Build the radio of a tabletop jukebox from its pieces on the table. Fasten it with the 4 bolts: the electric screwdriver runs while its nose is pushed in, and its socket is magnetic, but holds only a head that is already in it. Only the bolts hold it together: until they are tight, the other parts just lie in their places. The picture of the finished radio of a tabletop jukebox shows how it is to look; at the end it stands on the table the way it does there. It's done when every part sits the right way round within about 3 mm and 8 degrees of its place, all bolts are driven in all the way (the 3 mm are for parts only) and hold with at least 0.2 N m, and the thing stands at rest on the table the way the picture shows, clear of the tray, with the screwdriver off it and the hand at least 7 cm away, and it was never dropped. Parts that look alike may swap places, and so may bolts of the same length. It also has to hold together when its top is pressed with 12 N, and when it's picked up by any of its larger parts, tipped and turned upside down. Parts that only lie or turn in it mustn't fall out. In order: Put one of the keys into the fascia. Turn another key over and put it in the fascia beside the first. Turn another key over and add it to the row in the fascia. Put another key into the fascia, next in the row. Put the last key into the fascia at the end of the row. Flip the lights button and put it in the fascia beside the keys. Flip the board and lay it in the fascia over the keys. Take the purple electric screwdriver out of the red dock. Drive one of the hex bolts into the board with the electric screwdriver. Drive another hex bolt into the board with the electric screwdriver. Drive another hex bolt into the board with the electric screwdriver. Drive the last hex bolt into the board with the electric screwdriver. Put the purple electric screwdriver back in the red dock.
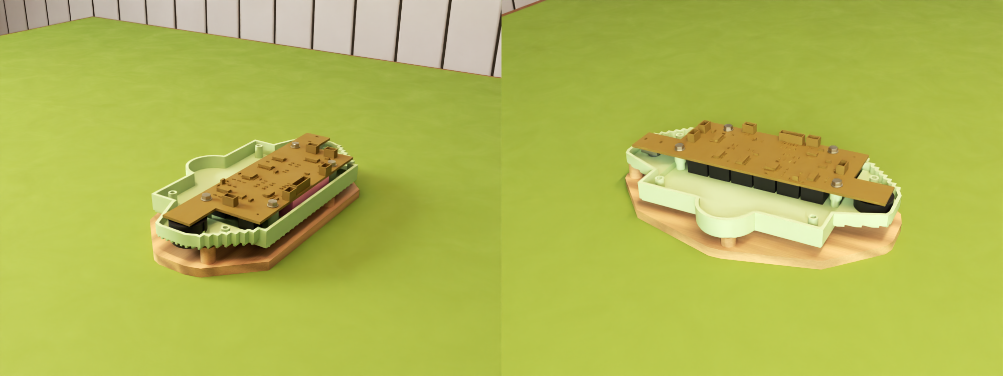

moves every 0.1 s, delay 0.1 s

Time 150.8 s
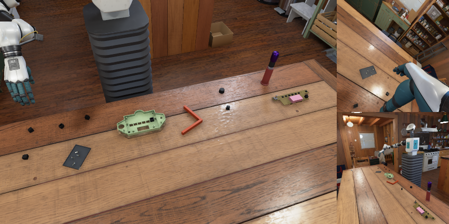C548 R367664426500600500531500405096t515488623i521606624m504606625r487607622l472604602e313618515

R502499500
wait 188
Rm500497500
Ri498500500m500480498r500487501l500497502
Ri496500500m501453483r500460494l502476507
Ri495500500m502445459r502439468l506444494
Rm502461454r503450451l507439465
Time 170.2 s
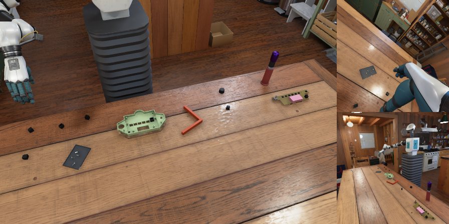C548 R367664426500600500531500405085t515488623i518605624m505570616r487577620l473589608e313618515

Ri498500500m501485468r502476453l504462454
Rr501496474l501491465
Rm500500496r500500491l500501488
Rl500501496
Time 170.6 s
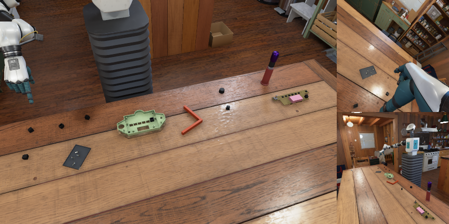C548 R367664426500600500531500405072t515488623i516605624m506544576r490540568l478538565e313618515

Rr500500499l501500498
R500500499
R498504498500501500500e502511502
R493512496500502500500
R488521493500504500500l500501499
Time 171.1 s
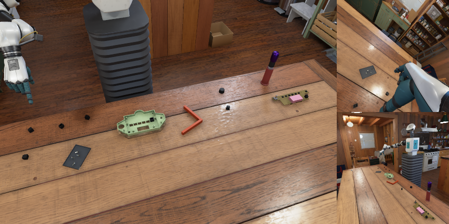C548 R367665425500600500530500405072t515488623i515605624m506544574r490540566l479538560e314621516

R482529489500505501500
R478536486500506500500
R475540484500507500500
R474543484500508500500
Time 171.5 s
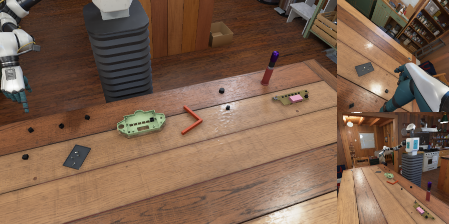C548 R359677421501600500524500403072t515488623i515605624m506544574r490540566l479539560e321639517

R473545484500508501500t500510501i500490501
R471546483499508501500t500512501i500489501
R470546482499508501500t500514501i500486501
R470545483499508501500t500512500i500487500
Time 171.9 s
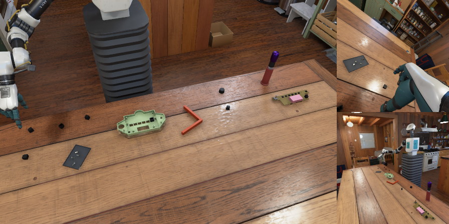C548 R348694414501600501514500401057t515498624i516595625m506544574r490540566l479539559e331653517

R471544483499508501500t500513500i500487500
R471544484499508501500t500513500i500488500
R473540485499507501500t500512500i500488500
R476535487499506501500t500510500i500495500
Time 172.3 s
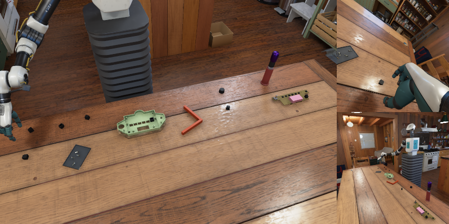C548 R338712408501600501504500400033t515513624i516579625m506544574r490540566l479539559e341659511

R481526489499505501500t500507500i500495500
R488517493499504501500t500502500i500497500
R493508496499503501500t500499500i499499500
R497503499t500507499i500492499m500500499r500500499l500500499
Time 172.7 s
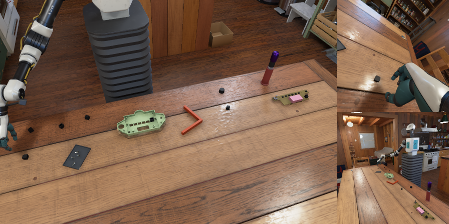C548 R331722404500600500498500400023t515521624i516573625m506544574r490540566l479539559e347660506

Rt501517496i501483496m500500497r500500497l500500497
Rt502524494i503477494m500500497l501500497
R500498501500500500500t500495501i499506501m500500501r500500502l501500501
Rr500500502l500500502
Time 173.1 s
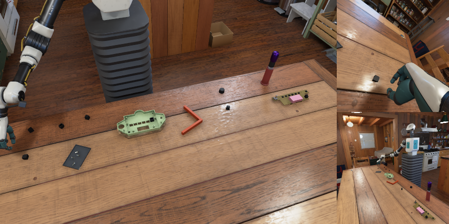C548 R330723403500600500497500400000t516536621i517557622m506544572r490540563l479539557e347660505

Rr500500502
Rr500500501l500500501
hold
hold
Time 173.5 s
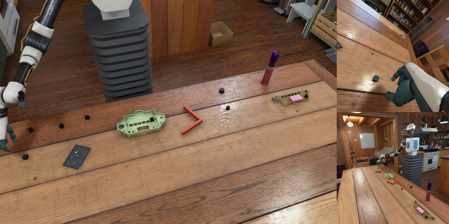C548 R330723403500600500497500400020t515522624i515571625m506544574r490540566l479539560e347660505

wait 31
R502497501500500501500
R503497501500500503500
R505497501500499505500
R507497500500498509500
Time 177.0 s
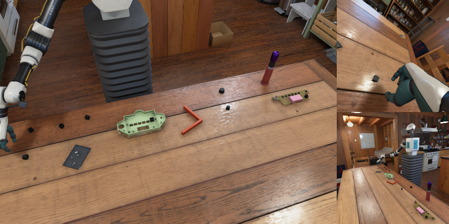C548 R331723403497600500497500400020t515522624i515571625m506544574r490540566l479539560e348661505

R510496498500498513500
R513495496500498517500
R514494495500497520500
R515494495500497522500
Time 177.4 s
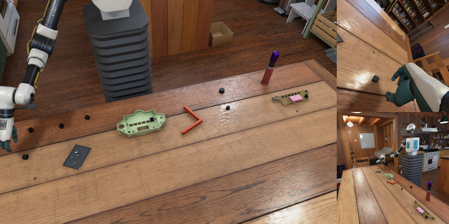C548 R334721402477597499500499400020t515522624i515571625m506544574r490540566l479539560e354665505

R514496496500496522500
R515496496500497522500
R514496496499497521500
R513497496499497519500
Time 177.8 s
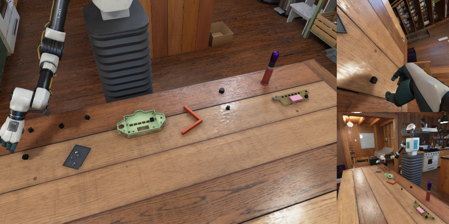C548 R338720400451587498505500400020t515522624i515571625m506544574r490540566l479539560e365669504

R510497497499497515500
R507498498499498511500
R504498500500499507500
R502498501500500504500
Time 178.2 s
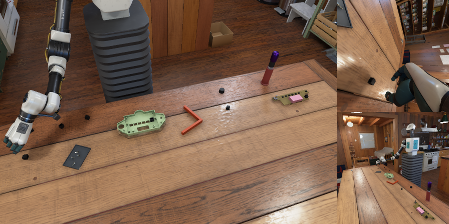C548 R340719399438578495507500400020t515522624i515571625m506544574r490540566l479539560e370670504

hold
hold
R501498501
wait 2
R500498502
R499498503 B500498502
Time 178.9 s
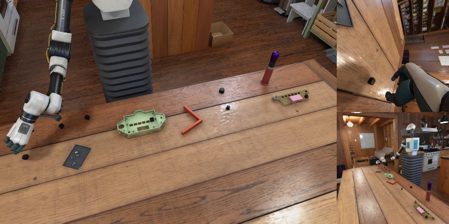C548 R340719399437578496507500400020t515522624i515571625m506544574r490540566l479539560e371670503

R497498506500501500500 B500496505
R495498508500502500500 B499494509
R494499511500503500500 B499492512
R494498513499503500500 B499490514
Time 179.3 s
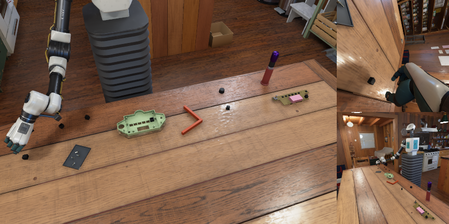C548 R340719399437578496507500400020t515522624i515571625m506544574r490540566l479539560e368671504

R492498515500503500500 B500489516
R491498517500504500500 B499487519
R491498518500505500500 B499486521
R490499520500505500500 B499485522
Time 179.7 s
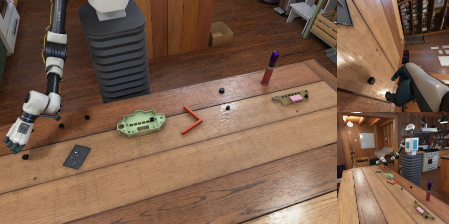C548 R340719399437578495508500400020t515522624i515571625m506544574r490540566l479539560e363672504

R488498521500505500500 B499484523
R489498521500505500500 B499483524
R488498522500506500500 B499483525
R488498521500506500500 B499483524
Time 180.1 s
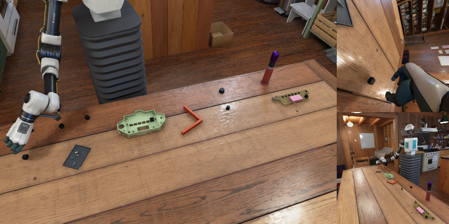C548 R340719399437578495508500400020t515522624i515571625m506544574r490540566l479539560e354673503

R489498521500506501500 B499484524
R490498520500505501500 B499484523
R491499520500505500500 B499485522
R491498518500504500500 B499486520
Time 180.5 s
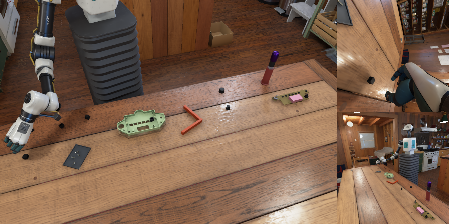C548 R340719399437577495507499400020t515522624i515571625m506544574r490540566l479539560e347674502

R492499516501504500500 B499488518
R493498514501504500500 B499489516
R494498511500503500500 B499491513
R496498509500502500500 B500493510
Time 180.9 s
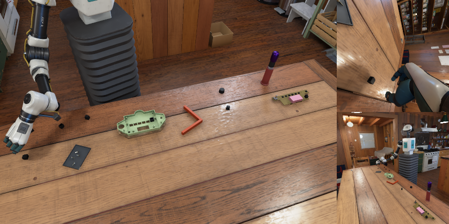C548 R339719399437578496507500400020t515522624i515571625m506544574r490540566l479539560e341673500

R497498507 B500495507
R499498504500501501500
R500499502
hold
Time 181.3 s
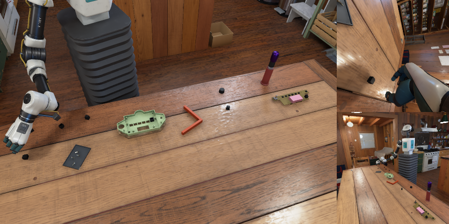C548 R339719399437578495508500400020t515522624i515571625m506544574r490540566l479539560e339673500

hold
hold
hold
hold
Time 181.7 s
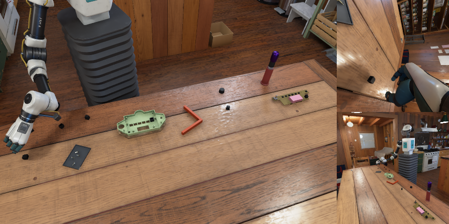C548 R339719399437577495507500400020t515522624i515571625m506544574r490540566l479539560e340673500

hold
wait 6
R501500500500500501500
R502503500500499503500
R502508500499499506500
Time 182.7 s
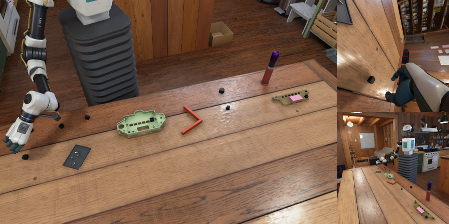C548 R339719399437577495507500400020t515522624i515571625m506544574r490540566l479539560e340673500

R502513500499498510500
R503517500499498512500
R504517499499498512500
R504515500499498510500i500499500
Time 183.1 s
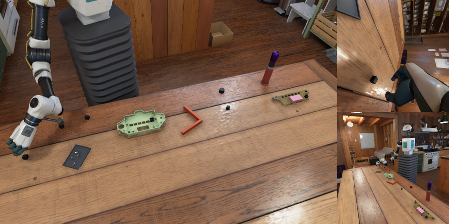C548 R339725399427568493509500400020t515522624i515571625m506544574r490540566l479539560e348676500

R503511500499498507500
R502506501
R501501500500499502500
R501498500500500501500
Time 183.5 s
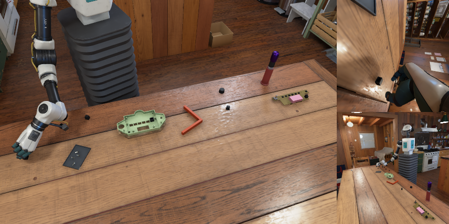C548 R340729398422562491511500401020t515522624i515571625m506544574r490540566l479539560e351677500

hold
hold
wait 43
R501499501
R502502501
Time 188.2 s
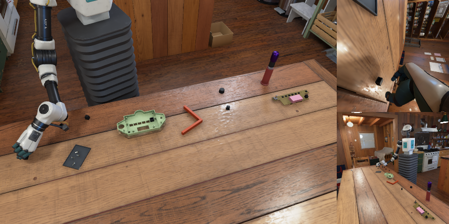C548 R340729398422562491511500401020t515522624i515571625m506544574r490540566l479539560e351677500

R503506501500499500500
R505511502
R506515502500498500500
R507516502
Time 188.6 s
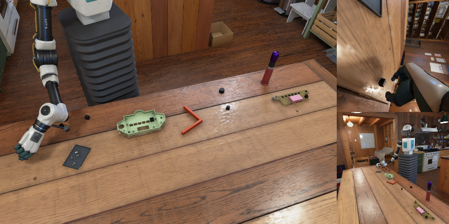C548 R341732398422562491512500401020t515522624i515571625m506544574r490540566l479539560e352677499

R505514502
R502509501
R501505500
hold
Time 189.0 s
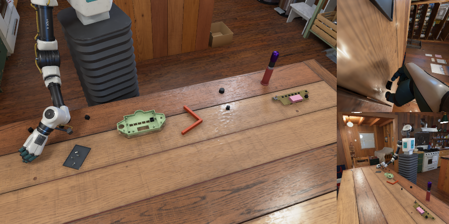C548 R342737399422562490513500401020t515522624i515571625m506544574r490540566l479539560e356678499

hold
hold
Rt500512500i501489500
hold
Rt500502500i500498500
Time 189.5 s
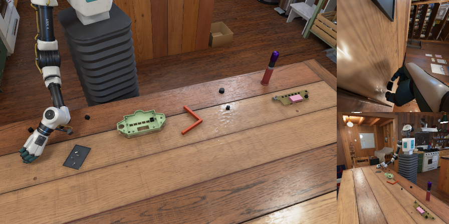C548 R343738399422562490513500401012t515528625i516565626m506544574r490540566l479539560e356678499

Rt500505498i500495498m500500498r500500498l500500498
Rt500506498i500494498m500500497r500500497
Rt500507499m500500497r500500497l501500497
Rm500500497r500500497
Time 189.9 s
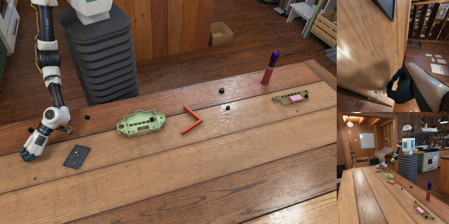C548 R343738399422562490513500401007t515531624i515562625m506544572r490540564l478539558e356678499

Rt501506499i501495499m500500497r500500497l501501498
R500497500m500500497r500500497l500500498
R500496500m500500497l500500498
R500494500500501498500m500500497r500501498l500500498
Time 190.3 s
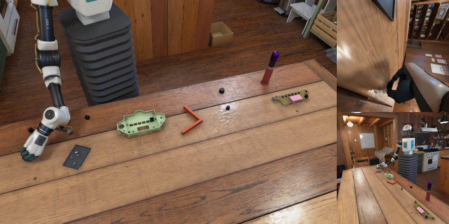C548 R343737398422562490513500401007t515532624i516562625m506544568r490540561l479540555e356678499

R500493501500503496500l500501498
R499491500500506492500
R498492500501508489500m500500499r500501499
R498492499501510486500
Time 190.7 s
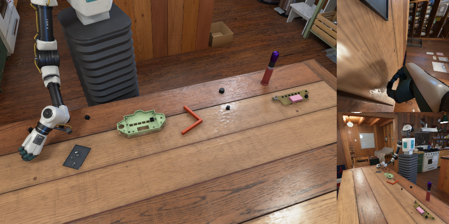C548 R342736399425565493510500400006t515532624i516562625m506544566r490541559l479540553e354678499

R499494499500511484500
R498495499499512483500
R497496500499512482500
R497496501498512482500
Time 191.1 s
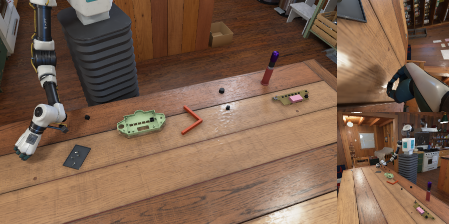C548 R342735398441581503494500400007t515532624i516562625m506544565r490542558l479541553e350676496

R498496501497512482500
R498496501497512482500
R497497501496512483500
R496497501495512483500
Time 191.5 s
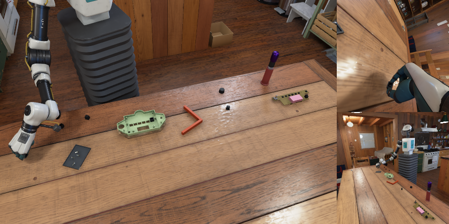C548 R342735399460592508480500402007t515532624i516562625m506544565r490542558l479541553e345674496

R497498501495512483500
R497497502494512483500
R497497502493512483500
R497498502493513483500
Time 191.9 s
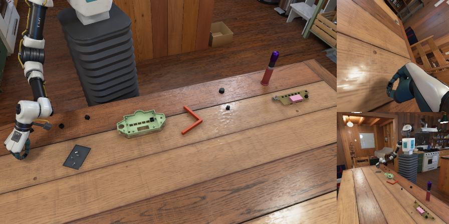C548 R341734399485599505463499407007t515532624i516562625m506544565r490542558l479541553e336671497

R497498502492512484500
R498498502491512484500
R497498503491512485500
R497498503490512485500
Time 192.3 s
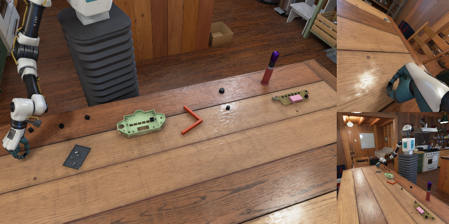C548 R341734399507600495449500414007t515532624i516562625m506544565r490542558l479541553e329668500

R497498503489512485500
R498499503489512486500
R499499503489512486500
R499499503488512487500
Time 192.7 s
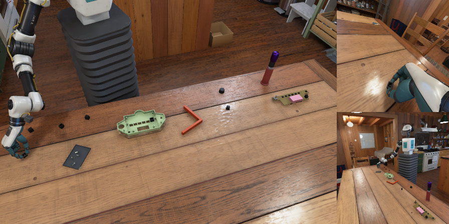C548 R340734399522596482437500422006t515532624i516562625m506544565r490542558l479541553e325667504

R498500504487512487500
R499500503487512489500
R500500503489510490500
R501500503492508493500
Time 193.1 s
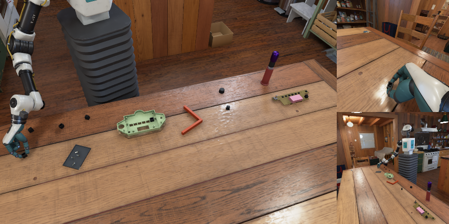C548 R340734400534586461424499435006t515532624i516562625m506544565r490542558l479541553e323667509

R500499502494505495500
R501499501496503497500
hold
R501499500
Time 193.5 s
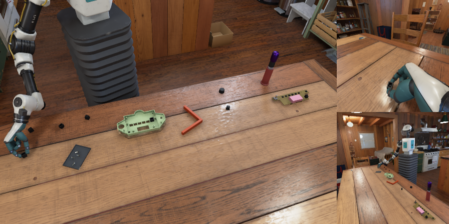C548 R340734400536580452420500439006t515532624i516562625m506544565r490542558l479541553e323668511

hold
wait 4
R501500500
R501501500
R501504500
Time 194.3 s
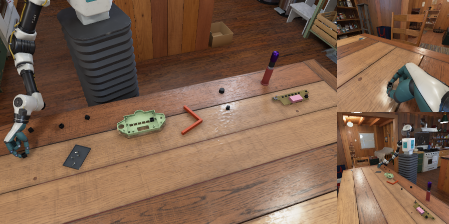C548 R340734400536580452420500439006t515532624i516562625m506544565r490542558l479541553e323668511

R502505499
R502505500
R502502500t500503499i500497499
Rt500501500i500499500
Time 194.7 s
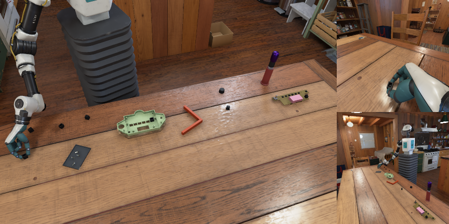C548 R340736400536580452420500439006t515532624i516562625m506544565r490542558l479541553e325669510

Rt500498500i500502500
Rt500496500i500504500
Rt500491500i500508500m500500501r500500501l500500501
R501499500m500500502r500500502l500498502
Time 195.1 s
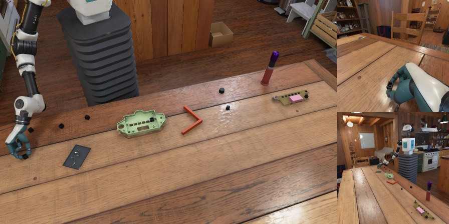C548 R340737400536580452420500439013t515527624i516566625m506544565r490542559l478541553e325669510

Rt500495500l501498503
Rm500500506r500500502l501498503
R501498500i499500500m500500506r500500502l500500502
R501495500m500500505l500500502
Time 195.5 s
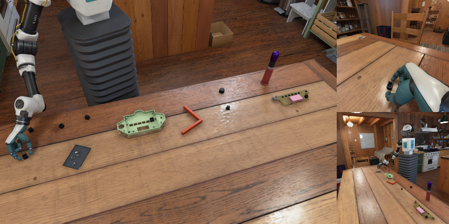C548 R340737400536580452420500439020t515523624i515571625m506544571r490541561l479538556e325669510

R501492499500499501500m500500503r500500502l500500502
R500489499501497501500
R500488499502494502500r499500502l500500502
R500487499503490503500
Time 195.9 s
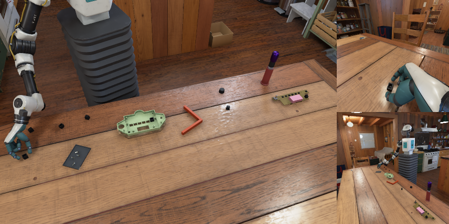C548 R340734399537581454422500438020t515522624i515571625m506544574r490541563l479538558e324668510

R500489498504487504500r500500502l500501501
R500492498505483505500r500499501
R500493497505481506500r500499501
R500494497505480507500r500499501
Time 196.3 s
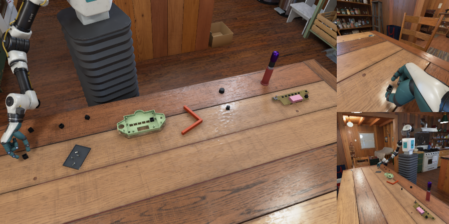C548 R340731399540585467437499422020t515522624i515571625m506544574r490541565l478539559e317662508

R501495497505480507500
R501496497504480507500
R501495497504480507500
R501495497503480508500
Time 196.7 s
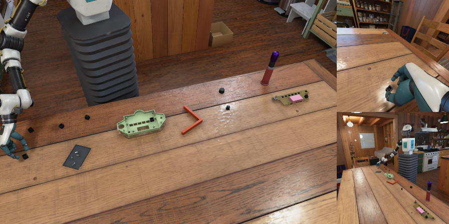C548 R339730399539590480456499410020t515522624i515571625m506544574r490540566l478539560e315659505

R502495497503479508500t500503500i500497500
R502496498502479509500t500507499i501493499m500500498r500500498l500500498
R502496498502480509500t500507499i501493499m500500497r500500497l501500497
R501495499501480509500t500499500i500501500m500500501r500500501l500500501
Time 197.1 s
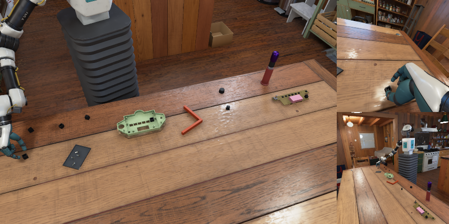C548 R340729398533594493482499402014t515527624i515567625m506544573r490540565l478539558e313655500

R501495499501480508500m500500502r500500502l500500502
R501495499500479508500l500500502
R502495498500480509500
R502496499499480509500
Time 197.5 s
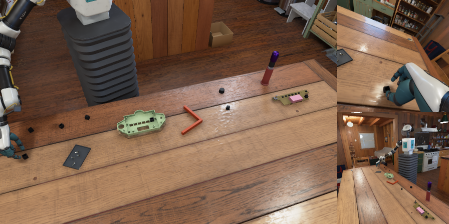C548 R339728397522597502511499401017t515524624i515569625m507544574r490540566l479539560e312651495

R502496499499480509500
R502496500498479508500
R502496499497479508500
R502495499497480508500
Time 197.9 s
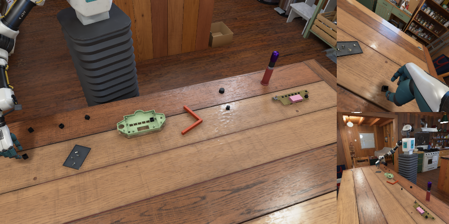C548 R339728397511599503537499407017t515524624i515569625m507544574r490540566l479539560e312650491

R502496500497481507500
R502495500497483506500
R501497501497487505500
R501497501498491503500
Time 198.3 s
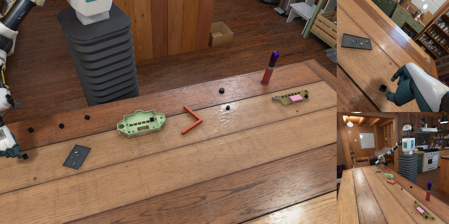C548 R339727396502600501556499417017t515524624i515569625m507544574r490540566l479539560e313649489

R501498501499494502500
hold
hold
hold
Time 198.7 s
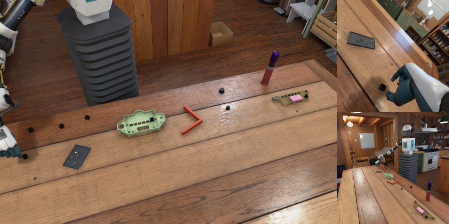C548 R339727396500600500561500421017t515524624i515569625m507544574r490540566l479539560e313649489

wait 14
R502501502
R503504503
R505510505
R506514506
R505516505
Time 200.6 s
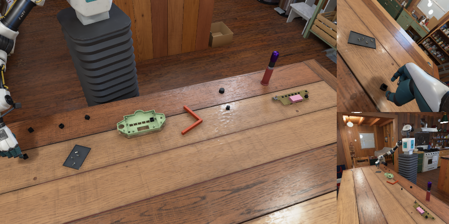C548 R340729397500600500561500420017t515524624i515569625m507544574r490540566l479539560e314650489

R503515503
R502511502
R502506502
R502502501
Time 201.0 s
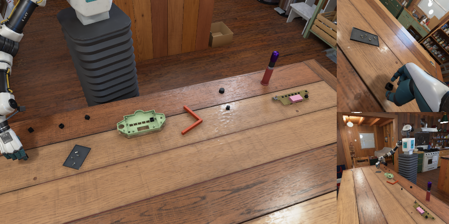C548 R341735398501600500561500420017t515524624i515569625m507544574r490540566l479539560e318655490

hold
hold
Rt500504500i500497500
Rt500512500i501489500
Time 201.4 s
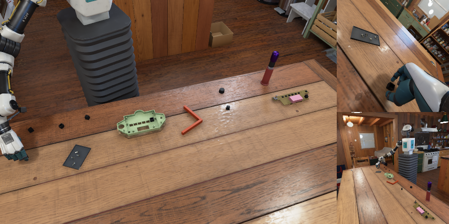C548 R341736398500600500561500420017t515524624i515569625m507544574r490540566l479539560e318655490

Ri501489500
Rt500504499i500496499m500500499r500500499l500500499
Rt500506498i500495498m500500497r500500497l500500497
Rt501506498l501500497
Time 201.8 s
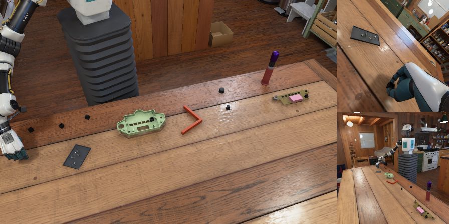C548 R341736398500600500561500420005t515533624i516561625m507544573r490540566l479539559e318655490

Rt501507499i501494499m500500497r500500497
R501496501m500500497r500500497l501501498
R501493502m500500497l500500498
R501489502i501494498m500500497r500500497l500500498
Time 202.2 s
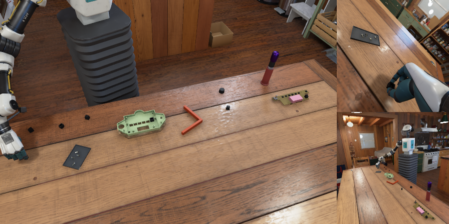C548 R341735398500600500561500420004t515534624i516561625m507544569r490540562l479540556e318655490

R501486502501502500500m500500497r500501498l500501498
R504483503502505500500m500500497r500501498
R507483505504509500500t500506498l500501499
R510485506505512499500r500501499
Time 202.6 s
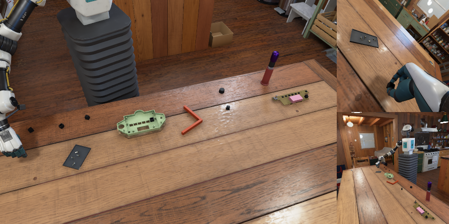C548 R342731399500600502557501418004t515534624i516560625m507544566r490541559l479541554e314652492

R511488507506515498500
R512490507507517498500
R512491508508518497500
R513491508507519497500
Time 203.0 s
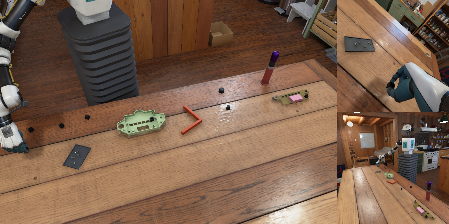C548 R346727402504600509540507409004t515534624i516560625m507544565r490542559l479541553e313652493

R512491508507518496500
R512491508507518496500
R512491508507518496500
R513491509506519496500t501506498
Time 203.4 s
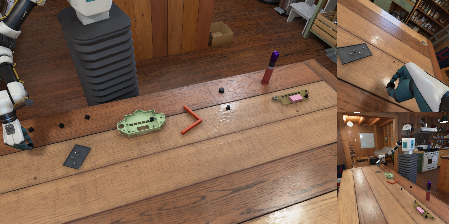C548 R350724405511598516521513403004t515534624i516560625m507544565r490542559l479541553e313652494

R513491509506519495500
R512491509506519494500
R511492508506518494500
R510493507505516495500
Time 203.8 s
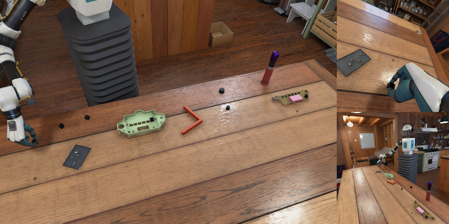C548 R355721408523595520495522403004t515534624i516560625m507544565r490542559l479541553e312652496

R509493506504514496500
R507495505503511497500
R505496504501507498500
R503498502501504499500
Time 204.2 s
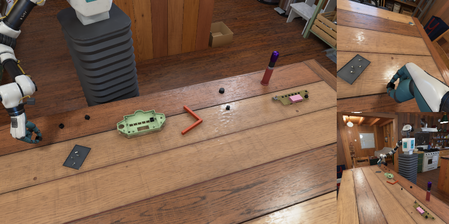C548 R358719411531593520479527406004t515534624i516560625m507544565r490542559l479541553e312653497

R502498501
hold
hold
hold
hold
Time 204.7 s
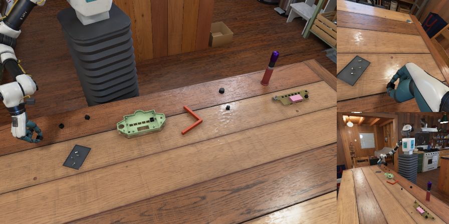C548 R358719411532593520477528407004t515534624i516560625m507544565r490542559l479541553e312653497

B500501501
B500506509
B500515522
R503497501499500500500 B499526537
B498536550
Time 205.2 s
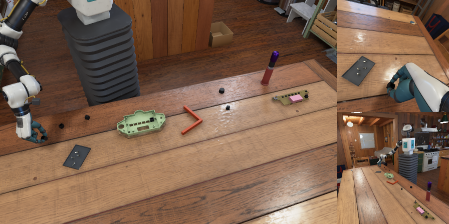C548 R370719411532592521483528405004t515534624i516560625m507544565r490542559l479541553e319653495

B498544562
R502498502 B497550571
B497553576
B496554578
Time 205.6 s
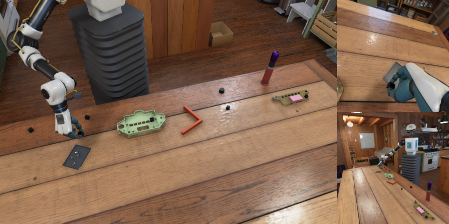C548 R408719418528593526499527404004t515534624i516560625m507544565r490542559l479541553e339652492

B496554578
B496550572
B497545565
B498538554
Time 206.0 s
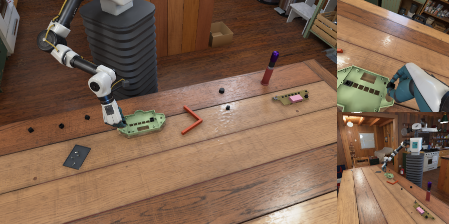C548 R457719437521593531521527406003t515534624i516560625m507544565r490542559l479541553e377652493

B499529541
B500519527
hold
hold
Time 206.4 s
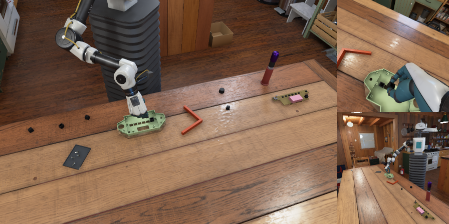C548 R474719447518593533529527408003t515534624i516560625m507544565r490542559l479541553e390652496

Rt501506499
hold
R502497503
hold
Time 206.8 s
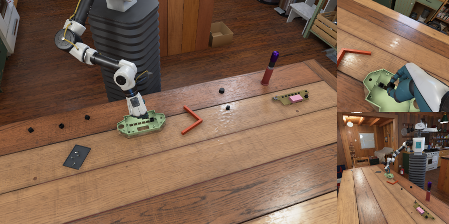C548 R473719446518593533529527408004t515534624i516560625m507544565r490542559l479541553e389652496

hold
hold
hold
hold
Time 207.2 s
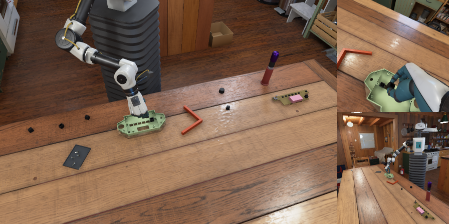C548 R473719446518593533529527408004t515534624i516560625m507544565r490542559l479541553e389652496

hold
hold
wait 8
Ri500495499
hold
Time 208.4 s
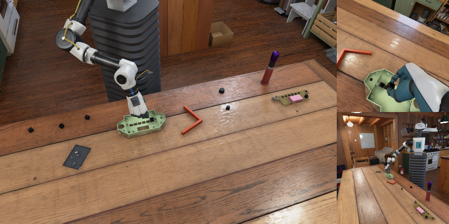C548 R473719446518593533529527408004t515534624i516560625m507544565r490542559l479541553e389652496

R501499501
R501503501499501500500
R501508501i501494498
R500512502498502500500
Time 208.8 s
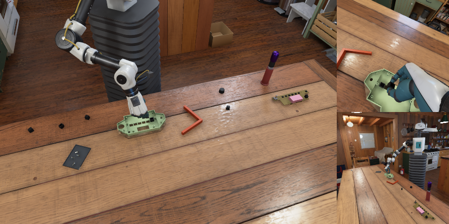C548 R474720446518593533528527408003t515534624i515561626m507544565r490542559l479541553e390654497

R500513502497502500500
R500514502497503500500
R500512501
R500507501
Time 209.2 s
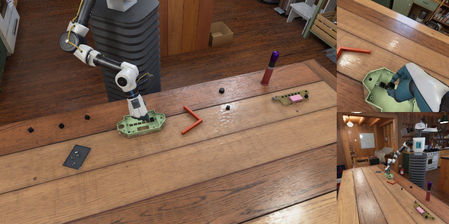C548 R473725447519594529526524406003t515534624i516560625m507544565r490542559l479541553e392659502

hold
R501499501499500500500t501506498
hold
hold
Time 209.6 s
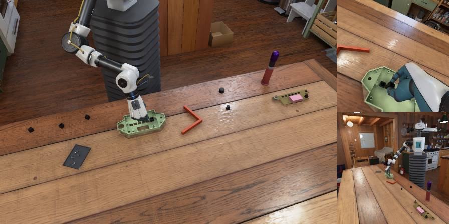C548 R473727447520594529526523406003t515534624i516560625m507544565r490542559l479541553e392660503

hold
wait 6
Rt500506498
hold
hold
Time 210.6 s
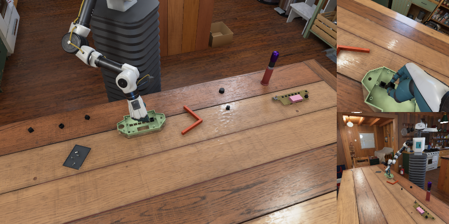C548 R473727447520594528526523406003t515534624i516560625m507544565r490542559l479541553e392660503

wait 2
R501500501500500499500
R501502501499500498500
R501505501
R501506501
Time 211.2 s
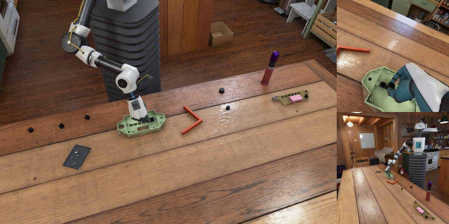C548 R474727447521594528526522406003t515534624i516560625m507544565r490542559l479541553e392660503

R501505502
R501504502
R501504502
R501504501
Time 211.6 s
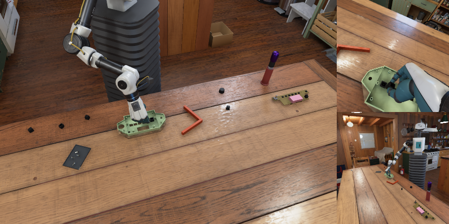C548 R474729447521594528526522406003t515534624i516560625m507544565r490542559l479541553e393662505

hold
R500501500
R500499499
hold
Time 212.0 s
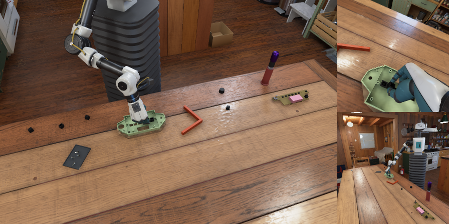C548 R474731447521594528526522406003t515534624i516560625m507544565r490542559l479541553e394663506

R500497499498500503500
R501497500496499505500
R502498501492498509500
R504499503488497511500
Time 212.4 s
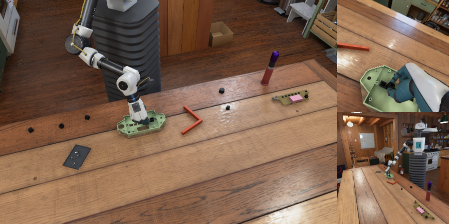C548 R473731446517595525526520405004t515534624i516560625m507544565r490542559l479541553e395665507

R505499505484497513500
R504499507482497513500
R504500506482498513500
R503502506483499512500
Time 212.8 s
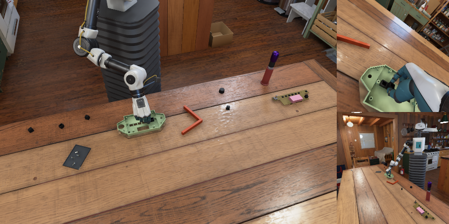C548 R474731447503600508527507404004t515534624i516560625m507544565r490542559l479541553e400671514

R503502505485500509500
R502502505488500506500
R501502504494500503500
R500501502499500502500
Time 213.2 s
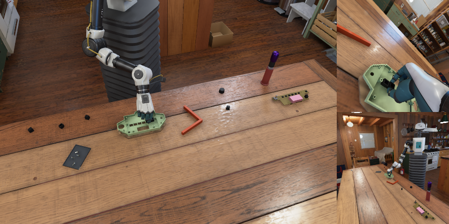C548 R475732448491599489528492404004t515534624i516560625m507544565r490542559l479541553e407677524

R500500501502500501500
R500501500503500501500
hold
hold
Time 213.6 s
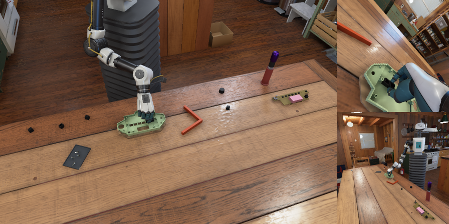C548 R475732448489599489528493404003t515534624i516560625m507544565r490542559l479541553e408677524

hold
Rt500505499
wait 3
Rt500503499i501497499
Rt500501500i500499500
Rt500498500i500502500
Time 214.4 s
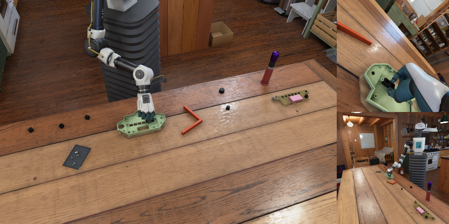C548 R475732448489599490528493404003t515534624i516561625m507544565r490542559l479541553e408677524

Rt500496500i499504500
Rt500495500
hold
Rt500495501i500501500
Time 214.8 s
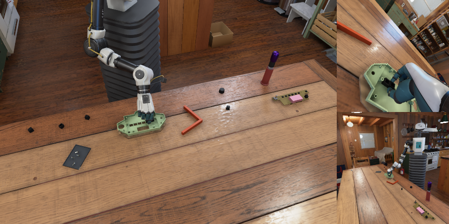C548 R474732448489599490528493404007t515533623i515565625m507544565r490542559l479541553e408677524

Rt500495501
R501499501t500494501
R501496501
R499492500t500494501
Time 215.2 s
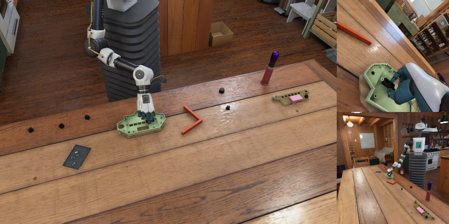C548 R474732448489599490528493404009t515530623i515565625m507544565r490542559l479541553e408677524

R496487499500500500500
R489482497i500503500m500499503r500500502l500499502
R481478495m500498504r500500504l500498503
R474478493t500497500i500504500m499500507
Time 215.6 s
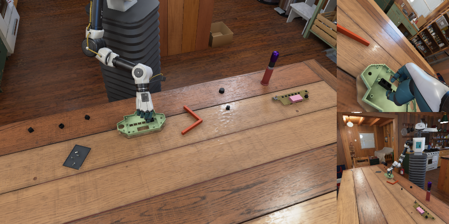C548 R472727447489599490528493404015t515526624i515567625m507543567r490542560l478540554e402674520

R470480492r500500503l501499503
R472484493i500503500
R479487495m500500502r500500502
R489492498m500500502l500500502
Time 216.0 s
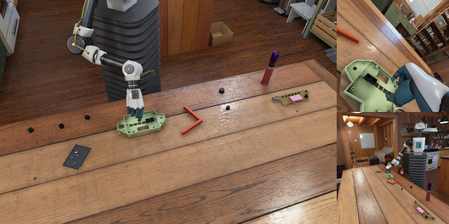C548 R461721444489599490528493404019t515523624i515571625m506544572r490541563l479539558e388665512

R496496499r500499502
hold
hold
hold
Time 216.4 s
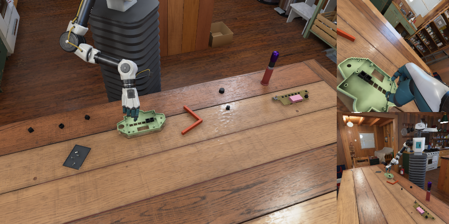C548 R459720444489599490528493404020t515523624i515572625m506543574r490541565l479539559e387663511

hold
hold
R501498501
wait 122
R505499501501499500500
R512499501501498499500
R523499500501495498500
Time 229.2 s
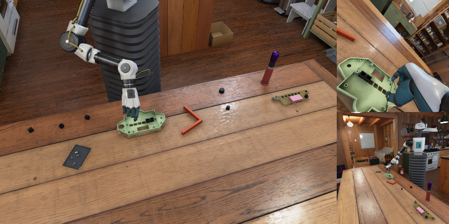C548 R460720444489599491529494404020t515523624i515572625m506543574r490540566l479539559e388664511

R533499499502493498500
R545499498503491497500
R555499498504489497500
R560498498504488496500
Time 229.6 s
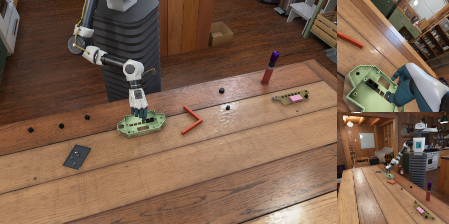C548 R473720443493600493537496407020t515523624i515572625m506543574r490540566l479539559e401671513

R562497499504487496500
R556497499504489497500
R547498500504491497500
R533499499503493498500
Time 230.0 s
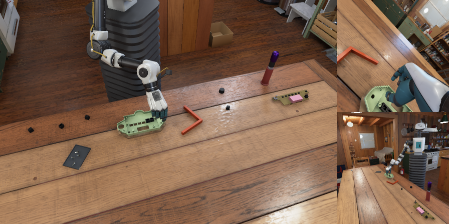C548 R495720443498600498551499414020t515523624i515572625m506543574r490540566l479539559e421675514

R521499499502495498500
R510498499
hold
hold
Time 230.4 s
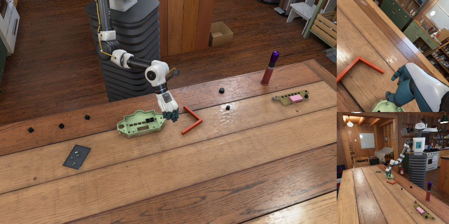C548 R503720443500600501556501417020t515523624i515572625m506543574r490540566l479539559e427675513

hold
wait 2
B501501501
B506505510
B516513525
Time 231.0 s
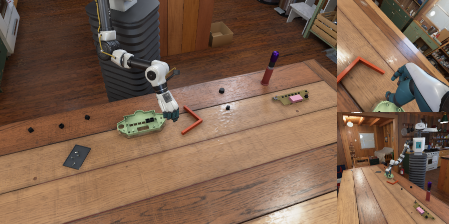C548 R503720443500600500556500417020t515523624i515572625m506543574r490540566l479539559e428675513

B528522542
B536528554
B540532561
B538531559
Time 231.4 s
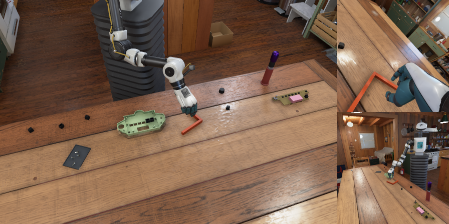C548 R530719453500600500564500423020t515523624i515572625m506543574r490540566l479539559e448675515

B532526550
B522518535
B511509518
hold
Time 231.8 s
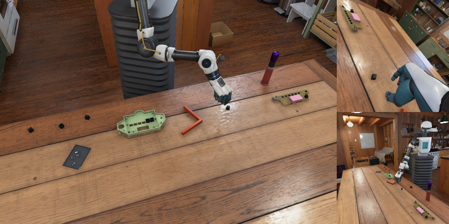C548 R567720471499600500574501433020t515523624i515572625m506543574r490540566l479539559e474675520

hold
hold
hold
hold
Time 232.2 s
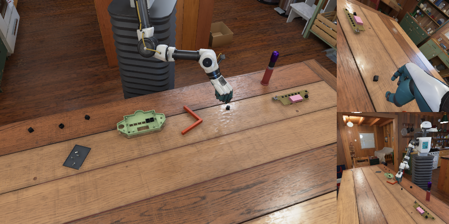C548 R567720471500600500575500434020t515523624i515572625m506543574r490540566l479539559e476675521

hold
hold
hold
hold
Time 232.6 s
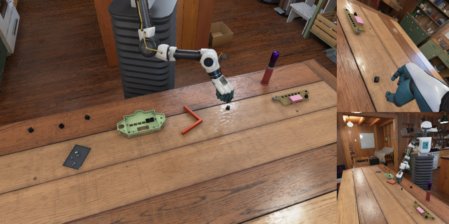C548 R568720472500600500575500434020t515523624i515572625m506543574r490540566l479539559e476675521

hold
hold
hold
R500499501
R499501500
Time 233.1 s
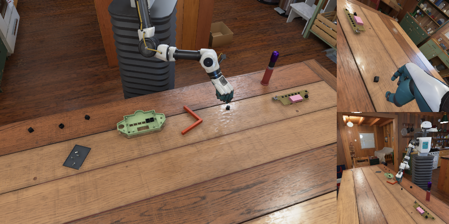C548 R568720472500600500575500434020t515523624i515572625m506543574r490540566l479539559e476675521

R499502499
R499504498
R499504498
R499504498
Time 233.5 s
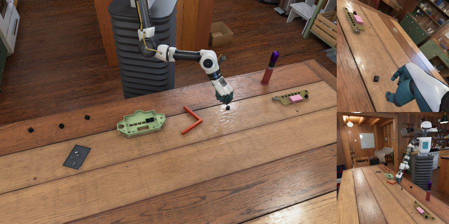C548 R567721471500600500575500434020t515523624i515572625m506543574r490540566l479539559e476675521

R499502499
hold
hold
hold
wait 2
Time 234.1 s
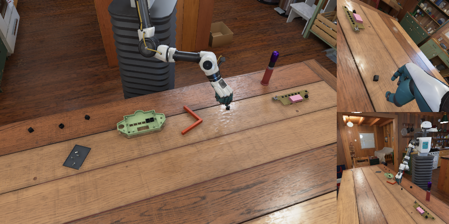C548 R567722471500600500575500434020t515523624i515572625m506543574r490540566l479539559e476674521

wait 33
R500499501499500500500
R501498502498500501500
R502498503496498503500
R505497504494496505500
R507497504491495507500
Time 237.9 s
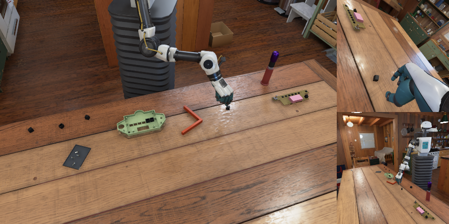C548 R568722471497600496576500436020t515523624i515572625m506543574r490540566l479539559e478675522

R510497505489494509500
R511496506487493510500t501502500i500497500
R511496506486492510500t500506499i500494499m500500498r500500498l500501498
R511496506485491510500t500499500i499499500m500500501r500500501l500501500
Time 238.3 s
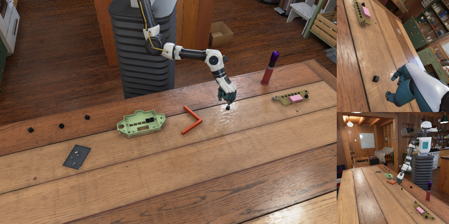C548 R571721472486597480582500442017t515525624i516569625m506543574r490540565l479539559e485676529

R511496506484491510500m500500501r500500501l500500501
R511496507484491510500t500497501
R510496508484492509500i500501500
R510496507485492508500
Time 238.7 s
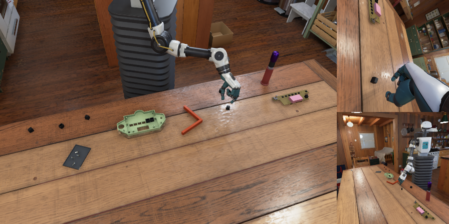C548 R575720473478588459588500452019t515523624i515571625m506543574r490540566l479539560e492676536

R508497506486493506500
R507497504489494505500
R504498504492496503500
R502498503495498502500
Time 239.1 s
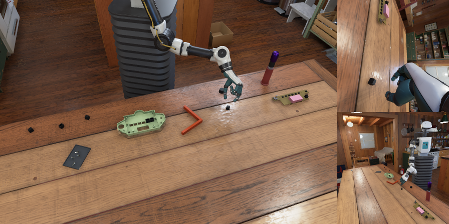C548 R578720474475580445591500459019t515523625i515571625m506543574r490540566l479539560e494676539

hold
hold
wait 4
R498498500
R495498498 B501500503
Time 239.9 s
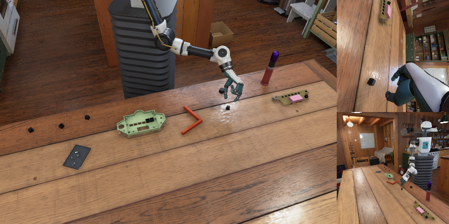C548 R578719474475578442592499460019t515523625i515571625m506543574r490540566l479539560e494676540

R490498496500501500500 B503500506
R486498494500502500500 B505501509
R482499492500503500500 B507501512
R478499490499503500500 B508501515
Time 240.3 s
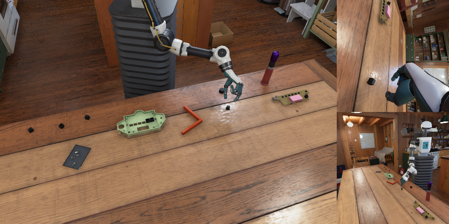C548 R578719474476578442592499460019t515523625i515571625m506543574r490540566l479539560e494677539

R474499488499504500500 B509501518
R470499486500505500500 B510502520
R468498485500505500500 B511502521
R466498485500505501500 B511502522
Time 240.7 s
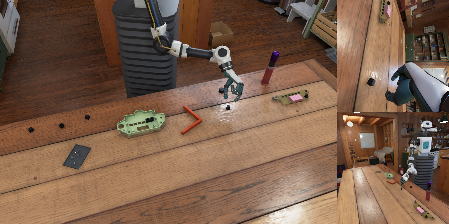C548 R578719474476578442592499460019t515523625i515571625m506543574r490540566l479539560e492679536

R464498484500505501500 B512502524
R463498483500505500500 B512502525
R463498483500505500500 B513502524
R464499483500506500500 B512502524
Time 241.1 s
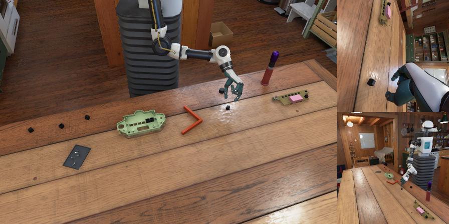C548 R579719475476578442592499461019t515523625i515571625m506543574r490540566l479539560e491679531

R465499484500506500500 B512502523
R467499485499505500500 B511501522
R469498486499504501500 B510501520
R472498487500504501500 B509501518
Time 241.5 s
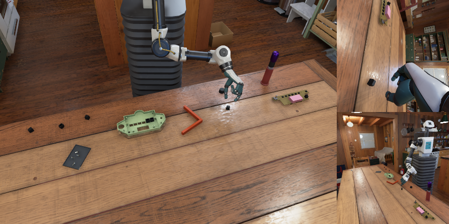C548 R579720475476578442592499460019t515523625i515571625m506543574r490540566l479539560e489676523

R476498489500504500500 B508501516
R480498491500503500500 B507501513
R485498493500502500500 B505501511
R489499496 B504501507
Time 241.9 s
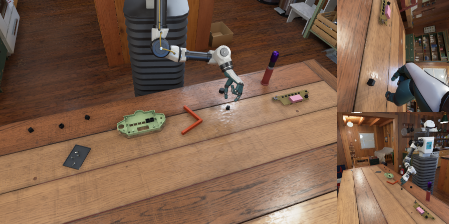C548 R579719474476578442592499460019t515523625i515571625m506543574r490540566l479539560e489673518

R493498498500501500500 B502500504
hold
hold
hold
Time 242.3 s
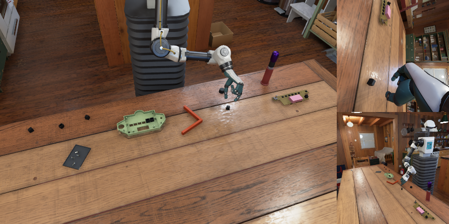C548 R578719474476578442592499460019t515523625i515571625m506543574r490540566l479539560e488672516

hold
hold
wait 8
R501501501498499501500
R501504502497498502500
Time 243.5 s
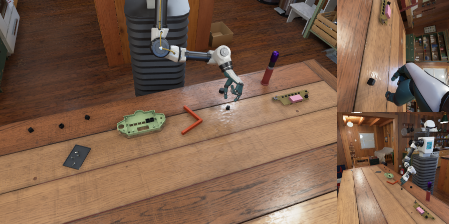C548 R578719474475578442592499460019t515523625i515571625m506543574r490540566l479539560e488673517

R501510502493497503500
R500514502491496504500
R500517503489495504500
R500516503488494504500
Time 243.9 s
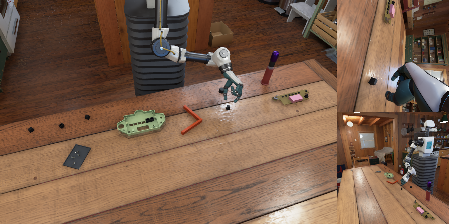C548 R578723474475573436593500463019t515523625i515571625m506543574r490540566l479539560e489675521

R500514503490495503500
R500510502493496503500
R501505501
hold
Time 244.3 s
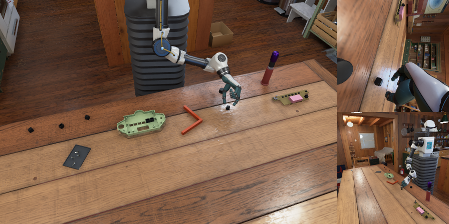C548 R578728475476562425595500470019t515523625i515571625m506543574r490540566l479539560e490677527

hold
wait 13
R500500502
R500503503
R501509504500499500500
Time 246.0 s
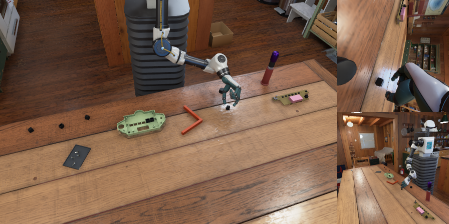C548 R578729475476562425595500470019t515523625i515571625m506543574r490540566l479539560e490678527

R501514506
R501516506499499500500
R501515505499499500500
R501512503
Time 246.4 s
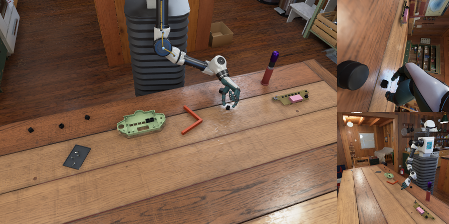C548 R579734476477561424596500471019t515523625i515571625m506543574r490540566l479539560e492679530

R501507501
R500503501
hold
R500499501
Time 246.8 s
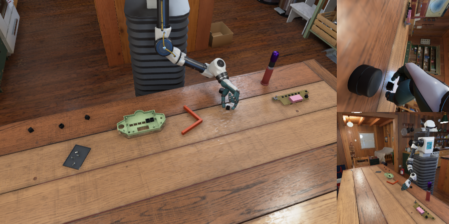C548 R579737477477561424596500471019t515523625i515571625m506543574r490540566l479539560e493679531

Rt500502500i500499500
Rt500512500i501488500
hold
Rt500505499i500496499m500500499r500500499l500500499
Rt500507498i500494498m500500497r500500497l501500497
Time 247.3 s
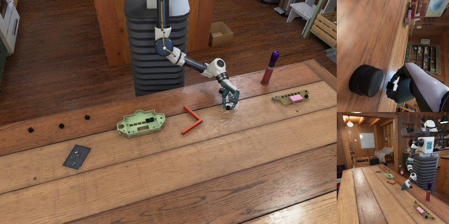C548 R579738477478561424596500471007t515532625i516563626m506543574r490540566l479539560e493679531

Rt501507498
Ri501493499m500500497r500500497l501500497
R500497501m500500497r500500497l500500497
R500496501501500500500m500500497
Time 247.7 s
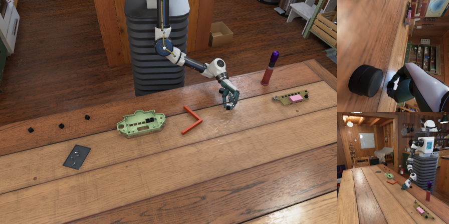C548 R579738477478561424596500471006t515532624i516562625m506544571r490540563l479539556e493679531

R500494501503500499500m500500497r500500497l500501498
R500493500505500498500m500500497
R499492499509500497500m500500497r499501498l500501499
R499492498513500496500l500501499
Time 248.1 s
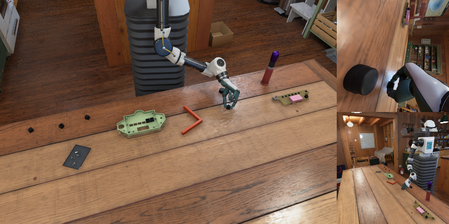C548 R579736477478564426596500471006t515532624i516562626m506544568r491540560l479540554e492679529

R500493498516500495500
R500495498518500494500r500501499
R500496498520501494500m500501499
R500496498521501494500
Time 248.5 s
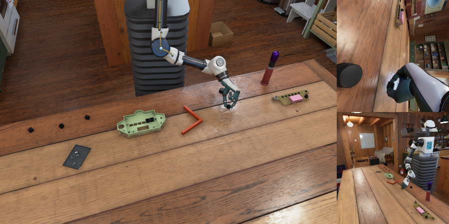C548 R579735476483578440596499471006t515532624i516562626m506544566r490541559l478541553e488675522

R500496497521500494500
R499497497521500494500
R499497497521500493500t500507498
R499497497521501493500
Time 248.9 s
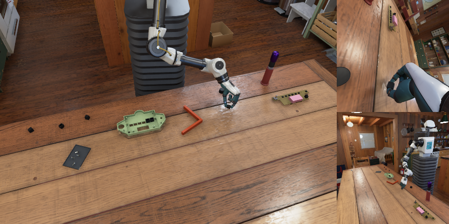C548 R579735476489592463596500471006t515532624i516562626m506545565r490542558l479541553e484668511

R498497497521501494500
R499497497520500494500
R499498497521500493500t501506498
R499499497521500493500
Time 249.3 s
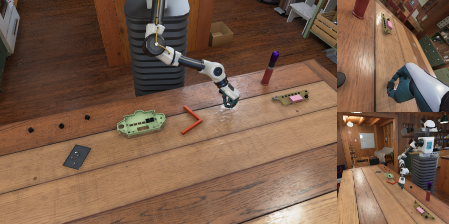C548 R579735476497599490596500470006t514532624i516562626m506545565r490542558l479541553e482659499

R498499497520501494500
R499499496519500494500
R498499497518500495500
R499499498517500495500
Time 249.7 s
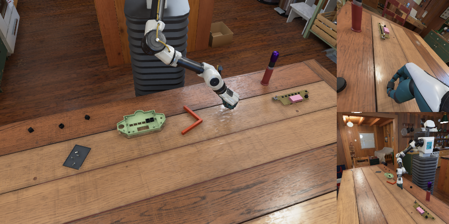C548 R578735475506598519596500470006t515532624i516562626m506545565r490542558l479541553e484649491

R499498499515501496500
R499499498514501496500
R499499499514501496500
R499499500515500495500
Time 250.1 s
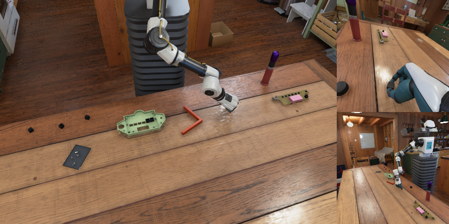C548 R578735474511592537595500470006t515532624i516562626m506545565r490542558l479541553e488645487

R500498500515500495500t501506499
R501498500514500495500
R501498500512500496500
R500498501509500497500
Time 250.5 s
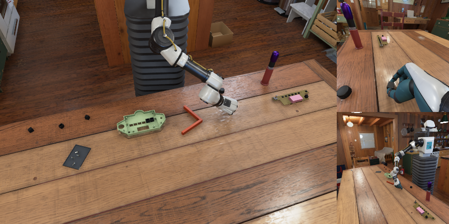C548 R578735474517584552595500469006t515532624i516562626m506545565r490542558l479541553e492645487

hold
hold
R500498501501500500500
hold
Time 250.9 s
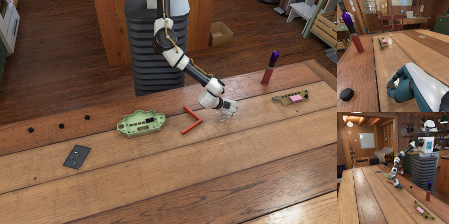C548 R578735474519579558595500470006t515532624i516562626m506545565r490542558l479541553e495647488

hold
hold
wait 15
Rt502506499
hold
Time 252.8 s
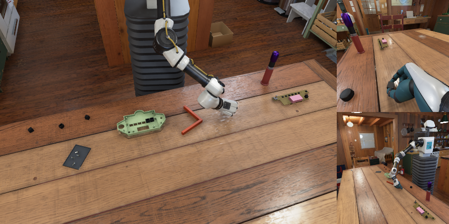C548 R578735474519579559595500469006t515532624i516562626m506545565r490542558l479541553e495647489

hold
Rt500506498
hold
hold
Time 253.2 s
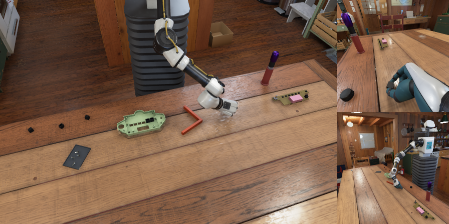C548 R578735474519579559595500469006t516532625i516562626m506545565r490542558l479541553e495647489

hold
hold
R500500502
R500502502
R500504502
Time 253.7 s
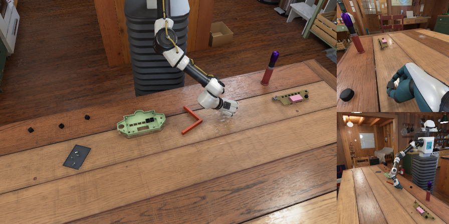C548 R578735474519579559595500469006t515532624i516562626m506545565r490542558l479541553e496648489

R500504502
R500504502
R500502502t500504499i500496499
Rt500501500i500499500
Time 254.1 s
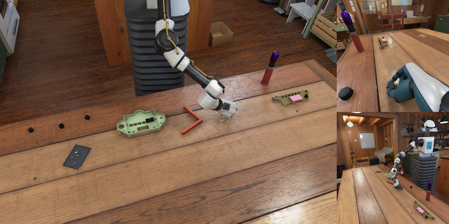C548 R578737474519579559595500469006t515532624i516562626m506545565r490542558l479541553e497650490

Rt500498500i500502500
Rt500496500i500504500
Rt500493500i500507500m500500501r500500501l500500501
Rt500492500i499508500m500498504r500500502
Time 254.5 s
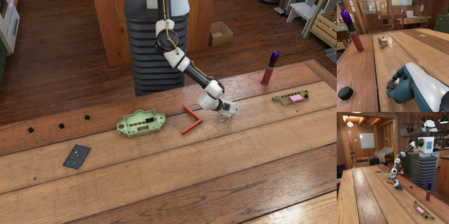C548 R578737474519579559595500470011t515529624i516565626m506545565r490542558l479541553e497650490

Ri499505500m500499503l500499502
Rm500500502r500500502
Rm500500502r500500502l501498503
Rm500500502l501499503
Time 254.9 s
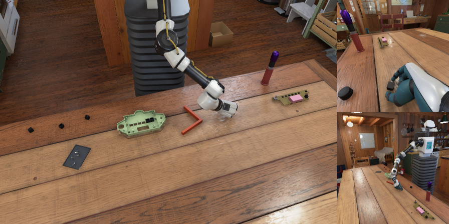C548 R578737474519579559595500470020t515522624i515571626m506543569r490542562l479539556e497650490

Rm500500502r500500502l501499503
R500495501m500500502r500500502
R500491501498499501500m500500502r500500502l500500502
R500487501496500501500m500500502r500500502
R500486502493500502500m500500502
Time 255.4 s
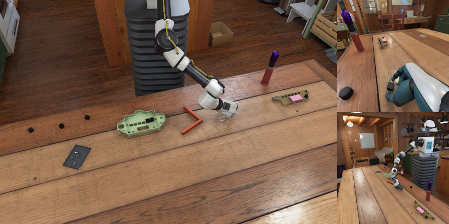C548 R578735474518580557595500470020t515522624i515572626m506543572r490542564l479539559e495647489

R500487503490500504500m500500502r500499501
R501489504487500505500m500500502
R501492504486500505500r500499501
R501494504487500504500
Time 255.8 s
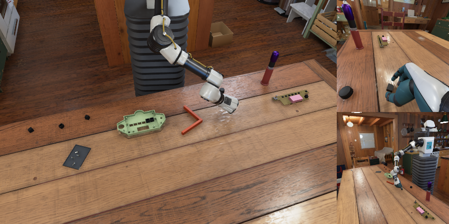C548 R578732474513589545595501470020t515522624i515572626m506543574r490541566l479539559e489641485

R502496503487500504500
R502496504487500504500
R502496504487500504500
R501496504486500504500
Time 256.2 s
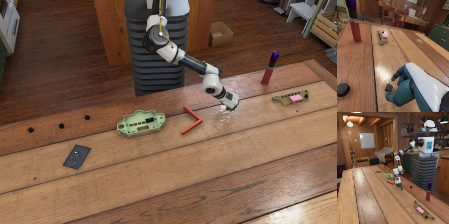C548 R578732475508595530595501470020t515522624i515572626m506543574r490540566l479539560e485643486

R501496504484500505500
R501496504481500505500
R501496504480500506500
R502497504479500506500
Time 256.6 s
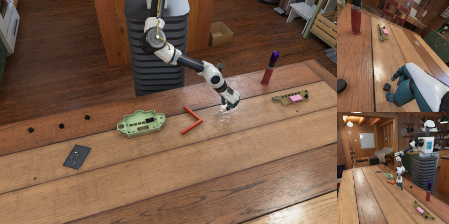C548 R578731475502600508595500470020t515522624i515572626m506543574r490540566l479539560e482648491

R502497503478500507500
R502497503478500507500
R502497504479500507500
R501498505479500507500
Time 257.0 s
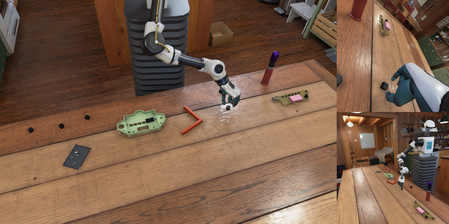C548 R578730475493598480595500469020t515522624i515572626m506543574r490540566l479539560e482658499

R501498505479500507500
R502498504479500507500
R502498504479500507500
R502499504479500507500
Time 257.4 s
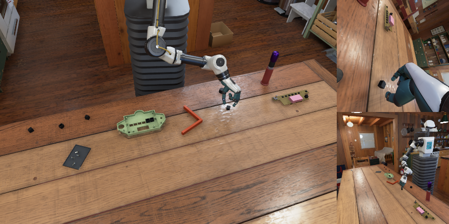C548 R579729475485588455595500469020t515522624i515572626m506543574r490540566l479539560e485669511

R501500504479500507500
R501500503479500507500
R500499502480500506500
R500499502483499505500
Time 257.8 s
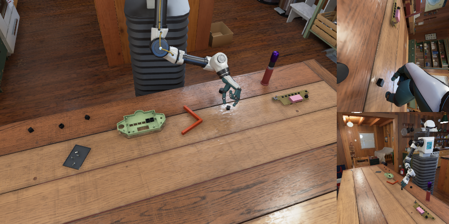C548 R578729475479574436595500469020t515522624i515572626m506543574r490540566l479539560e488674521

R500499502488499504500
R500499502492500503500
hold
R500499501498500501500
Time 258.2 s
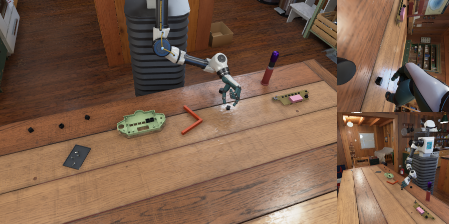C548 R578729475476562425595500469020t515522624i515572626m506543574r490540566l479539560e490678527

hold
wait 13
R501501502
R501504503
R502509505500499499500
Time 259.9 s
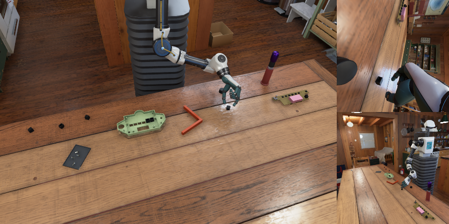C548 R578729475476561425595500470020t515522624i515572626m506543574r490540566l479539560e491678528

R502514506500498499500
R502516506
R501515505500498500500
R501511503
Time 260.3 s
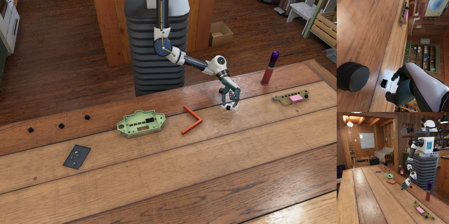C548 R579734477477562424596500471020t515522624i515572626m506543574r490540566l479539560e492679530

R501507501
R501503500
hold
hold
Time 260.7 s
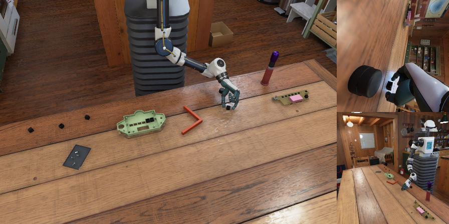C548 R579738477478561424596500472020t515522624i515572626m506543574r490540566l479539560e493679531

Rt500503500i500496500
Rt500512500i501487500
Rt500510500i501490500
Rt501506499i501493498m500500499r500500499l500501499
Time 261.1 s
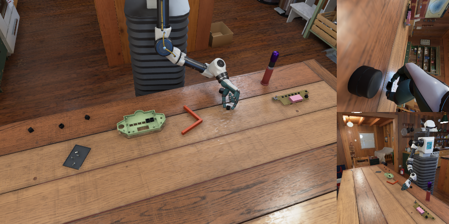C548 R579738477478562424596500472007t515530625i516562626m506543574r490540566l479539560e493679531

Rt501507498i501492497m500500497r500500497l501500498
Rl501500497
Rm500500497r500500497l501500497
R500497501m500500497r500500497
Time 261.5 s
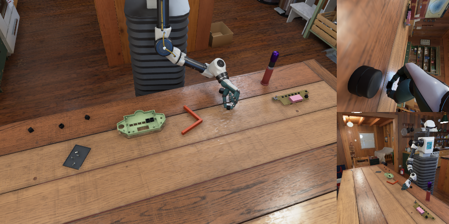C548 R579738477478562424596500472006t515531624i516561625m507543571r490540563l479539557e493679531

R500496501i501494499m500500497r500500497l500500498
R500494500503501499500m500500497r500500497l500501498
R499493500506501498500m500500497r500501498
R499491499510500497500l500501499
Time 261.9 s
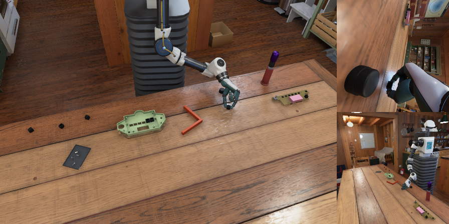C548 R579736477479564427596499472006t515531624i516561626m507544567r490540560l479540554e492679529

R498492498513500496500m500501498r500501499l500501499
R499493497516500495500
R499495497518501494500r499501499
R500496497520500494500
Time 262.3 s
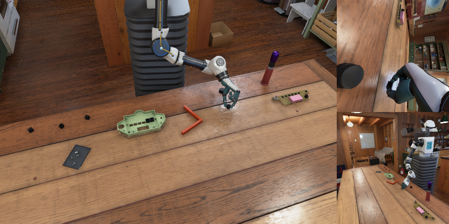C548 R579735476482576438596499472007t515531624i516561626m507544566r490541559l479541553e489676524

R500496497521500494500
R499496497521500494500
R498497497520501494500
R498497497520501494500
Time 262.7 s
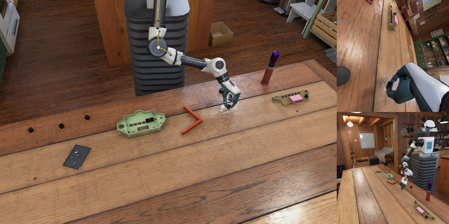C548 R579735476490593464596500471007t515531624i516561626m507545565r490542558l479541553e484668510

R499497496520501494500
R499497496521500494500
R498498496521500494500
R498498497521500493500
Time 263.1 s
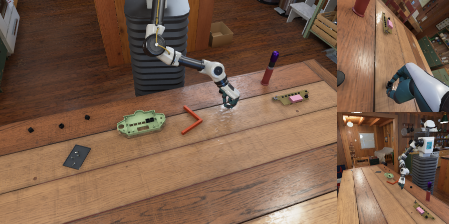C548 R579735475497599490596500471007t515531624i516561626m507545565r490542558l479541553e482658499

R498498497520501493500
R499498497520501494500
R499498496520500494500
R499499497518500495500
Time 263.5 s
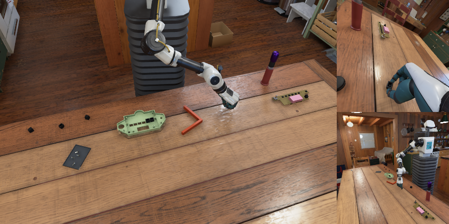C548 R578735475505599516596500470007t515531624i516561626m507545565r490542558l479541553e483650492

R498499497516501495500
R499498499514501496500
R498499499514501496500
R499499499514500496500
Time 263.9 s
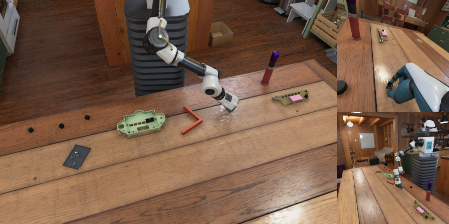C548 R578735474511593535595500470007t515531624i516561626m507545565r490542558l479541553e487645487

R499499499514500496500
R501497500514500495500
R500497501514500495500
R500498501512500496500
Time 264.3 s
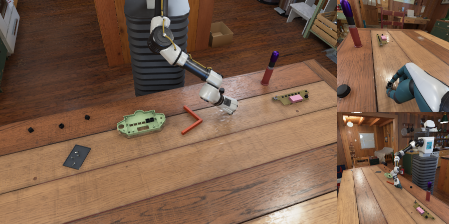C548 R578735473515586549595500469007t515531624i516561626m507545565r490542558l479541553e491644487

R500498501508500497500
R501498501
R500498501502500500500
hold
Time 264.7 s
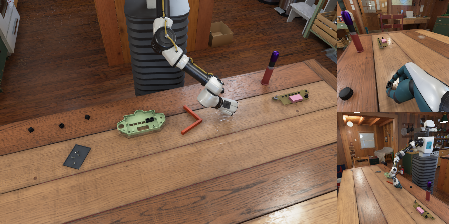C548 R578734474518580557595500469007t515531624i516561626m507545565r490542558l479541553e494646488

hold
R500498501
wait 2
Rt500507498
R500499501
R500501501
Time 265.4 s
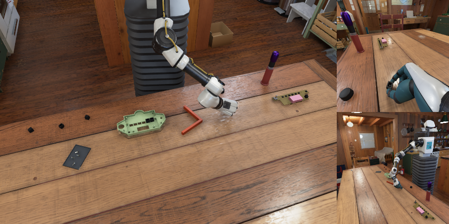C548 R578734473518580557595500469006t515531624i516561626m507545565r490542558l479541553e495646488

R501504502
R501505502
R501504502500500499500
R500502501t500504499i500496499
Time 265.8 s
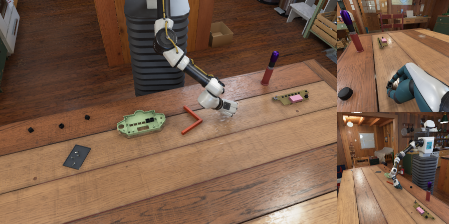C548 R578736474518580558595500469006t515532624i516561626m507545565r490542558l479541553e496648489

Rt500501500i500499500
Rt500498500i500502500
Rt500496500i500504500
Rt500492500i500509500m500500501r500500501l500500501
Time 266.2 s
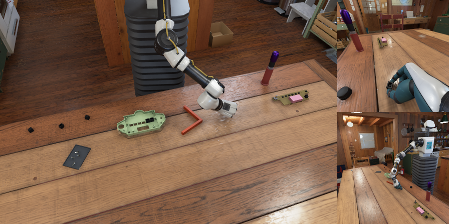C548 R578737473519580558595499470009t515530624i516563626m507545565r490542558l479541553e496649490

Rt500492500i499509500m500501503r500499504l500499503
Rt500496500i499505499m500501504r500499505l500499504
Rm500499507r500499505l500500503
Rr500499503l500500502
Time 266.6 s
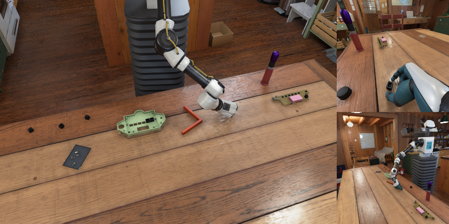C548 R578737473519580557595499470020t514523624i515571625m507545569r490541563l478540556e496649490

Rr500500502l500500502
R500497501
R500494502m499500501r500500501
R499491503500500501500l501499501
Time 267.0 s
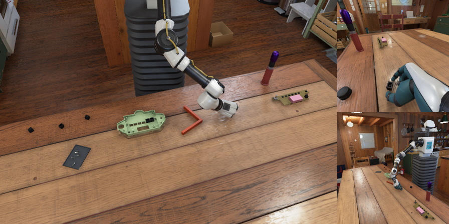C548 R578737473519580558595500470019t514523624i515571625m507544573r490540565l478540558e496649490

R498488506501501503500
R496487509502501506500t500501500
R493486515503503510500t501506499i501496499m500500498r500500498l500500499
R490488518503504514500t501506499i501495499m500500497r500500497l500500497
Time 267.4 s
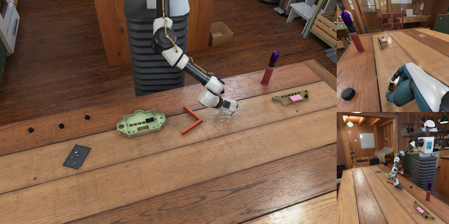C548 R577733476515580559595505469019t515524624i515571625m506543574r490540566l479539559e492643486

R489490521503506517500t501505499m500500497
R490492521503508518500t500503500i500497500m500500497r500500497l501500497
R491493518502509518500m500500497r500500497
R492494513500511518500t500502500i500498500m500500497l500501498
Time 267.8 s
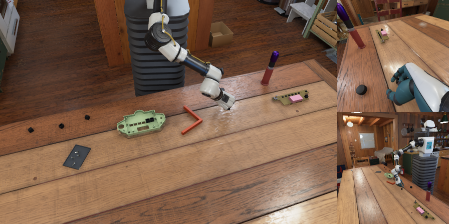C548 R572730483503579561589526462010t515530623i516566624m506543570r490540562l479539556e487636483

R493496509497512518500t500495501i499504501m500500502r500501504l499500503
R495496507496513516500i499504501r500501504l499501503
R497496505494513515500
R498497503494514514500m500500502r500500502l500500502
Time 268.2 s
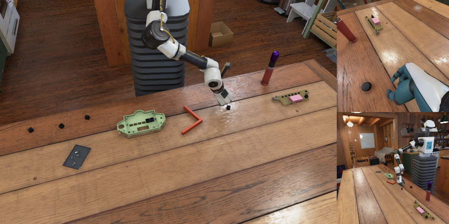C548 R569729486495581558574542448015t515526624i515569625m506543571r490541565l478540558e486636483

R500497502492515514500m500500502l501499502
R500497500492515512500m500500502
R502497499491515511500m500500502
R502498498491515511500
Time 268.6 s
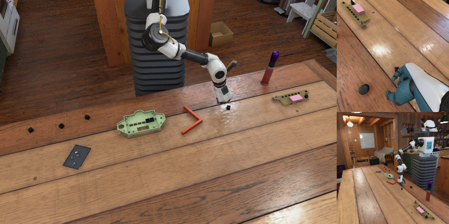C548 R569728485491585551555547431016t515525624i515569625m506543573r490541566l479539560e485642486

R503498498490516510500
R503498497489516509500
R504499496489516508500
R505500496489516507500
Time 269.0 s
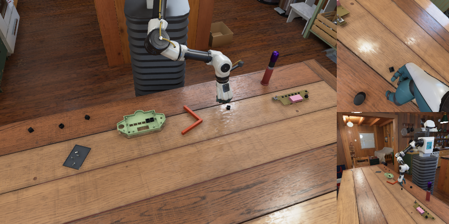C548 R570728484490590542533543416016t515525624i515569625m506543574r490541566l479539560e488653493

R505500496488516506500
R505499496488517505500
R506499495487517503500
R506498495487517502500
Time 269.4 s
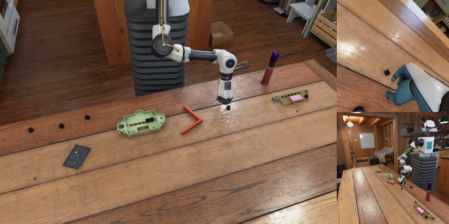C548 R572729481491595530511531406016t515525624i515569625m506543574r490541566l479539560e494664503

R506498495487517501500
R506497495487517500500
R506496495487517499500
R505494496487516498500
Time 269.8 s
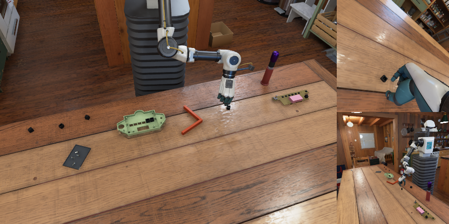C548 R574728478496599515489515402016t515525624i515569625m506543574r490541566l479539560e500670512

R504494497489513498500
R502495498491510499500
R502496498494508499500
R501497499496505500500
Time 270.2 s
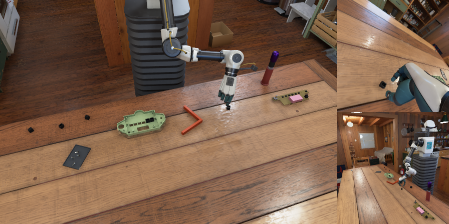C548 R576727476499600503473502404016t515525624i515569625m506543574r490541566l479539560e504673517

hold
hold
R500499501
hold
hold
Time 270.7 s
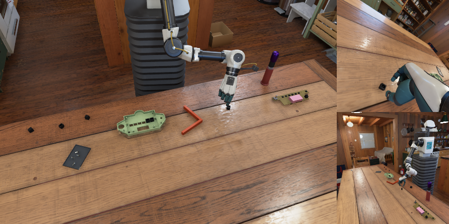C548 R576727476499600500470500405016t515525624i515569625m506543574r490541566l479539560e505673518

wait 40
R501500500
R502503500499499499500
R504509499
R505514499500498499500
R505516499500498500500
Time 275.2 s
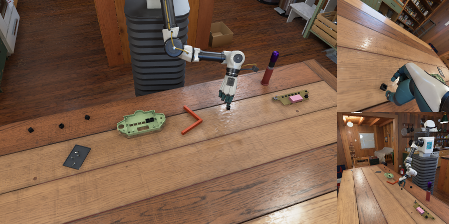C548 R577729475500600500471500404016t515525624i515569625m506543574r490541566l479539560e506674520

R504515500
R502512501
R501508500
hold
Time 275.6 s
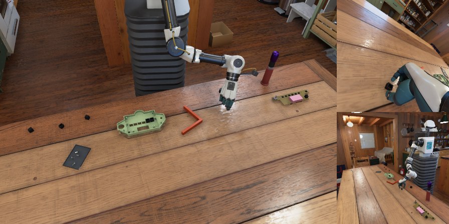C548 R579735475500600500472500404016t515525624i515569625m506543574r490541566l479539560e508674522

R500500500
R500499501
Rt500507500i500494500
Rt500512500i501489500
Ri501489500
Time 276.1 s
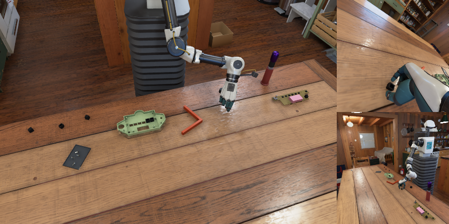C548 R579736475500600500472500404015t515526624i515568625m506543574r490541566l479539560e508674522

R500498501500499500500t500504499i500496499r500500499l500500499
Rt500506498i500495498m500500497r500500497l500500497
hold
Rt501507498i501494498m500500497r500500497l501500497
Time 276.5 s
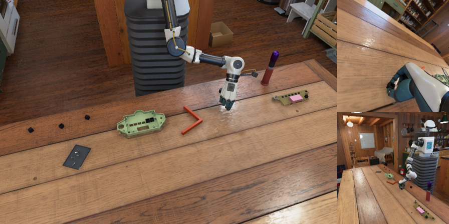C548 R579736475500600500473500404003t515534624i516561625m506543572r490541564l479539558e508674522

R499495501m500500497r500500497l501501498
R499492501i501494499m500500497l500501498
R500488502500499499500m500500497r500500497l500500498
R501485503500497499500m500500497r500501497l500500498
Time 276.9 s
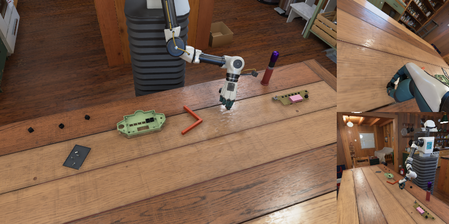C548 R579735475500600500473500404003t515534624i516561625m506543569r490541561l479540555e508674522

R502483505501493498500l500501498
R503485506502490497500m500501498
R504488508503486496500t500506498r500501499
R505490508504484495500
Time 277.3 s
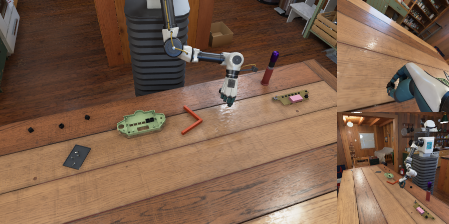C548 R580729476503600502483502402003t515534624i516561626m506544566r490541559l479541553e502673518

R505492510505482495500
R506492510505481495500
R506492510505481495500
R507492509505481495500
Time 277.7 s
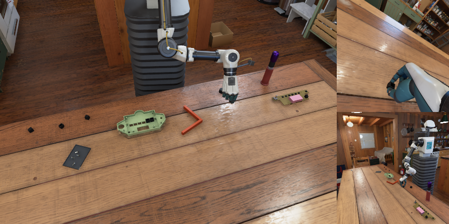C548 R582727480508599509506508401004t515534624i516561626m506545566r490542558l479541553e495670512

R507492510506482496500
R507491510507482496500
R506491510507482497500
R506491510506482497500
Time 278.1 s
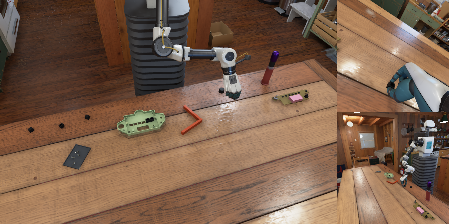C548 R584724484510598519530515406004t515534624i516561626m506545566r490542558l479541553e490665505

R507492510506482497500
R508492510507482498500t501506499
R508492509507482498500
R507493508507482499500
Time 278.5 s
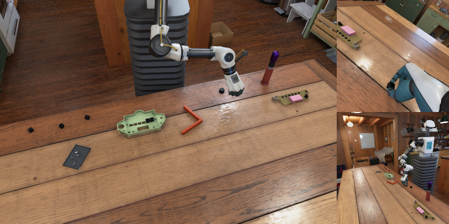C548 R587721488507595529552521417004t515534624i516560625m506545566r490542558l479541553e489658498

R506494508506484499500
R506495507505487500500
R505495506503491500500
R503496504502495500500
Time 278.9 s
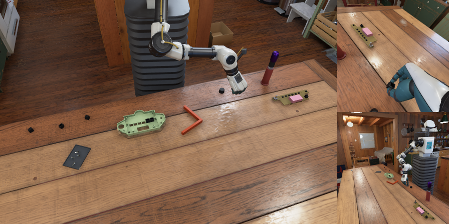C548 R589720491501593537567526431004t515534624i516560625m506545566r490542558l479541553e491655494

R501497502501498500500
hold
hold
hold
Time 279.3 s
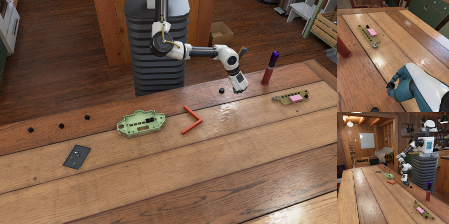C548 R589719491500592538569527433004t515534624i516560625m506545566r490542558l479541553e491654494

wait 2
B499500499
B495498492
B487494481
B479490468
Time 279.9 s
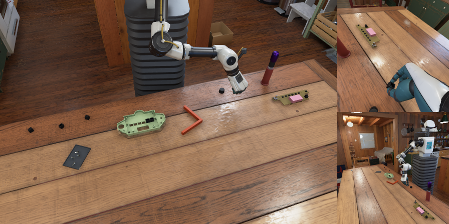C548 R586719488501593538568527432004t515534624i516560625m506545566r490542558l479541553e487654493

B471488456
B465486446
B459484439
B455482433
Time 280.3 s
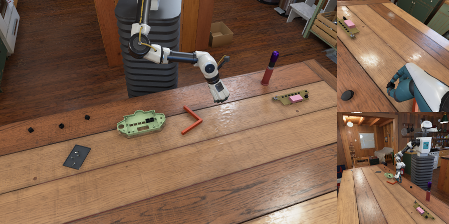C548 R554719469506592538557527423004t515534624i516560625m506545566r490542558l479541553e457653488

B453481430
B454482430
B454482431
B458483437
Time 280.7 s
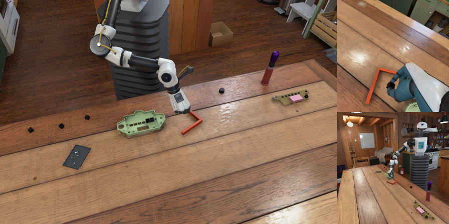C548 R513719453513592536543527414004t515534624i516560625m506545566r490542558l479541553e427654488

B463485444
B468487452
B476490463
B484493475
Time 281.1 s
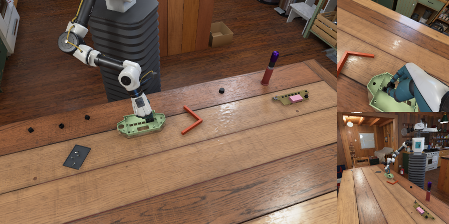C548 R475719445519592533529527408004t515534624i516560625m506545566r490542558l479541553e393654493

B492497488
hold
hold
hold
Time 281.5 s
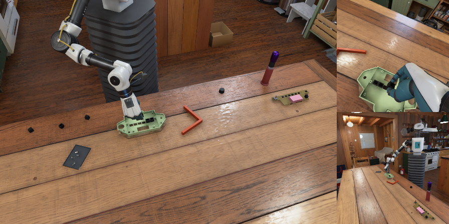C548 R468719444520592533526527407004t515534624i516560625m506545566r490542558l479541553e385654496

hold
hold
Ri501493498
hold
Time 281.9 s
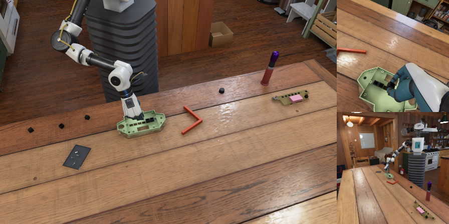C548 R468719444520592533526527407004t515534624i516560625m506545566r490542558l479541553e384654496

hold
Ri501494498
hold
hold
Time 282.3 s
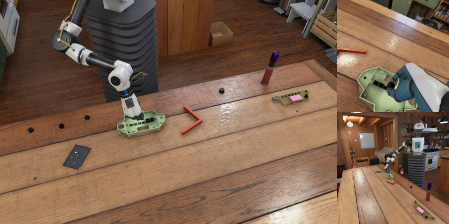C548 R468719444519592533526527407004t515534624i516560625m506545566r490542558l479541553e384654496

hold
R501500501
R501504502
R502509503
R502513503500499500500t501507498
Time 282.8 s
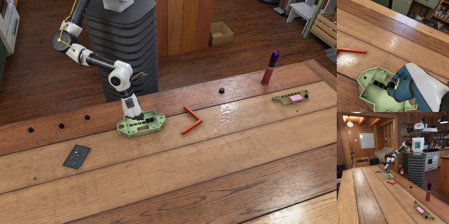C548 R468720444519592533526527407004t515534624i516560625m506545566r490542558l479541553e385655496

R503513503
R503512502
R502509502
hold
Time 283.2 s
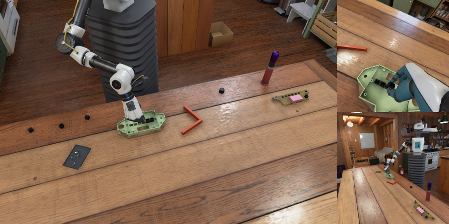C548 R469726445519592533527528408003t515534624i516560625m506545566r490542558l479541553e388660500

hold
hold
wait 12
R501500501499500500500
R500502502495502499500
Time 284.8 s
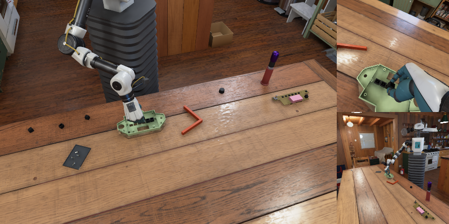C548 R469726445519592533527527408003t515534624i516560625m506545566r490542558l479541553e388661501

R499504503492503499500
R499504504493502499500
R500504503
R501505502
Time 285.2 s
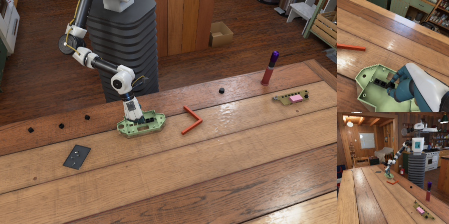C548 R468728446521594525525520405003t515534624i516560625m506545566r490542558l479541553e387663504

R501505501
R502504501
R501503501
hold
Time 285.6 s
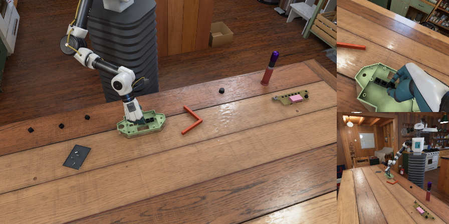C548 R469731446521594525525520405003t515534624i516560625m506545566r490542558l479541553e388665506

hold
R500499499
R499499498499500501500
R500499498498500503500
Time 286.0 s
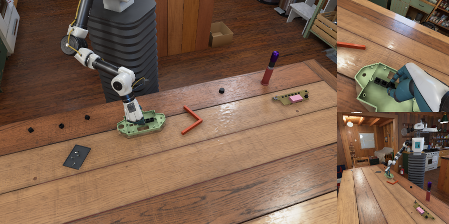C548 R468731445521595525525519405003t515534624i516560625m506545566r490542558l479541553e389665506

R501498500495499506500
R503499502491498509500
R504499504487497512500
R504499505484497513500
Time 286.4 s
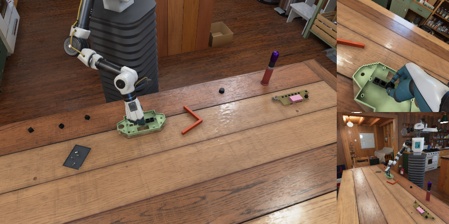C548 R468731445511598516526512404004t516534624i516560625m506545566r490542558l479541553e393669510

R504500505482498513500
R504501506482499513500
R504502506483499512500
R503501505486500508500
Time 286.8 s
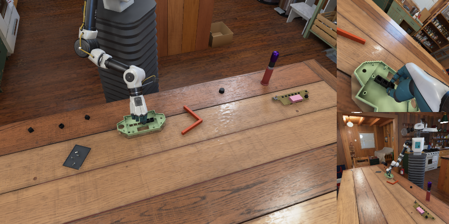C548 R469731446495600493527495404004t516534624i516560625m506545566r490542558l479541553e400676521

R502501504490500505500
R501501503
R500501503499500502500
R500501501502500501500
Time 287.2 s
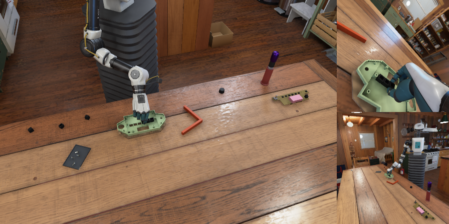C548 R469732447490598484527488405003t516535624i516561625m506545566r490542558l479541553e403678525

R500501501503500501500
Rt500505499
R500501501502500500500
hold
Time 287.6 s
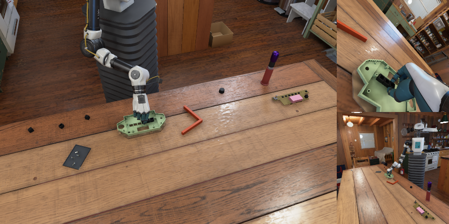C548 R469732447489599487528490404003t515535624i516561625m506545566r490542558l479541553e403678525

hold
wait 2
Rt500503499i500495499
Rt500501500i500499500
Rt500499500i500501500
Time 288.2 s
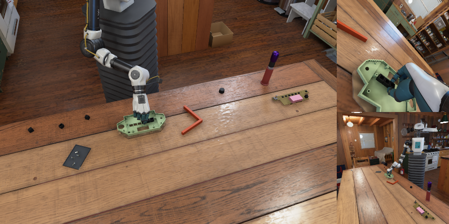C548 R469732447489599487528491404003t515535624i516562626m506545566r490542558l479541553e403678524

Rt500496500i500503500
Rt500493500i500505499
Rt500491500m500500502r500498503l500499502
Rt500490501i500502500r500497504
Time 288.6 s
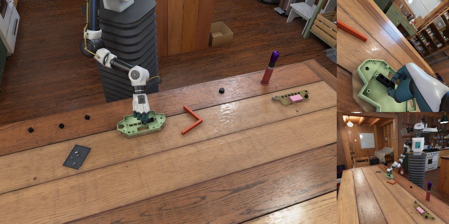C548 R469732447489599487528491404007t515533623i516566625m506545566r490542558l479541553e403678524

Rt500491501m500498505l501498503
R500500501t500492501i499499500r500500502l501498503
R500498501t500492502m500499504r500500502
R499495500t500492502i499500500r500500502l500500502
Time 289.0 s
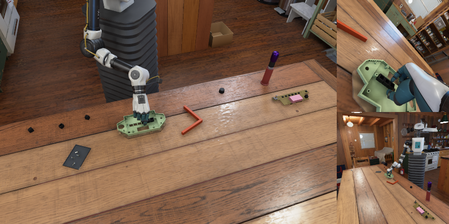C548 R469732447489599487528491404012t515528623i515567626m506543570r490539562l479539556e403678524

R496490499m500500502r500500502
R491484498t500498500i500502500m500500502l500500501
R482479496t500503499m500501502r500501502l500500501
R475477494t500502499i500503500l500500501
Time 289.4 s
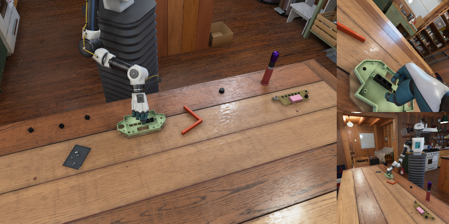C548 R468729446489599488528491404020t515521625i515568625m507542573r490539564l479539558e401677523

R471478493
R472482493i500502500
R478488495l500500501
R486492496
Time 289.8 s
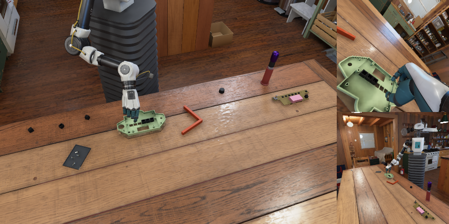C548 R456721443490599488528491404020t515523624i515571625m507543574r490540566l479539559e384667513

R494495499
hold
hold
hold
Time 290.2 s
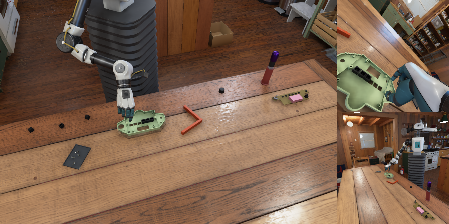C548 R454720443490599488528491404020t515523624i515571625m507543574r490540566l479539560e382664511

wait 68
R502499500500499500500
R503499500500498500500
R506499501500495500500
R510499501501492499500
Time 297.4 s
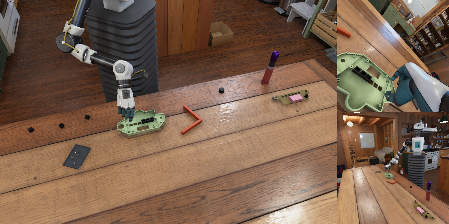C548 R454720442490599488529491405020t515523624i515571625m507543574r490540566l479539560e382664511

R514498501502488499500
R517498501503485498500
R519498502503482498500
R520498502503481498500
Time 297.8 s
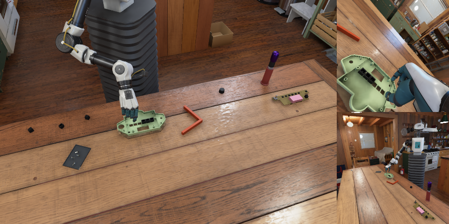C548 R459720443493599489544493410020t515523624i515571625m507543574r490540566l479539560e382663509

R521498502503481498500
R521498503503482498500
R521498503503482499500
R521498502503481499500
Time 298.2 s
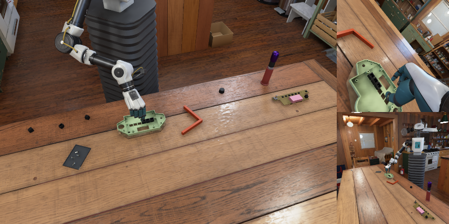C548 R467720444498600492564495424020t515523624i515571625m507543574r490540566l479539560e383662506

R522498501504481499500
R521499501504481499500
R520498501504483500500
R518498502503485500500
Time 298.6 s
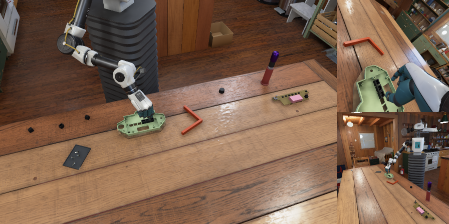C548 R474720444500600496579498439020t515523624i515571625m507543574r490540566l479539560e387662503

R515497502502488500500
R510498502502492500500
R506498501501495500500
hold
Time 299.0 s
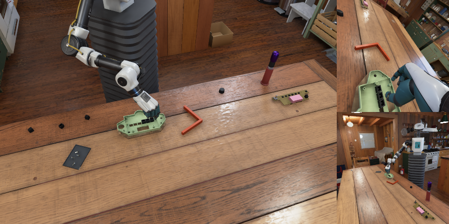C548 R480719445500600499589500454020t515523624i515571625m507543574r490540566l479539560e392662500

R501499501
hold
hold
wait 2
B498499499
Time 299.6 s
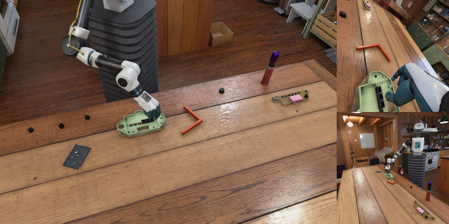C548 R480719445500600499589500455020t515523624i515571625m507543574r490540566l479539560e392662500

B492497495
B483494489
B473491482
B465488477
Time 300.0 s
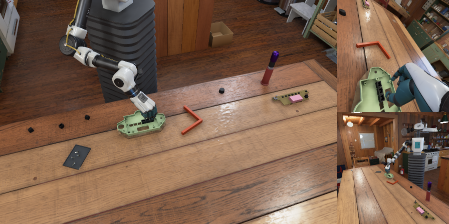C548 R474720444500600499588500453020t515523624i515571625m507543574r490540566l479539560e388662501

R497497502 B458486472
B453485469
B449484467
B448483466
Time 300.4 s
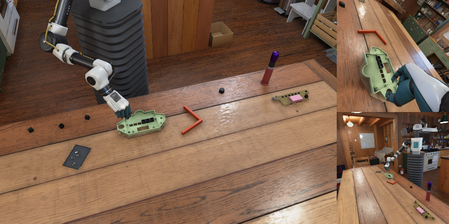C548 R438720445500600499584500445020t515523624i515571625m507543574r490540566l479539560e357662511

B448483466
B451484468
B454485470
B461487474
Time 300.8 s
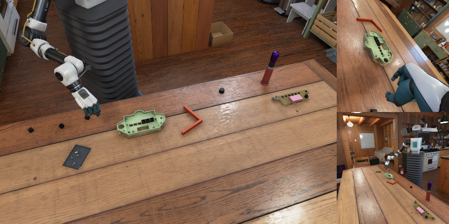C548 R403719450500600499578499437020t515523624i515571625m507543574r490540566l479539560e329662522

B468490479
B476492484
B485495490
hold
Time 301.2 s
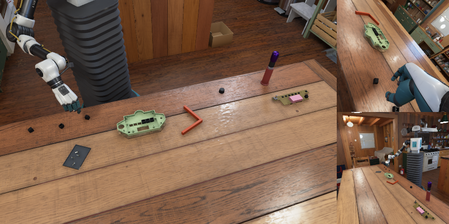C548 R385719454500600499575499434020t515523624i515571625m507543574r490540566l479539560e315663529

hold
hold
hold
hold
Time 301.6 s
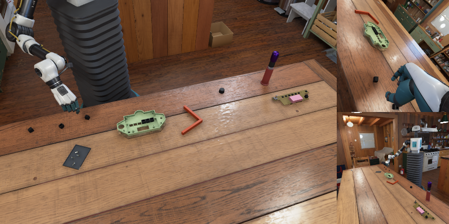C548 R386720453500600499575500434020t515523624i515571625m507543574r490540566l479539560e315663529

hold
hold
hold
hold
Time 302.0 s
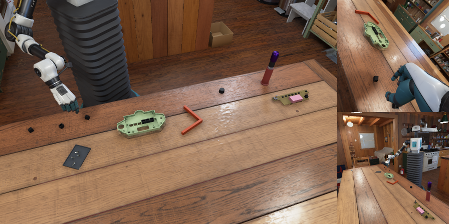C548 R385719454500600499575499434020t515523624i515571625m507543574r490540566l479539560e315662529

hold
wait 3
R500500501
R500502500
R499504500
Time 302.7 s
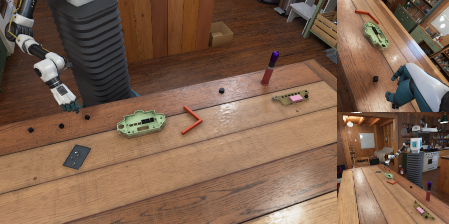C548 R386720453500600499575499434020t515523624i515571625m507543574r490540566l479539560e315662529

R499505499
R498504499501500500500
R499504499
hold
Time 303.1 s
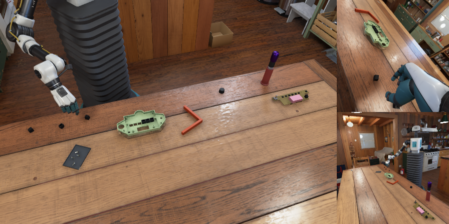C548 R385722453500600500575500434020t515523624i515571625m507543574r490540566l479539560e316663530

hold
hold
R500498501
hold
hold
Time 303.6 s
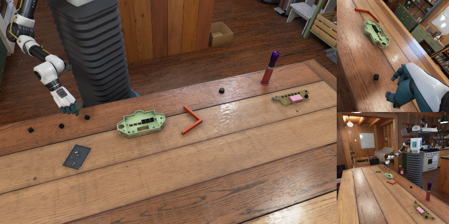C548 R385722453500600500575500434020t515523624i515571625m507543574r490540566l479539560e316663530

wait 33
R501499501499501500500
R502499501499502501500
R503499501497505503500
R504497502496508505500
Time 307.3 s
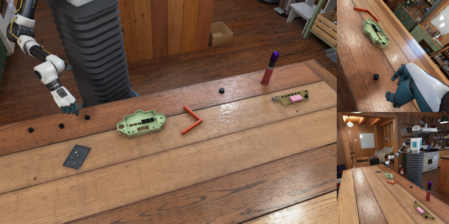C548 R385723453499600499573500432020t515523624i515571625m507543574r490540566l479539560e317664531

R505497503494511506500
R507497504493513508500
R508497504492515510500
R509496504492516511500
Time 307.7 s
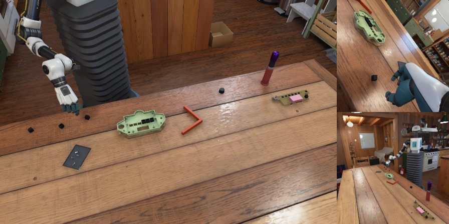C548 R386722453490599492563500422020t515523624i515571625m507543574r490540566l479539560e321669535

R509497503492517512500t500503500i500497500
R509497503493517512500t501507499i501493499m500500498r500500498l500501498
R509498503494517513500m500500497r500500497l501500497
R509497503494517513500t500499500i500501500m500500501r500500501l501500500
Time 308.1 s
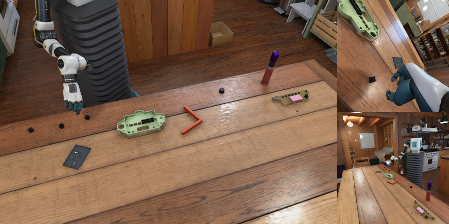C548 R388721454472595487542500409012t516528624i516566625m507543572r490540564l479539558e341679544

R509498503495517514500i499503501r500500502l500500502
R509498503495517514500l500500502
R508498502497517514500
R508497502497517513500
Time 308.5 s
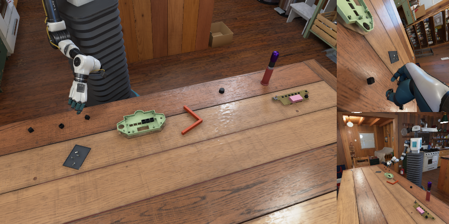C548 R391721455455589489524500403017t515525624i515569626m507543574r490540566l479539560e354680546

R507496502498515512500
R507497503499513511500
R505497502499510509500
R503498501499508507500
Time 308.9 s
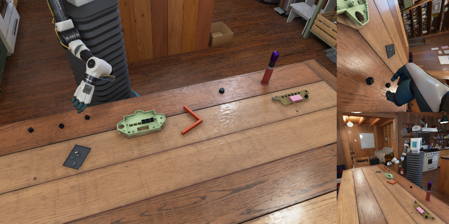C548 R393720456441581497505500400017t515524624i515569626m507543574r490540566l479539560e368678544

R501498501500505504500
R501498501
hold
hold
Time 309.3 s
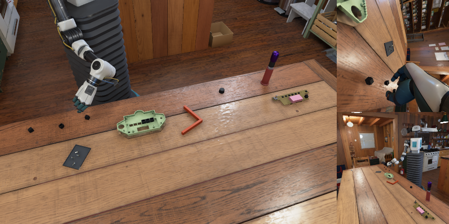C548 R393719456437578501499500400017t515524624i515569626m507543574r490540566l479539560e373676542

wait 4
R498499502 B501500500
R497499502 B502501500
R496498502 B503502500
R497498502 B504502500
R496498503 B505502500
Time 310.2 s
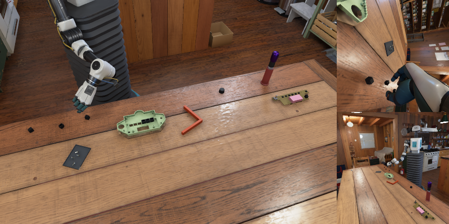C548 R393719456437578501499500400017t515524624i515569626m507543574r490540566l479539560e373677542

R494499502 B505503500
R492499502 B506504500
R491498503 B507504500
R491498504 B508504500
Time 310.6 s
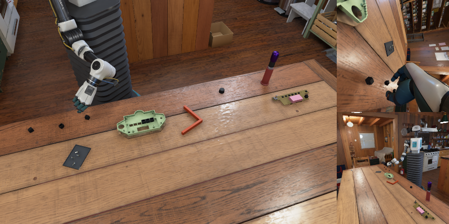C548 R393720456437578501499500400017t515524624i515569626m507543574r490540566l479539560e373677542

R490498504 B509504500
R489498504 B510505500
R488499504 B511506500
R488499504 B511506500
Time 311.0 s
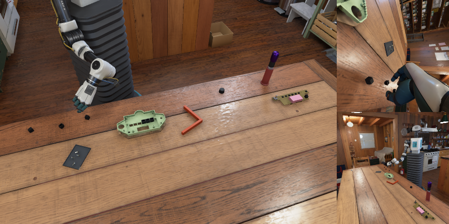C548 R393719456437578501499500400017t515524624i515569626m507543574r490540566l479539560e374679542

R487499505 B512506500
R485498505 B512506500
R484498505 B513507500
R484498505 B513507500
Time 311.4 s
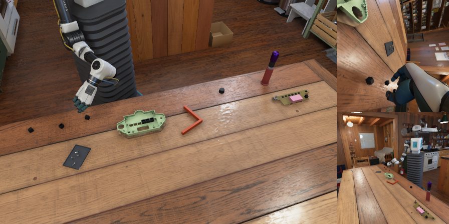C548 R393719456437578501499500400017t515524624i515569626m507543574r490540566l479539560e373680542

R484498505 B514507500
R484498505 B515507500
R483499505 B515508500
R483499505 B515508500
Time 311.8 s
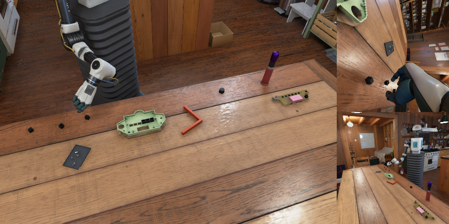C548 R393719456437578501499500400017t515524624i515569626m507543574r490540566l479539560e373680542

R482499506 B516508500
R482498506 B516508500
R482499506 B516509500
R481498506 B516509500
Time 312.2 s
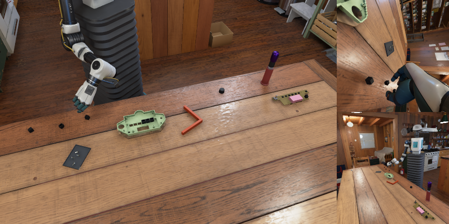C548 R393720456437578501499500400017t515524624i515569626m507543574r490540566l479539560e373680542

R482498506 B516508500
R481499506 B516508500
R480499505 B517508500
R481498506 B517509500
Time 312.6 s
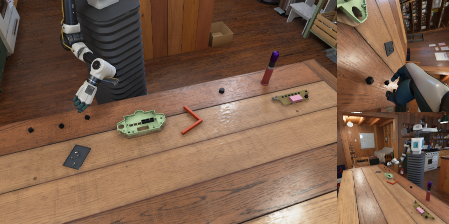C548 R393720456437578501499500400017t515524624i515569626m507543574r490540566l479539560e372680541

R482498506 B516509500
R483499506 B516509500
R482498506 B516508500
R482499505 B515508500
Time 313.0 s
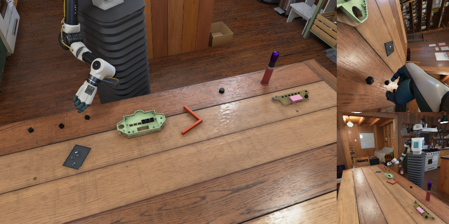C548 R393719456437578501499500400017t515524624i515569626m507543574r490540566l479539560e371678540

R482499505 B515508500
R483499505 B515507500
R484498505 B515507500
R485498504 B514507500
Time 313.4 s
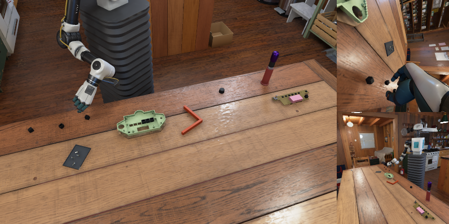C548 R393719456437578501499500400017t515524624i515569626m507543574r490540566l479539560e369675539

R485498505 B513507500
R486498505 B513507500
R486499505 B512507500
R488499504 B512506500
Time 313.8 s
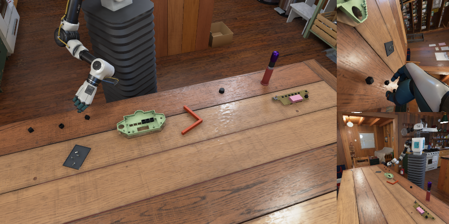C548 R393719456437578501499500400017t515524624i515569626m507543574r490540566l479539560e368671538

R488499504 B511505500
R489499503 B510505500
R489499503 B509505500
R491498503 B509505500
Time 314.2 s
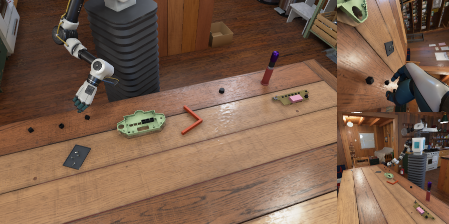C548 R393720456437578501499500400017t515524624i515569626m507543574r490540566l479539560e367668536

R492498503 B508504500
R493498503 B507504500
R493499503 B506503500
R494499502 B506503500
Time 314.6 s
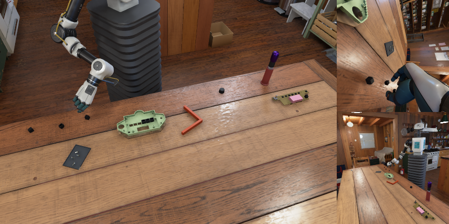C548 R393720457437578501499500400017t515524624i515569626m507543574r490540566l479539560e366665535

R496499501 B505502500
R497499501 B503502500
R498498501 B502501500
hold
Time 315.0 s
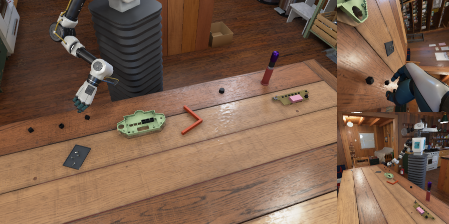C548 R393720456437578501499500400017t515524624i515569626m507543574r490540566l479539560e366663534

R500498501
hold
hold
hold
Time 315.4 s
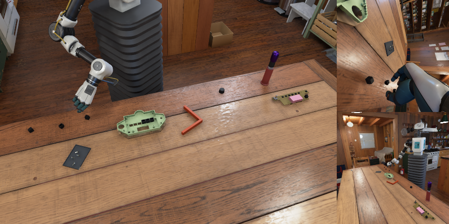C548 R393719456437578501499500400017t515524624i515569626m507543574r490540566l479539560e366663534

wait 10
R502501500500502502500
R503504500500504503500
R504508500500507506500
R505510500501510508500
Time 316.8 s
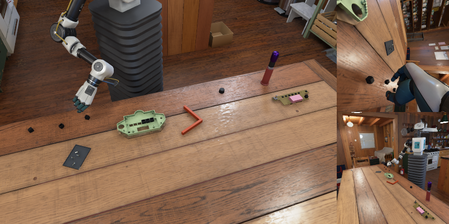C548 R393720456436577502497500400017t515524624i515569626m507543574r490540566l479539560e369665535

R506513500501512510500
R507514499502513511500
R507514499502512510500
R506511499502510508500
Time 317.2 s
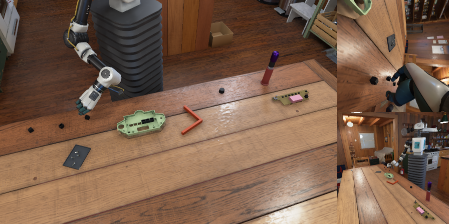C548 R394725457429569513482500402017t515524624i515569626m507543574r490540566l479539560e383674535

R504507500501507506500
R503504500501505504500
hold
hold
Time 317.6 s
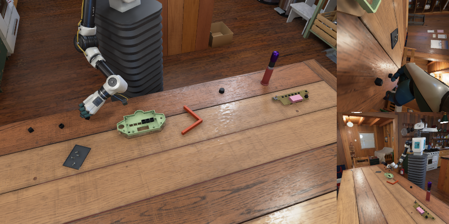C548 R396728457425562522472500404017t515524624i515569626m507543574r490540566l479539560e394677533

hold
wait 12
R501500501
R502503501
R504507501500499500500
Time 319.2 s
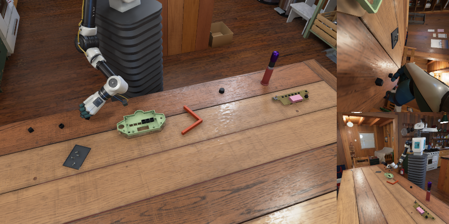C548 R396729457425562523471500404017t515524624i515569626m507543574r490540566l479539560e395678532

R505512500500498501500
R506516500500498501500
R505516500
R504514501500499500500
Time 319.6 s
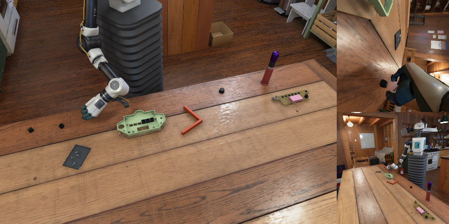C548 R397733456424561522473500404017t515524624i515569626m507543574r490540566l479539560e398679533

R502509501
R501506501
hold
hold
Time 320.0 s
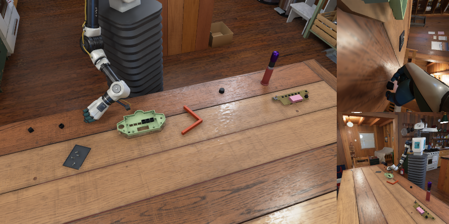C548 R398738457424561521474500404017t515524624i515569626m507543574r490540566l479539560e400679533

Rt500501500i500497499
Rt500512500i501488500
hold
Rt500501500i500498500
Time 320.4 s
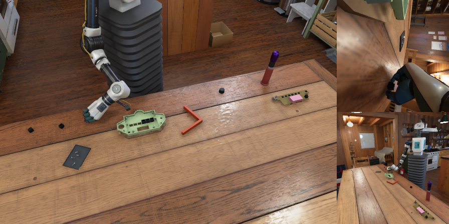C548 R398738457424561521474500404008t515530624i515563626m507543574r490540566l479539560e400679533

Rt501505499i501494498m500500498r500500498l500500498
Rt501506498i501493497m500500497r500500497l500500497
Rt501508498i501493498m500500497
R500497501m500500497r500500497l501500497
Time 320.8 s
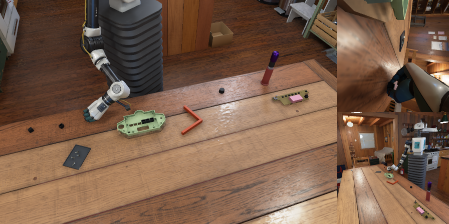C548 R398738457424561521474500404004t515533624i516559625m507544572r490540564l479539557e400679533

R500495501m500500497r500500497
R498494502502500499500m500500497l500501498
R496493503505500499500m500500497r500500497l500501498
R492492506509500498500m500500497r500501498
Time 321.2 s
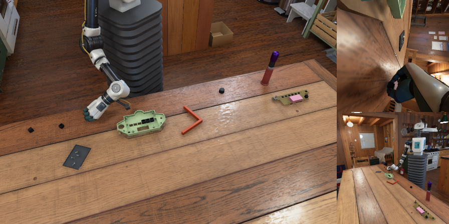C548 R397737457424561523474503404004t515533624i516559625m507544568r490540561l479540554e399679533

R489491508513500497500m500500497l500501499
R486492510517500496500r499501499l500501499
R484494512520499496500r499501499
R484496513521499495500
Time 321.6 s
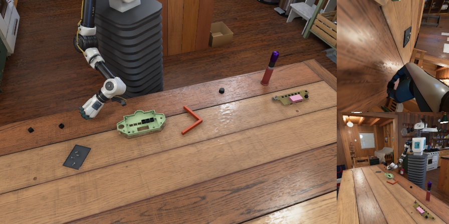C548 R392734461427559534475523406004t515533624i516559625m507544565r490541559l479541553e391676531

R483497514521499495500
R484497514521499494500
R484497514520499493500
R485496515520499492500
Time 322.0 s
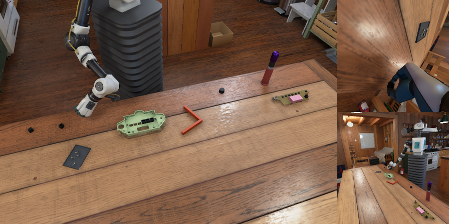C548 R386734466430553547478547414004t515533624i516559625m507544565r490542559l479541553e384673529

R485496515519499492500
R486496516519499491500
R487497516519499491500
R488496516519499490500
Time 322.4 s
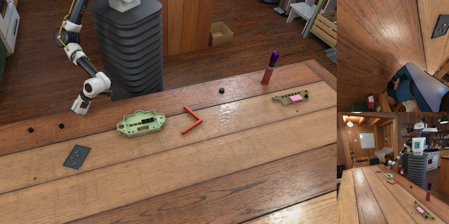C548 R380732473434547559487571431004t515533624i516559625m507544565r490542559l479541553e372664523

R488496517519500490500
R490496517518500489500
R491497518517501489500
R493497518516501488500
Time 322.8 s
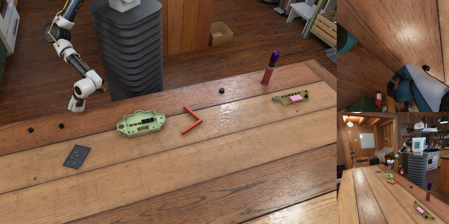C548 R376732480440539569498586450004t515533624i516559625m507544565r490542559l479541553e365655518

R494497519516502488500
R496497519515502488500t500505499
R497498520513503488500
R499497519510504487500
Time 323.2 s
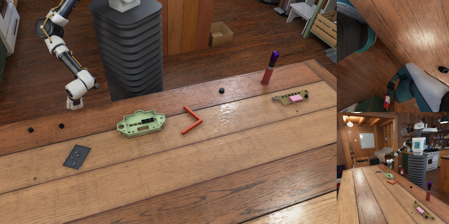C548 R374731487447533578511594467004t515533624i516559625m507544565r490542559l479541553e361648515

R502497517508505485500t500506498
R505497513505505483500
R507498508503505482500
R508498504501505481500
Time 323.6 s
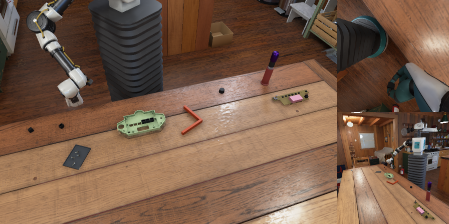C548 R375731493459537583529592474004t515533624i516559625m507544565r490542559l479541553e356638511

R509498500500505481500
R511498497499505480500
R511498494498505480500t501506499
R512499491496505479500
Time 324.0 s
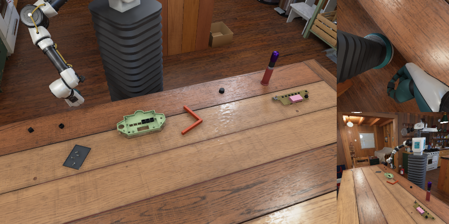C548 R379731493472544585548583472004t515533624i516559625m507544565r490542559l479541553e355632508

R512499488494506480500
R513499486493506480500
R513499483492506481500
R513500481491506482500
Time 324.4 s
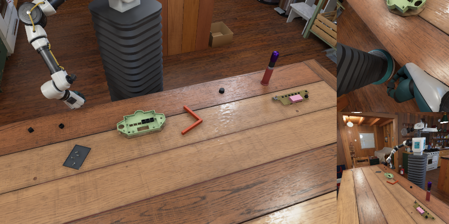C548 R384732487494556582567563462004t515533624i516559625m507544565r490542559l479541553e355628505

R513500478490506483500
R513500477489506483500
R512499475488507484500
R511500474487508485500
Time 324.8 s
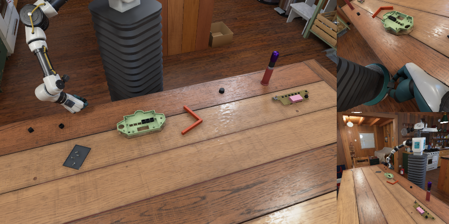C548 R390733478514566573575541449004t515533624i516559625m507544565r490542559l479541553e356631505

R510500471486508487500
R510500470485509488500
R509500469484509489500
R508501472485509490500
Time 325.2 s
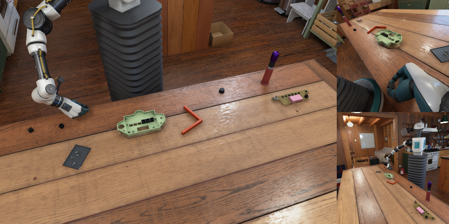C548 R394734465533575557574517435004t515533624i516559625m507544565r490542559l479541553e358635506

R507501476487508492500
R506500483490506494500
R504499488493504497500
R503498494496502498500
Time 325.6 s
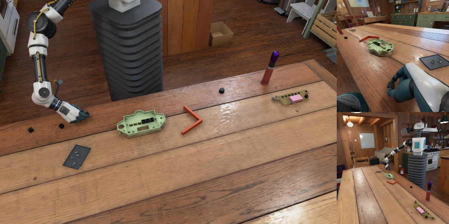C548 R396735457544579543569501428004t515533624i516559625m507544565r490542559l479541553e360639506

R502498498
hold
hold
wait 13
Rt502506498
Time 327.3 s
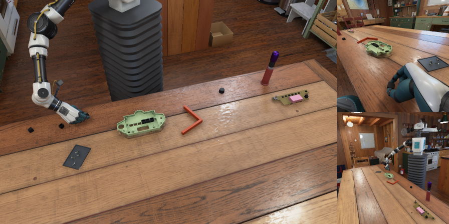C548 R396735456545579542569500427004t515533624i516559625m507544565r490542559l479541553e361640506

hold
Rt501506498
hold
hold
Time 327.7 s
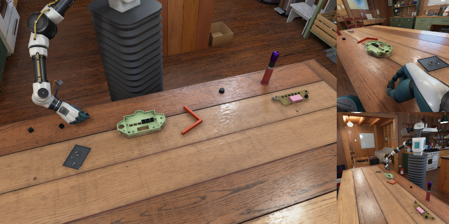C548 R396735456545579542569500427004t516533624i516559625m507544565r490542559l479541553e361640506

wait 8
R501499501
R501500501
R501502500
R501504500
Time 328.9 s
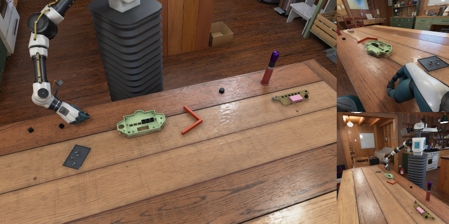C548 R396735456545579542569500427004t516533624i516559625m507544565r490542559l479541553e361641506

R501505500t500506499
R501503501
R501501501t500503499i500497499
R501499501t501500500i500501500
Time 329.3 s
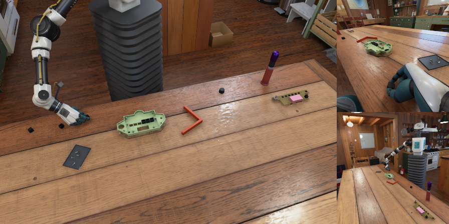C548 R396737456545579542569500427004t515533624i516559625m507544565r490542559l479541553e363643506

Rt500497500i500502500
Rt500495500i500504500
R501498501500501500500t499492500i499508500m500500502r500500502l500500502
Rt499491500r500498503l500500503
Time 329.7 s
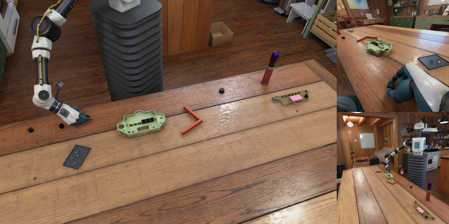C548 R396738456545579542569500427008t516530624i516563625m507544565r490542559l479541553e363643506

Rt499492500m500498504r501498504l500500503
Rt499494500m500498504r500498503
R502496501t499496500m500499504r500500502l500500502
R502493501r500500502
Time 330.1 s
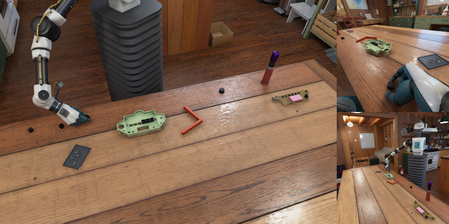C548 R396738456546579542568500427018t515522624i515569625m507542570r490539563l478541556e363643507

R501490504501499501500t499499500i500499500m499502504r500501503l500498503
R500487508503497502500t500506500i501495499m499502502r500501501l501498501
R498487516505494504500t501508499i501493498m500501498r500501498l501499498
R496488523508492506500i501494499m500500497r500500497
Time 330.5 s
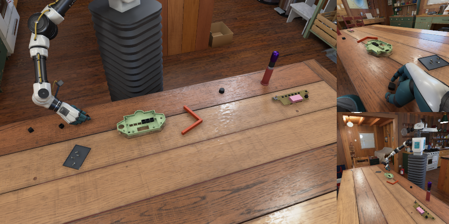C548 R396735457544578544569501428019t515521624i515568625m506543573r490540565l479539559e361640506

R495490532510490508500t500500501i499504501m500500502r500500502l500500502
R495492537512488510500m500500502r500500502l500500502
R495494540512487511500m500500502r500500502
R494496539512487512500t500499500m500500501r500500501l500500501
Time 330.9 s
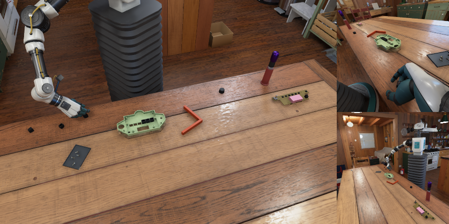C548 R393732469530576557576516438015t515526624i515568625m506543573r490540565l479539559e356631505

R493496538511487514500
R492496536510487515500
R492496535509487516500
R492496532508488516500
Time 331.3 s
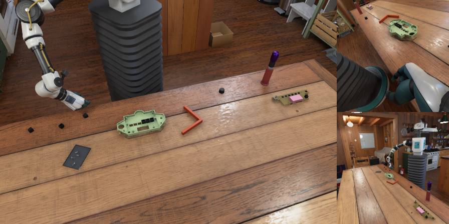C548 R388731485504569572581541457017t515525625i515569625m506543574r490540566l479539560e355621502

R492496527506488517500
R492497523504488518500
R493497518502488518500
R494497514500489519500
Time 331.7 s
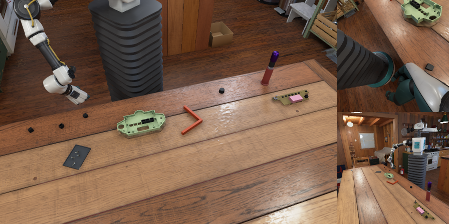C548 R384730495478562575575561473017t515525625i515569625m506543574r490540566l479539560e355617500

R495497510498489519500
R496498507496490519500
R498499502494490518500
R500500497493491517500
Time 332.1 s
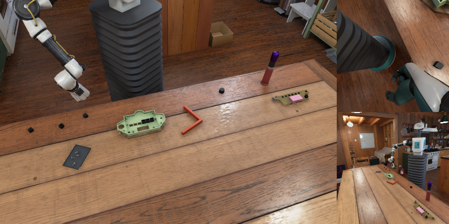C548 R381730498456556570563575480017t515525625i515569625m506543574r490540566l479539560e354618501

R503500492491491516500
R506500487489491515500
R510500483486492514500
R513501481485493512500
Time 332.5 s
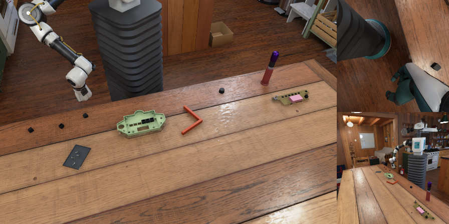C548 R381730494436552556547585476017t515525625i515569625m506543574r490540566l479539560e353637515

R515501480484494510500
R517500479483495508500
R518500478482496507500
R518501478481498505500
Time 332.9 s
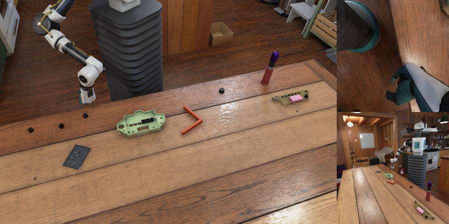C548 R386731486426554540539583460017t515525625i515569625m506543574r490540566l479539560e359653525

R518503479480499504500
R518503480480499504500
R519503481480500503500
R520502482479501502500
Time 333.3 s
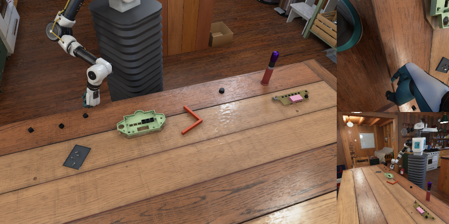C548 R393732477423559526535572440017t515525625i515569625m506543574r490540566l479539560e369665534

R519501484479501502500
R519500485479502502500
R518498487479502502500
R518494488478503501500
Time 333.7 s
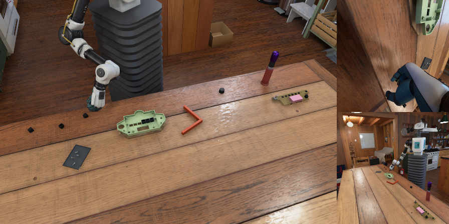C548 R399733471423562513532556424017t515525625i515569625m506543574r490540566l479539560e376671540

R518488490478503500500
R517483491478503500500
R517480492479503499500
R517478493479503499500
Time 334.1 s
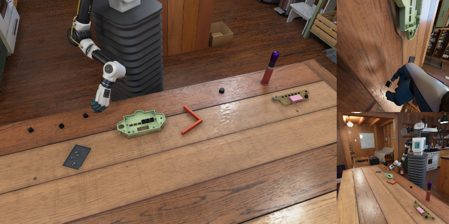C548 R406729466423564497528529409017t515525625i515569625m506543574r490540566l479539560e384676548

R515479494480503499500
R513481495483503500500
R511486496487502500500
R509490497491502500500
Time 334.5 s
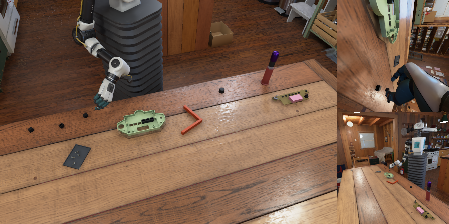C548 R411722464424563486525508403017t515525625i515569625m506543574r490540566l479539560e387678551

R505495499495501500500
hold
R501498500
hold
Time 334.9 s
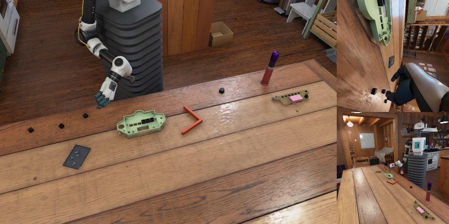C548 R413720463424562482523500403017t515525625i515569625m506543574r490540566l479539560e389679552

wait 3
B498499502
B493496507
B487492513
B482488518
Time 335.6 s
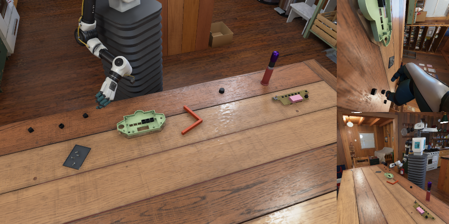C548 R413720463424562480525500403017t515525625i515569625m506543574r490540566l479539560e387679551

B477485523
B472482529
B467479533
B464477536
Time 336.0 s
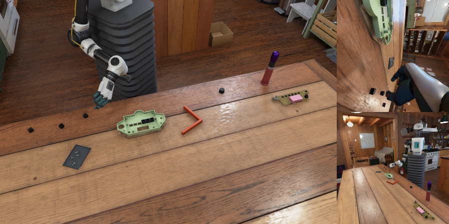C548 R409720462426562474532500405017t515525625i515569625m506543574r490540566l479539560e377679549

B461474540
B459472543
B457471545
B456471545
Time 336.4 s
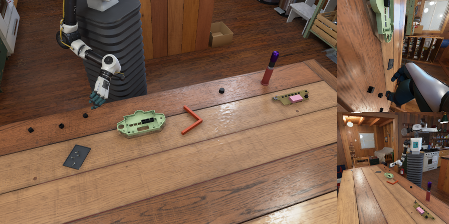C548 R405720461429562466543500410017t515525625i515569625m506543574r490540566l479539560e363679543

B456471546
B456471545
B457471544
B458472543
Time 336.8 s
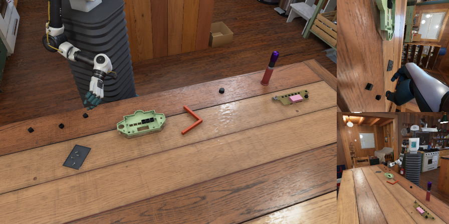C548 R400720460434562458553500415017t515525625i515569625m506543574r490540566l479539560e351679538

B461474541
B464477537
B468479533
B472481529
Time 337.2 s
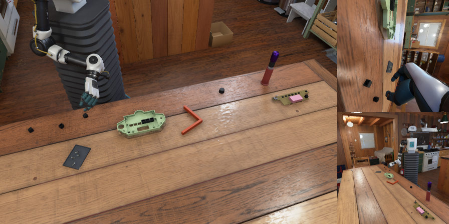C548 R396720458439562450564500423017t515525625i515569625m506543574r490540566l479539560e336679528

B476484524
B481488519
B486492514
R502498501499500500500 B492495508
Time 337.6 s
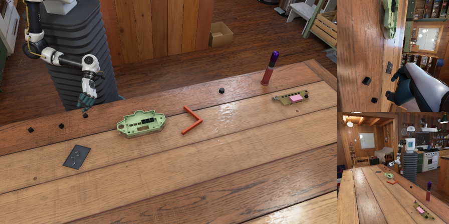C548 R394720456442562447568500426017t515525625i515569625m506543574r490540566l479539560e331679524

hold
R502499501
hold
hold
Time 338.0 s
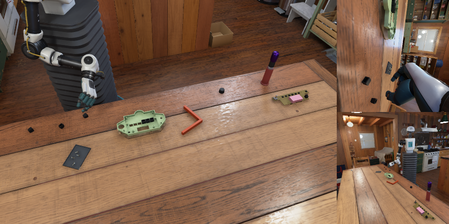C548 R394719456443561446568499427017t515525625i515569625m506543574r490540566l479539560e330679523

hold
hold
hold
hold
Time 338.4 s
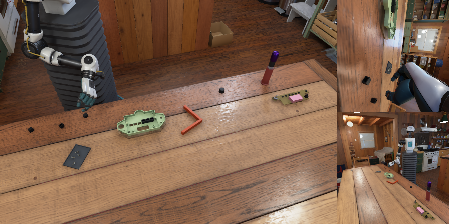C548 R394720456443562446568499427017t515525625i515569625m506543574r490540566l479539560e330679522

hold
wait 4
R502503501
R503508501
R504514500
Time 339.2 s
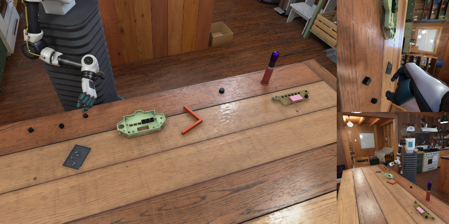C548 R394721456443562446568499427017t515525625i515569625m506543574r490540566l479539560e330679523

R505517500
R506517500501500500500
R505514501
R503508501
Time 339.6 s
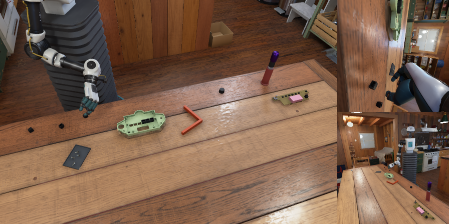C548 R396727456442562446568500427017t515525625i515569625m506543574r490540566l479539560e333680524

R501503501
hold
hold
hold
hold
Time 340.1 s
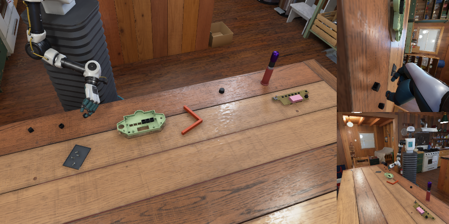C548 R396729456443562446568500427017t515525625i515569625m506543574r490540566l479539560e334680524

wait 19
R499500502500498501500
R497500504500497501500t500499500i500501500
R495499507500495501500
R495498508499495500500t500498500i500502500
R494498507499495500500i500501500
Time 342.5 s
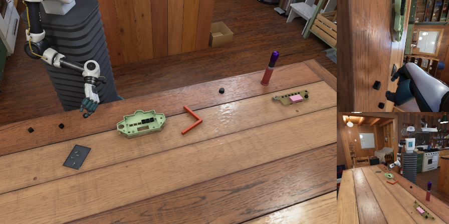C548 R395729457444562444571500429017t515524624i515570626m506543574r490540566l479539560e331680525

R496499505500495500500t500499500
hold
R500499502
hold
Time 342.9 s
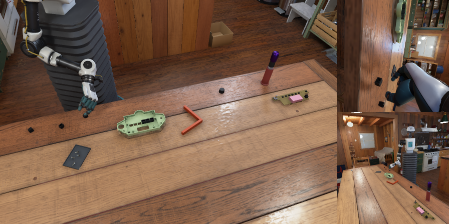C548 R393729459448561441575500434019t515523624i515571626m506543574r490540566l479539560e327678526

hold
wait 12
R501500501
R502503501
R503508503500501500500
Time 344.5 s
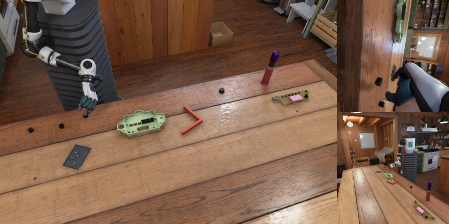C548 R393729459448561441575500434019t515523624i515571626m506543574r490540566l479539560e327678526

R504513505
R504517506499502500500
R504516505
R503513503
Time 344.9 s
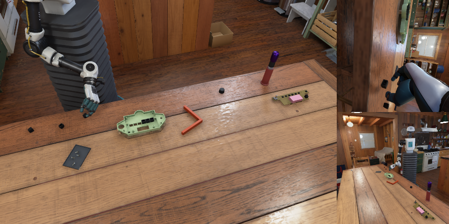C548 R395735461446561442573500432019t515523624i515571626m506543574r490540566l479539560e331680529

R501509502
R501505500
hold
hold
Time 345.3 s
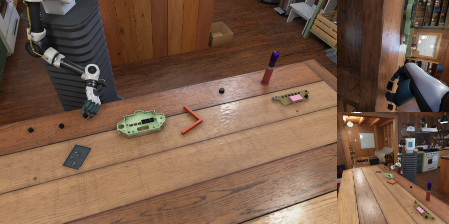C548 R395738461446561442573500432019t515523624i515571626m506543574r490540566l479539560e332680529

hold
Rt500510500i500490500
Rt500504499i500496499
Rt501508498i501492498m500500497r500500497l500500498
Rt501507498i501493498l501500497
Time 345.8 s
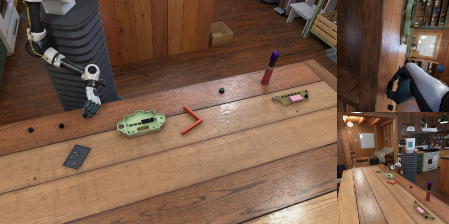C548 R395738461446561442574500432010t515529624i515565625m506543574r490540566l479539560e332680529

Rm500500497r500500497
Ri500496500m500500497r500500497l501500497
Rm500500497r500500497
R500497501501500499500m500500497r500500497l500500498
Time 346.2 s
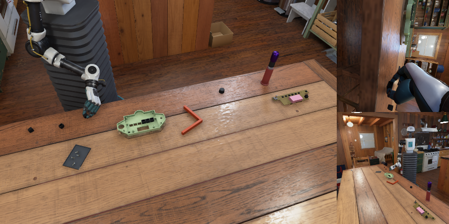C548 R395738461446561442574500432007t515531623i516562625m507544569r490540561l479539555e332680529

R501494499i501496499m500500497l500501498
R502492494503499497500t500505499r500501498
R503492488505497495500m500501498
R504493482509496493500l500501499
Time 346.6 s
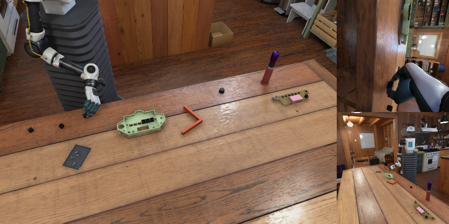C548 R395736459450565443574499433006t515531624i516562625m507544566r490541559l479540553e330679526

R505494478511495491500i500495498r499501499
R507495475513494489500
R506496474514493488500
R506496475515493488500
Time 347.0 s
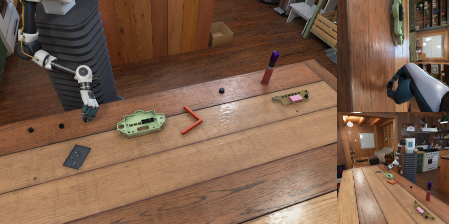C548 R398735451461577450579500438007t515531624i515562625m507545565r490542558l479541553e325676517

R505496477516493488500
R504496480516493489500
R503497482517493489500
R503497485517493489500
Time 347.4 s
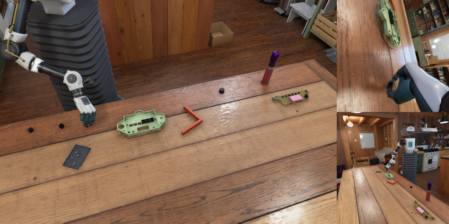C548 R400735443480592467585500447007t515531624i515562624m507545565r490542558l479541553e318662495

R502497487517494490500
R501497491517494490500
R500497495517493491500
R498498498517493491500
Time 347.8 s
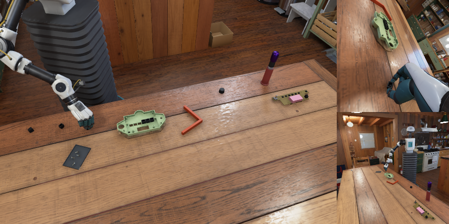C548 R401735439494599488589500454007t515531624i515562624m507545565r490542558l479541553e316649481

R497498501517493492500
R496498503516494493500
R497497505514495494500
R496498506512496495500
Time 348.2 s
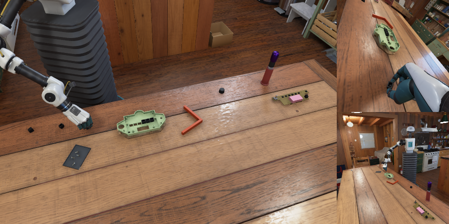C548 R400735441503600508592500462007t515531624i515562624m507545565r490542558l479541553e317640474

R497498507510497496500
R497498507509497497500
R496499508508497498500
R497498508508497498500
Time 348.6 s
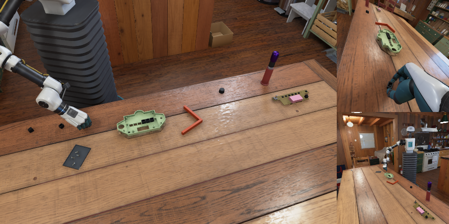C548 R399735443508598520594500466007t515531624i515562624m507545565r490542558l479541553e319634469

R497499509508498498500
R498497511509497497500
R498498512510497497500
R500497513510496497500
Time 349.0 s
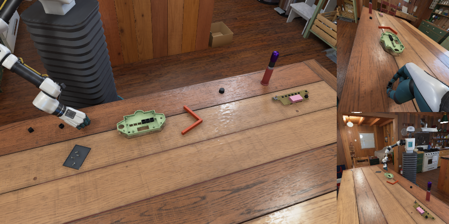C548 R397735446510594531595500469007t515531624i515561624m507545565r490542558l479541553e323630465

R497498516513495497500
R495498520516494496500
R493499521516494495500
R494499520515495495500
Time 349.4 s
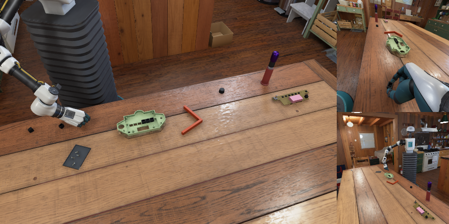C548 R395735453512587548597500476007t515531624i516561624m507545565r490542558l479541553e324634467

R495499515511496497500
R497498510508498499500
R499498506504499500500
R500498503
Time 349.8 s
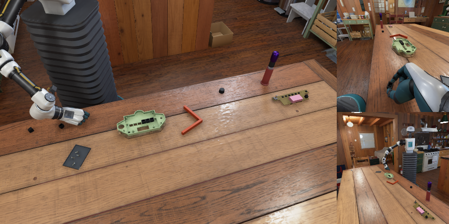C548 R394735458513580558598500479007t515531624i516561624m507545565r490542558l479541553e324637468

hold
hold
Ri501496499
hold
hold
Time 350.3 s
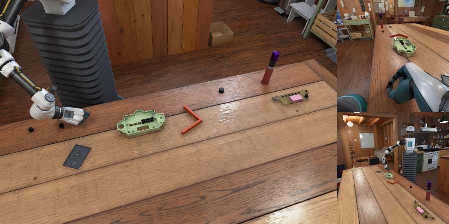C548 R394735458512580559598500479007t515531624i516562625m507545565r490542558l479541553e324637468

hold
R501500501
R500501502
R500503502
R499504502500499500500
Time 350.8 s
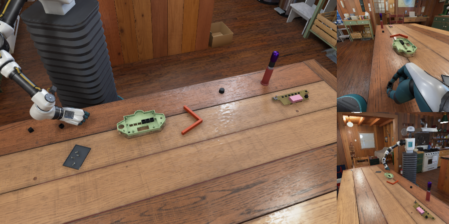C548 R394735458512580559598500479007t515531624i516562625m507545565r490542558l479541553e324638469

R499504502
R500502501t500504499i500497499
Rt500501500i500499500
R501499501t500499500i500501500
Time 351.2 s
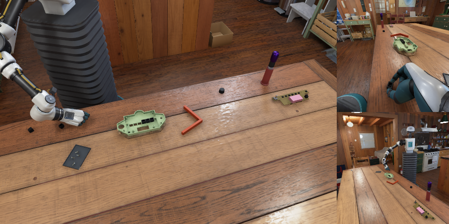C548 R393737458512580559598500480007t515531624i516562624m507545565r490542558l479541553e325641470

Rt500497500i500504500
Rt500494500i500506500
Rt500493500i500507500m500500502r500500502l500498502
Ri499505501m500501504l501498503
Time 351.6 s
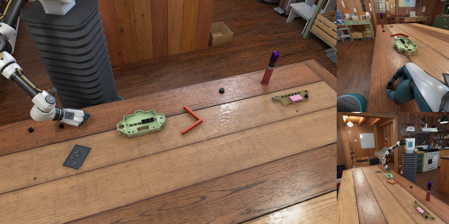C548 R393737458512580559598500480012t515528624i516565625m507545565r490542558l479541553e325641470

Rm500499507r501497504l500499505
Rm500499506r501498504l500500504
R500495501m500500502
R500492502501500501500t500500501m499500502r500500502l500500502
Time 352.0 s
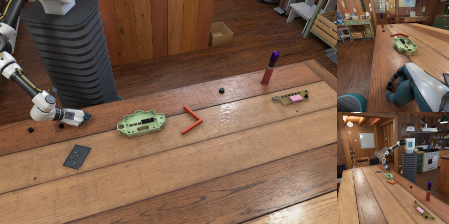C548 R393737458512580559598500480019t515523624i515571626m507544573r491539563l479539558e325640470

R498488505502499502500r500500502
R495487509503498504500i500498499r499501502
R491487514505496507500t501505499i501493499m500500499r499501500l500500499
R489489519507495511500t500502500i500499500m500500501r500501501l501500500
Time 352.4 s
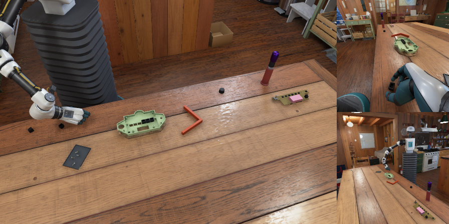C548 R392734460509579561598502481019t515523625i515570625m506544574r490539565l478539559e324636468

R486491524509494514500
R484494527509493516500r500500501
R483496528509493517500
R484497527507494518500
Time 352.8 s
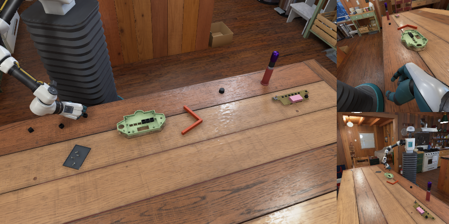C548 R385731469490571569597523491017t515525625i515569625m506543574r490540566l479539559e323631466

R483497526506495520500
R483496524504495521500
R485496521502496521500
R486496519500497521500
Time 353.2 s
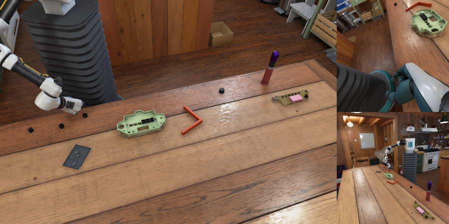C548 R378730479468561573588547500017t515525625i515569625m506543574r490540566l479539559e322630466

R487497517498498521500
R488497515496499521500
R490497512494500520500
R492496510493500520500
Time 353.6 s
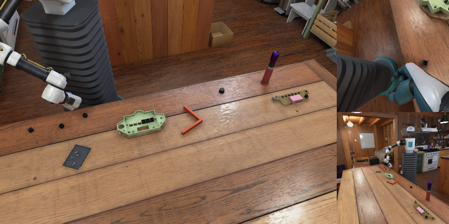C548 R372729485451552570572569500017t515525625i515569625m506543574r490540566l479539559e321632467

R494497507492501518500
R495498505490502517500
R497499501488504516500
R500498498488505514500
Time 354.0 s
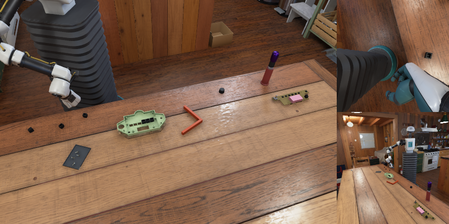C548 R368728486441547565554583490017t515525625i515569625m506543574r490540566l479539559e320637470

R503499496487506511500
R505499494486507509500
R508500492485508506500
R509499490484509505500
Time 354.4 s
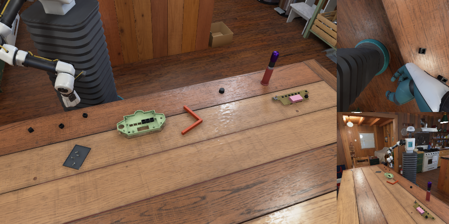C548 R369728485439549563542587473017t515525625i515569625m506543574r490540566l479539559e319641473

R510499490484510503500
R510499490483511501500
R510500490483511500500
R510500489483511500500
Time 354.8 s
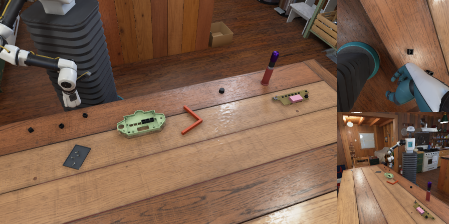C548 R373729480445559559533580450017t515525625i515569625m506543574r490540566l479539559e318643475

R511500489483512500500
R511500489483512499500
R511500489484513497500
R511500489484513496500
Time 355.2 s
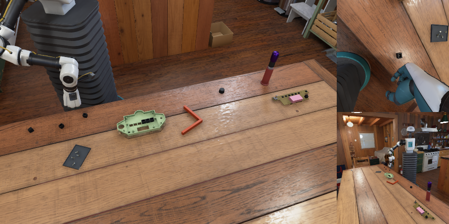C548 R377730475456574551523564427017t515525625i515569625m506543574r490540566l479539559e317649480

R510500489483513496500
R510500490483513496500
R511499490484513496500
R511497491484513495500
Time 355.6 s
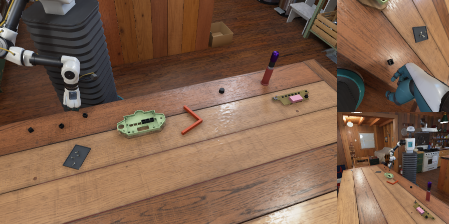C548 R381731471467584542514549414017t515525625i515569625m506543574r490540566l479539559e316654485

R510496491484513494500
R509494491485513493500
R509493491485513492500
R509492492485512492500
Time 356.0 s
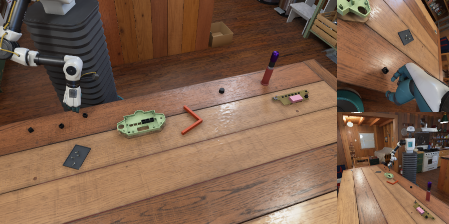C548 R385730466482594527500528404017t515525625i515569625m506543574r490540566l479539559e316660493

R508493493485512492500
R508493493486511493500
R507494494487510494500
R507495495489508495500
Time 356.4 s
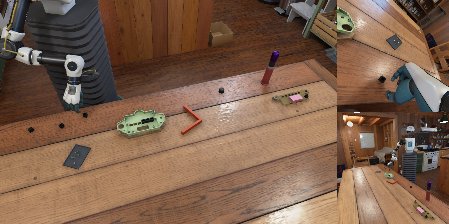C548 R389727462495599511487510401017t515525625i515569625m506543574r490540566l479539559e317666501

R505497497491505496500
R504498498494503498500
hold
hold
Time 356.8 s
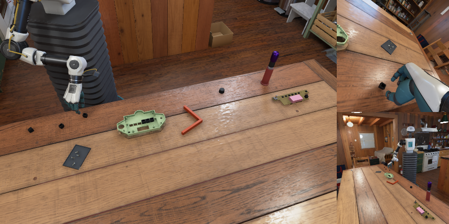C548 R391727460500600501480501402017t515525625i515569625m506543574r490540566l479539559e318668505

hold
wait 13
R502501500
R503505499
R506511499
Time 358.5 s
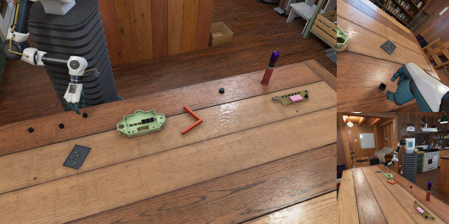C548 R391727460500600500480500402017t515525625i515569625m506543574r490540566l479539559e318669506

R508516499500499500500
R507518500
R505516500
R502512501
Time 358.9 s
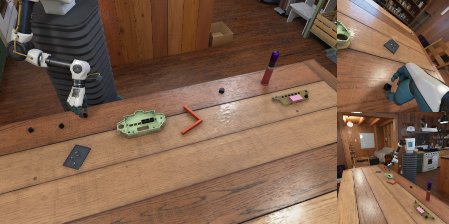C548 R393733459500600500481500402017t515525625i515569625m506543574r490540566l479539559e321671508

R502507501
R501503501
hold
hold
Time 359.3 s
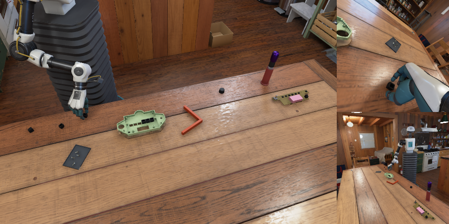C548 R393736460500600500481500402017t515525625i515569625m506543574r490540566l479539559e323673510

Rt500505500i500497500
Rt500512500i500488500
Rt500506500
Rt500506500i500494500
Rt500503499i500498499
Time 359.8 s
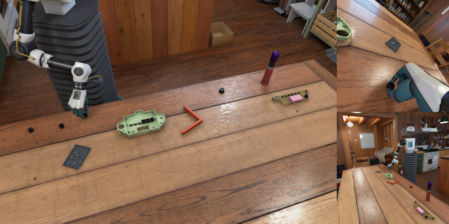C548 R393736460500600500481500402005t515532625i515560626m506543575r490540566l479539559e323673510

Rt501509497i501495498m500500497r500500498l500500498
Ri501494498r500500497
R501497501i501493498m500500497r500500497l500500497
R501493501i501492498m500500497r500500497
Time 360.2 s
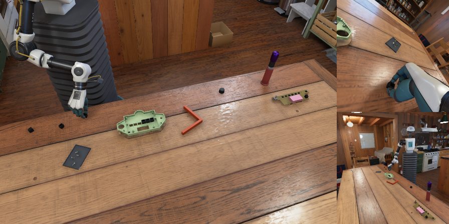C548 R393736460500600500481500402003t515534624i516560626m506544572r490540564l479539558e323673510

R502487501m500500497r500500497l500500498
R503480500i501493498m500500497r500500497l500501498
R506474499500499499500m500500497l500501498
R510470498500498498500m500500497r500501498l500501498
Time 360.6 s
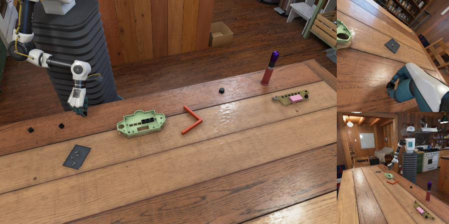C548 R394731460500600500481500402003t515533624i516560626m506544569r490540560l479540555e322671507

R518473497502496498500m500500497
R528479495503495497500r500501499
R539488492504493495500r500501499
R547495489505491494500
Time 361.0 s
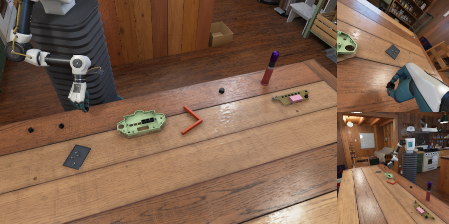C548 R401722458504600503486503401004t515533624i516560626m506544566r490541559l478541553e326670502

R552500487505490494500
R554502486505489494500
R555504486506490493500
R555505486506490493500
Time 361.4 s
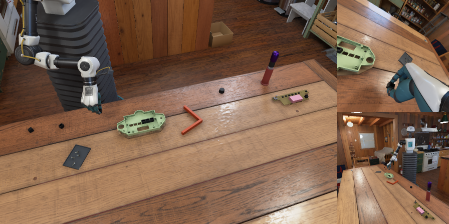C548 R418723454510599510498510401003t515533624i516560626m506544566r490542558l478541553e337673500

R555504487507490493500
R555504488507490494500
R555502487507490494500
R553502486506491495500
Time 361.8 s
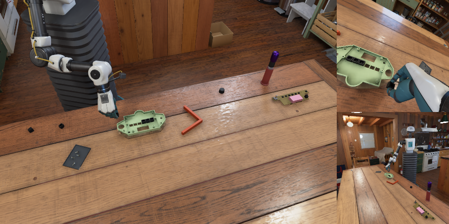C548 R442725449516596522514520403003t515534624i516560626m506544566r490542558l478541553e360673498

R548501487506492495500
R541502490505493496500
R530501494504495497500
R520500497502497498500
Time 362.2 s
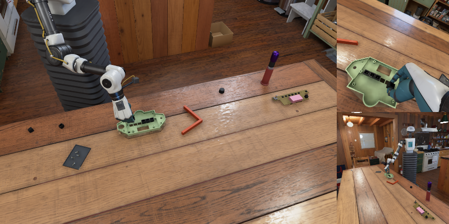C548 R460726444518593532525527407003t515534624i516560626m506544566r490542558l478541553e377669497

R510499499
R504499500
hold
R499498501
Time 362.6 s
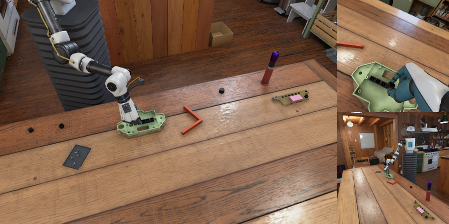C548 R464726443519592533527528408003t515534624i516560626m506544566r490542558l478541553e381668497

Rt501507499
hold
hold
hold
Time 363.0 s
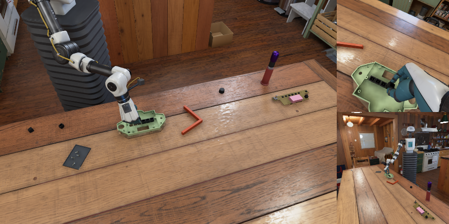C548 R464726443519592533527527408004t515533625i516560626m506544566r490542558l478541553e380668497

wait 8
R499499501
R499501501498500500500
R498504501497501500500
R499505502497501500500
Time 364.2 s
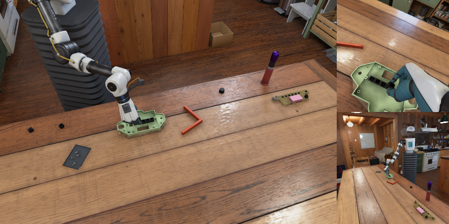C548 R464727443519593532527526407004t515533625i516560626m506544566r490542558l478541553e380668497

R500505502
R501504502
R501504501
R500504501
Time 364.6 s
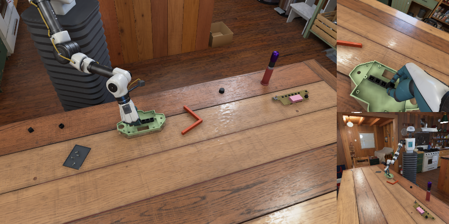C548 R464730444519593530526525407004t515533625i516560626m506544566r490542558l478541553e381668499

R499503501
R499501501
hold
R499498500
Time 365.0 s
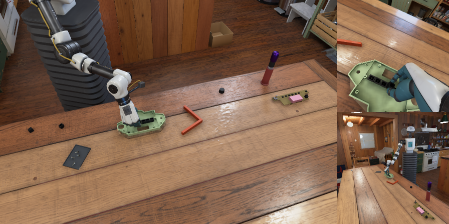C548 R464731443519593530526525407004t515533625i516560626m506544566r490542558l478541553e382668499

R499498499
R499498498498499502500
R500497499496499505500
R501497501492498508500
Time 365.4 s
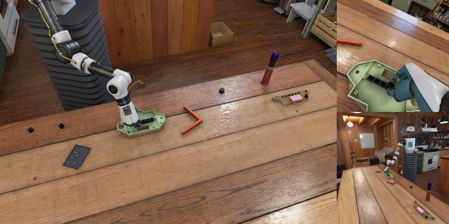C548 R463731443517594528527523406004t516533625i516559625m506544566r490542558l478541553e383668499

R502498504487497511500t500508497
R503499506484497513500
R503499506482497513500
R503500506483498513500t500508498
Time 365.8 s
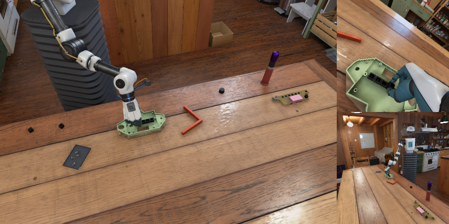C548 R464731443502599511527510404004t515533624i516559625m506544566r490542558l478541553e389668505

R502501506483499512500
R502500505485500509500
R501500505488500505500
R500500504
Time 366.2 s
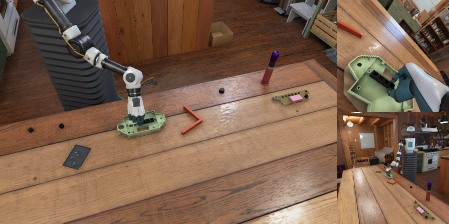C548 R465732444489599491528495404004t515533624i516559625m506544566r490542558l478541553e394668511

R499501502499500501500
R499501501502500501500
R499502501503500501500
R499502501503500501500
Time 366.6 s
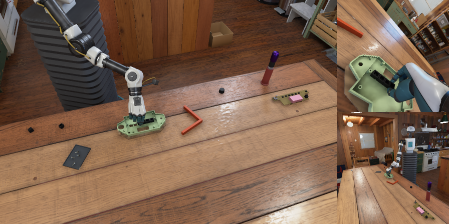C548 R465732444488599491528495404003t515534624i516560625m506544566r490542558l478541553e395667511

hold
hold
R498501501
Rt502507498
hold
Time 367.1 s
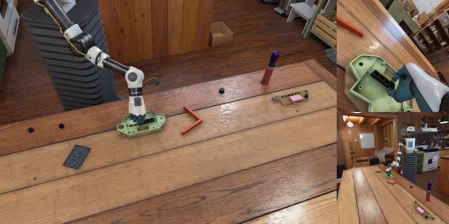C548 R465732444487599493528497404003t514534624i516560626m506544566r490542558l478541553e396667511

Rt502506499i501494499
Rt500502500i500498500
Rt500499500i500501500
Rt500497500i500503499
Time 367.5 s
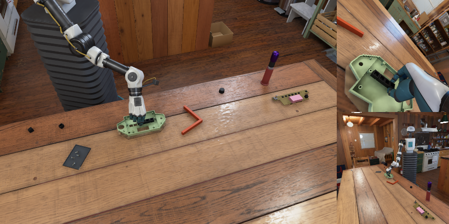C548 R465732444487599493528497404004t514534624i515561626m506544566r490542558l478541553e395667511

Rt500494500i500504499
Rt500492500i499506499m500499503r500500502l500500502
Rt500491501i499504500m500498504l500500503
Rt501491501m500498504r500497504l500500503
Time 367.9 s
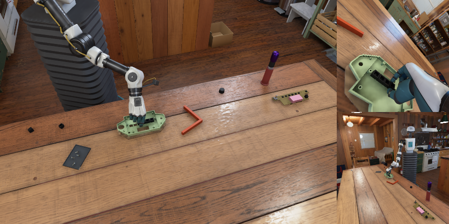C548 R465732444487599493528497404010t514530623i515567625m506543568r490541560l478540555e395667511

Rm500499504r500498504l500500503
R498499502t502493501i500499500m500500502
R498496502t502493501i500499500m500500502r500500502
R495491501m500501502r500501503l501499502
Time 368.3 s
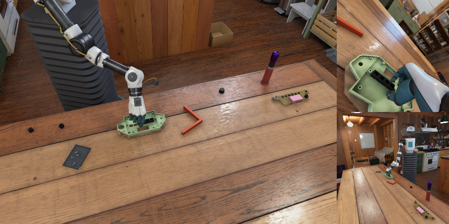C548 R465732445487599493528497404015t515524624i515567625m506542571r490539564l478540558e395667511

R491485499t501495500i500501500r500501502
R482479496t499501500
R475477495i500503500m500501501
R470478494m500501501
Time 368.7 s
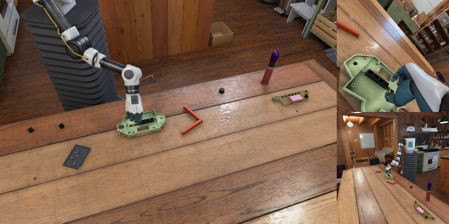C548 R459726443487599493528497404019t515522625i515569625m506543573r490540566l479539559e387671509

R469481493t499500500i500502500m500501501
R475486494
R482490496m500500501
R491494499
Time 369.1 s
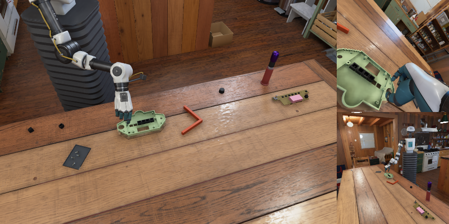C548 R450721441487599493528497404020t515522625i515571625m506543574r490540566l479539559e378673506

Rt501500500
hold
hold
hold
hold
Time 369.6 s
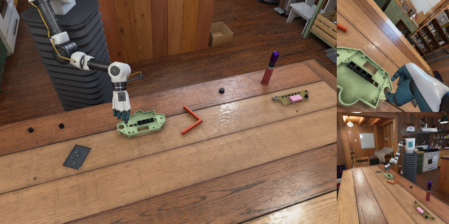C548 R449720440487599493528497404020t515522625i515571625m506543574r490540566l479539559e376673505

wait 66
R499498502500498500500
R498498503500497499500
R496498506500494499500
R494498508500490499500
R493498511501486499500
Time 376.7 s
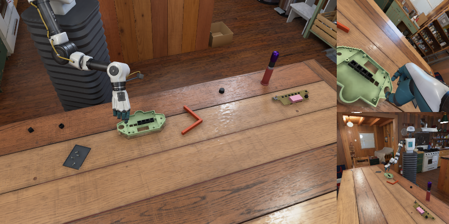C548 R448720442488599493533497406020t515522625i515571625m506543574r490540566l479539559e372675505

R491499513501483498500
R490498516502482498500
R489498517502481498500
R490497516502480498500
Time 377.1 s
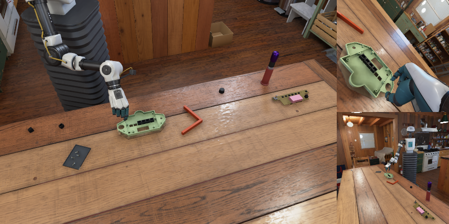C548 R445720446492599492553497415020t515522625i515571625m506543574r490540566l479539559e360676504

R490498516502480498500t500502500i500498500
R490498515502480498500t500505499i500496499m500500499
R490498515502481498500t500507499i501493499m500500497r500500497l500500497
R490498515503481499500t500501500i500499500m500500499r500500499l500499500
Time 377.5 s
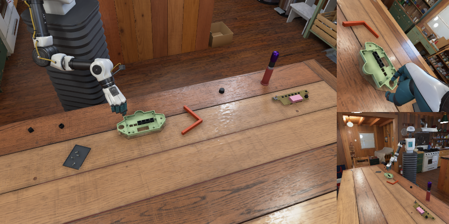C548 R441720452496600493573498431016t515525624i515568625m506543574r490540566l479539559e348675500

R491497516503481499500m500500501r500500501
R491497516503480499500i499503501l500500502
R491498516503480499500
R491498515503481499500t500499500
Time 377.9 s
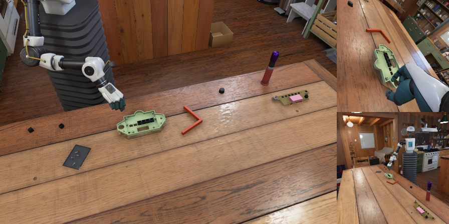C548 R438720457499600495586499449015t515525624i515569625m506543574r490540566l479539559e341672496

R491498515503481499500
R492499514502483499500
R493499512502485500500
R495499510502489500500
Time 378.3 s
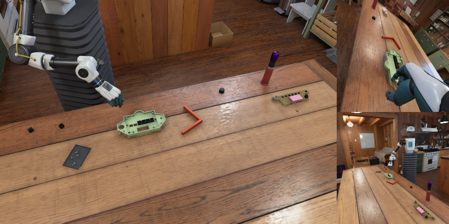C548 R434719462501600498596499472017t515525624i515569626m507543574r490540566l479539560e333666490

R497498507501492500500
R498498504501495500500
hold
hold
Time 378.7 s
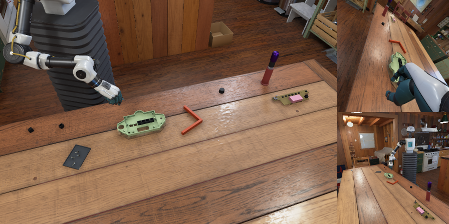C548 R433719465501600500599499484017t515525624i515569626m507543574r490540566l479539560e331662487

hold
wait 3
B498498497
B492494489
B484488478
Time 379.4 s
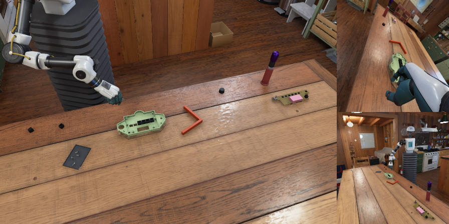C548 R432719465501600500599499483017t515525624i515569626m507543574r490540566l479539560e328662486

B477483468
B471478460
B468476456
B466475454
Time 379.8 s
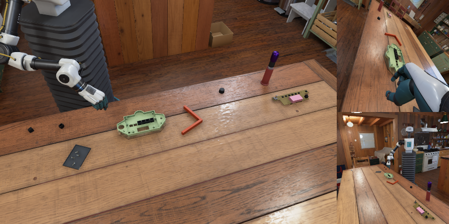C548 R413719455501600500597499475017t515525624i515569626m507543574r490540566l479539560e313662484

B467476455
B470478459
B475482465
B482487474
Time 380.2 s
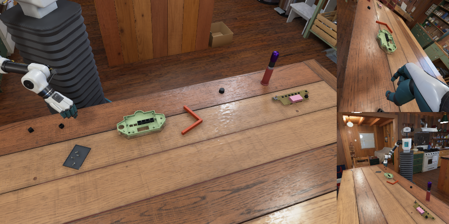C548 R378719442501600500593499462017t515525624i515569626m507543574r490540566l479539560e281662486

B489492484
hold
hold
hold
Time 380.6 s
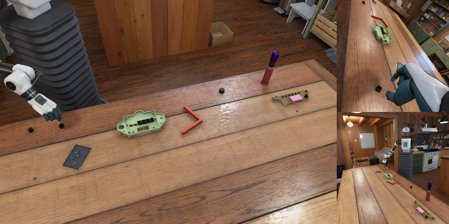C548 R368719439501600500591499459017t515525624i515569626m507543574r490540566l479539560e276663487

hold
hold
hold
hold
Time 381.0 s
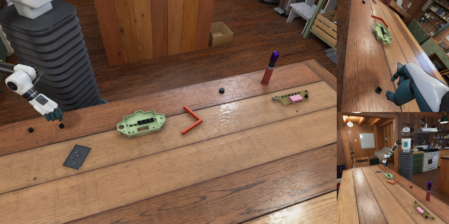C548 R369719439501600500591499459017t515525624i515569626m507543574r490540566l479539560e275662486

hold
hold
hold
hold
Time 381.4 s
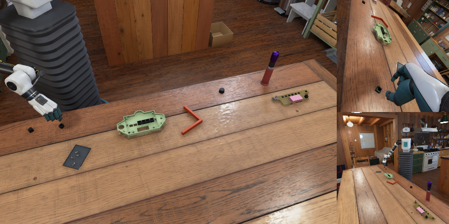C548 R368719439501600500591499459017t515525624i515569626m507543574r490540566l479539560e275662486

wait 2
R500502501
R500507502
R499511503
R498513503500500501500
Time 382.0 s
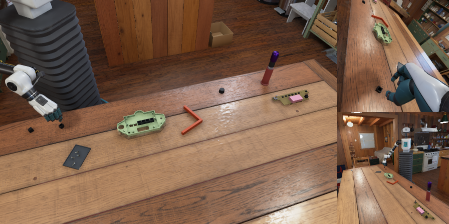C548 R368721440501600500591499459017t515525624i515569626m507543574r490540566l479539560e276664488

R498513503
R499511502
R500507502
R501503501
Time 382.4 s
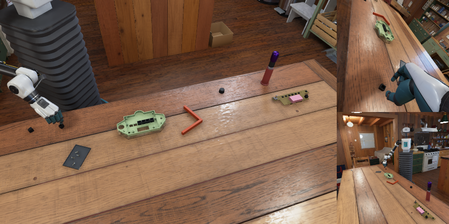C548 R367726440500600500591500459017t515525624i515569626m507543574r490540566l479539560e277666490

hold
hold
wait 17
R500499499499500501500
R500500496498500501500
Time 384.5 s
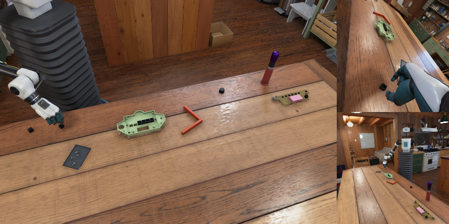C548 R367727440500600500591500459017t515525624i515569626m507543574r490540566l479539560e278666491

R500501492495500502500
R499502487492500504500
R499503481488500506500
R499505475485500507500
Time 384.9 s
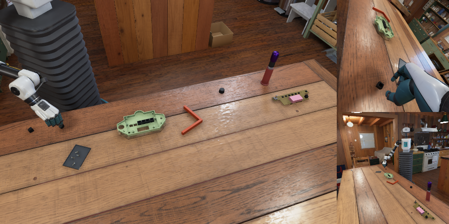C548 R367728436497600493591500459017t515525624i515569626m507543574r490540566l479539560e279667492

R498507472483500508500
R497507471482500508500
R496507471482500508500
R496506471483500508500
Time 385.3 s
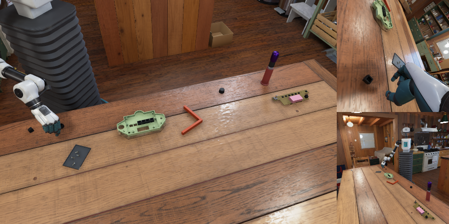C548 R365731423486594469591500459017t515525624i515569626m507543574r490540566l479539560e287672495

R497505474484500507500
R497504479486500506500
R498503485490500504500
R499501491493500503500
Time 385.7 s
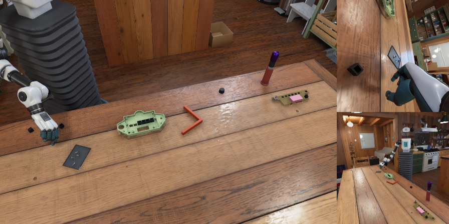C548 R364732414479586453591500459017t515525624i515569626m507543574r490540566l479539560e293674496

R500500496496500502500
hold
R500499500
hold
hold
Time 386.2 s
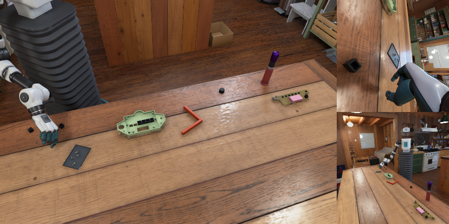C548 R363733412477584450591500459017t515525624i515569626m507543574r490540566l479539560e294675497

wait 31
R501498504501500499500
R501497507503500498500
R502495513507501497500
R503493517510501496500
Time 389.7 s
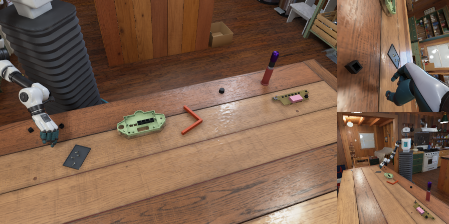C548 R364732414479586454591500458017t515525624i515569626m507543574r490540566l479539560e292675497

R505492523513502494500
R505492526515502492500
R505492529516502492500
R505492529516502492500
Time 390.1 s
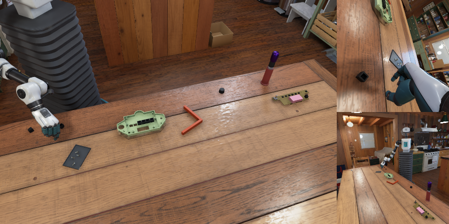C548 R366730424486595471590499456017t515525624i515569626m507543574r490540566l479539560e287673496

R504492530517502492500
R503491529517502492500
R503492525515501492500
R502494521512501494500
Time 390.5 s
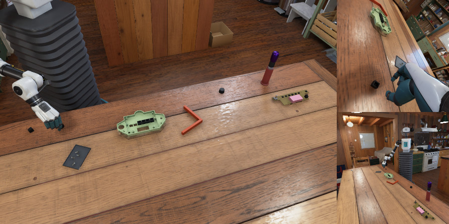C548 R367728436496600491589500454017t515525624i515569626m507543574r490540566l479539560e281669494

R502495515508501495500
R501496510505501497500
hold
hold
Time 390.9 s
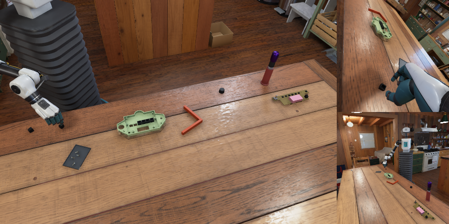C548 R367727440500600499588499453017t515525624i515569626m507543574r490540566l479539560e278668493

R501499501501500500500
hold
hold
hold
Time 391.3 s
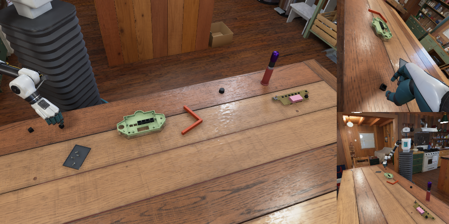C548 R367727440500600500588500453017t515525624i515569626m507543574r490540566l479539560e278668493

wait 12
R501500501
R502503502
R503508503
R504514504
R504517505
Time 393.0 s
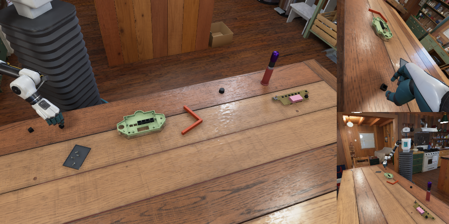C548 R368728441500600500588500453017t515525624i515569626m507543574r490540566l479539560e279669494

R503516504
R501513503
R500508501
R500503500499500500500
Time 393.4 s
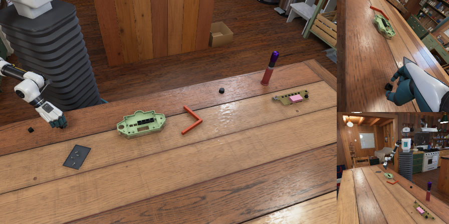C548 R369735442500600500588500453017t515525624i515569626m507543574r490540566l479539560e283672498

hold
hold
R501499501
Rt500512500i501488500
Rt500504500i501494499r500500499l500500499
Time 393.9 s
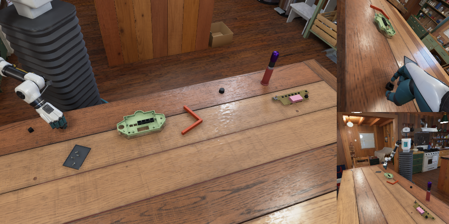C548 R369736442500600499588499453017t515525624i515569626m507543574r490540566l479539560e283672498

Rt500508499i501491498m500500497r500500497l500500497
Rt500507498i501492498l501500497
Rm500500497r500500497
Rm500500497r500500497l501501498
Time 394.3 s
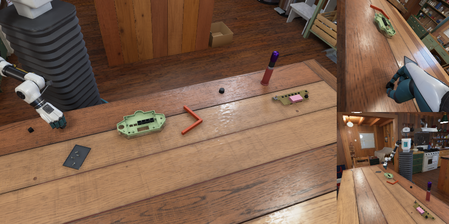C548 R369736442500600499588499453004t515532624i516560625m507543572r490540564l479539557e283672498

R501497501m500500497l500500498
R501495501m500500497r500500497l500500498
R500491500500501501500m500500497r500501498l500500498
R499488499501502501500t501506499l500501498
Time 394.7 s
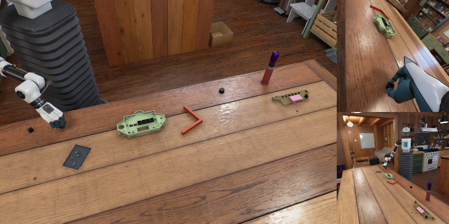C548 R369735442501600500588499453004t515533624i516559625m507543568r490540560l479540555e282672498

R499485495502505501500m500501498r499501499
R499484491503508501500r499501499l500501499
R498485487504512501500
R496488484505515501500r500501499
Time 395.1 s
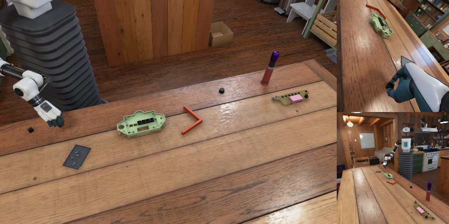C548 R368730439499600502584502446004t515533624i516559625m507544566r490541559l479541553e282670494

R496490482506517500500
R496492480507518500500
R496492480507519500500
R494493479507519500500
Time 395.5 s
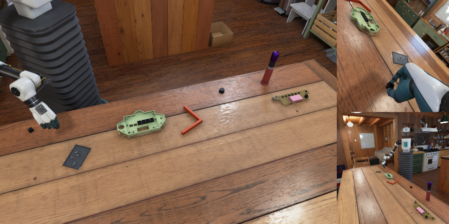C548 R366727433500599511571507430004t515533624i516559625m507544566r490542558l478541553e283667489

R494492480506519500500
R493492480506519499500
R494491481506519499500
R494492480507520498500
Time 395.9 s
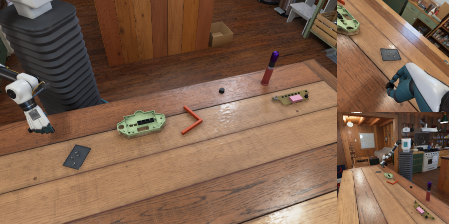C548 R364725426504598518554513417004t515533624i516559625m507544566r490542558l478541553e284665485

R494493481507520498500
R494493481506520497500
R494492481505519497500
R494492481505519497500
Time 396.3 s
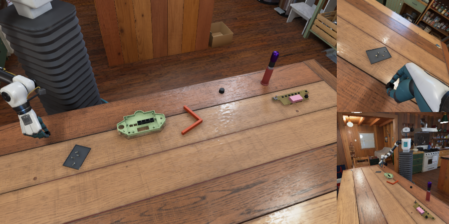C548 R362722418514596525528520406004t515533624i516559625m507544566r490542558l478541553e285662479

R495493482505518497500
R496494485505516497500
R496495489503512498500
R497495492502508498500
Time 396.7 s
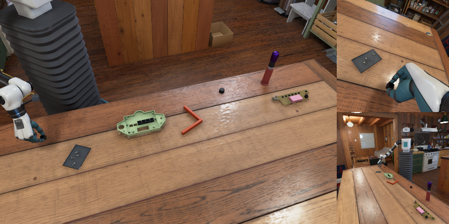C548 R361720411524593527508526404004t515533624i516559625m507544566r490542558l478541553e286660476

R498496496501505499500
hold
Rt501505498
hold
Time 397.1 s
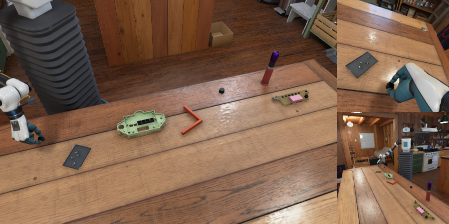C548 R360719409526593527502528404004t515533624i516559625m507544566r490542558l478541553e286659475

hold
hold
hold
B503502502
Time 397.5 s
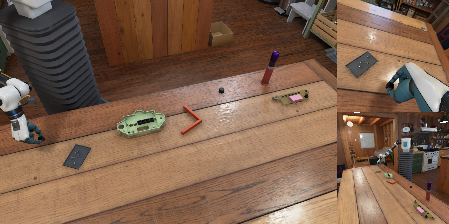C548 R360719409526593527502527404004t515533624i516559625m507544566r490542558l478541553e286659475

B509507507
Rt501505499 B519515515
R504499501i501494498 B529523522
B537529529
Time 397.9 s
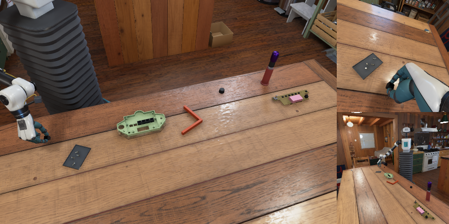C548 R373719412526592528506527404005t515532624i516559625m507544566r490542558l478541553e299659476

B542534533
Ri500495498 B547538537
B549540539
B549539539
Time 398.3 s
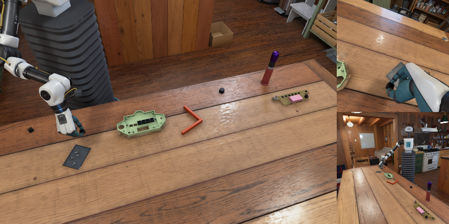C548 R413719423522593530516527405005t516532624i516559625m507544566r490542558l478541553e331659479

B546537537
B541534533
B535528528
B527521521
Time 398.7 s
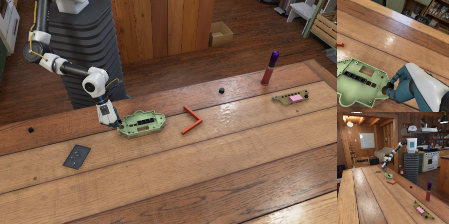C548 R446720435519593532524528407005t516532624i516559625m507544566r490542558l478541553e356659483

B519514515
Rt500506499 B508507507
hold
hold
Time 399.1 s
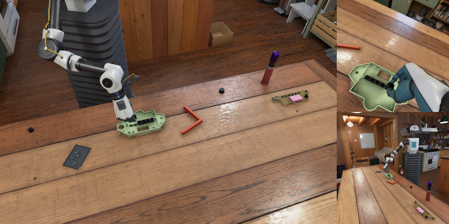C548 R458720441518593533527528408005t515532624i516559625m507544566r490542558l478541553e369659486

hold
hold
hold
hold
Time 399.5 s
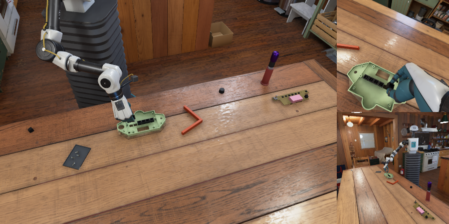C548 R458719441519593533527527408005t515532624i516559625m507544566r490542558l478541553e370659486

hold
hold
hold
hold
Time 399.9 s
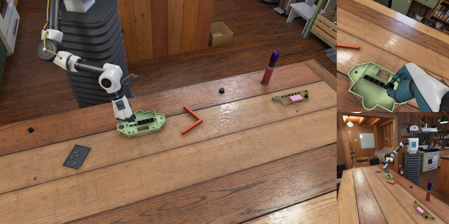C548 R458720441518593533527527408005t515532624i516559625m507544566r490542558l478541553e370659486

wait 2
R500500501
R500504501
R501508502
R501511502
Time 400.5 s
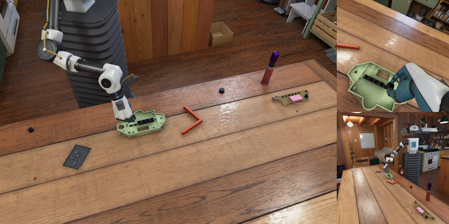C548 R458721441519593533527527408005t515532624i516559625m507544566r490542558l478541553e370660487

R502512501
R502512501
R502509501500500499500
hold
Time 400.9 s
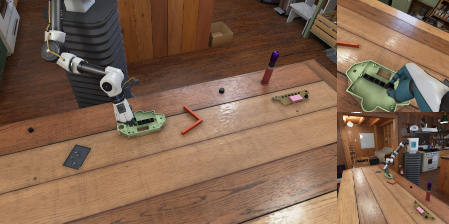C548 R458725441518593533527528408005t515532624i516559625m507544566r490542558l478541553e372662489

hold
hold
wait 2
Rt500506498
hold
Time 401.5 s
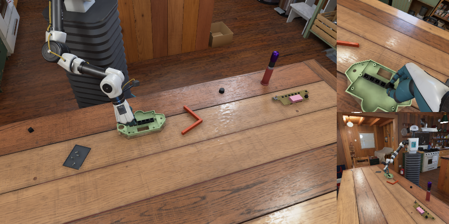C548 R459726441519592533527527408005t515532624i516559625m507544566r490542558l478541553e373663490

hold
hold
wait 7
R499500501497501500500
R498502501492502499500
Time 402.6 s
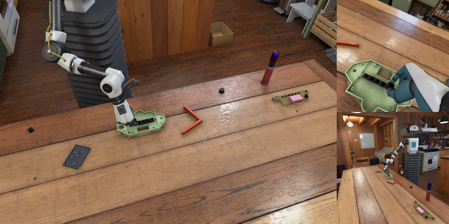C548 R459726441519592533527527408004t515532624i516559625m507544566r490542558l478541553e373663490

R498504502492502498500
R499504502
R500505502
R501505502
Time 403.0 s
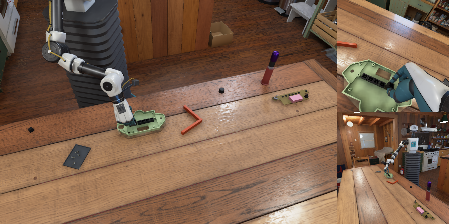C548 R458728441522594526526520405004t515532624i516559625m507544566r490542558l478541553e371665493

R501504502
R500503502
R500502502
hold
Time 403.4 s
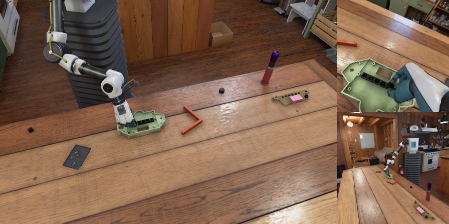C548 R458730441522594525526520405004t515532624i516559625m507544566r490542558l478541553e372666494

R500499500
R499498499
R500498498498500502500
R500498499496499505500
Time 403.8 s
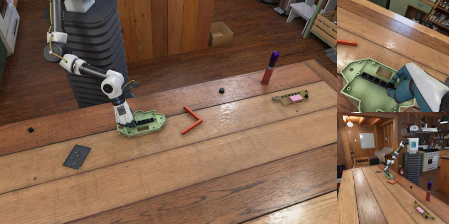C548 R458731441522594525526520405004t515532624i516559625m507544566r490542558l478541553e372666494

R502499502493498508500
R502499503488497511500
R503499505485497513500
R504499506483498513500
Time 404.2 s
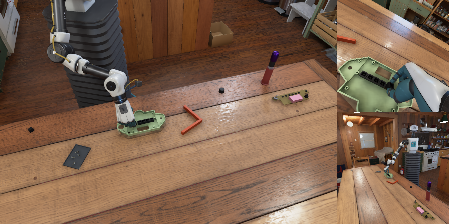C548 R458731441511598515527512404005t515532624i516559625m507544566r490542558l478541553e377670499

R504500506482498513500
R503501506482499512500
R502501505484500510500
R502501505487500506500t500506499
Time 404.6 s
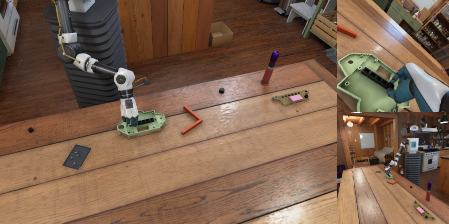C548 R459731442495600493528495404005t515532624i516558625m507544566r490542558l478541553e384675509

R501501503492500504500
R500501502498500502500
R499500501502500501500
R500501500503500501500
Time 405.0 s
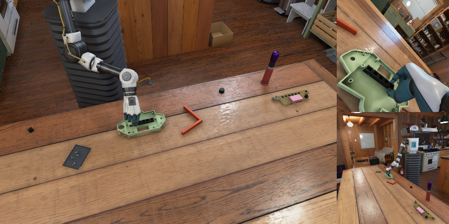C548 R459732443490598485528488405004t515532624i516559625m507544566r490542558l478541553e386676511

hold
R500500500501500500500
R499500501501500500500
hold
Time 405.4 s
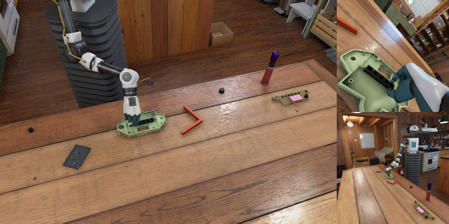C548 R459732443489599487528491405004t515532624i516559625m507544566r490542558l478541553e386676510

hold
hold
Ri501495499
Rt500502499i500498499
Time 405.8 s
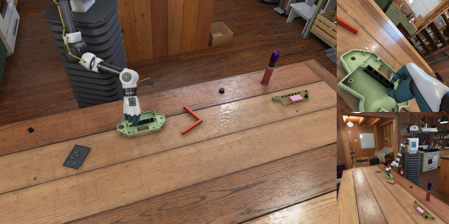C548 R459732443489599488528491405004t515532624i516559625m507544566r490542558l478541553e387676510

Rt500499500i500501500
Rt500497500i500502500
Rt500495500i500504500
hold
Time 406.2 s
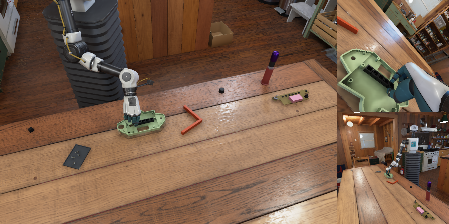C548 R459732443489599488528491405007t515531624i516562625m507544566r490542558l478541553e386676510

hold
Rt500495501
Rt500495501
R500498501t500495501
R499496501t500494501i499501500m500500501
R497491500i499502500m500499503r500498503l500499502
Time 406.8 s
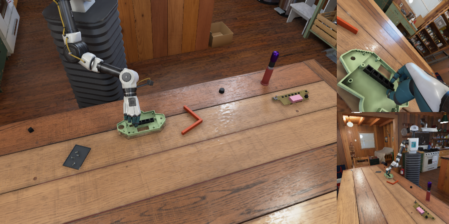C548 R459732443489599488528491404012t515528624i516564625m507544565r490542558l478541553e386676510

R493486498t501496500i500504500m500499505r500499505
R486480496t500499500m500500505l501497503
R478478495i500504501m499500505r500500503l501498503
R472478494m499500502r500500502
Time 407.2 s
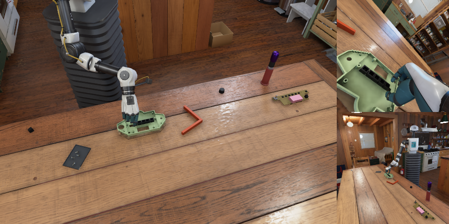C548 R456727442489599488528491404018t515523625i516568625m507544571r490541563l479539556e380674507

R470481493t500499500i500503500m500500502r500500502l500500502
R474485494m500500502r500500502
R481489496
R490494498l500501501
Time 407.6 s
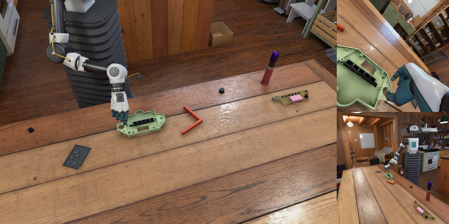C548 R445721439489599488528491405020t515523625i516571625m506543574r490541565l479538558e368669499

hold
Rl500501501
Rl500500501
hold
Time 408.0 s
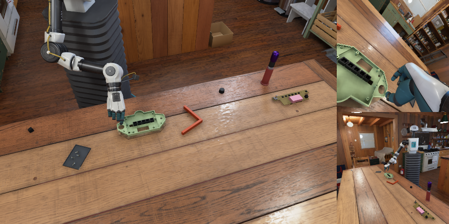C548 R443720438489599488528491405020t515522625i516571625m506543574r490541566l479539559e366669499

hold
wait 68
R502498502500498500500
R503498504500495499500
R506498507501491499500
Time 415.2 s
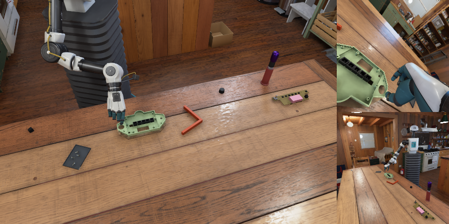C548 R444720439490599488531491405020t515522625i516571625m506543574r490541566l479539560e366668498

R508498509502487499500
R510498511502483499500
R511497513502480498500
R512497514503479498500
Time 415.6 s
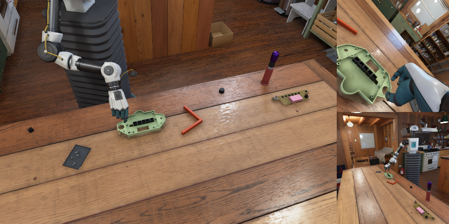C548 R447720442494599488549493413020t515522625i516571625m506543574r490541566l479539560e362667497

R513496514503479498500
R514497514503479499500
R515498514503479499500
R515498514503479499500
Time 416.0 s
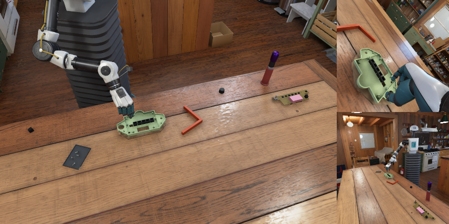C548 R452719447498600491568495427020t515522625i516571625m506543574r490541566l479539560e360664495

R514498514504479499500
R513498514504479500500
R513498514503479500500
R514498514503479500500
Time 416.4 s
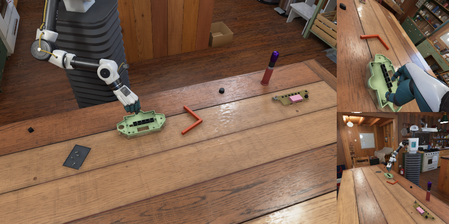C548 R458719453500600495587498451020t515522625i516571625m506543574r490541566l479539560e360662492

R514498513503480500500
R512498511503482500500
R510498510502485500500
R507498508502490500500
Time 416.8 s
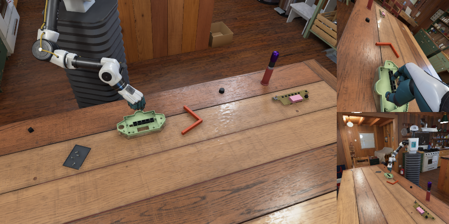C548 R462719457501600499597499474020t515522625i516571625m506543574r490541566l479539560e363661490

R505498506501494500500
R502499504501497500500
hold
hold
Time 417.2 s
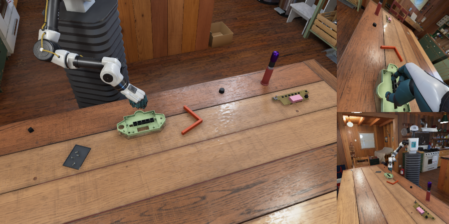C548 R463719459501600500598499479020t515522625i516571625m506543574r490541566l479539560e364661489

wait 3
B499499499
B496497494
B490494487
B484490480
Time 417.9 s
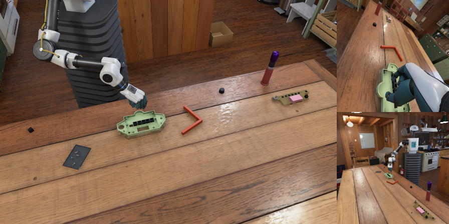C548 R461719457501600500598499478020t515522625i516571625m506543574r490541566l479539560e360661489

R497497500500500500500 B478486473
B473483467
B468481460
B464479456
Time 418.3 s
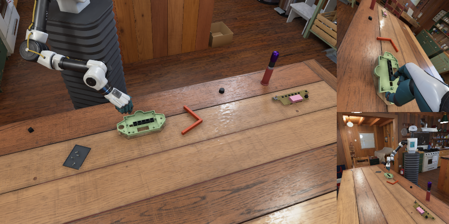C548 R443719449500600500596500472020t515522625i516571625m506543574r490541566l479539560e346660488

B461478452
B459476449
B458475448
B458475448
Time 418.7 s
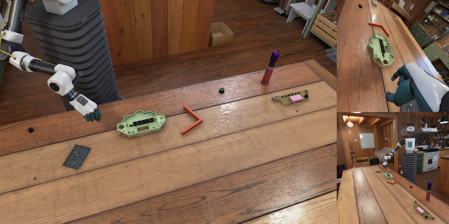C548 R402719437501600500591500458020t515522625i516571625m506543574r490541566l479539560e308661489

B458475448
B459476449
B461477452
B465480456
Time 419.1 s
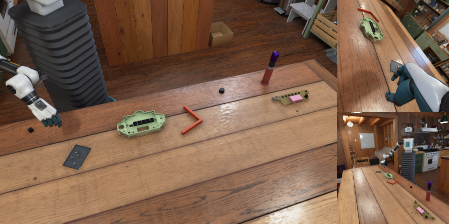C548 R365719430501600500584500446020t515522625i516571625m506543574r490541566l479539560e283661494

B468481461
B473484466
B478486473
B484490480
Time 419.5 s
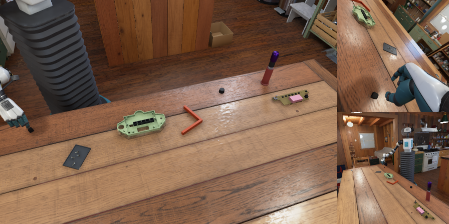C548 R333719430501600500578499437020t515522625i516571625m506543574r490541566l479539560e259661502

B490493487
hold
hold
hold
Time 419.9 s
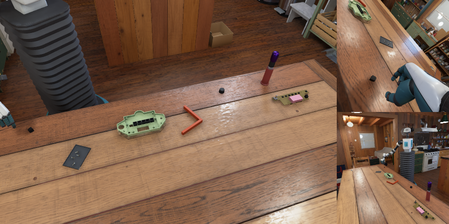C548 R320719430501600500575499434020t515522625i516571625m506543574r490541566l479539560e250661505

hold
R499499501
hold
hold
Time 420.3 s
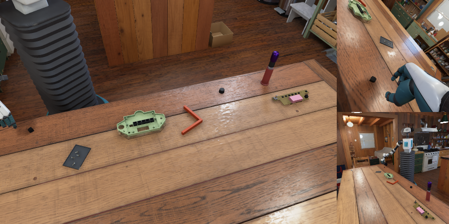C548 R321719430500600500575500434020t515522625i516571625m506543574r490541566l479539560e250661505

hold
hold
hold
hold
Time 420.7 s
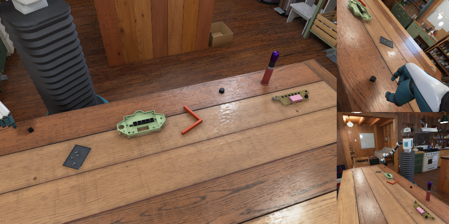C548 R321719430500600500575500434020t515522625i516571625m506543574r490541566l479539560e250661505

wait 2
R501500501
R501502502
R501505504
R501506505
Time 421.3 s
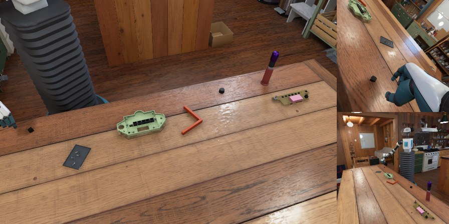C548 R321720430501600500575500434020t515522625i516571625m506543574r490541566l479539560e250662506

R501507504
R501505503
R501503502
R501500502
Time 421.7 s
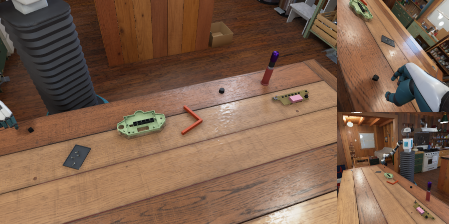C548 R321722431500600500575500434020t515522625i516571625m506543574r490541566l479539560e251663507

hold
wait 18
R502499500500498501500
R503498499500495501500
R504498497500490500500
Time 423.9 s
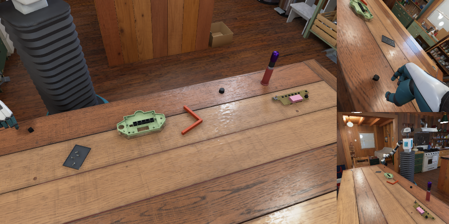C548 R322723431500600500576500435020t515522625i516571625m506543574r490541566l479539560e252663507

R504498496500486500500
R505499495500482500500
R506498494500480500500
R506498493500478500500
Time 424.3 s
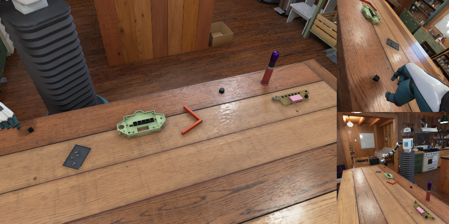C548 R323723430500600500587500451020t515522625i516571625m506543574r490541566l479539560e254661502

R507498493500478500500
R507498494500478500500
R506499495500479500500
R506498495500481500500
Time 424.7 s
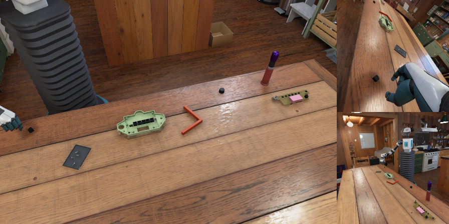C548 R325723427500600500597500477020t515522625i516571625m506543574r490541566l479539560e261660496

R505498496500485500500
R504498497500490500500
R502498499500494500500
hold
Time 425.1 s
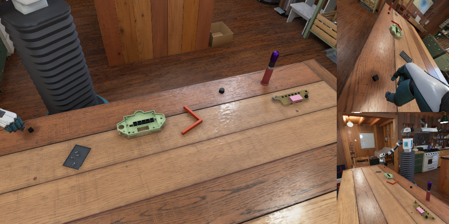C548 R327723425500600500600500495020t515522625i516571625m506543574r490541566l479539560e267660493

hold
hold
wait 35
R500498501499500500500
R500499501498501500500
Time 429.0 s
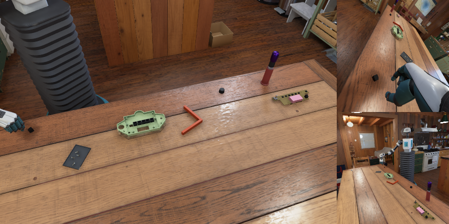C548 R327722425500600500600500496020t515522625i516571625m506543574r490541566l479539560e267660493

R498499502496502501500
R495498503492505501500
R492497503489507502500
R490497504486509502500
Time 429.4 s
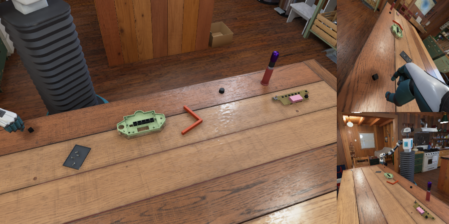C548 R326723425499600495600500494020t515522625i516571625m506543574r490541566l479539560e264660495

R489497504484510502500
R489498505482511503500
R490498504482512504500t500502500
R491498504482512504500t500507499i500495499m500500498r500500499l500500499
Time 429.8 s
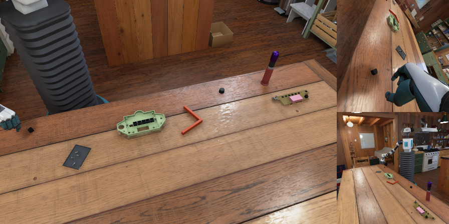C548 R322722425495597476598501481020t515522625i516571625m506543574r490541566l479539560e253661502

R491498504483511505500t500508499i500494499m500500497r500500497l501500497
R491498504483511506500i500494499m500500497
R491497504483512507500t500497501i499501501m500500499r500499500l501500500
R490498503483512508500t500495501m500500502r500500502l500500502
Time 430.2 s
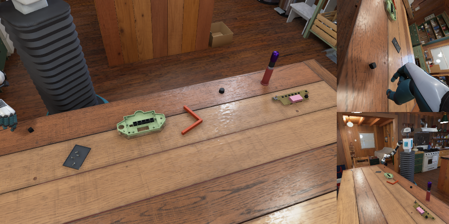C548 R317721426483588455593500464010t515530624i516566624m506543571r490541563l479539557e252668516

R490498502483512509500r500500502
R491499502484511509500t500498500i500501500m500500502r500500502
R492499502484511509500m500500502l500500501
R493499502486509509500
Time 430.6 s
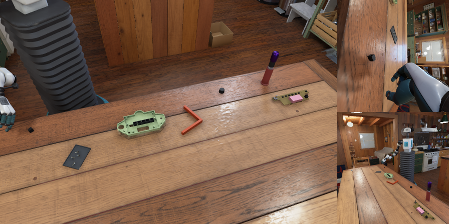C548 R313720426467574442587500450017t515525625i515569626m506543573r490540566l479539559e257674525

R495498502489508508500
R497497501492505506500m500501500
R499498501495504503500
hold
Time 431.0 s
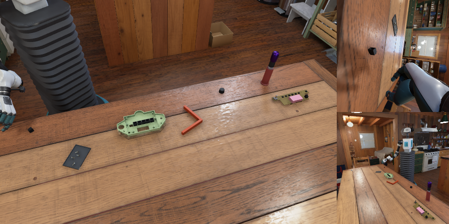C548 R310720426455563437582500443017t515525625i515569625m506543574r490540566l479539560e260676528

hold
hold
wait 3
B502503500
B507513500
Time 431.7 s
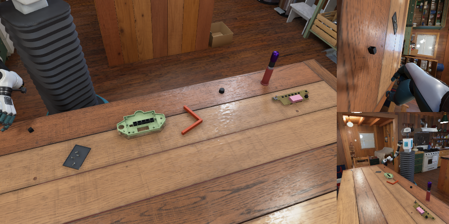C548 R310720426454562436581500441017t515525625i515569625m506544574r490540566l479539560e261676529

B514528499
B519540499
B522546499
B521542500
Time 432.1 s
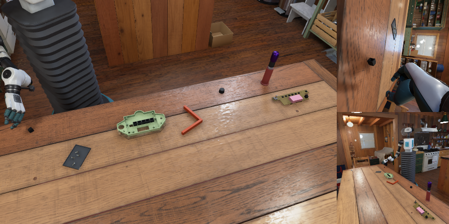C548 R325719433454561436581500441017t515525625i515569625m506544574r490540566l479539560e276677535

B517532500
R494501497500500500500 B509517500
hold
hold
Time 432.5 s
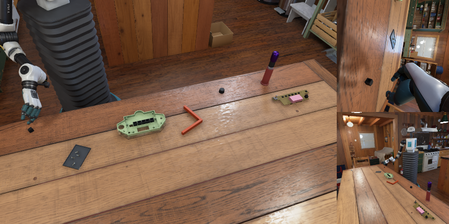C548 R335719436453561436581500441017t515525625i515569625m506544574r490540566l479539560e284676538

hold
R503498502
hold
hold
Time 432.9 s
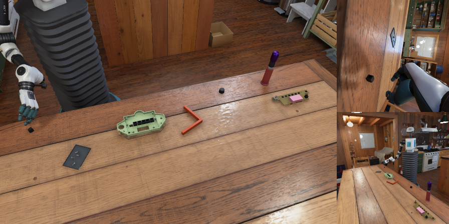C548 R333719436454561436581500441017t515525625i515569625m506544574r490540566l479539560e284676539

hold
hold
hold
hold
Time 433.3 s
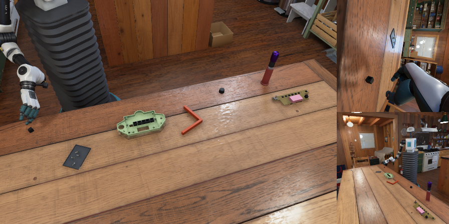C548 R333720436453561436581500441017t515525625i515569625m506544574r490540566l479539560e284676538

hold
hold
R501501501
R500505500
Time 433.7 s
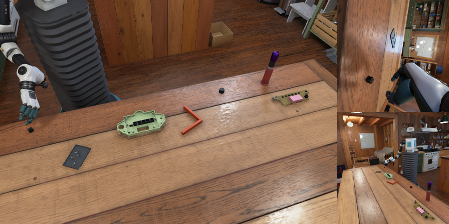C548 R333720436453561436581500441017t515525625i515569625m506544574r490540566l479539560e284676539

R499511500
R499515499
R499517500
R499515500
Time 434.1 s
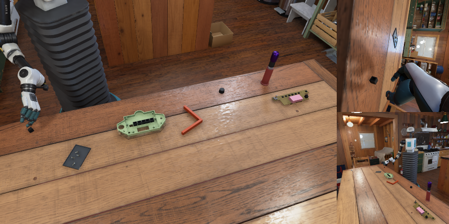C548 R333724435453561436581500441017t515525625i515569625m506544574r490540566l479539560e285677539

R499512501
hold
R501502501
hold
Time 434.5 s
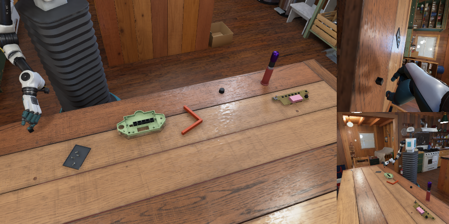C548 R332729435453561436581500441017t515525625i515569625m506544574r490540566l479539560e287677539

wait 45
R501500501500501500500
R502503501
R503509503
R504515504
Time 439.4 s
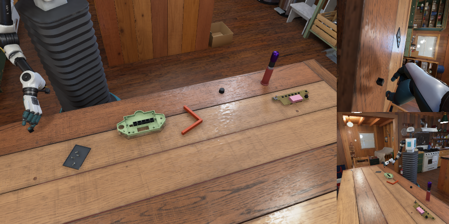C548 R333730436453561437580500440017t515525625i515569625m506544574r490540566l479539560e288678539

R504517505
R503515504
R502511503
R501507501
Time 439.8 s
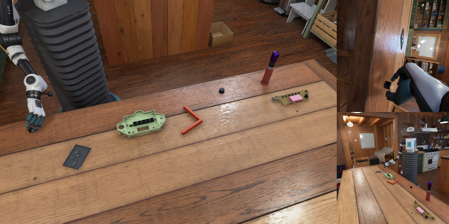C548 R334736437453561437580500440017t515525625i515569625m506544574r490540566l479539560e290679540

R501503500
hold
hold
Rt500502500i500499500
Rt500512500i501488500
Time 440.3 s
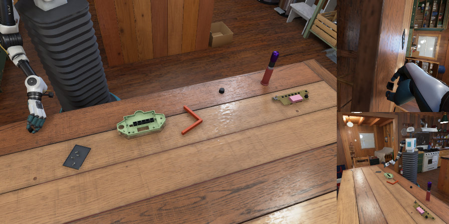C548 R334738437453561437580500440017t515525625i515569625m506544574r490540566l479539560e291679540

hold
Rt500504499i500496499
Rt501507498i501494498m500500497r500500497l500500498
Rl501500497
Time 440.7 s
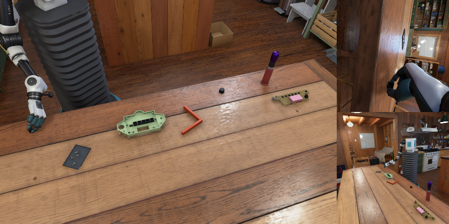C548 R334737437453561437580500440004t515533624i516561625m506544574r490540566l479539559e291679540

Rm500500497r500500497
R501498500m500500497r500500497l501500497
R501496500501500499500m500500497r500500497
R501494500502501498500m500500497r500500497l500500498
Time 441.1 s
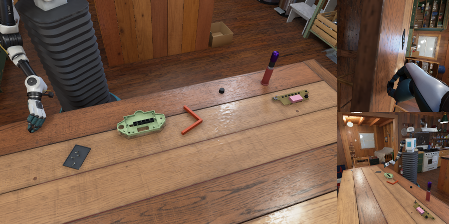C548 R334737437453562437580500440003t515534624i516561625m506544569r490540561l479539555e291679539

R500493500504502497500m500500497r500501498l500501498
R500492499506503495500m500500497r500501498
R500492499509504493500
R499493498512505490500r500501499l500501499
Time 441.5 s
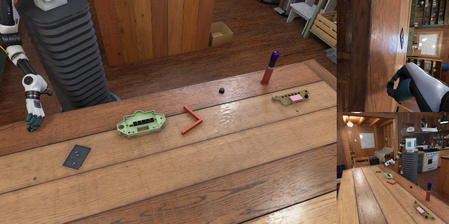C548 R334735437455569443578499438004t515534624i516561625m507544566r490541559l479540554e290678539

R499495499514506489500
R499496498515506488500
R499497498515506487500
R499497497514506486500
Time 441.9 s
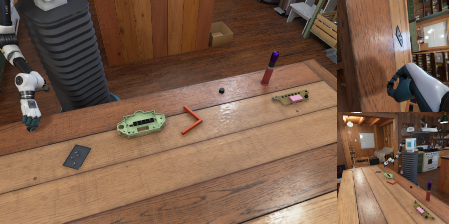C548 R333735437463584461573500432003t515534624i516561625m507544566r490541559l479541553e287676534

R499497498514506486500
R499497499514506486500
R498496499514506486500
R498497498513506485500
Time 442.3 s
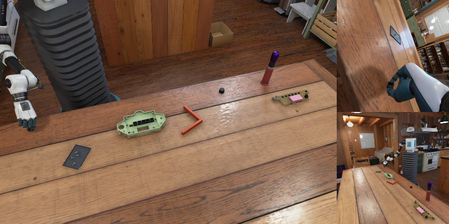C548 R333735437476594477569500427003t515534624i516561625m507544566r490541559l479541553e283673529

R498497498513506485500
R498498498513507485500
R497497498512506485500
R497498498512506484500
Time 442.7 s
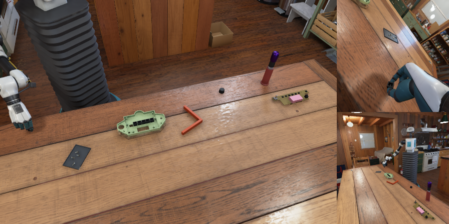C548 R333735436493600495562500422003t515534624i516561625m507544566r490541559l479541553e277667522

R497498498512506484500
R497498498512507484500
R498498498511506484500
R497499499510506484500
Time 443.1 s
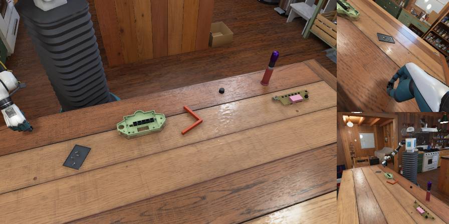C548 R332734436517598512555501417003t515534624i516561625m507544566r490541559l479541553e272660516

R497499499510506483500
R497499500510506483500
R497499499510506483500
R498499500508506485500
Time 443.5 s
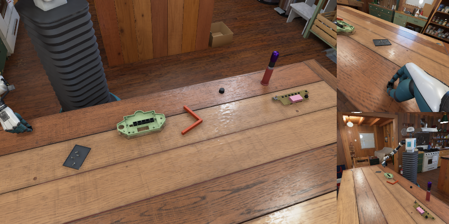C548 R332735436536591521550500413003t515534624i516561625m507544566r490541559l479541553e270657513

R498498499507505486500
R500498501505504489500
R500498500504503492500
R501498501
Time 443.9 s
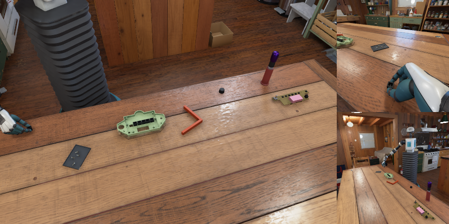C548 R332734435552581526544500410003t515534624i516561625m507544566r490541559l479541553e270655510

hold
hold
R501498501500500500500
hold
hold
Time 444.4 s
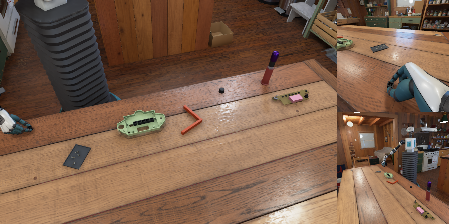C548 R332734435554580526543500410003t515534624i516561625m507544566r490541559l479541553e271654509

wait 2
R501499501
R501500501
R501502502
R501504502
R501505502
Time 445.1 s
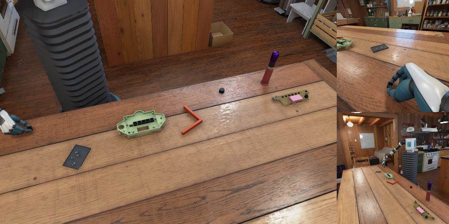C548 R332735436554580526543500410003t515534624i516561625m507544566r490541559l479541553e272655509

R501504501
Rt500503499i500497499
Rt501500500i500499500
Rt500498500i500502500
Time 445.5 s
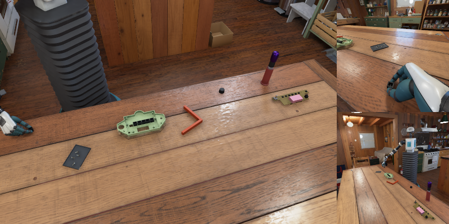C548 R332737436554580526543500410003t515534624i516561625m507544566r490541559l479541553e273656509

Rt500496500i500504500
Rt500491500i500509500m500500502r500500502l500500502
Ri499507500m500499505r500499504l500499502
Rt500495500i499504500r500499504
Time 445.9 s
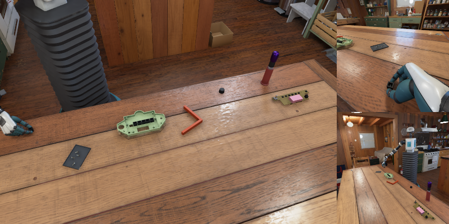C548 R332737436554580526543500410013t515527624i516567626m507544567r490541560l479541554e273656509

Rm500500505r500499505l500500502
R501497501m500500502r500500502l500500502
R501495501m500500502r500500502
R501492501499500501500m500500502r500500501l500500502
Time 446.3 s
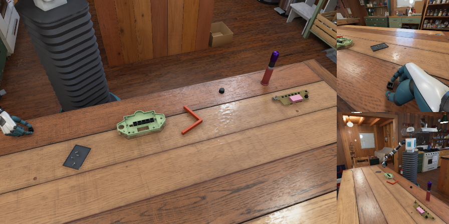C548 R332737436554580526543500410017t515524624i515569625m507543572r490540564l479540556e272656509

R500488501498500503500
R501486501497500506500l500500502
R501485501496500509500l500499502
R502486502495500513500
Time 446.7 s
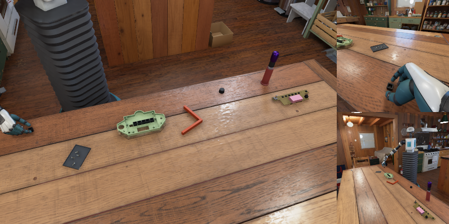C548 R331734436551582525543500410017t515524624i515569625m507543574r490540565l478540558e269654510

R502488502493500515500
R503490502492500517500
R503492501491500518500
R503492501491500518500
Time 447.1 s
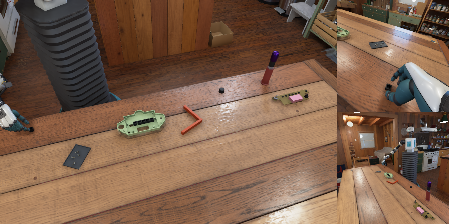C548 R331730436535592518543501410017t515524624i515569625m507543574r490540565l478539560e266654513

R502493501491500518500
R502493501491500517500
R502494501493500515500
R502495501494500512500
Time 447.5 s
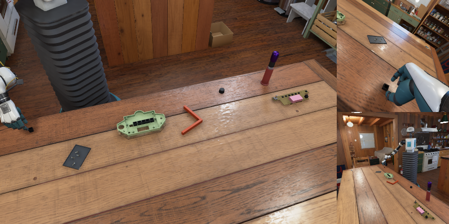C548 R331728435511599505543500410017t515524624i515569625m507543574r490540565l478539560e269660518

R502495500496500509500
R501497501497500505500
R501498500499500503500
hold
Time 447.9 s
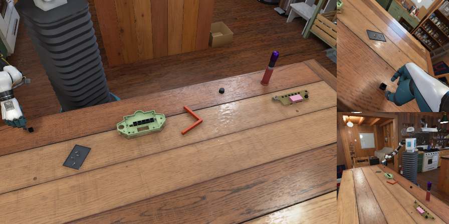C548 R331727435501600500543500410017t515524624i515569625m507543574r490540565l478539560e271662519

hold
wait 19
R501499501
R502502501
R503506501500499500500
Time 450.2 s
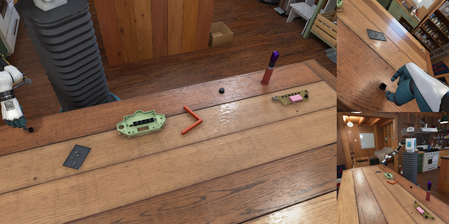C548 R331727435500600500543500410017t515524624i515569625m507543574r490540565l478539560e272662520

R506511502
R508515502499499500500
R507516502
R504514501
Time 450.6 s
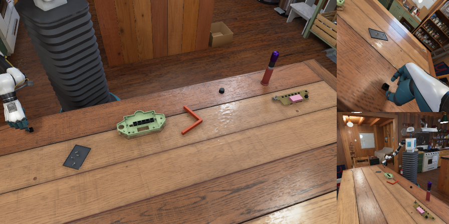C548 R333732436500600500544500410017t515524624i515569625m507543574r490540565l478539560e277667522

R502510501
R501506501
R501502501
hold
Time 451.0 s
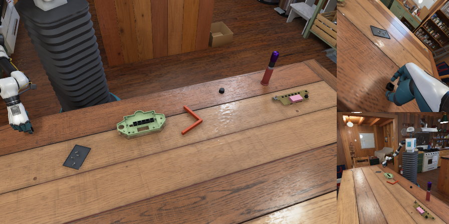C548 R333736436500600500544500410017t515524624i515569625m507543574r490540565l478539560e279668523

hold
Rt500506500i500494500
hold
Rt500506499i500494499m500500499r500500499l501500499
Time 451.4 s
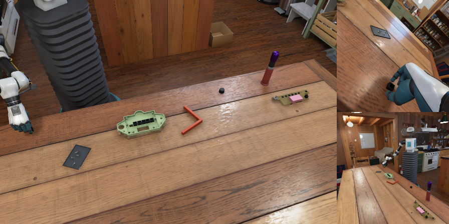C548 R333736436500600500544500410011t515528624i515565626m507543574r490540565l478539560e279669523

Rt501507498i501493498m500500497r500500497l501500497
hold
Rt500504499m500500497r500500497l500500497
R501498500m500500497r500500497l500500498
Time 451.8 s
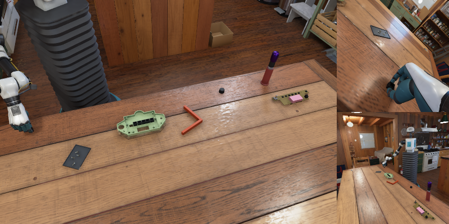C548 R333736436500600500544500410004t516533623i516561624m507543571r491540562l479539557e279669523

R501495501m500500497l500500498
R501492501500499500500m500500497r499501498l500501498
R501488501500498500500m500500497
R501486499500496501500m500501498r500501498
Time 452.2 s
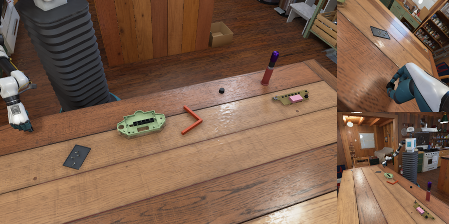C548 R333734436500600499545499411004t515533623i516561624m507543567r490541560l479540554e278668522

R503485499501493502500r500501499l500501499
R506486498501490502500r500501499
R508488497501486503500
R509491496501482503500
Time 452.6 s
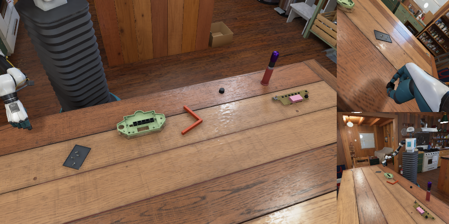C548 R335729435498600500555502417005t515533623i516561624m507544566r490542558l478541553e276665519

R510493495500480504500
R510495495500480504500
R510495495500480504500
R510495495500480504500t501503500
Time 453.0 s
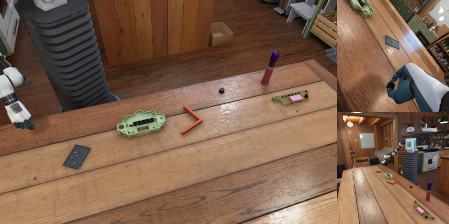C548 R338728433492600499575505434005t515533623i516561624m507544566r490542558l478541553e279664514

R510494496500480504500
R510494496499480504500
R509494496499480504500t500504499i500497499
R509494496498479504500
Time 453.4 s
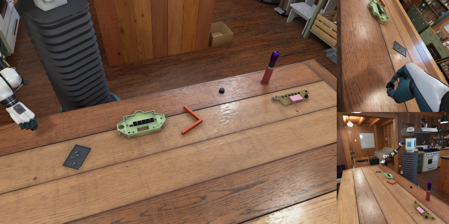C548 R341726431488599496589509456005t516533624i516561624m507544566r490542558l478541553e284663509

R509495496498479504500
R509495496498479504500i500496500
R509495496498480503500
R509494496498480503500
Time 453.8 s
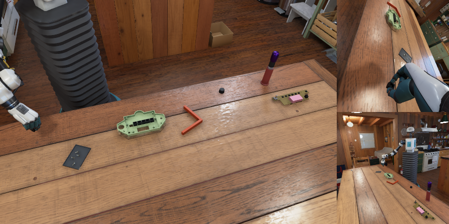C548 R344725429485598489597513481004t516533624i515561625m507544566r490542558l478541553e290663506

R509494496498480503500t501505499i501495498
R509494496498480503500i501494498
R509495496497480503500
R508495496497480503500t500505499i501495499
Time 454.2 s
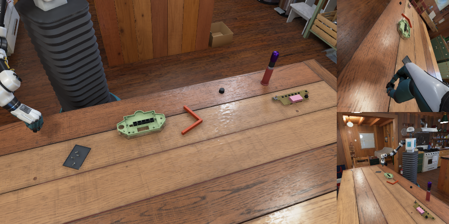C548 R348723426485597482598516506004t516533624i516560625m507544566r490542558l478541553e297662502

R508494497496479503500
R509494497496479502500
R509494497496479502500
R509495496497480502500t500506499
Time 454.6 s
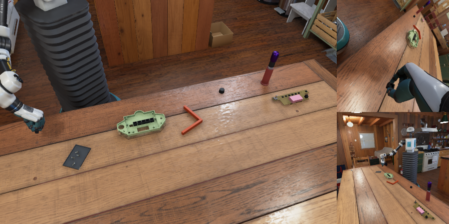C548 R351722424488596474593520532004t516533624i516560625m507544566r490542558l478541553e304660499

R508494496496480502500
R508494497496480502500
R507494498496479501500
R507495498497480501500
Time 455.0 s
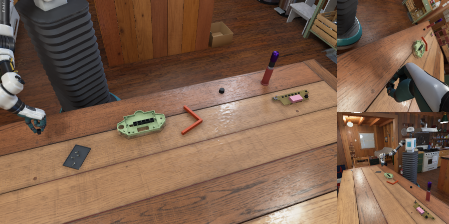C548 R354721423494594467581524554004t515534624i516560625m507544566r490542558l478541553e311658496

R506495497496482501500t501505498
R505496497497485501500
R504497499498489500500
R503497500499493500500
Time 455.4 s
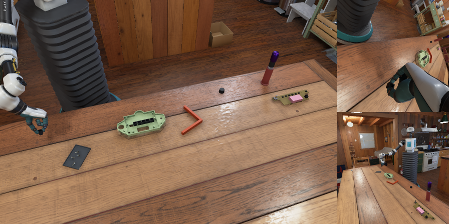C548 R356720421500593463569527568004t516534624i516560625m507544566r490542558l478541553e316657494

R501497501
R500497501499499500500
hold
hold
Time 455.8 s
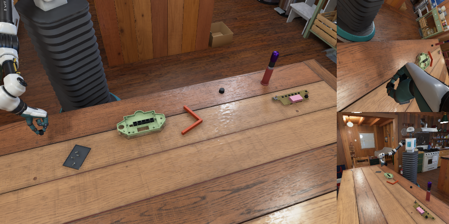C548 R357720421502592462566527570004t516534624i516560625m507544566r490542558l478541553e317656494

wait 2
B500500501
B501498506
B502494515
B503489525
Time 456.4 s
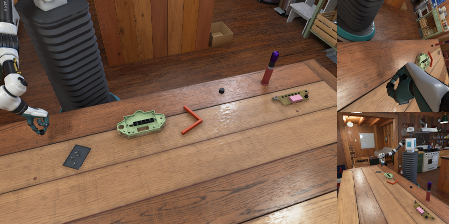C548 R360719420503592462565527571004t516534624i516560625m507544566r490542558l478541553e319656492

B504485536
B506481545
B508478553
B509475561
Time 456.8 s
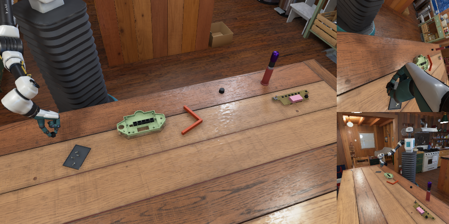C548 R377719416508592462556527578004t516534624i516560625m507544566r490542558l478541553e328656483

B510472569
B510469574
B511468578
B512467582
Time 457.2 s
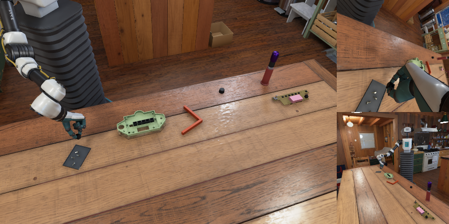C548 R407720415515592465538527588004t516534624i516560625m507544566r490542558l478541553e346656471

B513465585
B513464587
B513465586
B513465586
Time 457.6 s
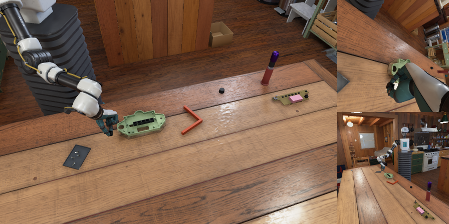C548 R443720422523592470516527595004t516534624i516560625m507544566r490542558l478541553e370656461

B512466583
B512468579
B511470574
B510472568
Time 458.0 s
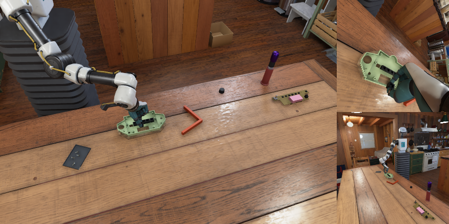C548 R474720436529592476494527596004t516534624i516560625m507544566r490542558l478541553e394656457

B509474562
B507478554
B506481546
B505485536
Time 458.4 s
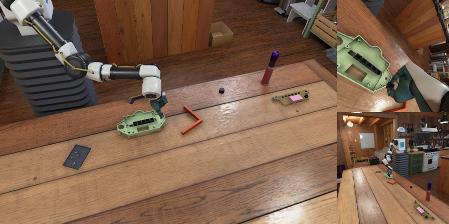C548 R492720449532592480480527594004t516534624i516560625m507544566r490542558l478541553e407656458

B504489526
B502494516
hold
hold
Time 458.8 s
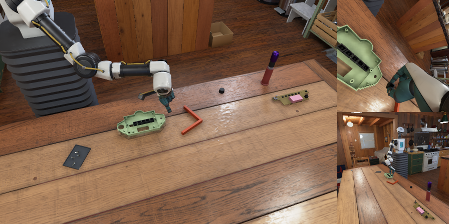C548 R500720455534592482474527593004t516534624i516560625m507544566r490542558l478541553e416656459

hold
hold
hold
hold
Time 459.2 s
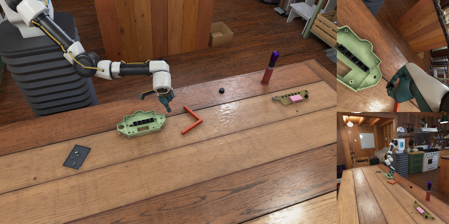C548 R499719455534592482474527593004t516534624i516560625m507544566r490542558l478541553e416656459

hold
hold
hold
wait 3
Rt501505499
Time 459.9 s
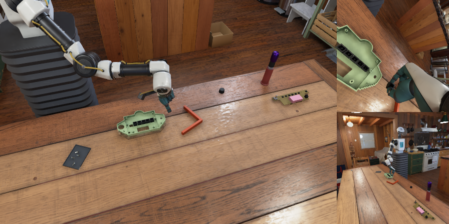C548 R499720455534592482474527593004t516534624i516560625m507544566r490542558l478541553e416656459

R496498500
R492499499
R483500496
R474501493
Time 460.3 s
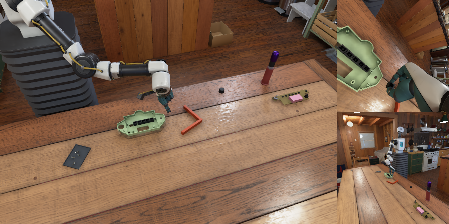C548 R498720455534592482474527593004t516534624i516560625m507544566r490542558l478541553e415656458

R463502490
R456503488
R451504488500499500500
R449505488
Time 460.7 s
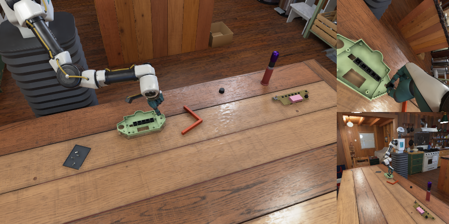C548 R482722450534592482474528592004t516534624i516560625m507544566r490542558l478541553e397660442

R447505488
R447505487
R451505488
R458505490
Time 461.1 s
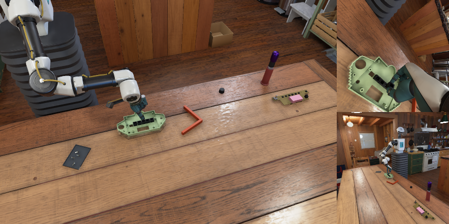C548 R463724445534592482473528592003t516534624i516560625m507544566r490542558l478541553e380651424

R468504492500499500500
R478503495
R487502497
R494500499501500501500
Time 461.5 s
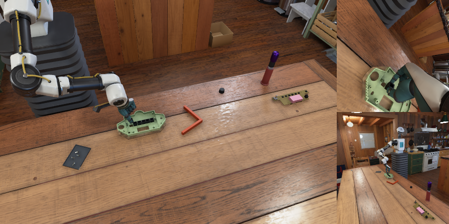C548 R453726443535592482472528592003t516534624i516560625m507544566r490542558l478541553e375641416

R499499500
hold
hold
hold
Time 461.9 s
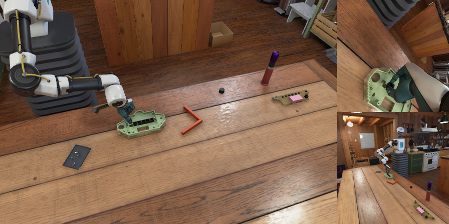C548 R453726443534593483472527592003t516534624i516560625m507544566r490542558l478541553e375641416

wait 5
Rt500505499i500494499
hold
hold
Rt500506498i501494498
hold
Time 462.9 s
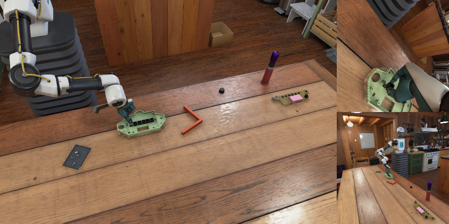C548 R453726443534593483472527592004t516534624i516560626m507544566r490542558l478541553e375641416

hold
R499499501
R499501500501499500500
R499504499503497500500
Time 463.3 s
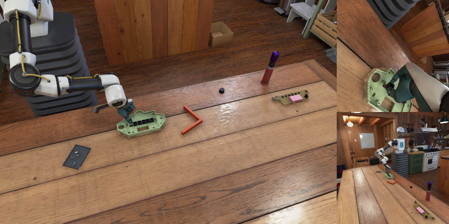C548 R452726443534593484472527592003t516534624i516560625m507544566r490542558l478541553e375641416

R500505499504497500500
R500506500
R501505501
R501505501
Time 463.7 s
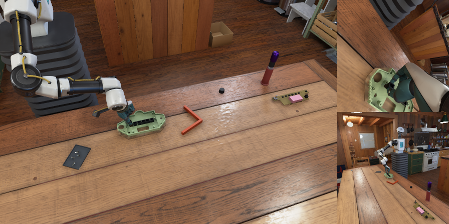C548 R453729442534593488469523592003t516534624i516560625m507544566r490542558l478541553e375644418

R501504500
R500504500
hold
R500501501
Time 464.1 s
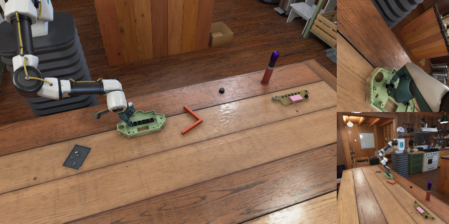C548 R453731442534593488469523592003t516534624i516560625m507544566r490542558l478541553e375646419

R500499502500501501500
R499499502499501503500
R499499503499502506500
R500499503499502509500
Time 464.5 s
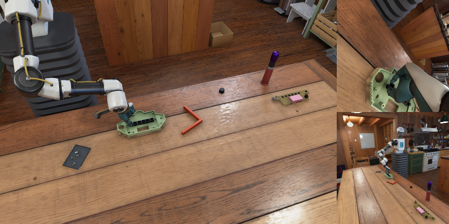C548 R452731442531594487470523593003t515534624i516560625m507544566r490542558l478541553e375648421

R502499502500503512500
R503499500503503515500
R504499499506503516500
R505499498508503517500t502506499
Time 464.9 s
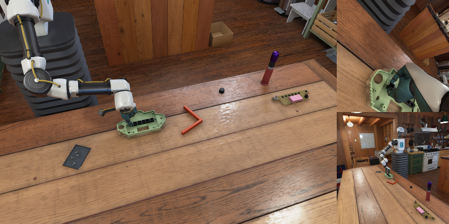C548 R453731442516598488470516594003t515534624i516560625m507544566r490542558l478541553e380652426

R505500497508502517500
R505501497509501517500
R504502497508500515500
R503502498507500511500i501493498
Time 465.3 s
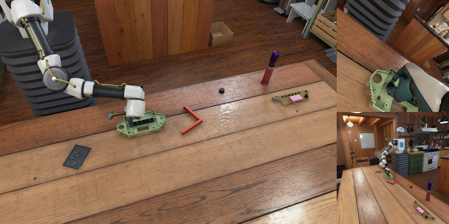C548 R454732441492600501470497595002t516535624i516560625m507544566r490542558l478541553e397657439

R501501499504500507500t500504499i501494498
Rt499504499
R499501500498500500500
R499501501496500499500
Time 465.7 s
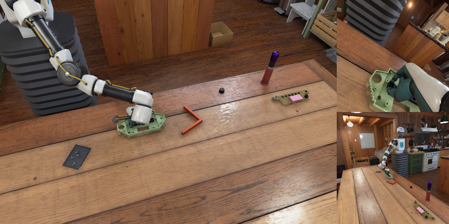C548 R455732441486599504471491595002t517535624i516560625m507544566r490542558l478541553e404656444

R499501501496500498500
hold
hold
hold
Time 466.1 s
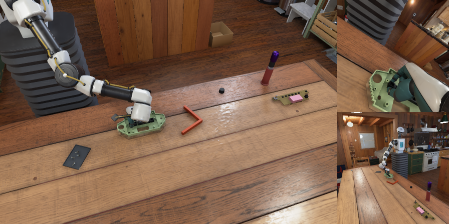C548 R454732441487599501470495595002t516535624i516560625m507544566r490542558l478541553e402657443

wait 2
Rt499504499
Rt499502499i500497499
Rt501500500i500499500
Rt500498500i500502500
Rt500495500i500504500
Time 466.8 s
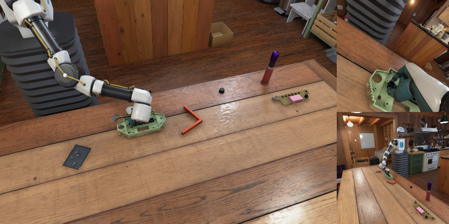C548 R455732441487599501470495595003t517535624i516562625m507544566r490542558l478541553e402657443

Rt500494500i500504499
Ri500503500
Rt500495501i500501500
Rt500495501
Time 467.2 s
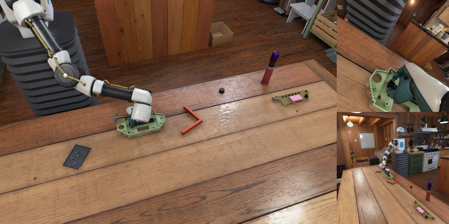C548 R455732441487599501470495595008t517532623i516566625m507544566r490542558l478541553e402657443

R499498500t500495502i500499500
R499496500t499494502
R501492501t499492501i500501500m500500502r500499503l500500502
R505486502t498493500m499501504r500498503l500500503
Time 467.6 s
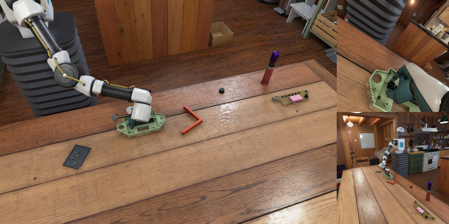C548 R455732441487599501470495595013t516527625i516566625m507544566r490541559l478541554e402657442

R512481504t499497500i500503500m499499507r500498504l501498505
R520477507t499500500i499502500r500499503l501498503
R527477509t500499500i499503500m500499504l501499503
R529478511t500499500r500500502l500500502
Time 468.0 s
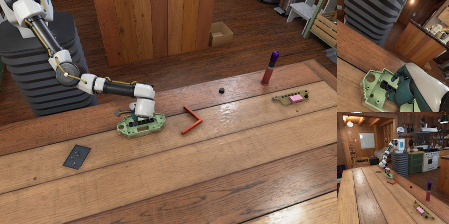C548 R461724443487599501470495595017t515524625i515569625m506543573r490539563l479539558e407655444

R526484510i500502500
R519489508r500500502
R510493505i500501500r500501501
Rr500501501
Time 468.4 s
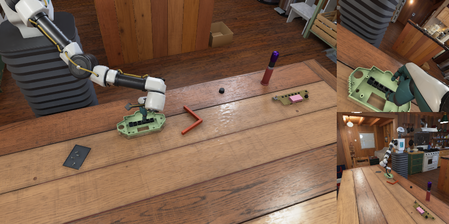C548 R470720446487599501471495595019t515523625i515571625m506543574r490540566l479539560e417650451

R499497501
hold
hold
hold
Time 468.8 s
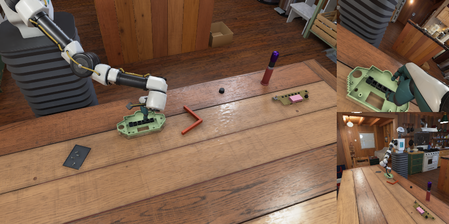C548 R470720446487599501470495595020t515523625i515571625m506543574r490540566l479539560e417650452

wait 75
R497498501499500500500
R494499501498500499500
R490500501495500497500
R486501500492501495500t500502500i500498500
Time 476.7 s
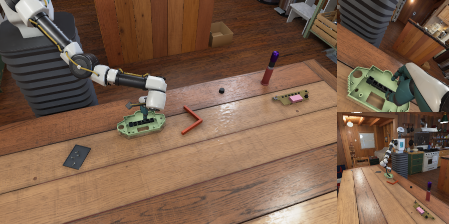C548 R469721446489599498470498595020t515523625i515571625m506543574r490540566l479539560e413653449

R481503500490501493500t500505499i500497500
R476504501488500492500t501508498i501494499m500500497r500500497l500500497
R473505502486500491500t500500499i500499500m500500499r500500499l501500500
R472505503486500491500t500497500m500500501r500500501l500500501
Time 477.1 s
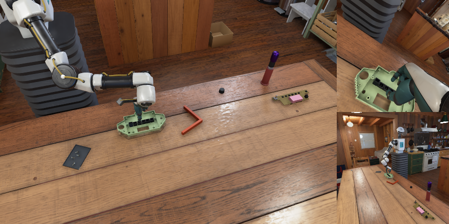C548 R462723445498598483471516594012t516528623i516567625m506543572r490540564l479539558e395658438

R475505504487500491500
R480505503489499493500
R486504503492499495500t500500501
R491502501495499497500
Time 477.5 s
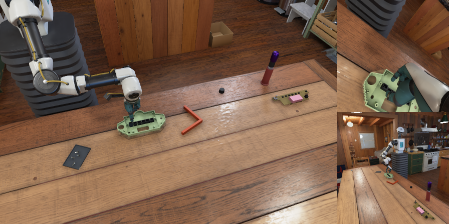C548 R454725445508595468473533591017t515524624i515569625m506543574r490540566l479539560e383658432

R495500501497500498500
hold
R499499501
hold
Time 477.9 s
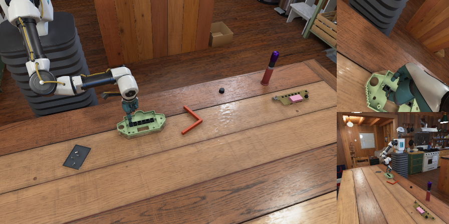C548 R453725445510594466474535590016t515525625i515569625m506543574r490540566l479539560e380658431

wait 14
R500501500
R500503499
R500506498
R500508498
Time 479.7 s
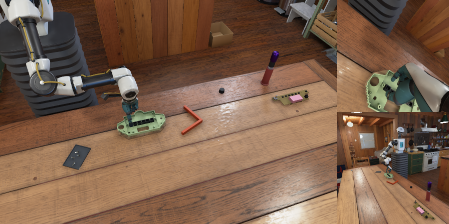C548 R453727445510594466474535590016t515525625i515569625m506543574r490540566l479539560e381659432

R501510497
R501510498
R502508498499500499500
R501505499
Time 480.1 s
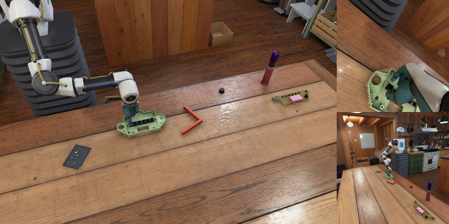C548 R453731443510594466474535590016t515525625i516568625m506543574r490540566l479539560e381661434

hold
R500502499i499503501
hold
Rt500507500i499498501
Rt500510500i500493501
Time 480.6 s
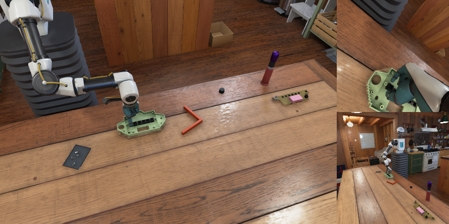C548 R453731443510593466474536590015t515525625i516566625m506543574r490540566l479539560e381661435

Rt500506499i500498500m500500499r500500499l500500499
Rt501508498i501494499m500500497r500500497l501500497
Rt500508498i500495499
Rm500500497r500500497l501500497
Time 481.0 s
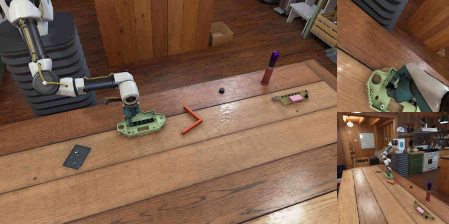C548 R454731443510593466474536590004t515533624i516560625m506543572r490540564l479539558e381661435

Rm500500497r500500497l500500498
Rm500500497r500500497l500500498
R499498501m500500497r500500497l500500498
R499496501500499500500t501507498m500500497r500501498l500501498
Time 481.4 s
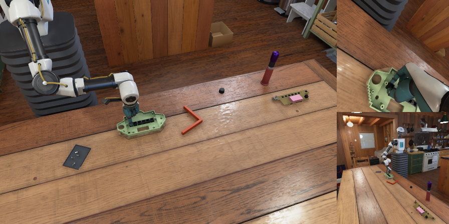C548 R454731443510593466474536590004t515533624i516559625m506543569r490540561l479539555e381661435

R498493501501499498500
R498491500503498496500i501495498m500501498r500501499l500501499
R497490499505497493500r499501499l500501499
R497491498506496491500
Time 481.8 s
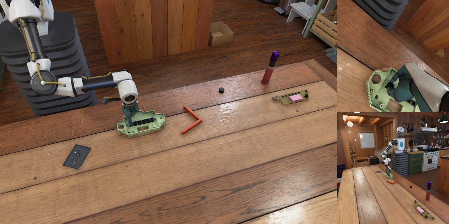C548 R453729443514594468474535590004t515534624i516560625m507544566r490541559l479540554e379657430

R496493499508495489500
R496494499508495489500
R497495499507496490500t501505499
R498496500505497492500
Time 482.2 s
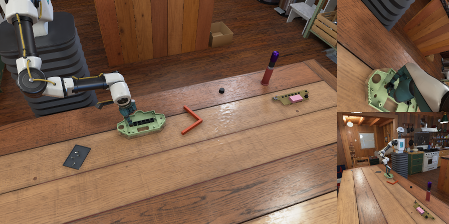C548 R452727443528593478473530591004t515534624i516560625m507545565r490542558l478541553e375646419

R499497500504498495500
Rt500506498
hold
hold
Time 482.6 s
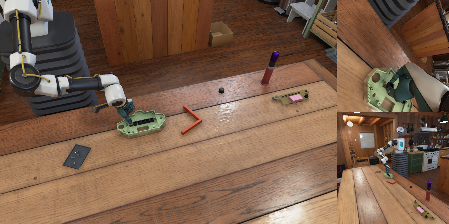C548 R452726443534592483472527592004t515533624i516560625m507545565r490542558l478541553e375641416

hold
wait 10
Rt501506499
hold
hold
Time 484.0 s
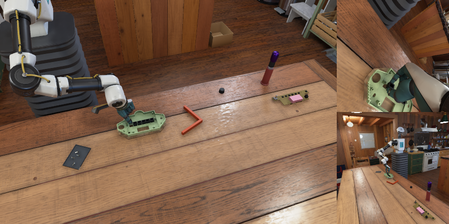C548 R452727443534593483472527592004t515533624i516560625m507545565r490542558l478541553e375641417

hold
R500501500503499500500
R501503500505498501500
R502505500505498501500
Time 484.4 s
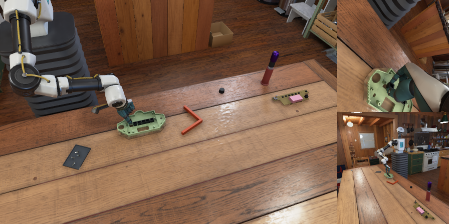C548 R452727442534593485471525592004t515534625i516560625m507545565r490542558l478541553e375642417

R502505501
R501505501
R501504500
R500503500
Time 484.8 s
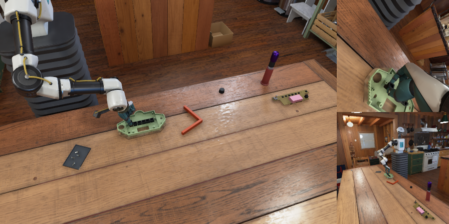C548 R453729442533594489470522593004t515534625i516560625m507545565r490542558l478541553e375645419

R500503500
hold
R500500502
R499499502499501502500
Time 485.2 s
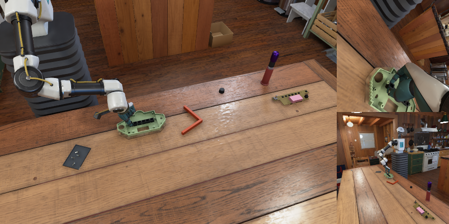C548 R453731442533594489470522593004t515534625i516560625m507545565r490542558l478541553e375646420

R499499503499502504500
R500499503499503508500
R501499503499503511500
R503499501502503514500
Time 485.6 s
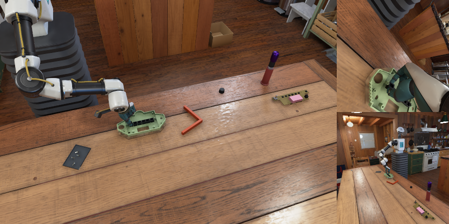C548 R453731443527595487471521593004t515533625i516560625m507545565r490542558l478541553e377650423

R504499500505503516500
R505500499508502517500i500496499
R505500499508502517500
R505501498509501517500
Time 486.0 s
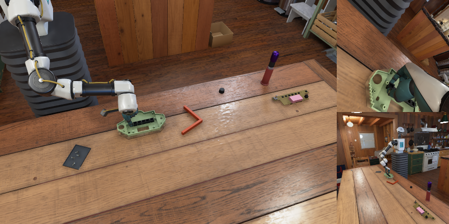C548 R454731442507600493471509595004t515533625i516560625m507545565r490542558l478541553e388656432

R505501499509501516500
R504501499508500513500
R503501500506500509500
hold
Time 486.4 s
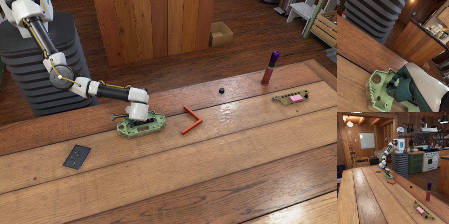C548 R455732441488599504471492596003t516534624i516560625m507545565r490542558l478541553e404656443

R499500501499500501500i501494498
R498500501497500499500t499504499
R498500501496500499500
hold
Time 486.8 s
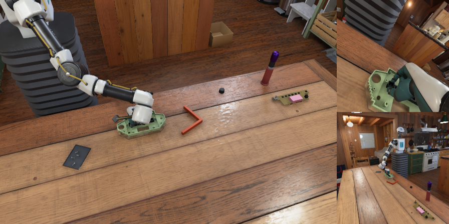C548 R455732441486599504471492595000t516536624i516558624m507544565r490542558l478541553e404656444

hold
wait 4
Rt500502499i500498499
Rt500501500i500499500
Rt500498500i500502500
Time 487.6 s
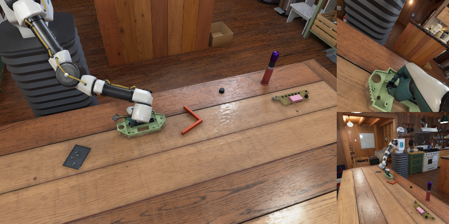C548 R455732441486599502471494596000t516537624i516558624m507544565r490542558l478541553e403657444

Rt500496500i500504500
Rt500492500i500506500m500500501r500500501l500500501
Rt499490501i499507501m500500502r500500503
Rt499489501i499503501m500497505r500500504l501497503
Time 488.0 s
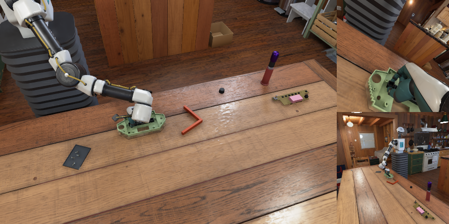C548 R455732442486599502471494596003t516535623i516562624m507545565r490542559l478541553e403657444

Rt498489501i499501500m500498505l501498503
R498498500t499490501m500499504r500500502l501499503
R498496500t499491501r500500502l500500502
R500493500t499493501i500501500m500500502r500500502l500500502
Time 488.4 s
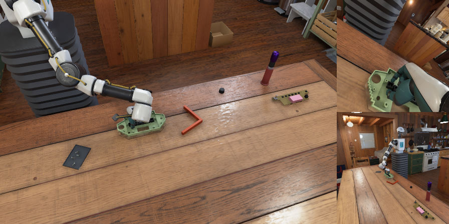C548 R455732442486599502471494596012t515527623i515566625m507542571r490541563l479539557e403657444

R504488502t499497501m500500502l500500502
R510482504t500502500i500502500r500499501
R519477506t501504500m500501501r500499501
R526476508t501502500i500503501m499501501
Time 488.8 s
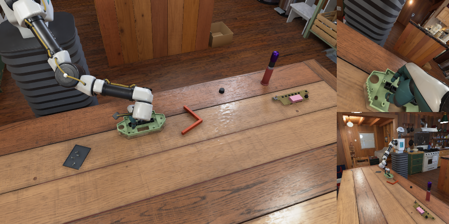C548 R457728442486599502471494596019t514522625i515568625m507542573r490541565l479539559e405655443

R529479510
R527484510t500499500i500502500m500501501r500500501
R520488508
R512492506
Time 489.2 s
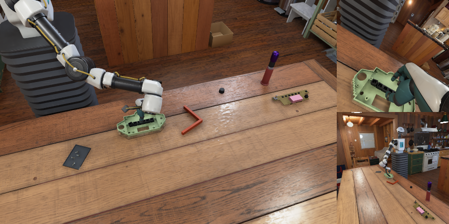C548 R468721445486599502472494596019t515523625i515571625m506543574r490540566l479539559e417650451

R505495503
R500497502
R498497501
hold
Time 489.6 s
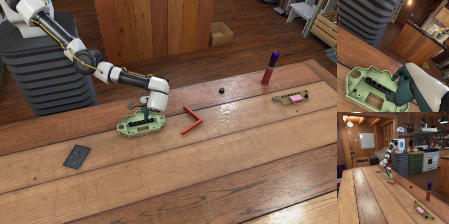C548 R471720446486599502472494596020t515522625i515571625m507544574r490541566l479539559e420648453

hold
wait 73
R497497501500501499500
R497497501500503499500
R496498500500506500500
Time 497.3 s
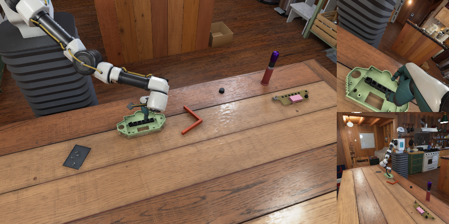C548 R471720446487599502472494596020t515522625i515571625m507544574r490541566l479539559e418649452

R496499500499509501500
R495499499499513501500
R494499499499517501500
R493499499500520501500
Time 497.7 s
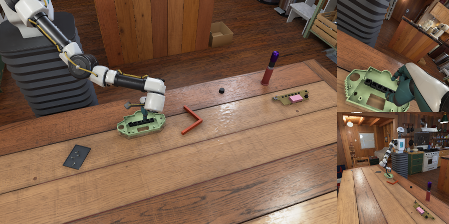C548 R470720446486599503485495599020t515522625i515571625m507544574r490541566l479539559e412652446

R493499500500521501500
R494498500500521501500
R494498501500521501500
R494498500500522501500
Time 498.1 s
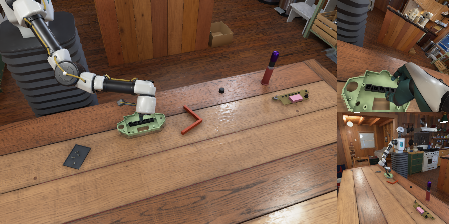C548 R468721445485599506508495600020t515522625i515571625m507544574r490541566l479539559e403653439

R494499499500522501500
R494500498500521501500
R494500499500521501500
R494500499500521501500
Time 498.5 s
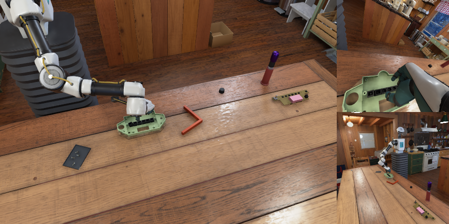C548 R466721445485598510536496593020t515522625i515571625m507544574r490541566l479539559e392651430

R495499499501521501500
R495500499501521501500
R495500499501521501500
R494500499500521501500
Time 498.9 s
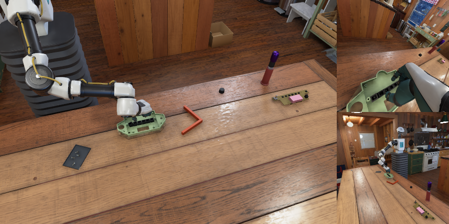C548 R464722444487598515563497578020t515522625i515571625m507544574r490541566l479539559e382644420

R494499499500521501500
R494499499501521501500
R494500499501521501500
R494500500501522501500
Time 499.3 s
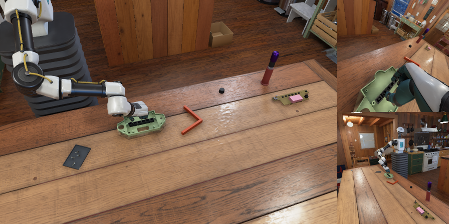C548 R462722444490598519582497558020t515522625i515571625m507544574r490541566l479539559e377637415

R495500500501522501500
R495499500501521501500t500503500i500499500
R495500500501521501500t500508499i500494499m500500498r500500498l500500499
R495500501501521501500m500500497r500500497l501500497
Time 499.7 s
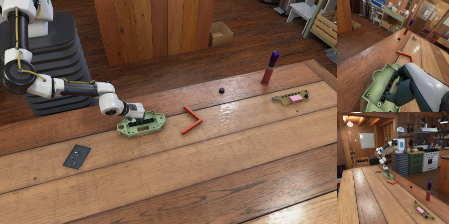C548 R460722443494597522594498533018t515524625i515570625m507544574r490541566l479539559e372635413

R495500501501522501500t500506499i500494499m500500497
R495499501501522500500t500496501i500502501m500500502r500500502l500500502
R495500500501522500500t500495501m500500502r500500502l500500502
R495500500502521500500r500500502
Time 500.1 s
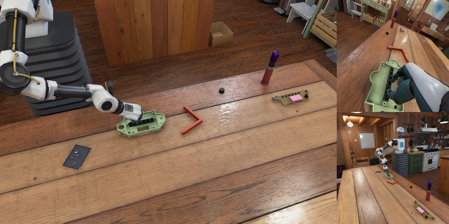C548 R459723443499597524600499509010t515529624i515565625m507544571r490540564l479539557e366638413

R495500499502521500500m499500501l500500501
R494500499502522500500
R494500500501522500500m500500501
R495499500501522500500
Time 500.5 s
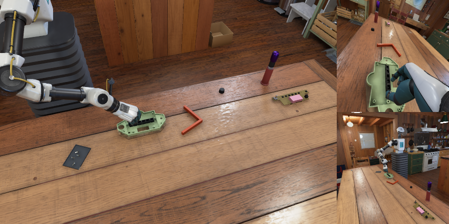C548 R457723442507596526598499478016t515525625i515569626m506543574r490540566l478539560e359643416

R495499500501521500500
R495500499502521500500
R494500500502521500500
R495500501501521500500
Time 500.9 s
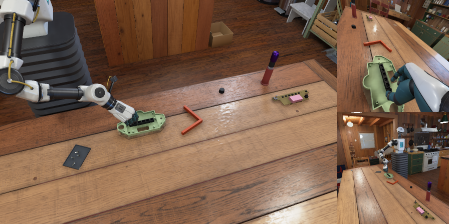C548 R455723442513596525589500455016t515525625i515569626m507543574r490540566l478539560e356647419

R496500501501521500500
R496501501501521499500
R495500501501521499500
R494500501501521499500
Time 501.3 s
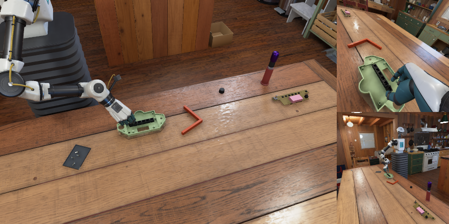C548 R454724441521595522571500430016t515525625i515569626m507543574r490540566l478539560e351656427

R495500500501521500500
R495500500501521500500
R496500500501521499500
R496500501501520499500
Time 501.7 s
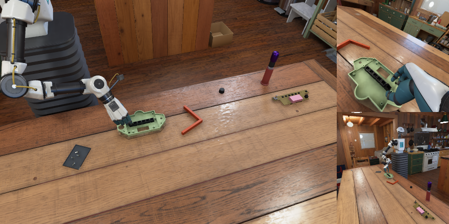C548 R452724441527595517549502413016t515525625i515569626m507543574r490540566l478539560e350663434

R497500501500518499500
R497500501500514500500
R498500501500510500500
R499499501
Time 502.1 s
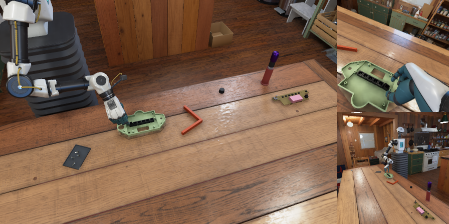C548 R450724441531594511529502404016t515525625i515569626m507543574r490540566l478539560e350668441

R500499501500502500500
hold
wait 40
R501501502
R503503502
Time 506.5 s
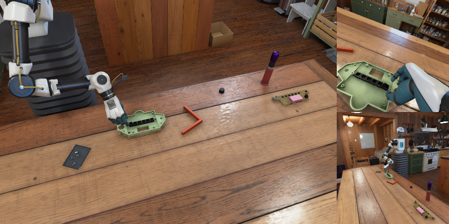C548 R450725441531594511526502404016t515525625i515569626m507543574r490540566l478539560e350669441

R504506502
R505508501
R505509502499499500500
R506508502
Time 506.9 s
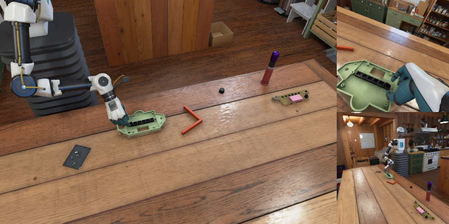C548 R452728441531594510527502404016t515525625i515569626m507543574r490540566l478539560e352671444

R505508502
R505507501
R503505501
hold
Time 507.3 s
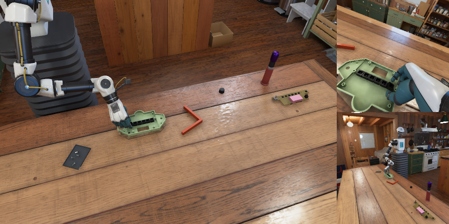C548 R454731441531594510527501404016t515525625i515569626m507543574r490540566l478539560e353672447

R501500501500499501500
Rt500502500i500499500
Rt500512500i500488500
Rt500505499i500495499m500500499r500500499l501500499
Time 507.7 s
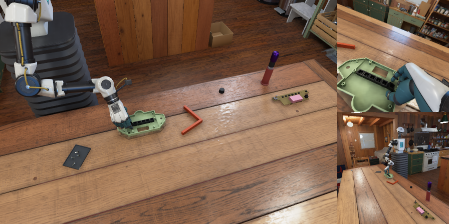C548 R454731441530595510528502404012t515528625i515566626m507543574r490540566l478539560e353672447

Rt501508498i501492498m500500497r500500497l501500497
Rt500508498i501493498
Rm500500497r500500497l500500497
Rm500500497r500500497l500500498
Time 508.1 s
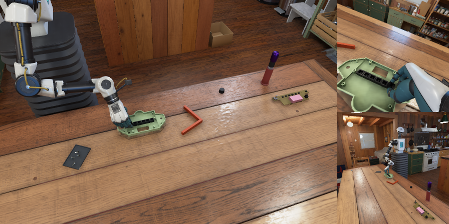C548 R454731441530595510528502404003t515534624i516560625m507544571r490540563l479539557e353672447

R500498501m500500497l500500498
R500497501t501506498m500500497r500500497l500501498
R500495501m500500497r500501498
R500493500501500500500r500501498l500501498
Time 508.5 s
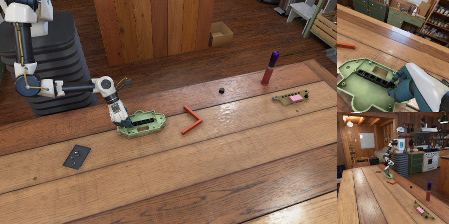C548 R454731441530595510528502404003t515534624i516560625m507544568r490540560l479540554e353672447

R500492499503500501500m500501498l500501499
R500491499505500503500t501506499r500501499
R501492498508500505500
R502493498511500506500
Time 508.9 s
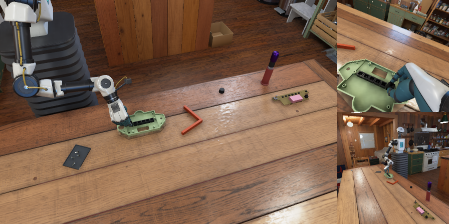C548 R454728441528595516528508404004t515534624i516560625m507545566r490542558l478541553e354669441

R501494497512499506500
R501495498512499506500
R500496498509499505500
R500496499506500504500
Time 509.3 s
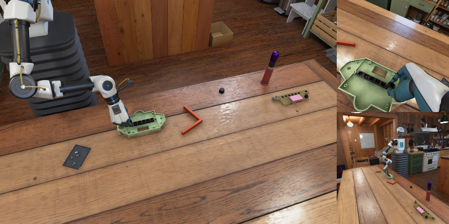C548 R454727440521593529528523407004t515534624i516560625m507545566r490542558l478541553e357663433

R500497500503500502500
hold
hold
hold
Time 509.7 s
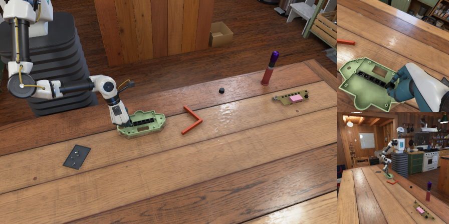C548 R453726440519593533527527408004t515534624i516560625m507545566r490542558l478541553e360659429

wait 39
R500500501
R500502502498500500500
R500504503496501500500
R500505503
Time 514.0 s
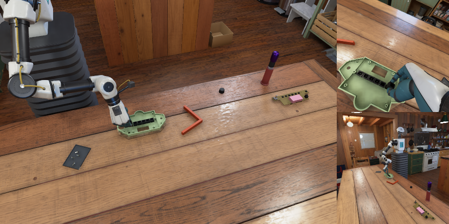C548 R453727440519593531527525407004t515534624i516560625m507545566r490542558l478541553e359661431

R501505503
R500505502
R501505502
R500504501
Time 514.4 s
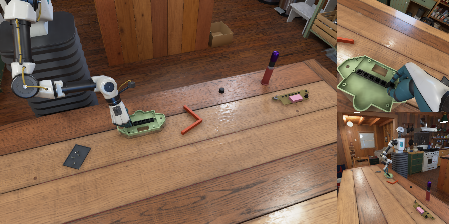C548 R453730440519594530526524407004t515534624i516560625m507545566r490542558l478541553e359664434

R500503501
R500501501
hold
R501499500499499502500
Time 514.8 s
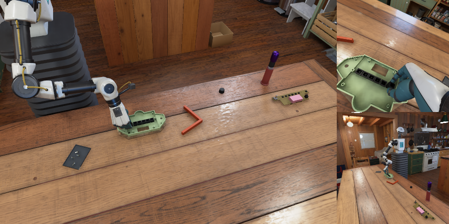C548 R453731440519594530527524407004t515534624i516560625m507545566r490542558l478541553e359665435

R501499499498499504500
R502499500496498507500
R502499501494497509500
R503499502490497510500
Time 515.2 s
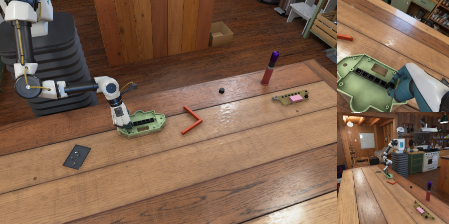C548 R454731440511596526527522406004t515534624i516560625m507545566r490542558l478541553e362667438

R503499503487497511500
R503500505484498511500
R503500506483498510500
R503501506483499509500
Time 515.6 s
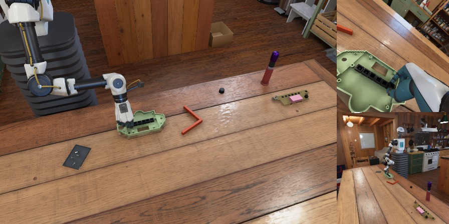C548 R454731440497600508528508404004t515533625i516560625m507545565r490542558l478541553e368675451

R502501506484499509500
R501501505486500506500
R500501505489500504500
hold
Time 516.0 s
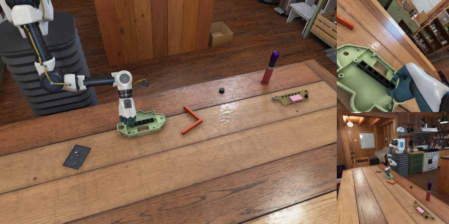C548 R455732441489599490529493404004t515533625i516560625m507545565r490542558l478541553e372679463

R499501502500500501500
R499502501503500501500
R499502500504500501500
hold
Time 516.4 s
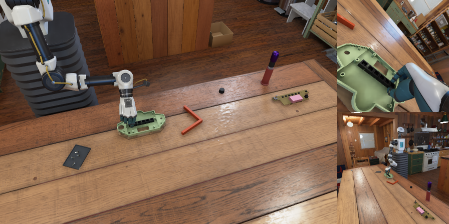C548 R455732442487599491529494404003t515534624i515561625m507545565r490542558l478541553e373679463

R499501501t501505499
hold
hold
Rt501504499
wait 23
Ri501493498
hold
hold
hold
hold
hold
hold
hold
hold
hold
hold
hold
hold
Rt501502499i501496499
Rt500501500i500499500
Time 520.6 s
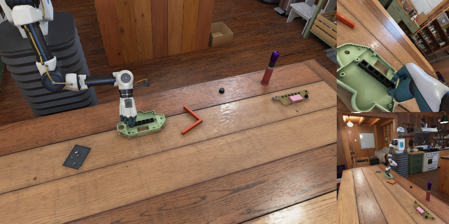C548 R454732442487599491529495404003t515535624i515561625m507545565r490542558l478541553e373679463

Rt500498500i500502500
Rt500496500i499504500
Rt500492500i500505499m500500502r500500502l500499501
Rt500491501i500505500m500499505r500499504
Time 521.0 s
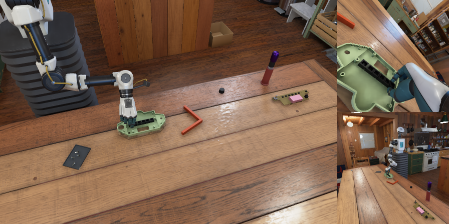C548 R454732442487599491529495404005t515534624i515564626m507545565r490542558l478541553e373679463

Rt500490501i500502500m500500504r500499505l500500502
Rt500491501m499501503r500499505l500500502
R500500501m499500502r500499503
R500497501t501493501m500500502r500500502l500500502
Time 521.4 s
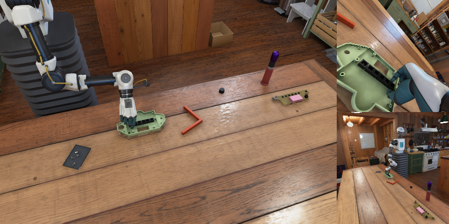C548 R454732441487599491529495404014t514527624i515567626m506545570r490540564l478540555e373679463

R498493500m500500502
R494488499t501496501m500500502r500500501l500500502
R488482497t500501500i500502500
R479478495t500503500m500500502
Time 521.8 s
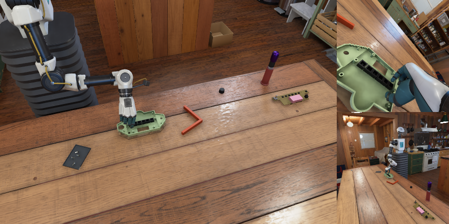C548 R453730441487599492529496404019t515521625i515567626m506544572r490540566l478540557e371678460

R473476494t500501500i500503500m500500501l501499502
R470479492m500499501
R473484493i500502500
R479490495
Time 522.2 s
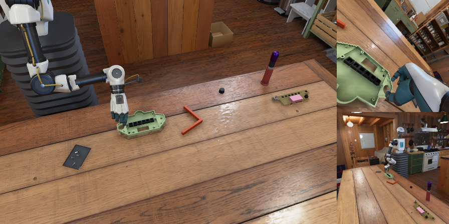C548 R443722438488599492529496404019t515523625i515570626m506544574r490540566l479539559e361675450

R487494498
R494497499
hold
hold
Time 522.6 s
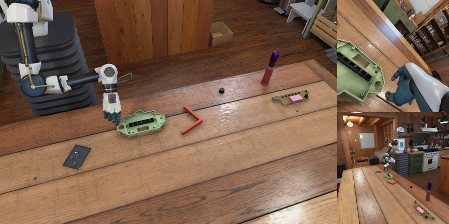C548 R439720437488599492529496404019t515523625i516571626m506543574r490540566l479539559e358673447

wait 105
R501498501t500499500
R505498502500499500500
R511498503500497499500t500498500i500501500
R523499505501494498500
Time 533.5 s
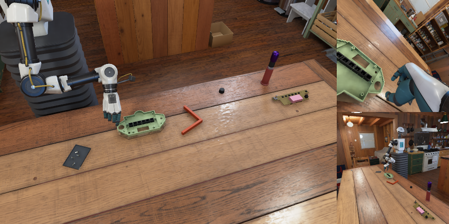C548 R440720437487599492529496405020t515522625i516571626m506543574r490540566l479539559e360673448

R534499508502491498500t500498500i500502500
R547498509502487497500
R554498510502484497500t500498500i500503500
R560497510503483496500
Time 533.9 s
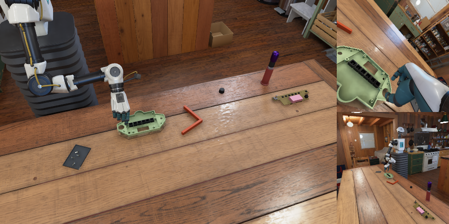C548 R451720439490599493539497408023t515520625i516573626m506543574r490540566l479539559e366675451

R561496511504483496500t500497500i500502500
R560495511504483496500
R558496512504483496500t500498500i499502500
R553497511503485497500
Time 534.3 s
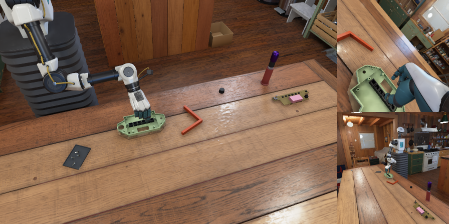C548 R476719443496600496560499420027t515518625i516576626m506543574r490540566l479539560e384675458

R545498509503487497500t500499500
R533498507502490498500
R521499505501493498500
R510499503
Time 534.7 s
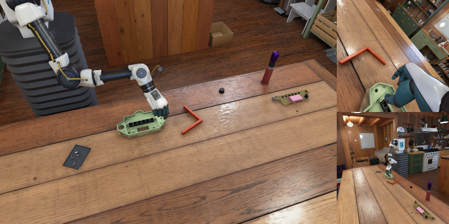C548 R492719447499600499572500431028t515517625i515577626m506543574r490540566l479539560e394672463

hold
hold
R499498501
hold
hold
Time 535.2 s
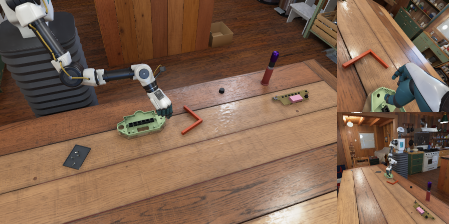C548 R494719447500600499573499432028t515517625i515577626m506543574r490540566l479539560e395672463

hold
B504501500
B510504500
B516506501
B523509501
B529511501
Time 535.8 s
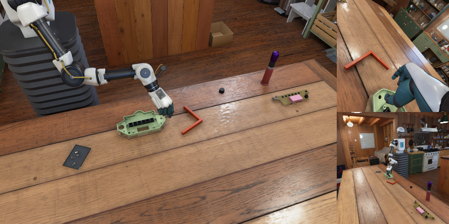C548 R496719449501600500574499432028t515517625i515577626m506543574r490540566l479539560e397672465

B535513501
B540515502
B544517502
B547518502
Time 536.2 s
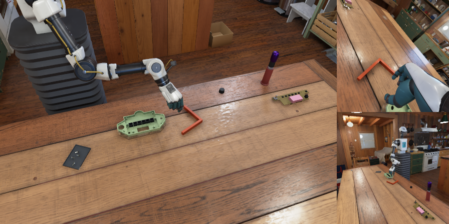C548 R509719459500600500574499433028t515517625i515577626m506543574r490540566l479539560e409672475

B550519503
B552519503
B553520502
B553520502
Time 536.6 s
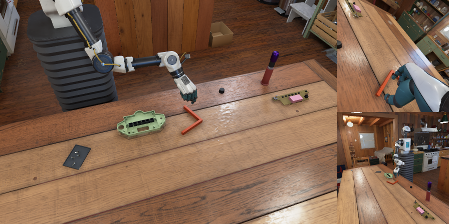C548 R529719475500600499574499433028t515517625i515577626m506543574r490540566l479539560e431672492

B553520502
B551519503
B548518502
B545517502
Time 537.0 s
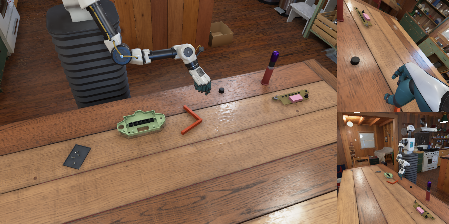C548 R547719491500600499575500434028t515517625i515577626m506543574r490540566l479539560e449672506

B541515502
B536513502
B530511501
B525509501
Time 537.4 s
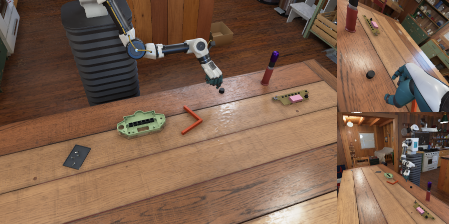C548 R561719502500600499575500434028t515517625i515577626m506543574r490540566l479539560e462672516

B518507501
B511505501
B505502500
hold
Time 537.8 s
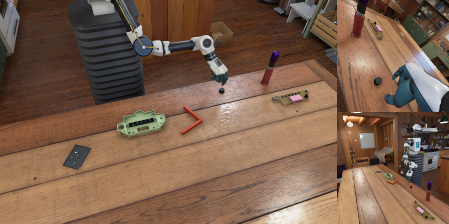C548 R567719507500600499575500434028t515517625i515577626m506543574r490540566l479539560e466672520

hold
hold
hold
hold
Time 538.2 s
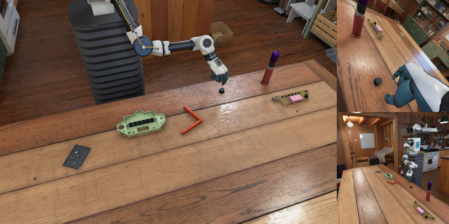C548 R566719507500600500575499434028t515517625i515577626m506543574r490540566l479539560e467672520

hold
hold
hold
hold
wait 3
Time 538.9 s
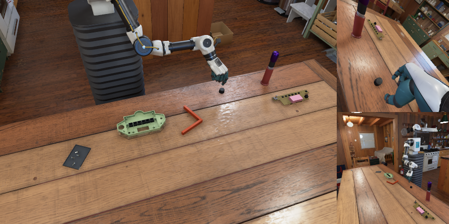C548 R567719507500600499575499434028t515517625i515577626m506543574r490540566l479539560e467672520

R498499500
R496501498
R494503496
R493505495
R492505494500501500500
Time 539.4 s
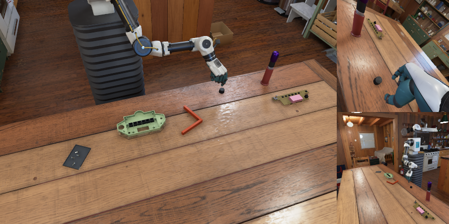C548 R565720506500600499575500434028t515517625i515577626m506543574r490540566l479539560e466672519

R492504494
R494502496
hold
hold
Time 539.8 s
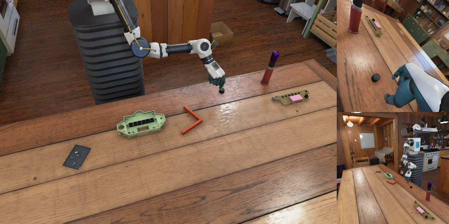C548 R563722504500600500575500433028t515517625i515577626m506543574r490540566l479539560e463673517

R499498501
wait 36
R499498501501499499500
R498498500502498498500
R497498499504497497500
R494498498506494495500
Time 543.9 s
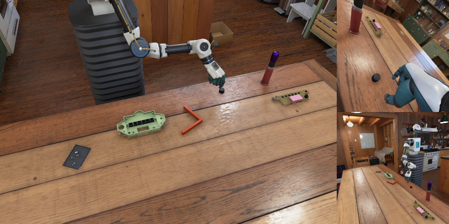C548 R563722504502600501576500435028t515517625i515577626m506543574r490540566l479539560e461673515

R493497497509492493500
R491496496512489491500
R491495495514488491500i500499500
R490495495515487491500
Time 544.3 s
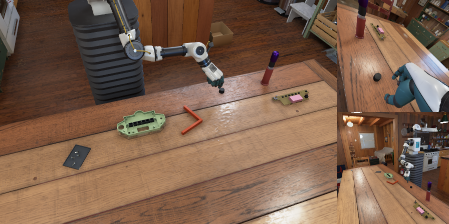C548 R561722503510599514583500444028t515517625i515577626m506543574r490540566l479539560e453669502

R490496496515487491500
R490497496516486492500
R491497496516487492500
R492497495516488493500
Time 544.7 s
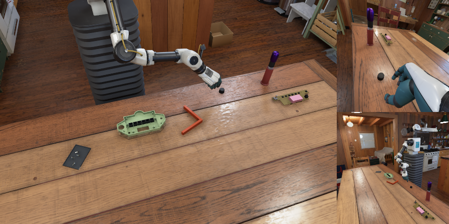C548 R557721502515592535591500459028t515517625i515576626m506543574r490540566l479539560e447660488

R493497495515489494500
R494497496513490496500
R495497497511491497500
R496498499508493498500
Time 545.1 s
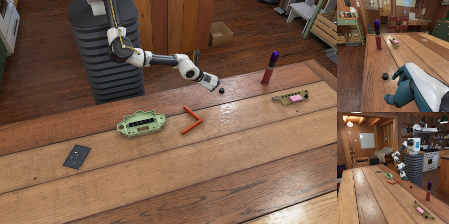C548 R555720501516584552596500471028t515517625i515576626m506543574r490540566l479539560e447653481

R498497500506495498500
hold
hold
hold
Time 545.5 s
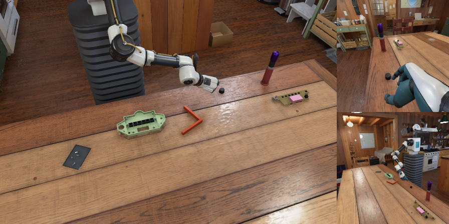C548 R554720500514578560598500478028t515517625i515576626m506543574r490540566l479539560e450649479

hold
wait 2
B502500500
B510499499
B522499497
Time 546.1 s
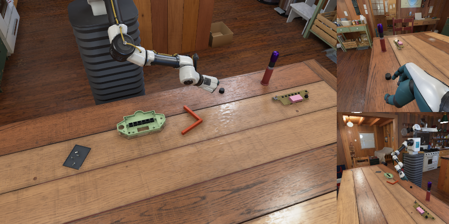C548 R555719500514578560598500478028t515517625i515576626m506543574r490540566l479539560e451649479

R502500502 B533498496
B539498496
B539498496
B533498496
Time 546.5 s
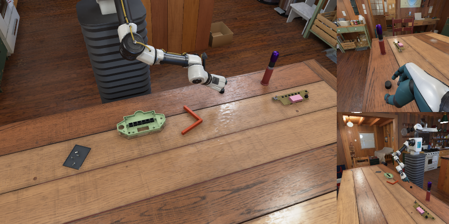C548 R569720503514579560597500477028t515517625i515576626m506543574r490540566l479539560e464649483

B523499497
hold
hold
hold
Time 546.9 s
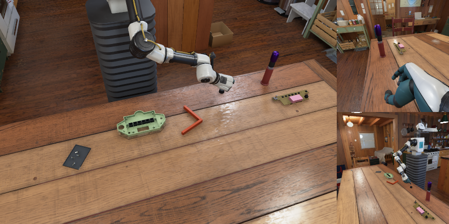C548 R574720504515579560597500476028t515517625i515576626m506543574r490540566l479539560e468648483

hold
hold
hold
hold
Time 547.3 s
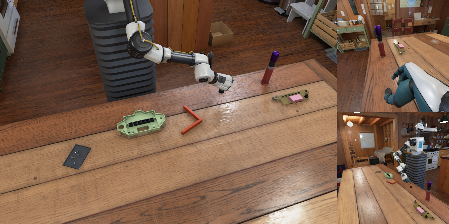C548 R573720504515578560597500476028t515517625i515576626m506543574r490540566l479539560e469649484

hold
hold
hold
hold
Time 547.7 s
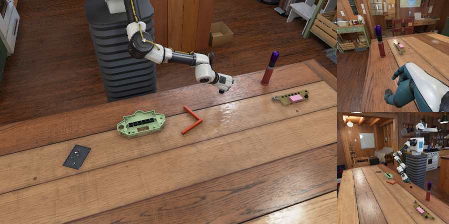C548 R573720504515578560597500476028t515517625i515576626m506543574r490540566l479539560e469649484

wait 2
R500501502
R500506503
R500512504
R501515505
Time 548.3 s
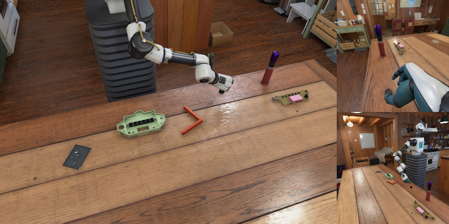C548 R573721504515578560597500476028t515517625i515576626m506543574r490540566l479539560e469651486

R501515504
R501514503
R501510503
hold
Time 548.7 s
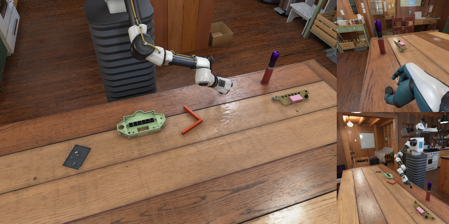C548 R574727505515578560597500476028t515517625i515576626m506543574r490540566l479539560e470655489

hold
hold
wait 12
R500500502
R500503503
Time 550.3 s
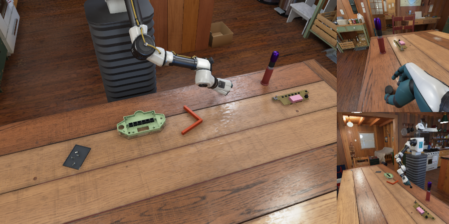C548 R574728505515579560597500476028t515517625i515576626m506543574r490540566l479539560e471656490

R500509505
R501514507499500500500
R501516507
R500515505
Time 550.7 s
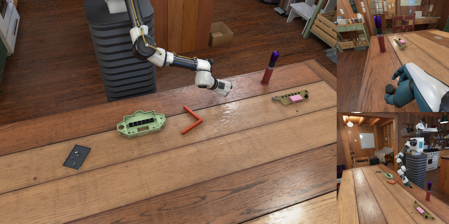C548 R574732506515579560597500476028t515517625i515576626m506543574r490540566l479539560e472658493

R499510503
R499506502
R500502501
R500500501
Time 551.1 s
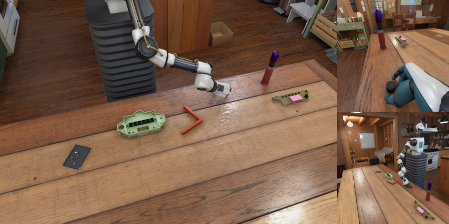C548 R575737507515579560597500476028t515517625i515576626m506543574r490540566l479539560e474661497

hold
Rt500502500i500498500
Rt500512500i500488500
Rt500505499i500495499m500500499r500500499l500500499
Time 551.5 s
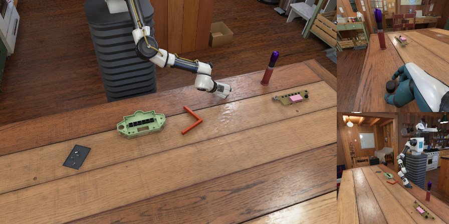C548 R575737507515579560597500476023t515520625i515573626m506543574r490540566l479539560e474661497

Rt500508499i501492499m500500497r500500497l500500497
Rt500507498i501493498m500500497l501500497
Rm500500497r500500497
Rm500500497r500500497l501501498
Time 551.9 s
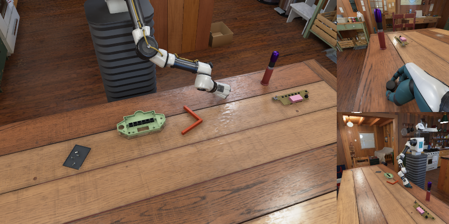C548 R575737507515579560597500476014t515526624i515567625m506543570r490540563l479539556e474661497

R499497501m500500497l500500498
R499495501499500500500m500500497r500500497l500500498
R499493501497500501500m500500497r500501498l500501498
R500492502495500502500t501505499m500501498
R500492503491500503500m500501498r499501499
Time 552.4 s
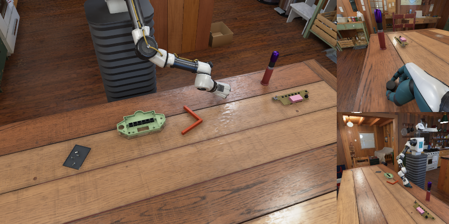C548 R574736507514580558597500476014t515526624i515567625m506543567r491540560l479540554e472661496

R500492504487500503500r499501499
R499493505483500504500
R500494505481500504500r500501499
R501496505479500505500
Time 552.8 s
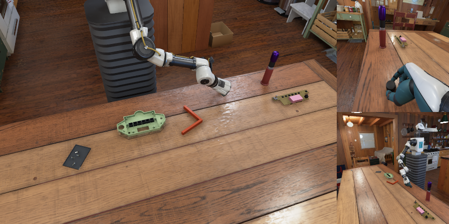C548 R574735507511588546597500476015t515526624i515567625m506544565r490541559l479541553e470663498

R502497504478500505500
R502497505479500505500
R501497505479500505500
R501497505479500505500
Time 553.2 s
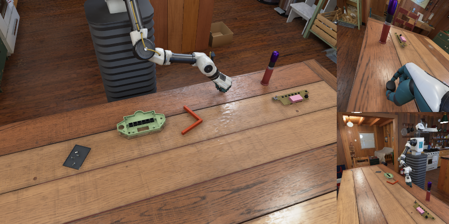C548 R575734508505598520597500476015t515526624i515567625m506544565r490542558l479541553e470668504

R501498505478500505500
R501498505478500506500
R500498505479500506500
R500498505479500505500
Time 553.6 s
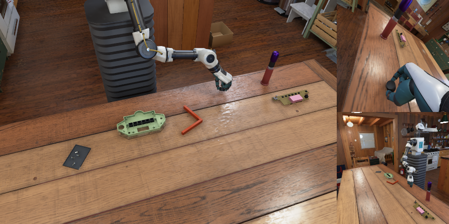C548 R575734508499600493597500476015t515526624i515567625m506544565r490542558l479541553e472673515

R500499505479499505500
R501500505478499505500
R501500505478500506500
R500500505479500505500
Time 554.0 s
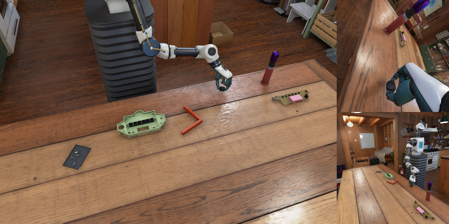C548 R575734508491593463597500477015t515526624i515567625m506544565r490542558l479541553e477677529

R500500505479500505500
R500500504479500505500
R500500504479500505500
R500500504481500505500
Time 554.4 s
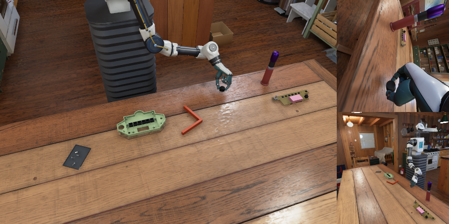C548 R575734509485578440597500476015t515526624i515567625m506544565r490542558l479541553e481678539

R500500504483500504500
R500500503487500503500
R499499502491500502500t500505499
R499499501495500501500
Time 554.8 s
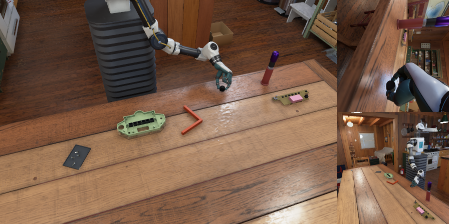C548 R575734509482564425597500476015t515526624i515567625m506544565r490542558l479541553e485677544

hold
hold
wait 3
R499498500
hold
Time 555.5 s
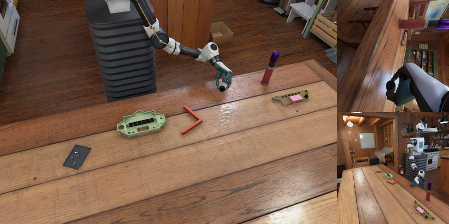C548 R575734509481561423597500476015t515526624i515567625m506544565r490542558l479541553e485676545

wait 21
R499499501
R499500500
R499502500
R500504499
R500505500
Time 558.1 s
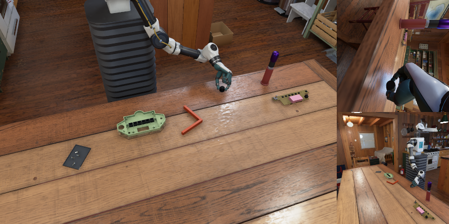C548 R575735509481561423597500476015t515526624i515567625m506544565r490542558l479541553e486676545

R500504500
R500502500t500503500i501497500
R500500500501500500500t500501500i500499500
Rt500498500i500502500
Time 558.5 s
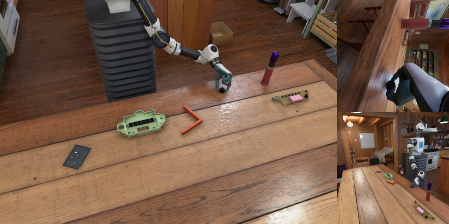C548 R575737509481561423597500476015t515526624i515567625m506544565r490542558l479541553e487676545

R499499501t501496500i500504500
Rt501493500i500507500m500500502r500500502l500499501
Rt500493500i500507500m500499505r500499504l500499502
Rm500500506r500499504
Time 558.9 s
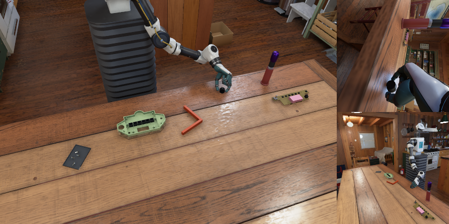C548 R575737509481562424597500476025t515519624i515574625m506544567r490541560l478540554e487676545

Rm500500506r500499505l500500502
R499497500r500499503l500500502
R499494500m500500503r500500502
R499491500501500500500r500500502l500500502
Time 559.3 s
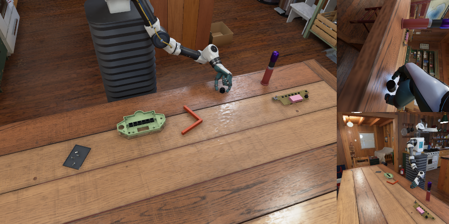C548 R575736509481562424597500476028t515517624i515576625m506544573r490540565l478540557e487676545

R500487500503500499500
R499486499507500498500r500500501l501499503
R499486497511500497500
R498488497515500496500
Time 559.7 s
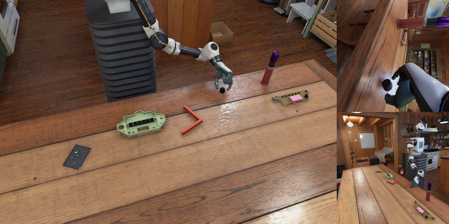C548 R575733509482567428597500476028t515517624i515576625m506544574r490540566l479539559e485677543

R498491496518500495500
R498493496520500495500
R498494496521500495500
R498494496521500495500
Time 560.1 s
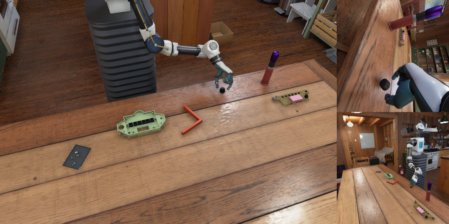C548 R575731508487583445597500476028t515517624i515576625m506544574r490540566l479539560e479678535

R498494495521500495500
R498494495521500494500
R498494496521500494500
R497495496522500495500
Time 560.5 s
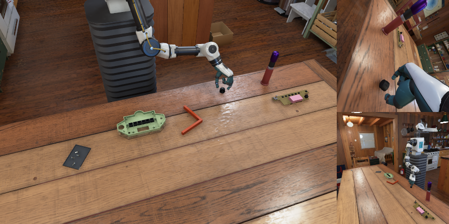C548 R575730507494596473597500477028t515517624i515576625m506544574r490540566l479539560e474675520

R498495495522500495500
R498496495522500495500
R499496495521500494500
R499496495521500494500
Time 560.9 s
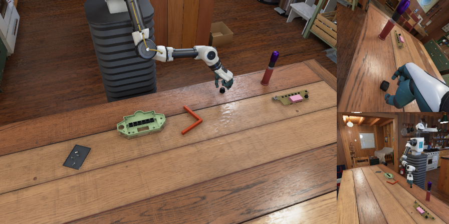C548 R574729506500600501597500477028t515517624i515576625m506544574r490540566l479539560e470670507

R498496495521500494500
R498497495521500495500
R498498495522500495500
R498498495522500495500
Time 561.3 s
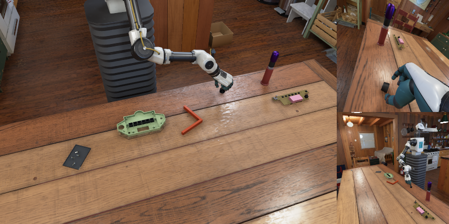C548 R574728505507596528597500477028t515517624i515576625m506544574r490540566l479539560e468662496

R498498495521500495500
R498498495520500495500
R499497497518501496500
R499497498514501496500
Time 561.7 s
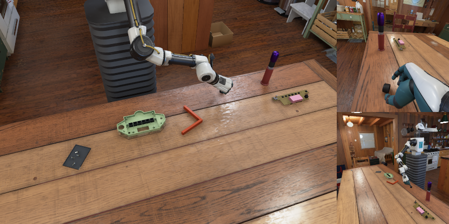C548 R574728503512585552597500477028t515517624i515576625m506544574r490540566l479539560e469656490

R499497500510500498500
R499498501506500499500
hold
R499498502501500500500
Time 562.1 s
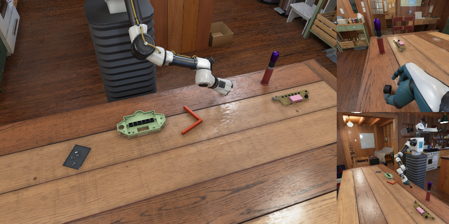C548 R574727503515579560597500476028t515517624i515576625m506544574r490540566l479539560e471654489

hold
hold
hold
R500499501
hold
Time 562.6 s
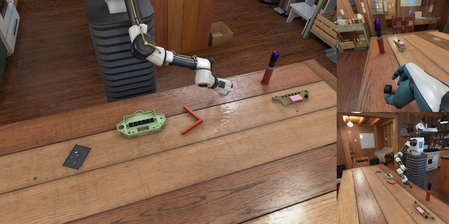C548 R574727503514579560597500477028t515517624i515576625m506544574r490540566l479539560e471654489

hold
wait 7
R500499502
R500502503
R501506505500499500500
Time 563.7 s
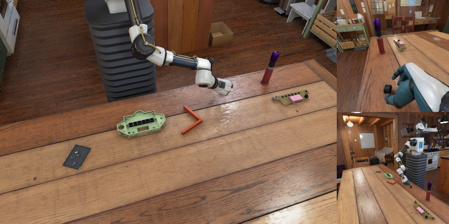C548 R574728504514579560597500477028t515517624i515576625m506544574r490540566l479539560e471655489

R503512507500498500500
R504515508
R503515506499498500500
R501512504
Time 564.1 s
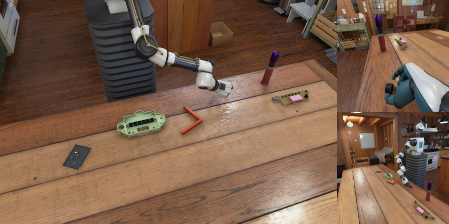C548 R575733506513579561598500479028t515517624i515576625m506544574r490540566l479539560e474659494

R500508502
R499505502
hold
hold
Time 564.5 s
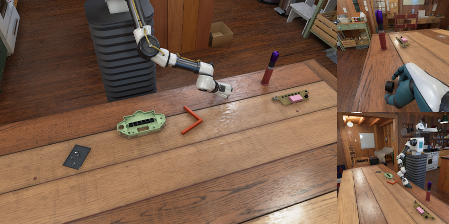C548 R575736506513579560598500480028t515517624i515576625m506544574r490540566l479539560e476660496

hold
Rt500509500i500492500
Rt500512500i500489500
Rt500505500i500495500
Rt500504499i500497499m500500499r500500499l500500499
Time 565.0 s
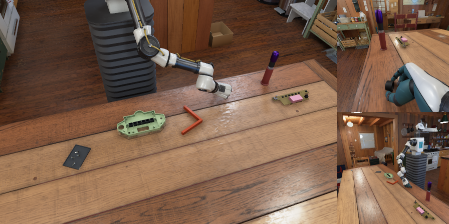C548 R575736506513579560598500480016t515525624i515568625m507544574r490540566l479539560e476660496

Rt501504499i501496499m500500497r500500497l500500497
Rt501505499
Rm500500497r500500497l501500497
R499495502i500496499m500500497r500500497l501500497
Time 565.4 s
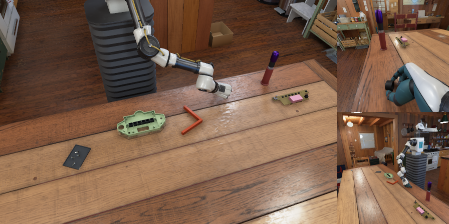C548 R575736506513579560598500479015t515526624i516568625m507544571r490540563l479539557e476660496

R499494502498500500500m500500497r500500497
R499492502495500501500m500500497r500500497l500501498
R499492503491500502500m500500497r500501498
R499492504487500503500m500500497l500501499
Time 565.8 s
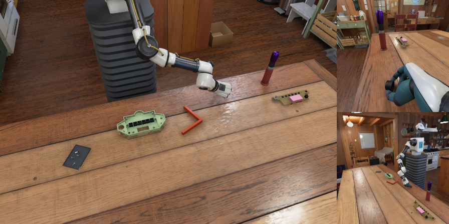C548 R575734506512582555598500480015t515526624i515568625m507544567r490540560l479540554e473660495

R500493505484500503500l500501499
R501495506481501504500r499501499
R501497506479501504500t500505499
R501498506478501505500r500501499
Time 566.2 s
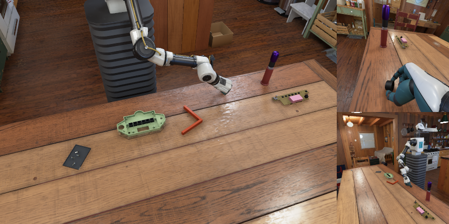C548 R575733507508593535598500479015t515526624i515568625m507544565r490541559l479541553e470664499

R501498506478500505500r500501499
R501498506478500505500
R501498506478500504500
R501498505478501505500
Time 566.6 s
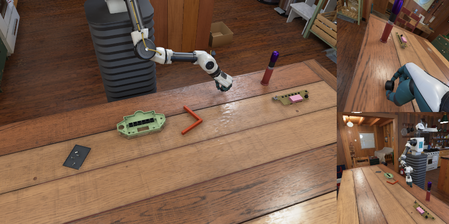C548 R575734507502600508598500478015t515526624i515568625m507544565r490542558l479541553e471670508

R501498506478501505500
R500499505478501505500
R500499506478500505500
R500499505479500505500
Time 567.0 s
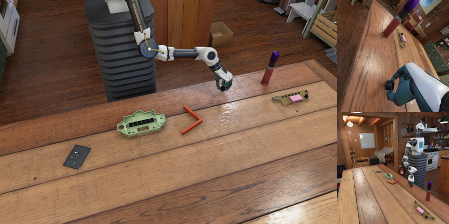C548 R575733508496598480597499477015t515526624i515568625m507544565r490542558l479541553e474675520

R500499506479500505500
R500500505478500505500
R500500505478500505500
R500501505479501505500
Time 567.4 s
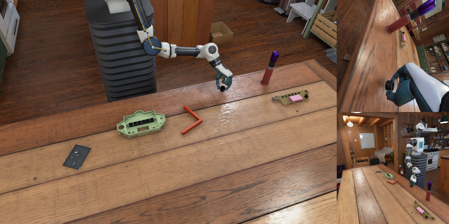C548 R575733509490588454597499477015t515526624i515568625m507544565r490542558l479541553e478678532

R499501505480501505500
R500501504482500505500
R500500503485500504500
R500499502489500502500
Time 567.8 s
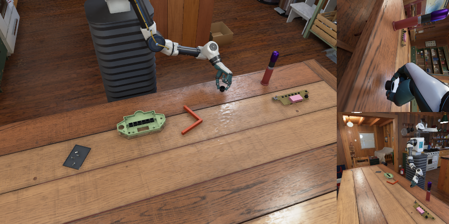C548 R575734509484574435597500477015t515526624i515568625m507544565r490542558l479541553e482677540

R499499502493500501500
hold
hold
hold
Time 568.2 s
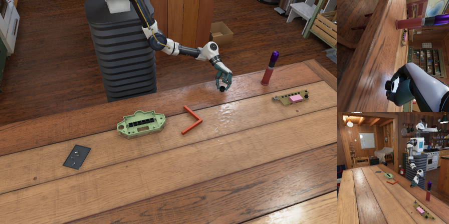C548 R575734509483570430597500477015t515526624i515568625m507544565r490542558l479541553e483677542

R500498501
Rt500504500
hold
Ri501495499
R499500500t500505499
R499502500
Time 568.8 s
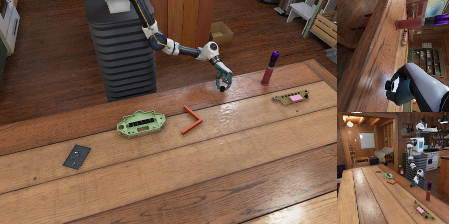C548 R575734509483570430597500477015t515526624i516568625m507544565r490542558l479541553e483677542

R499504500
R500504500
R499504500t500505499
R499502500t500503499i500497499
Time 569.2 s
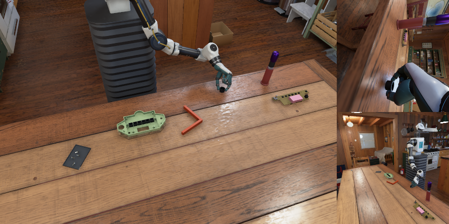C548 R575736509483570430597500477015t515526624i516568625m507544565r490542558l479541553e484677542

R499501500t500501500i500499500
Rt500498500i500502500
Rt500496500i500504500
Rt500492500i500507500m500500501r500500501l500500501
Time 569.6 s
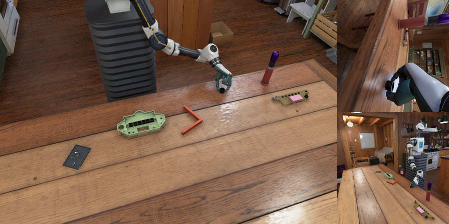C548 R575737509483570430597500477017t515525624i516569625m507544565r490542558l479541553e484677542

Rm500499505r500500503l500500502
Rm500500506r500500504l500500503
Rm500500506l500500503
R499497501i500501500m500500504r500500502
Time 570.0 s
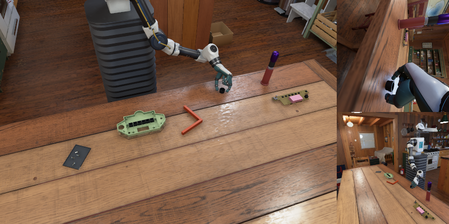C548 R575737509483570430597500477027t514518624i516575625m507543570r490542561l478541555e484677542

R499495501r500500502l500500502
R499492501501500500500r500500502
R499489500503500500500m500500501
R499486499506500499500r500499501l500499501
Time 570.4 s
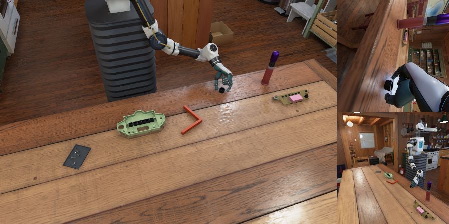C548 R575735509484570431597500477027t514517624i516576625m507543573r490542564l478541558e483677541

R498485497509500498500r500499501
R498486496513500496500
R497488496516500496500r500499501l501499501
R498490495519499495500
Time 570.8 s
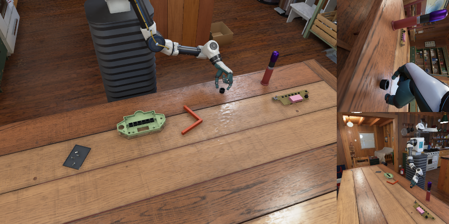C548 R575731508485578439597500477028t515517624i516576625m507543574r490541565l478540559e480678537

R498492495520499495500
R499492495520499495500
R499492496520499495500
R499492496520499496500
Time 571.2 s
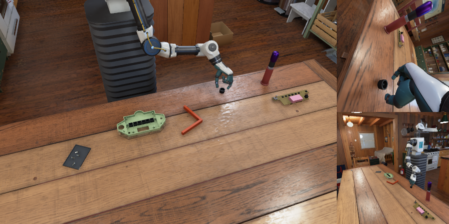C548 R575729507492592463598500478028t515517624i516576625m507543574r490540566l479539559e475676523

R498493495520499496500
R498493495520499496500
R498494496517500496500
R499494497514500497500
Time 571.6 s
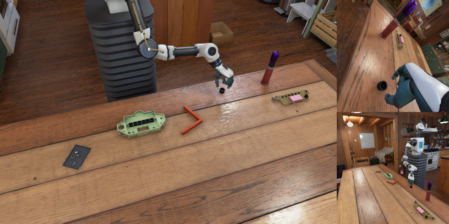C548 R575727506497599484598500479028t515517624i516576625m507543574r490540566l479539559e472672513

R499495498510500498500
R499496498507499499500
R500497500503500499500
hold
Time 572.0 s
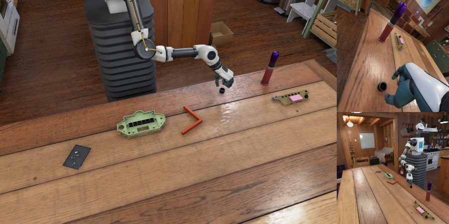C548 R574726505500600500598500480028t515517624i516576625m507543574r490540566l479539559e470668505

R500499501
hold
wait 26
R499499500499500500500
R500500498498500500500
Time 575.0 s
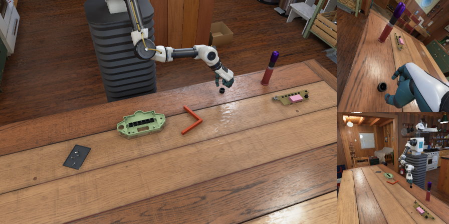C548 R574726505500600500598500480028t515517624i516576625m507543574r490540566l479539559e470668505

R500501493495500501500
R501502488492500502500
R501503482488500503500
R503505478484500503500
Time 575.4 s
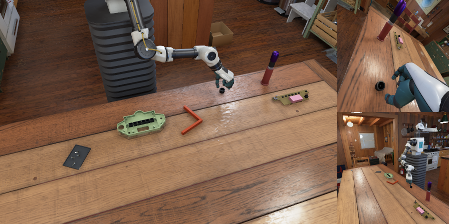C548 R575727502498600493598500480028t515517624i516576625m507543574r490540566l479539559e472669506

R503506474482500504500
R502507473481500504500
R502507472481500504500
R502507473481500504500
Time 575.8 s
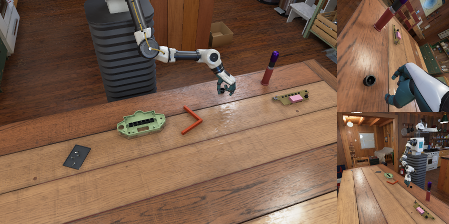C548 R576729492494596473598500479028t515517624i516576625m507543574r490540566l479539559e475670510

R502505474483500503500
R502504478485499503500
R501503484489499502500
R500502489492500502500
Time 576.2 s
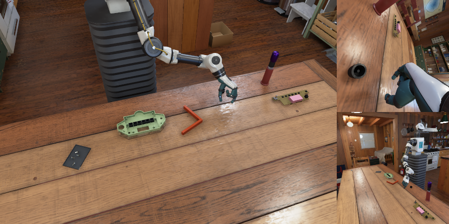C548 R577732480490587451598500480028t515517624i516576625m507543574r490540566l479539559e480671515

R500500494
hold
hold
hold
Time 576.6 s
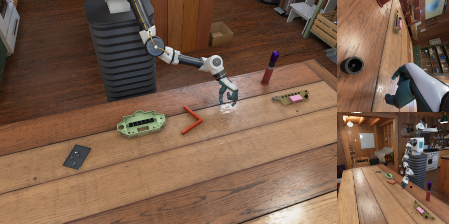C548 R577733478489584447598500480028t515517624i515576625m507543574r490540566l479539559e481671516

R499498501
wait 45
Ri499501501
Rt500496501i499506502
Rt500486502i499516502
Rt500477500i500523499
Rt501476498i501522497
hold
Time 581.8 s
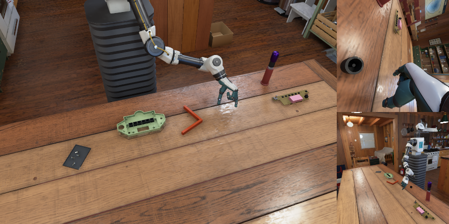C548 R577733478489584447598500480056t514499626i514596626m507543574r490540566l479539559e481671516

hold
hold
hold
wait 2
R499498503501499499500
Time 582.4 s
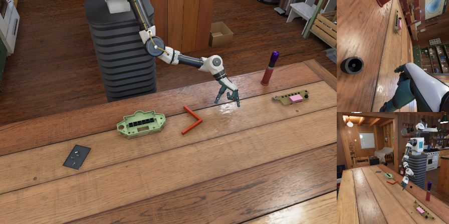C548 R577733478489584447598500480071t515488623i515606624m507543574r490540566l479539559e481671516

R499497507503498499500
R499496512507496498500
R499495517510494498500
R498495522514492498500
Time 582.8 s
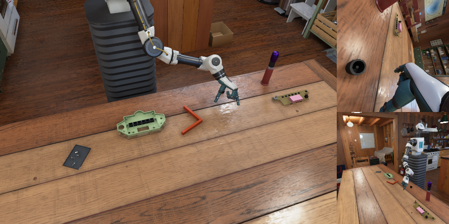C548 R577732482493588453599500484071t515488623i515606624m507543574r490540566l479539559e478671514

R498494525516491498500t500510502i500490502
R498494527518490498500t500516501i500483500
R498494527518490498500t500515499i500485497
R499495528519490499500t500510494i500488490
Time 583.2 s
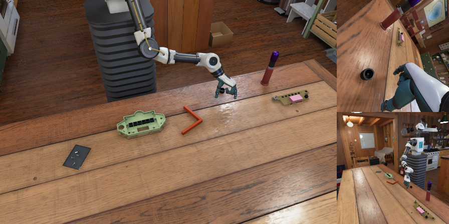C548 R576731492500596473600500497049t516503624i515589624m507543574r490540566l479539559e473669508

R500495528518490500500t500510488i501488484
R500495525516491501500t500510485
R499496521514492501500t499505491i500497493
R499496516510495501500t500503495i499501500
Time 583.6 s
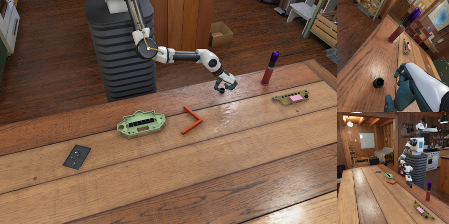C548 R576730501501600491600500507031t516514611i516577609m507543574r490540566l479539559e473667504

R500497511507497500500t500505499i500496499m500500499r500500499l500500499
Rt501512498i502489497m500500497r500500497l500500498
R500498503502499500500t501518496i503483493l501500497
R499498501t500498498i499503500m500500501r500500502l500500501
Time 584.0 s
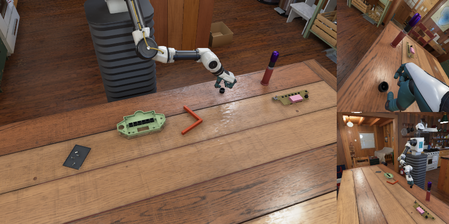C548 R576730505501600500599499511020t516522608i517570607m507543572r490540564l479539558e473666502

Rr500500502
Ri498511503r500500502
Rr500500501
Rt500494504i499507506
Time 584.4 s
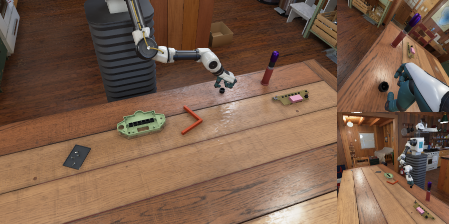C548 R576730505501600500599499512027t516518607i516576607m507543574r490540566l479539559e473665502

Rt500491512i499514517
Rt500482517i500524516
Rt501476512i501519509
hold
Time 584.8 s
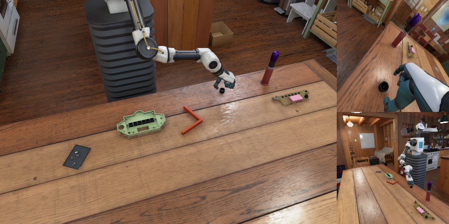C548 R576730505501600500599499512052t516504622i515598625m507543574r490540566l479539559e473665502

Rt499489499i500504499
hold
hold
hold
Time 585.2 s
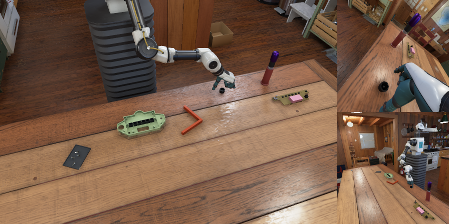C548 R576730505501600500599499512071t515488623i515605624m507543574r490540566l479539559e473665502

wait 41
Rt500511501i500494501
Rt500516501i500488502
Rt500514499i500488501
Rt500510493i500494499
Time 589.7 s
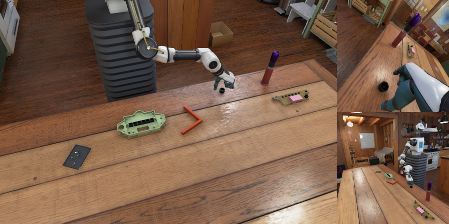C548 R576730505501600500599499512053t515501624i515593627m507543574r490540566l479539559e473665502

Rt500511486
Rt500510485i499494489
Rt500505491i500490484
Rt500504495i501490484
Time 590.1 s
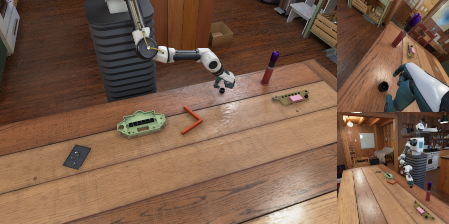C548 R576730505501600500599499512033t516515609i515582617m507543574r490540566l479539559e473665502

Rt500504498i500498501
Rt501514496i501491504m500500498r500500498l500500498
Rt502520494i503481496m500500497r500500497l501500497
Rt502518494i504478489m500500497r500500497
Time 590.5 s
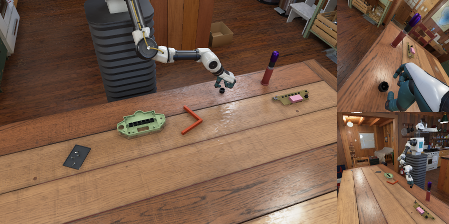C548 R576730505501600500599499512014t517527605i517570614m507543572r490540564l479539558e473665502

Rt501510497i502487492m500500497r500500497l501501497
Rt499483504i498515499m500500503r500500502l500500502
Rm500500502r500500502l500500502
Rm500500504l500499502
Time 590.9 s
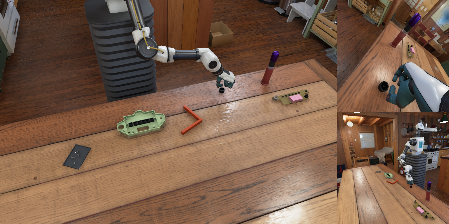C548 R576730505501600500599499512020t517523606i517572608m507543573r490540564l479539558e473665502

Rr500500502l500500502
hold
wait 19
R500500501
R499503502
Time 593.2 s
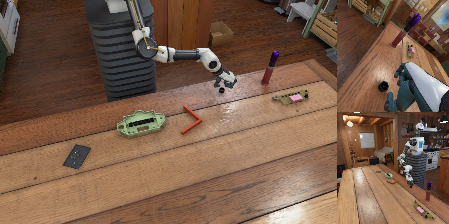C548 R576730505501600500599499512028t516517607i516576607m507543574r490540566l479539560e473665502

R499507504
R498512506
R498515508
R498516506
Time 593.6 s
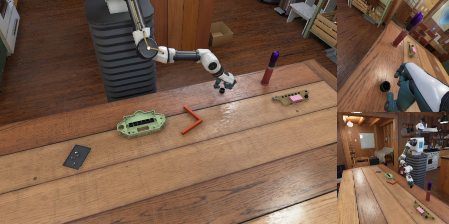C548 R576733506501600500599499512028t516517607i516576607m507543574r490540566l479539560e473668505

R498514504499500500500
R499509502
R499505502
R500501501
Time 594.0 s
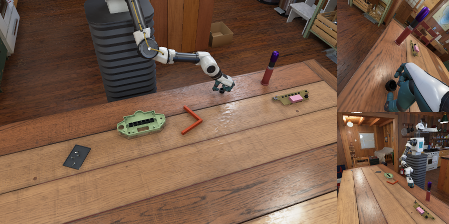C548 R575739508500600500599500512028t516517607i516576607m507543574r490540566l479539560e474669508

hold
hold
Rt501508500i501492500
Rt501512500i501488500
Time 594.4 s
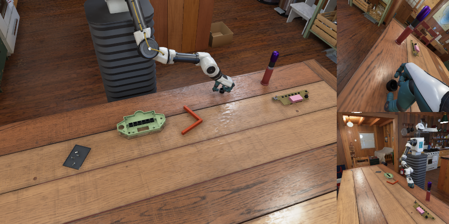C548 R575739508500600499599500512028t516517607i516576607m507543574r490540566l479539560e474669508

Rt500507500i500497500
Rt500501499i500500499m500500498r500501498l500500499
Ri500500499m500500497r500500497l500500497
Rt500500499i500497499m500500497
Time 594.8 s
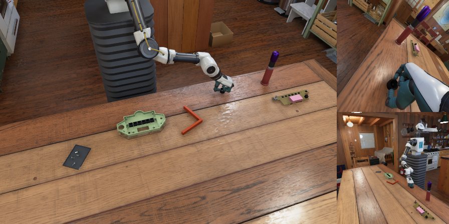C548 R575739508500600499599500512017t517525606i517570607m507543573r490540565l479539559e474669508

R499497501t500502499m500500497r500500497l501500497
R499495501i500497500m500500497r500500497l501501498
R499491501t500503500m500500497r500500497l501501498
R497488500500502501500i500497500m500500497r500500497l500500498
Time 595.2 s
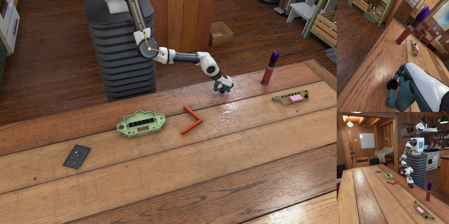C548 R575738508500600499599500512015t517525606i517568607m507543569r490540562l479540556e474669508

R495485500500504501500t501503500m500500497r500501498l500500498
R492483501500507502500i501496499l500501498
R488483502500510503500t501504499m500501498r499501499l500501499
R484486503500515504500t500504499r499501499
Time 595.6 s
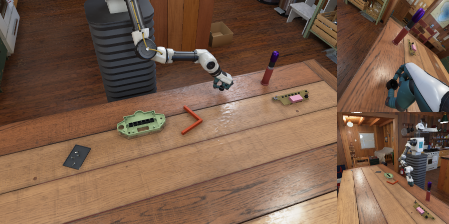C548 R573732507498600500600502504015t517526606i517567608m507544566r490541559l479541553e470668504

R482489503500518505500
R480490504501519505500r500501499
R479490503501519505500
R479490503501520505500
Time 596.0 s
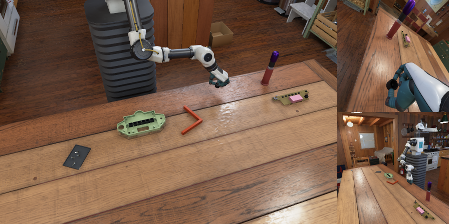C548 R565729508492600502598508480015t517526606i518567608m507544565r490542558l479541553e465668503

R479489502501520506500
R479490502502520506500
R479490502502519505500
R479491502502519505500
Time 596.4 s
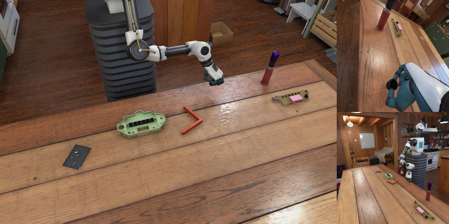C548 R557726509487599507588515456015t517526607i518567608m507544565r490542558l479541553e462668502

R479491502502519505500
R479491503503520505500
R479491503504520505500
R479491503504520504500
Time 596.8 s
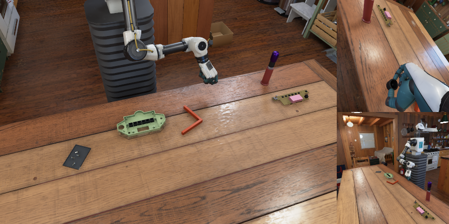C548 R549723510484598514573522435015t517526607i518567608m507544565r490542558l479541553e459667500

R480491502503518504500
R482492502503516504500
R486493501503513503500
R490495501502510502500
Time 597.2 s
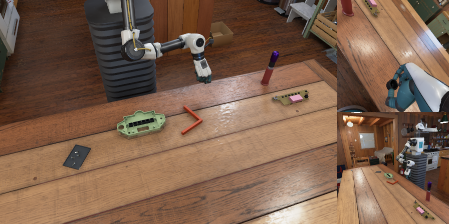C548 R542720510484596522556528422015t517526607i518567608m507544565r490542558l479541553e457664496

R494496501501506501500
R497498501
hold
hold
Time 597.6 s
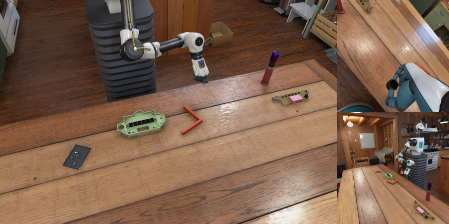C548 R540719510484596524552529420015t517526607i518567608m507544565r490542558l479541553e457663495

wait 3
B499499498
B494496490
B487492480
B480488468
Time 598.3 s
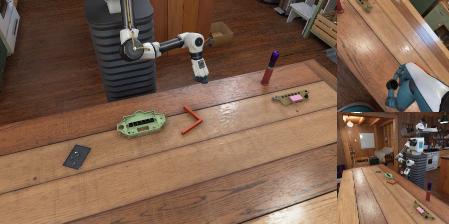C548 R538719508484596524551529419015t517526607i518567608m507544565r490542558l479541553e453663492

B474484458
B469481450
B465479444
B461478438
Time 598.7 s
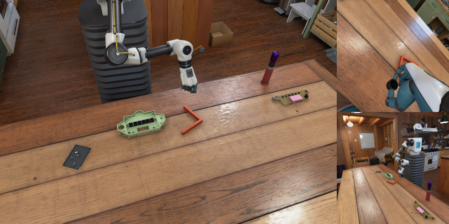C548 R522719489487596526542529414015t517526607i518567608m507544565r490542558l479541553e437662483

B460477435
B459476435
R499498502 B460477436
B462478439
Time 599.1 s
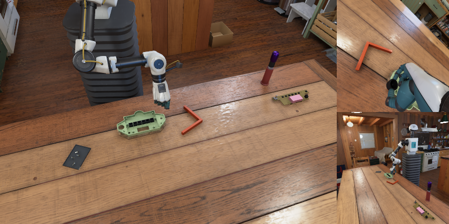C548 R489719462492596528526529408015t517526606i518567608m507544565r490542558l479541553e405663472

B466480444
B470482452
B475485461
B482489470
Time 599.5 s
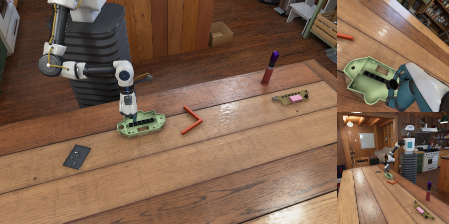C548 R452719442497596529510529405015t517526606i518567608m507544565r490542558l479541553e369663466

B489493481
hold
hold
hold
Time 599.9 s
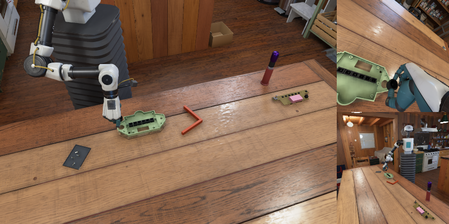C548 R442719438498596529505529404015t517526606i518567608m507544565r490542558l479541553e363663466

hold
hold
Rt501503499
hold
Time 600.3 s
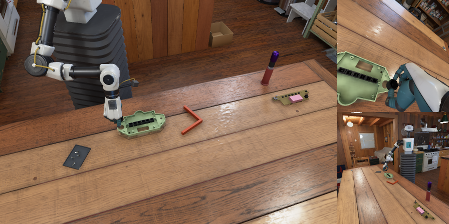C548 R443719438498596529505529404015t517526606i518567608m507544565r490542558l479541553e363663466

hold
hold
hold
hold
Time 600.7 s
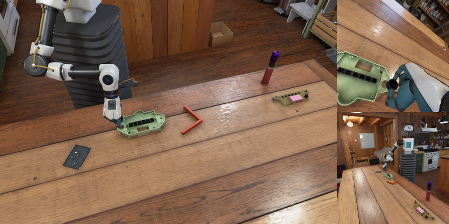C548 R443719438498596529505529404015t518526606i518567608m507544565r490542558l479541553e363663466

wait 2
R500501501
R500506501
R500511500
R500515500t500503499
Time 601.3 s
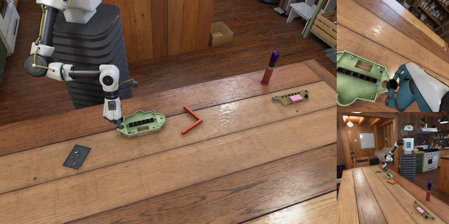C548 R443721438498596529505529404015t518526606i518567608m507544565r490542558l479541553e363664467

R499515500
R499514501
R500509501
hold
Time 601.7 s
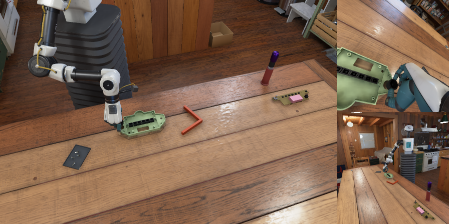C548 R442727438498596529505529404015t518526606i518567608m507544565r490542558l479541553e364667471

Ri500496498
hold
hold
hold
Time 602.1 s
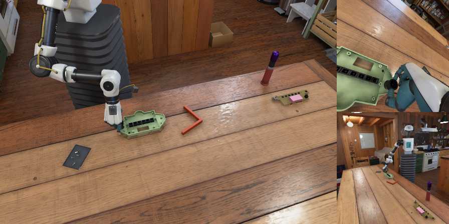C548 R442727438498596529505529404015t518526606i517567607m507544565r490542558l479541553e364667471

hold
hold
Rt499503499
hold
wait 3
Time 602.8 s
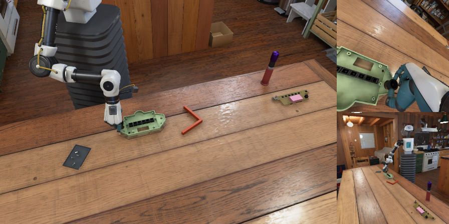C548 R442727438498596529505529404015t517526606i517567607m507544565r490542558l479541553e364667471

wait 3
R500500501500501499500
R500502501498501497500
R500504501497501496500
R500505501
R500506501
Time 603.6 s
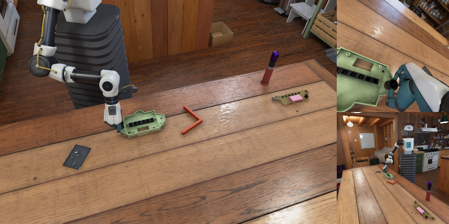C548 R442729437502596527505527404015t517526606i517567607m507544565r490542558l479541553e362667472

R501506501
R501506501
R501504501499500500500
R501503501
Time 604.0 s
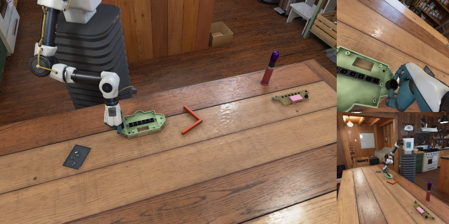C548 R442731437502596527505527404015t517526606i517567607m507544565r490542558l479541553e363668474

R500502501
hold
R500499500
hold
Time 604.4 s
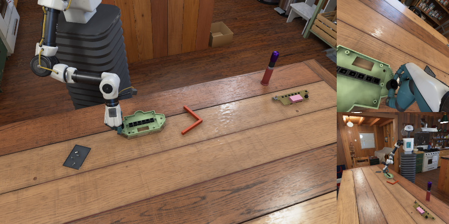C548 R442732437502597526505526404015t517526606i517567607m507544565r490542558l479541553e363669475

R501498499
R501499499498500500500
R501499500494500500500
R500499503490500500500
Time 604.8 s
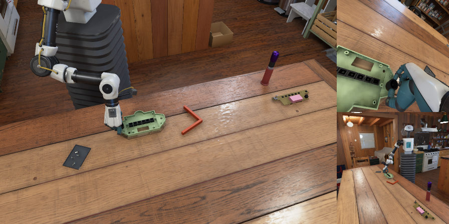C548 R442732437502597525505525403015t517526606i517567607m507544565r490542558l479541553e363669475

R500500504487500500500
R500501504486500499500
R501501503485501499500
R501501503485500499500
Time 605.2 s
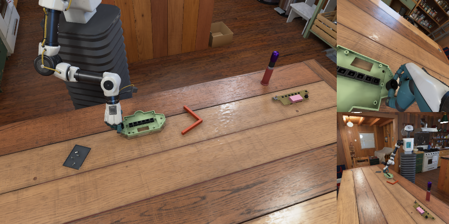C548 R442733437503599511505511401015t517526606i517567607m507544565r490542558l479541553e363673483

R501501503487500500500
R501501503491500500500
R501501502495500500500
R501501501
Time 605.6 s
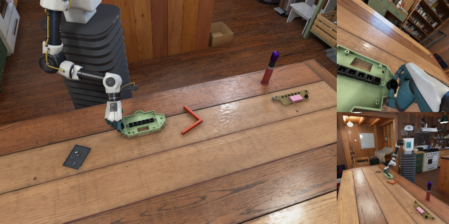C548 R442733437504600494505493400015t517526606i517567607m507544565r490542558l479541553e364677493

R500501501501500500500
R500500501502500500500t501503499
R500500501503500500500
R500500500503500500500
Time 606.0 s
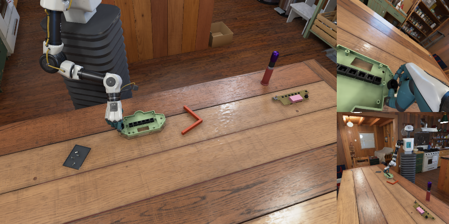C548 R442734437504600494505494400015t517526606i517567607m507544565r490542558l479541553e364677492

hold
R501499501
hold
hold
hold
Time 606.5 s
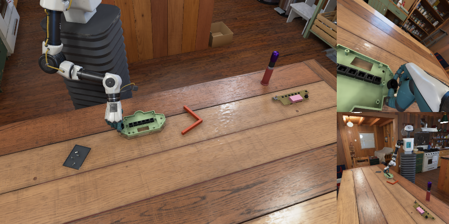C548 R442734437504600497505497400015t518526606i517567607m507544565r490542558l479541553e363676491

hold
Ri500497499
Rt500501500i500499500
Rt500499500i500501500
Rt500496501i500503500
Rt500495501i500503500
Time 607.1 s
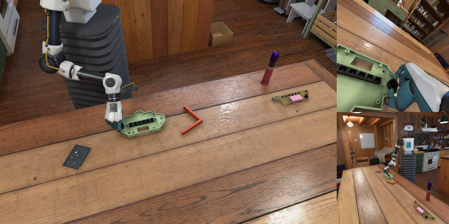C548 R442734437504600497505497400016t518526606i517569608m507544565r490542558l479541553e364676491

hold
Rt499497500
Rt499497500
Rt499497500
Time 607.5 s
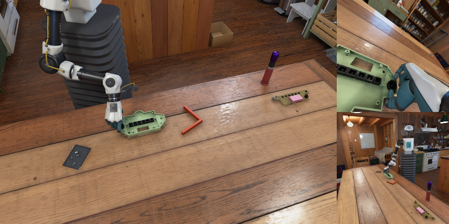C548 R443734437504600497505497400020t518523606i517571608m507544565r490542558l479541553e364676491

R501497501t499497500
R500494501
R497488501t499497500
R491484500t499499500m500499509r500498508l500498507
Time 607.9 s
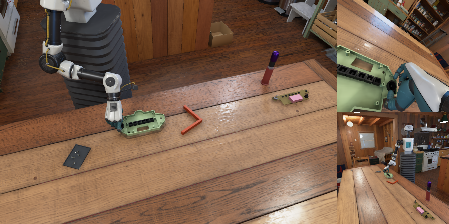C548 R442732438504600497505497400022t517521606i517571608m507544565r490542558l479541553e363676491

R483480499t500501500m500500506r500499505l500499504
R475478499t500502500m499500506
R470479499m499500503r500500502l500500502
R470483499r500500502l500500502
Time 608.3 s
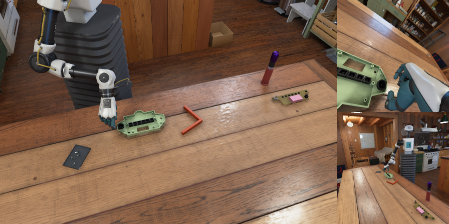C548 R434725437504600497505496400021t517522606i517571608m506544573r490541564l479539558e352669483

R476488500r500500502
R484491500r500500501
R492495500
hold
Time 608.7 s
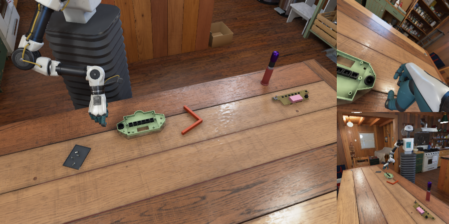C548 R426722436504600497505496400020t517522606i517571608m506543574r490541566l478539559e344660476

hold
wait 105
Rt500499503i499502504
Rt501492512i498511513
Rt503480517i498524516
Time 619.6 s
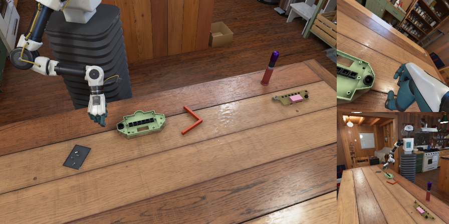C548 R426722436504600497505497400024t517520610i516575614m506543574r490540566l478539559e344660476

Rt498472514i499528511
Rt498475506i501520503
Rt499486500
Rt499494498i500503499
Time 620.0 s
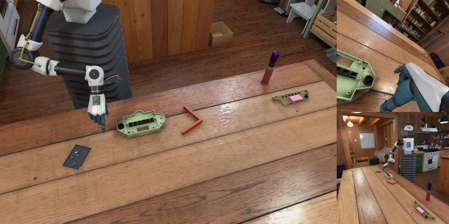C548 R426722436504600497505497400068t516490624i515603625m506543574r490540566l478539559e344660476

hold
hold
hold
hold
R501498501501500501500
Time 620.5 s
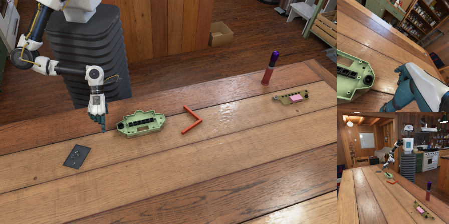C548 R426722436504600497505497400072t515488623i515606624m506543574r490540566l478539559e344660476

R500497501502499502500
R500496500504497505500
R498497499506495507500t500504501i500498501
R498496498508494510500t500511502i500488502
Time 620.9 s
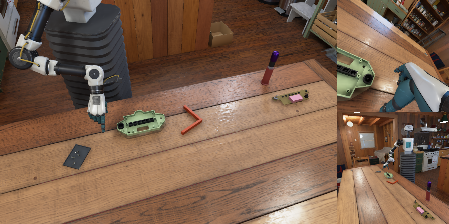C548 R425721436499600501508501400071t515489623i515606624m506543574r490540566l478539559e345657472

R497496497509492512500
R497495497511491513500i500493501
R497495496511490513500t500507501i500496501
R496496496512489513500t500516501i501485501m501500497r500500498l500500498
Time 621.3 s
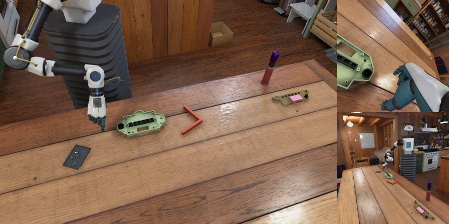C548 R423720435482598513518516403054t515499625i515594626m506543574r490540566l478539559e348649460

R497497496512488512500t501525500i502476500r500500497l501500497
R497497496513488512500t501521499i501480499m500500497r500500497
R497497496513488511500t500487499i499514499m500500502r500500502l500500502
R497497496514488509500r500500502l500500502
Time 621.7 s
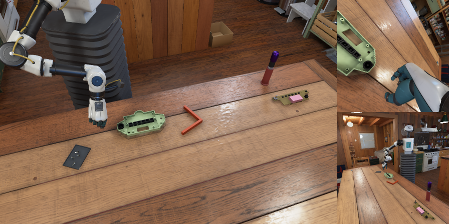C548 R420719434465590524529535411026t516519625i516576627m506543572r490540563l479539557e353638449

R498497497514488508500r500500502
R498496497514488507500r500500501l500500501
R499496497515488506500
R499497495515487505500
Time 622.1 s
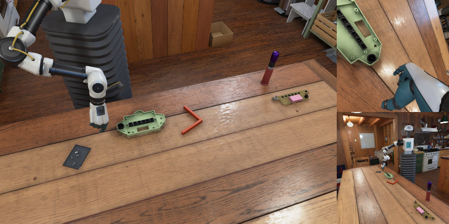C548 R419718433453582532537552422054t515500625i515594626m506543574r490540566l479539559e357632444

R501498495515487503500
R502498495515487502500
R503498494515488500500
R505499494515488498500
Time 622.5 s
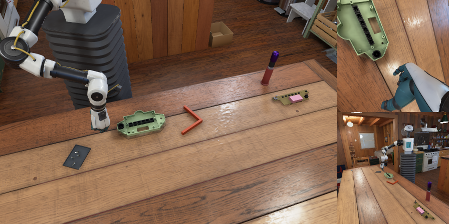C548 R419717431443572540547568444054t515499625i515594626m506543574r490540566l479539559e362632442

R507499493514488496500
R510499492513488494500
R512499491512489491500
R513500491511490488500
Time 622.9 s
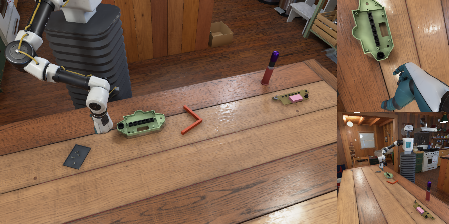C548 R421717428441568543557573463054t515499625i515594626m506543574r490540566l479539559e365636443

R514500490509491487500
R515500489507492485500
R517501489506492484500
R517501487505493482500
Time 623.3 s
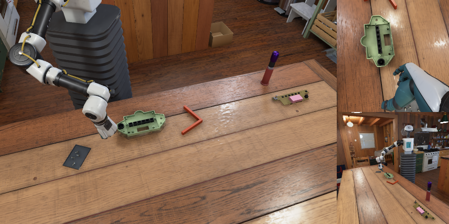C548 R428718424450574545575563480054t515499625i515594626m506543574r490540566l479539559e369638443

R518501487505494481500
R518501486503495481500
R519501486502495480500
R519501485500495480500
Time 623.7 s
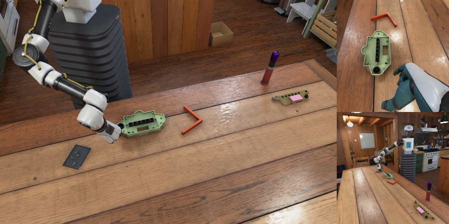C548 R436720418465582546589544490054t515499625i515594626m506543574r490540566l479539559e372640443

R518499484499496480500
R518498484498497480500
R518496484497498480500
R517496486497498481500
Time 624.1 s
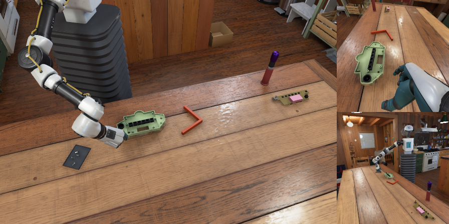C548 R443720412486589544598519494054t515499625i515594626m506543574r490540566l479539559e376641444

R514496488497499484500
R510496492497500488500
R507496495498500492500
hold
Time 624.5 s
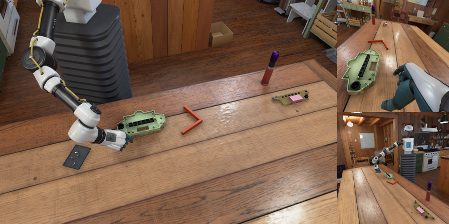C548 R448719407501591541600502494054t515499625i515594626m506543574r490540566l479539559e378642444

R502498501500500498500
hold
hold
hold
hold
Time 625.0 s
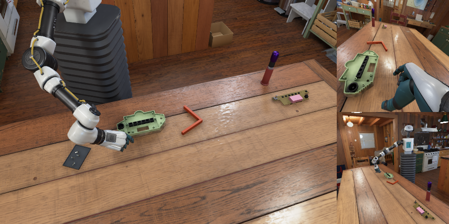C548 R449719407503591541600500494054t515499625i515594626m506543574r490540566l479539559e378642444

hold
B503501501
B509504503
B517507505
B524511507
B530514509
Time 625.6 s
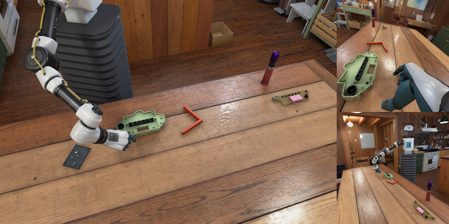C548 R453719408503591541600499495054t515499625i515594626m506543574r490540566l479539559e383642444

B536516511
B541518512
B545520513
B549522515
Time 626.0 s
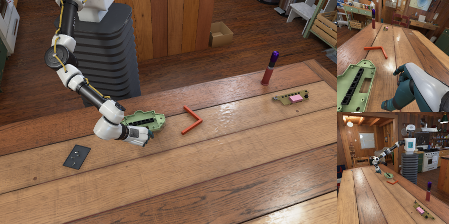C548 R476719414501591541600500498054t515499625i515594626m506543574r490540566l479539559e407642448

B552523516
B554524516
R500498501 B555525516
B555525517
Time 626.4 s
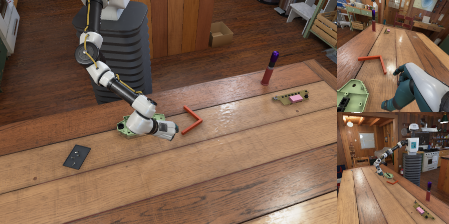C548 R505719423499591541600500503054t515499625i515594626m506543574r490540566l479539559e436642454

B553524516
B552523516
B548522514
B545520514
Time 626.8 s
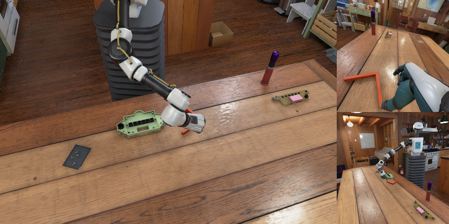C548 R531719432497591541600500507054t515499625i515594626m506543574r490540566l479539559e457642460

B540518512
B535516511
B529513508
B523510507
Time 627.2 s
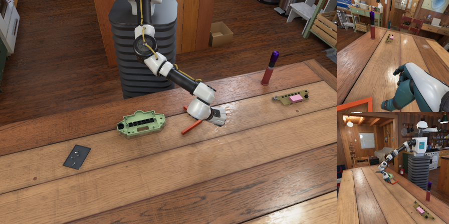C548 R556720442496591541599500511054t515499625i515594626m506543574r490540566l479539559e482642467

B515507505
B509504503
B504501501
B506501501
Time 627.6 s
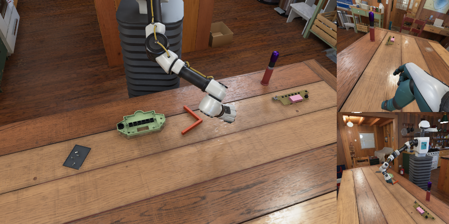C548 R564719445495591540599500512054t515499625i515594626m506543574r490540566l479539559e488642469

B511503503
B519504505
B526506508
B532508510
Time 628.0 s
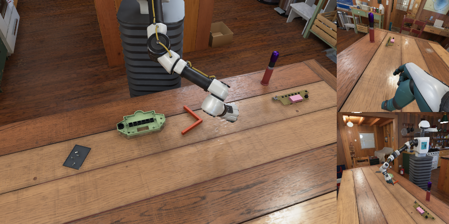C548 R569719447495591540599499513054t515499625i515594626m506543574r490540566l479539559e496642470

B537509511
B542510512
B546511513
B550512515
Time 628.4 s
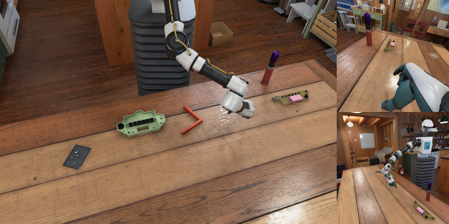C548 R590719453494591540599500516054t515499625i515594626m506543574r490540566l479539559e517642474

B553513515
B554514516
B554514516
B554513516
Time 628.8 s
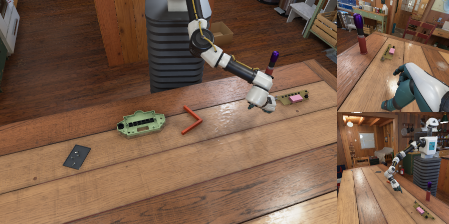C548 R618719463492591540598500520054t515499625i515594626m506543574r490540566l479539559e544642481

B553513516
B552513515
B550512514
B546511513
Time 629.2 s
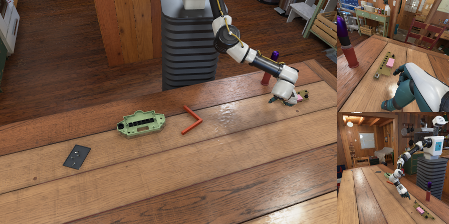C548 R645719474490591540597500525054t515499625i515594626m506543574r490540566l479539559e570642488

B541510513
B537509511
B532508509
B525506507
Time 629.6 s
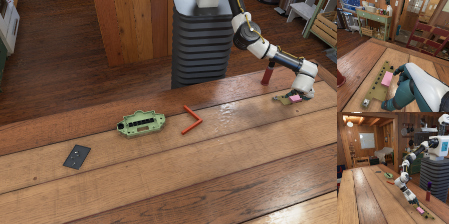C548 R665720483489591539596500528054t515499625i515594626m506543574r490540566l479539559e588642495

B519505506
B512503504
B506501502
hold
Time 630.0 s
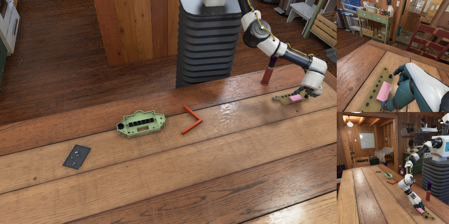C548 R674720487488591539596500529054t515499625i515594626m506543574r490540566l479539559e595642497

hold
hold
hold
hold
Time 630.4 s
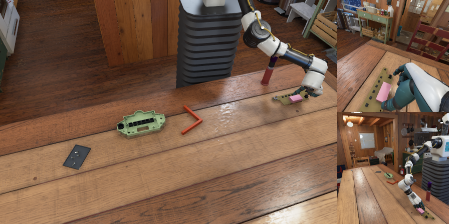C548 R674719487488591539596500529054t515499625i515594626m506543574r490540566l479539559e595642497

R500498502
hold
hold
hold
hold
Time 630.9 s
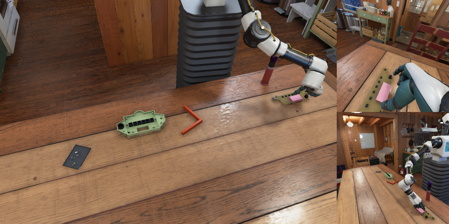C548 R674719487488591539596500529054t515499625i515594626m506543574r490540566l479539559e595642497

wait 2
R500499501
R501503500
R502507499
R502511499
R502512499
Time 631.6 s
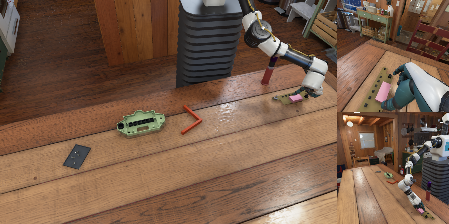C548 R675722486488591539596500529054t515499625i515594626m506543574r490540566l479539559e598645500

R502511499
R502508500
R501503501
hold
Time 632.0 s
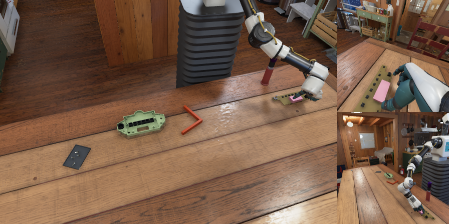C548 R676726486488591539596500529054t515499625i515594626m506543574r490540566l479539559e604647503

hold
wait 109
R498498502
R497501503
R495505504499500499500
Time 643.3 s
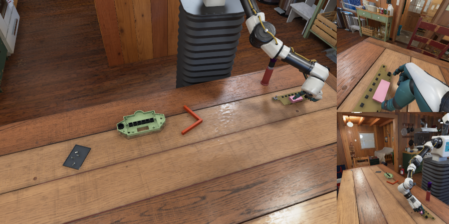C548 R676726486488591539596500529054t515499625i515594626m506543574r490540566l479539559e604647503

R494510505498499499500
R492513505497499499500
R494513505
R495511506
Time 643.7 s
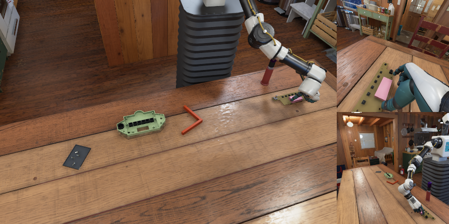C548 R674731486489592537595499530054t515499625i515594626m506543574r490540566l479539559e602649504

R497507506499500500500
R498504505
hold
hold
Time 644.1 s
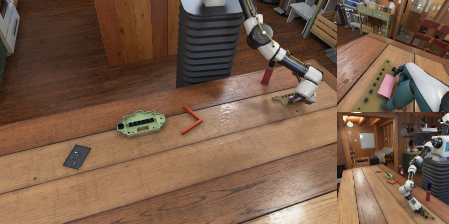C548 R673735488489593536595500530054t515499625i515594626m506543574r490540566l479539559e603651505

hold
Rt500506500i500495500
Rt500511500i500490500
Rt500511500i500490500
Rt500505500i500497500
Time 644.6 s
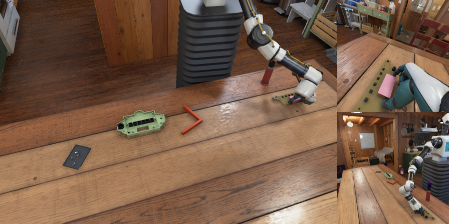C548 R673735488489593536595500530046t515505625i515589626m506543574r490540566l479539559e603651505

Rt500509500i501492500m500500499r500500499l500500499
Rt501525497i502476497m500500497r500500497l500500497
Rt503540490i504461490
Rt503541489i504460489m500500497r500500497l501501497
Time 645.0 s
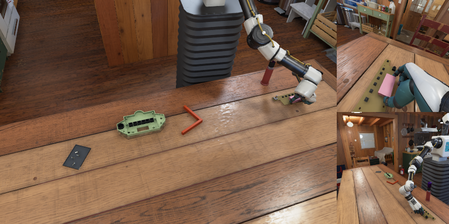C548 R673735488489593536595500530037t515512625i515582626m506544571r490540563l478539557e603651505

Rt504544487i505457487m500500497r500500497l501501498
R499495502t503540489i504461489m500500497l501501498
R499492502t502533492i500466491m500500497r500500497l500500498
R499485500t503528494i494470493m500500497l500500498
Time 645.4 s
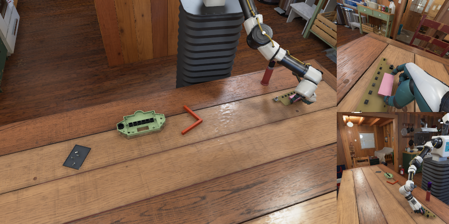C548 R673734488489593536595500530036t513512625i517583626m506544568r490540560l479540554e602650505

R499476500t505522496i500477496m500500497r500501497l500500498
R499466500t505517498i501484498m500500497r500501497l500501498
R499459501t503513499i501489499m500500497
R499458502t501510499i501491499m500501498r500501498l500501499
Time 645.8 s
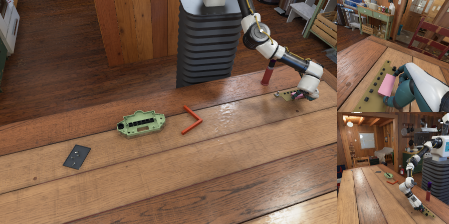C548 R673726487489593535595500530037t517511624i515583626m507544565r490541557l479541552e596647500

R499462502t499510499l500501499
R499471502t500516498i501485498r499502499
R500480502t501522497i502478497
R500489502t501524497i502476497
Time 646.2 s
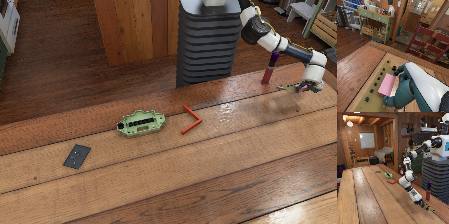C548 R673713488489593535595500530038t516511624i515583625m506545563r490543556l478542551e590633491

hold
R499497501t501523497i502478497
Rt501522497
hold
Ri502479497
Rt501521497 B500501498
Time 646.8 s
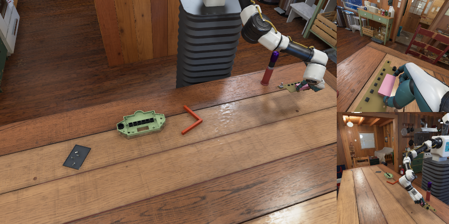C548 R673712488489593536595500530037t516511624i515583625m506545563r490543556l478542551e590632491

B498503492
B496507482
B493511470
B491516459
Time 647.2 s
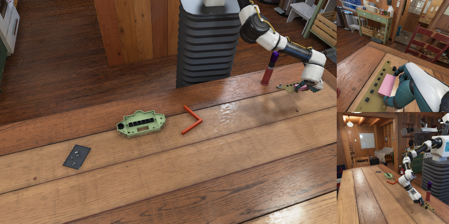C548 R668712486490593536596500527037t516511624i515583625m506545563r490543556l478542551e583632492

B489520449
B488524441
B486527433
B485530425
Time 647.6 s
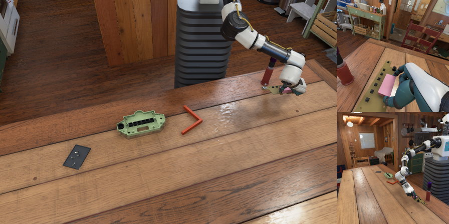C548 R642712481495593537599500513037t516511624i515583625m506545563r490543556l478542551e557632500

Rt500521497 B484531421
B483533417
B483533416
B483534414
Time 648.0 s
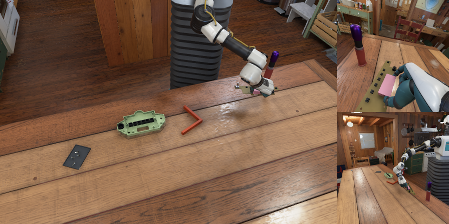C548 R603712479504593537599500490037t515512624i515583625m506545563r490543556l478542551e524632518

B483533416
B484532420
B485530425
Rt502520497 B486527431
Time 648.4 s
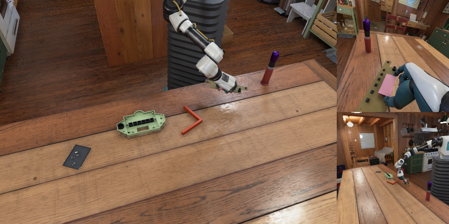C548 R567712486512593535595500470037t515512624i515583625m506545563r490543556l478542551e502632537

B487524439
B489521447
B491517457
Ri502480497 B493513467
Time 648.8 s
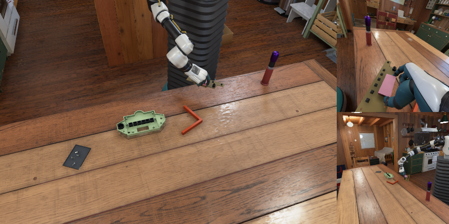C548 R536712499518593532588499452037t515511624i515583625m506545563r490543556l478542551e481632563

Ri502480498 B495508479
B498503491
Ri502481498
Rt502521497i502479497
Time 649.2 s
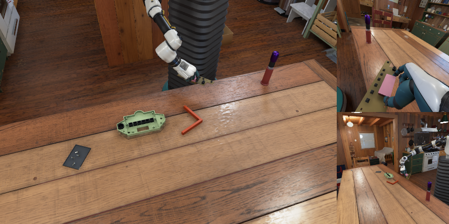C548 R528712504520593531585500447037t515511624i515583625m506545563r490543556l478542551e478632568

Rt502522497i502478497
Ri502477497
hold
hold
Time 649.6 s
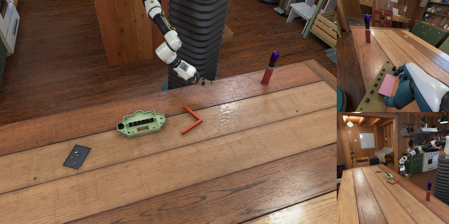C548 R529712503520593532585500447037t515511624i515583625m506545563r490543556l478542551e478632568

Ri502478497
hold
Ri501478497
hold
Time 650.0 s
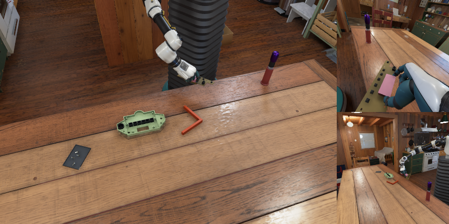C548 R529712503520593532585500447037t515512624i516583625m506545563r490543556l478542551e478632568

hold
hold
Ri502479497
R501497499498500501500t501521497
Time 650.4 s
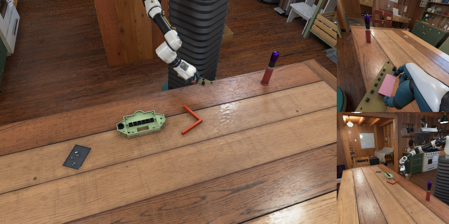C548 R529712503520593532585500447037t515511624i514583625m506545563r490543556l478542551e478632568

R502497495496500502500
R503497489493501504500
R504497483491502506500
R505497478487502509500
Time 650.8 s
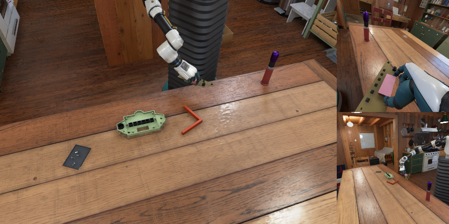C548 R529712499516596524584500446037t515511624i514583625m506545563r490543556l478542551e478632568

R507496475485502511500t501520497i502480497
R508496474483502512500
R508496474482503512500
R508496476482502512500
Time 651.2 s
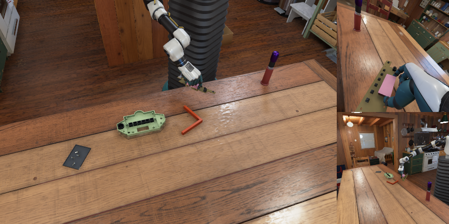C548 R531711490504600507583501445037t515511624i514583625m506545563r490543556l478542551e480636569

R508495478482502512500i503481498
R509496481483502512500
R510497485483503512500t501520498i502481498
R510498489483503512500
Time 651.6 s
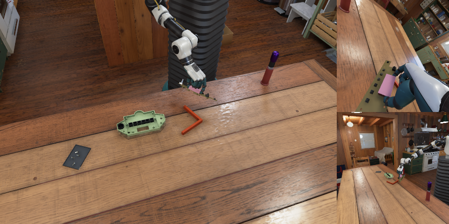C548 R533710480489598485582500442037t515511624i516583625m506545563r490543556l478542551e484644571

R509498492483502513500t501521497i501480497
R509498495483502513500i502479497
R510498497483502513500t501522497
R510499500483502513500
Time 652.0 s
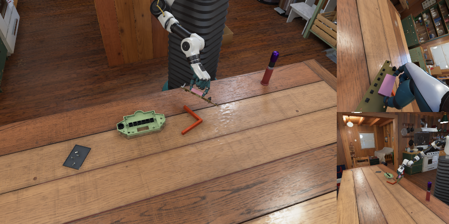C548 R536710476473590465580500439037t515511624i515583625m506545563r490543556l478542551e490654575

R510500502483502514500t501521497
R510500504483503514500
R510499505483502513500
R509499506485502512500
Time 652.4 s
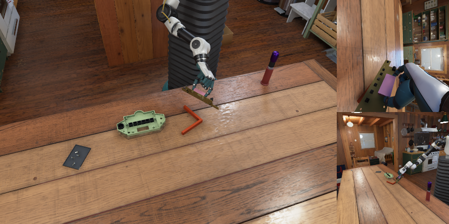C548 R539710476456572446577500436037t515511624i516583625m506545563r490543556l478542551e500666584

R507499506488501510500
R506499504491501508500
R504498503494501505500
hold
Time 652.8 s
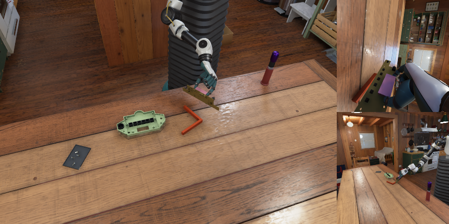C548 R541710477448560439576500435037t515511624i516583625m506545563r490543556l478542551e505670588

R501498502499500501500
Rt502521497
hold
hold
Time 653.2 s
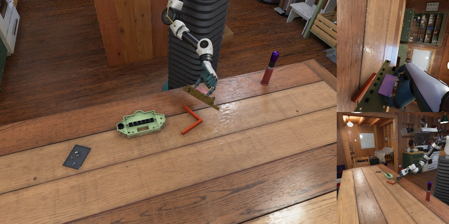C548 R541709477448559438576500435037t516511624i516583625m506545563r490543556l478542551e505670588

Rt501521497i501480497
hold
hold
hold
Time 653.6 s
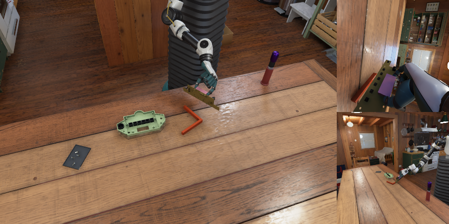C548 R541709478448559438576500435037t516511624i515583625m506545563r490543556l478542551e505670588

hold
Rt500520497i501481498
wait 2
Ri502480498
Rt500520497i502479497
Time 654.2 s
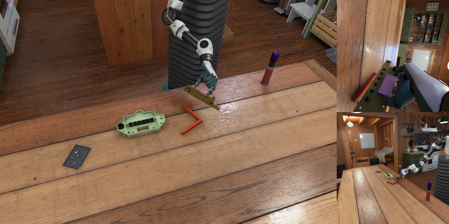C548 R541709477448559438576500435037t516512624i514583625m506545563r490543556l478542551e505670588

Rt500521497
Ri502478497
hold
Ri503479497
hold
Rt499520497
hold
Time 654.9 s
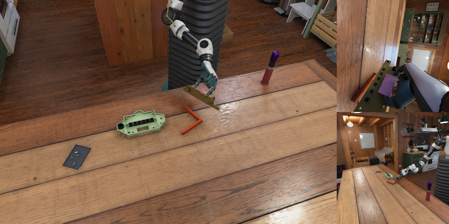C548 R541709477448559438576500435037t516512624i516583625m506545563r490543556l478542551e505670588

Ri501479497
Rt501521497
hold
hold
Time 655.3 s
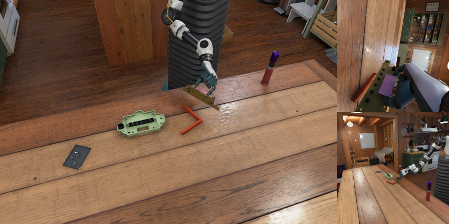C548 R541709477448559438576500435037t515511624i516583625m506545563r490543556l478542551e505670588

Ri501480497
Ri501480498
Rt501520498
hold
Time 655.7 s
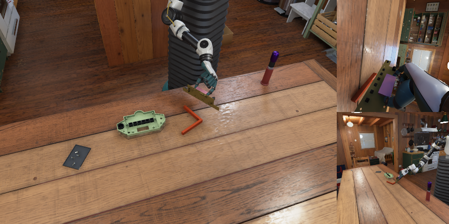C548 R541709477448559438576500435037t515511624i515583626m506545563r490543556l478542551e505670588

Rt502521497i502479497
Rt502523497i502478497
Ri502477496
Rt501523496
hold
R501499501i502479497
R500504501t501522497
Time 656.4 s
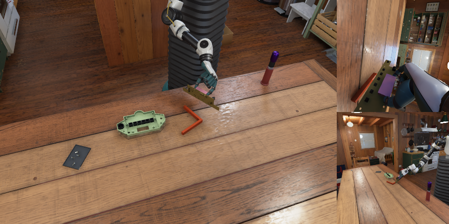C548 R541709477448559438576500435037t516511624i515582625m506545563r490543556l478542551e505670588

R500511500t501521497i501480497
R500522500t501519498i501481498
R500529500i501482498
R500528501t500518498
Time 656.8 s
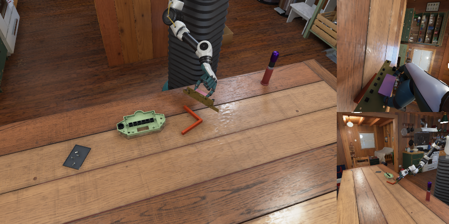C548 R541715477448559438576500435037t516511624i515583625m506545563r490543556l478542551e508672589

R501520501t500519498
R501509501t501520498i502481498
Rt501521497
R500499501i501480497
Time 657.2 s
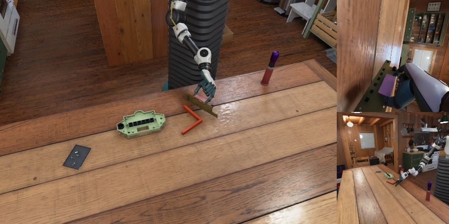C548 R541723477448559438576500435037t516511625i515583625m506545563r490543556l478542551e511672589

R500498501t500522497i501479497
Rt501522497i502478497
hold
Ri502479497
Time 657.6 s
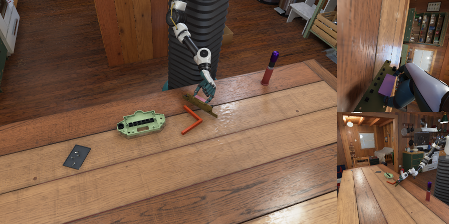C548 R541723477448559438576500435037t516511624i515583625m506545563r490543556l478542551e511672589

R500499501
R500500501i501478497
R501501501
hold
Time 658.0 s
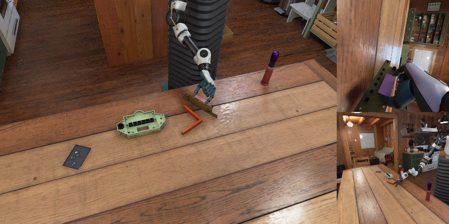C548 R541724477448559438576500435037t516511624i515583625m506545563r490543556l478542551e511672589

R502500501i502479497
R501500501
hold
R500500502t500521497
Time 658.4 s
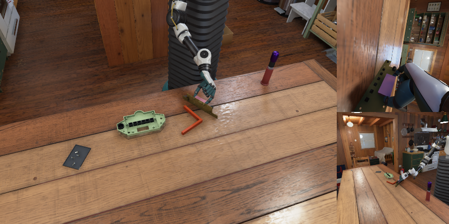C548 R542724477448559438576500435037t516511624i515583625m506545563r490543556l478542551e512672589

hold
R499501502
R500498501t501521497
hold
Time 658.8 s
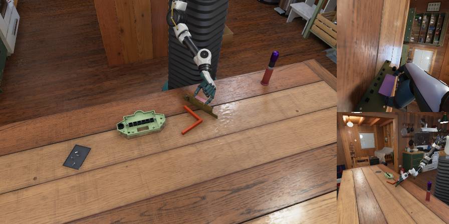C548 R542725477448559438576500435037t515512624i515583625m506545563r490543556l478542551e512672589

Rt502521497
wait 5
R500498502
R501498503
R504499507
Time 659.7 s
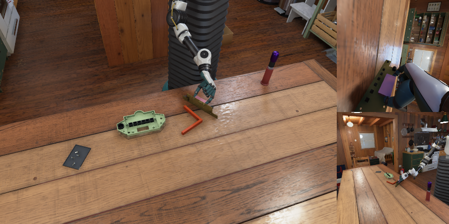C548 R542724477448559438576500435037t515511624i515583625m506545563r490543556l478542551e511673589

R507499510
R510501513
R511502514499501501500
R513504514499501502500
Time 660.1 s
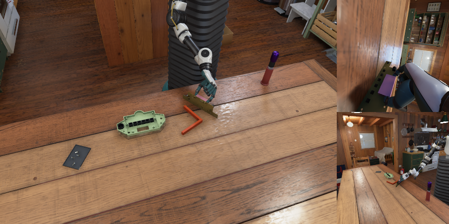C548 R544725481448559438576500435037t515511624i515583625m506545563r490543556l478542551e512674592

R513505514
R513507513501499503500
R513508512501499504500t501520497i501481498
R513509511502500505500t501519498i501482498
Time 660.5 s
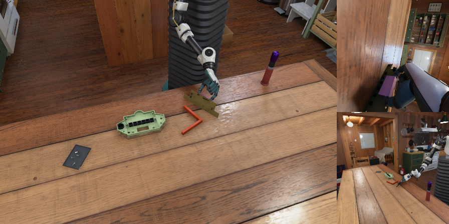C548 R548727485446557438576501435037t516512624i515582625m506545563r490543556l478542551e515676594

R512511510502500505500t501517498i502484499
R510512509502500505500t501515499i502485499
R507512509501500504500t501513499i502488499
R505510507501500503500t501511499i501489499
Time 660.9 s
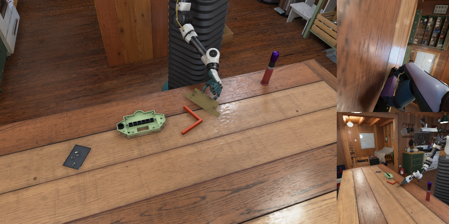C548 R553732489442554439576508435035t515513624i514582625m506545563r490543556l478542551e521677597

R503506505t501510499i501490499
R502502503t501509499
Ri501491499
hold
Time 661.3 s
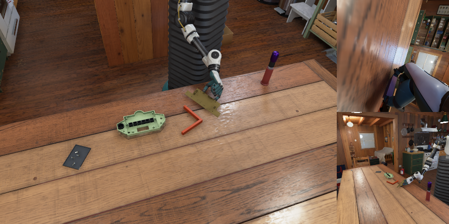C548 R554734491441553440575510435035t515513624i515582625m506545563r490543556l478542551e523678597

Rt501508499
Ri501491500
hold
Rt500506500i500493500
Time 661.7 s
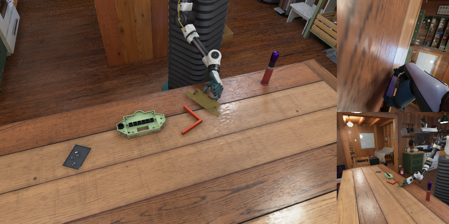C548 R554735491441553440575510435035t515513624i515582625m506545563r490543556l478542551e523678597

Rt500502500i500498500
Rt500499500i500501500
Rt500497500i500503500
Rt500495500i500505500
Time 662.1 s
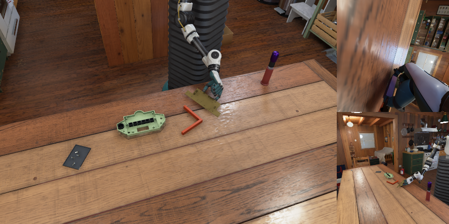C548 R554735491441553439575510435038t515511624i515584626m506545563r490543556l478542551e523678597

Rt500490500i500508500m500499505r500498503l501498503
Rt499490500i500505500m500500506r501497504l500499503
Rt499492500m500500506r500499505l501498505
Rm500500506r500499503l500499503
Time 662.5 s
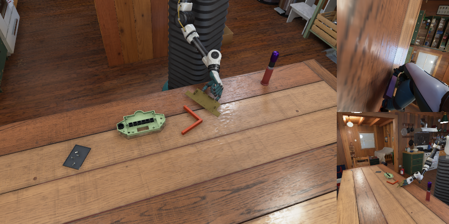C548 R554735491441553439575510435051t515501624i514590626m506544569r490541560l478541554e523678597

R501498502m500499505
R502498503t500501500m500500504r500499505l500499504
R504497505t500509501i501493501m500500501r500500503l501500503
R506496506t500510501i501492501m500500497r500501499l501501499
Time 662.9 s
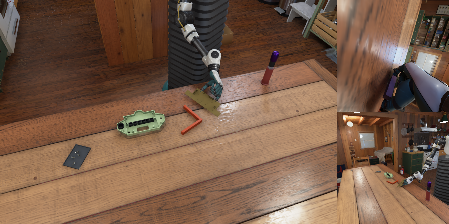C548 R554734492441553439575510435050t515502625i515589626m506544574r490540565l479539559e523678598

R507493507t499500500i500503500m500500501r500500501l500500501
R507490508t499494499i500508499r500500502
R506484507t499492499i500509499m500500502r500500502l500500502
R504479505t499492499i500505499r500500501l500500501
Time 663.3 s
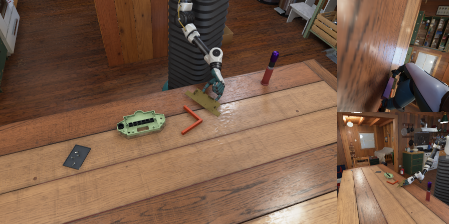C548 R556731494441553439576510435052t515501624i515593626m506544574r490540566l479539559e523679600

R503477503t500496500
R502478502t500499500
R501483501
R500487501
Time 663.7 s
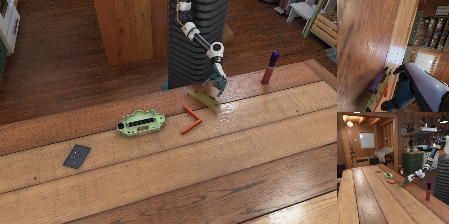C548 R557724495441554439576510435056t515498624i515595625m506543574r490540566l479539560e521679601

hold
hold
hold
R501498500
hold
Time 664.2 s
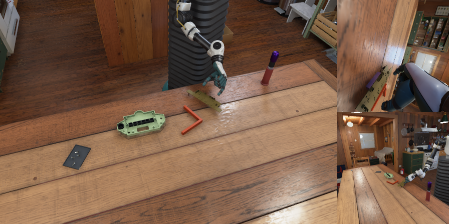C548 R557723495441553439576510435056t515498624i515595625m506543574r490540566l479539560e520679601

hold
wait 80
Ri500501500m500500501
Rt500498500i502504500m499501511
Rt500494500i505507500m498514535
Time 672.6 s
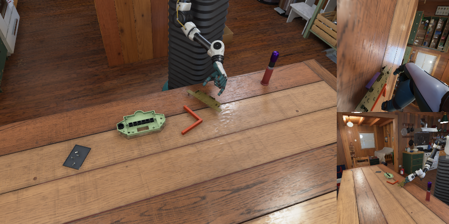C548 R557722495441553439576510435056t515498624i515596625m506543575r490540566l479539560e521679601

Rt500491499i507509499m499537546
Rt501492499i507506499m501557537
Rm502543517
Rm501527502
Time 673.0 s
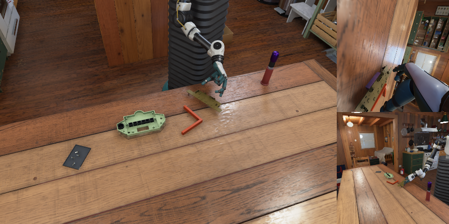C548 R557723495441553439575510435096t515488623i524605624m506595626r490540566l479539560e521679601

Rm500512499
Rm500507499
hold
hold
R500498501500499500500
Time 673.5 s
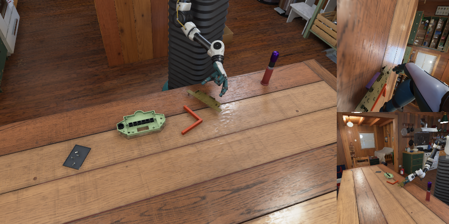C548 R557722495441553439576510435096t516488623i524605624m506606625r490540566l479539560e521679601

R500497500501497499500
R498497499503495498500
R497496498505492497500
R497496498507489496500
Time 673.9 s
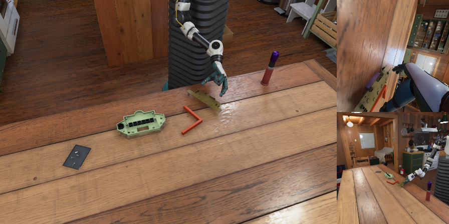C548 R557722494446557438579510440096t516488623i524605624m506606625r490540566l479539560e517678600

R496496498509486495500
R496495497510484495500
R496495496511483495500
R497495495511483496500
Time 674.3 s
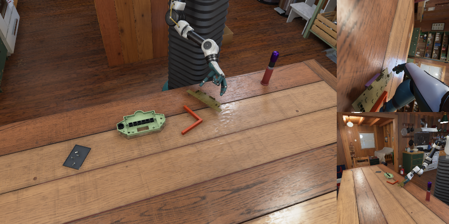C548 R556722493460566436589512456096t516488623i524605624m506606625r490540566l479539560e510676598

R497496496512484496500t499505501i500497501m500497500
R496496496512484497500t499509501i500491501m500489500
R497496496512484498500t500509501
R497496496512484498500i500494500m500495500
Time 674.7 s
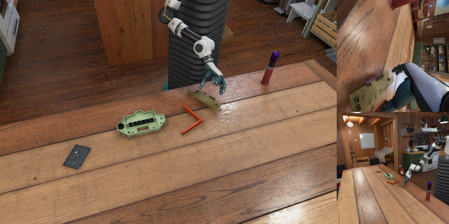C548 R555721491478577441597513480086t515496624i524597625m506597625r490540566l479539560e499668588

R498495496512484499500t500506501i500497500m500498500
R497495496513484499500t500501500i500499500
R497496496513484500500
R497496496512484501500
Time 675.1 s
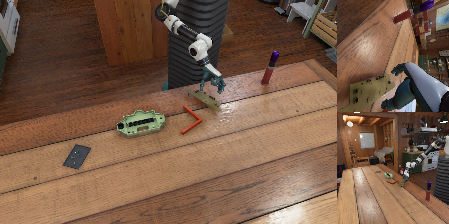C548 R554720490488585449599514500081t515500625i524595625m506596625r490540566l479539560e496662581

R498496496512484502500
R499495496512484503500
R499496495512484503500
R500496496510485503500
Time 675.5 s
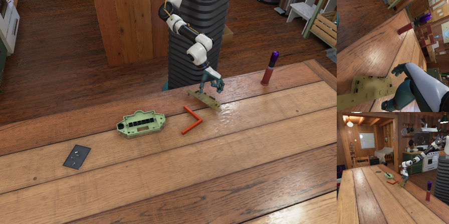C548 R553720488496592462595515526082t515499624i524595625m506596625r490540566l479539560e504656570

R499496497509488503500
R499496499506491503500
R499497499504494502500
R500498501502496501500
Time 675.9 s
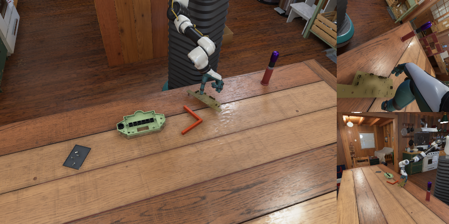C548 R553719487497595470591515539082t515499624i524595625m506596625r490540566l479539560e513653565

R500498501501499501500
hold
hold
R500497502500500500500
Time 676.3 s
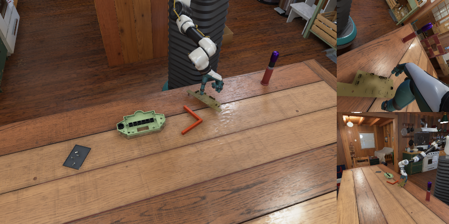C548 R553719486497596471590515541082t515499624i524595625m506596625r490540566l479539560e516652563

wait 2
R500498502
R501498503 B500499500
R502498503 B500497500
R503498504 B499496500
R504499504 B499495500
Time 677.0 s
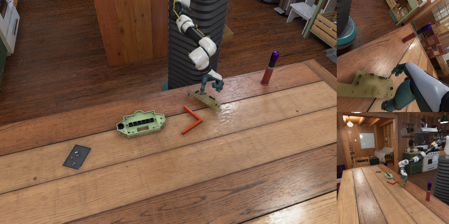C548 R553719486497596471590515541082t515499624i524595625m506596625r490540566l479539560e515653563

R505498506 B499494500
R506498507 B499493500
R508498507 B498492500
R509498508 B498491499
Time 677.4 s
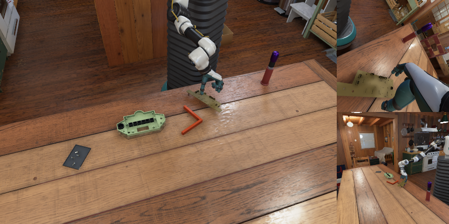C548 R553719486497596471590515541082t515499624i524595625m506596625r490540566l479539560e512654562

R509498509 B498490499
R509498510 B498489500
R511498510 B498488500
R512498510 B498487500
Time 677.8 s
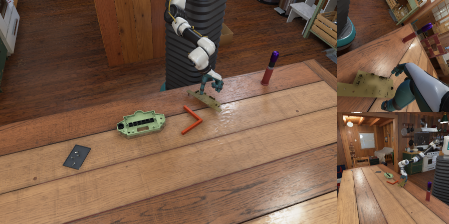C548 R553719487497596471590515541082t515499624i524595625m506596625r490540566l479539560e508656562

R512499510 B498486499
R514498511 B498486500
R514498512 B497485499
R515498513 B497484500
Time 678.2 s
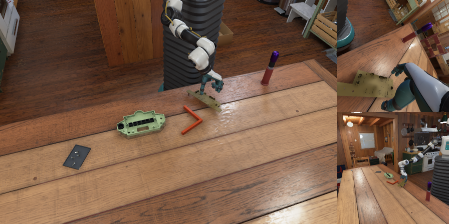C548 R554719487497596471590515541082t515499624i524595625m506596625r490540566l479539560e504658560

R514498513 B497483499
R515498512 B497483500
R515498513 B497483500
R516498513500499500500 B497483500
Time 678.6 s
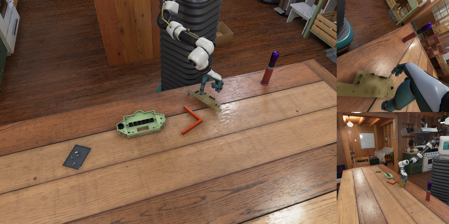C548 R553719486497596471590515541082t515499624i524595625m506596625r490540566l479539560e499661558

R516498514 B497483499
R517499514 B497482499
R517498514 B497482499
R516499513 B497482500
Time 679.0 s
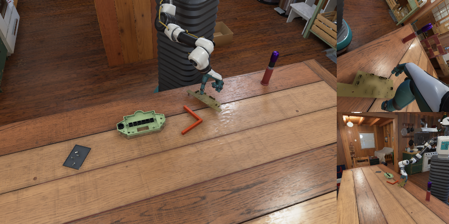C548 R553719487497596471590515541082t515499624i524595625m506596625r490540566l479539560e496664557

R516498513 B497482500
R517498514 B497482500
R517498514 B497482499
R516498513 B497483499
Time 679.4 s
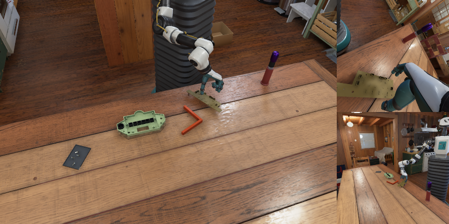C548 R554719487497596471590515541082t515499624i524595625m506596625r490540566l479539560e493667555

R515498513 B497483499
R515498513 B497483500
R515498512 B497484500
R515498512 B497484500
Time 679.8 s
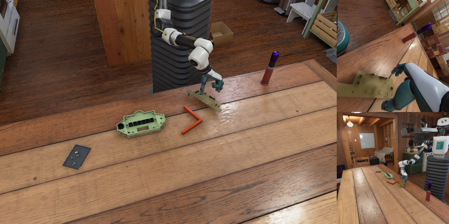C548 R553719487497596471590515541082t515499624i524595625m506596625r490540566l479539560e491669554

R514498512 B497485499
R513498511 B497486499
R512499510 B498487500
R513498510 B498487500
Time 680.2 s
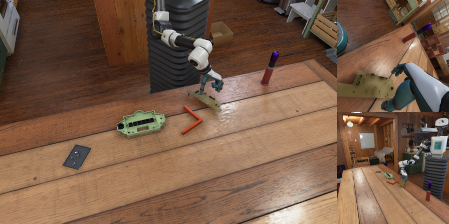C548 R553719487497596471590515541082t515499624i524595625m506596625r490540566l479539560e490671553

R511498509 B498488500
R510498509 B498489499
R509498509 B498490500
R508499508 B498491500
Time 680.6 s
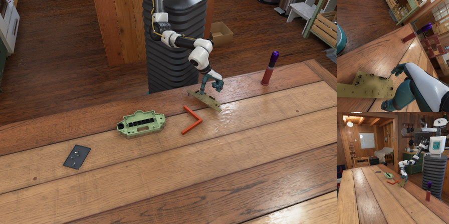C548 R553719487497596471590515541082t515499624i524595625m506596625r490540566l479539560e489672553

R507499507 B499492500
R506498506 B499493499
R506498505 B499494500
R505498504 B499495500
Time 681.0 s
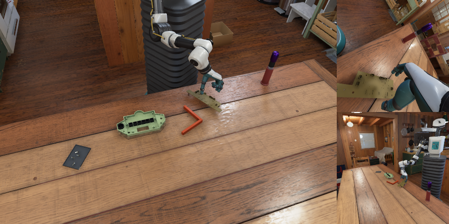C548 R553719487497596471590515541082t515499624i524595625m506596625r490540566l479539560e489673552

R504498504 B499496500
hold
hold
hold
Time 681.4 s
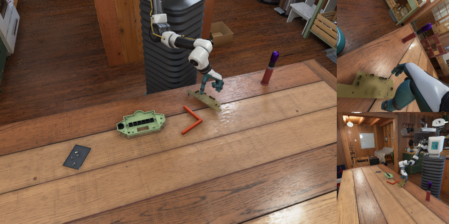C548 R553719487497596471590515541082t515499624i524595625m506596625r490540566l479539560e489673552

hold
hold
R500499501
hold
hold
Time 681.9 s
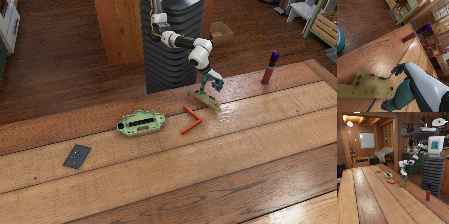C548 R554719487497596471590515541082t515499624i524595625m506596625r490540566l479539560e489673552

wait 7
R500499501501499500500
R500501500502497501500
R499503500503494502500
R499505500505492503500
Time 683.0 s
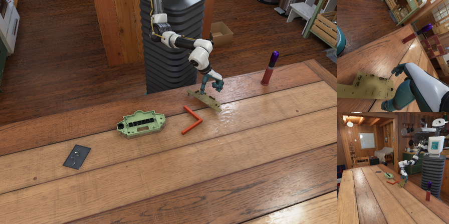C548 R554720487497596473589515543082t515499624i524595625m506596625r490540566l479539560e490672551

R500506499506489504500
R500508499507488506500
R501508499508487506500
R501508500507487506500
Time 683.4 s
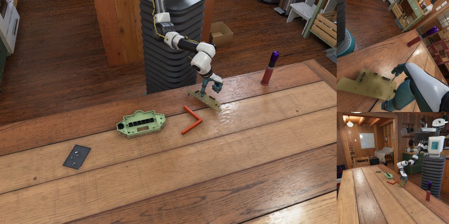C548 R553723487494598480581516556082t515499624i524595625m506596625r490540566l479539560e497668546

R501507500506488506500
R501506501505490505500
R501503501504493504500
R500501501502496503500
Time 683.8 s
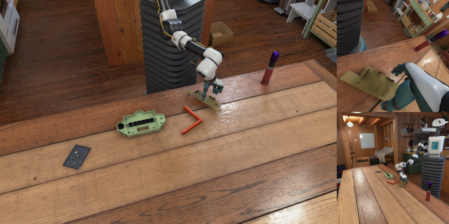C548 R554727486490599487571516569082t515499624i524595625m506596625r490540566l479539560e506661541

hold
R499499501500499500500
hold
R500498501
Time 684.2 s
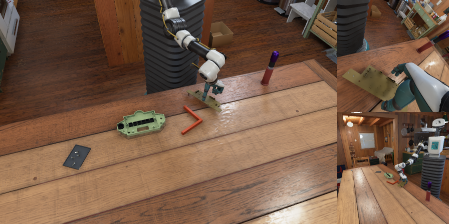C548 R553727486489599488568517571082t515499624i524595625m506596625r490540566l479539560e508660540

hold
hold
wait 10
R498500502
R496502503
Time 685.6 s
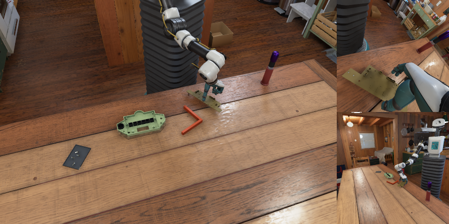C548 R554727486489599488568516571082t515499624i524595625m506596625r490540566l479539560e508660540

R492507505
R490510506
R491512505500499500500
R495511503
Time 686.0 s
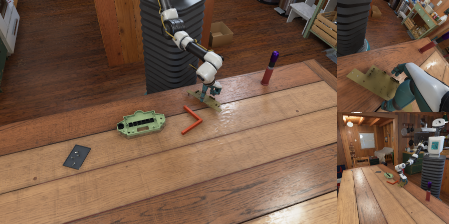C548 R550731488489599488568516571082t515499624i524595625m506596625r490540566l479539560e505662541

R498509502
R500506502
hold
R500500501
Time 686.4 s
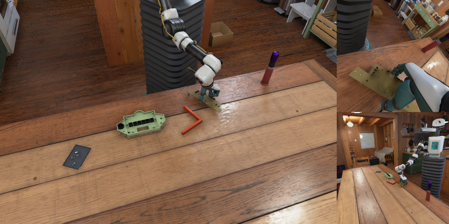C548 R550734488489599488568516572082t515499624i524595625m506596625r490540566l479539560e506662541

hold
Rt500510500i500490500m500490500
Rt500512500i500487500m500488500
Rt500512500i500488500m500488500
Rt500499500i499500500m500492500
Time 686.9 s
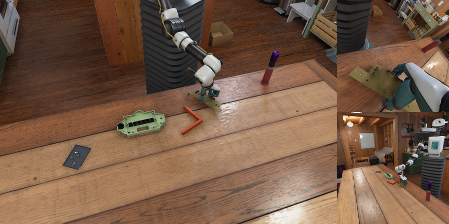C548 R550735488489599488568516572066t515506624i524586625m506587625r490540566l479539560e506662541

Rt500504500i499499500m500499500r500500499l500500499
Rt500506500i499498500r500500497l500500497
Rt500508500i500497500l501500497
Rm500498499r500500497
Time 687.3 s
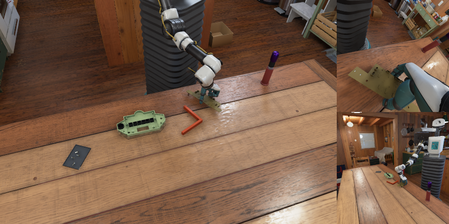C548 R550735488489599488568516572065t515506624i523586625m506586626r490540564l478539558e506662541

Rr500501497l500501498
hold
Rl500501498
Rr500501499
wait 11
R500496502t501506500
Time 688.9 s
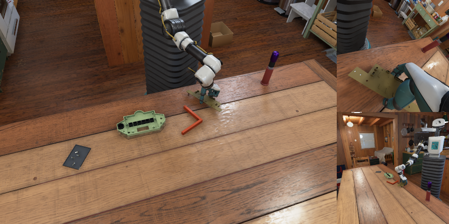C548 R550735488489599488568516572065t515506624i524586625m506586625r490542560l479540554e506662541

R500495502
R500491502
R500487502
R500481501500501500500t500505500
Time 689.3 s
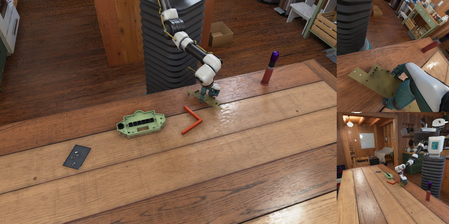C548 R550732488489599488568516572065t516507624i524586625m506587625r490542560l479540554e505662542

R499476500
R495474497500504500500
R490477495501507500500
R484483493501511499500
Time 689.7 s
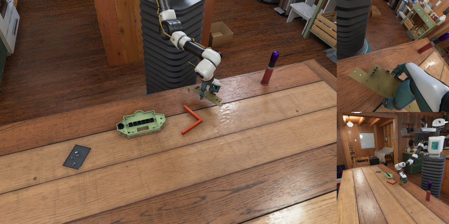C548 R548724487488599489571516569065t516507624i524586625m506587625r490542560l479540554e501664541

R479488489501515499500
R475494487501518498500
R473496485501520498500
R472498485501521498500
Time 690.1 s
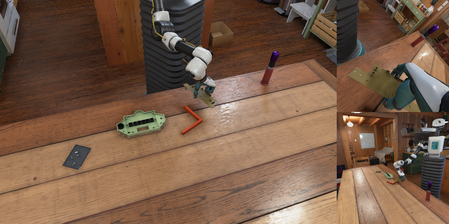C548 R540722482488599493584514552065t516507624i524586625m506587625r490542560l479540554e489664539

R471498485501521498500
R471498485501521498500
R471498485501521498500
R471498485500521498500
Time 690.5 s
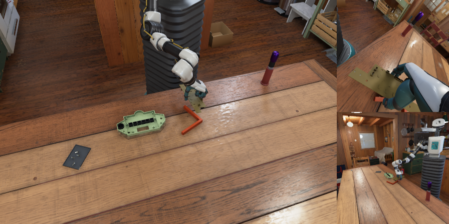C548 R529722476489599497596511527065t516507624i524586625m506586625r490542560l479540554e476663538

R471498485500521498500
R471499485500521497500
R472499485500520497500
R471499485500520498500
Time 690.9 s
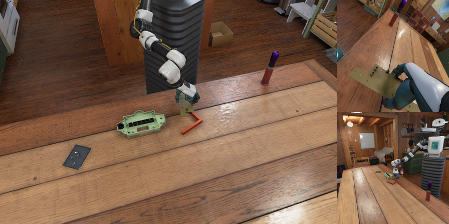C548 R520722471492600500600508503065t516507624i524586625m506586625r490542560l479540554e466661537

R471498485499521498500
R471498485499521498500
R471498486499521498500
R472498485499521498500
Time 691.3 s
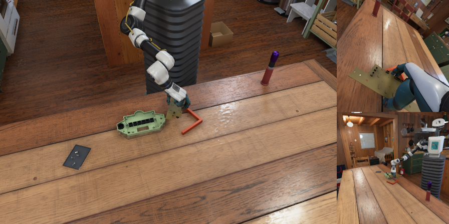C548 R508722464495600502596505473065t516507624i524586625m506586625r490542560l479540554e453657538

R472498484499521498500
R473498484499521498500
R472498484499521498500
R472498485498521498500
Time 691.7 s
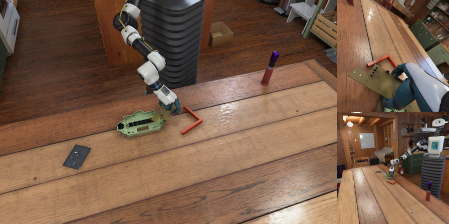C548 R497722457499600502585502448065t516507624i524586625m506586625r490542560l479540554e445653538

R471498485498521498500
R471498486498521499500
R471498485499521499500m500498500
R472497485498520499500
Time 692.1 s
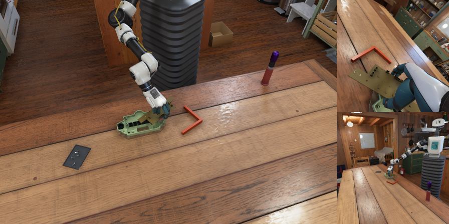C548 R486722451501600500568499427065t516507624i524586625m506586625r490542560l479540554e440650539

R472497485498521499500
R472498486498521499500
R473500486498521499500
R476500487498519500500
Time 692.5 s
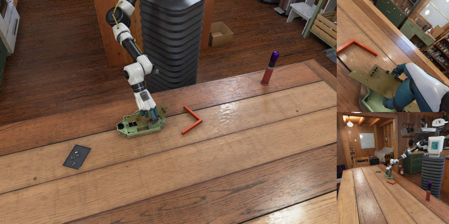C548 R477722446503600498549497413065t516507624i524586625m506587625r490542560l479540554e438649540

R480500489498516500500
R485499492498512500500
R489498494499509500500
R494498497499505500500
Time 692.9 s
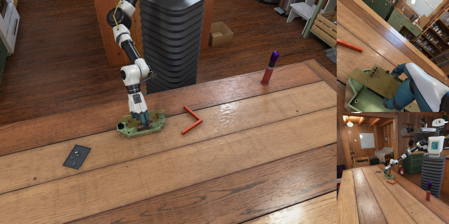C548 R469723441503600495531495405065t516507624i524586625m506587625r490542560l479540554e439650540

hold
hold
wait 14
R500499502
R500501502500501499500
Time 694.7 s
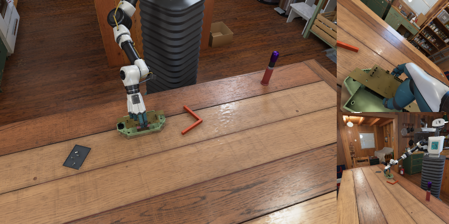C548 R468723440503600495528494404065t516507624i524586625m506587625r490542560l479540554e440651540

R499505502500501498500
R500508501499500497500
R500510501
R500510502500500498500
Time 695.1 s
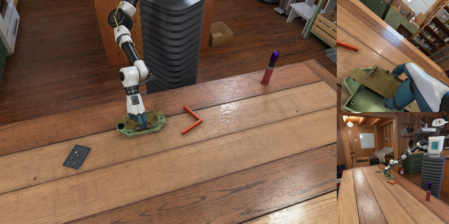C548 R468725440505600495527494404065t516507624i524586625m506587625r490542560l479540554e441652541

R500507502
R501504502500500500500
hold
hold
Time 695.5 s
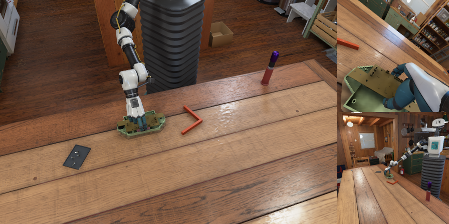C548 R468729440506600495527493404065t516507624i524586625m506587625r490542560l479540554e444654541

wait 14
R500498502
R500499502499500499500
R500500502498500499500
R501501502497500499500
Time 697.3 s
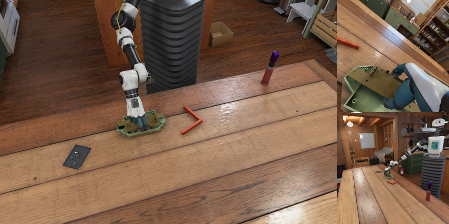C548 R468729440507600494527493404065t516507624i524586625m506587625r490542560l479540554e444654541

R501501502
R501500502498500499500
hold
R501499502498500500500
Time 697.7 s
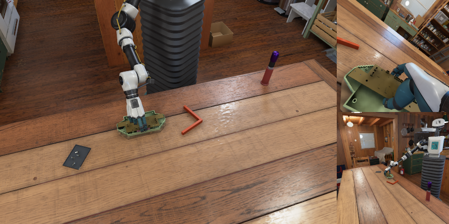C548 R468730440508599491527489404065t516507624i524586625m506587625r490542560l479540554e444655542

hold
R501499502499500500500
hold
R500499503
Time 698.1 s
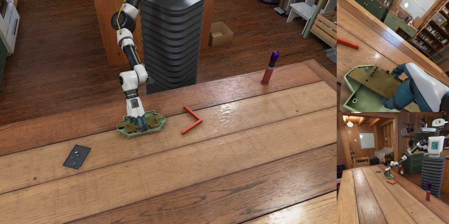C548 R468731440508599490527488405065t516507624i524586625m506587625r490542560l479540554e444655542

hold
R500498502
R500498501m500497500
R501498500
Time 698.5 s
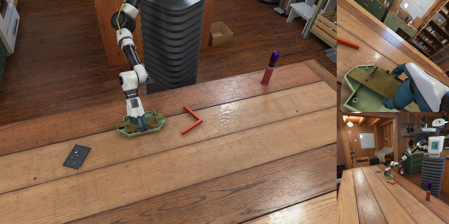C548 R468731440508599489527487405065t516507624i524586625m506587625r490542560l479540554e443655542

hold
R502498501
R502498502
hold
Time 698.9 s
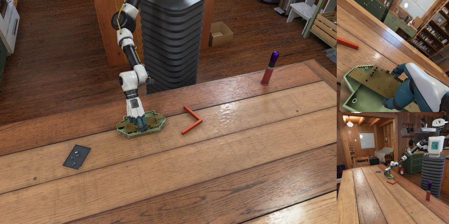C548 R468731440508599489527488405064t516507624i524586625m506586625r490542560l479540554e444655542

R502498503
hold
R501498502
hold
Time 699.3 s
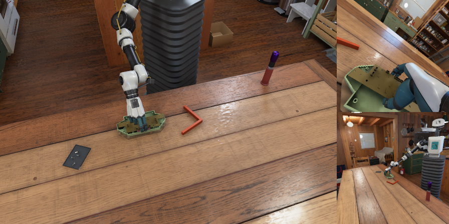C548 R468731440508599489527488405064t516507624i524586625m506587625r490542560l479540554e443655542

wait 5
Rt500504500m500498500
Rt500501500i500499500m500499500
Rt500499500i500501500m500501500
Rt500498500i500503500m500503500
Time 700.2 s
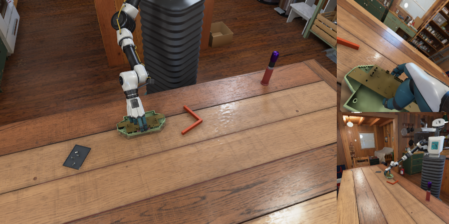C548 R468731440508599490527488405066t515506624i524587625m506587625r490542560l479540554e444655542

Rt500498500
Rm500501500r500500501l500500501
Rr500499503l500499503
R500498502t499500500r500499504l500499504
R500498503t500501500r500499504
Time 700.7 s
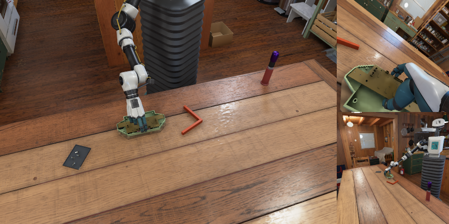C548 R468731440508599490527488405070t515504624i524589625m506589625r490541562l479540556e444655542

hold
R500497503l500500501
R501497502
R502498500
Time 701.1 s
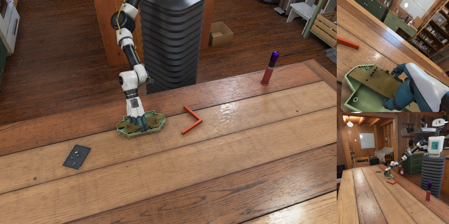C548 R468731441508599490527488405069t515505624i524589625m506589625r490540565l479539559e443655542

R502498499
R502498498
hold
R500498500
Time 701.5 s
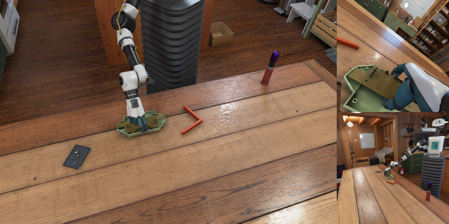C548 R468731440508599490527488405070t515505624i524589625m506589625r490540565l479539559e444655542

R500498502
R499498503
R500498504
R500498504t500496500i500503500m500503500r500500501
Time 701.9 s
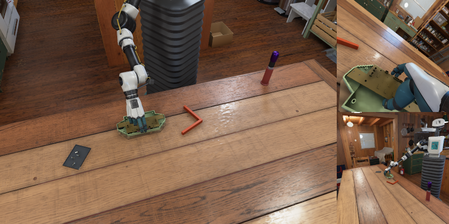C548 R468731440508599490527488405069t515505624i524589625m506589625r490540565l479539559e444655542

R501498503
R502498501i500503500m500503500
R502496501
R502493501t500498500i500502500m500502500
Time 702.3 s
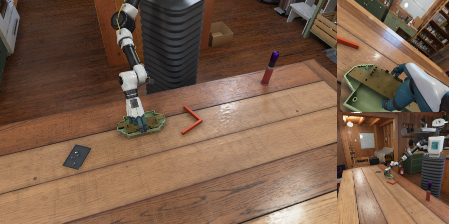C548 R468731440508599490527488405076t515501624i524592625m507592625r490540566l479539559e443655542

R499489500m500502500
R497484499501500501500t500498500i500502500m500503500
R491478498502500502500
R486474497503500503500
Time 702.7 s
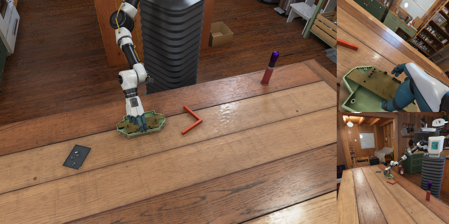C548 R467727440508599490527489404080t515499624i524594625m507595625r490540566l479539559e440652541

R481473495504500504500
R481476495505500504500
R484481496504500504500
R489486499503500503500
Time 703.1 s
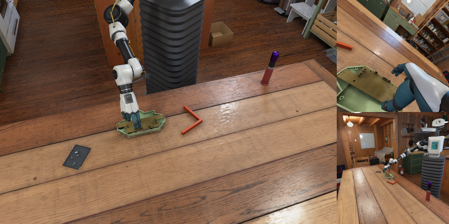C548 R461719438504600495528494404081t515499624i524595625m507595625r490540566l479539559e436645539

R495491500
hold
hold
hold
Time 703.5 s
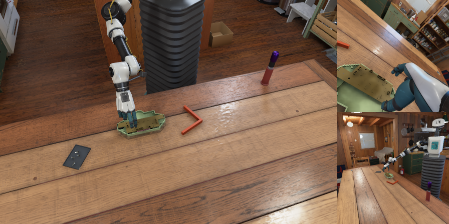C548 R457716437501600497528497404081t515499624i524595625m507595625r490540566l479539559e435642537

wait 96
R502497502t500499500i500501500
R506496503500499500500
R513493504500497500500t500499500i500501500m500501500
R524490506500495501500i500501500
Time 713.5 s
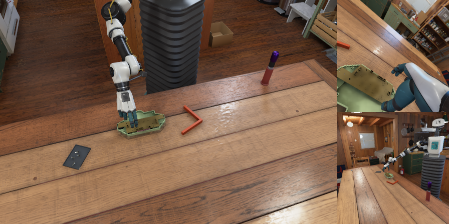C548 R459716438501600498529497404083t515498624i524596625m507596625r490540566l479539559e434641537

R534486508500494501500t500498500i500502500m500502500
R546483510500492500500
R553480511500491500500t500498500i500502500m500502500
R557479512500490500500
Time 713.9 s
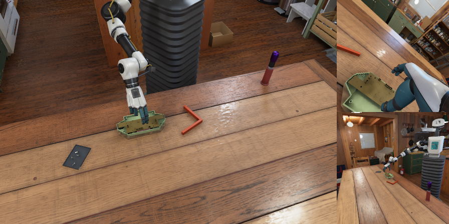C548 R474710441501600497538497408087t515496624i524598625m507597625r490540566l479539559e435642537

R557479512501490500500t500498500i500502500m500502500
R557479511501489500500
R558478510501489500500t500498500i500502500m500502500
R558478511500489500500
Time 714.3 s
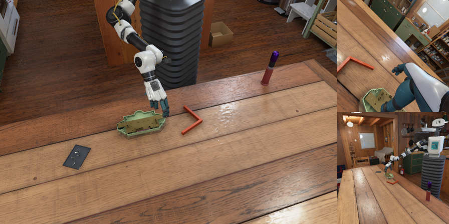C548 R496703445501600498550498414091t515493624i524600625m507599625r490540566l479539559e443648536

R558478511500490500500t500498500i500502500m500503500
R556479509500490500500
R556479508501490500500t500498500i500501500m500503500
R555479509501490500500
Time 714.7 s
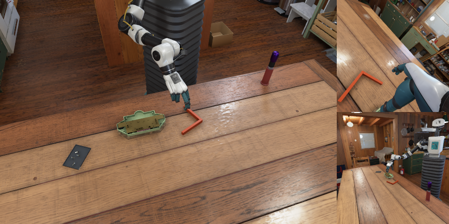C548 R514696448501600498560498420096t515491624i524602625m507602625r490540566l479539559e453654535

R556478510500489501500t500499500i500501500m500502500
R557477511500489501500
R556477512500490500500t500498499i500502499m500502500
R555479512500490500500
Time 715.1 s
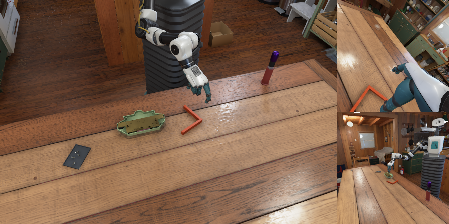C548 R538687452500600499572499430096t515490624i524603625m507604625r490540566l479539559e479660533

R552482512500490500500
R547484510500491500500i500504499
R538486509500493500500m499501500
R527489506500495500500
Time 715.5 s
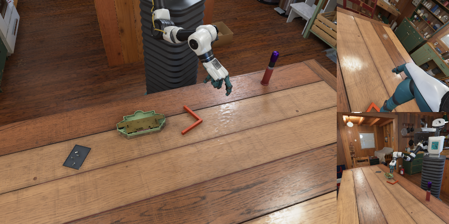C548 R556682455500600499579500439096t515488623i524603625m507606625r490540566l479539559e496658534

R517492504m500501500
R508495502
hold
hold
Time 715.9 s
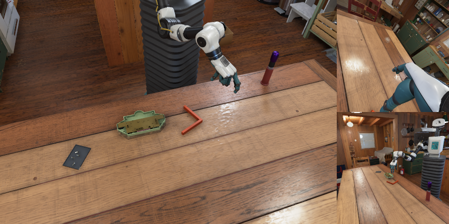C548 R560680456500600500581500441096t515488623i524605625m507606625r490540566l479539559e501657534

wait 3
B500500501
B501502508
B502506519
B504509531
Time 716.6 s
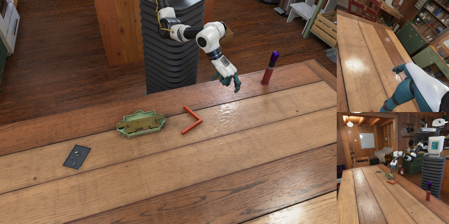C548 R563680457500600500582499442096t515488623i524605625m507606625r490540566l479539559e504657534

B505513543
B506516554
B506519563
R500498502 B507521571
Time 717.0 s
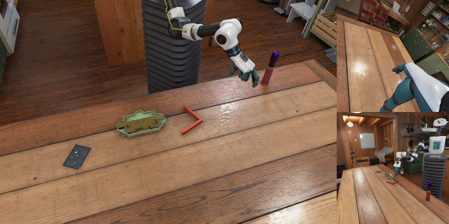C548 R590680468500600500588500453096t515488623i524605625m507606625r490540566l479539559e523657538

B508522576
B508523580
B508524583
B508525583
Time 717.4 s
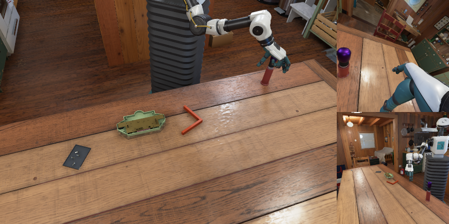C548 R631680494500600500596500473096t515488623i524605625m507606625r490540566l479539559e551657548

B508524581
B508523577
B507521572
B507519564
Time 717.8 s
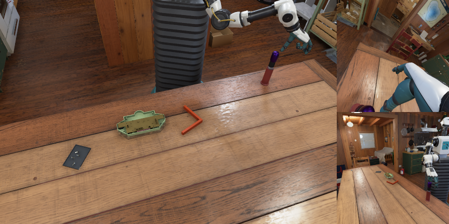C548 R666680531500600500600500496096t515488623i524605625m507606625r490540566l479539559e576657564

B506516555
B505513544
B503509532
B502506520
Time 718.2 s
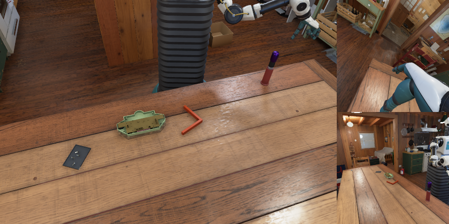C548 R684680558500600500599500511096t515488623i524605625m507606625r490540566l479539559e589657576

hold
hold
hold
hold
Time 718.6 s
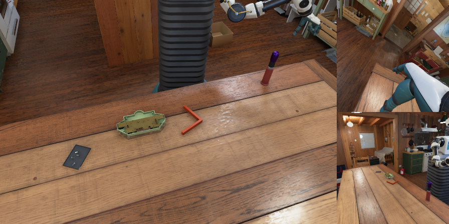C548 R687680562500600500599500513096t515488623i524605625m507606625r490540566l479539559e590657577

hold
hold
hold
hold
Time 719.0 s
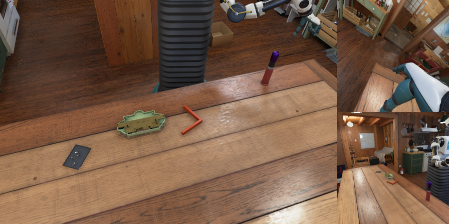C548 R687680562500600500599500513096t515488623i524605625m507606625r490540566l479539559e590657578

hold
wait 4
R498498501499500500500
R495499500497500500500
R491502499494500499500
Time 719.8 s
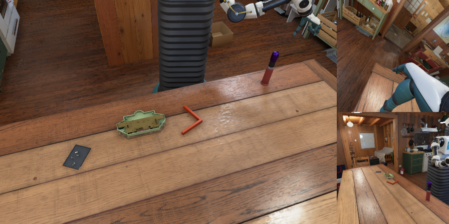C548 R687680562500600499599500513096t515488623i524605625m507606625r490540566l479539559e590657578

R486505497491500499500
R481508495487500498500
R477510493483500498500
R474512492481499498500
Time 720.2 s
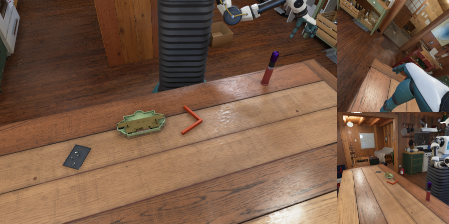C548 R680684559503599483599499513096t515488623i524605625m507606625r490540566l479539559e583664579

R473512492480499498500
R473512493480499498500
R473512493479500498500
R473512493479500498500
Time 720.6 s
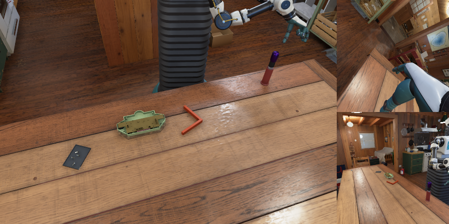C548 R672688556506592462599500514096t515488623i524605625m507606625r490540566l479539559e574670581

R473513493479500498500
R474513492480500498500
R473515492480499498500
R473514491479499498500
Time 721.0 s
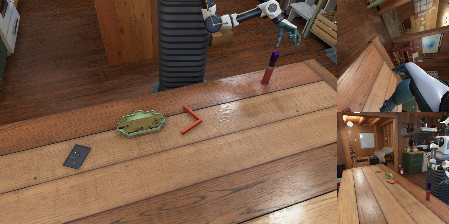C548 R661693551509577436599500514096t515488623i524605625m507606625r490540566l479539559e559678586

R473514491479499498500
R473514491480500498500
R473515490480500498500
R473516490479500498500
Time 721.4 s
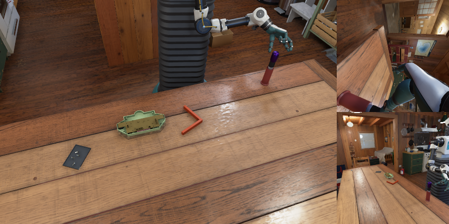C548 R651698546511557419599501514096t515488623i524605625m507606625r490540566l479539559e545681588

R474515491479499497500
R476515492481499498500
R479513492484499498500
R484509493487499499500
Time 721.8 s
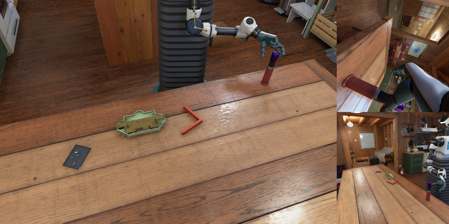C548 R642703542513535407599502515096t515488623i524605625m507606625r490540566l479539559e534681586

R489506495491499499500
R494503498495500499500
hold
R500499501499500500500
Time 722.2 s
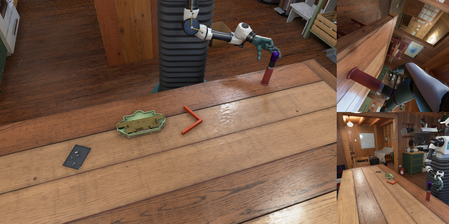C548 R639705540514527405599501515096t515488623i524605625m507606625r490540566l479539559e531680584

hold
R500498501
hold
Rt500499500
Rt510504502i500499500m500499500
Rt541530500i499488499m499494498r499501506l500500502
Rt558562485i499481490m499487495r499505517l498501509
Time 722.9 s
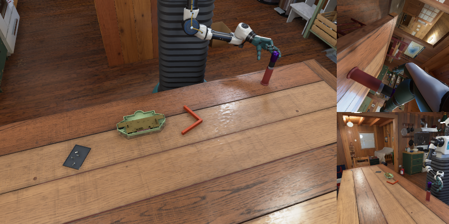C548 R639705540514527405599502515096t521490624i524602625m507606625r490540566l479539559e530680584

Rt544587464i499481480m499483489r498520530l494511522
Rt514576459i500489481m499486489r498531531l490524528
Rt493547472i500498490r498528520l489525521
Rt488522486i500500497m499497496l494518509
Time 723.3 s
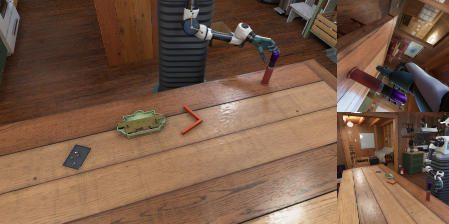C548 R639705540514527405599502515000t577573594i523580608m505587615r488557597l474550581e530680584

Rt492510494r499510503l499509502
Rt495505498m500499499
Rt498502499
hold
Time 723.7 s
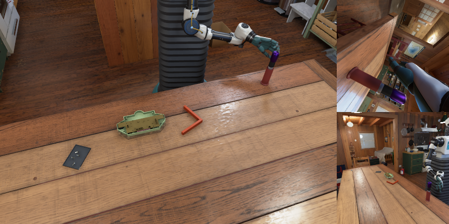C548 R639705540514527405599502515000t565595580i523580605m505584611r487577606l469568591e530680584

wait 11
R501499499
R501498494
R502498486
R503498476
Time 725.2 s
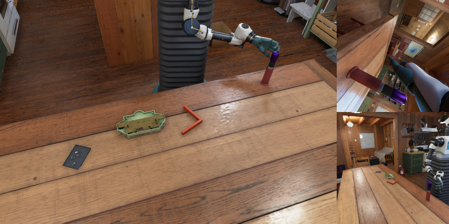C548 R639705538514527405599502515000t565596580i523580605m505584611r487578606l468568591e531680582

R504499469
R505498465
R503497468
R499497474
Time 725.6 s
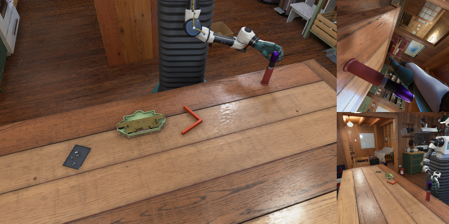C548 R641705525514527405599502515000t565596580i523580605m505584611r487578606l468568591e533676573

R495498481
R492499487
R492499491
R492499495
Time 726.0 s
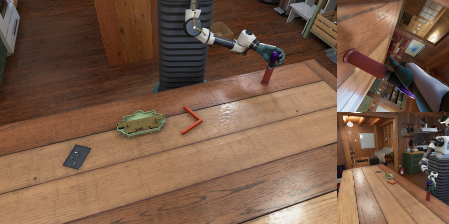C548 R639705519514527405599502515000t565596580i523580605m505584611r487578606l468569591e531673567

R495498497
hold
hold
hold
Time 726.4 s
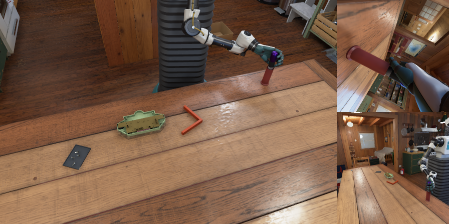C548 R637705518514527405599502515000t565596580i523580605m505584611r487578606l468569591e530673566

Ri500487493m500486492r501487492l502489493
hold
Ri500488492m500486492r501487492l500501501
Ri500503502m500488490r500489490
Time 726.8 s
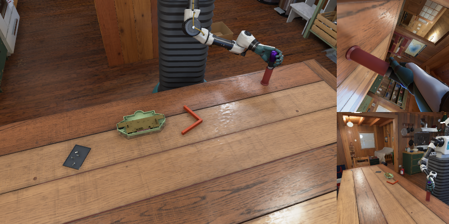C548 R638705518514527405599502515000t565596580i523569599m505570603r488565598l470561587e530673566

R498499502m500490490r500491490
Rm500491489
Ri500497498m500499498r501499498l500496497
R498498502499500500500m500498498r501498498l500495496
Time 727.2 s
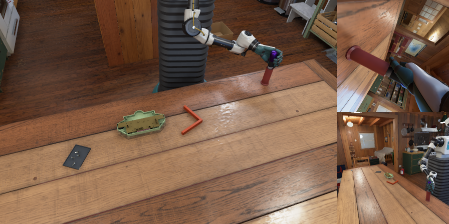C548 R638705518514527405599502515000t564596579i523573601m504561595r487558591l469566590e530673566

Ri500495497m501497497r500498497
Ri500494496l501496498
Ri500494496m500496495r500497496l501496497
Ri500494495m500496495r500497496l501496497
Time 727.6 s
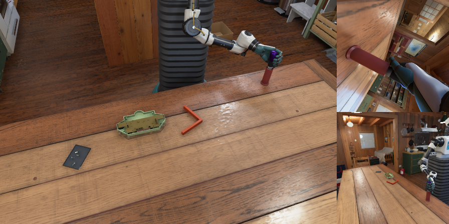C548 R638705518513527405599502515000t564597579i523567598m505559595r488556591l469560585e531673566

hold
Rr500498496l500498499
Ri499496496m499497496r501498496l500498499
Rr501498496
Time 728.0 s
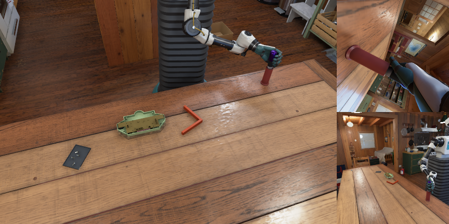C548 R638705518514527405599502515000t564597578i523565597m506558594r487554590l470558584e531673566

Rm500497496r500498496
Ri500496497r500498496l500498499
Rm500497496r500498496
hold
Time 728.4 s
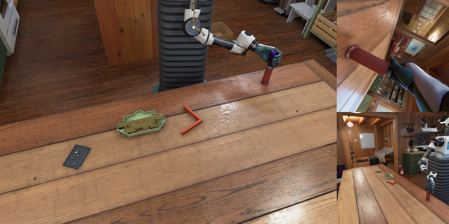C548 R638705518514527405599502515000t564597578i522564597m505556593r487552589l470556583e531673566

Ri500496496m500497495r501498496l501499499
Rl501499499
Rm500497495
Ri500496496r500498496l500499499
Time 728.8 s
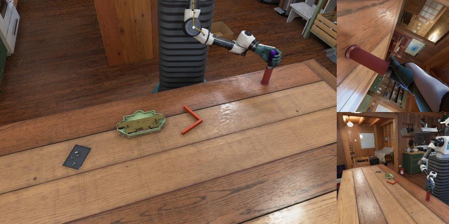C548 R638704518514527405599502515000t564597578i522563597m505554593r488551588l470555583e531673566

Rl500499499
Rr500498496l500499499
Ri500496496m500497495r500498496l500499499
Rl500499499
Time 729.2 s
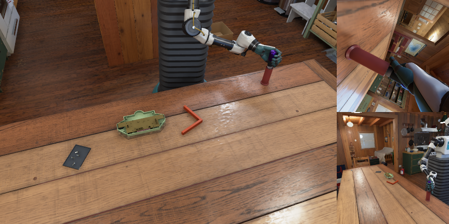C548 R638704518514526405599502515000t564597578i522562596m505553592r488550588l470554582e531673566

Rr500498496l500499499
Ri500496496l500499499
Rr500498496
Rl500499499
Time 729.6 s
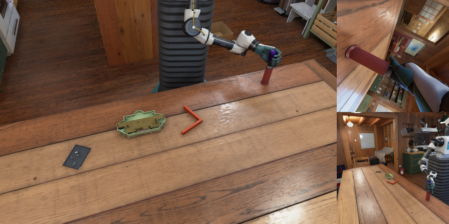C548 R638704518514526405599502515000t564597578i522560596m505552592r488549587l470553582e531673566

R499499503i500496496m500498495r500498495
R500499502l501499499
R502498501m500498495
R504498500m500498495r500498495l500499499
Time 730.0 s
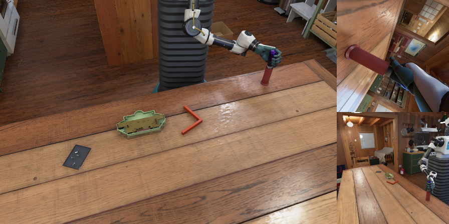C548 R638704518513527405599502514000t564597578i522559596m505552591r488547587l471552582e531673566

R506497500i500496496m500498495
R507495500m500498495
R507489501m500498495r500498495l500499498
R506482501i500497496m500498495
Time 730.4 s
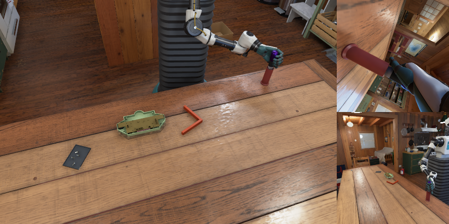C548 R640704517513526404599502514000t565596579i522556594m505550590r489546586l470551581e533673566

R505471501i500497496m500498495
R503463500i500497496m500498495r500498495l501499498
R502457500i500497496m500498495
R500456501i500497496m500498495
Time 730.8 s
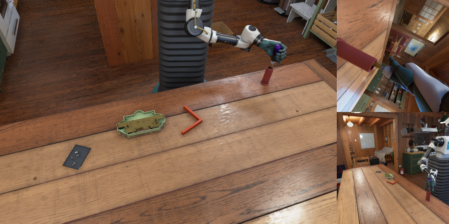C548 R642694516514526405599502515000t565596579i522554592m505548589r489544585l471551580e533672564

R500456502m500498495r500499495l500499498
R500457502i500497496m500498495r500499495
R500464502m500498495r500499495
R500473502r500499495l500499498
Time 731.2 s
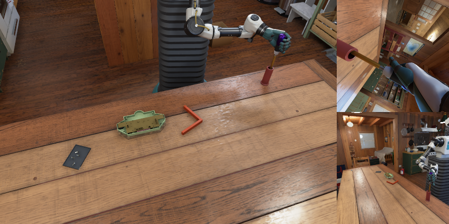C548 R642677517514526405599502515000t565596579i522552591m505546588r489543583l471550580e533666555

R500485502i500497496m500498495r500499495
Rr500499495
Rm500498494l500499498
Ri500497496r500499495
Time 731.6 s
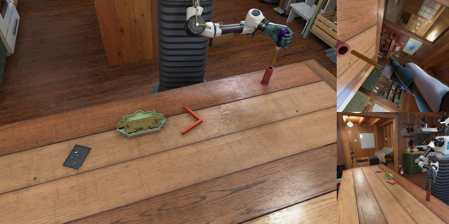C548 R642673517514526405599502515000t565596579i522551590m505545587r489541583l471549579e533665554

hold
R500498502501500500500l500499498
Ri500497496r500499495
hold
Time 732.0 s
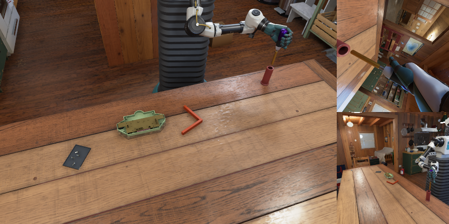C548 R642673517514527405599502515000t565596579i522550590m505544587r489541582l471548579e533665554

R500498501m500499494l500499498
Ri500497496r500499495
Rm500499494
Ri500497496m500499494l500499498
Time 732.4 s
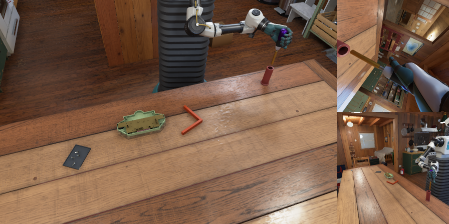C548 R642673517514527405599502515000t565596579i522549590m505544586r489540582l471547579e533665554

Ri500497495m500499494r499499494
hold
Rm500499494l500499498
hold
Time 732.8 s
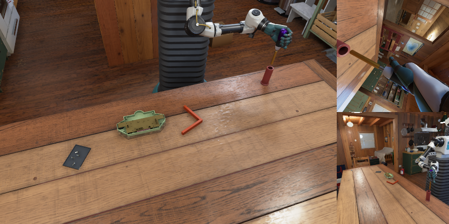C548 R642673517514527405599502515000t565596579i522548589m505543586r489539581l471546578e533665554

hold
Rm500499494l500499498
hold
hold
Ri500498495
hold
hold
Ri500498495
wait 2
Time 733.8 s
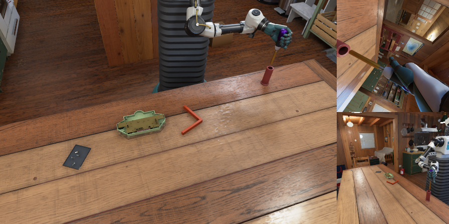C548 R642673517514527405599502515000t565596579i522547589m506542585r489538581l471545578e533665554

hold
Rm500499494
hold
Ri500498495
hold
Rm499499493r500499494
hold
Ri500498495
Rl500499498
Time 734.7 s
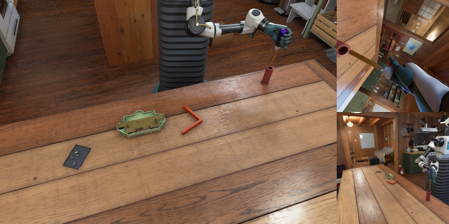C548 R642673517514527405599502515000t565596579i521546588m505541585r489538580l472545578e533665554

hold
Ri500498495
Rl500499497
hold
hold
Ri500498495r500500494
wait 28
R503497502
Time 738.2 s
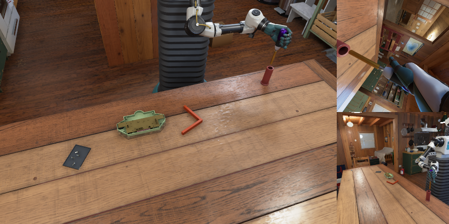C548 R642673517514527405599502515000t565596579i521546588m505541585r489537580l472544578e533665554

R507497503
R513499506500499500500
R519504508500498501500
R525513510501497501500
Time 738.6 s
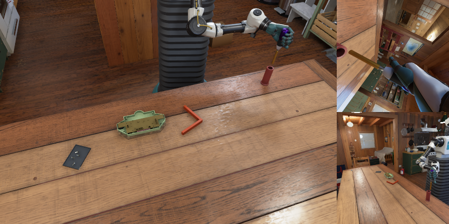C548 R646674518515527405599502516000t565596579i521546588m505541585r489537580l472544578e537668558

R529521511501497501500
R530529511501497501500
R529534510500497501500
R525534508
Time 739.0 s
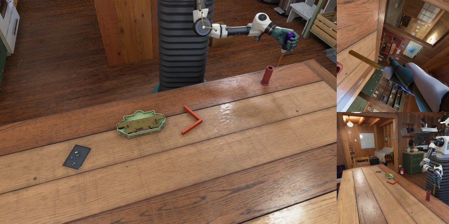C548 R657684522517527405598504519000t565596579i521546588m505541585r489537580l472544578e547674570

R521530507500498501500
R516521505501498500500
R511513505501498500500
R505506503
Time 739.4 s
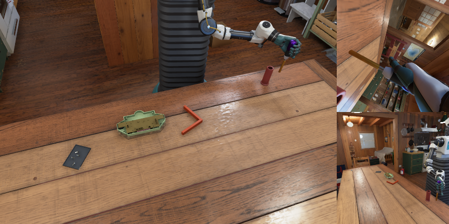C548 R664694524519527406598505521000t565596579i521546588m505541585r489537580l472544578e554675575

hold
hold
hold
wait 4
B498497498
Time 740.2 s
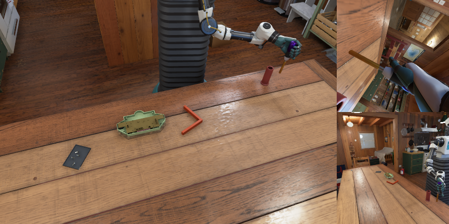C548 R665695524519527406598504521000t565596579i521546588m505541585r489537580l472544578e554675576

B496495496
B494492494
B493490492
B491487490
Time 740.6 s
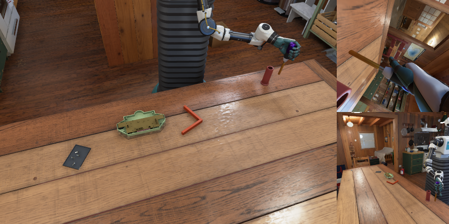C548 R661695520518527406598505520000t565596579i521546588m505541585r489537580l472544578e552675574

B489485488
B487483486
B486481484
B484478482
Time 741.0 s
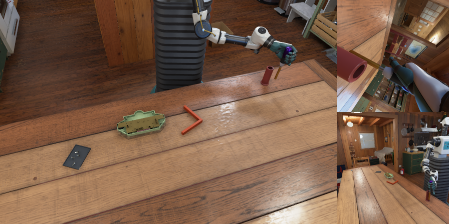C548 R652695509515527405598505517000t565596579i521546588m505541585r489537580l472544578e546675567

B483476481
B481474479
B480472478
B478470476
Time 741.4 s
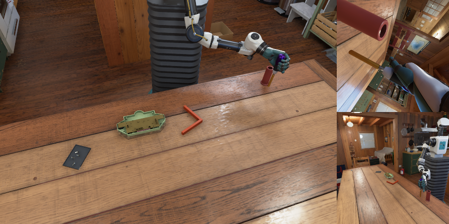C548 R635695490509527404599505510000t565596579i521546588m505541585r489537580l472544578e531675554

B477469475
B476467473
Ri500498495 B475466472
B474465472
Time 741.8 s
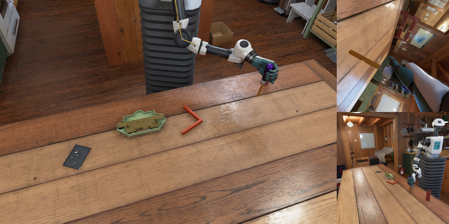C548 R616695472503527404600504504000t565596579i521546588m505541585r489537580l472544578e518675544

B472463471
B471462469
B471461468
B471461468
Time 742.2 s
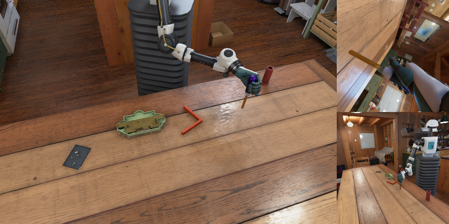C548 R589695450494527404600505495000t565596579i521546588m505541585r489537580l472544578e499675530

B470461468
B469459467
B470459467
B469459467
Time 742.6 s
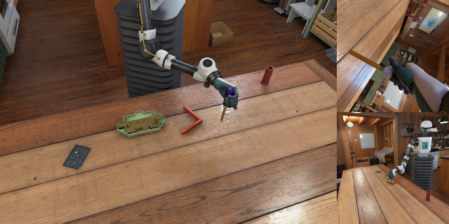C548 R554695427484527405599504485000t565596579i521546588m505541585r489537580l472544578e470675515

B469459467
B469459467
B470459466
B470460467
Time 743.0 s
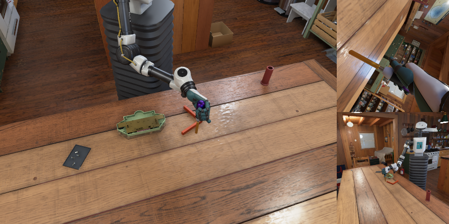C548 R521695409476527407597504476000t565596579i521546588m505541585r489537580l472544578e445675504

B470460468
B471462469
B472462469
B472463470
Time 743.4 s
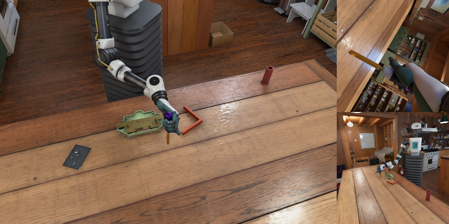C548 R487695395467527410594504467000t565596579i521546588m505541585r489537580l472544578e420675497

B473464471
B474466472
B476467473
B477468475
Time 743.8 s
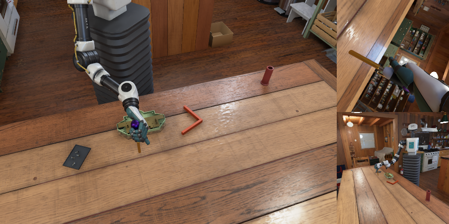C548 R456695385460527412591504460000t565596579i521546588m505541585r489537580l472544578e398675492

B478470476
B479473478
B480474479
B482476480
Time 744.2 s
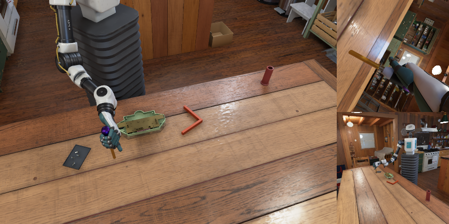C548 R431695379454527415589504454000t565596579i521546588m505541585r489537580l472544578e379675489

B484478482
B486480484
B488482486
B489485488
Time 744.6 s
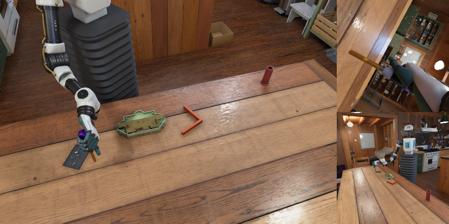C548 R412695375451527417586504450000t565596579i521546588m505541585r489537580l472544578e366675488

B490487490
B492489491
B495492493
B496495496
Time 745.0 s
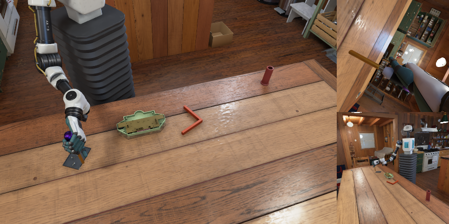C548 R402695374448527419585504447000t565596579i521546588m505541585r489537580l472544578e359675488

B498497498
hold
hold
hold
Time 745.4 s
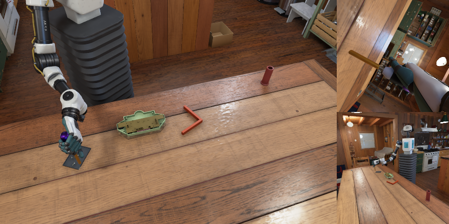C548 R400695374448527419585504447000t565596579i521546588m505541585r489537580l472544578e358675488

hold
hold
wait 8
R499499503
R496500505
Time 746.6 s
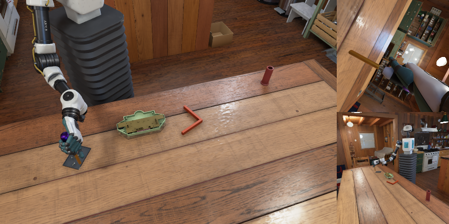C548 R400695374448527419585504447000t565596579i521546588m505541585r489537580l472544578e358675488

R492504509
R489507514500499500500
R487511517
R485511518501499500500
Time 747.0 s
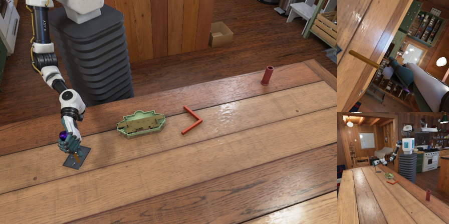C548 R397698377449527419585505448000t565596579i521546588m505541585r489537580l472544578e354676490

R488509516
R491507512
R496504508500499500500
hold
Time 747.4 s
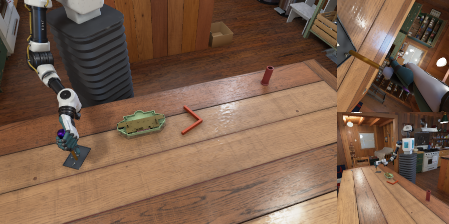C548 R393702382449528418585505448000t565596579i521546588m505541585r489537580l472544578e348676494

R500499502
hold
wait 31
R501498500
R501499494499501499500
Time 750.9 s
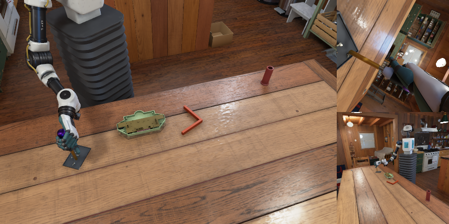C548 R393702382450527418586505449000t565596579i521546588m505541585r489537580l472544578e347676494

R502500489498501499500
R502503488498501499500i500498495
R502505493
R501504498
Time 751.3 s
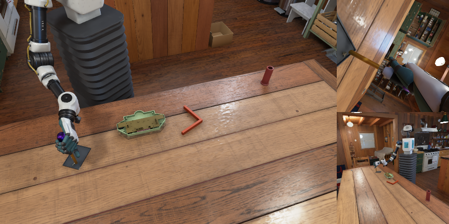C548 R393704378449526418585503448000t565596579i521546588m505541585r489537580l472544578e349676491

R500502501500500499500
R498500503
R497499504
R496498506
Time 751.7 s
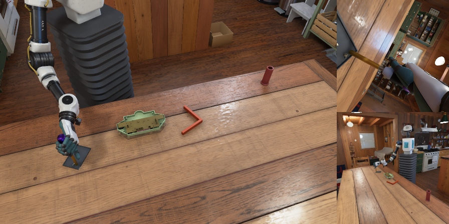C548 R392705379449526418585502448000t565596579i521546588m505541585r489537580l472544578e349676492

R496498507
R495498508
R495498507500500500500
R494498506
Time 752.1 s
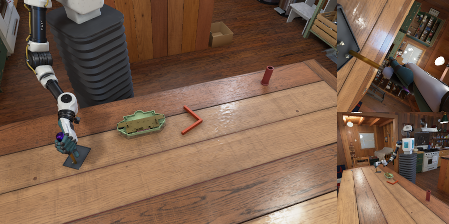C548 R391705381449526418585502448000t565596579i521546588m505541585r489537580l472544578e347676493

R493499504
R493498503
R493498503
R493498502
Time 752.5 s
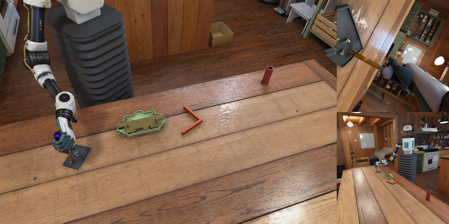C548 R388705382449526418585502448000t565596579i521546588m505541585r489537580l472544578e344675494

R493497501
R493498499
R493498499
R494498498
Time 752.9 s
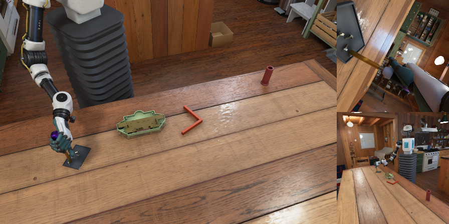C548 R385705382449526418585502448000t565596579i521546588m505541585r489537580l472544578e340674493

R495497498
R497497499
hold
R501497502
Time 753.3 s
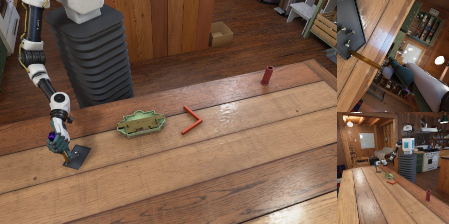C548 R383705381449526418585503448000t565596579i521546588m505541585r489537580l472544578e339673493

R502494502
R502493502
R501493501
R500492499502503500500
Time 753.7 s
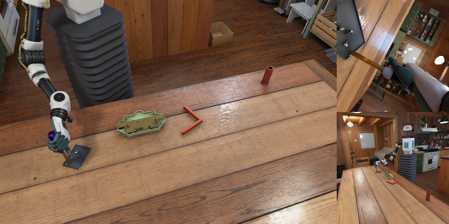C548 R384703381449526418585502448000t565596579i521546588m505541585r489537580l472544578e339673493

R499491498504505500500
R498491496506509499500
R496493495508512499500
R493497493510515498500
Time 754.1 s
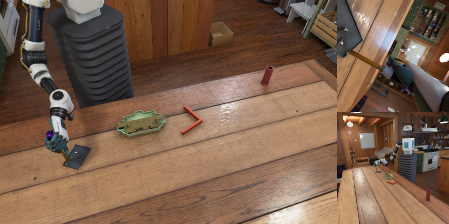C548 R382702380443530423581505442000t565596579i521546588m505541585r489537580l472544578e341674492

R492499493511517497500r500500494
R490502494512518496500
R490502495511518496500
R488502495511518496500
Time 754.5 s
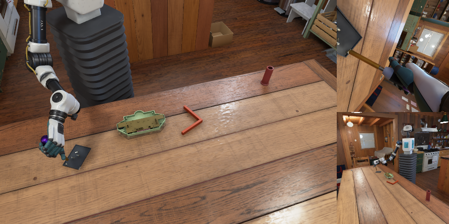C548 R378703378428543445565513425000t565596579i521546588m505541585r489537580l472544578e351674486

R488502496511518495500
R487501498510518495500
R486501501510519494500
R484502503509519494500
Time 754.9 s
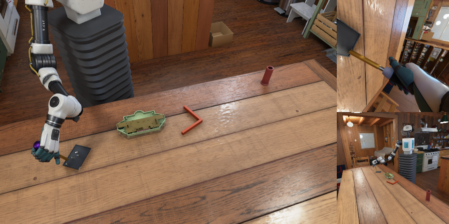C548 R372705377421553470547520414000t565596579i521546588m505541585r489537580l472544578e358671480

R484503504509519493500
R484504505509518493500
R485504506508519492500
R485505507507519492500
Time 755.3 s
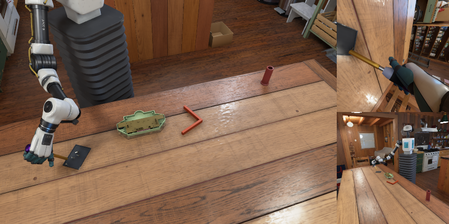C548 R366708380422562496527528408000t565596579i521546588m505541585r489537580l472544578e361668474

R485506509507519492500
R486506511507518492500
R487506512506519491500
R488506513505519491500
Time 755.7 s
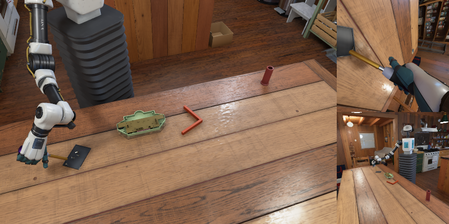C548 R362711383429568517510534406000t565596579i521546588m505541585r489537580l472544578e361665471

R489507515505519491500
R489507517505519491500
R489506518504519490500
R491507519504519490500
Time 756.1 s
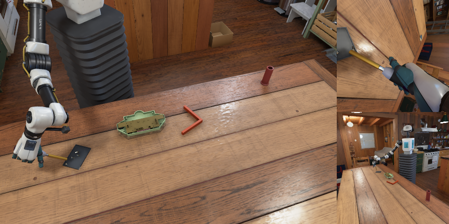C548 R358716390447575540489540409000t565596579i521546588m505541585r489537580l472544578e357663468

R492507520503519490500
R495508520503520491500
R495508520502519491500
R498509521502519491500
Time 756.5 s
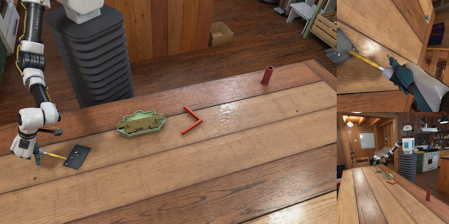C548 R356720398468578554471547416000t565596579i521546588m505541585r489537580l472544577e351662468

R499510522501519490500
R502511523501520490500
R503511522501520490500
R505511522500520491500
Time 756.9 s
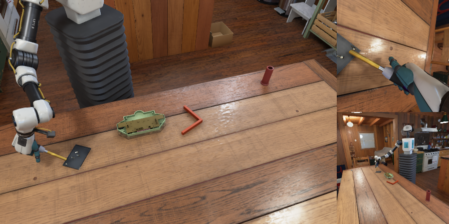C548 R357725406492579561458552426000t565596579i521546588m505541585r489537580l472544577e342661471

R506510522500520491500
R508510522499519491500
R509510521499519491500i500498495
R509509519499517492500
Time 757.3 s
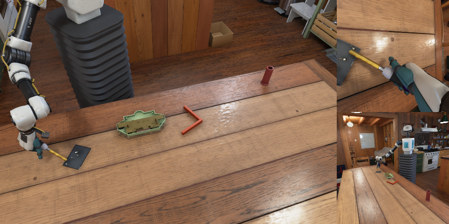C548 R361730414517579559447558438000t565596579i521546588m505541585r489537580l472544577e332659475

R508507515499515494500
R507504511499510495500
R505502507499507497500
R502500504
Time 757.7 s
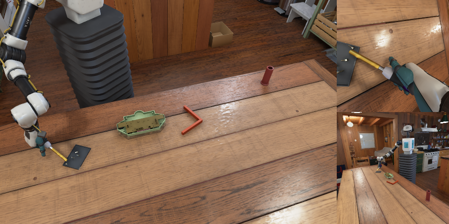C548 R363732419531578555442561446000t565596579i521546588m505541585r489537580l472544577e327658477

hold
hold
R501498500499500500500
hold
hold
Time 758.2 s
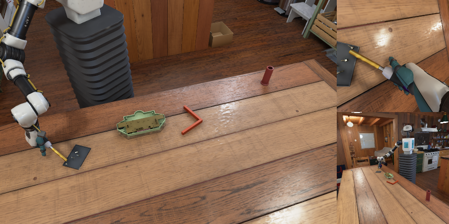C548 R364733419532578554441561447000t565596579i521546588m505541585r489537580l472544577e327658478

R500497501
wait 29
R500498500
R498499498
R496501496499499500500
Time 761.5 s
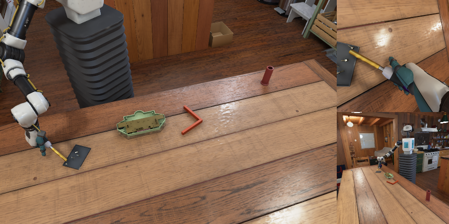C548 R363733419532578554441561447000t565596579i521546588m505541585r489537580l472544577e327658477

R495503495
R496503496
R498503498499499501500
R500503499
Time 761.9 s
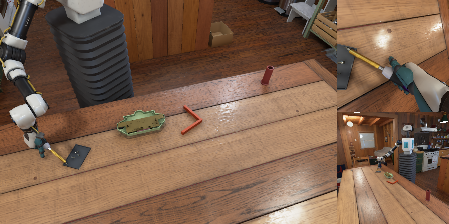C548 R362734417531578554442561446000t565596579i521546588m505541585r489537580l472544577e328659477

R502501499
R505499499i500498495
R507498498m500499493
R510498498
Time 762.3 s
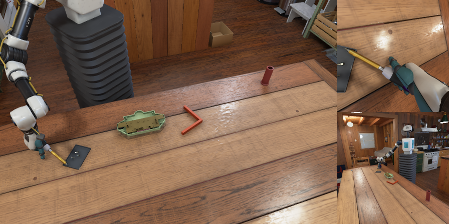C548 R363735416530578554442560445000t565596579i521545588m505541585r489537580l472544577e331660477

R511498498
R511498499
R510498499
R510498498
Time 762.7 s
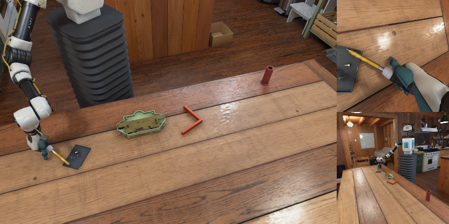C548 R366736415530578554442560445000t565596579i521545588m505541584r489537580l472544577e334662477

R511498497
R511497496500499500500
R511497495500498500500i500498495
R509497496
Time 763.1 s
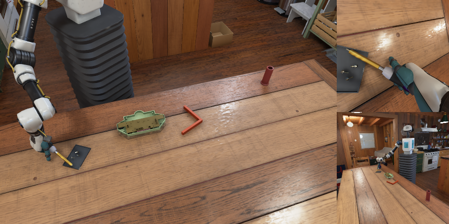C548 R370736414530578554442560445000t565596579i521545588m505541584r489537580l472544577e338663476

R507498496499498501500
R504497497
R501497499
R499497501500500500500
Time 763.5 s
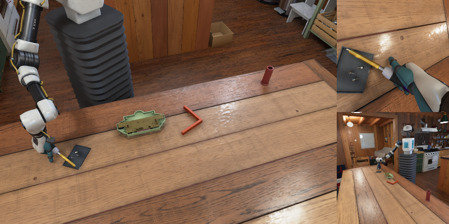C548 R372735412529579555444560443000t565596579i521545588m505541584r489537580l472544577e342664475

R498497502
hold
hold
hold
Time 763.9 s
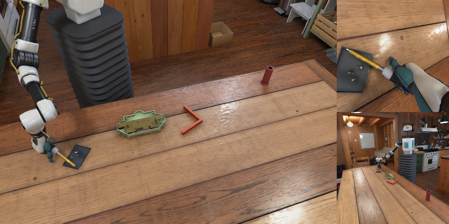C548 R372735413529578555444560444000t565596579i521545588m505541584r489537580l472544577e342664475

hold
hold
hold
hold
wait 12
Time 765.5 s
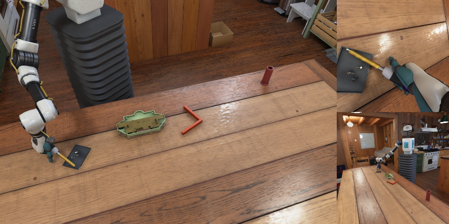C548 R372735412529578555444560444000t565596579i521545588m505541584r489537580l472544577e342664475

hold
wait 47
R501497501
R501495501
R501492501499498500500
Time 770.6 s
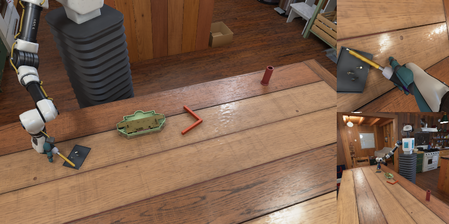C548 R372735412529578555444560444000t565596579i521545588m505541584r489537580l472544577e342664475

R500488501499496501500
R501486502499492503500
R502485501500489505500
R504485501500485506500
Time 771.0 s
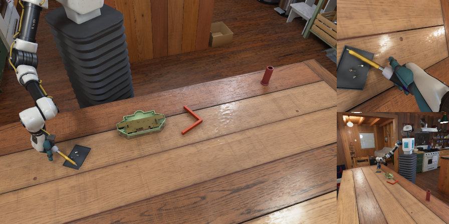C548 R372732413523579556446559439000t565596579i521545588m505541584r489537580l472544577e341664475

R505486501499482507500
R506488502499480508500
R508489502498480508500
R509488502498480508500
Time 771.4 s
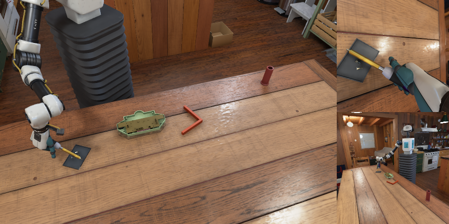C548 R373728413502581559457554428000t565596579i521545588m505541584r489537580l472544577e347666476

R511488502498480508500r500500494
R513487502497480507500
R515487502497480507500
R515487503496481507500
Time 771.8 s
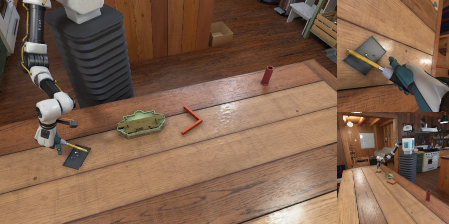C548 R376724413479582554472548417000t565596579i521545587m505541584r489536579l472544577e353670479

R517487503496481508500l500499498
R519487503495481507500
R521487504495480507500i500498495
R520489505495481506500l500499497
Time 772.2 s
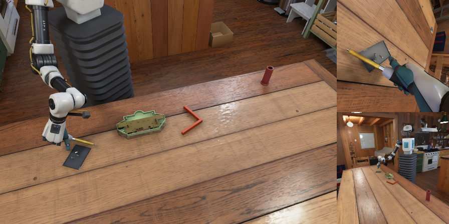C548 R381720414459581542490541410000t565596579i521545587m505540584r489536579l472543577e361674484

R518490505496484506500
R514492504496487505500
R511493503497491503500i500498495
R507494502498494501500
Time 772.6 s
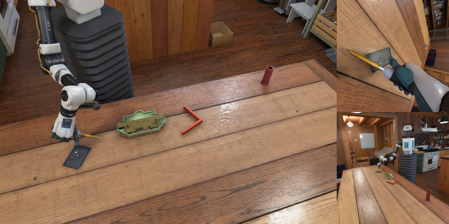C548 R387717414446579528505536407000t565596579i521545587m505540584r489536579l472543577e366676488

hold
hold
hold
hold
hold
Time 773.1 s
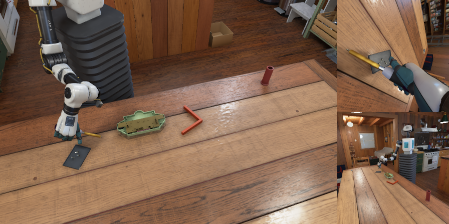C548 R388716414444579525508535407000t565596579i521545587m505540584r489536579l472543577e367676489

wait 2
R499498500 B500501501
R497498499 B500502502
R494498498 B500504503
R493497497500501499500 B500505504
R491497496 B500507504
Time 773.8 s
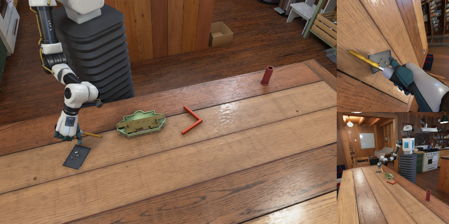C548 R388716414444579525509536407000t565596579i521545587m505540584r489536579l472543577e366676489

R490497496500502500500 B499507505
R487498495 B499509506
R486497494 B499509507
R484497492499501499500 B500511508
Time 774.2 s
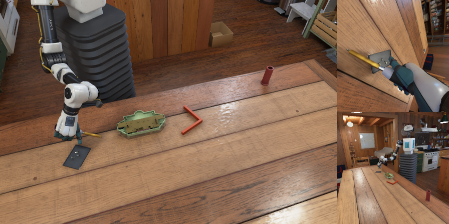C548 R388716415444579526508536407000t565596579i521545587m505540584r489536579l472543577e366675489

R483497491499502499500 B500512509
R482498491 B500513510
R481498491500502500500 B499513510
R479497490500503500500 B499514510
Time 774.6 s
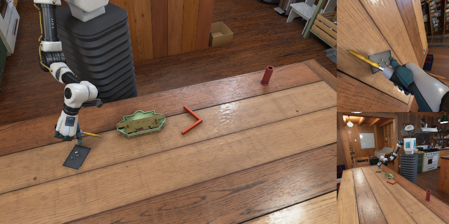C548 R389716414445579525509535407000t565596579i521545587m505540584r489536579l472543577e365673489

R477497489 B499515511
R476497489500503499500 B499516512
R476497489 B499516512
R474497488499503500500 B499517513
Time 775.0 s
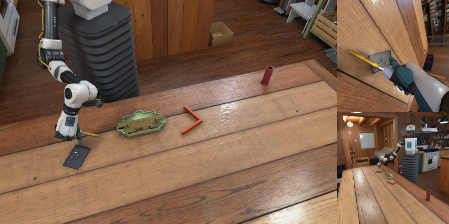C548 R388716414445579526509536407000t565596579i521545587m505540584r489536579l472543577e364669489

R474497487499503500500 B499517513
R474498487499503500500 B499518513
R473498487500503500500 B499518513
R473498487500503499500 B499518514
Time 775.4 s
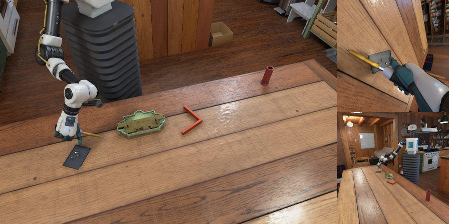C548 R388716414444579525509536407000t565596579i521545587m505540584r489536579l472543577e365665489

R473497487500503499500 B499518514
R473497487499503500500 B499518513
R473497487499503500500 B499518513
R473497487 B499518513
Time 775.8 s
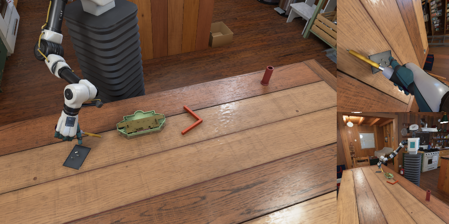C548 R388716414444579525508536407000t565596579i521545587m505540584r489536579l472543577e366660490

R473497487500502499500 B499518514
R474497487500503500500 B499518513
R475497488499503500500 B499517513
R476497488499503500500 B499516512
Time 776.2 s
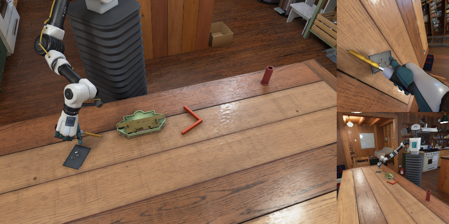C548 R388716414444579526509536407000t565596579i521545587m505540584r489536579l472543577e369655491

R476497488 B499516512
R477497489500502499500 B499515511
R479497491500502499500 B499514511
R480497490500503500500 B500514510
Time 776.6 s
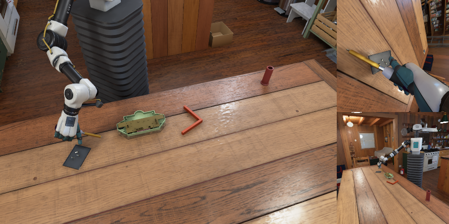C548 R388716414445579525509536407000t565596579i521545587m505540584r489536579l472543577e372651493

R481498491 B500513509
R483497491499502500500 B500512509
R484497493 B499510508
R485497494499502499500 B499510507
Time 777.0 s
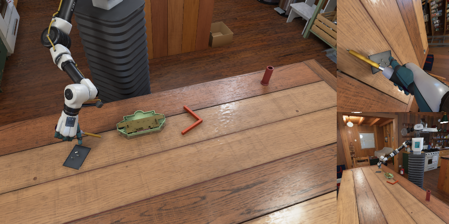C548 R389716414444579525509536407000t565596579i521545587m505540584r489536579l472543577e376649494

R487498495 B499509506
R489497495 B500508506
R492497496500501500500 B500506505
R493497497 B500505504
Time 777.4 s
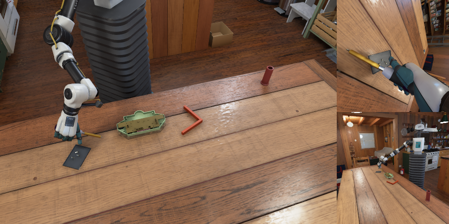C548 R388716414445580525509535407000t565596579i521545587m505540584r489536579l472543577e380648496

R495497498 B500504503
R496497499
hold
hold
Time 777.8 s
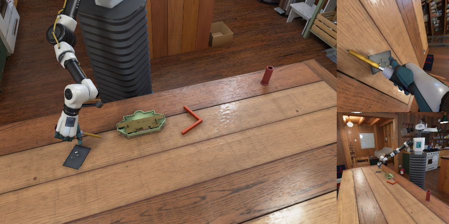C548 R388716414445579525509536407000t565596579i521545587m505540584r489536579l472543577e382647496

hold
R500497502
hold
hold
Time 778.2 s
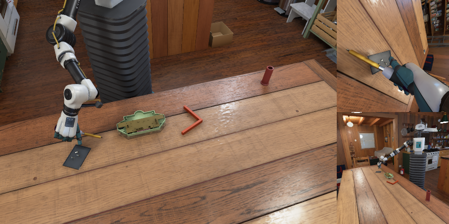C548 R388716414445579525509536407000t565596579i521545587m505540584r489536579l472543577e381647496

hold
hold
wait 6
R502496502500499500500
R504494502499498500500
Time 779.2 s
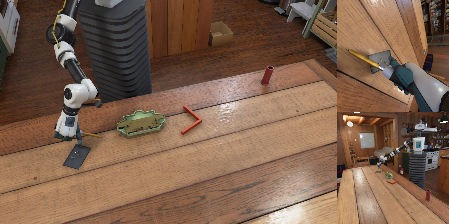C548 R388716414444579525509536407000t565596579i521545587m505540584r489536579l472543577e381647496

R508492502498495501500
R514488502497492502500
R520486502496488504500
R526482501494485505500
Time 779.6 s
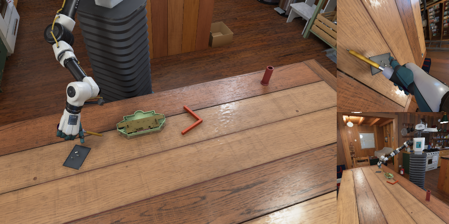C548 R393713414440578517517533407000t565596579i521545587m505540584r489536579l472543577e379647497

R529481501493482505500
R531480502493481504500
R531480504493481504500r499500494
R533480506492482504500
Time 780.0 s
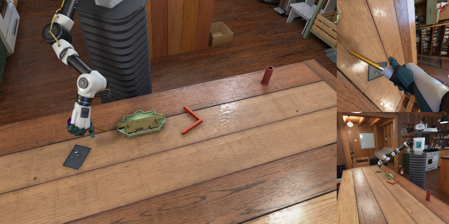C548 R403707413434575495537526411000t565596579i521545587m505540584r489536579l472543577e376647499

R534481507492482504500
R534483508492482503500i500498495r500500494
R534486509492481502500
R533490511491481502500
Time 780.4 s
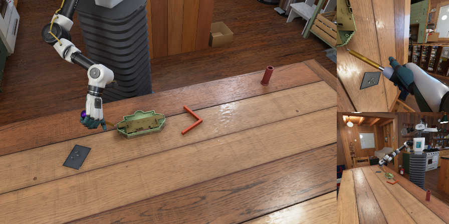C548 R416701415434570471556519420000t565596579i521544587m505540584r489536579l472543577e374649501

R534493512491481502500
R532495513491482501500
R531496512491483501500
R526498511492485500500
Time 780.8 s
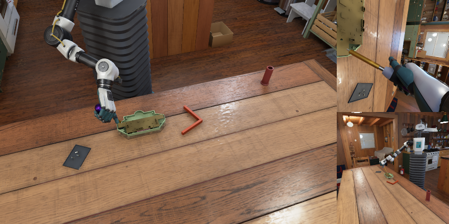C548 R428699418443563448574512434000t565596579i521544587m505540584r489536579l472543577e374654506

R521499510494488500500
R515499507496492500500
R509498505498495500500
R505498503
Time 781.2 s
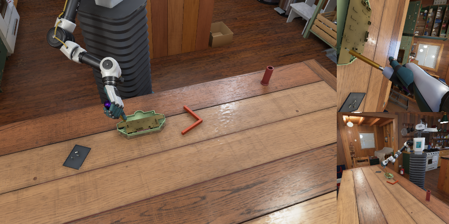C548 R435699420449559438581508442000t565596579i521544587m505540584r489536579l472543577e374657509

hold
R501498501
hold
hold
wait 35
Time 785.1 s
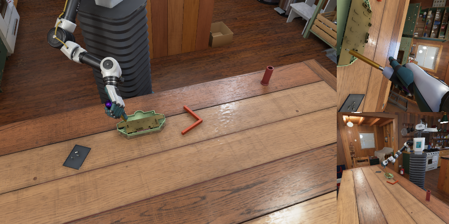C548 R435699421450559437582508443000t565596579i521544587m505540584r489536579l472543577e374658509

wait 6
R501501501
R501503500
R502505500
R501503500
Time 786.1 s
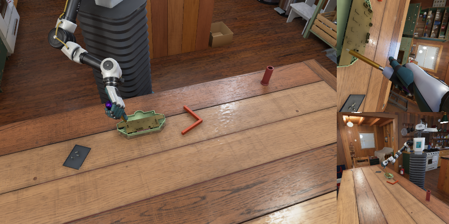C548 R435700420450559437582508443000t565596579i521544587m505540584r489536579l472543577e375659510

R501502501
R500501501i500498495
R500502501
R500502500
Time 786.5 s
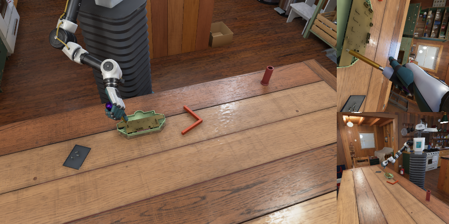C548 R435701420450560437582508443000t565596579i521544587m505540584r489536579l472543577e376659510

hold
R499501499r500500494
R499500499499500500500
hold
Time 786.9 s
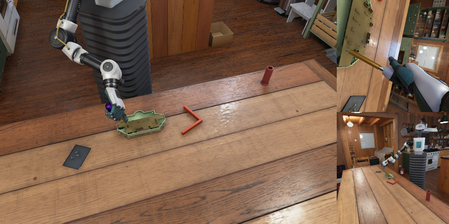C548 R435701419451560437582508443000t565596579i521544587m505540584r489535579l472543577e376659510

hold
R501498502497500502500i500498495
R502497504495500503500
R503496506494500503500
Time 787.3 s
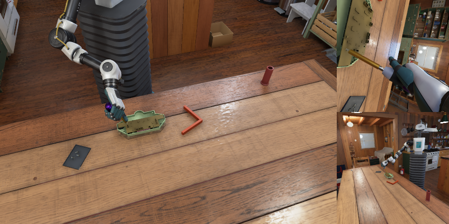C548 R435701420450559436582507443000t565596579i521544587m505540584r489535579l472543577e376660511

R503496506494501503500
R503495506495500503500
R504496506495500503500
R504496506495500503500
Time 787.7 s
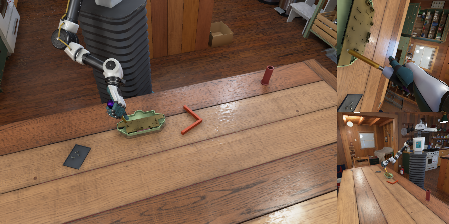C548 R436700422449553432582507443000t565596579i521544587m505540584r489535579l472543577e377662513

R503496506495501503500
R503496506496500503500
R504496506496500502500
R504496506495500502500
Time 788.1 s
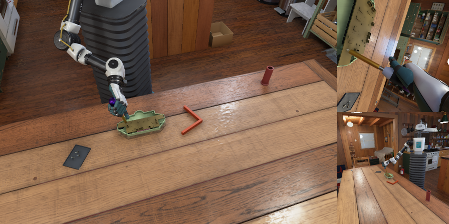C548 R437698423447548430582506442000t565596579i521544587m505540584r489535579l472543577e378664515

R504496506495500502500
R504495506495500503500
R504495506496500503500
R504496507496500502500
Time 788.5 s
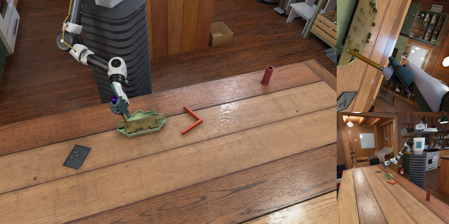C548 R438698425445541427581505442000t565596579i521543587m505540584r489535579l472543577e380667518

R504496507496500502500
R503496508496500502500
R503496507496500502500
R503496507496500502500
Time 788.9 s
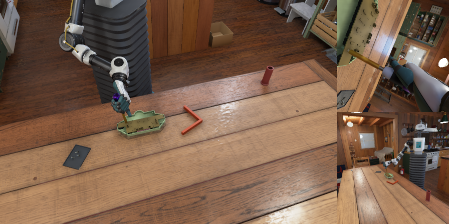C548 R439697427444536425581505442000t565596579i521543587m505540584r489535579l472543577e381669520

R504497507496500502500
R504497506496500502500
R504497506497500502500
R504497507497500502500
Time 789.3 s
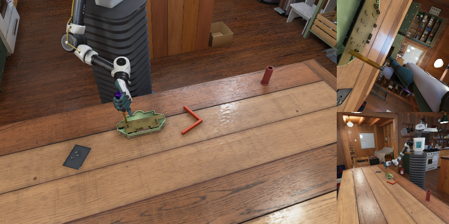C548 R441696429443530423581504442000t565596579i521543587m505540584r489535579l472543577e383671523

R504496507497500502500
R504497507497500501500
R503497505498500501500
hold
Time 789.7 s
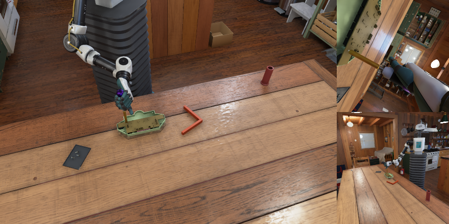C548 R442695431443526422581503441000t565596579i521543587m505540584r489535579l472543577e384672525

R501498502
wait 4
R501500501
R500501501
R500502501
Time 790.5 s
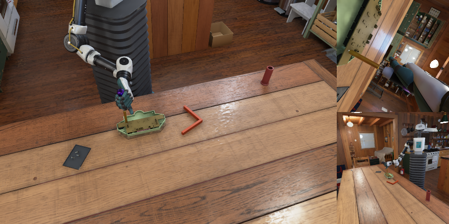C548 R442695431442524422581503441000t565596579i521543587m505540584r489535579l472543577e384673526

R500503501
hold
R501504500
R501504500
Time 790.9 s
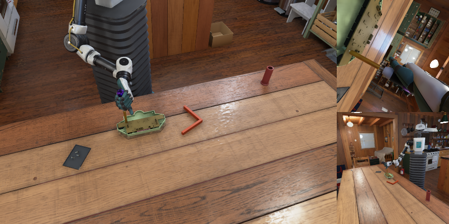C548 R442696431443525422581503441000t565596579i521543587m505540584r489535579l472543577e384672526

R501504501
R500504502
hold
R500504501
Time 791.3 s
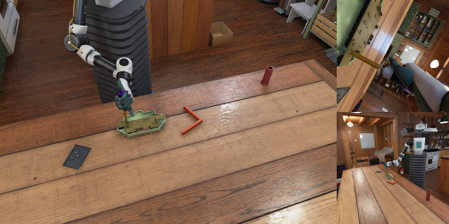C548 R442696431443525422581503441000t565596579i521543587m505540584r489535579l472543577e384673526

hold
R501504501
R501504501
R501504501
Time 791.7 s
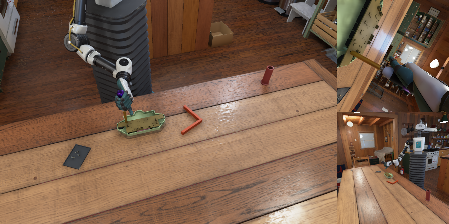C548 R442697431443525422581503442000t565596579i521543587m505540584r489535579l472543577e384673526

hold
hold
R500504501
hold
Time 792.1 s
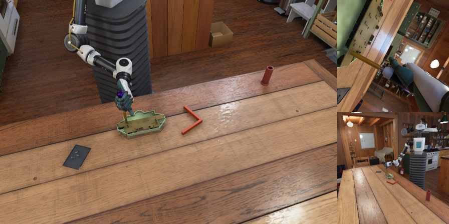C548 R442697431443526422581503442000t565596579i521543587m505540584r489535579l472543577e385673526

hold
hold
hold
hold
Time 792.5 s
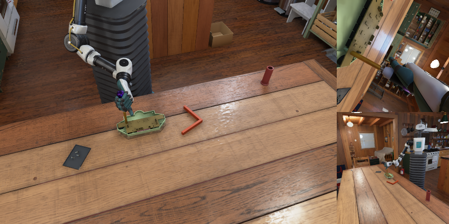C548 R442697431443526422581503442000t565596579i521543587m505540584r489535579l472543577e384673526

R501504501
hold
hold
hold
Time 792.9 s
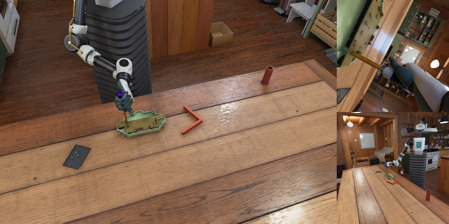C548 R442697431443526422581503442000t565596579i521543587m505540584r489535579l472543577e385673526

hold
hold
hold
Rm500499493r500500493
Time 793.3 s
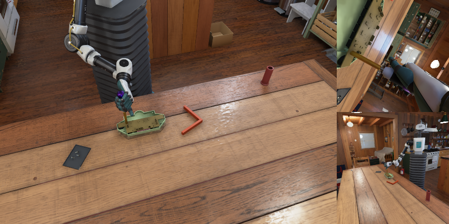C548 R442697431443526422581503442000t565596579i521544587m505540584r489536579l472543577e385673526

hold
hold
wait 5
R500502502
R500500502
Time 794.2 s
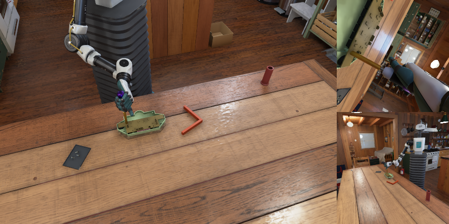C548 R442697431443526422581503442000t565596579i521543587m505540584r489535579l472543577e385673526

R500499501
R500499501
R501499501
R503499502500500502500
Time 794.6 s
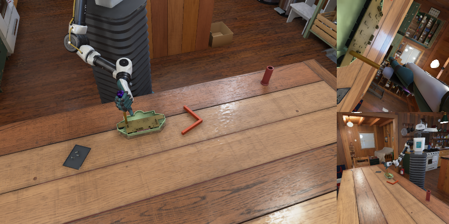C548 R442697431443526422581503441000t565596579i521543587m505540584r489535579l472543577e384673525

R508498502499500505500
R515497503498500511500
R523497504498501517500
R527498505498501520500
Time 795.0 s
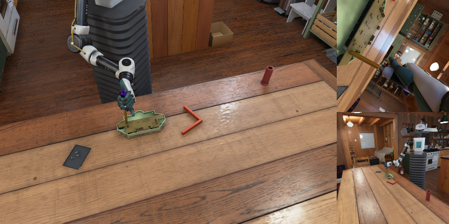C548 R446695432440517422580511441000t565596579i521543587m505540584r489535579l472543577e391675527

R528500505497500521500
R528501504497500521500
R526501504498500519500
R520498503499500515500
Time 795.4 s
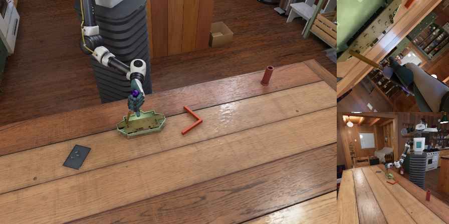C548 R455695433438498422574530440000t565596579i521543587m505540584r489535579l472543577e405678530

R512495502499500509500
R505494502
hold
hold
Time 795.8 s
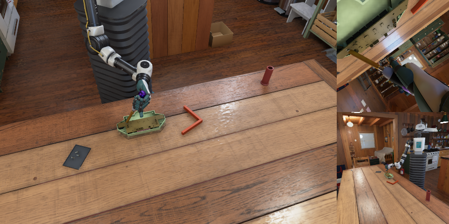C548 R458694433438492422572535440000t565596579i521543587m505540584r489535578l472543577e409678531

hold
hold
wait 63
R500496501
R500494501
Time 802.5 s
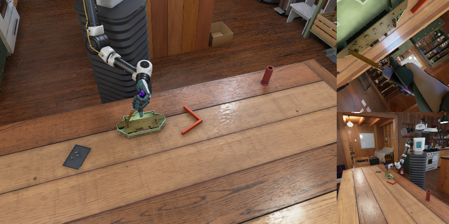C548 R458694433438492422572535440000t565596579i521543587m505540584r489535578l472543577e409678531

R498490500
R496487498500501499500
R490484494500502498500
R482483490500503496500
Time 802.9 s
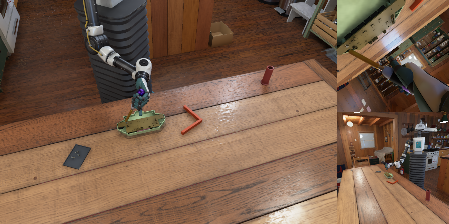C548 R457690432437493422571534439000t565596579i521543587m505540584r489535578l472543577e407677529

R473485484501505495500
R464489478501507493500
R458493473500509492500
R454496471500509491500
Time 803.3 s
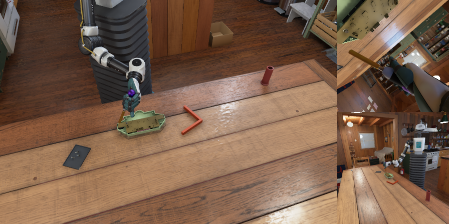C548 R444687424431499428569529434000t565596579i521543587m505540584r489535578l472543577e399674522

R451499471500509491500
R450500472500509491500
R449503472499509491500
R450503472499509490500
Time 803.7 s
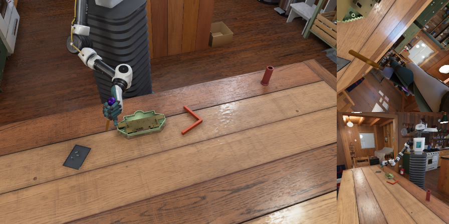C548 R425688413423507436564521426000t565596579i521543587m505540584r489535578l472543577e389667513

R450505472499509490500
R451505472499509490500
R451505473499509491500
R451504475498508491500
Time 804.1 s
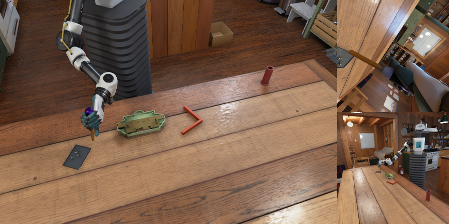C548 R406691402418516445556512418000t565596579i521543587m505540584r489535578l472543577e383660507

R453503478498507491500
R458503482498506492500
R468502486499505493500
R479502491499504495500
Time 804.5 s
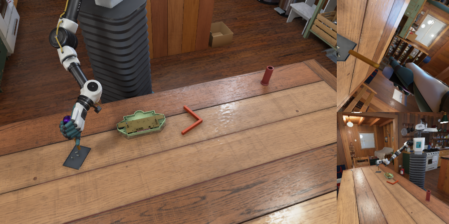C548 R390694394415523452550505413000t565596579i521543587m505540584r489535578l472543577e379654503

R489499495
R496498498
hold
hold
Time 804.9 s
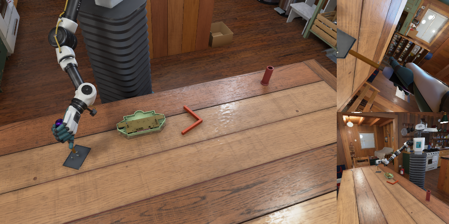C548 R387694393415524454548503413000t565596579i521543587m505540584r489535578l472543577e380654503

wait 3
R502498502
R504498503 B500498499
R506497504 B501497497
R508497505500499499500 B501495496
R510498506 B501494495
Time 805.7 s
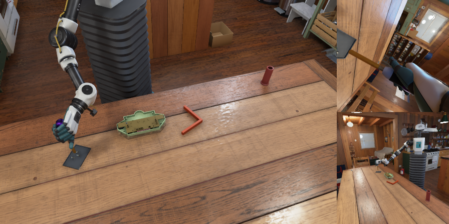C548 R387694393415524454548503412000t565596579i521543587m505540584r489535578l472543577e380654502

R512498507500498500500 B502493494
R514498508 B502492492
R517497510500498500500 B502490491
R519497511 B502489491
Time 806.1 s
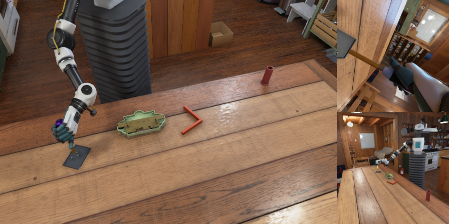C548 R387694393415524454548503412000t565596579i521543587m505540584r489535578l472543577e376656501

R519498512501498499500 B503488490
R521498512500498499500 B503487489
R523498513500497500500 B503486488
R524498514500497500500 B504486487
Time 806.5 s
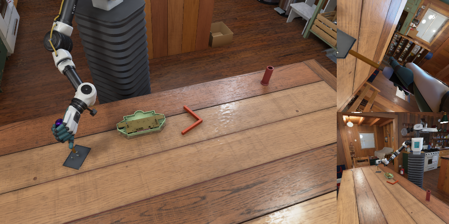C548 R387694393415525454548503412000t565596579i521543587m505540584r489535578l472543577e374657500

R526497515500497500500 B504485486
R527497515500497500500 B504484486
R528498515500497500500 B503483486
R528498516501497499500 B504483485
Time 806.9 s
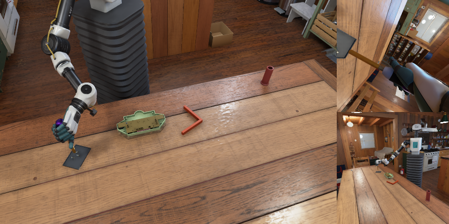C548 R387694393415524454548503413000t565596579i521543587m505540584r489535578l472543577e370662498

R528498516501497499500 B504482485
R529497517500497500500 B504482485
R529498516500497500500 B504482485
R529498516500497500500 B504483485
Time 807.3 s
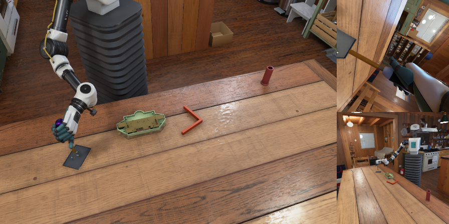C548 R387694393415524454548503412000t565596579i521543587m505540584r489535578l472543577e367666497

R528497516500497499500 B504483485
R529497516500496499500 B504483485
R527498516500497500500 B504483485
R526498515500497500500 B503484486
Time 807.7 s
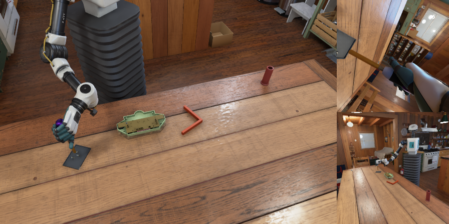C548 R387694393415525454548503413000t565596579i521543587m505540584r489535578l472543577e366670496

R525498514500497500500 B503485486
R524498514500497499500 B503486487
R523498514500497499500 B503486488
R521498512 B503487489
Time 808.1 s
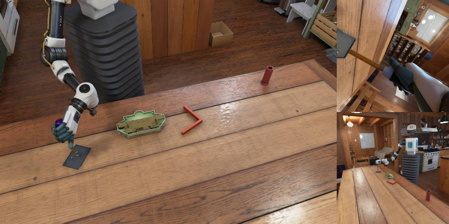C548 R387694393415525454548503412000t565596579i521543587m505540584r489535578l472543577e365673496

R520498511500498500500 B503488490
R518498510500498500500 B503489491
R516498510 B502490492
R514497509500498500500 B502492492
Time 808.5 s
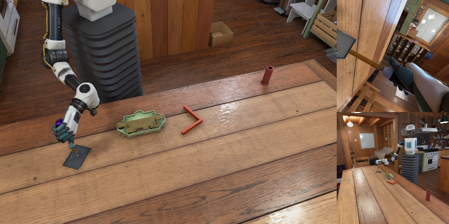C548 R387694393415524454548503412000t565596579i521543587m505540584r489535578l472543577e366676496

R512497507 B501493494
R510497506 B501495495
R508498505 B501496496
R505498504501499499500 B501497497
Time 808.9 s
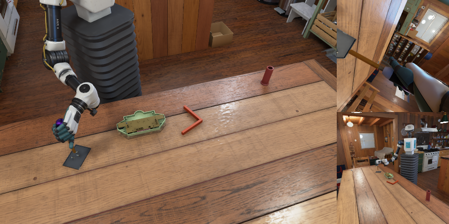C548 R387694393415524454548503412000t565596579i521543587m505540584r489535578l472543577e366677496

hold
hold
hold
hold
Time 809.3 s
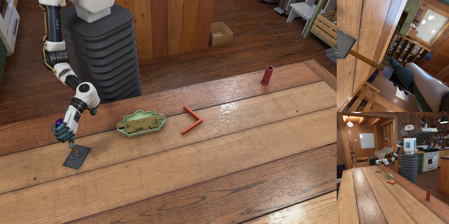C548 R387694393415525454549503413000t565596579i521543587m505540584r489535578l472543577e366677496

hold
hold
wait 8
R501500501
R501502501
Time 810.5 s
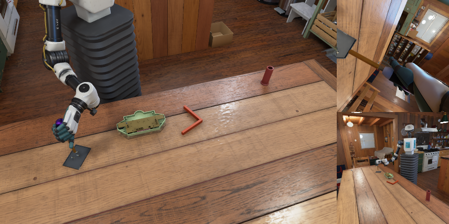C548 R387694393415525454549503413000t565596579i521543587m505540584r489535578l472543577e366677496

R501507501
R500510501
R500513501
R500513500
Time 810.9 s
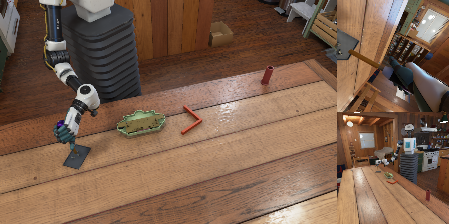C548 R387699393415525454548503413000t565596579i521543587m505540584r489535578l472543577e366677497

R500510500
R500505500
R500501501
hold
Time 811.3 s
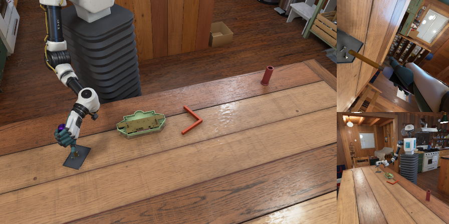C548 R387702393415525454548503413000t565596579i521543587m505540584r489535578l472543577e367677497

hold
R501498501
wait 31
R499498500
R496498497
R491498494500501500500
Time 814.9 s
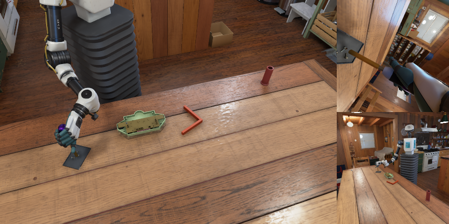C548 R387702392415525454549503413000t565596579i521543587m505540584r489535578l472543577e367677497

R487499492
R486501491
R490504494500500499500
R495504498
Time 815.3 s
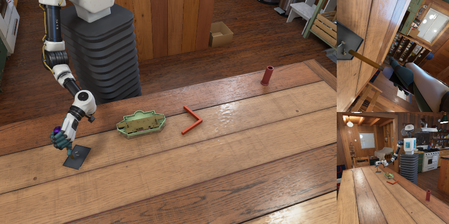C548 R382703389414524454548503412000t565596579i521543587m505540584r489535578l472543577e365676494

R500503501
R501501502
R501500503
R500499504
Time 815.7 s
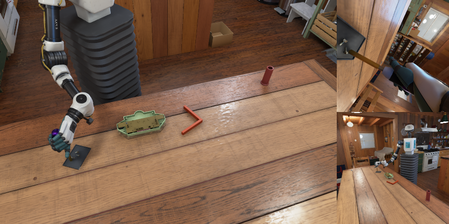C548 R381705389415525454548503412000t565596579i521543587m505540584r489535578l472543577e365676494

R499498506
R499497507
R499497507
R500498506
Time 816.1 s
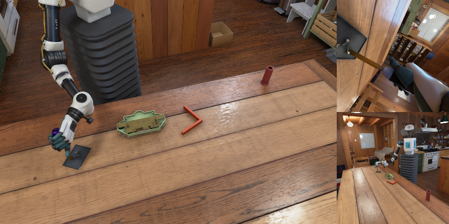C548 R381705391415525454548503412000t565596579i521543587m505540584r489535578l472543577e363676496

hold
R501498502
R501495500
R501493499
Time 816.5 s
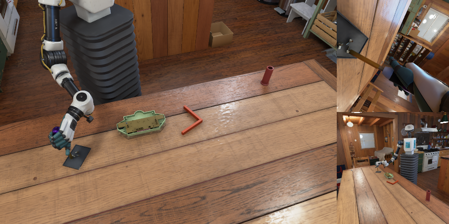C548 R381705392415525454548503412000t565596579i521543587m505540584r489535578l472543577e363676496

R500492499
R500492500500501499500
R498492500501502499500
R497491498503504497500
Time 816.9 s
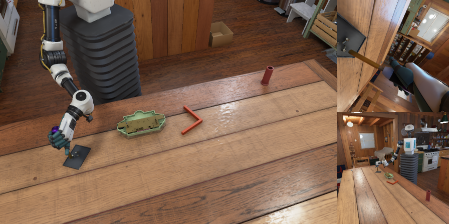C548 R381703391415525455548503412000t565596579i521543587m505540584r489535578l472543577e363676496

R494492496506507495500
R492494495509509493500
R489498495511511492500
R487501495511513491500
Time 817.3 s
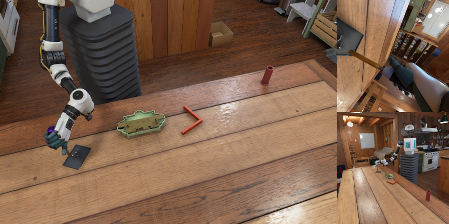C548 R378701390413534465540508409000t565596579i521543587m505540584r489535578l472543577e364674491

R486502496511514490500
R485503498511515489500
R486503501510515489500
R485504503509515489500
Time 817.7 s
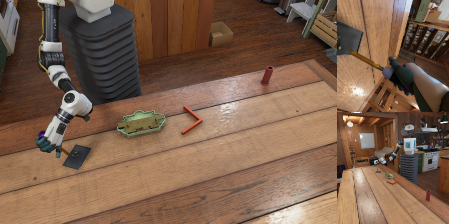C548 R372704389413548487524518405000t565596579i521543587m505540584r489535578l472543577e365671484

R485504505509515488500
R485504506509515488500
R486506508508515488500i500498494
R486508509507515488500
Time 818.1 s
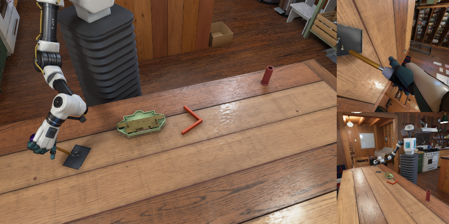C548 R367707391421560510508527404000t565596579i521543587m505540584r489535578l472543577e363667478

R486508510507516488500
R487508511506516488500
R488509512506516488500
R489511514505516487500
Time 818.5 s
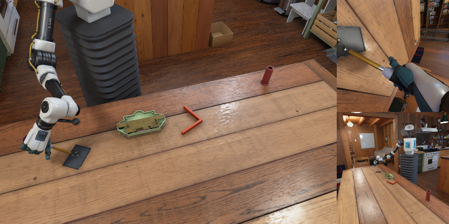C548 R362712396435570531494535407000t565596579i521543587m505540584r489535578l472543577e359663475

R490511515505516487500
R490512517504516487500
R492512518504516488500
R494513520503517488500
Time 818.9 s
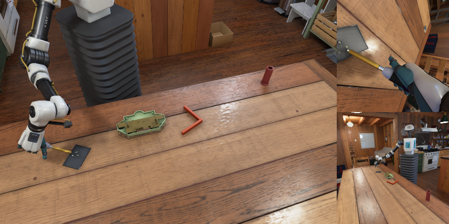C548 R359717402455576547481543412000t565596579i521543587m505540584r489535578l472543577e351660474

R496512520503517488500
R498513520503517488500
R499514520502517488500
R500514520502517488500
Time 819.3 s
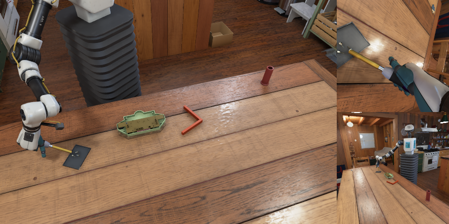C548 R358722409475578557471550418000t565596579i521543587m505540584r489535578l472543577e345657475

R501513520501517488500
R503512520501517488500
R503511519501515490500
R503509516500513492500
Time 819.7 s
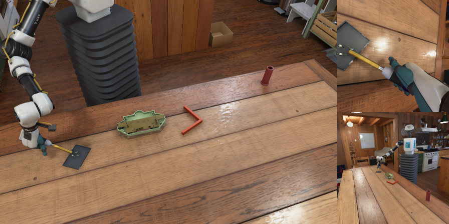C548 R359729417503579562461558428000t565596579i521543587m505540584r489535578l472543577e334651477

R503506512500509494500
R502503508500506496500
hold
R501499502
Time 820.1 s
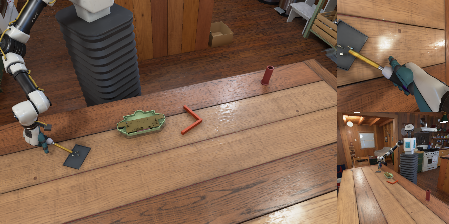C548 R361732421516577561457562434000t565596579i521543587m505540584r489535578l472543577e331649478

R501498500499500500500
hold
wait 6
R501497501499500501500
hold
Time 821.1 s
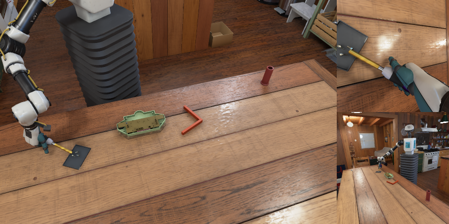C548 R361732421516578561457561434000t565596579i521543587m505540584r489535578l472543577e331649478

hold
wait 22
R500498501
R497496500500498501500
R494493500500496503500
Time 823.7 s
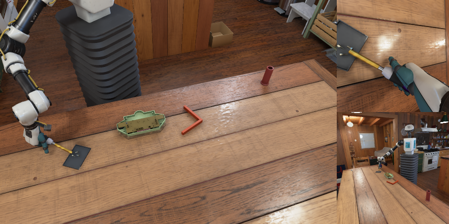C548 R360732421515578561457561433000t565596579i521543587m505540584r489535578l472543577e331649479

R488489499499494506500
R484486500499491509500
R479482500499488512500
R477480501499486514500
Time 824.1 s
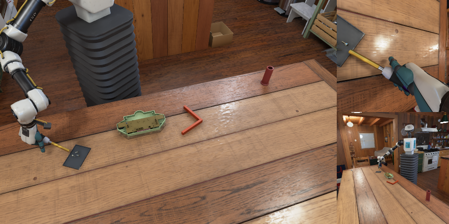C548 R354728421500579561459556428000t565596579i521543587m505540584r489535578l472543577e328646478

R477478501498485515500
R478478503498485515500
R480477503498486516500
R481477504498486516500
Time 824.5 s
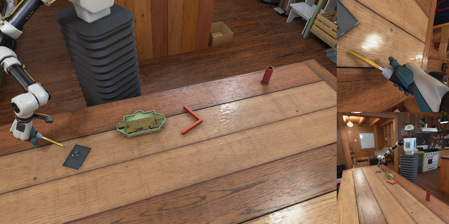C548 R345722421477578558463548420000t565596579i521543587m505540584r489535578l472543577e325641477

R483478505498486516500
R484478505497486517500
R486478507497487517500
R487477508496487517500
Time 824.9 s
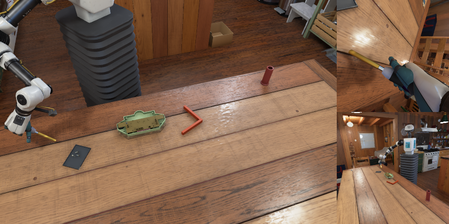C548 R337713423448571547470536412000t565596579i521543587m505540584r489535578l472543577e320634477

R488478510496488517500
R490479511496488517500
R491480513496489517500r500500494
R492481515495489518500
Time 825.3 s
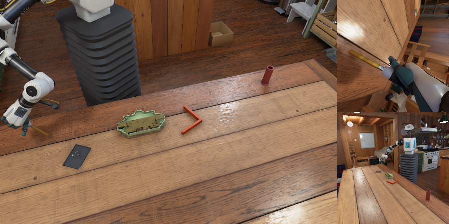C548 R332706425429561535477526406000t565596579i521543587m505540584r489535578l472543577e318631478

R493483517495489518500
R494484519494490518500
R494485520494490518500
R494486521493490518500r500500493
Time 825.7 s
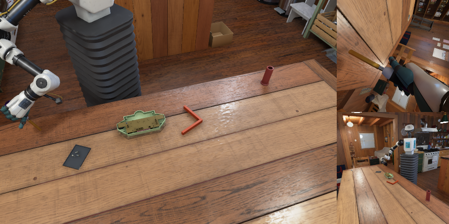C548 R328699432411543518486513402000t565596579i521543586m505540584r489535578l472542577e316642492

R495488520494492516500
R496490517494493513500
R497493512496495509500
R499495507497497506500
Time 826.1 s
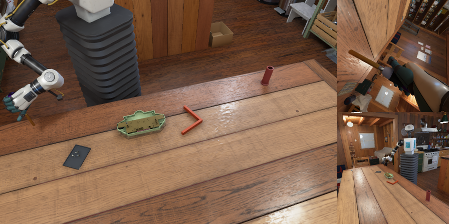C548 R325695437404528507494504400000t565596579i521542586m505540584r489534578l472542577e315648501

R500496503
hold
hold
hold
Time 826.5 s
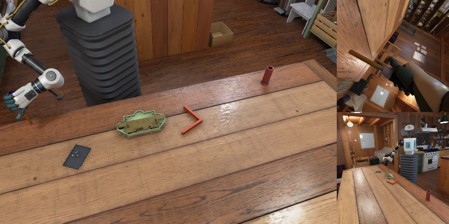C548 R324694439403525505495502400000t565596579i521542586m505540584r489534578l472542577e315649505

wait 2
B499500502
B497498508
B493494517
B489490528
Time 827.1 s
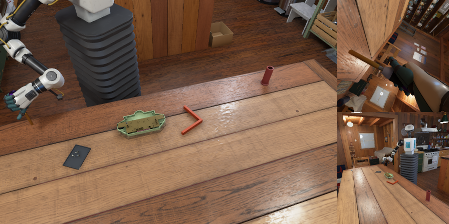C548 R326694437403525503497502400000t565596579i521542586m505540584r489534578l472542577e315649503

B485487539
R500499500 B482483549
B478480559
B475477566
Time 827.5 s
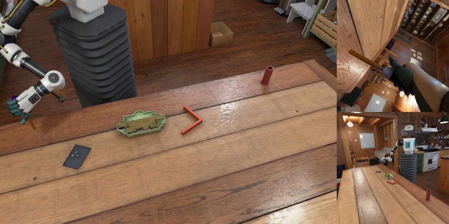C548 R333695427404525490511502401000t565596579i521542586m505540584r489534578l472542577e314649490

B473475572
B472473577
B471472581
B470471584
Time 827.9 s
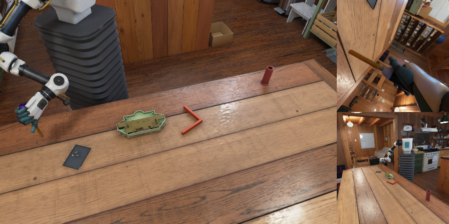C548 R348695413408525470532502405000t565596579i521542586m505540584r489534578l472542577e315649471

B469470585
B469470585
B470471583
B471473579
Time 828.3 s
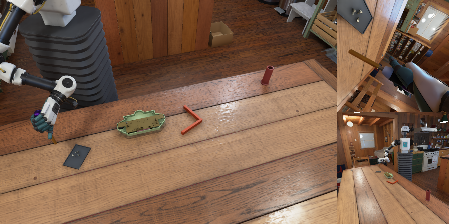C548 R365695403416525451551502414000t565596579i521542586m505540584r489534578l472542577e320649455

B473475574
B475477567
B477479561
B481482551
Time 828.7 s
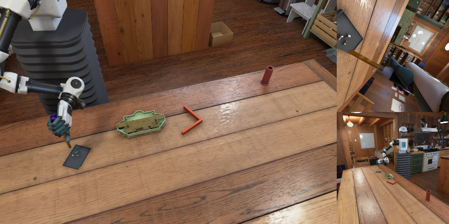C548 R383695397428525435567502426000t565596579i521542586m505540584r489534578l472542577e329649438

B484486543
B488490531
B492493521
B496496510
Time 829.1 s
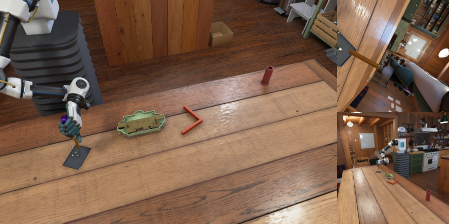C548 R394695395436525427575502434000t565596579i521542586m505540584r489534578l472542577e337649428

hold
hold
hold
R501499501501500500500
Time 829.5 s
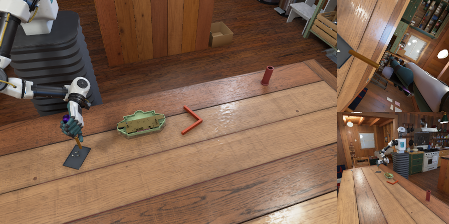C548 R395694395436525427576502435000t565596579i521542586m505540584r489534578l472542577e337649428

hold
hold
hold
hold
hold
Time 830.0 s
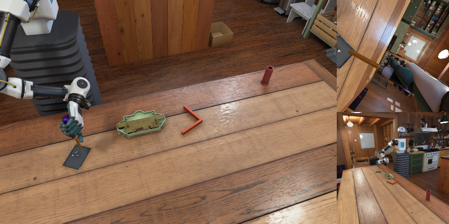C548 R395695395436525427576503435000t565596579i521542586m505540584r489534578l472542577e337649427

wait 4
R501500501
R501502501
R500506500
R500509500
R499512500
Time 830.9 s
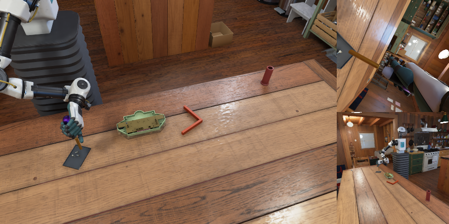C548 R395697394436525427576503435000t565596579i521542586m505540584r489534578l472542577e336651429

R500512501501501500500
R500509501
R501506501
R500503501
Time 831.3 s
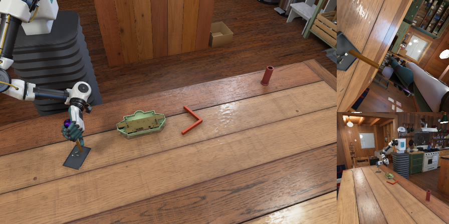C548 R394701394436525428575503434000t565596579i521542586m505540584r489534578l472542577e336654432

hold
hold
hold
hold
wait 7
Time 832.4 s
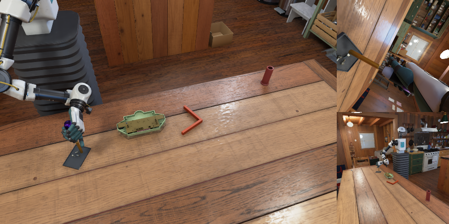C548 R394702394436525428575503434000t565596579i521542586m505540584r489534578l472542577e336655433

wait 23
R501498500
R498498497
R495498492
R491499488
R490500486
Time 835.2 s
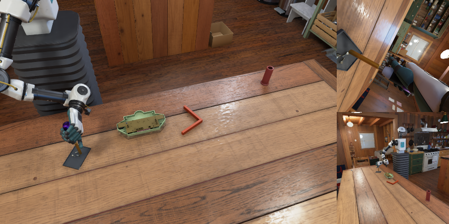C548 R393702392436525428575503434000t565596579i521542586m505540584r489534578l472542577e335653432

R492503490
R496505495
R500505500
hold
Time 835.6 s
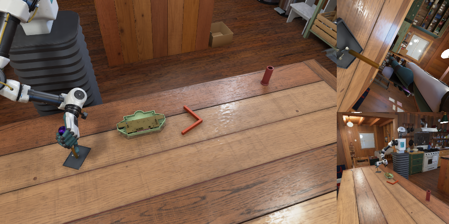C548 R390704388436525428575503434000t565596579i521542586m505540584r489534578l472542577e335649429

R502500503
R502499505
R503499506
R504498506
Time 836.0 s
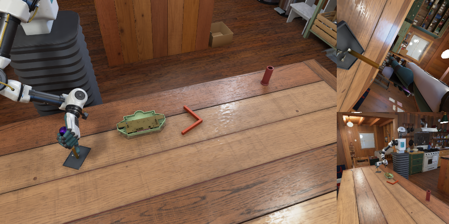C548 R390705389436525428575503434000t565596579i521542586m505540584r489534578l472542577e335652431

hold
hold
R500496501
R500494500
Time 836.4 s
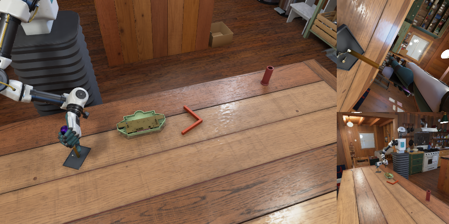C548 R391705390436525428575503434000t565596579i521542586m505540584r489534578l472542577e335652431

R500493500
R501493500
R505492500502502499500
R509492499505503498500
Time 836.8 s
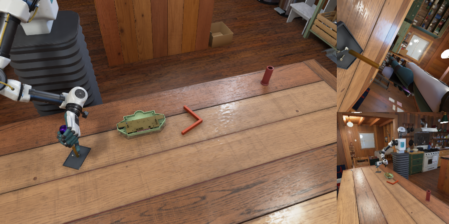C548 R391703389435526428575504434000t565596579i521542586m505540584r489534578l472542577e335650429

R513493498508506497500
R516495497511508497500
R519498497514511496500
R521501497516512495500
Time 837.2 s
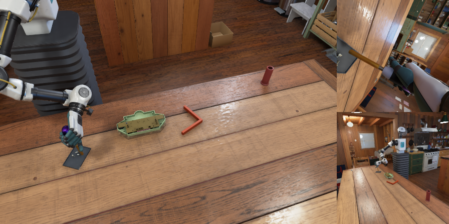C548 R396702388430537439568510428000t565596579i521542586m505540584r489534578l472542577e344643422

R521503499516513493500
R521504500516513492500
R519505502516514492500
R518506504516514492500
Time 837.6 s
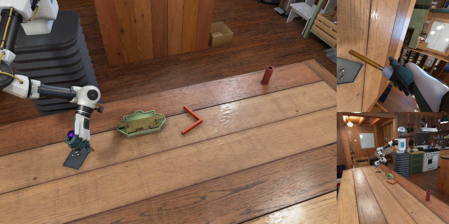C548 R403705388425553460557521420000t565596579i521542586m505540584r489534578l472542577e356633414

R517508506515514492500
R517508507514514491500
R515509509514515491500
R514509510513515490500
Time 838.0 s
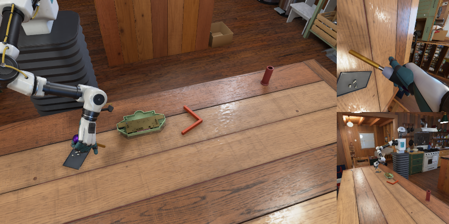C548 R409709391426566486544531416000t565596579i521542586m505540584r489534577l472542577e363628412

R514510512513515490500
R515510513512515490500
R515510515512516490500
R515511517512516490500
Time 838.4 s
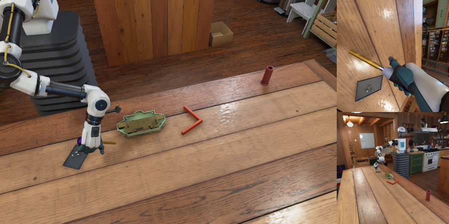C548 R414714397434575512531541414000t565596579i521542586m505540584r489534577l472542577e365629413

R515510519511516490500
R516510521510516489500
R517510523510516489500
R517510524510516489500
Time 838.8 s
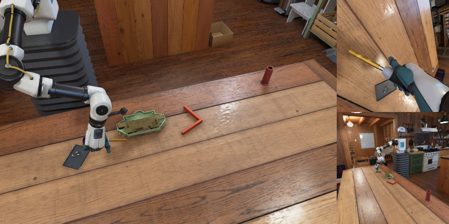C548 R421719405449579535519550415000t565596579i521542586m505540584r489534577l472542577e366632414

R518510525509516490500
R517510525508517490500
R516509524507515491500
R515506520506513492500
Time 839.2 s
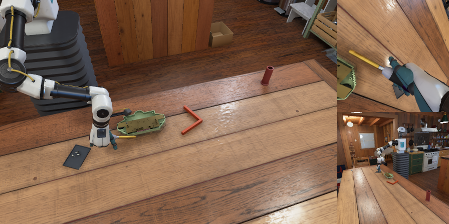C548 R428724415468579553508558419000t565596579i521542586m505540584r489534577l472542577e365636416

R512503515504509494500
R508501509502506496500
R504500505501503498500
hold
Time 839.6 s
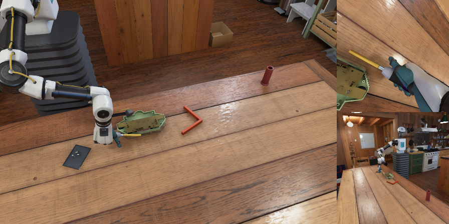C548 R432725419478578559504561421000t565596579i521542586m505540584r489534577l472542577e365639417

hold
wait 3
B500500499
B501503492
B503507481
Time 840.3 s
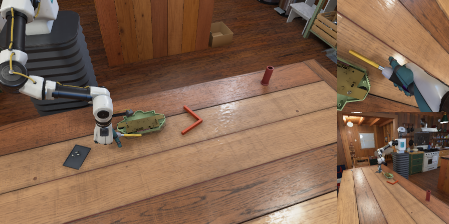C548 R431725419478578559503561421000t565596579i521542586m505540584r489534577l472542577e364639418

B504513467
B506517454
B508521443
R499497502499500499500 B510525434
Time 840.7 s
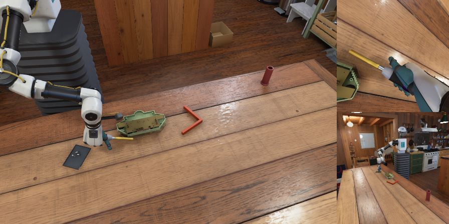C548 R418725417486578561493561421000t565596579i521542586m505540584r489534577l472542577e352639423

B511528426
R501498501499500500500 B512529422
B512529419
B512529420
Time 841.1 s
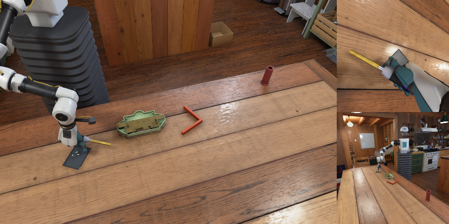C548 R397725417497578562479561423000t565596579i521542586m505540584r489534577l472542577e335638433

B511528422
B510526428
B509523436
B508520446
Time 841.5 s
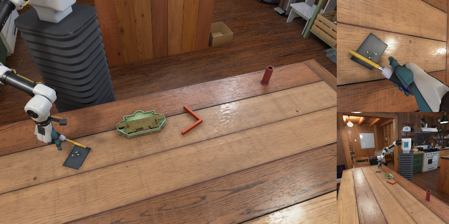C548 R373725421511578562463561430000t565596579i521542586m505540584r489534577l472542577e317639451

B506516457
B504511471
B502506484
hold
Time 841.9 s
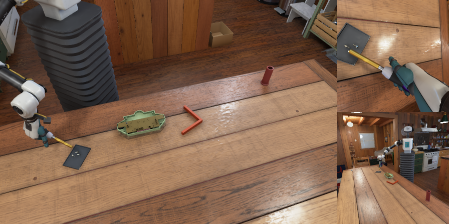C548 R362725425517578560455561434000t565596579i521542586m505540584r489534577l472542577e308639463

hold
hold
hold
hold
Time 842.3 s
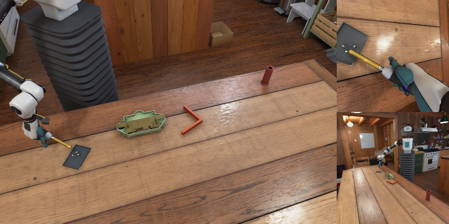C548 R361725425518578560455561434000t565596579i521542586m505540584r489534577l472542577e307639464

hold
hold
hold
hold
hold
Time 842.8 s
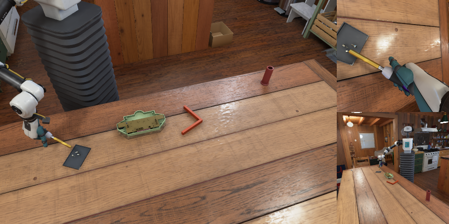C548 R361725425518578560455561434000t565596579i521542586m505540584r489534577l472542577e307639464

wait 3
R500499500
R500502500
R501505499
R501509498
R501511498
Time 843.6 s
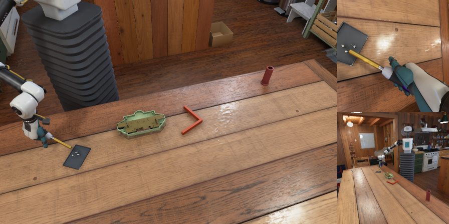C548 R361727425518578560455561434000t565596579i521542586m505540584r489534577l472542577e309643465

R500511498
R501508499
R500505499
R501502500
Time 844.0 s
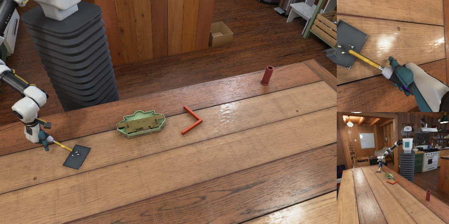C548 R361731424518578560455561434000t565596579i521542586m505540584r489534577l472542577e311648468

hold
hold
hold
hold
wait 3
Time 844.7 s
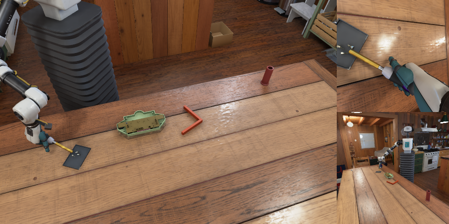C548 R361732423518578560455561434000t565596579i521542586m505540584r489534577l472542577e312649468

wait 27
R500498500
R498499497
R497501494499499499500
R496503493499498499500
R496504493
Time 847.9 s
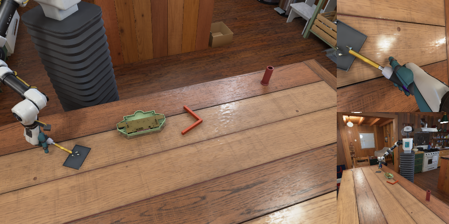C548 R360733421518578560456561434000t565596579i521542586m505540584r489534577l472542577e313650468

R498504495
R499503498
R503501500
R504499500
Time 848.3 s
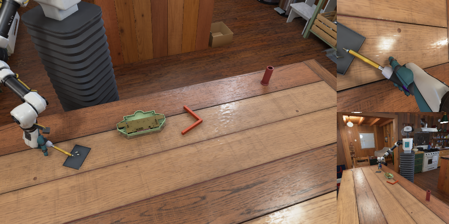C548 R360735420517578560457561433000t565596579i521542586m505540584r489534577l472542577e314652469

R507498499
R508498499i500498494
R510498498
R510498498
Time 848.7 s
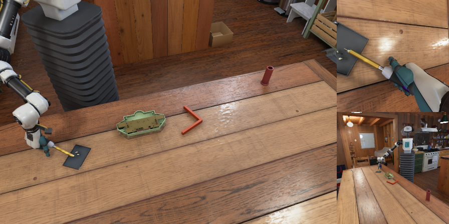C548 R362736419517578560457561433000t565596579i521542586m505540584r489534577l472542577e317653469

R510498497
R510498498
R510498498
R510498498
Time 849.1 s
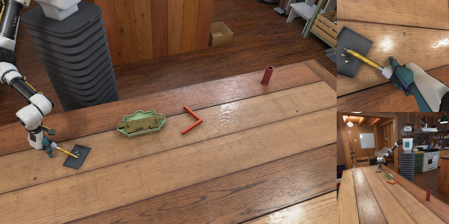C548 R366736418518578560457561433000t565596579i521542586m505540584r489534577l472542577e322657470

R510498497
R509498497
R508497498
R506497499
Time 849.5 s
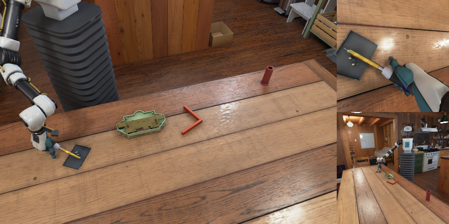C548 R370736417518578560457561433000t565596579i521542586m505540584r489534577l472542577e326658470

R503497500
R500497502
R498497502
hold
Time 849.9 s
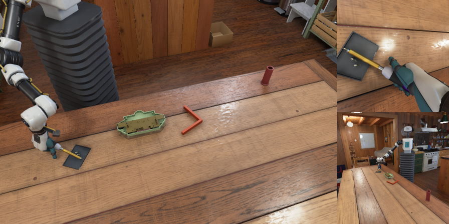C548 R370736417517578560457561433000t565596579i521542586m505540584r489534577l472542577e327659470

hold
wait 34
R501498502
R503498504500502500500
R505498505500503500500
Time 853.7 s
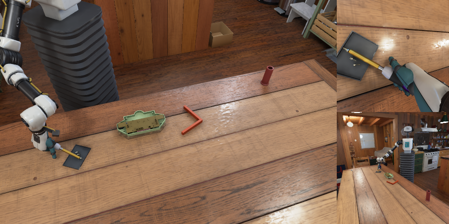C548 R370736417517578560457561433000t565596579i521542586m505540584r489534577l472542577e327659470

R505498504
R504498502
R503497501
R502497500498499501500
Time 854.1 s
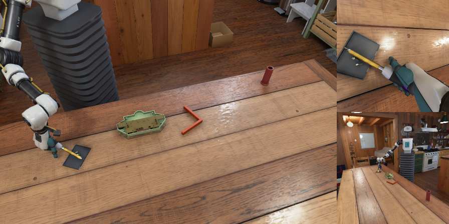C548 R371736418519578559455561435000t565596579i521542586m505540584r489534577l472542577e327659470

R501499499493497503500
R499500498488495505500
R499501497485494506500
R499500496484493507500m500499493
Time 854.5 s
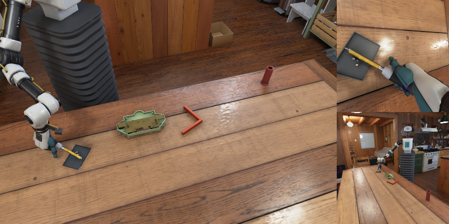C548 R371736417514584552456552427000t565596579i521542586m505539584r489534577l472542577e325661473

R499501497484493507500
R499501497484493507500
R499501497484493506500
R499500496484493506500l500499498
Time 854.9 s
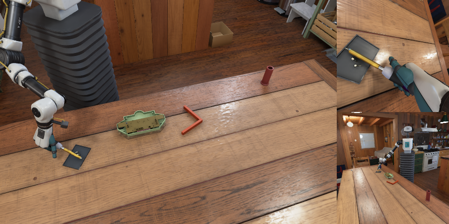C548 R370737415505593537458535416000t565596579i521542586m505539583r489534577l472542577e324664477

R499500496484494507500
R499499496484494507500
R499499496484493507500l500499497
R499499496484493507500
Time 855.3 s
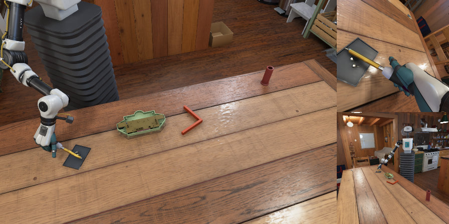C548 R369738412495598517463514408000t565596579i521542586m505539583r489534577l472542576e324668484

R498499496485493507500
R498499496485494507500
R499498495484493507500
R499498495484494506500
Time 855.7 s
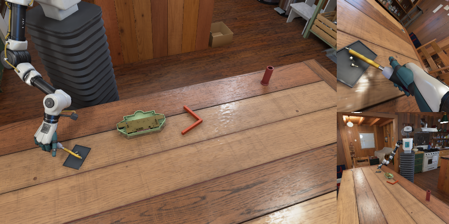C548 R367738410487599497471493405000t565596578i521542586m505539583r489533577l472541576e324672490

R499498496484493506500r500501493
R500498497486494506500
R501498499491496504500
R502498500498499501500
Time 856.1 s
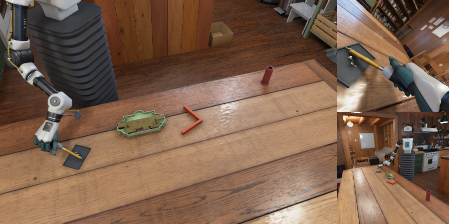C548 R366738407480594474481470407000t565597578i521541586m505539583r489533577l472541576e324674495

R502499502506503498500m500500493r500501493
R503499503512505496500
R503499505515506495500
R504498505516506494500
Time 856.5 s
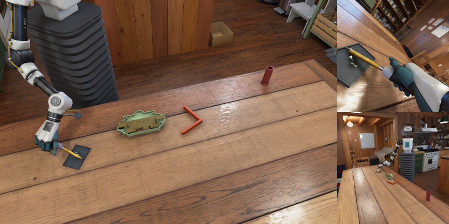C548 R367738408482596479478475406000t565597578i521541586m505539583r489533577l472541576e324674494

R504498505517507494500
R504497505517507494500
R504496505517507495500
R504496505516506495500
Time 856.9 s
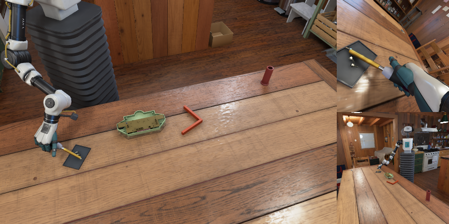C548 R368739411490599503468500405000t565597578i521541586m505539583r489533576l472541576e324670487

R504496506516506494500
R504496506516506494500
R504495505517507494500
R504495504517506494500
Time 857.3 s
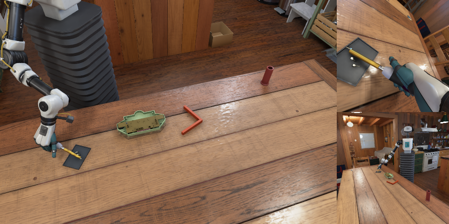C548 R369738413498597523462521410000t565597578i521541586m505539583r489533576l472541576e324666481

R504495504516506494500
R505495504516506494500
R505495504516507494500
R505494504516506494500
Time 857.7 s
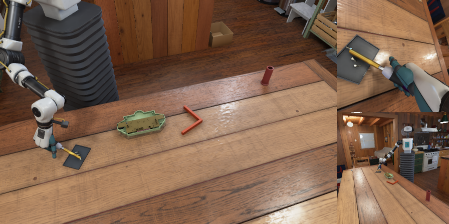C548 R370737415508590542457542420000t565597578i521541586m505539583r489533576l472541576e325662475

R505494505517506495500
R505493504515505495500
R505494503510503497500
hold
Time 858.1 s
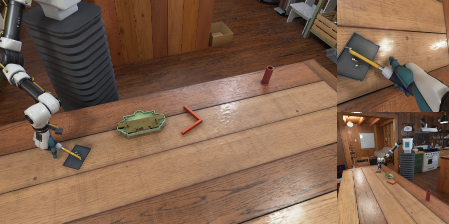C548 R372736417518580558455559433000t564597578i521541586m505539583r489533576l472541576e327659471

R504496501501500500500
hold
hold
hold
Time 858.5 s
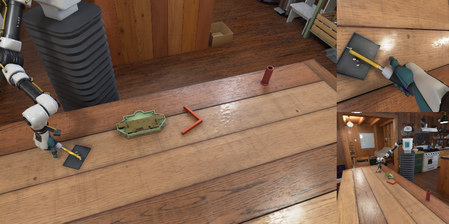C548 R372735418519579559455560434000t564597578i521541586m505539583r489533576l472541576e327659470

R502498501
R500497502
R498496502
R496496503
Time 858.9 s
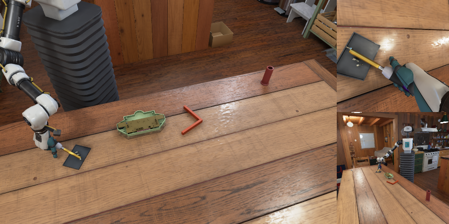C548 R372735418519579559455560434000t564597578i521541586m505539583r489533576l472541576e327659470

R495495504
R494495504
R493494503
R494495503
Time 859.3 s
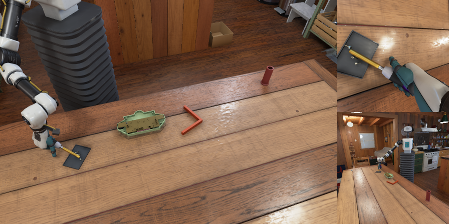C548 R370734419519578559455560434000t564597578i521541586m505539583r489533576l472541576e324658470

hold
hold
hold
hold
R500497501
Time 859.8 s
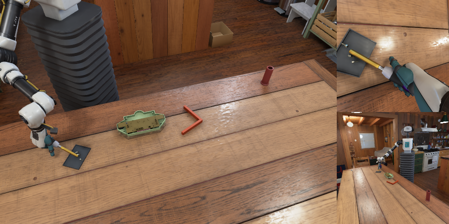C548 R369734419519578559455561434000t564597578i521541586m505539583r489533576l472541576e322656470

hold
hold
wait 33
R500499498500499500500
R501500495500498500500
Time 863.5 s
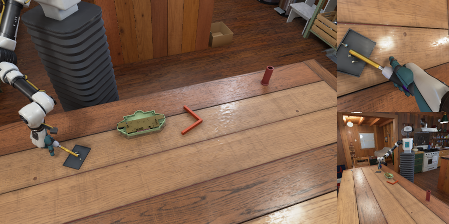C548 R368734419519578560455561434000t564597578i521541586m505539583r489533576l472541576e322656470

R502501492499498500500
R504502491499497500500
R503501493
R504500496
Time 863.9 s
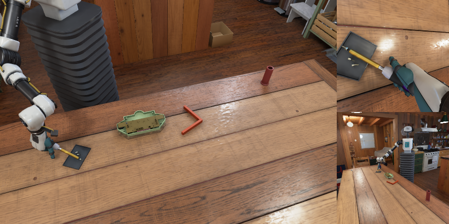C548 R369735416517578560458561433000t564597578i521541586m505539583r489533576l472541576e327658469

hold
hold
Ri500498494
hold
hold
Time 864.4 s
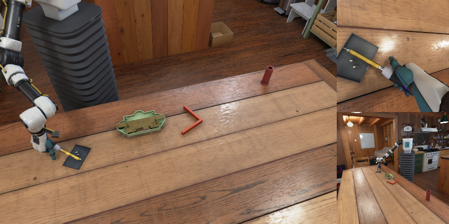C548 R370735415517578560458561433000t564597578i521541585m505539583r489533576l472541576e328659469

Rr500501493
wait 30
R500498501500499500500
R501498501
R502498500
R502498500
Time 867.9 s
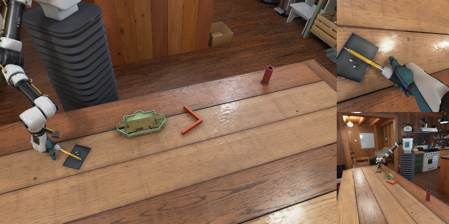C548 R370736415516578560458561433000t564597578i521541585m505539583r489533576l472541576e329659469

R502497500
R501497500498499501500
R500499499493497503500
R499500498488495505500
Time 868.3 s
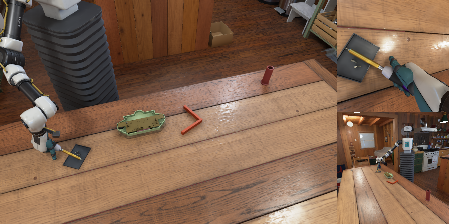C548 R370735415516579560458560432000t564597578i521541585m505539583r489533576l472541576e329659470

R499501498485494505500
R499500497484493506500m500500493
R499500497484494506500
R499500497484494506500
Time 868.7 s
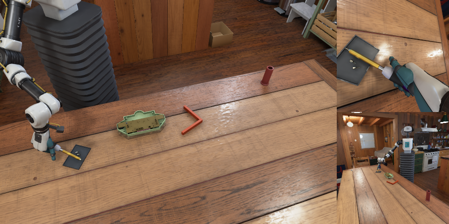C548 R369737413506589544461543419000t564597578i521541585m505538583r489533576l472541576e325662475

R498500496484493505500
R499500496484493505500
R498499496484493506500
R499499497484494506500
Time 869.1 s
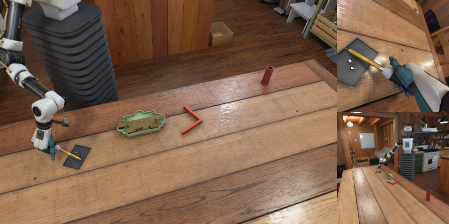C548 R368738410498596528465526410000t564597578i521541585m505538583r489533576l472541576e324665479

R499499496484493506500
R499500496484493505500
R499500496484493505500
R498499496484494505500r499501493
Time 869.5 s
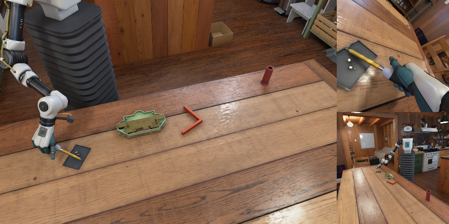C548 R367738408490599504473501404000t564597578i521541585m505538583r489532576l472541576e323669486

R499498496484494506500
R499497495483494506500
R500497495484493506500
R500497496485494505500
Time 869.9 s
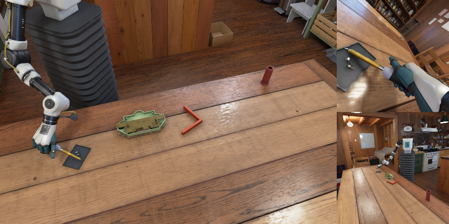C548 R366738405483597482481479404000t564597578i521540585m505538583r489532576l472541576e323672492

R500497498490496503500
R500498500497499501500
R501498502505502498500
R501498504512505496500
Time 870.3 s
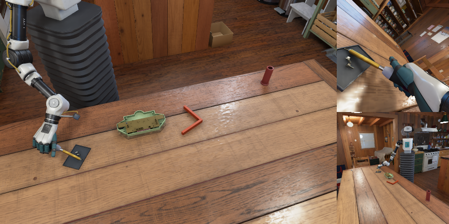C548 R366738403481594471486469406000t564597578i521540585m505538583r489532576l472541576e323673493

R502498506515506495500
R502498506516506495500
R503498506516506495500
R503497506516506495500
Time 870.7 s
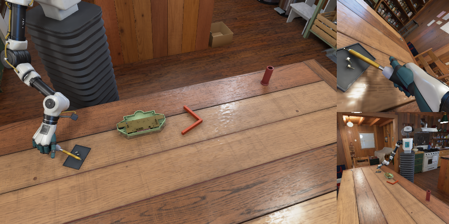C548 R366738406485598489479486403000t564597578i521540585m505538583r489532576l472541576e323671490

R503497506516507495500
R503497506516507495500
R502497506516507495500
R502496505516506495500r500501493
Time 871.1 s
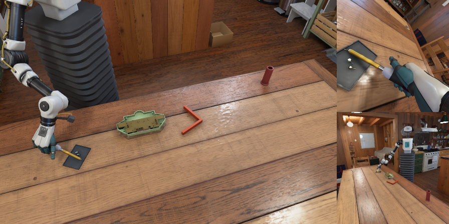C548 R368738409493599513469510405000t564597578i521540585m505538583r489532576l472541576e323667483

R503496505516506495500m500500493
R503495505516506495500
R503495505516506495500
R503495505516506495500
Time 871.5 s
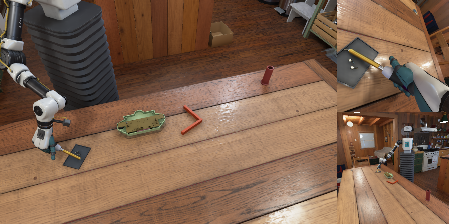C548 R369738412501594533463531412000t564597578i521540585m505538583r489532575l472541576e325664477

R503495505516506495500
R503495505516507495500
R503494504515507495500
R502494503514506495500
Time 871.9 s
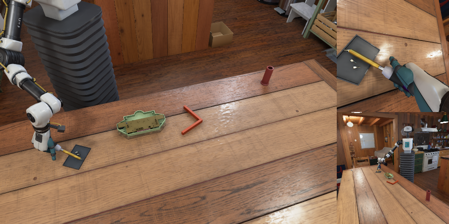C548 R370737414509586550460549423000t564597578i521540585m505538583r489532575l472541576e327661472

R502495502509503497500
R502496501504501499500
hold
hold
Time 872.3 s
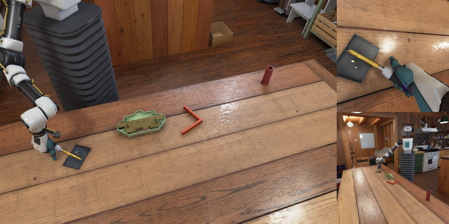C548 R371735415516578561458561433000t564598578i521540585m505538583r489532575l472541576e330659469

R501497500
hold
R500497501
R498497502
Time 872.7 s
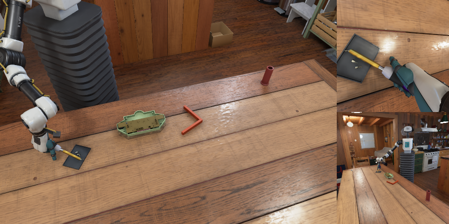C548 R371735415516578560458561433000t564598578i521540585m505538583r489532575l472541576e330659469

R496497503
R495496503
R494496503
R494495502
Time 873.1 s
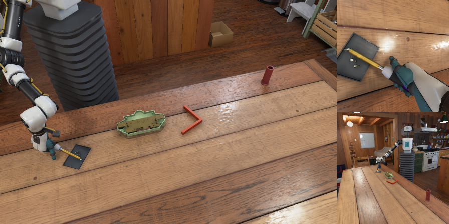C548 R370735415515578560458561432000t564598578i521540585m505538583r489532575l472541576e328658469

R493494503
R494494503
R497495503
hold
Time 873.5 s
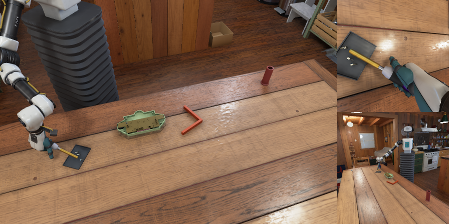C548 R367734416515578560458561432000t564598578i521540585m505538583r489532575l472541576e324657469

hold
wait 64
R500495500
R499493499499499501500
R497489497499497503500
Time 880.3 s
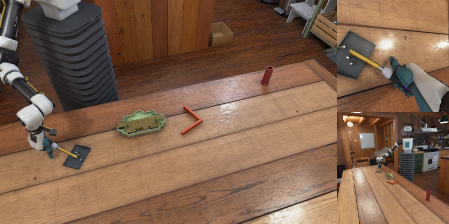C548 R367733416516578561458561432000t564598578i521540585m505538583r489532575l472541576e324656469

R495486495499494505500
R493481492499491508500
R491478489499488510500
R490477488499486513500
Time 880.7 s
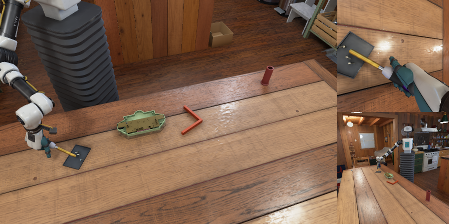C548 R365729414507579561459558429000t564598578i521540585m505538583r489532575l472541576e324655467

R490477487499485514500
R492478488498484515500
R493478488498484515500
R496478489497485515500
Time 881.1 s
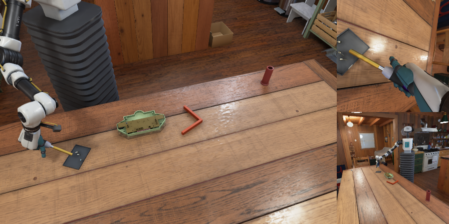C548 R360722409482579558464550421000t564598578i521540585m505538583r489532575l472541576e331656466

R497479490497485516500
R499479491496485516500
R499480493496485516500
R501479494496486516500
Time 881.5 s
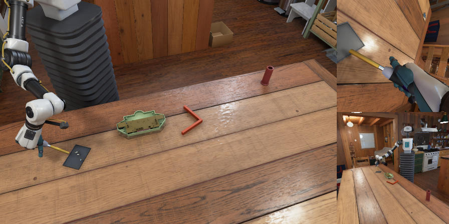C548 R358714404456575549472541413000t564598578i521540585m505538583r489532575l472541576e339659467

R502481496496487516500
R504481496495487516500
R504482498494487516500i500499494
R505482500494487516500
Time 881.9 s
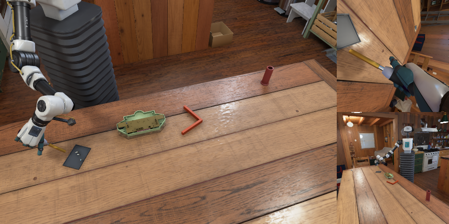C548 R357707401433565536480531407000t564598578i521540585m505538583r489532575l472541576e346662470

R506483502493487516500
R507484503493487516500r500501493
R507485504493488516500
R507486506492489517500
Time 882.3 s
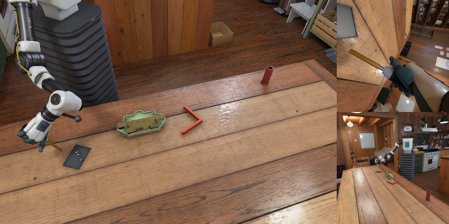C548 R359700400415550516492518402000t564598578i521540584m505538582r489532575l472541576e350667476

R507487508492489516500m500500493
R507489509492491514500i501499494l500499497
R506490508493492512500
R504493507495495509500
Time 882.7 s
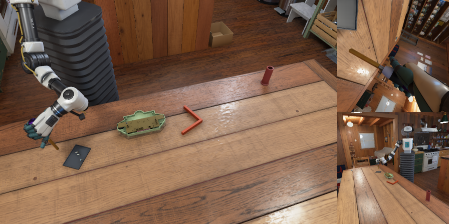C548 R362696402405532500503507400000t563598578i521539584m506538582r489531574l472540575e350671482

R502495506497496506500i500499494r500501493
hold
hold
R500497501i500499494m500500493
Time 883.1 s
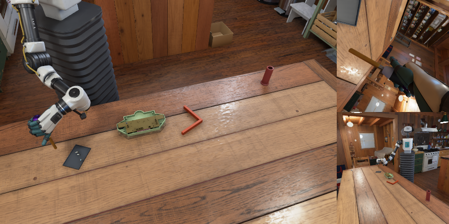C548 R362694403403525494507504400000t563598578i521539583m506537582r489531574l472540575e350672484

hold
hold
Ri500499494
hold
B498499502
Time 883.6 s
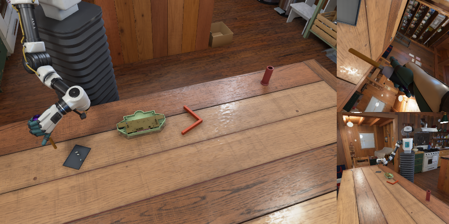C548 R362694403403525494507504400000t563598578i521539583m506537581r489531574l472540575e350672484

B495496506
B492493511
Rl500500497 B488490516
B485487521
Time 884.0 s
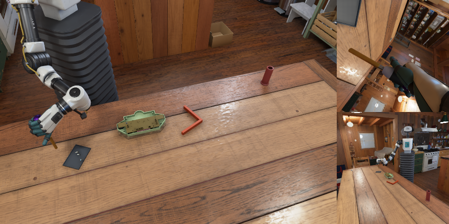C548 R363694403403525492509504400000t563598578i521538583m506537581r489531574l472540575e348672482

B481484526
B478481530
B475478534
B472475538
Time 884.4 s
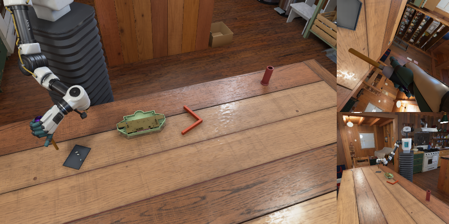C548 R365694400404525485517504401000t563598578i521538583m506537581r489531574l472540575e344672478

B470473542
B468472545
B466470547
B464468549
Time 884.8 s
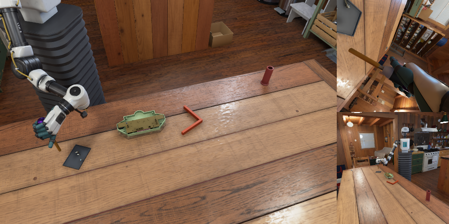C548 R369694397407525474528504404000t563598578i521538583m506537581r489531574l472540575e339672472

B463467551
R499498500500500499500 B463466552
B462465553
B462466553
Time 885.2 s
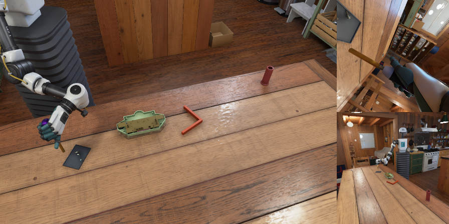C548 R374694394411525462540504409000t563598578i521538583m506537581r489531574l472540575e335672465

B462466553
B462466553
B463466552
B464468550
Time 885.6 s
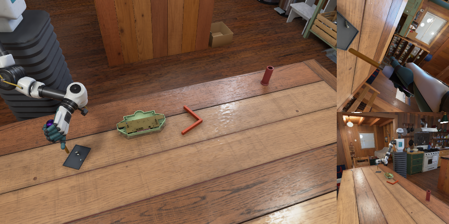C548 R381694391419525447555504417000t563598578i521538583m506537581r489530574l472539575e330672453

B466470547
Ri500499494m499500493 B467471545
B470473542
R500498502 B472475539
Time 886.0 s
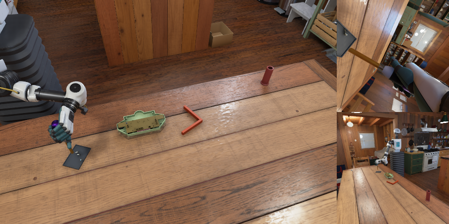C548 R386694389426525438565504424000t563598578i521538583m506537581r489530574l472539575e328672447

B474478535
B477481531
B480483527
B484486522
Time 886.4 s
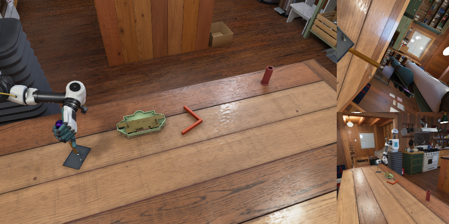C548 R390694388433525430573504432000t563598578i521538583m505537581r489530573l472539575e327672439

B487489517
B491492513
B495495508
hold
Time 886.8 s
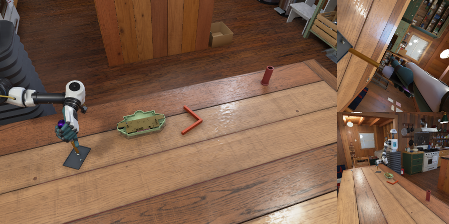C548 R392694388436525427576504435000t563598578i521538583m505537581r489530573l472539575e326672436

hold
hold
hold
hold
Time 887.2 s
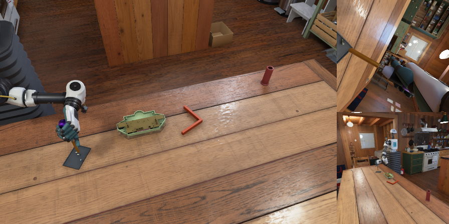C548 R393694389437525427576504435000t563598578i521538583m505537581r489530573l472539575e327672436

hold
hold
hold
hold
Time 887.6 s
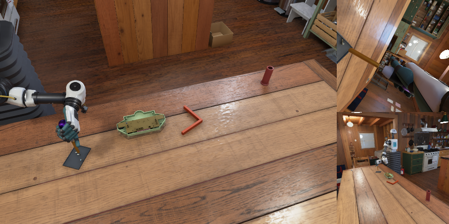C548 R393694388437525427576504435000t563598578i521538583m505537581r489530573l472539575e327672436

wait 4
R499499501
R498501501
R498504502
R497507503
R497510504
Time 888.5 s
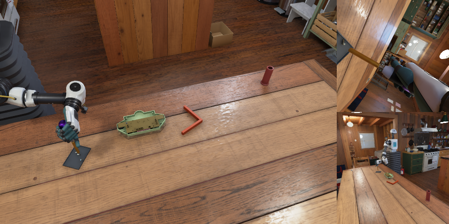C548 R392696389437525427576504435000t563598578i521538583m505537581r489530573l472539575e326672436

R497513504500501500500
R497513504
R498509503
R498505502
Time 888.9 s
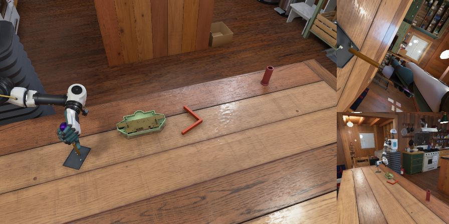C548 R392701390436525428575504434000t563598578i521538583m505537581r489530573l472539575e327673439

R499501501501500499500
hold
hold
R499497501
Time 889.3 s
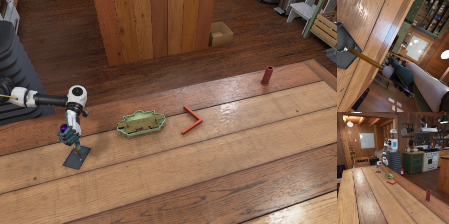C548 R391702390436525428575504434000t563598578i521538583m505537581r489530573l472539575e327673439

hold
hold
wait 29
R501498500499500500500
R503498498498500501500
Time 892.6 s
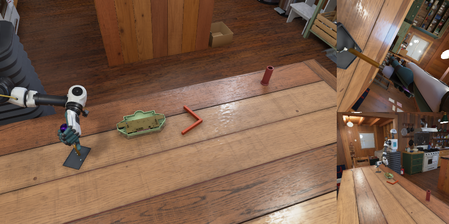C548 R391702390436525428575504434000t563598578i521538583m505537581r489530573l472539575e327673439

R504500497497501501500
R502502498
R500503500
R499502501
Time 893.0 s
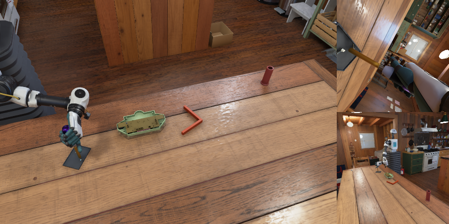C548 R393703389435522428575503434000t563598578i521538583m505537581r489530573l472539575e329672440

R499500500
R500499498
R500498495
R500497494
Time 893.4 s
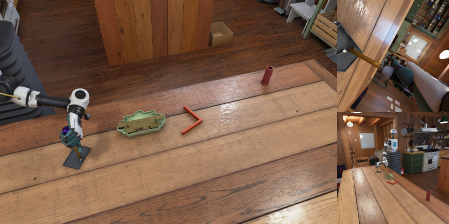C548 R393704388435522427575503434000t563598578i521538583m505537581r489530573l472539575e329672440

R499497493
R499497494
R499497496
hold
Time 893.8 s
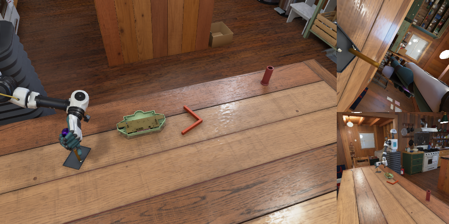C548 R393704385435522428575503434000t563598578i521538583m505537581r489530573l472539575e329672439

R499496501
R499495502
R499493502
R498493502
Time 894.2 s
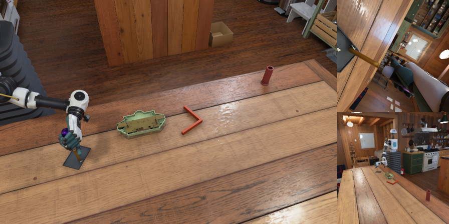C548 R393703385435522427575503434000t563598578i521538583m505537581r489530573l472539575e329672439

R498492499502500499500
R497492496504500499500
R497492491508501498500
R495494487512502497500
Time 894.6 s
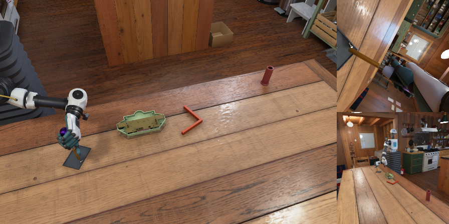C548 R392701384435526429575505434000t563598578i521538583m505536581r489530573l472539575e328671435

R494497483515503496500
R492501480517504495500
R491504480519505495500
R491507480519505494500
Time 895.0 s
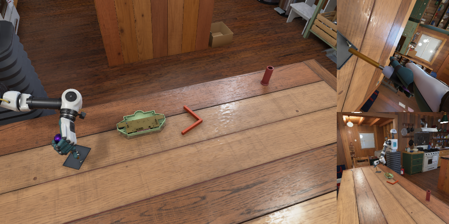C548 R390703377433543439572516432000t563598578i521538583m505536581r489530573l472539575e325668425

R491509482519505494500
R491511483519506494500
R490512485519507494500
R489514486519507494500
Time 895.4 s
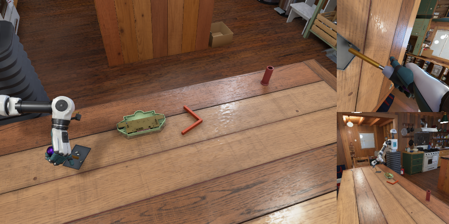C548 R386708371433560457568528433000t563598578i521538582m505536581r489530573l472539575e323661414

R488515488519508494500
R488515490519508494500r499501493
R488516492519509494500
R488518493518509495500m500500493
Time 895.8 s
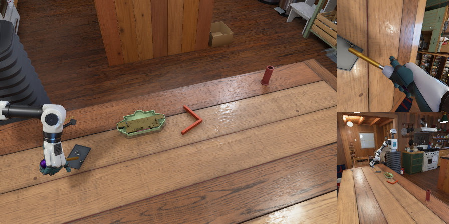C548 R382716367434572480564540434000t563598578i521538582m505536581r489530573l472539575e320653403

R487519495518510495500i500499494r500501493l500500497
R487519497517510494500
R487519499517510494500m500500493
R487519500516510494500l500500497
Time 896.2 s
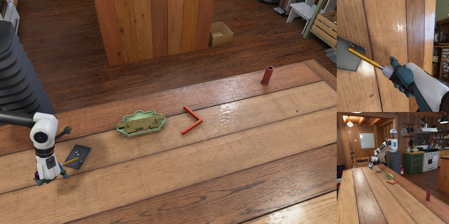C548 R378723366437577503559550436000t563598578i521538582m505536581r489530573l472539575e318648399

R489518502515510495500i500499494m500500493
R490514502513509496500
R493510503510508497500l500500497
R495506502506505497500m500500492
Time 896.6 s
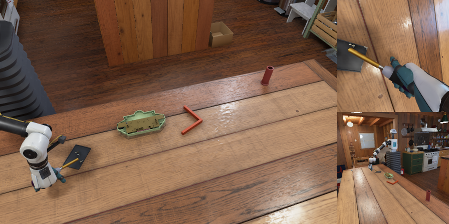C548 R374731368443578527553560440000t562599578i521537582m506536580r489529572l472539574e318646398

R497503502503503498500
Rl500500497
R499498502r500501493
Ri500499494
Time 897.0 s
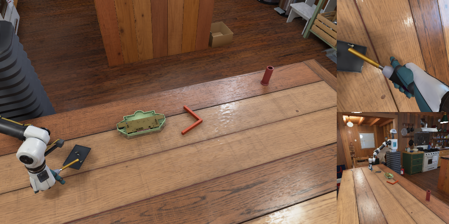C548 R373733368445578531552561440000t562598578i521537581m506535580r489529572l472538574e318646398

Rl500500497
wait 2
Rl500500497
hold
Ri500499494
hold
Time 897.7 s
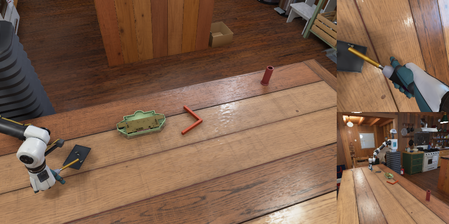C548 R373733368445578531552561440000t562598578i521536581m506535579r490529571l473538574e318646398

hold
Rr499502493
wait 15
R500497500
R503498496499498500500
R506500493499495500500
R508501490499493500500
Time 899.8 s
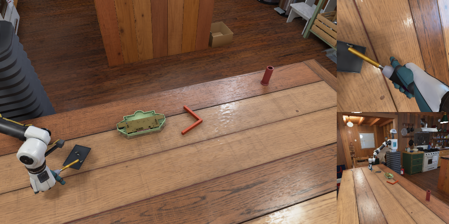C548 R375733366444578529554561441000t562598578i521536581m506535579r489529571l473538574e321648400

R508502491499493500500
R505503495
R502504500
R500502503
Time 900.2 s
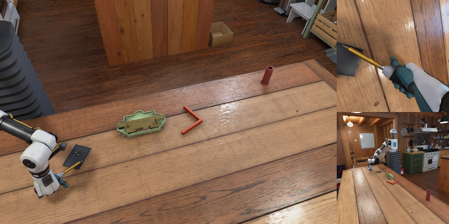C548 R377735363442577525557561444000t562598578i521536581m506535579r489529571l473538574e328650406

R502499505
R502497507
R502497509
R502497511
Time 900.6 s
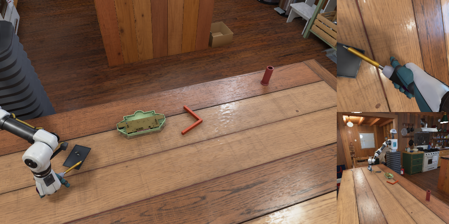C548 R378736365442578525557560444000t562598578i521536580m506535579r489529571l473538574e328651406

R502497511
R502497511
R502496511500500500500
R502496511
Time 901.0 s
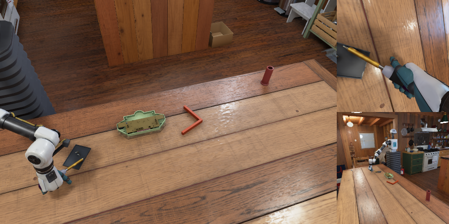C548 R379735369442578525557560445000t562598578i521536580m506535579r489529571l473538574e326652406

R501497511
R501498511
R501498511
R502497510
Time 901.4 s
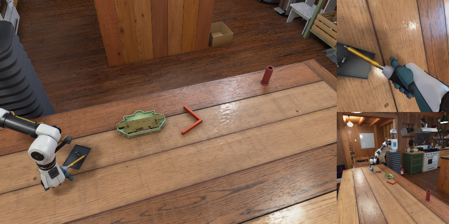C548 R380736372442578525557561445000t562598578i521536580m506535579r489529571l473538574e324653406

R502497510
R502497511
R502498511
R502498511
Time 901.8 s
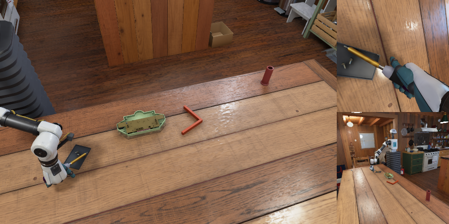C548 R381736376442578525557561445000t562598578i521536580m506535579r489529571l473538574e324653406

R502497510
R502497509
R501496506
R500496503
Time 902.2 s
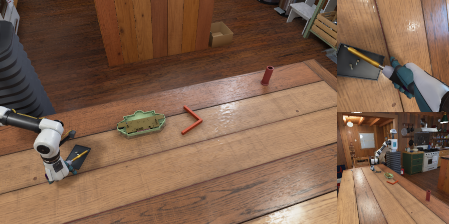C548 R382735379442577525557561445000t562598578i521536580m506535579r489529571l473538574e323654407

R499496500
R499496500
R499496500
hold
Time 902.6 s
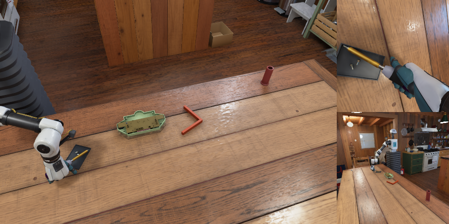C548 R381735379442577525557561445000t562598578i521536580m506535579r489529571l473538574e323654406

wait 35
R500498502
R500499503499500500500
R500499504
R501498504
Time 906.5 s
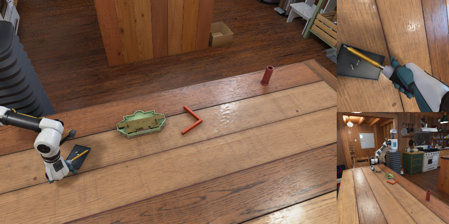C548 R381735379442577525557561444000t562598578i521536580m506535579r489529571l473538574e323654406

R500497504
R501497503
R501498501498499497500
R501499499495497492500
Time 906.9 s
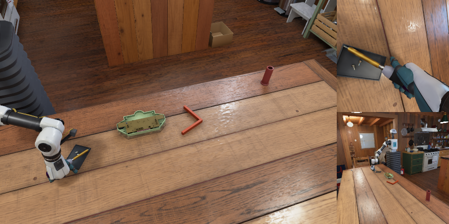C548 R382735380442578524558560444000t562598578i521536580m506535579r489529570l473538574e323655407

R501500498493495488500
R502500498492495486500
R503501498492495486500
R503501498491494486500
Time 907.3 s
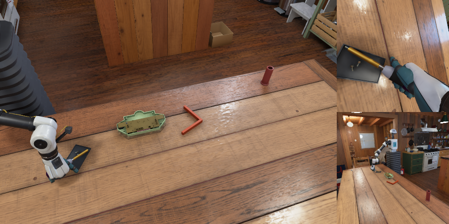C548 R383737378455588513570544443000t562598578i521536580m506535579r489529570l473538574e313652401

R503500498491494487500r500502494
R503500498492494487500
R504500498492494487500
R504500498492494486500
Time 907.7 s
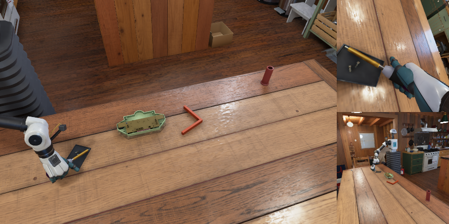C548 R385738377468595502579528445000t562598578i521536580m506535579r489529570l473538574e308651399

R504499498492494486500
R503499498491494487500
R504499498491495487500
R504499499492495486500
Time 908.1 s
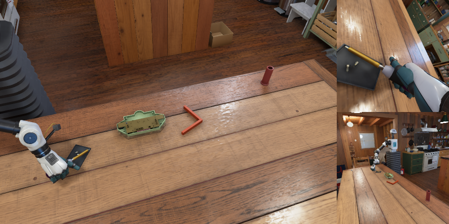C548 R388738375486598490586508450000t563597579i521536580m506535579r489529570l473538574e301651398

R504499498492494486500
R504498498491494487500
R503498499493496490500
Ri500499494
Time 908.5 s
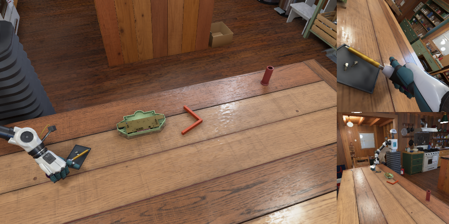C548 R390738374506598479589486458000t563597579i521536580m506535579r489529570l473538574e295654400

R500498502501501501500
R499497502504503507500
R498497503506505512500
R496497504507506514500
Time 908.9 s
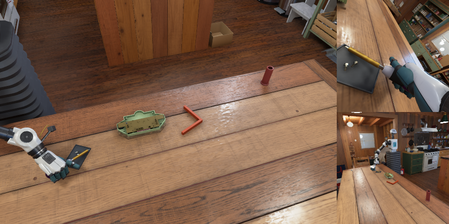C548 R389738374499598482589492455000t563597579i521535580m506535579r489529570l473538574e297653399

R496497505508506514500
R496496504508506514500
R497496505508506514500
R496495504507506515500
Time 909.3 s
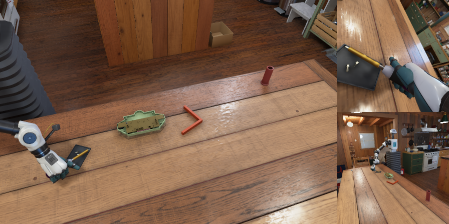C548 R387738375483598492585510449000t563597579i521535580m506535579r489528570l473538574e301652398

R496495505508506514500
R496495504508506514500
R496496504508507514500
R497496504507506514500
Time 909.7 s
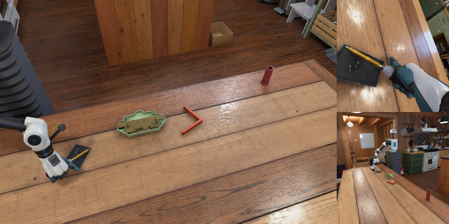C548 R385737377463593506576534445000t563597579i521535580m506535579r489529570l473538574e309651399

R497496505507506513500
R497495504507506513500
R497495504507507514500
R497495504507506514500
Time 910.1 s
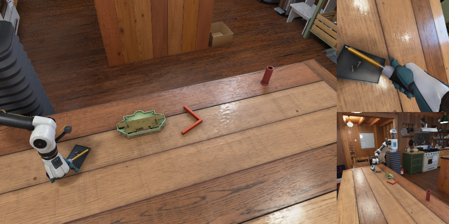C548 R383736379451585516566549444000t563597579i521535580m506535579r489529570l473538574e315653402

R498495505506505511500
hold
R500496502
hold
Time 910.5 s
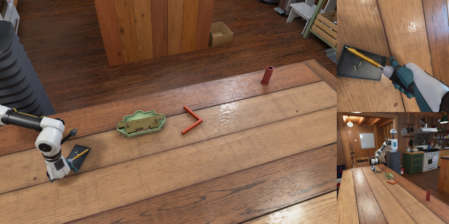C548 R382735380442577525557561444000t564597579i521535579m506535579r489529570l473538574e323655407

hold
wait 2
R499497500
R498497498
R497496496
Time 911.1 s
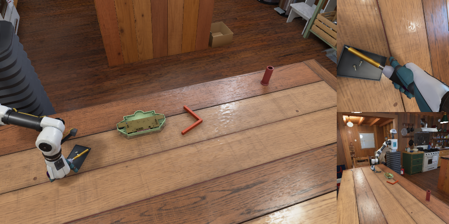C548 R382735380442577525557561444000t564597579i521535579m506535579r489529570l473538574e323655407

R496496495
R496495495
R496494495
R496493495
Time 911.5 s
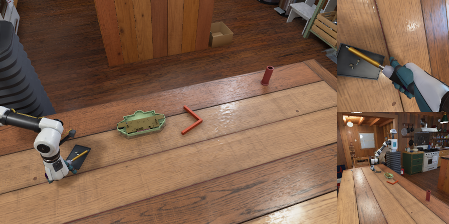C548 R381735378442577525557561444000t563597579i521535579m506535579r489529570l473538574e323654406

R496494496
hold
hold
hold
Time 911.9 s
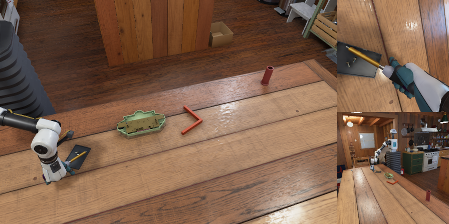C548 R380734377442577525556561444000t563597579i521535579m506535579r489529570l473538574e322652404

hold
hold
hold
hold
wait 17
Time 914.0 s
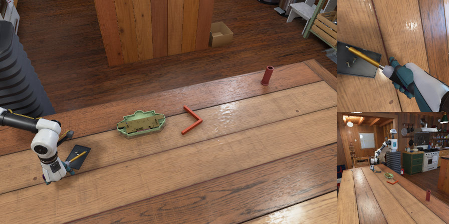C548 R380734377442577525556561444000t563597579i521535579m506535579r489529570l473538574e322652404

hold
hold
hold
hold
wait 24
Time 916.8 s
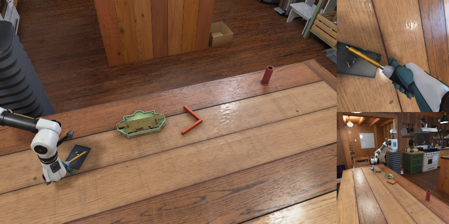C548 R380734377442577525556561444000t563597579i521535579m506535579r489529570l473538574e322652404

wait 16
R500496501
R500493501
R502489501499498500500
R505485500497495500500
R510482500495492499500
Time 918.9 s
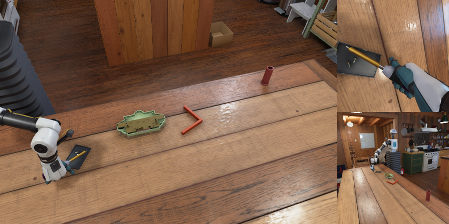C548 R381732376441577523557560444000t563597579i521535579m506535579r489529570l473538574e321651403

R515480498493489499500
R519479498492486499500
R522479499490483499500
R523479502489482499500
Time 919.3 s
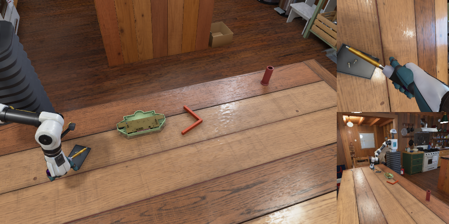C548 R388724375439580504567554449000t563597579i521535579m506535579r489529570l473538574e324651404

R524480503489482499500
R524479504489482498500i500499494
R524480504489483497500
R524479506488483496500
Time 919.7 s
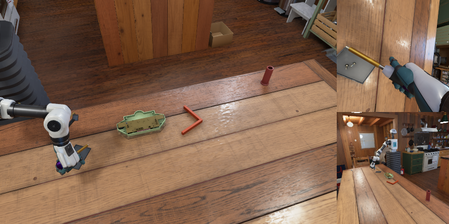C548 R397718374443579479579546459000t563597579i521535579m506535579r489529570l473538574e326654408

R524479508488483496500r500501494
R522478510488482496500
R521478511489482496500
R520479512489483495500
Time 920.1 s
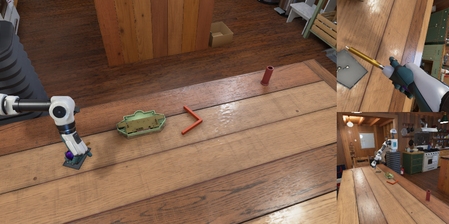C548 R405711376453577457588537470000t563597579i521535579m506535579r489528570l473538574e327656411

R520479514489483494500r500502494l500500497
R519480515489483494500m500501493
R517479516489483494500
R515479516489484493500
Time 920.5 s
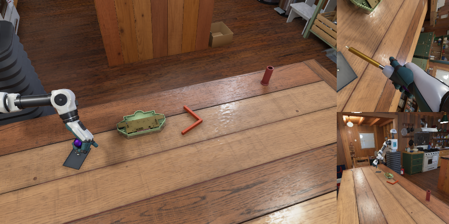C548 R413704380470572438595528486000t563597579i521534579m506535579r489528570l473538574e326659413

R514480517489484492500
R513481518490484492500
R512481518490484492500
R510482517491485492500
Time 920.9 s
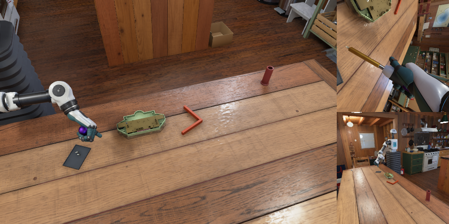C548 R420696387494563423599516506000t563597579i521534579m506535579r489528570l473538574e321662414

R508485515493487492500
R505488512495490494500
R503490509496494496500
R501493505498497498500
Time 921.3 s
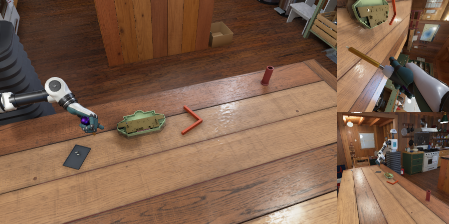C548 R423691391510556418598509518000t563597579i521534579m506535579r489528570l473538574e317662413

R501496503
hold
hold
hold
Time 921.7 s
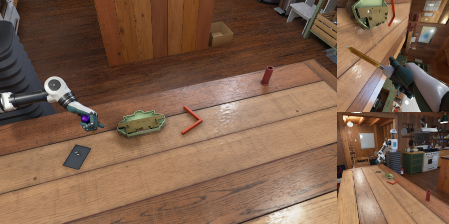C548 R424691391511555417598508519000t564597579i521534579m506535579r489528570l473538574e317663413

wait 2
B503500500
B509500500
B517500499
B525500499
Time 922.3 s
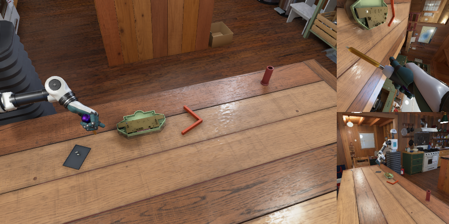C548 R425691392511555418598508519000t564597579i521534579m506535579r489528570l473538574e318663413

B533501499
B539501499
B544501499
B548500499
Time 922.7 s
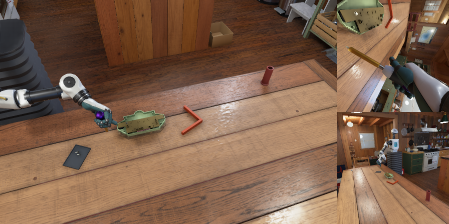C548 R439691396511555418598508519000t564597579i521534579m506535579r489528570l473538574e330663418

B551501498
R500498501 B552501498
B553501499
B553500499
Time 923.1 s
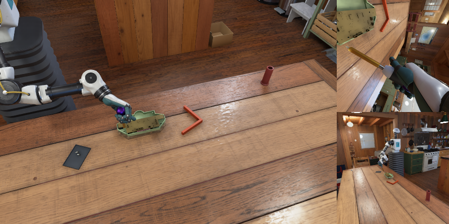C548 R460691403511555417598508518000t564597579i521534579m506535579r489528570l473538574e353662426

B550501498
B547501498
B542501499
B536500499
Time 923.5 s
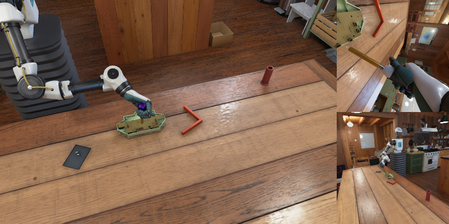C548 R476691409510555417598509518000t564597579i521534579m506535579r489528570l473538574e367662431

B528500499
B522500499
B514500500
hold
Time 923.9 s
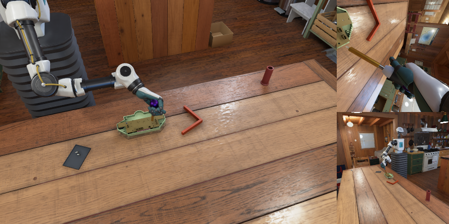C548 R487691412510555417598508517000t564597579i521534579m506535579r489528570l473538574e380662434

hold
hold
hold
hold
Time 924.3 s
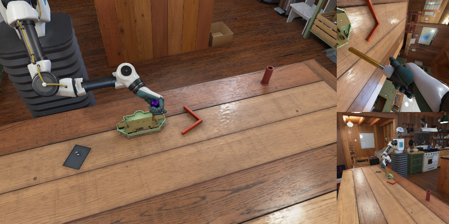C548 R486691412510555417598508517000t564597579i521534579m506535579r489528569l473538574e380662435

hold
hold
hold
hold
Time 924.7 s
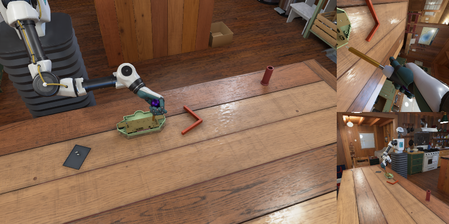C548 R487691412510555417598508517000t564597579i521534579m506535579r489528569l473538574e381663435

hold
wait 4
R499500501
R499503501
R499508502
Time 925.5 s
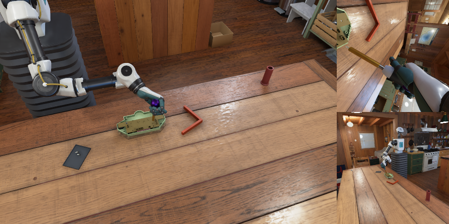C548 R487691412510555417598508517000t564597579i521534579m506535579r489528569l473538574e380663435

R499510502
R499512502
R499511501
R499509502501500500500
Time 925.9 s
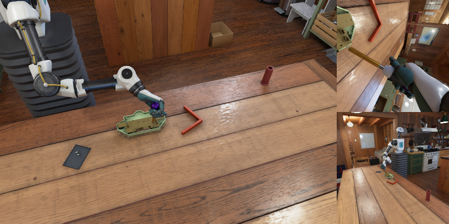C548 R487695412510555417598508517000t564597579i521534579m506535579r489528569l473538574e380664437

R498504501i500499494
hold
R499499501
hold
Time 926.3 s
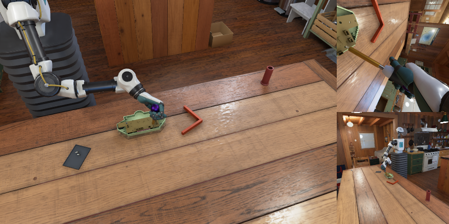C548 R486698412510556418598508517000t564597579i521534578m506534579r489528569l473538574e380665438

hold
hold
hold
hold
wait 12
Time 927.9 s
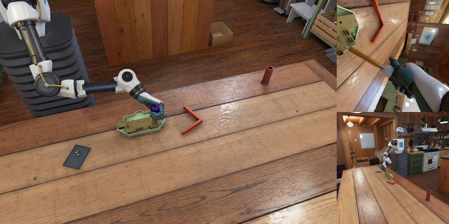C548 R487698412510556418598508517000t564597579i521534578m506534579r489528569l473538574e380665438

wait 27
R500500500
R500503500
R500504500501500499500
R499502501
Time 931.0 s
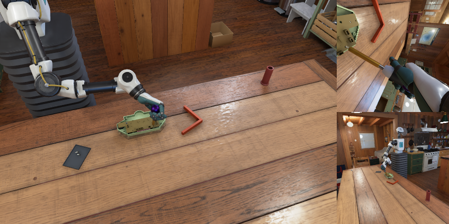C548 R487700412510556418598508517000t564597579i521534578m506534579r489528569l473538574e380666439

R499500500
R499500500500500500500
R500500500
R500500500
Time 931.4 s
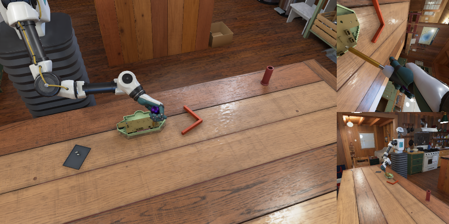C548 R487700412510556418598507517000t564597578i521534578m506534579r489528569l473538574e380666439

R500500499
hold
R500499499
hold
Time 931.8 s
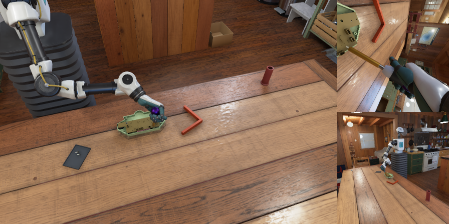C548 R487701411510557418598508517000t564597578i521534578m506534579r489528569l473538574e380666439

R500498500498500500500
R499496503497500499500
R498495505495500498500
R498494506494500498500
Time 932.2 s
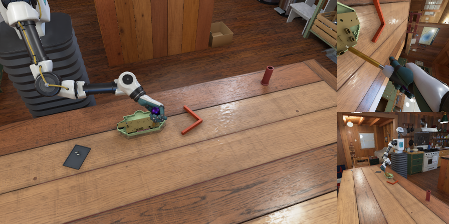C548 R487701411511555417598507517000t564597578i521534578m506534579r489528569l473538574e379666439

R498494506494500498500i501499494
R498495506494500499500
R498495506495500499500
R498495506495501499500
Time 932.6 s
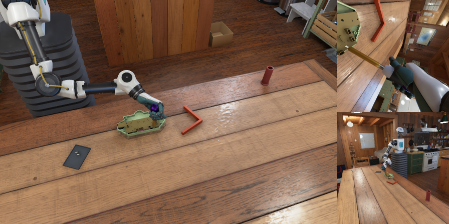C548 R486699413512550414598507517000t564597578i521533577m506534579r489528569l473538574e379668442

R498495506495500498500m499501493
R498495507494500498500
R497495507494500498500
R497496507495500499500
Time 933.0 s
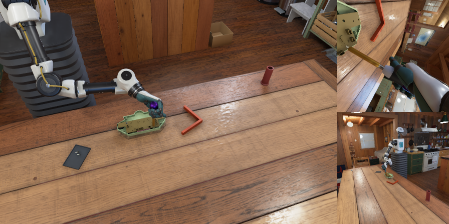C548 R486698415512544411598506516000t564597578i522533577m505534579r489528569l473538574e378670444

R498496506495500499500
R498496506495500499500
R498495507495500498500
R497495507495500498500
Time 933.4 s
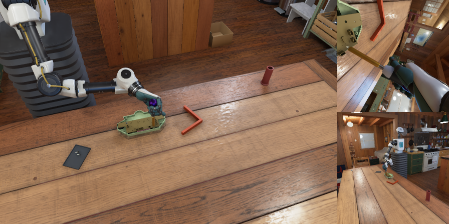C548 R485697417513539409599505516000t564597578i522533577m505534579r489528569l473538574e377671446

R497495507495500499500
R497496506495500499500
R498496506496500499500
R498496506496500499500
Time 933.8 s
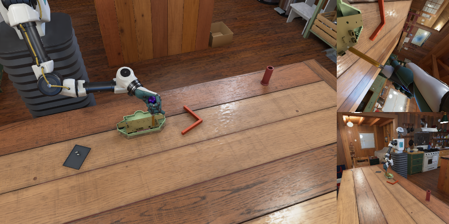C548 R484695420514533406599504516000t564597578i522533577m505534579r489528569l473538574e376673449

R498496507496500499500
R498496507495500499500
R498496507495500499500
R498496507496500499500i500500494
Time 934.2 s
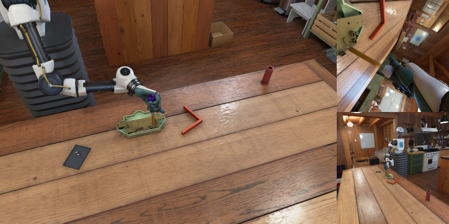C548 R484695422514527405599504515000t564597578i522533577m505534579r489528569l473538574e376674451

R498497507496500499500
R498497507496500499500
R498497505497500499500
R499497503
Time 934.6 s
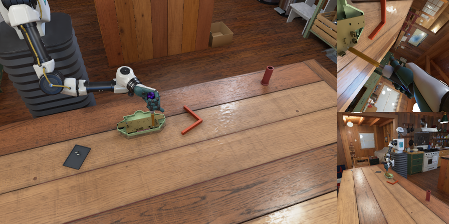C548 R483694424514522403599503515000t564597578i521533577m505534579r489528569l473538574e375675453

hold
hold
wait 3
R499499501
R500501501
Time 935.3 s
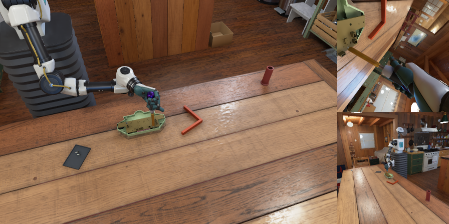C548 R483694424514521403599503515000t564597578i521533577m505534579r489528569l473538574e375675453

R500502501
R500502501
R499503501
R500503500
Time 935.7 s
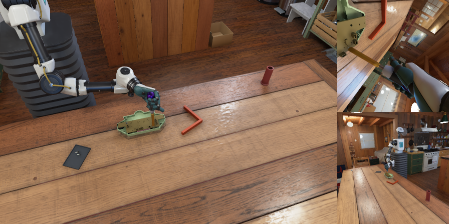C548 R483694424514521403599503515000t564597578i521533577m505534579r489528569l473538574e375675453

R500504500
R500504500
hold
R499504501
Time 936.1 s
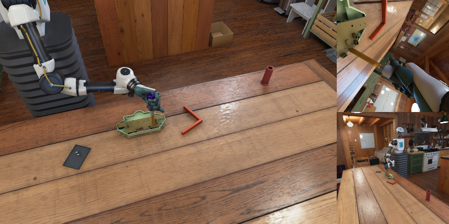C548 R483695424514522403599503515000t564597578i521533577m505534579r489528569l473538574e376675453

R499505501
hold
hold
R499504501
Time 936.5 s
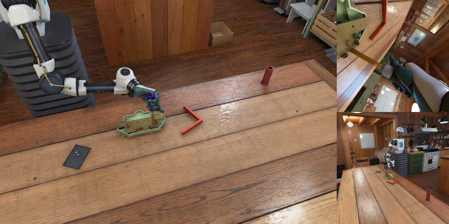C548 R483696424514522403599503515000t564597578i521533577m505534579r489528569l473538574e376675454

hold
hold
hold
hold
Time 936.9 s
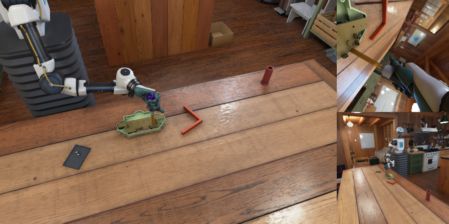C548 R483696424514522404599503515000t564597578i521533577m505534579r489528569l473538574e375675454

hold
R500504500
hold
hold
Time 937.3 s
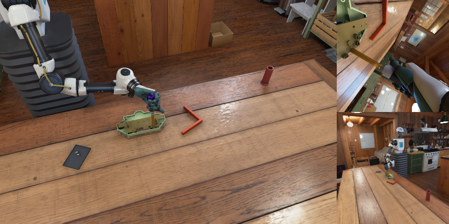C548 R483696424514522404599503515000t564597578i521533577m505534579r489528569l473538574e376675454

R499503501
hold
R499503501
hold
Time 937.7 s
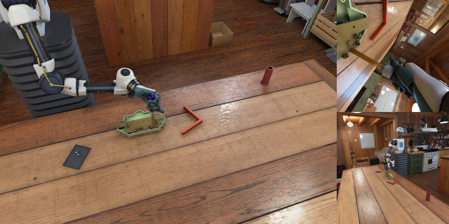C548 R483696424514522404599503515000t564597578i521533577m505534579r489528569l473538574e376675454

hold
hold
hold
hold
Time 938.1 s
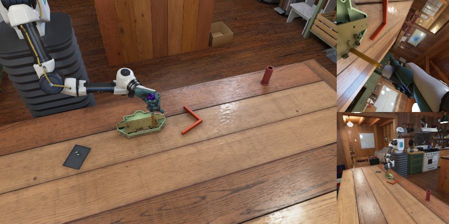C548 R483696424514522404599503515000t564597578i521533577m505534579r489528569l473538574e376675454

hold
hold
Ri500499494r500501494
Rm500500492
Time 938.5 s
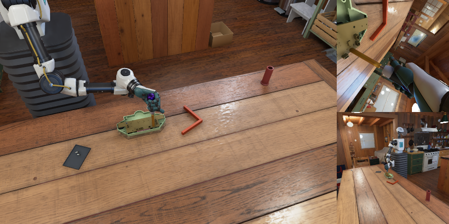C548 R483696424515522404599503516000t564597578i521533576m505534579r489528569l473538574e375675454

hold
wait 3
Ri500500494
R499501501
R499499501
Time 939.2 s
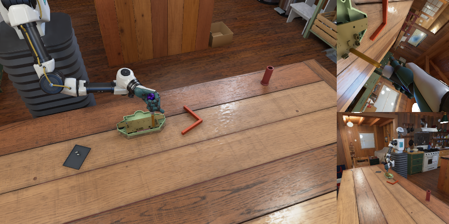C548 R483696424514522404599503515000t564597578i521532576m505534579r489528569l473537574e376675454

R499498501
R499498501
R498499501499500499500
R495499502498500496500
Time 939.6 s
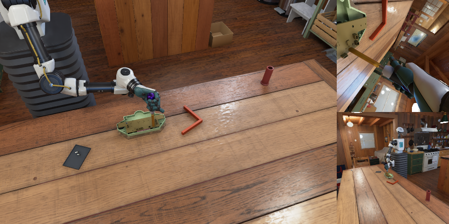C548 R483695424514522403599503515000t564597578i521532576m505534579r489528569l473537574e375675453

R488499505495501491500
R482498508493501486500
R477499510491501482500
R474500511491500481500
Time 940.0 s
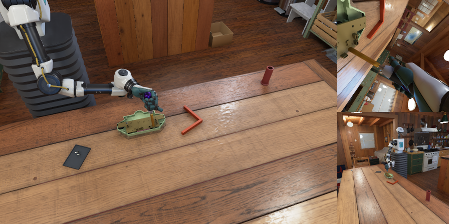C548 R479695426516515402599492515000t564597578i521532576m505534579r489528569l473537574e370676453

R474502512490500480500
R476502511491500481500
R481500509492500485500
R488496506495500490500
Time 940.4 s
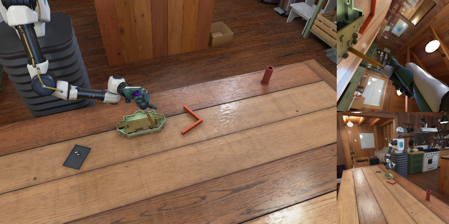C548 R470695429518501402594470517000t564597578i521532576m505534579r489528569l473537574e364677455

R494494503
hold
hold
hold
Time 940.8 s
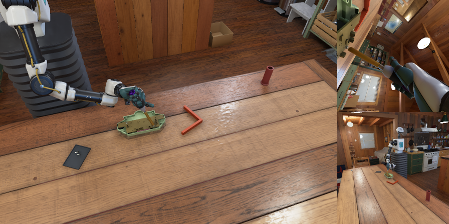C548 R468694430518497402592465518000t564597578i521532576m505534579r489528569l473537574e364677455

R500498502
R500498502500500500500
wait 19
Rr500501494
hold
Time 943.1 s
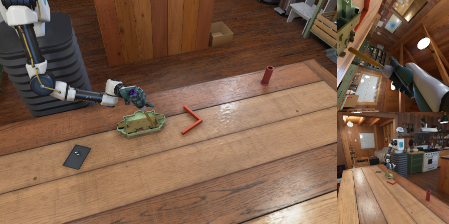C548 R468694430518496402592465518000t564597578i521532576m505534578r489528568l473537574e364677455

hold
Rl500500496
hold
hold
Ri500500494
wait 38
R500497501
R500494501
R498490500
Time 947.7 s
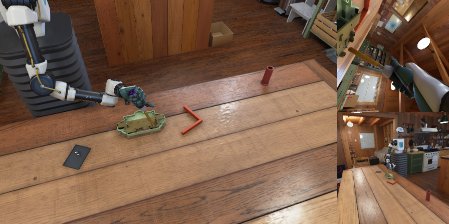C548 R468694430518496402592465518000t564597578i521532575m505534578r489528568l473537573e364677455

R496486498501501501500
R489483494502504503500
R481482490503507505500
R471485485504510508500
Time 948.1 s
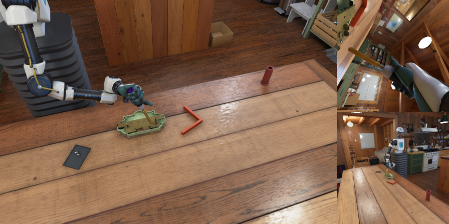C548 R464689428514499401594468513000t564597578i521532575m505534578r489528568l473537573e361676451

R463488481505512510500
R457493477506514511500
R455496475507515511500
R455500473508515510500
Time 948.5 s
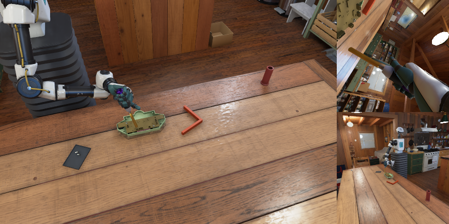C548 R451686421500506400598479498000t564597578i521532575m505534578r489528568l473537573e355673446

R455503472509515510500
R455507472509515509500
R456510472509515508500
R461510475508514507500
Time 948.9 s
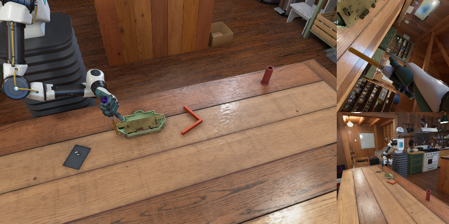C548 R431690408478516404597494477000t564597578i521532575m505534578r489528568l473537573e347664434

R467509479507512506500
R477506486505509504500
R484504491503506502500
R492502496502504501500
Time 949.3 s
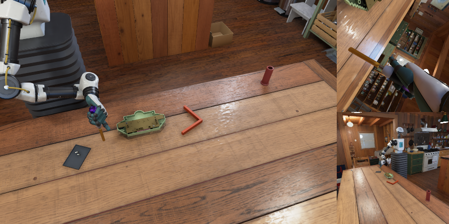C548 R420693402465521409594502465000t564597578i521532575m505534578r489528568l473537573e345657427

R496500499
hold
hold
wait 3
B493500500
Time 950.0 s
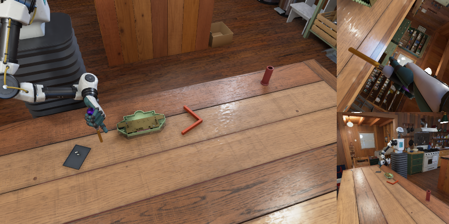C548 R419694401464522409593503463000t564597578i521532575m505534578r489528568l473537573e345657426

B478500500
B462501500
B452501500
B451501500
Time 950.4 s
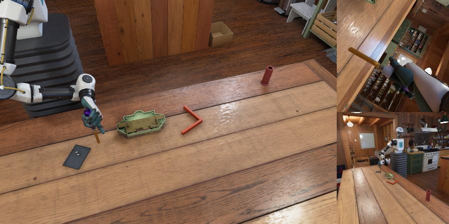C548 R414694399463521409593503463000t564597578i521532575m505534578r489528568l473537573e337657424

B458501501
B475501501
R509499504
hold
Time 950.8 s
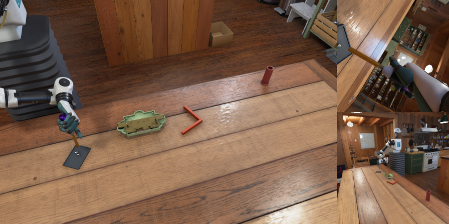C548 R394693393464522409593502464000t564597578i521532575m505534578r489528568l473537573e322657419

hold
hold
hold
hold
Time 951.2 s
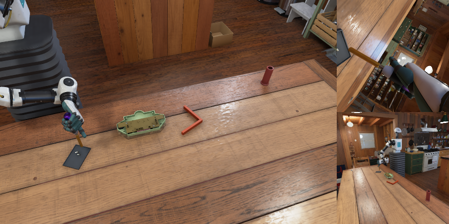C548 R398694395464521409593503463000t564597578i521532575m505534578r489528568l473537573e322657420

hold
hold
hold
hold
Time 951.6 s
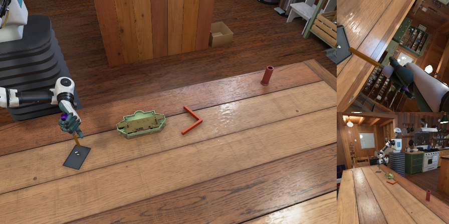C548 R396694394464522409593503464000t564597578i521532575m505534578r489528568l473537573e322657419

hold
hold
hold
R501499501
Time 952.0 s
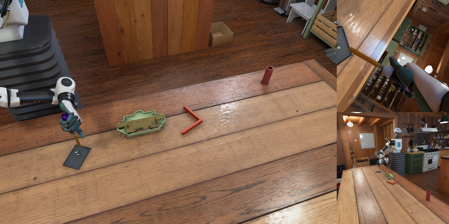C548 R396694394464522409593503463000t564597578i521532575m505534578r489528568l473537573e322657419

R501501501
R501505501
R501509502
R500512501
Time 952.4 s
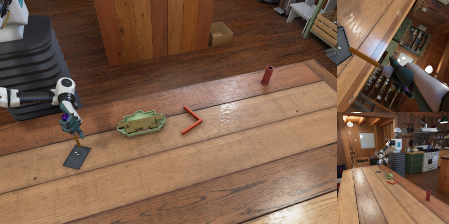C548 R396695394464521409593503463000t564597578i521532575m505534578r489528568l473537573e321658421

R500513501
R501511500
R501507500
R501503500
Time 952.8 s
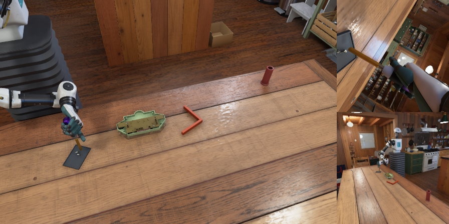C548 R396700394464521409593503463000t564597578i521532575m505534578r489528568l473537573e321661424

hold
hold
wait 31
R500500500501500500500
R500503498
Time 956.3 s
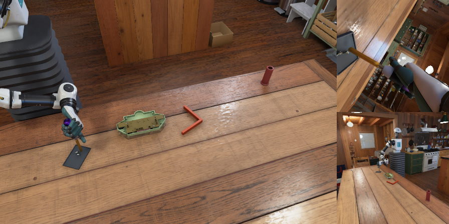C548 R396701394464522409593503463000t564597578i521532575m505534578r489528568l473537573e321661424

R500505499
R500505500
R500503502501499500500
R500502501
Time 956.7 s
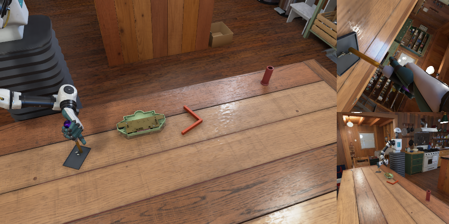C548 R396704393464522409593503464000t564597578i521532575m505534578r489528568l473537573e320662425

R500500499
R500499497
R499498495
R499498494
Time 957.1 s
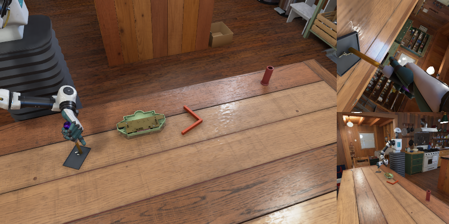C548 R396704391464522409593503464000t564597578i521532575m505534578r489528568l473537573e320661424

R498498494
R498498494
R496498495
R496498495
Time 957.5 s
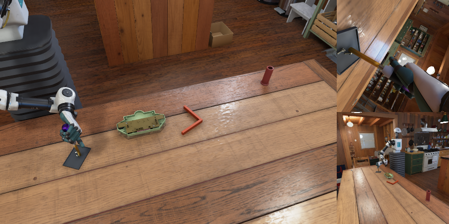C548 R395704389464522409593503464000t564597578i521532575m505534578r489528568l473537573e320658421

R495498496
R496498497
hold
R500497501
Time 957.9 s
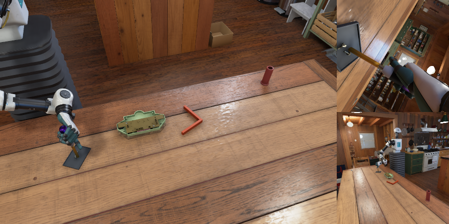C548 R393704387464522409593503464000t564597578i521532575m505534578r489528568l473537573e319656419

R502496502
R502494503
R502493503
R501493503
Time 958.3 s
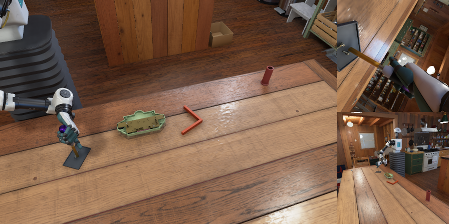C548 R393703387464522409593503464000t564597578i521532575m505534578r489528568l473537573e320656419

R501493505
R501493509
R501494515
R502496519
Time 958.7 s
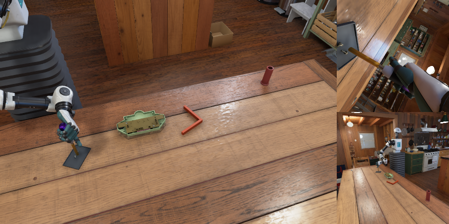C548 R394701390465522409593503464000t564597578i521532575m505534578r489528568l473537573e319656419

R502498521
R502500519
R502501514
R502500509
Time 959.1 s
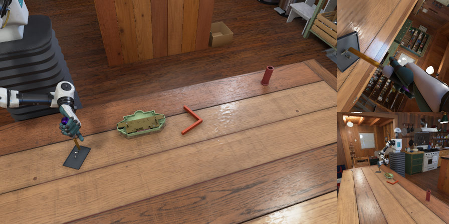C548 R394701396464522409593503464000t564597578i521532575m505534578r489528568l473537573e318662425

R501499505
hold
hold
hold
hold
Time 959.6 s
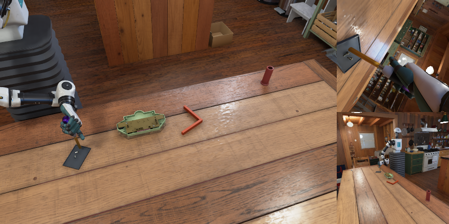C548 R394702397464522409593503464000t564597578i521532575m505534578r489528568l473537573e318663427

R501498501
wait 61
R500498499
R499498494500501500500
R498498488
R498499484
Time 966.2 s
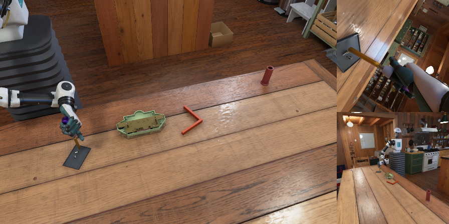C548 R394702395464522410593504463000t564597578i521532575m505534578r489528568l473537573e318661424

R499501485500500500500
R500503491
R500504498
R501503502500500500500
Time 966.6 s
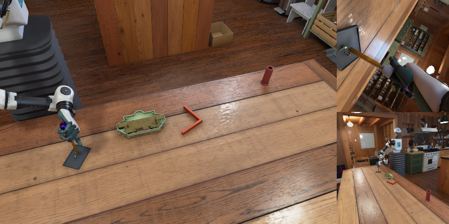C548 R393703390463522409593504463000t564597578i521532575m505534578r489528568l473537573e319658422

R500501503
R500500505
R500499506
R500498508
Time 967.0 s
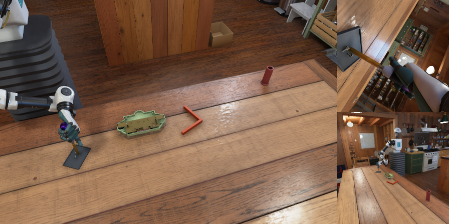C548 R393704391463521409593504463000t564597578i521532575m505534578r489528568l473537573e319660423

R500497508
R500498508
R500498508
R500498509
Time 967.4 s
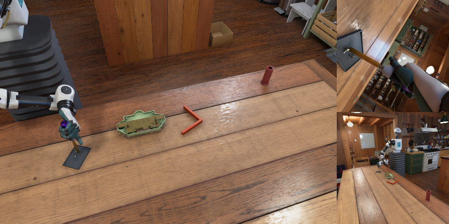C548 R393704394463521409593504463000t564597578i521532575m505534578r489528568l473537573e318661425

R499498508
R498498507
R498498505
hold
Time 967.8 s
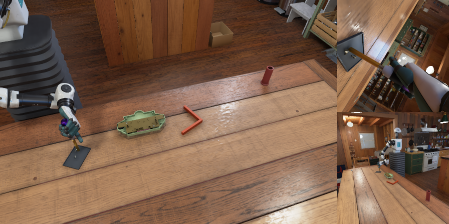C548 R392704396463521409593504463000t564597578i521532575m505534578r489528568l473537573e317662427

R500497502
R501495500
R502494500
R502493500
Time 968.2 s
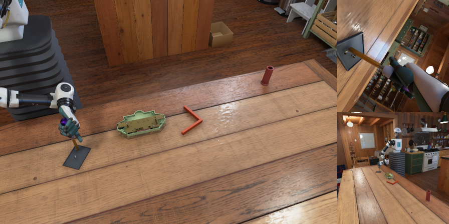C548 R392703396463521409593504463000t564597578i521532575m505534578r489528568l473537573e317662426

R503493501501499501500
R505492500502498503500
R509492498503496506500
R513491496505494509500
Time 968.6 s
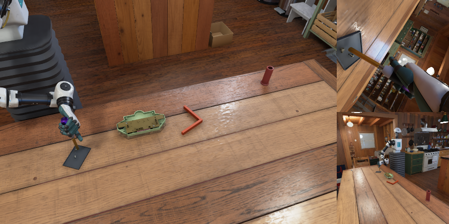C548 R394701395465522409594508466000t564597578i521532575m505534578r489528568l473537573e318660423

R518493495506493512500
R522495494507491514500
R524498495507490515500
R524500496508489515500
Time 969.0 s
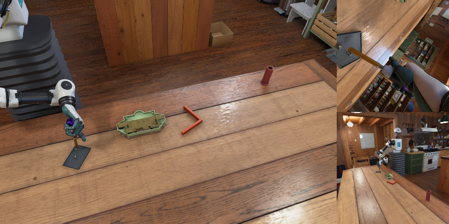C548 R400699393470523407594524476000t564597578i521532575m505534578r489528568l473537573e322655418

R525502498508489515500
R525503499508488515500
R524505500507487515500
R523507501507487515500
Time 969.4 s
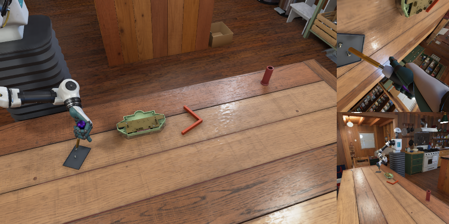C548 R409701391479526406589544492000t564597578i521532575m505534578r489528568l473537573e329649412

R522508503507487514500
R521509504508487514500
R520509505507486513500
R519510506507486513500
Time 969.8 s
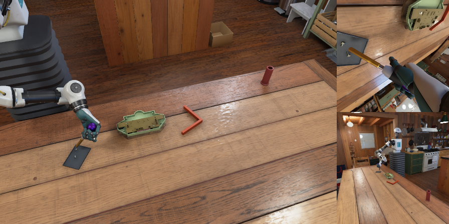C548 R419706392491532406577562513000t564597578i521532575m505534578r489528568l473537573e336647410

R518510508508486513500
R517510509508485513500
R516510510508485512500
R515511511508485512500
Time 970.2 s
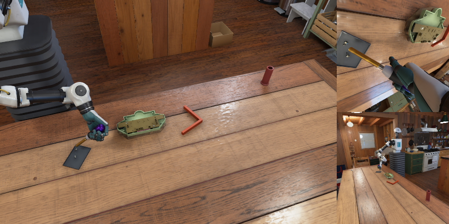C548 R426710395503539408562572533000t564597578i521532575m505534578r489528568l473537573e339648410

R515511512508485512500
R513511514507485512500
R511511515507485511500
R510511517507484511500
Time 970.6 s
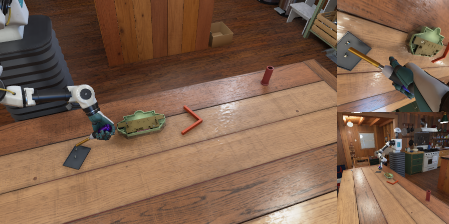C548 R430715399512547413545576547000t564597578i521532575m505534578r489528568l473537573e342650412

R509511517507484511500
R507510519507484511500
R505509520506483511500
R503508521506483511500
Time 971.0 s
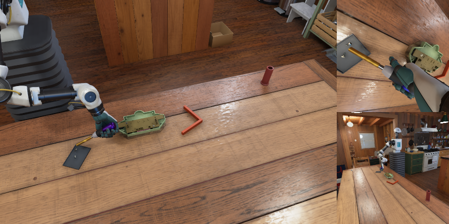C548 R434721406524557422519576562000t564597578i521532575m505534578r489528568l473537573e345655417

R501507522505482510500
R500505522505482509500
R498504523505481508500
R496504524505481507500
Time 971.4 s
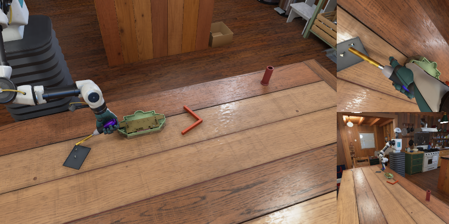C548 R435724415534565432495573568000t564597578i521532575m505534578r489528568l473537573e347658419

R494504524505481506500
R492505524505481506500
R490506523505481505500
R489507523505480504500
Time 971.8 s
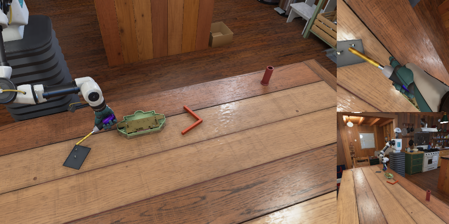C548 R432727424544571446472568568000t564597578i521532575m505534578r489528568l473537573e345659420

R487507522505480503500
R486507521505480502500
R485506520505481502500
R487505517504484502500
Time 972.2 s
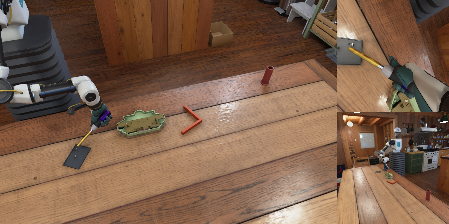C548 R428730432554576464453563562000t564597578i521531575m505534578r489528568l473537573e341658419

R489503513503487501500
R493502509502491501500
R495500506501494501500
hold
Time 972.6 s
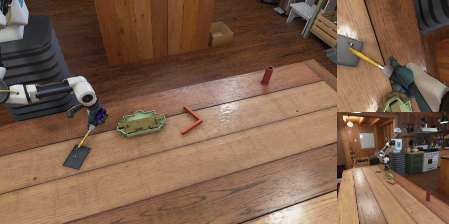C548 R425732436558577473445561557000t564597578i521531575m505534578r489528568l473537573e339658419

hold
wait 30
R499499502
R497500503500500501500
R494502505500499501500
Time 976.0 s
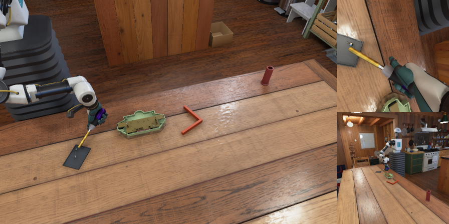C548 R424732436558577474444561556000t564597578i521531575m505534578r489528568l473537573e339658419

R493504506
R493506506500499501500
R495506504
R498504501
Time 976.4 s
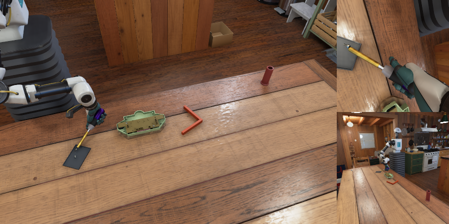C548 R422734438558578475443560556000t564597578i521531575m505534578r489528568l473537573e337660420

R499501499
R498499498
R496499495i501500494m500501492
R495499493
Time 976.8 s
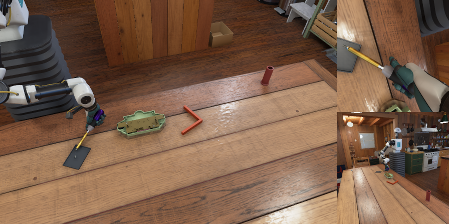C548 R421735437557578474443560555000t564597578i521531575m505534578r489528568l473537573e337660421

R495498492
R495498492i500500494
R495498493
R495499492
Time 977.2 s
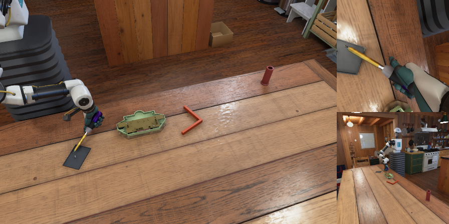C548 R419735434557578474443560555000t565597578i521531575m505534578r489528568l473537573e336656417

R495498492
R495498491
R496498492
R496498492
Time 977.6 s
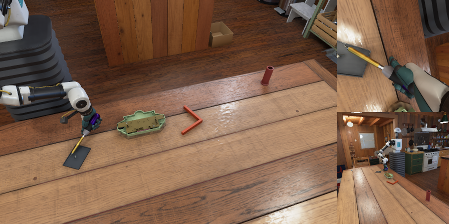C548 R417735430557578474443560556000t565597578i521531574m505534578r489528568l473537573e336651412

R496498492
R495498492
R496498492
R497498491
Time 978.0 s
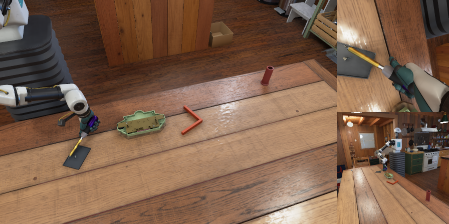C548 R416735427557578474443560556000t565597578i521531574m505533578r489528568l473537573e336647410

R498498491
R498499491
R498499491
R498498491
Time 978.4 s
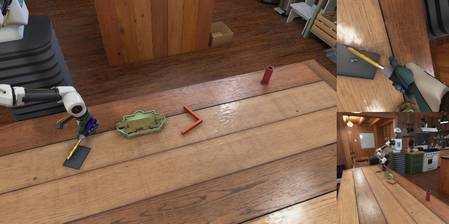C548 R415735423557578474443560556000t565597578i521531574m505533578r489528568l473537573e338642407

R498498493
R498498496501501500500
R500498501
R501497503
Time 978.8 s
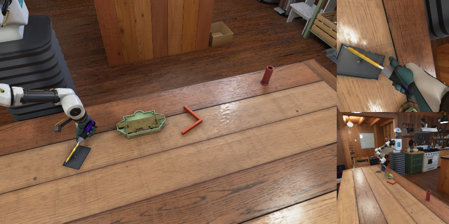C548 R414735421557578474443560556000t565597578i521531574m505533578r489528568l473537573e338639405

hold
hold
hold
hold
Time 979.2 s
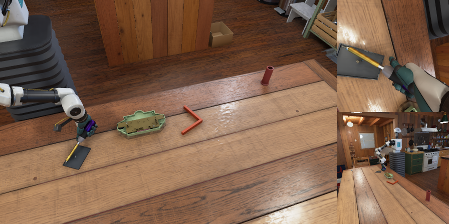C548 R414735421557578474443560556000t565597578i521531574m505533578r489528568l473537573e339639405

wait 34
R499499500500499500500
R497499500
R497499498
R497498498
Rr500501494
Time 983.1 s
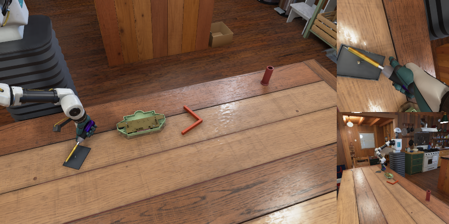C548 R414735420557578475443560556000t565597578i521531574m505533578r489528568l473537573e339637404

R499498500501500501500
R498500502504498506500
R497501503506495511500
R497501504509494514500
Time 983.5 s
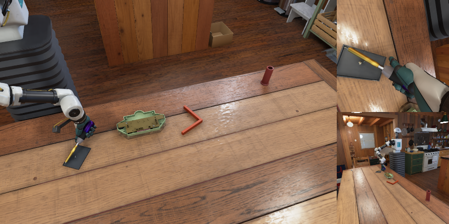C548 R413735420556579476441558556000t565597578i521531574m505533578r489528567l473537573e340637404

R497501505509494515500
R497501505509494515500
R496501505509494515500i500500494
R496500504509494514500
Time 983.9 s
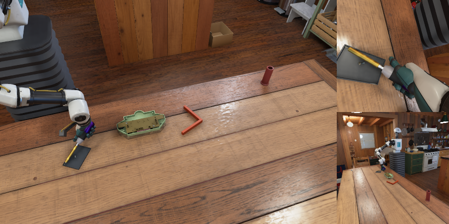C548 R411737421541590489427540555000t565597578i521531574m505533578r489528567l473537573e344641407

R496500504509494514500
R496500504509494514500
R496500505509494515500
R496499505509494515500
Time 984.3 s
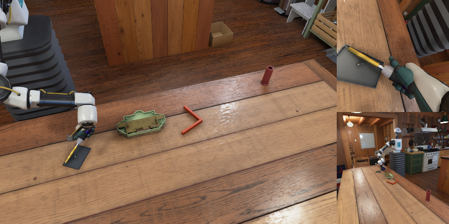C548 R409738423522597504416517552000t565597578i521531574m505533578r489527567l473537573e351652415

R496498505508494513500
hold
R499498501501499501500
R501498498496503494500
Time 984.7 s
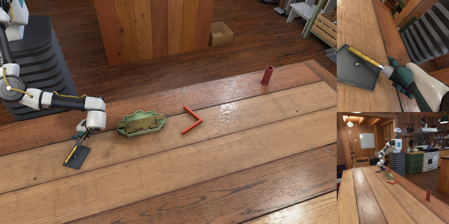C548 R407738425507599514412500547000t565597578i521531574m505533578r489527567l473537573e356656421

R502497497493505489500
R503497497492506486500
R503497497492506485500
R504497497492507485500l500500497
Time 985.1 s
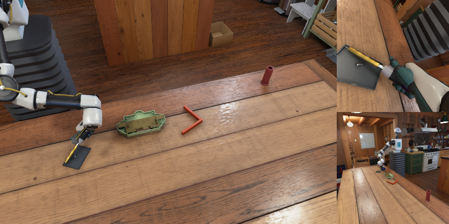C548 R409738423521598504416516552000t565597578i521531574m505533578r489527567l473537573e350650413

R504496497492507485500
R503496498492507485500
R503495498492506485500l500500496
R503495498492506485500
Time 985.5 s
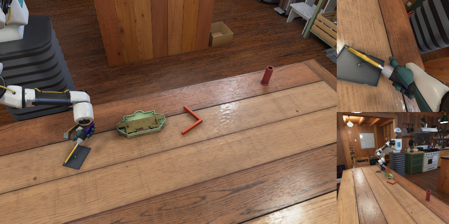C548 R411737422537593493424534555000t565597578i521531574m505533578r489527567l473537573e346643408

R503495498492506485500
R503495498492507486500
R502495499493506487500
R501496499
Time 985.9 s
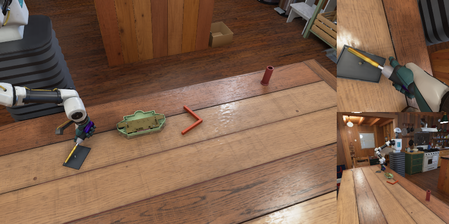C548 R413736420552583480437553556000t565597578i521530574m505533578r489527567l473536573e341637404

R500497500498502496500
hold
hold
R499498501
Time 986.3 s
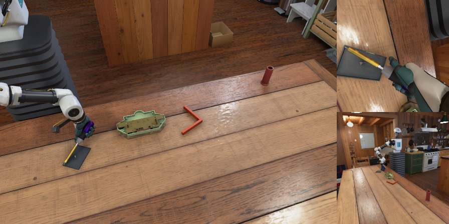C548 R413735419557578474443560556000t565597578i521530573m505533578r489527567l473536573e339636403

hold
R500497502
R501497503
R502496505
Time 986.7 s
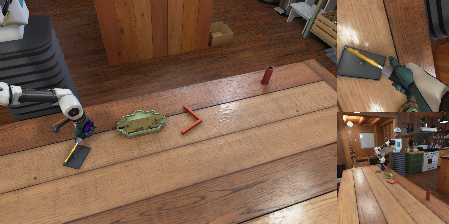C548 R413735419557578474443560556000t565597578i521530573m505533578r489527567l473536573e339635403

R503496507
R503495508
R504495507
R504495507
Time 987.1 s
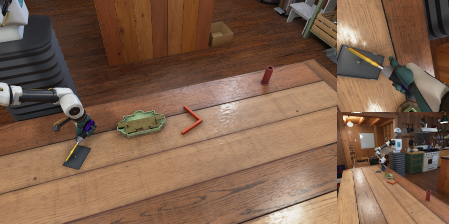C548 R414734421558578475443560556000t565597578i521530573m505533578r489527567l473536573e339637404

R504495506
R502496505
hold
hold
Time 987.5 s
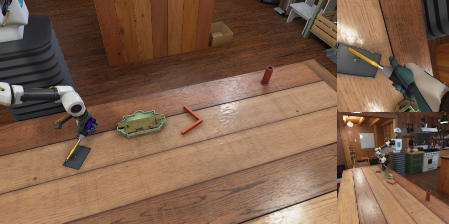C548 R415733423558578475443560556000t565597578i521530573m505533578r489527567l473536573e339638404

hold
hold
hold
hold
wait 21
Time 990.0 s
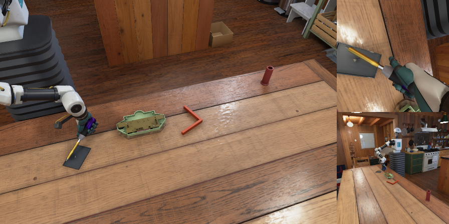C548 R415733423558578475443560556000t565597578i521530573m505533578r489527567l473536573e339638405

hold
hold
hold
hold
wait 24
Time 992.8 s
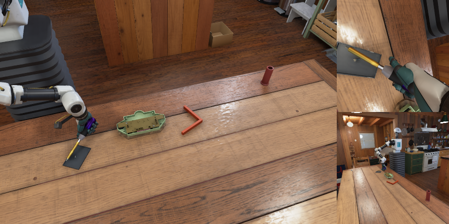C548 R415733423558578475443560556000t565597578i521530573m505533578r489527567l473536573e339638405

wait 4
R500496501
R501495501
R505491501501501501500
R511487501502504501500
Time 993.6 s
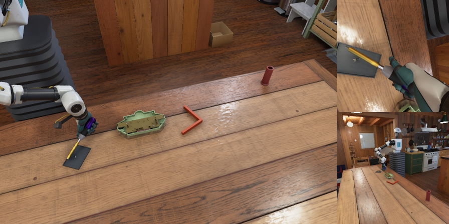C548 R415732423558578475443560556000t565597578i521530573m505533578r489527567l473536573e340636404

R520483500504507500500
R528482499506511499500
R534482497508514499500
R537483495509516498500
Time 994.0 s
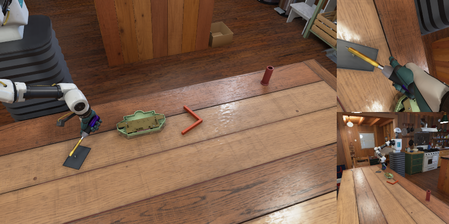C548 R423727422555579473450557565000t565597578i521530573m505533578r489527567l473536573e347632403

R539484493509517497500
R539485493509518496500
R537485492509518496500
R535485491508518495500
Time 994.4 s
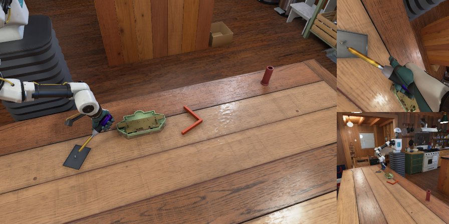C548 R438722420552580471469550581000t565597578i521530573m505533578r489527567l473536573e352636405

R532485490507518494500
R529486490507517494500
R526485490507517493500
R524484490506518492500
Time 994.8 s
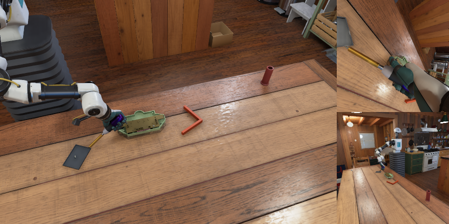C548 R450718415550580467492542590000t565597578i521530573m505533578r489527567l473536573e356638408

R522483490505518492500
R521483490505518492500
R519484491504518491500
R516485492504518491500
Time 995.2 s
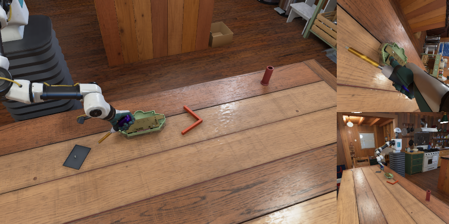C548 R459712411550577461518535592000t565597578i521530573m505533578r489527567l473536573e357638408

R514485493503518491500
R512485494502518491500
R510485496501518490500
R509486497501518490500
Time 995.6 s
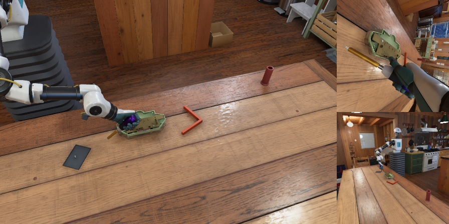C548 R464707407548573452543528586000t565597578i521530573m505533578r489527567l473536573e356640408

R508486498501518490500
R507487499500518490500
R506487500499518490500
R505488502498518491500
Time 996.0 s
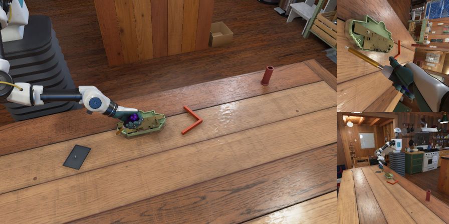C548 R467703406545568442565520573000t565597578i521530573m505533578r489527567l473536573e354646411

R504490503498518491500
R504492505497518491500
R503494506497517491500
R502494506497514493500
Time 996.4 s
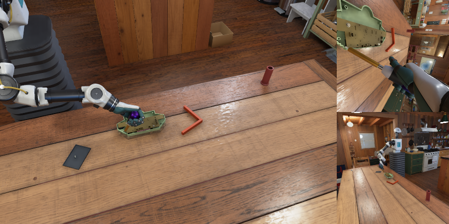C548 R469700406538562432581514558000t565597578i521530573m505533578r489527567l473536573e353653417

R500495505498510495500
R500496504498507497500
R500497503499504498500
Ri500500494
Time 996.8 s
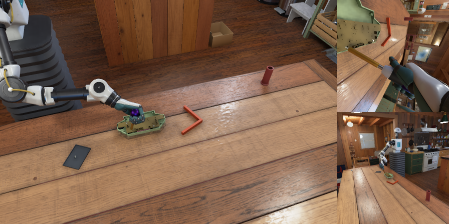C548 R469699407532557424590508544000t565597578i521530573m505533578r489527567l473536573e354661425

hold
R499497501500500500500
Rm500501492
hold
hold
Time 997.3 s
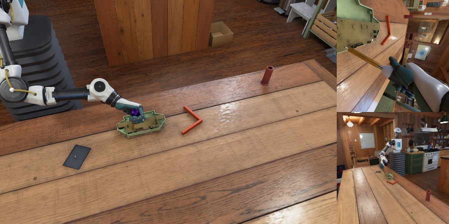C548 R469699407531556424590508543000t565597578i521530573m505533577r489527567l473536573e354661425

hold
hold
hold
hold
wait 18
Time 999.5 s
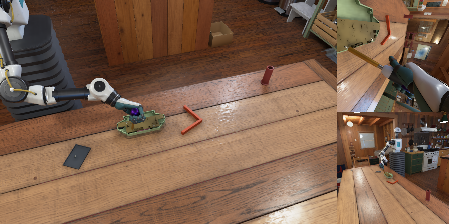C548 R469699407531556424590508543000t565597578i521530573m505533577r489527567l473536573e354661425

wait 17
R500498502501501500500
R499500502
R499502502
R499503501
R500502501
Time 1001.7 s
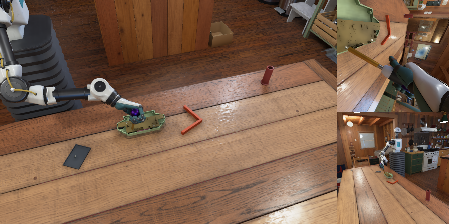C548 R469700407531557424590508542000t565597578i521530573m505533577r489527567l473536573e354662426

R500501500
R500501500
R500501499
hold
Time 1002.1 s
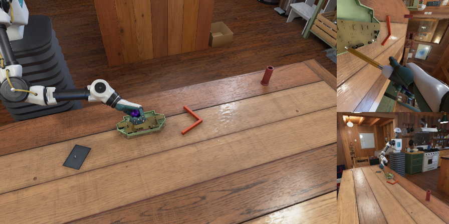C548 R469700407531557424590508542000t565597578i521530573m505533577r489527566l473536573e355662426

R500500499
R501500499
hold
R500499500
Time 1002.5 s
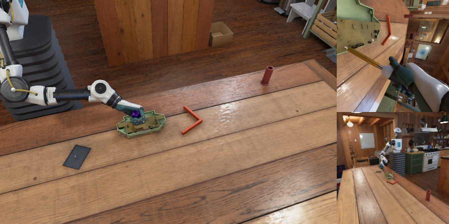C548 R470700407530558424590508542000t565597578i521530573m505533577r489527566l473536573e355661426

R499497502497500498500r500501495
R497495504496500497500
R497494506495500496500l500500496
R497495506495501497500r500501495
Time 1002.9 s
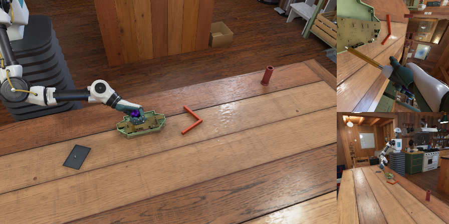C548 R469700407532554422590507542000t564598577i521530572m505533577r489527566l473536572e354662426

R497495506495501497500
R497495506496500497500
R497495506496500497500
R497495506495500497500m500501492
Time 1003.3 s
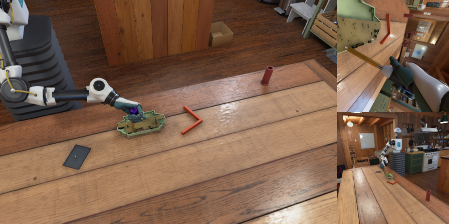C548 R468698409534549420591506542000t564598577i521530572m505532577r489527566l473536572e352664428

R497495506495500497500
R496495506496500497500
R496496506496501497500
R497495506496501497500
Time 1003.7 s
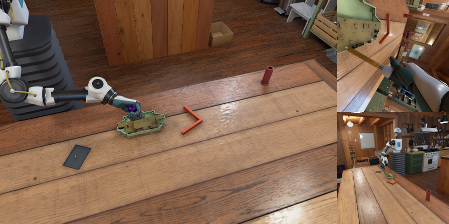C548 R467697411535544417591505541000t564598577i521530572m505532577r489527566l473536572e351665428

R497495506496500498500
R497494506496500498500
R496496507496500498500
R496496507496500497500
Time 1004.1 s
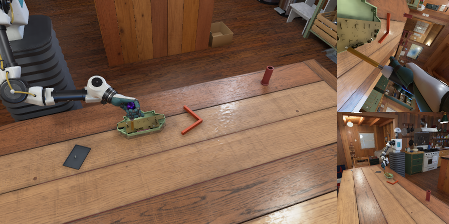C548 R466696412536539415591505541000t564598577i521530572m505532577r489527566l473536572e350666430

R496496507496500497500
R496496506496500498500
R496496506496500498500
R497496506496500498500
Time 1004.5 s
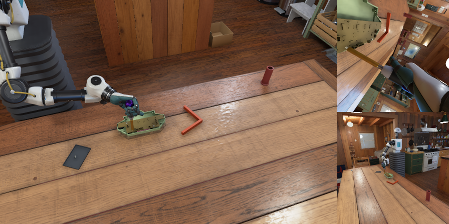C548 R465695415537532413591504540000t564598577i521530572m505532577r489527566l473536572e348668432

R497496506496500498500
R497496506497500498500
R496496506497500498500
R496496507497500498500
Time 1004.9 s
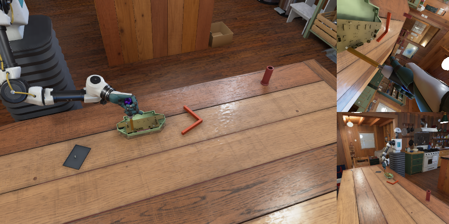C548 R464694416538527412592503540000t564598577i521530572m505532577r489527566l473536572e347669433

R496497507496500498500
R497497506497500498500
R498498504
hold
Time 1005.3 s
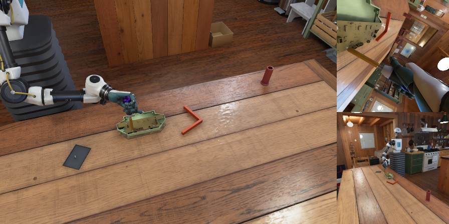C548 R462693418539522410592502540000t563598577i521530572m505532577r489527566l473536572e346670435

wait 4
R499499501
R500500501
R500502501
R500502502
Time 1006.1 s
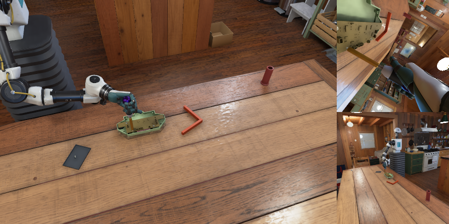C548 R462694418539522410592502540000t563598577i521530572m505532577r489527566l473536572e346670435

R499502502
R499503501
R500504501
R500505501
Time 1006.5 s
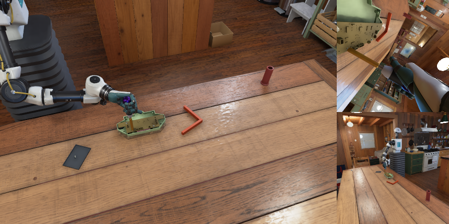C548 R462694418539522410592502540000t563598578i521530572m505532577r489527566l473536572e346670435

R500505501r500501495
R499505501
hold
R499504501
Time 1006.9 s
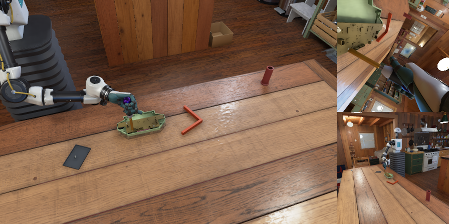C548 R463695418539522410592502540000t563598578i521530572m505532577r489527566l473536572e346671436

R499504501
hold
R499504501
hold
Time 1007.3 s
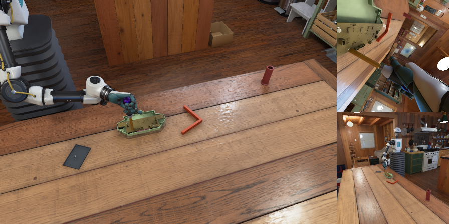C548 R463695418539522411592502540000t563598578i521530572m505532577r489527566l473536572e346671436

R499504501
R499504501
hold
R499504501
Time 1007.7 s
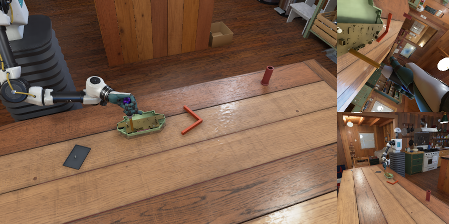C548 R463695418539522411591502540000t563598578i521530572m505532577r489527566l473536572e346671436

hold
R500505501
hold
hold
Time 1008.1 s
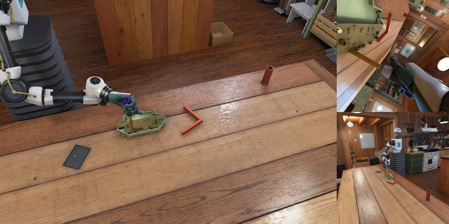C548 R463696418539522411591502540000t563598578i521529572m505532577r489527566l473536572e346671436

hold
hold
hold
hold
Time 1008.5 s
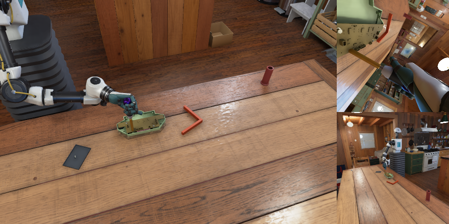C548 R463696418539522411591503540000t563598578i521529572m505532577r489527566l473536572e346671436

hold
hold
hold
hold
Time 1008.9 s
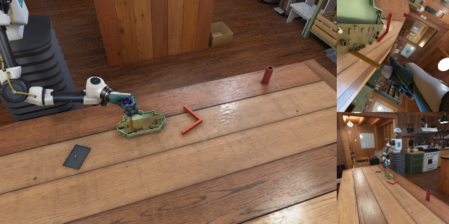C548 R463696418539522411591503540000t563598578i521529572m505532577r489527566l473536572e346671436

hold
hold
hold
hold
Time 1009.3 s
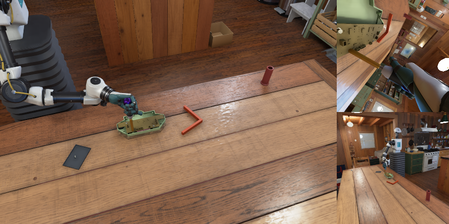C548 R463696418539522411591503541000t564597578i521529572m505532577r489527566l473536572e346671436

hold
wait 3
R499502501
R499500501
R499499501
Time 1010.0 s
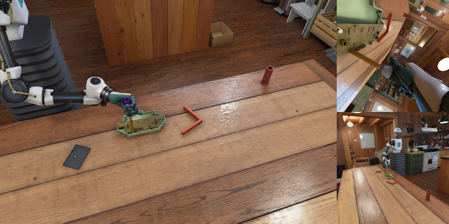C548 R463696418539522411591502540000t563597578i521529572m505532577r489527566l473536572e346671436

R498499501
R499499502
R501500503498500502500
R505499509494500505500
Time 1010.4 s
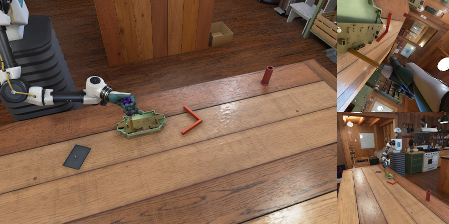C548 R463695418539522410592503540000t563598578i521529572m505532577r489527566l473536572e346671436

R509498516489500508500
R512498521485500511500
R514499523483500512500
R515501524482500513500
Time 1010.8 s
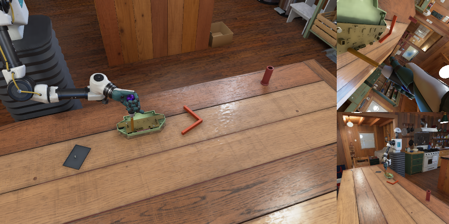C548 R466694423537513408590518539000t563598578i521529572m505532577r489527566l473535572e351675446

R514502524483500512500
R512500519486500510500
R508496513491500507500
R505494507495500504500
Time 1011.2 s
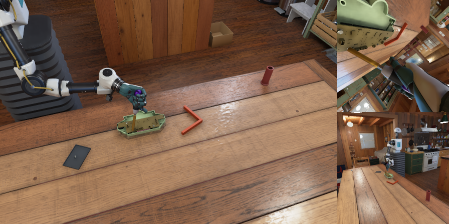C548 R471694431536499407587537533000t563598578i521529572m505532577r489527566l473535572e357677456

hold
hold
hold
hold
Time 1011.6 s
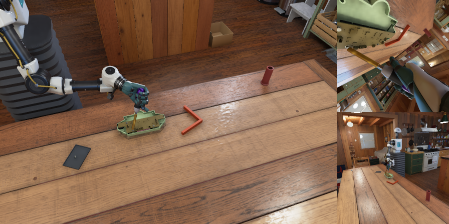C548 R472693432536497407586540532000t563598578i521529572m505532577r489527566l473535572e358677457

R499498501
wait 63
R499496501
R499493501
R497489499501501500500
R494485496501502500500
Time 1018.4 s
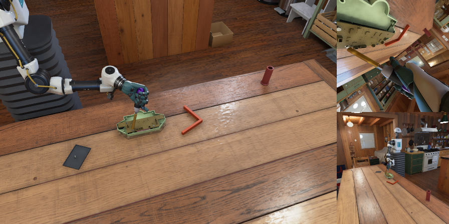C548 R472692432536497407586540532000t563598578i521529572m505532577r489527566l473535572e358677457

R485483492502505499500
R477483488503507498500
R466486481504510496500
R459490476505513495500
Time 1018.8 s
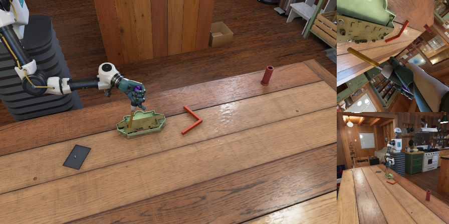C548 R467688429532499405588538529000t563598578i521529572m505532577r489527566l473535572e355677454

R453496472505515494500
R451500470505515494500
R450505471505515494500
R450507473505515494500
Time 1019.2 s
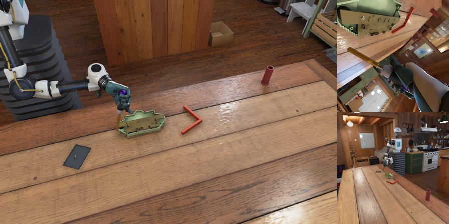C548 R448687417513504401595529514000t563598578i521529572m505532577r489527566l473535572e343674441

R449509474505515493500
R448510474505515493500
R447511475504515493500
R447510476504515493500
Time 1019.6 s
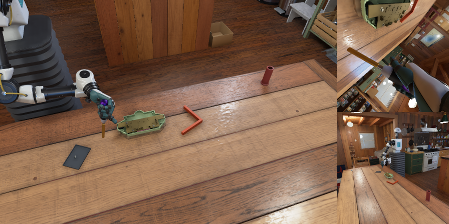C548 R431691408498509400598522500000t563598578i521529572m505532577r489527566l473535572e335670433

R447510477504514493500
R447509477503514493500
R448509479503514493500
R449509480502514492500
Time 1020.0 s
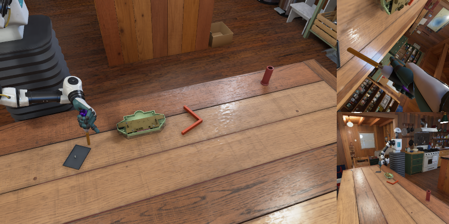C548 R408696397479516403597512481000t563598578i521529572m505532577r489527566l473535572e323660422

R453509484502513493500
R459508487502511494500
R469506491501508496500
R478503494501506497500
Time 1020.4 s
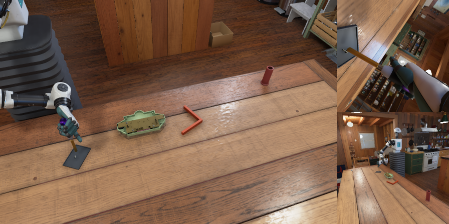C548 R390700391467521408594504467000t563598578i521529572m505532577r489527566l473535572e316653418

R489501497
R496499500
hold
hold
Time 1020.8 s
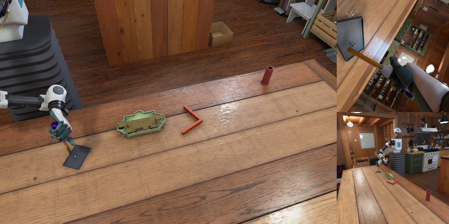C548 R386701390464522409593503463000t563598578i521529572m505532577r489527566l473535572e315652417

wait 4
R500498501500500499500
hold
hold
R501498502
hold
hold
hold
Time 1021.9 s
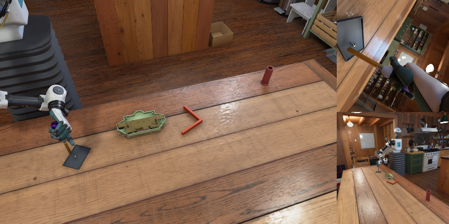C548 R386701390464522409593502463000t563598578i521529572m505532577r489527566l473535572e315652417

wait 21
R501499500
R504500494
R507501488
R506504488
R504506493
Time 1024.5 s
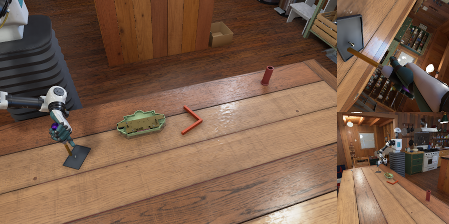C548 R387701386464522409593502463000t563598578i521529572m505532577r489527566l473535572e317651416

R501506498
R501503501
R502500502
R505498502
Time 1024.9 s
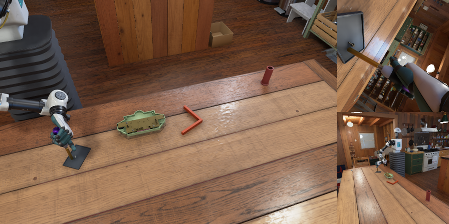C548 R388704385464522409593502463000t563598578i521529572m505532577r489527566l473535572e317653417

R507498502
R509498502
R509498502
R509498503
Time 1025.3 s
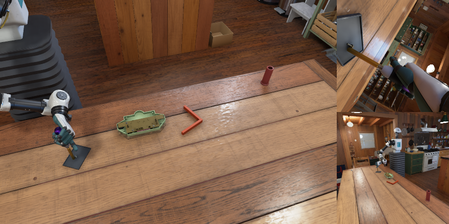C548 R390704385464522409593502463000t563598578i521529572m505532577r489527566l473535572e318654417

R508498504
R507498505
R507498505
R507498506
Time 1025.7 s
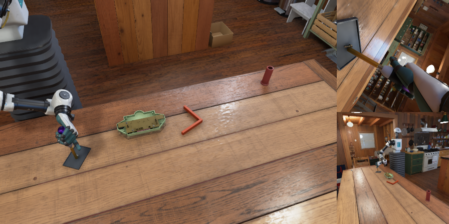C548 R393704386464522409593502463000t563598578i521529572m505532577r489527566l473535572e320656419

R506499506
R505498507
R505498508
R504498508
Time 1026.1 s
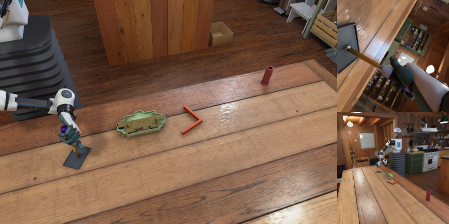C548 R395704388464522409593502463000t563598578i521529572m505532577r489527566l473535572e321659421

R503498509
R502498509
R502498509
R501498508
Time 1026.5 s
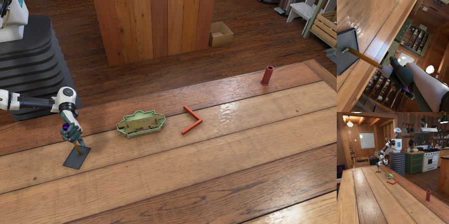C548 R396704390464522409593502463000t563598578i521529572m505532577r489527566l473535572e321660423

R500498508
R499498509
R498499509
R498499507
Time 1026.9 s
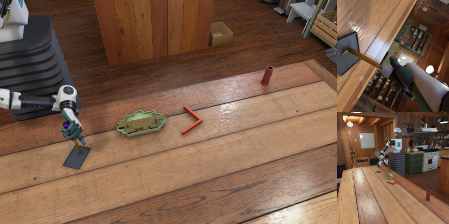C548 R395704393464522409593502463000t563598578i521529572m505532577r489527566l473535572e320662425

R499499505
R500498503
R501496501
R502494500
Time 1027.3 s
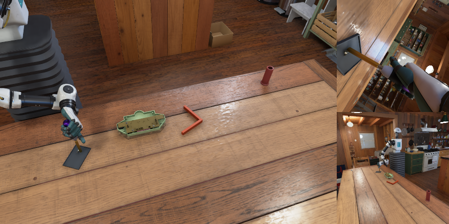C548 R395704395464522409593502463000t563598578i521529572m505532577r489527566l473535572e319663427

R502493500
R502493500501499501500
R504492499501498503500
R507490498502497505500
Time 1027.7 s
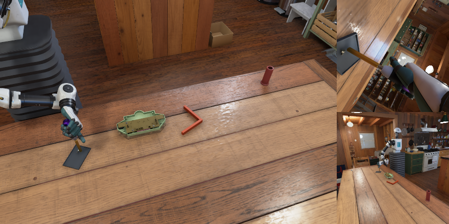C548 R395702394464522409593503464000t563598578i521529572m505532577r489527566l473535572e320661424

R512491497504495508500
R517492496506493511500
R522496495508492513500
R525498495508491515500
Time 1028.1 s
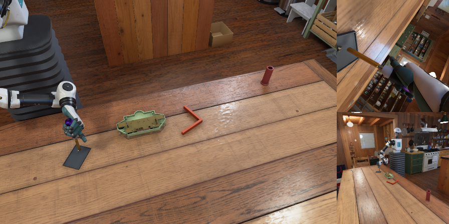C548 R399700393467522408594513470000t563598578i521529572m505532577r489527566l473535572e322657420

R526501496508489516500
R526502497508488516500
R526504499508488516500
R525505500508488516500
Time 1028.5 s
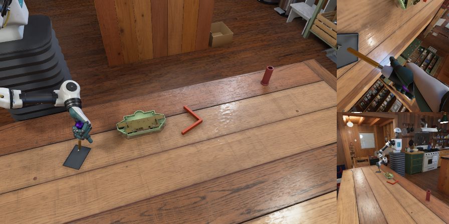C548 R410701390476525406592537487000t563598578i521529572m505532577r489527566l473535572e331651413

R524507501508487515500
R523508501508486515500
R521510503508486514500
R521510505508486514500
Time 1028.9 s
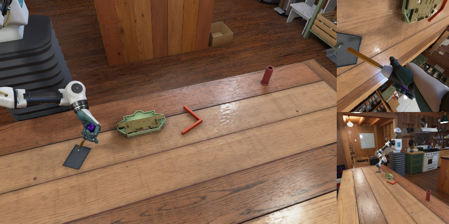C548 R419704390486530406583556505000t563598578i521529572m505532577r489527566l473535572e336649411

R520510507508486513500
R519510507508485513500
R518511508509485513500
R518511509509485513500
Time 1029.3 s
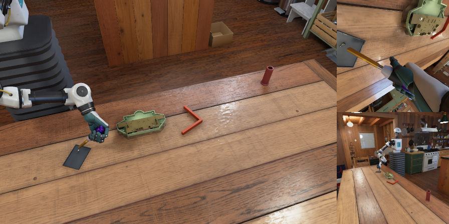C548 R427709392498537407569568526000t563598578i521529572m505532577r489527566l473535572e341650412

R516511511508485512500
R514512513508485512500
R512512514508484512500
R511512516508484512500
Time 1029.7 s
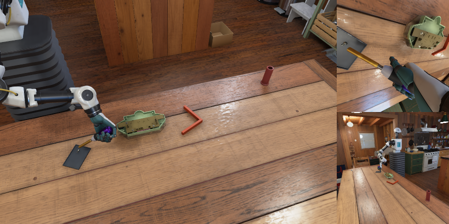C548 R433715396508547412550575544000t563598578i521529572m505532577r489527566l473535572e345653415

R509511517508483512500
R508511519507483511500
R506509520507483511500
R504509522507483510500
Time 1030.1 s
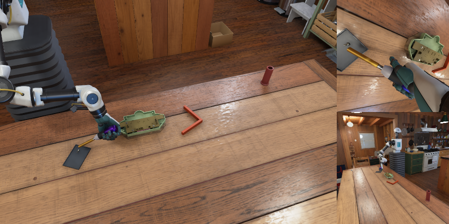C548 R437720401518555418530576558000t563598578i521529572m505532577r489527566l473535572e347655417

R503507522506482510500
R501507523506482509500
R499505523505481508500
R497504524506481508500
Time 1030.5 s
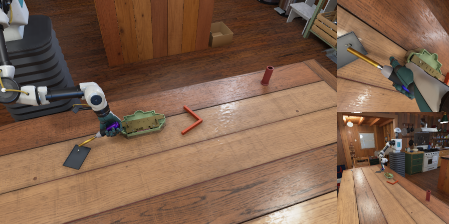C548 R438724410528564428505574567000t563598578i521529572m505532577r489527566l473535572e350658421

R494505525506480507500
R492507525506480506500
R490508524505480504500
R488508524505480504500
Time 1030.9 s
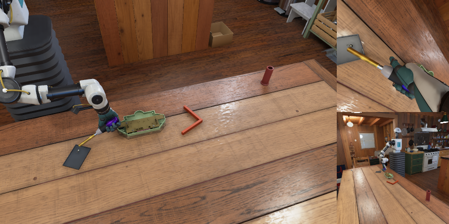C548 R437727420541572443478568570000t563598578i521529572m505532577r489527566l473535572e348660422

R487508524505479503500
R487507523505480502500
R487506520505482501500
R489504517504485501500
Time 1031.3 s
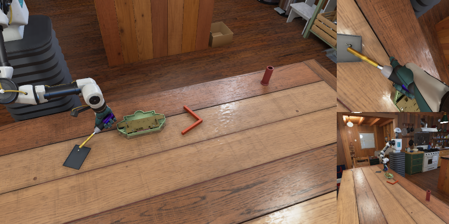C548 R432731429552576460458563566000t563598578i521529572m505532577r489527566l473535572e344660421

R491502512503489501500
R495500508502493501500
R497499504
R499498502500499501500
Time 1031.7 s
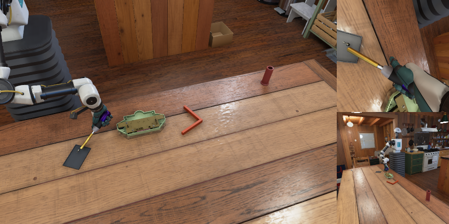C548 R429733434556577470449560562000t563598578i521529572m505532577r489527566l473535572e343659420

hold
hold
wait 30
R497499502499500501500
R494501503
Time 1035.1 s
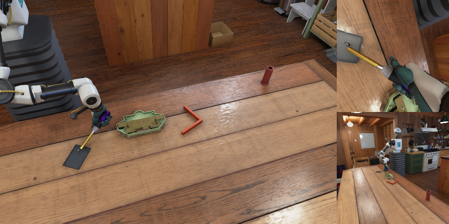C548 R429733434555578470449560561000t563598578i521529572m505532577r489527566l473535572e343659421

R493503503
R495505502
R497504500
R498501499
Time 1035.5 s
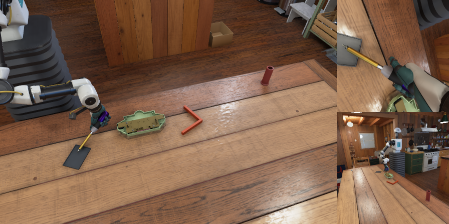C548 R427735434555578470449560561000t563598578i521529572m505532577r489527566l473535572e341661422

R496498496
R494498494
R493498492
R493498493
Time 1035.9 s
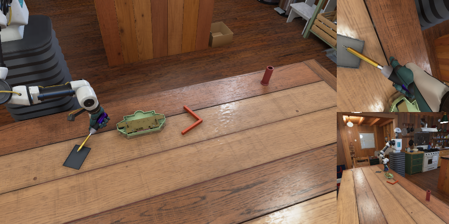C548 R425735432555578469449560561000t563598578i521529572m505532577r489527566l473535572e340658419

R494497493
R494498493
R495498493
R493498493
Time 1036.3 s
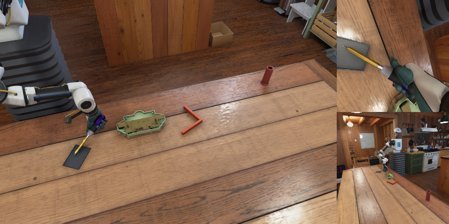C548 R423735429555578470449560561000t563598578i521529572m505532577r489527566l473535572e339654415

R493497493
R493498492
R494498492
R494498492
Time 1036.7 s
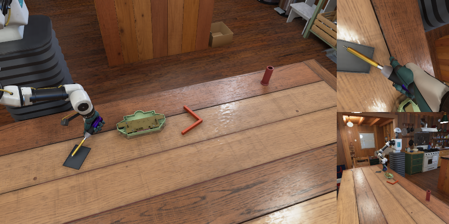C548 R421735426555578470449560561000t563598578i521529572m505532577r489527566l473535572e339650412

R494498493
R494498494500499501500
R492498495500498501500
R491498496500497501500
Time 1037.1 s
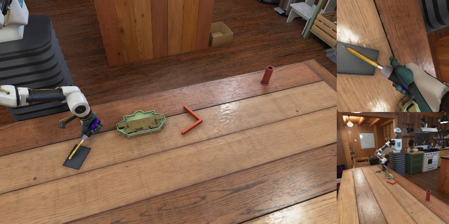C548 R418735422555578470448560561000t563598578i521529572m505532577r489527566l473535572e339645408

R490498496500496500500
R491498497500496500500
R492498497500496500500
R494498497500497501500
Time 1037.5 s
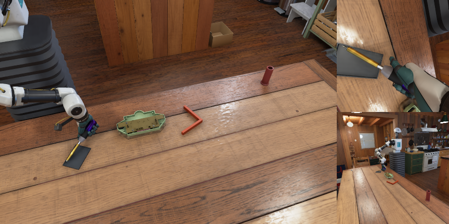C548 R415735421556578473445560558000t563598578i521529572m505532577r489527566l473535572e339640406

R497498499
R500498502
R501498503500500500500
R501497503
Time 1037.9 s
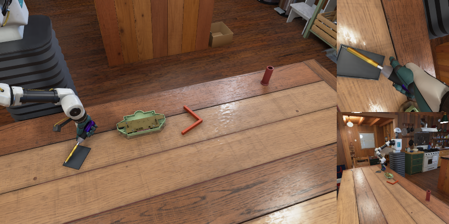C548 R415735421557578474444560557000t563597578i521529572m505532577r489527566l473535572e339638405

hold
hold
hold
hold
R500498501
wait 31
R499498501500499500500
R498498501
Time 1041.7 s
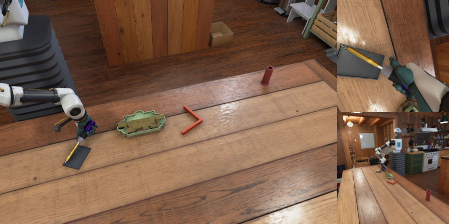C548 R414735421557578474444560557000t563597578i521529572m505532577r489527566l473535572e339638405

R498498501
R498498500
hold
R499498500500499501500
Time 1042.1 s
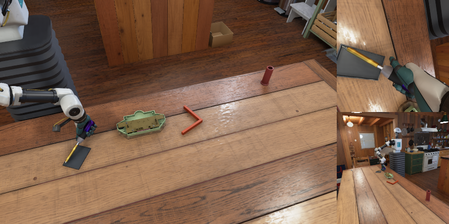C548 R414735420558578475444560557000t563597578i521529572m505532577r489527566l473535572e339637404

R498499501502498504500
R497500502505496509500
R497501503507494513500
R496501503509494515500
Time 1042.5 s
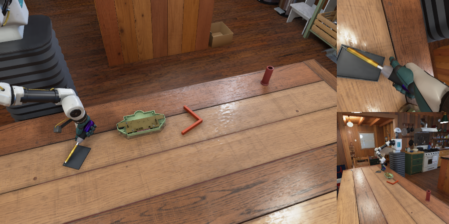C548 R413736421551584481436552556000t563597578i521529572m505532577r489527566l473535572e342637405

R496501503509494515500
R496501503509494515500
R496501504509493515500
R496501503509493515500
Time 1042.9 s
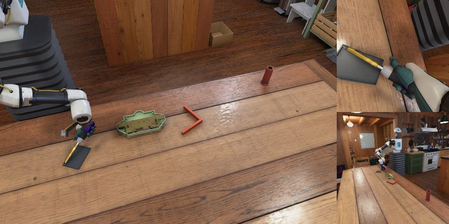C548 R411737422538592492425535556000t563597578i521529572m505532576r489527566l473535572e345642407

R495500504509493515500
R495500504509494515500
R494499504509494514500
R494499504509494514500
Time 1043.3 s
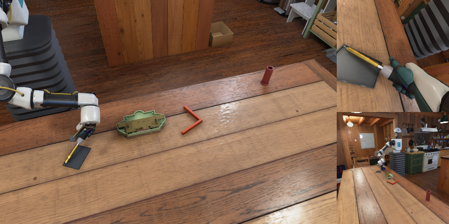C548 R409738424517598507415511551000t564597578i521529572m505532576r489527565l473535572e352653416

R495498503507495510500
R497498503
R500498500499501498500
R502498498495504491500
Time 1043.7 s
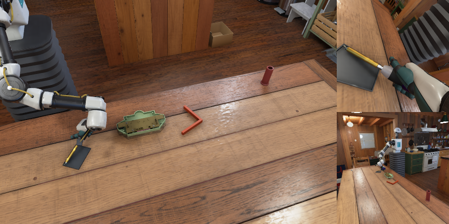C548 R407738425507599513412500547000t564597578i521529572m505532576r489527565l473535572e356656421

R503497497492506487500
R503497497492507485500
R503497497492507485500
R503496496492507485500
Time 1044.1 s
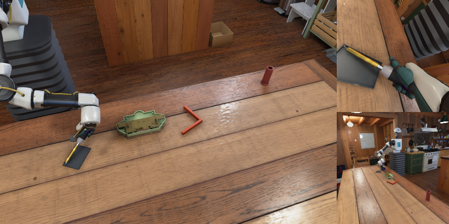C548 R410738424526597501418521553000t564597578i521529572m505532576r489527565l473535572e349649413

R503496497492507485500
R503496497492507485500
R502496497492507485500
R502495497491507485500
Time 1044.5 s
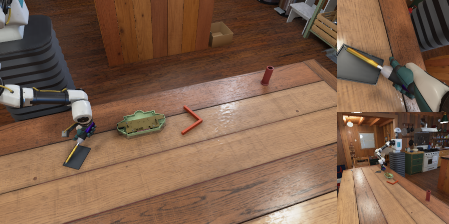C548 R412737422543590488428541556000t564597579i521529572m505532576r489527565l473535572e344641407

R502495497491507485500
R501495497492507486500l500500497
R500495498494505489500
hold
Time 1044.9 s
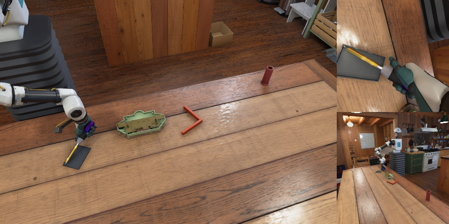C548 R414735420556579476442559556000t564597579i521529572m505532576r489527565l473535572e340636404

hold
R498497499
hold
hold
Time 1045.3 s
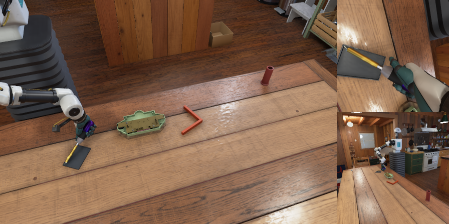C548 R414734420557578475443560556000t564597579i521529572m505532576r489527565l473535572e339636404

R498499501
R499498502
R500498504
R501497505
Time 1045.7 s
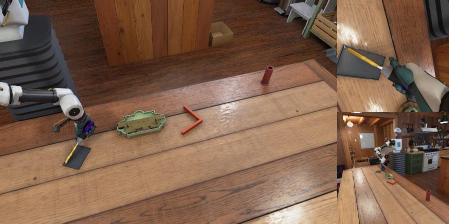C548 R414735420557578475443560556000t564597579i521529572m505532576r489527565l473535572e339636403

R502497507
R504496507
R505495508
R505494508
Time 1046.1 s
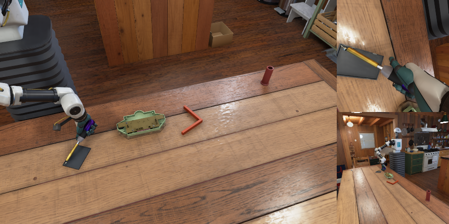C548 R415734422557578475443560556000t564597579i521529572m505532576r489527565l473535572e339638405

R503495507
hold
hold
hold
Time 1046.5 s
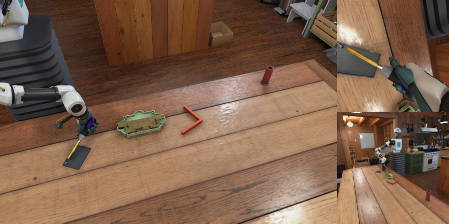C548 R416733424557578475443560556000t564597579i521529572m505532576r489527565l473535572e339639405

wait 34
R501498499500501500500
R504498496499504499500
R508499491498509498500
R512499487498513497500
R513499483497515497500
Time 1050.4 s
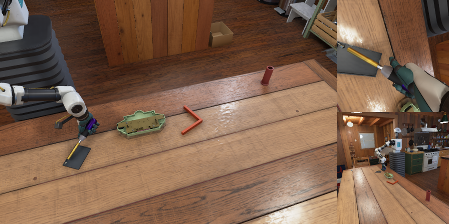C548 R417733422557577471447561558000t564597579i521529572m505532576r489527565l473535572e339640405

R512499482497516497500
R509499485497513497500
R503499490498508498500
hold
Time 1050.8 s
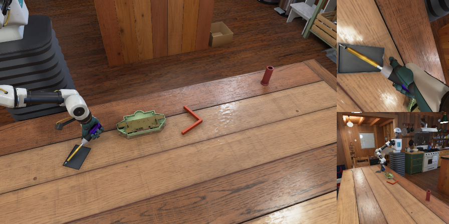C548 R422734414553573457463566565000t564597579i521529572m505532576r489527565l473535572e339643407

hold
R500498501
R500498501
hold
hold
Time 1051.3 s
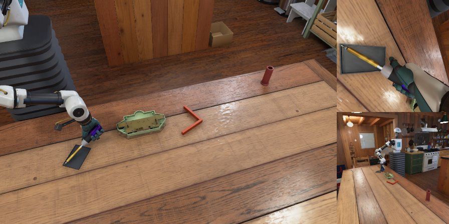C548 R421734413553572456464566566000t564597579i521529572m505532576r489527565l473535572e339643407

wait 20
R499498501500500501500
R498499500
hold
R498499499
hold
R499498500501500502500
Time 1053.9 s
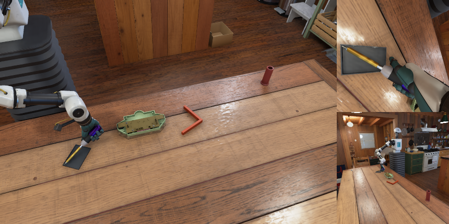C548 R421734412553573456464566566000t564597579i521529572m505532576r489527565l473535572e339643407

R499499502505498505500
R499500503509496509500
R499500504511494511500
R498500505512494512500
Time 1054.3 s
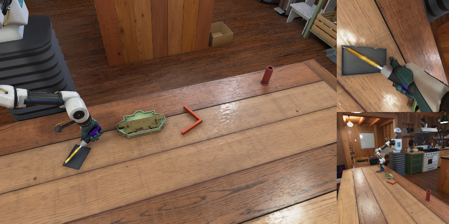C548 R420735413548579463457559569000t564597579i521529572m505532576r489527565l473535572e343641406

R498500506511494512500
R497501506512494512500
R497501506512494512500
R497500504512494512500
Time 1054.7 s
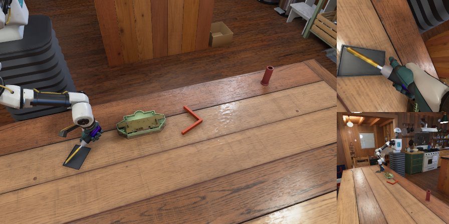C548 R419737415538590479444541572000t564597579i521529572m505532576r489527565l473535572e348644409

R497500505511493512500
R496500505511493512500
R496500505511494512500
R496499505511494512500
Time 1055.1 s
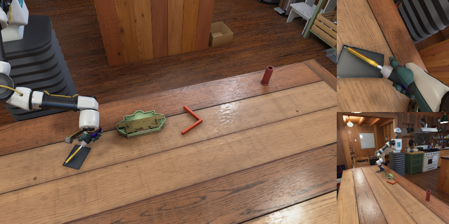C548 R417738417525597495433521571000t564597579i521529572m505532576r489527565l473535572e355650415

R496499505511494512500
R496498505511494512500
R496498504511494512500
R496498505510494511500
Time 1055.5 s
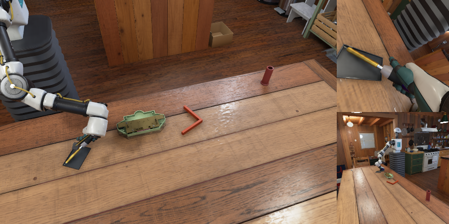C548 R415738419509599511426500567000t564597579i521529572m505532576r489527565l473535572e366656425

R497498505507496507500l500500497
R498498503502499502500
R500497499495502496500
R501497497491505491500m500501492
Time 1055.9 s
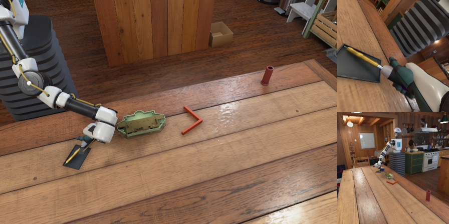C548 R414738420501598519423488563000t564597579i521529571m505532576r489527565l473535571e373657430

R502496496489506488500
R502496496489506488500l500500497
R502496497489506488500r499501495
R502496497489507488500
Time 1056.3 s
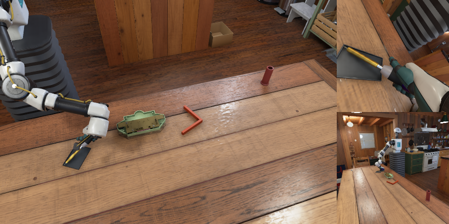C548 R416738418515599504428508569000t564597579i521529572m505532576r489527565l473535571e358653418

R503496497489507488500
R503496497489506488500r500501495
R503496497489506488500
R502495497489506488500l500500497
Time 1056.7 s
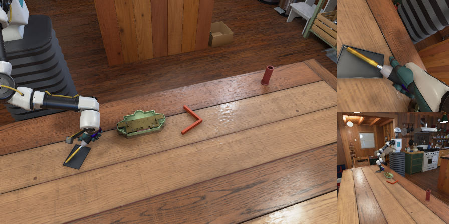C548 R417738416528595490436527572000t564597579i521529571m505531576r489527565l473535571e352648412

R502495497489506488500
R502496497489506489500
R502496497488506488500
R502495498489506488500
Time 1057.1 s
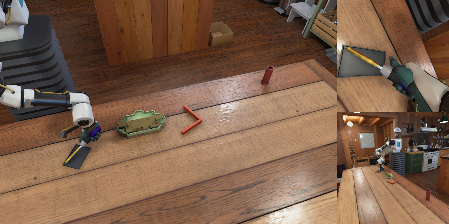C548 R419736414542586472449548571000t564597579i521529571m505531576r489527565l473535571e345641407

R501494499489506488500
R501494499490505489500
R500496499493504493500l500500497
R499496500
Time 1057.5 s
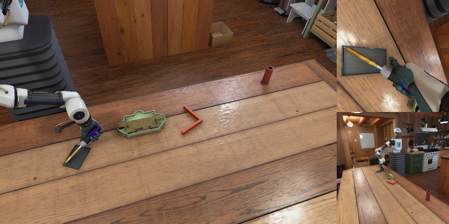C548 R420735412551576459461563567000t564597579i521529571m505531576r489527565l473535571e341641406

hold
R499497501
hold
hold
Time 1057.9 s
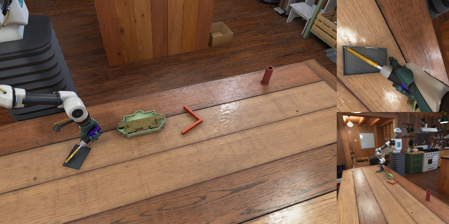C548 R420734412552573456464566566000t564597579i521529571m505531576r489527565l473534571e339641406

R500497502
R501497503
R503497504
R504497505
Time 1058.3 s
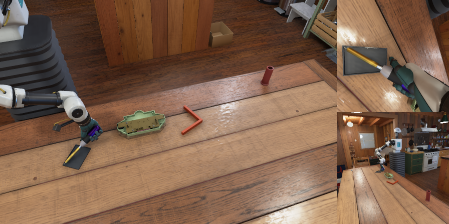C548 R420734412552573456464566566000t564597579i521529571m505531576r489527565l473534571e340641406

R504496506
R504495506
R505495507
R505495506
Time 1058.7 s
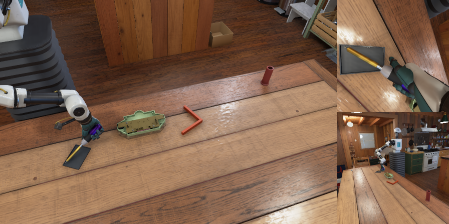C548 R421733414552573456464566566000t564597579i521529571m505531576r489527565l473534571e340643407

R503496504
hold
hold
hold
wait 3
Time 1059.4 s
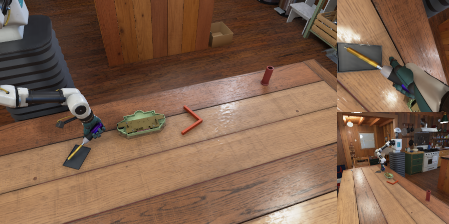C548 R423732415552573456464566566000t564597579i521529571m505531576r489527565l473534571e340644408

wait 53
R501495501
R504492502
R510487502502503500500
R518484503504505499500
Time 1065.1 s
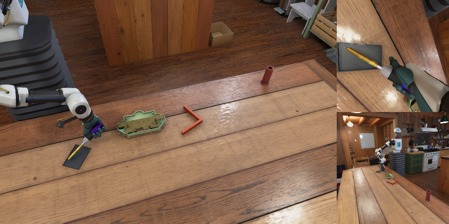C548 R423731415552573456464566566000t564597579i521529571m505531576r489527565l473534571e341643407

R530480504506509498500
R538478506508512498500
R546476506510514497500
R549475505510516495500
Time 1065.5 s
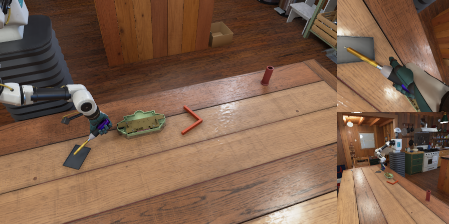C548 R435724416549575456475561576000t564597579i521529571m505531576r489527565l473534571e349643409

R548475503510516494500l500500497
R546476502509517493500
R544476501509517492500
R542476502508517491500
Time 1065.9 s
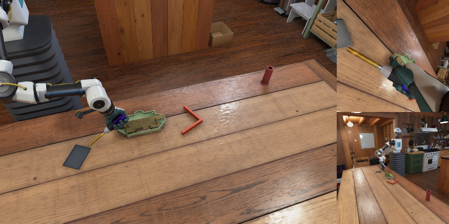C548 R453716417545577455497551586000t564597579i521529571m505531576r489527565l473534571e359648415

R539476502507516491500
R536477502506517490500
R534479502506517490500
R531480503505517489500
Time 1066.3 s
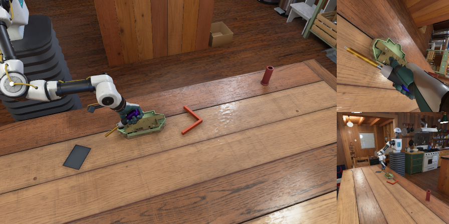C548 R468708417544576453522542588000t564597579i521529571m505531576r489527565l473534571e366652420

R529482504504517489500
R526485505503517489500
R524488506502517488500
R522491508502517488500
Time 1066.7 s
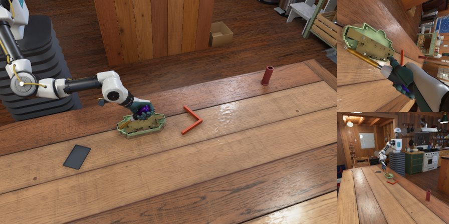C548 R479703418543573447546532583000t564597579i521529571m505531576r489527565l473534571e370656428

R520492509501517488500
R519492510500517489500
R517492511499517489500
R516492512498518489500l500500497
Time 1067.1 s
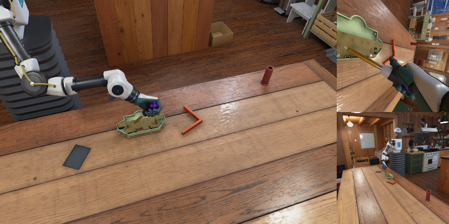C548 R487700420541568439568522570000t564597579i521529571m505531576r489527565l473534570e374662438

R515493514498518488500
R514494516497517489500
R511495516497515491500
R508495514497512493500
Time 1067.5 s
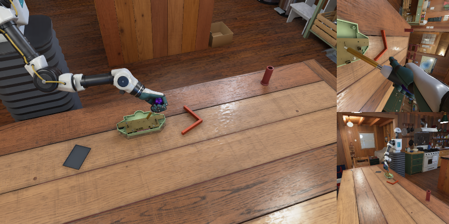C548 R493699425535561429584513552000t564597579i521529571m505531576r489527565l473534570e378666451

R505495510497509494500l500500497
R502496507498505496500
hold
hold
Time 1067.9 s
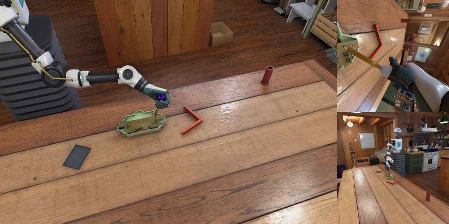C548 R495698428531557424590508543000t564597579i521529571m505531575r489527565l473534570e380667457

hold
hold
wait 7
R499497501501501500500
hold
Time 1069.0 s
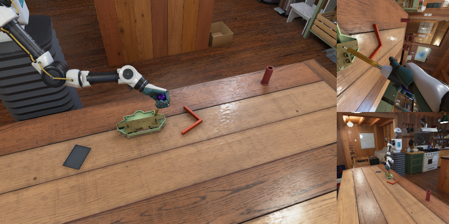C548 R495698428531557424590508543000t564597579i521529571m505531575r489527564l473534570e380667457

hold
R498497501500500500500
hold
hold
hold
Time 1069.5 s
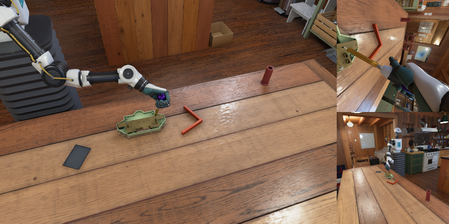C548 R495698428531556423590508542000t564597579i521529571m505531575r489527564l473534570e380667457

hold
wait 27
R498499501
R497502501501500500500
R497503501
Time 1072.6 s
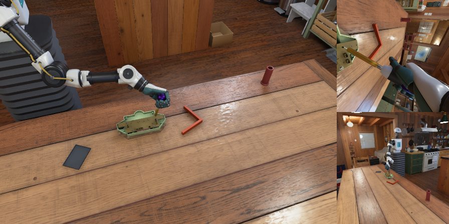C548 R495698428531556423590508542000t564597579i521529571m505531575r489527564l473534570e380667457

R498502500
R499501500
hold
R499500500501500500500
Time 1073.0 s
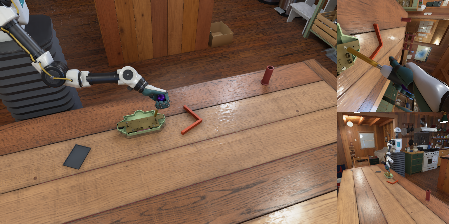C548 R495699428531557424590508542000t564597579i521529571m505531575r489527564l473534570e380667457

hold
R499500500
R499500500
R500500500
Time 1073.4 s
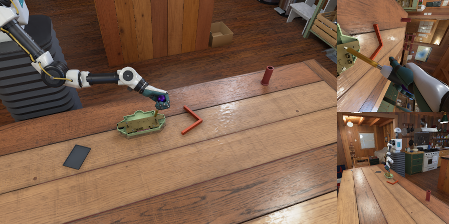C548 R495700428531558424590507542000t564597579i521529571m505531575r489527564l473534570e380667456

R500500499
R499499500498500499500l500500497
R498496502497500498500
R497495504496500497500
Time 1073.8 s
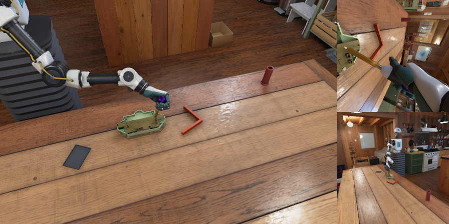C548 R495700427531557424590508542000t564597579i521529571m505531575r489527564l473534570e380667457

R496494505495500497500
R496494505495500497500
R496494505495500497500
R496495505495500497500
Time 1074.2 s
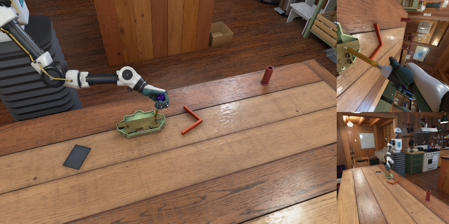C548 R495699429532553422590507542000t564597579i521529571m505531575r489527564l473534570e379668457

R496495506495500497500
R495495506495500497500
R495495506495500497500
R495495506495500497500
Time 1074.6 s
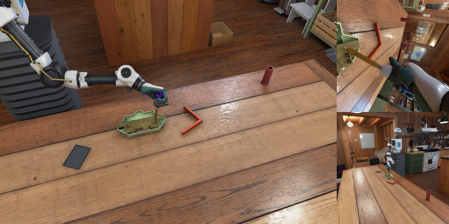C548 R493698431534547419591506542000t564597579i521529571m505531575r489527564l473534570e376670458

R496494505496500497500
R496494505496500497500
R495494505496500497500
R495495506495500497500
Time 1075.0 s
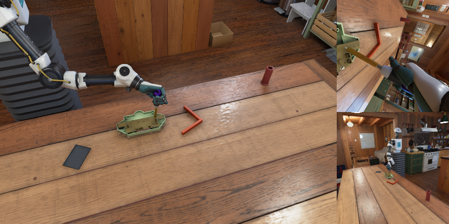C548 R492696432536543417591505542000t564597579i521529571m505531575r489527564l473534570e375671459

R495495506496500497500
R496496507496500498500
R496495506496500498500
R496496506496501498500
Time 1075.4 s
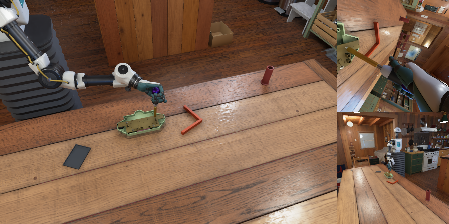C548 R491695435537536414591504541000t564597579i521529571m505531575r489527564l473534570e373672460

R495496506496501497500
R496496506496500497500
R496496506496500497500
R496496506496500498500
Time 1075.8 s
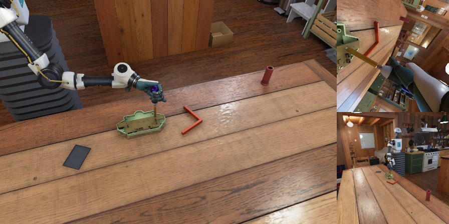C548 R490694436538530413591503541000t565597579i521529571m505531575r489527564l473534570e371673461

R496496506496500498500
R496496506496500498500
R496496506497500497500l500500497
R496497505498500498500
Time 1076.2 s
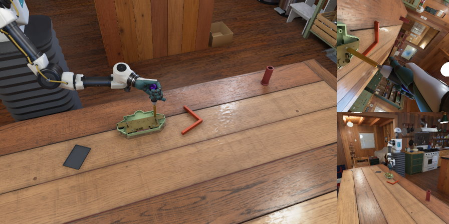C548 R489694438538525411591503540000t565597579i521529571m505531575r489527564l473534570e370674462

hold
R499497502
hold
hold
hold
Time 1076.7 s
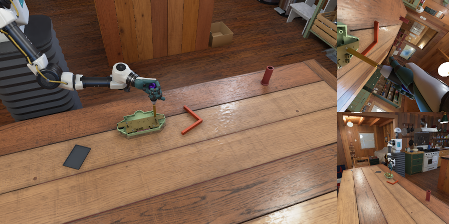C548 R488693439539523411591503540000t565596579i521529571m505531575r489527564l473534570e370674462

hold
R498498501
R498499501
R498501500
R499501500
R499502500
R499503500
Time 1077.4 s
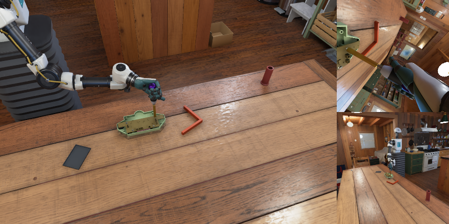C548 R488694439539523411591503541000t565596579i521529571m505531575r489527564l473534570e370674462

R499504501
R499504501
R499504501
R498504501
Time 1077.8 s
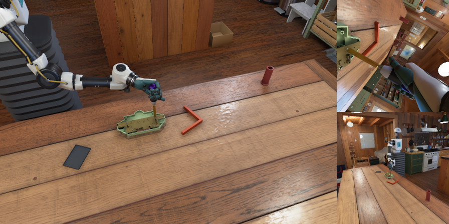C548 R488694439539523411591502541000t565596579i521529571m505531575r489527564l473534570e370674462

R498504501
R498505501
Rl500500497
hold
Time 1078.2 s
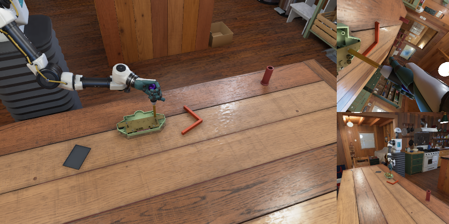C548 R488695439539523411591502541000t564596579i521529571m505531575r489527564l473534570e370674462

R499504501
hold
hold
hold
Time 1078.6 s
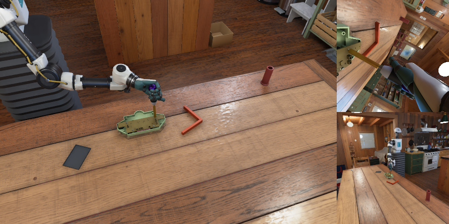C548 R488695439539524411591502541000t564596579i521529571m505531575r489527564l473534570e370674462

hold
R498504502
hold
hold
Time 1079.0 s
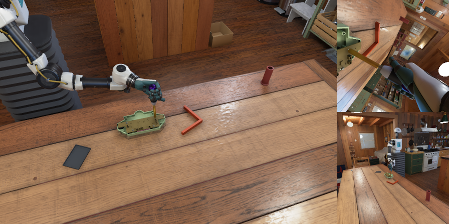C548 R488695439539524411591502541000t564596579i521529571m505531575r489527564l473534570e370674462

R498504501
hold
hold
hold
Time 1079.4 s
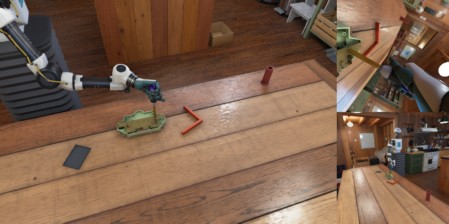C548 R488695439539524411591502541000t564596579i521529571m505531575r489527564l473534570e370674462

hold
hold
hold
hold
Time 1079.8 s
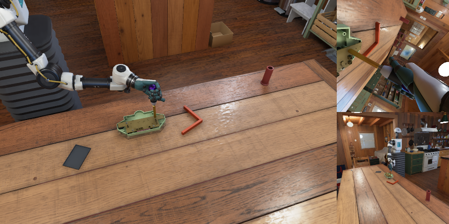C548 R488695439539524411591502541000t564596579i521529571m505531575r489527564l473534570e370674462

hold
hold
hold
hold
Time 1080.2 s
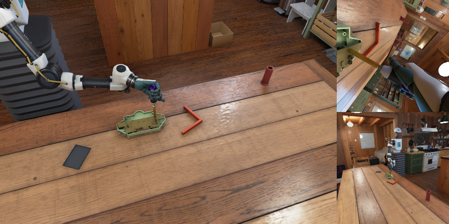C548 R488695439539524411591502541000t565596579i521529571m505531576r489527565l473534570e370674462

Rm501501492
R498503501
hold
Rl500500497
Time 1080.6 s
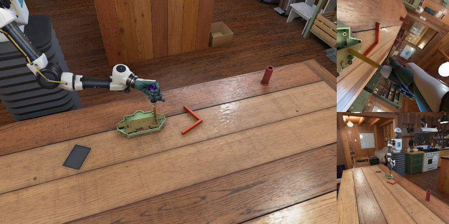C548 R488695439539524411591502541000t565596579i521529571m505531575r489527564l473534569e370674462

hold
R499502501
R499501501
R498499501
R498498501
R497499501500500499500
R496500500500500498500
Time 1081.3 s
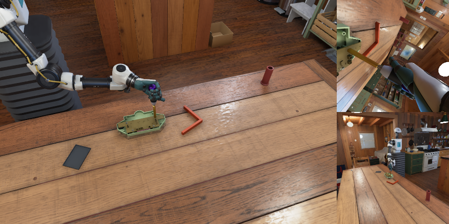C548 R488695439539524411591502541000t565596579i521529571m505531575r489527564l473533569e370674462

R491500498502501494500
R484500495504501489500
R478501492507501484500
R474503490508500481500
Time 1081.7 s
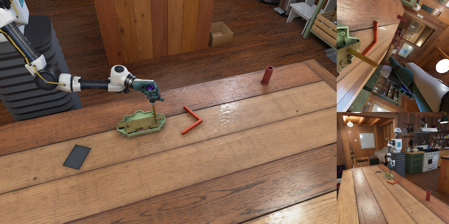C548 R484695438540523411591493540000t565596579i521529571m505531575r489527564l473533569e364675458

R473505489508500480500
R474507490508500480500
R478505492507500483500
R484500494505499487500
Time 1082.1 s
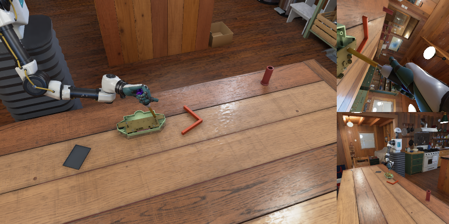C548 R476697434545522414587467537000t565596579i521529571m505531575r489527564l473533569e356676450

R492496497503499492500
hold
R499497501
hold
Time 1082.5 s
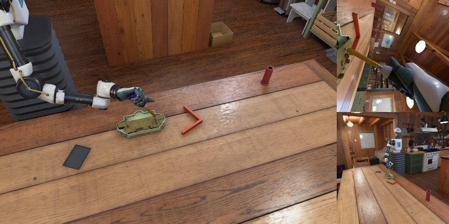C548 R473697432548521415583457537000t565596579i521529571m505531575r489527564l473533569e354675448

hold
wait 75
R499496501
R499493501
R498489500500501501500
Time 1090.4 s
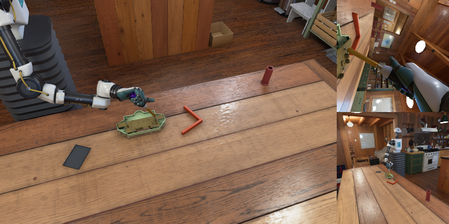C548 R473696433548521415583457537000t565596579i521529571m505531575r489527564l473533569e354675448

R497484498500501502500
R494478493499502504500
R491472488498503505500
R486467481497505508500
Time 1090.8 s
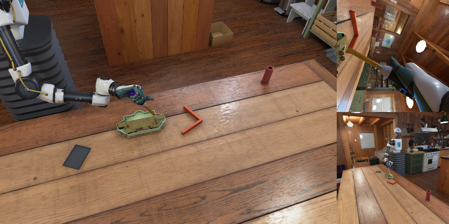C548 R472691431546522414585460536000t565596579i521529571m505531575r489527564l473533569e352674444

R482465476496507511500
R479464471495509514500
R479465468495509515500
R479466465496510516500
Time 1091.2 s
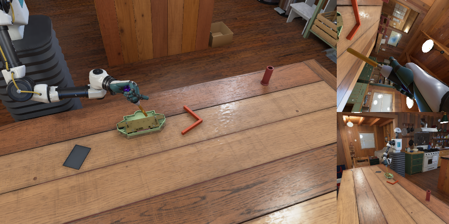C548 R465679421535523409592475530000t565596579i521529571m505531575r489527564l473533569e349669434

R480467464497510515500
R482470467497509514500l500500497
R485474471497508513500
R488480478498506510500
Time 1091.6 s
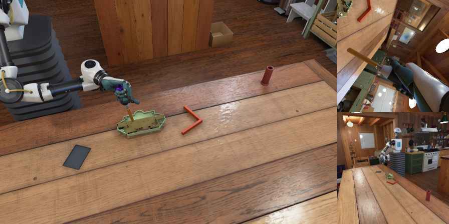C548 R457668407521524405598495520000t565596579i521529571m505531575r489527564l473533569e350656419

R492485485499505507500r500501495
R496490492
hold
hold
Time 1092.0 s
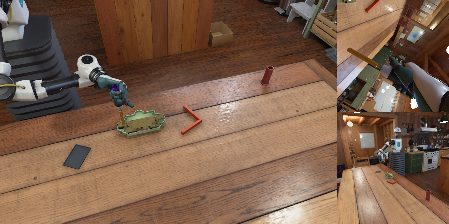C548 R454664401514523404599503516000t565596579i521529571m505531575r489527564l473533569e351649413

Rl500500497
hold
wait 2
B501500500
B503501500
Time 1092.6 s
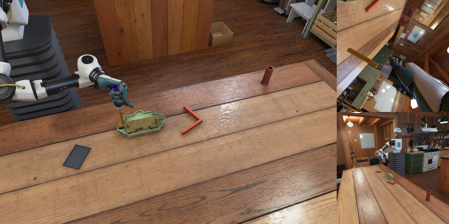C548 R454663401514523404599503515000t565596579i521529571m505531575r489527564l473533569e351649413

B507502500
B510502500
B514503500
B517504500
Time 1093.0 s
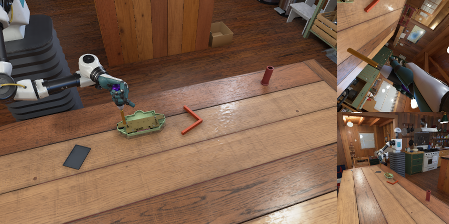C548 R457663403514523404599503515000t565596579i521529571m505531575r489527564l473533569e355649415

B520505500
B523505500
B526506500
B529506500
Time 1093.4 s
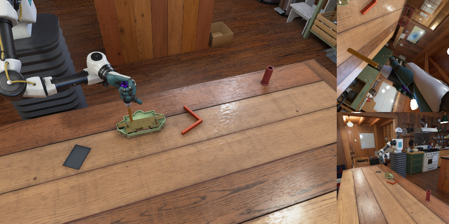C548 R464663407514523404599503515000t565596579i521529571m505531575r489527564l473533569e363649420

B533507501
B535508501
B538509500
B541509500
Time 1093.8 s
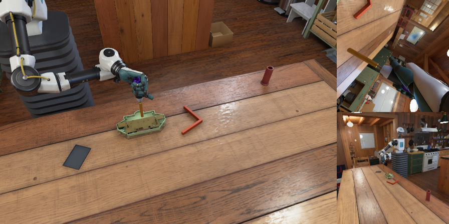C548 R475663413514523404599503515000t565596579i521529571m505531575r489527564l473533569e372649425

B543510500
R501499502 B545510501
B547511501
B549511500
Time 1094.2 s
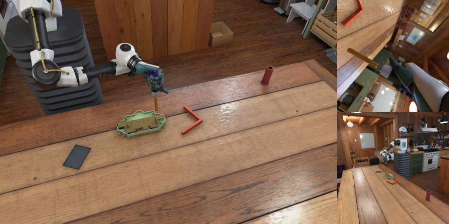C548 R492663424514523404599503515000t565596579i521529571m505531575r489527564l473533569e391649437

B552512500
B553512500
B555512501
B555512501
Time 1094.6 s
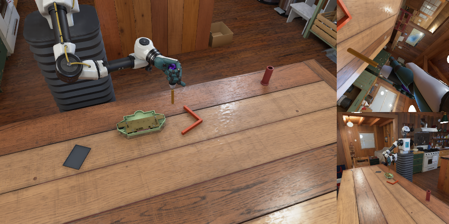C548 R511664436514523404599503515000t565596579i521529571m505531575r489527564l473533569e410649448

B557513500
B558513500
B559513500
B559513501
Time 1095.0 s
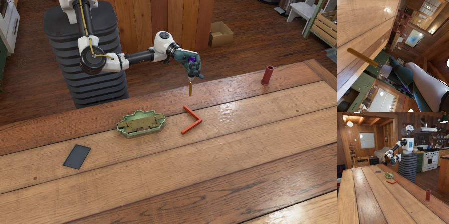C548 R531663448514523404599503516000t565596579i521529571m505531575r489527564l473533569e431649461

B559513501
B560514501
B560514500
B560513500
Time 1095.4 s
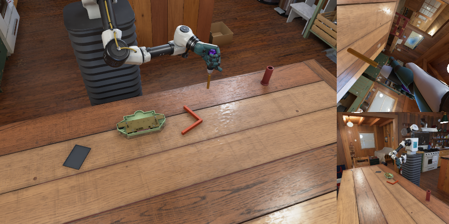C548 R553664461515523404599503516000t565596579i521529571m505531575r489527564l473533569e453649474

B560513500
B559513501
B558513501
B557513500
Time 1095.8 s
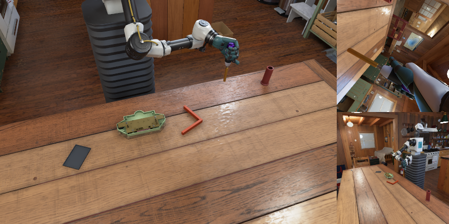C548 R575664474515523404599503516000t565596579i521529571m505531575r489527564l473533569e474649487

B556513500
B555512500
B554512501
B552512500
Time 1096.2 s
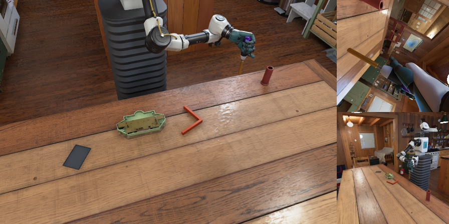C548 R595663487515523404599503516000t565596579i521529571m505531575r489527564l473533569e494649499

B550512500
B548511500
B546510501
B544509501
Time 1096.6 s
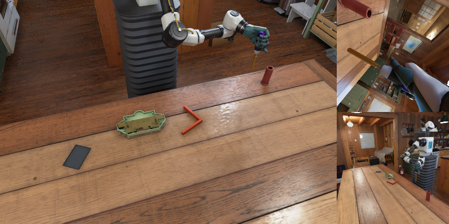C548 R613664498515523404599503516000t565596579i521529571m505531575r489527564l473533569e512649510

B541509500
B539509500
B536508500
B533507500
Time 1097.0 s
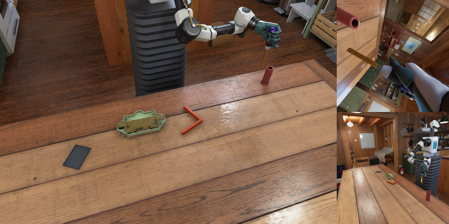C548 R628664507515523404599503516000t565596579i521529571m505531575r489527564l473533569e526649518

B530507500
B528507501
B525506500
B521504500
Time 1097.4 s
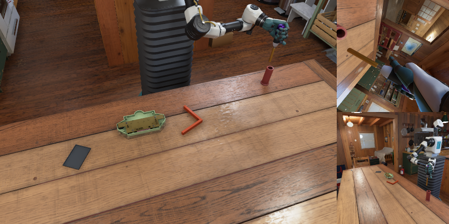C548 R638664513515523404599503516000t565596579i521529571m505531575r489527564l473533569e536649525

B518504500
B514503500
B511503500
B508502500
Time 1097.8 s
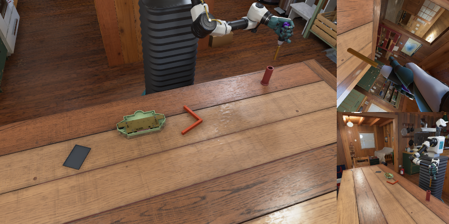C548 R644664517515523404599503516000t565596579i521529571m505531575r489527564l473533569e541649528

B505501500
hold
hold
hold
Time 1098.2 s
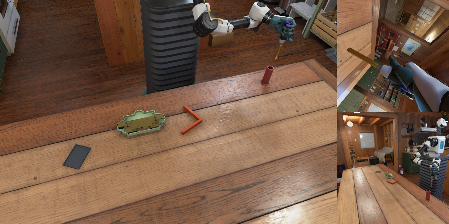C548 R646664518515523404599503516000t565596579i521529571m505531575r489527564l473533569e543649528

hold
hold
hold
hold
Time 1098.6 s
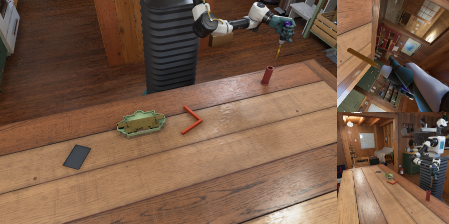C548 R645663518515523404599503516000t565596579i521529571m505531575r489527564l473533569e542649528

hold
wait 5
R499499501
R498501500l500500497
R496505499
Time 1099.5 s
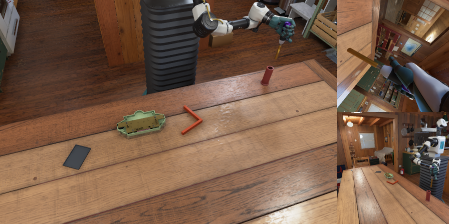C548 R645664518515523404599503516000t565596579i521529571m505531575r489527564l473533569e542649528

R495510497
R493513496501501500500
R493513496
R494510497
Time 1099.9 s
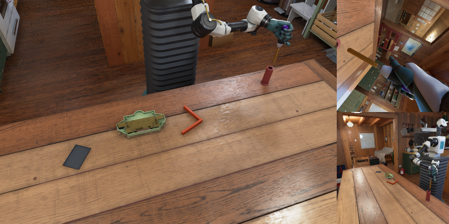C548 R643669516514524404599503515000t565596579i521529571m505531575r489527564l473533569e540649528

R496507498
R497504499
hold
hold
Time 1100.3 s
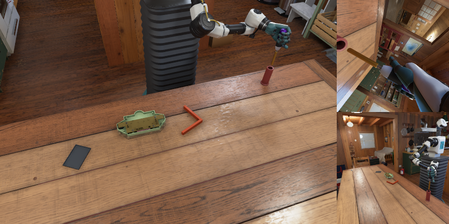C548 R642672515514524404599503515000t565596579i521529571m505531575r489527564l473533569e539649527

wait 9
R500498502
hold
hold
hold
hold
R500499502
R500501502
R500505502
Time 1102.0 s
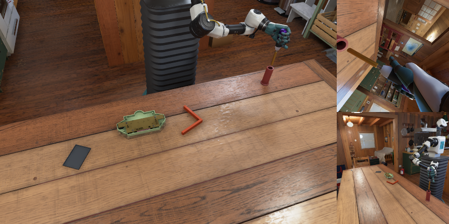C548 R642672515514524404599503515000t565596579i521529571m505531575r489527564l473533569e538649528

R499509503
R499515504
R499520504500500501500
R500524503
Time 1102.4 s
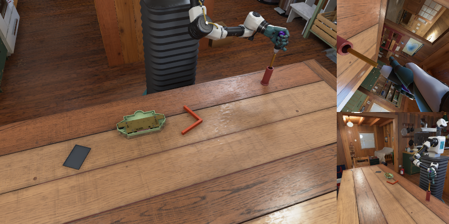C548 R642677516514524404599503515000t565596579i521529571m505531575r489527564l473533569e537655532

R500529502
R499534501m500502492
R498537501
R498536501
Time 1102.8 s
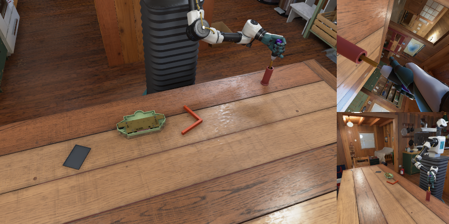C548 R641690516513523404599504515000t565596579i521529571m505530574r489527564l473533569e535663540

R500532502m500502492
R500526502
R501518501
R500511500
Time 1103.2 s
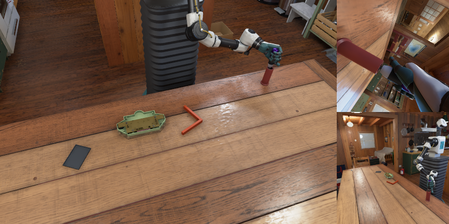C548 R641700516514523404599504515000t565596579i521529571m505530574r489527564l473533569e535667546

R500507500
hold
R499507500
R499507500
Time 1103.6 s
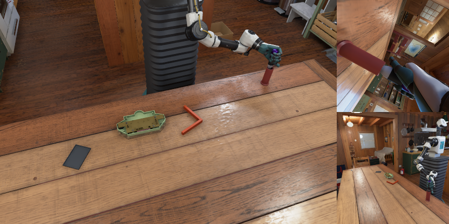C548 R642701516514525404599503516000t565596579i521529571m505530574r489527564l473533569e536668546

hold
hold
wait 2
Ri501502500m500503498r500502501l500502500
Ri501515519m500516519r500513522l499512512
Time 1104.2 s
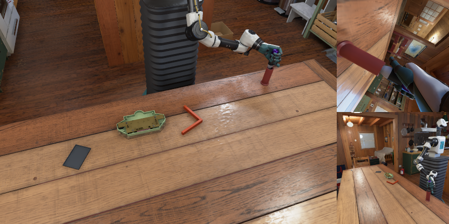C548 R642701516515526405599504516000t565596579i521529571m505530574r489527564l473533569e536668546

Ri502538531m500539531r499537538l497528521
Ri501543527m500546531r498545535l496529518
Ri502538514m500540518r498541519l496526510
Ri501517505m500520507r499520505l498512503
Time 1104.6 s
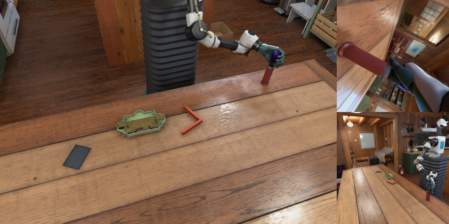C548 R642704516514525404599504516000t564596579i522567602m505571607r488565603l470561590e536668547

Ri501509502m500508502r499508501
R499498501r500501500
R500498502t500499501i500502500
R500498505
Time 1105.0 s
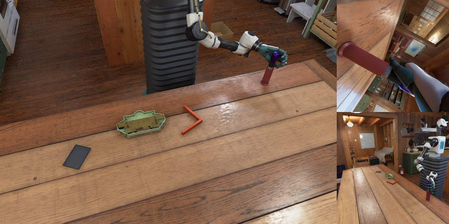C548 R641703516514524404599504515000t564596579i523581605m505584611r487578606l468569592e536669547

R500498510
R499498517
R498498527
R497498536
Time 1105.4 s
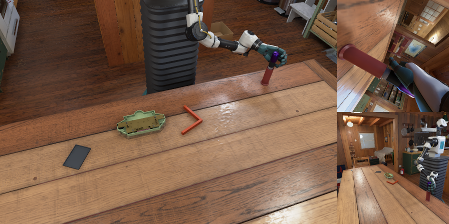C548 R641703520514524404599504515000t564595580i523581605m505584611r487578606l468569592e535671551

R496499540
R496499541t500501499
R497499534
R498499525
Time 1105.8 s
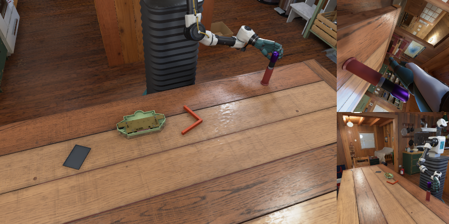C548 R640703534514524404599503515000t565595580i523581605m505584611r487578606l468569592e533676561

R498499515
hold
hold
hold
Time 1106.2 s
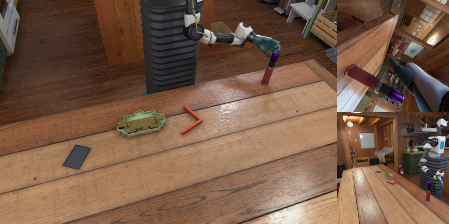C548 R639703539514524404599504515000t564596579i523581605m505584611r487578606l468569592e533678564

hold
hold
hold
hold
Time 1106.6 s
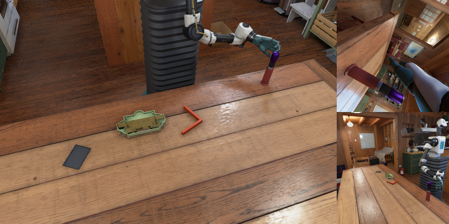C548 R639703539514524404599504515000t564596579i523581605m505584611r487578606l468569592e533678564

hold
hold
hold
hold
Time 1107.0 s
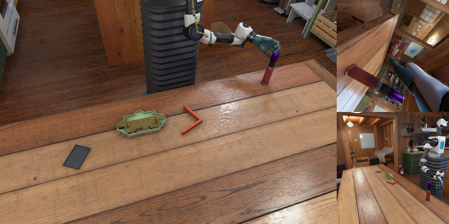C548 R639703539514524404599504515000t564596579i523581605m505584611r487578606l468569592e533678564

done
